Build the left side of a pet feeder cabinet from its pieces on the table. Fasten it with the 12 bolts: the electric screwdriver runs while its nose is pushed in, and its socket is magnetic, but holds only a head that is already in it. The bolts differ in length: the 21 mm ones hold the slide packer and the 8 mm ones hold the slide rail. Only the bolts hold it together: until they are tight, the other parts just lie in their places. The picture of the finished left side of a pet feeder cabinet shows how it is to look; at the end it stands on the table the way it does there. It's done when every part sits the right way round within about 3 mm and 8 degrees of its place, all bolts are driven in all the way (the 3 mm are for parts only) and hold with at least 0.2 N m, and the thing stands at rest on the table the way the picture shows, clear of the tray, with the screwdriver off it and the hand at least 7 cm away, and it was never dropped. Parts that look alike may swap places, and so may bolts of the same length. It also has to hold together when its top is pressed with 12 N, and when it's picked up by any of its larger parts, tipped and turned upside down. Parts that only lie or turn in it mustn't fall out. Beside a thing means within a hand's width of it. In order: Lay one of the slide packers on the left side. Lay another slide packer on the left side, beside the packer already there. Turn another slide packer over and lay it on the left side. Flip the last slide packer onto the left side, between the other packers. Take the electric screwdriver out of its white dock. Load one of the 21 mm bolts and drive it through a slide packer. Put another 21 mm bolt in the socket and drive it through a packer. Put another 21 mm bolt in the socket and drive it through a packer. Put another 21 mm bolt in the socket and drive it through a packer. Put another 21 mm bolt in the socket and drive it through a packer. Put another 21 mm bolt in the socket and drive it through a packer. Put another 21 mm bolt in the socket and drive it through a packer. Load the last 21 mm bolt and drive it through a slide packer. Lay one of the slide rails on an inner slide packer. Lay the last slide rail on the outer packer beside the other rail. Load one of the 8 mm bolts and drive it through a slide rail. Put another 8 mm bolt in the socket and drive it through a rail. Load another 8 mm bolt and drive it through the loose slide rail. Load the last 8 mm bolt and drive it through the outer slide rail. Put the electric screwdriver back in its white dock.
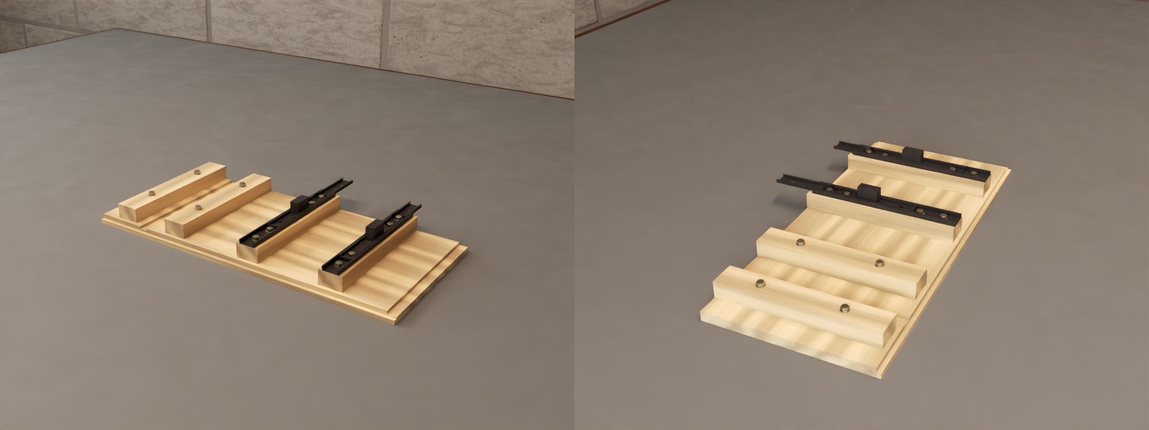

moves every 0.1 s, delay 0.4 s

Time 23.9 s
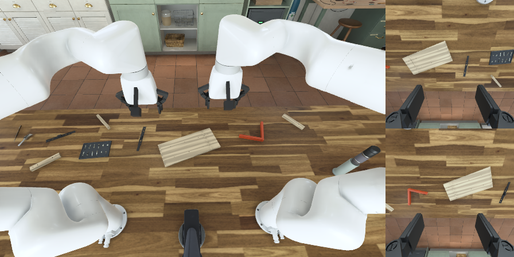C551 R525613367500600500400500498089e594559285 L457615362500600500400500498089e397561274

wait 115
L500500500500500500460
L498502503500499500460
L494505506500498500460
L488510511500497500460
L484514516500496500465
L477520522500493500500
L472524526500492500500
L470525528500491500500
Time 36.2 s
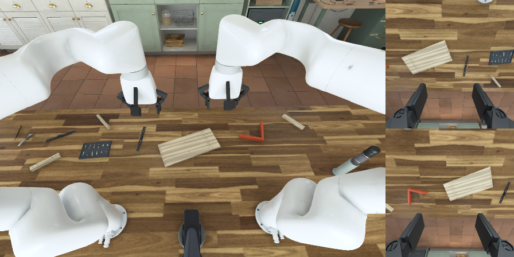C551 R525613367500600500400500498089e594559285 L456616363500600500400500496070e397560275

L469526529500491500500
L468527530501491500500
L469526532501491500500
L470526531501490500500
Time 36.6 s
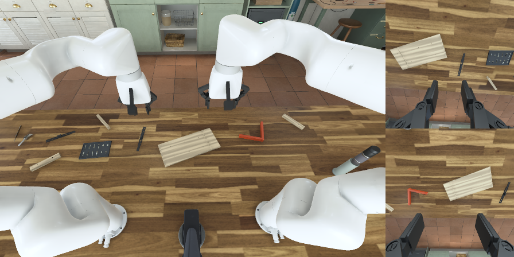C551 R525613367500600500400500498089e594559285 L446624373500600500401500486040e400559278

L469526531501490500500
L468526532501490500500
L469528532501491500500
L468528533501491500500
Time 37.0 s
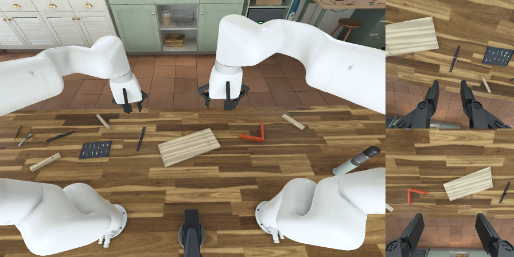C551 R525613367500600500400500498089e594559285 L433636386500600499404500473040e406558285

L467529531501491500500
L467528532501490500500
L468527531501490500500
L469527533501491500500
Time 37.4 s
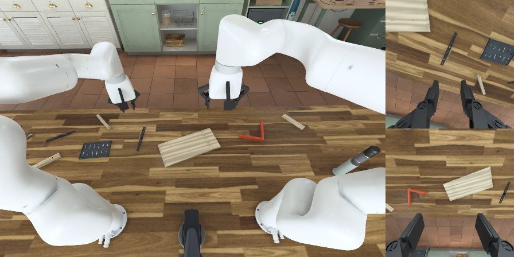C551 R525613367500600500400500498089e594559285 L420647399500600500408500460040e415558298

L469528532500491500500
L469527533501491500500
L470526532501491500500
L469526531501491500500
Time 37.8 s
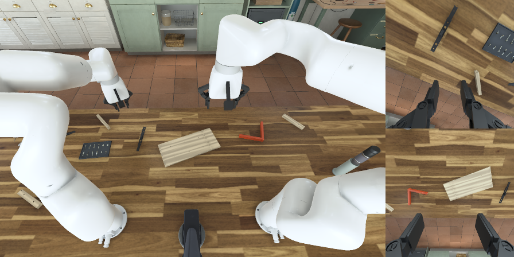C551 R525613367500600500400500498089e594559285 L407658412500600500415500448040e423563315

L472525528501491499500e497528535
L475520524501492500500
L480515520501494500500
L488509514501497500500
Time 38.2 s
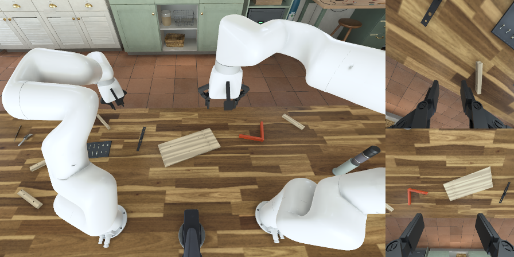C551 R525613367500600500400500498089e594559285 L393670425500600500422500437040e425574332

L492506509501498500500
L498504504
hold
hold
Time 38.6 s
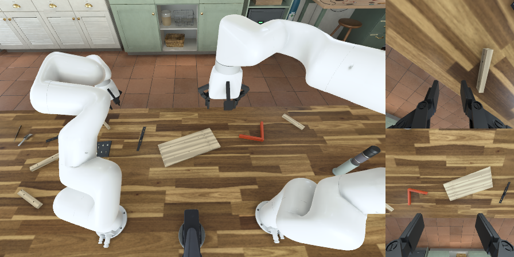C551 R525613367500600500400500498089e594559285 L383677435500600500429500429040e423583342

L500499500
hold
hold
hold
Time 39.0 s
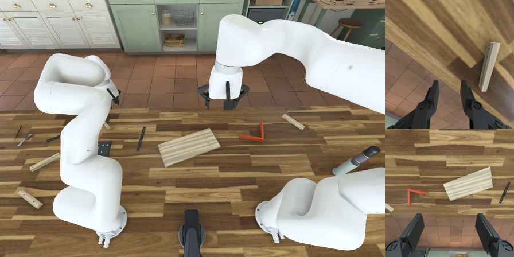C551 R525613367500600500400500498089e594559285 L382679436500600501430500429040e422584343

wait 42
L500500500500500500494
L498501499
L495502498
L489504495
L485506493
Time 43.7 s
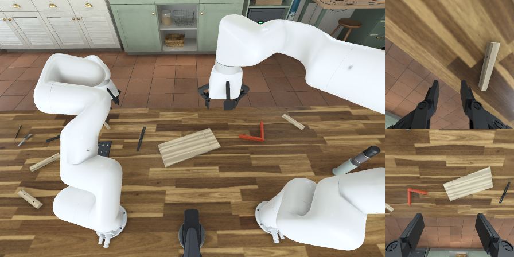C551 R525613367500600500400500498089e594559285 L382679436500600501430501429040e422584343

L478508490
L472510489
L467512487
L469515486
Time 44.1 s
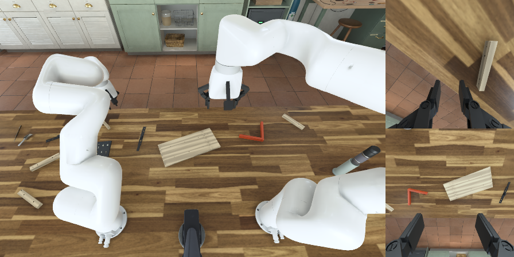C551 R525613367500600500400500498089e594559285 L378680435500600501430500429034e421584343

L474515488
L477515490
L483514491e486503501
L489513494499500500500e485501500
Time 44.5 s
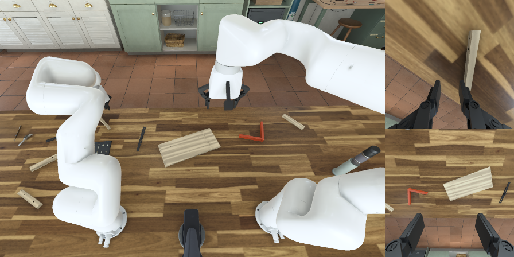C551 R525613367500600500400500498089e594559285 L366685429500600501430500429034e416585344

L494510497
L497510499e492502500
L501508500
L500504500e494499498
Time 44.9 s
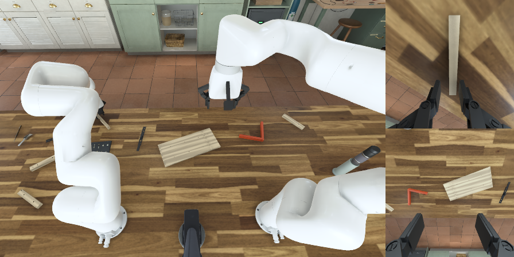C551 R525613367500600500400500498089e594559285 L359691426500600500430500429034e410586344

L501501501501500500500
hold
hold
hold
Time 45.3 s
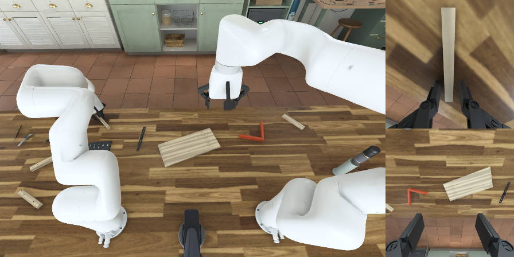C551 R525613367500600500400500498089e594559285 L358694426500600500430500429034e408586345

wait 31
R499501500500501501460 L500500500500500500466
R497502501499502502460
R494505503496504505460
R490508506494506508461
R485512508491509511500
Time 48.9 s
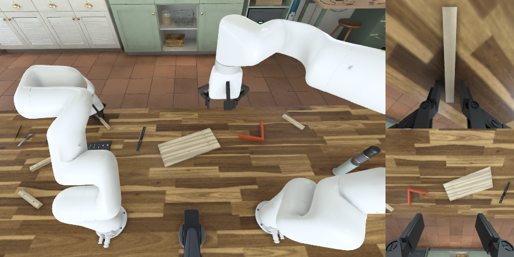C551 R525613367500600500400500498088e594559285 L358694426500600500430500429034e407586344

R480516509488512515500
R477519512485515518500
R475519514483516519500 L500499501
R473520514481516519500 L500497501
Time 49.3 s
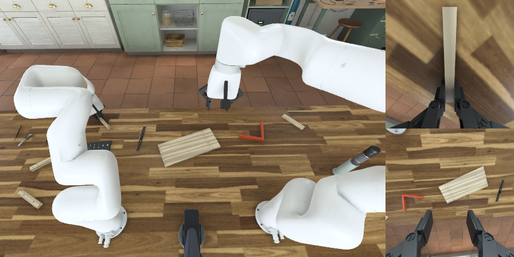C551 R521616369490599493401490507053e591558288 L358694426500600500430500429014e407586344

R474521514479516519500 L500492500
R474520514478515518500 L502487499499500499500
R473520514477514517500 L507481497497500498500
R472520514476513517500 L514478494495501497500
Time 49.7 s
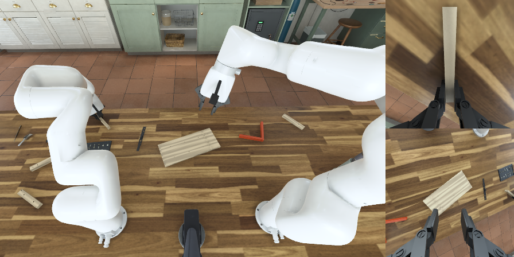C551 R511624374462589475410471533042e583558295 L358694426500600500430500429014e407586344

R474520514475511517500 L522475492492502496500
R474520515474510516500 L529476488489502493500
R474520515473509516500 L539476485486502491500
R474519514473508515500 L545477482484503490500
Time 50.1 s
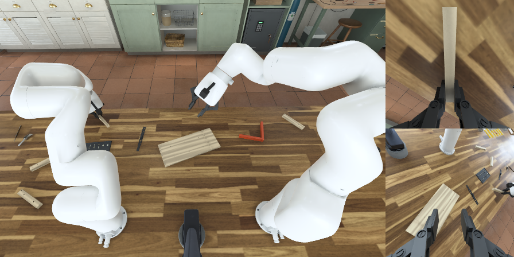C552 R500636379437566460427467560042e570563306 L361690424502600497430500429014e408586341

R477519513473506514500 L548478482483504489500
R478516512475504513500 L547479481482503488500
R482515509478503511500 L548480481482502487500
R486510508483502509500 L549481480482503487500e504512511
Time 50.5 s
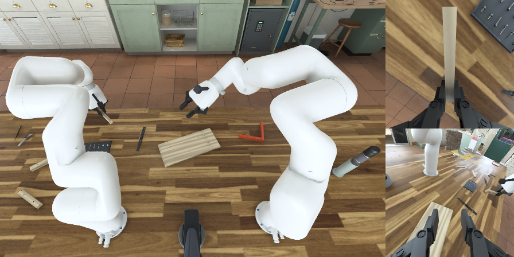C551 R489641386421534450442480579042e557570325 L376677419513597480427495432014e410581340

R491506505489501507500 L549483481482503487500
R494504503494501504500 L550485481483503487500
L550487480482502487500
L551488480482502486500
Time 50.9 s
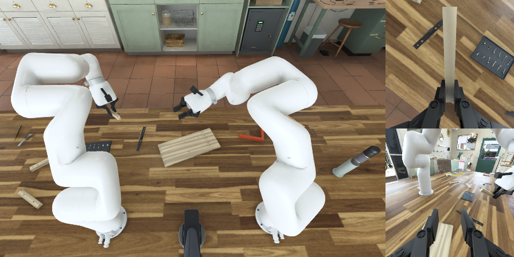C551 R481647390415506447447497585042e553583338 L395668410526586457423492436014e411583342

L550491480482502486500
L550494479483502486500
L550494480483502486500
L550494481483502486500e508517511
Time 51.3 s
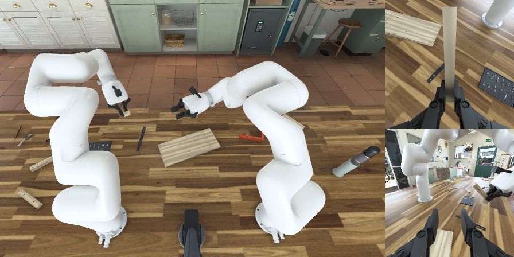C551 R480648391415501448448500585042e553585341 L416662402538568437420491441014e412588346

L551495481482501485500
L551497480482501485500
L547500481483500486500
L544500483485500487500
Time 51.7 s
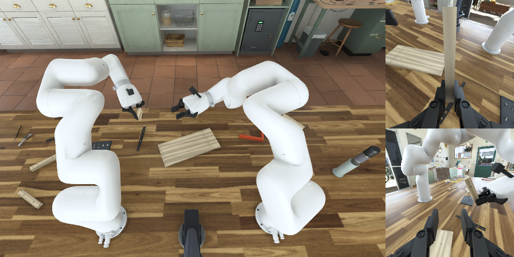C551 R480648391415501448448500585042e553585341 L437659394547543423416493446014e414594350

L537501486488500490500
L528500490491499492500
L519500493493499494500
L510501497496500497500
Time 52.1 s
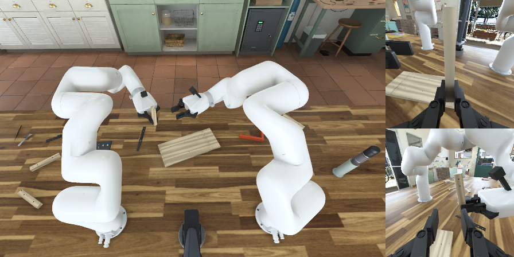C551 R480648391415501448448500585042e553585341 L457658386551513415415497448014e417600353

L504500499
hold
hold
hold
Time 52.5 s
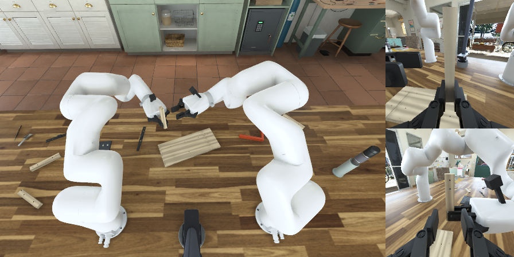C551 R480648391415501448448500585042e553585340 L465659383552500415415499448014e419604355

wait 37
R498500498
R494500496
R488499491499500501500
R484499488e492497493
R482500487
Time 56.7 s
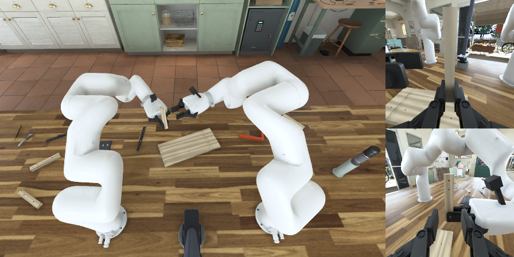C551 R480648391415501448448500585042e552585340 L466659383552500414415499448014e419604355

R483499489
R487499492
R490499495500500500460
R494499497500500500460
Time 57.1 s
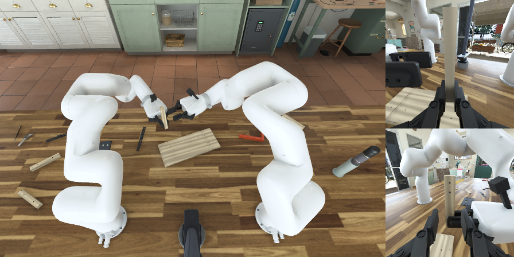C551 R475648387415499448448500585042e550584338 L466659383552500414414499448014e419604355

R496500498500500500460
R499501499500500500462
hold
hold
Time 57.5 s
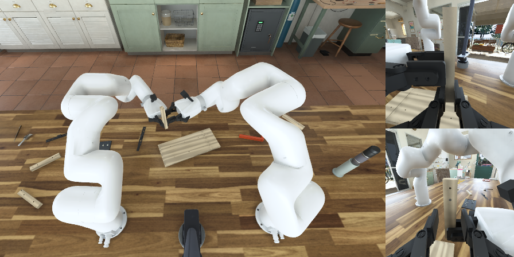C551 R469647384415499448448500585041e549584337 L466659383552500415415500448014e419604355

hold
hold
hold
hold
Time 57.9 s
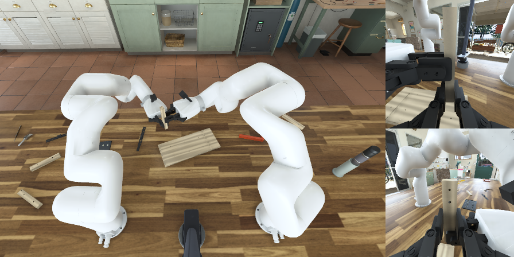C551 R469647383415499448448500585022e549584336 L466659383552500415415500448014e419603355

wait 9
L500500501500500500518
hold
hold
hold
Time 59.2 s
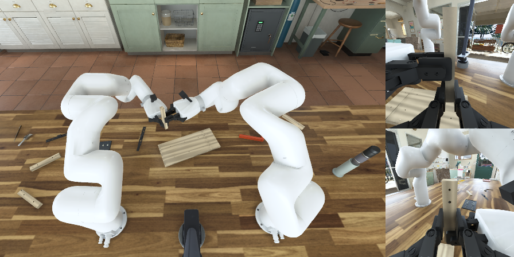C551 R469647383415499448448500585021e549584336 L466659383552500414414499448014e419603355

hold
hold
hold
hold
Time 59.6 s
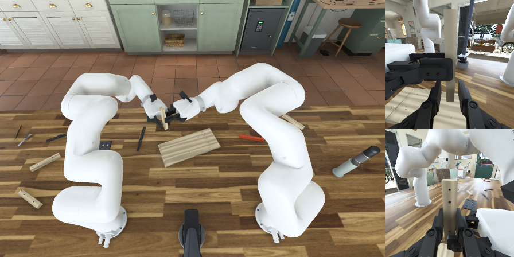C551 R469647383415499448448500585021e549584337 L466659383552500415415500448032e419604355

L499500501
L496501505
L493501510
R500501500500500498500 L489501513500500501500
R500503499499500495500 L484500514500500503508
R500504497497501490500 L476500510501499506500e495504501
R500506496495502486500 L469501505502499510500
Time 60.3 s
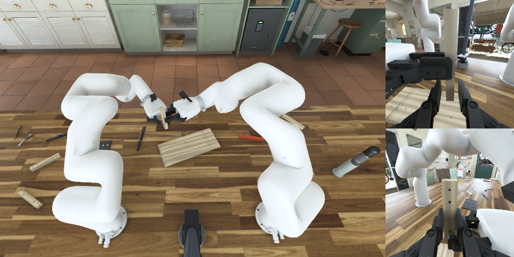C551 R469647383415499448448500585021e549584336 L465659385552500414414500448032e418606356

R500509495494503480500 L465500496504499515500
R500513493493503475500 L460502489504498519500
R500513492493505472500 L455501483505497521500
R501514492493507470500 L452502479505496523500
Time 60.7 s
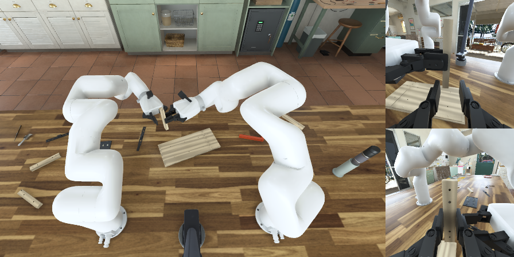C552 R469652381415506448449508586021e549584333 L457662388552505415415495447040e416611356

R502515492493508470500e498485474 L452501477506496524500e503457472
R502515492494510471500 L453501477506495523500
R502516492494511472500 L453502477506494522500
R501516491495513472500 L451503478506492523500
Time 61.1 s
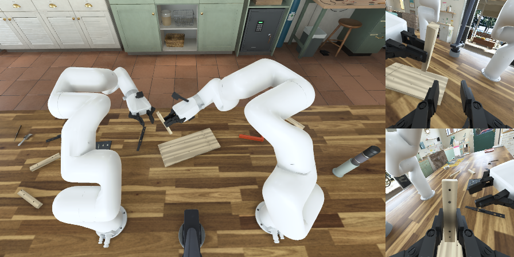C551 R469654380418531451461533586021e549575325 L439660384552523418421475444040e414592349

R502516492496515472500 L453504477506492522500
R500515491497516473500 L452506477507491522500
R501516492498517473500 L452506477508490521500
R502516492499518474500 L456506478508490520500
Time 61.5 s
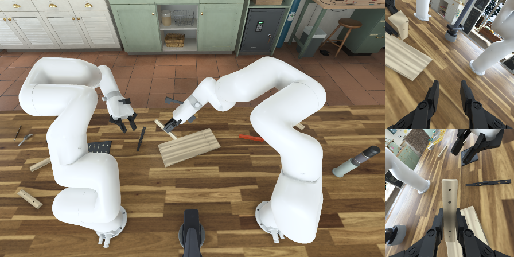C551 R470661376430558458492552585021e548570316 L419661375548546425438457434040e414577336

R502516492501519475500e491499481 L455506479508489520500
R501517491502520476500 L453507479508488520500
R502517492503521477500 L454508479508487518500
R503518492504522477500 L453510478509486518500
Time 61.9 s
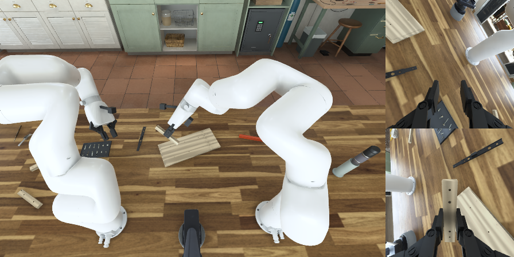C551 R471667373448580469532551580021e548568309 L399663365541566437463448423040e412567322

R502517492505521479500 L453511478510485517500
R502518493506520481500 L455512479510486517500
R502519494506518484500 L452512479510484516500
R501519495505514487500e478514484 L454512480510485515500
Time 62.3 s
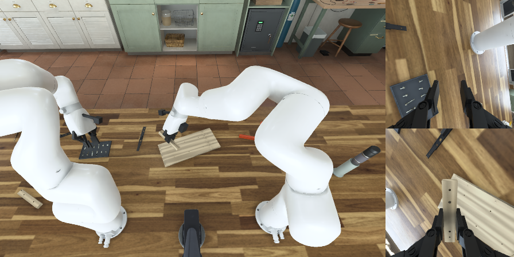C551 R472674370471594484569532565021e543569301 L380666356531582451493451413040e409561307

R501519497504510491500 L453512479511484514500
R500519497502505495500 L454511480512484513500
R500516499501503498500 L454512480512484512500
R500514500 L456512480512484511500
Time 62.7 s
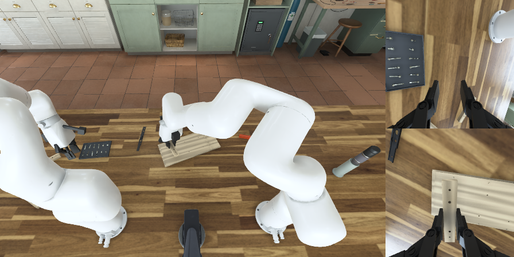C551 R473681368493600497589508544021e535573295 L361671347520593469522465409040e407558296

R500509500500500500500 L465511484510487509500
R501506500 L470509486508489507500
R500502500 L480506492506493505500
L487503494504495504500
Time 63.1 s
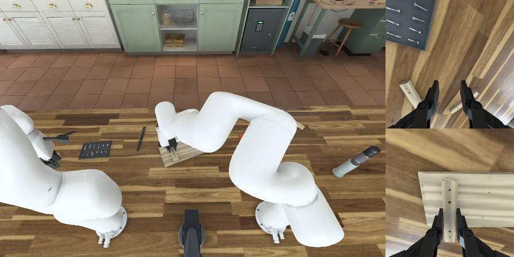C551 R473688367500600500593500537021e530577294 L342676338509599488547485413040e406558290

L494501498
L497500500
hold
hold
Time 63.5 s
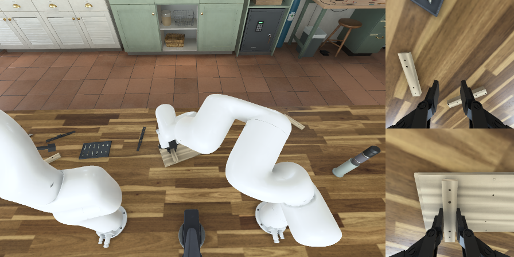C551 R473690367500600500593500538021e530578294 L331680333501600499560499420040e405558291

hold
hold
hold
hold
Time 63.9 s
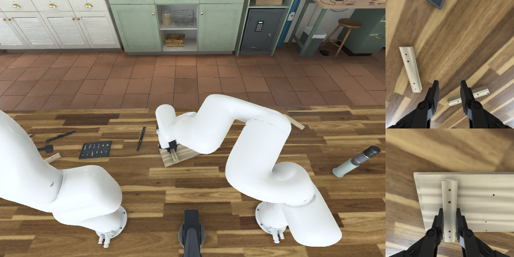C551 R473691367500600500593500538021e530578294 L330680333500600500560500420040e405558291

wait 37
R500501501
R500502501501500500500
R500502501
R499502501
R500502501
R500502500
R500502500
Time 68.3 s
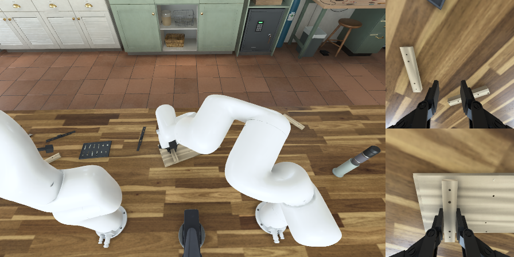C551 R473691367500600501593500538021e529578294 L330680333500600500560500420040e405558291

R500502500
R500502500
R500502499
hold
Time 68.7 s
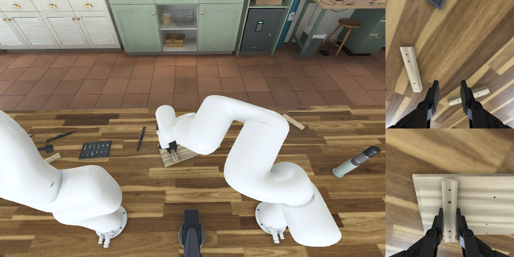C551 R473692367500600501593500538021e529578294 L330680333500600500560500420040e405558291

hold
hold
hold
hold
hold
hold
R500501500
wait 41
R500501500500500500515 L499500501
L497501504
L493503509
L489506515
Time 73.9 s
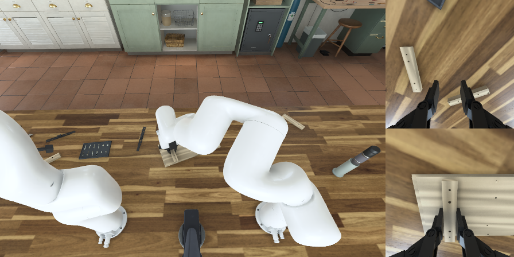C551 R473692367500600501593500538021e529579294 L330680333500600500560500420040e405558291

L484509521e494509543
R500499500 L478512527
R500496500 L476513528500499500500
R500493500 L478515525
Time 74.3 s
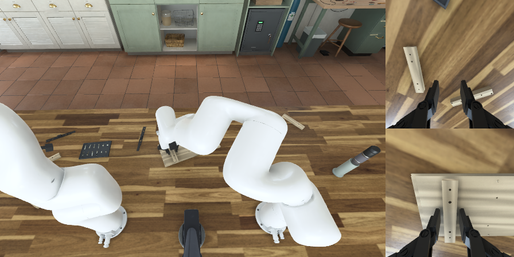C551 R473693367500600500593500538037e529579294 L328681335500600500560500420040e404559294

R499488500 L483516521
R499485500 L487517516
R499483500 L492514509
R501484500 L496512504
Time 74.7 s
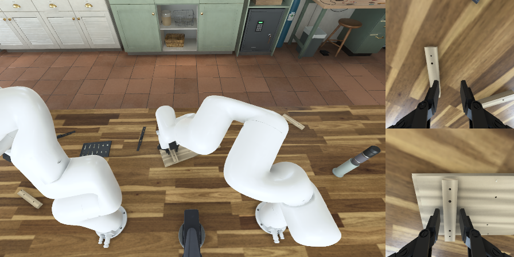C551 R473691367500600501593500537036e529578294 L318686348500600500561500421040e399566317

R501487500 L498509502
R501491501 L500507500
R500495501 L500503499
hold
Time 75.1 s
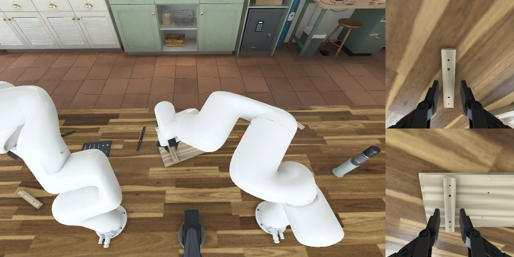C551 R473685367500600501593500538036e532575293 L314693352500600500561500421040e395571324

hold
R501500500
hold
hold
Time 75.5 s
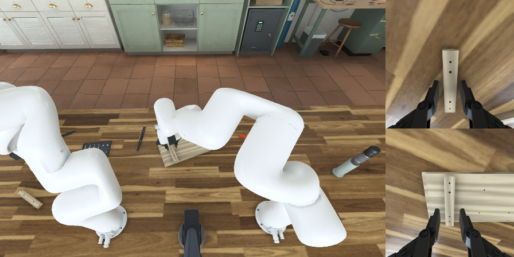C551 R472682367500600501593500538036e534574293 L314694352500600500561500421040e394572325

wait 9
R500500500500500500504 L500500500500500500460
R503499501
R507498502
R515495504500499500500e507494498
R522493504500498500500
R531490506500498500500
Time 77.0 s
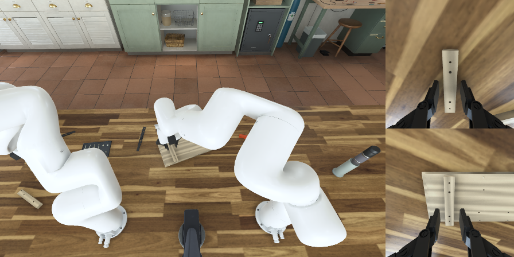C551 R473682367500600501593500538038e534574293 L314694352500600500561500421038e394572324

R538489509500498500500
R544486511500498500500
R547485511500498500500e533483503 L501498500
R547485511500498500500 L501494500
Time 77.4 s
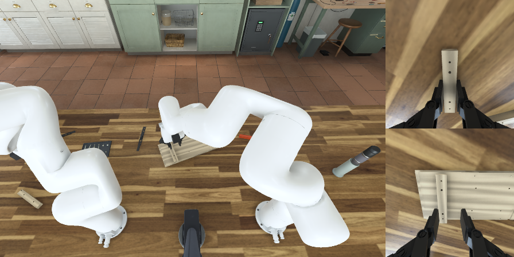C551 R480680369500600501592500539040e539570293 L314694352500600500561500421021e394572325

R551485512500497499500 L502489501
R550485512500497499500 L505484503500502500500
R549487510 L510480506500504500500
R549489511499498499500 L518478508500506500500
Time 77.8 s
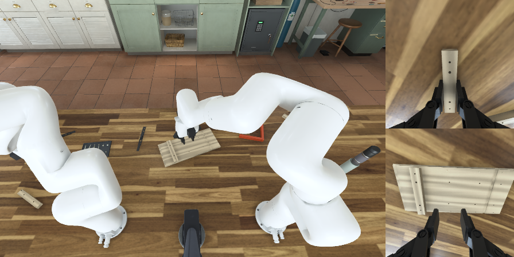C551 R498674373499600501591500542040e553563295 L314694352500600500561500421021e394571324

R551490512499497499500 L527477510500508500500
R549492511500497499500 L536480513500511500500
R552492511500498500500e550507501 L543481516500513500500
R552494511500497500500 L547484516500515499500
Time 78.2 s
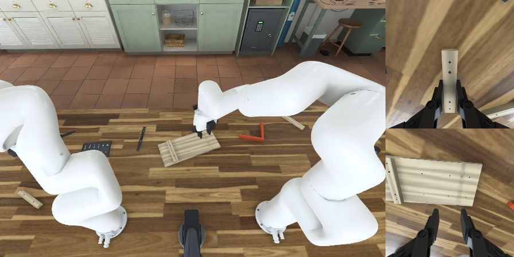C551 R519668378499600501589500545040e578558302 L317687354500600500558500419021e399567318

R551496511e533507493 L547484515500515499500
R551499511500498499500 L549484515500515499500
R550501513500498499500 L550484516500515500500
R548503512499497499500e516505495 L549486515499515500500
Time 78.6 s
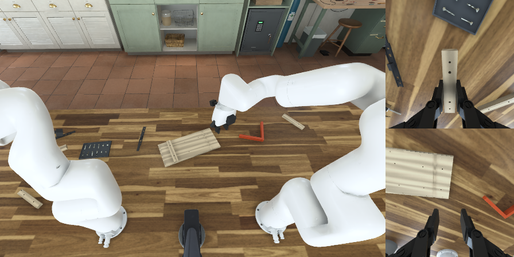C551 R540665383499600501587501549040e599561303 L333679360499600501544501410021e405561305

R550503512500497499500 L550486516500515500500
R550504512500497500500 L550488515500515499500
R550505512500497500500 L551488514500515499500
R550506512500498500500e511505500 L552490513499516499500
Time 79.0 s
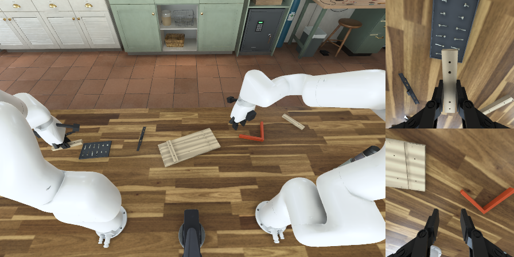C551 R561665387500600501585500552040e608563300 L353672366500600501523501403021e408558291

R549507511500498499500 L553491513500516500500
R549509511500498499500 L553494511500515500500
R548510511500497500500 L552494509500515499500
R550512510500498500500e518511505 L553497508500516499500
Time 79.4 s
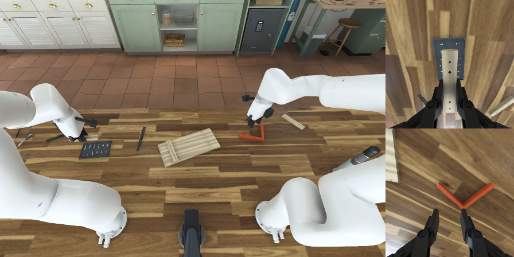C552 R579669391500600500583500555040e612568298 L371671370500600501504501400021e408561283

R549512510501498500500 L554499507500516500500
R547513510501497499500 L554501506500516500500
R543512510500497499500 L551501505500515499500
R537511509 L552503504500515499500
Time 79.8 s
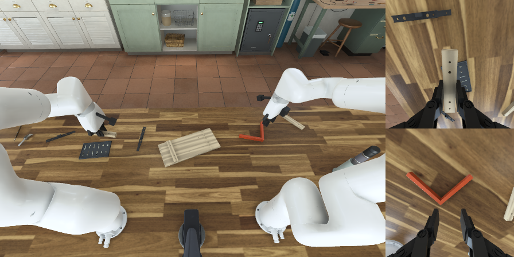C551 R603671397500600500581501559040e619569300 L396664376500600500479500402021e409558281

R530510507500499500500 L552505503500515500500
R520507506 L552507501500515500500
R514504504 L551507501500515499500
R507501503 L552509499500516499500
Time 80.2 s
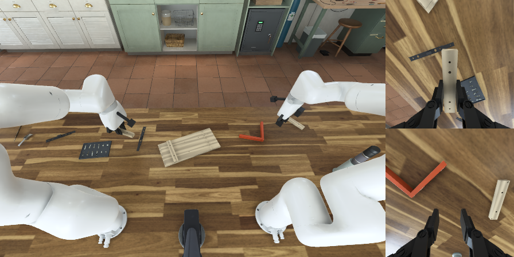C551 R622676401500600500579500561040e626574303 L418665379500600500457500410021e411558284

L551511498500515500500
L551512497501515500500
L553512497500515499500
L551513497500515499500
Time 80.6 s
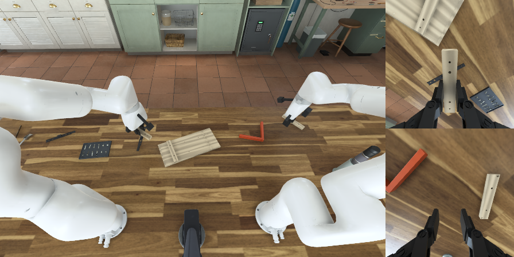C551 R630678403500600500578500562040e629577305 L440668379500600500438500421021e415557290

L551514497500515500500
L548516495501514500500
L546515495501513499500
L540515496500511499500
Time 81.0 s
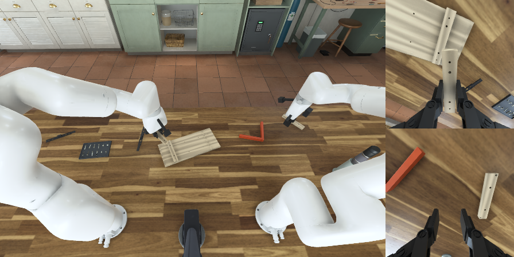C551 R630679403500600500578500562040e629577305 L462673378501600500423500437021e422558298

L535517496500510500500
L523518498501507500500e518508511
L516519498500505500500
L507517500
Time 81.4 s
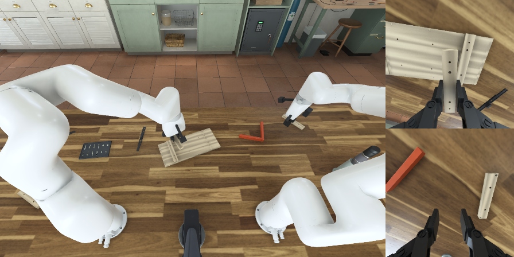C551 R630679403500600500578500562040e629577305 L482679376501600500411500453021e431561305

L503513499
L501510499
L500507500
hold
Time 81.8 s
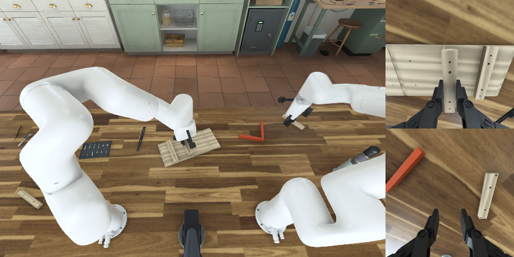C551 R630679403500600500578500562040e629577305 L491687375500600499408500462021e437565310

L499501500
hold
hold
hold
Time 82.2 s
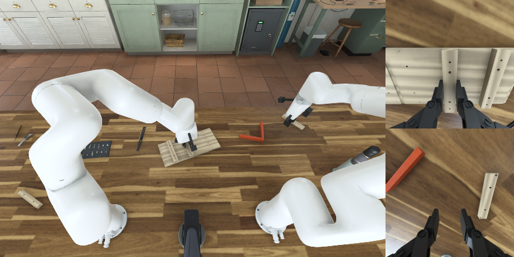C551 R630679403500600500578500562040e629577305 L492690375500600499407500462021e439566312

hold
hold
hold
hold
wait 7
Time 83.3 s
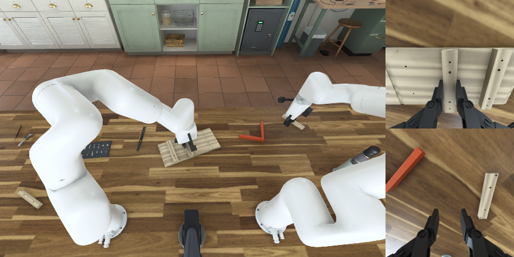C551 R630679403500600500578500562040e629577305 L491691375500600500408500462021e438566312

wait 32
L500501500501500500500
L500502500
L500502500
L500502501
hold
L500502500
L500502499
L500503499
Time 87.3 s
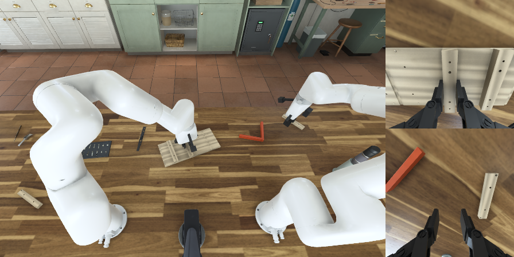C551 R630679403500600500578500562040e629577305 L491691375500600500408500462021e439566312

hold
L500501500
hold
hold
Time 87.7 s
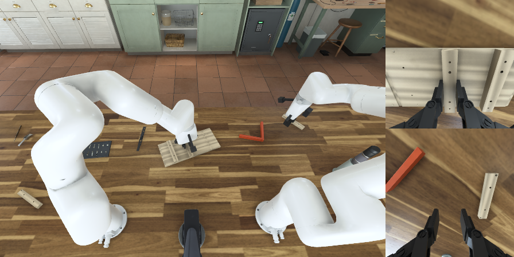C551 R630679403500600500578500562040e629577305 L491692375500600500408500462021e439566312

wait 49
L500500500500500500515
R503501501
R507503502500499500500
R514505504 L500500500
R518507505
R525510507
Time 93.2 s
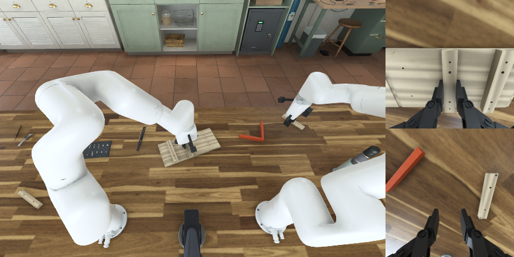C551 R630679403500600500578500562040e629577305 L491693375500600500407500462027e439566312

R531512508 L500499500
R534513508501499500500 L500495500
R534514508 L500491500
R530516507 L500486501
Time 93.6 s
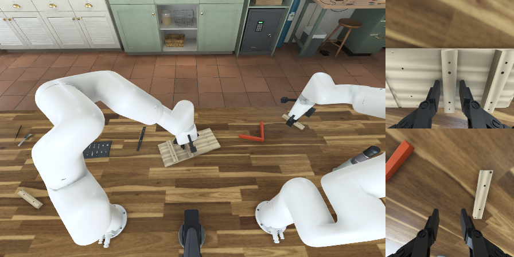C551 R638682405500600500578500563040e633581307 L491693375500600500408500462036e439566312

R523516508 L500484500
R516515506500499499500 L501483501
R511512504 L501485500
R505510502 L500489500
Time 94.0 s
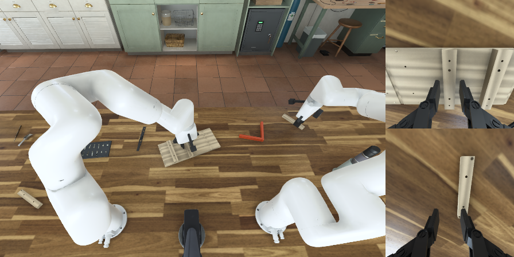C551 R652687409500600500577500563040e638589310 L491689375500600500407500462036e438565311

R501509501 L500492500
R500507500 L499497499
R500504500
hold
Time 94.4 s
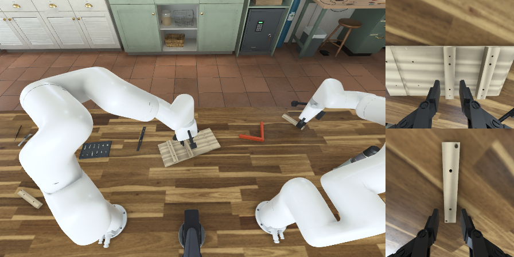C551 R657693410500600500577500564040e640593313 L492683375501600501407501462036e435563308

hold
hold
hold
hold
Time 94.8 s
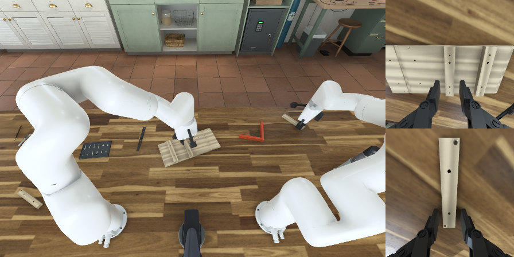C551 R657695411500600500577500564040e640594313 L491682375500600500408500462036e435563307

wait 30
R500500500500500500460 L500499500500499499506
L501498499500498497500
L503495498500496494500
L505491496499493490500
L507487494499489485500
L509484493498485481500
L510481491496483477500
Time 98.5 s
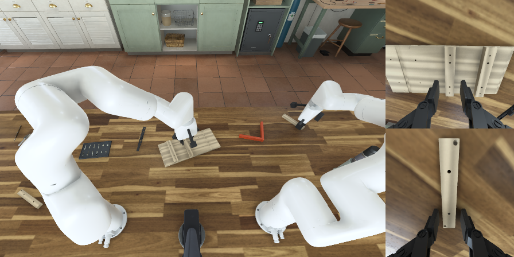C551 R657695411500600500577500564035e640594313 L492682375503600501408503460042e434562307

R500498500 L510479491494482475500
R499496500 L511480490492482474500
R499491500 L512479491491483474500
R496486499500502501500 L512479491489484474500
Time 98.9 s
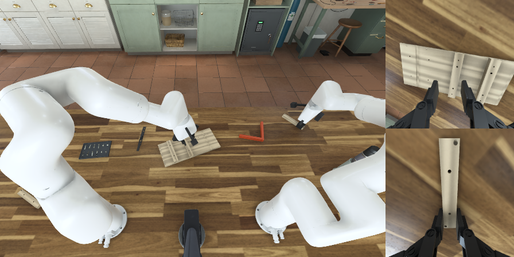C551 R657695411500600500577500564022e640594313 L495676372526597501420522444042e427560300

R492482496499505503500e494488494 L511480491488485474500
R484479492499508506500 L511481490486486474500
R475476489499512509500 L511481490485487474500
R468475485498516512500 L511479492484488473500
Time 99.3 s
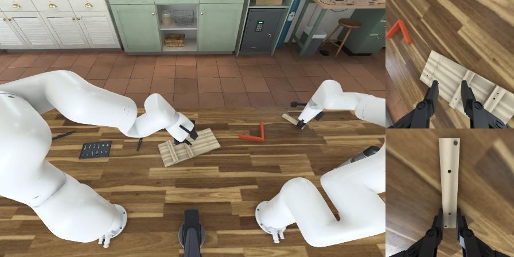C551 R656692410501600500577499564021e640592312 L500667368559581501448539424042e422558294

R458479484496519515500 L511481491483491473500
R453481481494522517500 L510482491482493474500
R451481480493524518500 L510484491482494474500
R452481480492524518500e492487482 L509484493483495476500
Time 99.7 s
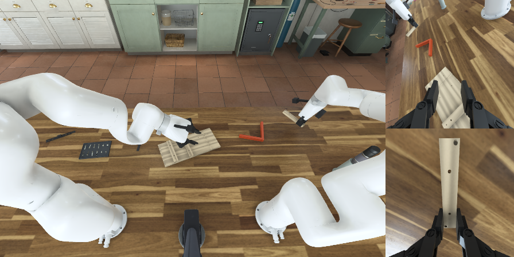C551 R648683407491600500585507552021e637586307 L504659364584554502479535409042e420558292

R451482481490523518500 L507488493485497479500
R450482482489522518500 L505490494489499484500
R450482481488522518500 L502494495492500489500
R450481480487521518500 L501496498495500493500
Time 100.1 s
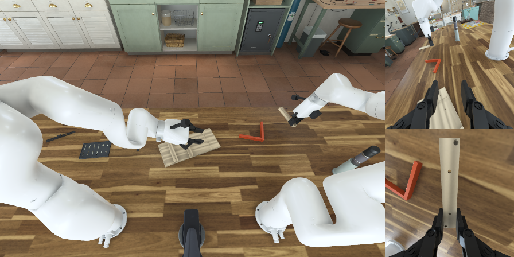C551 R630675399469595499593531522021e634581299 L509651360598521503499516401042e421558297

R450481480485519518500 L500499499
R451481480484518518500
R451480480483518518500
R452480481482517517500
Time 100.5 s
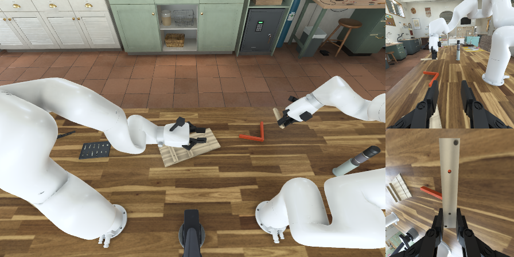C551 R609668391446584498584553486021e631577292 L510647358600502503503501400042e423559301

R452481480481516517500
R453482480480515517500
R454483481479514517500e502503487
R453482481479512518500
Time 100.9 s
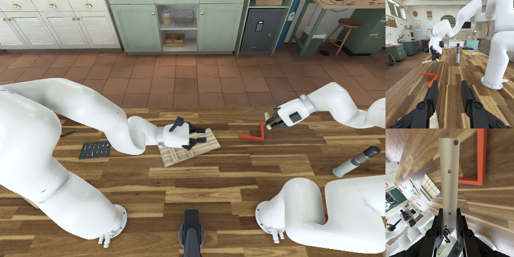C551 R589660383427569497561563453021e628575286 L510647358600500503503500400042e424559302

R453482481479510517500
R453481481478509517500
R452480480477508517500
R452480481476507517500
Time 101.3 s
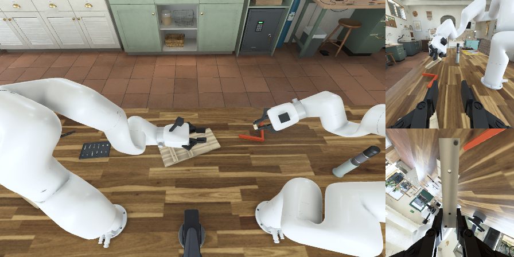C551 R569652375413549497534556425021e628575281 L510647358600500503503500400042e424559302

R456482483478505516500e510509500
R459484483479504515500
R466486485482503512500
R473488487486502510500
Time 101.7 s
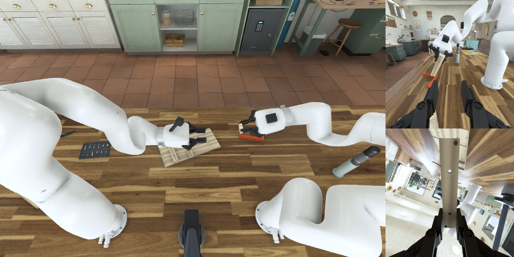C551 R549644367403525496512534407021e629576279 L510647358600500503503500400042e424559302

R484492492491502507500
R489495495495501504500
hold
hold
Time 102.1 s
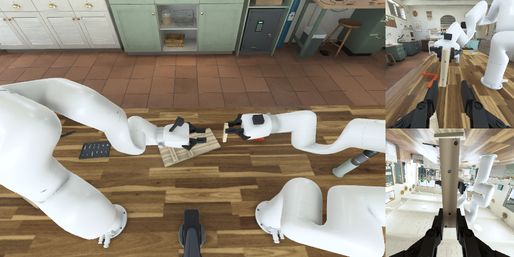C551 R533638360400505497504507400021e632579280 L510647358600500503503500400042e424559302

R501500500500500500500
hold
hold
hold
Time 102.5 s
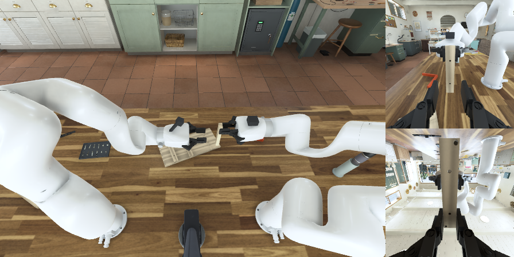C551 R529636358400500498502500400021e633580280 L510647358600500503503500400042e424559302

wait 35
L503499500
L508499500
L516500499
L521501499
L523501499
L521501501
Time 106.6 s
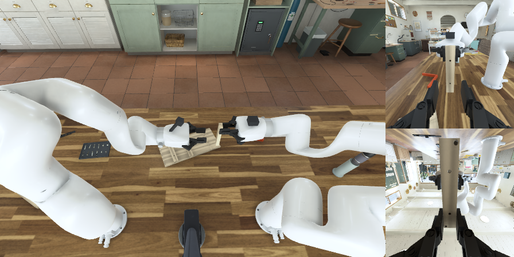C551 R529636358400500498502500400021e633580280 L511647358600500503503500400042e424559302

L517500501
L512500500500500500460
L507500500500500500460
L505499500500500500460
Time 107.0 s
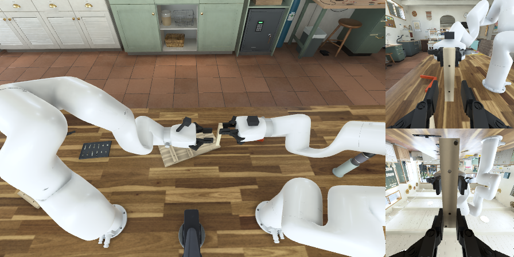C551 R529636358400500498502500400021e633580280 L520647358600500503503500400042e427560304

L503499500500500500463
hold
hold
hold
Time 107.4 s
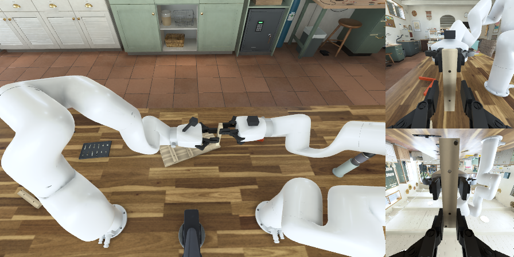C551 R529636358400500498502500400021e633580280 L524647358600500502502500400037e429561305

hold
hold
hold
hold
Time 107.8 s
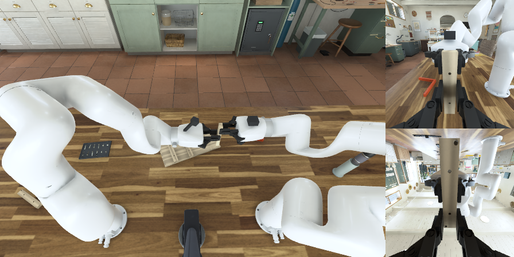C551 R529636358400500498502500400021e633580280 L525647358600500502502500400021e429561305

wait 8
R500500501500500500519
hold
R500500500
L500500500
hold
hold
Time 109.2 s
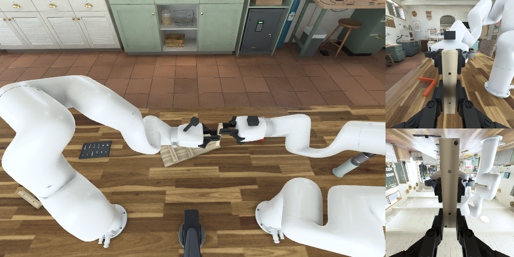C551 R529636358400500498502500400021e633580281 L525647358600500503503500400021e429561305

hold
hold
hold
hold
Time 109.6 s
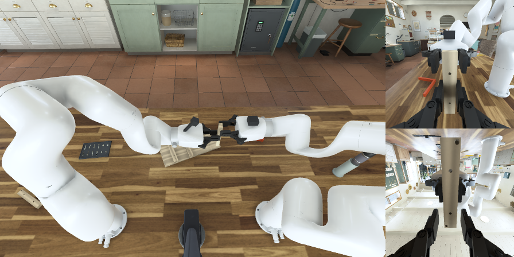C551 R529636358400500498502500400040e633580280 L525647358600500502502500400021e429561305

R504501501
R509501500
R517501501500500499500 L500501501501500501500
R522503501500500496500e495498487 L500502502503500503500
R529507503500500492500 L500504505505500507500
R534513503501499487500 L501507507508501511500
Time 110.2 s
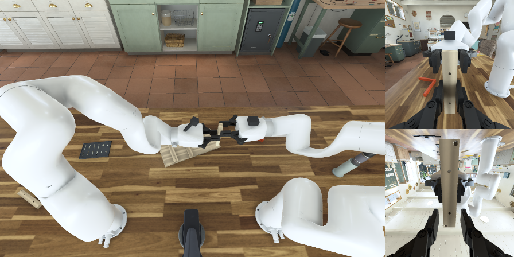C551 R531636359400500498502500400040e633580279 L525647358600500502502500400021e429561305

R537519504501499481500 L502510510512502516500
R538524504500499475500 L501513512515503521500
R537527502500500471500e471484486 L500515515516505524500
R535529500501499470500 L500516516517506526500
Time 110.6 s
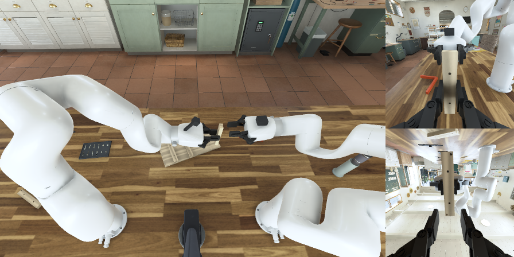C551 R542639359401511498502500400040e628577273 L525649360600509502501507400021e428561304

R534528500501499472500 L500518517518508527500
R528523499500499476500 L500518517517509527500
R521517499500500482500 L500520518516511527500
R513512499500500487500 L500519517515513527500
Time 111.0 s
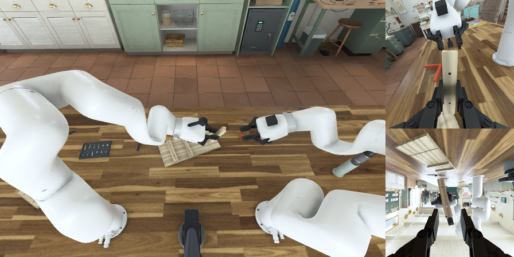C551 R558650360412547498502500400040e617571267 L525656366592539501489528405021e428560302

R507507499500500493500 L499521518514514527500e520508509
R503502499500500497500 L499521518512515526500
L501522515510516526500
L500522516509517526500
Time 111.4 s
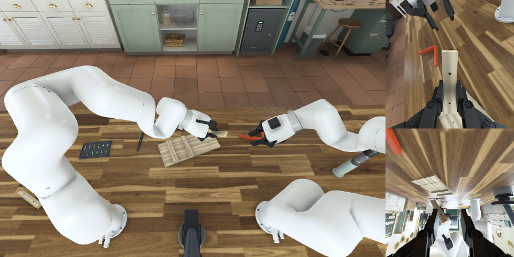C551 R567658360427569498502500400040e610568265 L525663373571571500461540417021e433562305

L500522515507518526500
L498522517505518525500
L498521514504516522500
L498522511503514519500
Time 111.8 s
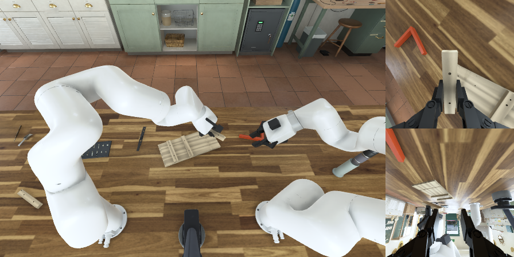C551 R568658360429571498502500400040e609567265 L525672380540592500430531436021e443567309

L500521508502510514500
L500520505501507509500e519517505
L499517503500504505500
L500514501
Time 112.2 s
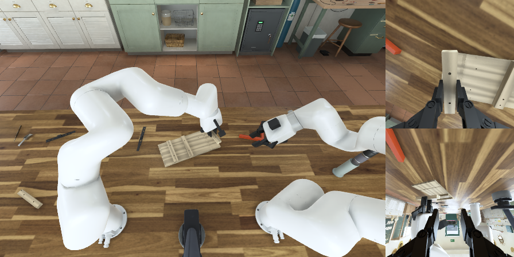C551 R568658360429571498502500400040e609567265 L524681386509600500411509456021e455575315

L499510501
L500507500
L500504500
hold
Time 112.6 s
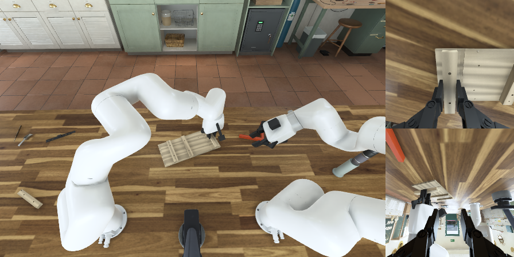C551 R568658360429571498502500400040e609567265 L524688388500600500407500462021e460581317

hold
hold
hold
hold
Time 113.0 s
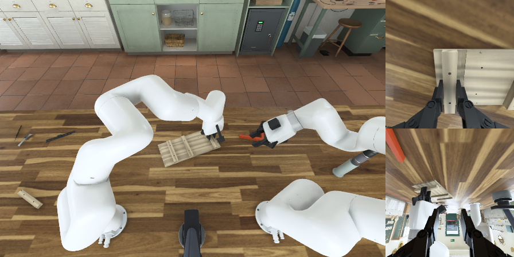C551 R568658360429571498502500400040e609567265 L524691388501600500407501462021e461581317

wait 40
L500501500
L500502500
L499503500
L499502500
L499502500
L499502500
L499502500
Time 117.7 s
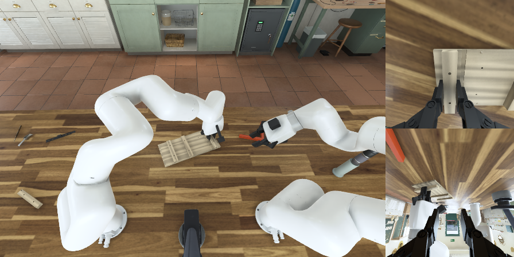C551 R568658360429571498502500400040e609567265 L524691388501600500407501462021e461582317

L500502500
L500502500
L500502500
hold
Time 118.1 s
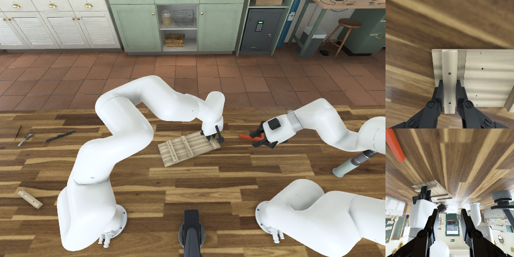C551 R568658360429571498502500400040e609567265 L524692388501600500407501462021e461582317

hold
hold
hold
hold
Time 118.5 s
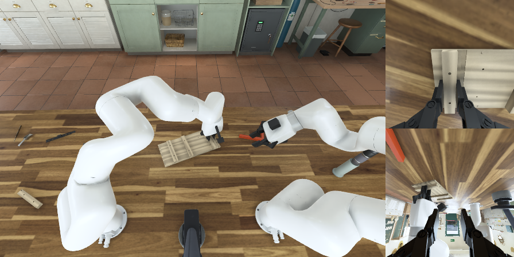C551 R568658360429571498502500400040e609567265 L524693388501600500407501462021e461582318

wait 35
L500501499500500500515
hold
hold
hold
L501499501500500500500
hold
hold
hold
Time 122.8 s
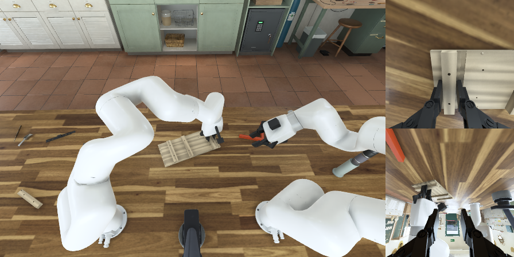C551 R568658360429571498502500400040e609567265 L523693387500600500407500462034e461582318

L500499500
L500498500
L499496501
L499492501
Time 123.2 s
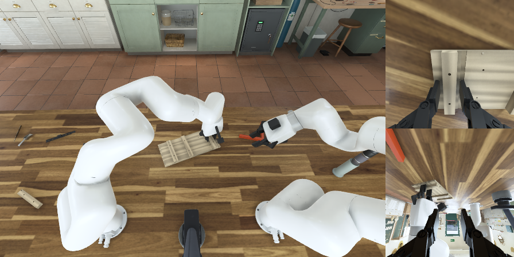C551 R568658360429571498502500400040e609567265 L524693388500600500407500462036e461582318

L498486501500499500500
L494481500500496500500
L487480500500492500504
L478478500500487500500
L470478501500482500500
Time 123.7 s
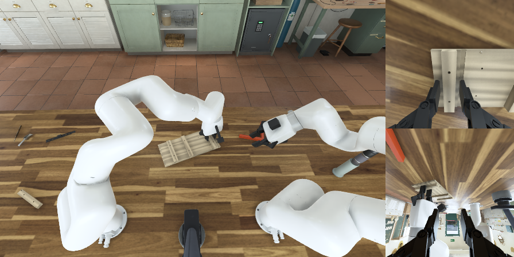C551 R568658360429571498502500400040e609567265 L523691388501600500407501462036e460581317

L460482499499476500500
L453485498499472500500
L449485498499470501500
L449485499500469501500e475483484
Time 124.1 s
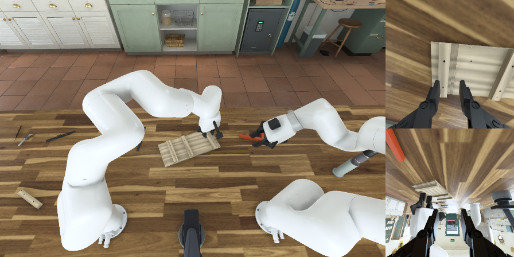C551 R568658360429571498502500400040e609567265 L517682388501600501414501449036e454574313

L450486498500469500500
L448487498500468500500
L446487497499468500500
L446491494499469501500
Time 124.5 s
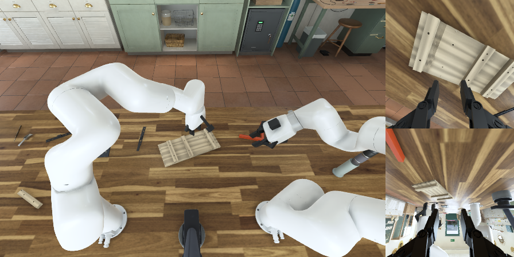C551 R568658360429571498502500400040e609567265 L497675387500600500441500419040e443566307

L447491494500469501500
L449491493500470500500
L448491491499469500500
L447493490499469500500
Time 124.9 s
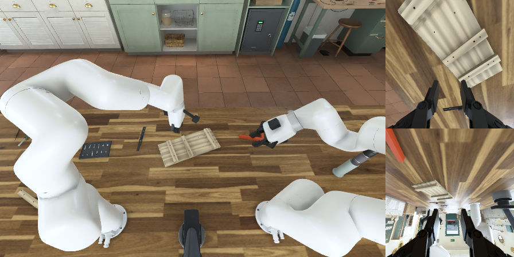C551 R568658360429571498502500400040e609567265 L475670386501600500483500401040e429560301

L450495489499470501500
L449496489500470501500
L450496487500470501500e469503477
L449498485500470500500
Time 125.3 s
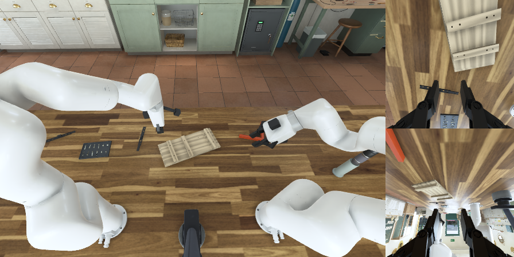C551 R568658360429571498502500400040e609567265 L453666383501600500528500404040e414558294

L450501483499471500500
L451502482499471500500
L452502483500472501500
L451503482500472501500
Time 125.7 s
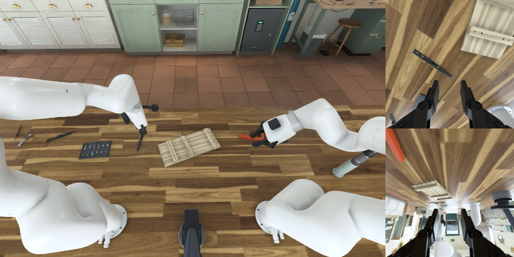C551 R568658360429571498502500400040e609567265 L432664378500600501566500425040e401559284

L451504481499472501500
L449505479499472500500
L452506479500474500500e502505479
L450506477500472500500
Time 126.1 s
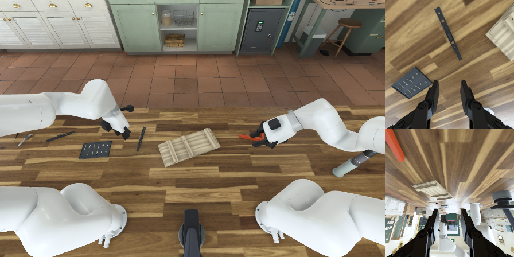C551 R568658360429571498502500400040e609567265 L412665370500600500591500458040e396561273

L453505476500473501500
L454505476500474501500
L454507477500474501500
L452509477499474500500e508498501
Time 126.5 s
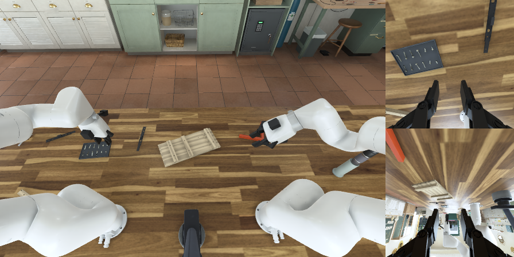C551 R568658360429571498502500400040e609567265 L391668361501600500600499498040e397563263

L453510476499474500500
L453509476500474501500
L456510476500475501500
L455510475500475501500
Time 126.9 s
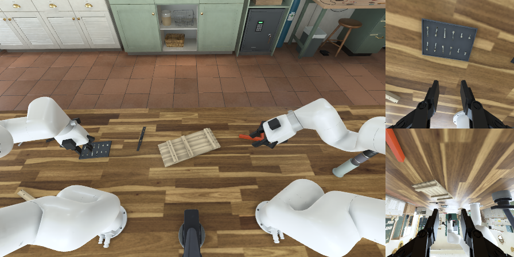C551 R568658360429571498502500400040e609567265 L371670351500600500593500536040e401563260

L456510475500476501500
L459509477500478501500
L465508479500481500500
L472507484500485500500e496497520
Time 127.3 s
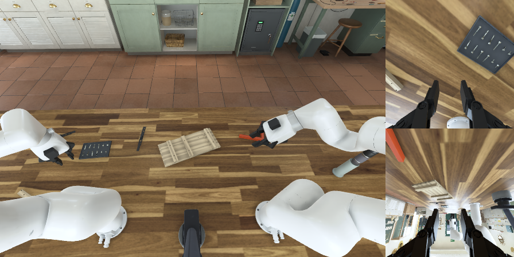C551 R568658360429571498502500400040e609567265 L352674341501600500574500568040e404561266

L481505490500490501500
L489503494500494501500
L495501497
hold
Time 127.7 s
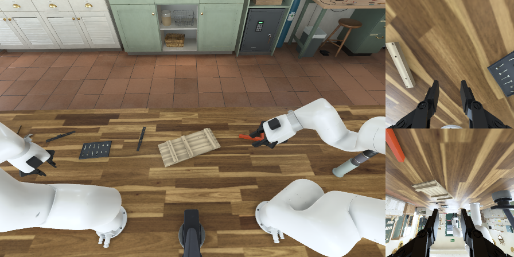C551 R568658360429571498502500400040e609567265 L336678332501600500550500587040e403559276

hold
hold
hold
hold
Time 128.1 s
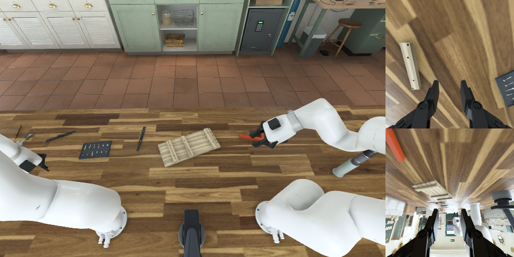C551 R568658360429571498502500400040e609567265 L332679329500600500543500590040e402559278

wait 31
L500500499
L500501496
L500503491
L499505485
L498507478
L498509472500501500500
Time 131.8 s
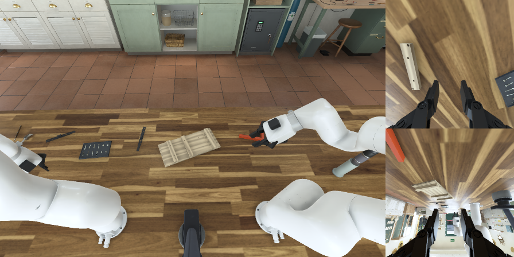C551 R568658360429571498502500400040e609567265 L332679329500600500544500590040e402559278

L498511468
L497512466
L498513467
L498514470
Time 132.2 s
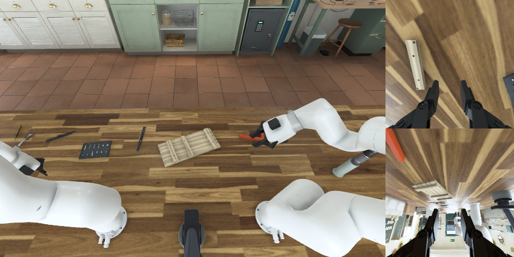C551 R568658360429571498502500400040e609567265 L331681322500600500544500590040e403559275

L498514477500501500500
L499514484e492500511
L499513491
L499511496
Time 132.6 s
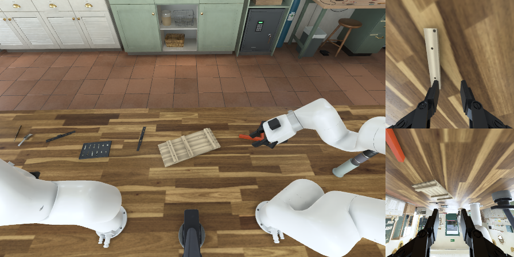C551 R568658360429571498502500400040e609567265 L330687308500600500544500590040e403560273

L499509499499500501500
L499506500
L500504500
hold
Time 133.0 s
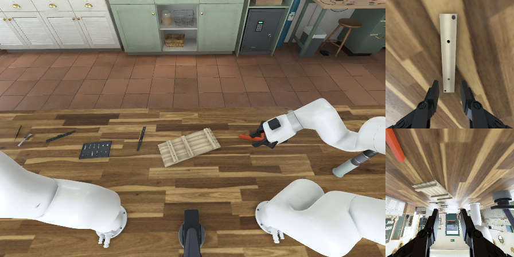C551 R568658360429571498502500400040e609567265 L330692302501600500545499589040e399560277

hold
hold
hold
hold
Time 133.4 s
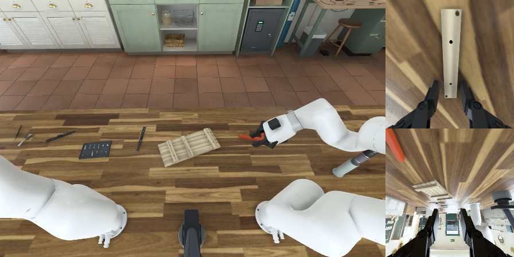C551 R568658360429571498502500400040e609567265 L330695302500600500545500589040e397560276

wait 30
R498500501499501500505 L500500500500500500460
R494500503498502501500
R488499505496503503500
R482498509493506505497e503496515
R474496513490509507500
R464495517486512508500
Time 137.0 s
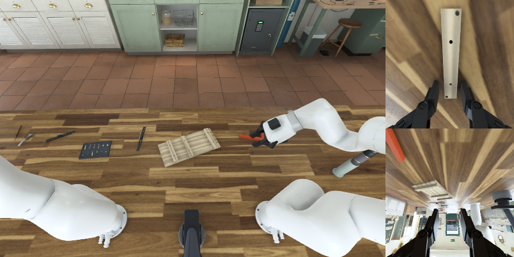C551 R567658360429571498502499400040e609567265 L330695302500600500545501589040e397560276

R457494520483513510500
R453493521481514511500 L500499500
R453493521480514512500e483491539 L499495501
R451494520479513512500 L500490502
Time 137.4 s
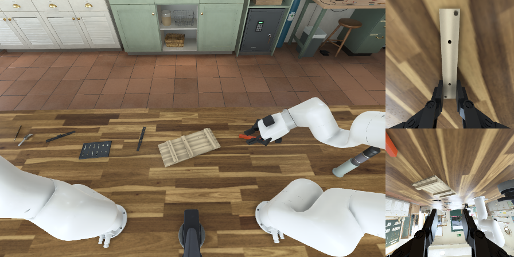C551 R558657364424565498492487401042e609564275 L330695302500600499545501589022e397560276

R452495518478513513500 L502486505500501499500
R450495516477512513500 L507484510501502496500
R451494515476511513500 L510481517501503494500
R450493513475510514500 L513478524501505492500
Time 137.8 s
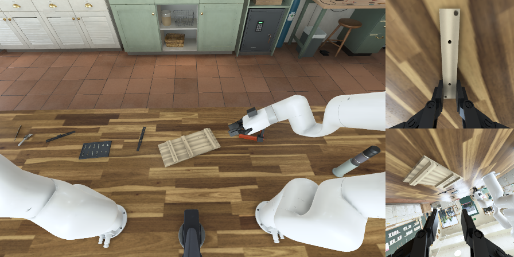C551 R539654373414551496478458412043e600560292 L330693302500600499545501589021e400559278

R451493510475509514500 L518478532501508489500
R449494507474508514500 L522480538501509486500
R450494505473507514500 L526482543502510485500
R454495502473505514500 L528484543503510484500
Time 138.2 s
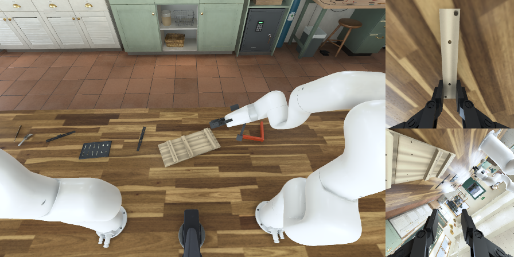C551 R518652379406535496475427436043e574559304 L333686308505600500548497588021e404559273

R459494501476504513500e472513510 L530484543504510484500e491499522
R466496500480503510500 L532483544504510484500e491500522
R474496499485502508500 L535484541505510484500
R483497500490501506500 L537484540506510483500e484503509
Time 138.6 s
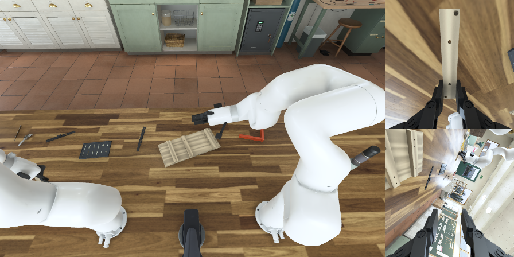C552 R498652381401516497486406470043e557567310 L342682322523597500558486581021e402562275

R490498500495501503500 L540484537506510483500
L540484533506509484500
R499499499499500501500 L543485530507509484500
R500500500 L545485529507508483500
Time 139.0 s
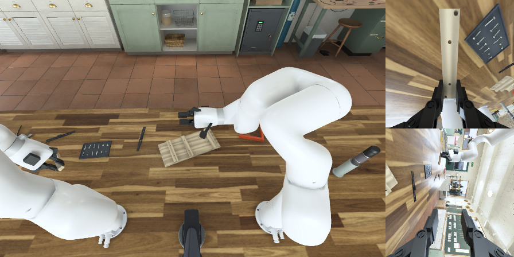C551 R484648382400502497498400497043e550568313 L356672341544590501564468570021e397560282

R500500500500500500500 L546486526507508484500
R500500500 L549487525508508484500
L550488522509507484500
L549488518509506484500
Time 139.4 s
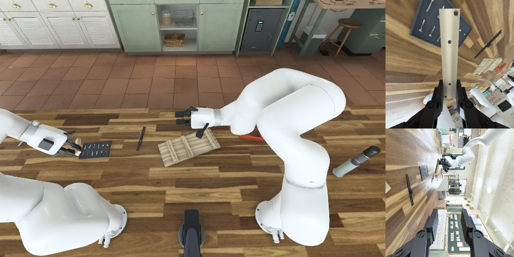C551 R483647382400500498500400500043e550568313 L373666354564577502562447558021e386564279

L550488515510505484500e483511498
L551488511509505486500
L553489509509504486500
L552490507509503486500
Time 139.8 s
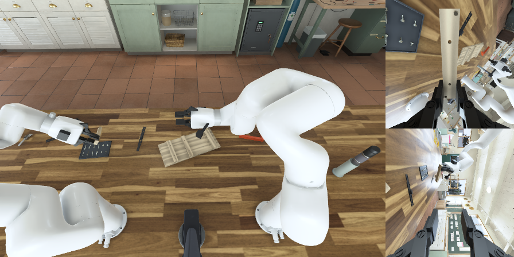C551 R483648382400500498500400500043e550568313 L393660364580560501554428544021e376569277

L552491505510503486500
L553491503510503486500
L553492502509502486500
L552493502509501487500
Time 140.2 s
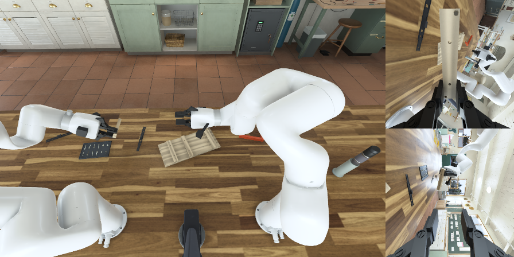C551 R483648382400500498500400500043e550568313 L415655369591542502540413530021e370574277

L553493502509501487500
L551493502509500488500
L545494501508499489500
L539495500507499491500
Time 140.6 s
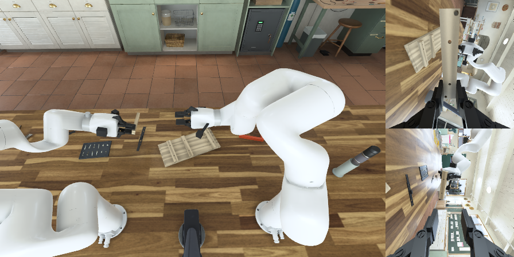C551 R483648382400500498500400500043e550568313 L437651370597523501522404516021e361582281

L527497500505499494500
L518498500503500496500
L510500501
hold
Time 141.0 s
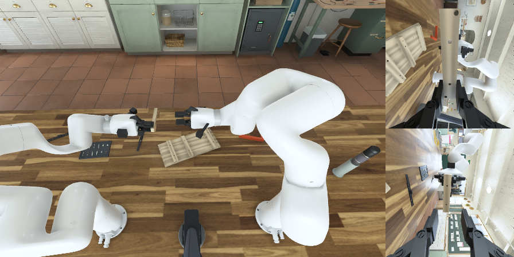C551 R483648382400500498500400500043e550568313 L457648371600506502505400504021e352593290

L501500500
hold
hold
hold
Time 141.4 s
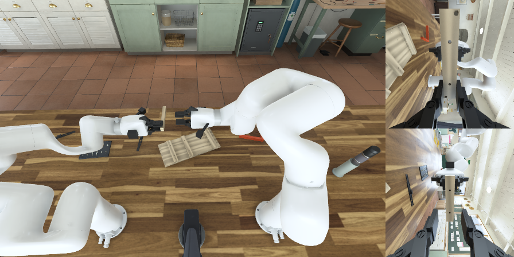C551 R483647382400500498500400500043e550568313 L464648371600500502500400501021e350597294

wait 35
R498500500
R494500501
R486500501
R480500500
R478501499
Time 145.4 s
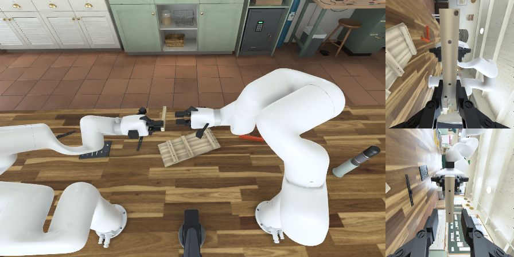C551 R483648382400500498500400500043e550568313 L464647371600501502501400501021e350597294

R480501501
R484501500
R487500500e493503498
R491500500499500500460
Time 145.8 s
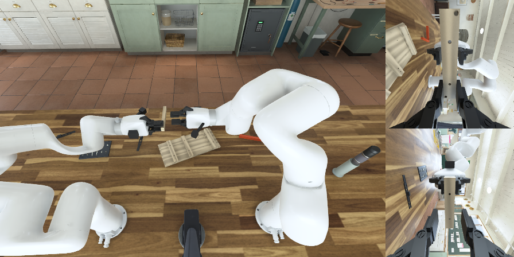C551 R475647382400500497500400500043e548569313 L464647371600501502501400501021e350597294

R495500500499500500460
R498499502500500500460
R499500500501500500460
hold
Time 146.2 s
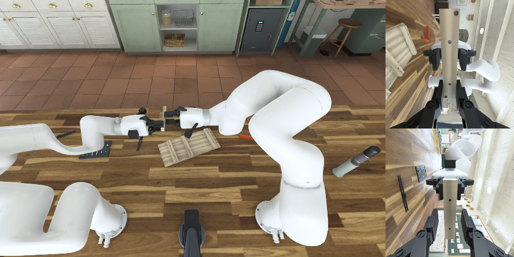C551 R470648382400500497500400500043e545570312 L464647371600501502501400501021e350597294

hold
hold
hold
hold
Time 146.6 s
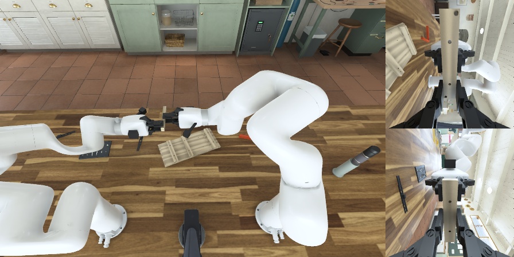C551 R469648383400500497500400500022e545570312 L464648371600501502501400500021e350597294

hold
hold
hold
hold
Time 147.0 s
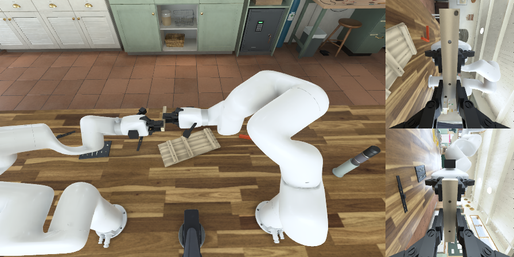C551 R469648383400500497500400500021e545570312 L464648371600501502501400500021e350597294

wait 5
L499500500501499500519
hold
hold
L500499501500500500500
hold
hold
hold
hold
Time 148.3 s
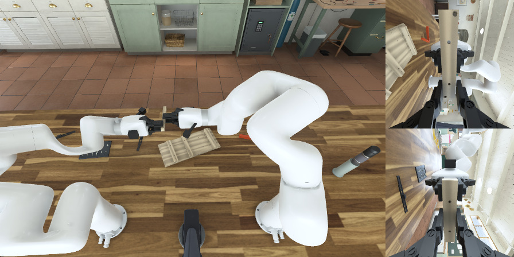C551 R469648382400500497500400500021e545570312 L464648371600501503501400500032e350597293

hold
L499500499
L497500499
L493500499
L487501500
R502502501500500497500 L478502500500500502500
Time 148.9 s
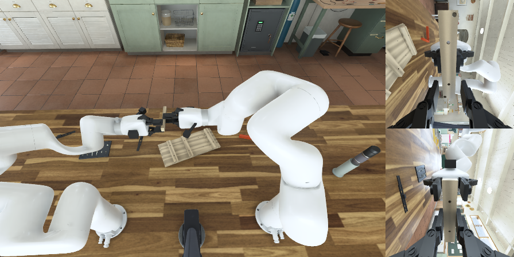C551 R469648382400500497500400500021e545570312 L464647371600501502501400500040e350597293

R505504501501500494500 L472503501499501504469
R509506501503500490500 L464505502498502509500
R513510499504499484500 L457509503497502514500
R518514499505499479500 L453512503497503519500
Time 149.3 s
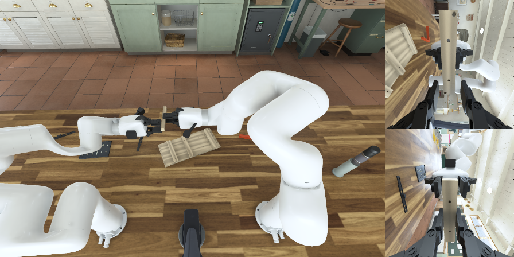C551 R469648382400500497500400500021e545570312 L460648371600501503501400500040e351595289

R522517500506498474500e518487483 L451516503496504523500
R524520499506497471500 L450518502495504526500
R525520500507497469500 L449520501495504528500
R527522500507497468500 L448522500495504529500
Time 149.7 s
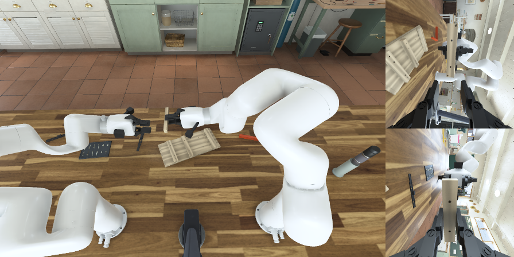C551 R473651383402517497483402495021e551566308 L445650371599516501516401503040e358584283

R527522499506496469500 L448522499495503529500
R527522500506495469500 L448522496495503530500
R527522500506494469500e492501491 L447521494496502531500
R527523500505494469500 L448520493496502531500
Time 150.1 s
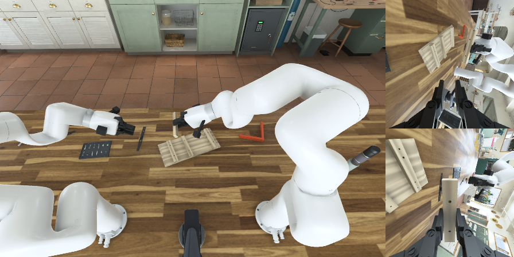C551 R484660382417555497446417485021e558562302 L424658372586551494551414508011e372572284

R526524500504494469500 L449521493496501530500
R525524501503494471500 L451520492497502530500
R523524500502494473500 L453520491498501528500
R520524500501495477500 L459520491498501525500
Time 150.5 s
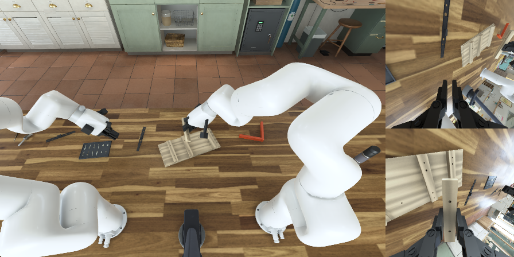C551 R496669382448585498418449474021e556562299 L402667370558581488582443511009e387563287

R514523500501496483500 L467520491499501521500
R510522499501498489500 L477517494500501515500
R506520499500499493500 L483514496500500510500
R503516501 L493511500500500506500
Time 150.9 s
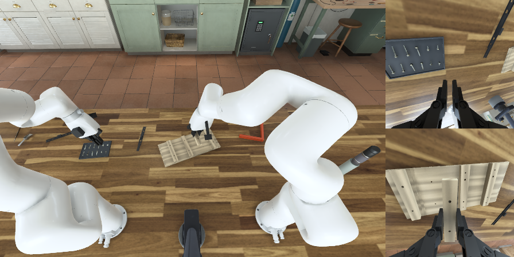C551 R506679383485599499407486465021e543568295 L382676366522596484597480512009e402559293

R501513500 L497509500500500503500
R500508500
R500505500 L500501500
hold
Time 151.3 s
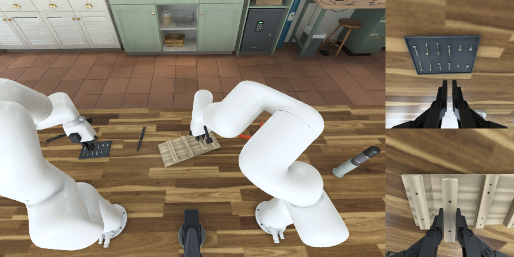C551 R509687383500600500407500463021e535573296 L372682364503598482599499511009e415559302

hold
hold
hold
hold
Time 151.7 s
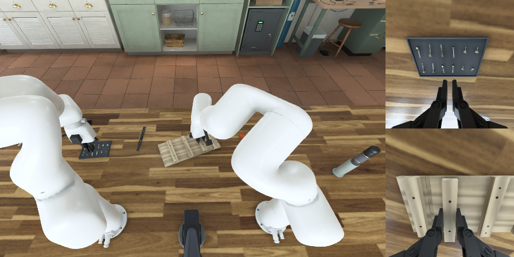C551 R510691383500600499407500463021e534574296 L372684364502598483599500511009e417559303

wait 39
R501500500
R501501499
R502502499500499500500
hold
R501502500
R501502500
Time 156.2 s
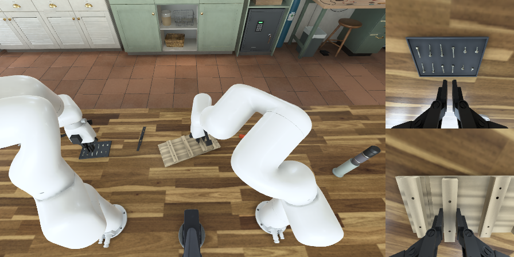C551 R510691383500600500407500463021e534574296 L372684364502598483599500511009e417559303

R501503500
R501502500
R500502500
R500502500
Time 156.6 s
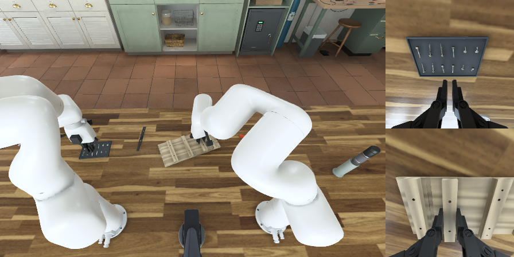C551 R510691382500600499408500462021e534574297 L372684364502598483599500511009e417559303

hold
R501501499
hold
hold
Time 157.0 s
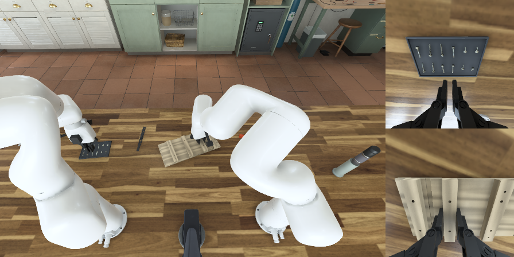C551 R510692382500600499408500462021e533575297 L372684364502598483599500511009e417559303

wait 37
R501501500500500500515
Re497503498
hold
R499500500
hold
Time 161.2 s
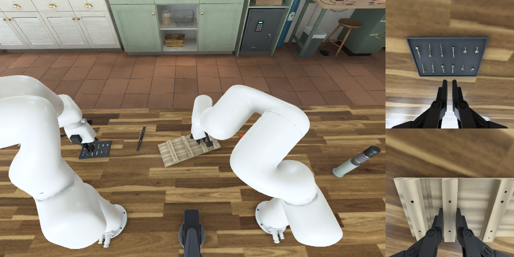C551 R510692382500600499407500462021e534575297 L372684364502598483599500511009e417559303

hold
hold
hold
hold
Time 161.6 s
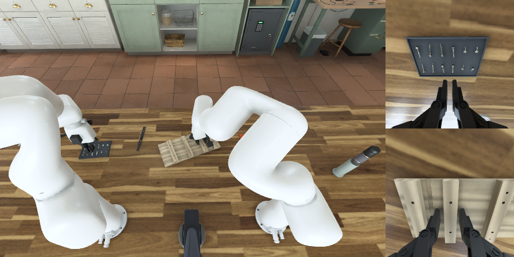C551 R511693382500600499407500462036e533575296 L372684364502598483599500511009e417559303

R500499500
R500497500
R500493500
R501488500500499500500
R504483502500497500500
R510481504500494499530
R518479507500490500500
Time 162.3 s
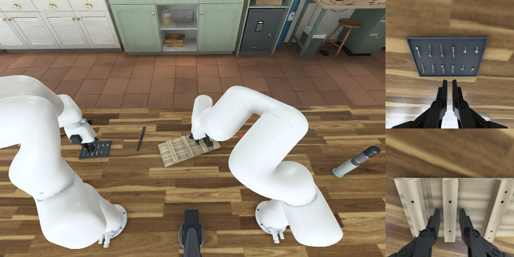C551 R511692382500600500408500462036e533575296 L372684364502598483599500511009e417559303

R526480510499485500500
R535482515500481500500
R540485517500477500500
R545488518500474500500
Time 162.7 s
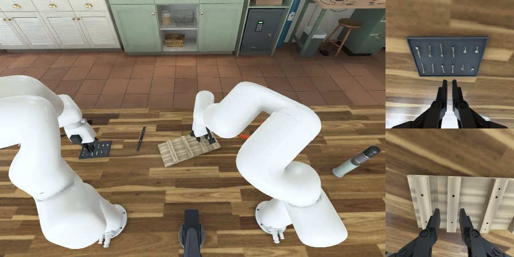C551 R513685383500600500410500456036e539570295 L372684364502598483599500511009e417559303

R548488518500472500500
R548488516500472500500
R548487517500472500500
R548487516500472500500
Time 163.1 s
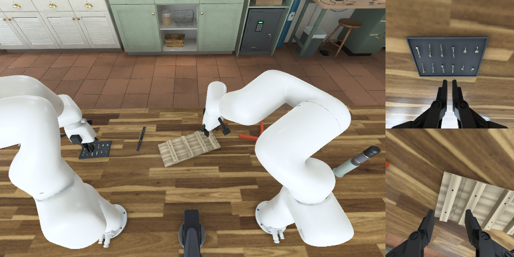C551 R528678389500600500427500432065e549565300 L372684364502598483599500511009e417559303

R547486515500471500500
R547485512500471500500
R548485510500470500500
R550485507501469500500
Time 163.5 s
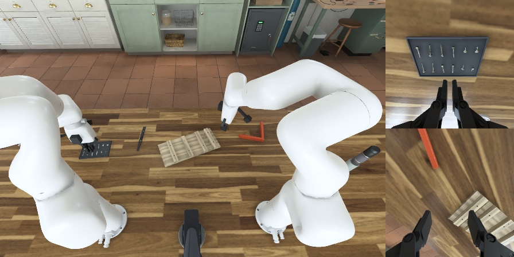C551 R548673396500600499460499408066e560562304 L372684364502598483599500511009e417559303

R548486504501469500500
R550487502500469499500
R547486499500469499500
R546485495500469500500
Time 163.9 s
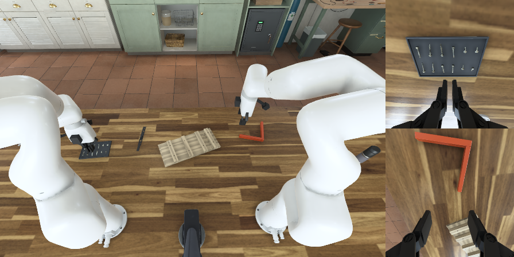C551 R568666401500600499502499400066e570560305 L372684364502598483599500511009e417559303

R548484492500469500500
R545485489500469500500e542501483
R545485486500469500500
R545487484500470500500
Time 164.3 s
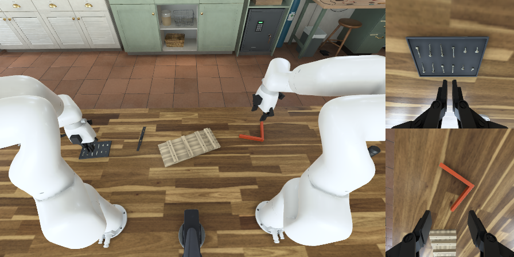C552 R588664400500600500546500411066e582561302 L373687363502598483599500511009e417562302

R544487482500469500500
R544488479499469499500
R543487475499469499500e532513471
R542486472500470500500
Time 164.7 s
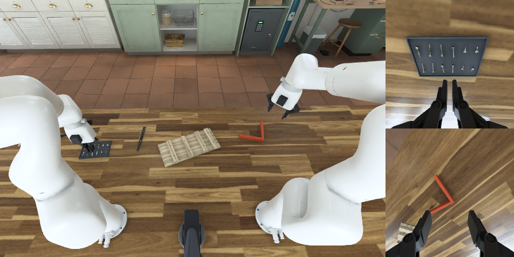C551 R608654396499600500581500441066e600560294 L372684364502598483599500511009e417559303

R542486469500471500500
R536487468499471500500
R537486466499471500500
R538486464499472500500
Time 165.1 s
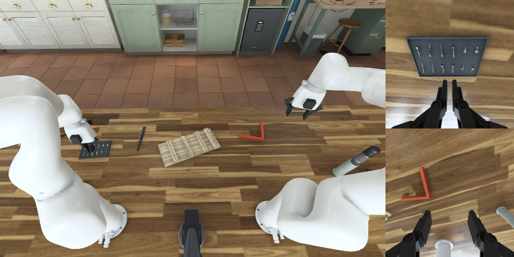C551 R626649387500600500598500482066e613565281 L372684364502598483599500511009e417559303

R535487465500472500500e513520470
R534488464499473500500
R533488463499473500500
R530488465499473500500
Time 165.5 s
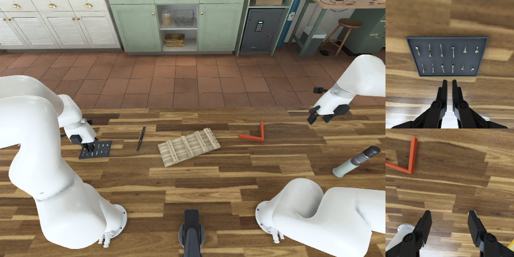C551 R643643373500600500597500523066e620573267 L372684364502598483599500511009e417559303

R533489463500474500500e505520477
R531489465500476500500
R530489466499478500500
R524491471499481500500
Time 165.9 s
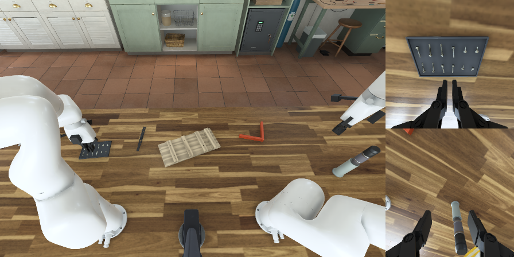C551 R657638358500600500580500560066e623581255 L372684364502598483599500511009e417559303

R516493479499485500500
R511495486499491499500
R505498493499494500500
R502499497
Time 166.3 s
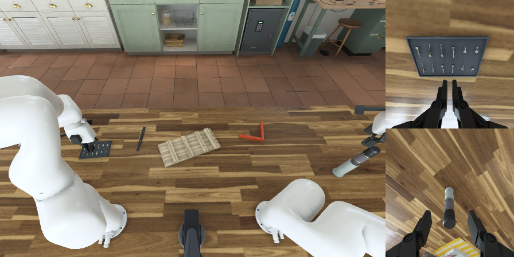C551 R670634343500600500556500583066e624588248 L372684364502598483599500511009e417559303

R500500499500500500500
hold
hold
hold
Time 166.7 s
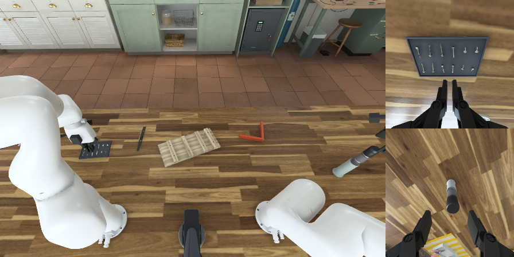C551 R674632338500600500545500589066e624589247 L372684364502598483599500511009e417559303

hold
hold
hold
hold
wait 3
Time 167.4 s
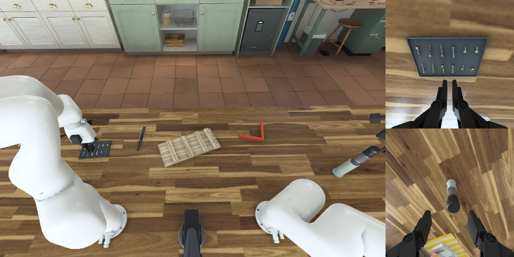C551 R674632338500600500545500589066e624589247 L372684364502598483599500511009e417559303

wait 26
R500500500500500500488
R501501501
R501502501
R502506501
R503510501
R505517501e506507499
R505521502
R503526501
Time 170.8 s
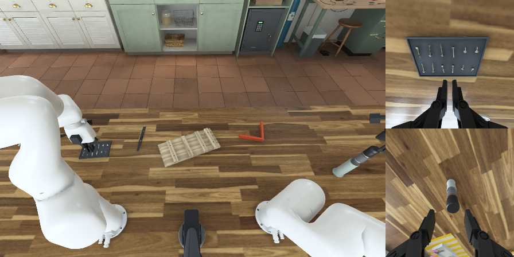C551 R674633338500600500545500589054e624589247 L372684364502598483599500511009e417559303

R502527501
R501527500
R500527500
R499522501e503509496
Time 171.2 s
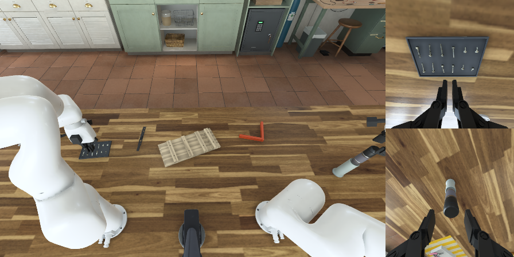C551 R676640339500600499545500589054e626592246 L372684364502598483599500511009e417559303

R499518501
R499512501
R500510500
R501506500
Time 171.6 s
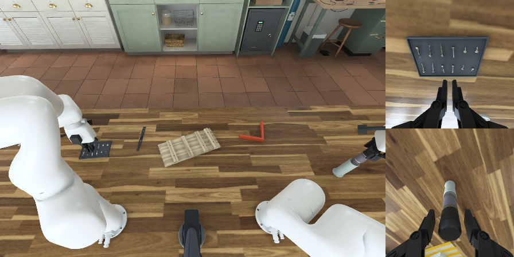C551 R676651339500600499545501589054e627595245 L372684364502598483599500511009e417559303

hold
R500501500
hold
hold
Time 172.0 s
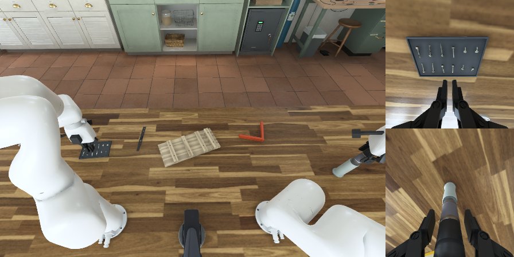C551 R676657339500600500545500589054e628596244 L372684364502598483599500511009e417559303

hold
hold
hold
hold
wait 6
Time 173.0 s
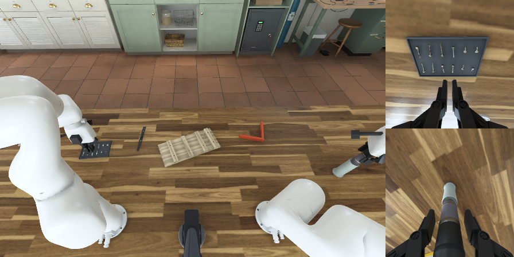C551 R676657339500600500545500589054e628596244 L372684364502598483599500511009e417559303

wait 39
L500502500
L501505499500501500500
L502508499
L503512498499501500500
L504514499499502500500
L503515498499502500500
L502513498
R500500500 L502510499500501500500
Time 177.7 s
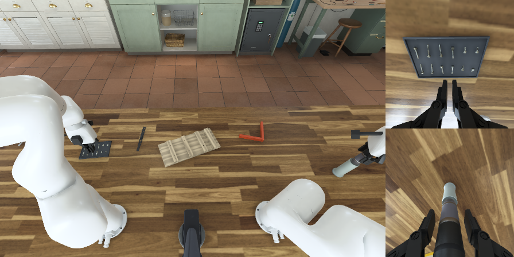C551 R676657339500600500545500589054e628596244 L373686363502598482600500510009e420560307

L501507500
L500506500
L500504499
L499502500
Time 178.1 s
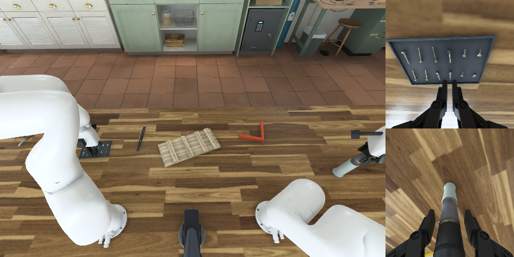C551 R676657339500600500545500589054e628596244 L374692363501598481600500508009e423563312

L500502500
hold
hold
hold
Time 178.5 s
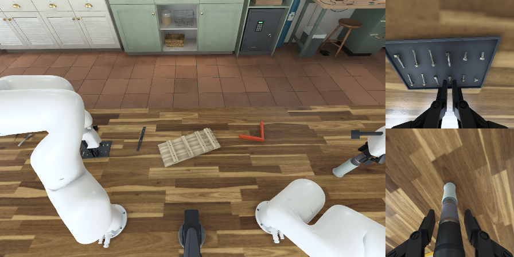C551 R676657339500600500545500589054e628596244 L374694362501598481600500507009e424563314

hold
L500501500
hold
hold
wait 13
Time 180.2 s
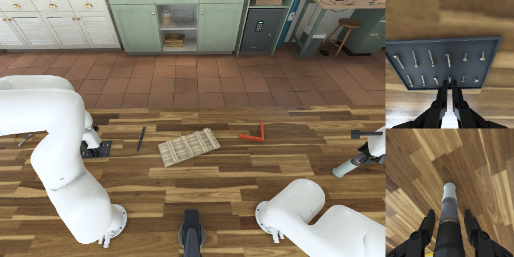C551 R676657339500600500545500589054e628596244 L374694362501598481600500507009e424563314

hold
hold
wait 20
R500500500500500500460
R500500500500500500460
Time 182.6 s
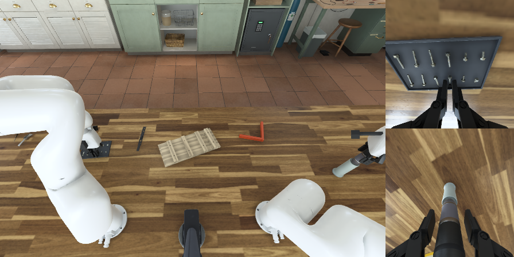C551 R676657339500600500545500589054e628596244 L374694362501598481600500507009e424563314

R500500500500500500460
R500500500500500500460
R500500500500500500460
R500500500500500500466
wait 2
L500501500500500500495
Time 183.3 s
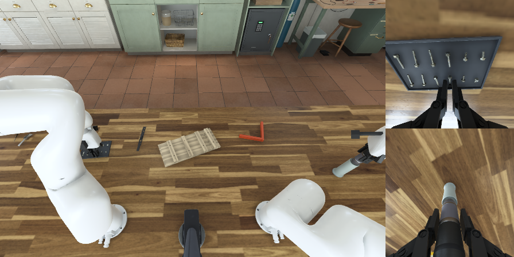C551 R676657339500600500545500589033e628596244 L374694362501598481600500507009e424563314

hold
hold
L500501499500500500494
hold
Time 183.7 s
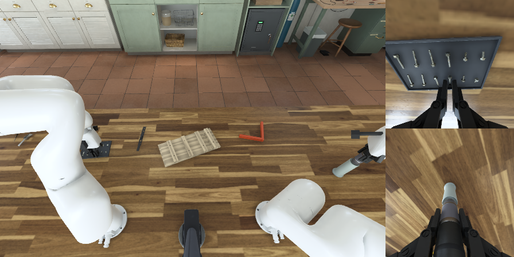C551 R676657339500600499545500589033e628596244 L374694362501598481600500507009e424563314

hold
hold
hold
L500500499
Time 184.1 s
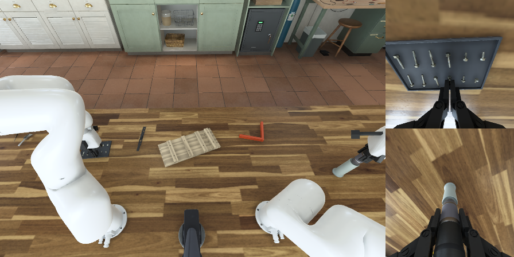C551 R676657339500600499545501589033e628596244 L374694363501598481600500507002e424563314

L501498499
R500499500 L501494500
R500498500 L502489501500501499500
R500494500 L505485501501504496500
R500489500 L511481502502507492500
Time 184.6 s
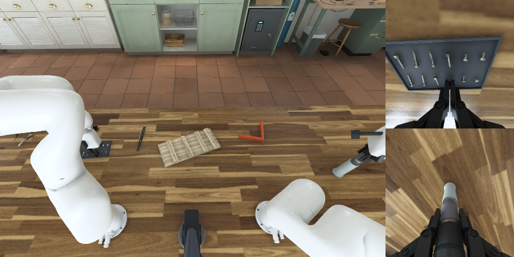C551 R676657339500600499545501589033e628596244 L374694362501598481600500507002e424563314

R500481501 L519479502503511488500
R499473500 L526478502504515484500
R500464500 L532479501506517481500
R501457500e498490507 L536479502508519478500
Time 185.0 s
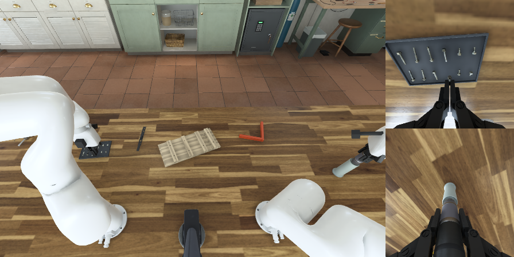C551 R676655339500600500545500589033e627596244 L377688363506598483600495502002e418560306

R500454501 L540482501510520477500e464506469
R498453502 L539484501512520478500
R493455504 L540486499514519478500
R486463507 L540487498515519478500
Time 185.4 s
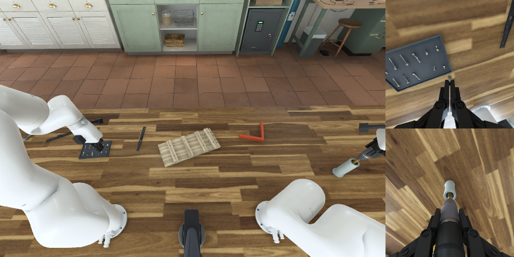C551 R676642339500600500545500589033e626592246 L389680364527595487593471477002e402559290

R476475511 L537491497516517479500
R467483514 L539494495518517479500
R461491517e497496502 L539497493520515480500
R456497520 L541499492522514480500
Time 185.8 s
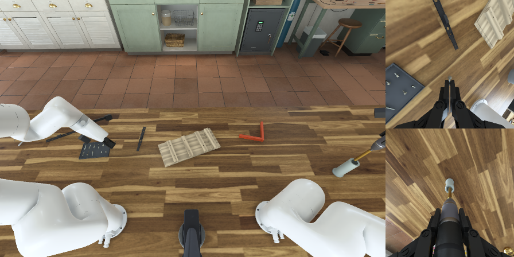C551 R673624340500600500545500589033e624586250 L406673363552585494570453446002e387563279

R453499522 L541502491523512481500
R452500522 L541505489523511482500
R451500521 L540507488524510482500
R451500520e500494508 L538508489524508483500
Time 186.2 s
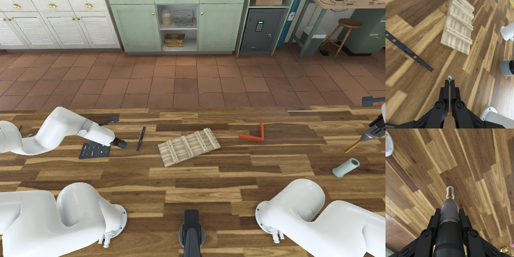C551 R657620347500600500545500589033e623583252 L422672361574567500540456419002e371574271

R452500519 L534508490522506486500
R452500518 L529507490518504489500
R450501519 L522506491514503492500
R451500518e499490515 L514503494509501495500
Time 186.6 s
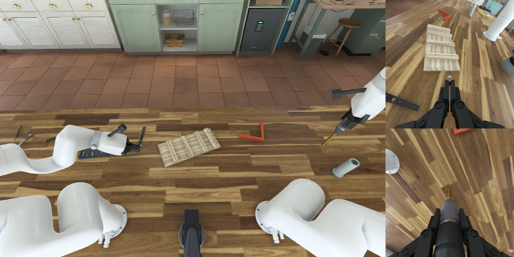C551 R637620356501600499545500589033e621580255 L439674356590544507518480404002e356591268

R451500518 L507501498505500497500
R450499518 L503501500
R448500517 L501500500
R449501515
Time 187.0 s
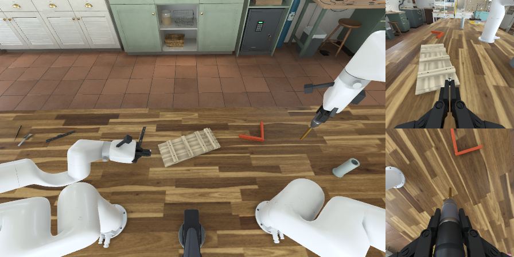C551 R616621364501600499545500589033e620576260 L449677353595530510511498401002e349604268

R451501514e493489520
R448499514
R448498513
R448498512
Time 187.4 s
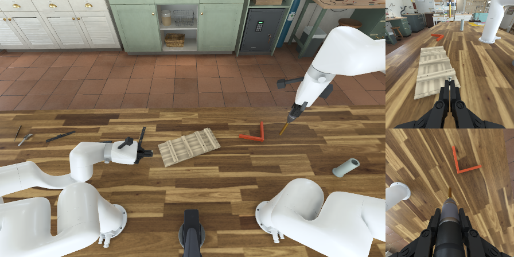C551 R595621371501600499545500589033e617571268 L449677353595528511512500401002e349605268

R449500510
R448500507
R447501505e482491520
R448500504
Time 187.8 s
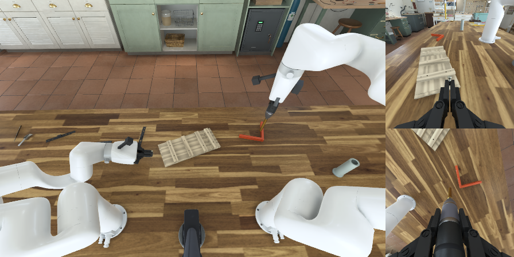C551 R574622376501600499545500589033e611565277 L449677353595529511512500401002e349605268

R450499502
R449498500
R447499498
R446500496
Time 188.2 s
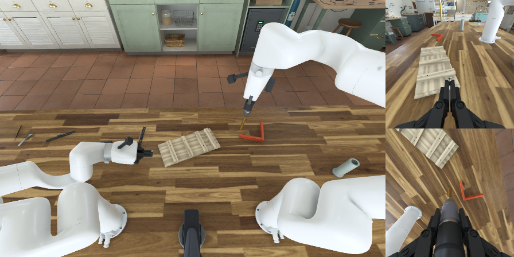C552 R552625378501600500545500589033e603564284 L450680352595529511512500401002e349607267

R447501494
R448501492
R449501489
R449500488
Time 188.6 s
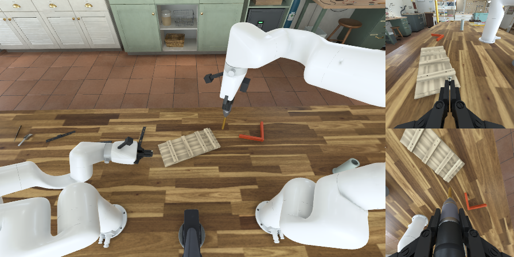C551 R529622378501600500545500589033e592558291 L449677353595529511512500401002e349605268

R450499487
R450500486
R450501484
R450500483
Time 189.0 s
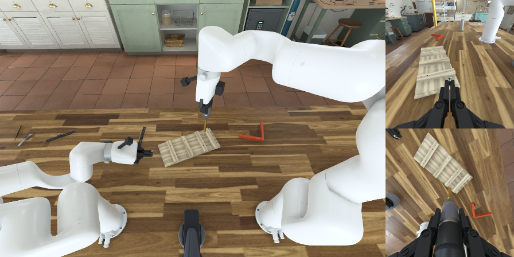C552 R508626373500600500545500589033e580560295 L450680352595529511512500401002e349608267

R450500483
R449500481
R450501480
R453500482e468511502
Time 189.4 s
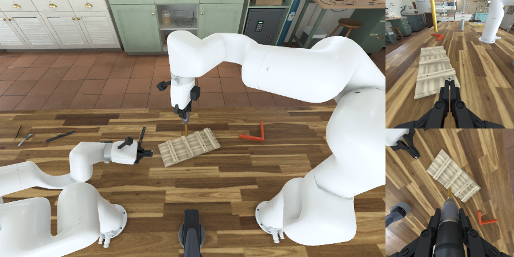C551 R487623367501600500545500589033e569559299 L449677353595529511512500401002e349605268

R458502483
R463505484
R472506489
R480506491
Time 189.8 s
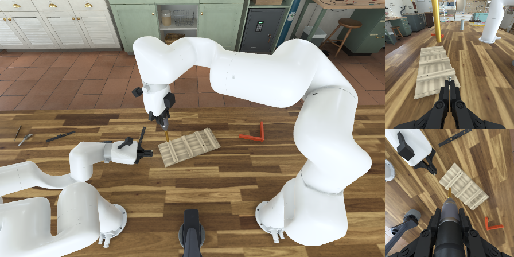C551 R466624360500600500545500589033e555563301 L449677353595529511512500401002e349605268

R488505495
R495504498
R499502500
hold
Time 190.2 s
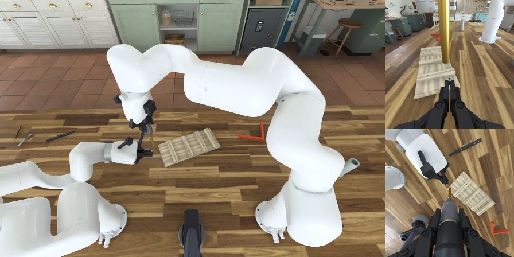C551 R454626354500600500545500589033e546567302 L449677353595529511512500401002e349605268

hold
hold
hold
hold
hold
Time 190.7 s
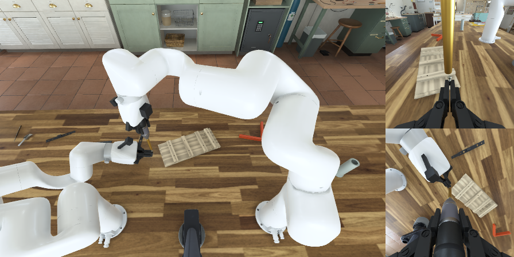C551 R452628354500600500545500589033e546567302 L449677353595528511512500401002e349605268

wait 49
R500500500
R500502500
R501504499
R501505499
R501504499
R500503499
R500502499
R500502499
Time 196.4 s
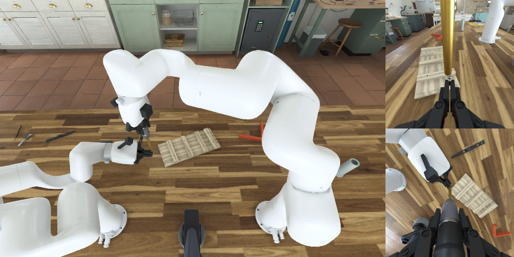C551 R452629353500600500545500589033e546567302 L449677353595528511512500401002e349605268

R500501500
hold
hold
hold
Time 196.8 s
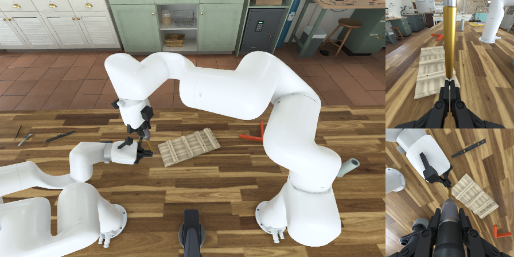C551 R453631353500600500545500589033e546567301 L449677353595528511512500401002e349605268

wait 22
R500500500500503500500
R500500500500506500500
R500500500500508500500
R500500500500509500500
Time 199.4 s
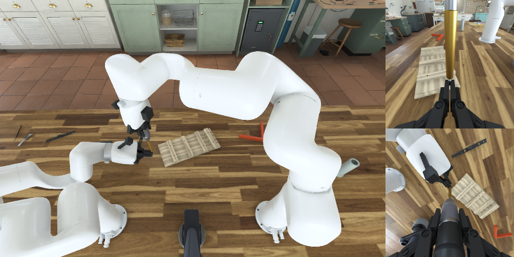C551 R453631353500600500545500589033e546567301 L449677353595529511512500401002e349605268

R500500500500510500500
R500500500500511500500
R500500500500511500500
R500500500500511500500
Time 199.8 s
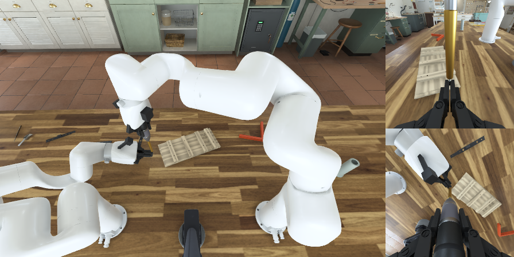C551 R452631353500600500553500585033e546567301 L449677353595529511512500401002e349605268

R500500500500511500500
R500500500500510500500
R500500500500510500500
R500500501500511500500
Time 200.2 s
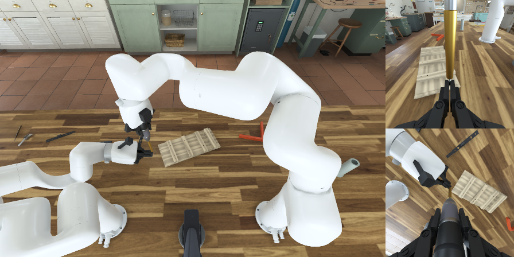C551 R453631353500600500565500576033e546567301 L449677353595529511512500401002e349605268

R500500500500511500500
R500500500500510500500
R500500500500510500500
R500500500500510500500
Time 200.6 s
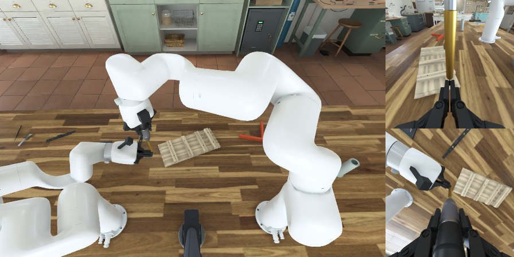C551 R453631353500600500576500565033e546567301 L449677353595529511512500401002e349605268

R500500501500511500500
R500500500500511500500
R500499500500511500500
R500499500500510500500
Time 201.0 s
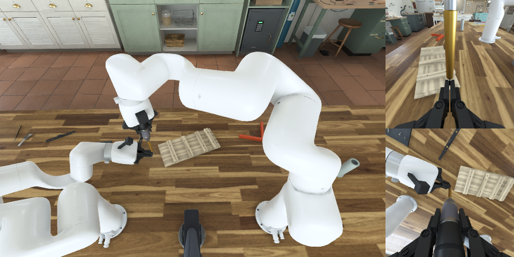C551 R453631353500600500585500552033e546567301 L449677353595529511512500401002e349605268

R500500501500510500500
R500499501500511500500
R500499500500511500500
R500499500500511500500
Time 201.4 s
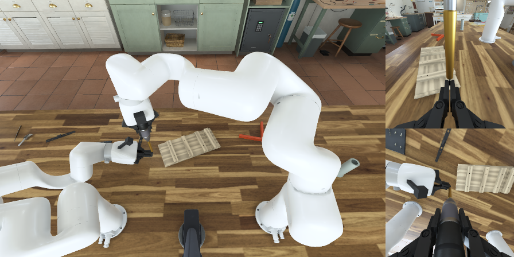C551 R453631353500600500592500538033e546567301 L449677353595529511512500401002e349605268

R500500500500511500500
R500500500500510500500
R500500500500510500500
R500501501500511500500
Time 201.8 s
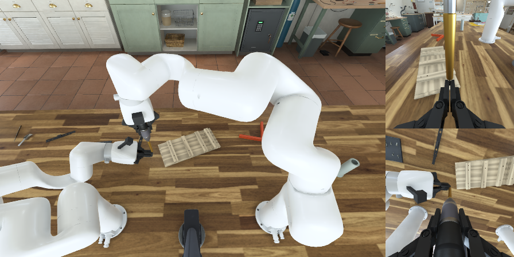C551 R453632354500600499597501523033e545567300 L449677353595528511512500401002e349605268

R500501501499510500500
R500501500500508500500
R501501500
hold
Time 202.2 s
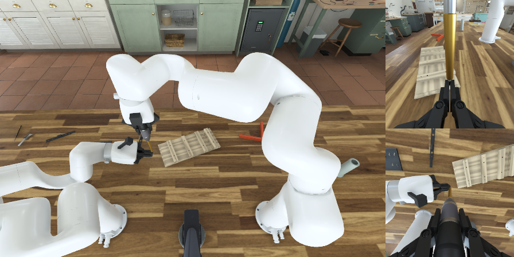C551 R453632354499600499600501509033e545567300 L449677353595529511512500401002e349605268

hold
R500501500
Re509499518
hold
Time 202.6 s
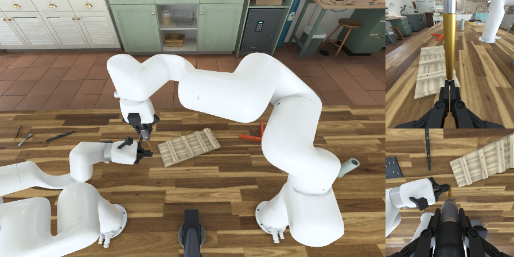C551 R453632354499600499600501499033e546567300 L449677353595529511512500401002e349605268

hold
hold
hold
hold
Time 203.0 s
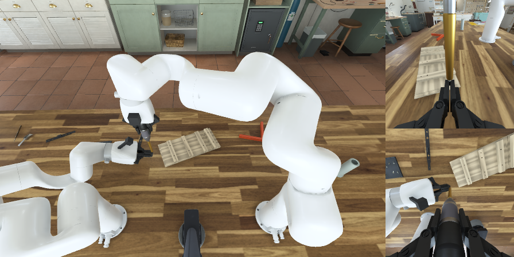C551 R452632354500600500600500499033e548567304 L449677353595529511512500401002e349604268

R500501500500501500500
hold
R500501500500500500500
hold
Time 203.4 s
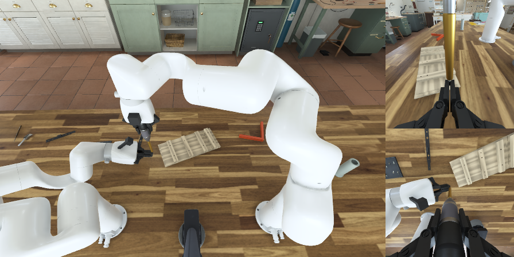C551 R453632354499600499600501499033e548567305 L449677353595529511512500401002e349604268

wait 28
L500499500500500500514
L500499500500500500505
hold
hold
hold
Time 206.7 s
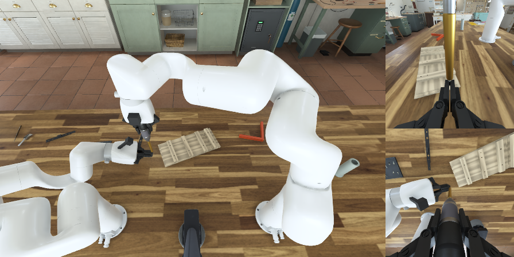C551 R453632354499600499600501499033e548567305 L449677353595529511512500401002e349604268

hold
hold
L499500500
L498500500
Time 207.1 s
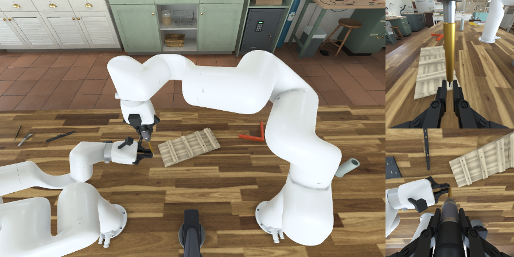C551 R453633354499600499600501499033e548567305 L449677353595529511512500401011e349604268

R500498501 L494499500
R501498501500499500500 L490498499501501501500
R507498503500495500500 L483496501503501503500
R514499505500491500500 L477494504506502505503
R524500509500486500500 L469491510509503509503
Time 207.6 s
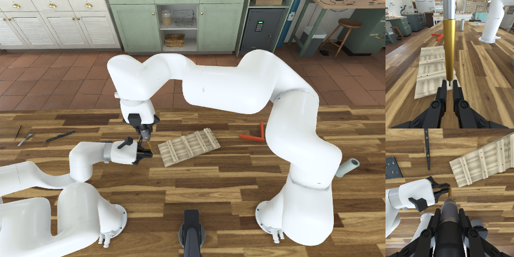C551 R453632354499600499600501499033e548567305 L449677353595529511512500401011e349604267

R533502512500480500500 L464489514512504513503
R542504515500475500500 L460488517516506518496
R547505517500472500500 L458489518518508520500
R550506517500470500500 L457490519519511522500
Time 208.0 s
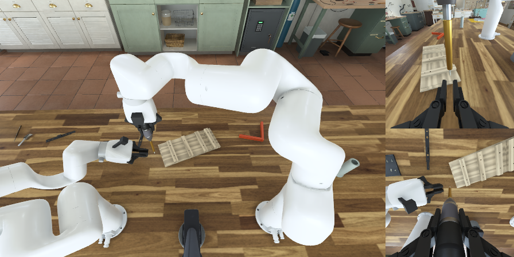C551 R456632355499600499600501508033e552565304 L441675354594533511510506401011e353600261

R550507517500469500500 L457492519518512523500
R550507517500468500500 L458494518517513524500
R549507517500469500500 L461497516516514523500
R551507518500469500500 L460500516515516523500
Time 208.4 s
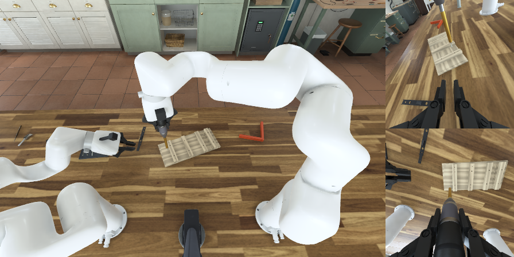C551 R474634362500600499590501543033e563560301 L424670361583554514496530405009e359594256

R550507519500470500500 L461504515513516523500
R548507517500470500500 L461508513511517523500
R548507517500470500500 L460511513511518524500
R544508516500473500500 L461514511509519524500
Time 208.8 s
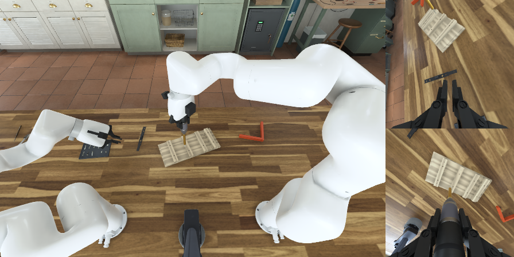C551 R495638369500600499561501579033e574558297 L407668368564575516465546419008e362588258

R539510514500476499500 L462517509507520524500
R529509511500482499500 L463519507505519524500
R520509507500488500500 L464520506504519523500
R511506504500494500500 L469521505503518521500
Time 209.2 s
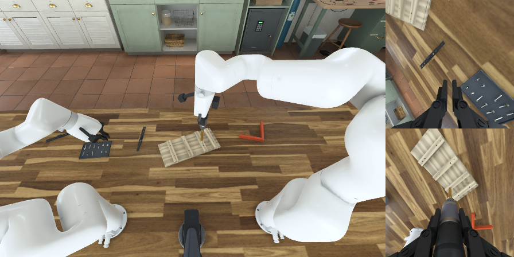C551 R515641376500600499522501597033e580557294 L390672374540590516432541439008e364583264

R505504501500497500500 L472522503502515518500
L481520502501511513500
L486516502500507509500
L492512501500504505500
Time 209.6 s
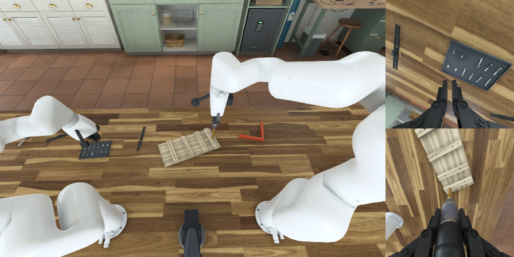C551 R527645380500600499500501600033e582557293 L375679377513598515408518465008e367577272

L496508500
L499505500
hold
hold
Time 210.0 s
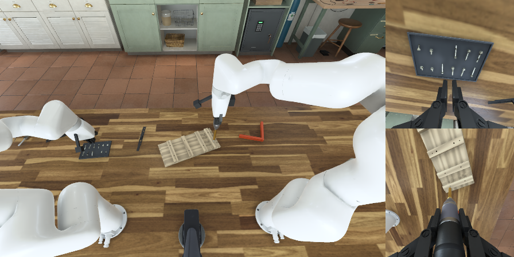C551 R527646380501600499498501600033e582557293 L367687378498599515402502480008e368575278

hold
hold
hold
hold
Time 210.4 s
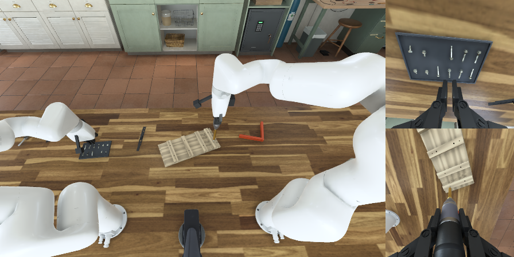C551 R527646380500600499498501600033e582557293 L366689378498599515402501480008e367576279

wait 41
R500500500
R499500499
R499501498
R499501498
R500501499
R500501499
hold
R501501500
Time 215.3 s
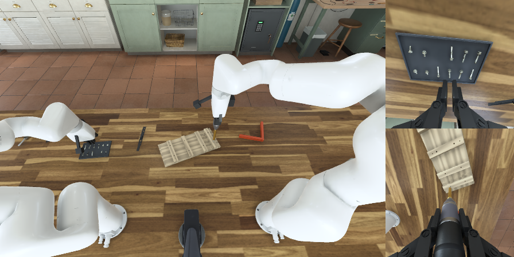C551 R527647380501600499498501600033e582557293 L366689378498599515402501480008e368575279

hold
hold
hold
hold
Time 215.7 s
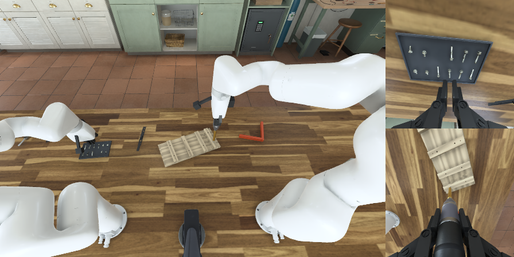C551 R527647379500600499498501600033e582557293 L366689378498599515402501480008e368575279

hold
hold
hold
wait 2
R500500500
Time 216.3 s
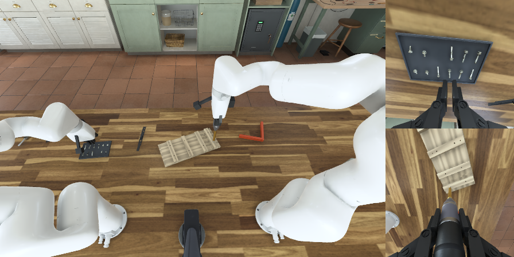C551 R527648380500600499498501600033e582557293 L366689378498599515402501480008e368575279

R500501500
hold
hold
R500502499
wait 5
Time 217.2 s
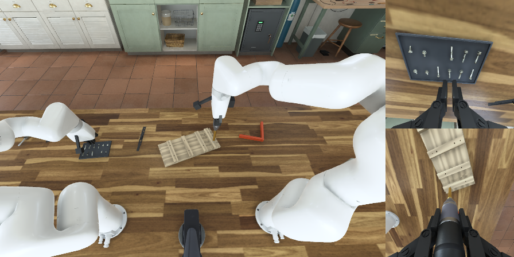C551 R527648380500600499498501600033e582557293 L366689378498599515402501480008e368575279

R500501500
R500500500
R500499500
R500497500
R500497501
R499496502
R499498503
R499499503
R499501502
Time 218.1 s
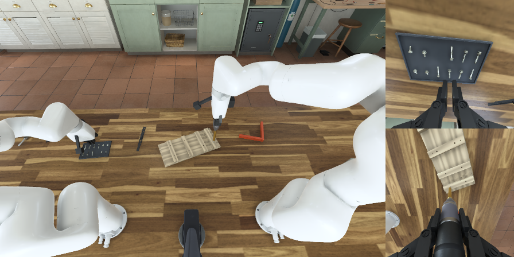C551 R527648379501600498498502600033e582557293 L366689378498599515402501480008e368575279

R499501501
R500502500
R500502500
hold
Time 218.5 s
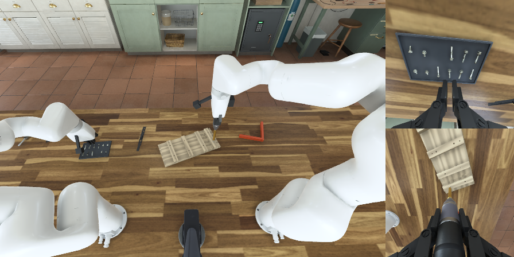C551 R527647380501600499498501600033e581557294 L366689378498599515402501480008e368575279

hold
hold
hold
hold
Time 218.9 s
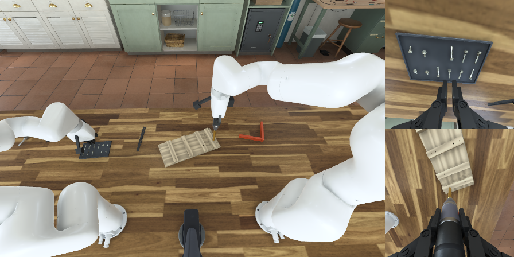C551 R527648381501600499498501600033e581557294 L366689378498599515402501480008e368575279

hold
R500499500
R500501500
R500503499
R501505499
R500505500
hold
R500502500
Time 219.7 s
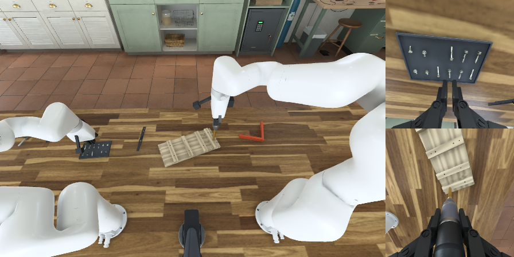C551 R527649380501600499498501600033e581557294 L366689378498599515402501480008e368575279

hold
R500501500
R500500500
hold
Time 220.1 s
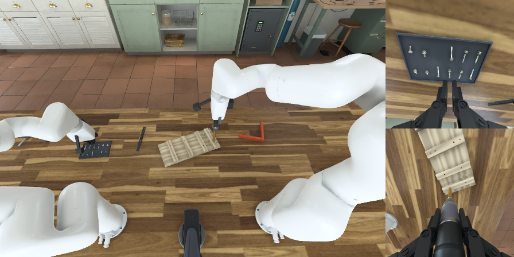C551 R527651380500600499498501600033e581557295 L366689378498599515402501480008e368575279

hold
hold
hold
hold
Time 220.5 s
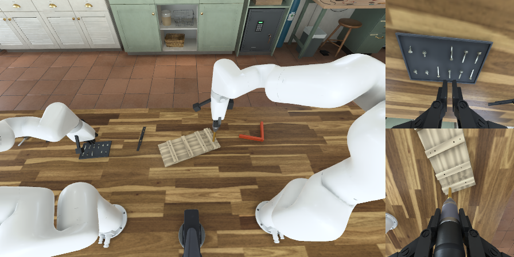C551 R527651380501600499498501600033e580557295 L366689378498599515402501480008e368575279

R500502500
R500505500
R500507499
R501508498
R501508498500500500500
R501509498
R501509498
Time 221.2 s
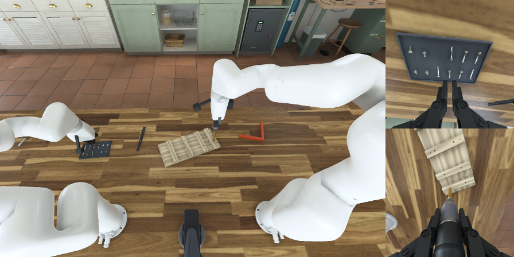C551 R527652381501600498498502600033e580557295 L366689378498599515402501480008e368575279

R502509497
R502510497
R502510497499500499500
R502511498
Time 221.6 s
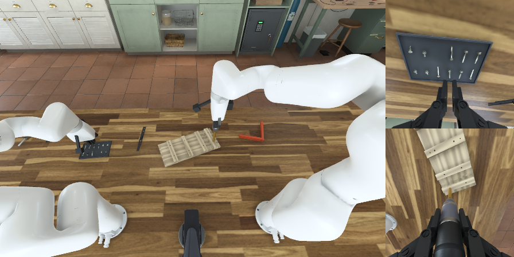C551 R527652380501600499498502600033e580558295 L366689378498599515402501480008e368575279

R502511497
hold
hold
hold
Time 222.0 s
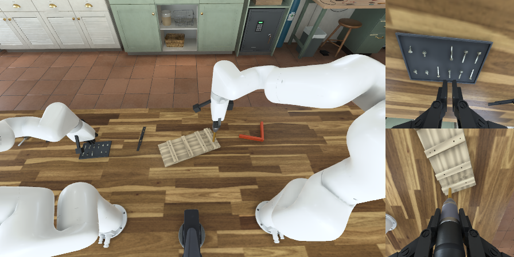C551 R527652380501600499498501600033e580557295 L366689378498599515402501480008e368575279

hold
hold
hold
R502511497
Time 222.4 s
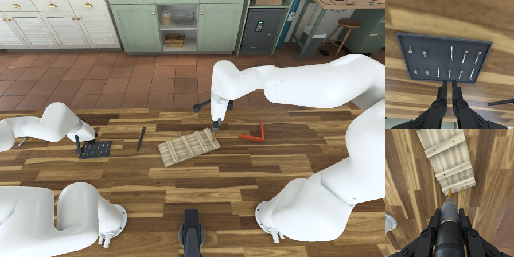C551 R527653380501600499498501600033e580557295 L366689378498599515402501480008e368575279

hold
hold
hold
R502511497
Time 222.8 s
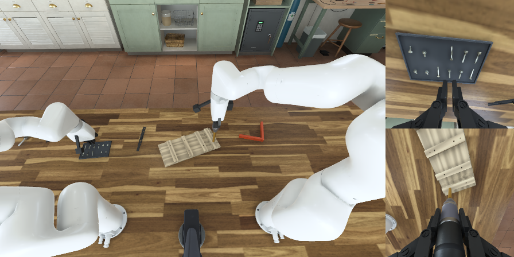C551 R527653380501600499498501600033e580557295 L366689378498599515402501480008e368575279

hold
hold
hold
R503511497
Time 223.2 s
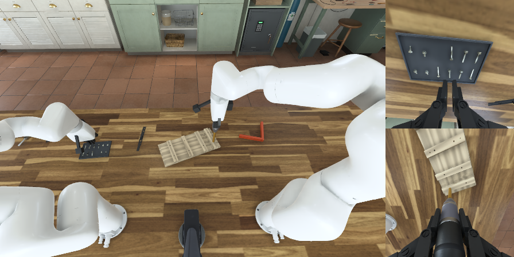C551 R527653380501600499498501600033e580557295 L366689378498599515402501480008e368575279

hold
hold
R502511497
hold
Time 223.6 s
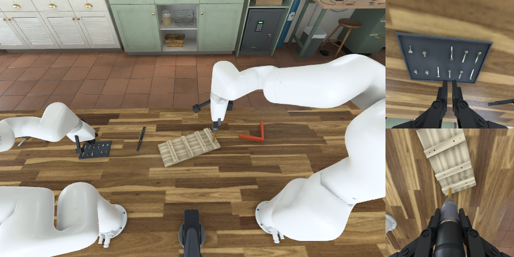C551 R526653380501600499498501600033e580557295 L366689378498599515402501480008e368575279

hold
hold
R502511497
hold
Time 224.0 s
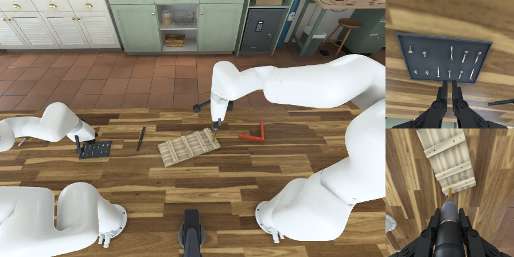C551 R527653380501600498498502600033e580558295 L366689378498599515402501480008e368575279

hold
hold
R503511497
hold
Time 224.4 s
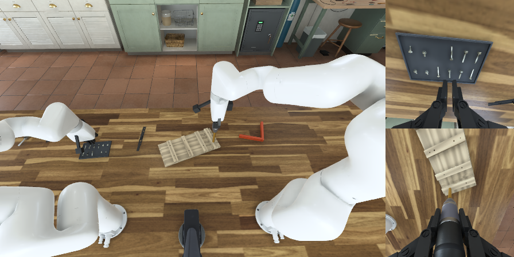C551 R526653380501600498498502600033e580558296 L366689378498599515402501480008e368575279

hold
hold
R502511497
hold
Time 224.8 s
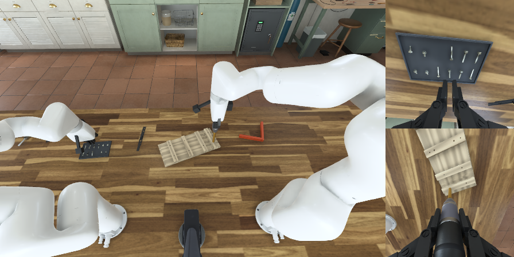C551 R527653380501600498498502600033e580558296 L366689378498599515402501480008e368575279

hold
hold
hold
hold
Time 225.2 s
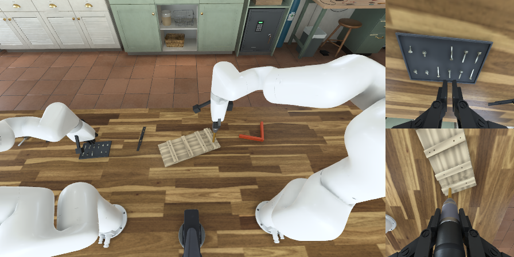C551 R527654380501600498498502600033e580558296 L366689378498599515402501480008e368575279

R502511497
hold
hold
hold
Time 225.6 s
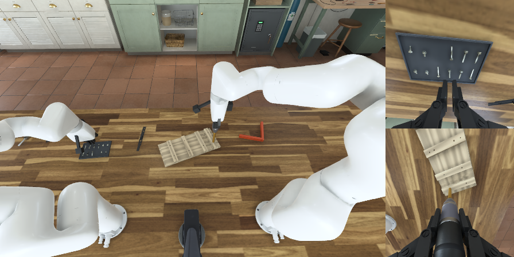C551 R527654380501600498498502600033e580558296 L366689378498599515402501480008e368575279

R503511497
hold
hold
hold
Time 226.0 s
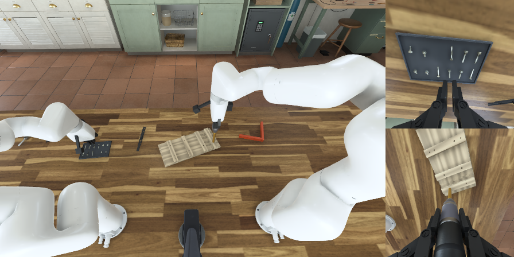C551 R526654380501600499497501600033e580558296 L366689378498599515402501480008e368575279

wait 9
L500501500
L500502500501500501500
L500505501502501501500
L501508501502501501500
L501510501502500500500
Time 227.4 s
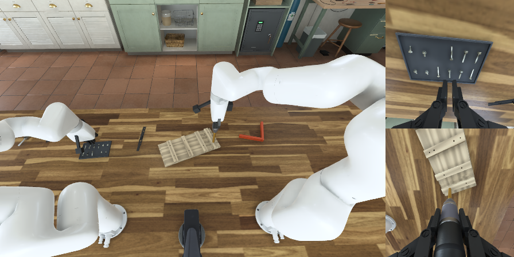C551 R526654381501600499498501600033e580558296 L366689378498599515402501480008e367575279

L501508501502500500500
L500507500
L501505500
L500504500
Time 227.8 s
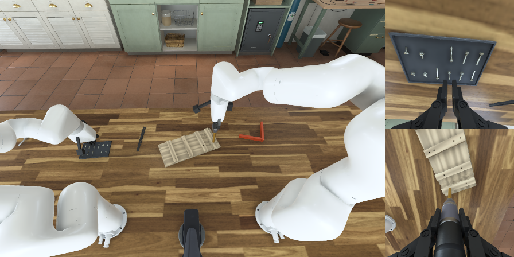C551 R526654381501600499498501600033e580558296 L367691378497598518402500481008e367576281

L500502500
L500502500
hold
hold
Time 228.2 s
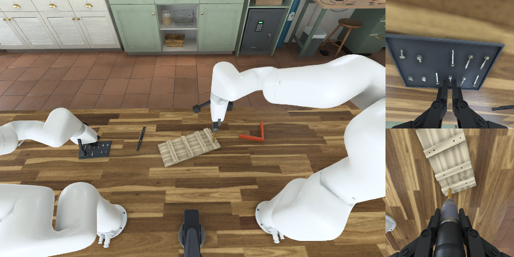C551 R526654381501600499498501600033e580558296 L367694378497598519402501481008e366577282

hold
hold
hold
hold
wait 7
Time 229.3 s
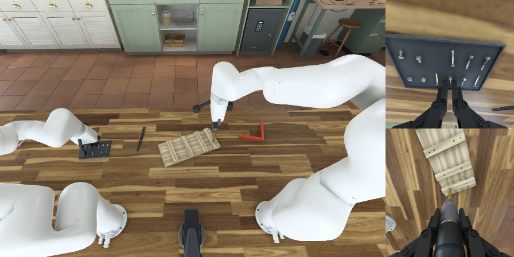C551 R526654381501600499498501600033e580558296 L367694378497598519402500481008e366577282

hold
hold
hold
hold
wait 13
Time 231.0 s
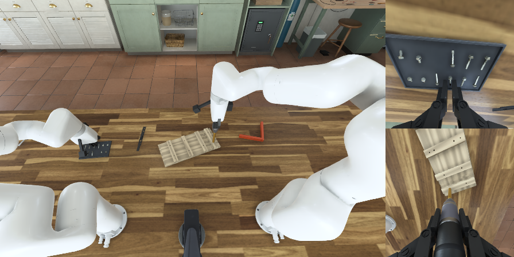C551 R526654381501600499498501600033e580558296 L367694378497598519402500481008e366577282

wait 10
R502509497 L500502500500500500495
R502508497
R501506499
R499504503497500499500
R497503507494500498500 L500501499500500500494
R495503512491500497500 L500497499
R493504516489500496500 L500496500
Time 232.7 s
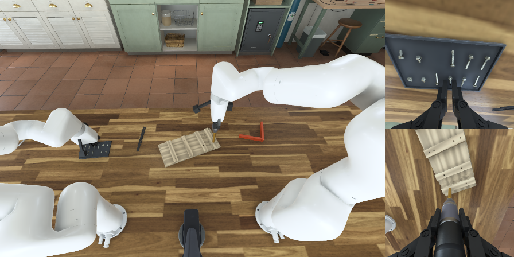C551 R526654380501600499498501600033e579558296 L367694379497598519402500481006e366577282

R492505520487500495500 L501494502500500500500
R491507522485500494500 L503491500499499498500
R492506521487500494500 L508484499498497495500
R493505518490500495500e479523536 L516480498496495492500
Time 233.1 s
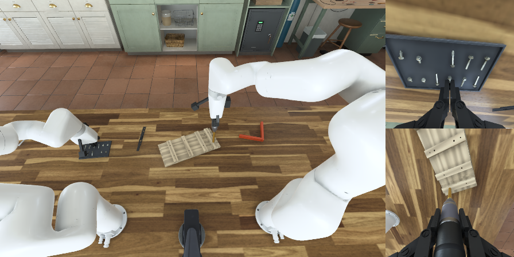C551 R525653385505599488498512599033e570560305 L367694378497598519402500481002e366576281

R494499515494500497500 L526478498494493488500
R493493512496501498500 L534476498491490484500
R487485506499502499500 L541476498488488481500
R482483501501503499500 L547477499486487479500
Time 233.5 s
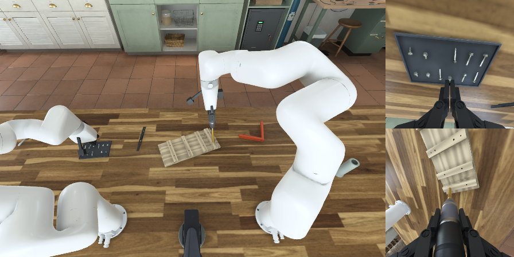C551 R521655393513594467500533594033e557569322 L369689378500598517403504478002e367576278

R474482494504504500500 L549480497484486478500
R469483490506506500500 L550482496482486478500
R462482486507507500500 L552485496481487479500
R457480483508508500500 L552488496480487479500
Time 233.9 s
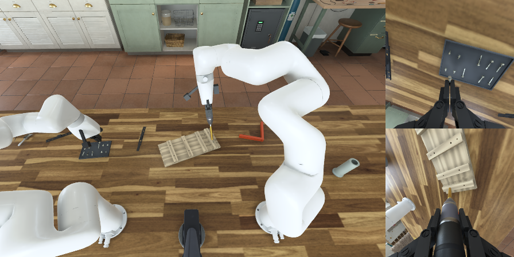C551 R517652397515592463503537593033e554573327 L384679377521598506410522462002e364579277

R454480482508508501500 L551493496478488480500
R455481482509509501500 L550499495476489481500
R456482483508509501500 L551503496476490482500e489519535
R454481481508509501500 L552507497476491482500
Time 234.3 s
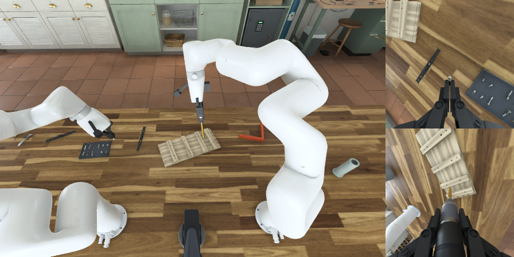C552 R503648391512595470511529595033e553574321 L405675375549586489428533439002e360586283

R453480482508509502500 L551509497476492484500
R452481481508509502500 L548510495476493485500
R454484481508509502500 L539509496480495488500
R458486481508509502500 L529508498484497491500
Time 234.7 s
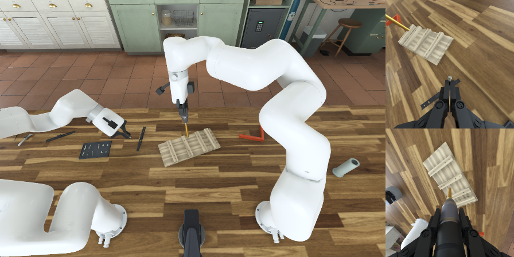C551 R484637384508598480523517596033e550570317 L426672374572564473448525419002e355591298

R464489484507508502500 L520506500489498494500e500516517
R469491487505507502500 L514504499492499496500
R477497491503505502500 L506502501496499498500
R484500494503503501500 L502501500499499499500
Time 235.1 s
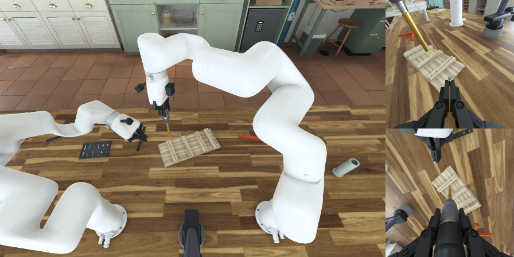C551 R465630377503600491536507593033e545571314 L444675372585538463458507410002e352603311

R491501497 L500500500
R496502499
hold
hold
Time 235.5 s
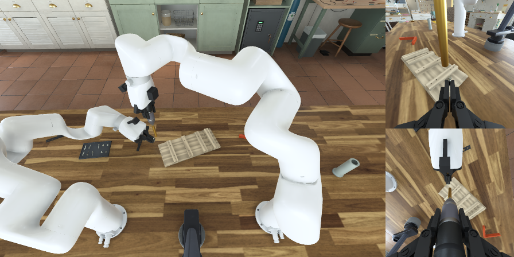C552 R453631371500600498544502590033e541576312 L449680371587529461459500409002e352609313

hold
hold
hold
hold
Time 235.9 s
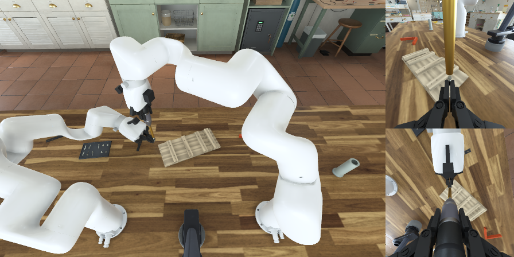C551 R452628371500600499545500590033e540574313 L449677372588529462460500408002e352606314

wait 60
R500500500
R501501499
R501503499
R500504500 L500499500
R500505500
R500505500
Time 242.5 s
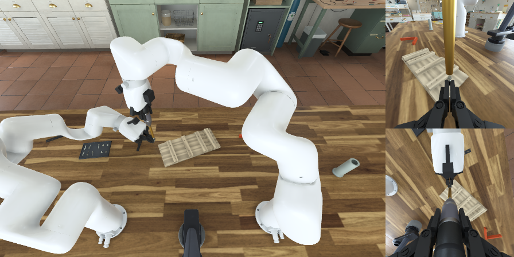C551 R452629371501600499545500590033e540574312 L449677372588529462460500408002e352606314

R500502500
R500501500
hold
R500501499500501500500
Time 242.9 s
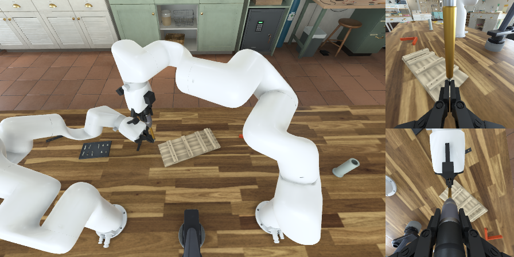C551 R452631371501600499545500590033e540573312 L449677372588529462460500408002e352606314

hold
hold
hold
hold
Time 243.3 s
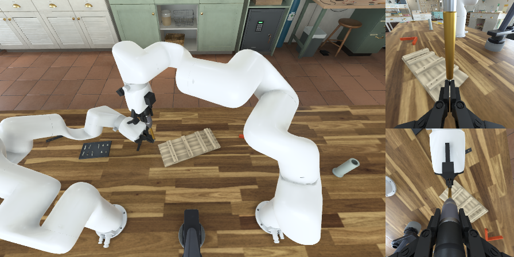C551 R452631371500600499545500589033e541573312 L449677372588529462460500408002e352606314

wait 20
R500500500500502500500
R500500500500505500500
R500500500500508500500
R501499500499510501500
R500499500500511500500
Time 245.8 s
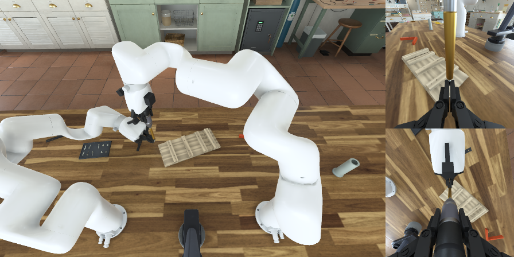C551 R452631371500600500546500589033e541573312 L449677372588530462460500408002e352606314

R500499500500511500500
R500500500500510500500
R501499500500511501500
R500500500499511500500
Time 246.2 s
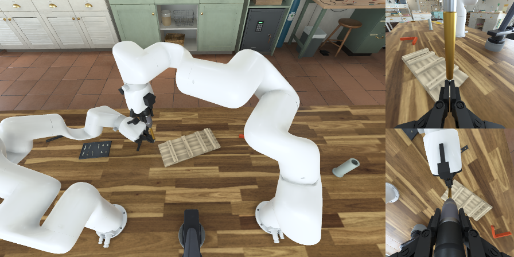C551 R452631371500600500558500582033e541573312 L449677372588529462460500408002e352606314

R500499500500510500500
R500500500500510500500
R500499500500511500500
R500499500500511500500
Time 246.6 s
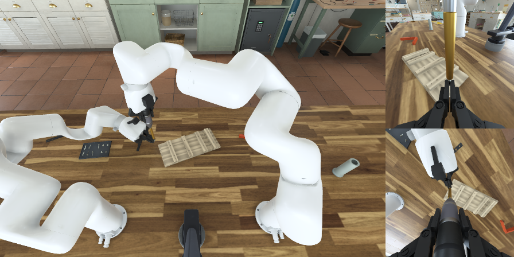C551 R452631371500600500570500571033e541573311 L449677372588529462460500408002e352606314

R500498500500511500500
R500499500500510500500
R500500500500510500500
R500500500500511500500
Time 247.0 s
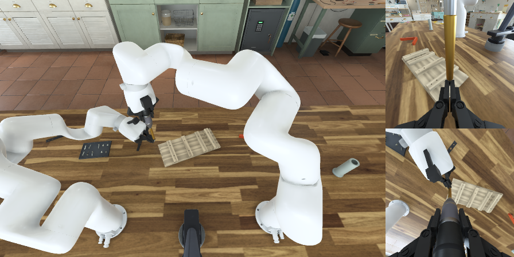C552 R452635370500600500580500560033e541576310 L449679371588529462460500408002e352609313

R500500500500511500500
R501501500500511500500
R501501500500510500500
R501501500499510500500
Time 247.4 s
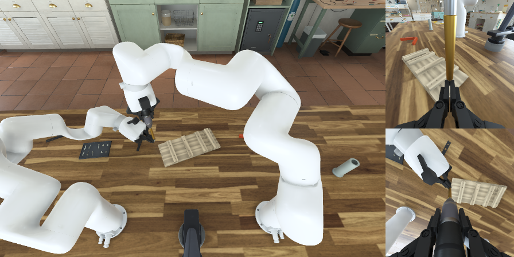C551 R452632371500600500588500547033e540573310 L449677372588529462460500408002e352606314

R500501500499510500500
R500501500500511500500
R500501499500511500500
R500501499500511500500
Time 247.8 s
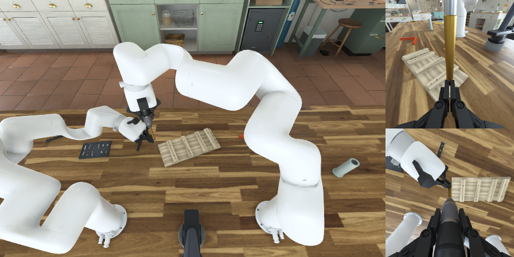C551 R452632371499600500594501533033e540573310 L449677372588529462460500408002e352606314

R500500500500510500500
R500500500500510500500
R501500500500510500500
R501500500500510500500
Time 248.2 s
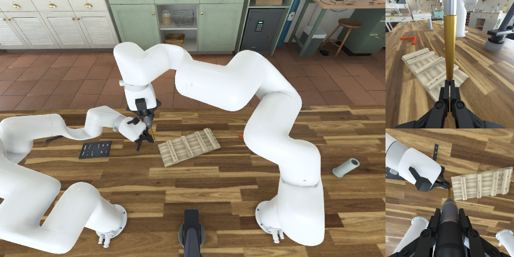C551 R452632371499600500599501517033e540573310 L449677372588530462460500408002e352606314

R500500500500508500500
R500500500500505500500
hold
R500500500
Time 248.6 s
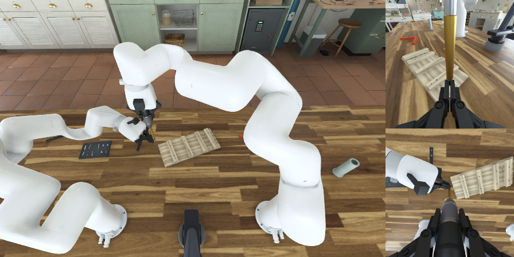C551 R452632371499600501600501503033e540572309 L449677372588530462460500408002e352606314

hold
Re507500513
Re508499513
hold
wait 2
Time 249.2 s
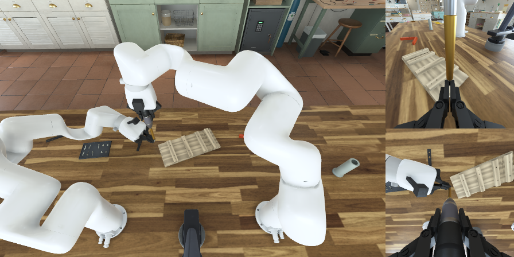C551 R452632371499600500600501499033e540572309 L449677372588530462460500408002e352606314

hold
hold
hold
hold
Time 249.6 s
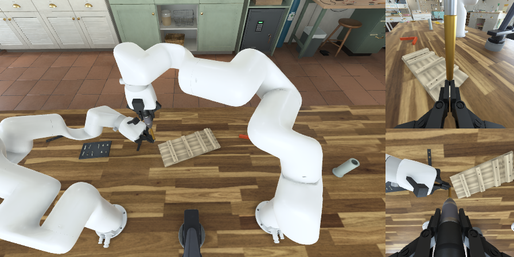C551 R452632371499600500600501499033e542572312 L449677372587530462460500408002e352606314

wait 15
L500500500500500500514
L500500500500500500505
hold
hold
hold
hold
hold
hold
hold
L499500500
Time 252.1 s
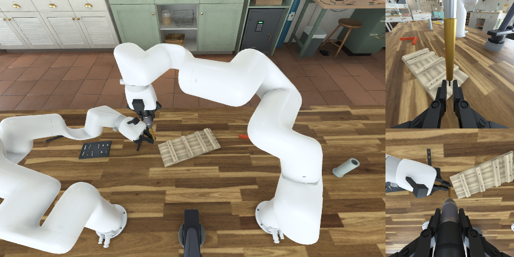C551 R452633371500600500600500499033e542572312 L449677372587530462460500408011e352606314

hold
R500498500 L496499502
R502497501500499500500 L492498503
R506497502500496500500 L484496504503501501500
R513498504500492500500 L478494503506502503503
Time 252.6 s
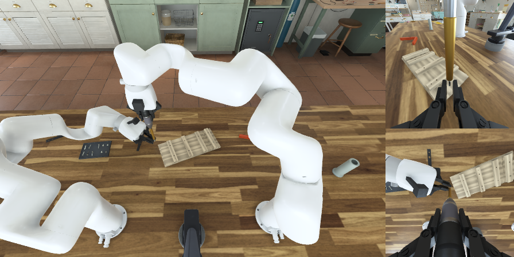C551 R452632371499600501600501499033e542572312 L449677372588529462460500408011e352606314

R521501506500486500500 L470491503510503505503
R528502509500481500500 L463489502514505508503e504476480
R536503513500476500500 L459488500519507510495
R542506516499472500500 L457487498522509512500
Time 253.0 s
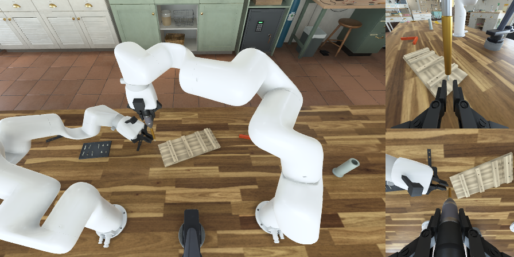C552 R454634371499600501600501502033e544574311 L445678372587531462459502409011e352607310

R546507518500470500500 L452491496523510514500
R547507518500469500500 L451493496523512515500e512475469
R546505517500469500500 L450499494522514515500
R547508517500468499500 L449501494521516516500
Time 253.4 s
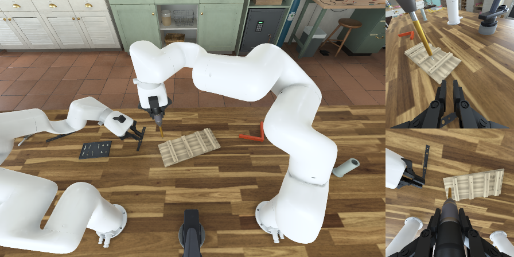C552 R467636375499600500595501533033e554568309 L429674373579550465451518414009e353597299

R547509517500468499500 L449505494520516517500
R545508516500468500500 L452508494519517517500
R545507516500470500500 L452513494518517517500
R545507516500470500500 L451516495516518518500
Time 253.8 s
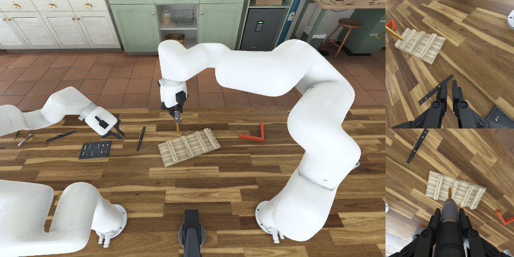C551 R486636383499600500571501571033e563562307 L408669372560575474432531433009e358585287

R542509515500472500500 L452519495515518519500
R536510513500477500500 L455521496513517518500
R525510508500483499500 L460522497511515516500
R519508506500488499500 L465523498509513514500
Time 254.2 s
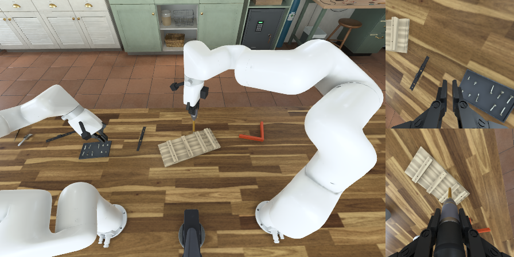C551 R505640390500600499532501595033e569560305 L387673369535593486412527460009e361582276

R510505503500493500500 L475521499506510510500
R504503502 L483517499504506507500
R500501501 L491512500503504505500
R499500500 L497508501
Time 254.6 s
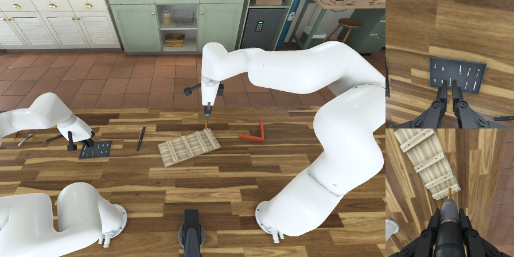C551 R519645395500600499502501600033e571559305 L369682368509600497401509486009e363582270

L500504501
L500502500
hold
hold
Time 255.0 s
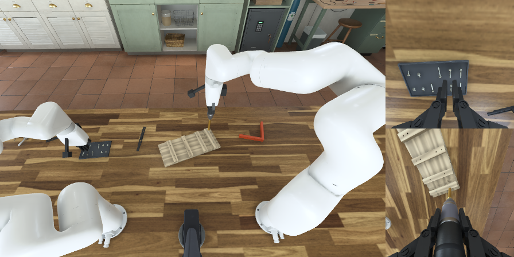C551 R521646395500600499498501600033e572559305 L362688367500600502400500495009e363582271

hold
hold
hold
hold
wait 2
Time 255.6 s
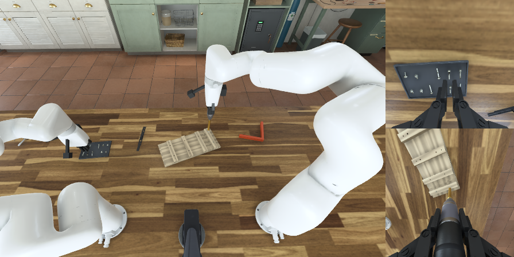C551 R521646395500600499498501600033e571559305 L362689368500600502400500495009e363582271

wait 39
R500500500
R500501500
R500502500
R500502500
R500502500
R501502499
R500502499
hold
R499500501
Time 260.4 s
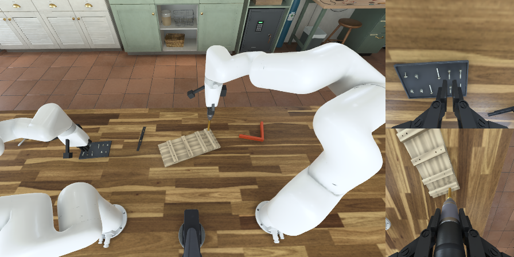C551 R521647395500600499498501600033e571560305 L362689368500600502400500495009e363582271

hold
R500499500
hold
hold
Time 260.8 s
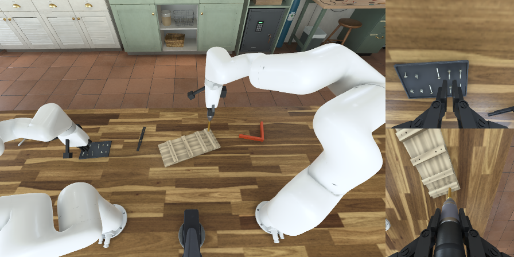C551 R521648395500600499498501600033e571560305 L362689368500600502400500495009e363582271

hold
R500500500
R500501500
R500503500
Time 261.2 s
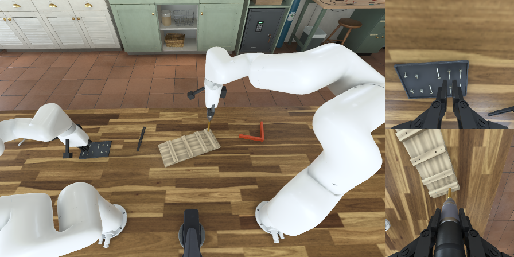C551 R521648395500600499498501600033e571560305 L362689368500600502400500495009e363582271

R500504500
R500504500
R500503500
R500502500
R500501500
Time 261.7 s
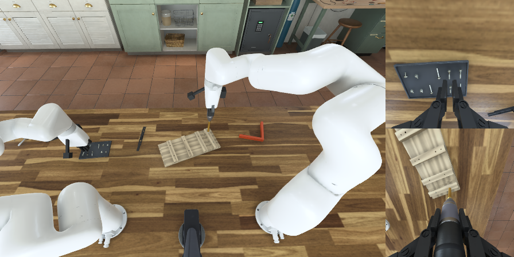C551 R521650395500600499498501600033e571560306 L362689368500600502400500495009e363582271

R500500500
hold
hold
hold
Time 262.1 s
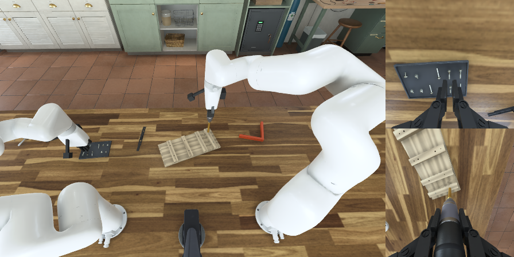C551 R521651395500600499498501600033e571560306 L362689368500600502400500495009e363582271

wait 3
R501499501
R502499502
R501499502
R499499500
R498499498
R497499498501499500500
R499499499
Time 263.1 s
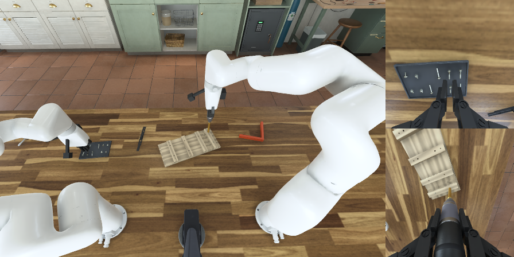C551 R521651396500600499498501600033e571560306 L362689368500600502400500495009e363582271

R501500499
R503500500
R504500500
R503500501
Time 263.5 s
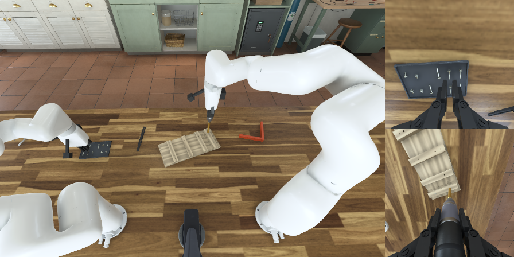C551 R520651395500600499498501600033e571560306 L362689368500600502400500495009e363582271

R500500501
R497500502
R497500502
hold
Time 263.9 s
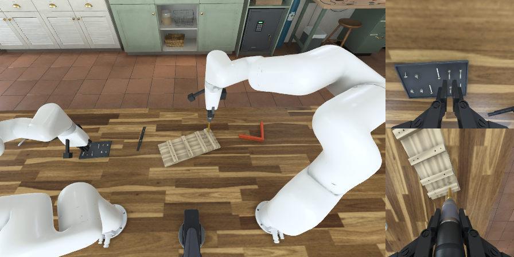C551 R521651395499600500498500600033e571560305 L362689368500600502400500495009e363582271

R499500498
R500500497
R501500496
R501500499
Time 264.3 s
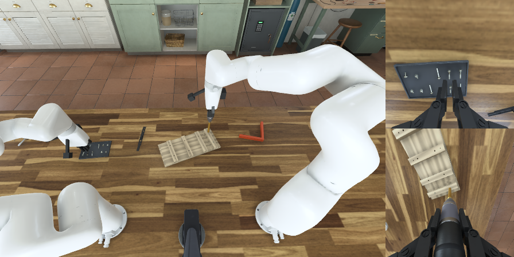C551 R521651396500600499498501600033e570560306 L362689368500600502400500495009e363582271

R500500502
hold
hold
hold
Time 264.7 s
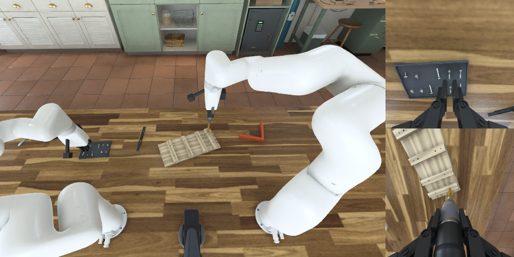C551 R521651395500600500498500600033e571560305 L362689368500600502400500495009e363582271

hold
hold
hold
R500502500
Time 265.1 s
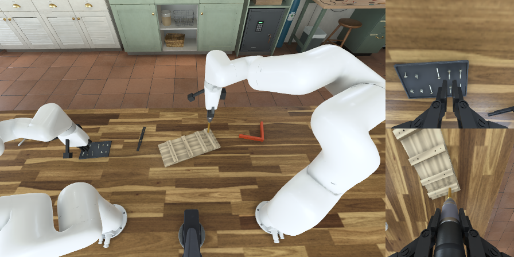C551 R521651395500600499498501600033e571560306 L362689368500600502400500495009e363582271

R501505500
R501507499500500500500
R501509499
R501508498499500499500
R501509497
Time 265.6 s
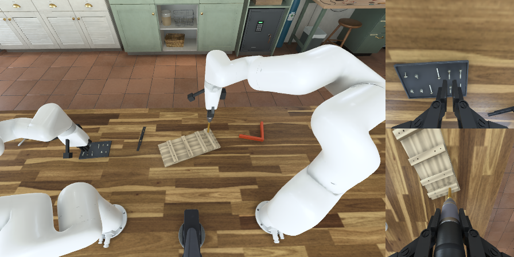C551 R521651395500600499498501600033e571560306 L362689368500600502400500495009e363582271

R501510497
R502510497
R502511497
hold
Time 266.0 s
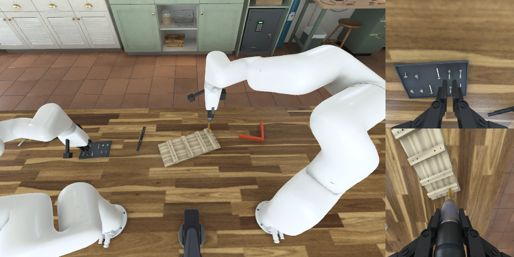C551 R521652395500600499498501600033e571560307 L362689368500600502400500495009e363582271

R502511497499500499500
R502512497
hold
hold
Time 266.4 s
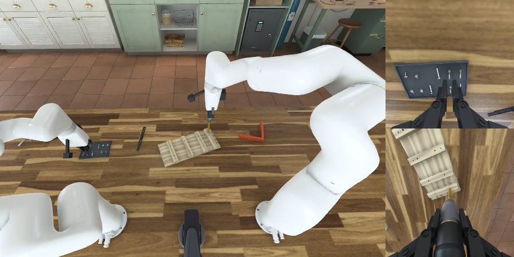C551 R521652395500600499498501600033e571560306 L362689368500600502400500495009e363582271

hold
hold
hold
hold
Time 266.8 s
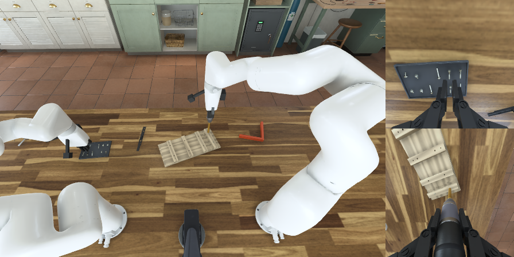C551 R521652395500600499497501600033e570560307 L362689368500600502400500495009e363582271

hold
R502512497
hold
hold
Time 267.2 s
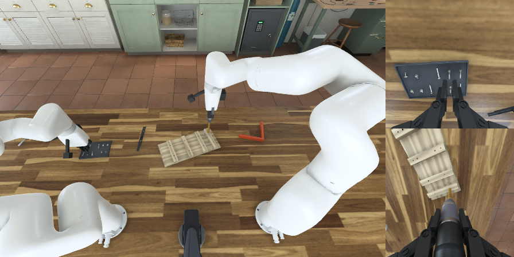C551 R521653395500600499497501600033e570560307 L362689368500600502400500495009e363582271

hold
hold
hold
hold
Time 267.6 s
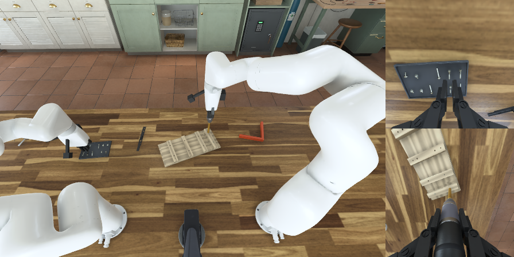C551 R521653395500600499498501600033e570560307 L362689368500600502400500495009e363582271

hold
R502512497
hold
hold
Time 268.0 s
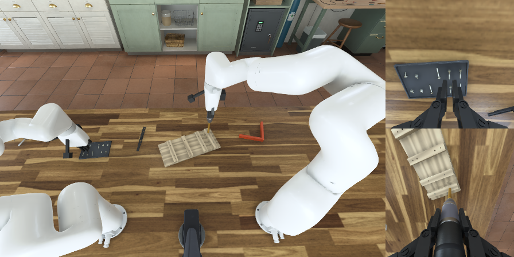C551 R521653395500600499498501600033e570560307 L362689368500600502400500495009e363582271

hold
hold
hold
hold
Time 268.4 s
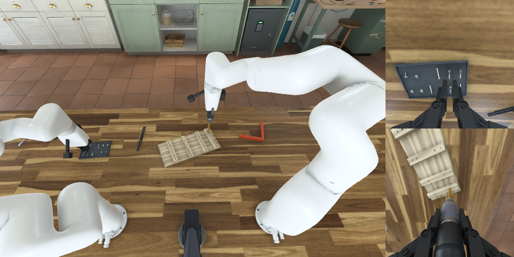C551 R521653395500600499498501600033e570560307 L362689368500600502400500495009e363582271

hold
hold
L500502500
R502511497 L500504500
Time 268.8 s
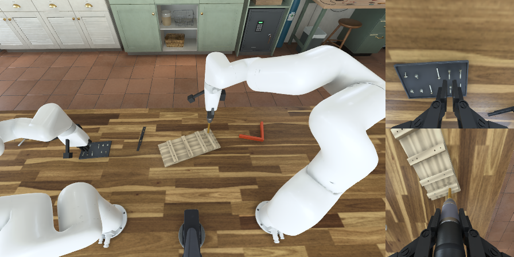C551 R521653395500600499497501600033e570560307 L362689368500600502400500495009e363582271

L500507500
R502511497 L501509500
L501509500
R502512497 L500508500500499500500
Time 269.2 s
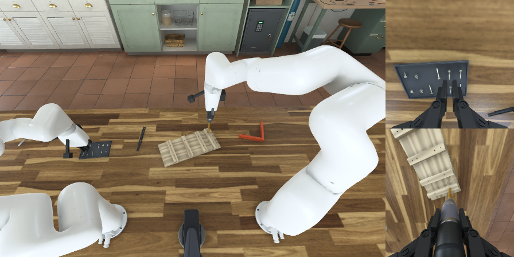C551 R521653395500600499498501600033e570560307 L362690368500600502400500495009e362582271

L500506500e500499505
L500505500
L501503500
L500503499
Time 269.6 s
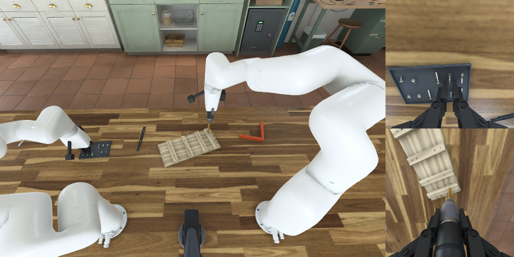C551 R521653395500600499498501600033e570560307 L362693368500600502400500494009e361583273

L500502500
hold
hold
L500502500
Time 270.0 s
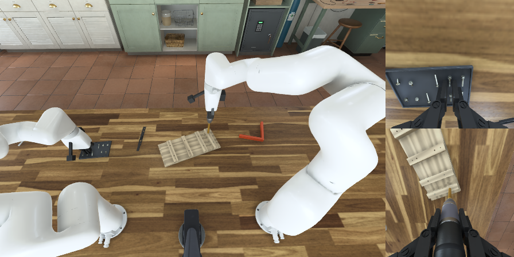C551 R521654395500600499498501600033e570560307 L362695368500600502400500494009e361583274

hold
hold
R502511497
hold
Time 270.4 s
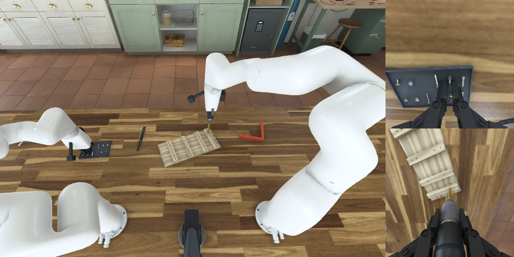C551 R521654395500600499498501600033e570560307 L362695368500600502400500494009e361583274

hold
hold
R502512497
hold
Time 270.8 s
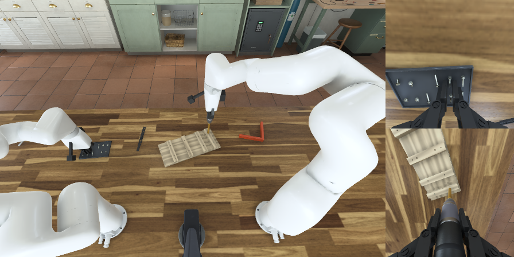C551 R521654395500600499497501600033e570560307 L362695368500600502400500494009e361583274

hold
hold
hold
hold
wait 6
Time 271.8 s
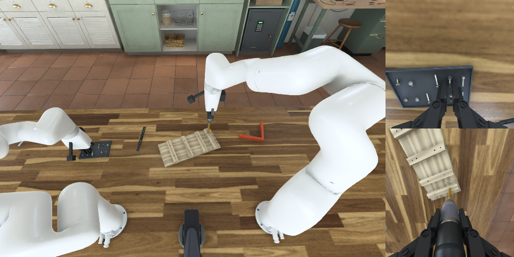C551 R521654395500600499497501600033e570560307 L362695368500600502400500494009e361583274

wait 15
R502511497
hold
R502509498 L500502500500500500495
R502507498 L500501500500500500495
R501505500 L500501500500500500495
R499503503497500499500
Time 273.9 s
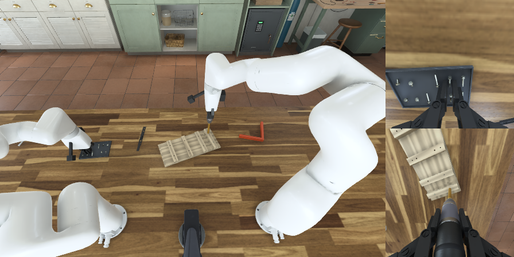C551 R521654395500600499498501600033e570560307 L362695368500600502400500494009e361583274

R497502509493500497500 L500500500500500500494
R494503514491501496500 L500495500
R492505518488501495500 L501494500
R491507521486500494500 L503490500499499499500
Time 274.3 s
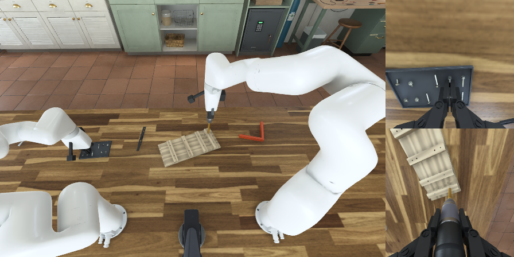C551 R520653396501600497497503600033e569561308 L362695368500600502400500494002e361583274

R491507522486500494500 L509486499498497496500
R492507521487500495500 L516479502497495493500
R493503518490500496500 L526476501494491489500
R494497514494500498500 L535474502491488485500
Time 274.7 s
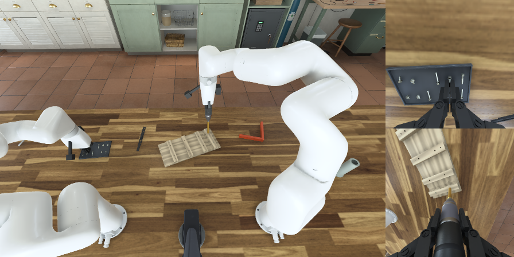C551 R517654403508597478499522598033e560569324 L363693367501600501400501493002e362582273

R490489507499500499500 L542474502488486482500
R486483501501502499500 L548475503486484480500
R480481492503504499500 L552478503484483479500
R473479485505505500500 L552482503482483479500
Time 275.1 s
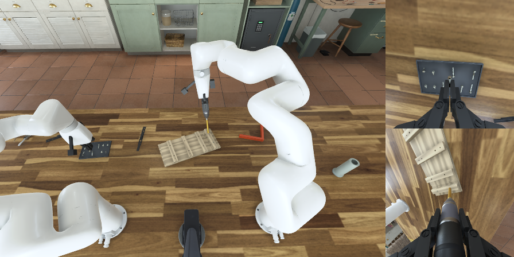C552 R515658409514592463501537593033e553588339 L373686367514599495403513481002e362585271

R466478480507506500500 L551485503480484480500
R462480476507508500500 L552488503479485480500
R459483473508509500500 L554493502478486481500
R459482473508509501500 L554498501477487482500
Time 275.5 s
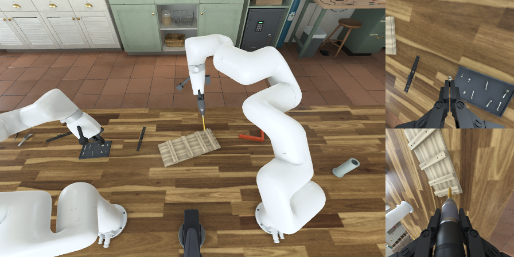C551 R506648408513593466506533594033e551584338 L393674369544588482417532454002e359584280

R458481472508509501500 L555501502476488482500
R460483472508509501500 L553505503475489482500e489527534
R459483471508509501500 L550508503475490484500
R459481471508509502500 L548510502475492485500
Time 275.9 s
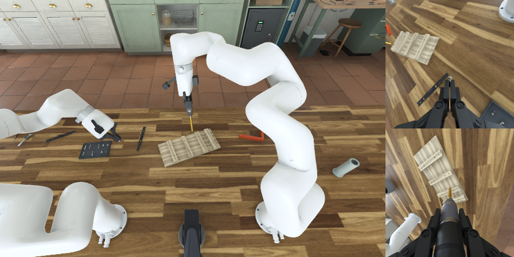C551 R490640397509597476517523596033e549577328 L415670370569565469438532429002e354591292

R459481472508509502500 L543512502478494487500
R457482471508509502500 L537512502481496488500
R461486473507508502500 L526509503486497492500
R467489478506507502500 L518507501491498495500
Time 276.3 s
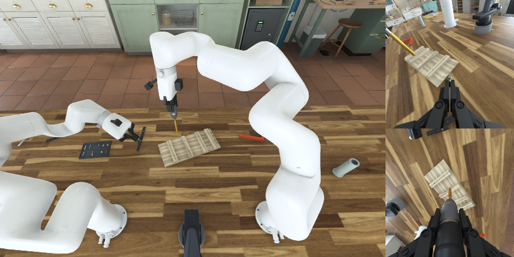C551 R475634387506599485528513595033e547574322 L434673370584538462453518414002e351599303

R475493484505506502500 L510503501495498497500
R482498488504504501500 L503502500498499499500
R490501493502503501500 L501500500
R496502496
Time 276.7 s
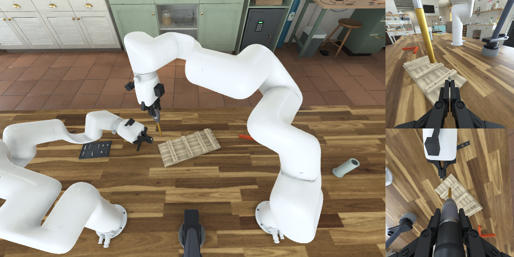C551 R457627375501600496541503591033e543573315 L449677371590513460459501409002e349615315

R500502499
hold
hold
hold
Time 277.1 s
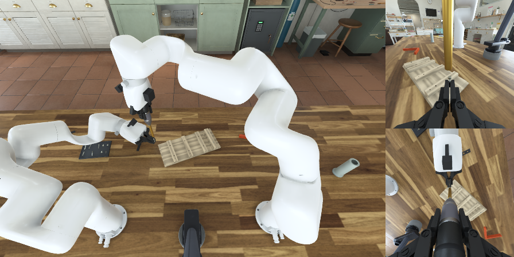C551 R452628371500600500545500589033e541573314 L450677372591512460460500408002e349616315

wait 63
R500500500
R500502500
R500504499
R501506499
R501505499
R500504500
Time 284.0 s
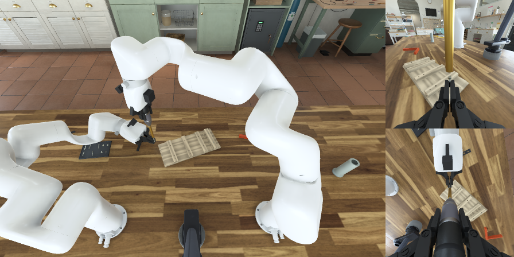C551 R452628371500600500545501589033e542573314 L450677372591512460460500408002e349616315

R500502500
hold
R500501500
hold
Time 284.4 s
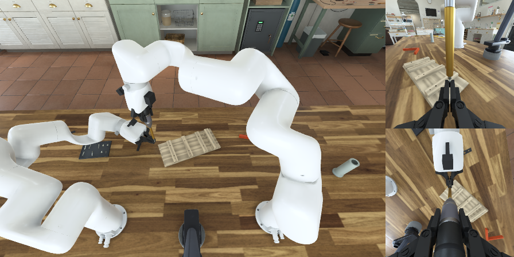C551 R452631371500600499545501589033e542573313 L450677372591512460460500408002e349616315

R500500500
hold
hold
hold
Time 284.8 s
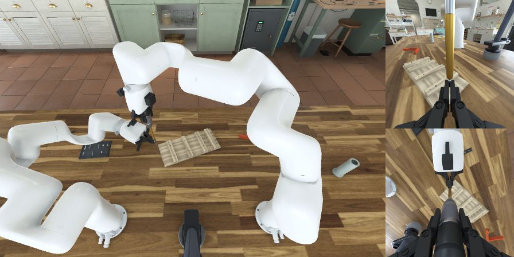C551 R452632371500600499545500589033e542573313 L450677372591512460460500408002e349616315

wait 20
R500500500500502500500
R500500500500505500500
R500500500500507500500
R500500500500509500500
R500500500500510500500
R500500500500511500500
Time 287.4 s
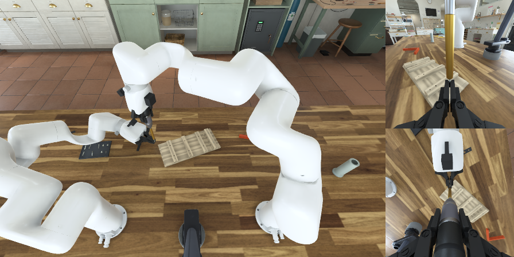C551 R452632371500600500548500588033e542573313 L450677372591512460460500408002e349616315

R500500500500511500500
R500500500500511500500
R500500500501510500500
R500500500501510500500
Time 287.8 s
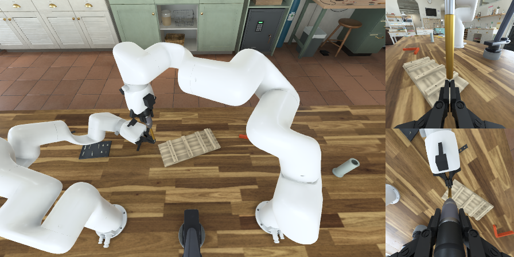C551 R452632371500600499560501580033e542573313 L450677372591512460460500408002e349616315

R500500500500511500500
R500500501500511500500
R500501500500511500500
R500501500500511500500
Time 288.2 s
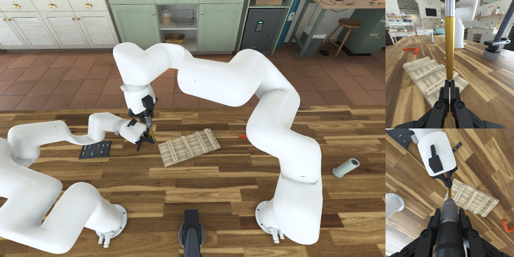C551 R452632370500600500571500570033e542572312 L450677372591512460460500408002e349616315

R501500500500510500500
R501500500500510500500
R500500500500511500500
R500500500500511500500
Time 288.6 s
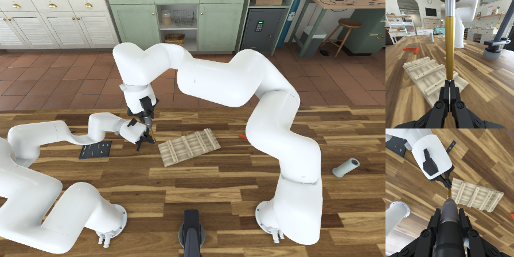C551 R452632371500600500582500558033e542573312 L450677372591512460460500408002e349616315

R500500500500511500500
R500500500500510500500
R500500500500510500500
R500500500500511500500
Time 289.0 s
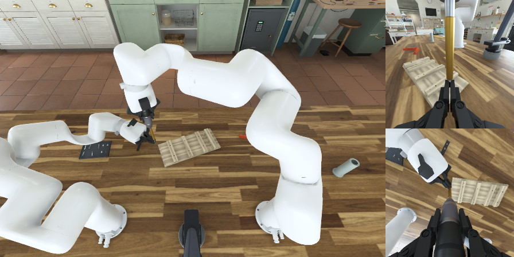C551 R452632371500600500590501544033e542573312 L450677372591512460460500408002e349616315

R500500500500511500500
R500500500500510500500
R500500500500510500500
R500500500500511500500
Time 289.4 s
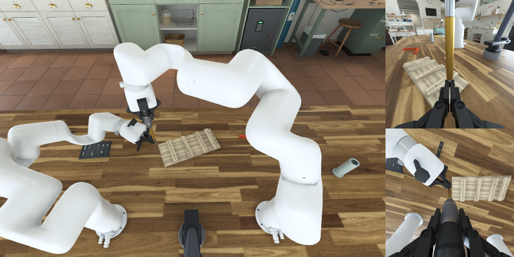C551 R452632371499600500595501530033e541572311 L450677372591512460460500408002e349616315

R500500500500511500500
R500500500500510500500
R500500500500510500500
R501500500500509500500
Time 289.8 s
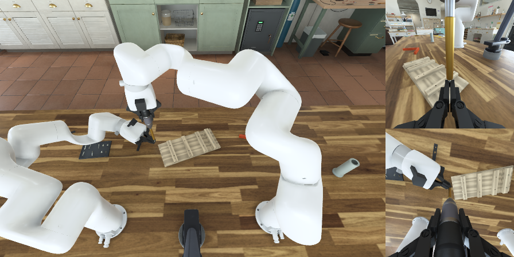C551 R452632371500600500599500515033e541573311 L450677372591512460460500408002e349616315

R501500500500506500500
hold
hold
hold
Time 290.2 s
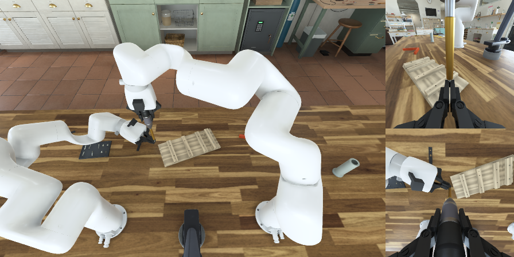C551 R452632371500600500600500501033e541572311 L450677372591512460460500408002e349616315

hold
Re507500511
hold
hold
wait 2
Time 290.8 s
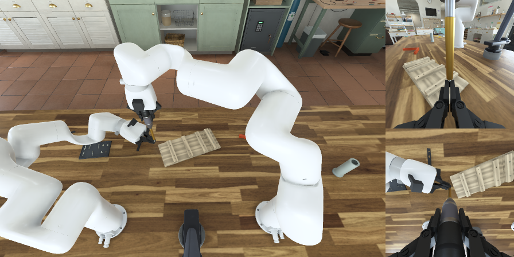C551 R452632371500600500600500499033e542572312 L450677372591512460460500408002e349616315

hold
hold
hold
hold
R500500500
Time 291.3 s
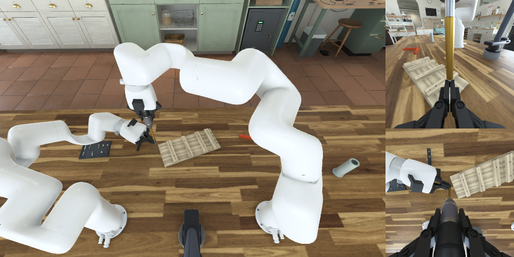C551 R452632371500600500600500499033e543572313 L450677372591512460460500408002e349616315

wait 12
R500499500
R500498500
R500497500
R500497500
R500496500
hold
hold
hold
hold
hold
hold
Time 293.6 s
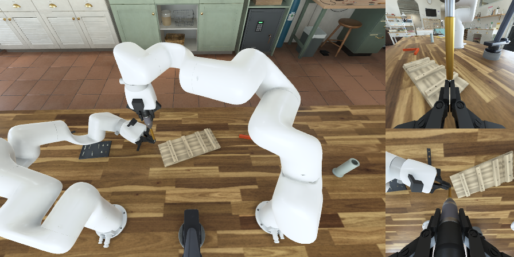C551 R452632371500600500600500499033e543572314 L450677372591512460460500408002e349616315

R500498500
R500500500
hold
hold
R501499500
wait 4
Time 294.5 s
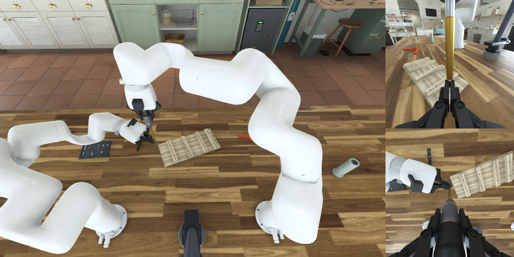C551 R452632371500600500600500499033e543572313 L450677372591512460460500408002e349616315

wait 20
L500500500500500500514
L500500500500500500505
hold
L500500500
hold
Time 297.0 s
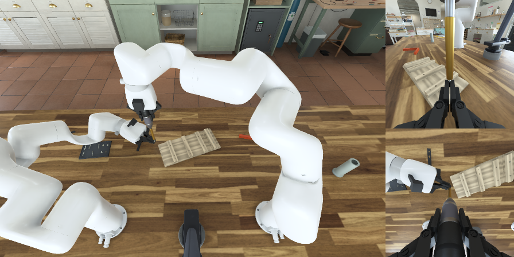C551 R452632371499600500600501499033e543572313 L450677372591512460460500408002e349616315

hold
hold
L499500500
L498499501
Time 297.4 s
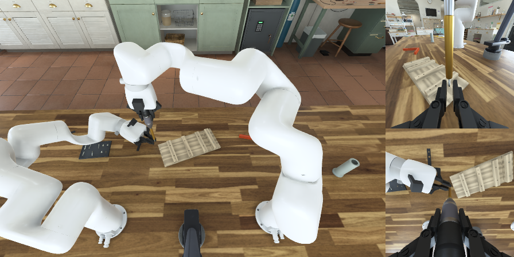C551 R453632371500600500600500499033e543572313 L450677372591512460460500408011e349616315

L495499502e501496500
R501498501500499500500 L491498503501500500500
R505498502500496500500 L485497505503500502500
R510498503500492500500 L479495506506500503503
R516500505500486500500 L472492506511500505503
R522502507500480500500 L466491505516501508503
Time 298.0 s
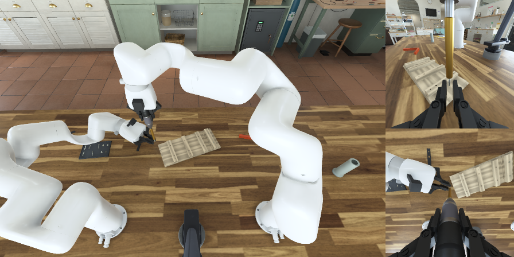C551 R453632371500600500600500499033e543572314 L448677372591512460460500408011e349615315

R529504510500475500500 L461489505520502511503e503470475
R534504512500472500500 L460490504523503513495
R538507513500470500500 L455492503526504515500
R538507513500469500500 L456493501526506515500
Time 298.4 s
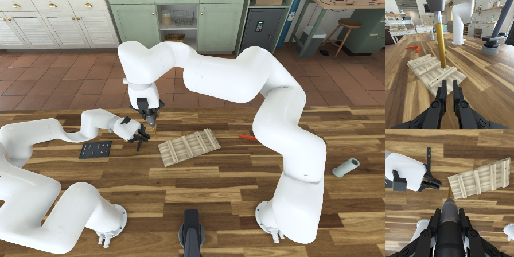C551 R457632372500600500599500514033e547569313 L438675374590522462460509409013e349609309

R538507513500469500500 L456495501525507516505e511473469
R537506512500469500500 L457498502524508517500
R539507513500469500500 L457500501523510518500
R537508513500469500500 L457503500522511518500
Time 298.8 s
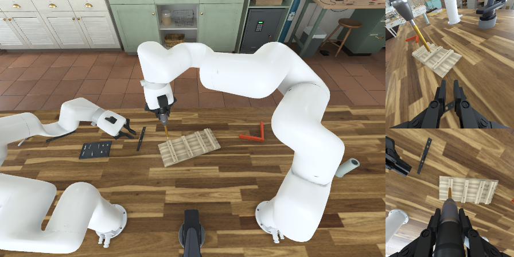C551 R472635377500600500585500553033e557564310 L421671376581550471452531418010e351596296

R537508513500469499500 L456505501521512519500
R536507513500470500500 L455508503520512520500
R532508511500473500500 L457511503518513520500
R527510509500477500500 L455514501518514521500
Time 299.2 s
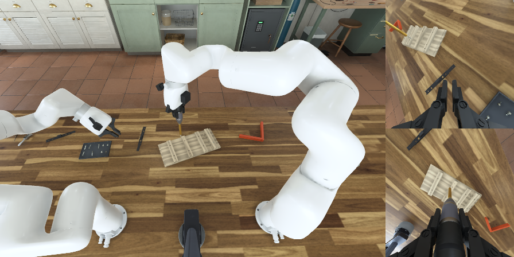C551 R488638383500600500553500585033e564561308 L403670376563576484434542438009e356588284

R519509506500483500500 L457516500516514522500
R514507505500488500500 L458518501514514522500
R509506503500493499500 L463520501512513521500
R504505501 L469521501510510517500
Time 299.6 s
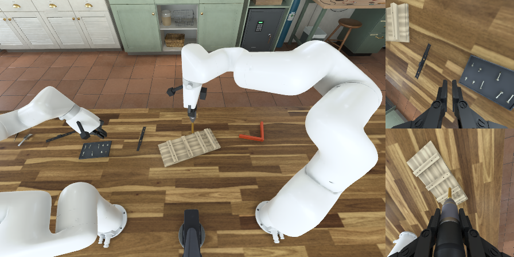C551 R502642388500600500513500599033e568560306 L384674377537593499413534464009e359584275

R500502500 L479519501507508513500e507492504
R499500500 L485516500505505509500
R499500500500499501500 L492511501503503505500
L495509499
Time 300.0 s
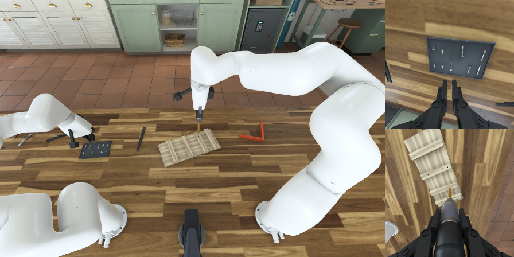C552 R508649388500600499498501600033e569563305 L367684377510599513401511488009e363584271

L499504501501500501500
hold
hold
hold
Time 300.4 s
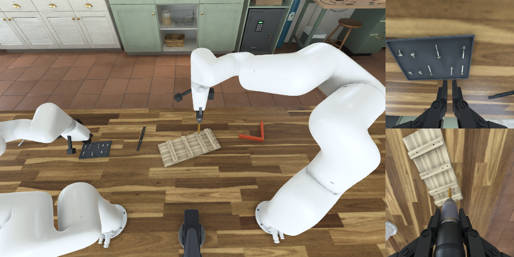C551 R507646389500600499497501600033e569560306 L361687378500598519400501495009e364580274

hold
hold
hold
hold
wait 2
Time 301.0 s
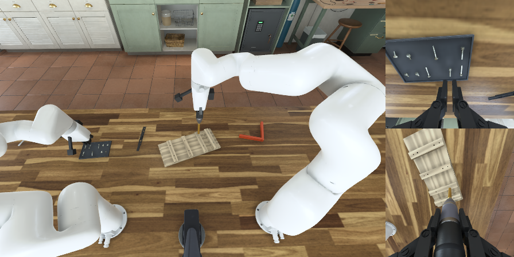C551 R507646390500600499497501600033e569560306 L361688378499598519400500495009e364580274

hold
hold
hold
hold
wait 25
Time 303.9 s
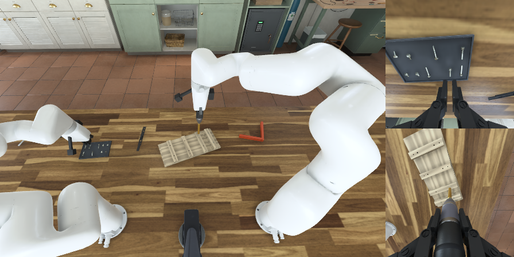C551 R507646390500600499497501600033e569560306 L361688378499598519400500495009e364580274

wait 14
R501500500
R501501500
R502502500
R501502500
R500502500
R499501500
R499502500
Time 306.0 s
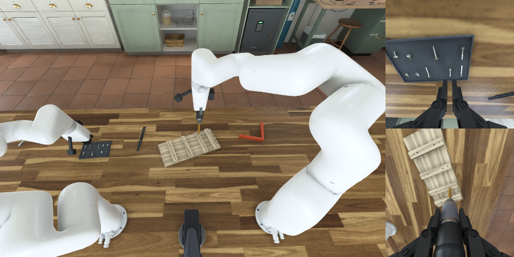C551 R507647390500600500497500600033e569560306 L361688378499598519400500495009e364580274

R500501500
hold
hold
hold
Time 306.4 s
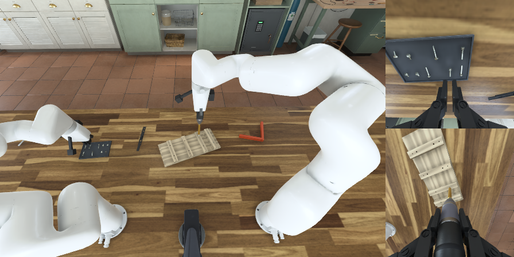C551 R508648389500600499498501600033e569560306 L361688378499598519400500495009e364580274

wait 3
R500500500
R500502500
R500504500
R500505499
R500504499
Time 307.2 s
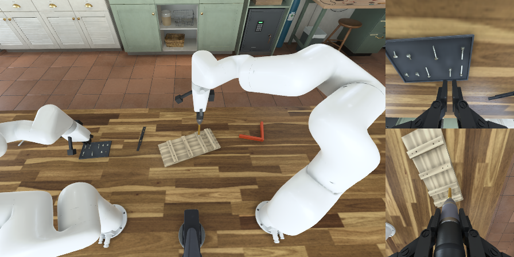C551 R508648389500600499497501600033e569560306 L361688378499598519400500495009e364580274

R500503500
hold
R501501501
hold
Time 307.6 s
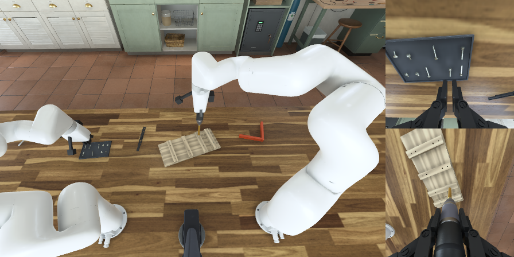C551 R508650389500600499498501600033e569560306 L361688378499598519400500495009e364580274

hold
hold
hold
hold
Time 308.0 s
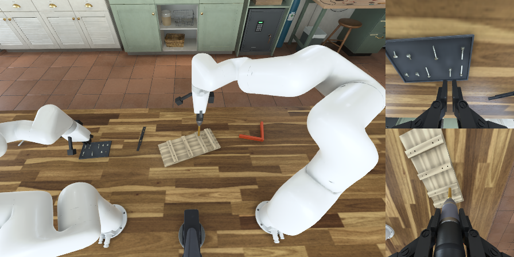C551 R508651390500600500497500600033e569560307 L361688378499598519400500495009e364580274

hold
R499500499
R498500498
R497500498
R499500499
R501499500
R503499500
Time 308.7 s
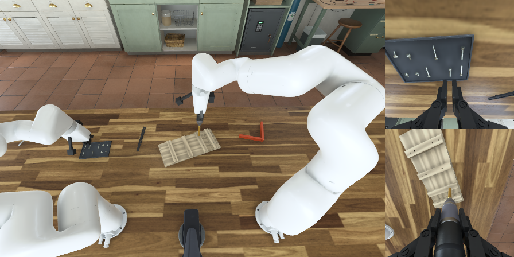C551 R507651389500600500498500600033e569560307 L361688378499598519400500495009e364580274

R503499501
R501499501
R499499502
R497499502
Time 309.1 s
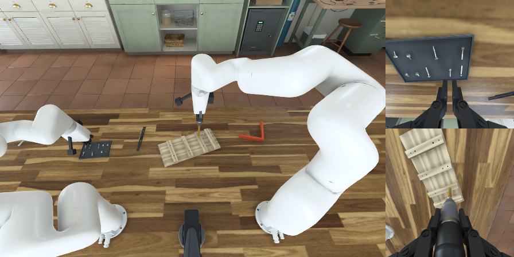C551 R507651389499600500497500600033e569560306 L361688378499598519400500495009e364580274

R497499501
R498499499
R500499498501500500500
R501499497
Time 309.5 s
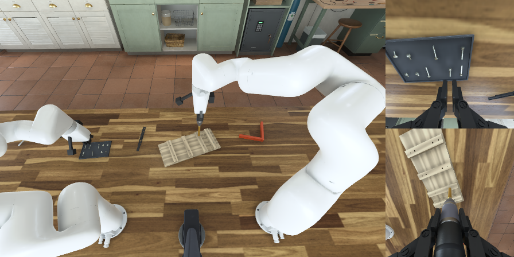C551 R507651390499600499498501600033e568560307 L361688378499598519400500495009e364580274

R501499497
R501499500
R501499502
R501499504
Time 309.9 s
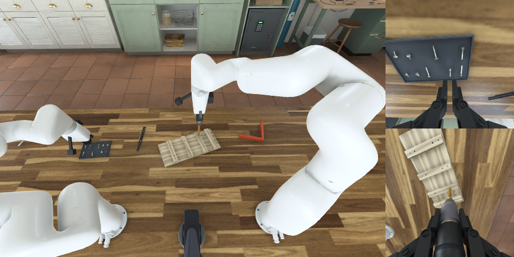C551 R507651389500600500498500600033e569560306 L361688378499598519400500495009e364580274

hold
R500500501
R499500499
hold
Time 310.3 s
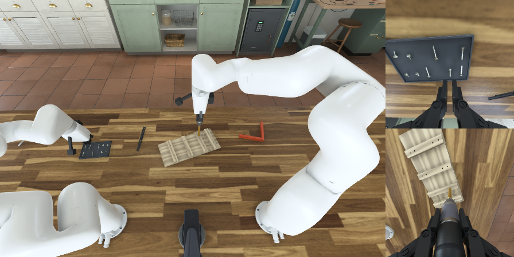C551 R508651389500600500497500600033e569560306 L361688378499598519400500495009e364580274

hold
hold
hold
hold
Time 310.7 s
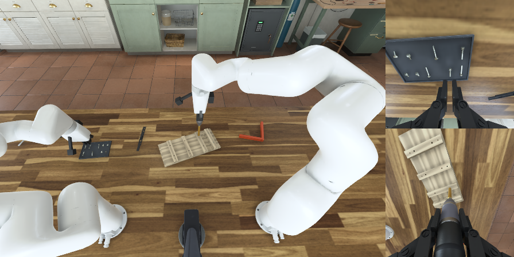C551 R507651389500600500498500600033e569560307 L361688378499598519400500495009e364580274

R500500500
R500502500
R501505499
R501507499
R502509498499500499500
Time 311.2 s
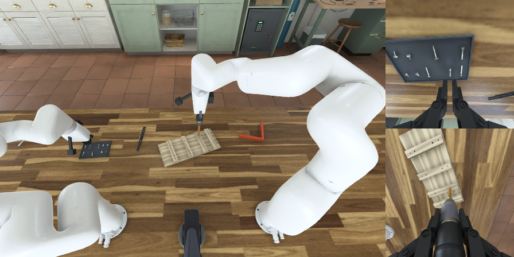C551 R507651389500600500498500600033e569560307 L361688378499598519400500495009e364580274

R501509498
R502509498
R502509497
R502510497
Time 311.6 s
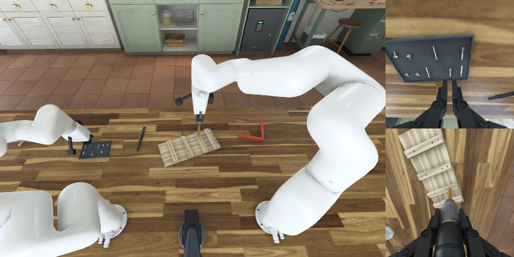C551 R507652389500600500498500600033e568560307 L361688378499598519400500495009e364580274

R502511497499500499500
R502512497
hold
hold
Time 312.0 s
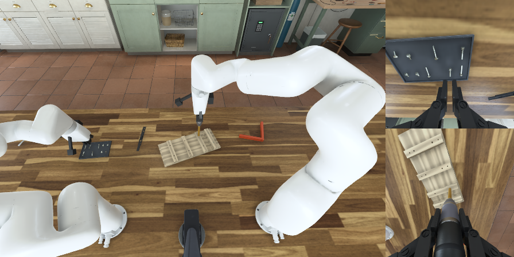C551 R507652389500600500498500600033e568560307 L361688378499598519400500495009e364580274

R503512496
hold
hold
hold
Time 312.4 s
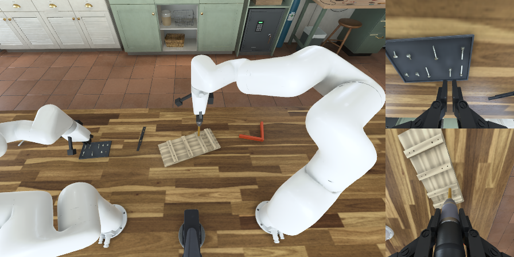C551 R507652389500600500497500600033e568560307 L361688378499598519400500495009e364580274

hold
hold
R503512497
hold
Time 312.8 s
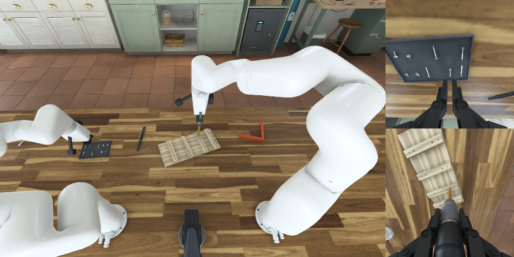C551 R507653389500600500497500600033e568560307 L361688378499598519400500495009e364580274

hold
R502512497
hold
hold
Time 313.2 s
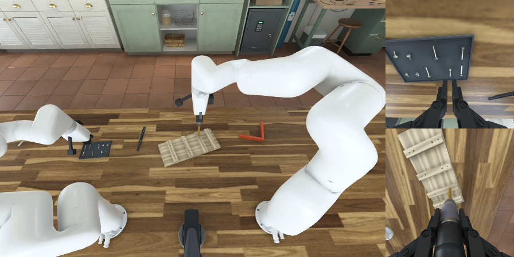C551 R507653389500600500497500600033e568560307 L361688378499598519400500495009e364580274

hold
R503512497
hold
hold
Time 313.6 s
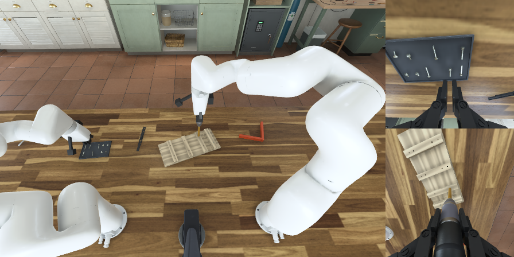C551 R507653389500600500497500600033e568560307 L361688378499598519400500495009e364580274

hold
hold
R503512497
hold
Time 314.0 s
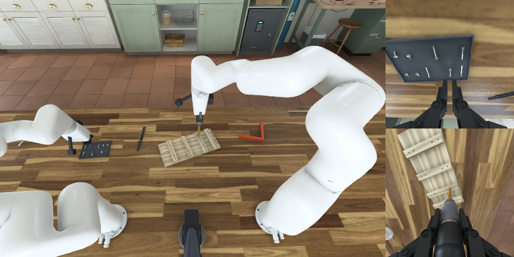C551 R507653389500600500497500600033e568560307 L361688378499598519400500495009e364580274

hold
hold
L500501500
R502512497 L500502500
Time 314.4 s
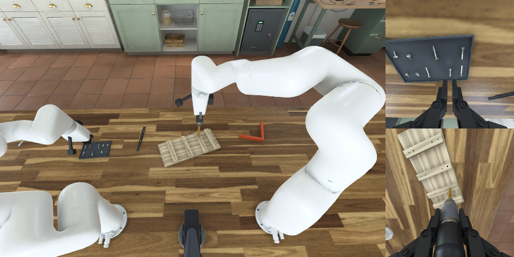C551 R507653389500600500497500600033e568560307 L361688378499598519400500495009e364580274

L500505500
L499508500
L499510500
L500509500
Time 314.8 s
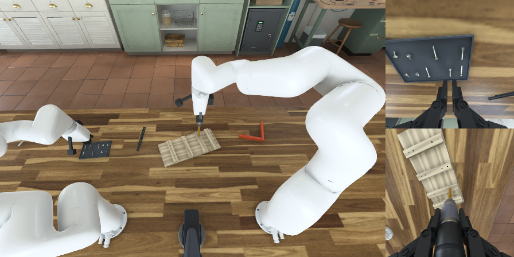C551 R507653389500600500498500600033e568560307 L361689378499598519400500495009e363580274

L501508500
L500505500
L499504500
R503512497 L500503500
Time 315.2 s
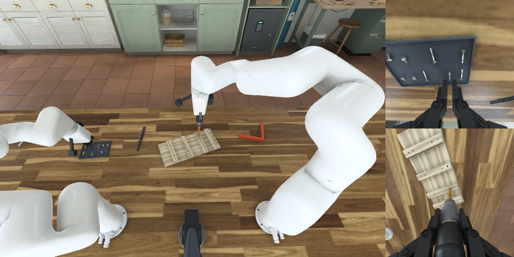C551 R507653389500600500497500600033e568561307 L361692378500598519400501495009e362581276

L500503499
L500502500
hold
hold
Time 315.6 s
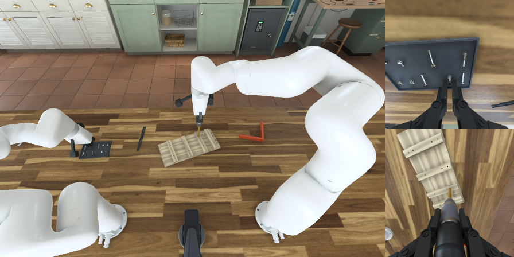C551 R507654389500600500497500600033e568561307 L361694378499598519400500495009e361582277

hold
hold
hold
R503512497
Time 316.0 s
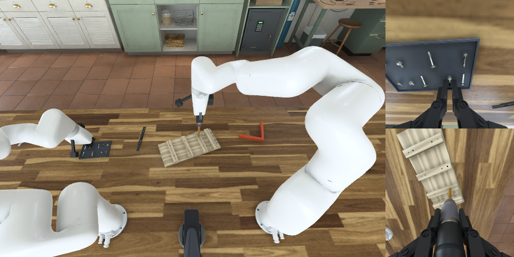C551 R507654389500600500497500600033e568561307 L361694378499598519400500495009e361582277

hold
hold
hold
hold
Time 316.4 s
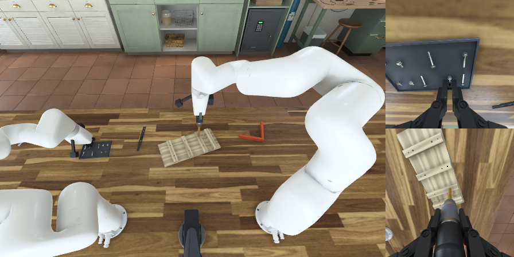C551 R507654389500600500497500600033e568561307 L361694378499598519400500495009e361582277

hold
hold
hold
hold
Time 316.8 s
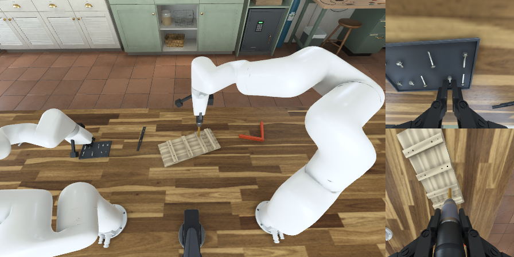C551 R507654389500600500497500600033e568561307 L361694378499598519400500495009e361582277

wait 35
R502511497
R502510497 L500502500500500500495
R502508497
R501506499
R500504502497500498500 L500502499
R498502507495500498500
R496503511492500497500 L500500499
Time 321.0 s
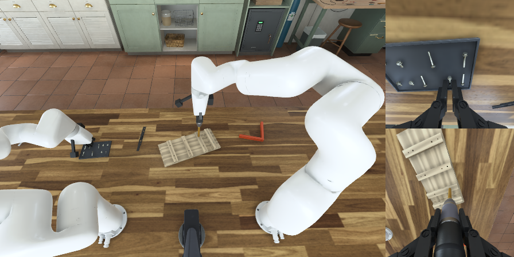C551 R507654389500600500497500600033e568561307 L361694378499598519400500495008e361582277

R494503516489500496500 L500497499
R492506520487500494500 L502491500499499499500
R493508522485501494500 L505485500499498497500
R493508521486501495500 L513481499497496494500
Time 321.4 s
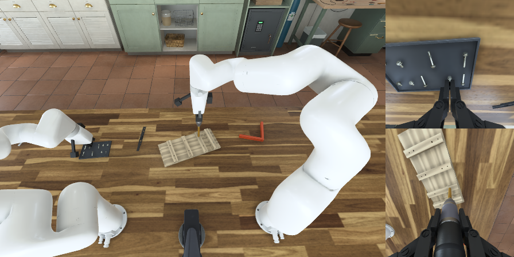C551 R506653392502600494497506600033e564563313 L361694378499598519400500495002e361582277

R495506518489500496500 L520479498495493490500
R495501514492500497500 L532475499492491486500
R494495510496500498500 L538475497490487483500
R489486504500502499500 L547475498487486481500
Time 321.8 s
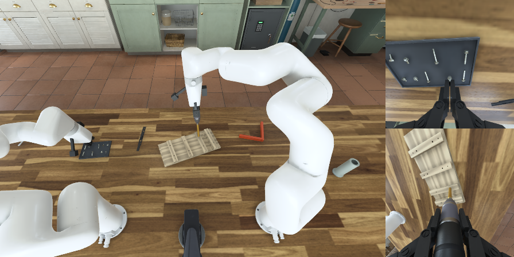C551 R503654400511596473499527596033e554577332 L363690377502598518400503493002e363581274

R483481497502503499500 L549477497485485479500
R477478490505505499500 L553478498483485479500
R471477484507507500500 L552482497480484479500
R466477478508508501500 L554486498479485480500
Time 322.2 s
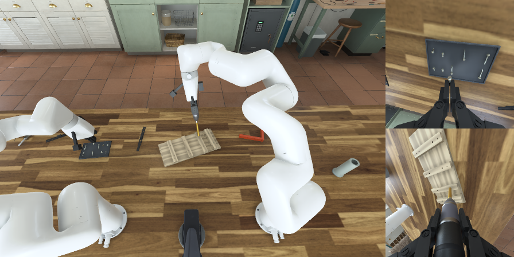C552 R501657404514592463501537593033e549591339 L376683375519598508405521476002e363584272

R464478474509510500500 L554491497478485480500
R462479471510511500500 L555495496477487481500
R461477470510511501500 L555498496475488482500
R461478470510511502500 L555502498474489483500
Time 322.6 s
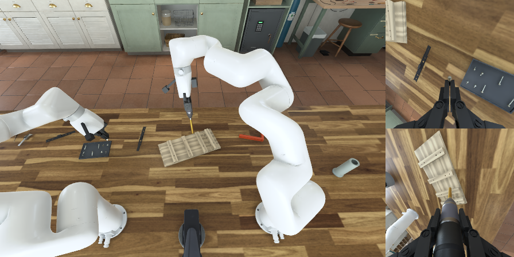C551 R490645400512594469509530595033e547583335 L397672375547588492422537449002e359584281

R463480471510511502500 L553507499474490484500e491521539
R462480469510511502500 L550511498473492485500
R464481470509510502500 L546512497475494487500
R469486476507509502500 L538511496479495489500
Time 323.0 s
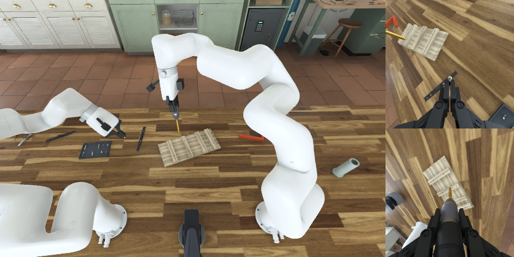C551 R475637388507598481524517596033e546576324 L420670374570568476443532424002e355590293

R474491481506508502500 L531509497484496492500
R481495486504505502500 L521506499489497495500
R487497490503503502500 L514504499493499497500
R494500497 L506502500
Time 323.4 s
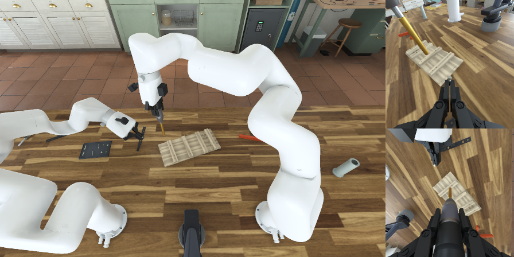C551 R459629376503600494538505592033e544573317 L440674373584541464457511411002e352601309

L502501500500499499500
R500501500
hold
hold
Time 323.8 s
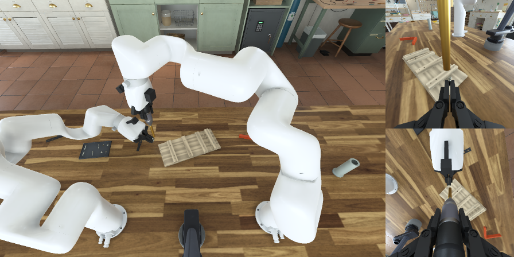C551 R452627371500600500545500589033e543573315 L449677372587529461460499409002e352606314

hold
hold
hold
hold
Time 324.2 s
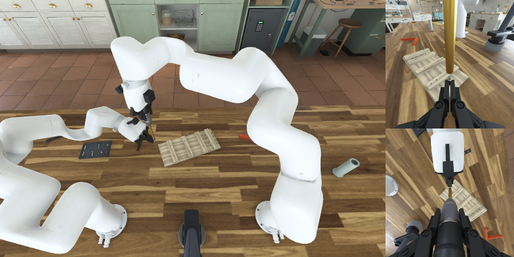C551 R452628371500600500545500589033e542573315 L449677372588529462460500408002e351606313

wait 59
R500500500
R500502500
R500503501
R500504501
R500505500 L500499500
R500505499
R500502499
R500501500
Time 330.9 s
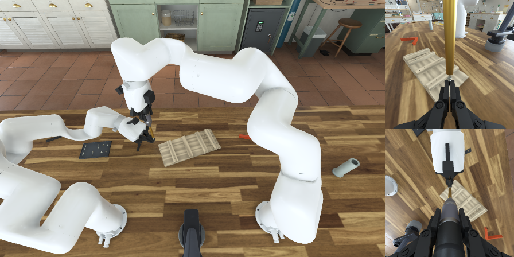C551 R452629371500600500545500589033e542573315 L449677372588529462460500408002e351606313

hold
R500501500
hold
R500501500
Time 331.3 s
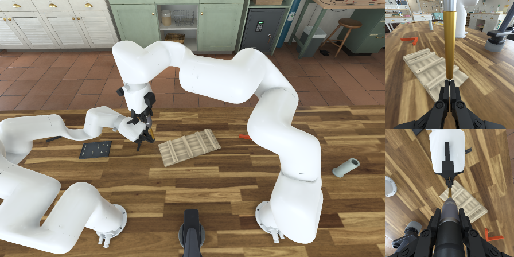C551 R452631371500600500545500589033e543573314 L449676372588529462460500408002e351606313

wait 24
R500500500
R500499500
R501499500500501500500
hold
R500499500500503500500
R500499501500506499500
R500499500500509500500
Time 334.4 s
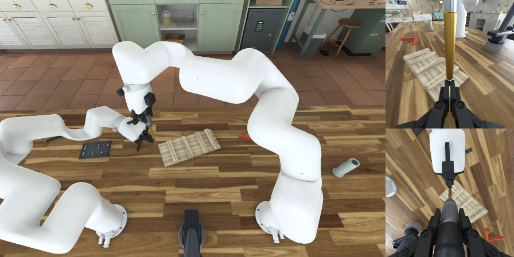C551 R452631371500600500545500589033e543573314 L449677372588529462460500408002e351606313

R500499500500510500500
R500499500500511500500
R500499500500511499500
R500498500500511500500
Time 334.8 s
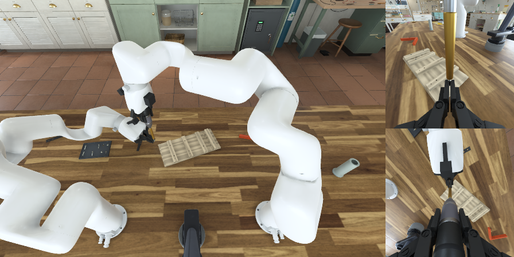C551 R452631371500600499552501585033e543573314 L449676372588529462460500408002e351606313

R500499501500511500500
R500499500500511500500
R500500500500511499500
R501500500500511500500
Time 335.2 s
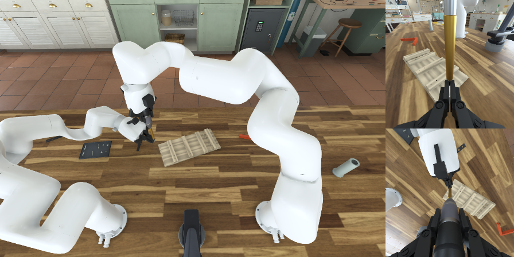C551 R452632371500600499565501576033e543573314 L449676372588529462460500408002e351606313

R501500500500511500500
R501500500500511500500
R500501500500511499500
R500501500500511499500
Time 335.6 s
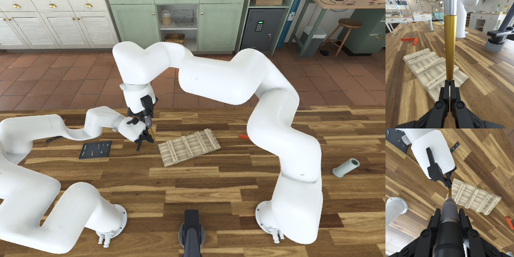C551 R452632371499600500576501565033e542573314 L449677372588529462460500408002e351606313

R500501501500511499500
R500501500500511500500
R501501500500511500500
R501501500500511500500
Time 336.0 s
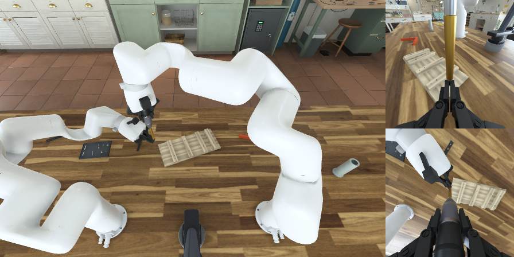C551 R452632371499600500586501551033e542573313 L449677372588529462460500408002e351606313

R500500500500511499500
R500500500500511499500
R500500500500511499500
R500500500500511500500
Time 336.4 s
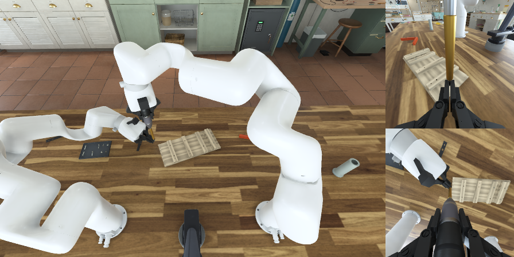C551 R452632371499600500593501537033e542572313 L449677372588529462460500408002e351606313

R500500501500511500500
R501500500500511500500
R501500500500511500500
R500500500500511500500
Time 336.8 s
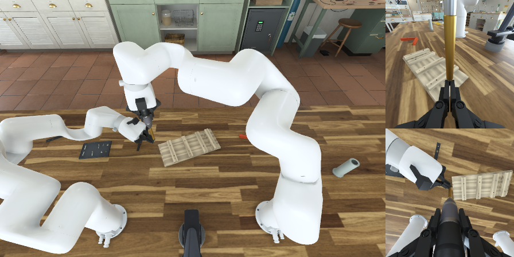C551 R452632371499600499598501521033e542573313 L449677372588529462460500408002e351606313

R500500500500509499500
R500500500500508499500
hold
hold
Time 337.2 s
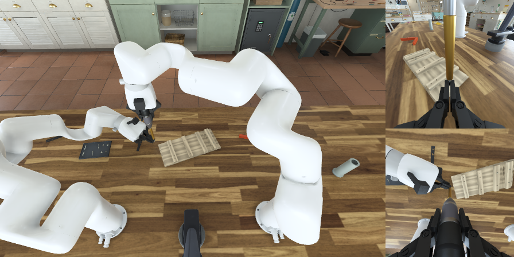C551 R452632371499600499600501506033e542573312 L449677372588529462460500408002e351606313

R500500500500500500500
hold
Re507500510
hold
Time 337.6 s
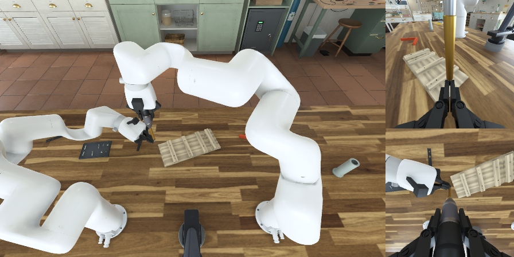C551 R452632371499600499600501498033e541573312 L449677372588529462460500408002e351606313

hold
hold
hold
hold
hold
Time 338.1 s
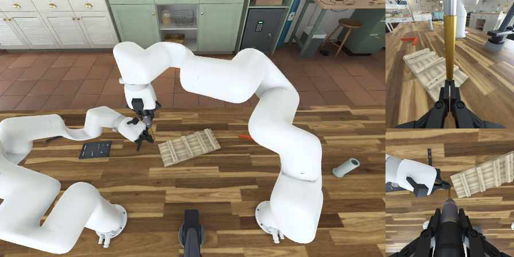C551 R452632371499600499600501498033e543573315 L449677372588529462460500408002e351606313

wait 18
L500500500500501500505
hold
hold
hold
hold
hold
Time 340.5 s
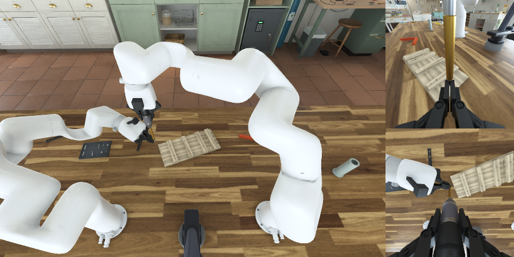C551 R452632371499600499600501498033e543573315 L449677372588529461459500409002e352606314

hold
L499500500
L498500501
L495499502
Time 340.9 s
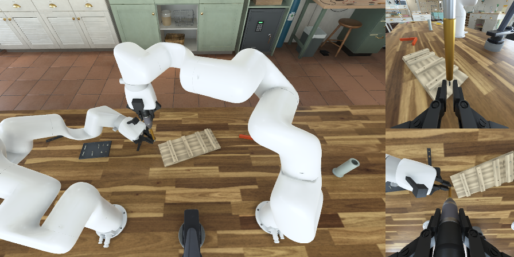C551 R452632371499600499600501498033e543573315 L449677372588529461460500409011e352606314

R501498500500499500500 L492498503499499500500e501495499
R505498501500496500500 L488496504498498503500
R511499501500493500500 L484494505496498506503
R519500501500487500500 L478493505493496510500
R525501500500481500500 L474492504490494514500
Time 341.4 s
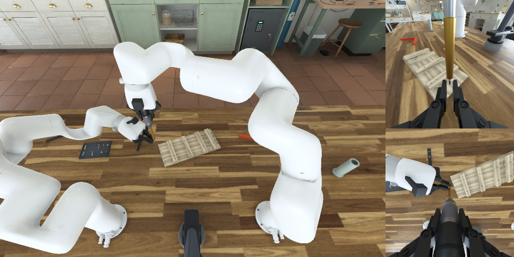C551 R452632371499600499600501499033e543573315 L448676372588529461460500408011e352605313

R532503502500476500500 L472492502488492518495
R538506503500472500500 L471492500485490522500
R540507502500470500500 L470494499484488523500
R540506500500469500500 L471493500485487523500e532460488
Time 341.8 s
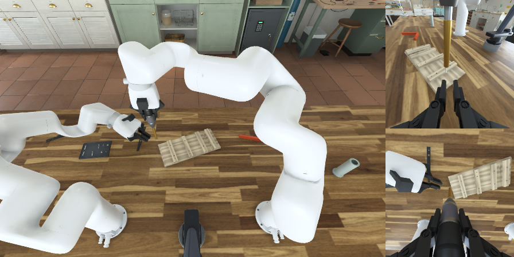C552 R458635370500600499599501513033e549572312 L440677373586535463465489407014e354600309

R540506500500468500500 L471494499486485523500
R543507501500468500500 L470495499487484524500
R543506502500469500500 L469500498487482523500
R543507502500469499500 L469500499488481522500
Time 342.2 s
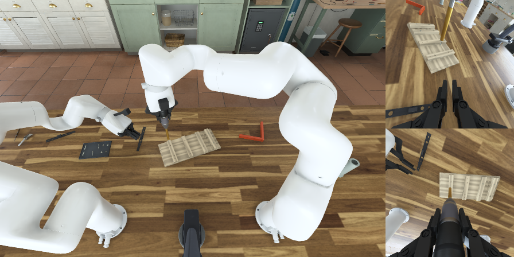C551 R473635372500600499586501551033e560562307 L428671375578553467487462408009e365581304

R542507503500469499500 L469502499490480522500
R540507502500470500500 L470504499491480521500e541480496
R537507502500473500500 L471505500492479521500
R531510502500477500500 L470507500493477520500
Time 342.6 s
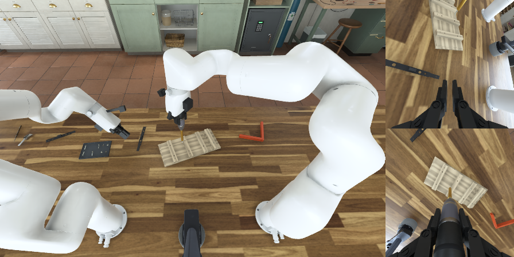C551 R491638373500600500553501585033e570559300 L415670374564572473526447419009e380568300

R523511500500482499500 L470508500495476520500
R516508500500488499500 L469509499496476520500
R510505500500492500500 L469511499497475520500
R505504501 L470514499498474519500
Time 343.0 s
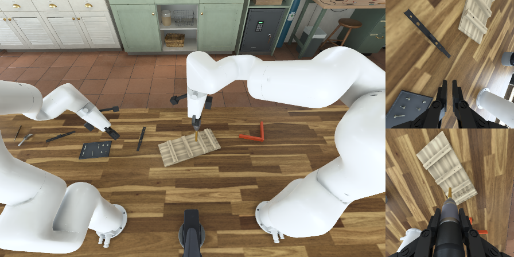C551 R507642373500600499515501599033e576558294 L402671374547586479563451440009e395561298

R502502501 L470515500500474518500
R500501500 L470516500502474517500
L473517500502477515500
L477518500502480513500
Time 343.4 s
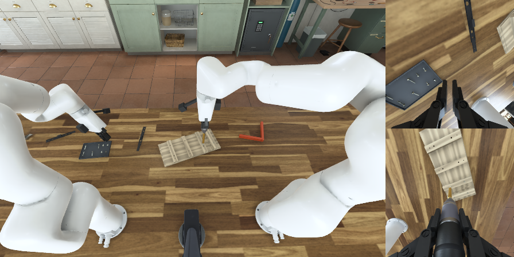C551 R513645374500600499498501600033e578557293 L389675373528595487591470471009e406559298

L483518500503485510500
L489516500503490507500
L495512501502495504500
L498508501
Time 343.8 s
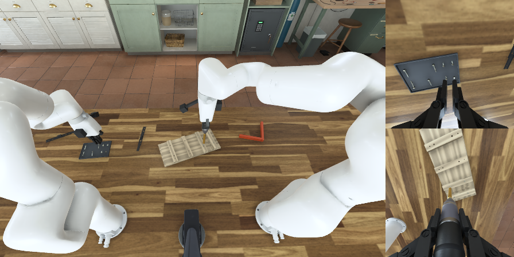C551 R513646374500600499499501600033e578557293 L378682374509599495600491505009e404559298

L500505500
L500502500500500500500
hold
hold
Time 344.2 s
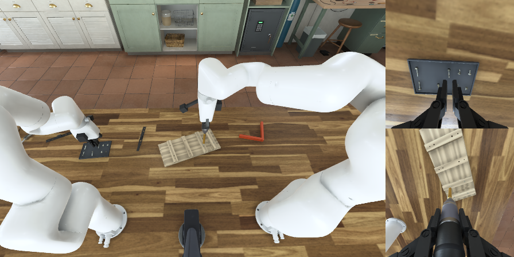C551 R513646374500600499498501600033e578557293 L373688374501600498598500518009e398560298

hold
hold
hold
hold
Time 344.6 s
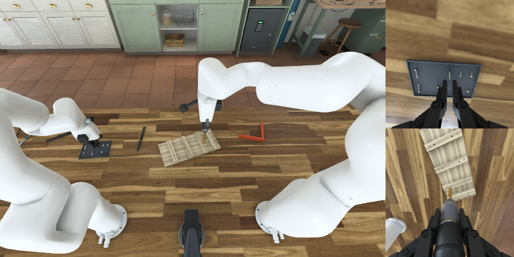C551 R513646374500600499499501600033e578557293 L373689373501600498598500518009e397561298

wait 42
R500500500
R500501500
R500503499
R501503499
R501503500
R501502500
hold
R500501500
R500500500
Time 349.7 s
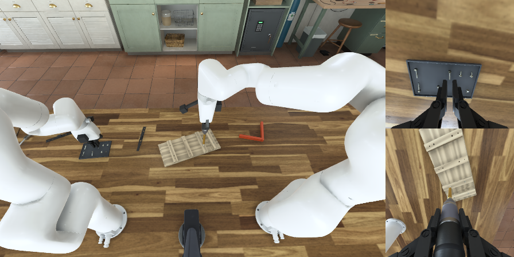C551 R513647373500600499498501600033e578557293 L373689373501600498598500518009e397561298

hold
hold
hold
hold
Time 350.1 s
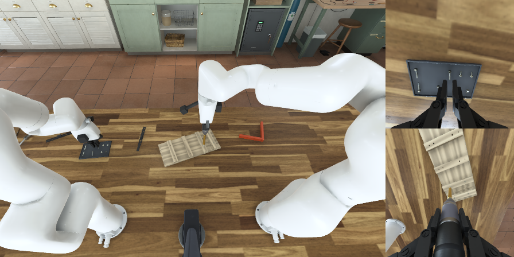C551 R514648374500600499499501600033e578557293 L373689373501600498598500518009e397561298

hold
R500500500
R499502500
R499504499
R500505499
R500504500
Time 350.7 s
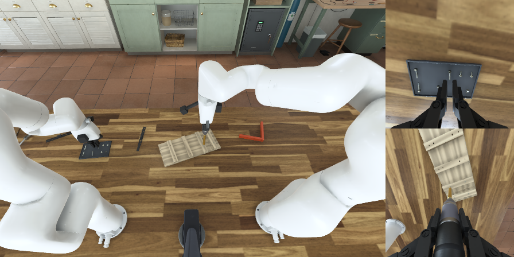C551 R514648373500600499499501600033e578557293 L373689373501600498598500518009e397561298

R500503501
R500502500
hold
R500500500
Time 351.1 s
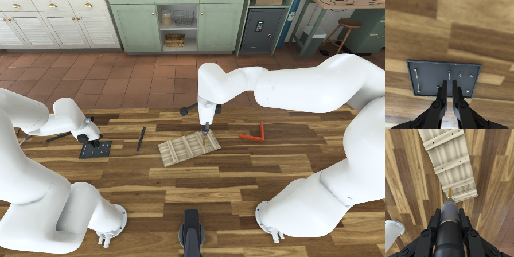C551 R513650373500600500498500600033e577557294 L373689373501600498598500518009e397561298

hold
hold
hold
hold
hold
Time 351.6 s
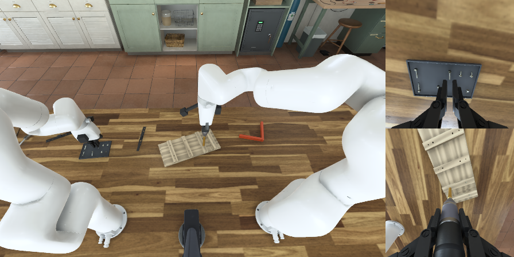C551 R513651373500600499498501600033e577558294 L373689373501600498598500518009e397561298

R500500500
R500503499
R501506499
R501508499
R501508498499500499500
R501508498
R502509497
R503509497
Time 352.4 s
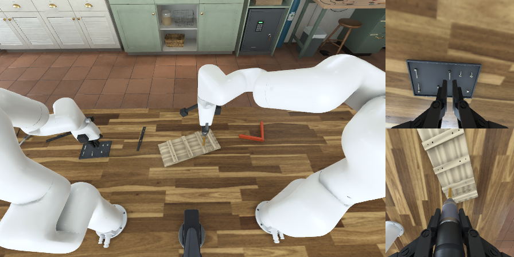C551 R513652373500600500498500600033e577558294 L373689373501600498598500518009e397561298

R503510497
R503511497498500499500
hold
hold
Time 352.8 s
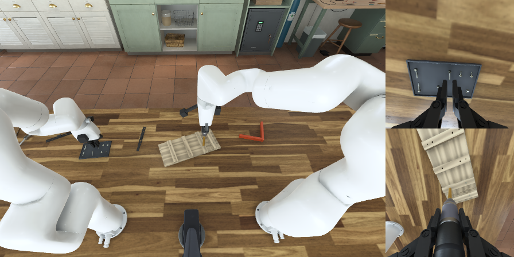C551 R513652373501600500498500600033e577558294 L373689373501600498598500518009e397561298

R503511496
hold
R503511496
hold
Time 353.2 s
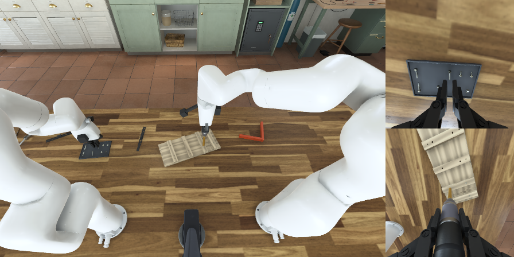C551 R513652374500600499498501600033e577558295 L373689374501600498598500518009e397561298

hold
hold
R503511496
hold
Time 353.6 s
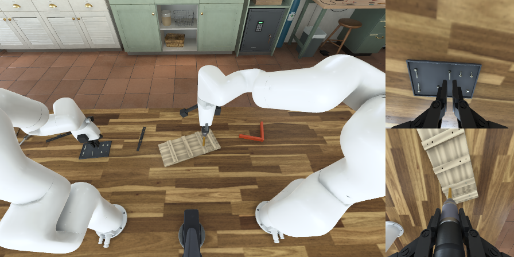C551 R513652374500600499498501600033e577558294 L373689374501600498598500518009e397561298

R503512496
hold
hold
hold
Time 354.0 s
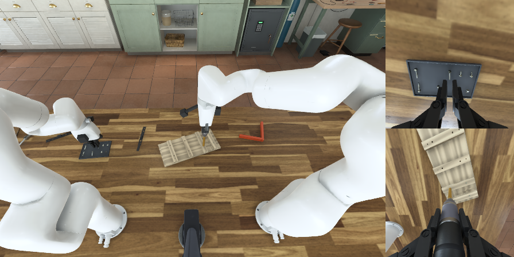C551 R513653373500600499498501600033e577558294 L373689374501600498598500518009e397561298

hold
hold
R503512496
hold
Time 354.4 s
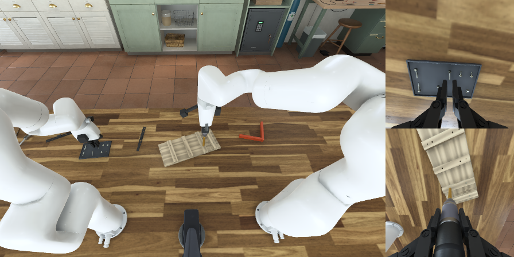C551 R513653373500600499498501600033e577558295 L373689374501600498598500518009e397561298

hold
hold
hold
R503512496
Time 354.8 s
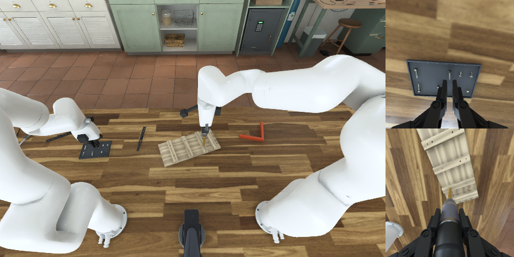C551 R513653373500600499498501600033e577558295 L373689374501600498598500518009e397561298

hold
hold
hold
L500501500
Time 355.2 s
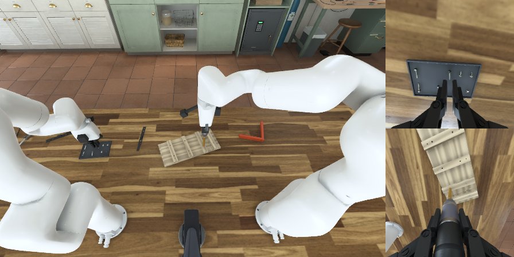C551 R513653373500600500498500600033e577558295 L373689374501600498598500518009e397561298

L500503500
R503512496 L500505500
L500508499500501500500
L499510499
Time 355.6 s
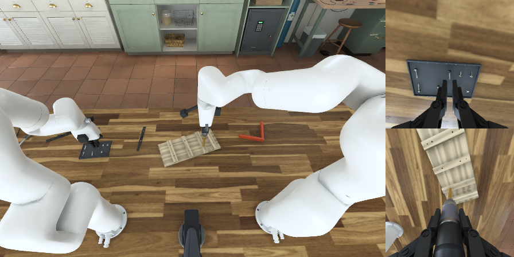C551 R513653373500600500498500600033e577558295 L373689374500600498598500518009e397561298

L500510498500501500500e493503505
L500508499
L501505500
L500504500
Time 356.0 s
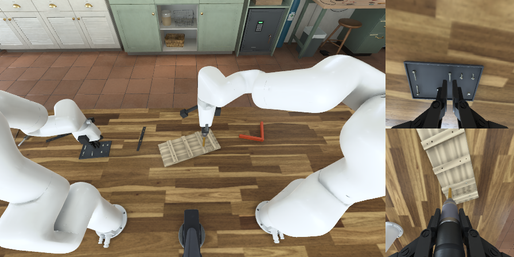C551 R513653373500600500498500600033e576558295 L373692373501600498599500517009e394562299

L500502500
R503512497 L500502500
hold
L500501500
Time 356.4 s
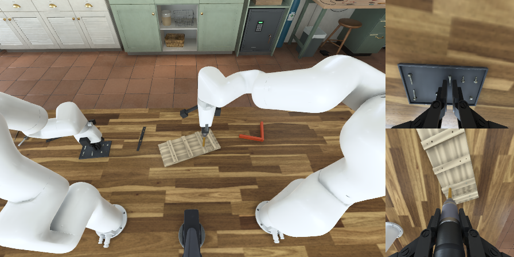C551 R513654373500600500498500600033e576558295 L373694373501600498599500517009e392563300

hold
R503511496 L500501499
hold
R503512496
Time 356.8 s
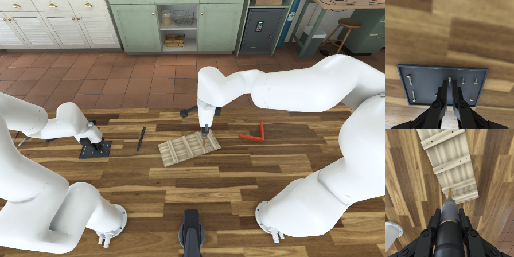C551 R513654374500600499498501600033e576558295 L373695373500600499599500517009e391563300

hold
hold
hold
hold
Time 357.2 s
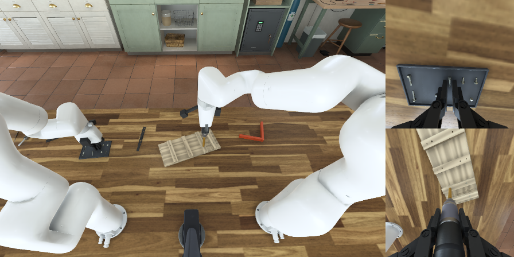C551 R513654374500600499498501600033e576558295 L373695373500600499599500517009e391563300

hold
hold
hold
hold
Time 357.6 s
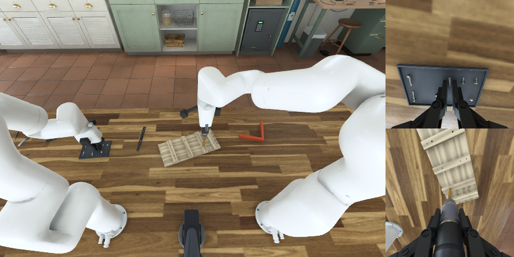C551 R513654374500600499498501600033e576558295 L373695373500600499599500517009e391563300

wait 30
R502511496
R502510497 L501501499499500500495
R502508497 L501501499499500500495
R501506499 L501501499500500500491
R500504502496500499500 L501501500
R498502506494500498500
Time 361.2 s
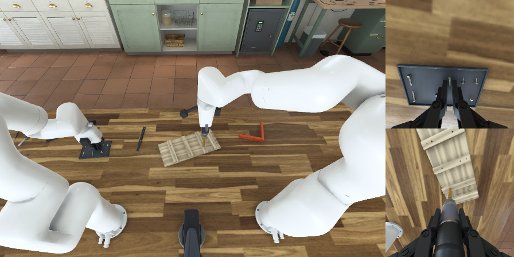C551 R513654374501600499498501600033e576558295 L373695373500600498599500517009e391563300

R496503511491500497500 L500500501
R493505515488500495500 L500497500
R492507519485500495500 L502491500500502499500
R492508520485500495500 L504485500500504497500
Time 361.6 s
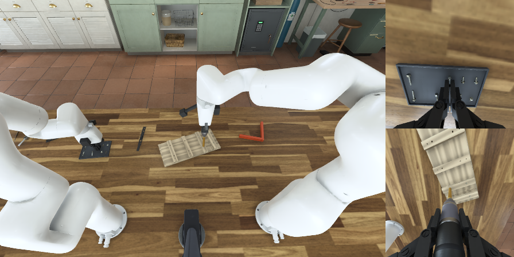C551 R513653375502600495498505600033e574558298 L373695373500600499599500517002e392563300

R493508518486500495500 L508480500501507494500
R493507516489500496500 L513476498502510490500
R494503513492500497500 L519475497503514486500
R494497511495500498500 L525476496505518483500e555496506
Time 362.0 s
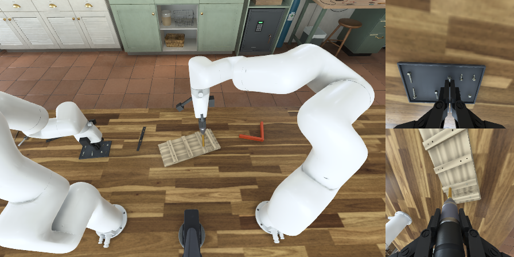C551 R510654383510596475500525597033e563564315 L375691373502600499599499514002e395561299

R491488506499501500500 L530477496507521480500
R486482501501502500500 L533476496510523479500
R480479494503503500500 L533477494512523478500
R474478488505504499500 L534479494514522478500
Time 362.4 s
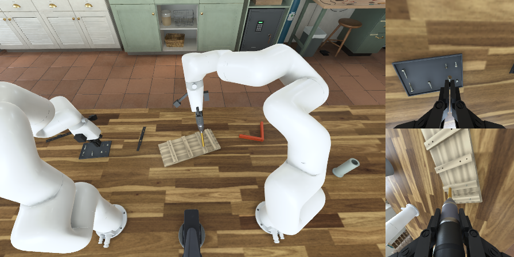C552 R507658388515591462502538592033e556575326 L382685370519598501598481495002e413561297

R466474483507506500500 L533481492515521478500
R463475480507507500500 L534483491516520478500
R461476478507508500500 L534486489518519479500
R460476476507508500500 L534488489519518479500
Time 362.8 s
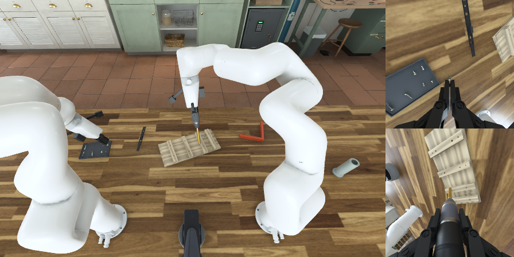C552 R499650386514593465506534594033e554575324 L396676368547588506582459459002e423562297

R459475475508508501500 L535491488521517479500
R462478477508508501500 L534494487522515479500
R461476478507509501500 L536497485523513479500
R459476476507508501500 L535499485524511480500
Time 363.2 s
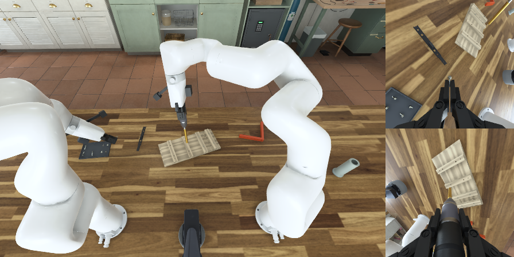C552 R483640377510596474516524596033e552573319 L410670364572568509553453429002e421561296

R460478475507508501500 L534501485524509481500
R461477475507508502500 L532502484523507482500e456508501
R463477477507508502500 L527501487520505486500
R464479478507508502500 L522501490516504489500
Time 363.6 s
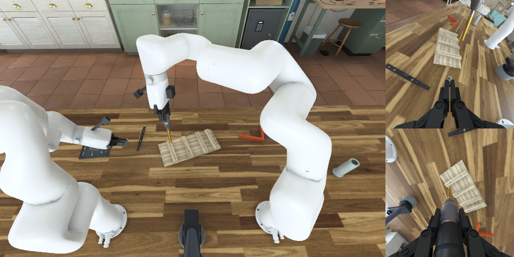C552 R467631367506598484528514595033e548573315 L424668358590541511525470408002e408561296

R467484481506507502500 L515501493511503492500
R473488483505505502500 L509501495507501495500
R481493489503504501500 L504500498504500498500
R487498492502503501500
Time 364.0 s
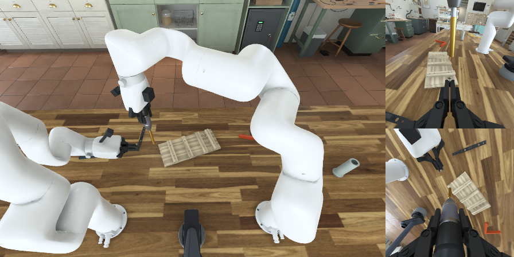C551 R451619358502600493539505592033e542573313 L436666354598517512513494401002e391562297

R493503497
R497502498
hold
R501500500
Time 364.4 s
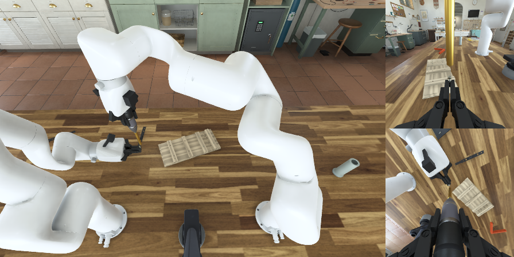C551 R442616353501600498545501589033e536577312 L439666352599511512512501401002e386564297

hold
hold
hold
R500499500
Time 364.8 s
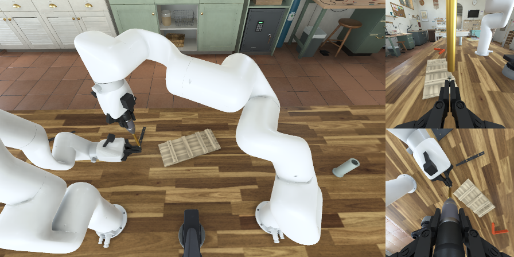C551 R441617352500600499545501589033e536577312 L439666352599511512512500401002e386564297

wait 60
R500500500
R500501500
R500503501
R500505501
R501506501
R500505500
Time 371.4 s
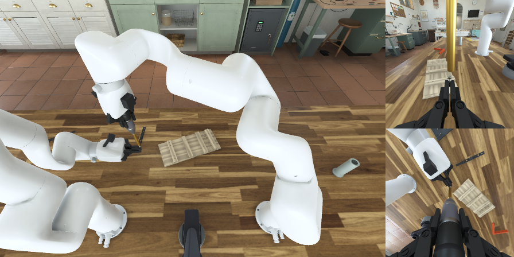C551 R441617352500600499545501589033e536576312 L439666352599511512512500401002e386564297

R500502500
R500502500
hold
R500501500
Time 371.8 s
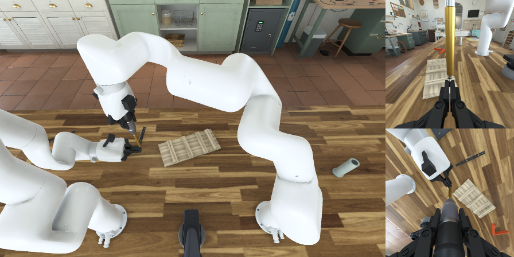C551 R441620353500600499545501589033e537576311 L438666352599511512512500401002e386564297

hold
R500501500
hold
hold
hold
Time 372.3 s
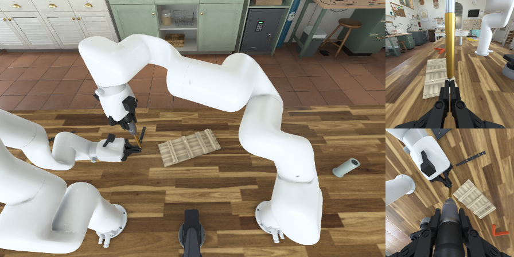C551 R441620353500600499545501589033e537576311 L439666352599512512512500401002e386564297

R500501500
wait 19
R500500500
hold
R499499500
hold
R499499500500501500500
R499499500500503500500
R500499500500506500500
R500499500500509500500
R500499500500511500500
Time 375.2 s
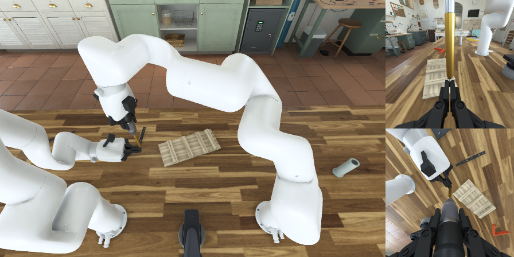C551 R441620353500600499545501589033e537576312 L439666352599511512512500401002e387564297

R500499500500511500500
R500499500501511500500
R500500500501511500500
R500500500500511500500
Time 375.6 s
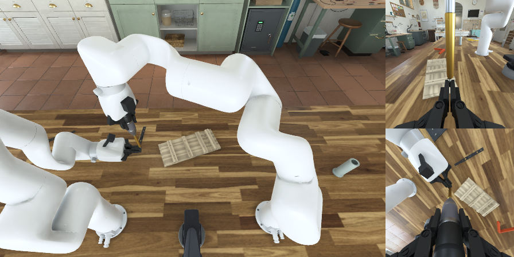C551 R441620353500600499555501583033e536576311 L439666352599511511512500401002e387564297

R500500501500511500500
R500500500500512500500
R500500500500511500500
R500500500500511500500
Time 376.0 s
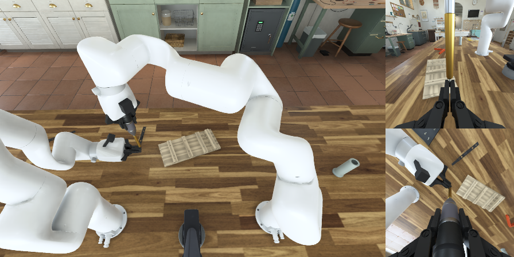C551 R441620353500600499568500573033e536576311 L439666352599511512512500401002e386564297

R500500500500511500500
R500500499500511500500
R500500500500511500500
R500500500500511500500
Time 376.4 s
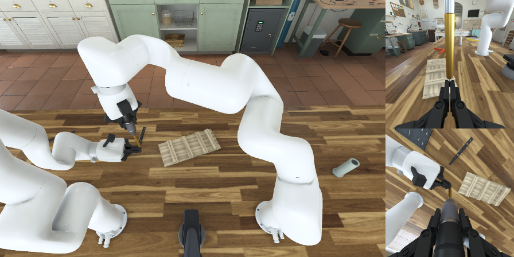C551 R441620353500600499579501561033e536576311 L438666352599511512512500401002e387564297

R500500500500511500500
R501499500500511500500
R500499500500511500500
R500498500500511500500
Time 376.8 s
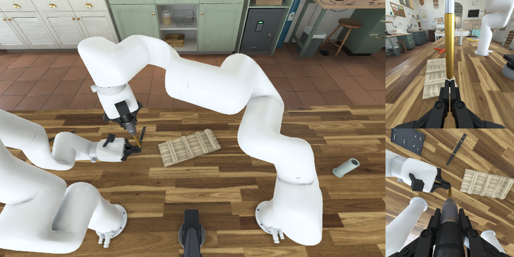C551 R441620353500600499588500548033e536576310 L438666352599512512512500401002e387564297

R500499500500511500500
R501499500500511501500
R500500500500511500500
R500500500500511500500
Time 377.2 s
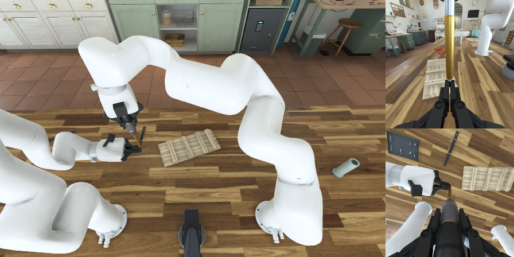C551 R441621353500600499594500533033e536576310 L439666352599511511511500401002e386564297

R500501500500511500500
R501501500500511500500
R500501500499510500500
R500501500500510500500
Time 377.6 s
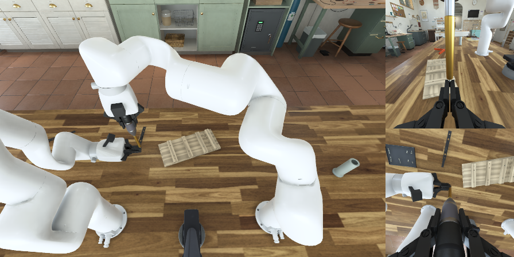C551 R441621353500600500598500517033e536575309 L438666352599512511512500401002e387564297

R500501500500508500500
hold
hold
hold
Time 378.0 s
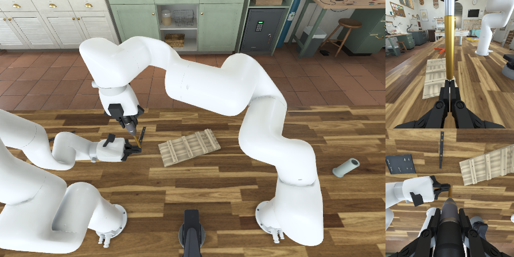C551 R441621353499600499600501502033e537575309 L438666352599512512512500401002e387564297

hold
Re504500508
hold
hold
hold
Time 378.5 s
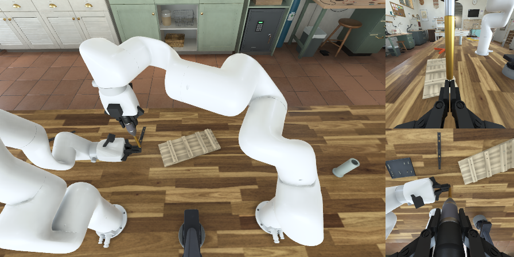C551 R441621353499600500600501499033e537575309 L438666352599512512512500401002e387564297

hold
hold
hold
hold
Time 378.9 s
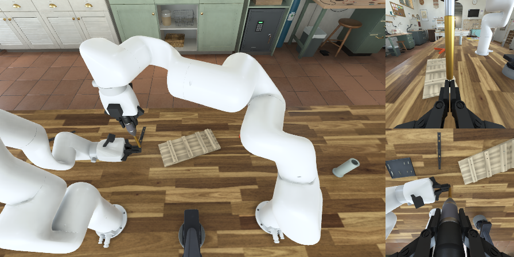C551 R441621353499600500600501499033e538575311 L439666352599512512512500401002e387564297

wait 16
L500499500500500499514
L500499500500500499505
hold
hold
hold
hold
hold
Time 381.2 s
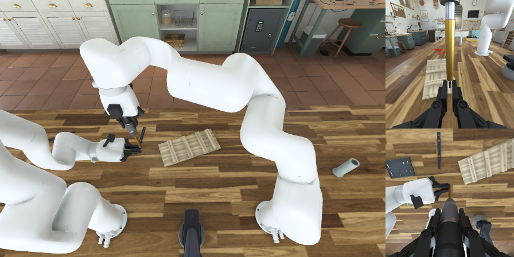C551 R441622353500600499600500499033e538575311 L439666352599511511511500401011e386564297

L499500500
L497500499
R500498500 L493499500499500501500
R501498500 L489498500499500501503
R505499501500496500500 L483498501496500503500
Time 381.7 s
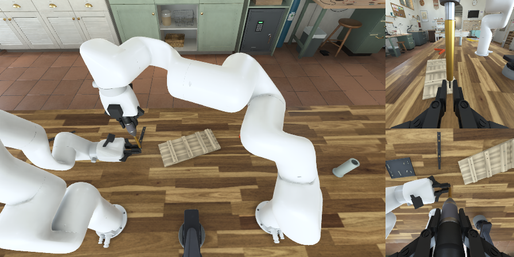C551 R441621353499600500600501499033e538575311 L438666352599511511511500401011e386564297

R511501502500492500500 L478498502492500506500
R518503504500486500500 L472497505487500510495
R523505505500481500500 L469496506483499513500
R528509507500476500500 L466496508479498516500
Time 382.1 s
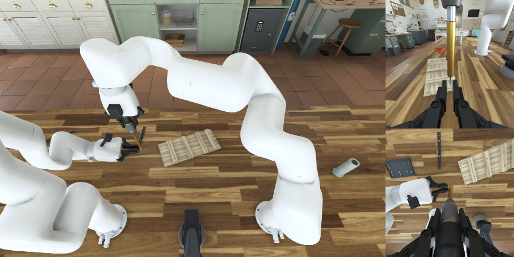C551 R442621353499600500600501501033e538574311 L434665352599513511512498401014e387564296

R533513508500472500500 L467497508477496518505
R535514508500469500500 L467499508476494520500
R537514508500468500500 L465500509476493522500
R538514509500468500500 L466502508477491521500
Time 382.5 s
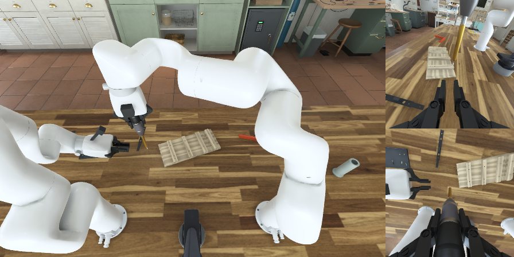C551 R451624355500600500596500527033e547568309 L421664355594533508516477404008e399560296

R537515508500468500500 L467505507478490521500
R537514509500469500500 L467508507479488522500
R538514511500469500500 L466509507480487524500e509500500
R536514511500469500500 L468511505483486524500
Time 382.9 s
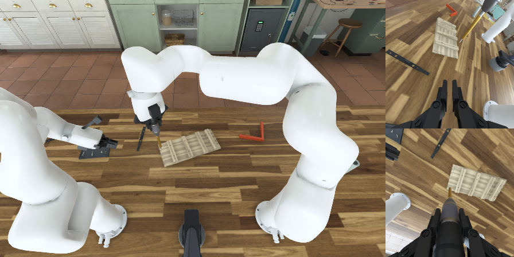C551 R466631359500600499574501567033e559562305 L407664358580561501536454419009e412558296

R534516509500469499500 L469513503484485524500
R531517507500473499500 L469517503485483524500
R527516506500478500500 L467519502487482525500
R520514504500483500500 L469521501489482525500
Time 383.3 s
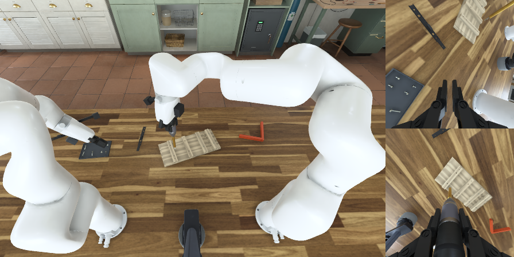C551 R480636362499600499543501590033e565560301 L395667360560580494561449440009e414558297

R513511503500488500500 L470522501491482525500
R507506502500493500500 L473523501493484523500
R504504502 L477523501495486521500
L484521500497490516500e472504499
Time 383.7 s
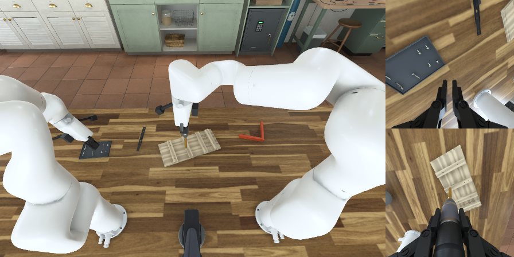C551 R493644365500600499505501600033e571558297 L380675362529595486591469471009e414558297

L490519501498493511500
L494515501499496506500
R500499500 L497510499500498503500
L500505500
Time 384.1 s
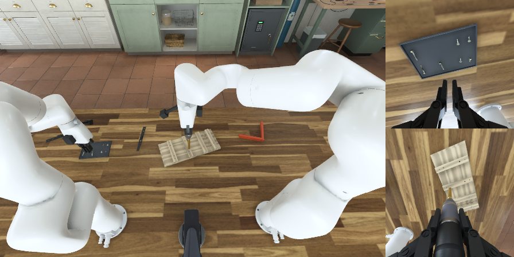C551 R495646366500600499499501600033e572558297 L370684362504598482600494493009e403559297

hold
hold
hold
hold
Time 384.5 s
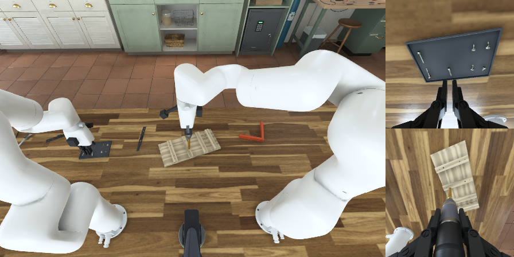C551 R495646366500600499499501600033e572558297 L368688362499598481600500497009e397561297

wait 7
R500499500500499500500
hold
hold
hold
hold
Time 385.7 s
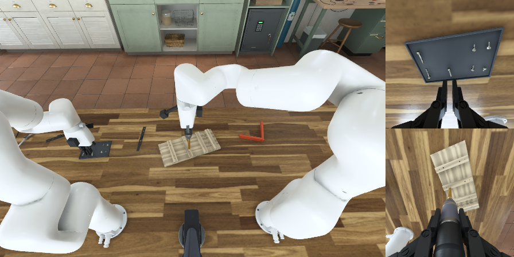C551 R495646366500600499498501600033e572558297 L368688362499598481600500497009e397561297

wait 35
R500500501
R500501501
R500502501
R500502500
R500502500
R500501499
R500501500
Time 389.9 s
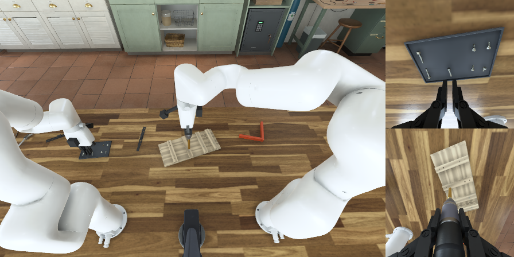C551 R495647366500600499498501600033e572558298 L368688362499598481600500497009e397561297

hold
R500500500
hold
hold
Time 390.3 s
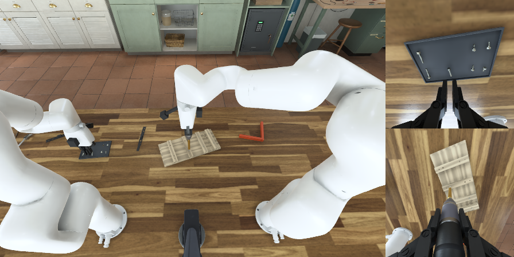C551 R495648366500600499498501600033e571558298 L368688362499598481600500497009e397561297

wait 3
R500500500
R500502500
R500504501
R500505501
R500504501
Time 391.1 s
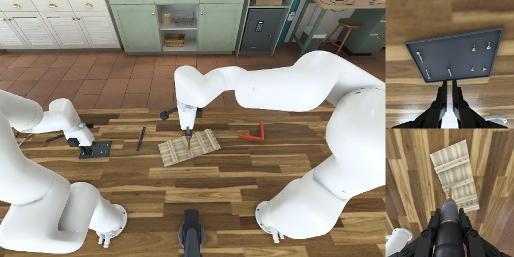C551 R495648366500600499498501600033e571558298 L368688362499598481600500497009e397561297

R500502500
R500501500
R500501500
hold
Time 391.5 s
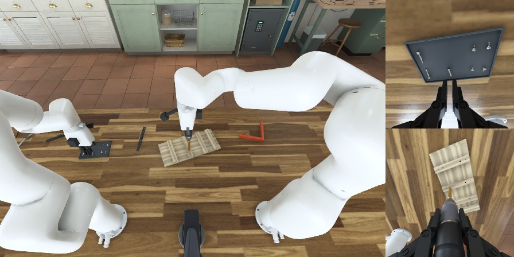C551 R495650366500600499498501600033e571558298 L368688362499598481600500497009e397561297

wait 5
R500500499
R501500497
R501499497
R500499500
R500499503
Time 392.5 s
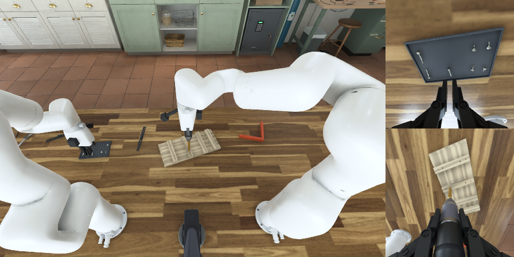C551 R495651366500600499498501600033e571559299 L368688362499598481600500497009e397561297

R500499504
hold
R499499500
R498499498
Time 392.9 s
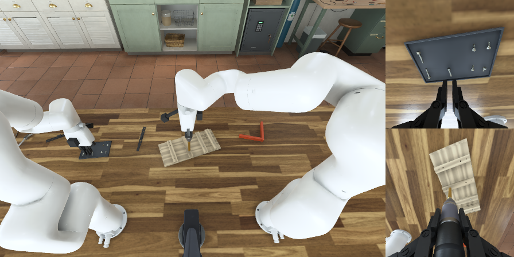C551 R495651366500600499498501600033e571558298 L368688362499598481600500497009e397561297

R497499497
R498499497
R500499499
R503500500
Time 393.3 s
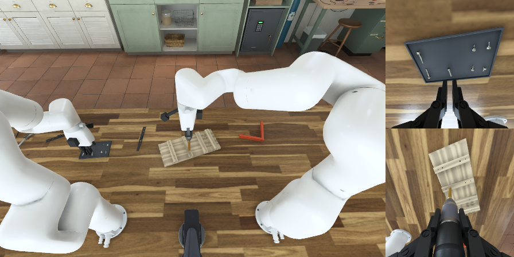C551 R495651367500600499498501600033e571559299 L368688362499598481600500497009e397561297

R504500501
hold
R500499501
R498499502
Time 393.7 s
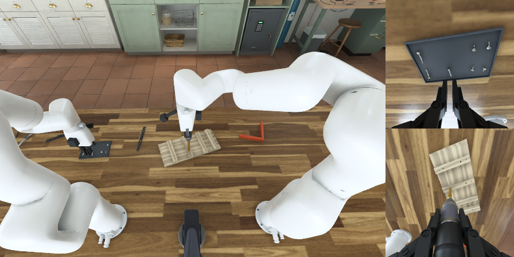C551 R494651366501600499498501600033e571558298 L368688362499598481600500497009e397561297

R496499502
R497499500
R500500499
R501500498
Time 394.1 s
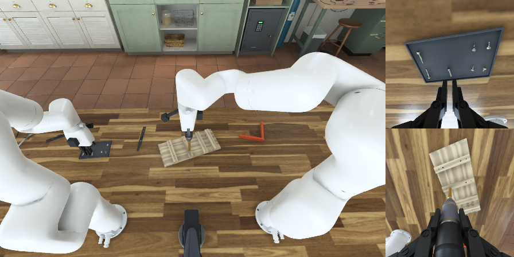C551 R495651366500600499498501600033e571558298 L368688362499598481600500497009e397561297

hold
hold
hold
hold
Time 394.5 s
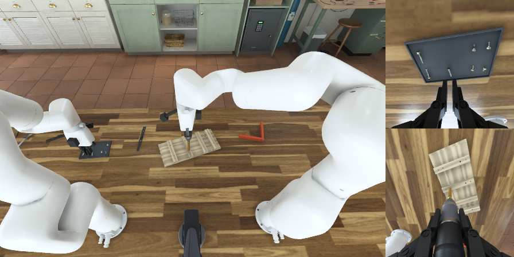C551 R494651366501600499498501600033e571559299 L368688362499598481600500497009e397561297

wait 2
R501503500
R501505500
R501508499
R501508499
R502508498499500499500
R502508498
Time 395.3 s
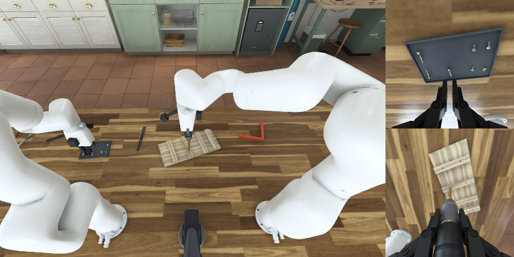C551 R494651366500600499498501600033e571559299 L368688362499598481600500497009e397561297

R502509498
R502510498
R503511498
hold
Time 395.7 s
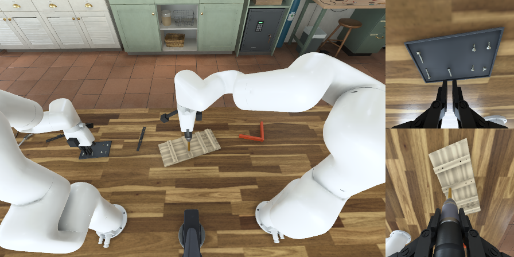C551 R494652366500600499498501600033e571559299 L368688362499598481600500497009e397561297

R503511497
hold
R503511497
hold
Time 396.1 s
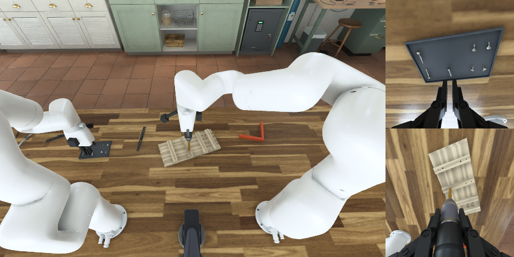C551 R494652366500600499498501600033e571559299 L368688362499598481600500497009e397561297

hold
hold
hold
R503511498
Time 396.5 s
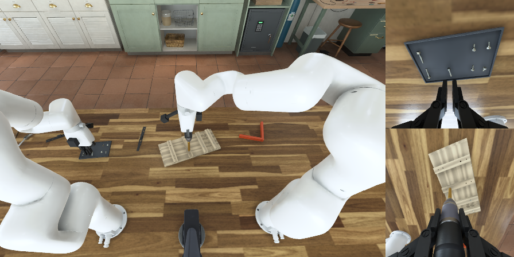C551 R494653366500600500498500600033e571559299 L368688362499598481600500497009e397561297

hold
R503512498
hold
hold
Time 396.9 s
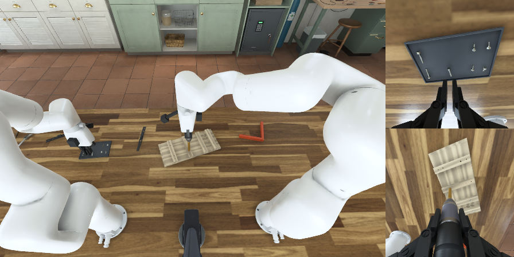C551 R494653366500600500498500600033e571559299 L368688362499598481600500497009e397561297

R503511497
hold
R503512497
hold
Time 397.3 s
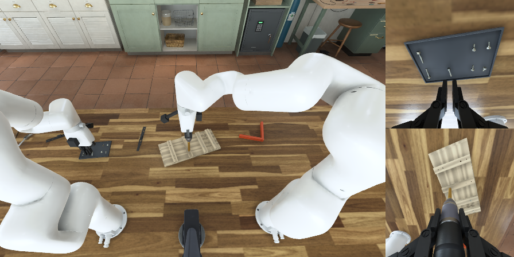C551 R494653366500600499498501600033e570559299 L368688362499598481600500497009e397561297

hold
hold
hold
hold
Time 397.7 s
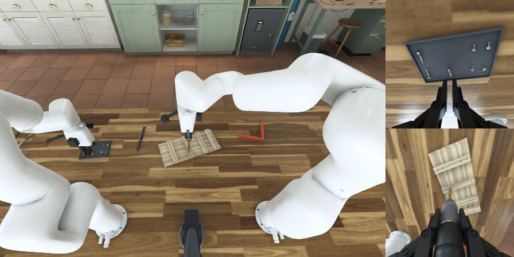C551 R494653366500600499498501600033e571559299 L368688362499598481600500497009e397561297

hold
hold
hold
L500501500500499500500
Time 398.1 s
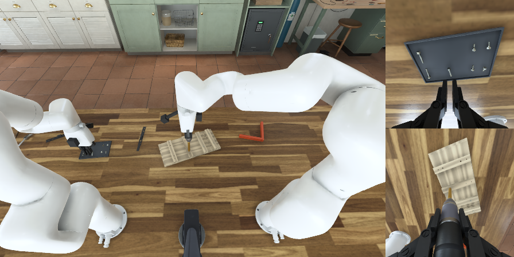C551 R494653366500600499498501600033e570559299 L368688362499598481600500497009e397561297

R503512498 L500503500500496500500
L501505500500491500500
L502508500500487500500
R503511497 L502509501500487500500
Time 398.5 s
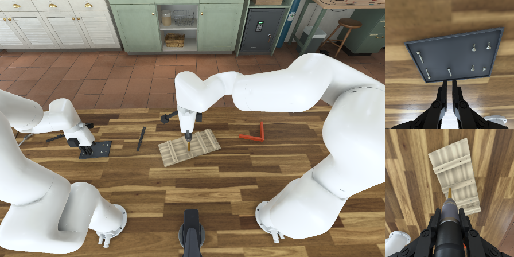C551 R494653366500600500498501600033e570559299 L368688362499598481600500497009e397561297

L501509500500490500500
R503512497 L500507501500494500500e495503504
L500506500
L500504500
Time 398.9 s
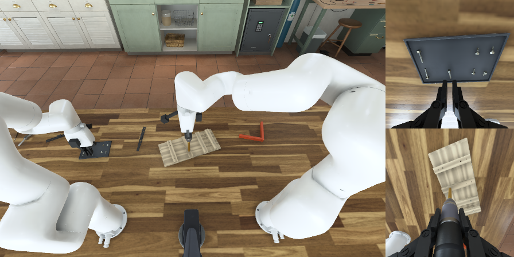C551 R494653366500600499498501600033e570559299 L369691362502598481599500511009e392562298

L500503499
L501502499
L500502500
hold
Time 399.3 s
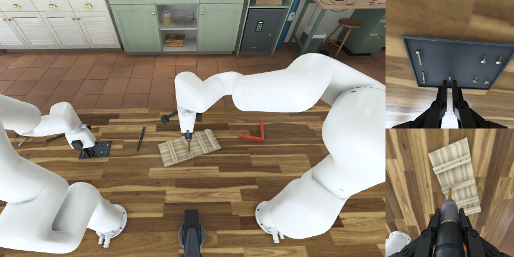C551 R494654366500600499498501600033e570559299 L369694362504598481598500519009e390563299

hold
R503512497
hold
hold
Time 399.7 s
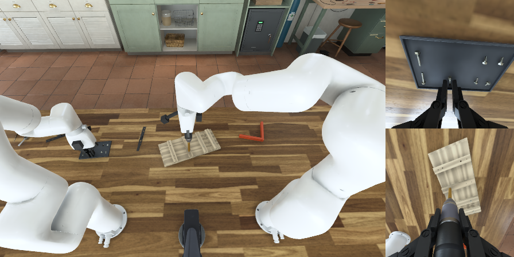C551 R494654366500600499498501600033e570559299 L369694362503598481598500519009e390563299

hold
hold
hold
hold
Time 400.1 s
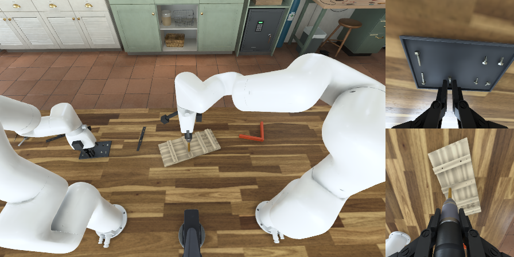C551 R494654366500600499497501600033e570559299 L369694362503598481598500519009e390563299

hold
hold
hold
hold
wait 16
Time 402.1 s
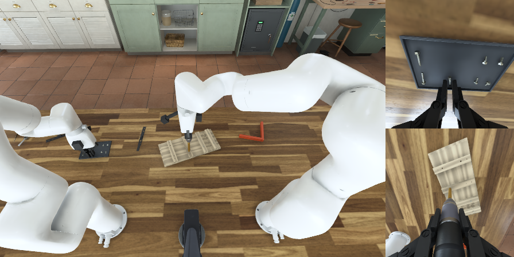C551 R494654366500600500498500600033e570559299 L369694362503598481598500519009e390563299

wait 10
L500502500500500500495
R503511498 L500501500
R502510498
R502508498
R501506499 L500498500
R500504503497500498500 L500496500
R498502507494500498500
R496503513491501497500 L501494500500501499500
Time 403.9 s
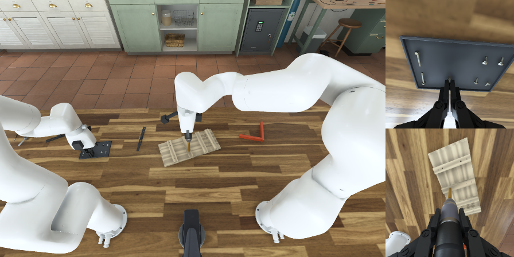C551 R494654366500600499498501600033e570559299 L369694362503598481598500519002e390563299

R493505517488500496500 L504487500501503497500
R491507520486500495500 L509479501502507493500
R492508522485500495500 L515476501502510490500
R492508521486501495500 L521475501504514485500
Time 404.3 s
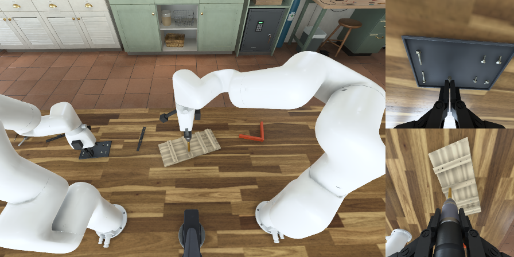C551 R494653368502600494498506600033e566560304 L369693362504598481598500518002e392562298

R494506518489501497500 L528475501506518482500
R495501514492500498500 L532475501509520479500
R494494511496501499500 L535476503511522477500e530499503
R490484506500502500500 L533478500512521477500
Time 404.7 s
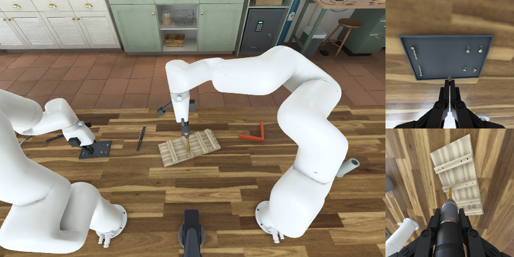C551 R490654377512595472499528596033e554570322 L373684363511598483599490507002e404559297

R486478501502503500500 L534479498514521477500
R480475493505505499500 L536482497516520478500
R472471487507507499500 L536485495518519478500
R467470481509508500500 L538488495519519479500e499499495
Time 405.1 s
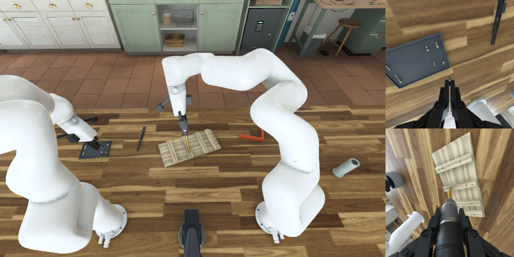C552 R488657381514592462502538593033e549580328 L386678362535593489590463476002e419561298

R466471478509510500500 L537490493520517479500
R464469474510510501500 L539492492521516480500
R465467474510510501500 L539494491523515481500
R466468475509511501500 L538497491524513482500
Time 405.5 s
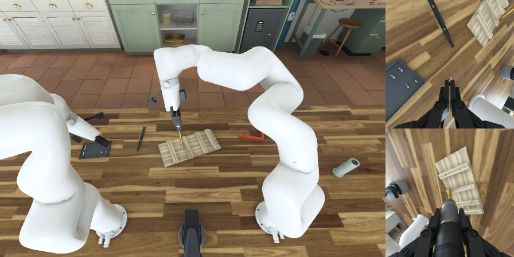C551 R478643378512594468510531595033e547575325 L401668362559581496565450443002e423559297

R465470474509511502500 L537500490524511482500
R464472474509511502500 L536501490525510482500
R464472476509510502500 L535501489525509483500
R468478480508509502500 L530502490522506487500
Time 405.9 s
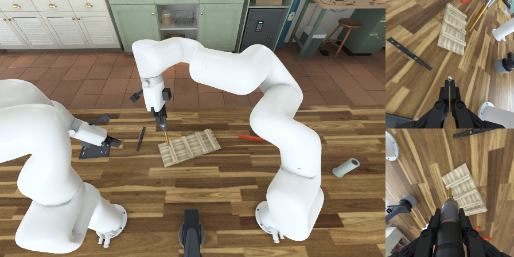C551 R464630368507598481524517596033e545573318 L417665358578562503535459416002e424558296

R475486483506507502500 L523502492517504490500
R482491488504506502500 L515501495511503493500
R487495491503504501500 L509501497507501496500
R493500496
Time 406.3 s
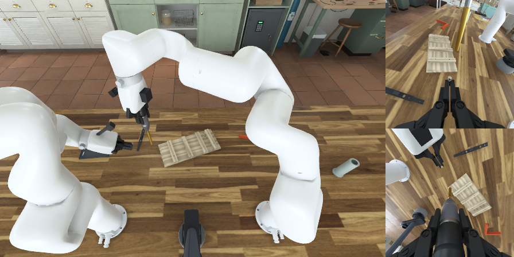C551 R449619358503600493538506592033e539575313 L432665354592539509515486402002e416558297

R497503498 L502500499501500499500
hold
hold
hold
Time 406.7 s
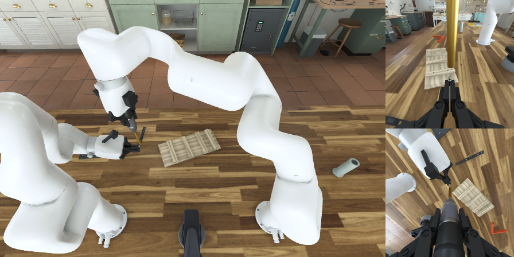C551 R442616353500600498545501589033e536577312 L438666353595530511511500401002e411558297

hold
hold
hold
hold
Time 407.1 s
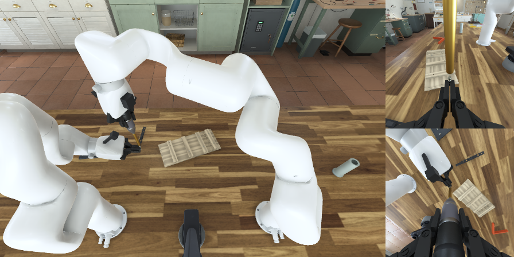C551 R441617353500600499545501589033e536577312 L438666352595529511511500401002e410558297

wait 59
R500500500
R500501500
R500502500
R499504501
R499505501
R500506501
R500504500
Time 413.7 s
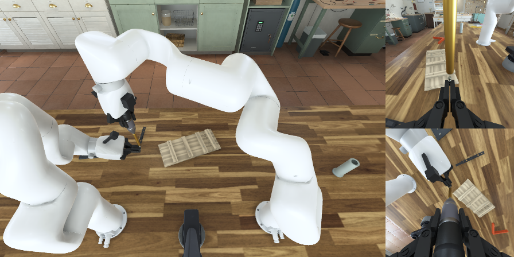C551 R441618353500600499545501589033e536577312 L438666352595529511511500401002e410558297

R500502500
R500501499
hold
R500501499
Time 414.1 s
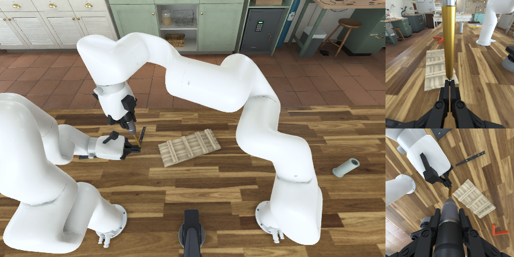C551 R441620353500600499545501589033e536576312 L438666352595529511511500401002e410558297

hold
hold
hold
hold
hold
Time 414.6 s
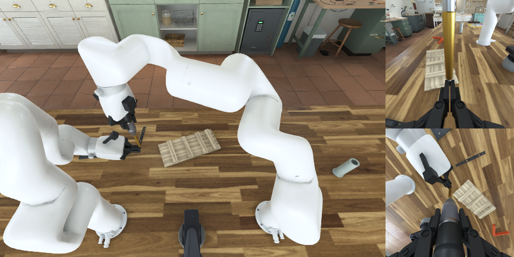C551 R441620353500600499545501589033e537576311 L438666352595529511511500401002e410558297

hold
L499499500
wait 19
R500500500500502500500
R500500500500505500500
R500499500500508500500
R500499500500510500500
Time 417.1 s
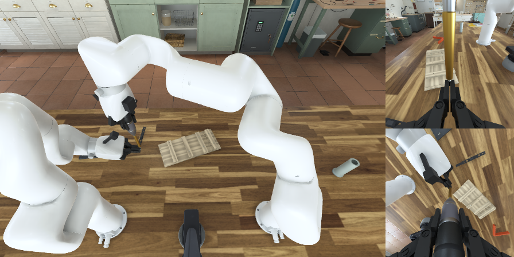C551 R441620353500600499545501589033e537576311 L438666352595529511511500401002e411558297

R500499500500511500500
R500499500500511500500
R500499500500510500500
R500498500500510500500
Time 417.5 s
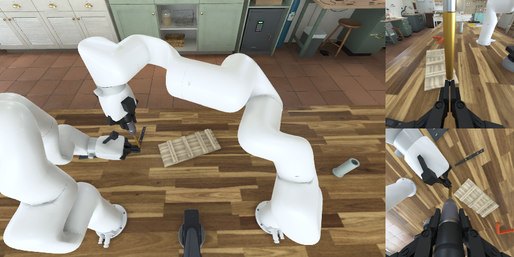C551 R441620353500600499554501584033e537576311 L438666352595529511511500401002e411558297

R500498500500511500500
R500499500500511500500
R500499500501510500500
R500499500500510500500
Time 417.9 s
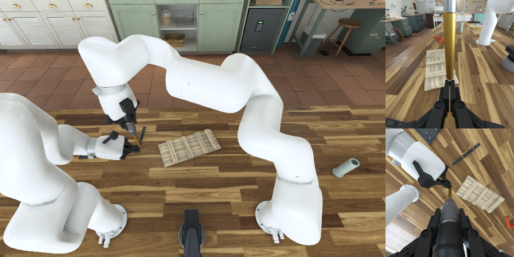C551 R441620353500600499566501575033e537576311 L438666352595529511511500401002e411558297

R500499500500511500500
R500500501500511500500
R500500500500510500500
R500500500500510500500
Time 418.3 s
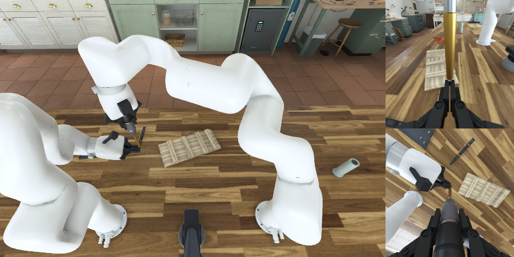C551 R441620353500600499577501564033e537576310 L438666352595529511511500401002e410558297

R501500500500511500500
R500500500500511500500
R500500500500510500500
R500500500500510500500
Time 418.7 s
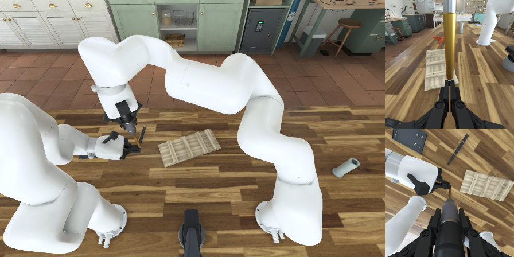C551 R441620353500600499586501551033e536576310 L438666352595529511511500401002e410558297

R500499500501511500500
R500499500500511500500
R501498500500510500500
R501499500500510500500
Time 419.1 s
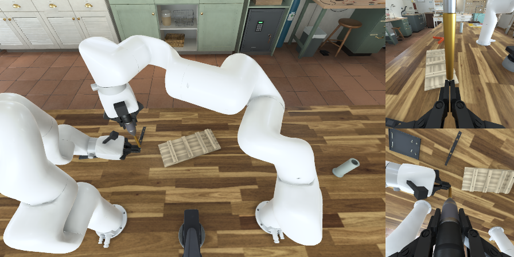C551 R441621353500600499593501537033e537575310 L438666352595529511511500401002e411558297

R500499500500511500500
R500500500500511500500
R500501500500511500500
R501501500500511500500
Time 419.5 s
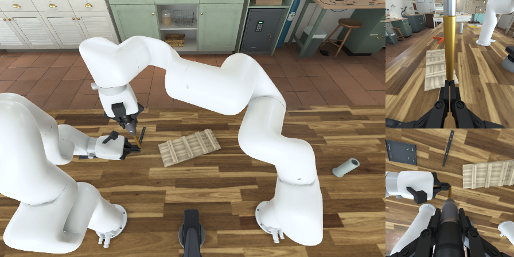C551 R441621353499600499597501522033e537575309 L438665352595529511511500401002e410558297

R500501500500509500500
R500502500500508500500
R500502500500506499500
hold
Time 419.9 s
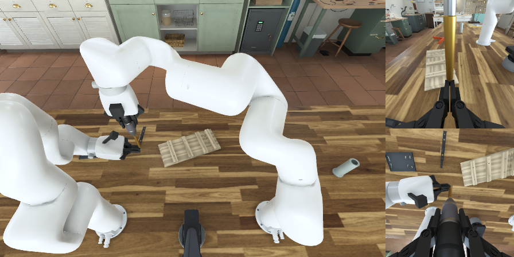C551 R441621353499600499600501507033e537575309 L438666352595529511511500401002e410558297

hold
R500501500500500500500
hold
R500501500e504499507
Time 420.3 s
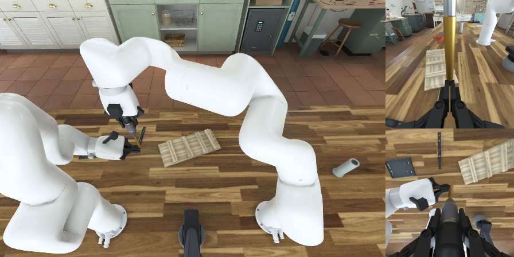C551 R441621353499600499600501498033e537575309 L438666352595529511511500401002e411558297

hold
hold
hold
hold
hold
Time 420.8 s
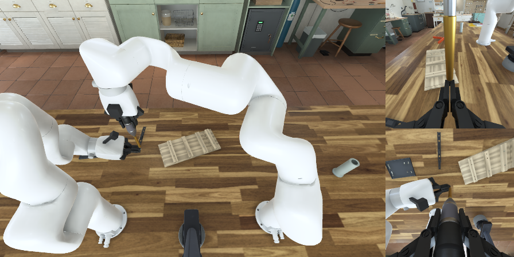C552 R441624352499600500600501498033e538578309 L438669351595529511511500401002e411561296

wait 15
R500500500
R500499500
R500498500
R500497500
R500497500
R500496500
hold
hold
hold
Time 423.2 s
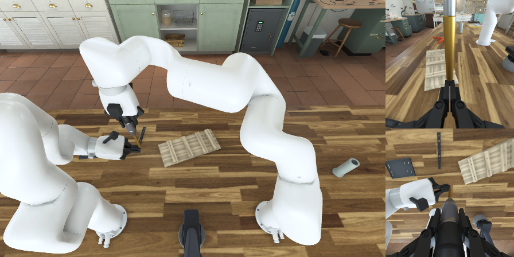C551 R441621353499600499600501498033e538575311 L438665352595529511511500401002e411558297

R501497500
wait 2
L500501500
hold
R500499500
R500500500
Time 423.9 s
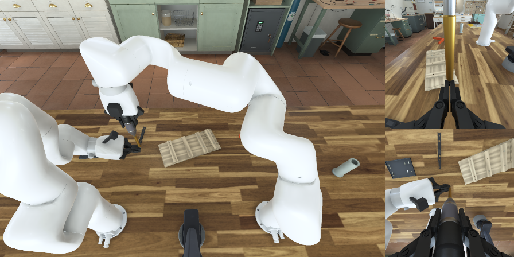C551 R441620353499600499600501498033e538575310 L438665352595529511511500401002e410558297

hold
hold
hold
hold
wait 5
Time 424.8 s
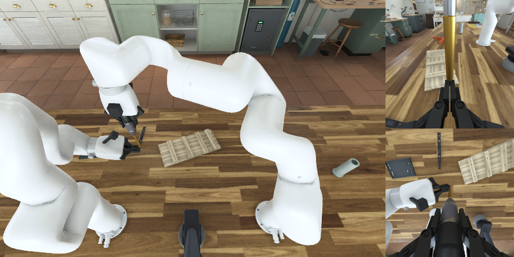C551 R441621353499600499600501498033e538575311 L438665352595529511511500401002e410558297

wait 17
L500501500500500500505
hold
hold
hold
hold
hold
hold
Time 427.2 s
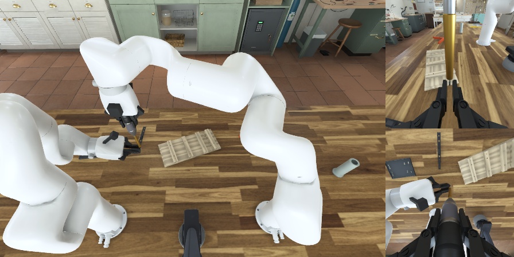C551 R441620353499600499600501498033e538575310 L438666352595529511511500401011e410558297

hold
L498499500
L494498500
R501498501500499500500 L489497500499500501500
R504499502500496500500 L484496501497499502500
R509500505500492500500 L477496503494498504503
R514504508500486500500 L470495507489496507500
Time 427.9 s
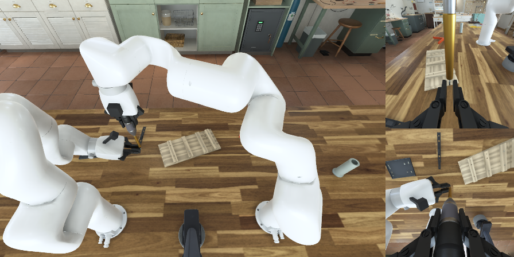C551 R441621353499600499600501498033e538575311 L437666352595529511511500401011e410558297

R519506512500481500500 L465494510485495510500e512499497
R524509514500476500500 L461495512482492513500
R528512516500472500500 L461497513479490515496
R532515518500469500500 L460498516477488517500
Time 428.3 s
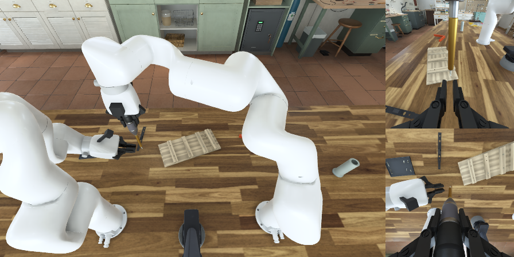C551 R444621354499600499600501507033e540573311 L430664353594534511514495401011e413558297

R533515518500469500500 L461499516478487517500
R533513519500469500500 L460502515479485518505
R534514521500468500500 L459505513480483518500e501500500
R534515521500468500500 L460508511481482518500
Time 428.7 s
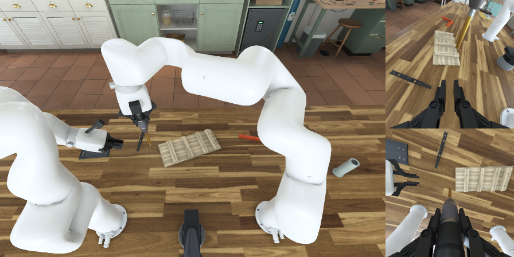C551 R454626361500600499591500542033e549567310 L413662358583554510530472409014e418558296

R532514520500469500500 L461510511483481518500
R531515520500469500500 L462512511485480519500
R531517521500470500500 L462515508486479519500
R528517517500473500500 L463518507487478519500
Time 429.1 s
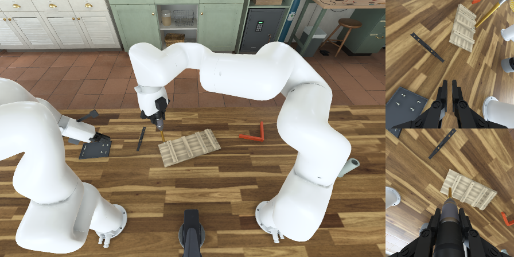C551 R468632369500600499562501578033e557564309 L396663364565575507557457430008e418558297

R524515514500478500500 L463521506488477519500
R517513511500483500500 L464523505490477519500
R512510508500488499500 L465525504492478519500
R507508504500493499500 L470526502494480518500e469504498
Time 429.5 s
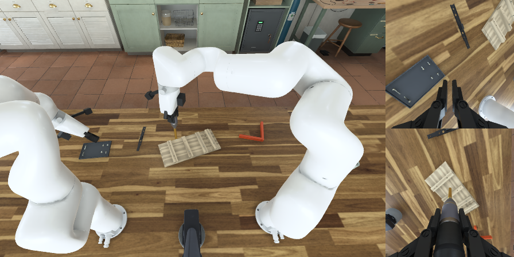C551 R481640377500600499522501598033e562562309 L380669368541591504584463461009e415558297

R503505501 L475526502496483515500
L483524502498487512500
L488520500499491508500
R500499500 L496514501500496505500
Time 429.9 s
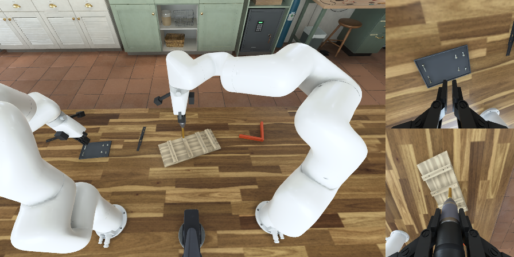C551 R488645381501600499499501600033e563562309 L364678370516599500599484495009e401559296

L498510499
L501506500500500501500
hold
hold
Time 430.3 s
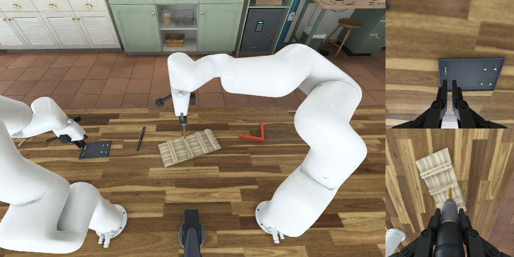C551 R489646382501600499498501600033e563562309 L357687371502600498599499512008e392562297

hold
hold
hold
hold
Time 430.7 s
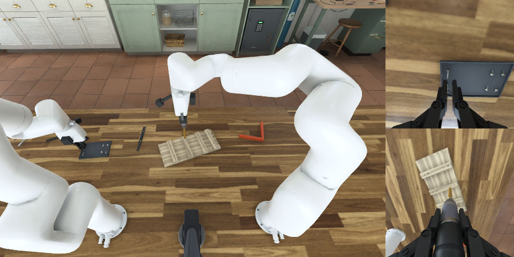C551 R489646382501600499498501600033e563562309 L357689371500600499599500513008e391562297

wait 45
R500500500
R500501500
R500503500
R499503500
R500502499
R500501499
R500501500
R500501500
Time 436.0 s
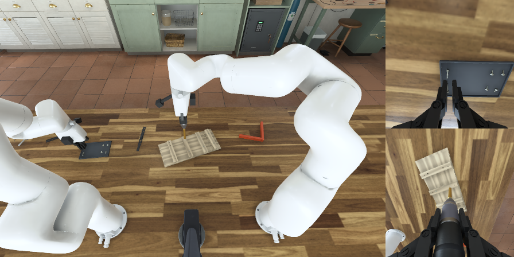C551 R489647382501600499499501600033e563562310 L357689371500600499599500513008e391562297

hold
R500500500
hold
hold
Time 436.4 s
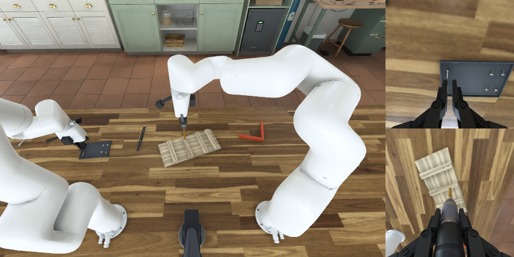C551 R488648381501600499498501600033e563562310 L357689371500600499599500513008e391562297

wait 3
R500501500
R500502500
R500504500
R500504500
R501504500
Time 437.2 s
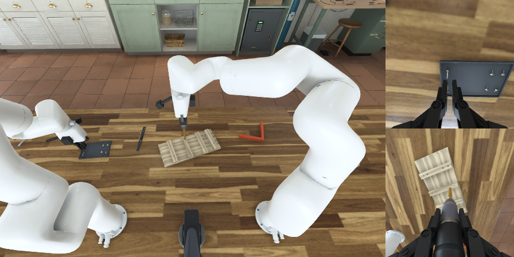C551 R488649382501600499498501600033e563562310 L357689371500600499599500513008e391562297

R501503500
hold
R500500500
hold
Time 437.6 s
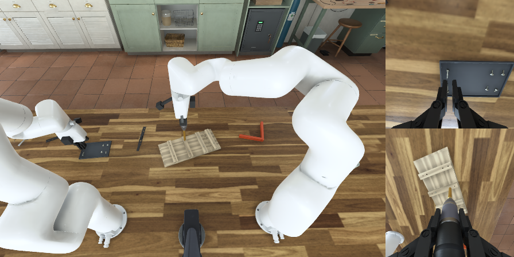C551 R488651381501600499498501600033e563562310 L357689371500600499599500513008e391562297

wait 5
R500501500
R500504500
R500507499
R501509499
R502509498
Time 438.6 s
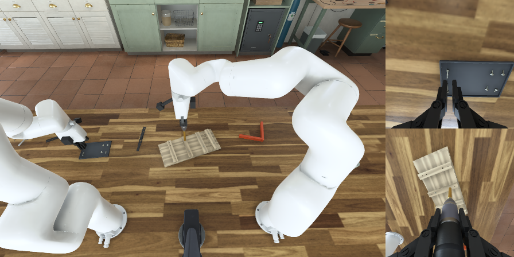C551 R489651382501600499498501600033e563562310 L357689371500600499599500513008e391562297

R502509498
R502509498499500499500
R502510498
R502511498
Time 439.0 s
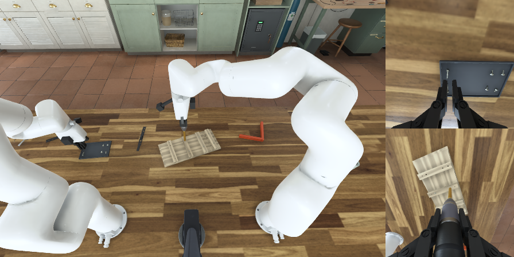C551 R489652382501600499498501600033e562563310 L357689371500600499599500513008e391562297

hold
R503512497
R503512497
hold
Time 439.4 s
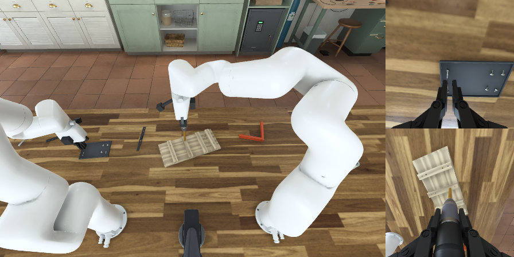C551 R488652382501600499498501600033e562563310 L357689371500600499599500513008e391562297

hold
hold
hold
hold
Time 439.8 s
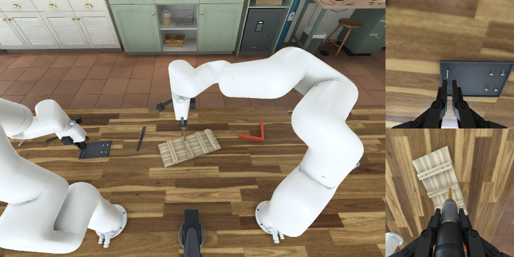C551 R489652382501600499498501600033e562563310 L357689371500600499599500513008e391562297

R503512497
hold
hold
R503512498
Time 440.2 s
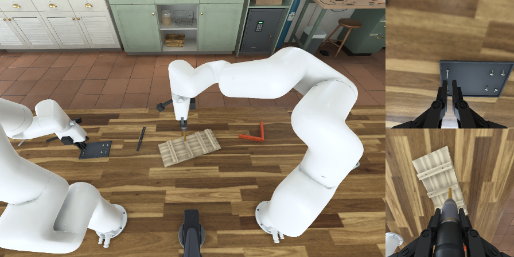C551 R489653382501600499498501600033e562563310 L357689371500600499599500513008e391562297

hold
R503513497
hold
hold
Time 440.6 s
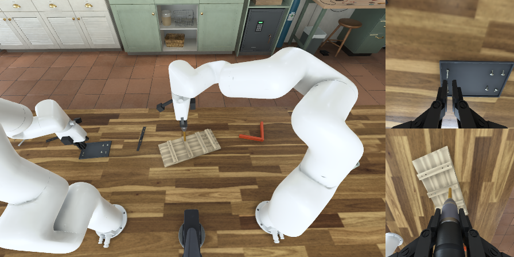C551 R489653382501600499498501600033e562563310 L357689371500600499599500513008e391562297

hold
hold
hold
hold
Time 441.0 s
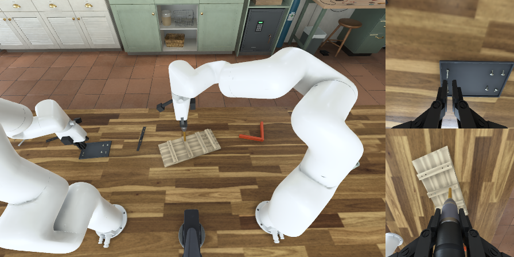C551 R489653382501600499498501600033e562563310 L357689371500600499599500513008e391562297

R503513498
hold
hold
R503512497 L500501500
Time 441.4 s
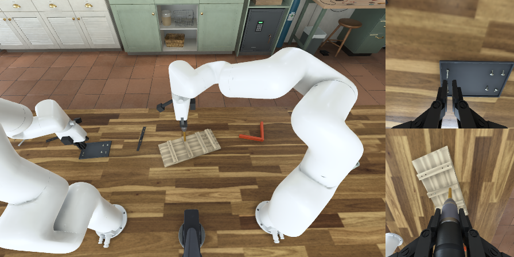C551 R489653382501600499498501600033e562563310 L357689371500600499599500513008e391562297

L500503500
R503513497 L500505500
L499508501
L498510501499499500500
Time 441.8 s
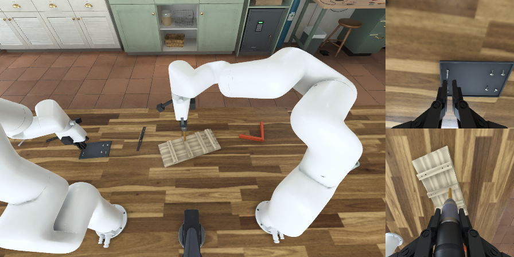C551 R489653382501600499498501600033e562563311 L357689371500600499599500513008e391562297

L498510500
L499507501
L500505500
L502503501
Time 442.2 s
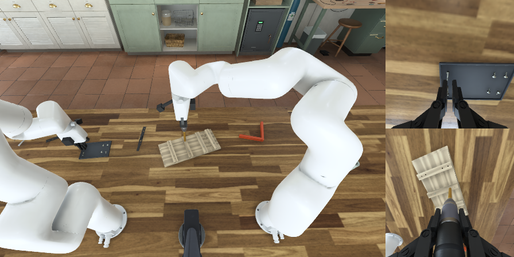C551 R489653382501600499498501600033e562563311 L357692371500600498599500514008e387564298

hold
L501501500
R503513497
L500501500
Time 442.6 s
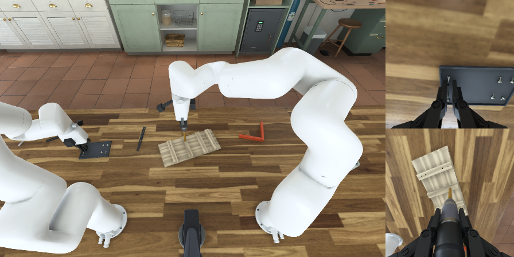C551 R489654382501600499498501600033e562563311 L357694371500600498599500514009e385565299

L500501500
L500502500
hold
L500502500
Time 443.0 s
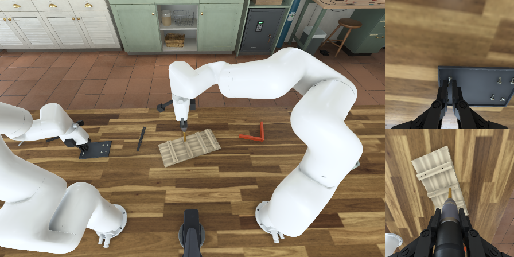C551 R489654382501600499498501600033e562563311 L357695371500600498599500514008e385565299

hold
hold
R503513497
hold
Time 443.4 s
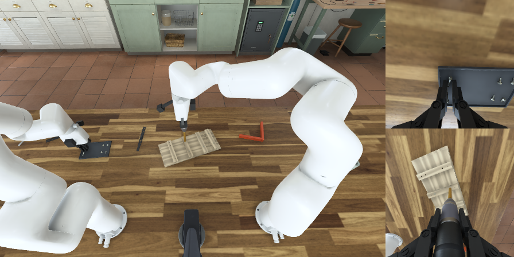C551 R489654382501600499498501600033e562563311 L357695371500600498599500514008e385565299

hold
hold
hold
hold
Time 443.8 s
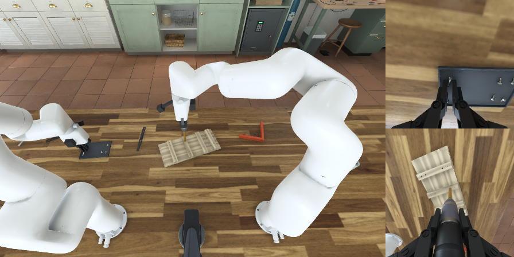C551 R489654382501600499498501600033e562563311 L357695371500600498599500514008e385565299

hold
hold
hold
hold
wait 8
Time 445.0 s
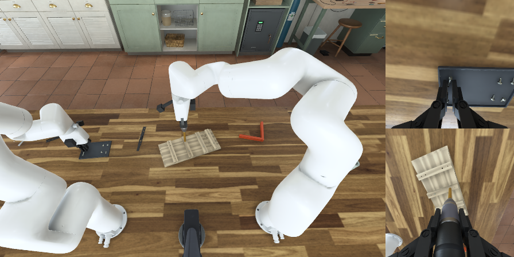C551 R489654382501600499498501600033e562563311 L357695371500600498599500514008e385565299

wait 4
L501502500500500500492
hold
R503512498
R502510498 L501502499
R502508498500500499500
R503506496501500500500 L500500499
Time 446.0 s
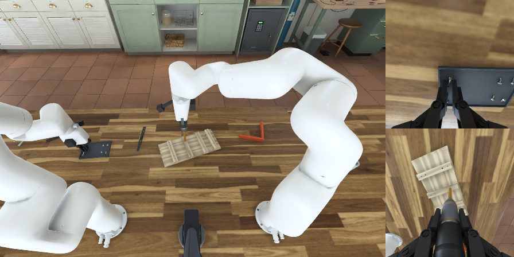C551 R489654382501600499498501600033e562563311 L357695371500600498599500514008e385565299

R503504494504500501500 L500498499
R504503489507500502500 L501493499500501499500
R506503485510500504500 L503487500501502498500
R508505481513500505500 L508481501501505496500e517492494
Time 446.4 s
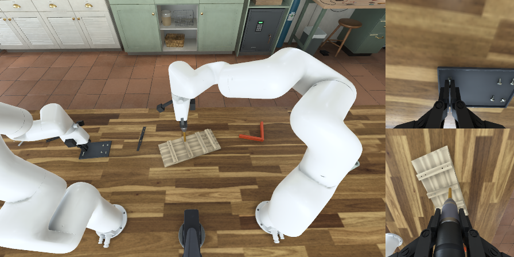C551 R489654381501600499498501600033e563562310 L357695371500600498599500514002e385565299

R509507478515500505500 L513477500501509492500
R509507477515500505500 L520473499503513488500
R509507479513500505500 L527472498505517484500
R507503482509500503500 L535473498506520481500e534492500
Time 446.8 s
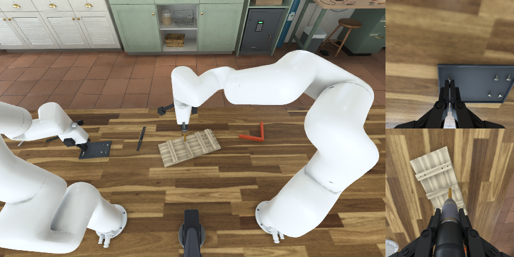C551 R490654377496599512499488599032e569559300 L358691371502600499599498512002e389563297

R506498486505500502500 L539473497508522479500
R501490489502501501500 L542474497511523478500
R492481489500502501500 L542476496513522478500
R483475490497504501500 L541479494514521478500
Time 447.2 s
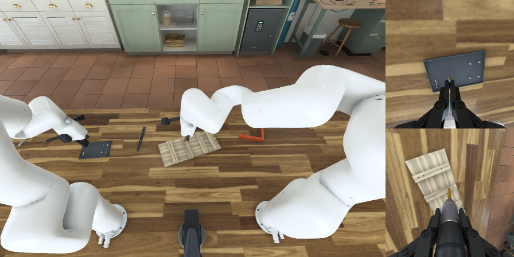C551 R493655368488593534500466594033e578557289 L367680371519598501598481491002e401559295

R477473492494506500500 L542480492515520478500
R467470492492508500500 L543484489517520478500
R461469492491509500500 L543487490518518479500
R458469492491510500500 L543492488519516479500
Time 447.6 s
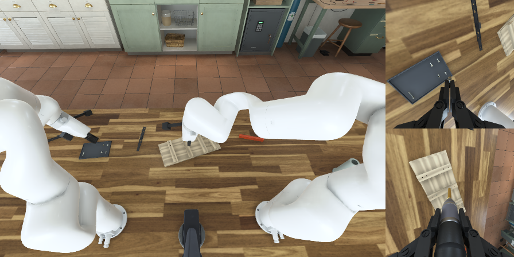C551 R493651363487593536503464593033e581557285 L384670369548588506581459457002e415558299

R457469492490511499500 L545495486521515479500
R455469491490511499500 L546499484523514479500
R455471492490511499500 L545501485524512480500
R455471492491511499500 L544503485523510481500
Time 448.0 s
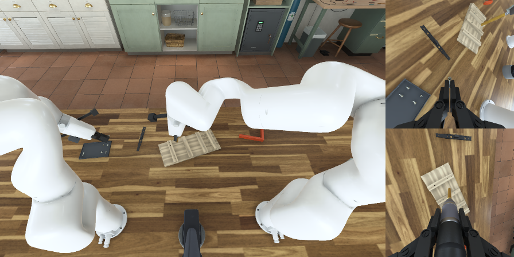C551 R479639360491596526514475596033e573558292 L402664365572569509552454428002e416558299

R454470491491511498500 L543505484523509481500e447508488
R458473490492509498500 L537505485521506484500
R465480493493508498500 L531505486517504487500
R474488497494507499500 L522503490513503491500
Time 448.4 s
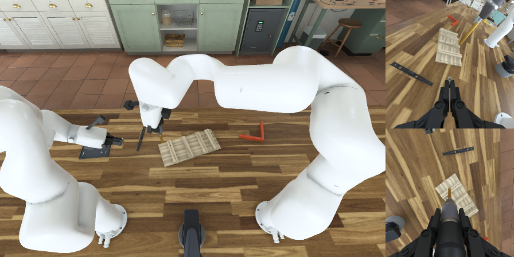C551 R461627357495599513530489595033e559562305 L421664359590541511525471407002e404559295

R481493497496505499500 L515502494509502494500
R489497500498503500500 L507501498
R495500500 L503500499501500499500
L500500500
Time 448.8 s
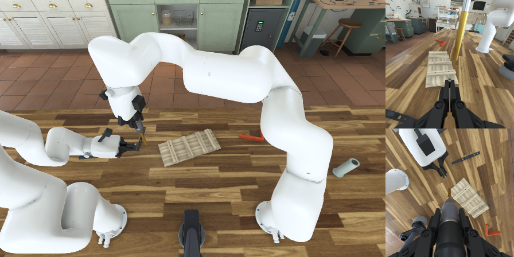C551 R445617353500600502542498591033e541574314 L435666353598517511512495401002e384565292

hold
hold
R500499500
hold
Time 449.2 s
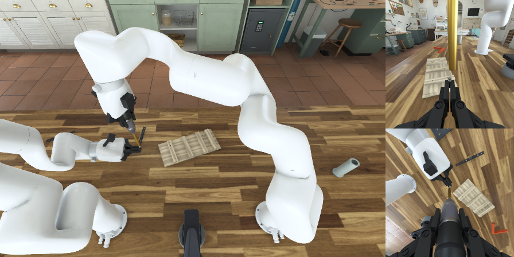C551 R441617353500600499545501589033e537577315 L438666352599513511511500401002e381566292

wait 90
R500500501
R500502501
R499504501
R499506501
R499505502
R500505502
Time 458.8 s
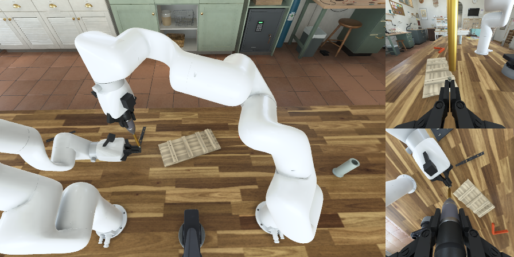C551 R441617353500600499545501589033e537577315 L438666352599513511511500401002e381566292

R500503501
R500502500
R500500500
R501500500
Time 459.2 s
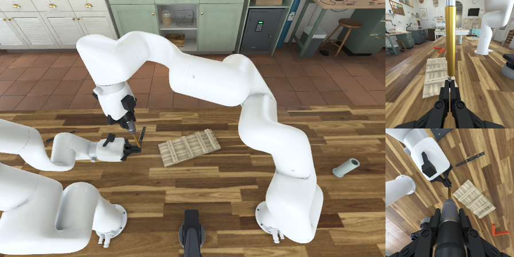C551 R441620353500600499545501589033e537577315 L438666352599513511511500401002e381566292

hold
R500500500
hold
R500500500
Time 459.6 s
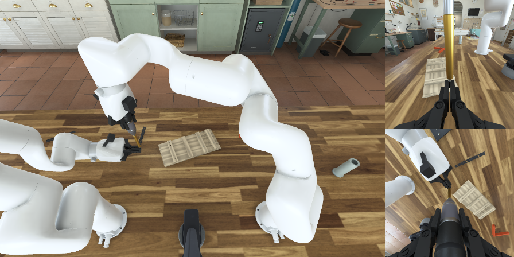C551 R441621354500600499545501589033e538577315 L438666352599513511511500401002e381566292

hold
hold
hold
hold
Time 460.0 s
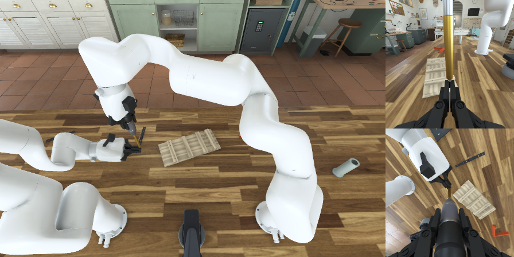C551 R441621354500600499545501589033e538577315 L438666352599513511511500401002e381566292

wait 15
R500500500500502500500
R500500500500504500500
R500500500500507499500
R500500500500509499500 L500499500
R501500500500511500500
R501500500500511500500
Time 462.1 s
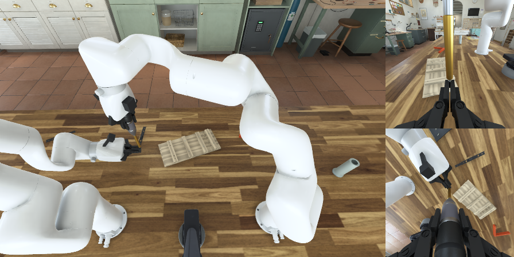C551 R441621354500600499547501588033e538577315 L438666352599513511511500401002e381566292

R500500499500511499500
R500500499500510499500
R500500499501510500500
R501500500500510500500
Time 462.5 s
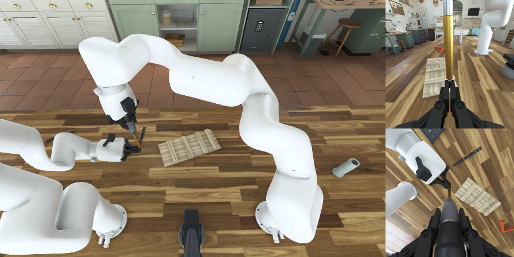C551 R441621354500600499560501580033e538576315 L438666352599513511511500401002e381566292

R500499500500511499500
R500500500500511499500
R500499500500511500500
R501499500500511500500
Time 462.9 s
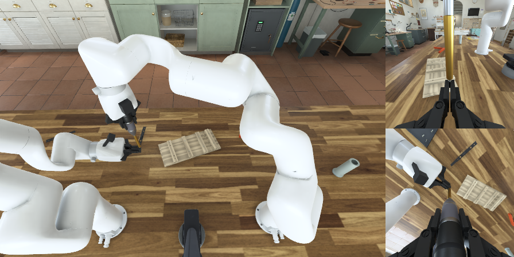C551 R441621353500600500571500570033e538576314 L438666352599513511511500401002e381566292

R501499500500510500500
R501500499501510500500
R500500499500510499500
R500500500500511499500
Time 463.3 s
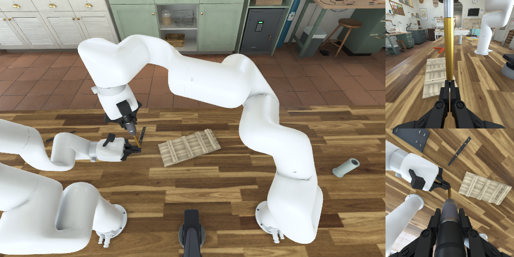C551 R441621354500600499582500558033e538576314 L438666352599513511511500401002e381566292

R501501500500511499500
R501501500500511500500
R501501500500510500500
R500501499500510499500
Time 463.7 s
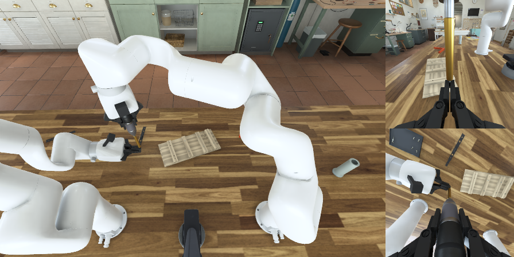C551 R441621353501600500589499545033e537576314 L438666352599513511511500401002e381566292

R500501499500511499500
R500501500500511499500
R501500500500511500500
R501500500500510500500
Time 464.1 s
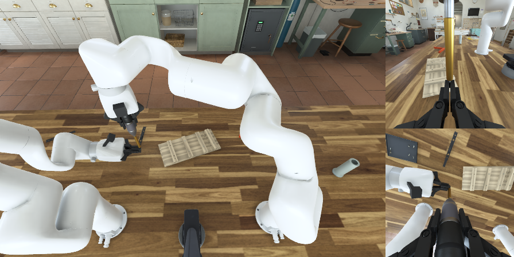C551 R441621353500600500595500531033e538576313 L438666352599513511511500401002e381566292

R501500499500510500500
R500500499500511499500
R500500499500510499500
R500500500500508500500
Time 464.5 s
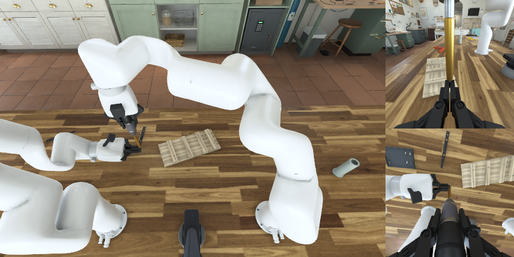C551 R441621353500600500599500515033e538576313 L438666352599513511511500401002e381566292

R501500500500506500500
hold
hold
hold
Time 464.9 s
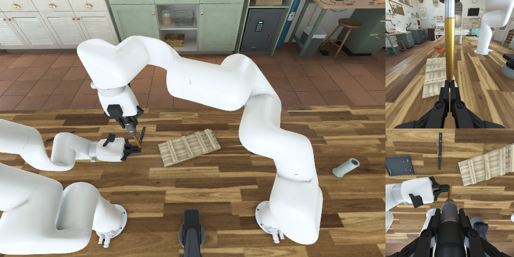C551 R441621353501600501600499501033e537576312 L438666352599513511511500401002e381566292

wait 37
L500500500500500499514
L500500500500500499505
hold
hold
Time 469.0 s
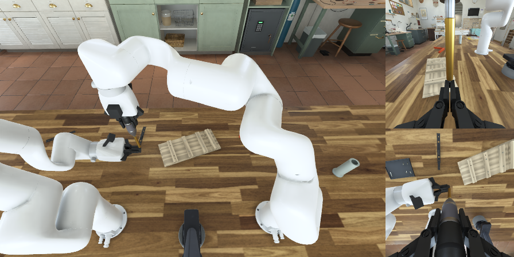C551 R441621353500600501600500499033e538575312 L438666352599513511511500401002e381566292

hold
hold
hold
L499500500
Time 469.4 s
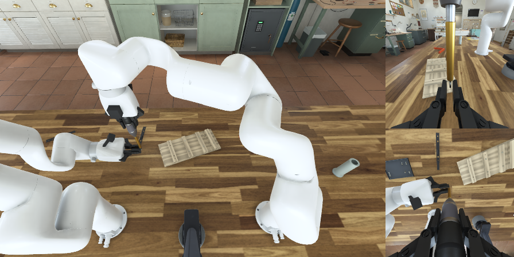C551 R441622353501600501600499499033e537576312 L438666352599512511511500401011e380567292

L497500500
L493499500
R501498501500499500500 L490498499499500501500
R503499503500495500500 L486497499495499502500
R506501505500491500500 L483497500490499502503
R509504507500485500500 L480497503485497502500
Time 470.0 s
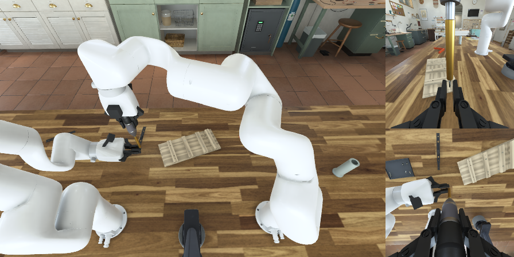C551 R441622353501600501600499499033e537576312 L437666352599512511511500401011e380567291

R512507509500480500500 L479497504480496503500e519492504
R516509513500475501500 L480498504475495505497
R519512515500471500500 L481498505471494506500
R521513516500469500500 L482498506470492505500
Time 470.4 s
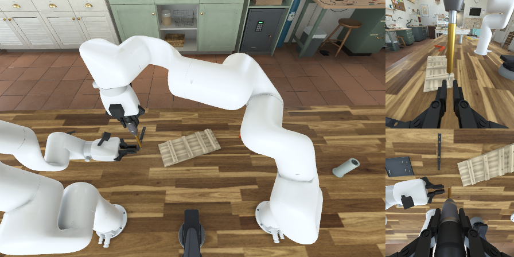C551 R443622354501600501600499508033e539574312 L431665352598516511513490401011e384564291

R520515515500468500500 L483497506470491505500
R520514515500468500500 L482497505470490506500
R519514513500469500500 L482498506471489506500
R520514514500469500500 L482498506471488506500
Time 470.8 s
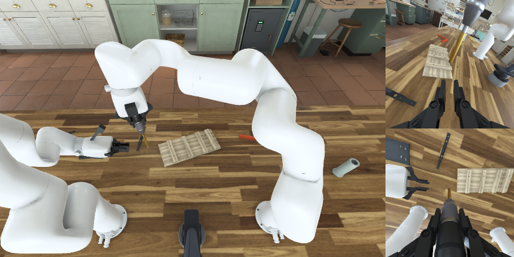C551 R450627360501600501589499545033e546570313 L423664354595527512523456413010e395561293

R519515514500468500500 L484498506471487505500
R519514515500468500500 L483498507471486506500
R519514515500470500500 L482499506472485506500
R517514513500474500500 L482500506472484506500
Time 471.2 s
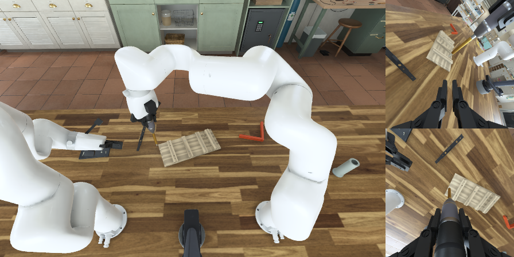C551 R458633366500600501561499579033e552567313 L415663357591540512539428443009e405559295

R514514510500479500500 L483501505473483506500e509500501
R510512506500484500500 L483501505474483506500
R507510504500489500500 L483500504475482506500
R504507503500494500500 L483501504475480506500
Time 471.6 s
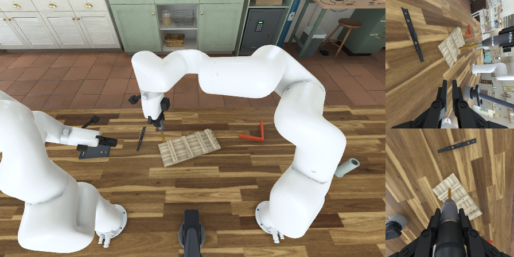C551 R466640372500600501520499598033e556566314 L408662359585552511553417486009e411558297

R502505502 L483502505476480507500
R500502500500499500500 L483503505477479507500
L482503505477478507500
L484504504478478506500
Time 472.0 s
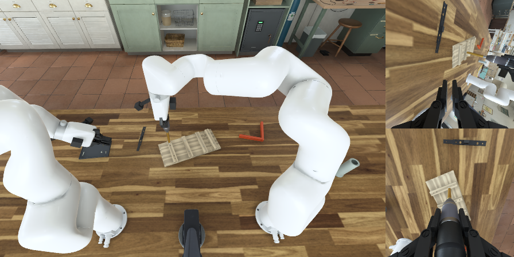C551 R470645374499600501499499600033e557566314 L401663361577563510558425531009e415558297

L482504504479477507500e503500501
L484505503479476507500
L484505503481476507500
L485506503481475507500
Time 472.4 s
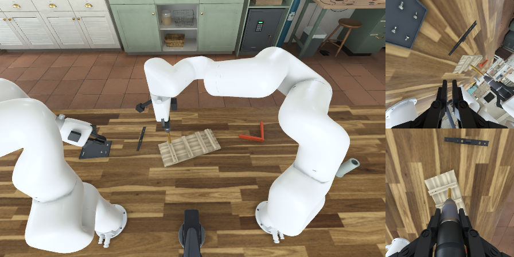C551 R470646375499600501498499600033e557566314 L394664363568573509548447570009e418558299

L483506503482474507500
L483507502483473507500
L484507502484474507500
L484508501485473507500e509502507
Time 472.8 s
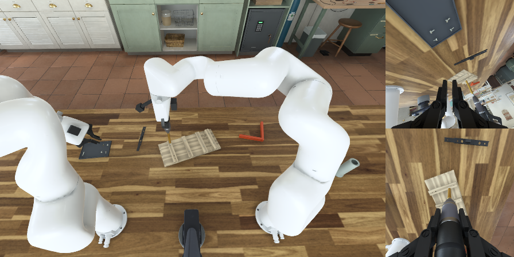C551 R470646375499600501498499600033e557566314 L387666364557582508523475594009e420559300

L484508502486472508500
L485509501487472508500
L485509502488472508500e512505511
L484510501488470508500
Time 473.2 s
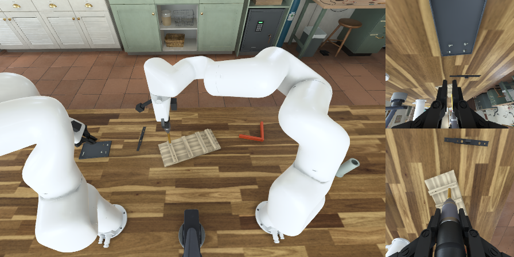C551 R470646375499600501498499600033e557566314 L380669365546588507486500599009e423560303

L485510502490471508500
L485511502491471508500
L483511500492470508500
L484511501493469508500
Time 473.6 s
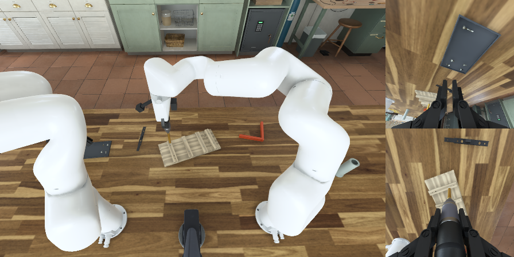C552 R470649374499600501498499600033e557569313 L374676365533594506446514583009e428564307

L485511501494470508500
L485512500495471509500
L486512500496472509500
L487513500497474507500
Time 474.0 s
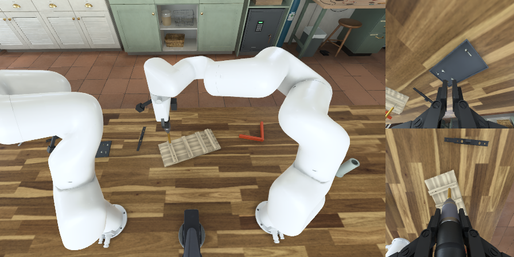C551 R470646375499600501498499600033e557566314 L367677366520598505415515550009e435566316

L488513501498478506500
L491512500499484505500
L495511501500490504500
L496509500500494502500
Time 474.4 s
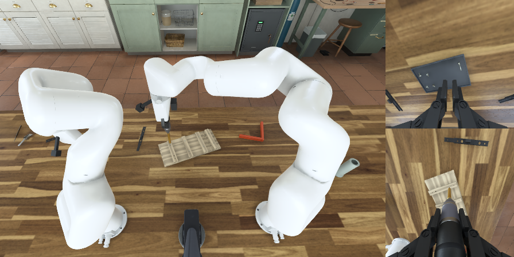C551 R470646375499600501498499600033e557566314 L361682367507600503401506510009e441573324

L499507501
hold
hold
hold
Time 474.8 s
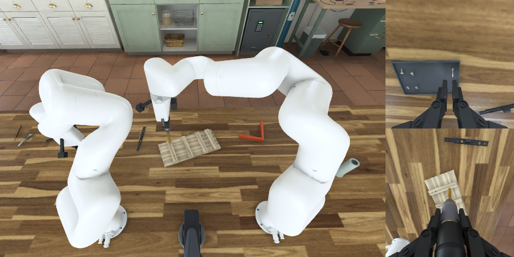C551 R470646375499600501498499600033e557566314 L357687367500600502401501489009e443577328

hold
hold
hold
hold
hold
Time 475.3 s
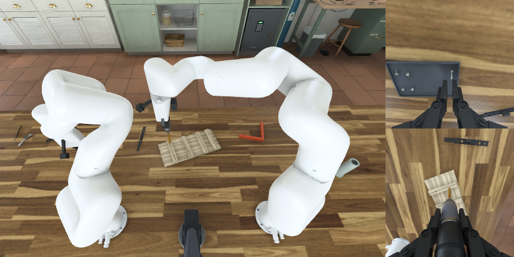C551 R470646375499600501498499600033e557566314 L357689367500600502401501488009e442577329

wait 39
R500500500
R500502500
R500503500
R500503500
R499502500
R500502500
R500502500
R500501501
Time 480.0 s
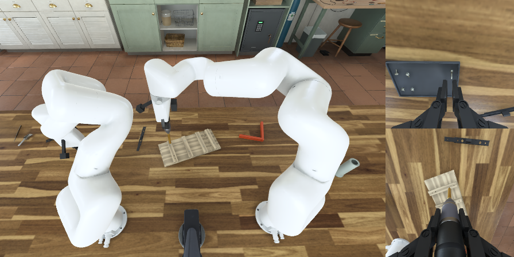C551 R470647375499600501498499600033e557566315 L357689367500600502401501488009e442577329

hold
R500500500
hold
hold
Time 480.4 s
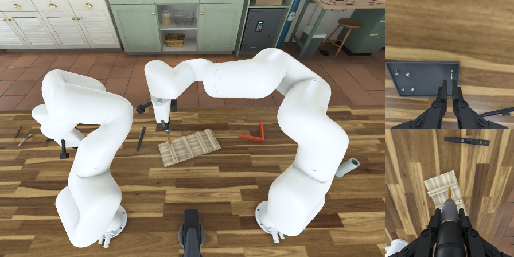C551 R470648375499600501498499600033e557566315 L357689367500600502401501488009e442577329

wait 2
R500500500
R500501500
R500503500
R500504500
R500504500
R500503500
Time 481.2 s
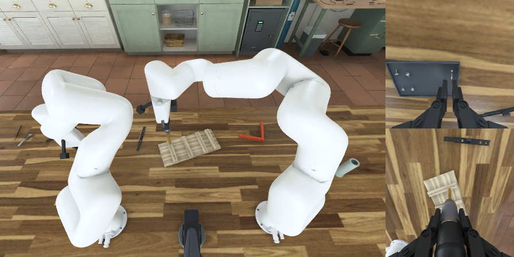C551 R470649375499600501498499600033e557566315 L357689367500600502401501488009e442577329

hold
R500500500
hold
hold
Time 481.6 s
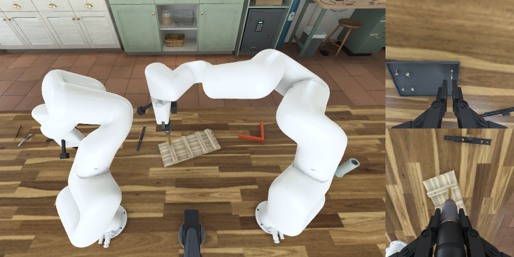C551 R470651375499600501498499600033e557566315 L357689367500600502401501488009e442577329

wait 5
R501499499
R502499499
R501500500
R499500501
R498500502
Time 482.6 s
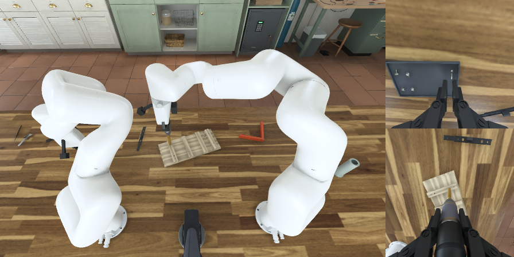C551 R470651375499600501498499600033e557566315 L357689367500600502401501488009e442577329

R498500502
R499500501
R500500498
R500500497501500500500
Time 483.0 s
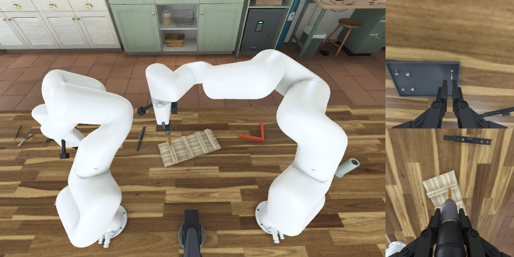C551 R470651375499600500498500600033e557566316 L357689367500600502401501488009e442577329

R500500497
R501500499
R502500501
R502500502
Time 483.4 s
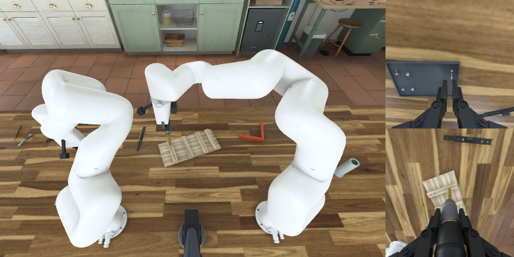C551 R469651374500600501498499600033e556566315 L357689367500600502401501488009e442577329

R502500503
R501499502
R499499500
R498499499
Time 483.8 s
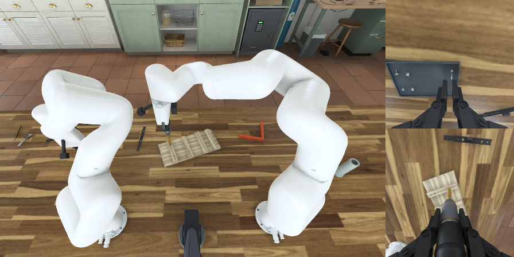C551 R470651375499600501498499600033e557566315 L357689367500600502401501488009e442577329

R497500499
hold
R501500500
hold
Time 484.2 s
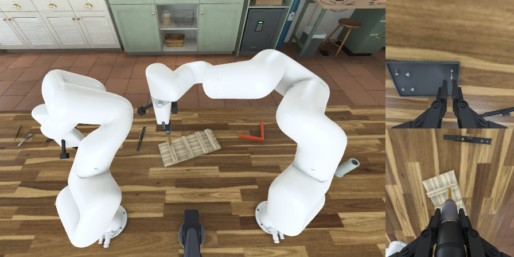C551 R470651375500600501498499600033e556566315 L357689367500600502401501488009e442577329

hold
hold
hold
hold
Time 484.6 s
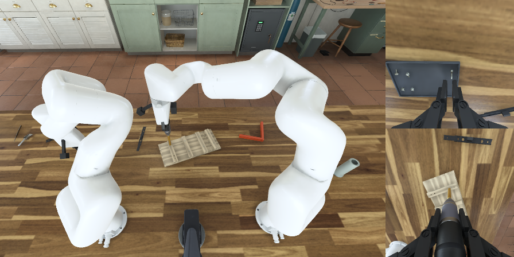C551 R469651375499600501498499600033e556566315 L357689367500600502401501488009e442577329

hold
R500502500
R501505500
R501507500
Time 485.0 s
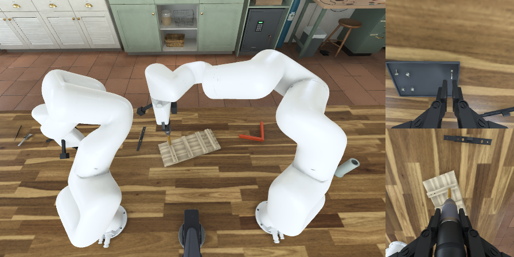C551 R470651375499600501498499600033e556566315 L357689367500600502401501488009e442577329

R502509499500500499500
R502508499
R502509499499500499500
R503510499
R503511498
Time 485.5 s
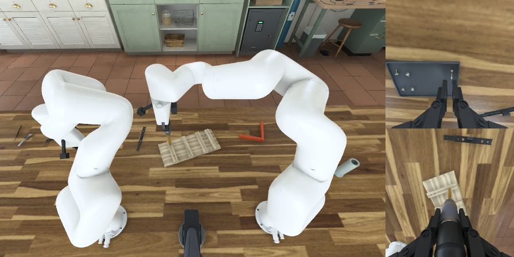C551 R469652375499600501498499600033e556566316 L357689367500600502401501488009e442577329

R503511498
R503511498499500498500
R503512498
hold
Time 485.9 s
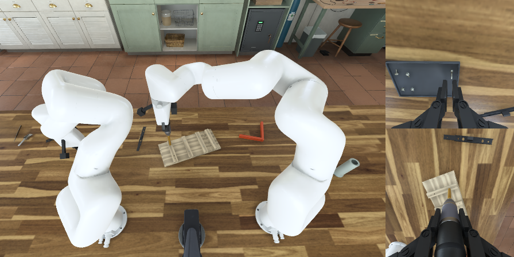C551 R470652375499600500498500600033e556566316 L357689367500600502401501488009e442577329

hold
R504512498
hold
hold
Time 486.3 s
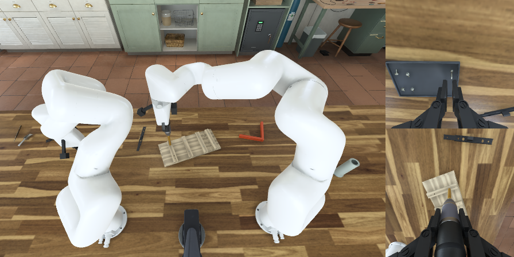C551 R469652375500600500498500600033e556567316 L357689367500600502401501488009e442577329

hold
R503512498
R503513498
hold
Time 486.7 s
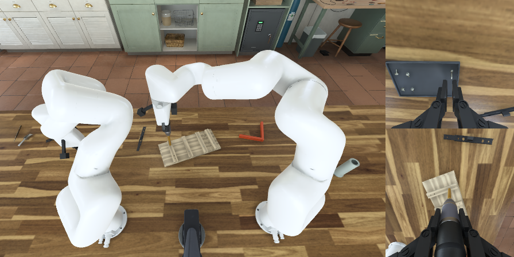C551 R469652375499600500498500600033e556567316 L357689367500600502401501488009e442577329

hold
hold
hold
hold
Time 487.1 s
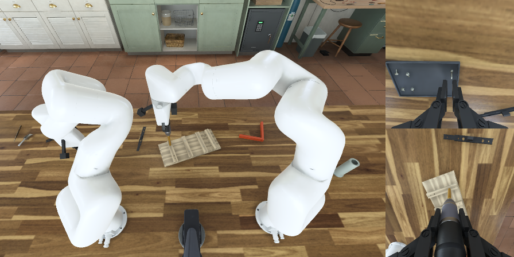C551 R469653375500600500498500600033e556567316 L357689367500600502401501488009e442577329

hold
hold
hold
R504512498
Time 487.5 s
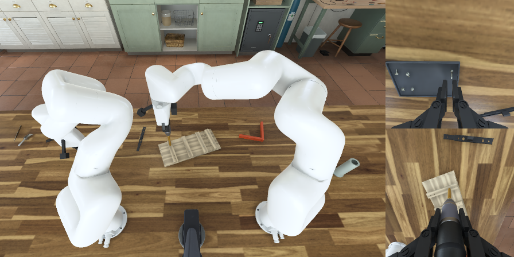C551 R469653375500600500498500600033e556567316 L357689367500600502401501488009e442577329

hold
hold
R503512498
R503513498 L500502500
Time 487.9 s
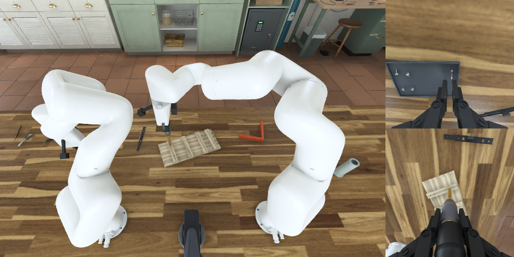C551 R469653375500600500498500600033e556567316 L357689367500600502401501488009e442577329

L500504500
L499507500
L498510499
L498510499
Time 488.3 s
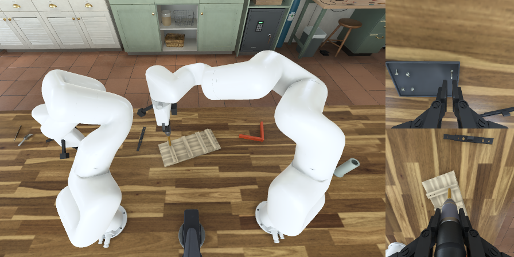C551 R469653375500600500498500600033e556567316 L357689367500600502401501488009e442577329

L499508499
L500505500
L501504500
L501503501
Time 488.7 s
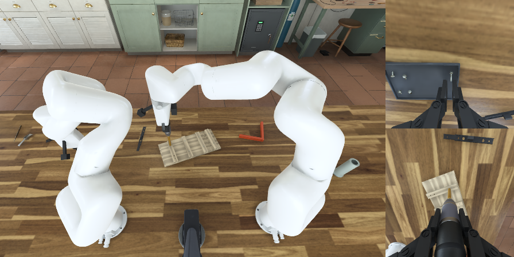C551 R469653375500600500498500600033e556567316 L357692367500600502401501488009e441578331

L501502500
R504512498
L501500500
R504512498 L501500500
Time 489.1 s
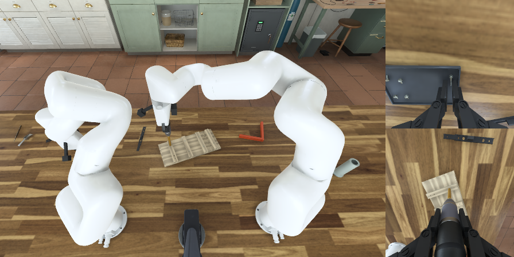C551 R469653375500600500498500600033e556567316 L357694367500600502401501488009e440578332

L501501500
R503513498
hold
L500501500
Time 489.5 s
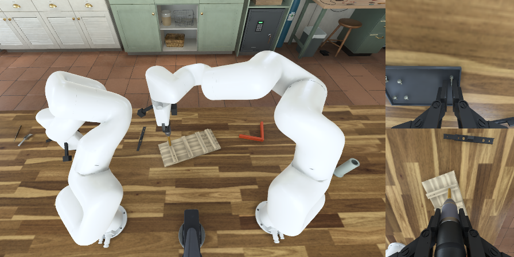C551 R469654375499600500498500600033e556567316 L357694367500600502401501488009e441578332

hold
R504512497
hold
R504513498
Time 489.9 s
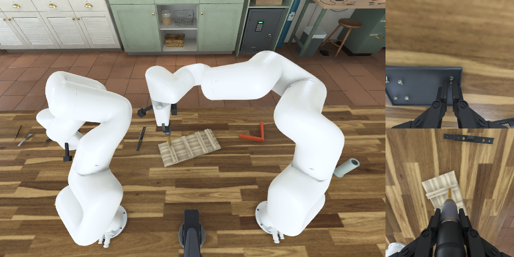C551 R469654375500600500498500600033e556567316 L357694367500600502401501488009e441578332

hold
hold
hold
hold
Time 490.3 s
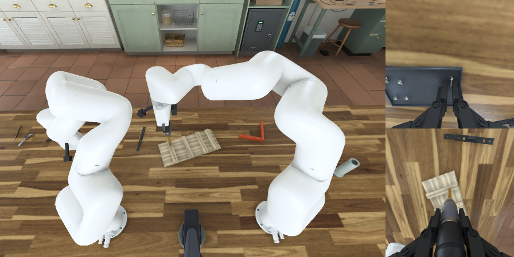C551 R469654375499600501498499600033e556567316 L357695367500600502401501488009e441579332

hold
hold
hold
hold
hold
L500501501
hold
L500502500
L500502500
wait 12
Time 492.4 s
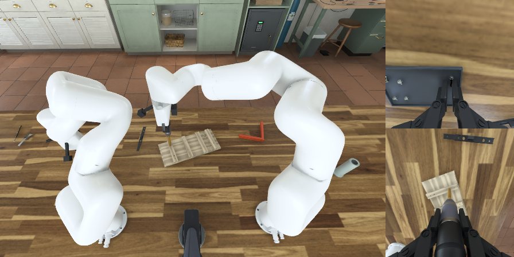C551 R469654375500600500498500600033e556567316 L357695367500600502401501488009e441579332

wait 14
L500502500500500500495
hold
hold
hold
L501498499
hold
L500502500
hold
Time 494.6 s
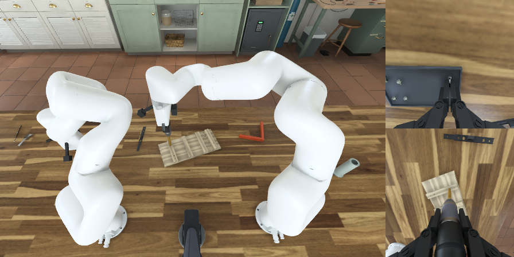C551 R469654375500600500498500600033e556567316 L357695367500600502401500488002e440579332

L500501500
R500499500500500500500
hold
hold
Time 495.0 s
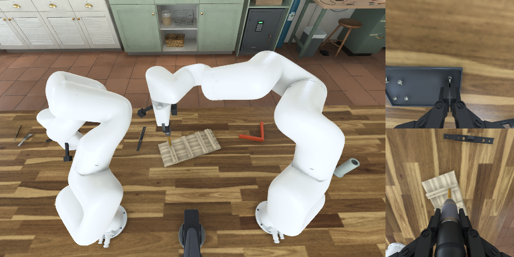C551 R469654375500600500498500600033e556567316 L357694367500600502401501488002e441579332

hold
hold
hold
hold
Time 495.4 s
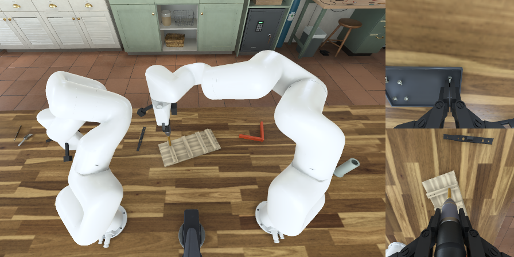C551 R469653375499600500498500600033e556567316 L357695367500600502401501488002e441579332

hold
hold
hold
hold
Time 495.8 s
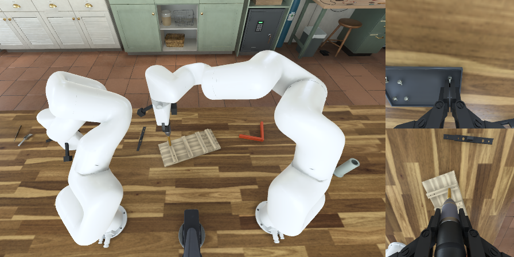C551 R469653375500600500498500600033e556567316 L357695367500600502401501488002e441579332

hold
hold
hold
hold
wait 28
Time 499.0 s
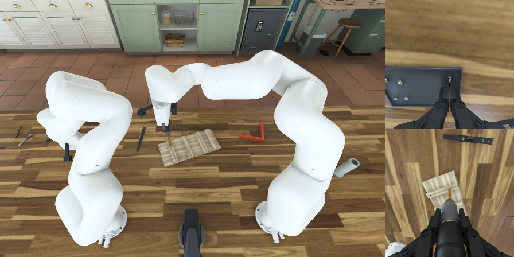C551 R469653375500600500498500600033e556567316 L357695367500600502401501488002e441579332

hold
hold
hold
hold
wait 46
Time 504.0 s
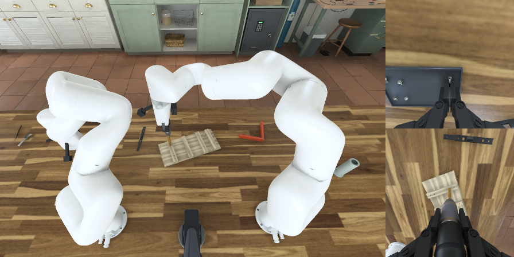C551 R469653375500600500498500600033e556567316 L357695367500600502401501488002e441579332

hold
hold
hold
hold
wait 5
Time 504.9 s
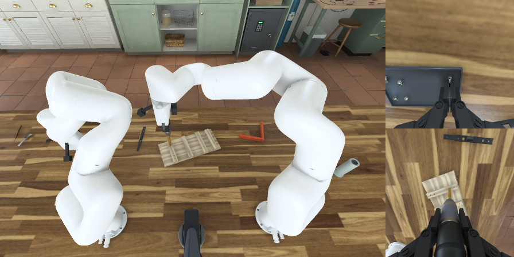C551 R469653375500600500498500600033e556567316 L357695367500600502401501488002e441579332

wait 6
L500498500
L500496499
L501492500500501499500
L503489501500504499500
L505485503501509498500
L507483502501513496500
L511483503502518495500
L516485505502524493500
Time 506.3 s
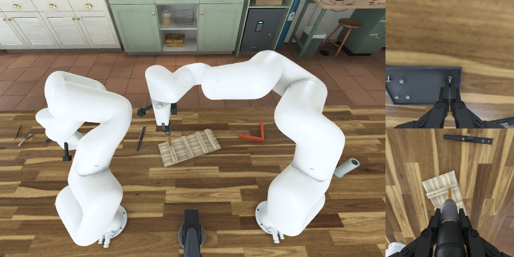C551 R469653375500600500498500600033e556567316 L358693367501600502401501489002e441577330

L518488504503528492500
L519489505505530492500
L520490504506530492500
L520490505506530492500
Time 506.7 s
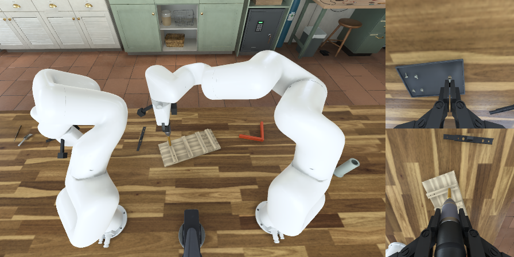C551 R469653375500600500498500600033e556567316 L362686368507600504401507511002e439572323

L519489505507529492500
L520489505508529492500
L520491503510529492500
L519491504511529492500
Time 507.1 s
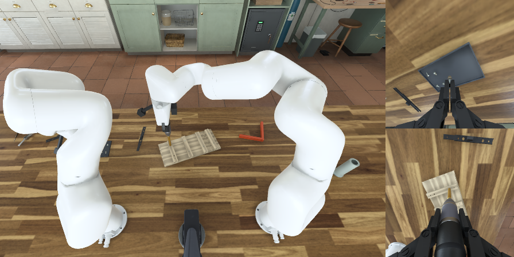C551 R469653375500600500498500600033e556567316 L370681370520598505416515552002e432565315

L521492503511528492500
L520491504512528493500
L519492503513527493500e488497491
L519493503515527492500e499500501
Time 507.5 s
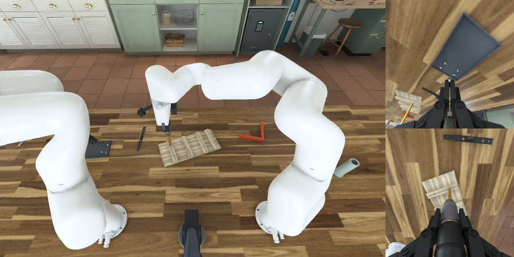C551 R469653375500600500498500600033e556567316 L378677372533594506447513584002e423561307

L520493503516527492500e501501503
L519494502516526493500e497500500
L520494502517526493500
L519495500518525493500
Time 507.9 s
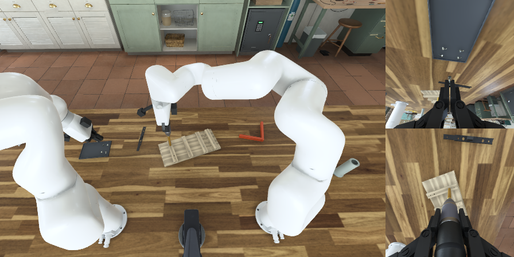C551 R469653375500600500498500600033e556567316 L386674373545589507486500599002e418559303

L520496500519524493500
L522497501520524493500
L521497501520523493500
L520497501521522493500
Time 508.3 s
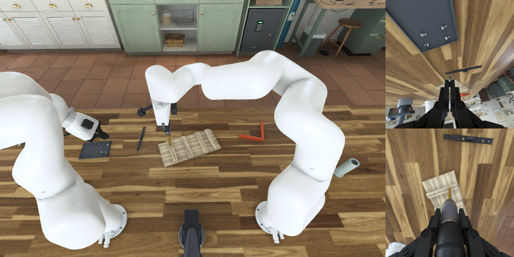C551 R469653375500600500498500600033e556567316 L394671374557582508522476594002e414559301

R500502499 L520498501522521493500
R501502497502500501500 L520500500523521493500
R503502493504500502500 L521501499524521494500
R504502489507500502500 L521501499524520494500
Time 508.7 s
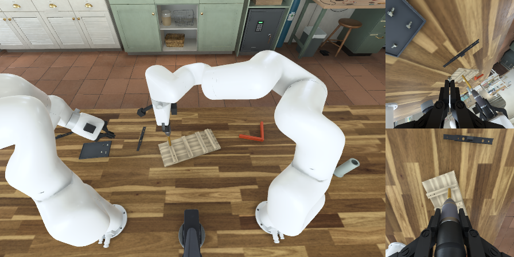C551 R469653375500600500498500600033e556567316 L403670374568573509547448571002e414559303

R505502484511500504500 L521501499525518494500
R507503480514500505500 L522501499526518493500
R508504478515501505500 L521502499526517493500
R509506478515501505500 L522503498527516494500
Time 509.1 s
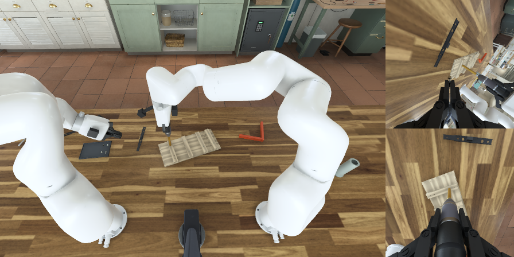C551 R470653373498600505498495600033e559564312 L412670374577563510558425532002e416560307

R508504479513500504500 L521503497527515494500
R507501483509500503500 L521503497527514494500e506506514
R504494488504501501500 L521503497528513494500
R500486493501502501500 L522505496529512494500
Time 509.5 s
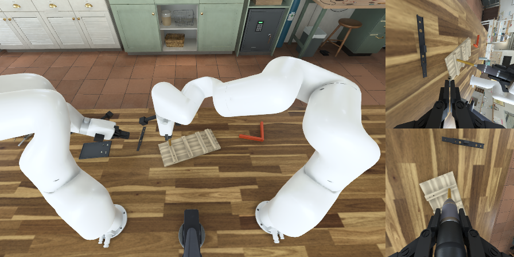C551 R473654365490596526500474597033e567559299 L421670374585552510553416488002e418562312

R493477499497504501500 L522505497529511494500
R487472503493507500500 L522506497529511494500
R480468508489511500500 L522507497530509494500
R475465513486515499500 L522507496530508494500e506513520
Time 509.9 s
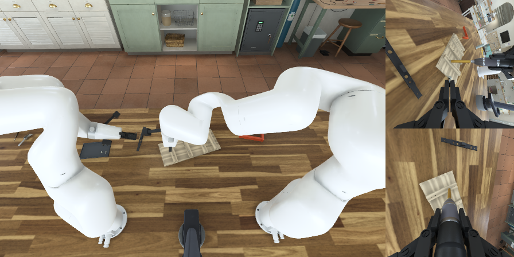C552 R475657358486592537502463593033e571561292 L430675372591540511539426445002e420568317

R469463517485517499500 L522507495530507494500
R466465517484518498500 L521506496529507494500
R469472515486517498500 L517506496524505495500
R474478514488515498500 L514504498520504496500
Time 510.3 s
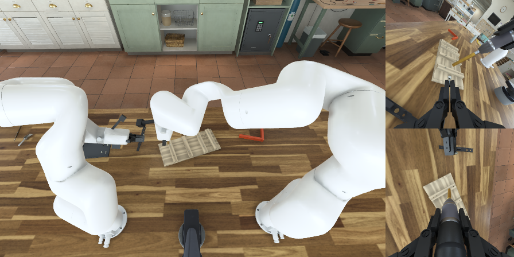C551 R469643360490596528514474595033e567559299 L439674372596527512524454414002e421569326

R481486511491511498500 L509502499514502497500
R488493508494507498500 L506501499509501498500
R492498504497504499500
R496500503 L501501499
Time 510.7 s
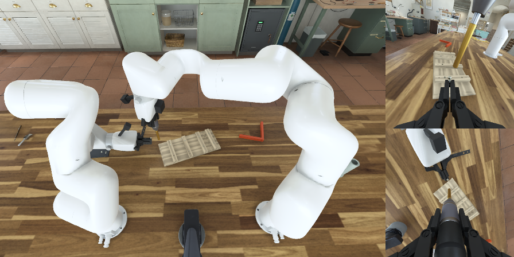C552 R457632366497600509537493593033e552570313 L448680369598515511513489402002e423577331

L500500500500500500500
hold
hold
hold
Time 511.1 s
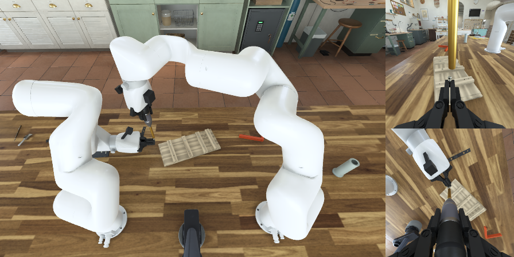C551 R452627370500600501546499589033e545573318 L450677370599511511511500401002e422575334

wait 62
R500500500
R501501500
R501503500
R500505501
R500506501
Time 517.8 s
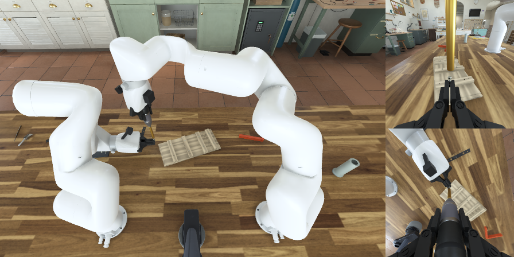C551 R452628370500600501546499589033e546573318 L450677369599511511511500401002e422575334

R501506501
R500504501
R500502500
R500502499
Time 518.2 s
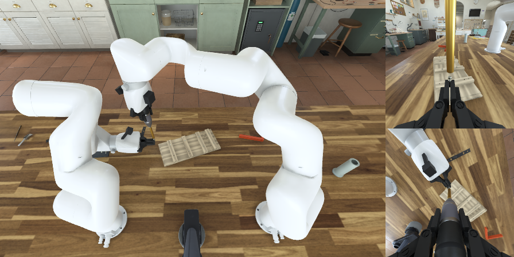C551 R452629370500600501546499589033e546573319 L450677369599511511511500401002e422575334

hold
R500501500
hold
hold
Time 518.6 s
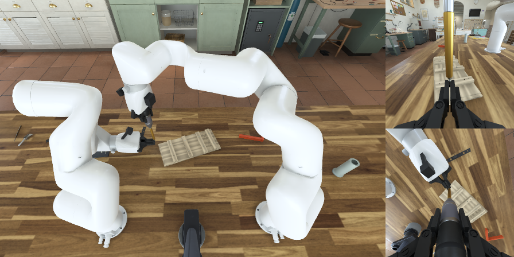C551 R452631370500600501546499589033e546573318 L450677369599511511511500401002e422575334

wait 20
R499500500
hold
R499499499499503500500
R500499499500506501500
R500499500500508500500
R499499500500509500500
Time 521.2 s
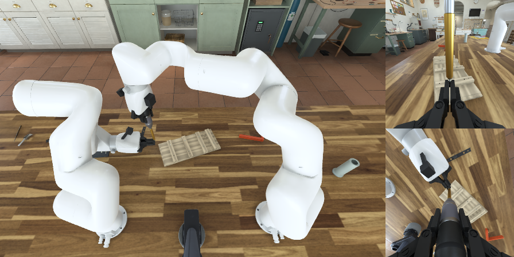C551 R452632370500600501546499589033e546573319 L450677369599512511511500401002e422575334

R500499500499511500500
R500499500500511501500
R500500500500511500500
R499500499500510500500
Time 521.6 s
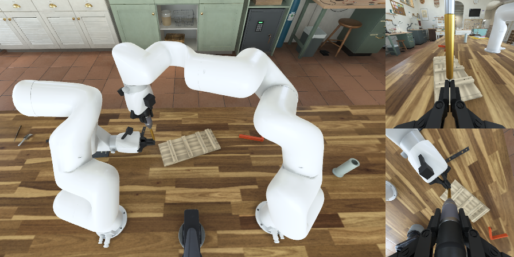C551 R452632370500600501553499585033e545573318 L450677369599511511511500401002e422575334

R500500500500510500500
R500499500499510501500
R500499500499511501500
R500500500500511501500
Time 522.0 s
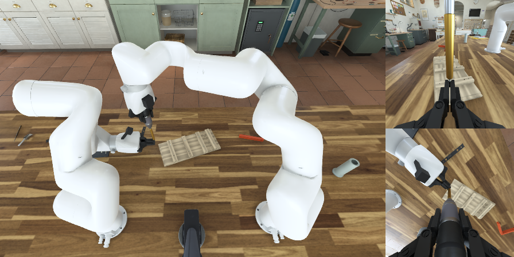C551 R452632370500600501566499575033e545573318 L450677369599511511511500401002e422575334

R500500499500510500500
R500500500500510500500
R500500500499511500500
R500500500500511500500
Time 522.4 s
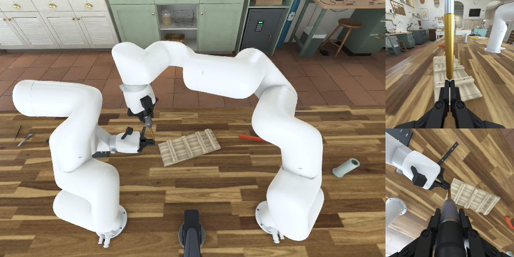C551 R452632370500600501577499564033e545573318 L450677369599511511511500401002e422575334

R500500499500510501500
R500500500500510501500
R500500500499511501500
R500500500500511500500
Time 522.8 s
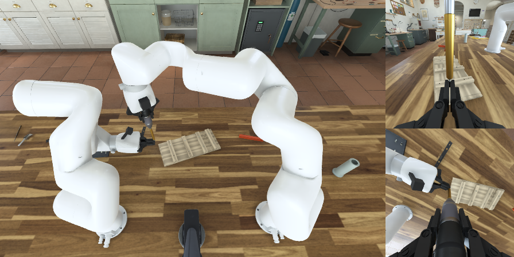C551 R452632370501600501586499551033e545573317 L450677369599511511511500401002e422575334

R500499499500510500500
R500499500500510500500
R500499500499511501500
R500500500500511501500
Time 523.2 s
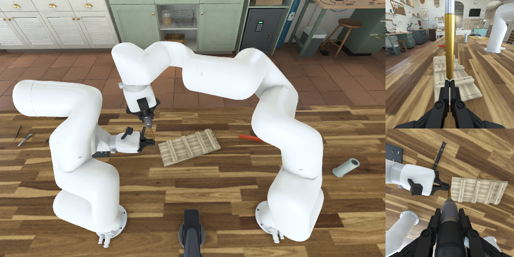C551 R452632370500600501593499537033e545572317 L450677369599512511511500401002e422575334

R500500499500510501500
R500500500500510500500
R500499500500511501500
R500499500500511501500
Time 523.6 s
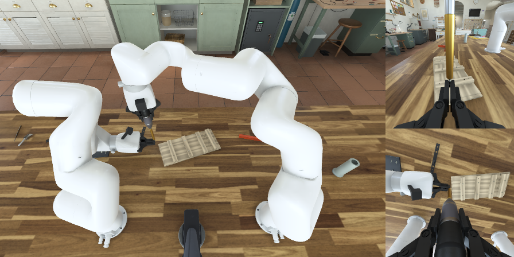C551 R452632370501600501597499523033e545572316 L450677369599511511511500401002e422575334

R500499500500509501500
R500500500500507500500
R500500500500504500500
hold
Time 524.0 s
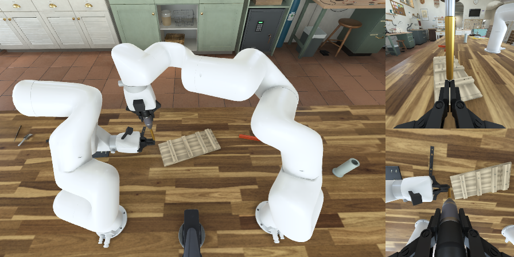C551 R452632370501600502600499507033e545572316 L450677370599511511511500401002e422575334

hold
hold
hold
hold
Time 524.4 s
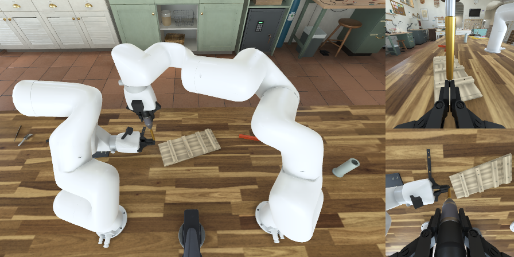C551 R452632370501600502600499499033e544572316 L450677369599511511511500401002e422575334

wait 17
R499499500
R500498500
hold
R500497500
hold
hold
R500498500
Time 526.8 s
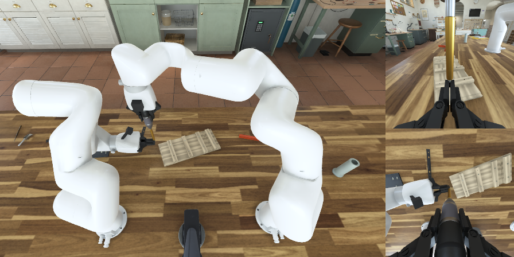C552 R453635369501600502600499499033e545575315 L450680369599511511511500401002e423578333

hold
hold
hold
hold
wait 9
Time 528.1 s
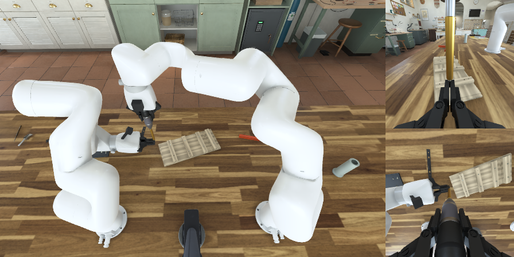C551 R452632370501600502600499499033e544572316 L450677370599511511511500401002e422575334

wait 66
L500501500500500500505
hold
hold
hold
hold
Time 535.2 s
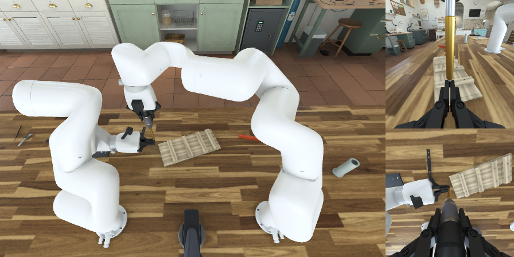C551 R452632370501600502600499499033e544572316 L450677369599511511511500401002e422575334

hold
hold
L499499500
L498499499
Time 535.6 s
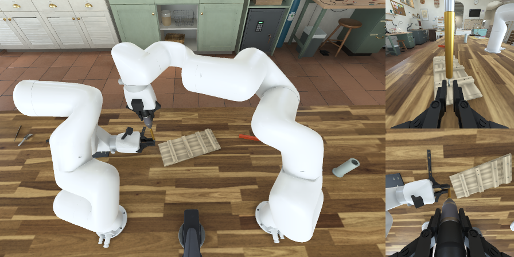C551 R452631370501600502600499499033e545572316 L450677369599511511511499401011e422575334

R500498500 L494499499500500501500
R500498499500499500500 L490499500
R502498498500495500500 L485497502497499503500
R505499497500491500500 L482496502493499506529e499492489
R508500497500485500500 L480494504489498509500
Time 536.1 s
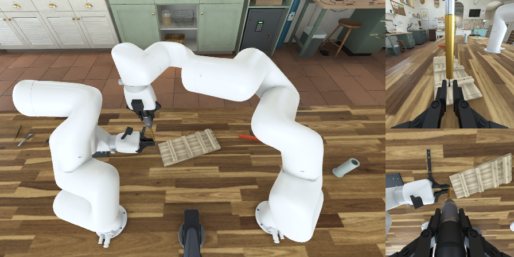C551 R452632370501600502600499499033e544572316 L449677369599511511511500401011e422575333

R510502496499480500500 L479495506485497513500
R513504494499475500500 L478494510481494516500
R514505494500472500500 L480494511479493519500
R515507492500469501500 L480494513478491521500
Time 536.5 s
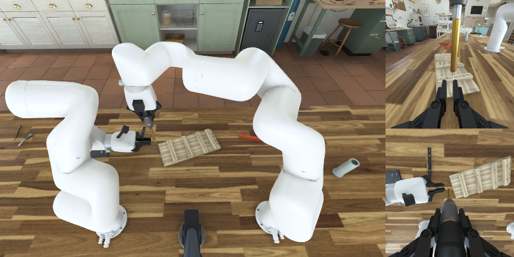C551 R454631369501600502600499508033e547571315 L443676370598518511513494401012e421571329

R516508492500468500500 L480495513478490521500
R516507493500469500500 L480497512479488521500
R515507492500468500500 L479497513481486522500
R515508492500468500500 L480500513482485522500
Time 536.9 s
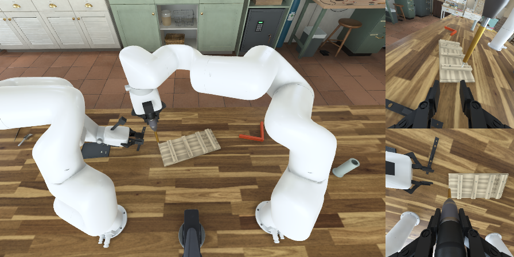C551 R459633367500600502589499545033e553567312 L434674374589544511526471408040e419562313

R516508492500469500500 L479502513483484522500
R516507493500469500500 L479504512484483523500
R515507493500470500500 L479504512486482523500
R514509495500474500500 L480506512488481523500
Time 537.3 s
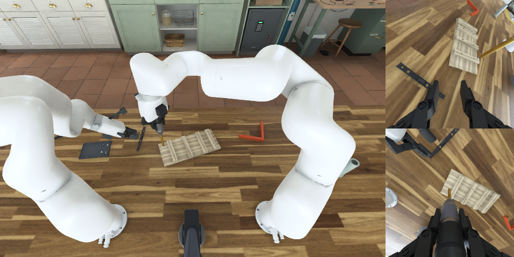C551 R465637364499600501560500580033e559563308 L425672379571570509551458426040e412559299

R511509495500478500500 L480507513490480522500
R508508497500484500500 L481509511491480522500
R506508497500489499500 L482509510493481521500
R504506499500494500500 L484509508494483518500
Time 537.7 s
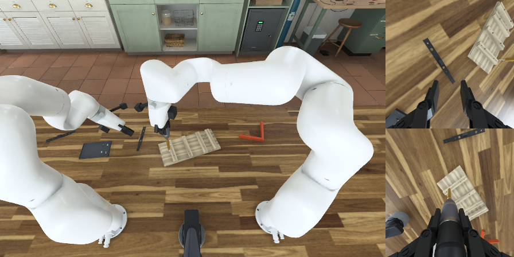C551 R471640361498600501525499597033e562561305 L417674383547588506577462448040e411558297

R502504500 L487507506496486515500
R500501501 L491505504498491511500
L494503502499494507500
R500500500 L497501502
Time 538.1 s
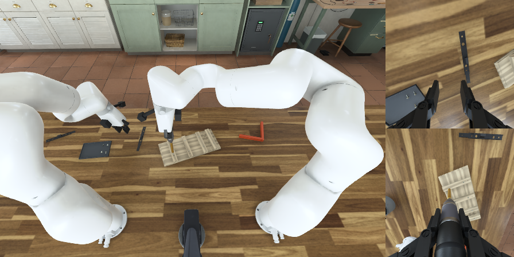C551 R475645359499600501499499600033e565560303 L408677388514599502597487481040e416559301

hold
hold
hold
hold
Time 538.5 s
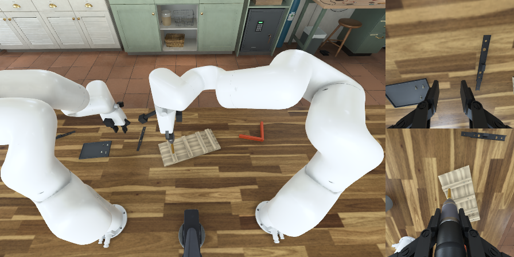C551 R475646360498600500498500600033e565560303 L405679390500600500600500494040e418559303

hold
hold
hold
hold
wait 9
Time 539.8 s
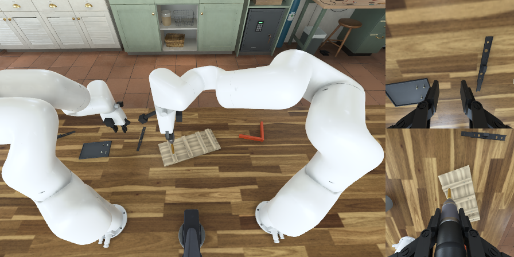C551 R475646359498600500498500600033e565560303 L405679390500600500600500494040e418559304

hold
hold
hold
hold
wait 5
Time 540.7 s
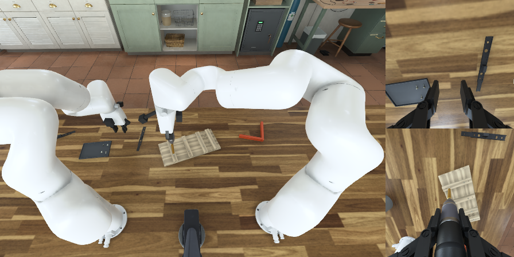C551 R475646359498600500498500600033e565560303 L405679390500600500600500494040e418559304

hold
hold
hold
hold
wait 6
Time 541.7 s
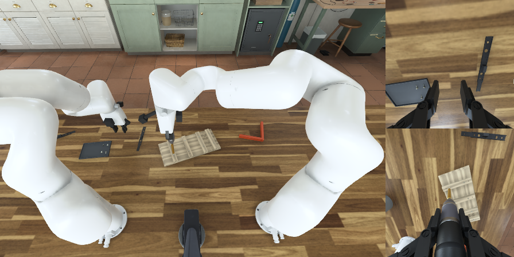C551 R475646359498600500498500600033e565560303 L405679390500600500600500494040e418559304

hold
hold
hold
hold
hold
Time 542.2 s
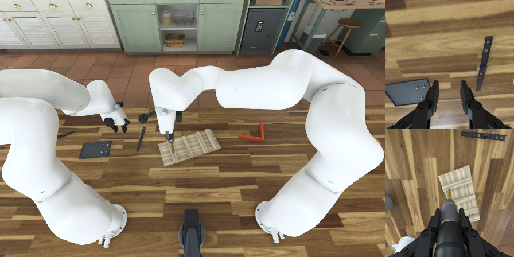C551 R475646359498600500498500600033e565560303 L405679390500600500600500494040e418559304

hold
hold
hold
hold
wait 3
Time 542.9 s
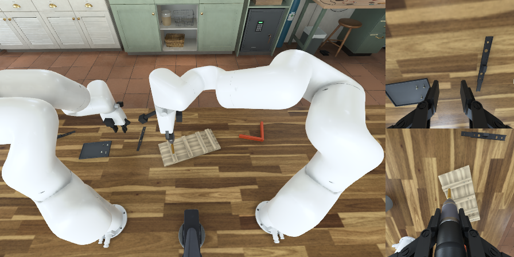C551 R475646359498600500498500600033e565560303 L405679390500600500600500494040e418559304

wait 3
R500500500
R500502501
R500503501
R500503501
R499501501
R500502500
R500502500
R500501500
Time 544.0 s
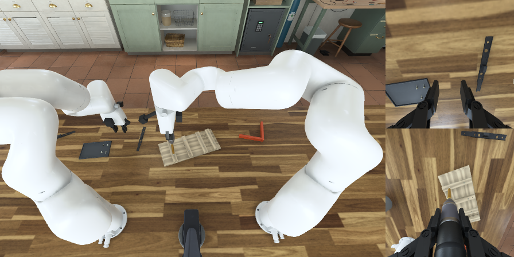C551 R475647360498600500498500600033e564560304 L405679390500600500600500494040e418559304

R500500500
R500500500
hold
hold
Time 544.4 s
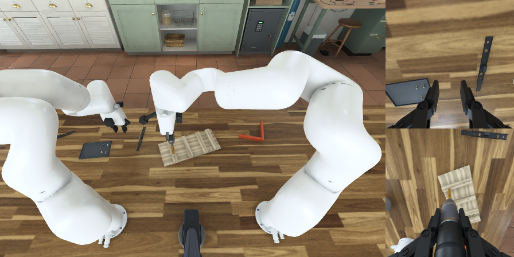C551 R475648360498600500498500600033e564561304 L405679390500600500600500494040e418559304

hold
hold
R500500500
R500502500
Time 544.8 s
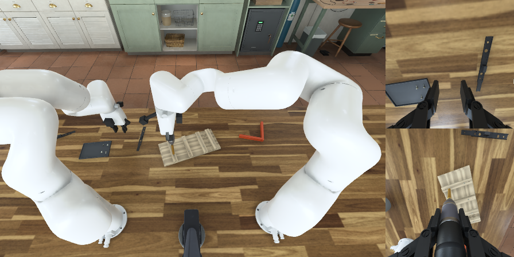C551 R475648360498600500498500600033e564561304 L405679390500600500600500494040e418559304

R500504500
R500504500
R500503500
R500503500
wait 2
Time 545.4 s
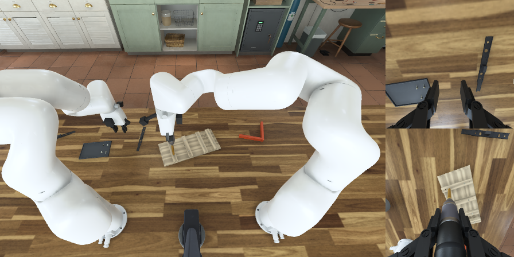C551 R475650360498600500498500600033e564561304 L405679390500600500600500494040e418559304

R500499500
hold
hold
hold
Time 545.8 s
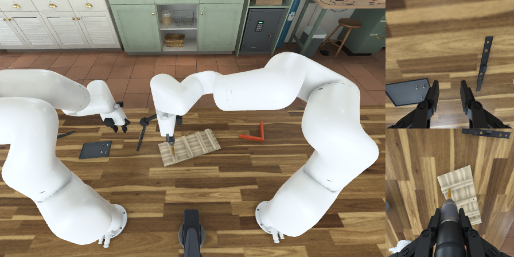C551 R475651360498600500498500600033e564561305 L405679390500600500600500494040e418559304

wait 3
R502499499
hold
hold
R499499501
R498499502500500499500
R498499502
R499499500
R500499499
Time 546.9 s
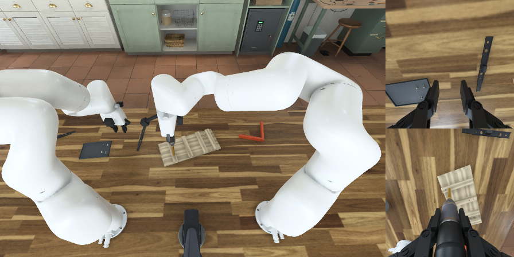C551 R476651360498600500498500600033e564561304 L405679390500600500600500494040e418559304

R500499497
R500499497
R501500499
R502500501
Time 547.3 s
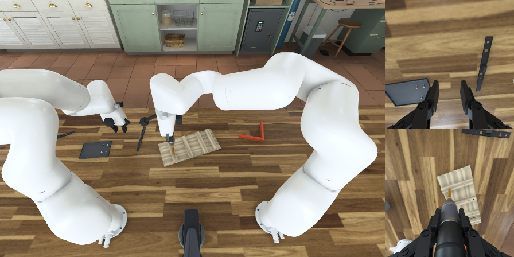C551 R475651360499600500498500600033e563561305 L405679390500600500600500494040e418559304

R502499503
R502499503
R500499502
R499499500
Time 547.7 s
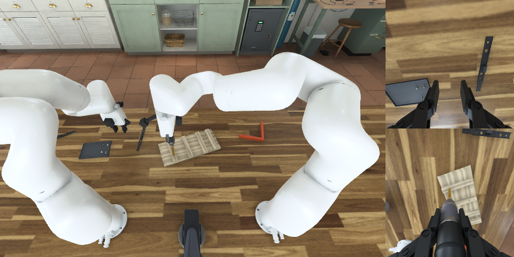C551 R475651359498600501498499600033e564561304 L405679390500600500600500494040e418559304

R497500499
R497500498
R500500499
R502501499
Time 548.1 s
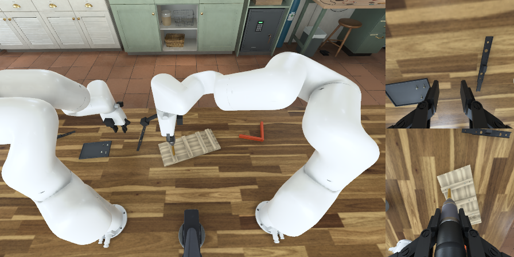C551 R475651360498600500498500600033e564561305 L405679390500600500600500494040e418559304

R502500500
hold
hold
hold
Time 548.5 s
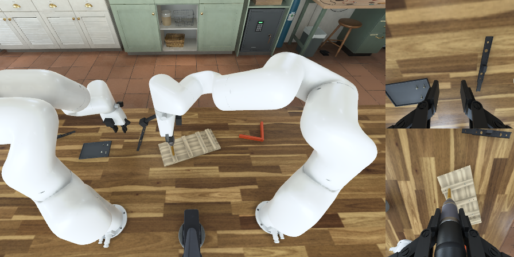C551 R475651360499600501498499600033e564561305 L405679390500600500600500494040e418559304

hold
R501501500
R501503500
R501506499
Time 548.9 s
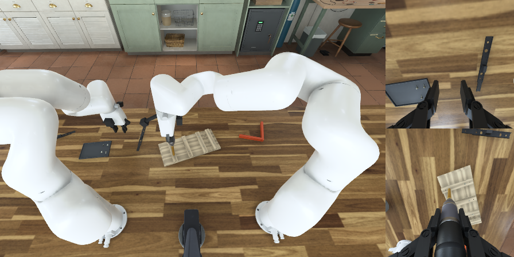C551 R475651360498600501498499600033e564561305 L405679390500600500600500494040e418559304

R501508499
R502508499
R502508499
R503509499499500499500
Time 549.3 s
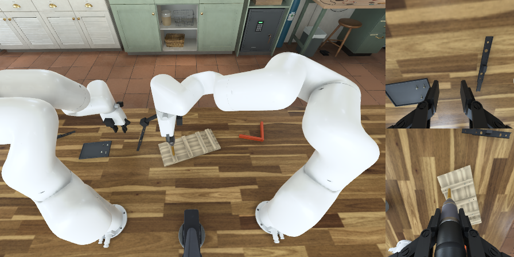C551 R475651360498600500498499600033e564561305 L405679390500600500600500494040e418559304

R503510499
R503510498499500498500
R503511498
R503512498
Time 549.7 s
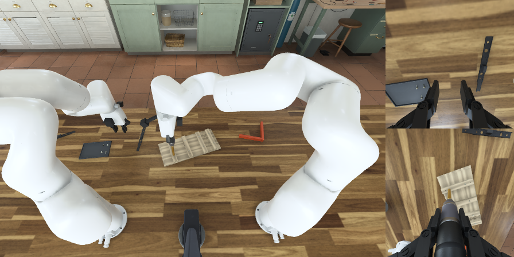C551 R475652360498600501498499600033e564561305 L405679390500600500600500494040e418559304

R504512498
hold
hold
hold
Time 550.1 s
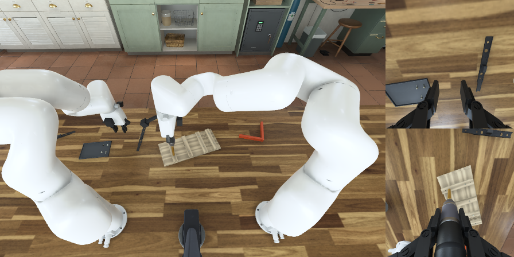C551 R475652360498600500498499600033e563561305 L405679390500600500600500494040e418559304

hold
hold
hold
R504512498
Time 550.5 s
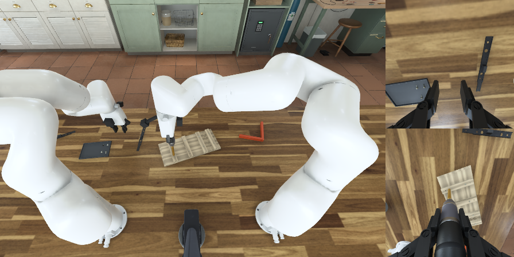C551 R475652360498600500498499600033e564561305 L405679390500600500600500494040e418559304

hold
L501501500499500500488
L504502500
R504512498 L509504501
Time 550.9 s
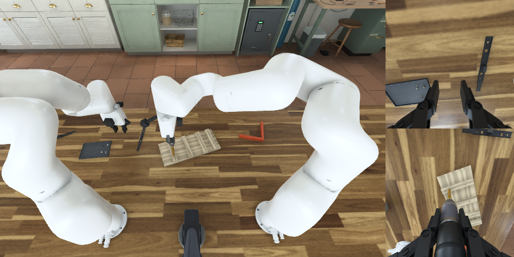C551 R475653360498600500498499600033e564561305 L405679390500600500600500494040e418559304

L516506501
L523509500
R504512498 L529511499
L532514498500500501500
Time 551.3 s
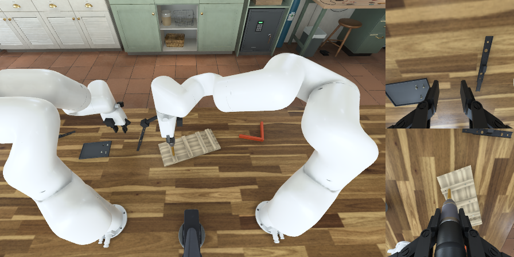C551 R475653360498600500498499600033e564561305 L406680390500600500600500494034e419560304

L533515498
R504512498 L526516498e518505508
L520516499
L514515500
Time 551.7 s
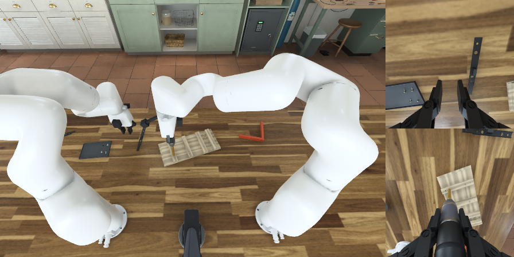C551 R475653360498600500498500600033e563561305 L416684390500600499600500494028e423561307

R504512498 L507512501
L503510500
L501507500
L500504500
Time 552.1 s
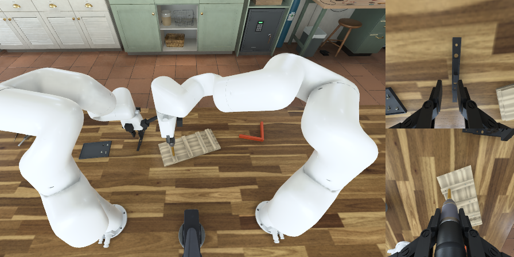C551 R475653360498600500498500600033e563561305 L426690390499600499600501494028e430563310

R504512498
hold
L500500500
hold
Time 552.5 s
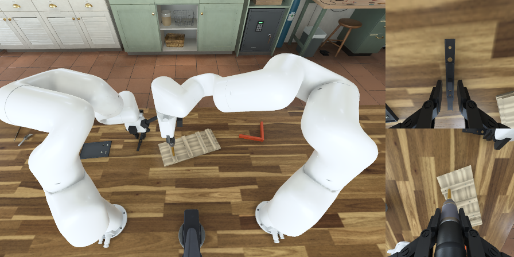C551 R475653360498600500498500600033e563561305 L427694390499600500600501494028e432564312

R504512498
hold
hold
R504512498
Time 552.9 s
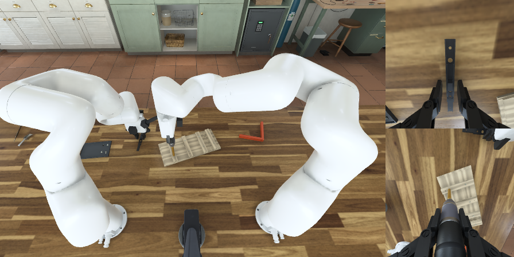C551 R475653360498600500498500600033e563561305 L427694390499600500600501494028e432564312

hold
hold
R504512498
hold
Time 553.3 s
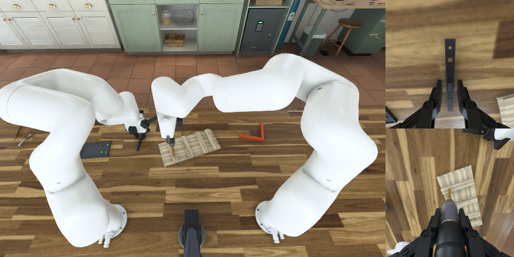C551 R475653360498600500498500600033e563561305 L427694390499600500600501494028e432564312

hold
R504512498
hold
hold
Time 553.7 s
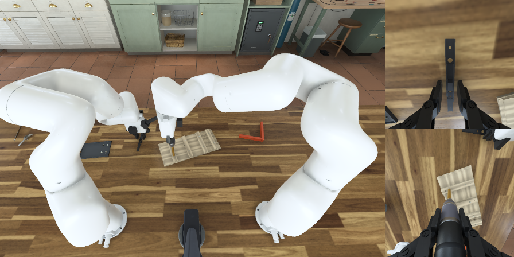C551 R475654360498600500498500600033e563561305 L427694390499600500600501494028e432564312

R504512498
hold
R504512498
hold
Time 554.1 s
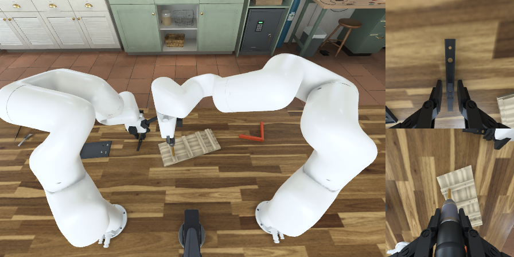C551 R475654360498600500497500600033e563561305 L427694390499600500600501494028e432564312

hold
hold
hold
hold
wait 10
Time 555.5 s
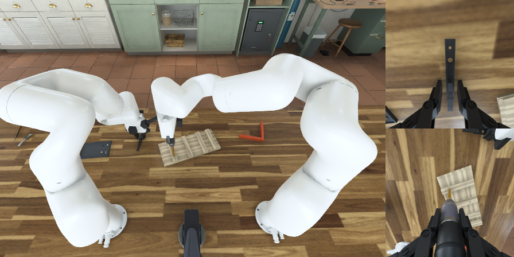C551 R475654360498600501498499600033e563561305 L427694390499600500600501494028e432564312

hold
hold
hold
hold
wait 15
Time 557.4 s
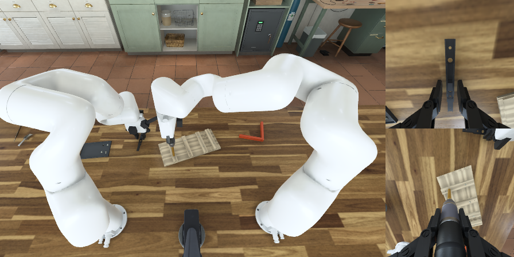C551 R475654360498600501498499600033e563561305 L427694390499600500600501494028e432564312

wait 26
R504510498
R503508498
R503506497501500499500 L500500500500500500472
R503504494503500500500
R504503490506500501500
R505503486509500502500
R507504483512500504500
R508505479514500505500
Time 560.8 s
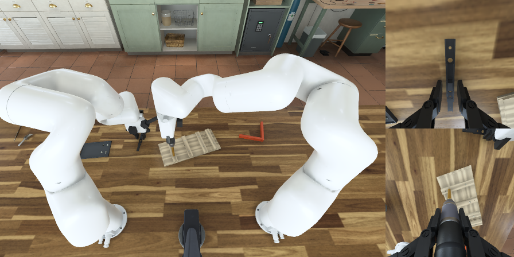C551 R475654359497600502498498600033e564560304 L427694390499600500600501494028e432564312

R509507478515500505500
R508507478514500504500
R507506481511500503500 L500497500
R506501485507500502500 L500493499
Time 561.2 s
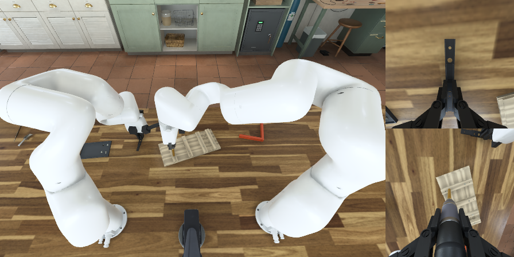C551 R477654353492598517498483599033e571558293 L427694390499600500600501494007e432564312

R507496490504501501500 L502487499500499500500
R509489495501502500500 L506482497
R512483501498503501500 L512476497500498500500
R520481510496505501500 L521474494500496500500
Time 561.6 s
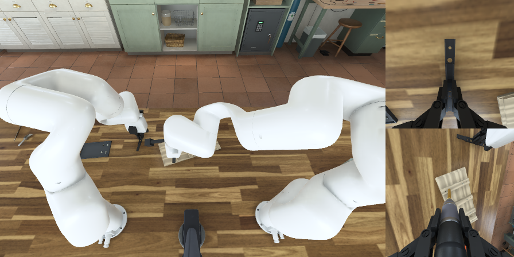C551 R480655345485592537500463593032e578558284 L427693390499600500600501494007e431563311

R526482517494506500500 L529474492500495500500
R532481522493507500500 L538474490499494500500
R537482526491509500500 L543477488499492500500
R541484529491510500500 L549481488499492500500
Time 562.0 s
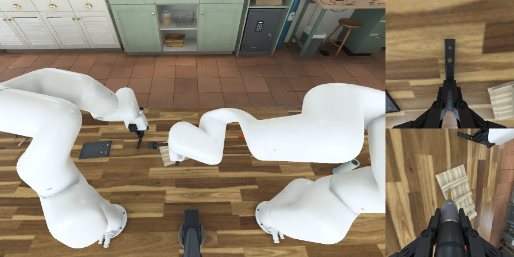C551 R485651344486592537504463593032e583558279 L431685389499600500600501496007e425560304

R543485530491510500500 L549486487500492500500
R543484528491510499500 L549491487500492500500
R543482527491510499500 L549496486500491499500
R542483525492510498500 L550502484499491500500
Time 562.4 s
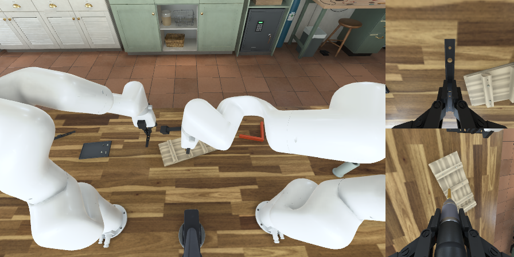C551 R499644353489595528514474595032e589559276 L447675384499600500600501507007e420558298

R544485525492510498500 L550505484500491500500
R543486523492510498500 L547509485500492500500
R542488521492509498500 L541513487500493499500
R535492518494508498500 L535516489500494499500
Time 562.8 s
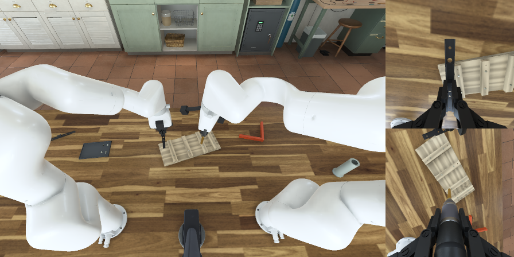C551 R517638365493598516528486595032e591559275 L467672378500600499598500519007e424559298

R528497514495506498500 L526519492500495499500
R519499509497504498500 L517519495500497500500e521507502
R513500506498503498500 L509517498
R506502502 L505514499
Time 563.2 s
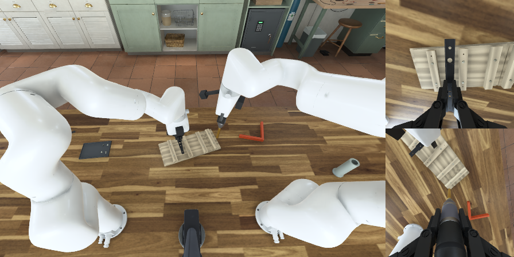C551 R534633373497600506540496592032e589559278 L486676373500600499595501530007e434561300

R501502501 L500511500
L500508500
L500505500
hold
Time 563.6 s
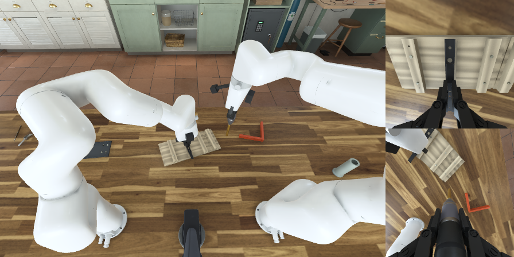C551 R542633377499600501545499589032e588558280 L493684370499600499594501533007e441564302

R500499500
hold
hold
hold
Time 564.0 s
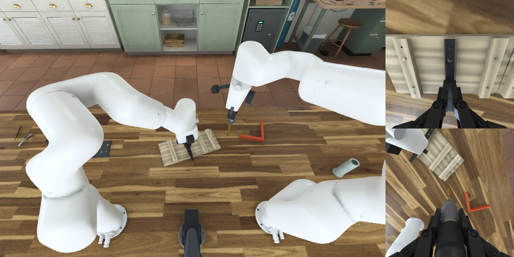C551 R542634377499600502545499589032e588558280 L493687370500600499594501533007e443564302

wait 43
L500501501
L500502501
L500502500501499500500
L501502500
L500503499
L500503500
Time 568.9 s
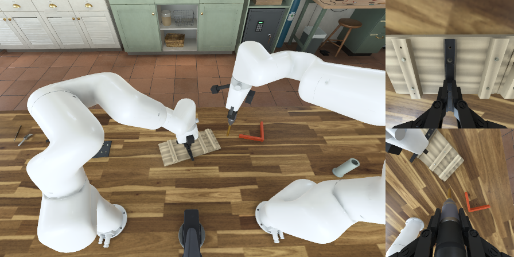C551 R542634377499600502545499589032e588558280 L493687371500600499594501533007e443564302

L499502500
L499501500
L499502499
hold
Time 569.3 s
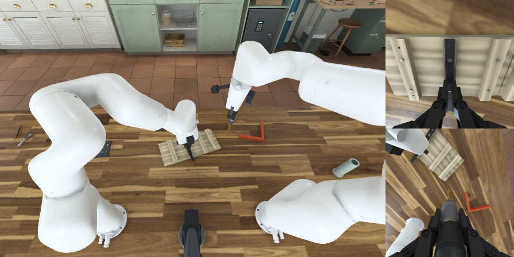C551 R542634377499600502545499589032e588558280 L493688371500600500594500534007e444565302

hold
L500502499
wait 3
L499501499
L499501500
hold
hold
L500501500500500500500
hold
hold
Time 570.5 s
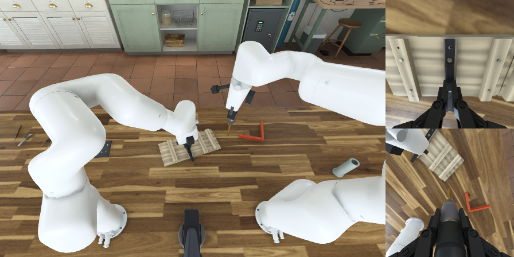C551 R542634377499600502545499589032e588558280 L493688371500600500594500534007e444565303

hold
L500502500
hold
hold
L499502500
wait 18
L500501500
hold
hold
L499501499
hold
hold
L500501500
hold
L501501501
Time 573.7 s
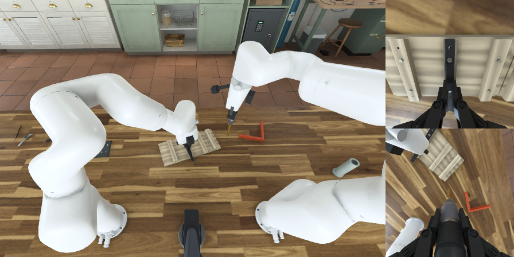C551 R542634377499600502545499589032e588558280 L493688371500600500594500534007e443565303

L501501500
hold
L500501499
hold
L499501499
L499501500
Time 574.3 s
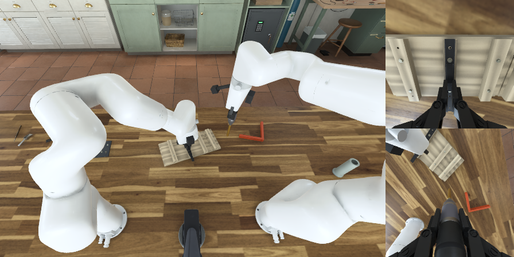C551 R542634377499600502545499589032e588558280 L493688371500600500594500534007e444565303

hold
L500501500
hold
hold
hold
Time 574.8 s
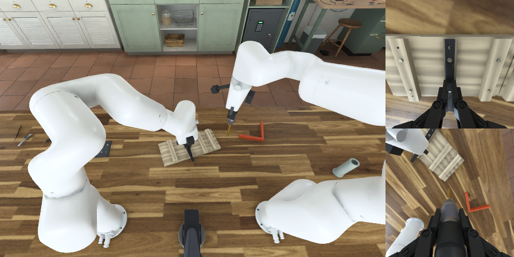C551 R542634377499600502545499589032e588558280 L493689371500600500594500534007e443565302

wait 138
L501501500
hold
L502501500
hold
hold
hold
L501501500
hold
hold
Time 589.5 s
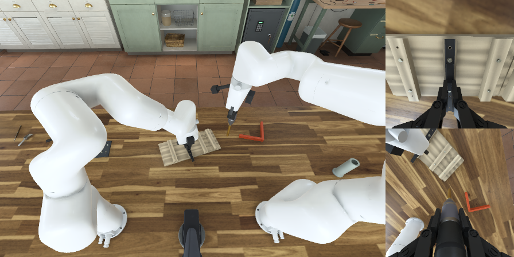C551 R542634377499600502545499589032e588558280 L493689371500600500594500534007e444565303

L501502500
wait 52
L500501500
L500501500500501500515
hold
L500500501500500500500
hold
hold
hold
hold
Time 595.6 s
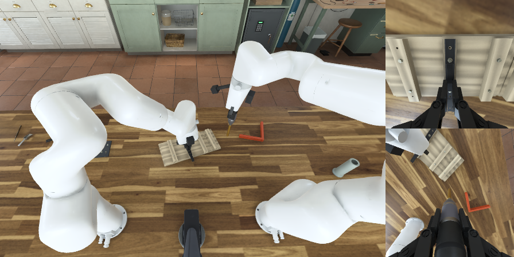C551 R542634377499600502545499589032e588558280 L493689370500600499594501533017e444565303

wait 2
L500497500
L500493499
L499488500
L496484500500499500518
L489480502500497500500
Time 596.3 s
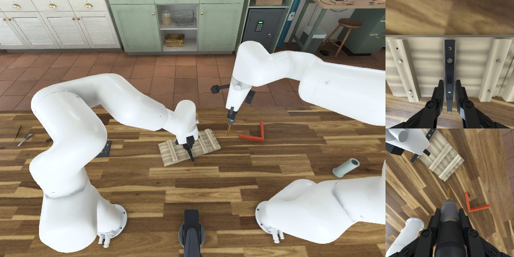C551 R542634377499600502545499589032e588558280 L493689371500600500594500534022e444565303

L482478503499494500500
L472479505499491500500
L464481506500489500500
L456484507500487500500
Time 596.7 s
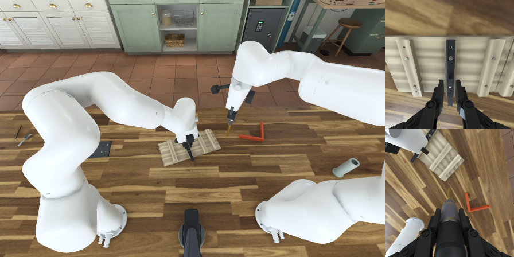C552 R542637376499600502545499589032e588561279 L492686370500600500594500535022e438565300

L452486507499486500500
L447488507499485501500
L446489507500485501500
L447491505500485500500
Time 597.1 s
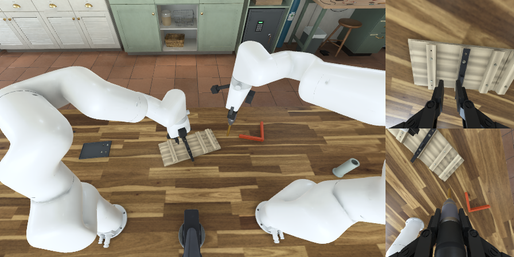C551 R542634377499600502545499589032e588558280 L479674373501600500588499547026e426559298

L447491505500485500500e469501487
L446492504499485501500
L448493503499485501500
L447495503500484501500
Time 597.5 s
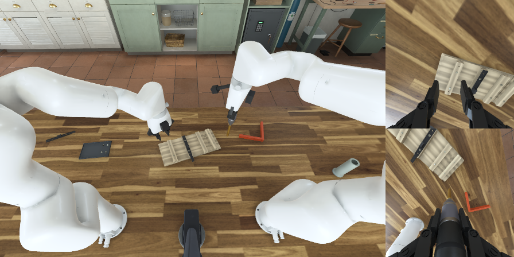C551 R542634377499600502545499589032e588558280 L460670375500600500578500563040e415558294

L446495504500484500500
L446496502500485500500e487503488
L445497501500484501500
L447499501500484501500
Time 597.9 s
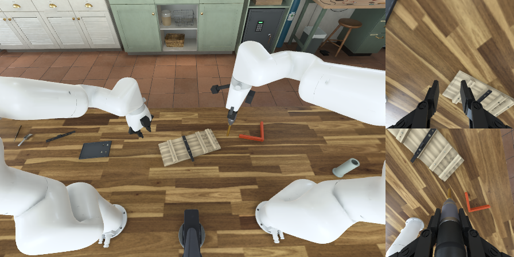C552 R542637376499600502545499589032e588561279 L436669376501600499560500580040e402562286

L449500501500485500500
L447501500500484500500e499500498
L445504499500484501500
L446506498500485501500
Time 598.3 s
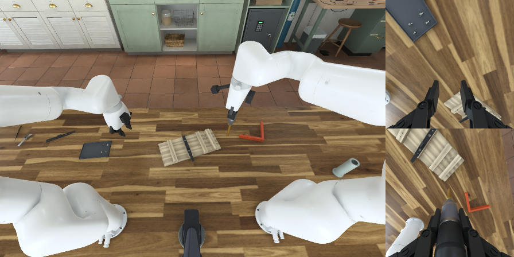C551 R542634377499600502545499589032e588558280 L413665378500600500540500592040e398560282

L446507496500484500500e505498509
L446507496500484500500
L448508495500485501500
L448509494500485501500
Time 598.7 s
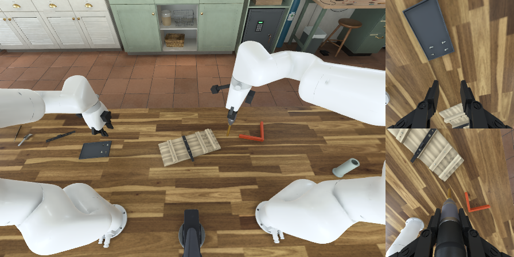C551 R542634377499600502545499589032e588558280 L391666378500600500519500598040e399559283

L448511493500484500500
L450510494500485500500
L449510494500485501500
L449511493501485501500
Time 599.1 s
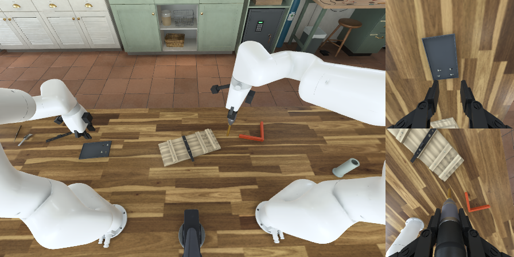C552 R542637376499600502545499589032e588561279 L369672375501600500496500600040e404561290

L453513493501485501500
L459511495500487501500
L466509496500490500500
L474507497501492500500
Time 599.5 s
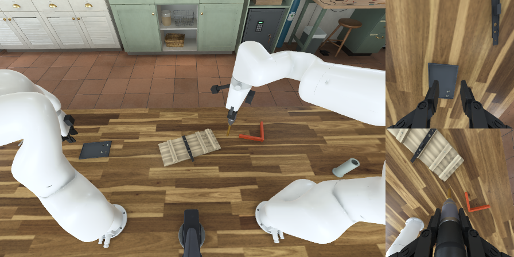C552 R542637376499600502545499589032e588561279 L347676372501600499474501596040e416565313

L483505498501495500500
L492503500
L497500500500499501500
hold
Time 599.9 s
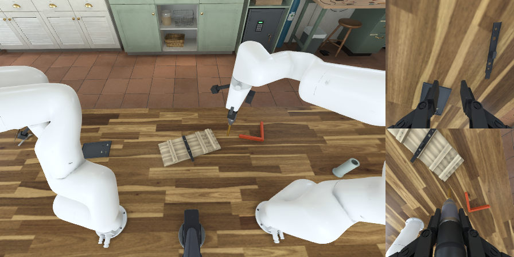C552 R542637376499600502545499589032e588561279 L331681370501600499457501591040e412572324

hold
L499500499
hold
L500500500
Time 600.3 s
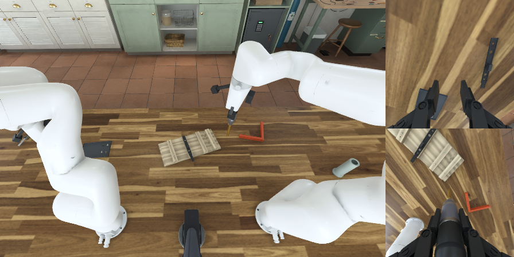C551 R542634377499600502545499589032e588558280 L327679370500600500454500589040e411570327

hold
hold
hold
hold
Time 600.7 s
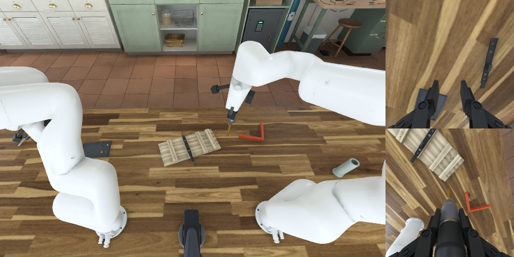C551 R542634377499600502545499589032e588558280 L327679371500600500454500589040e411570327

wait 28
L500500500500500500488
L499501502
L497502505
L494504509
L491506514
L488509520
L485510525
L482511528
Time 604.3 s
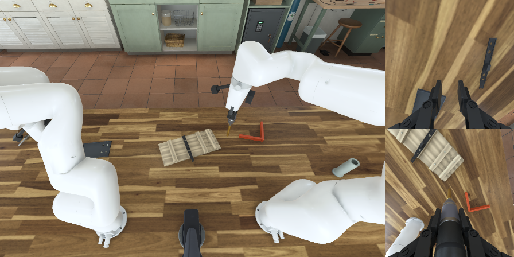C551 R542634377499600502545499589032e588558280 L326680373500600500454500589028e410571329

L481511529
L485513526
L488514521
L490513514
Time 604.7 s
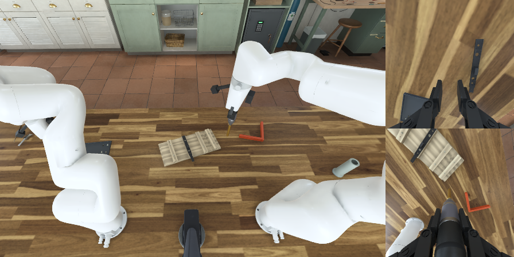C551 R542634377499600502545499589032e588558280 L320684382500600500454501589028e406579337

L493513510
L495511505
L498510502
L499507501
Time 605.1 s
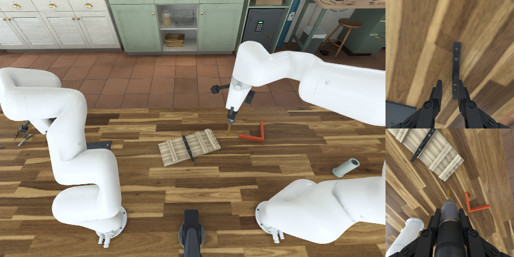C551 R542634377499600502545499589032e588558280 L315689391501600499454501589028e400587343

L500505500
L500503500
L500501500
hold
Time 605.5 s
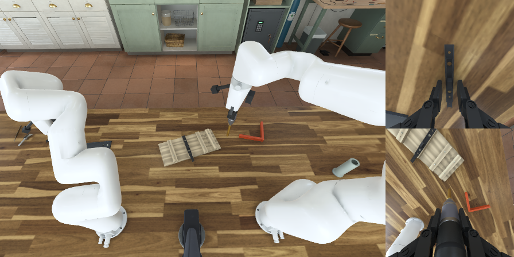C551 R542634377499600502545499589032e588558280 L313693393500600500454500589028e398590345

hold
hold
hold
hold
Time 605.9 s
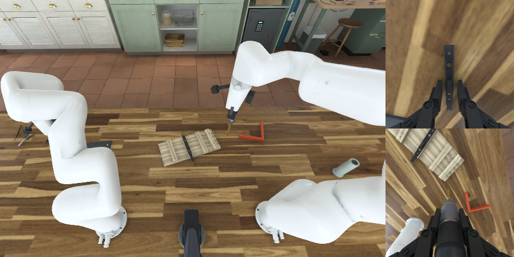C551 R542634377499600502545499589032e588558280 L313694393500600500454500589028e398590345

hold
hold
hold
hold
hold
L500500500500500500472
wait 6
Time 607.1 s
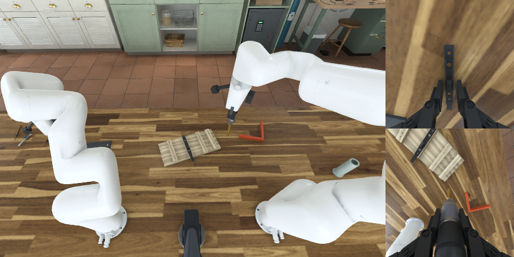C551 R542634377499600502545499589032e588558280 L313694393500600500454500589016e398590345

hold
hold
hold
hold
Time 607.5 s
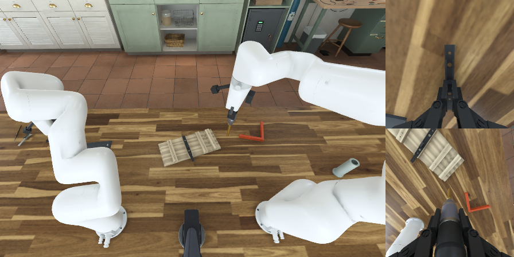C551 R542634377499600502545499589032e588558280 L313694393500600500454500589007e398590345

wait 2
L500499500
L500497500
L500492500
L501487500e505496498
L507482499500502500500
L515480498500505499500
L523477496500508500500
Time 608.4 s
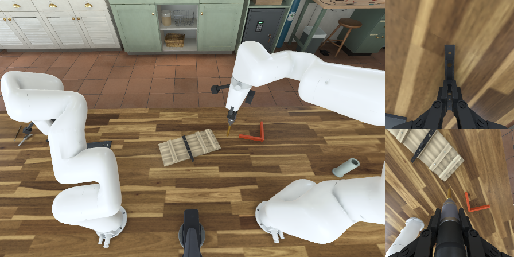C551 R542634377499600502545499589032e588558280 L313693393500600500454500589007e398589345

L533476493499510500500
L543478494499512500500
L548481493499514500500
L551483492500515500500
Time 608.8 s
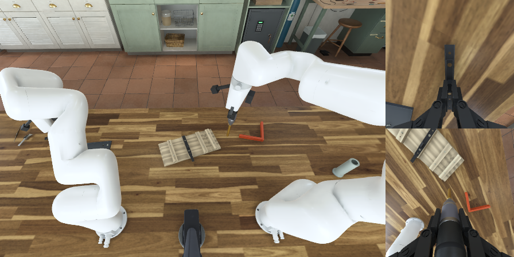C551 R542634377499600502545499589032e588558280 L317686392500600500458500591007e404583341

L552483491500516499500
L552485490499516499500
L551487490499515500500
L552487491499515500500
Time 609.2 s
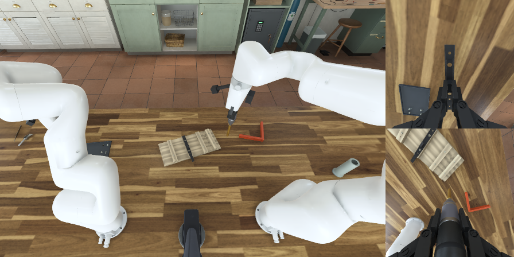C551 R542634377499600502545499589032e588558280 L335677389500600500476500597007e414571328

L552488492499516500500
L552489492499516500500
L552491492499516500500
L552492493500516499500
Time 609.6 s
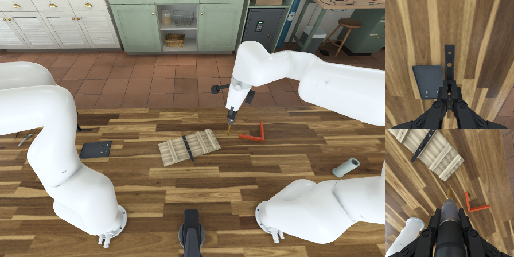C552 R542637376499600502545499589032e588561279 L357674385500600501498499600007e415564307

L554493493500517499500e477503470
L552495492500516500500
L553498491499516500500
L553500490499516500500
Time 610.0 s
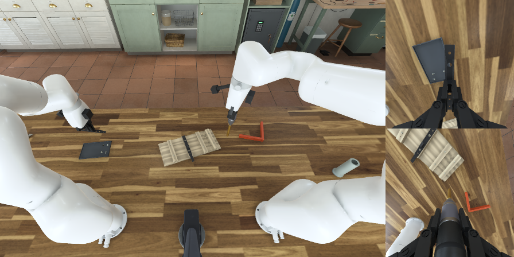C551 R542634377499600502545499589032e588558280 L378667382500600500521500598007e404558289

L553500490500517499500
L553501490500517499500e493502497
L553503490500516500500
L553505490500516500500
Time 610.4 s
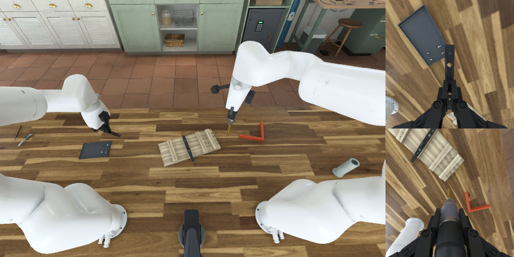C551 R542634377499600502545499589032e588558280 L400665379500600500543500590007e399559281

L554509490500516500500
L555510491500516499500
L555511491499516499500
L552512492500515499500
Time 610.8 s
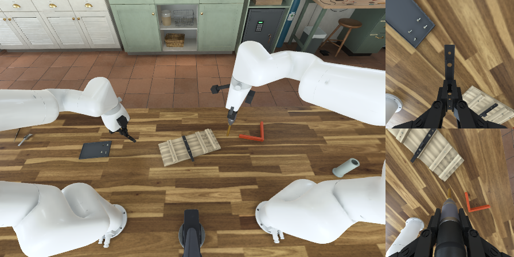C551 R542634377499600502545499589032e588558280 L422666374499600500564500577007e398560282

L550513491501515500500
L550514490500516500500
L548514492500515499500
L539515495500512499500
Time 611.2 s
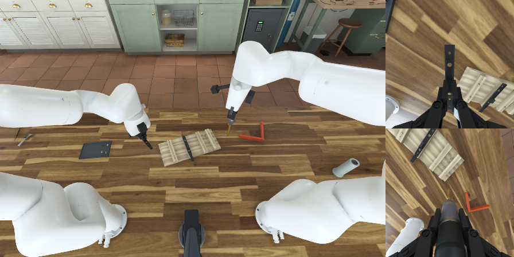C551 R542634377499600502545499589032e588558280 L445670371500600499580501560007e405558288

L530517495501509499500
L521518498501506499500
L512518499500504499500
L506516500500502500500
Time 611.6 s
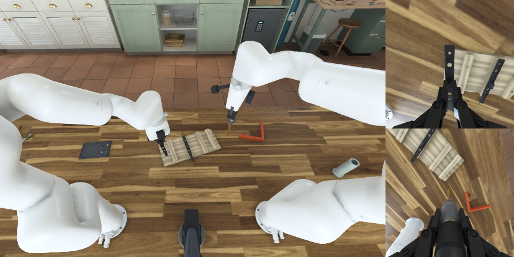C551 R542634377499600502545499589032e588558280 L465676367499600499591501542007e417558294

L502512501
L500509500
L499506500
L500502500
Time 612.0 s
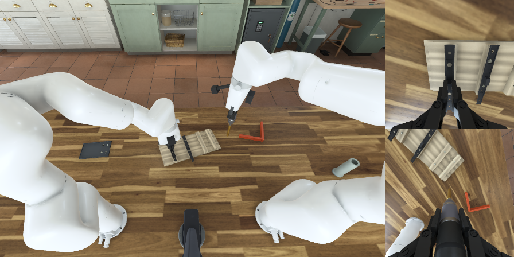C552 R542637376499600502545499589032e588561279 L473686365500600499594501534007e426562297

hold
hold
hold
hold
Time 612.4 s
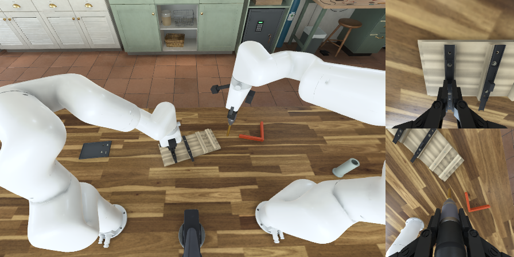C551 R542634377499600502545499589032e588558280 L473687366500600500594500534007e428560299

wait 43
L499501500
L499503500
L500504499
L501503499500500499500
L500502500
L499502501
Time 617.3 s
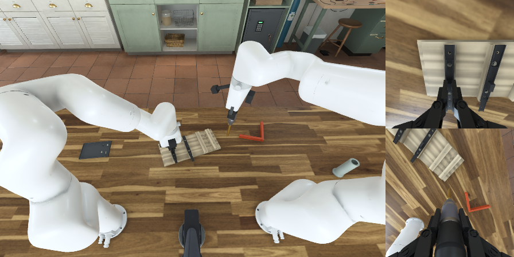C551 R542634377499600502545499589032e588558280 L473687366500600500594501534007e429560299

L500502500
L499502500
hold
L498502499
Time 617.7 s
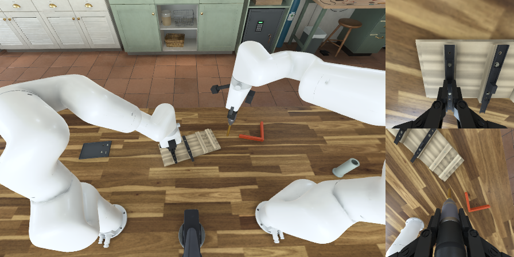C551 R542634377499600502545499589032e588558280 L473688366500600500594500534007e429560299

L499502499
hold
L500502499
hold
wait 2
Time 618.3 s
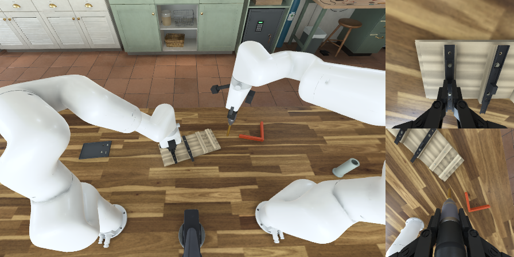C551 R542634377499600502545499589032e588558280 L473689366501600500594499534007e429560299

L499502499
hold
hold
hold
hold
L500501499
hold
L500502499
hold
hold
hold
hold
hold
L499502500
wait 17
L499501499
hold
hold
hold
hold
hold
L499502500
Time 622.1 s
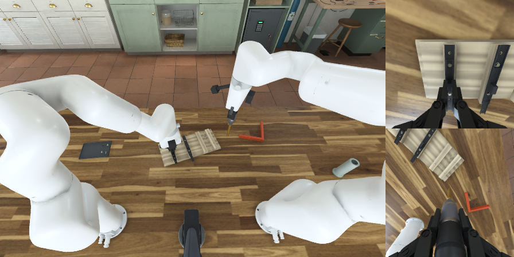C551 R542634377499600502545499589032e588558280 L473689366501600500594499534007e429560299

L500502501
L500502500
hold
L500502499
L499502499
hold
L498502499
L499502499
hold
L500502499
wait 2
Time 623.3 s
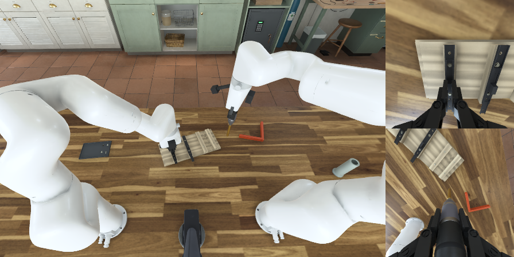C551 R542634377499600502545499589032e588558280 L473689366501600500594499534007e429560299

L499502499
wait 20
L499501499
L500501499
hold
hold
L500501498
L500502499
L500502500
hold
L500502501
L500502500
L501502500
L500502500
L499502499
hold
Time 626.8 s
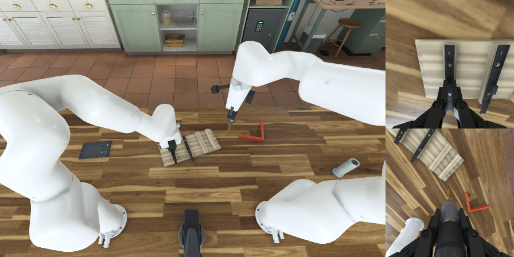C551 R542634377499600502545499589032e588558280 L473689366500600500594500534007e430560299

hold
L499501500
L499501501
L500501501
hold
L500501500
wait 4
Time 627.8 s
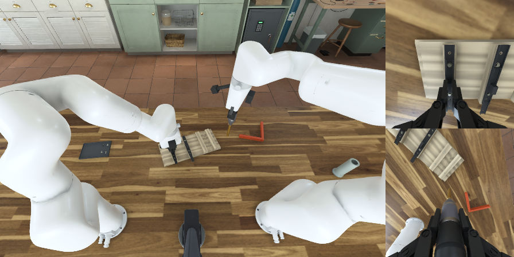C551 R542634377499600502545499589032e588558280 L473689366500600500594500534007e430560299

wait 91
L500501500499500500515
hold
hold
hold
L500500500
hold
hold
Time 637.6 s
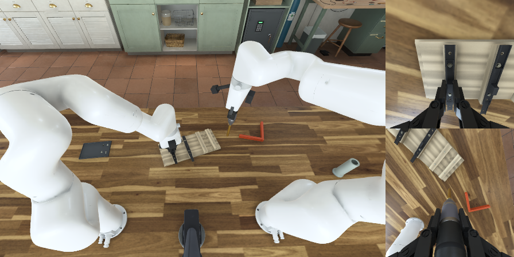C551 R542634377499600502545499589032e588558280 L473689365500600499594500534022e430560300

L500499500
L500498500
L500494500
L500489500
L497483501500497500500
L493480503500494500488
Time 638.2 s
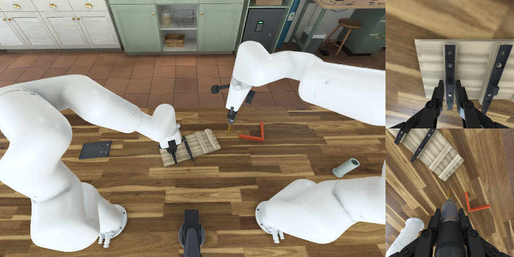C551 R542634377499600502545499589032e588558280 L473689365500600499594500534022e430560300

L486477506500489500500
L481477508500484500500
L474479511500477500500
L469482512500472500500e475499493
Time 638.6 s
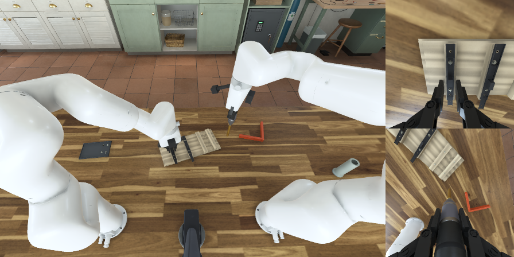C551 R542634377499600502545499589032e588558280 L472684366500600499593500536022e424559297

L465486512499470501500
L464487512500468500500
L464490511500468500500
L464491510500468500500
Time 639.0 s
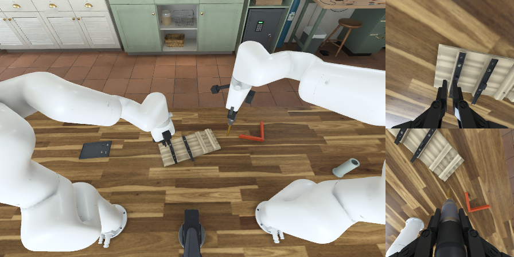C551 R542634377499600502545499589032e588558280 L463675369501600500580499560010e413558293

L464492510500468501500
L463494509500468501500
L463497507500468500500
L462499506500468500500
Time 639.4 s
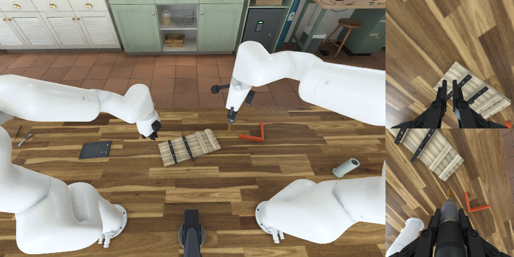C551 R542634377499600502545499589032e588558280 L448670374501600500545499589010e407558289

L462501504500468500500e495501495
L462503502500468500500
L462506499500467500500
L463509497500468500500
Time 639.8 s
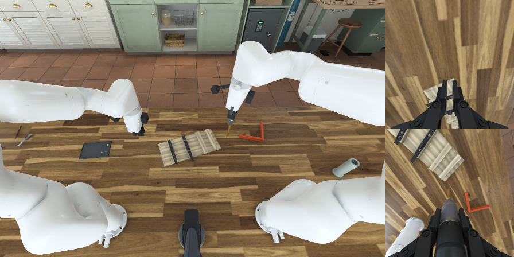C551 R542634377499600502545499589032e588558280 L433668378501600501499499600010e404558286

L462511496500468500500
L461513495500468500500
L460514494500467500500
L460516492500467500500
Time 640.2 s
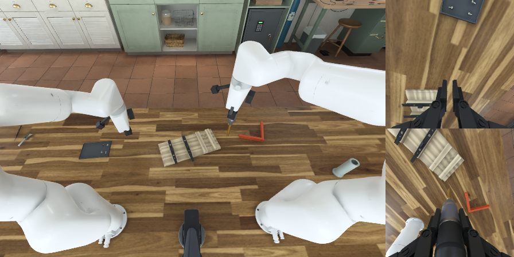C551 R542634377499600502545499589032e588558280 L417669378501600501453499588010e404558284

L460517492501468500500
L462519492501470500500
L466520493500473500500
L471520493500477500500
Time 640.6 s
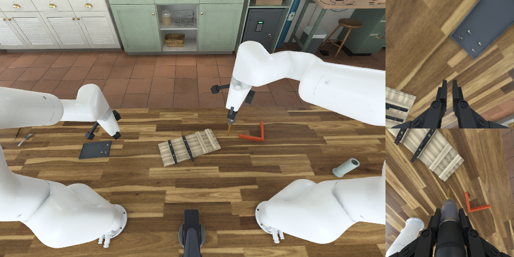C551 R542634377499600502545499589032e588558280 L400675376501600501418500558010e406558286

L479517495501483500500
L485515495500487500500
L492511498500493500500
L496507500
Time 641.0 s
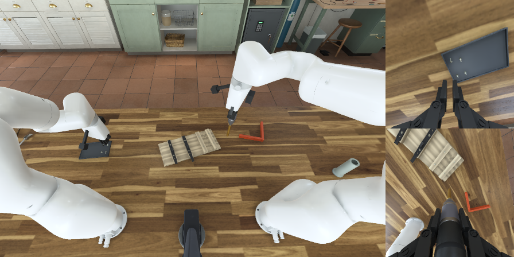C551 R542634377499600502545499589032e588558280 L385683373501600501402500519010e409558293

L499504500
hold
hold
hold
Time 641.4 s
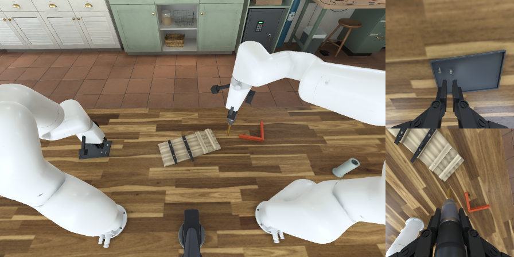C552 R542637376499600502545499589032e588561279 L380691370501600502400501503010e411562298

hold
hold
hold
hold
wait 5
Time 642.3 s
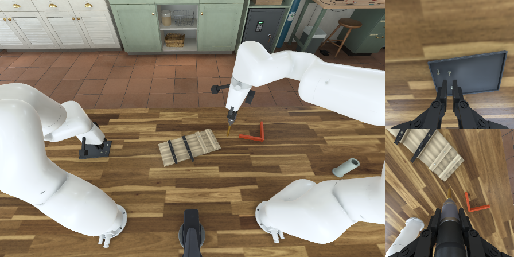C551 R542634377499600502545499589032e588558280 L380689371501600502400500504010e411559300

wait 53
L500501500
L500502500500499500500
L500505500
L500508500500498500500
L500509499500498500500
L500509499500498501500
L500507500
L501505500500500500500
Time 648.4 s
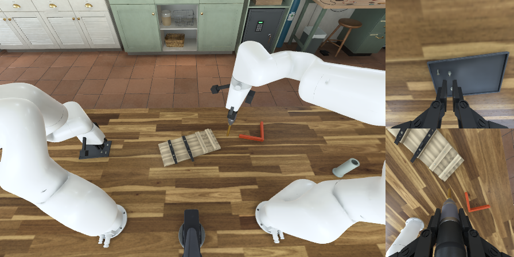C551 R542634377499600502545499589032e588558280 L380691371501600502400501502010e413559302

L499503500
L500503500e505501505
hold
L500501500
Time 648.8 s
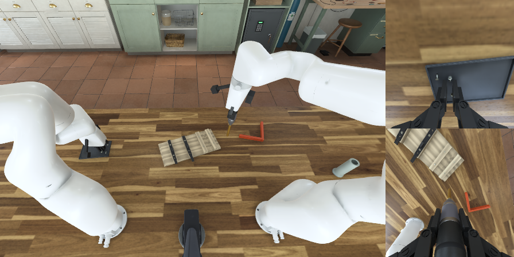C552 R542637376499600502545499589032e588561279 L380697370500600502400500500010e414563305

hold
L500501500
hold
hold
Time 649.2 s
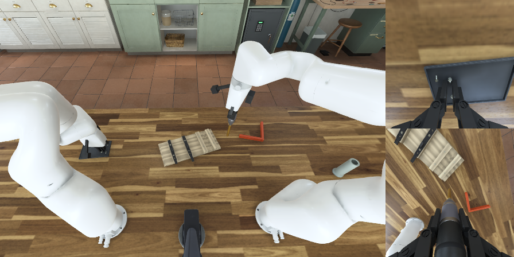C551 R542634377499600502545499589032e588558280 L380695371500600502400500500010e415560307

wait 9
L500500500
L500499500
L500498501
L500498501
hold
hold
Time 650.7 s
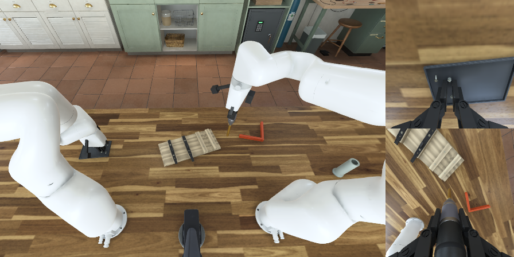C551 R542634377499600502545499589032e588558280 L380695371500600502400500500010e415560307

L500501501
L500502501
hold
L500502500
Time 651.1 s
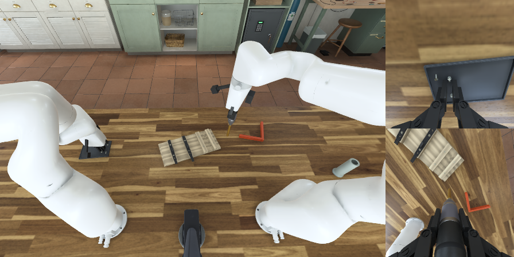C551 R542634377499600502545499589032e588558280 L380694371500600502400500500010e415560307

hold
hold
hold
hold
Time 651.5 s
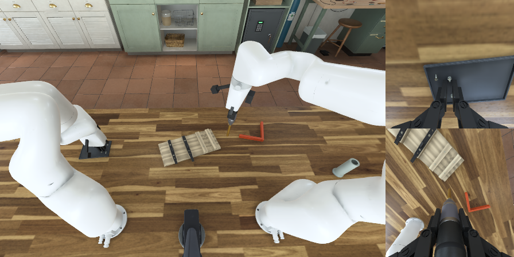C551 R542634377499600502545499589032e588558280 L380695371500600502400500500010e416560308

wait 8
L500501499
L500500499
hold
L500499499
L500498500
hold
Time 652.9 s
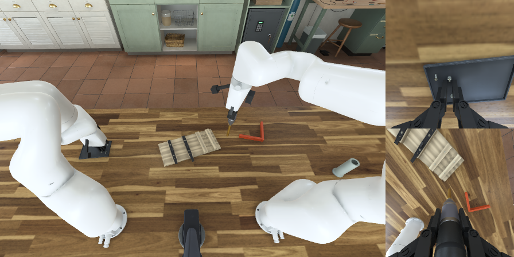C551 R542634377499600502545499589032e588558280 L380695371500600502400500500010e416560308

hold
L500501500
hold
hold
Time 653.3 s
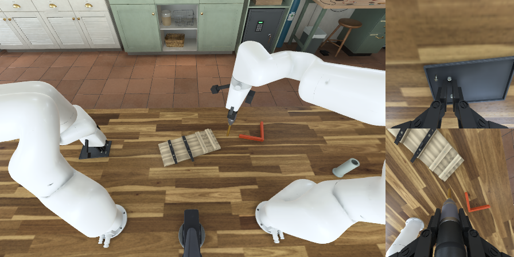C551 R542634377499600502545499589032e588558280 L380694371500600502400500500010e415560307

L500501500
hold
hold
hold
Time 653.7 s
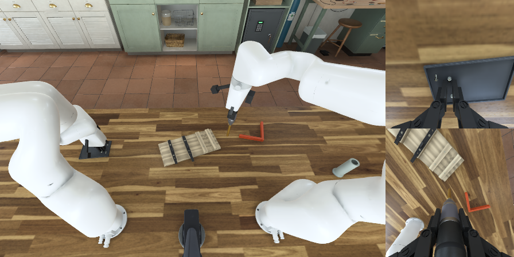C551 R542634377499600502545499589032e588558280 L380695371500600502400500500010e415560307

hold
hold
hold
hold
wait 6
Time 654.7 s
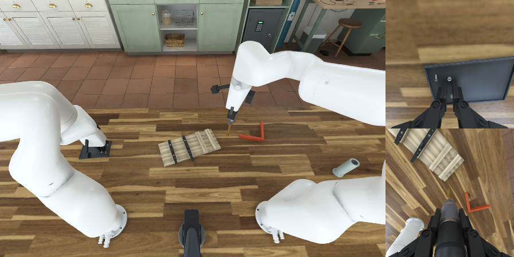C551 R542634377499600502545499589032e588558280 L380695371500600502400500500010e416560307

hold
hold
hold
hold
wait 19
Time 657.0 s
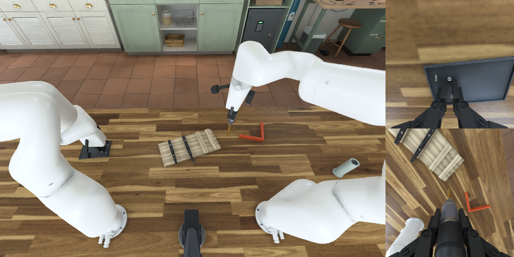C551 R542634377499600502545499589032e588558280 L380695371500600502400500500010e416560307

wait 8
L500501500
L500501500500500500495
L500502500500500500495
L500502500500500500495
hold
L500502499500500500494
L500499499
hold
L500502500
L500501501
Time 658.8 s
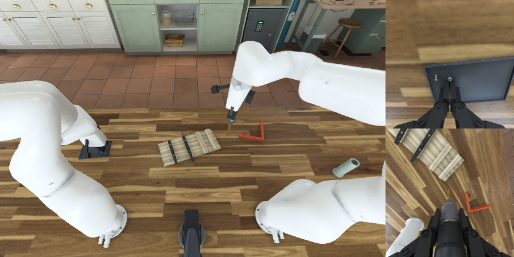C551 R542634377499600502545499589032e588558280 L380695371500600502400500500002e416561308

L499498500
L500494500
L501489501501503499500
L504486502501508498500
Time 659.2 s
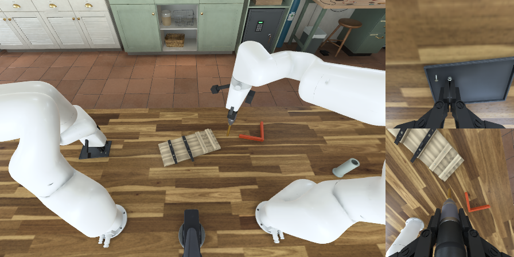C551 R542634377499600502545499589032e588558280 L380695371500600501400500500002e416560308

L506484501501513497500
L510483502501518496500
L511485502502523494500
L513488503503527493500
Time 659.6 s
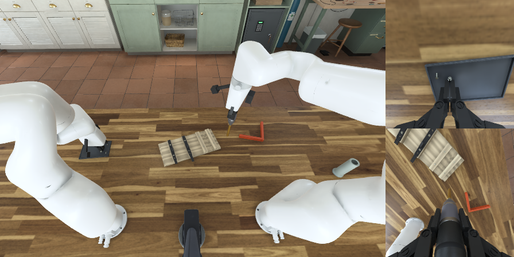C551 R542634377499600502545499589032e588558280 L380693371501600502400501502002e414560304

L515490502504529492500
L517491502504530492500
L516491503506530493500
L516491503507531493500
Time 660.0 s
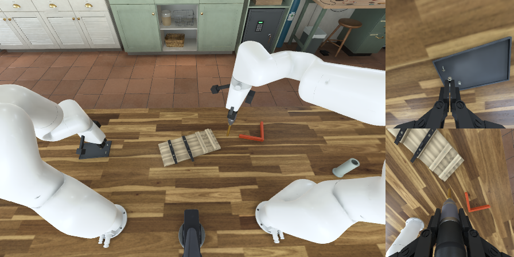C551 R542634377499600502545499589032e588558280 L384685372509600504405507531002e409558295

L515491502508530493500
L516492503509530493500e493501494
L515493502509529493500
L515493502510529493500
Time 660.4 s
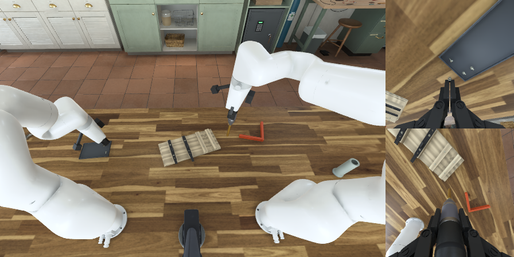C552 R542637376499600502545499589032e588561279 L391685372521598505429512569002e407561291

L515493501511529493500
L516493501513528493500
L516493501514528493500
L516494500514528493500e489502495
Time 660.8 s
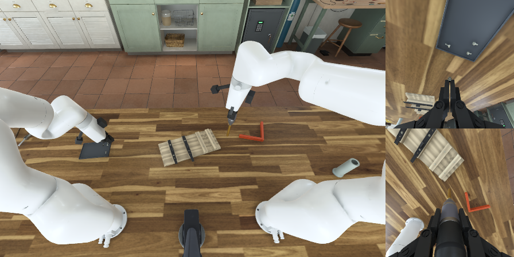C551 R542634377499600502545499589032e588558280 L397678374533594506466506594002e405558290

L515494500515528494500
L515494501516527494500
L517495500517526494500
L516496500517525494500
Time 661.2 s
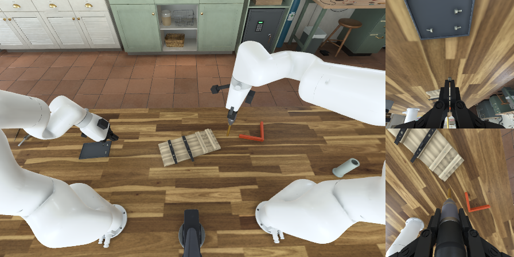C551 R542634377499600502545499589032e588558280 L404676374544589507506490599002e402559288

L515497500518526494500
R499499500 L515497500519525494500e478507496
R496499500 L515497500520524493500
R491498499 L516498499520523494500
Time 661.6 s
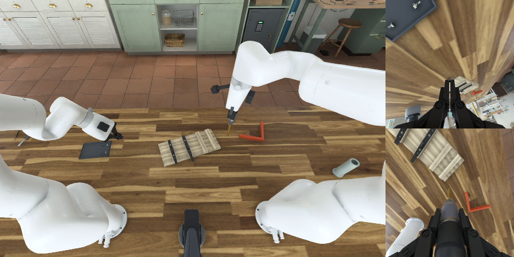C552 R542637376499600502545499589032e588561279 L411676374555583508540465585002e396563285

R482498499 L517499499521522495500
R473496498 L517500498522522494500
R464496497 L517500498523522494500
R460494497 L516500499523520495500
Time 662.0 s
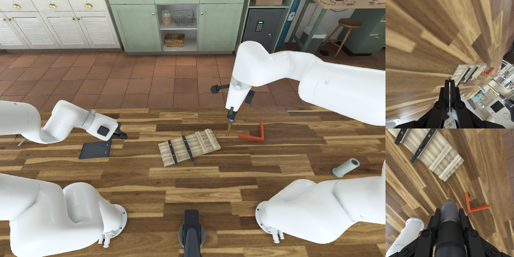C551 R541634377499600502545499589032e588558280 L417672375565575508561441553002e386563284

R454494497 L516500498524520495500
R451493497 L516501497524519495500
R450493496 L516502498525518494500
R448494495 L518502498526518494500
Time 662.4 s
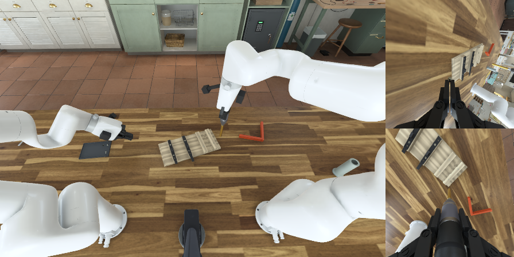C551 R529632376499600502545499589032e584558285 L424672374574567509566426510002e374570282

R450494496 L517502498526517495500
R450494496500500501500 L517503497526516495500
R450494495 L516503497526515495500
R449495495 L517503496528514495500
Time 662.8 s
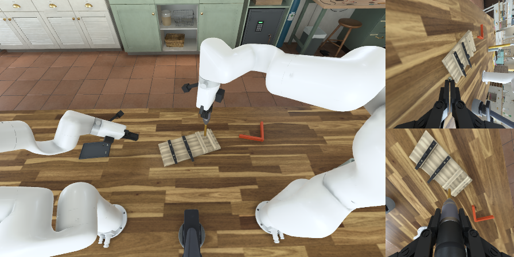C551 R508630374500600501545499589032e576558293 L431673373582557510556425465002e361581281

R451495497 L516503497528513495500
R450495497 L516504496528513494500
R450495495 L515503497527512495500
R453495495 L514503497526510495500
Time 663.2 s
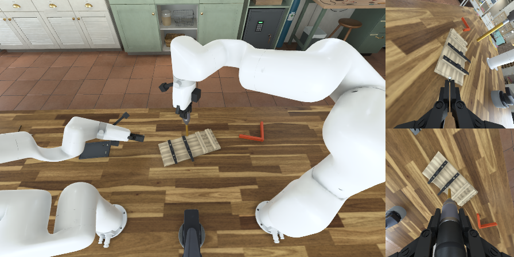C551 R487628372499600501545499589032e567560303 L438674372588547510539443427002e352594280

R460497497 L512503498522508496500
R466499499 L509503498518506497500
R476502499 L506501499512504498500
R483502499 L504501499508502499500
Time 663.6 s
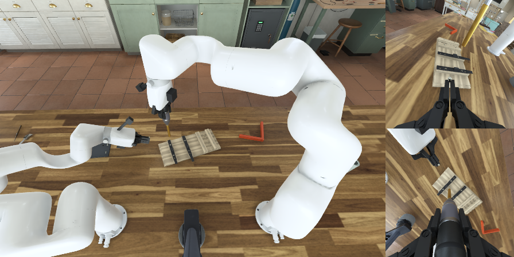C551 R466626371499600501545499589032e554566312 L445675370593536510520476405002e345609280

R491502499 L502500500504501500500
R497503500
hold
hold
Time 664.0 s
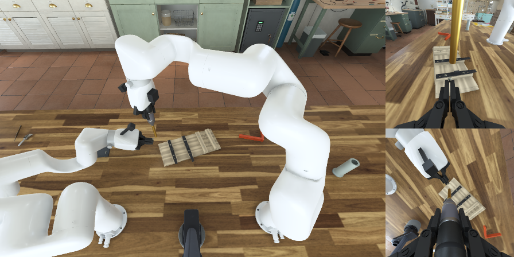C552 R454630369499600501545499589032e546574315 L449679369595529510512498401002e343620279

hold
hold
hold
R500499500
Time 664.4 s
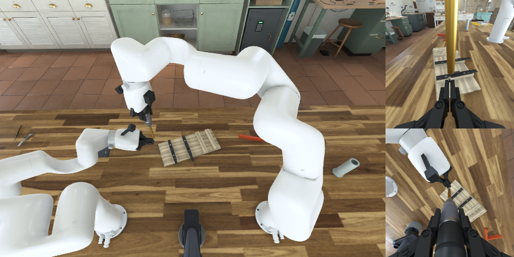C551 R452628370499600502545499589032e546572316 L449676370595529511511500401002e343617280

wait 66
R500500500
R500501500
R500503501
R499505501
R499506501
R500505500
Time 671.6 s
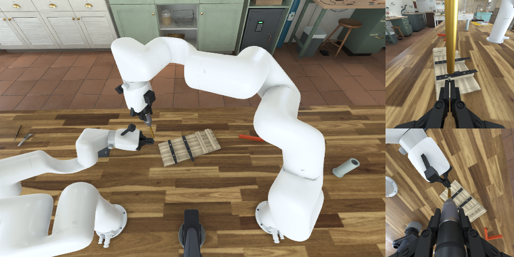C551 R452628370499600502545499589032e546572316 L449676370595529511511500401002e343617280

R500502500
R500501500
R500501500
hold
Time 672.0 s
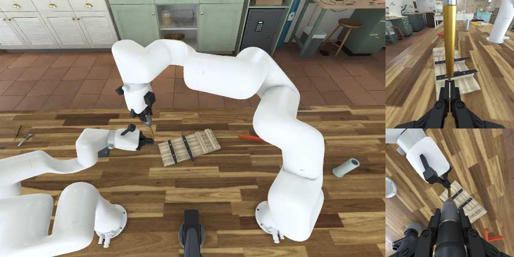C551 R452631370499600502545499589032e545572317 L449676370595529511511500401002e343617280

R500500500
hold
hold
hold
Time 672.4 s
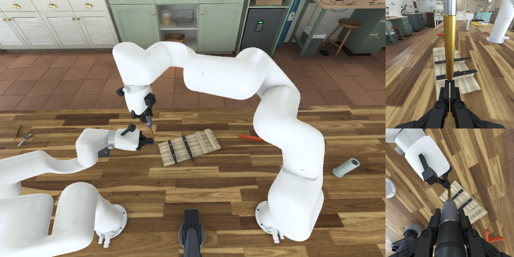C551 R452631370499600502545499589032e546572316 L449676370595529511511500401002e343617280

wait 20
R500500500500501499500
R500500500500504499500
R500500500500507500500
R500500500500509500500
R500500500500510500500
R500500500500510500500
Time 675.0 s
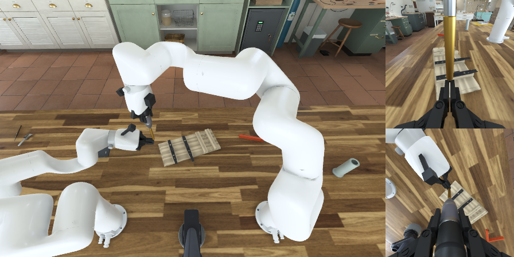C551 R452631370499600502547499588032e545572317 L449676370595529511511500401002e343617280

R500500501500510500500
R500500500500511500500
R500500500500511500500
R501499500500511500500
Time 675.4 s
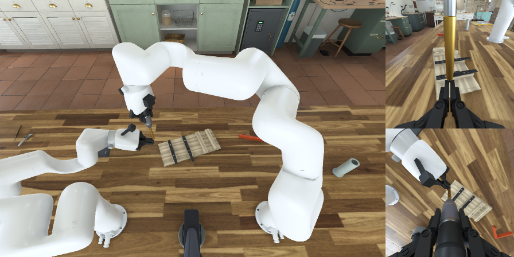C551 R452631370499600502559499581032e545572316 L449676370595529511511500401002e343617280

R500499500500511500500
R500500500500510500500
R500500500500510499500
R500500500500511500500
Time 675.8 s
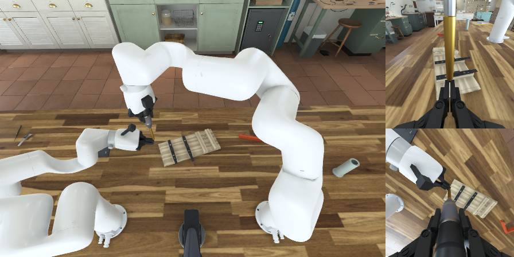C551 R452631371499600502571499570032e545572316 L449676370595529511511500401002e343617280

R500500500500511500500
R500500500500510500500
R500500500500510500500
R501500500500511500500
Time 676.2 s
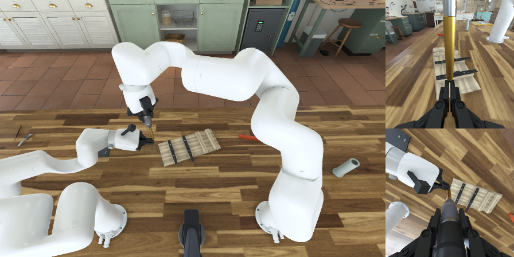C551 R452631371500600502581499559032e544572316 L449676370595529511511500401002e343617280

R501500500500511500500
R500500500500510500500
R500500500500510499500
R500499500500511500500
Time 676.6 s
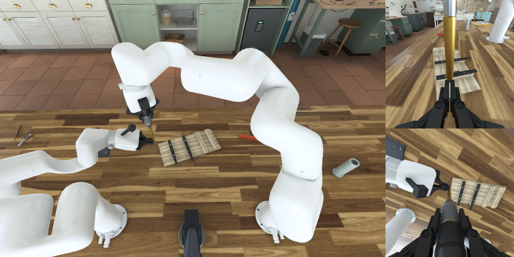C551 R452632371500600502589499545032e544572315 L449676370595529511511500401002e343617280

R500498500500511500500
R500499500500511500500
R500500500500510500500
R501500500500510500500
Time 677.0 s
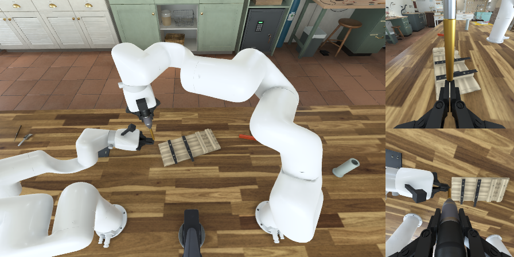C552 R452635370500600502595499531032e544575314 L449679369595529510511500401002e343620279

R501500500500511500500
R500501499500511500500
R500501499500510499500
R500501500500509500500
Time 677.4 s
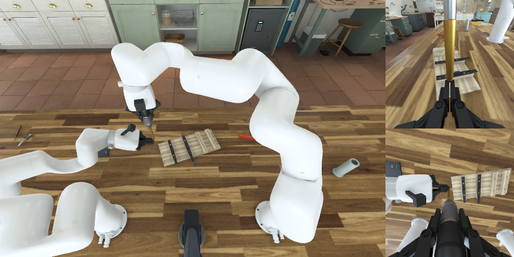C551 R452632371500600502599499517032e544572315 L449676370595529511511500401002e343617280

R501501500500507500500 L500499500
hold
R500501500
hold
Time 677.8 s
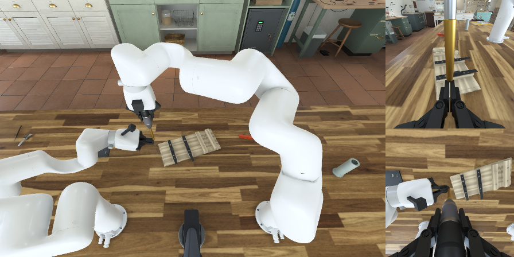C551 R452632370501600502600499502032e543572314 L449676370595529511511500401002e343617280

hold
Re502500504
hold
hold
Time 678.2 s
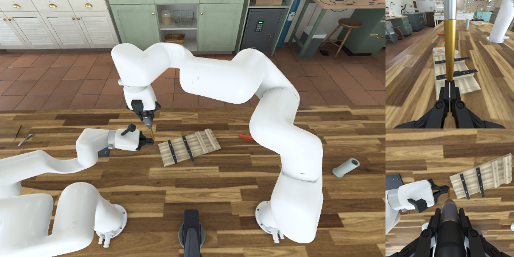C551 R452632371501600502600499499032e543572314 L449676370595530511511500401002e343617280

hold
hold
hold
hold
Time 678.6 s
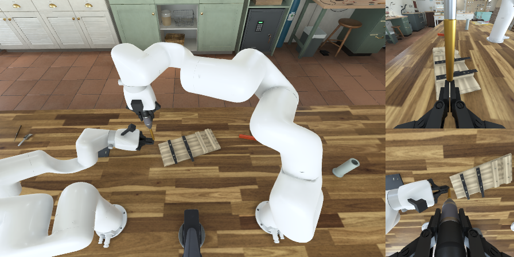C551 R452632371501600502600499499032e544572315 L449676370595530511511500401002e343617280

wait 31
L500499500500500499514
L500499500500500499505
hold
hold
hold
hold
hold
hold
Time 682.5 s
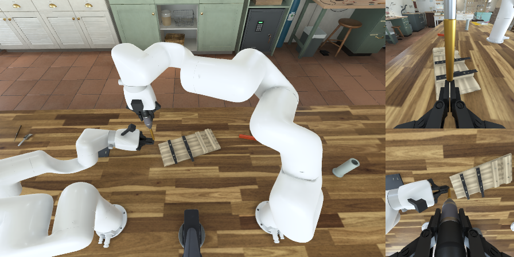C551 R452632371501600502600499499032e544572315 L449676370595529511511500401002e343617280

hold
hold
hold
L499500499
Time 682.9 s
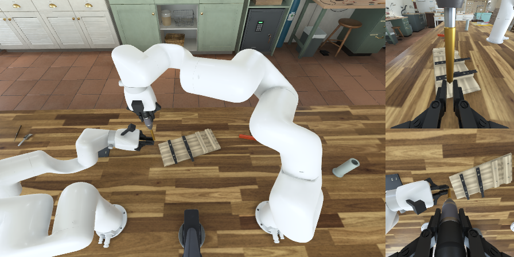C551 R452633370501600502600499499032e544572315 L449676370595529511511500401011e343617280

L498500499
L495499499
R502498501500498500500 L491497499501501501500
R505499502500494500500 L484495501504501503500
R508500504500490500500 L480494503506501506503
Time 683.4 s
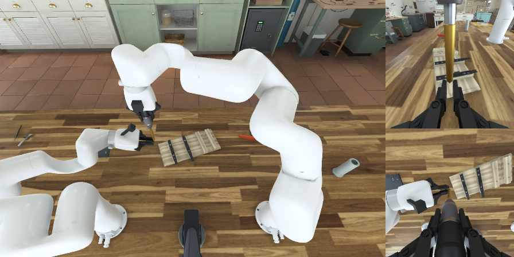C551 R452633371501600502600499499032e544572315 L448676369595529511511500401011e343617280

R512502505500485500500 L475493505510502509500
R516504507500480500500 L473491505513504512500
R520506510499474500500 L469491508517506516500
R521507510499471500500 L470492508519508519495
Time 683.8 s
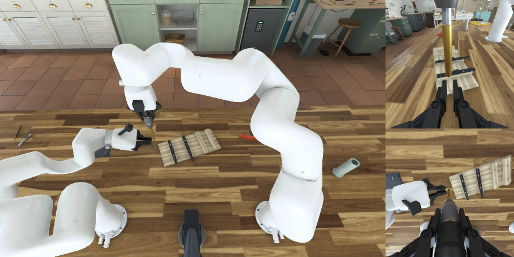C551 R453632371501600502600499504032e545572315 L444675369594531511510504401011e344614275

R524509510500469500500 L467494510520509521500
R524509511500469500500 L467496509520510521500
R524509512500468500500 L469498507519512521500
R524509512500468500500 L469500507518513522500
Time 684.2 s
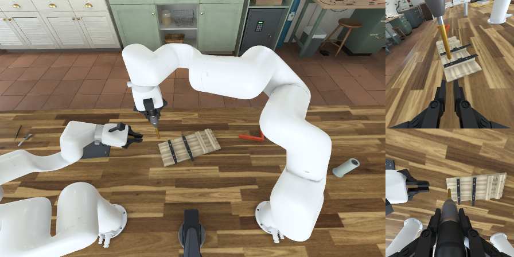C551 R460635374500600502593499535032e550569315 L432671372588546513501525403014e348606269

R524508512500469500500 L469500507516514522500
R524509513500469500500 L469501508515514522500
R523511511500469500500 L470504507514515522500
R522510510500471500500 L470506506513516523500
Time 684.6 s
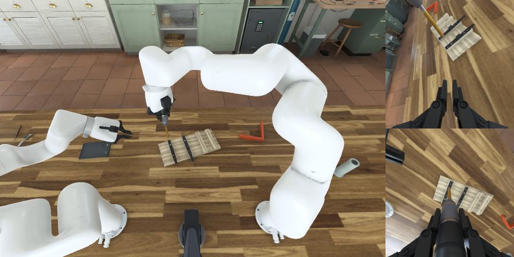C551 R470639379500600502568499573032e557566314 L419670375572567517476548416009e352599266

R519509509500474500500 L470509504511518523500
R517511508500478500500 L469511504510518523500
R511509506501485500500 L469513503508518523500
R508507503501490500500 L468514502507519523500
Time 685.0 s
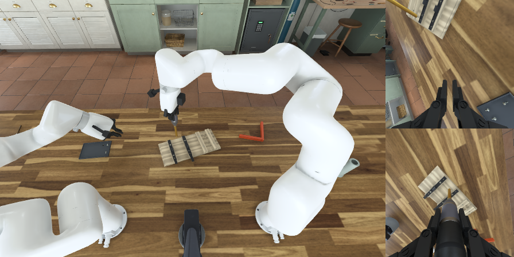C551 R480643384498600501529499596032e561564313 L406671378552583521443552436009e355593265

R504506501500495500500 L471515502505519522500
R502504501500498500500 L473516502504518522500
L478516502502516519500
L481517500501513515500
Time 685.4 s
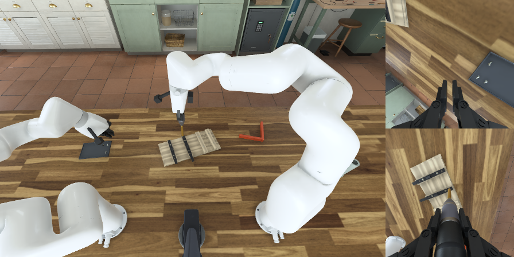C551 R486648387498600501501499600032e563564313 L392676380528593522415535462009e359587268

L487515500501509511500
L490513500501506508500
L496509500500503504500
L498507500500501502500
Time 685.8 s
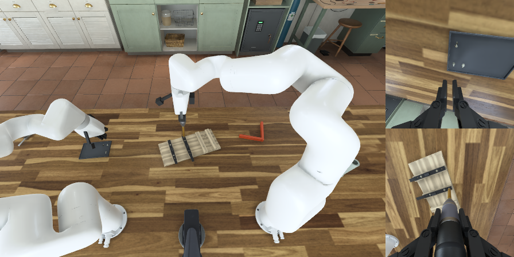C551 R487650387498600501498499600032e563564314 L382683381507597522401510486009e362582273

hold
hold
hold
L500500500
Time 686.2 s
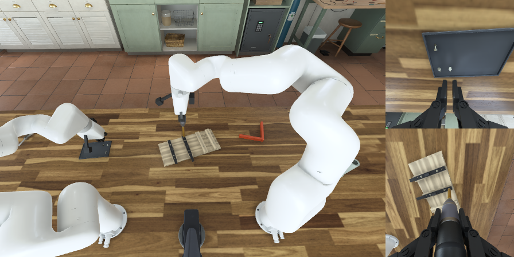C552 R487652386498600501498499600032e563566313 L378690380499597522400500494009e362584275

hold
hold
hold
hold
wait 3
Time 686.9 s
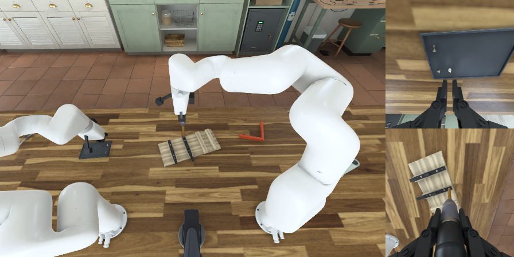C551 R487649387498600501498499600032e563564314 L378688381499597523400500494009e362581276

hold
hold
hold
hold
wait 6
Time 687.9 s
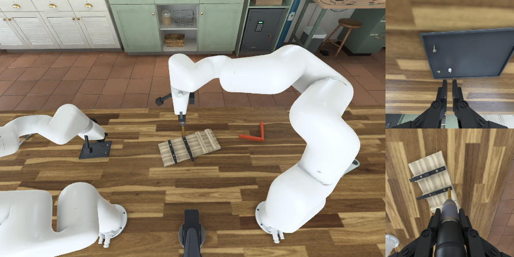C551 R487649387498600501498499600032e563564314 L378688381499597523400500494009e362581276

hold
hold
hold
hold
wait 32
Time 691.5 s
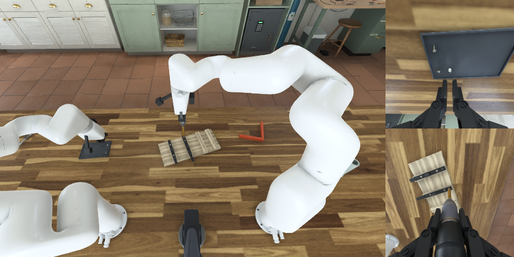C551 R487649387498600501498499600032e563564314 L378688381499597523400500494009e362581276

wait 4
R500501499
R499502499
R499502499
R500502500
R500502500
hold
R500500499
R500500499
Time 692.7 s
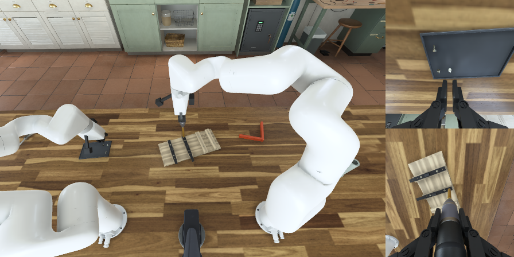C551 R486650387498600501498499600032e563564314 L378688381499597523400500494009e362581276

hold
hold
hold
hold
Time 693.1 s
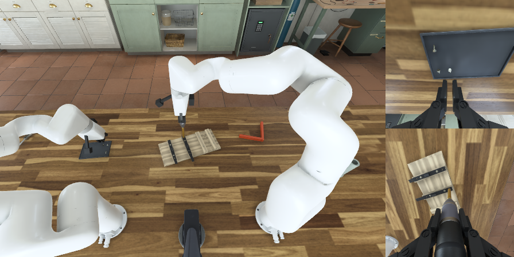C551 R487651387498600501498499600032e563564314 L378688381499597523400500494009e362581276

hold
hold
hold
R500500500
R501501500
R501501500
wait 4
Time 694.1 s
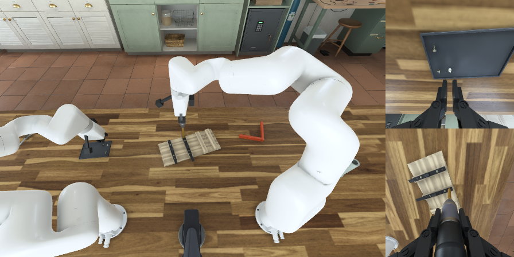C551 R487652387498600501498499600032e563564314 L378688381499597523400500494009e362581276

hold
R500500500
R500502500
R500505500
R501507499
R501509499499500500500
R502509498
R502510498
R502509497499500499500
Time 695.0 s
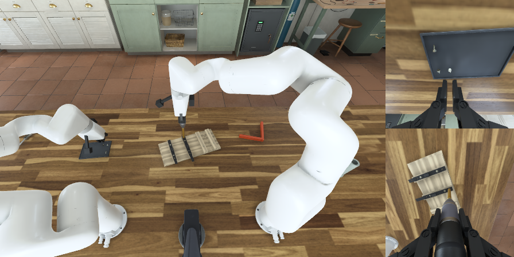C551 R487652387498600501498499600032e563564314 L378688381499597523400500494009e362581276

R502511497
hold
R503512497
R503513497
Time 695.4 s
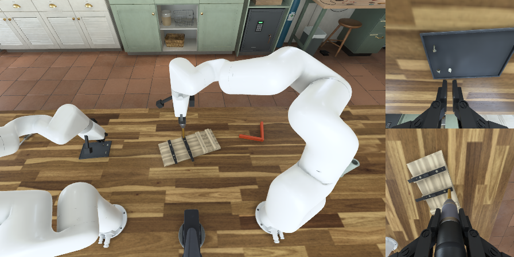C551 R487653387498600501498499600032e562564314 L378688381499597523400500494009e362581277

hold
hold
hold
hold
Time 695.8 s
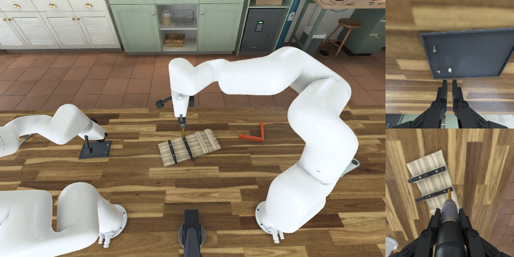C551 R487653387498600501498499600032e562564314 L378688381499597523400500494009e362581277

hold
hold
R503513497
hold
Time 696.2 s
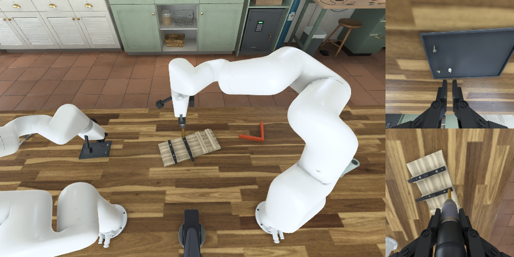C551 R487653387498600501498499600032e562564314 L378688381499597523400500494009e362581277

hold
hold
hold
hold
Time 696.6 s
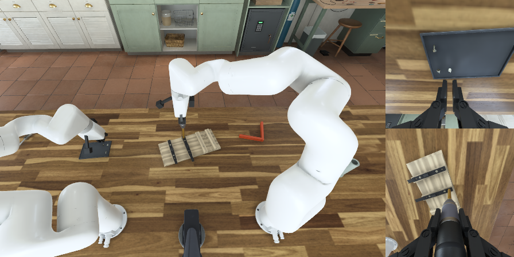C551 R487653387498600501498499600032e562564314 L378688381499597523400500494009e362581277

R503513497
hold
hold
hold
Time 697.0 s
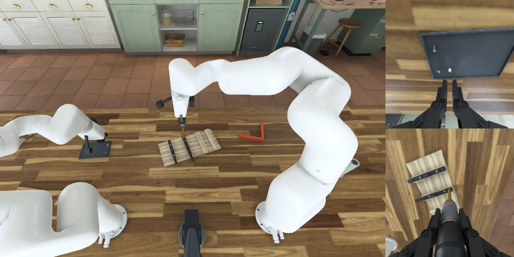C551 R487653387498600501498499600032e562564315 L378688381499597523400500494009e362581277

hold
R503513497
hold
hold
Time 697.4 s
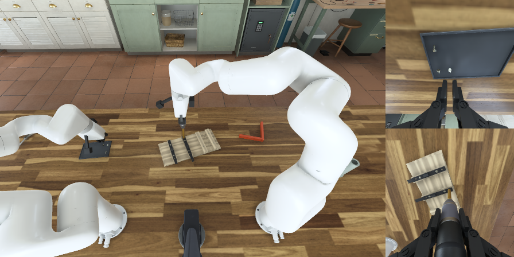C551 R487654387498600501498499600032e562564315 L378688381499597523400500494009e362581277

hold
hold
hold
hold
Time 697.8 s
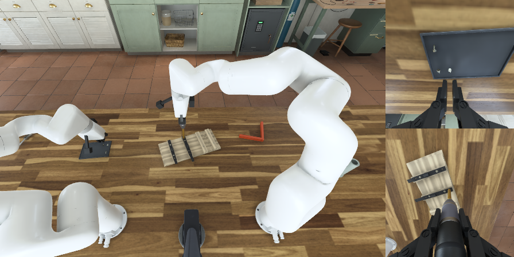C551 R487654387498600501498499600032e562564315 L378688381499597523400500494009e362581277

hold
hold
hold
hold
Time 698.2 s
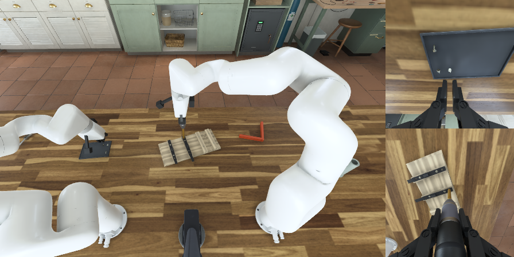C551 R487654387498600501498499600032e562564315 L378688381499597523400500494009e362581277

hold
hold
hold
hold
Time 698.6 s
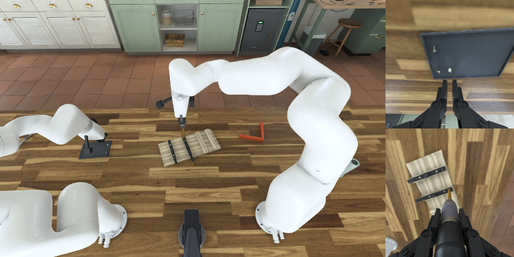C551 R487654387498600501498499600032e562564315 L378688381499597523400500494009e362581277

hold
hold
hold
hold
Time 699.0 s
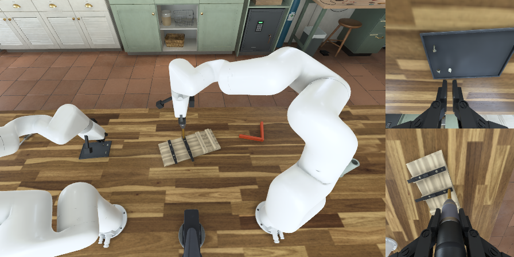C551 R487654387498600501498499600032e562564315 L378688381499597523400500494009e362581277

hold
hold
L500502500
L499505500500499500500
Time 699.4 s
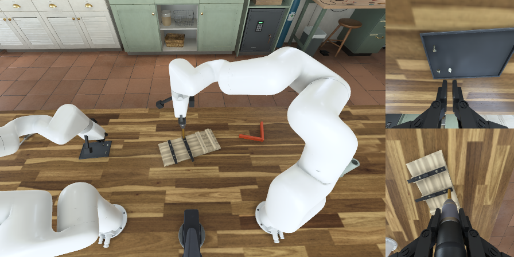C551 R487654387498600501498499600032e562564315 L378688381499597523400500494009e362581277

L499508501500498500500
L499510501500497500500
L500510500
L499508500
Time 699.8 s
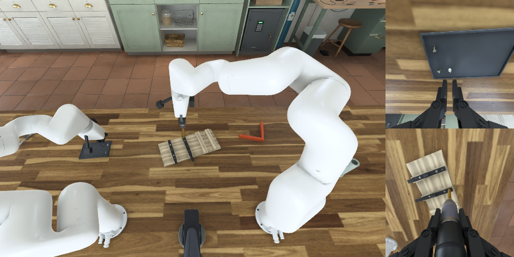C551 R487654387498600501498499600032e562564315 L378688381499597523400500494009e362581277

L500505500
L500504500
L501504500
L500503500
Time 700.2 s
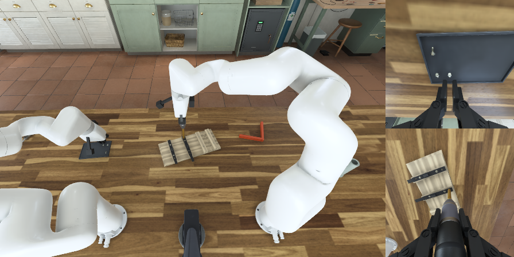C551 R487654387498600501498499600032e562564315 L378692381498597523400500491009e361582280

L500502500500499500500
hold
hold
hold
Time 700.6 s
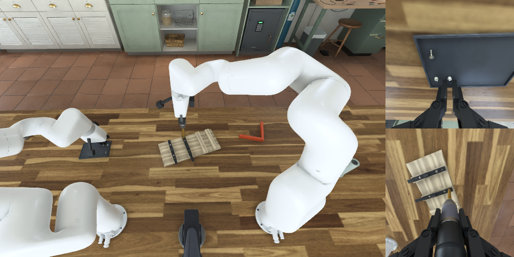C551 R487654387498600501498499600032e562564315 L378694381498597523400500491009e361582281

hold
hold
hold
hold
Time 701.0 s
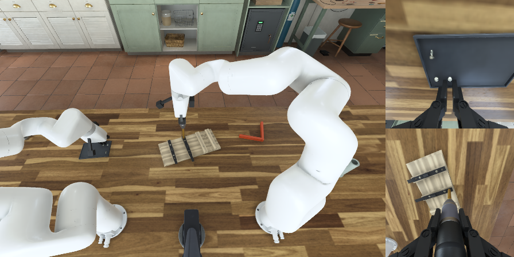C551 R487654387498600501498499600032e562564315 L378694381498597523400500491009e361582281

hold
hold
hold
hold
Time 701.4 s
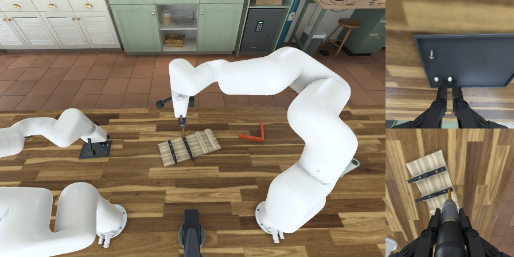C551 R487654387498600501498499600032e562564315 L378694381498597523400500491009e361582281

hold
hold
hold
hold
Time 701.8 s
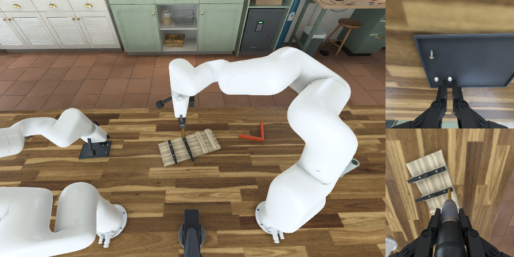C551 R487654387498600501498499600032e562564315 L378694381498597523400500491009e361582281

hold
hold
hold
hold
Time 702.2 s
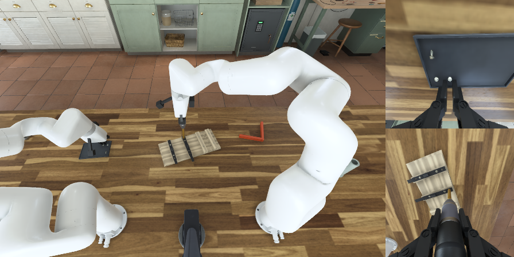C551 R487654387498600501498499600032e562564315 L378694381498597523400500491009e361582281

hold
hold
hold
hold
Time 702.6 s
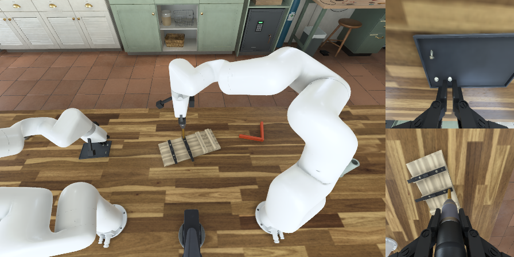C551 R487654387498600501498499600032e562564315 L378694381498597523400500491009e361582281

hold
hold
hold
hold
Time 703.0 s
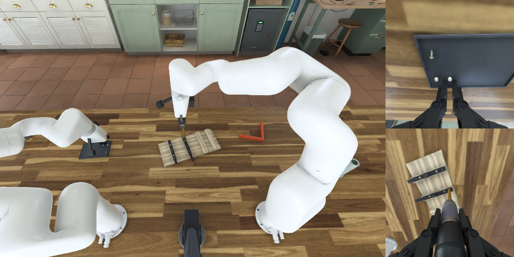C551 R487654387498600501498499600032e562564315 L378694381498597523400500491009e361582281

hold
hold
hold
hold
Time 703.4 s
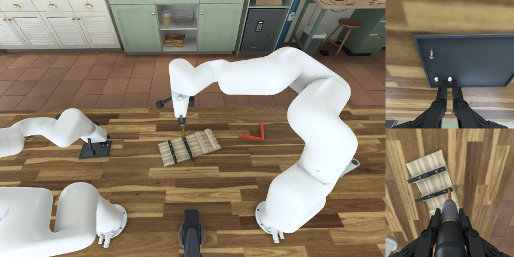C551 R487654387498600501498499600032e562564315 L378694381498597523400500491009e361582281

L500501500
L500501500500500500497
L500500500
hold
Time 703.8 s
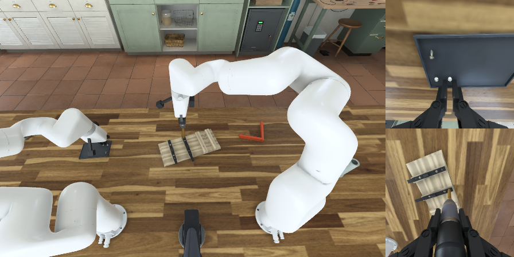C551 R487654387498600501498499600032e562564315 L378694381498597523400500491009e361582281

L500499500
hold
hold
hold
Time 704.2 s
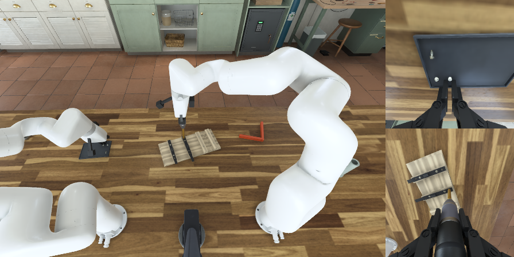C551 R487654387498600501498499600032e562564315 L378694381498597522400500491003e361582281

hold
L500500498
L500500496
L500500494
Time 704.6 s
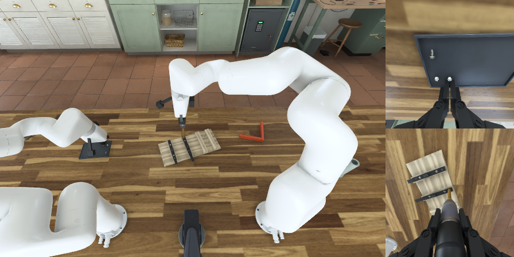C551 R487654387498600501498499600032e562564315 L378694381498597523400500491002e361582281

L501500494
L501501494
L500501495
L500500496
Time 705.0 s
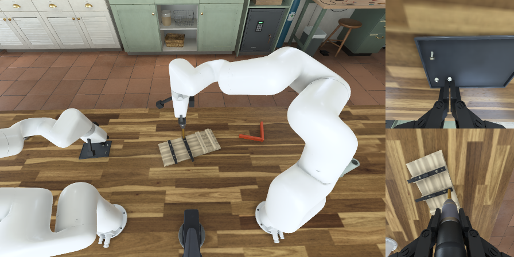C551 R487654387498600501498499600032e562564315 L378694380498597523400500490002e361581279

L500500499498500500500
L500500500496500499500
L499501501493500499500
L499501501491500499500
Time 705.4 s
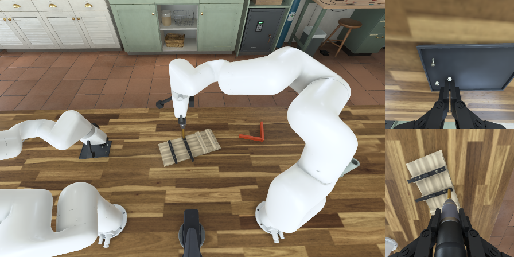C551 R487654387498600501498499600032e562564315 L378694378498597523400500491002e362581278

L501501502490500499500
L500501502490500499503
L502501501492500499500
L501500501495500500500
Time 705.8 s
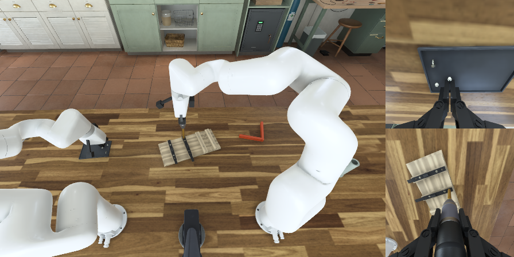C551 R487654387498600501498499600032e562564315 L378694378499599516400500491002e361582281

L500500500497500500500
hold
L499501500
hold
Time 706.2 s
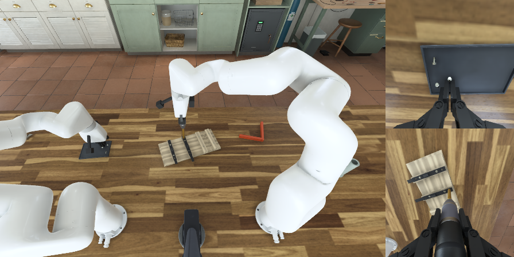C551 R487654387498600501498499600032e562564315 L379694378500600503400501490008e360582286

L500501499
L500501499
hold
hold
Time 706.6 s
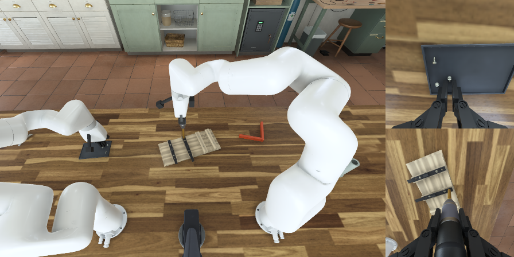C551 R487654387498600501498499600032e562564315 L378695378500600502400500490008e360583287

hold
hold
hold
hold
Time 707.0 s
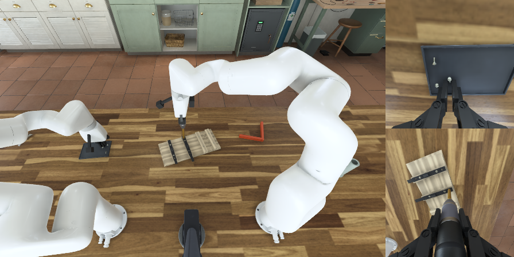C551 R487654387498600501498499600032e562564315 L378695378500600502400500490008e360583287

hold
hold
hold
hold
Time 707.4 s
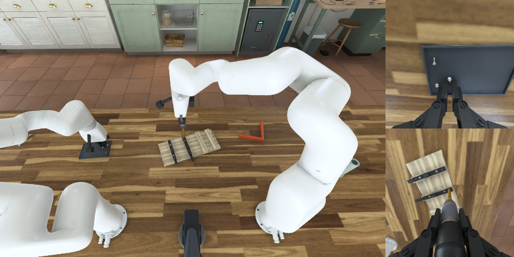C551 R487654387498600501498499600032e562564315 L378695378500600502400500490008e360583287

hold
hold
hold
hold
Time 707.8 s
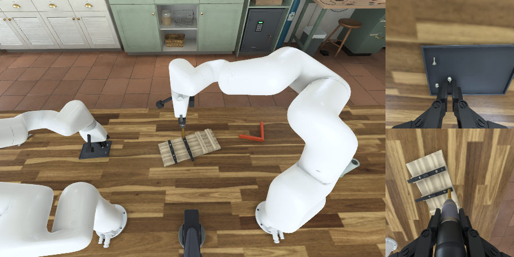C551 R487654387498600501498499600032e562564315 L378695378500600502400500490008e360583287

hold
hold
hold
hold
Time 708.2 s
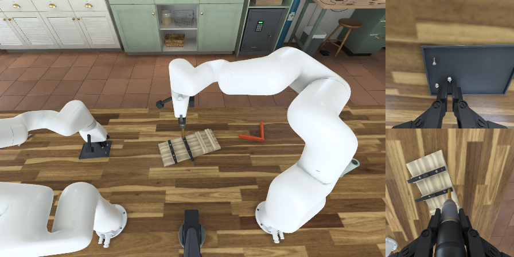C551 R487654387498600501498499600032e562564315 L378695378500600502400500490008e360583287

hold
hold
hold
hold
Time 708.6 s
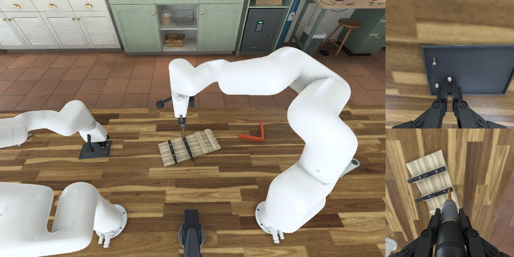C551 R487654387498600501498499600032e562564315 L378695378500600502400500490008e360583287

hold
hold
hold
hold
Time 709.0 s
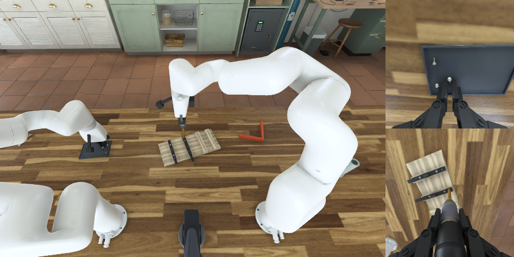C551 R487654387498600501498499600032e562564315 L378695378500600502400500490008e360583287

hold
hold
hold
hold
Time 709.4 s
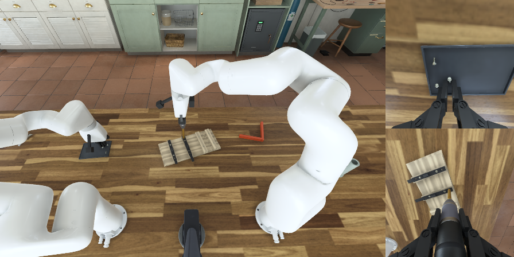C551 R487654387498600501498499600032e562564315 L378695378500600502400500490008e360583287

hold
hold
hold
hold
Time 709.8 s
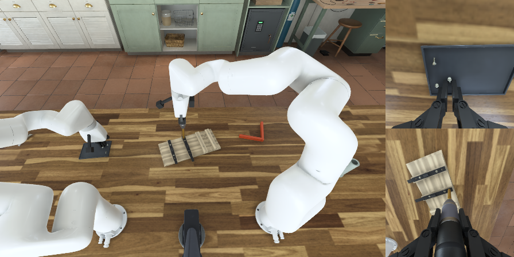C551 R487654387498600501498499600032e562564315 L378695378500600502400500490008e360583287

hold
hold
hold
hold
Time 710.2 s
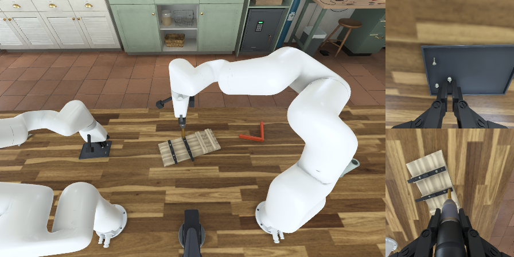C551 R487654387498600501498499600032e562564315 L378695378500600502400500490008e360583287

hold
hold
hold
hold
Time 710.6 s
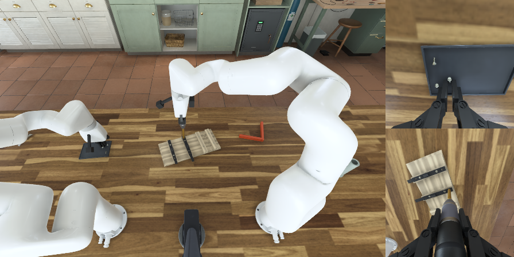C551 R487654387498600501498499600032e562564315 L378695378500600502400500490008e360583287

hold
hold
hold
hold
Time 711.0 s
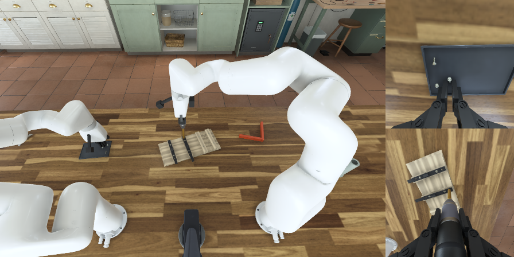C551 R487654387498600501498499600032e562564315 L378695378500600502400500490008e360583287

hold
hold
hold
hold
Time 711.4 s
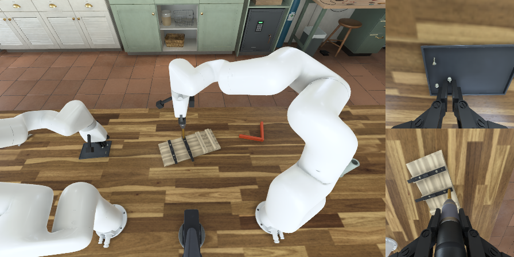C551 R487654387498600501498499600032e562564315 L378695378500600502400500490008e360583287

hold
L500501500
R503512497
R503511497 L500502500500500500495
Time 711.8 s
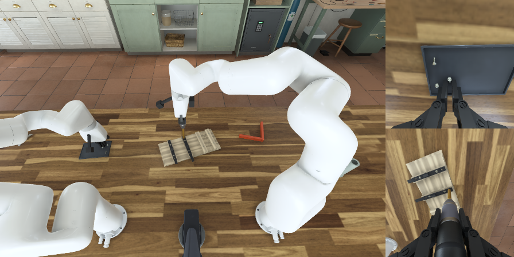C551 R487654387498600501498499600032e562564315 L378695378500600502400500490008e360583287

R503509498
R503507497500500500500
R503505496501500500500
R503503494504500501500 L501498500
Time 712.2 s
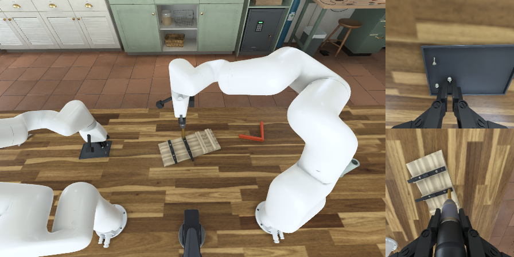C551 R487654387498600501498499600032e562564315 L378695378500600502400500490008e360583287

R504503489507500502500 L500494500
R506503484511500504500 L502492500500499499500
R507504481514500504500 L506488499499497497500
R508505479515500505500 L513483499497495494500
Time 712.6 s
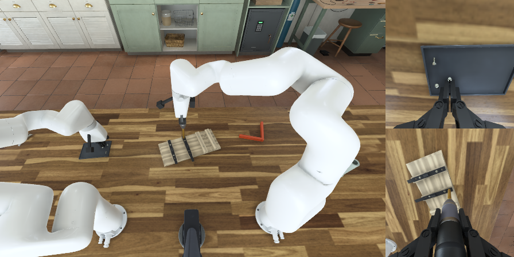C551 R487653386497600503498497600032e564563312 L378695378500600502400500490002e360583287

R508506480514500505500 L520477500495492491500
R507506481513500505500 L527475499492489488500
R506502483510500503500 L536474497489485484500
R504496487505500502500 L543476496487483481500
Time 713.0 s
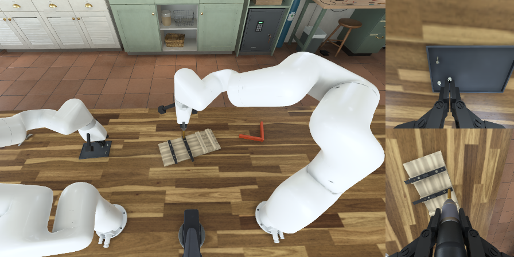C551 R489654379491598520499479598032e571559299 L380691377503600501401503487002e361582284

R499488491500502501500 L546478496484482480500
R491480493498503500500 L546482497483483480500
R482476496496505500500 L546486497481483481500
R475474498493508500500 L544491496480483482500
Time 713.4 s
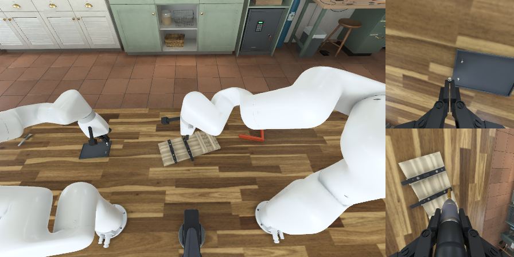C551 R492655372485591538501462592032e576557290 L393681376522597491407518468002e359584285

R467474499490511500500 L544493496479484482500
R461473501488512500500 L544497496478486483500
R458473503487513499500 L545501496477487483500
R456472503487514499500 L545505496476488484500
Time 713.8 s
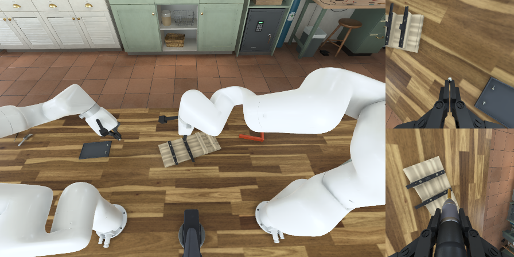C551 R487648370487593534506466594032e575558290 L411674375550584478425530441002e355588292

R457473502488514499500 L540507497477489486500
R459476503489513498500 L538507497478491487500
R464481503491511498500 L532507497482493489500
R472488502493509498500 L525506498486495492500
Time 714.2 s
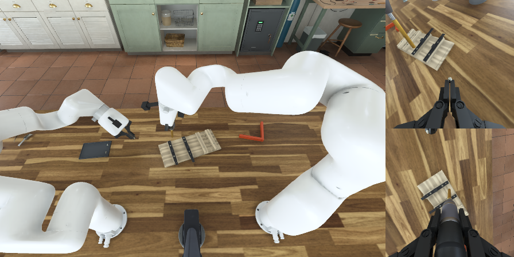C552 R471640369492598519524483596032e564564303 L430676372573559467446522419002e352601301

R481493502495507499500 L516503499491497495500
R488497501497504500500 L510501500494498497500
R494499500
R498500500
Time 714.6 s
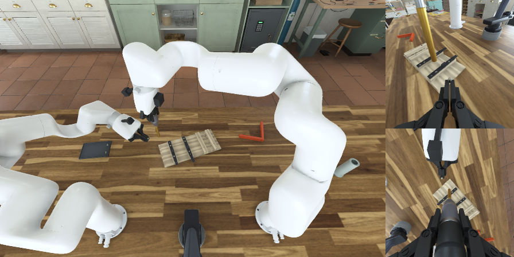C552 R456631370498600505540496591032e550573316 L445678371586535462458505410002e350611309

R500500500
hold
hold
hold
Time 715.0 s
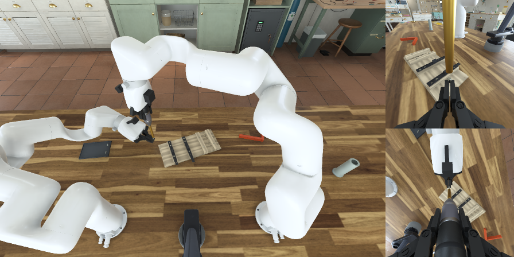C552 R452631370499600502545499589032e546576318 L449679371588529462460499408002e349613311

hold
hold
hold
hold
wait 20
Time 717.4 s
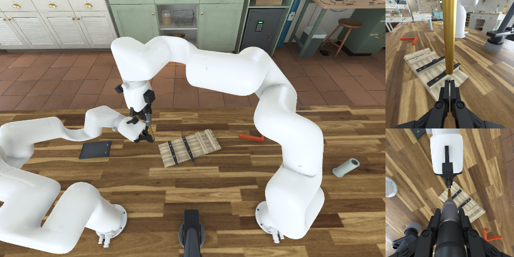C551 R452628371498600502545499589032e547573319 L449676372588529462460500408002e349610311

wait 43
R500501500
R500502500
R500504500
R499505501
R499506500
R500505500
R500502499
R500500500
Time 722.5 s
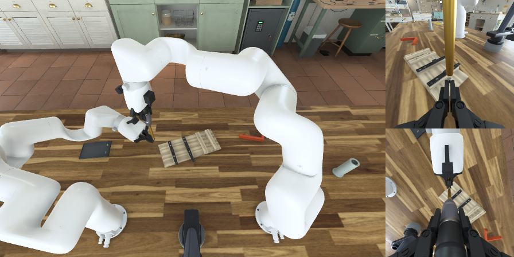C551 R451629371498600502545499590032e547573319 L449676372588529462460500408002e349610311

R500501500
hold
R500501500
hold
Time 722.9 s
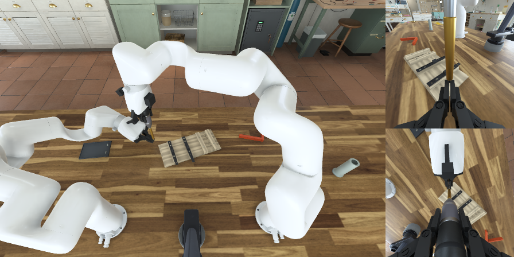C551 R451631371498600502545499589032e547573319 L449676372588529462460500408002e349610311

hold
L500499500500500499500
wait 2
L500499500
hold
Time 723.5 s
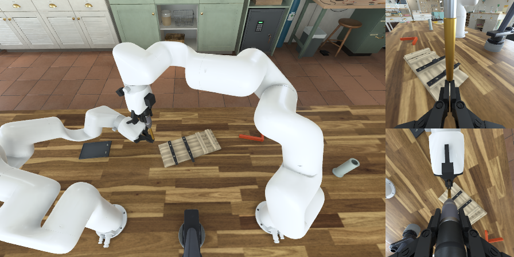C551 R451632371498600502545499589032e547573319 L448676372588529462460500408002e349610311

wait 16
R500500500500502500500
R500500500500505500500
R500499500500507500500
R500499500500509500500
R500499501500511500500
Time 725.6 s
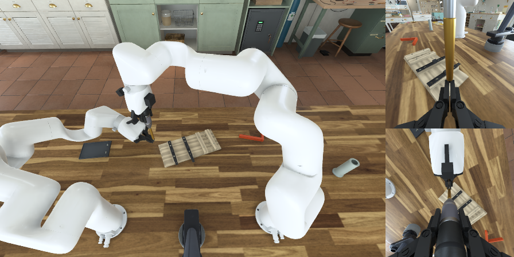C551 R451632371498600502545499589032e547573319 L449676372588529462460500408002e349610311

R500499501500511500500
R500499500500511500500
R500499500500510500500
R500500500500510500500
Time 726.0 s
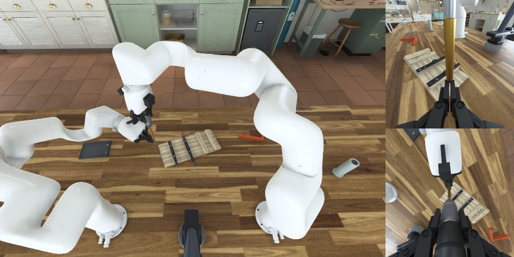C551 R451632371499600502554499584032e546573319 L449676372588529462460500408002e349611311

R500500500500511500500
R500500500500511500500
R500499500500511500500
R500499500500511500500
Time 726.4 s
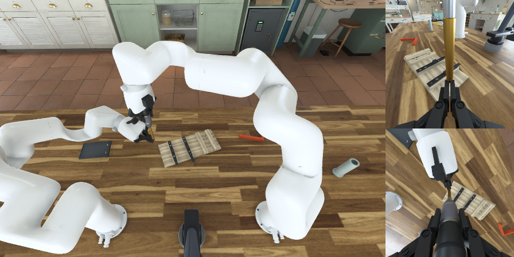C551 R451631371499600502567499574032e546573319 L449676372588529462460500408002e349611311

R500500500500511500500
R500500500500510500500
R500500500500510500500
R500500500500511500500
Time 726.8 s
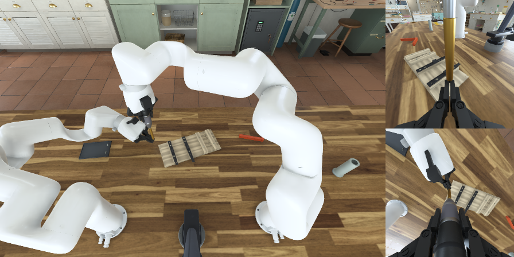C551 R451632371499600502578499563032e546573318 L449676372588529462460500408002e349611311

R500500500500511500500
R500500500500511500500
R500499500500510500500
R500499500500510500500
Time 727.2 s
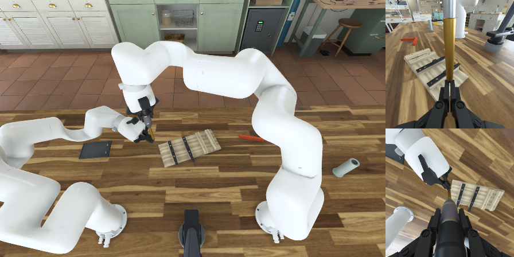C551 R451632371500600502587499550032e545573318 L448676372588529462460500408002e349611311

R500500500500510500500
R501500500500511500500
R500500500500511500500
R500498500500511500500
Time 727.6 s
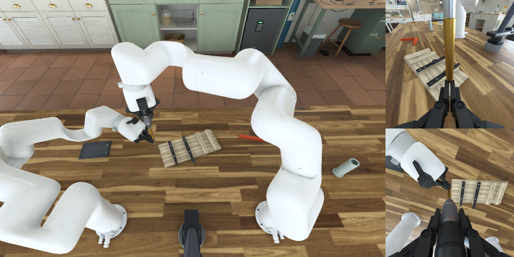C551 R451632371500600502593499536032e545573318 L449676372588529462460500408002e349611311

R500499500500510500500
R501499500500510500500
R500500500500510500500
R500500499500510500500
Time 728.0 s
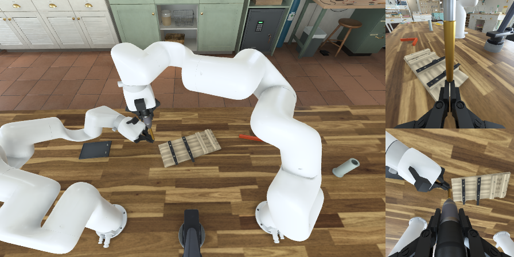C551 R451632371501600502598499521032e544573317 L449676372588528462460500408002e349611311

R500501499500509500500
R500501499500506500500
hold
hold
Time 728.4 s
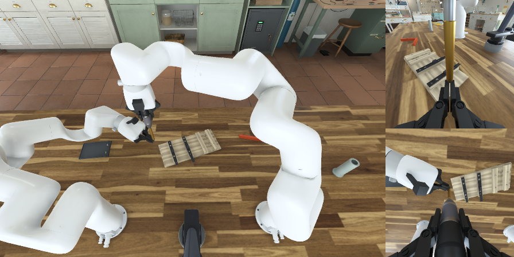C551 R452632371501600502600499506032e544573317 L449676372588528462460500408002e349611311

hold
hold
hold
hold
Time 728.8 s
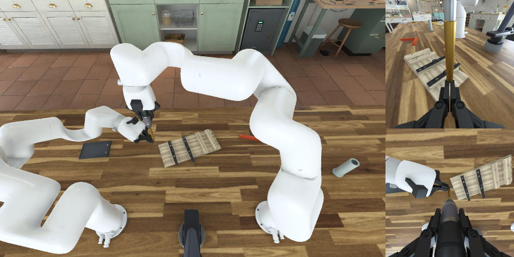C551 R452632371501600503600499499032e544573317 L449676372588529462460500408002e349611311

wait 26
L500499500500500500514
L500500500500500500505
hold
hold
hold
hold
hold
hold
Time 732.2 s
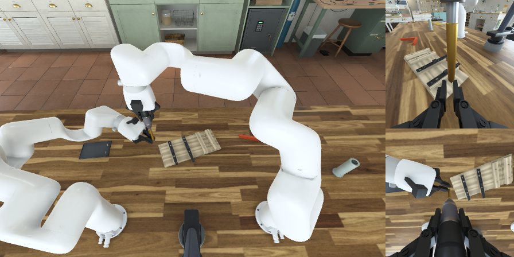C551 R452633371501600502600499499032e544573317 L449676372588529462460500408011e349610311

L499499501
L496498502
R501498500 L492496503501500500500
R505499500500496500500 L486495505503500502500e501492495
R508499499500492500500 L480494506507501503503
R513500498500487500500 L474494508512502506503
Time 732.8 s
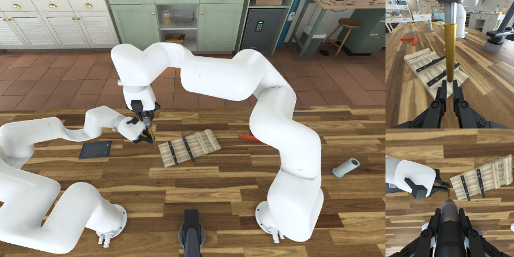C551 R452633371501600502600499499032e544573317 L448676372588529462460500408011e349610311

R517502495500482500500 L469495507516503508503
R524505495500476500500 L467492507521504511503
R528507495499472500500 L465494505524505513495e507472473
R531509494499469500500 L465494505526507516500
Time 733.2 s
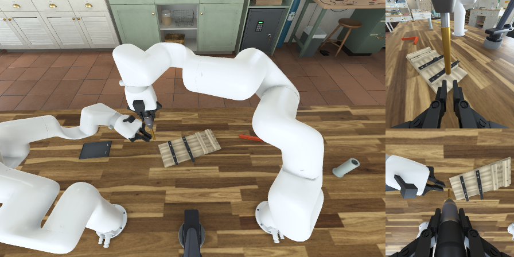C551 R454633371501600502600499506032e547571316 L442674374587534463460505409011e349607308

R530509494500469500500 L466497503525509517500
R530508493500468500500 L465500503525510517500
R532509493500468500500 L464502503524511518500
R532511494500468500500 L463506503522512519500
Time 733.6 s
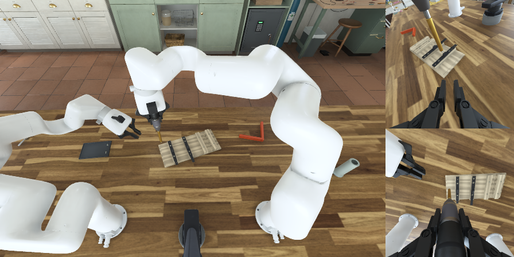C551 R464635369500600502591499541032e557565311 L428671377577558473451526417011e352596297

R530510493500468500500 L464507504521513520500
R529510493500469500500 L465510503520513520500
R530510494500470500500 L464512504519514521500
R528510495500473500500 L465516503517515522500
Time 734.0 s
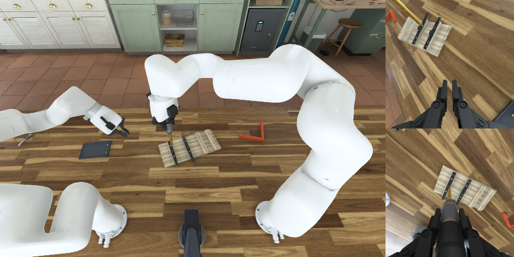C551 R477640366499600502563499578032e566560303 L413671378556582488432537437009e356588285

R522510495500477500500 L466517503515515523500
R517510496500482500500 L469519502513513521500
R512509498500488500500 L473519503511511518500
R507506499500492500500 L479519502508508514500
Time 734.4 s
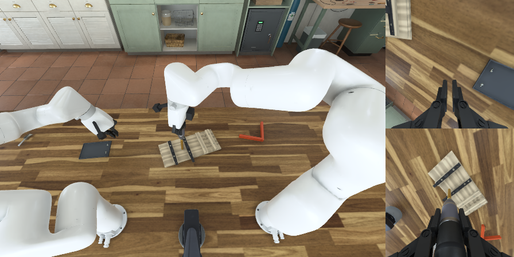C551 R489644363498600501524499597032e572558296 L398676380529595505412529462009e361582278

R502504499 L487515502506506510500
R500502500 L492512500503503506500
L496508501
L498505501
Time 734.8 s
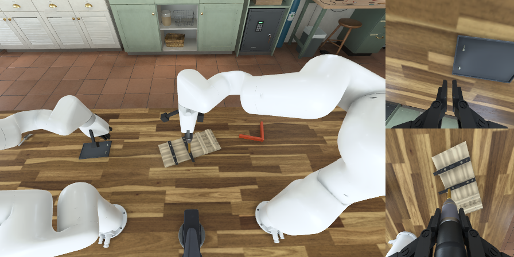C551 R496649362497600501500499600032e574558293 L385684381504598519402507483009e366577279

L500502500
hold
hold
hold
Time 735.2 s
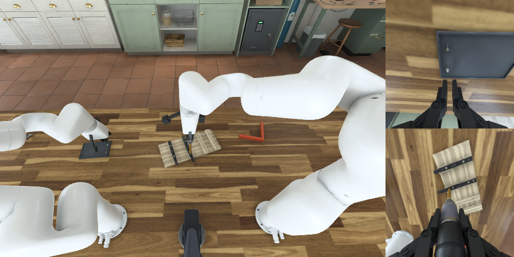C551 R496650362497600501498499600032e574558293 L382688382498597522401500487009e367575282

hold
hold
hold
hold
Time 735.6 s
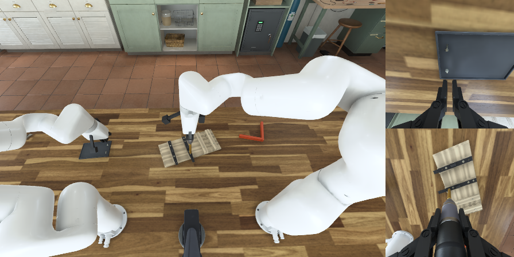C551 R496650362497600501498499600032e574558293 L382688381498597522401500487009e367575281

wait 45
R500500500
R500501500
R500502500
R500502500
R500502500
hold
R500501500
hold
hold
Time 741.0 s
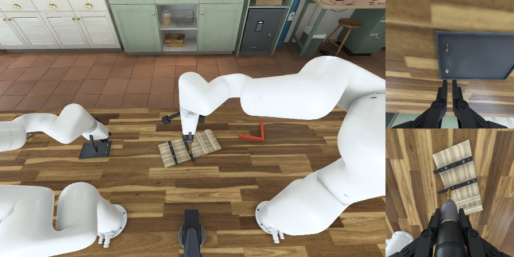C551 R496651362497600501498499600032e574558293 L382688381498597522401500487009e367575281

hold
hold
hold
hold
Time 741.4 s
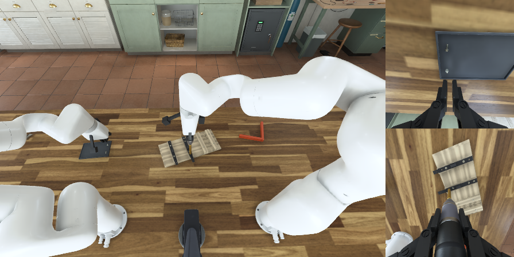C551 R496651362497600501498499600032e574558294 L382688381498597522401500487009e367575281

hold
R500500500
hold
R500501500
hold
hold
R500499500501500500500
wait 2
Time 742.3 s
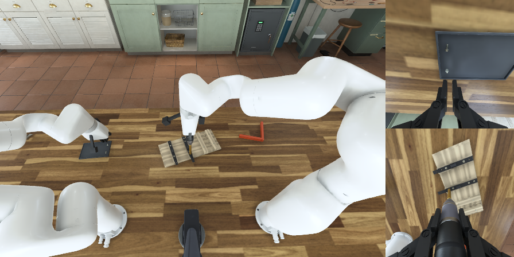C551 R496652362498600500498500600032e574558294 L382688381498597522401500487009e367575281

hold
R499499501
R498499502
R498499501
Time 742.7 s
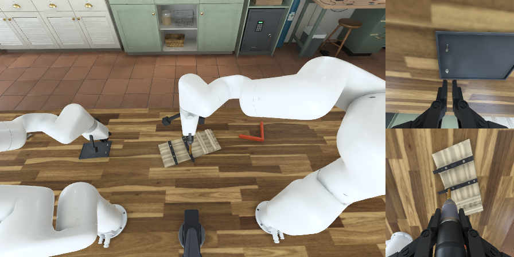C551 R496652362498600501498499600032e574558294 L382688381498597522401500487009e367575281

R500499499
R501499498
R502499497
R502500499
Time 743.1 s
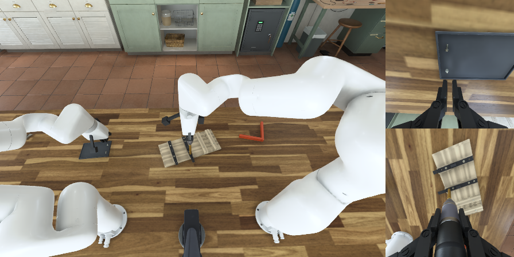C551 R496652362498600500498500600032e573558294 L382688381498597522401500487009e367575281

R501500501
R500500503
R500499504
hold
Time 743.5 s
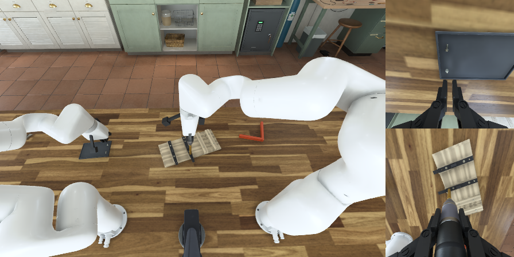C551 R496652361497600502498498600032e574558293 L382688381498597522401500487009e367575281

R499499500
R498500498
R498500497
hold
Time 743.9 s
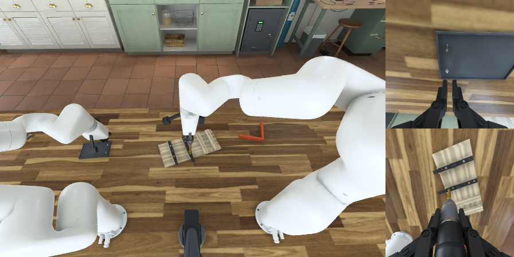C551 R496652362497600500498500600032e574558294 L382688381498597522401500487009e367575281

R501499500
R502499501
R503499501
hold
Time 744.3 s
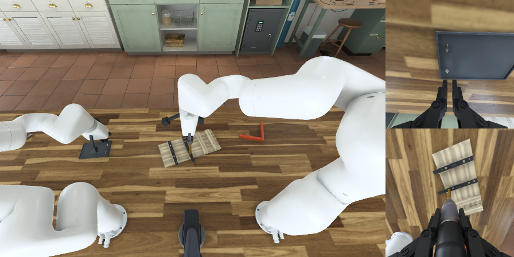C551 R496652361498600501498499600032e574558294 L382688381498597522401500487009e367575281

R499499500
R498500500
hold
hold
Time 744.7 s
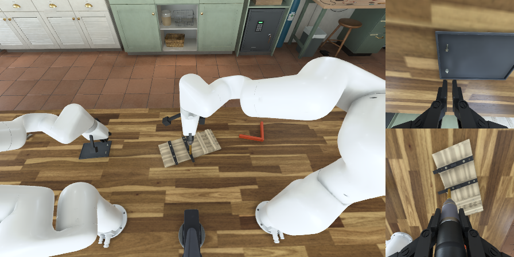C551 R496652361497600501498499600032e574558293 L382688381498597522401500487009e367575281

hold
hold
hold
hold
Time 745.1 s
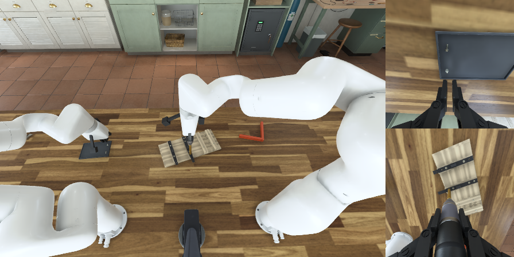C551 R496652361498600501498499600032e574558294 L382688381498597522401500487009e367575281

R500503500
R500506500
R501508500500500500500
R501508499
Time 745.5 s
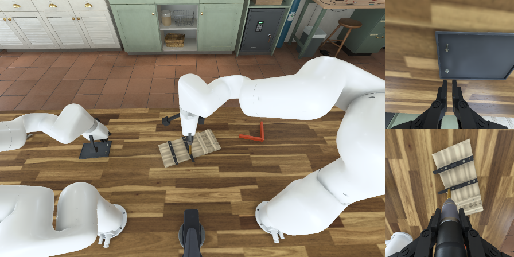C551 R496652361498600501498499600032e574558294 L382688381498597522401500487009e367575281

R502508499500500500500
R502508498
R502509498500500499500
R502510498
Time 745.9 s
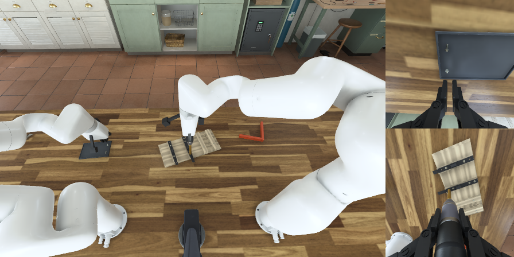C551 R496653362498600501498499600032e573558294 L382688381498597522401500487009e367575281

R503510498
hold
R503511498
R503511498499500499500
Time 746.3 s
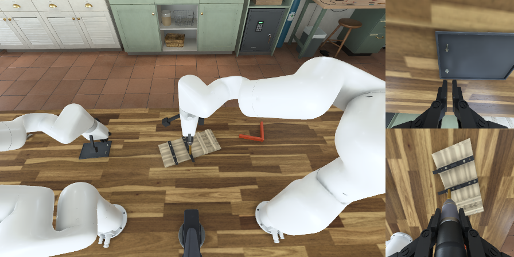C551 R496653362498600501498499600032e573558294 L382688381498597522401500487009e367575281

hold
hold
hold
hold
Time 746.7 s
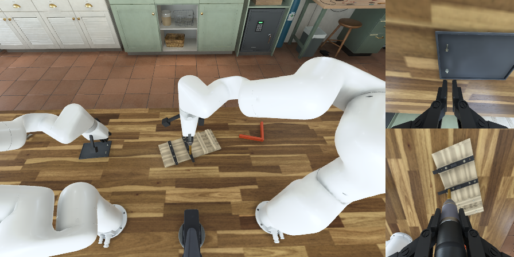C551 R496653362498600501498499600032e573558294 L382688381498597522401500487009e367575281

hold
R503511497
hold
hold
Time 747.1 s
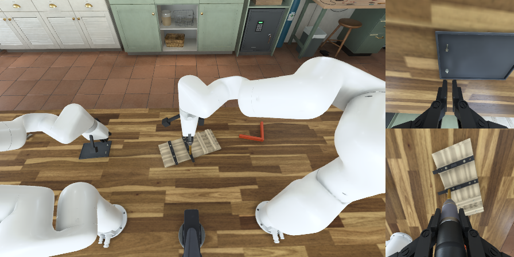C551 R496653362498600501498499600032e573558294 L382688381498597522401500487009e367575281

hold
R503511498
hold
hold
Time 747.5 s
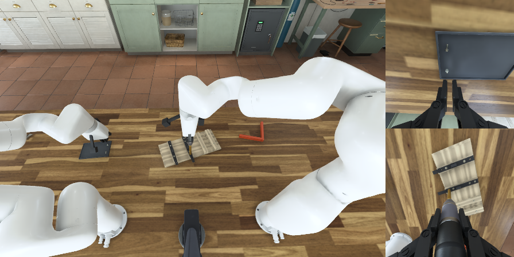C551 R496653362498600501498499600032e573558294 L382688381498597522401500487009e367575281

hold
hold
R503511497
hold
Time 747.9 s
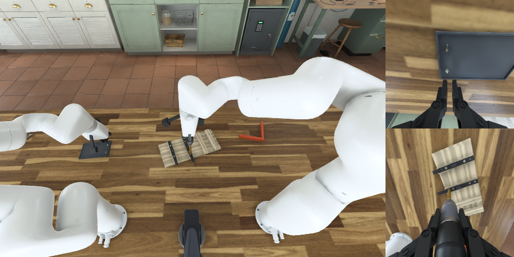C551 R496654362498600501498499600032e573558295 L382688381498597522401500487009e367575281

hold
R503511498
hold
hold
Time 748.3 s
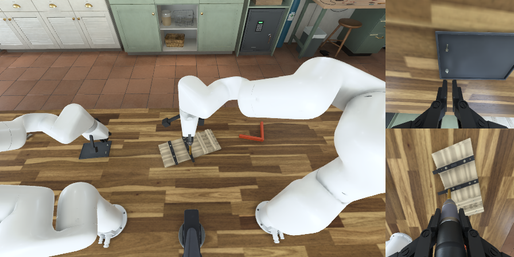C551 R496654361498600501497499600032e573558294 L382688381498597522401500487009e367575281

hold
hold
hold
hold
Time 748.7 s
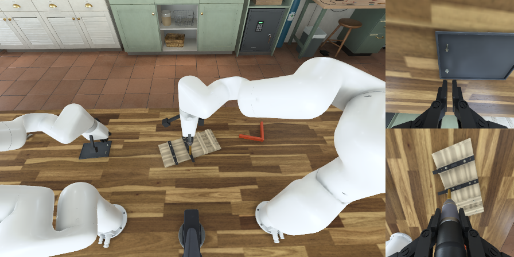C551 R496654362498600501498499600032e573558295 L382688381498597522401500487009e367575281

hold
hold
hold
hold
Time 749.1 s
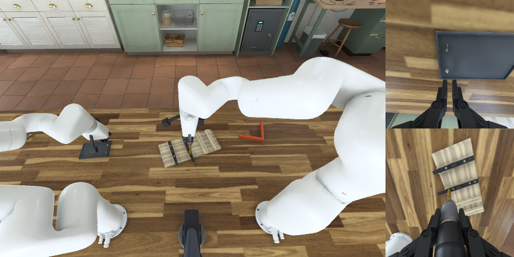C551 R496654362498600501498499600032e573558295 L382688381498597522401500487009e367575281

hold
hold
hold
hold
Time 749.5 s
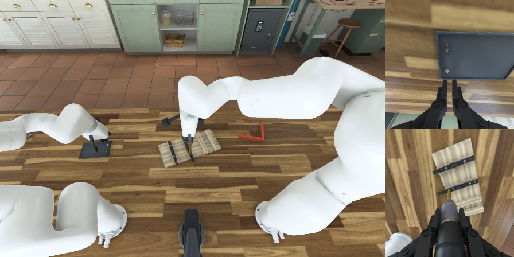C551 R496654362498600501498499600032e573558295 L382688381498597522401500487009e367575281

hold
hold
hold
hold
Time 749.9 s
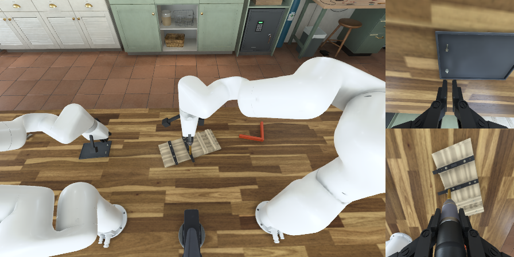C551 R496654362498600501498499600032e573558295 L382688381498597522401500487009e367575281

hold
hold
hold
hold
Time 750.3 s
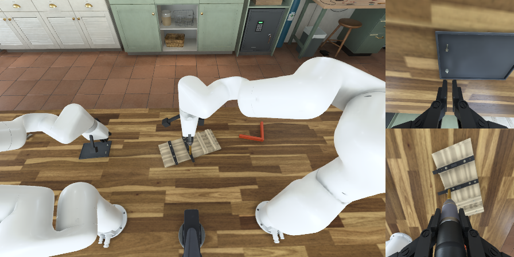C551 R496654362498600501498499600032e573558295 L382688381498597522401500487009e367575281

hold
hold
hold
hold
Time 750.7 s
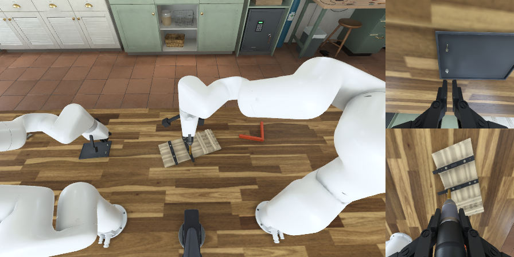C551 R496654362498600501498499600032e573558295 L382688381498597522401500487009e367575281

hold
hold
hold
hold
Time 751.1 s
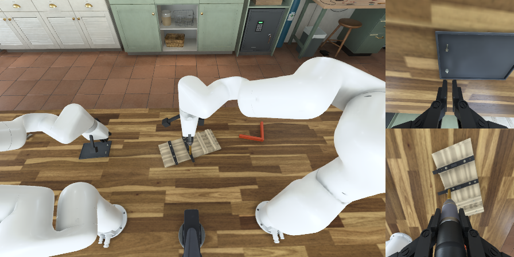C551 R496654362498600501498499600032e573558295 L382688381498597522401500487009e367575281

hold
L501502501500501500500
L502505501
L503509501500502500500
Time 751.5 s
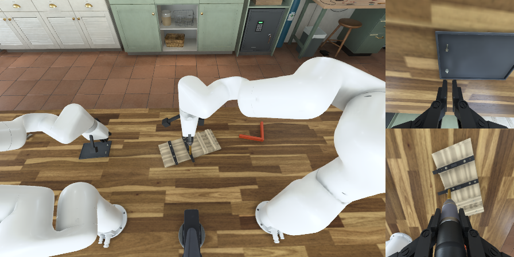C551 R496654362498600501498499600032e573558295 L382688381498597522401500487009e367575281

L502510501
L501509501
L500506501
L500504500
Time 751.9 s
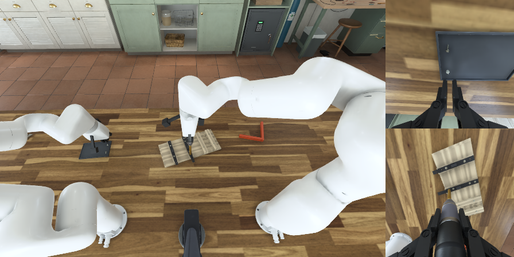C551 R496654362498600501498499600032e573558295 L383690382498597522401500489009e367576283

L499503500
hold
hold
L499500500
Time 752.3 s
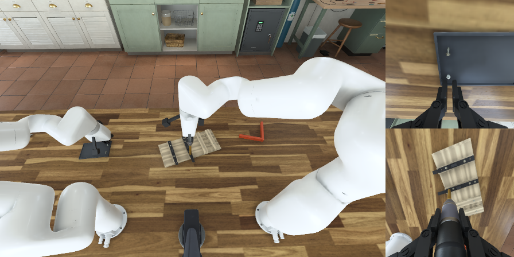C551 R496654362498600501498499600032e573558295 L383693382498597522401500489009e365577285

hold
L499500499
L500501499
L500501500500501500500
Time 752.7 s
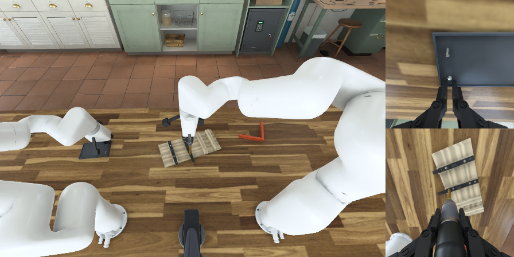C551 R496654362498600501498499600032e573558295 L383694382498597522401500489009e365577286

L500501500
L500501500
hold
hold
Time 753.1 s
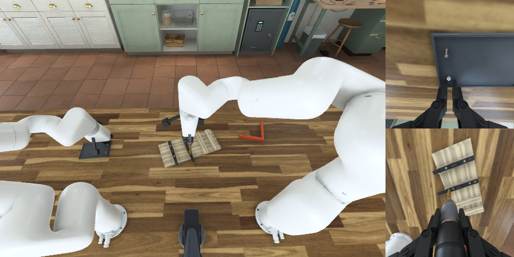C551 R496654362498600501498499600032e573558295 L383694382498597522401500490009e365577286

hold
hold
hold
hold
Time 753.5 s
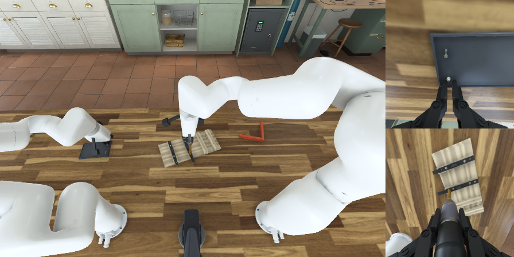C551 R496654362498600501498499600032e573558295 L383694382498597522401500490009e365577286

hold
hold
hold
hold
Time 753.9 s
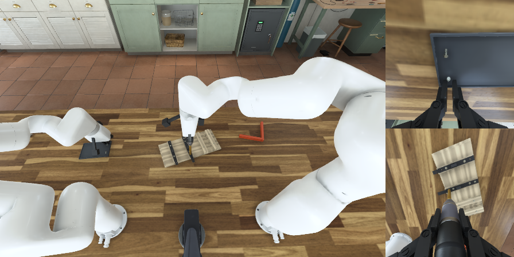C551 R496654362498600501498499600032e573558295 L383694382498597522401500490009e365577286

hold
hold
hold
hold
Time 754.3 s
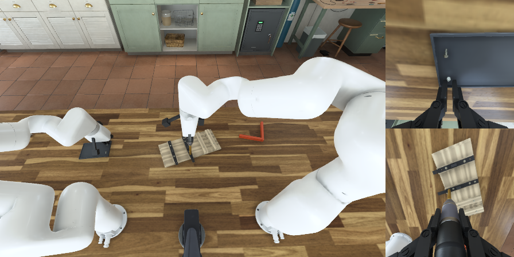C551 R496654362498600501498499600032e573558295 L383694382498597522401500490009e365577286

hold
L500500500500500500497
hold
L500499500
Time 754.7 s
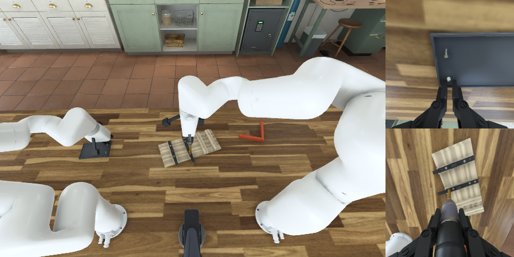C551 R496654362498600501498499600032e573558295 L383694382498597522401500490009e365577286

hold
hold
hold
hold
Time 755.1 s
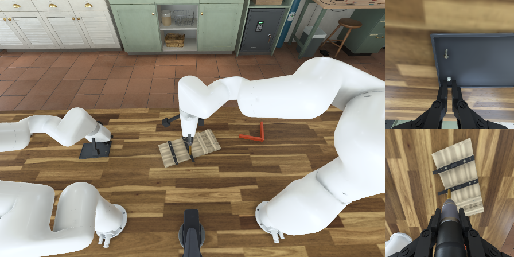C551 R496654362498600501498499600032e573558295 L383694382498597522401500490003e365577285

L500500499
L500501498
L500501496
L500500494
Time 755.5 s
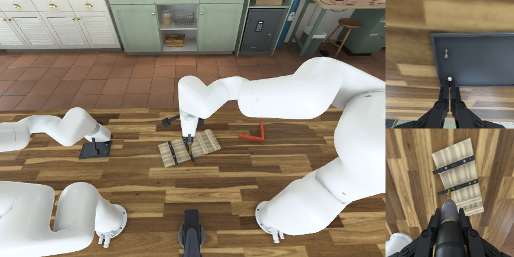C551 R496654362498600501498499600032e573558295 L383694382498597522401500490002e365577285

L501499494
L501500494
L501500495
L500500496
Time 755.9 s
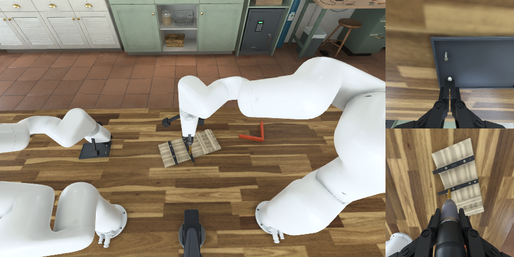C551 R496654362498600501498499600032e573558295 L383694380498597522401500490002e366577284

L500499498499500500500
L499500499497500500500
L500500502495500500500
L500501502492500499500
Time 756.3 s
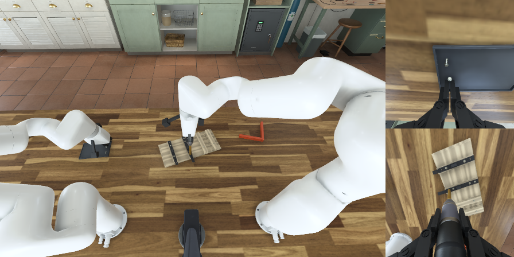C551 R496654362498600501498499600032e573558295 L383694378498597523400500490002e366576283

L500501501490500499500
L500501501490500499503
L501500502492500499500
L500501501493500499500
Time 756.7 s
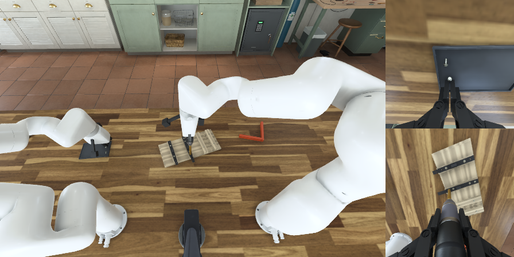C551 R496654362498600501498499600032e573558295 L383694378499599516401500490002e365577284

hold
hold
hold
L500501500
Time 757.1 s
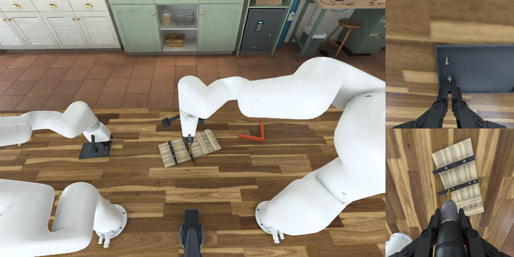C551 R496654362498600501498499600032e573558295 L383694379500600504400500490008e364579289

L500502500
hold
hold
hold
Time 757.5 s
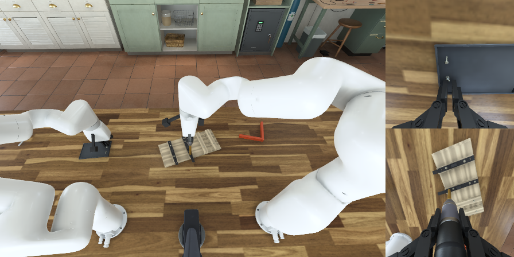C551 R496654362498600501498499600032e573558295 L383694379500600502401500490008e363579290

hold
hold
hold
hold
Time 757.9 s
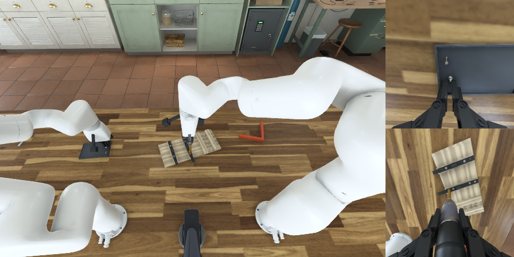C551 R496654362498600501498499600032e573558295 L383695379500600502400500490008e363579290

hold
hold
hold
hold
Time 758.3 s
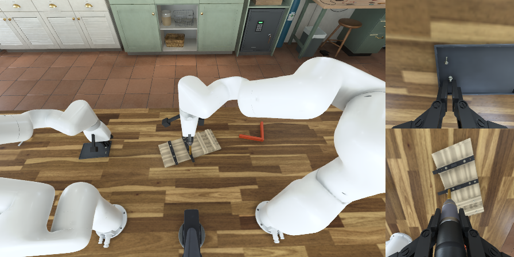C551 R496654362498600501498499600032e573558295 L383695379500600502400500490008e363579290

hold
hold
hold
hold
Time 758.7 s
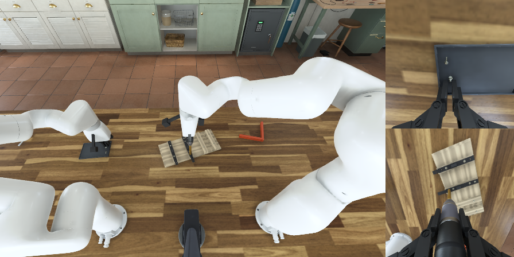C551 R496654362498600501498499600032e573558295 L383695379500600502400500490008e363579290

L500499500
hold
L500498499
hold
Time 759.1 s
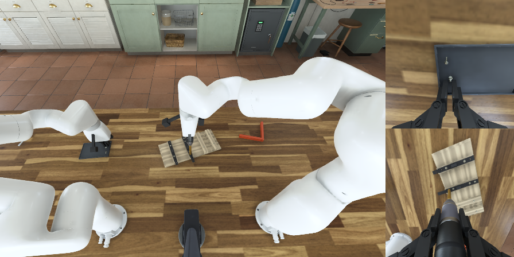C551 R496654362498600501498499600032e573558295 L383695379500600502400500490008e363579290

L500500499
L500502499
L500503499
hold
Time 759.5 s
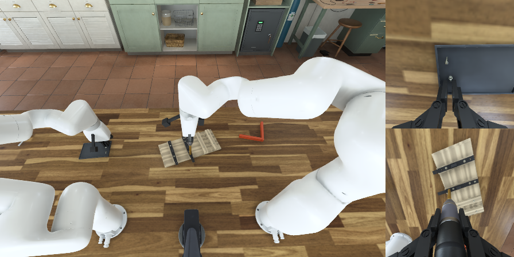C551 R496654362498600501498499600032e573558295 L383694379500600502401500490008e364579289

hold
hold
hold
hold
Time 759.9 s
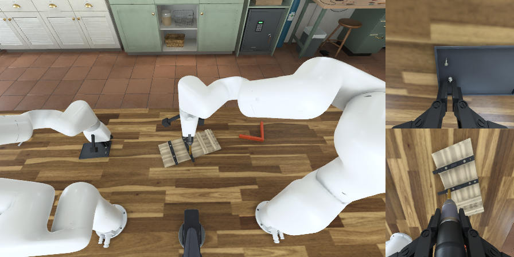C551 R496654362498600501498499600032e573558295 L383695378500600502401500490008e363579289

hold
hold
hold
hold
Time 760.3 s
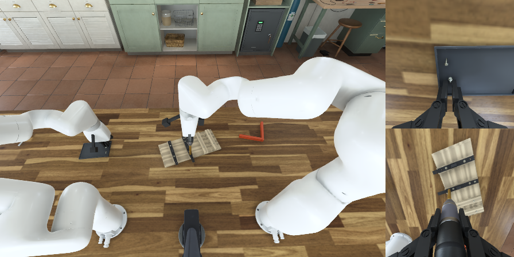C551 R496654362498600501498499600032e573558295 L383695378500600502400500490008e363579289

hold
hold
hold
hold
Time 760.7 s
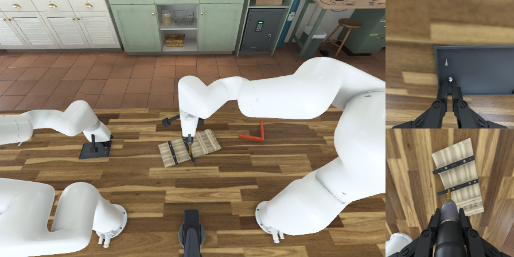C551 R496654362498600501498499600032e573558295 L383695378500600502400500490008e363579289

hold
hold
hold
hold
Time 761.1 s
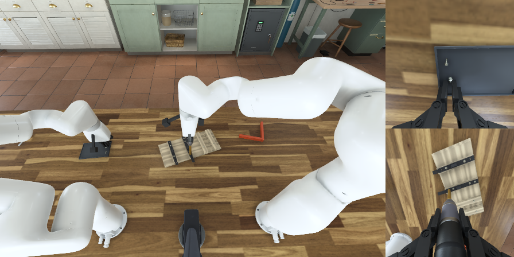C551 R496654362498600501498499600032e573558295 L383695378500600502400500490008e363579289

hold
hold
hold
hold
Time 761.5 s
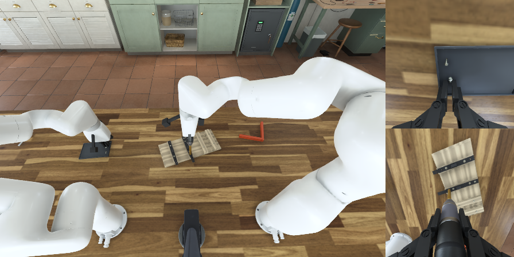C551 R496654362498600501498499600032e573558295 L383695378500600502400500490008e363579289

hold
hold
hold
hold
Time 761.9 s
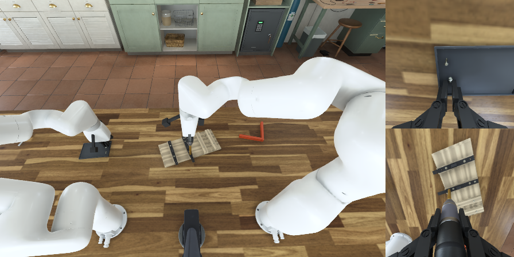C551 R496654362498600501498499600032e573558295 L383695378500600502400500490008e363579289

hold
hold
hold
hold
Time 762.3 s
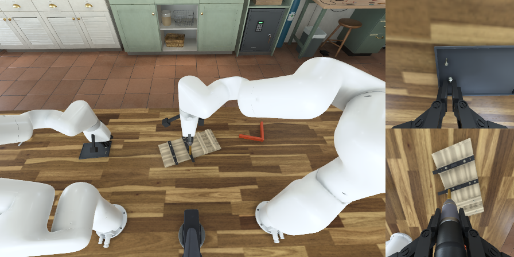C551 R496654362498600501498499600032e573558295 L383695378500600502400500490008e363579289

hold
hold
hold
hold
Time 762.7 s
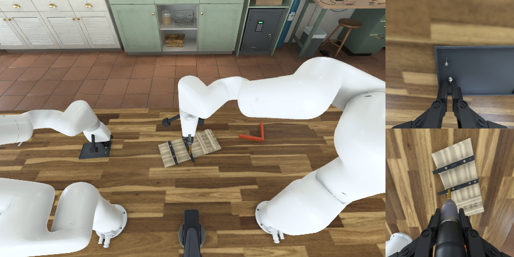C551 R496654362498600501498499600032e573558295 L383695378500600502400500490008e363579289

hold
hold
hold
hold
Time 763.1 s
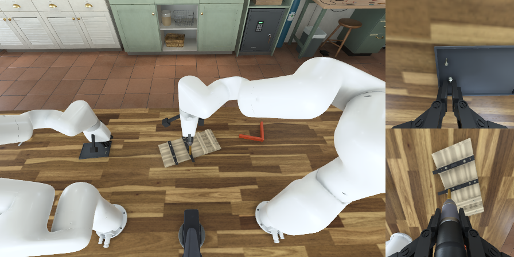C551 R496654362498600501498499600032e573558295 L383695378500600502400500490008e363579289

hold
hold
hold
hold
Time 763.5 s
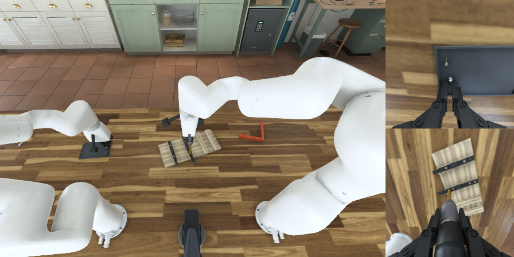C551 R496654362498600501498499600032e573558295 L383695378500600502400500490008e363579289

hold
hold
hold
hold
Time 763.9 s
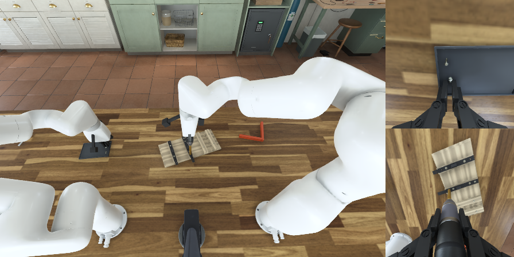C551 R496654362498600501498499600032e573558295 L383695378500600502400500490008e363579289

hold
hold
hold
hold
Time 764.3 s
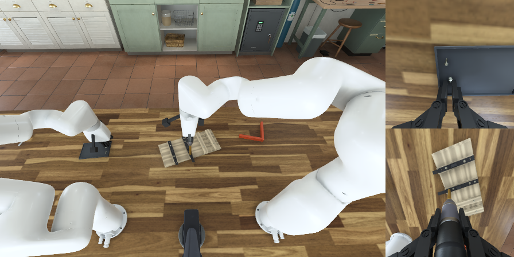C551 R496654362498600501498499600032e573558295 L383695378500600502400500490008e363579289

hold
hold
L500501500
L501501500500500500503
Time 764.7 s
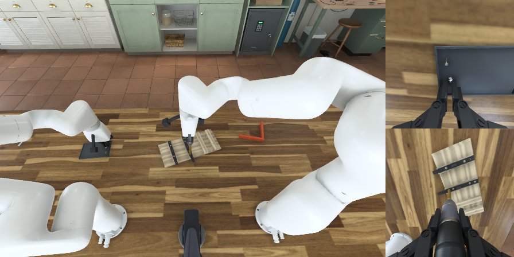C551 R496654362498600501498499600032e573558295 L383695378500600502400500490008e363579289

L501502500500500500497
hold
L500502500500500500497
hold
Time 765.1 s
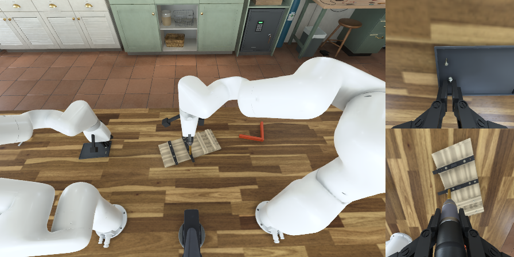C551 R496654362498600501498499600032e573558295 L383695378500600502401500490008e363579289

hold
L499499500
hold
L499499500
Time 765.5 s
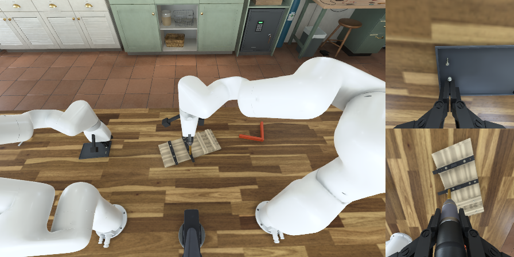C551 R496654362498600501498499600032e573558295 L383695378500600502400500490002e363579290

L499502500
hold
L500502500
R503510498
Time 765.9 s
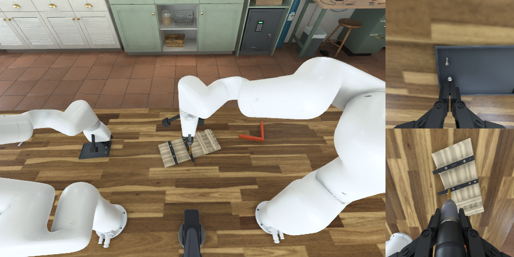C551 R496654362498600501498499600032e573558295 L383695378500600502400500490003e363579289

R503509498
R502507499
R501505501498500499500 L501500500
R499503505496500498500 L500498500
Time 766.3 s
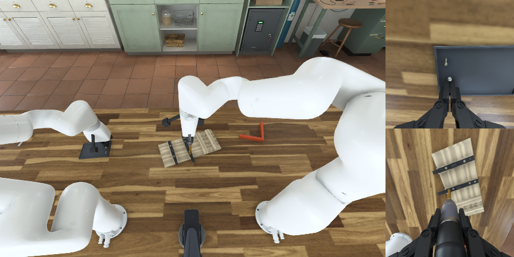C551 R496654362498600501498499600032e573558295 L383695378500600502400500490003e363579290

R497502511492500497500 L502493500500499499500
R495503515489500496500 L504488500499498498500
R493506520486500495500 L510483499497496495500
R492508522485500494500 L516479498495493492500
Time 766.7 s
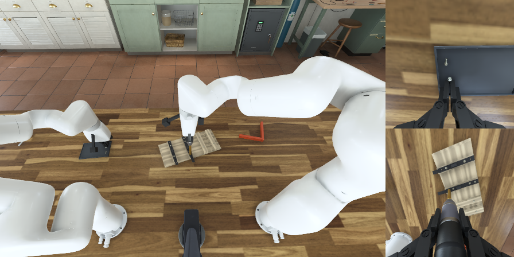C551 R495653363499600498498502600032e572558297 L383695378500600502400500490003e363579289

R493508522485501495500 L524477498493489488500
R495507518488501497500 L532476498490485484500
R494502514492500497500 L538476497487483482500
R493496511496500498500 L544477496484482480500
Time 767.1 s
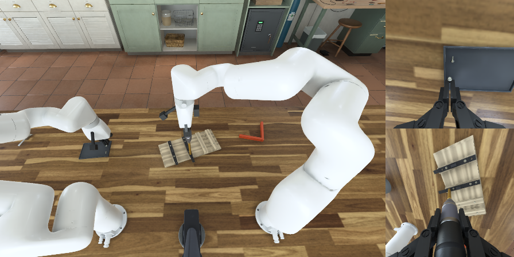C551 R492654371508597478499522597032e562564313 L387688378507600499402506484003e364578286

R489487509500502499500 L546481496482482480500
R484478507504505501500 L544485496481482480500
R476474500507507500500 L545489496479483480500
R470473495509509500500 L544493496478484481500e490516523
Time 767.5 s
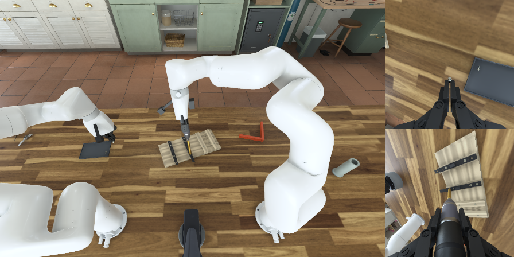C551 R490655376513592464501537593032e555572326 L402678376532594487412524459003e361582287

R464471493511512500500 L544497496477485482500
R460468492514514501500 L545500496475486483500
R457468489514515502500 L543503496475488484500
R456470489514516502500 L543504495476490485500
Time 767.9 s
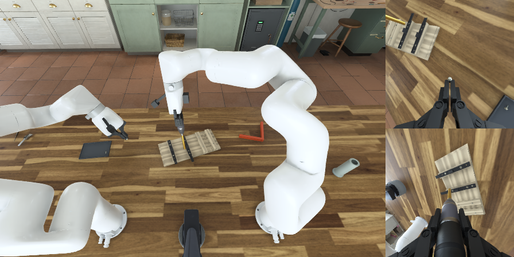C551 R481646377509595471510528595032e553572324 L420673375560576474433529432003e356588295

R461475492513514502500 L535506496479491487500
R467481492511512503500 L530506497482493489500
R476488494508509502500 L520505499487495493500
R483493496505507502500 L514503499491497495500
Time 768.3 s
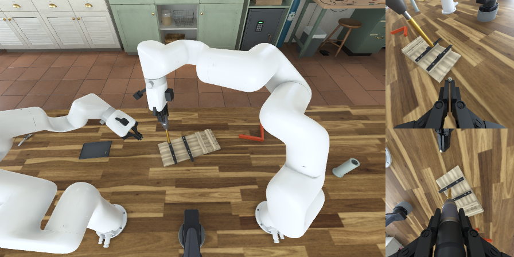C551 R464633374503599489531510595032e549571319 L439674373580549464452515414003e352598306

R491498497503504501500 L507501500495498497500
R497501500
R499501500
hold
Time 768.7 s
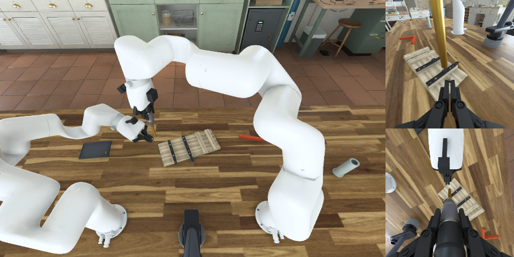C552 R453630370499600501544499590032e545575316 L448679371587531462459501409003e351609311

hold
hold
hold
hold
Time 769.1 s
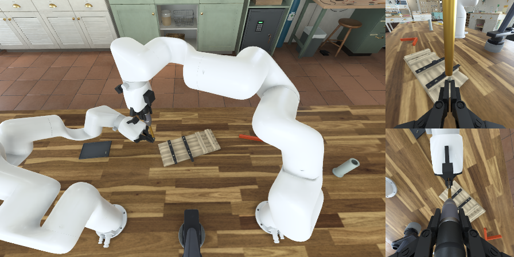C551 R452628371499600502545498589032e545572316 L449676372588529462460500408003e351607312

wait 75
L499500500
R502497500 L497500501
R505494500 L494498503
R509489500 L489496504502501501500
R513487500 L484495505505502503500e502489494
R516484500 L477494505510503505500
R517483501 L471492505514504507500
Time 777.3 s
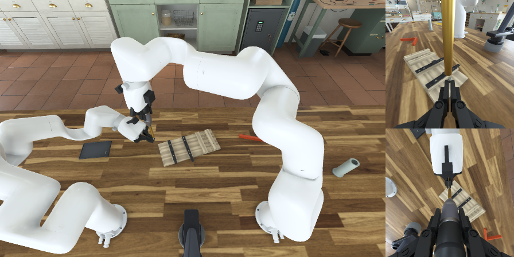C551 R452628371499600502545498589032e546571316 L448676372588529462460500408003e350607312

R516483502 L464492505518506510500
R514487501 L462492504521508513500
R509491500 L460494502523510515500e510471476
R505492499 L458495502524512516500
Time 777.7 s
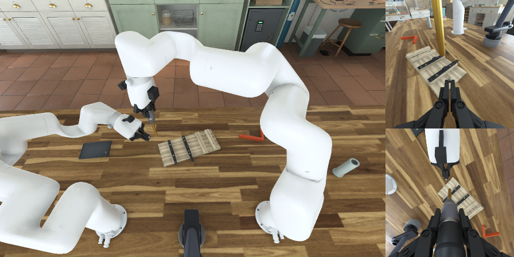C551 R458622371499600503545498589032e550568314 L440673374585537463457507410003e351602308

L458498502523514516500
L457502502521515516500
L456506502521516517500
L456509502520516518500
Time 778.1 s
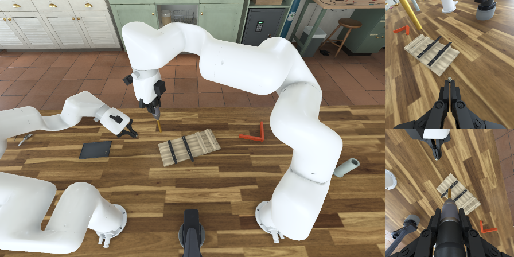C551 R463617371498600502545498589032e553566312 L424671376571563469444525421003e355591297

L458513501518517519500e512484483
L456516501517518520500
L459519501515518520500
L460522501513517519500
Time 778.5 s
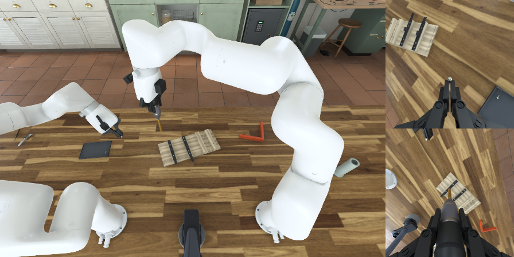C551 R463617371499600502545499589032e553566312 L406672376548586480422531445003e358585288

L467522501510515516500
L474521501508511513500
L483521501506508509500
L490520500504505506500
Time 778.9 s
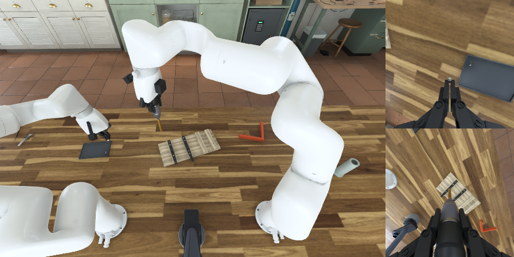C551 R463617371499600502545498589032e553567312 L388679377518598493405516473003e362580283

L496518500
L500514500
L500511500
L501508500500500500500
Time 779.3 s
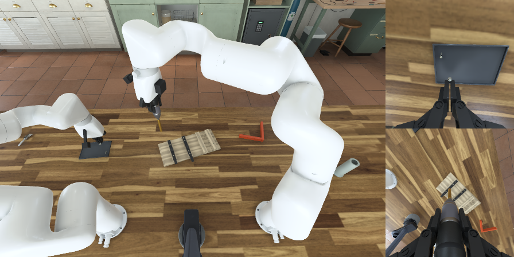C551 R463617371499600502545498589032e553566312 L378687378502600502401502489003e363579283

L500506500
L500503501
L500502500
L501500500500500500503
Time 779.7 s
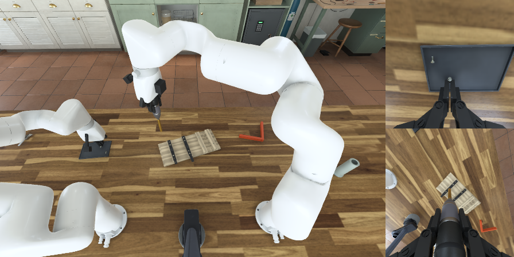C551 R463617371499600502545498589032e553566312 L377693378500600502400500490003e362580286

hold
L500500500
hold
hold
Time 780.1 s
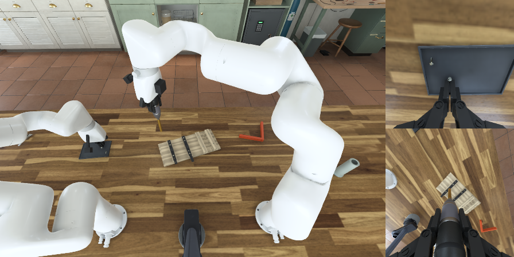C551 R463617371499600502545498589032e553566312 L377694378500600502400500490003e362580287

hold
hold
hold
hold
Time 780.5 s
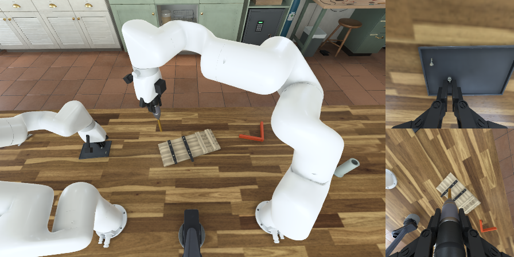C551 R463617371499600502545498589032e553566312 L377695378500600502400500490008e362580287

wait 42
L500501500
hold
L501501500
L501502500
hold
hold
hold
hold
hold
hold
hold
hold
hold
hold
hold
hold
hold
hold
hold
L500501500500500500495
hold
hold
L500501500501500500490
L501498500
hold
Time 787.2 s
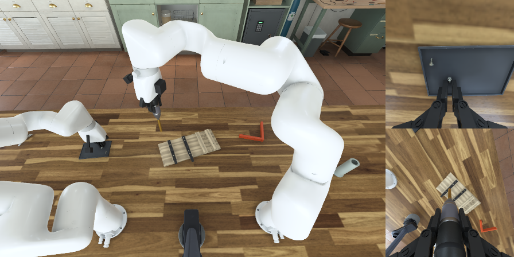C551 R463617371499600502545498589032e553566312 L377695378500600502400500490008e362580287

L500501500
L499501500
L500496500
L503490500499499499500
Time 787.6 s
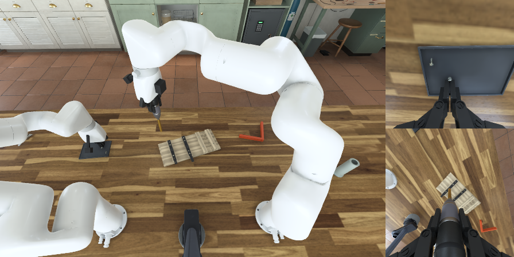C551 R463617371499600502545498589032e553566312 L378694378500600503400500490002e362580287

L507485499498497496500
L515479499496494493500
L522477498494490490500
L531474498491487486500
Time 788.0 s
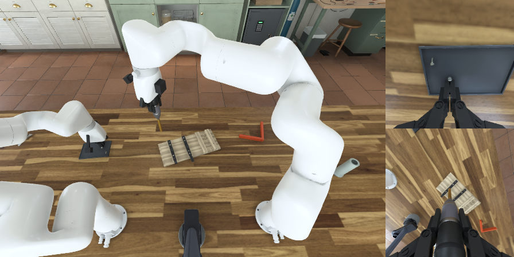C551 R463617371499600502545498589032e553566312 L377693378500600503400500490002e362580286

L538474496488484482500
L545476496485483480500
L549480496483482480500
L551483496481482480500
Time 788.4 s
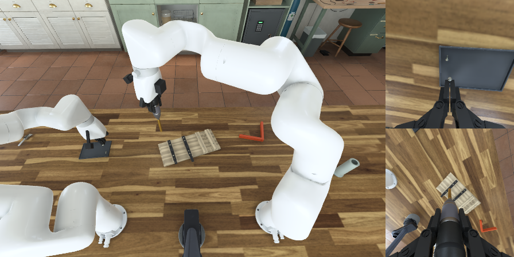C551 R463617371499600502545498589032e553567312 L385685377511599497403510479002e362580283

L549488496480483480500
L550491496478483480500
L548495497478484482500
L548499497476486483500
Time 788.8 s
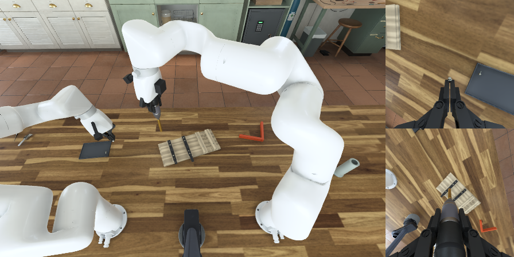C552 R463620370499600502545498589032e553569311 L403678374539591484417527452002e359587287

L548503498475487483500
R497501500 L545505498475489484500e492526530
R492504500 L541507498477490486500
R486509500 L536507498480492488500
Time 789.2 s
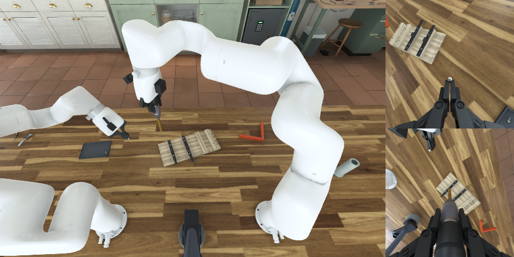C551 R463617371499600502545498589032e553566312 L424672374566569471439527426002e354592298

R483512500 L527507499484494491500
R481515500 L518505499489497494500
R482516499 L511503499494498496500
R486514499
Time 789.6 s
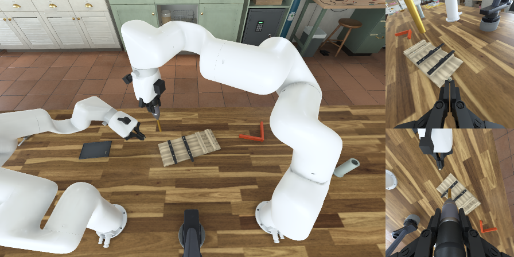C551 R461618371499600502545499589032e551568314 L442674373583542463455510411002e351603309

R490510499 L501500499499499500500
R495506500
R498504499 L500500500
hold
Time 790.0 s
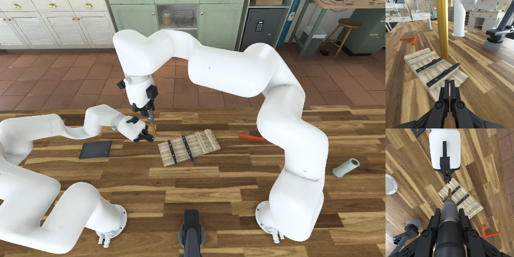C551 R453625371499600502545499589032e546572316 L449676373588529462460500408002e351608313

hold
hold
hold
hold
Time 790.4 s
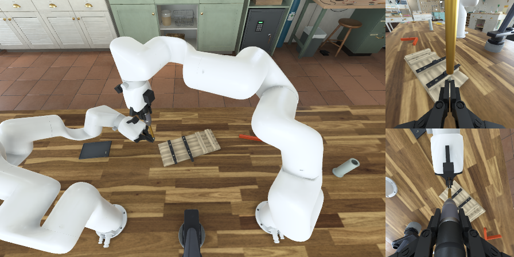C552 R452630370499600502545498589032e545575315 L449679371588529462460500408002e351610312

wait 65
R500500500
R500501500
R500503500
R500504501
R500505501
R500505501
R500504500
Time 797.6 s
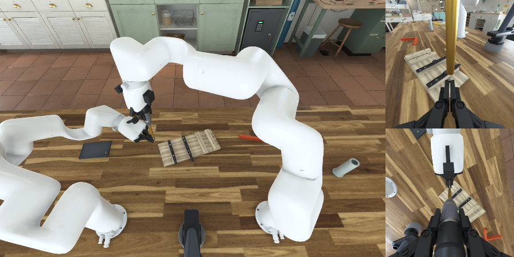C551 R451628371499600502545498589032e545572316 L449676372588529462460500408002e351608313

R500503500
hold
R500500500
R500500500
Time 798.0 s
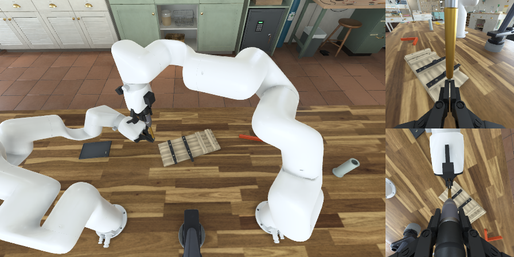C551 R451630371499600502545498589032e545572317 L449676372588529462460500408002e351608313

hold
hold
L500499500
hold
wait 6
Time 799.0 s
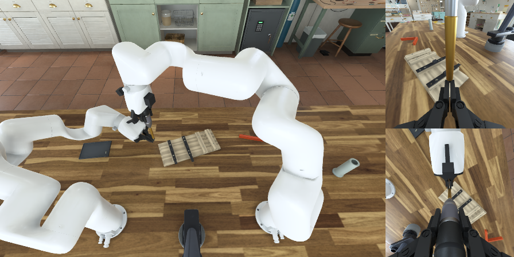C551 R451631371499600502545498589032e545572316 L449676372588529462460500408002e351607313

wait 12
R500500500500503501500
R500500500500506501500
R500500501500509500500
R500500501500510500500
R500499500500510500500
R501499500500510500500
R500499500500511500500
R500499501500511500500
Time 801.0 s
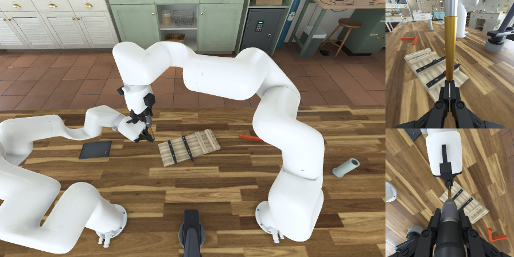C551 R451631371499600502553499585032e545572316 L449676373588529462460500408002e351607313

R500500501500510500500
R500500501500510500500
R500499500500511500500
R500499500500511500500
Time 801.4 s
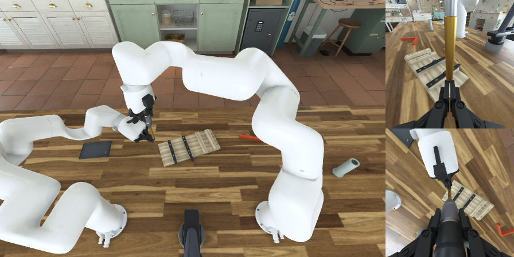C551 R452631371499600502566499575032e545572316 L449676372588529462460500408002e351607313

R500499500500510500500
R500499501500511500500
R500499501500511500500
R500499501500511500500
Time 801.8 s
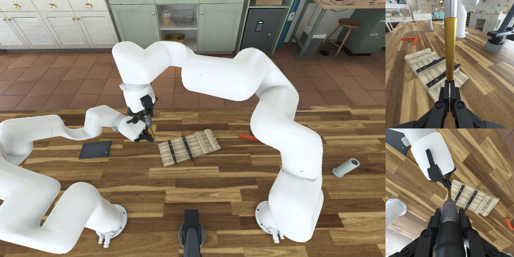C551 R452631371499600502577499564032e544572316 L449676373588529462460500408002e351607313

R500499500500510500500
R500500500500510500500
R500500500501510500500
R500501500500511500500
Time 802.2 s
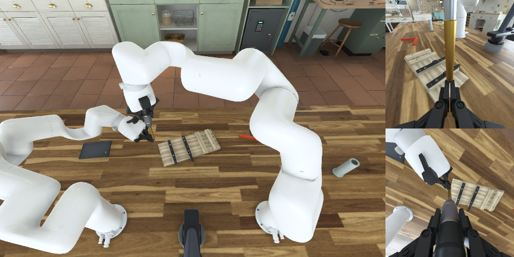C551 R452631372499600502586500552032e544573316 L449676373588529462460500408002e351608313

R501501500500511500500
R501501501500511500500
R500501500500510500500
R500501500500511500500
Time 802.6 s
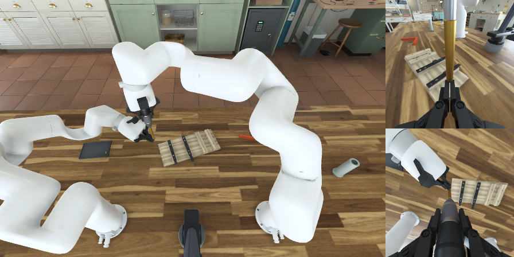C551 R452632371500600502592499538032e543573315 L449676373588529462460500408002e351608313

R501501500500511500500
R500500500501511500500
R500500500500510500500
R500500501500510500500
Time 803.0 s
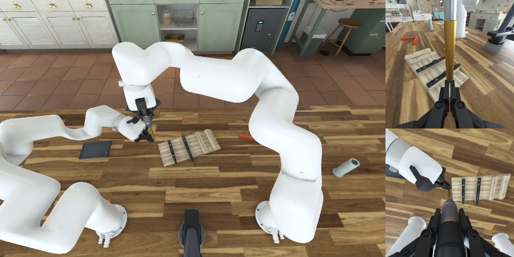C551 R452632372500600502597500523032e543573315 L449676373588529462460500408002e351607313

R500500500500509500500
R500500500501508500500
hold
hold
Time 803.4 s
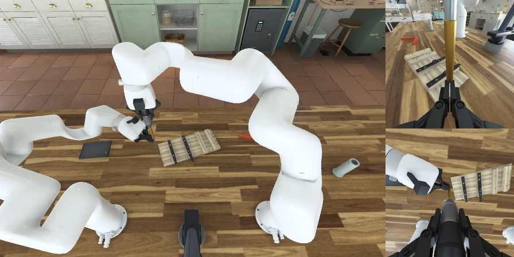C551 R452632372500600502600500508032e543573315 L449676373588529462460500408002e351607313

R501500501500500500500
hold
Re502501504
hold
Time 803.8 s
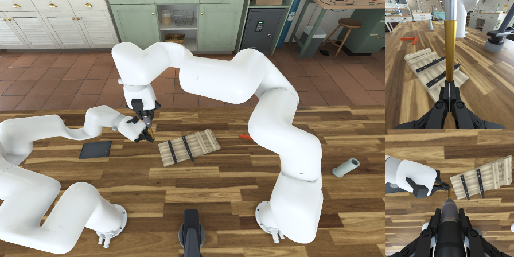C551 R452632372500600502600500499032e543573315 L449676373588529462460500408002e351607313

hold
hold
hold
hold
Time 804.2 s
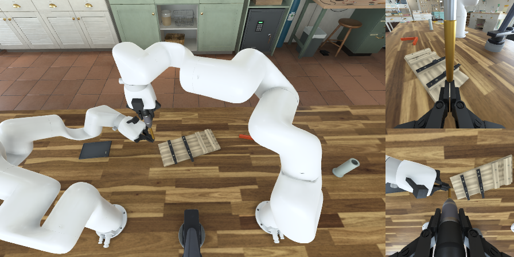C551 R452632372500600502600500499032e544573316 L449676373588529462460500408002e351607313

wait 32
L500500500500501500514
L500500500500501500505
R500500500 L500500500500500499500
hold
hold
hold
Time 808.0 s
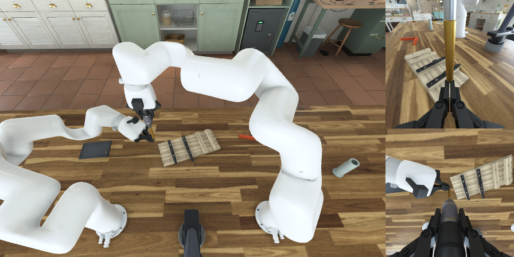C551 R452632372500600502600500499032e544573316 L449676373587530461460500409002e351607313

hold
L499500500
L498500500
L495499502500500501500
R501498499500498500500 L491497504
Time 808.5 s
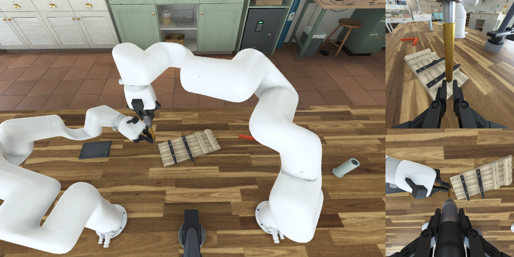C551 R452632372500600502600500499032e544573316 L449676373588529462460500408011e351608313

R503498498500495500500 L486495504497499504500
R505499497500490500500 L481495503494498507503
R508502495500485500500 L478493502492497511503e509475494
R511504492499480500500 L476493500489496515503
R514507490499474500500 L476492498486494519495
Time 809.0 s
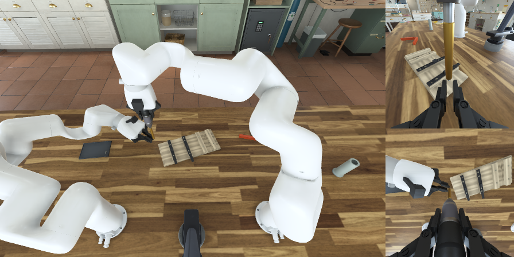C551 R452632372500600502600500500032e544573315 L447675373587529462460500408011e351607312

R517507490500470500500 L475495496484492522500
R517509489500469500500 L476495494484491524500
R517509488500468500500 L476495493484489525500
R517510489500469500500 L474496494485488525500e533462490
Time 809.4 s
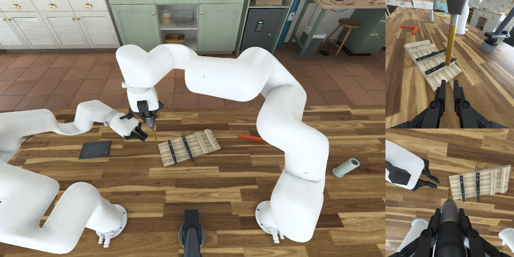C551 R456633369500600502597500525032e549569313 L437672374583540461467480408014e356594309

R517509489500468500500 L473498494486487525500
R517509490500468500500 L475499494487486524500
R516509489500468500500 L474502494488484524500
R516509489500470500500 L476503496489484523500e538476494
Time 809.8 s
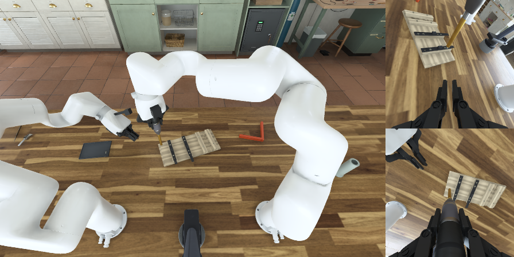C551 R463638364499600501576500565032e556564309 L426670371572558462493452413009e367578304

R515509489500470500500 L475504495490482524500
R514510491500474500500 L475506495492482524500
R512511493500479500500 L475508495493481523500
R508509494500485500500 L475510495494480523500
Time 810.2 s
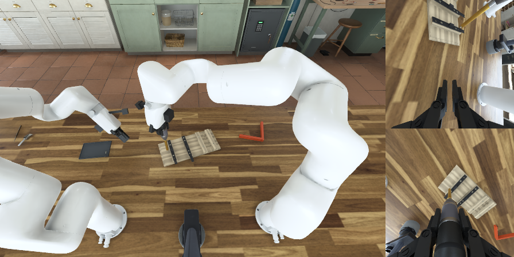C551 R470642360498600501539500592032e562561304 L416670369557574464530440425009e382567301

R506508496500490500500 L473510494495479523500
R503506498500495500500 L475511494497479522500
R501504500 L475512495498479522500
L476513495499479522500
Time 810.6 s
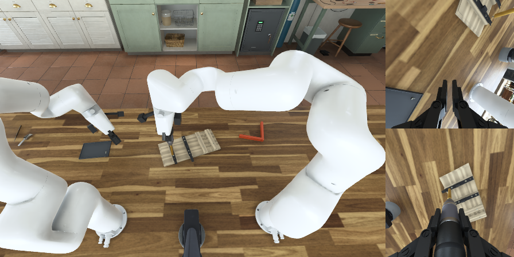C551 R475646356498600500505500600032e565560301 L405673367539586467567449446009e397561299

L475515495500479521500
L478516496502481518500
L482517496502485514500
L487515497502490510500
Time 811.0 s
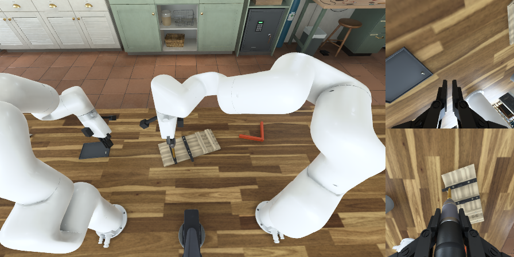C551 R476649356498600500498500600032e566560301 L395678365520594472592472473009e409559298

L491513498501493507500
L496509500
L500507500501499501500
hold
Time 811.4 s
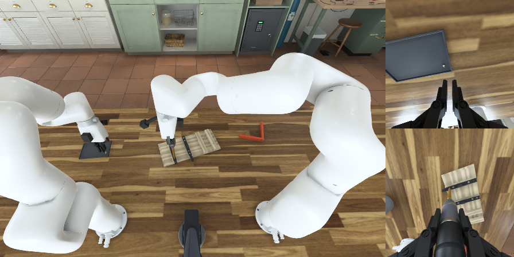C551 R476649356498600500498500600032e566560301 L386685363504597476600495498009e408559298

hold
hold
hold
hold
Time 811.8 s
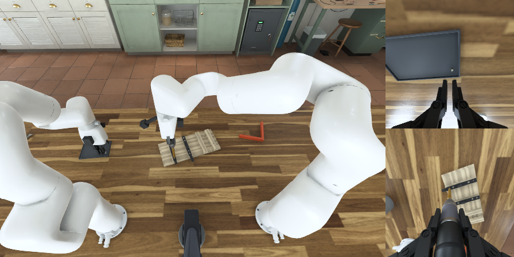C551 R476649356498600500498500600032e566560301 L385688363501597477600500502009e404559298

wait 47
R500501500
R500502500
R500504500
R500503500
R500502499
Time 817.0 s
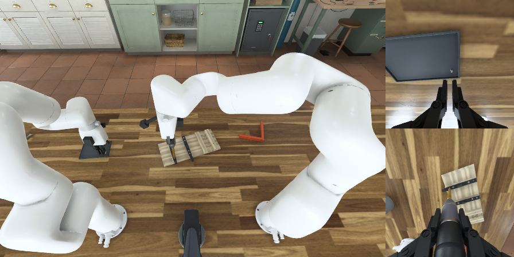C551 R476649356498600500498500600032e566560301 L385688363501597478600500502009e404559298

R500501499
R500501500
R500501500
hold
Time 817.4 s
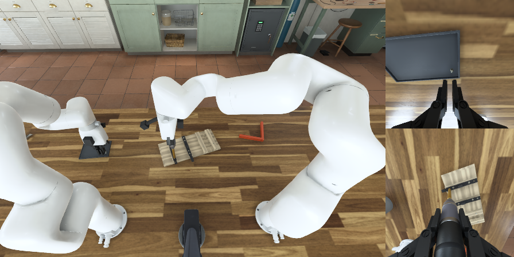C551 R476651356498600500498500600032e565560302 L385688363501597478600500502009e404559298

hold
hold
hold
hold
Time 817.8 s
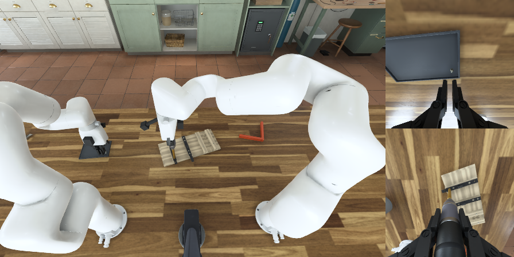C551 R476651355498600500498500600032e565560302 L385688363501597478600500502009e404559298

hold
hold
R500500500
R499501500
hold
hold
R500500500
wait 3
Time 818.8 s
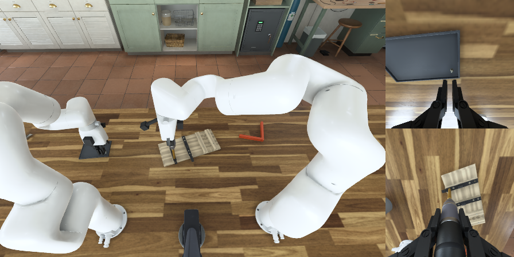C551 R476652355498600500498500600032e565560302 L385688363501597478600500502009e404559298

R500501500
R500503500
R500506500
R501508500
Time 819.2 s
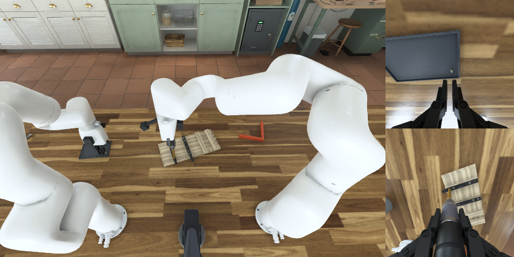C551 R476652355498600500498500600032e565560302 L385688363501597478600500502009e404559298

R501508499500499500500
R502508499
R502509499
R503509499
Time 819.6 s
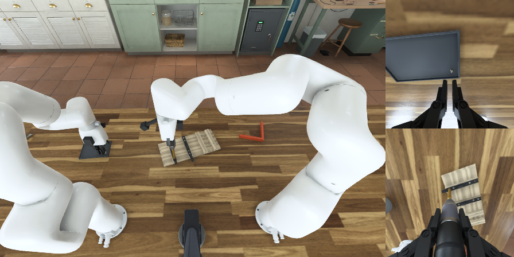C551 R476652356498600500498500600032e565560302 L385688363501597478600500502009e404559298

R503510498499501499500
R503511498
hold
R503512498
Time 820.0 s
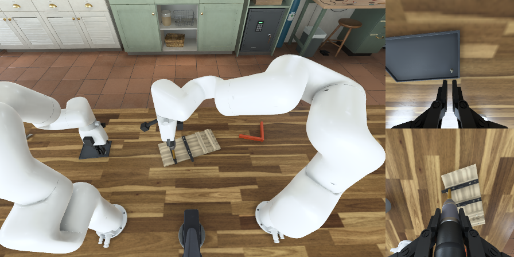C551 R476653356498600500497500600032e565560302 L385688363501597478600500502009e404559298

hold
hold
hold
hold
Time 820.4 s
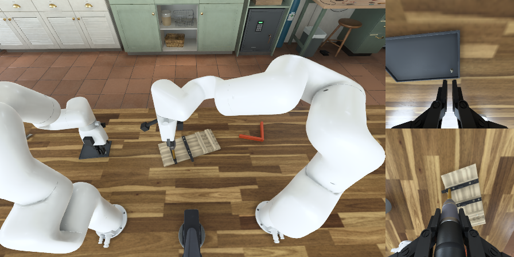C551 R476653356498600500498500600032e564560302 L385688363501597478600500502009e404559298

hold
hold
hold
R503512498
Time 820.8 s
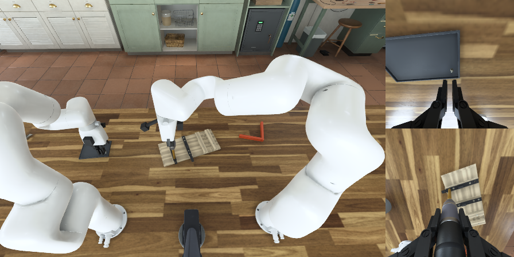C551 R476653356498600500498500600032e564560303 L385688363501597478600500502009e404559298

hold
hold
hold
hold
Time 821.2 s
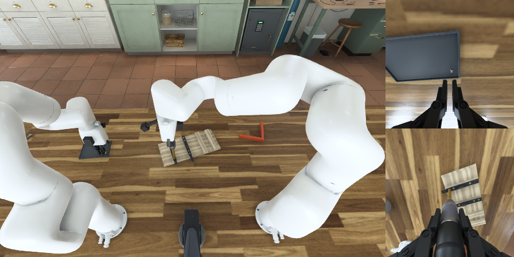C551 R476653356498600500498500600032e564560303 L385688363501597478600500502009e404559298

hold
hold
R504512498
hold
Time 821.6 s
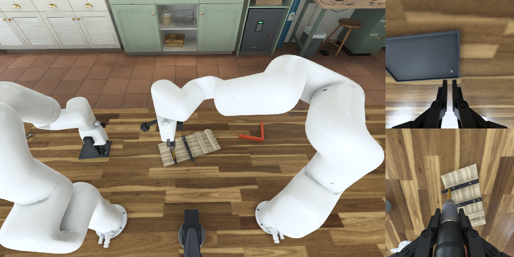C551 R476653356499600500498500600032e564560303 L385688363501597478600500502009e404559298

hold
R503512498499500499500
hold
hold
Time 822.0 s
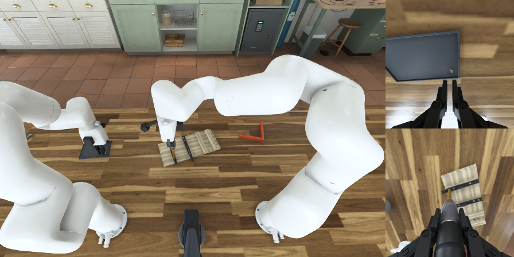C551 R476654356498600500498500600032e564560302 L385688363501597478600500502009e404559298

hold
hold
hold
hold
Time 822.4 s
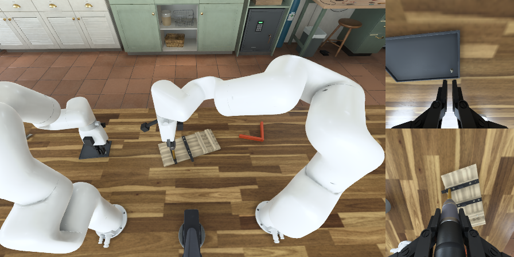C551 R476654356498600500498500600032e564560303 L385688363501597478600500502009e404559298

hold
hold
hold
hold
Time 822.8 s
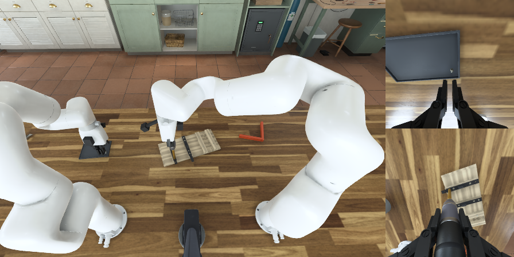C551 R476654356498600500498500600032e564560303 L385688363501597478600500502009e404559298

hold
hold
hold
hold
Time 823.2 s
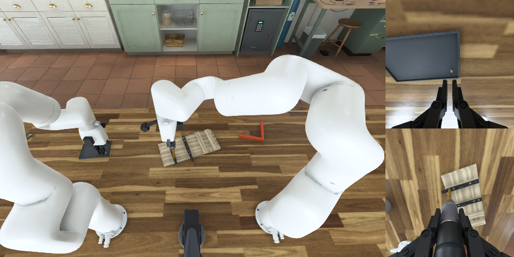C551 R476654356498600500498500600032e564560303 L385688363501597478600500502009e404559298

hold
hold
hold
hold
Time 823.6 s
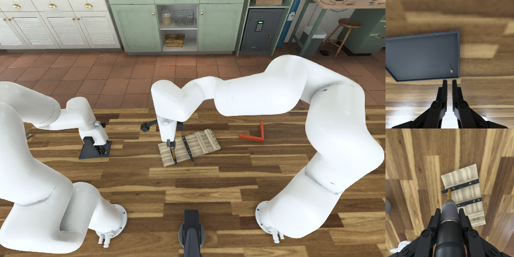C551 R476654356498600500498500600032e564560303 L385688363501597478600500502009e404559298

hold
hold
hold
hold
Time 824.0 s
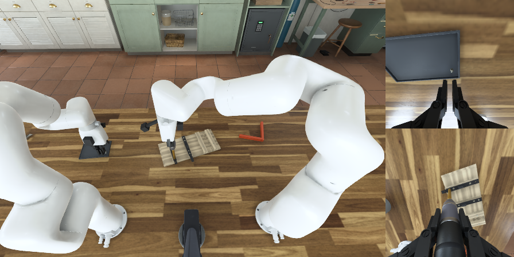C551 R476654356498600500498500600032e564560303 L385688363501597478600500502009e404559298

hold
hold
L500501500e501500502
L500503499500498500500
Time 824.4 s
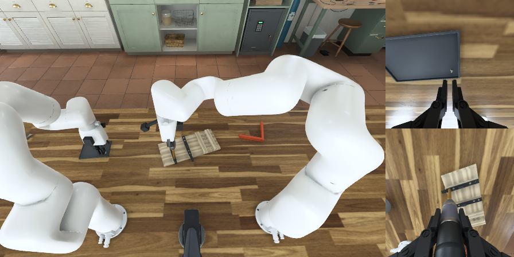C551 R476654356498600500498500600032e564560303 L385688363501597478600500502009e404559298

L501505499500497500500
L502509499499496500500
L503510500499496501500
L501509500500497501500
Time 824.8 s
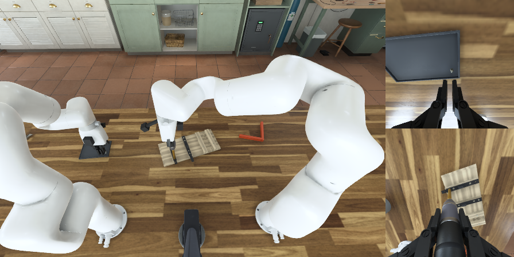C551 R476654356498600500498500600032e564560303 L385688363501597478600500502009e404559299

L502507500500498500500
L499505499
L499503501
L498501501
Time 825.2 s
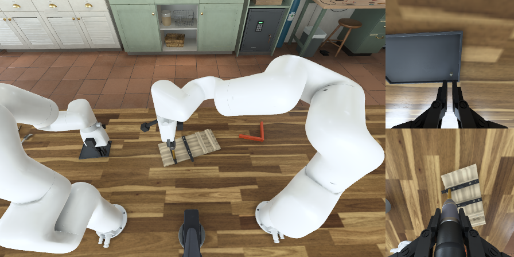C551 R476654356498600500498500600032e564560303 L385692362501597477600500508009e398561300

hold
hold
hold
L500501499
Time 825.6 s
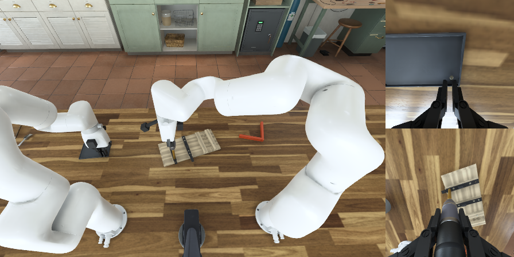C551 R476654356498600500498500600032e564560303 L385694363502597477600500510009e395562300

hold
L501502499
hold
hold
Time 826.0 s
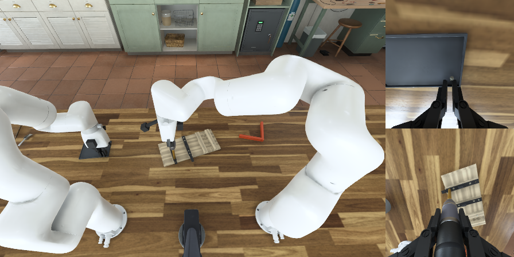C551 R476654356498600500498500600032e564560303 L385694362502597477600500509009e395562300

hold
hold
hold
hold
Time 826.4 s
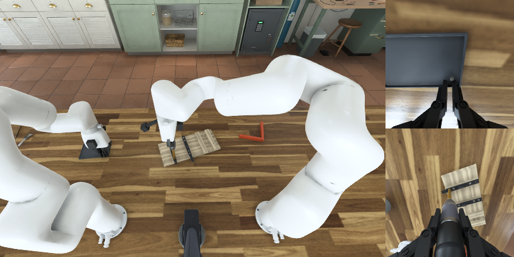C551 R476654356498600500498500600032e564560303 L385694362502597477600500510009e395562300

hold
hold
hold
hold
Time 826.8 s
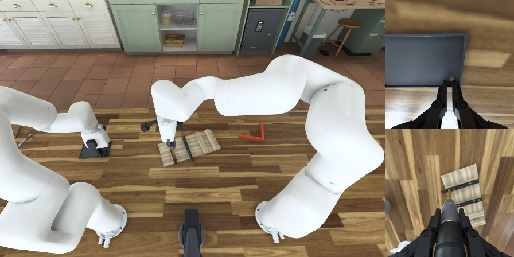C551 R476654356498600500498500600032e564560303 L385694362502597477600500510009e395562300

hold
hold
hold
L500500500
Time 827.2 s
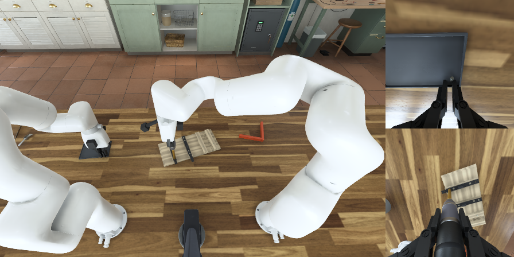C551 R476654356498600500498500600032e564560303 L385694362502597477600500510009e395562300

L500499500
L500498500
L500498501
hold
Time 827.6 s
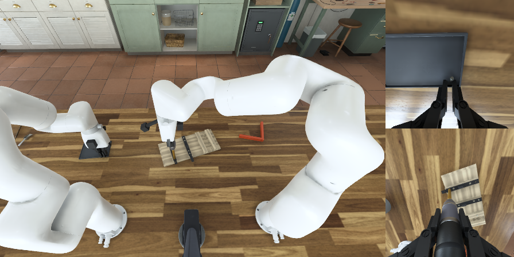C551 R476654356498600500498500600032e564560303 L385694362502597477600500510009e395562300

L499501501
L499502501
L500502501
L500501501
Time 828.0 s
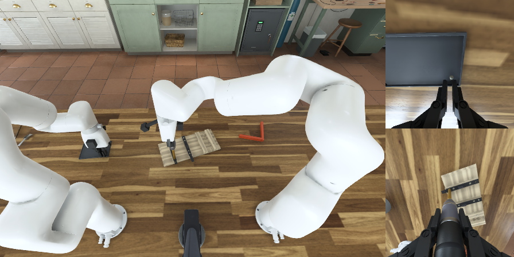C551 R476654356498600500498500600032e564560303 L385693362502597477600500510009e395562300

L500501500
hold
hold
hold
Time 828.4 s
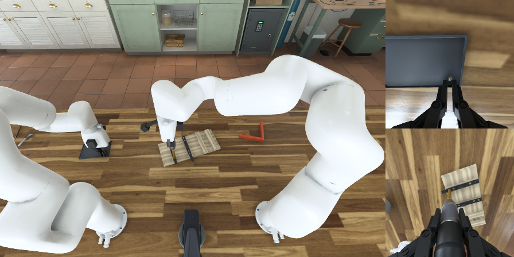C551 R476654356498600500498500600032e564560303 L385694363502597477600500510009e394562300

hold
hold
hold
hold
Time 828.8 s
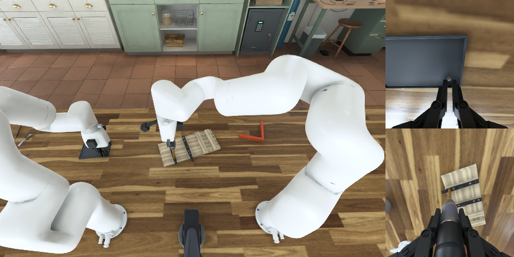C551 R476654356498600500498500600032e564560303 L385694363502597477600500510009e394562300

hold
hold
hold
hold
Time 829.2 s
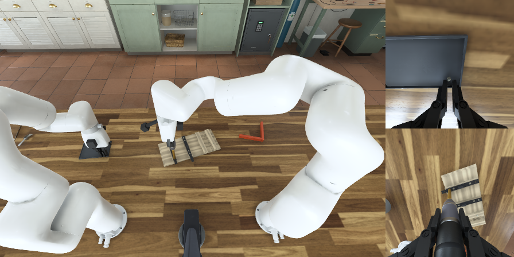C551 R476654356498600500498500600032e564560303 L385694363502597477600500510009e394562300

hold
hold
L500500499
L500499499
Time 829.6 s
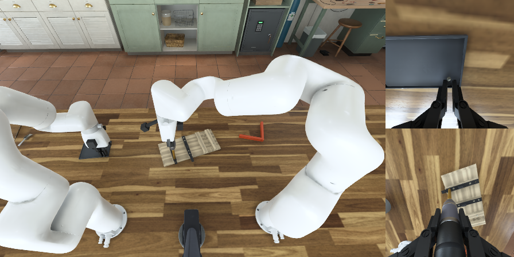C551 R476654356498600500498500600032e564560303 L385694363502597477600500510009e394562300

L500498499
hold
L500499499
L500501499
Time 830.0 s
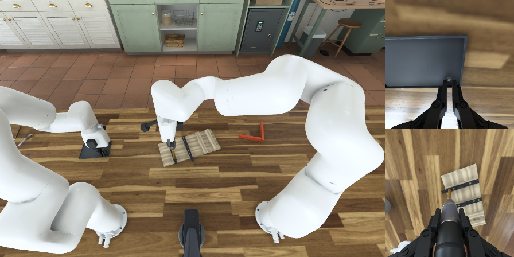C551 R476654356498600500498500600032e564560303 L385694362502597477600500509009e394562300

L500502500
L500502501
hold
L500501501
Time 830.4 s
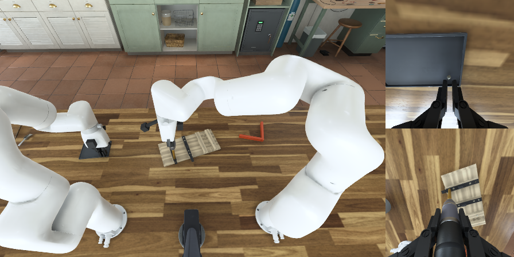C551 R476654356498600500498500600032e564560303 L385693362502597477600500509009e395562300

hold
hold
hold
hold
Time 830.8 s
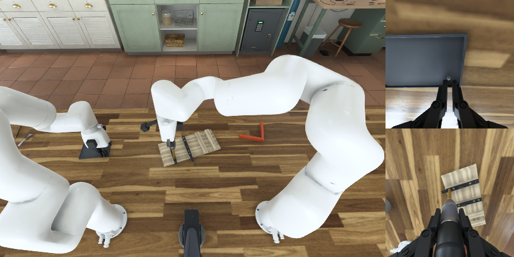C551 R476654356498600500498500600032e564560303 L385694362502597477600500510009e394562300

hold
hold
hold
hold
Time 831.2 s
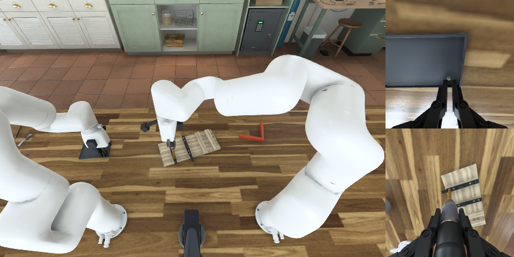C551 R476654356498600500498500600032e564560303 L385694362502597477600500510009e394562300

hold
hold
hold
hold
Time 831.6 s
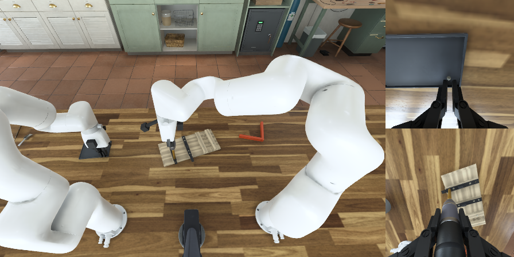C551 R476654356498600500498500600032e564560303 L385694362502597477600500510009e394562300

hold
hold
hold
L500500500501500500497
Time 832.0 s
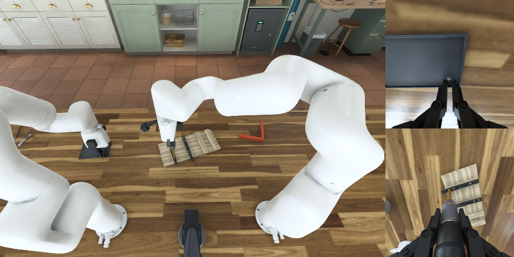C551 R476654356498600500498500600032e564560303 L385694362502597477600500510009e394562300

hold
L500500500
L500499500500500500506
hold
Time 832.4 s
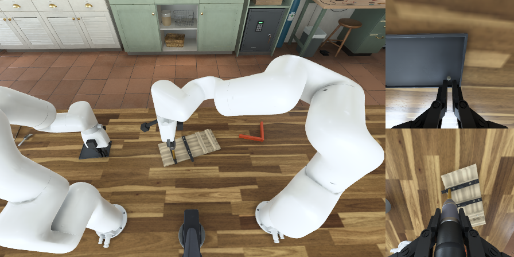C551 R476654356498600500498500600032e564560303 L385694362502597477600500510009e395562300

hold
hold
hold
L500500501
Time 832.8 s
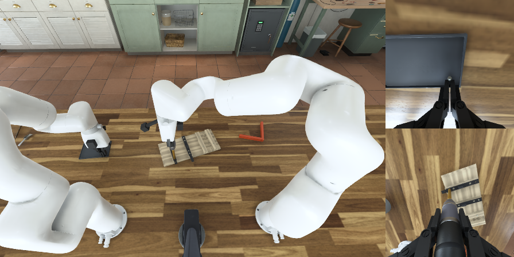C551 R476654356498600500498500600032e564560303 L385694363502597478600500509003e395562300

L499500503
L499500505
L499500506
L500500507
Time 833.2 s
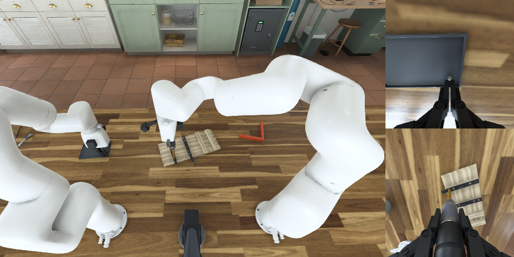C551 R476654356498600500498500600032e564560303 L385694362502597478600500509003e395562300

L500500506
L500500504
L500500502
L500500501502500500500
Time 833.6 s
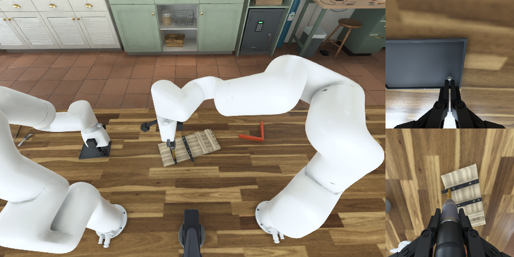C551 R476654356498600500498500600032e564560303 L384694364502597478600500509003e392563301

L500500499506500501500
L501501498509500501500
L501502499510500501500
L500502499510500501514
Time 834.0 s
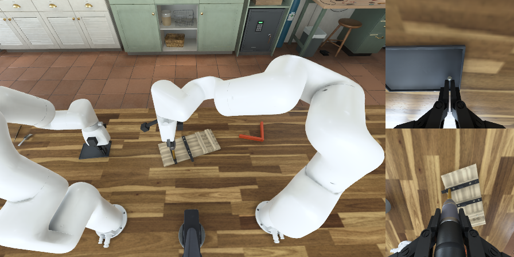C551 R476654356498600500498500600032e564560303 L385694366502598478600500510003e392563301

L500501499509500501503
L500501499507500500500
L499501500504500500500
hold
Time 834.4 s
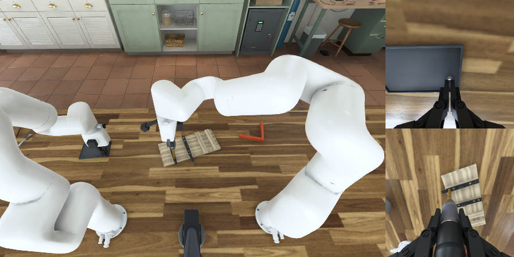C551 R476654356498600500498500600032e564560303 L385694366501599490600500509003e400560298

L500501500
hold
hold
L500501500
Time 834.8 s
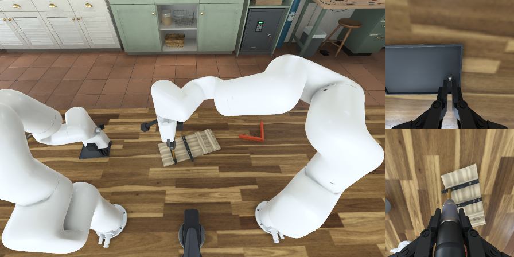C551 R476654356498600500498500600032e564560303 L385694365500600498600500509008e404559298

hold
hold
hold
hold
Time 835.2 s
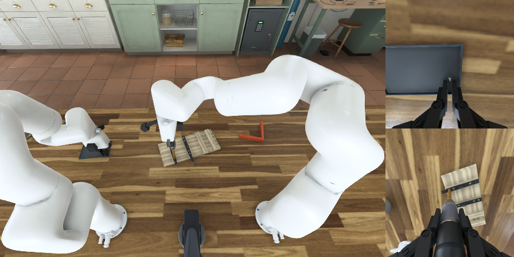C551 R476654356498600500498500600032e564560303 L385695365500600498600500509008e403559298

hold
hold
hold
hold
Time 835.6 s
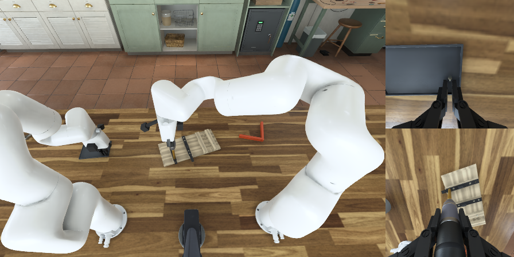C551 R476654356498600500498500600032e564560303 L385695365500600498600500509008e403559298

hold
hold
hold
Le504500502
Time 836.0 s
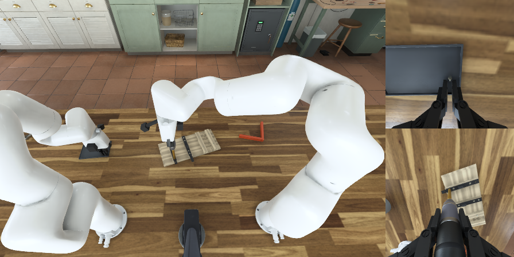C551 R476654356498600500498500600032e564560303 L385695365500600498600500509008e403559298

L500500500
L500499500
hold
L500498500
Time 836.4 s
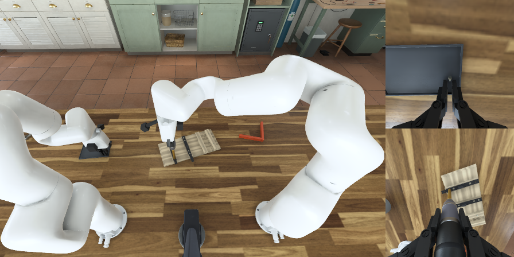C551 R476654356498600500498500600032e564560303 L385695365500600498600500509008e404559298

hold
L500500501
hold
L500501501
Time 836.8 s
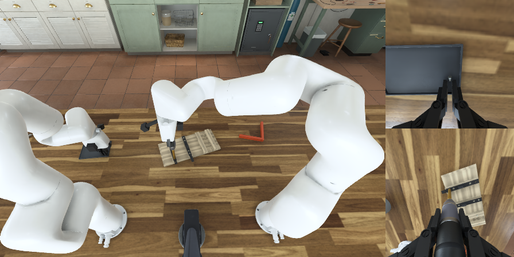C551 R476654356498600500498500600032e564560303 L385694365500600498600500509008e406559298

L499501501
L500502500
hold
hold
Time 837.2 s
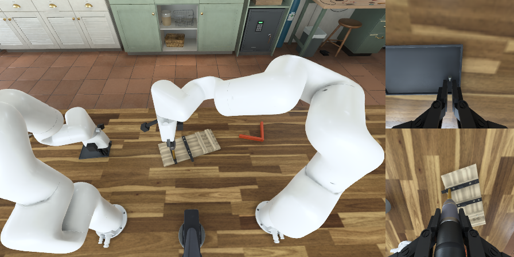C551 R476654356498600500498500600032e564560303 L385694366500600498600500509008e405559298

hold
hold
hold
hold
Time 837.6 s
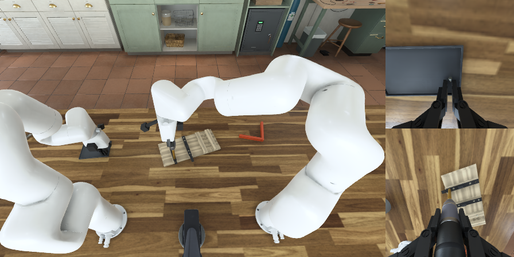C551 R476654356498600500498500600032e564560303 L385695366500600498600500509008e404559298

hold
hold
hold
hold
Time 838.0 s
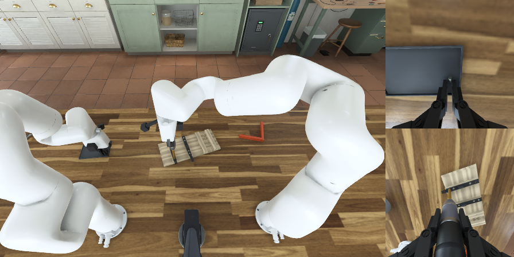C551 R476654356498600500498500600032e564560303 L385695366500600498600500509008e404559298

hold
hold
hold
hold
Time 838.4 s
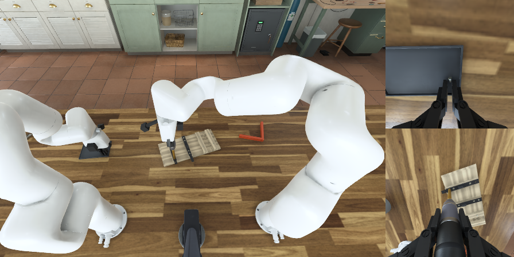C551 R476654356498600500498500600032e564560303 L385695366500600498600500509008e404559298

hold
hold
hold
hold
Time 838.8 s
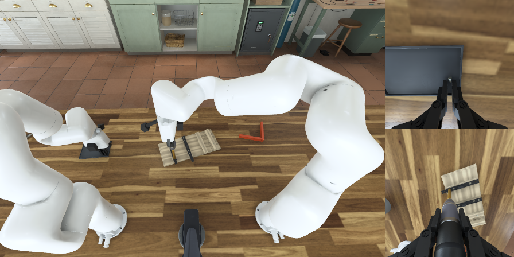C551 R476654356498600500498500600032e564560303 L385695366500600498600500509008e404559298

hold
hold
hold
hold
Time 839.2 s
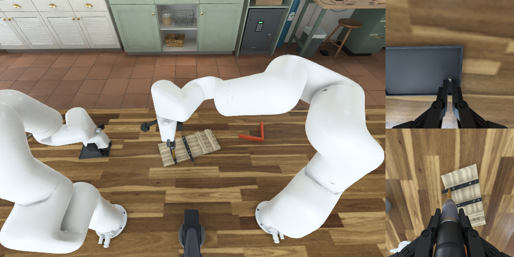C551 R476654356498600500498500600032e564560303 L385695366500600498600500509008e404559298

hold
hold
hold
hold
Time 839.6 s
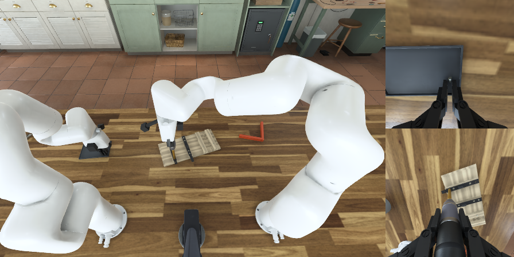C551 R476654356498600500498500600032e564560303 L385695366500600498600500509008e404559298

hold
hold
hold
hold
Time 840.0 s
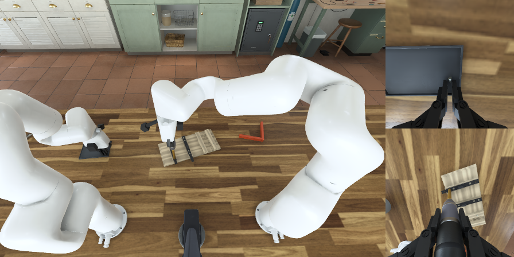C551 R476654356498600500498500600032e564560303 L385695366500600498600500509008e404559298

hold
hold
hold
hold
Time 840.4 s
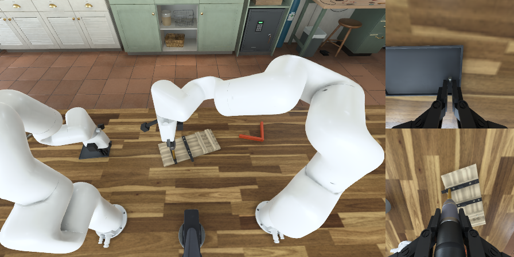C551 R476654356498600500498500600032e564560303 L385695366500600498600500509008e404559298

hold
hold
hold
hold
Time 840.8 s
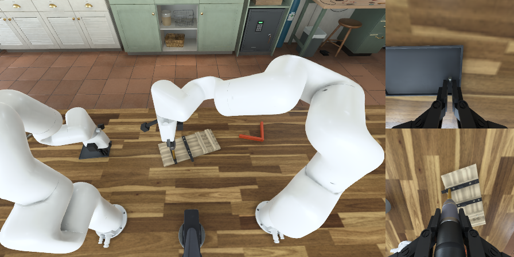C551 R476654356498600500498500600032e564560303 L385695366500600498600500509008e404559298

hold
hold
hold
hold
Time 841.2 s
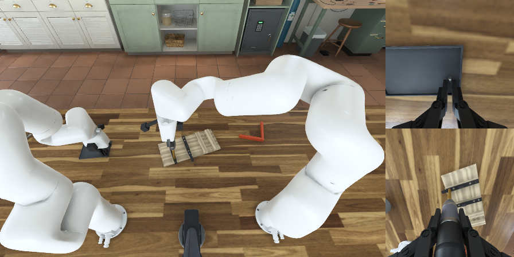C551 R476654356498600500498500600032e564560303 L385695366500600498600500509008e404559298

hold
hold
hold
hold
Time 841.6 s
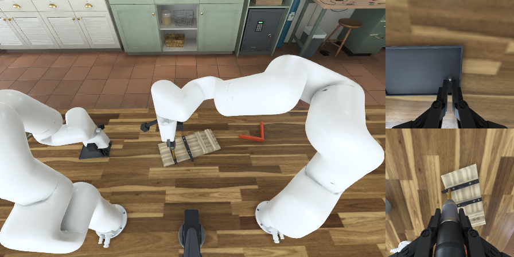C551 R476654356498600500498500600032e564560303 L385695366500600498600500509008e404559298

hold
hold
hold
hold
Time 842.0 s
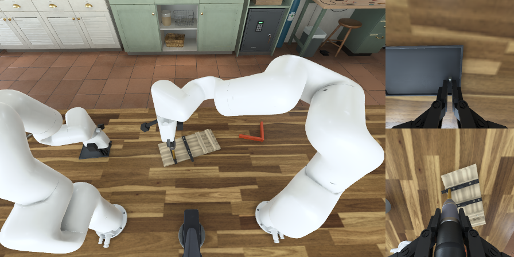C551 R476654356498600500498500600032e564560303 L385695366500600498600500509008e404559298

L500501500500500500495
hold
hold
hold
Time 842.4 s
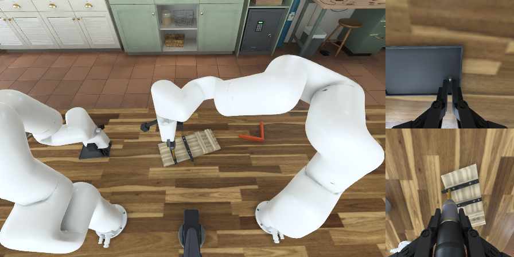C551 R476654356498600500498500600032e564560303 L385695366500600498600500509008e404559298

hold
hold
hold
L500501499
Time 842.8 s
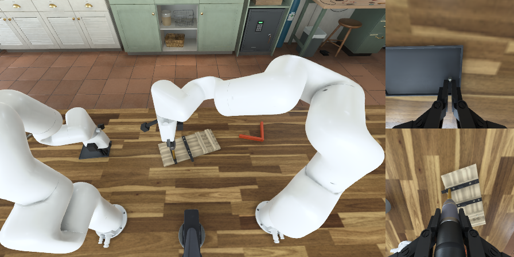C551 R476654356498600500498500600032e564560303 L385695366500600498600500509002e403559298

hold
hold
hold
R503511498 L500500499
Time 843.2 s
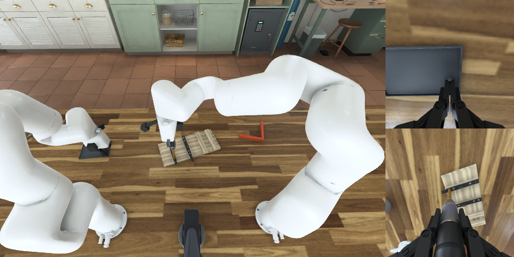C551 R476654356498600500498500600032e564560303 L385695366500600498600500509002e404559298

R503510498 L500499499
R503508498 L500494500
R502506499 L500490501500501499500
R501504501498500499500 L503486500500503497500
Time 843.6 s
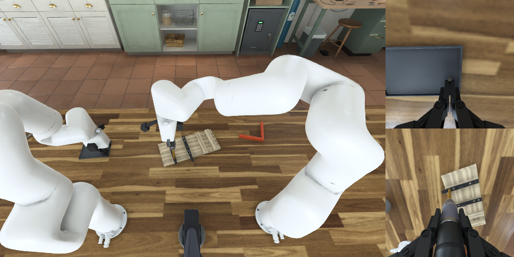C551 R476654356498600500498500600032e564560303 L385695366500600499600500509002e404559298

R499502505496500498500 L506483498501506495500
R497503510493500498500 L513478500502511492500
R495504515490500497500 L518476499503514488500
R493505519487500496500 L524475498505518484500
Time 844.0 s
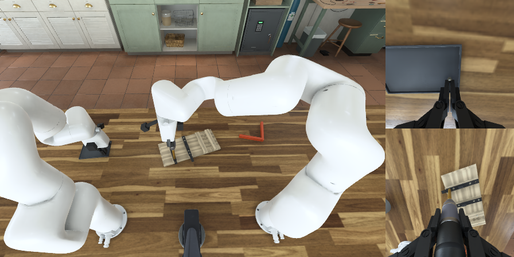C551 R476653356498600500498500600032e564560303 L385692365501600498600499509002e415558299

R492507521485500495500 L527476497507522481500
R492507521485501496500 L528477497509523479500
R494506519487501497500 L528479496509523479500
R494503516490500497500 L529480494511523479500
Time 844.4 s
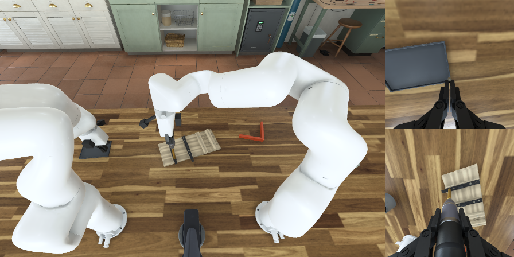C551 R474653361503599487498513599032e557565313 L391683365513599501599487491002e431559294

R494497513493500498500 L528483493513522480500
R493488509498502500500 L528485493515521480500
R490479504502504500500 L529487492516520480500
R485471497505505500500 L530489491518519480500e483497500
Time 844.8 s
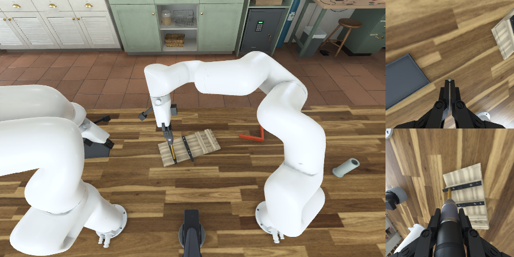C551 R471655369511594467500533594032e547577327 L403674364541591505583465457002e433559290

R482469492507507499500 L529492490519517481500
R478465489509510500500 L529495490520516481500
R474463485511512500500 L530496490521515481500
R471462480512512501500 L529496490522513482500
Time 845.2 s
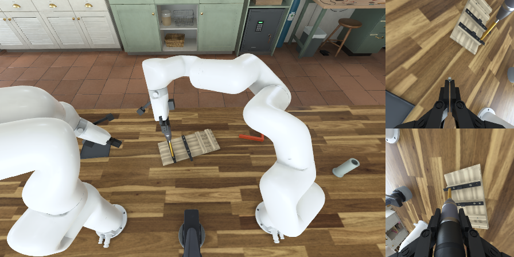C551 R468649372510593465504535594032e545580329 L415668361565575508555460427002e429559289

R471463478512513501500 L527497489522510483500
R473463480512514502500 L523498490519508486500
R473466480511513502500 L519500491515506489500
R475471482510511502500 L513500494511505492500
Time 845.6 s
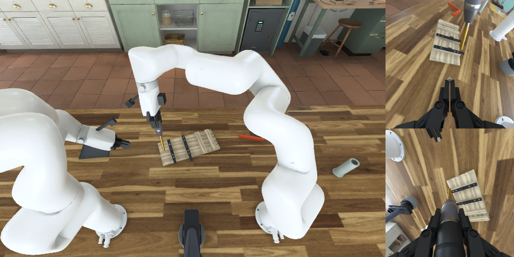C552 R458638365506597477518522596032e543579321 L428668356584553510527474407002e422561291

R479478484508509502500 L509501496508503494500
R487488489506507502500 L503500499
R491493493504505501500
R495497496503503501500 L500500500500500500500
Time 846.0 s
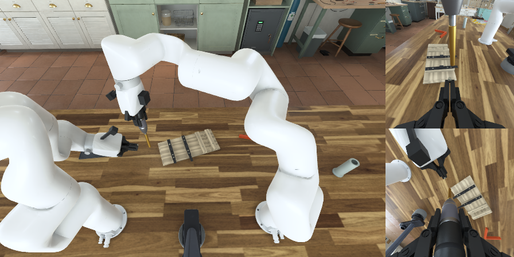C551 R446621358501600493536507593032e539575315 L437664353594533511513495401002e413558295

R498501498501501500500
hold
hold
R500499500
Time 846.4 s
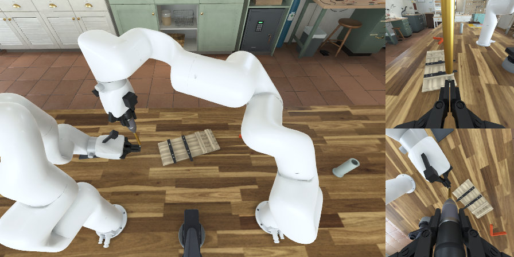C551 R441616353498600501544500590032e538575313 L438665352595529511512500401002e411558296

hold
hold
hold
hold
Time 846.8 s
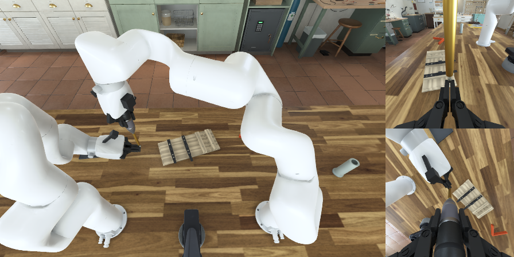C551 R441617353498600501544500590032e538575312 L438665352595529511511500401002e411558296

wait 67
R501501500
R501503500
R501505500
R501505500 L500499500
R501504500
R501502500
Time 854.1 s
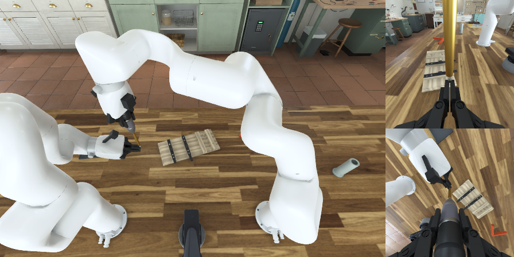C551 R441617353498600501544500590032e539575312 L438665352595529511511500401002e411558296

R500501500
R500501500
hold
hold
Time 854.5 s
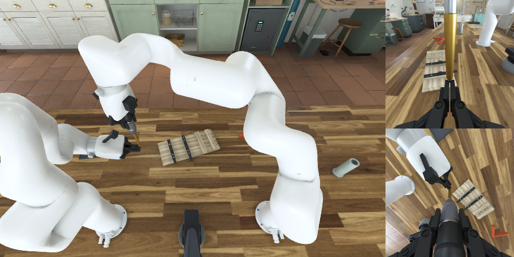C551 R441620353498600501544500590032e539574312 L438664352595529511511500401002e412558296

hold
hold
hold
hold
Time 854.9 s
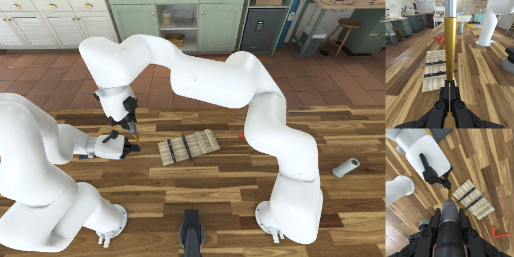C551 R441620353498600501544500590032e540574312 L438664352595529511511500401002e411558296

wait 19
R500500500500503500500
R500500500500506500500
R500500500500508500500
R500500500500510500500
R500500500500511500500
R500500500500511500500
R500499500500511500500
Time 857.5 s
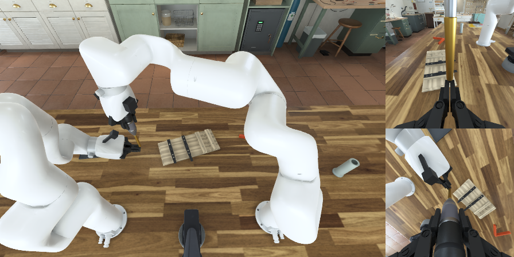C551 R441620353498600501549500587032e539574312 L438664352595529511511500401002e412558296

R500499501500511500500
R500500501500511500500
R500500501500510500500
R500500500500510500500
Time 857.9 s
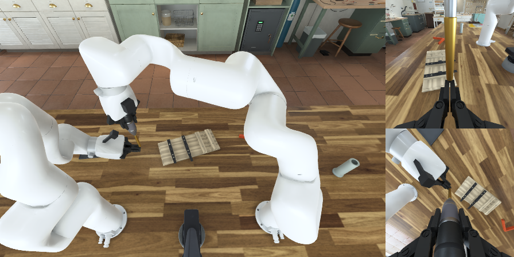C551 R441620353499600501562500578032e539574312 L438664352595529511511500401002e412558296

R500500500500511500500
R500500500500511500500
R500500500500510500500
R500499500500510500500
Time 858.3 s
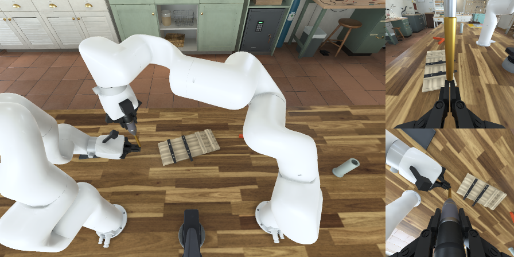C551 R441620353499600501573500568032e539574312 L438664352595529511512500401002e412558296

R500500500500511500500
R500499500500511500500
R500499500500511500500
R500499500500510500500
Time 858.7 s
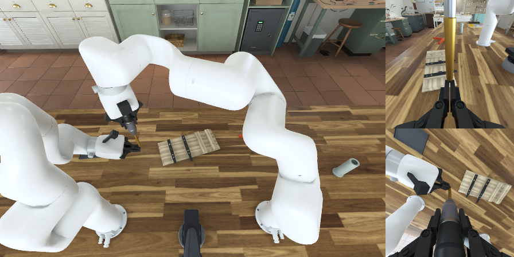C551 R441620353499600501583500556032e539574311 L438664352595529511511500401002e412558296

R500500500500510500500
R500500500500511500500
R500501500500511500500
R500501500500511500500
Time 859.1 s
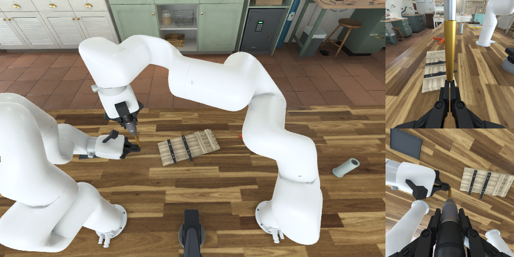C551 R441620353499600501591500542032e538574311 L438664352595529511511500401002e411558296

R500501500500510500500
R500501500500510500500
R500500500500511500500
R500500500500511500500
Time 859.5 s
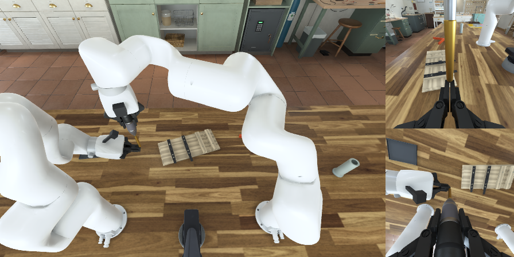C551 R441620353499600501596500527032e538574311 L438664352595529511511500401002e411558296

R500501500500510500500
R500501500500510500500
R500500500500508500500
R500500500500505500500
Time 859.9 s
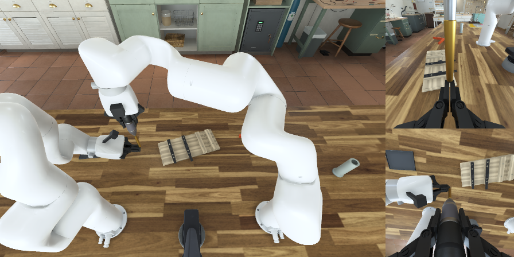C551 R441620353500600502599500512032e538574310 L438664352595529511511500401002e412558296

hold
R500500500500500500500
hold
Re502500505
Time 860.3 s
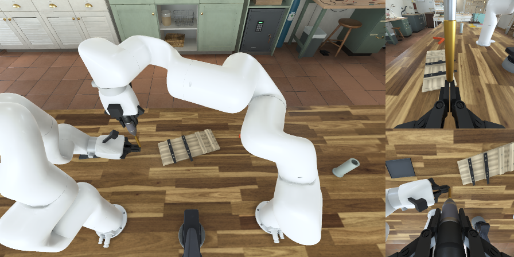C551 R442620353500600502600500499032e538575310 L438664352595529511511500401002e412558296

hold
hold
hold
hold
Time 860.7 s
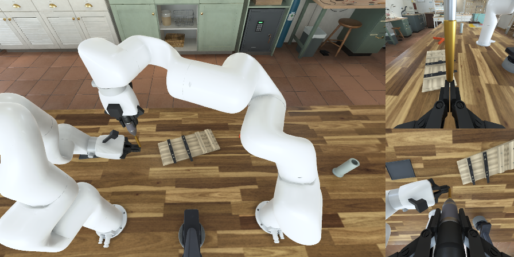C551 R441620353500600502600500499032e538575311 L438664352595529511511500401002e412558296

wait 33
L500500500500500500514
L500500500500500500505
hold
hold
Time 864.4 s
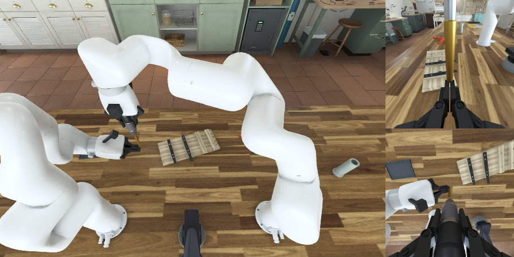C551 R442620353500600502600500499032e538575311 L438664352595529511511500401002e412558296

hold
hold
hold
hold
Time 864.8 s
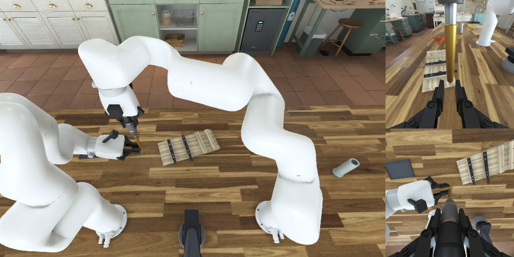C551 R442621353500600502600500499032e538575311 L438664352595529511511500401011e412558296

hold
L499500500
L497500500
R500499501 L494498500
R501499501500499500500 L490496499500500501500
R503500503500495500500 L486495499500500505500
R506501506500491500500 L482494499499500509500
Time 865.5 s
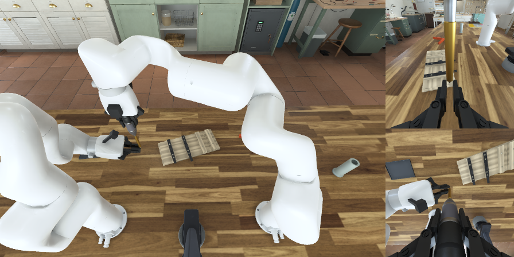C551 R441621353500600502600500499032e538575311 L438664352595529511511500401011e411558296

R509505510500485500500 L480493499498501515500e536499482
R511508512500480500500 L480494499497500520500
R514512515500474500500 L483494499497500524500
R516514517500471500500 L485495498497501526500
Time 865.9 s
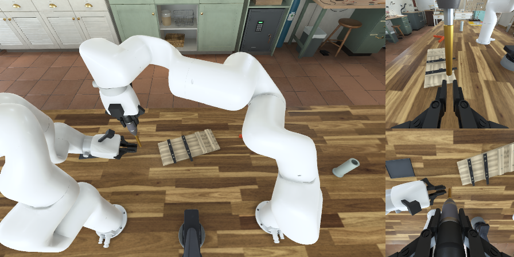C551 R443621354500600502600500505032e539574312 L432663352593535511512500401011e417558294

R517517519500469500500 L487494499498501525500e552518473
R517517519499469500500 L489495499498500520500
R517516518500469500500 L493497499498500514500
R517517518500469500500 L496499500499500509500
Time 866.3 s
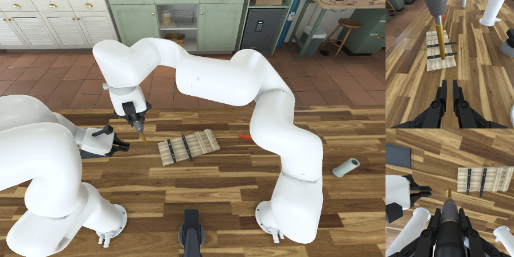C551 R448626361500600502592500540032e544571313 L425660351577564509511500401011e439561284

R517517518500468500500 L498499500500500505500
R518517520500469500500 L499500500
R518516520500469501500
R517517518500470500500
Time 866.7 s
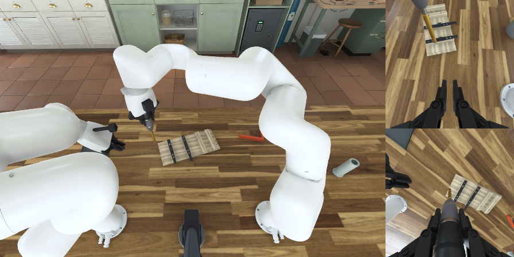C551 R455634368499600501565500576032e549569315 L421659351560580507511500401011e451567276

R514517515500473500500
R512515514500478500500
R510514510500484500500
R506512506500489500500
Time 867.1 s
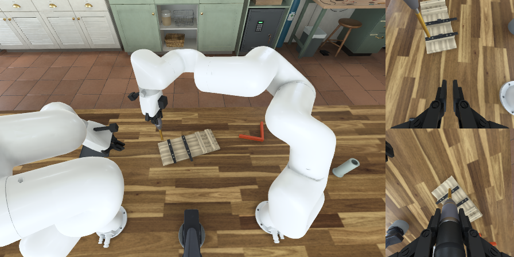C551 R462641376499600500525500597032e552569317 L421659351559580507511501401011e452568276

R503508503
R502505502500498500500
hold
hold
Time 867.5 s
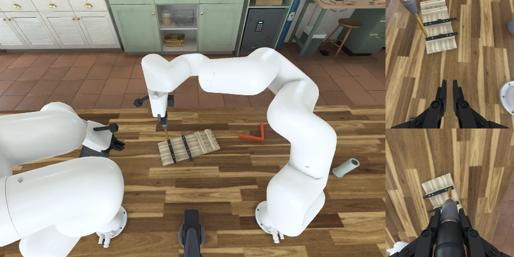C551 R466647380498600500500500600032e554569319 L421659351559580507511501401011e452568276

hold
R500499500
hold
hold
hold
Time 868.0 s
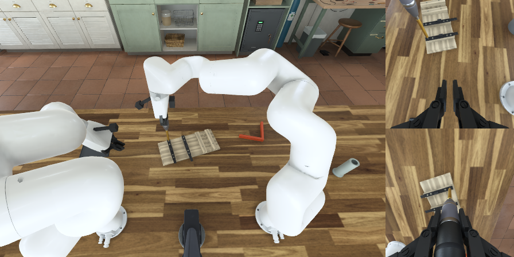C551 R467649381498600500498500600032e554569319 L421659351559580507511501401011e452568276

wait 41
R500500500
R500502500
R500503500
R500504500
R500502500
R500502500
R500502500
hold
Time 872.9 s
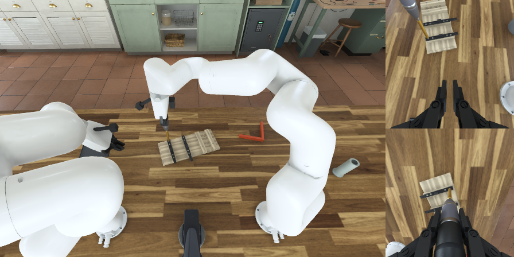C551 R467650381498600500498500600032e554569320 L421659351559580507511501401011e452568276

hold
R500499500
hold
hold
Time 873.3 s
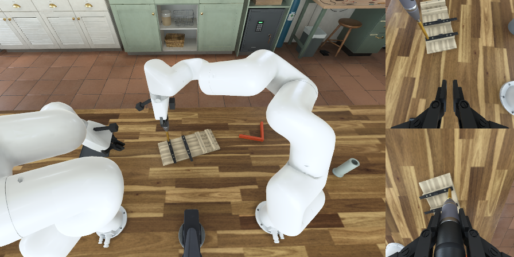C551 R467652381499600500498500600032e554569320 L421659351559580507511501401011e452568276

hold
hold
hold
R500500500
R500501500
R500501500
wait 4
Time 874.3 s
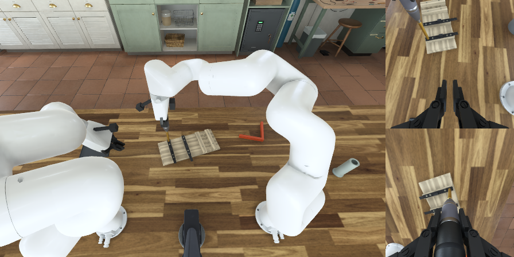C551 R467652381499600500498500600032e553569320 L421659351559580507511501401011e452568276

hold
hold
R500501500
R500504500
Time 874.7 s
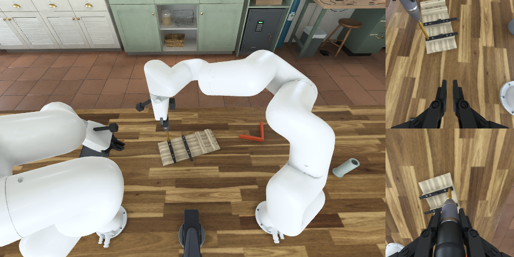C551 R467652381499600500498500600032e553569320 L421659351559580507511501401011e452568276

R500507500
R501508499
R501508499500500500500
R502509499
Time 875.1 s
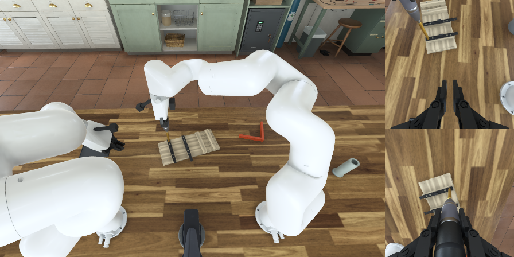C551 R467652381499600500498500600032e553570320 L421659351559580507511501401011e452568276

R502510499499500499500
R502510498
R502511498
R503512498
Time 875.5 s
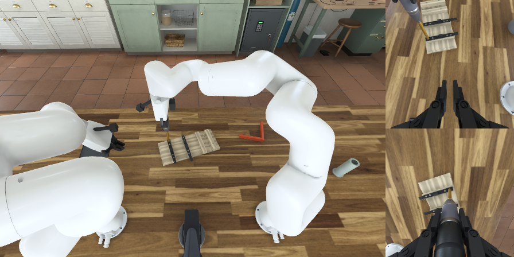C551 R467653381499600500498500600032e553570320 L421659351559580507511501401011e452568276

hold
R503513498
R503513498
hold
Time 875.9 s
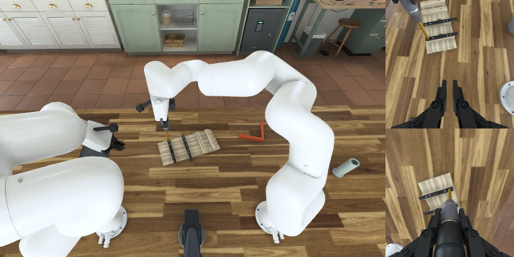C551 R467653381499600500498500600032e553570320 L421659351559580507511501401011e452568276

hold
hold
hold
hold
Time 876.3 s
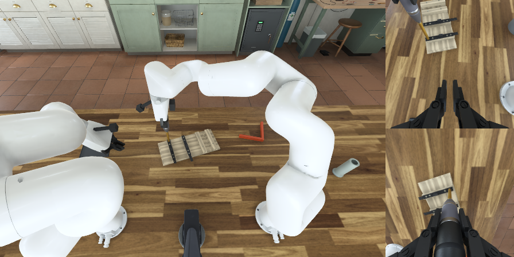C551 R467653381499600500498500600032e553570320 L421659351559580507511501401011e452567276

R503513498
hold
hold
hold
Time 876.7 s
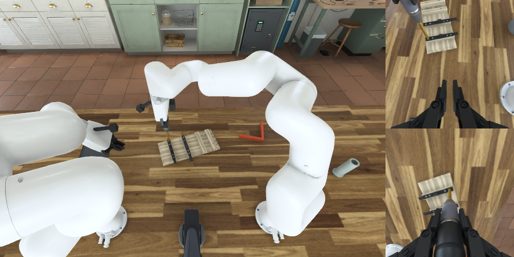C551 R467653381499600500498500600032e553570320 L421659351559580507511501401011e452567276

hold
hold
hold
R503513498
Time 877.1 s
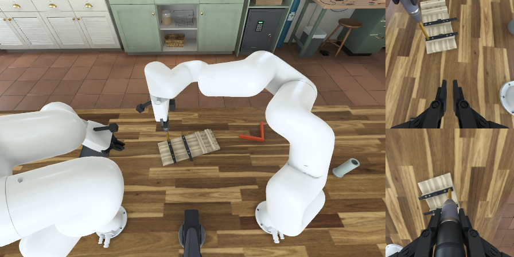C551 R467653381499600500498500600032e553570320 L421659351559580507511501401011e452567276

hold
hold
hold
R503513498
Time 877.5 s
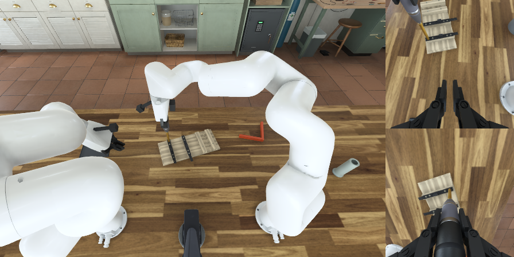C551 R467654381499600500498500600032e553570320 L421659351559580507511501401011e452567276

hold
hold
hold
hold
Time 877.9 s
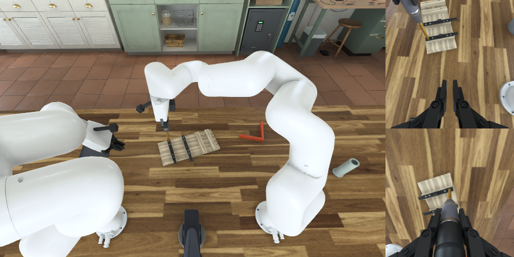C551 R467654381499600500497500600032e553570320 L421659351559580507511501401011e452567276

hold
hold
hold
hold
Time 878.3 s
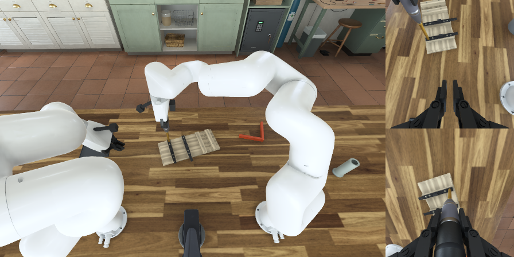C551 R467654381499600500498500600032e553570320 L421659351559580507511501401011e452567276

hold
hold
hold
hold
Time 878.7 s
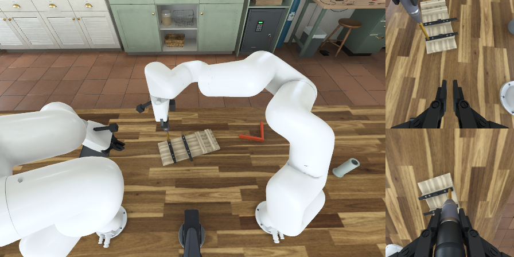C551 R467654381499600500498500600032e553570320 L421659351559580507511501401011e452567276

hold
hold
hold
hold
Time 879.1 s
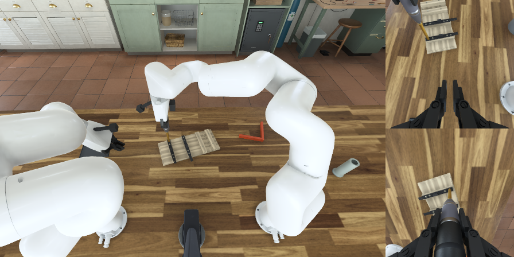C551 R467654381499600500498500600032e553570320 L421659351559580507511501401011e452567276

hold
hold
hold
hold
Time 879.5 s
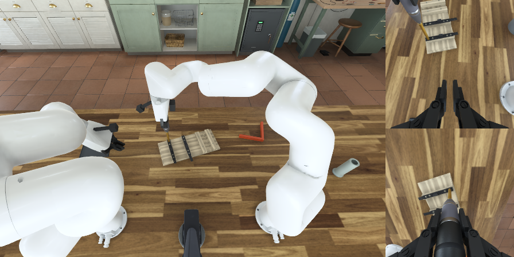C551 R467654381499600500498500600032e553570320 L421659351559580507511501401011e452567276

hold
hold
hold
hold
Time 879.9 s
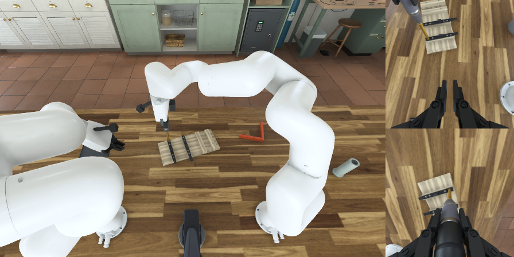C551 R467654381499600500498500600032e553570320 L421659351559580507511501401011e452567276

hold
hold
hold
hold
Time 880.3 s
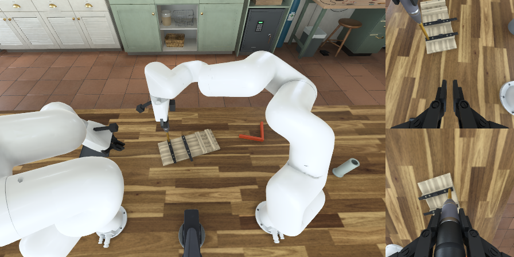C551 R467654381499600500498500600032e553570320 L421659351559580507511501401011e452567276

hold
hold
hold
hold
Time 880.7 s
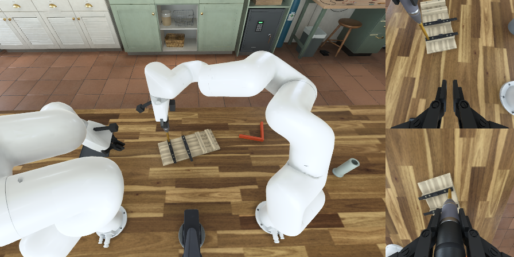C551 R467654381499600500498500600032e553570320 L421659351559580507511501401011e452567276

hold
hold
hold
hold
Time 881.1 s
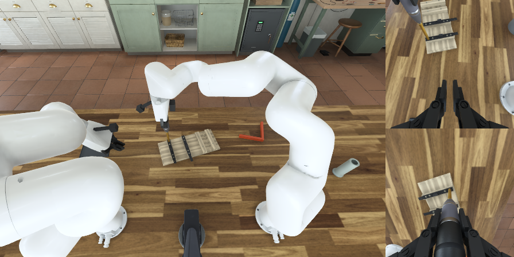C551 R467654381499600500498500600032e553570320 L421659351559580507511501401011e452567276

hold
hold
hold
hold
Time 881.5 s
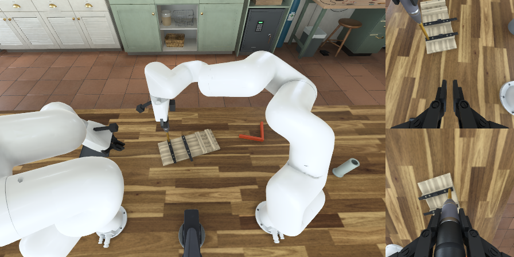C551 R467654381499600500498500600032e553570320 L421659351559580507511501401011e452567276

hold
hold
hold
hold
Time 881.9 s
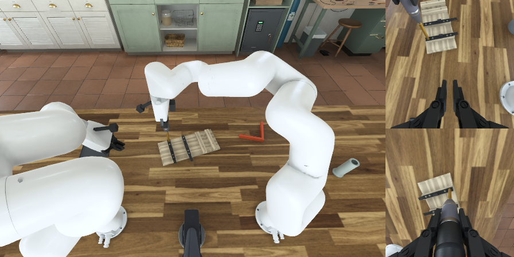C551 R467654381499600500498500600032e553570320 L421659351559580507511501401011e452567276

hold
hold
R502512498
R502510498
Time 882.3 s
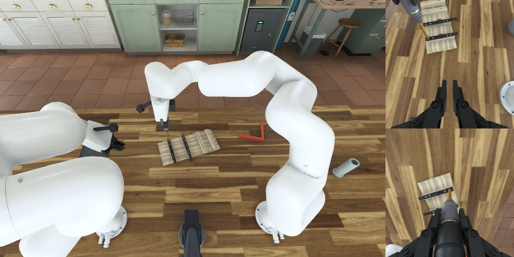C551 R467654381499600500498500600032e553570320 L421659351559580507511501401011e452567276

R502508499
R502506497500500500500
R503504495502500501500
R504502491506500502500
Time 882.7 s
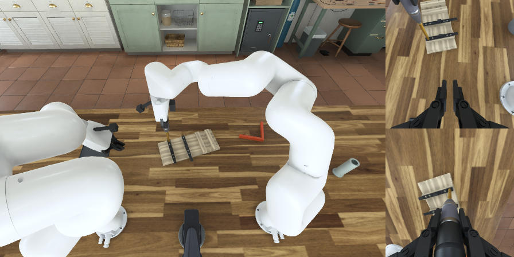C551 R467654381499600500498500600032e553570320 L421659351559580507511501401011e452567276

R505502487509500503500
R506503483512500503500
R507504479514500504500
R508506477515500505500
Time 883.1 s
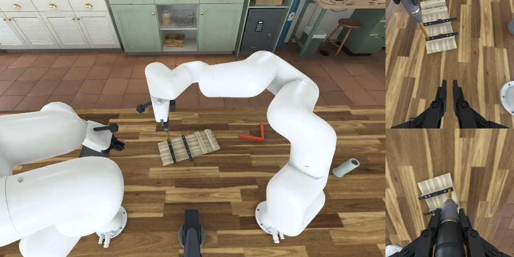C551 R467653380497600503498497600032e555567317 L421659351559580507511501401011e452567276

R509508478515501505500
R508505481512501503500
R507501485508500502500
R508495491503501501500
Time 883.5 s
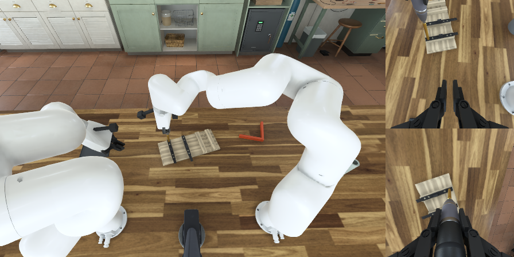C551 R470653372491597522499478598032e563561305 L421659351559580507511501401011e452567276

R510488496
R516485502499503501500
R523484506499505502500
R532486512498507502500
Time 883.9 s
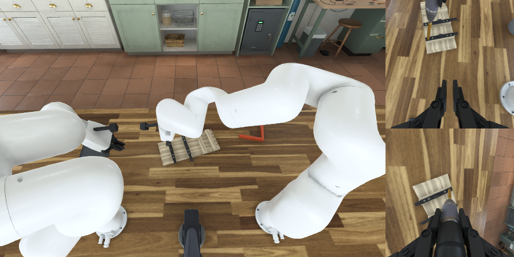C552 R473658364485591538501462592032e568562297 L421662350559580507511501401011e452570275

R538488517497508502500
R543488522496510503500
R546490522496510503500
R547490522496511503500
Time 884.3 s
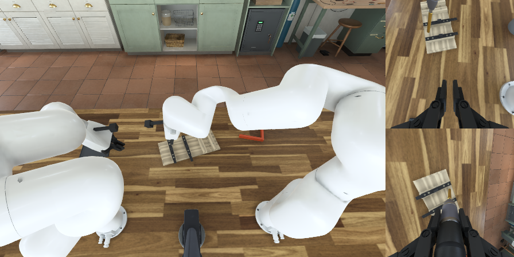C551 R480650366486592537506463593032e574558292 L421659351559580507511501401011e452567276

R549491522496511502500
R550491521496511502500
R549491519496511503500
R548491517496511503500
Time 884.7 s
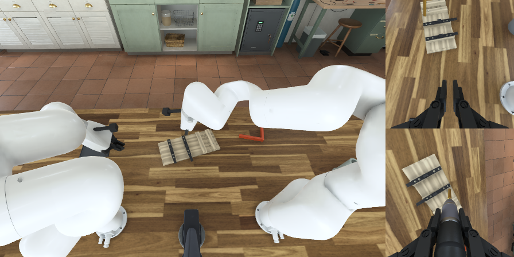C551 R496646373487593535518468593032e580557287 L421659351559580507511501401011e452567276

R550491516496511502500
R551490515496511502500
R549490511496511502500
R551491509496512501500
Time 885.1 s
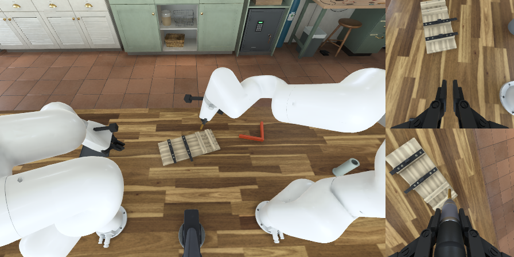C551 R519642383488595530536476590032e586558281 L421659351559580507511501401011e452567276

R552491508496512502500
R552492505496512502500
R553491503496512502500
R551491499496511501500
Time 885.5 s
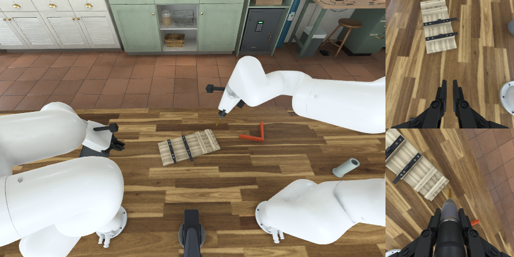C552 R540641387490596527551482584032e589562276 L421662350559580507511501401011e452570275

R552490497496512501500
R551490494496511501500
R551491492496511501500
R550492490496511501500
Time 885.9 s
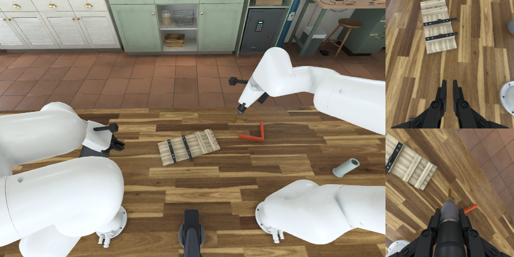C551 R562635390491597523565488575032e591560273 L421659351559580507511501401011e452568276

R551490488497512500500
R551488485497511500500
R551490482496511500500
R548490481496511501500
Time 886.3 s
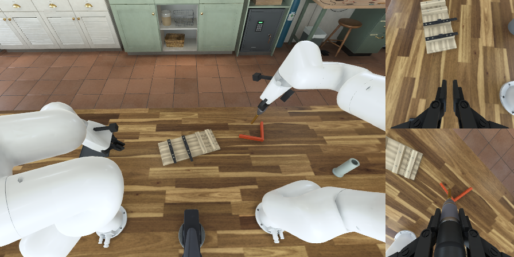C551 R583632387493598518577494564032e591561269 L421659351559580507511501401011e452568276

R547490480497511500500
R546491478497510500500
R546491477497510500500
R546491476497510500500
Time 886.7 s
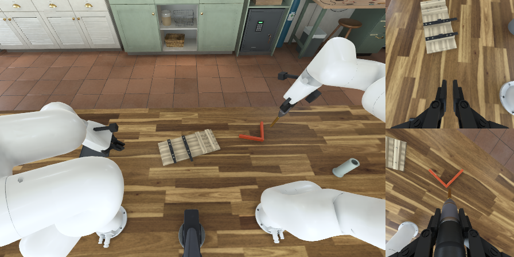C551 R605628381495599515586497551032e590562266 L421659351559580507511501401011e452568276

R548492474497510500500
R548493473497510500500e501500501
R547493473497510500500
R546491473497510499500
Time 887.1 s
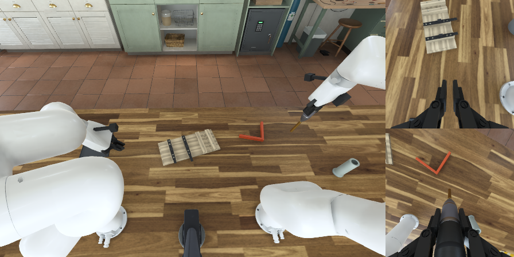C551 R624624372496599511593499537032e589562264 L421659351559580507511501401011e452568276

R545492471497510500500
R544492472498510500500
R544492472497510499500
R543494473497509499500
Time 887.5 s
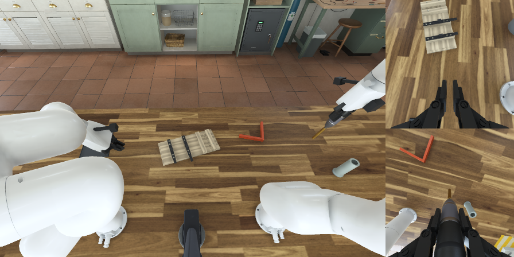C551 R644621360498600508597501523032e589562265 L421659351559580507511501401011e452568276

R538498475498508499500
R532504478498507499500
R524508484499505499500
R517512490499503500500
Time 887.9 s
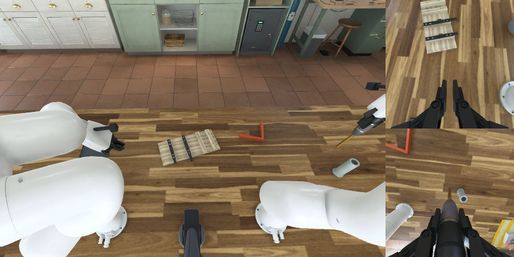C551 R662618348499600504600501509032e589560270 L421659351559580507511501401011e452568276

R510514494500502500500
R503513499500501499500
R501510500
R500505500
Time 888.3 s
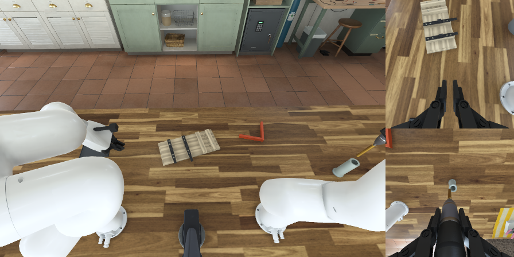C551 R675621340500600502600500500032e590559274 L421659351559580507511501401011e452568276

hold
hold
hold
hold
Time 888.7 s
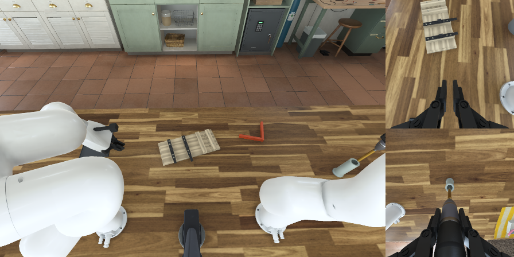C551 R676626339500600502600500499032e590559275 L421659351559580507511501401011e452568276

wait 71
R500501500
R500504501
R500512501
R500519501
R499528501501500500500
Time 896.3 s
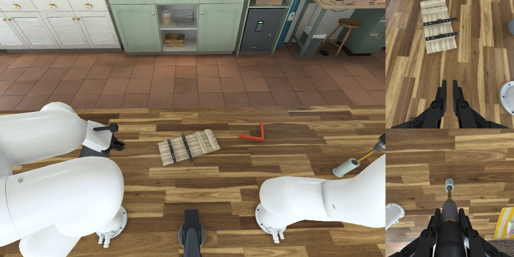C551 R676626339500600502600500499032e590559274 L421659351559580507511501401011e452568276

R499533501
R500537500
R500538501
R500534500
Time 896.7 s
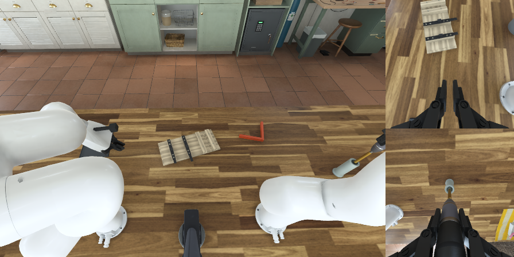C551 R676632339500600502600500499032e590559276 L421659351559580507511501401011e452568276

R500526499
R501517499
R500512499
R500507500
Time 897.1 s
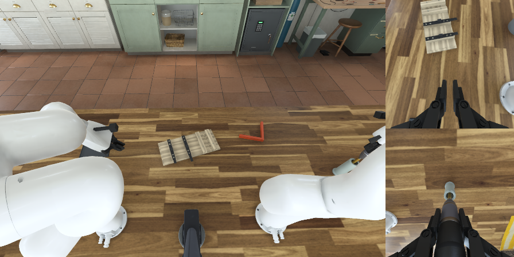C551 R676648340500600503600500499032e591559280 L421659351559580507511501401011e452568276

R500505499
R500504500
R500502500
hold
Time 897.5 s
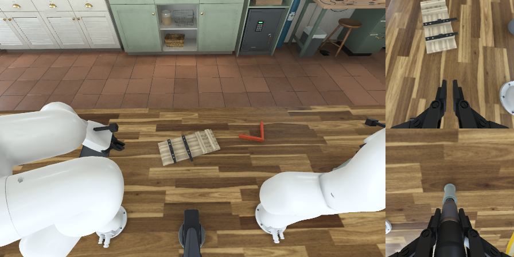C551 R676655339500600503600500499032e592558283 L421659351559580507511501401011e452568276

hold
hold
hold
hold
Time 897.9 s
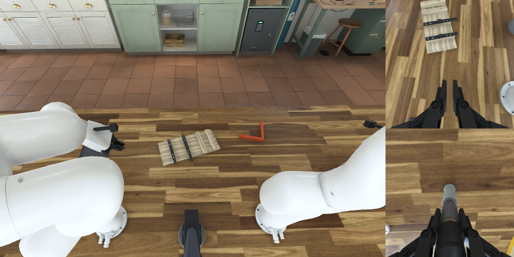C551 R676657339500600503600500499032e592558284 L421659351559580507511501401011e452568276

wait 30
R500501500500500500525
hold
hold
R500501500
hold
hold
hold
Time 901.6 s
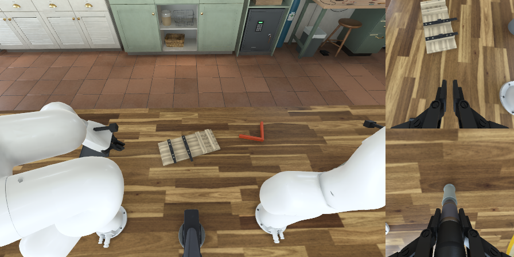C551 R676657339501600503600499499036e592558284 L421659351559580507511501401011e452568276

hold
hold
hold
hold
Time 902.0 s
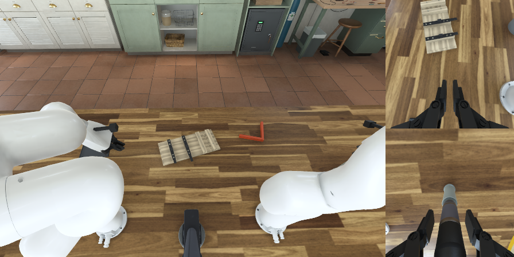C551 R676657339501600503600499499058e592558284 L421659351559580507511501401011e452568276

R499499500
R499495500
R500489499
R501481499
R500473499
R500467499
R501462499e499502486
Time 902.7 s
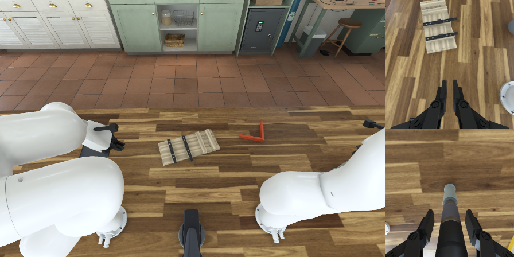C551 R676656339501600503600499499058e591558282 L421659351559580507511501401011e452568276

R501463499
R500468500
R500477499
R500485499
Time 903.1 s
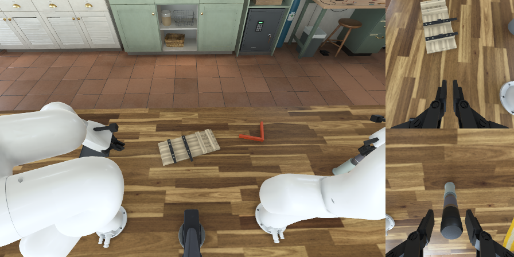C551 R676644339501600503600499499058e590559275 L421659351559580507511501401011e452568276

R500492499
R500497500
hold
hold
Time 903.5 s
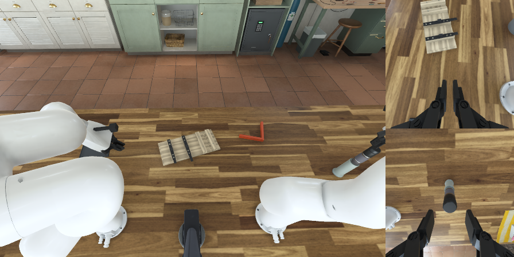C551 R676632338501600503600499499058e590560273 L421659351559580507511501401011e452568276

hold
hold
hold
hold
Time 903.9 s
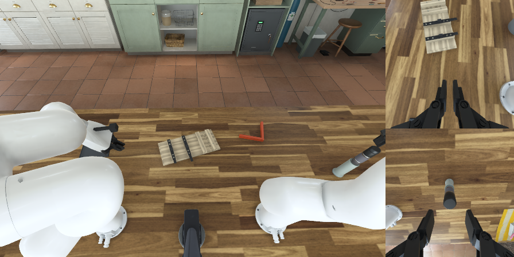C551 R676631338501600503600499499058e590560273 L421659351559580507511501401011e452568276

hold
hold
hold
hold
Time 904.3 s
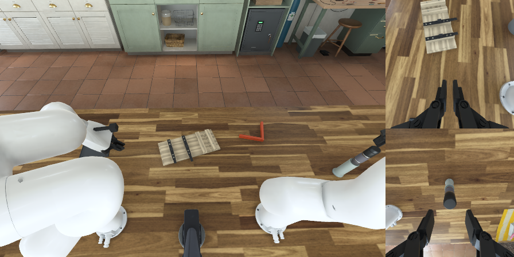C551 R676631338501600503600499499058e590560273 L421659351559580507511501401011e452568276

hold
hold
hold
hold
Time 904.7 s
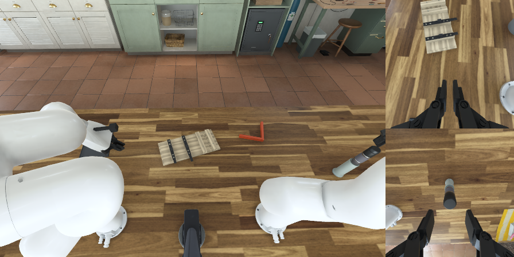C551 R676631338501600503600499499058e590560273 L421659351559580507511501401011e452568276

done
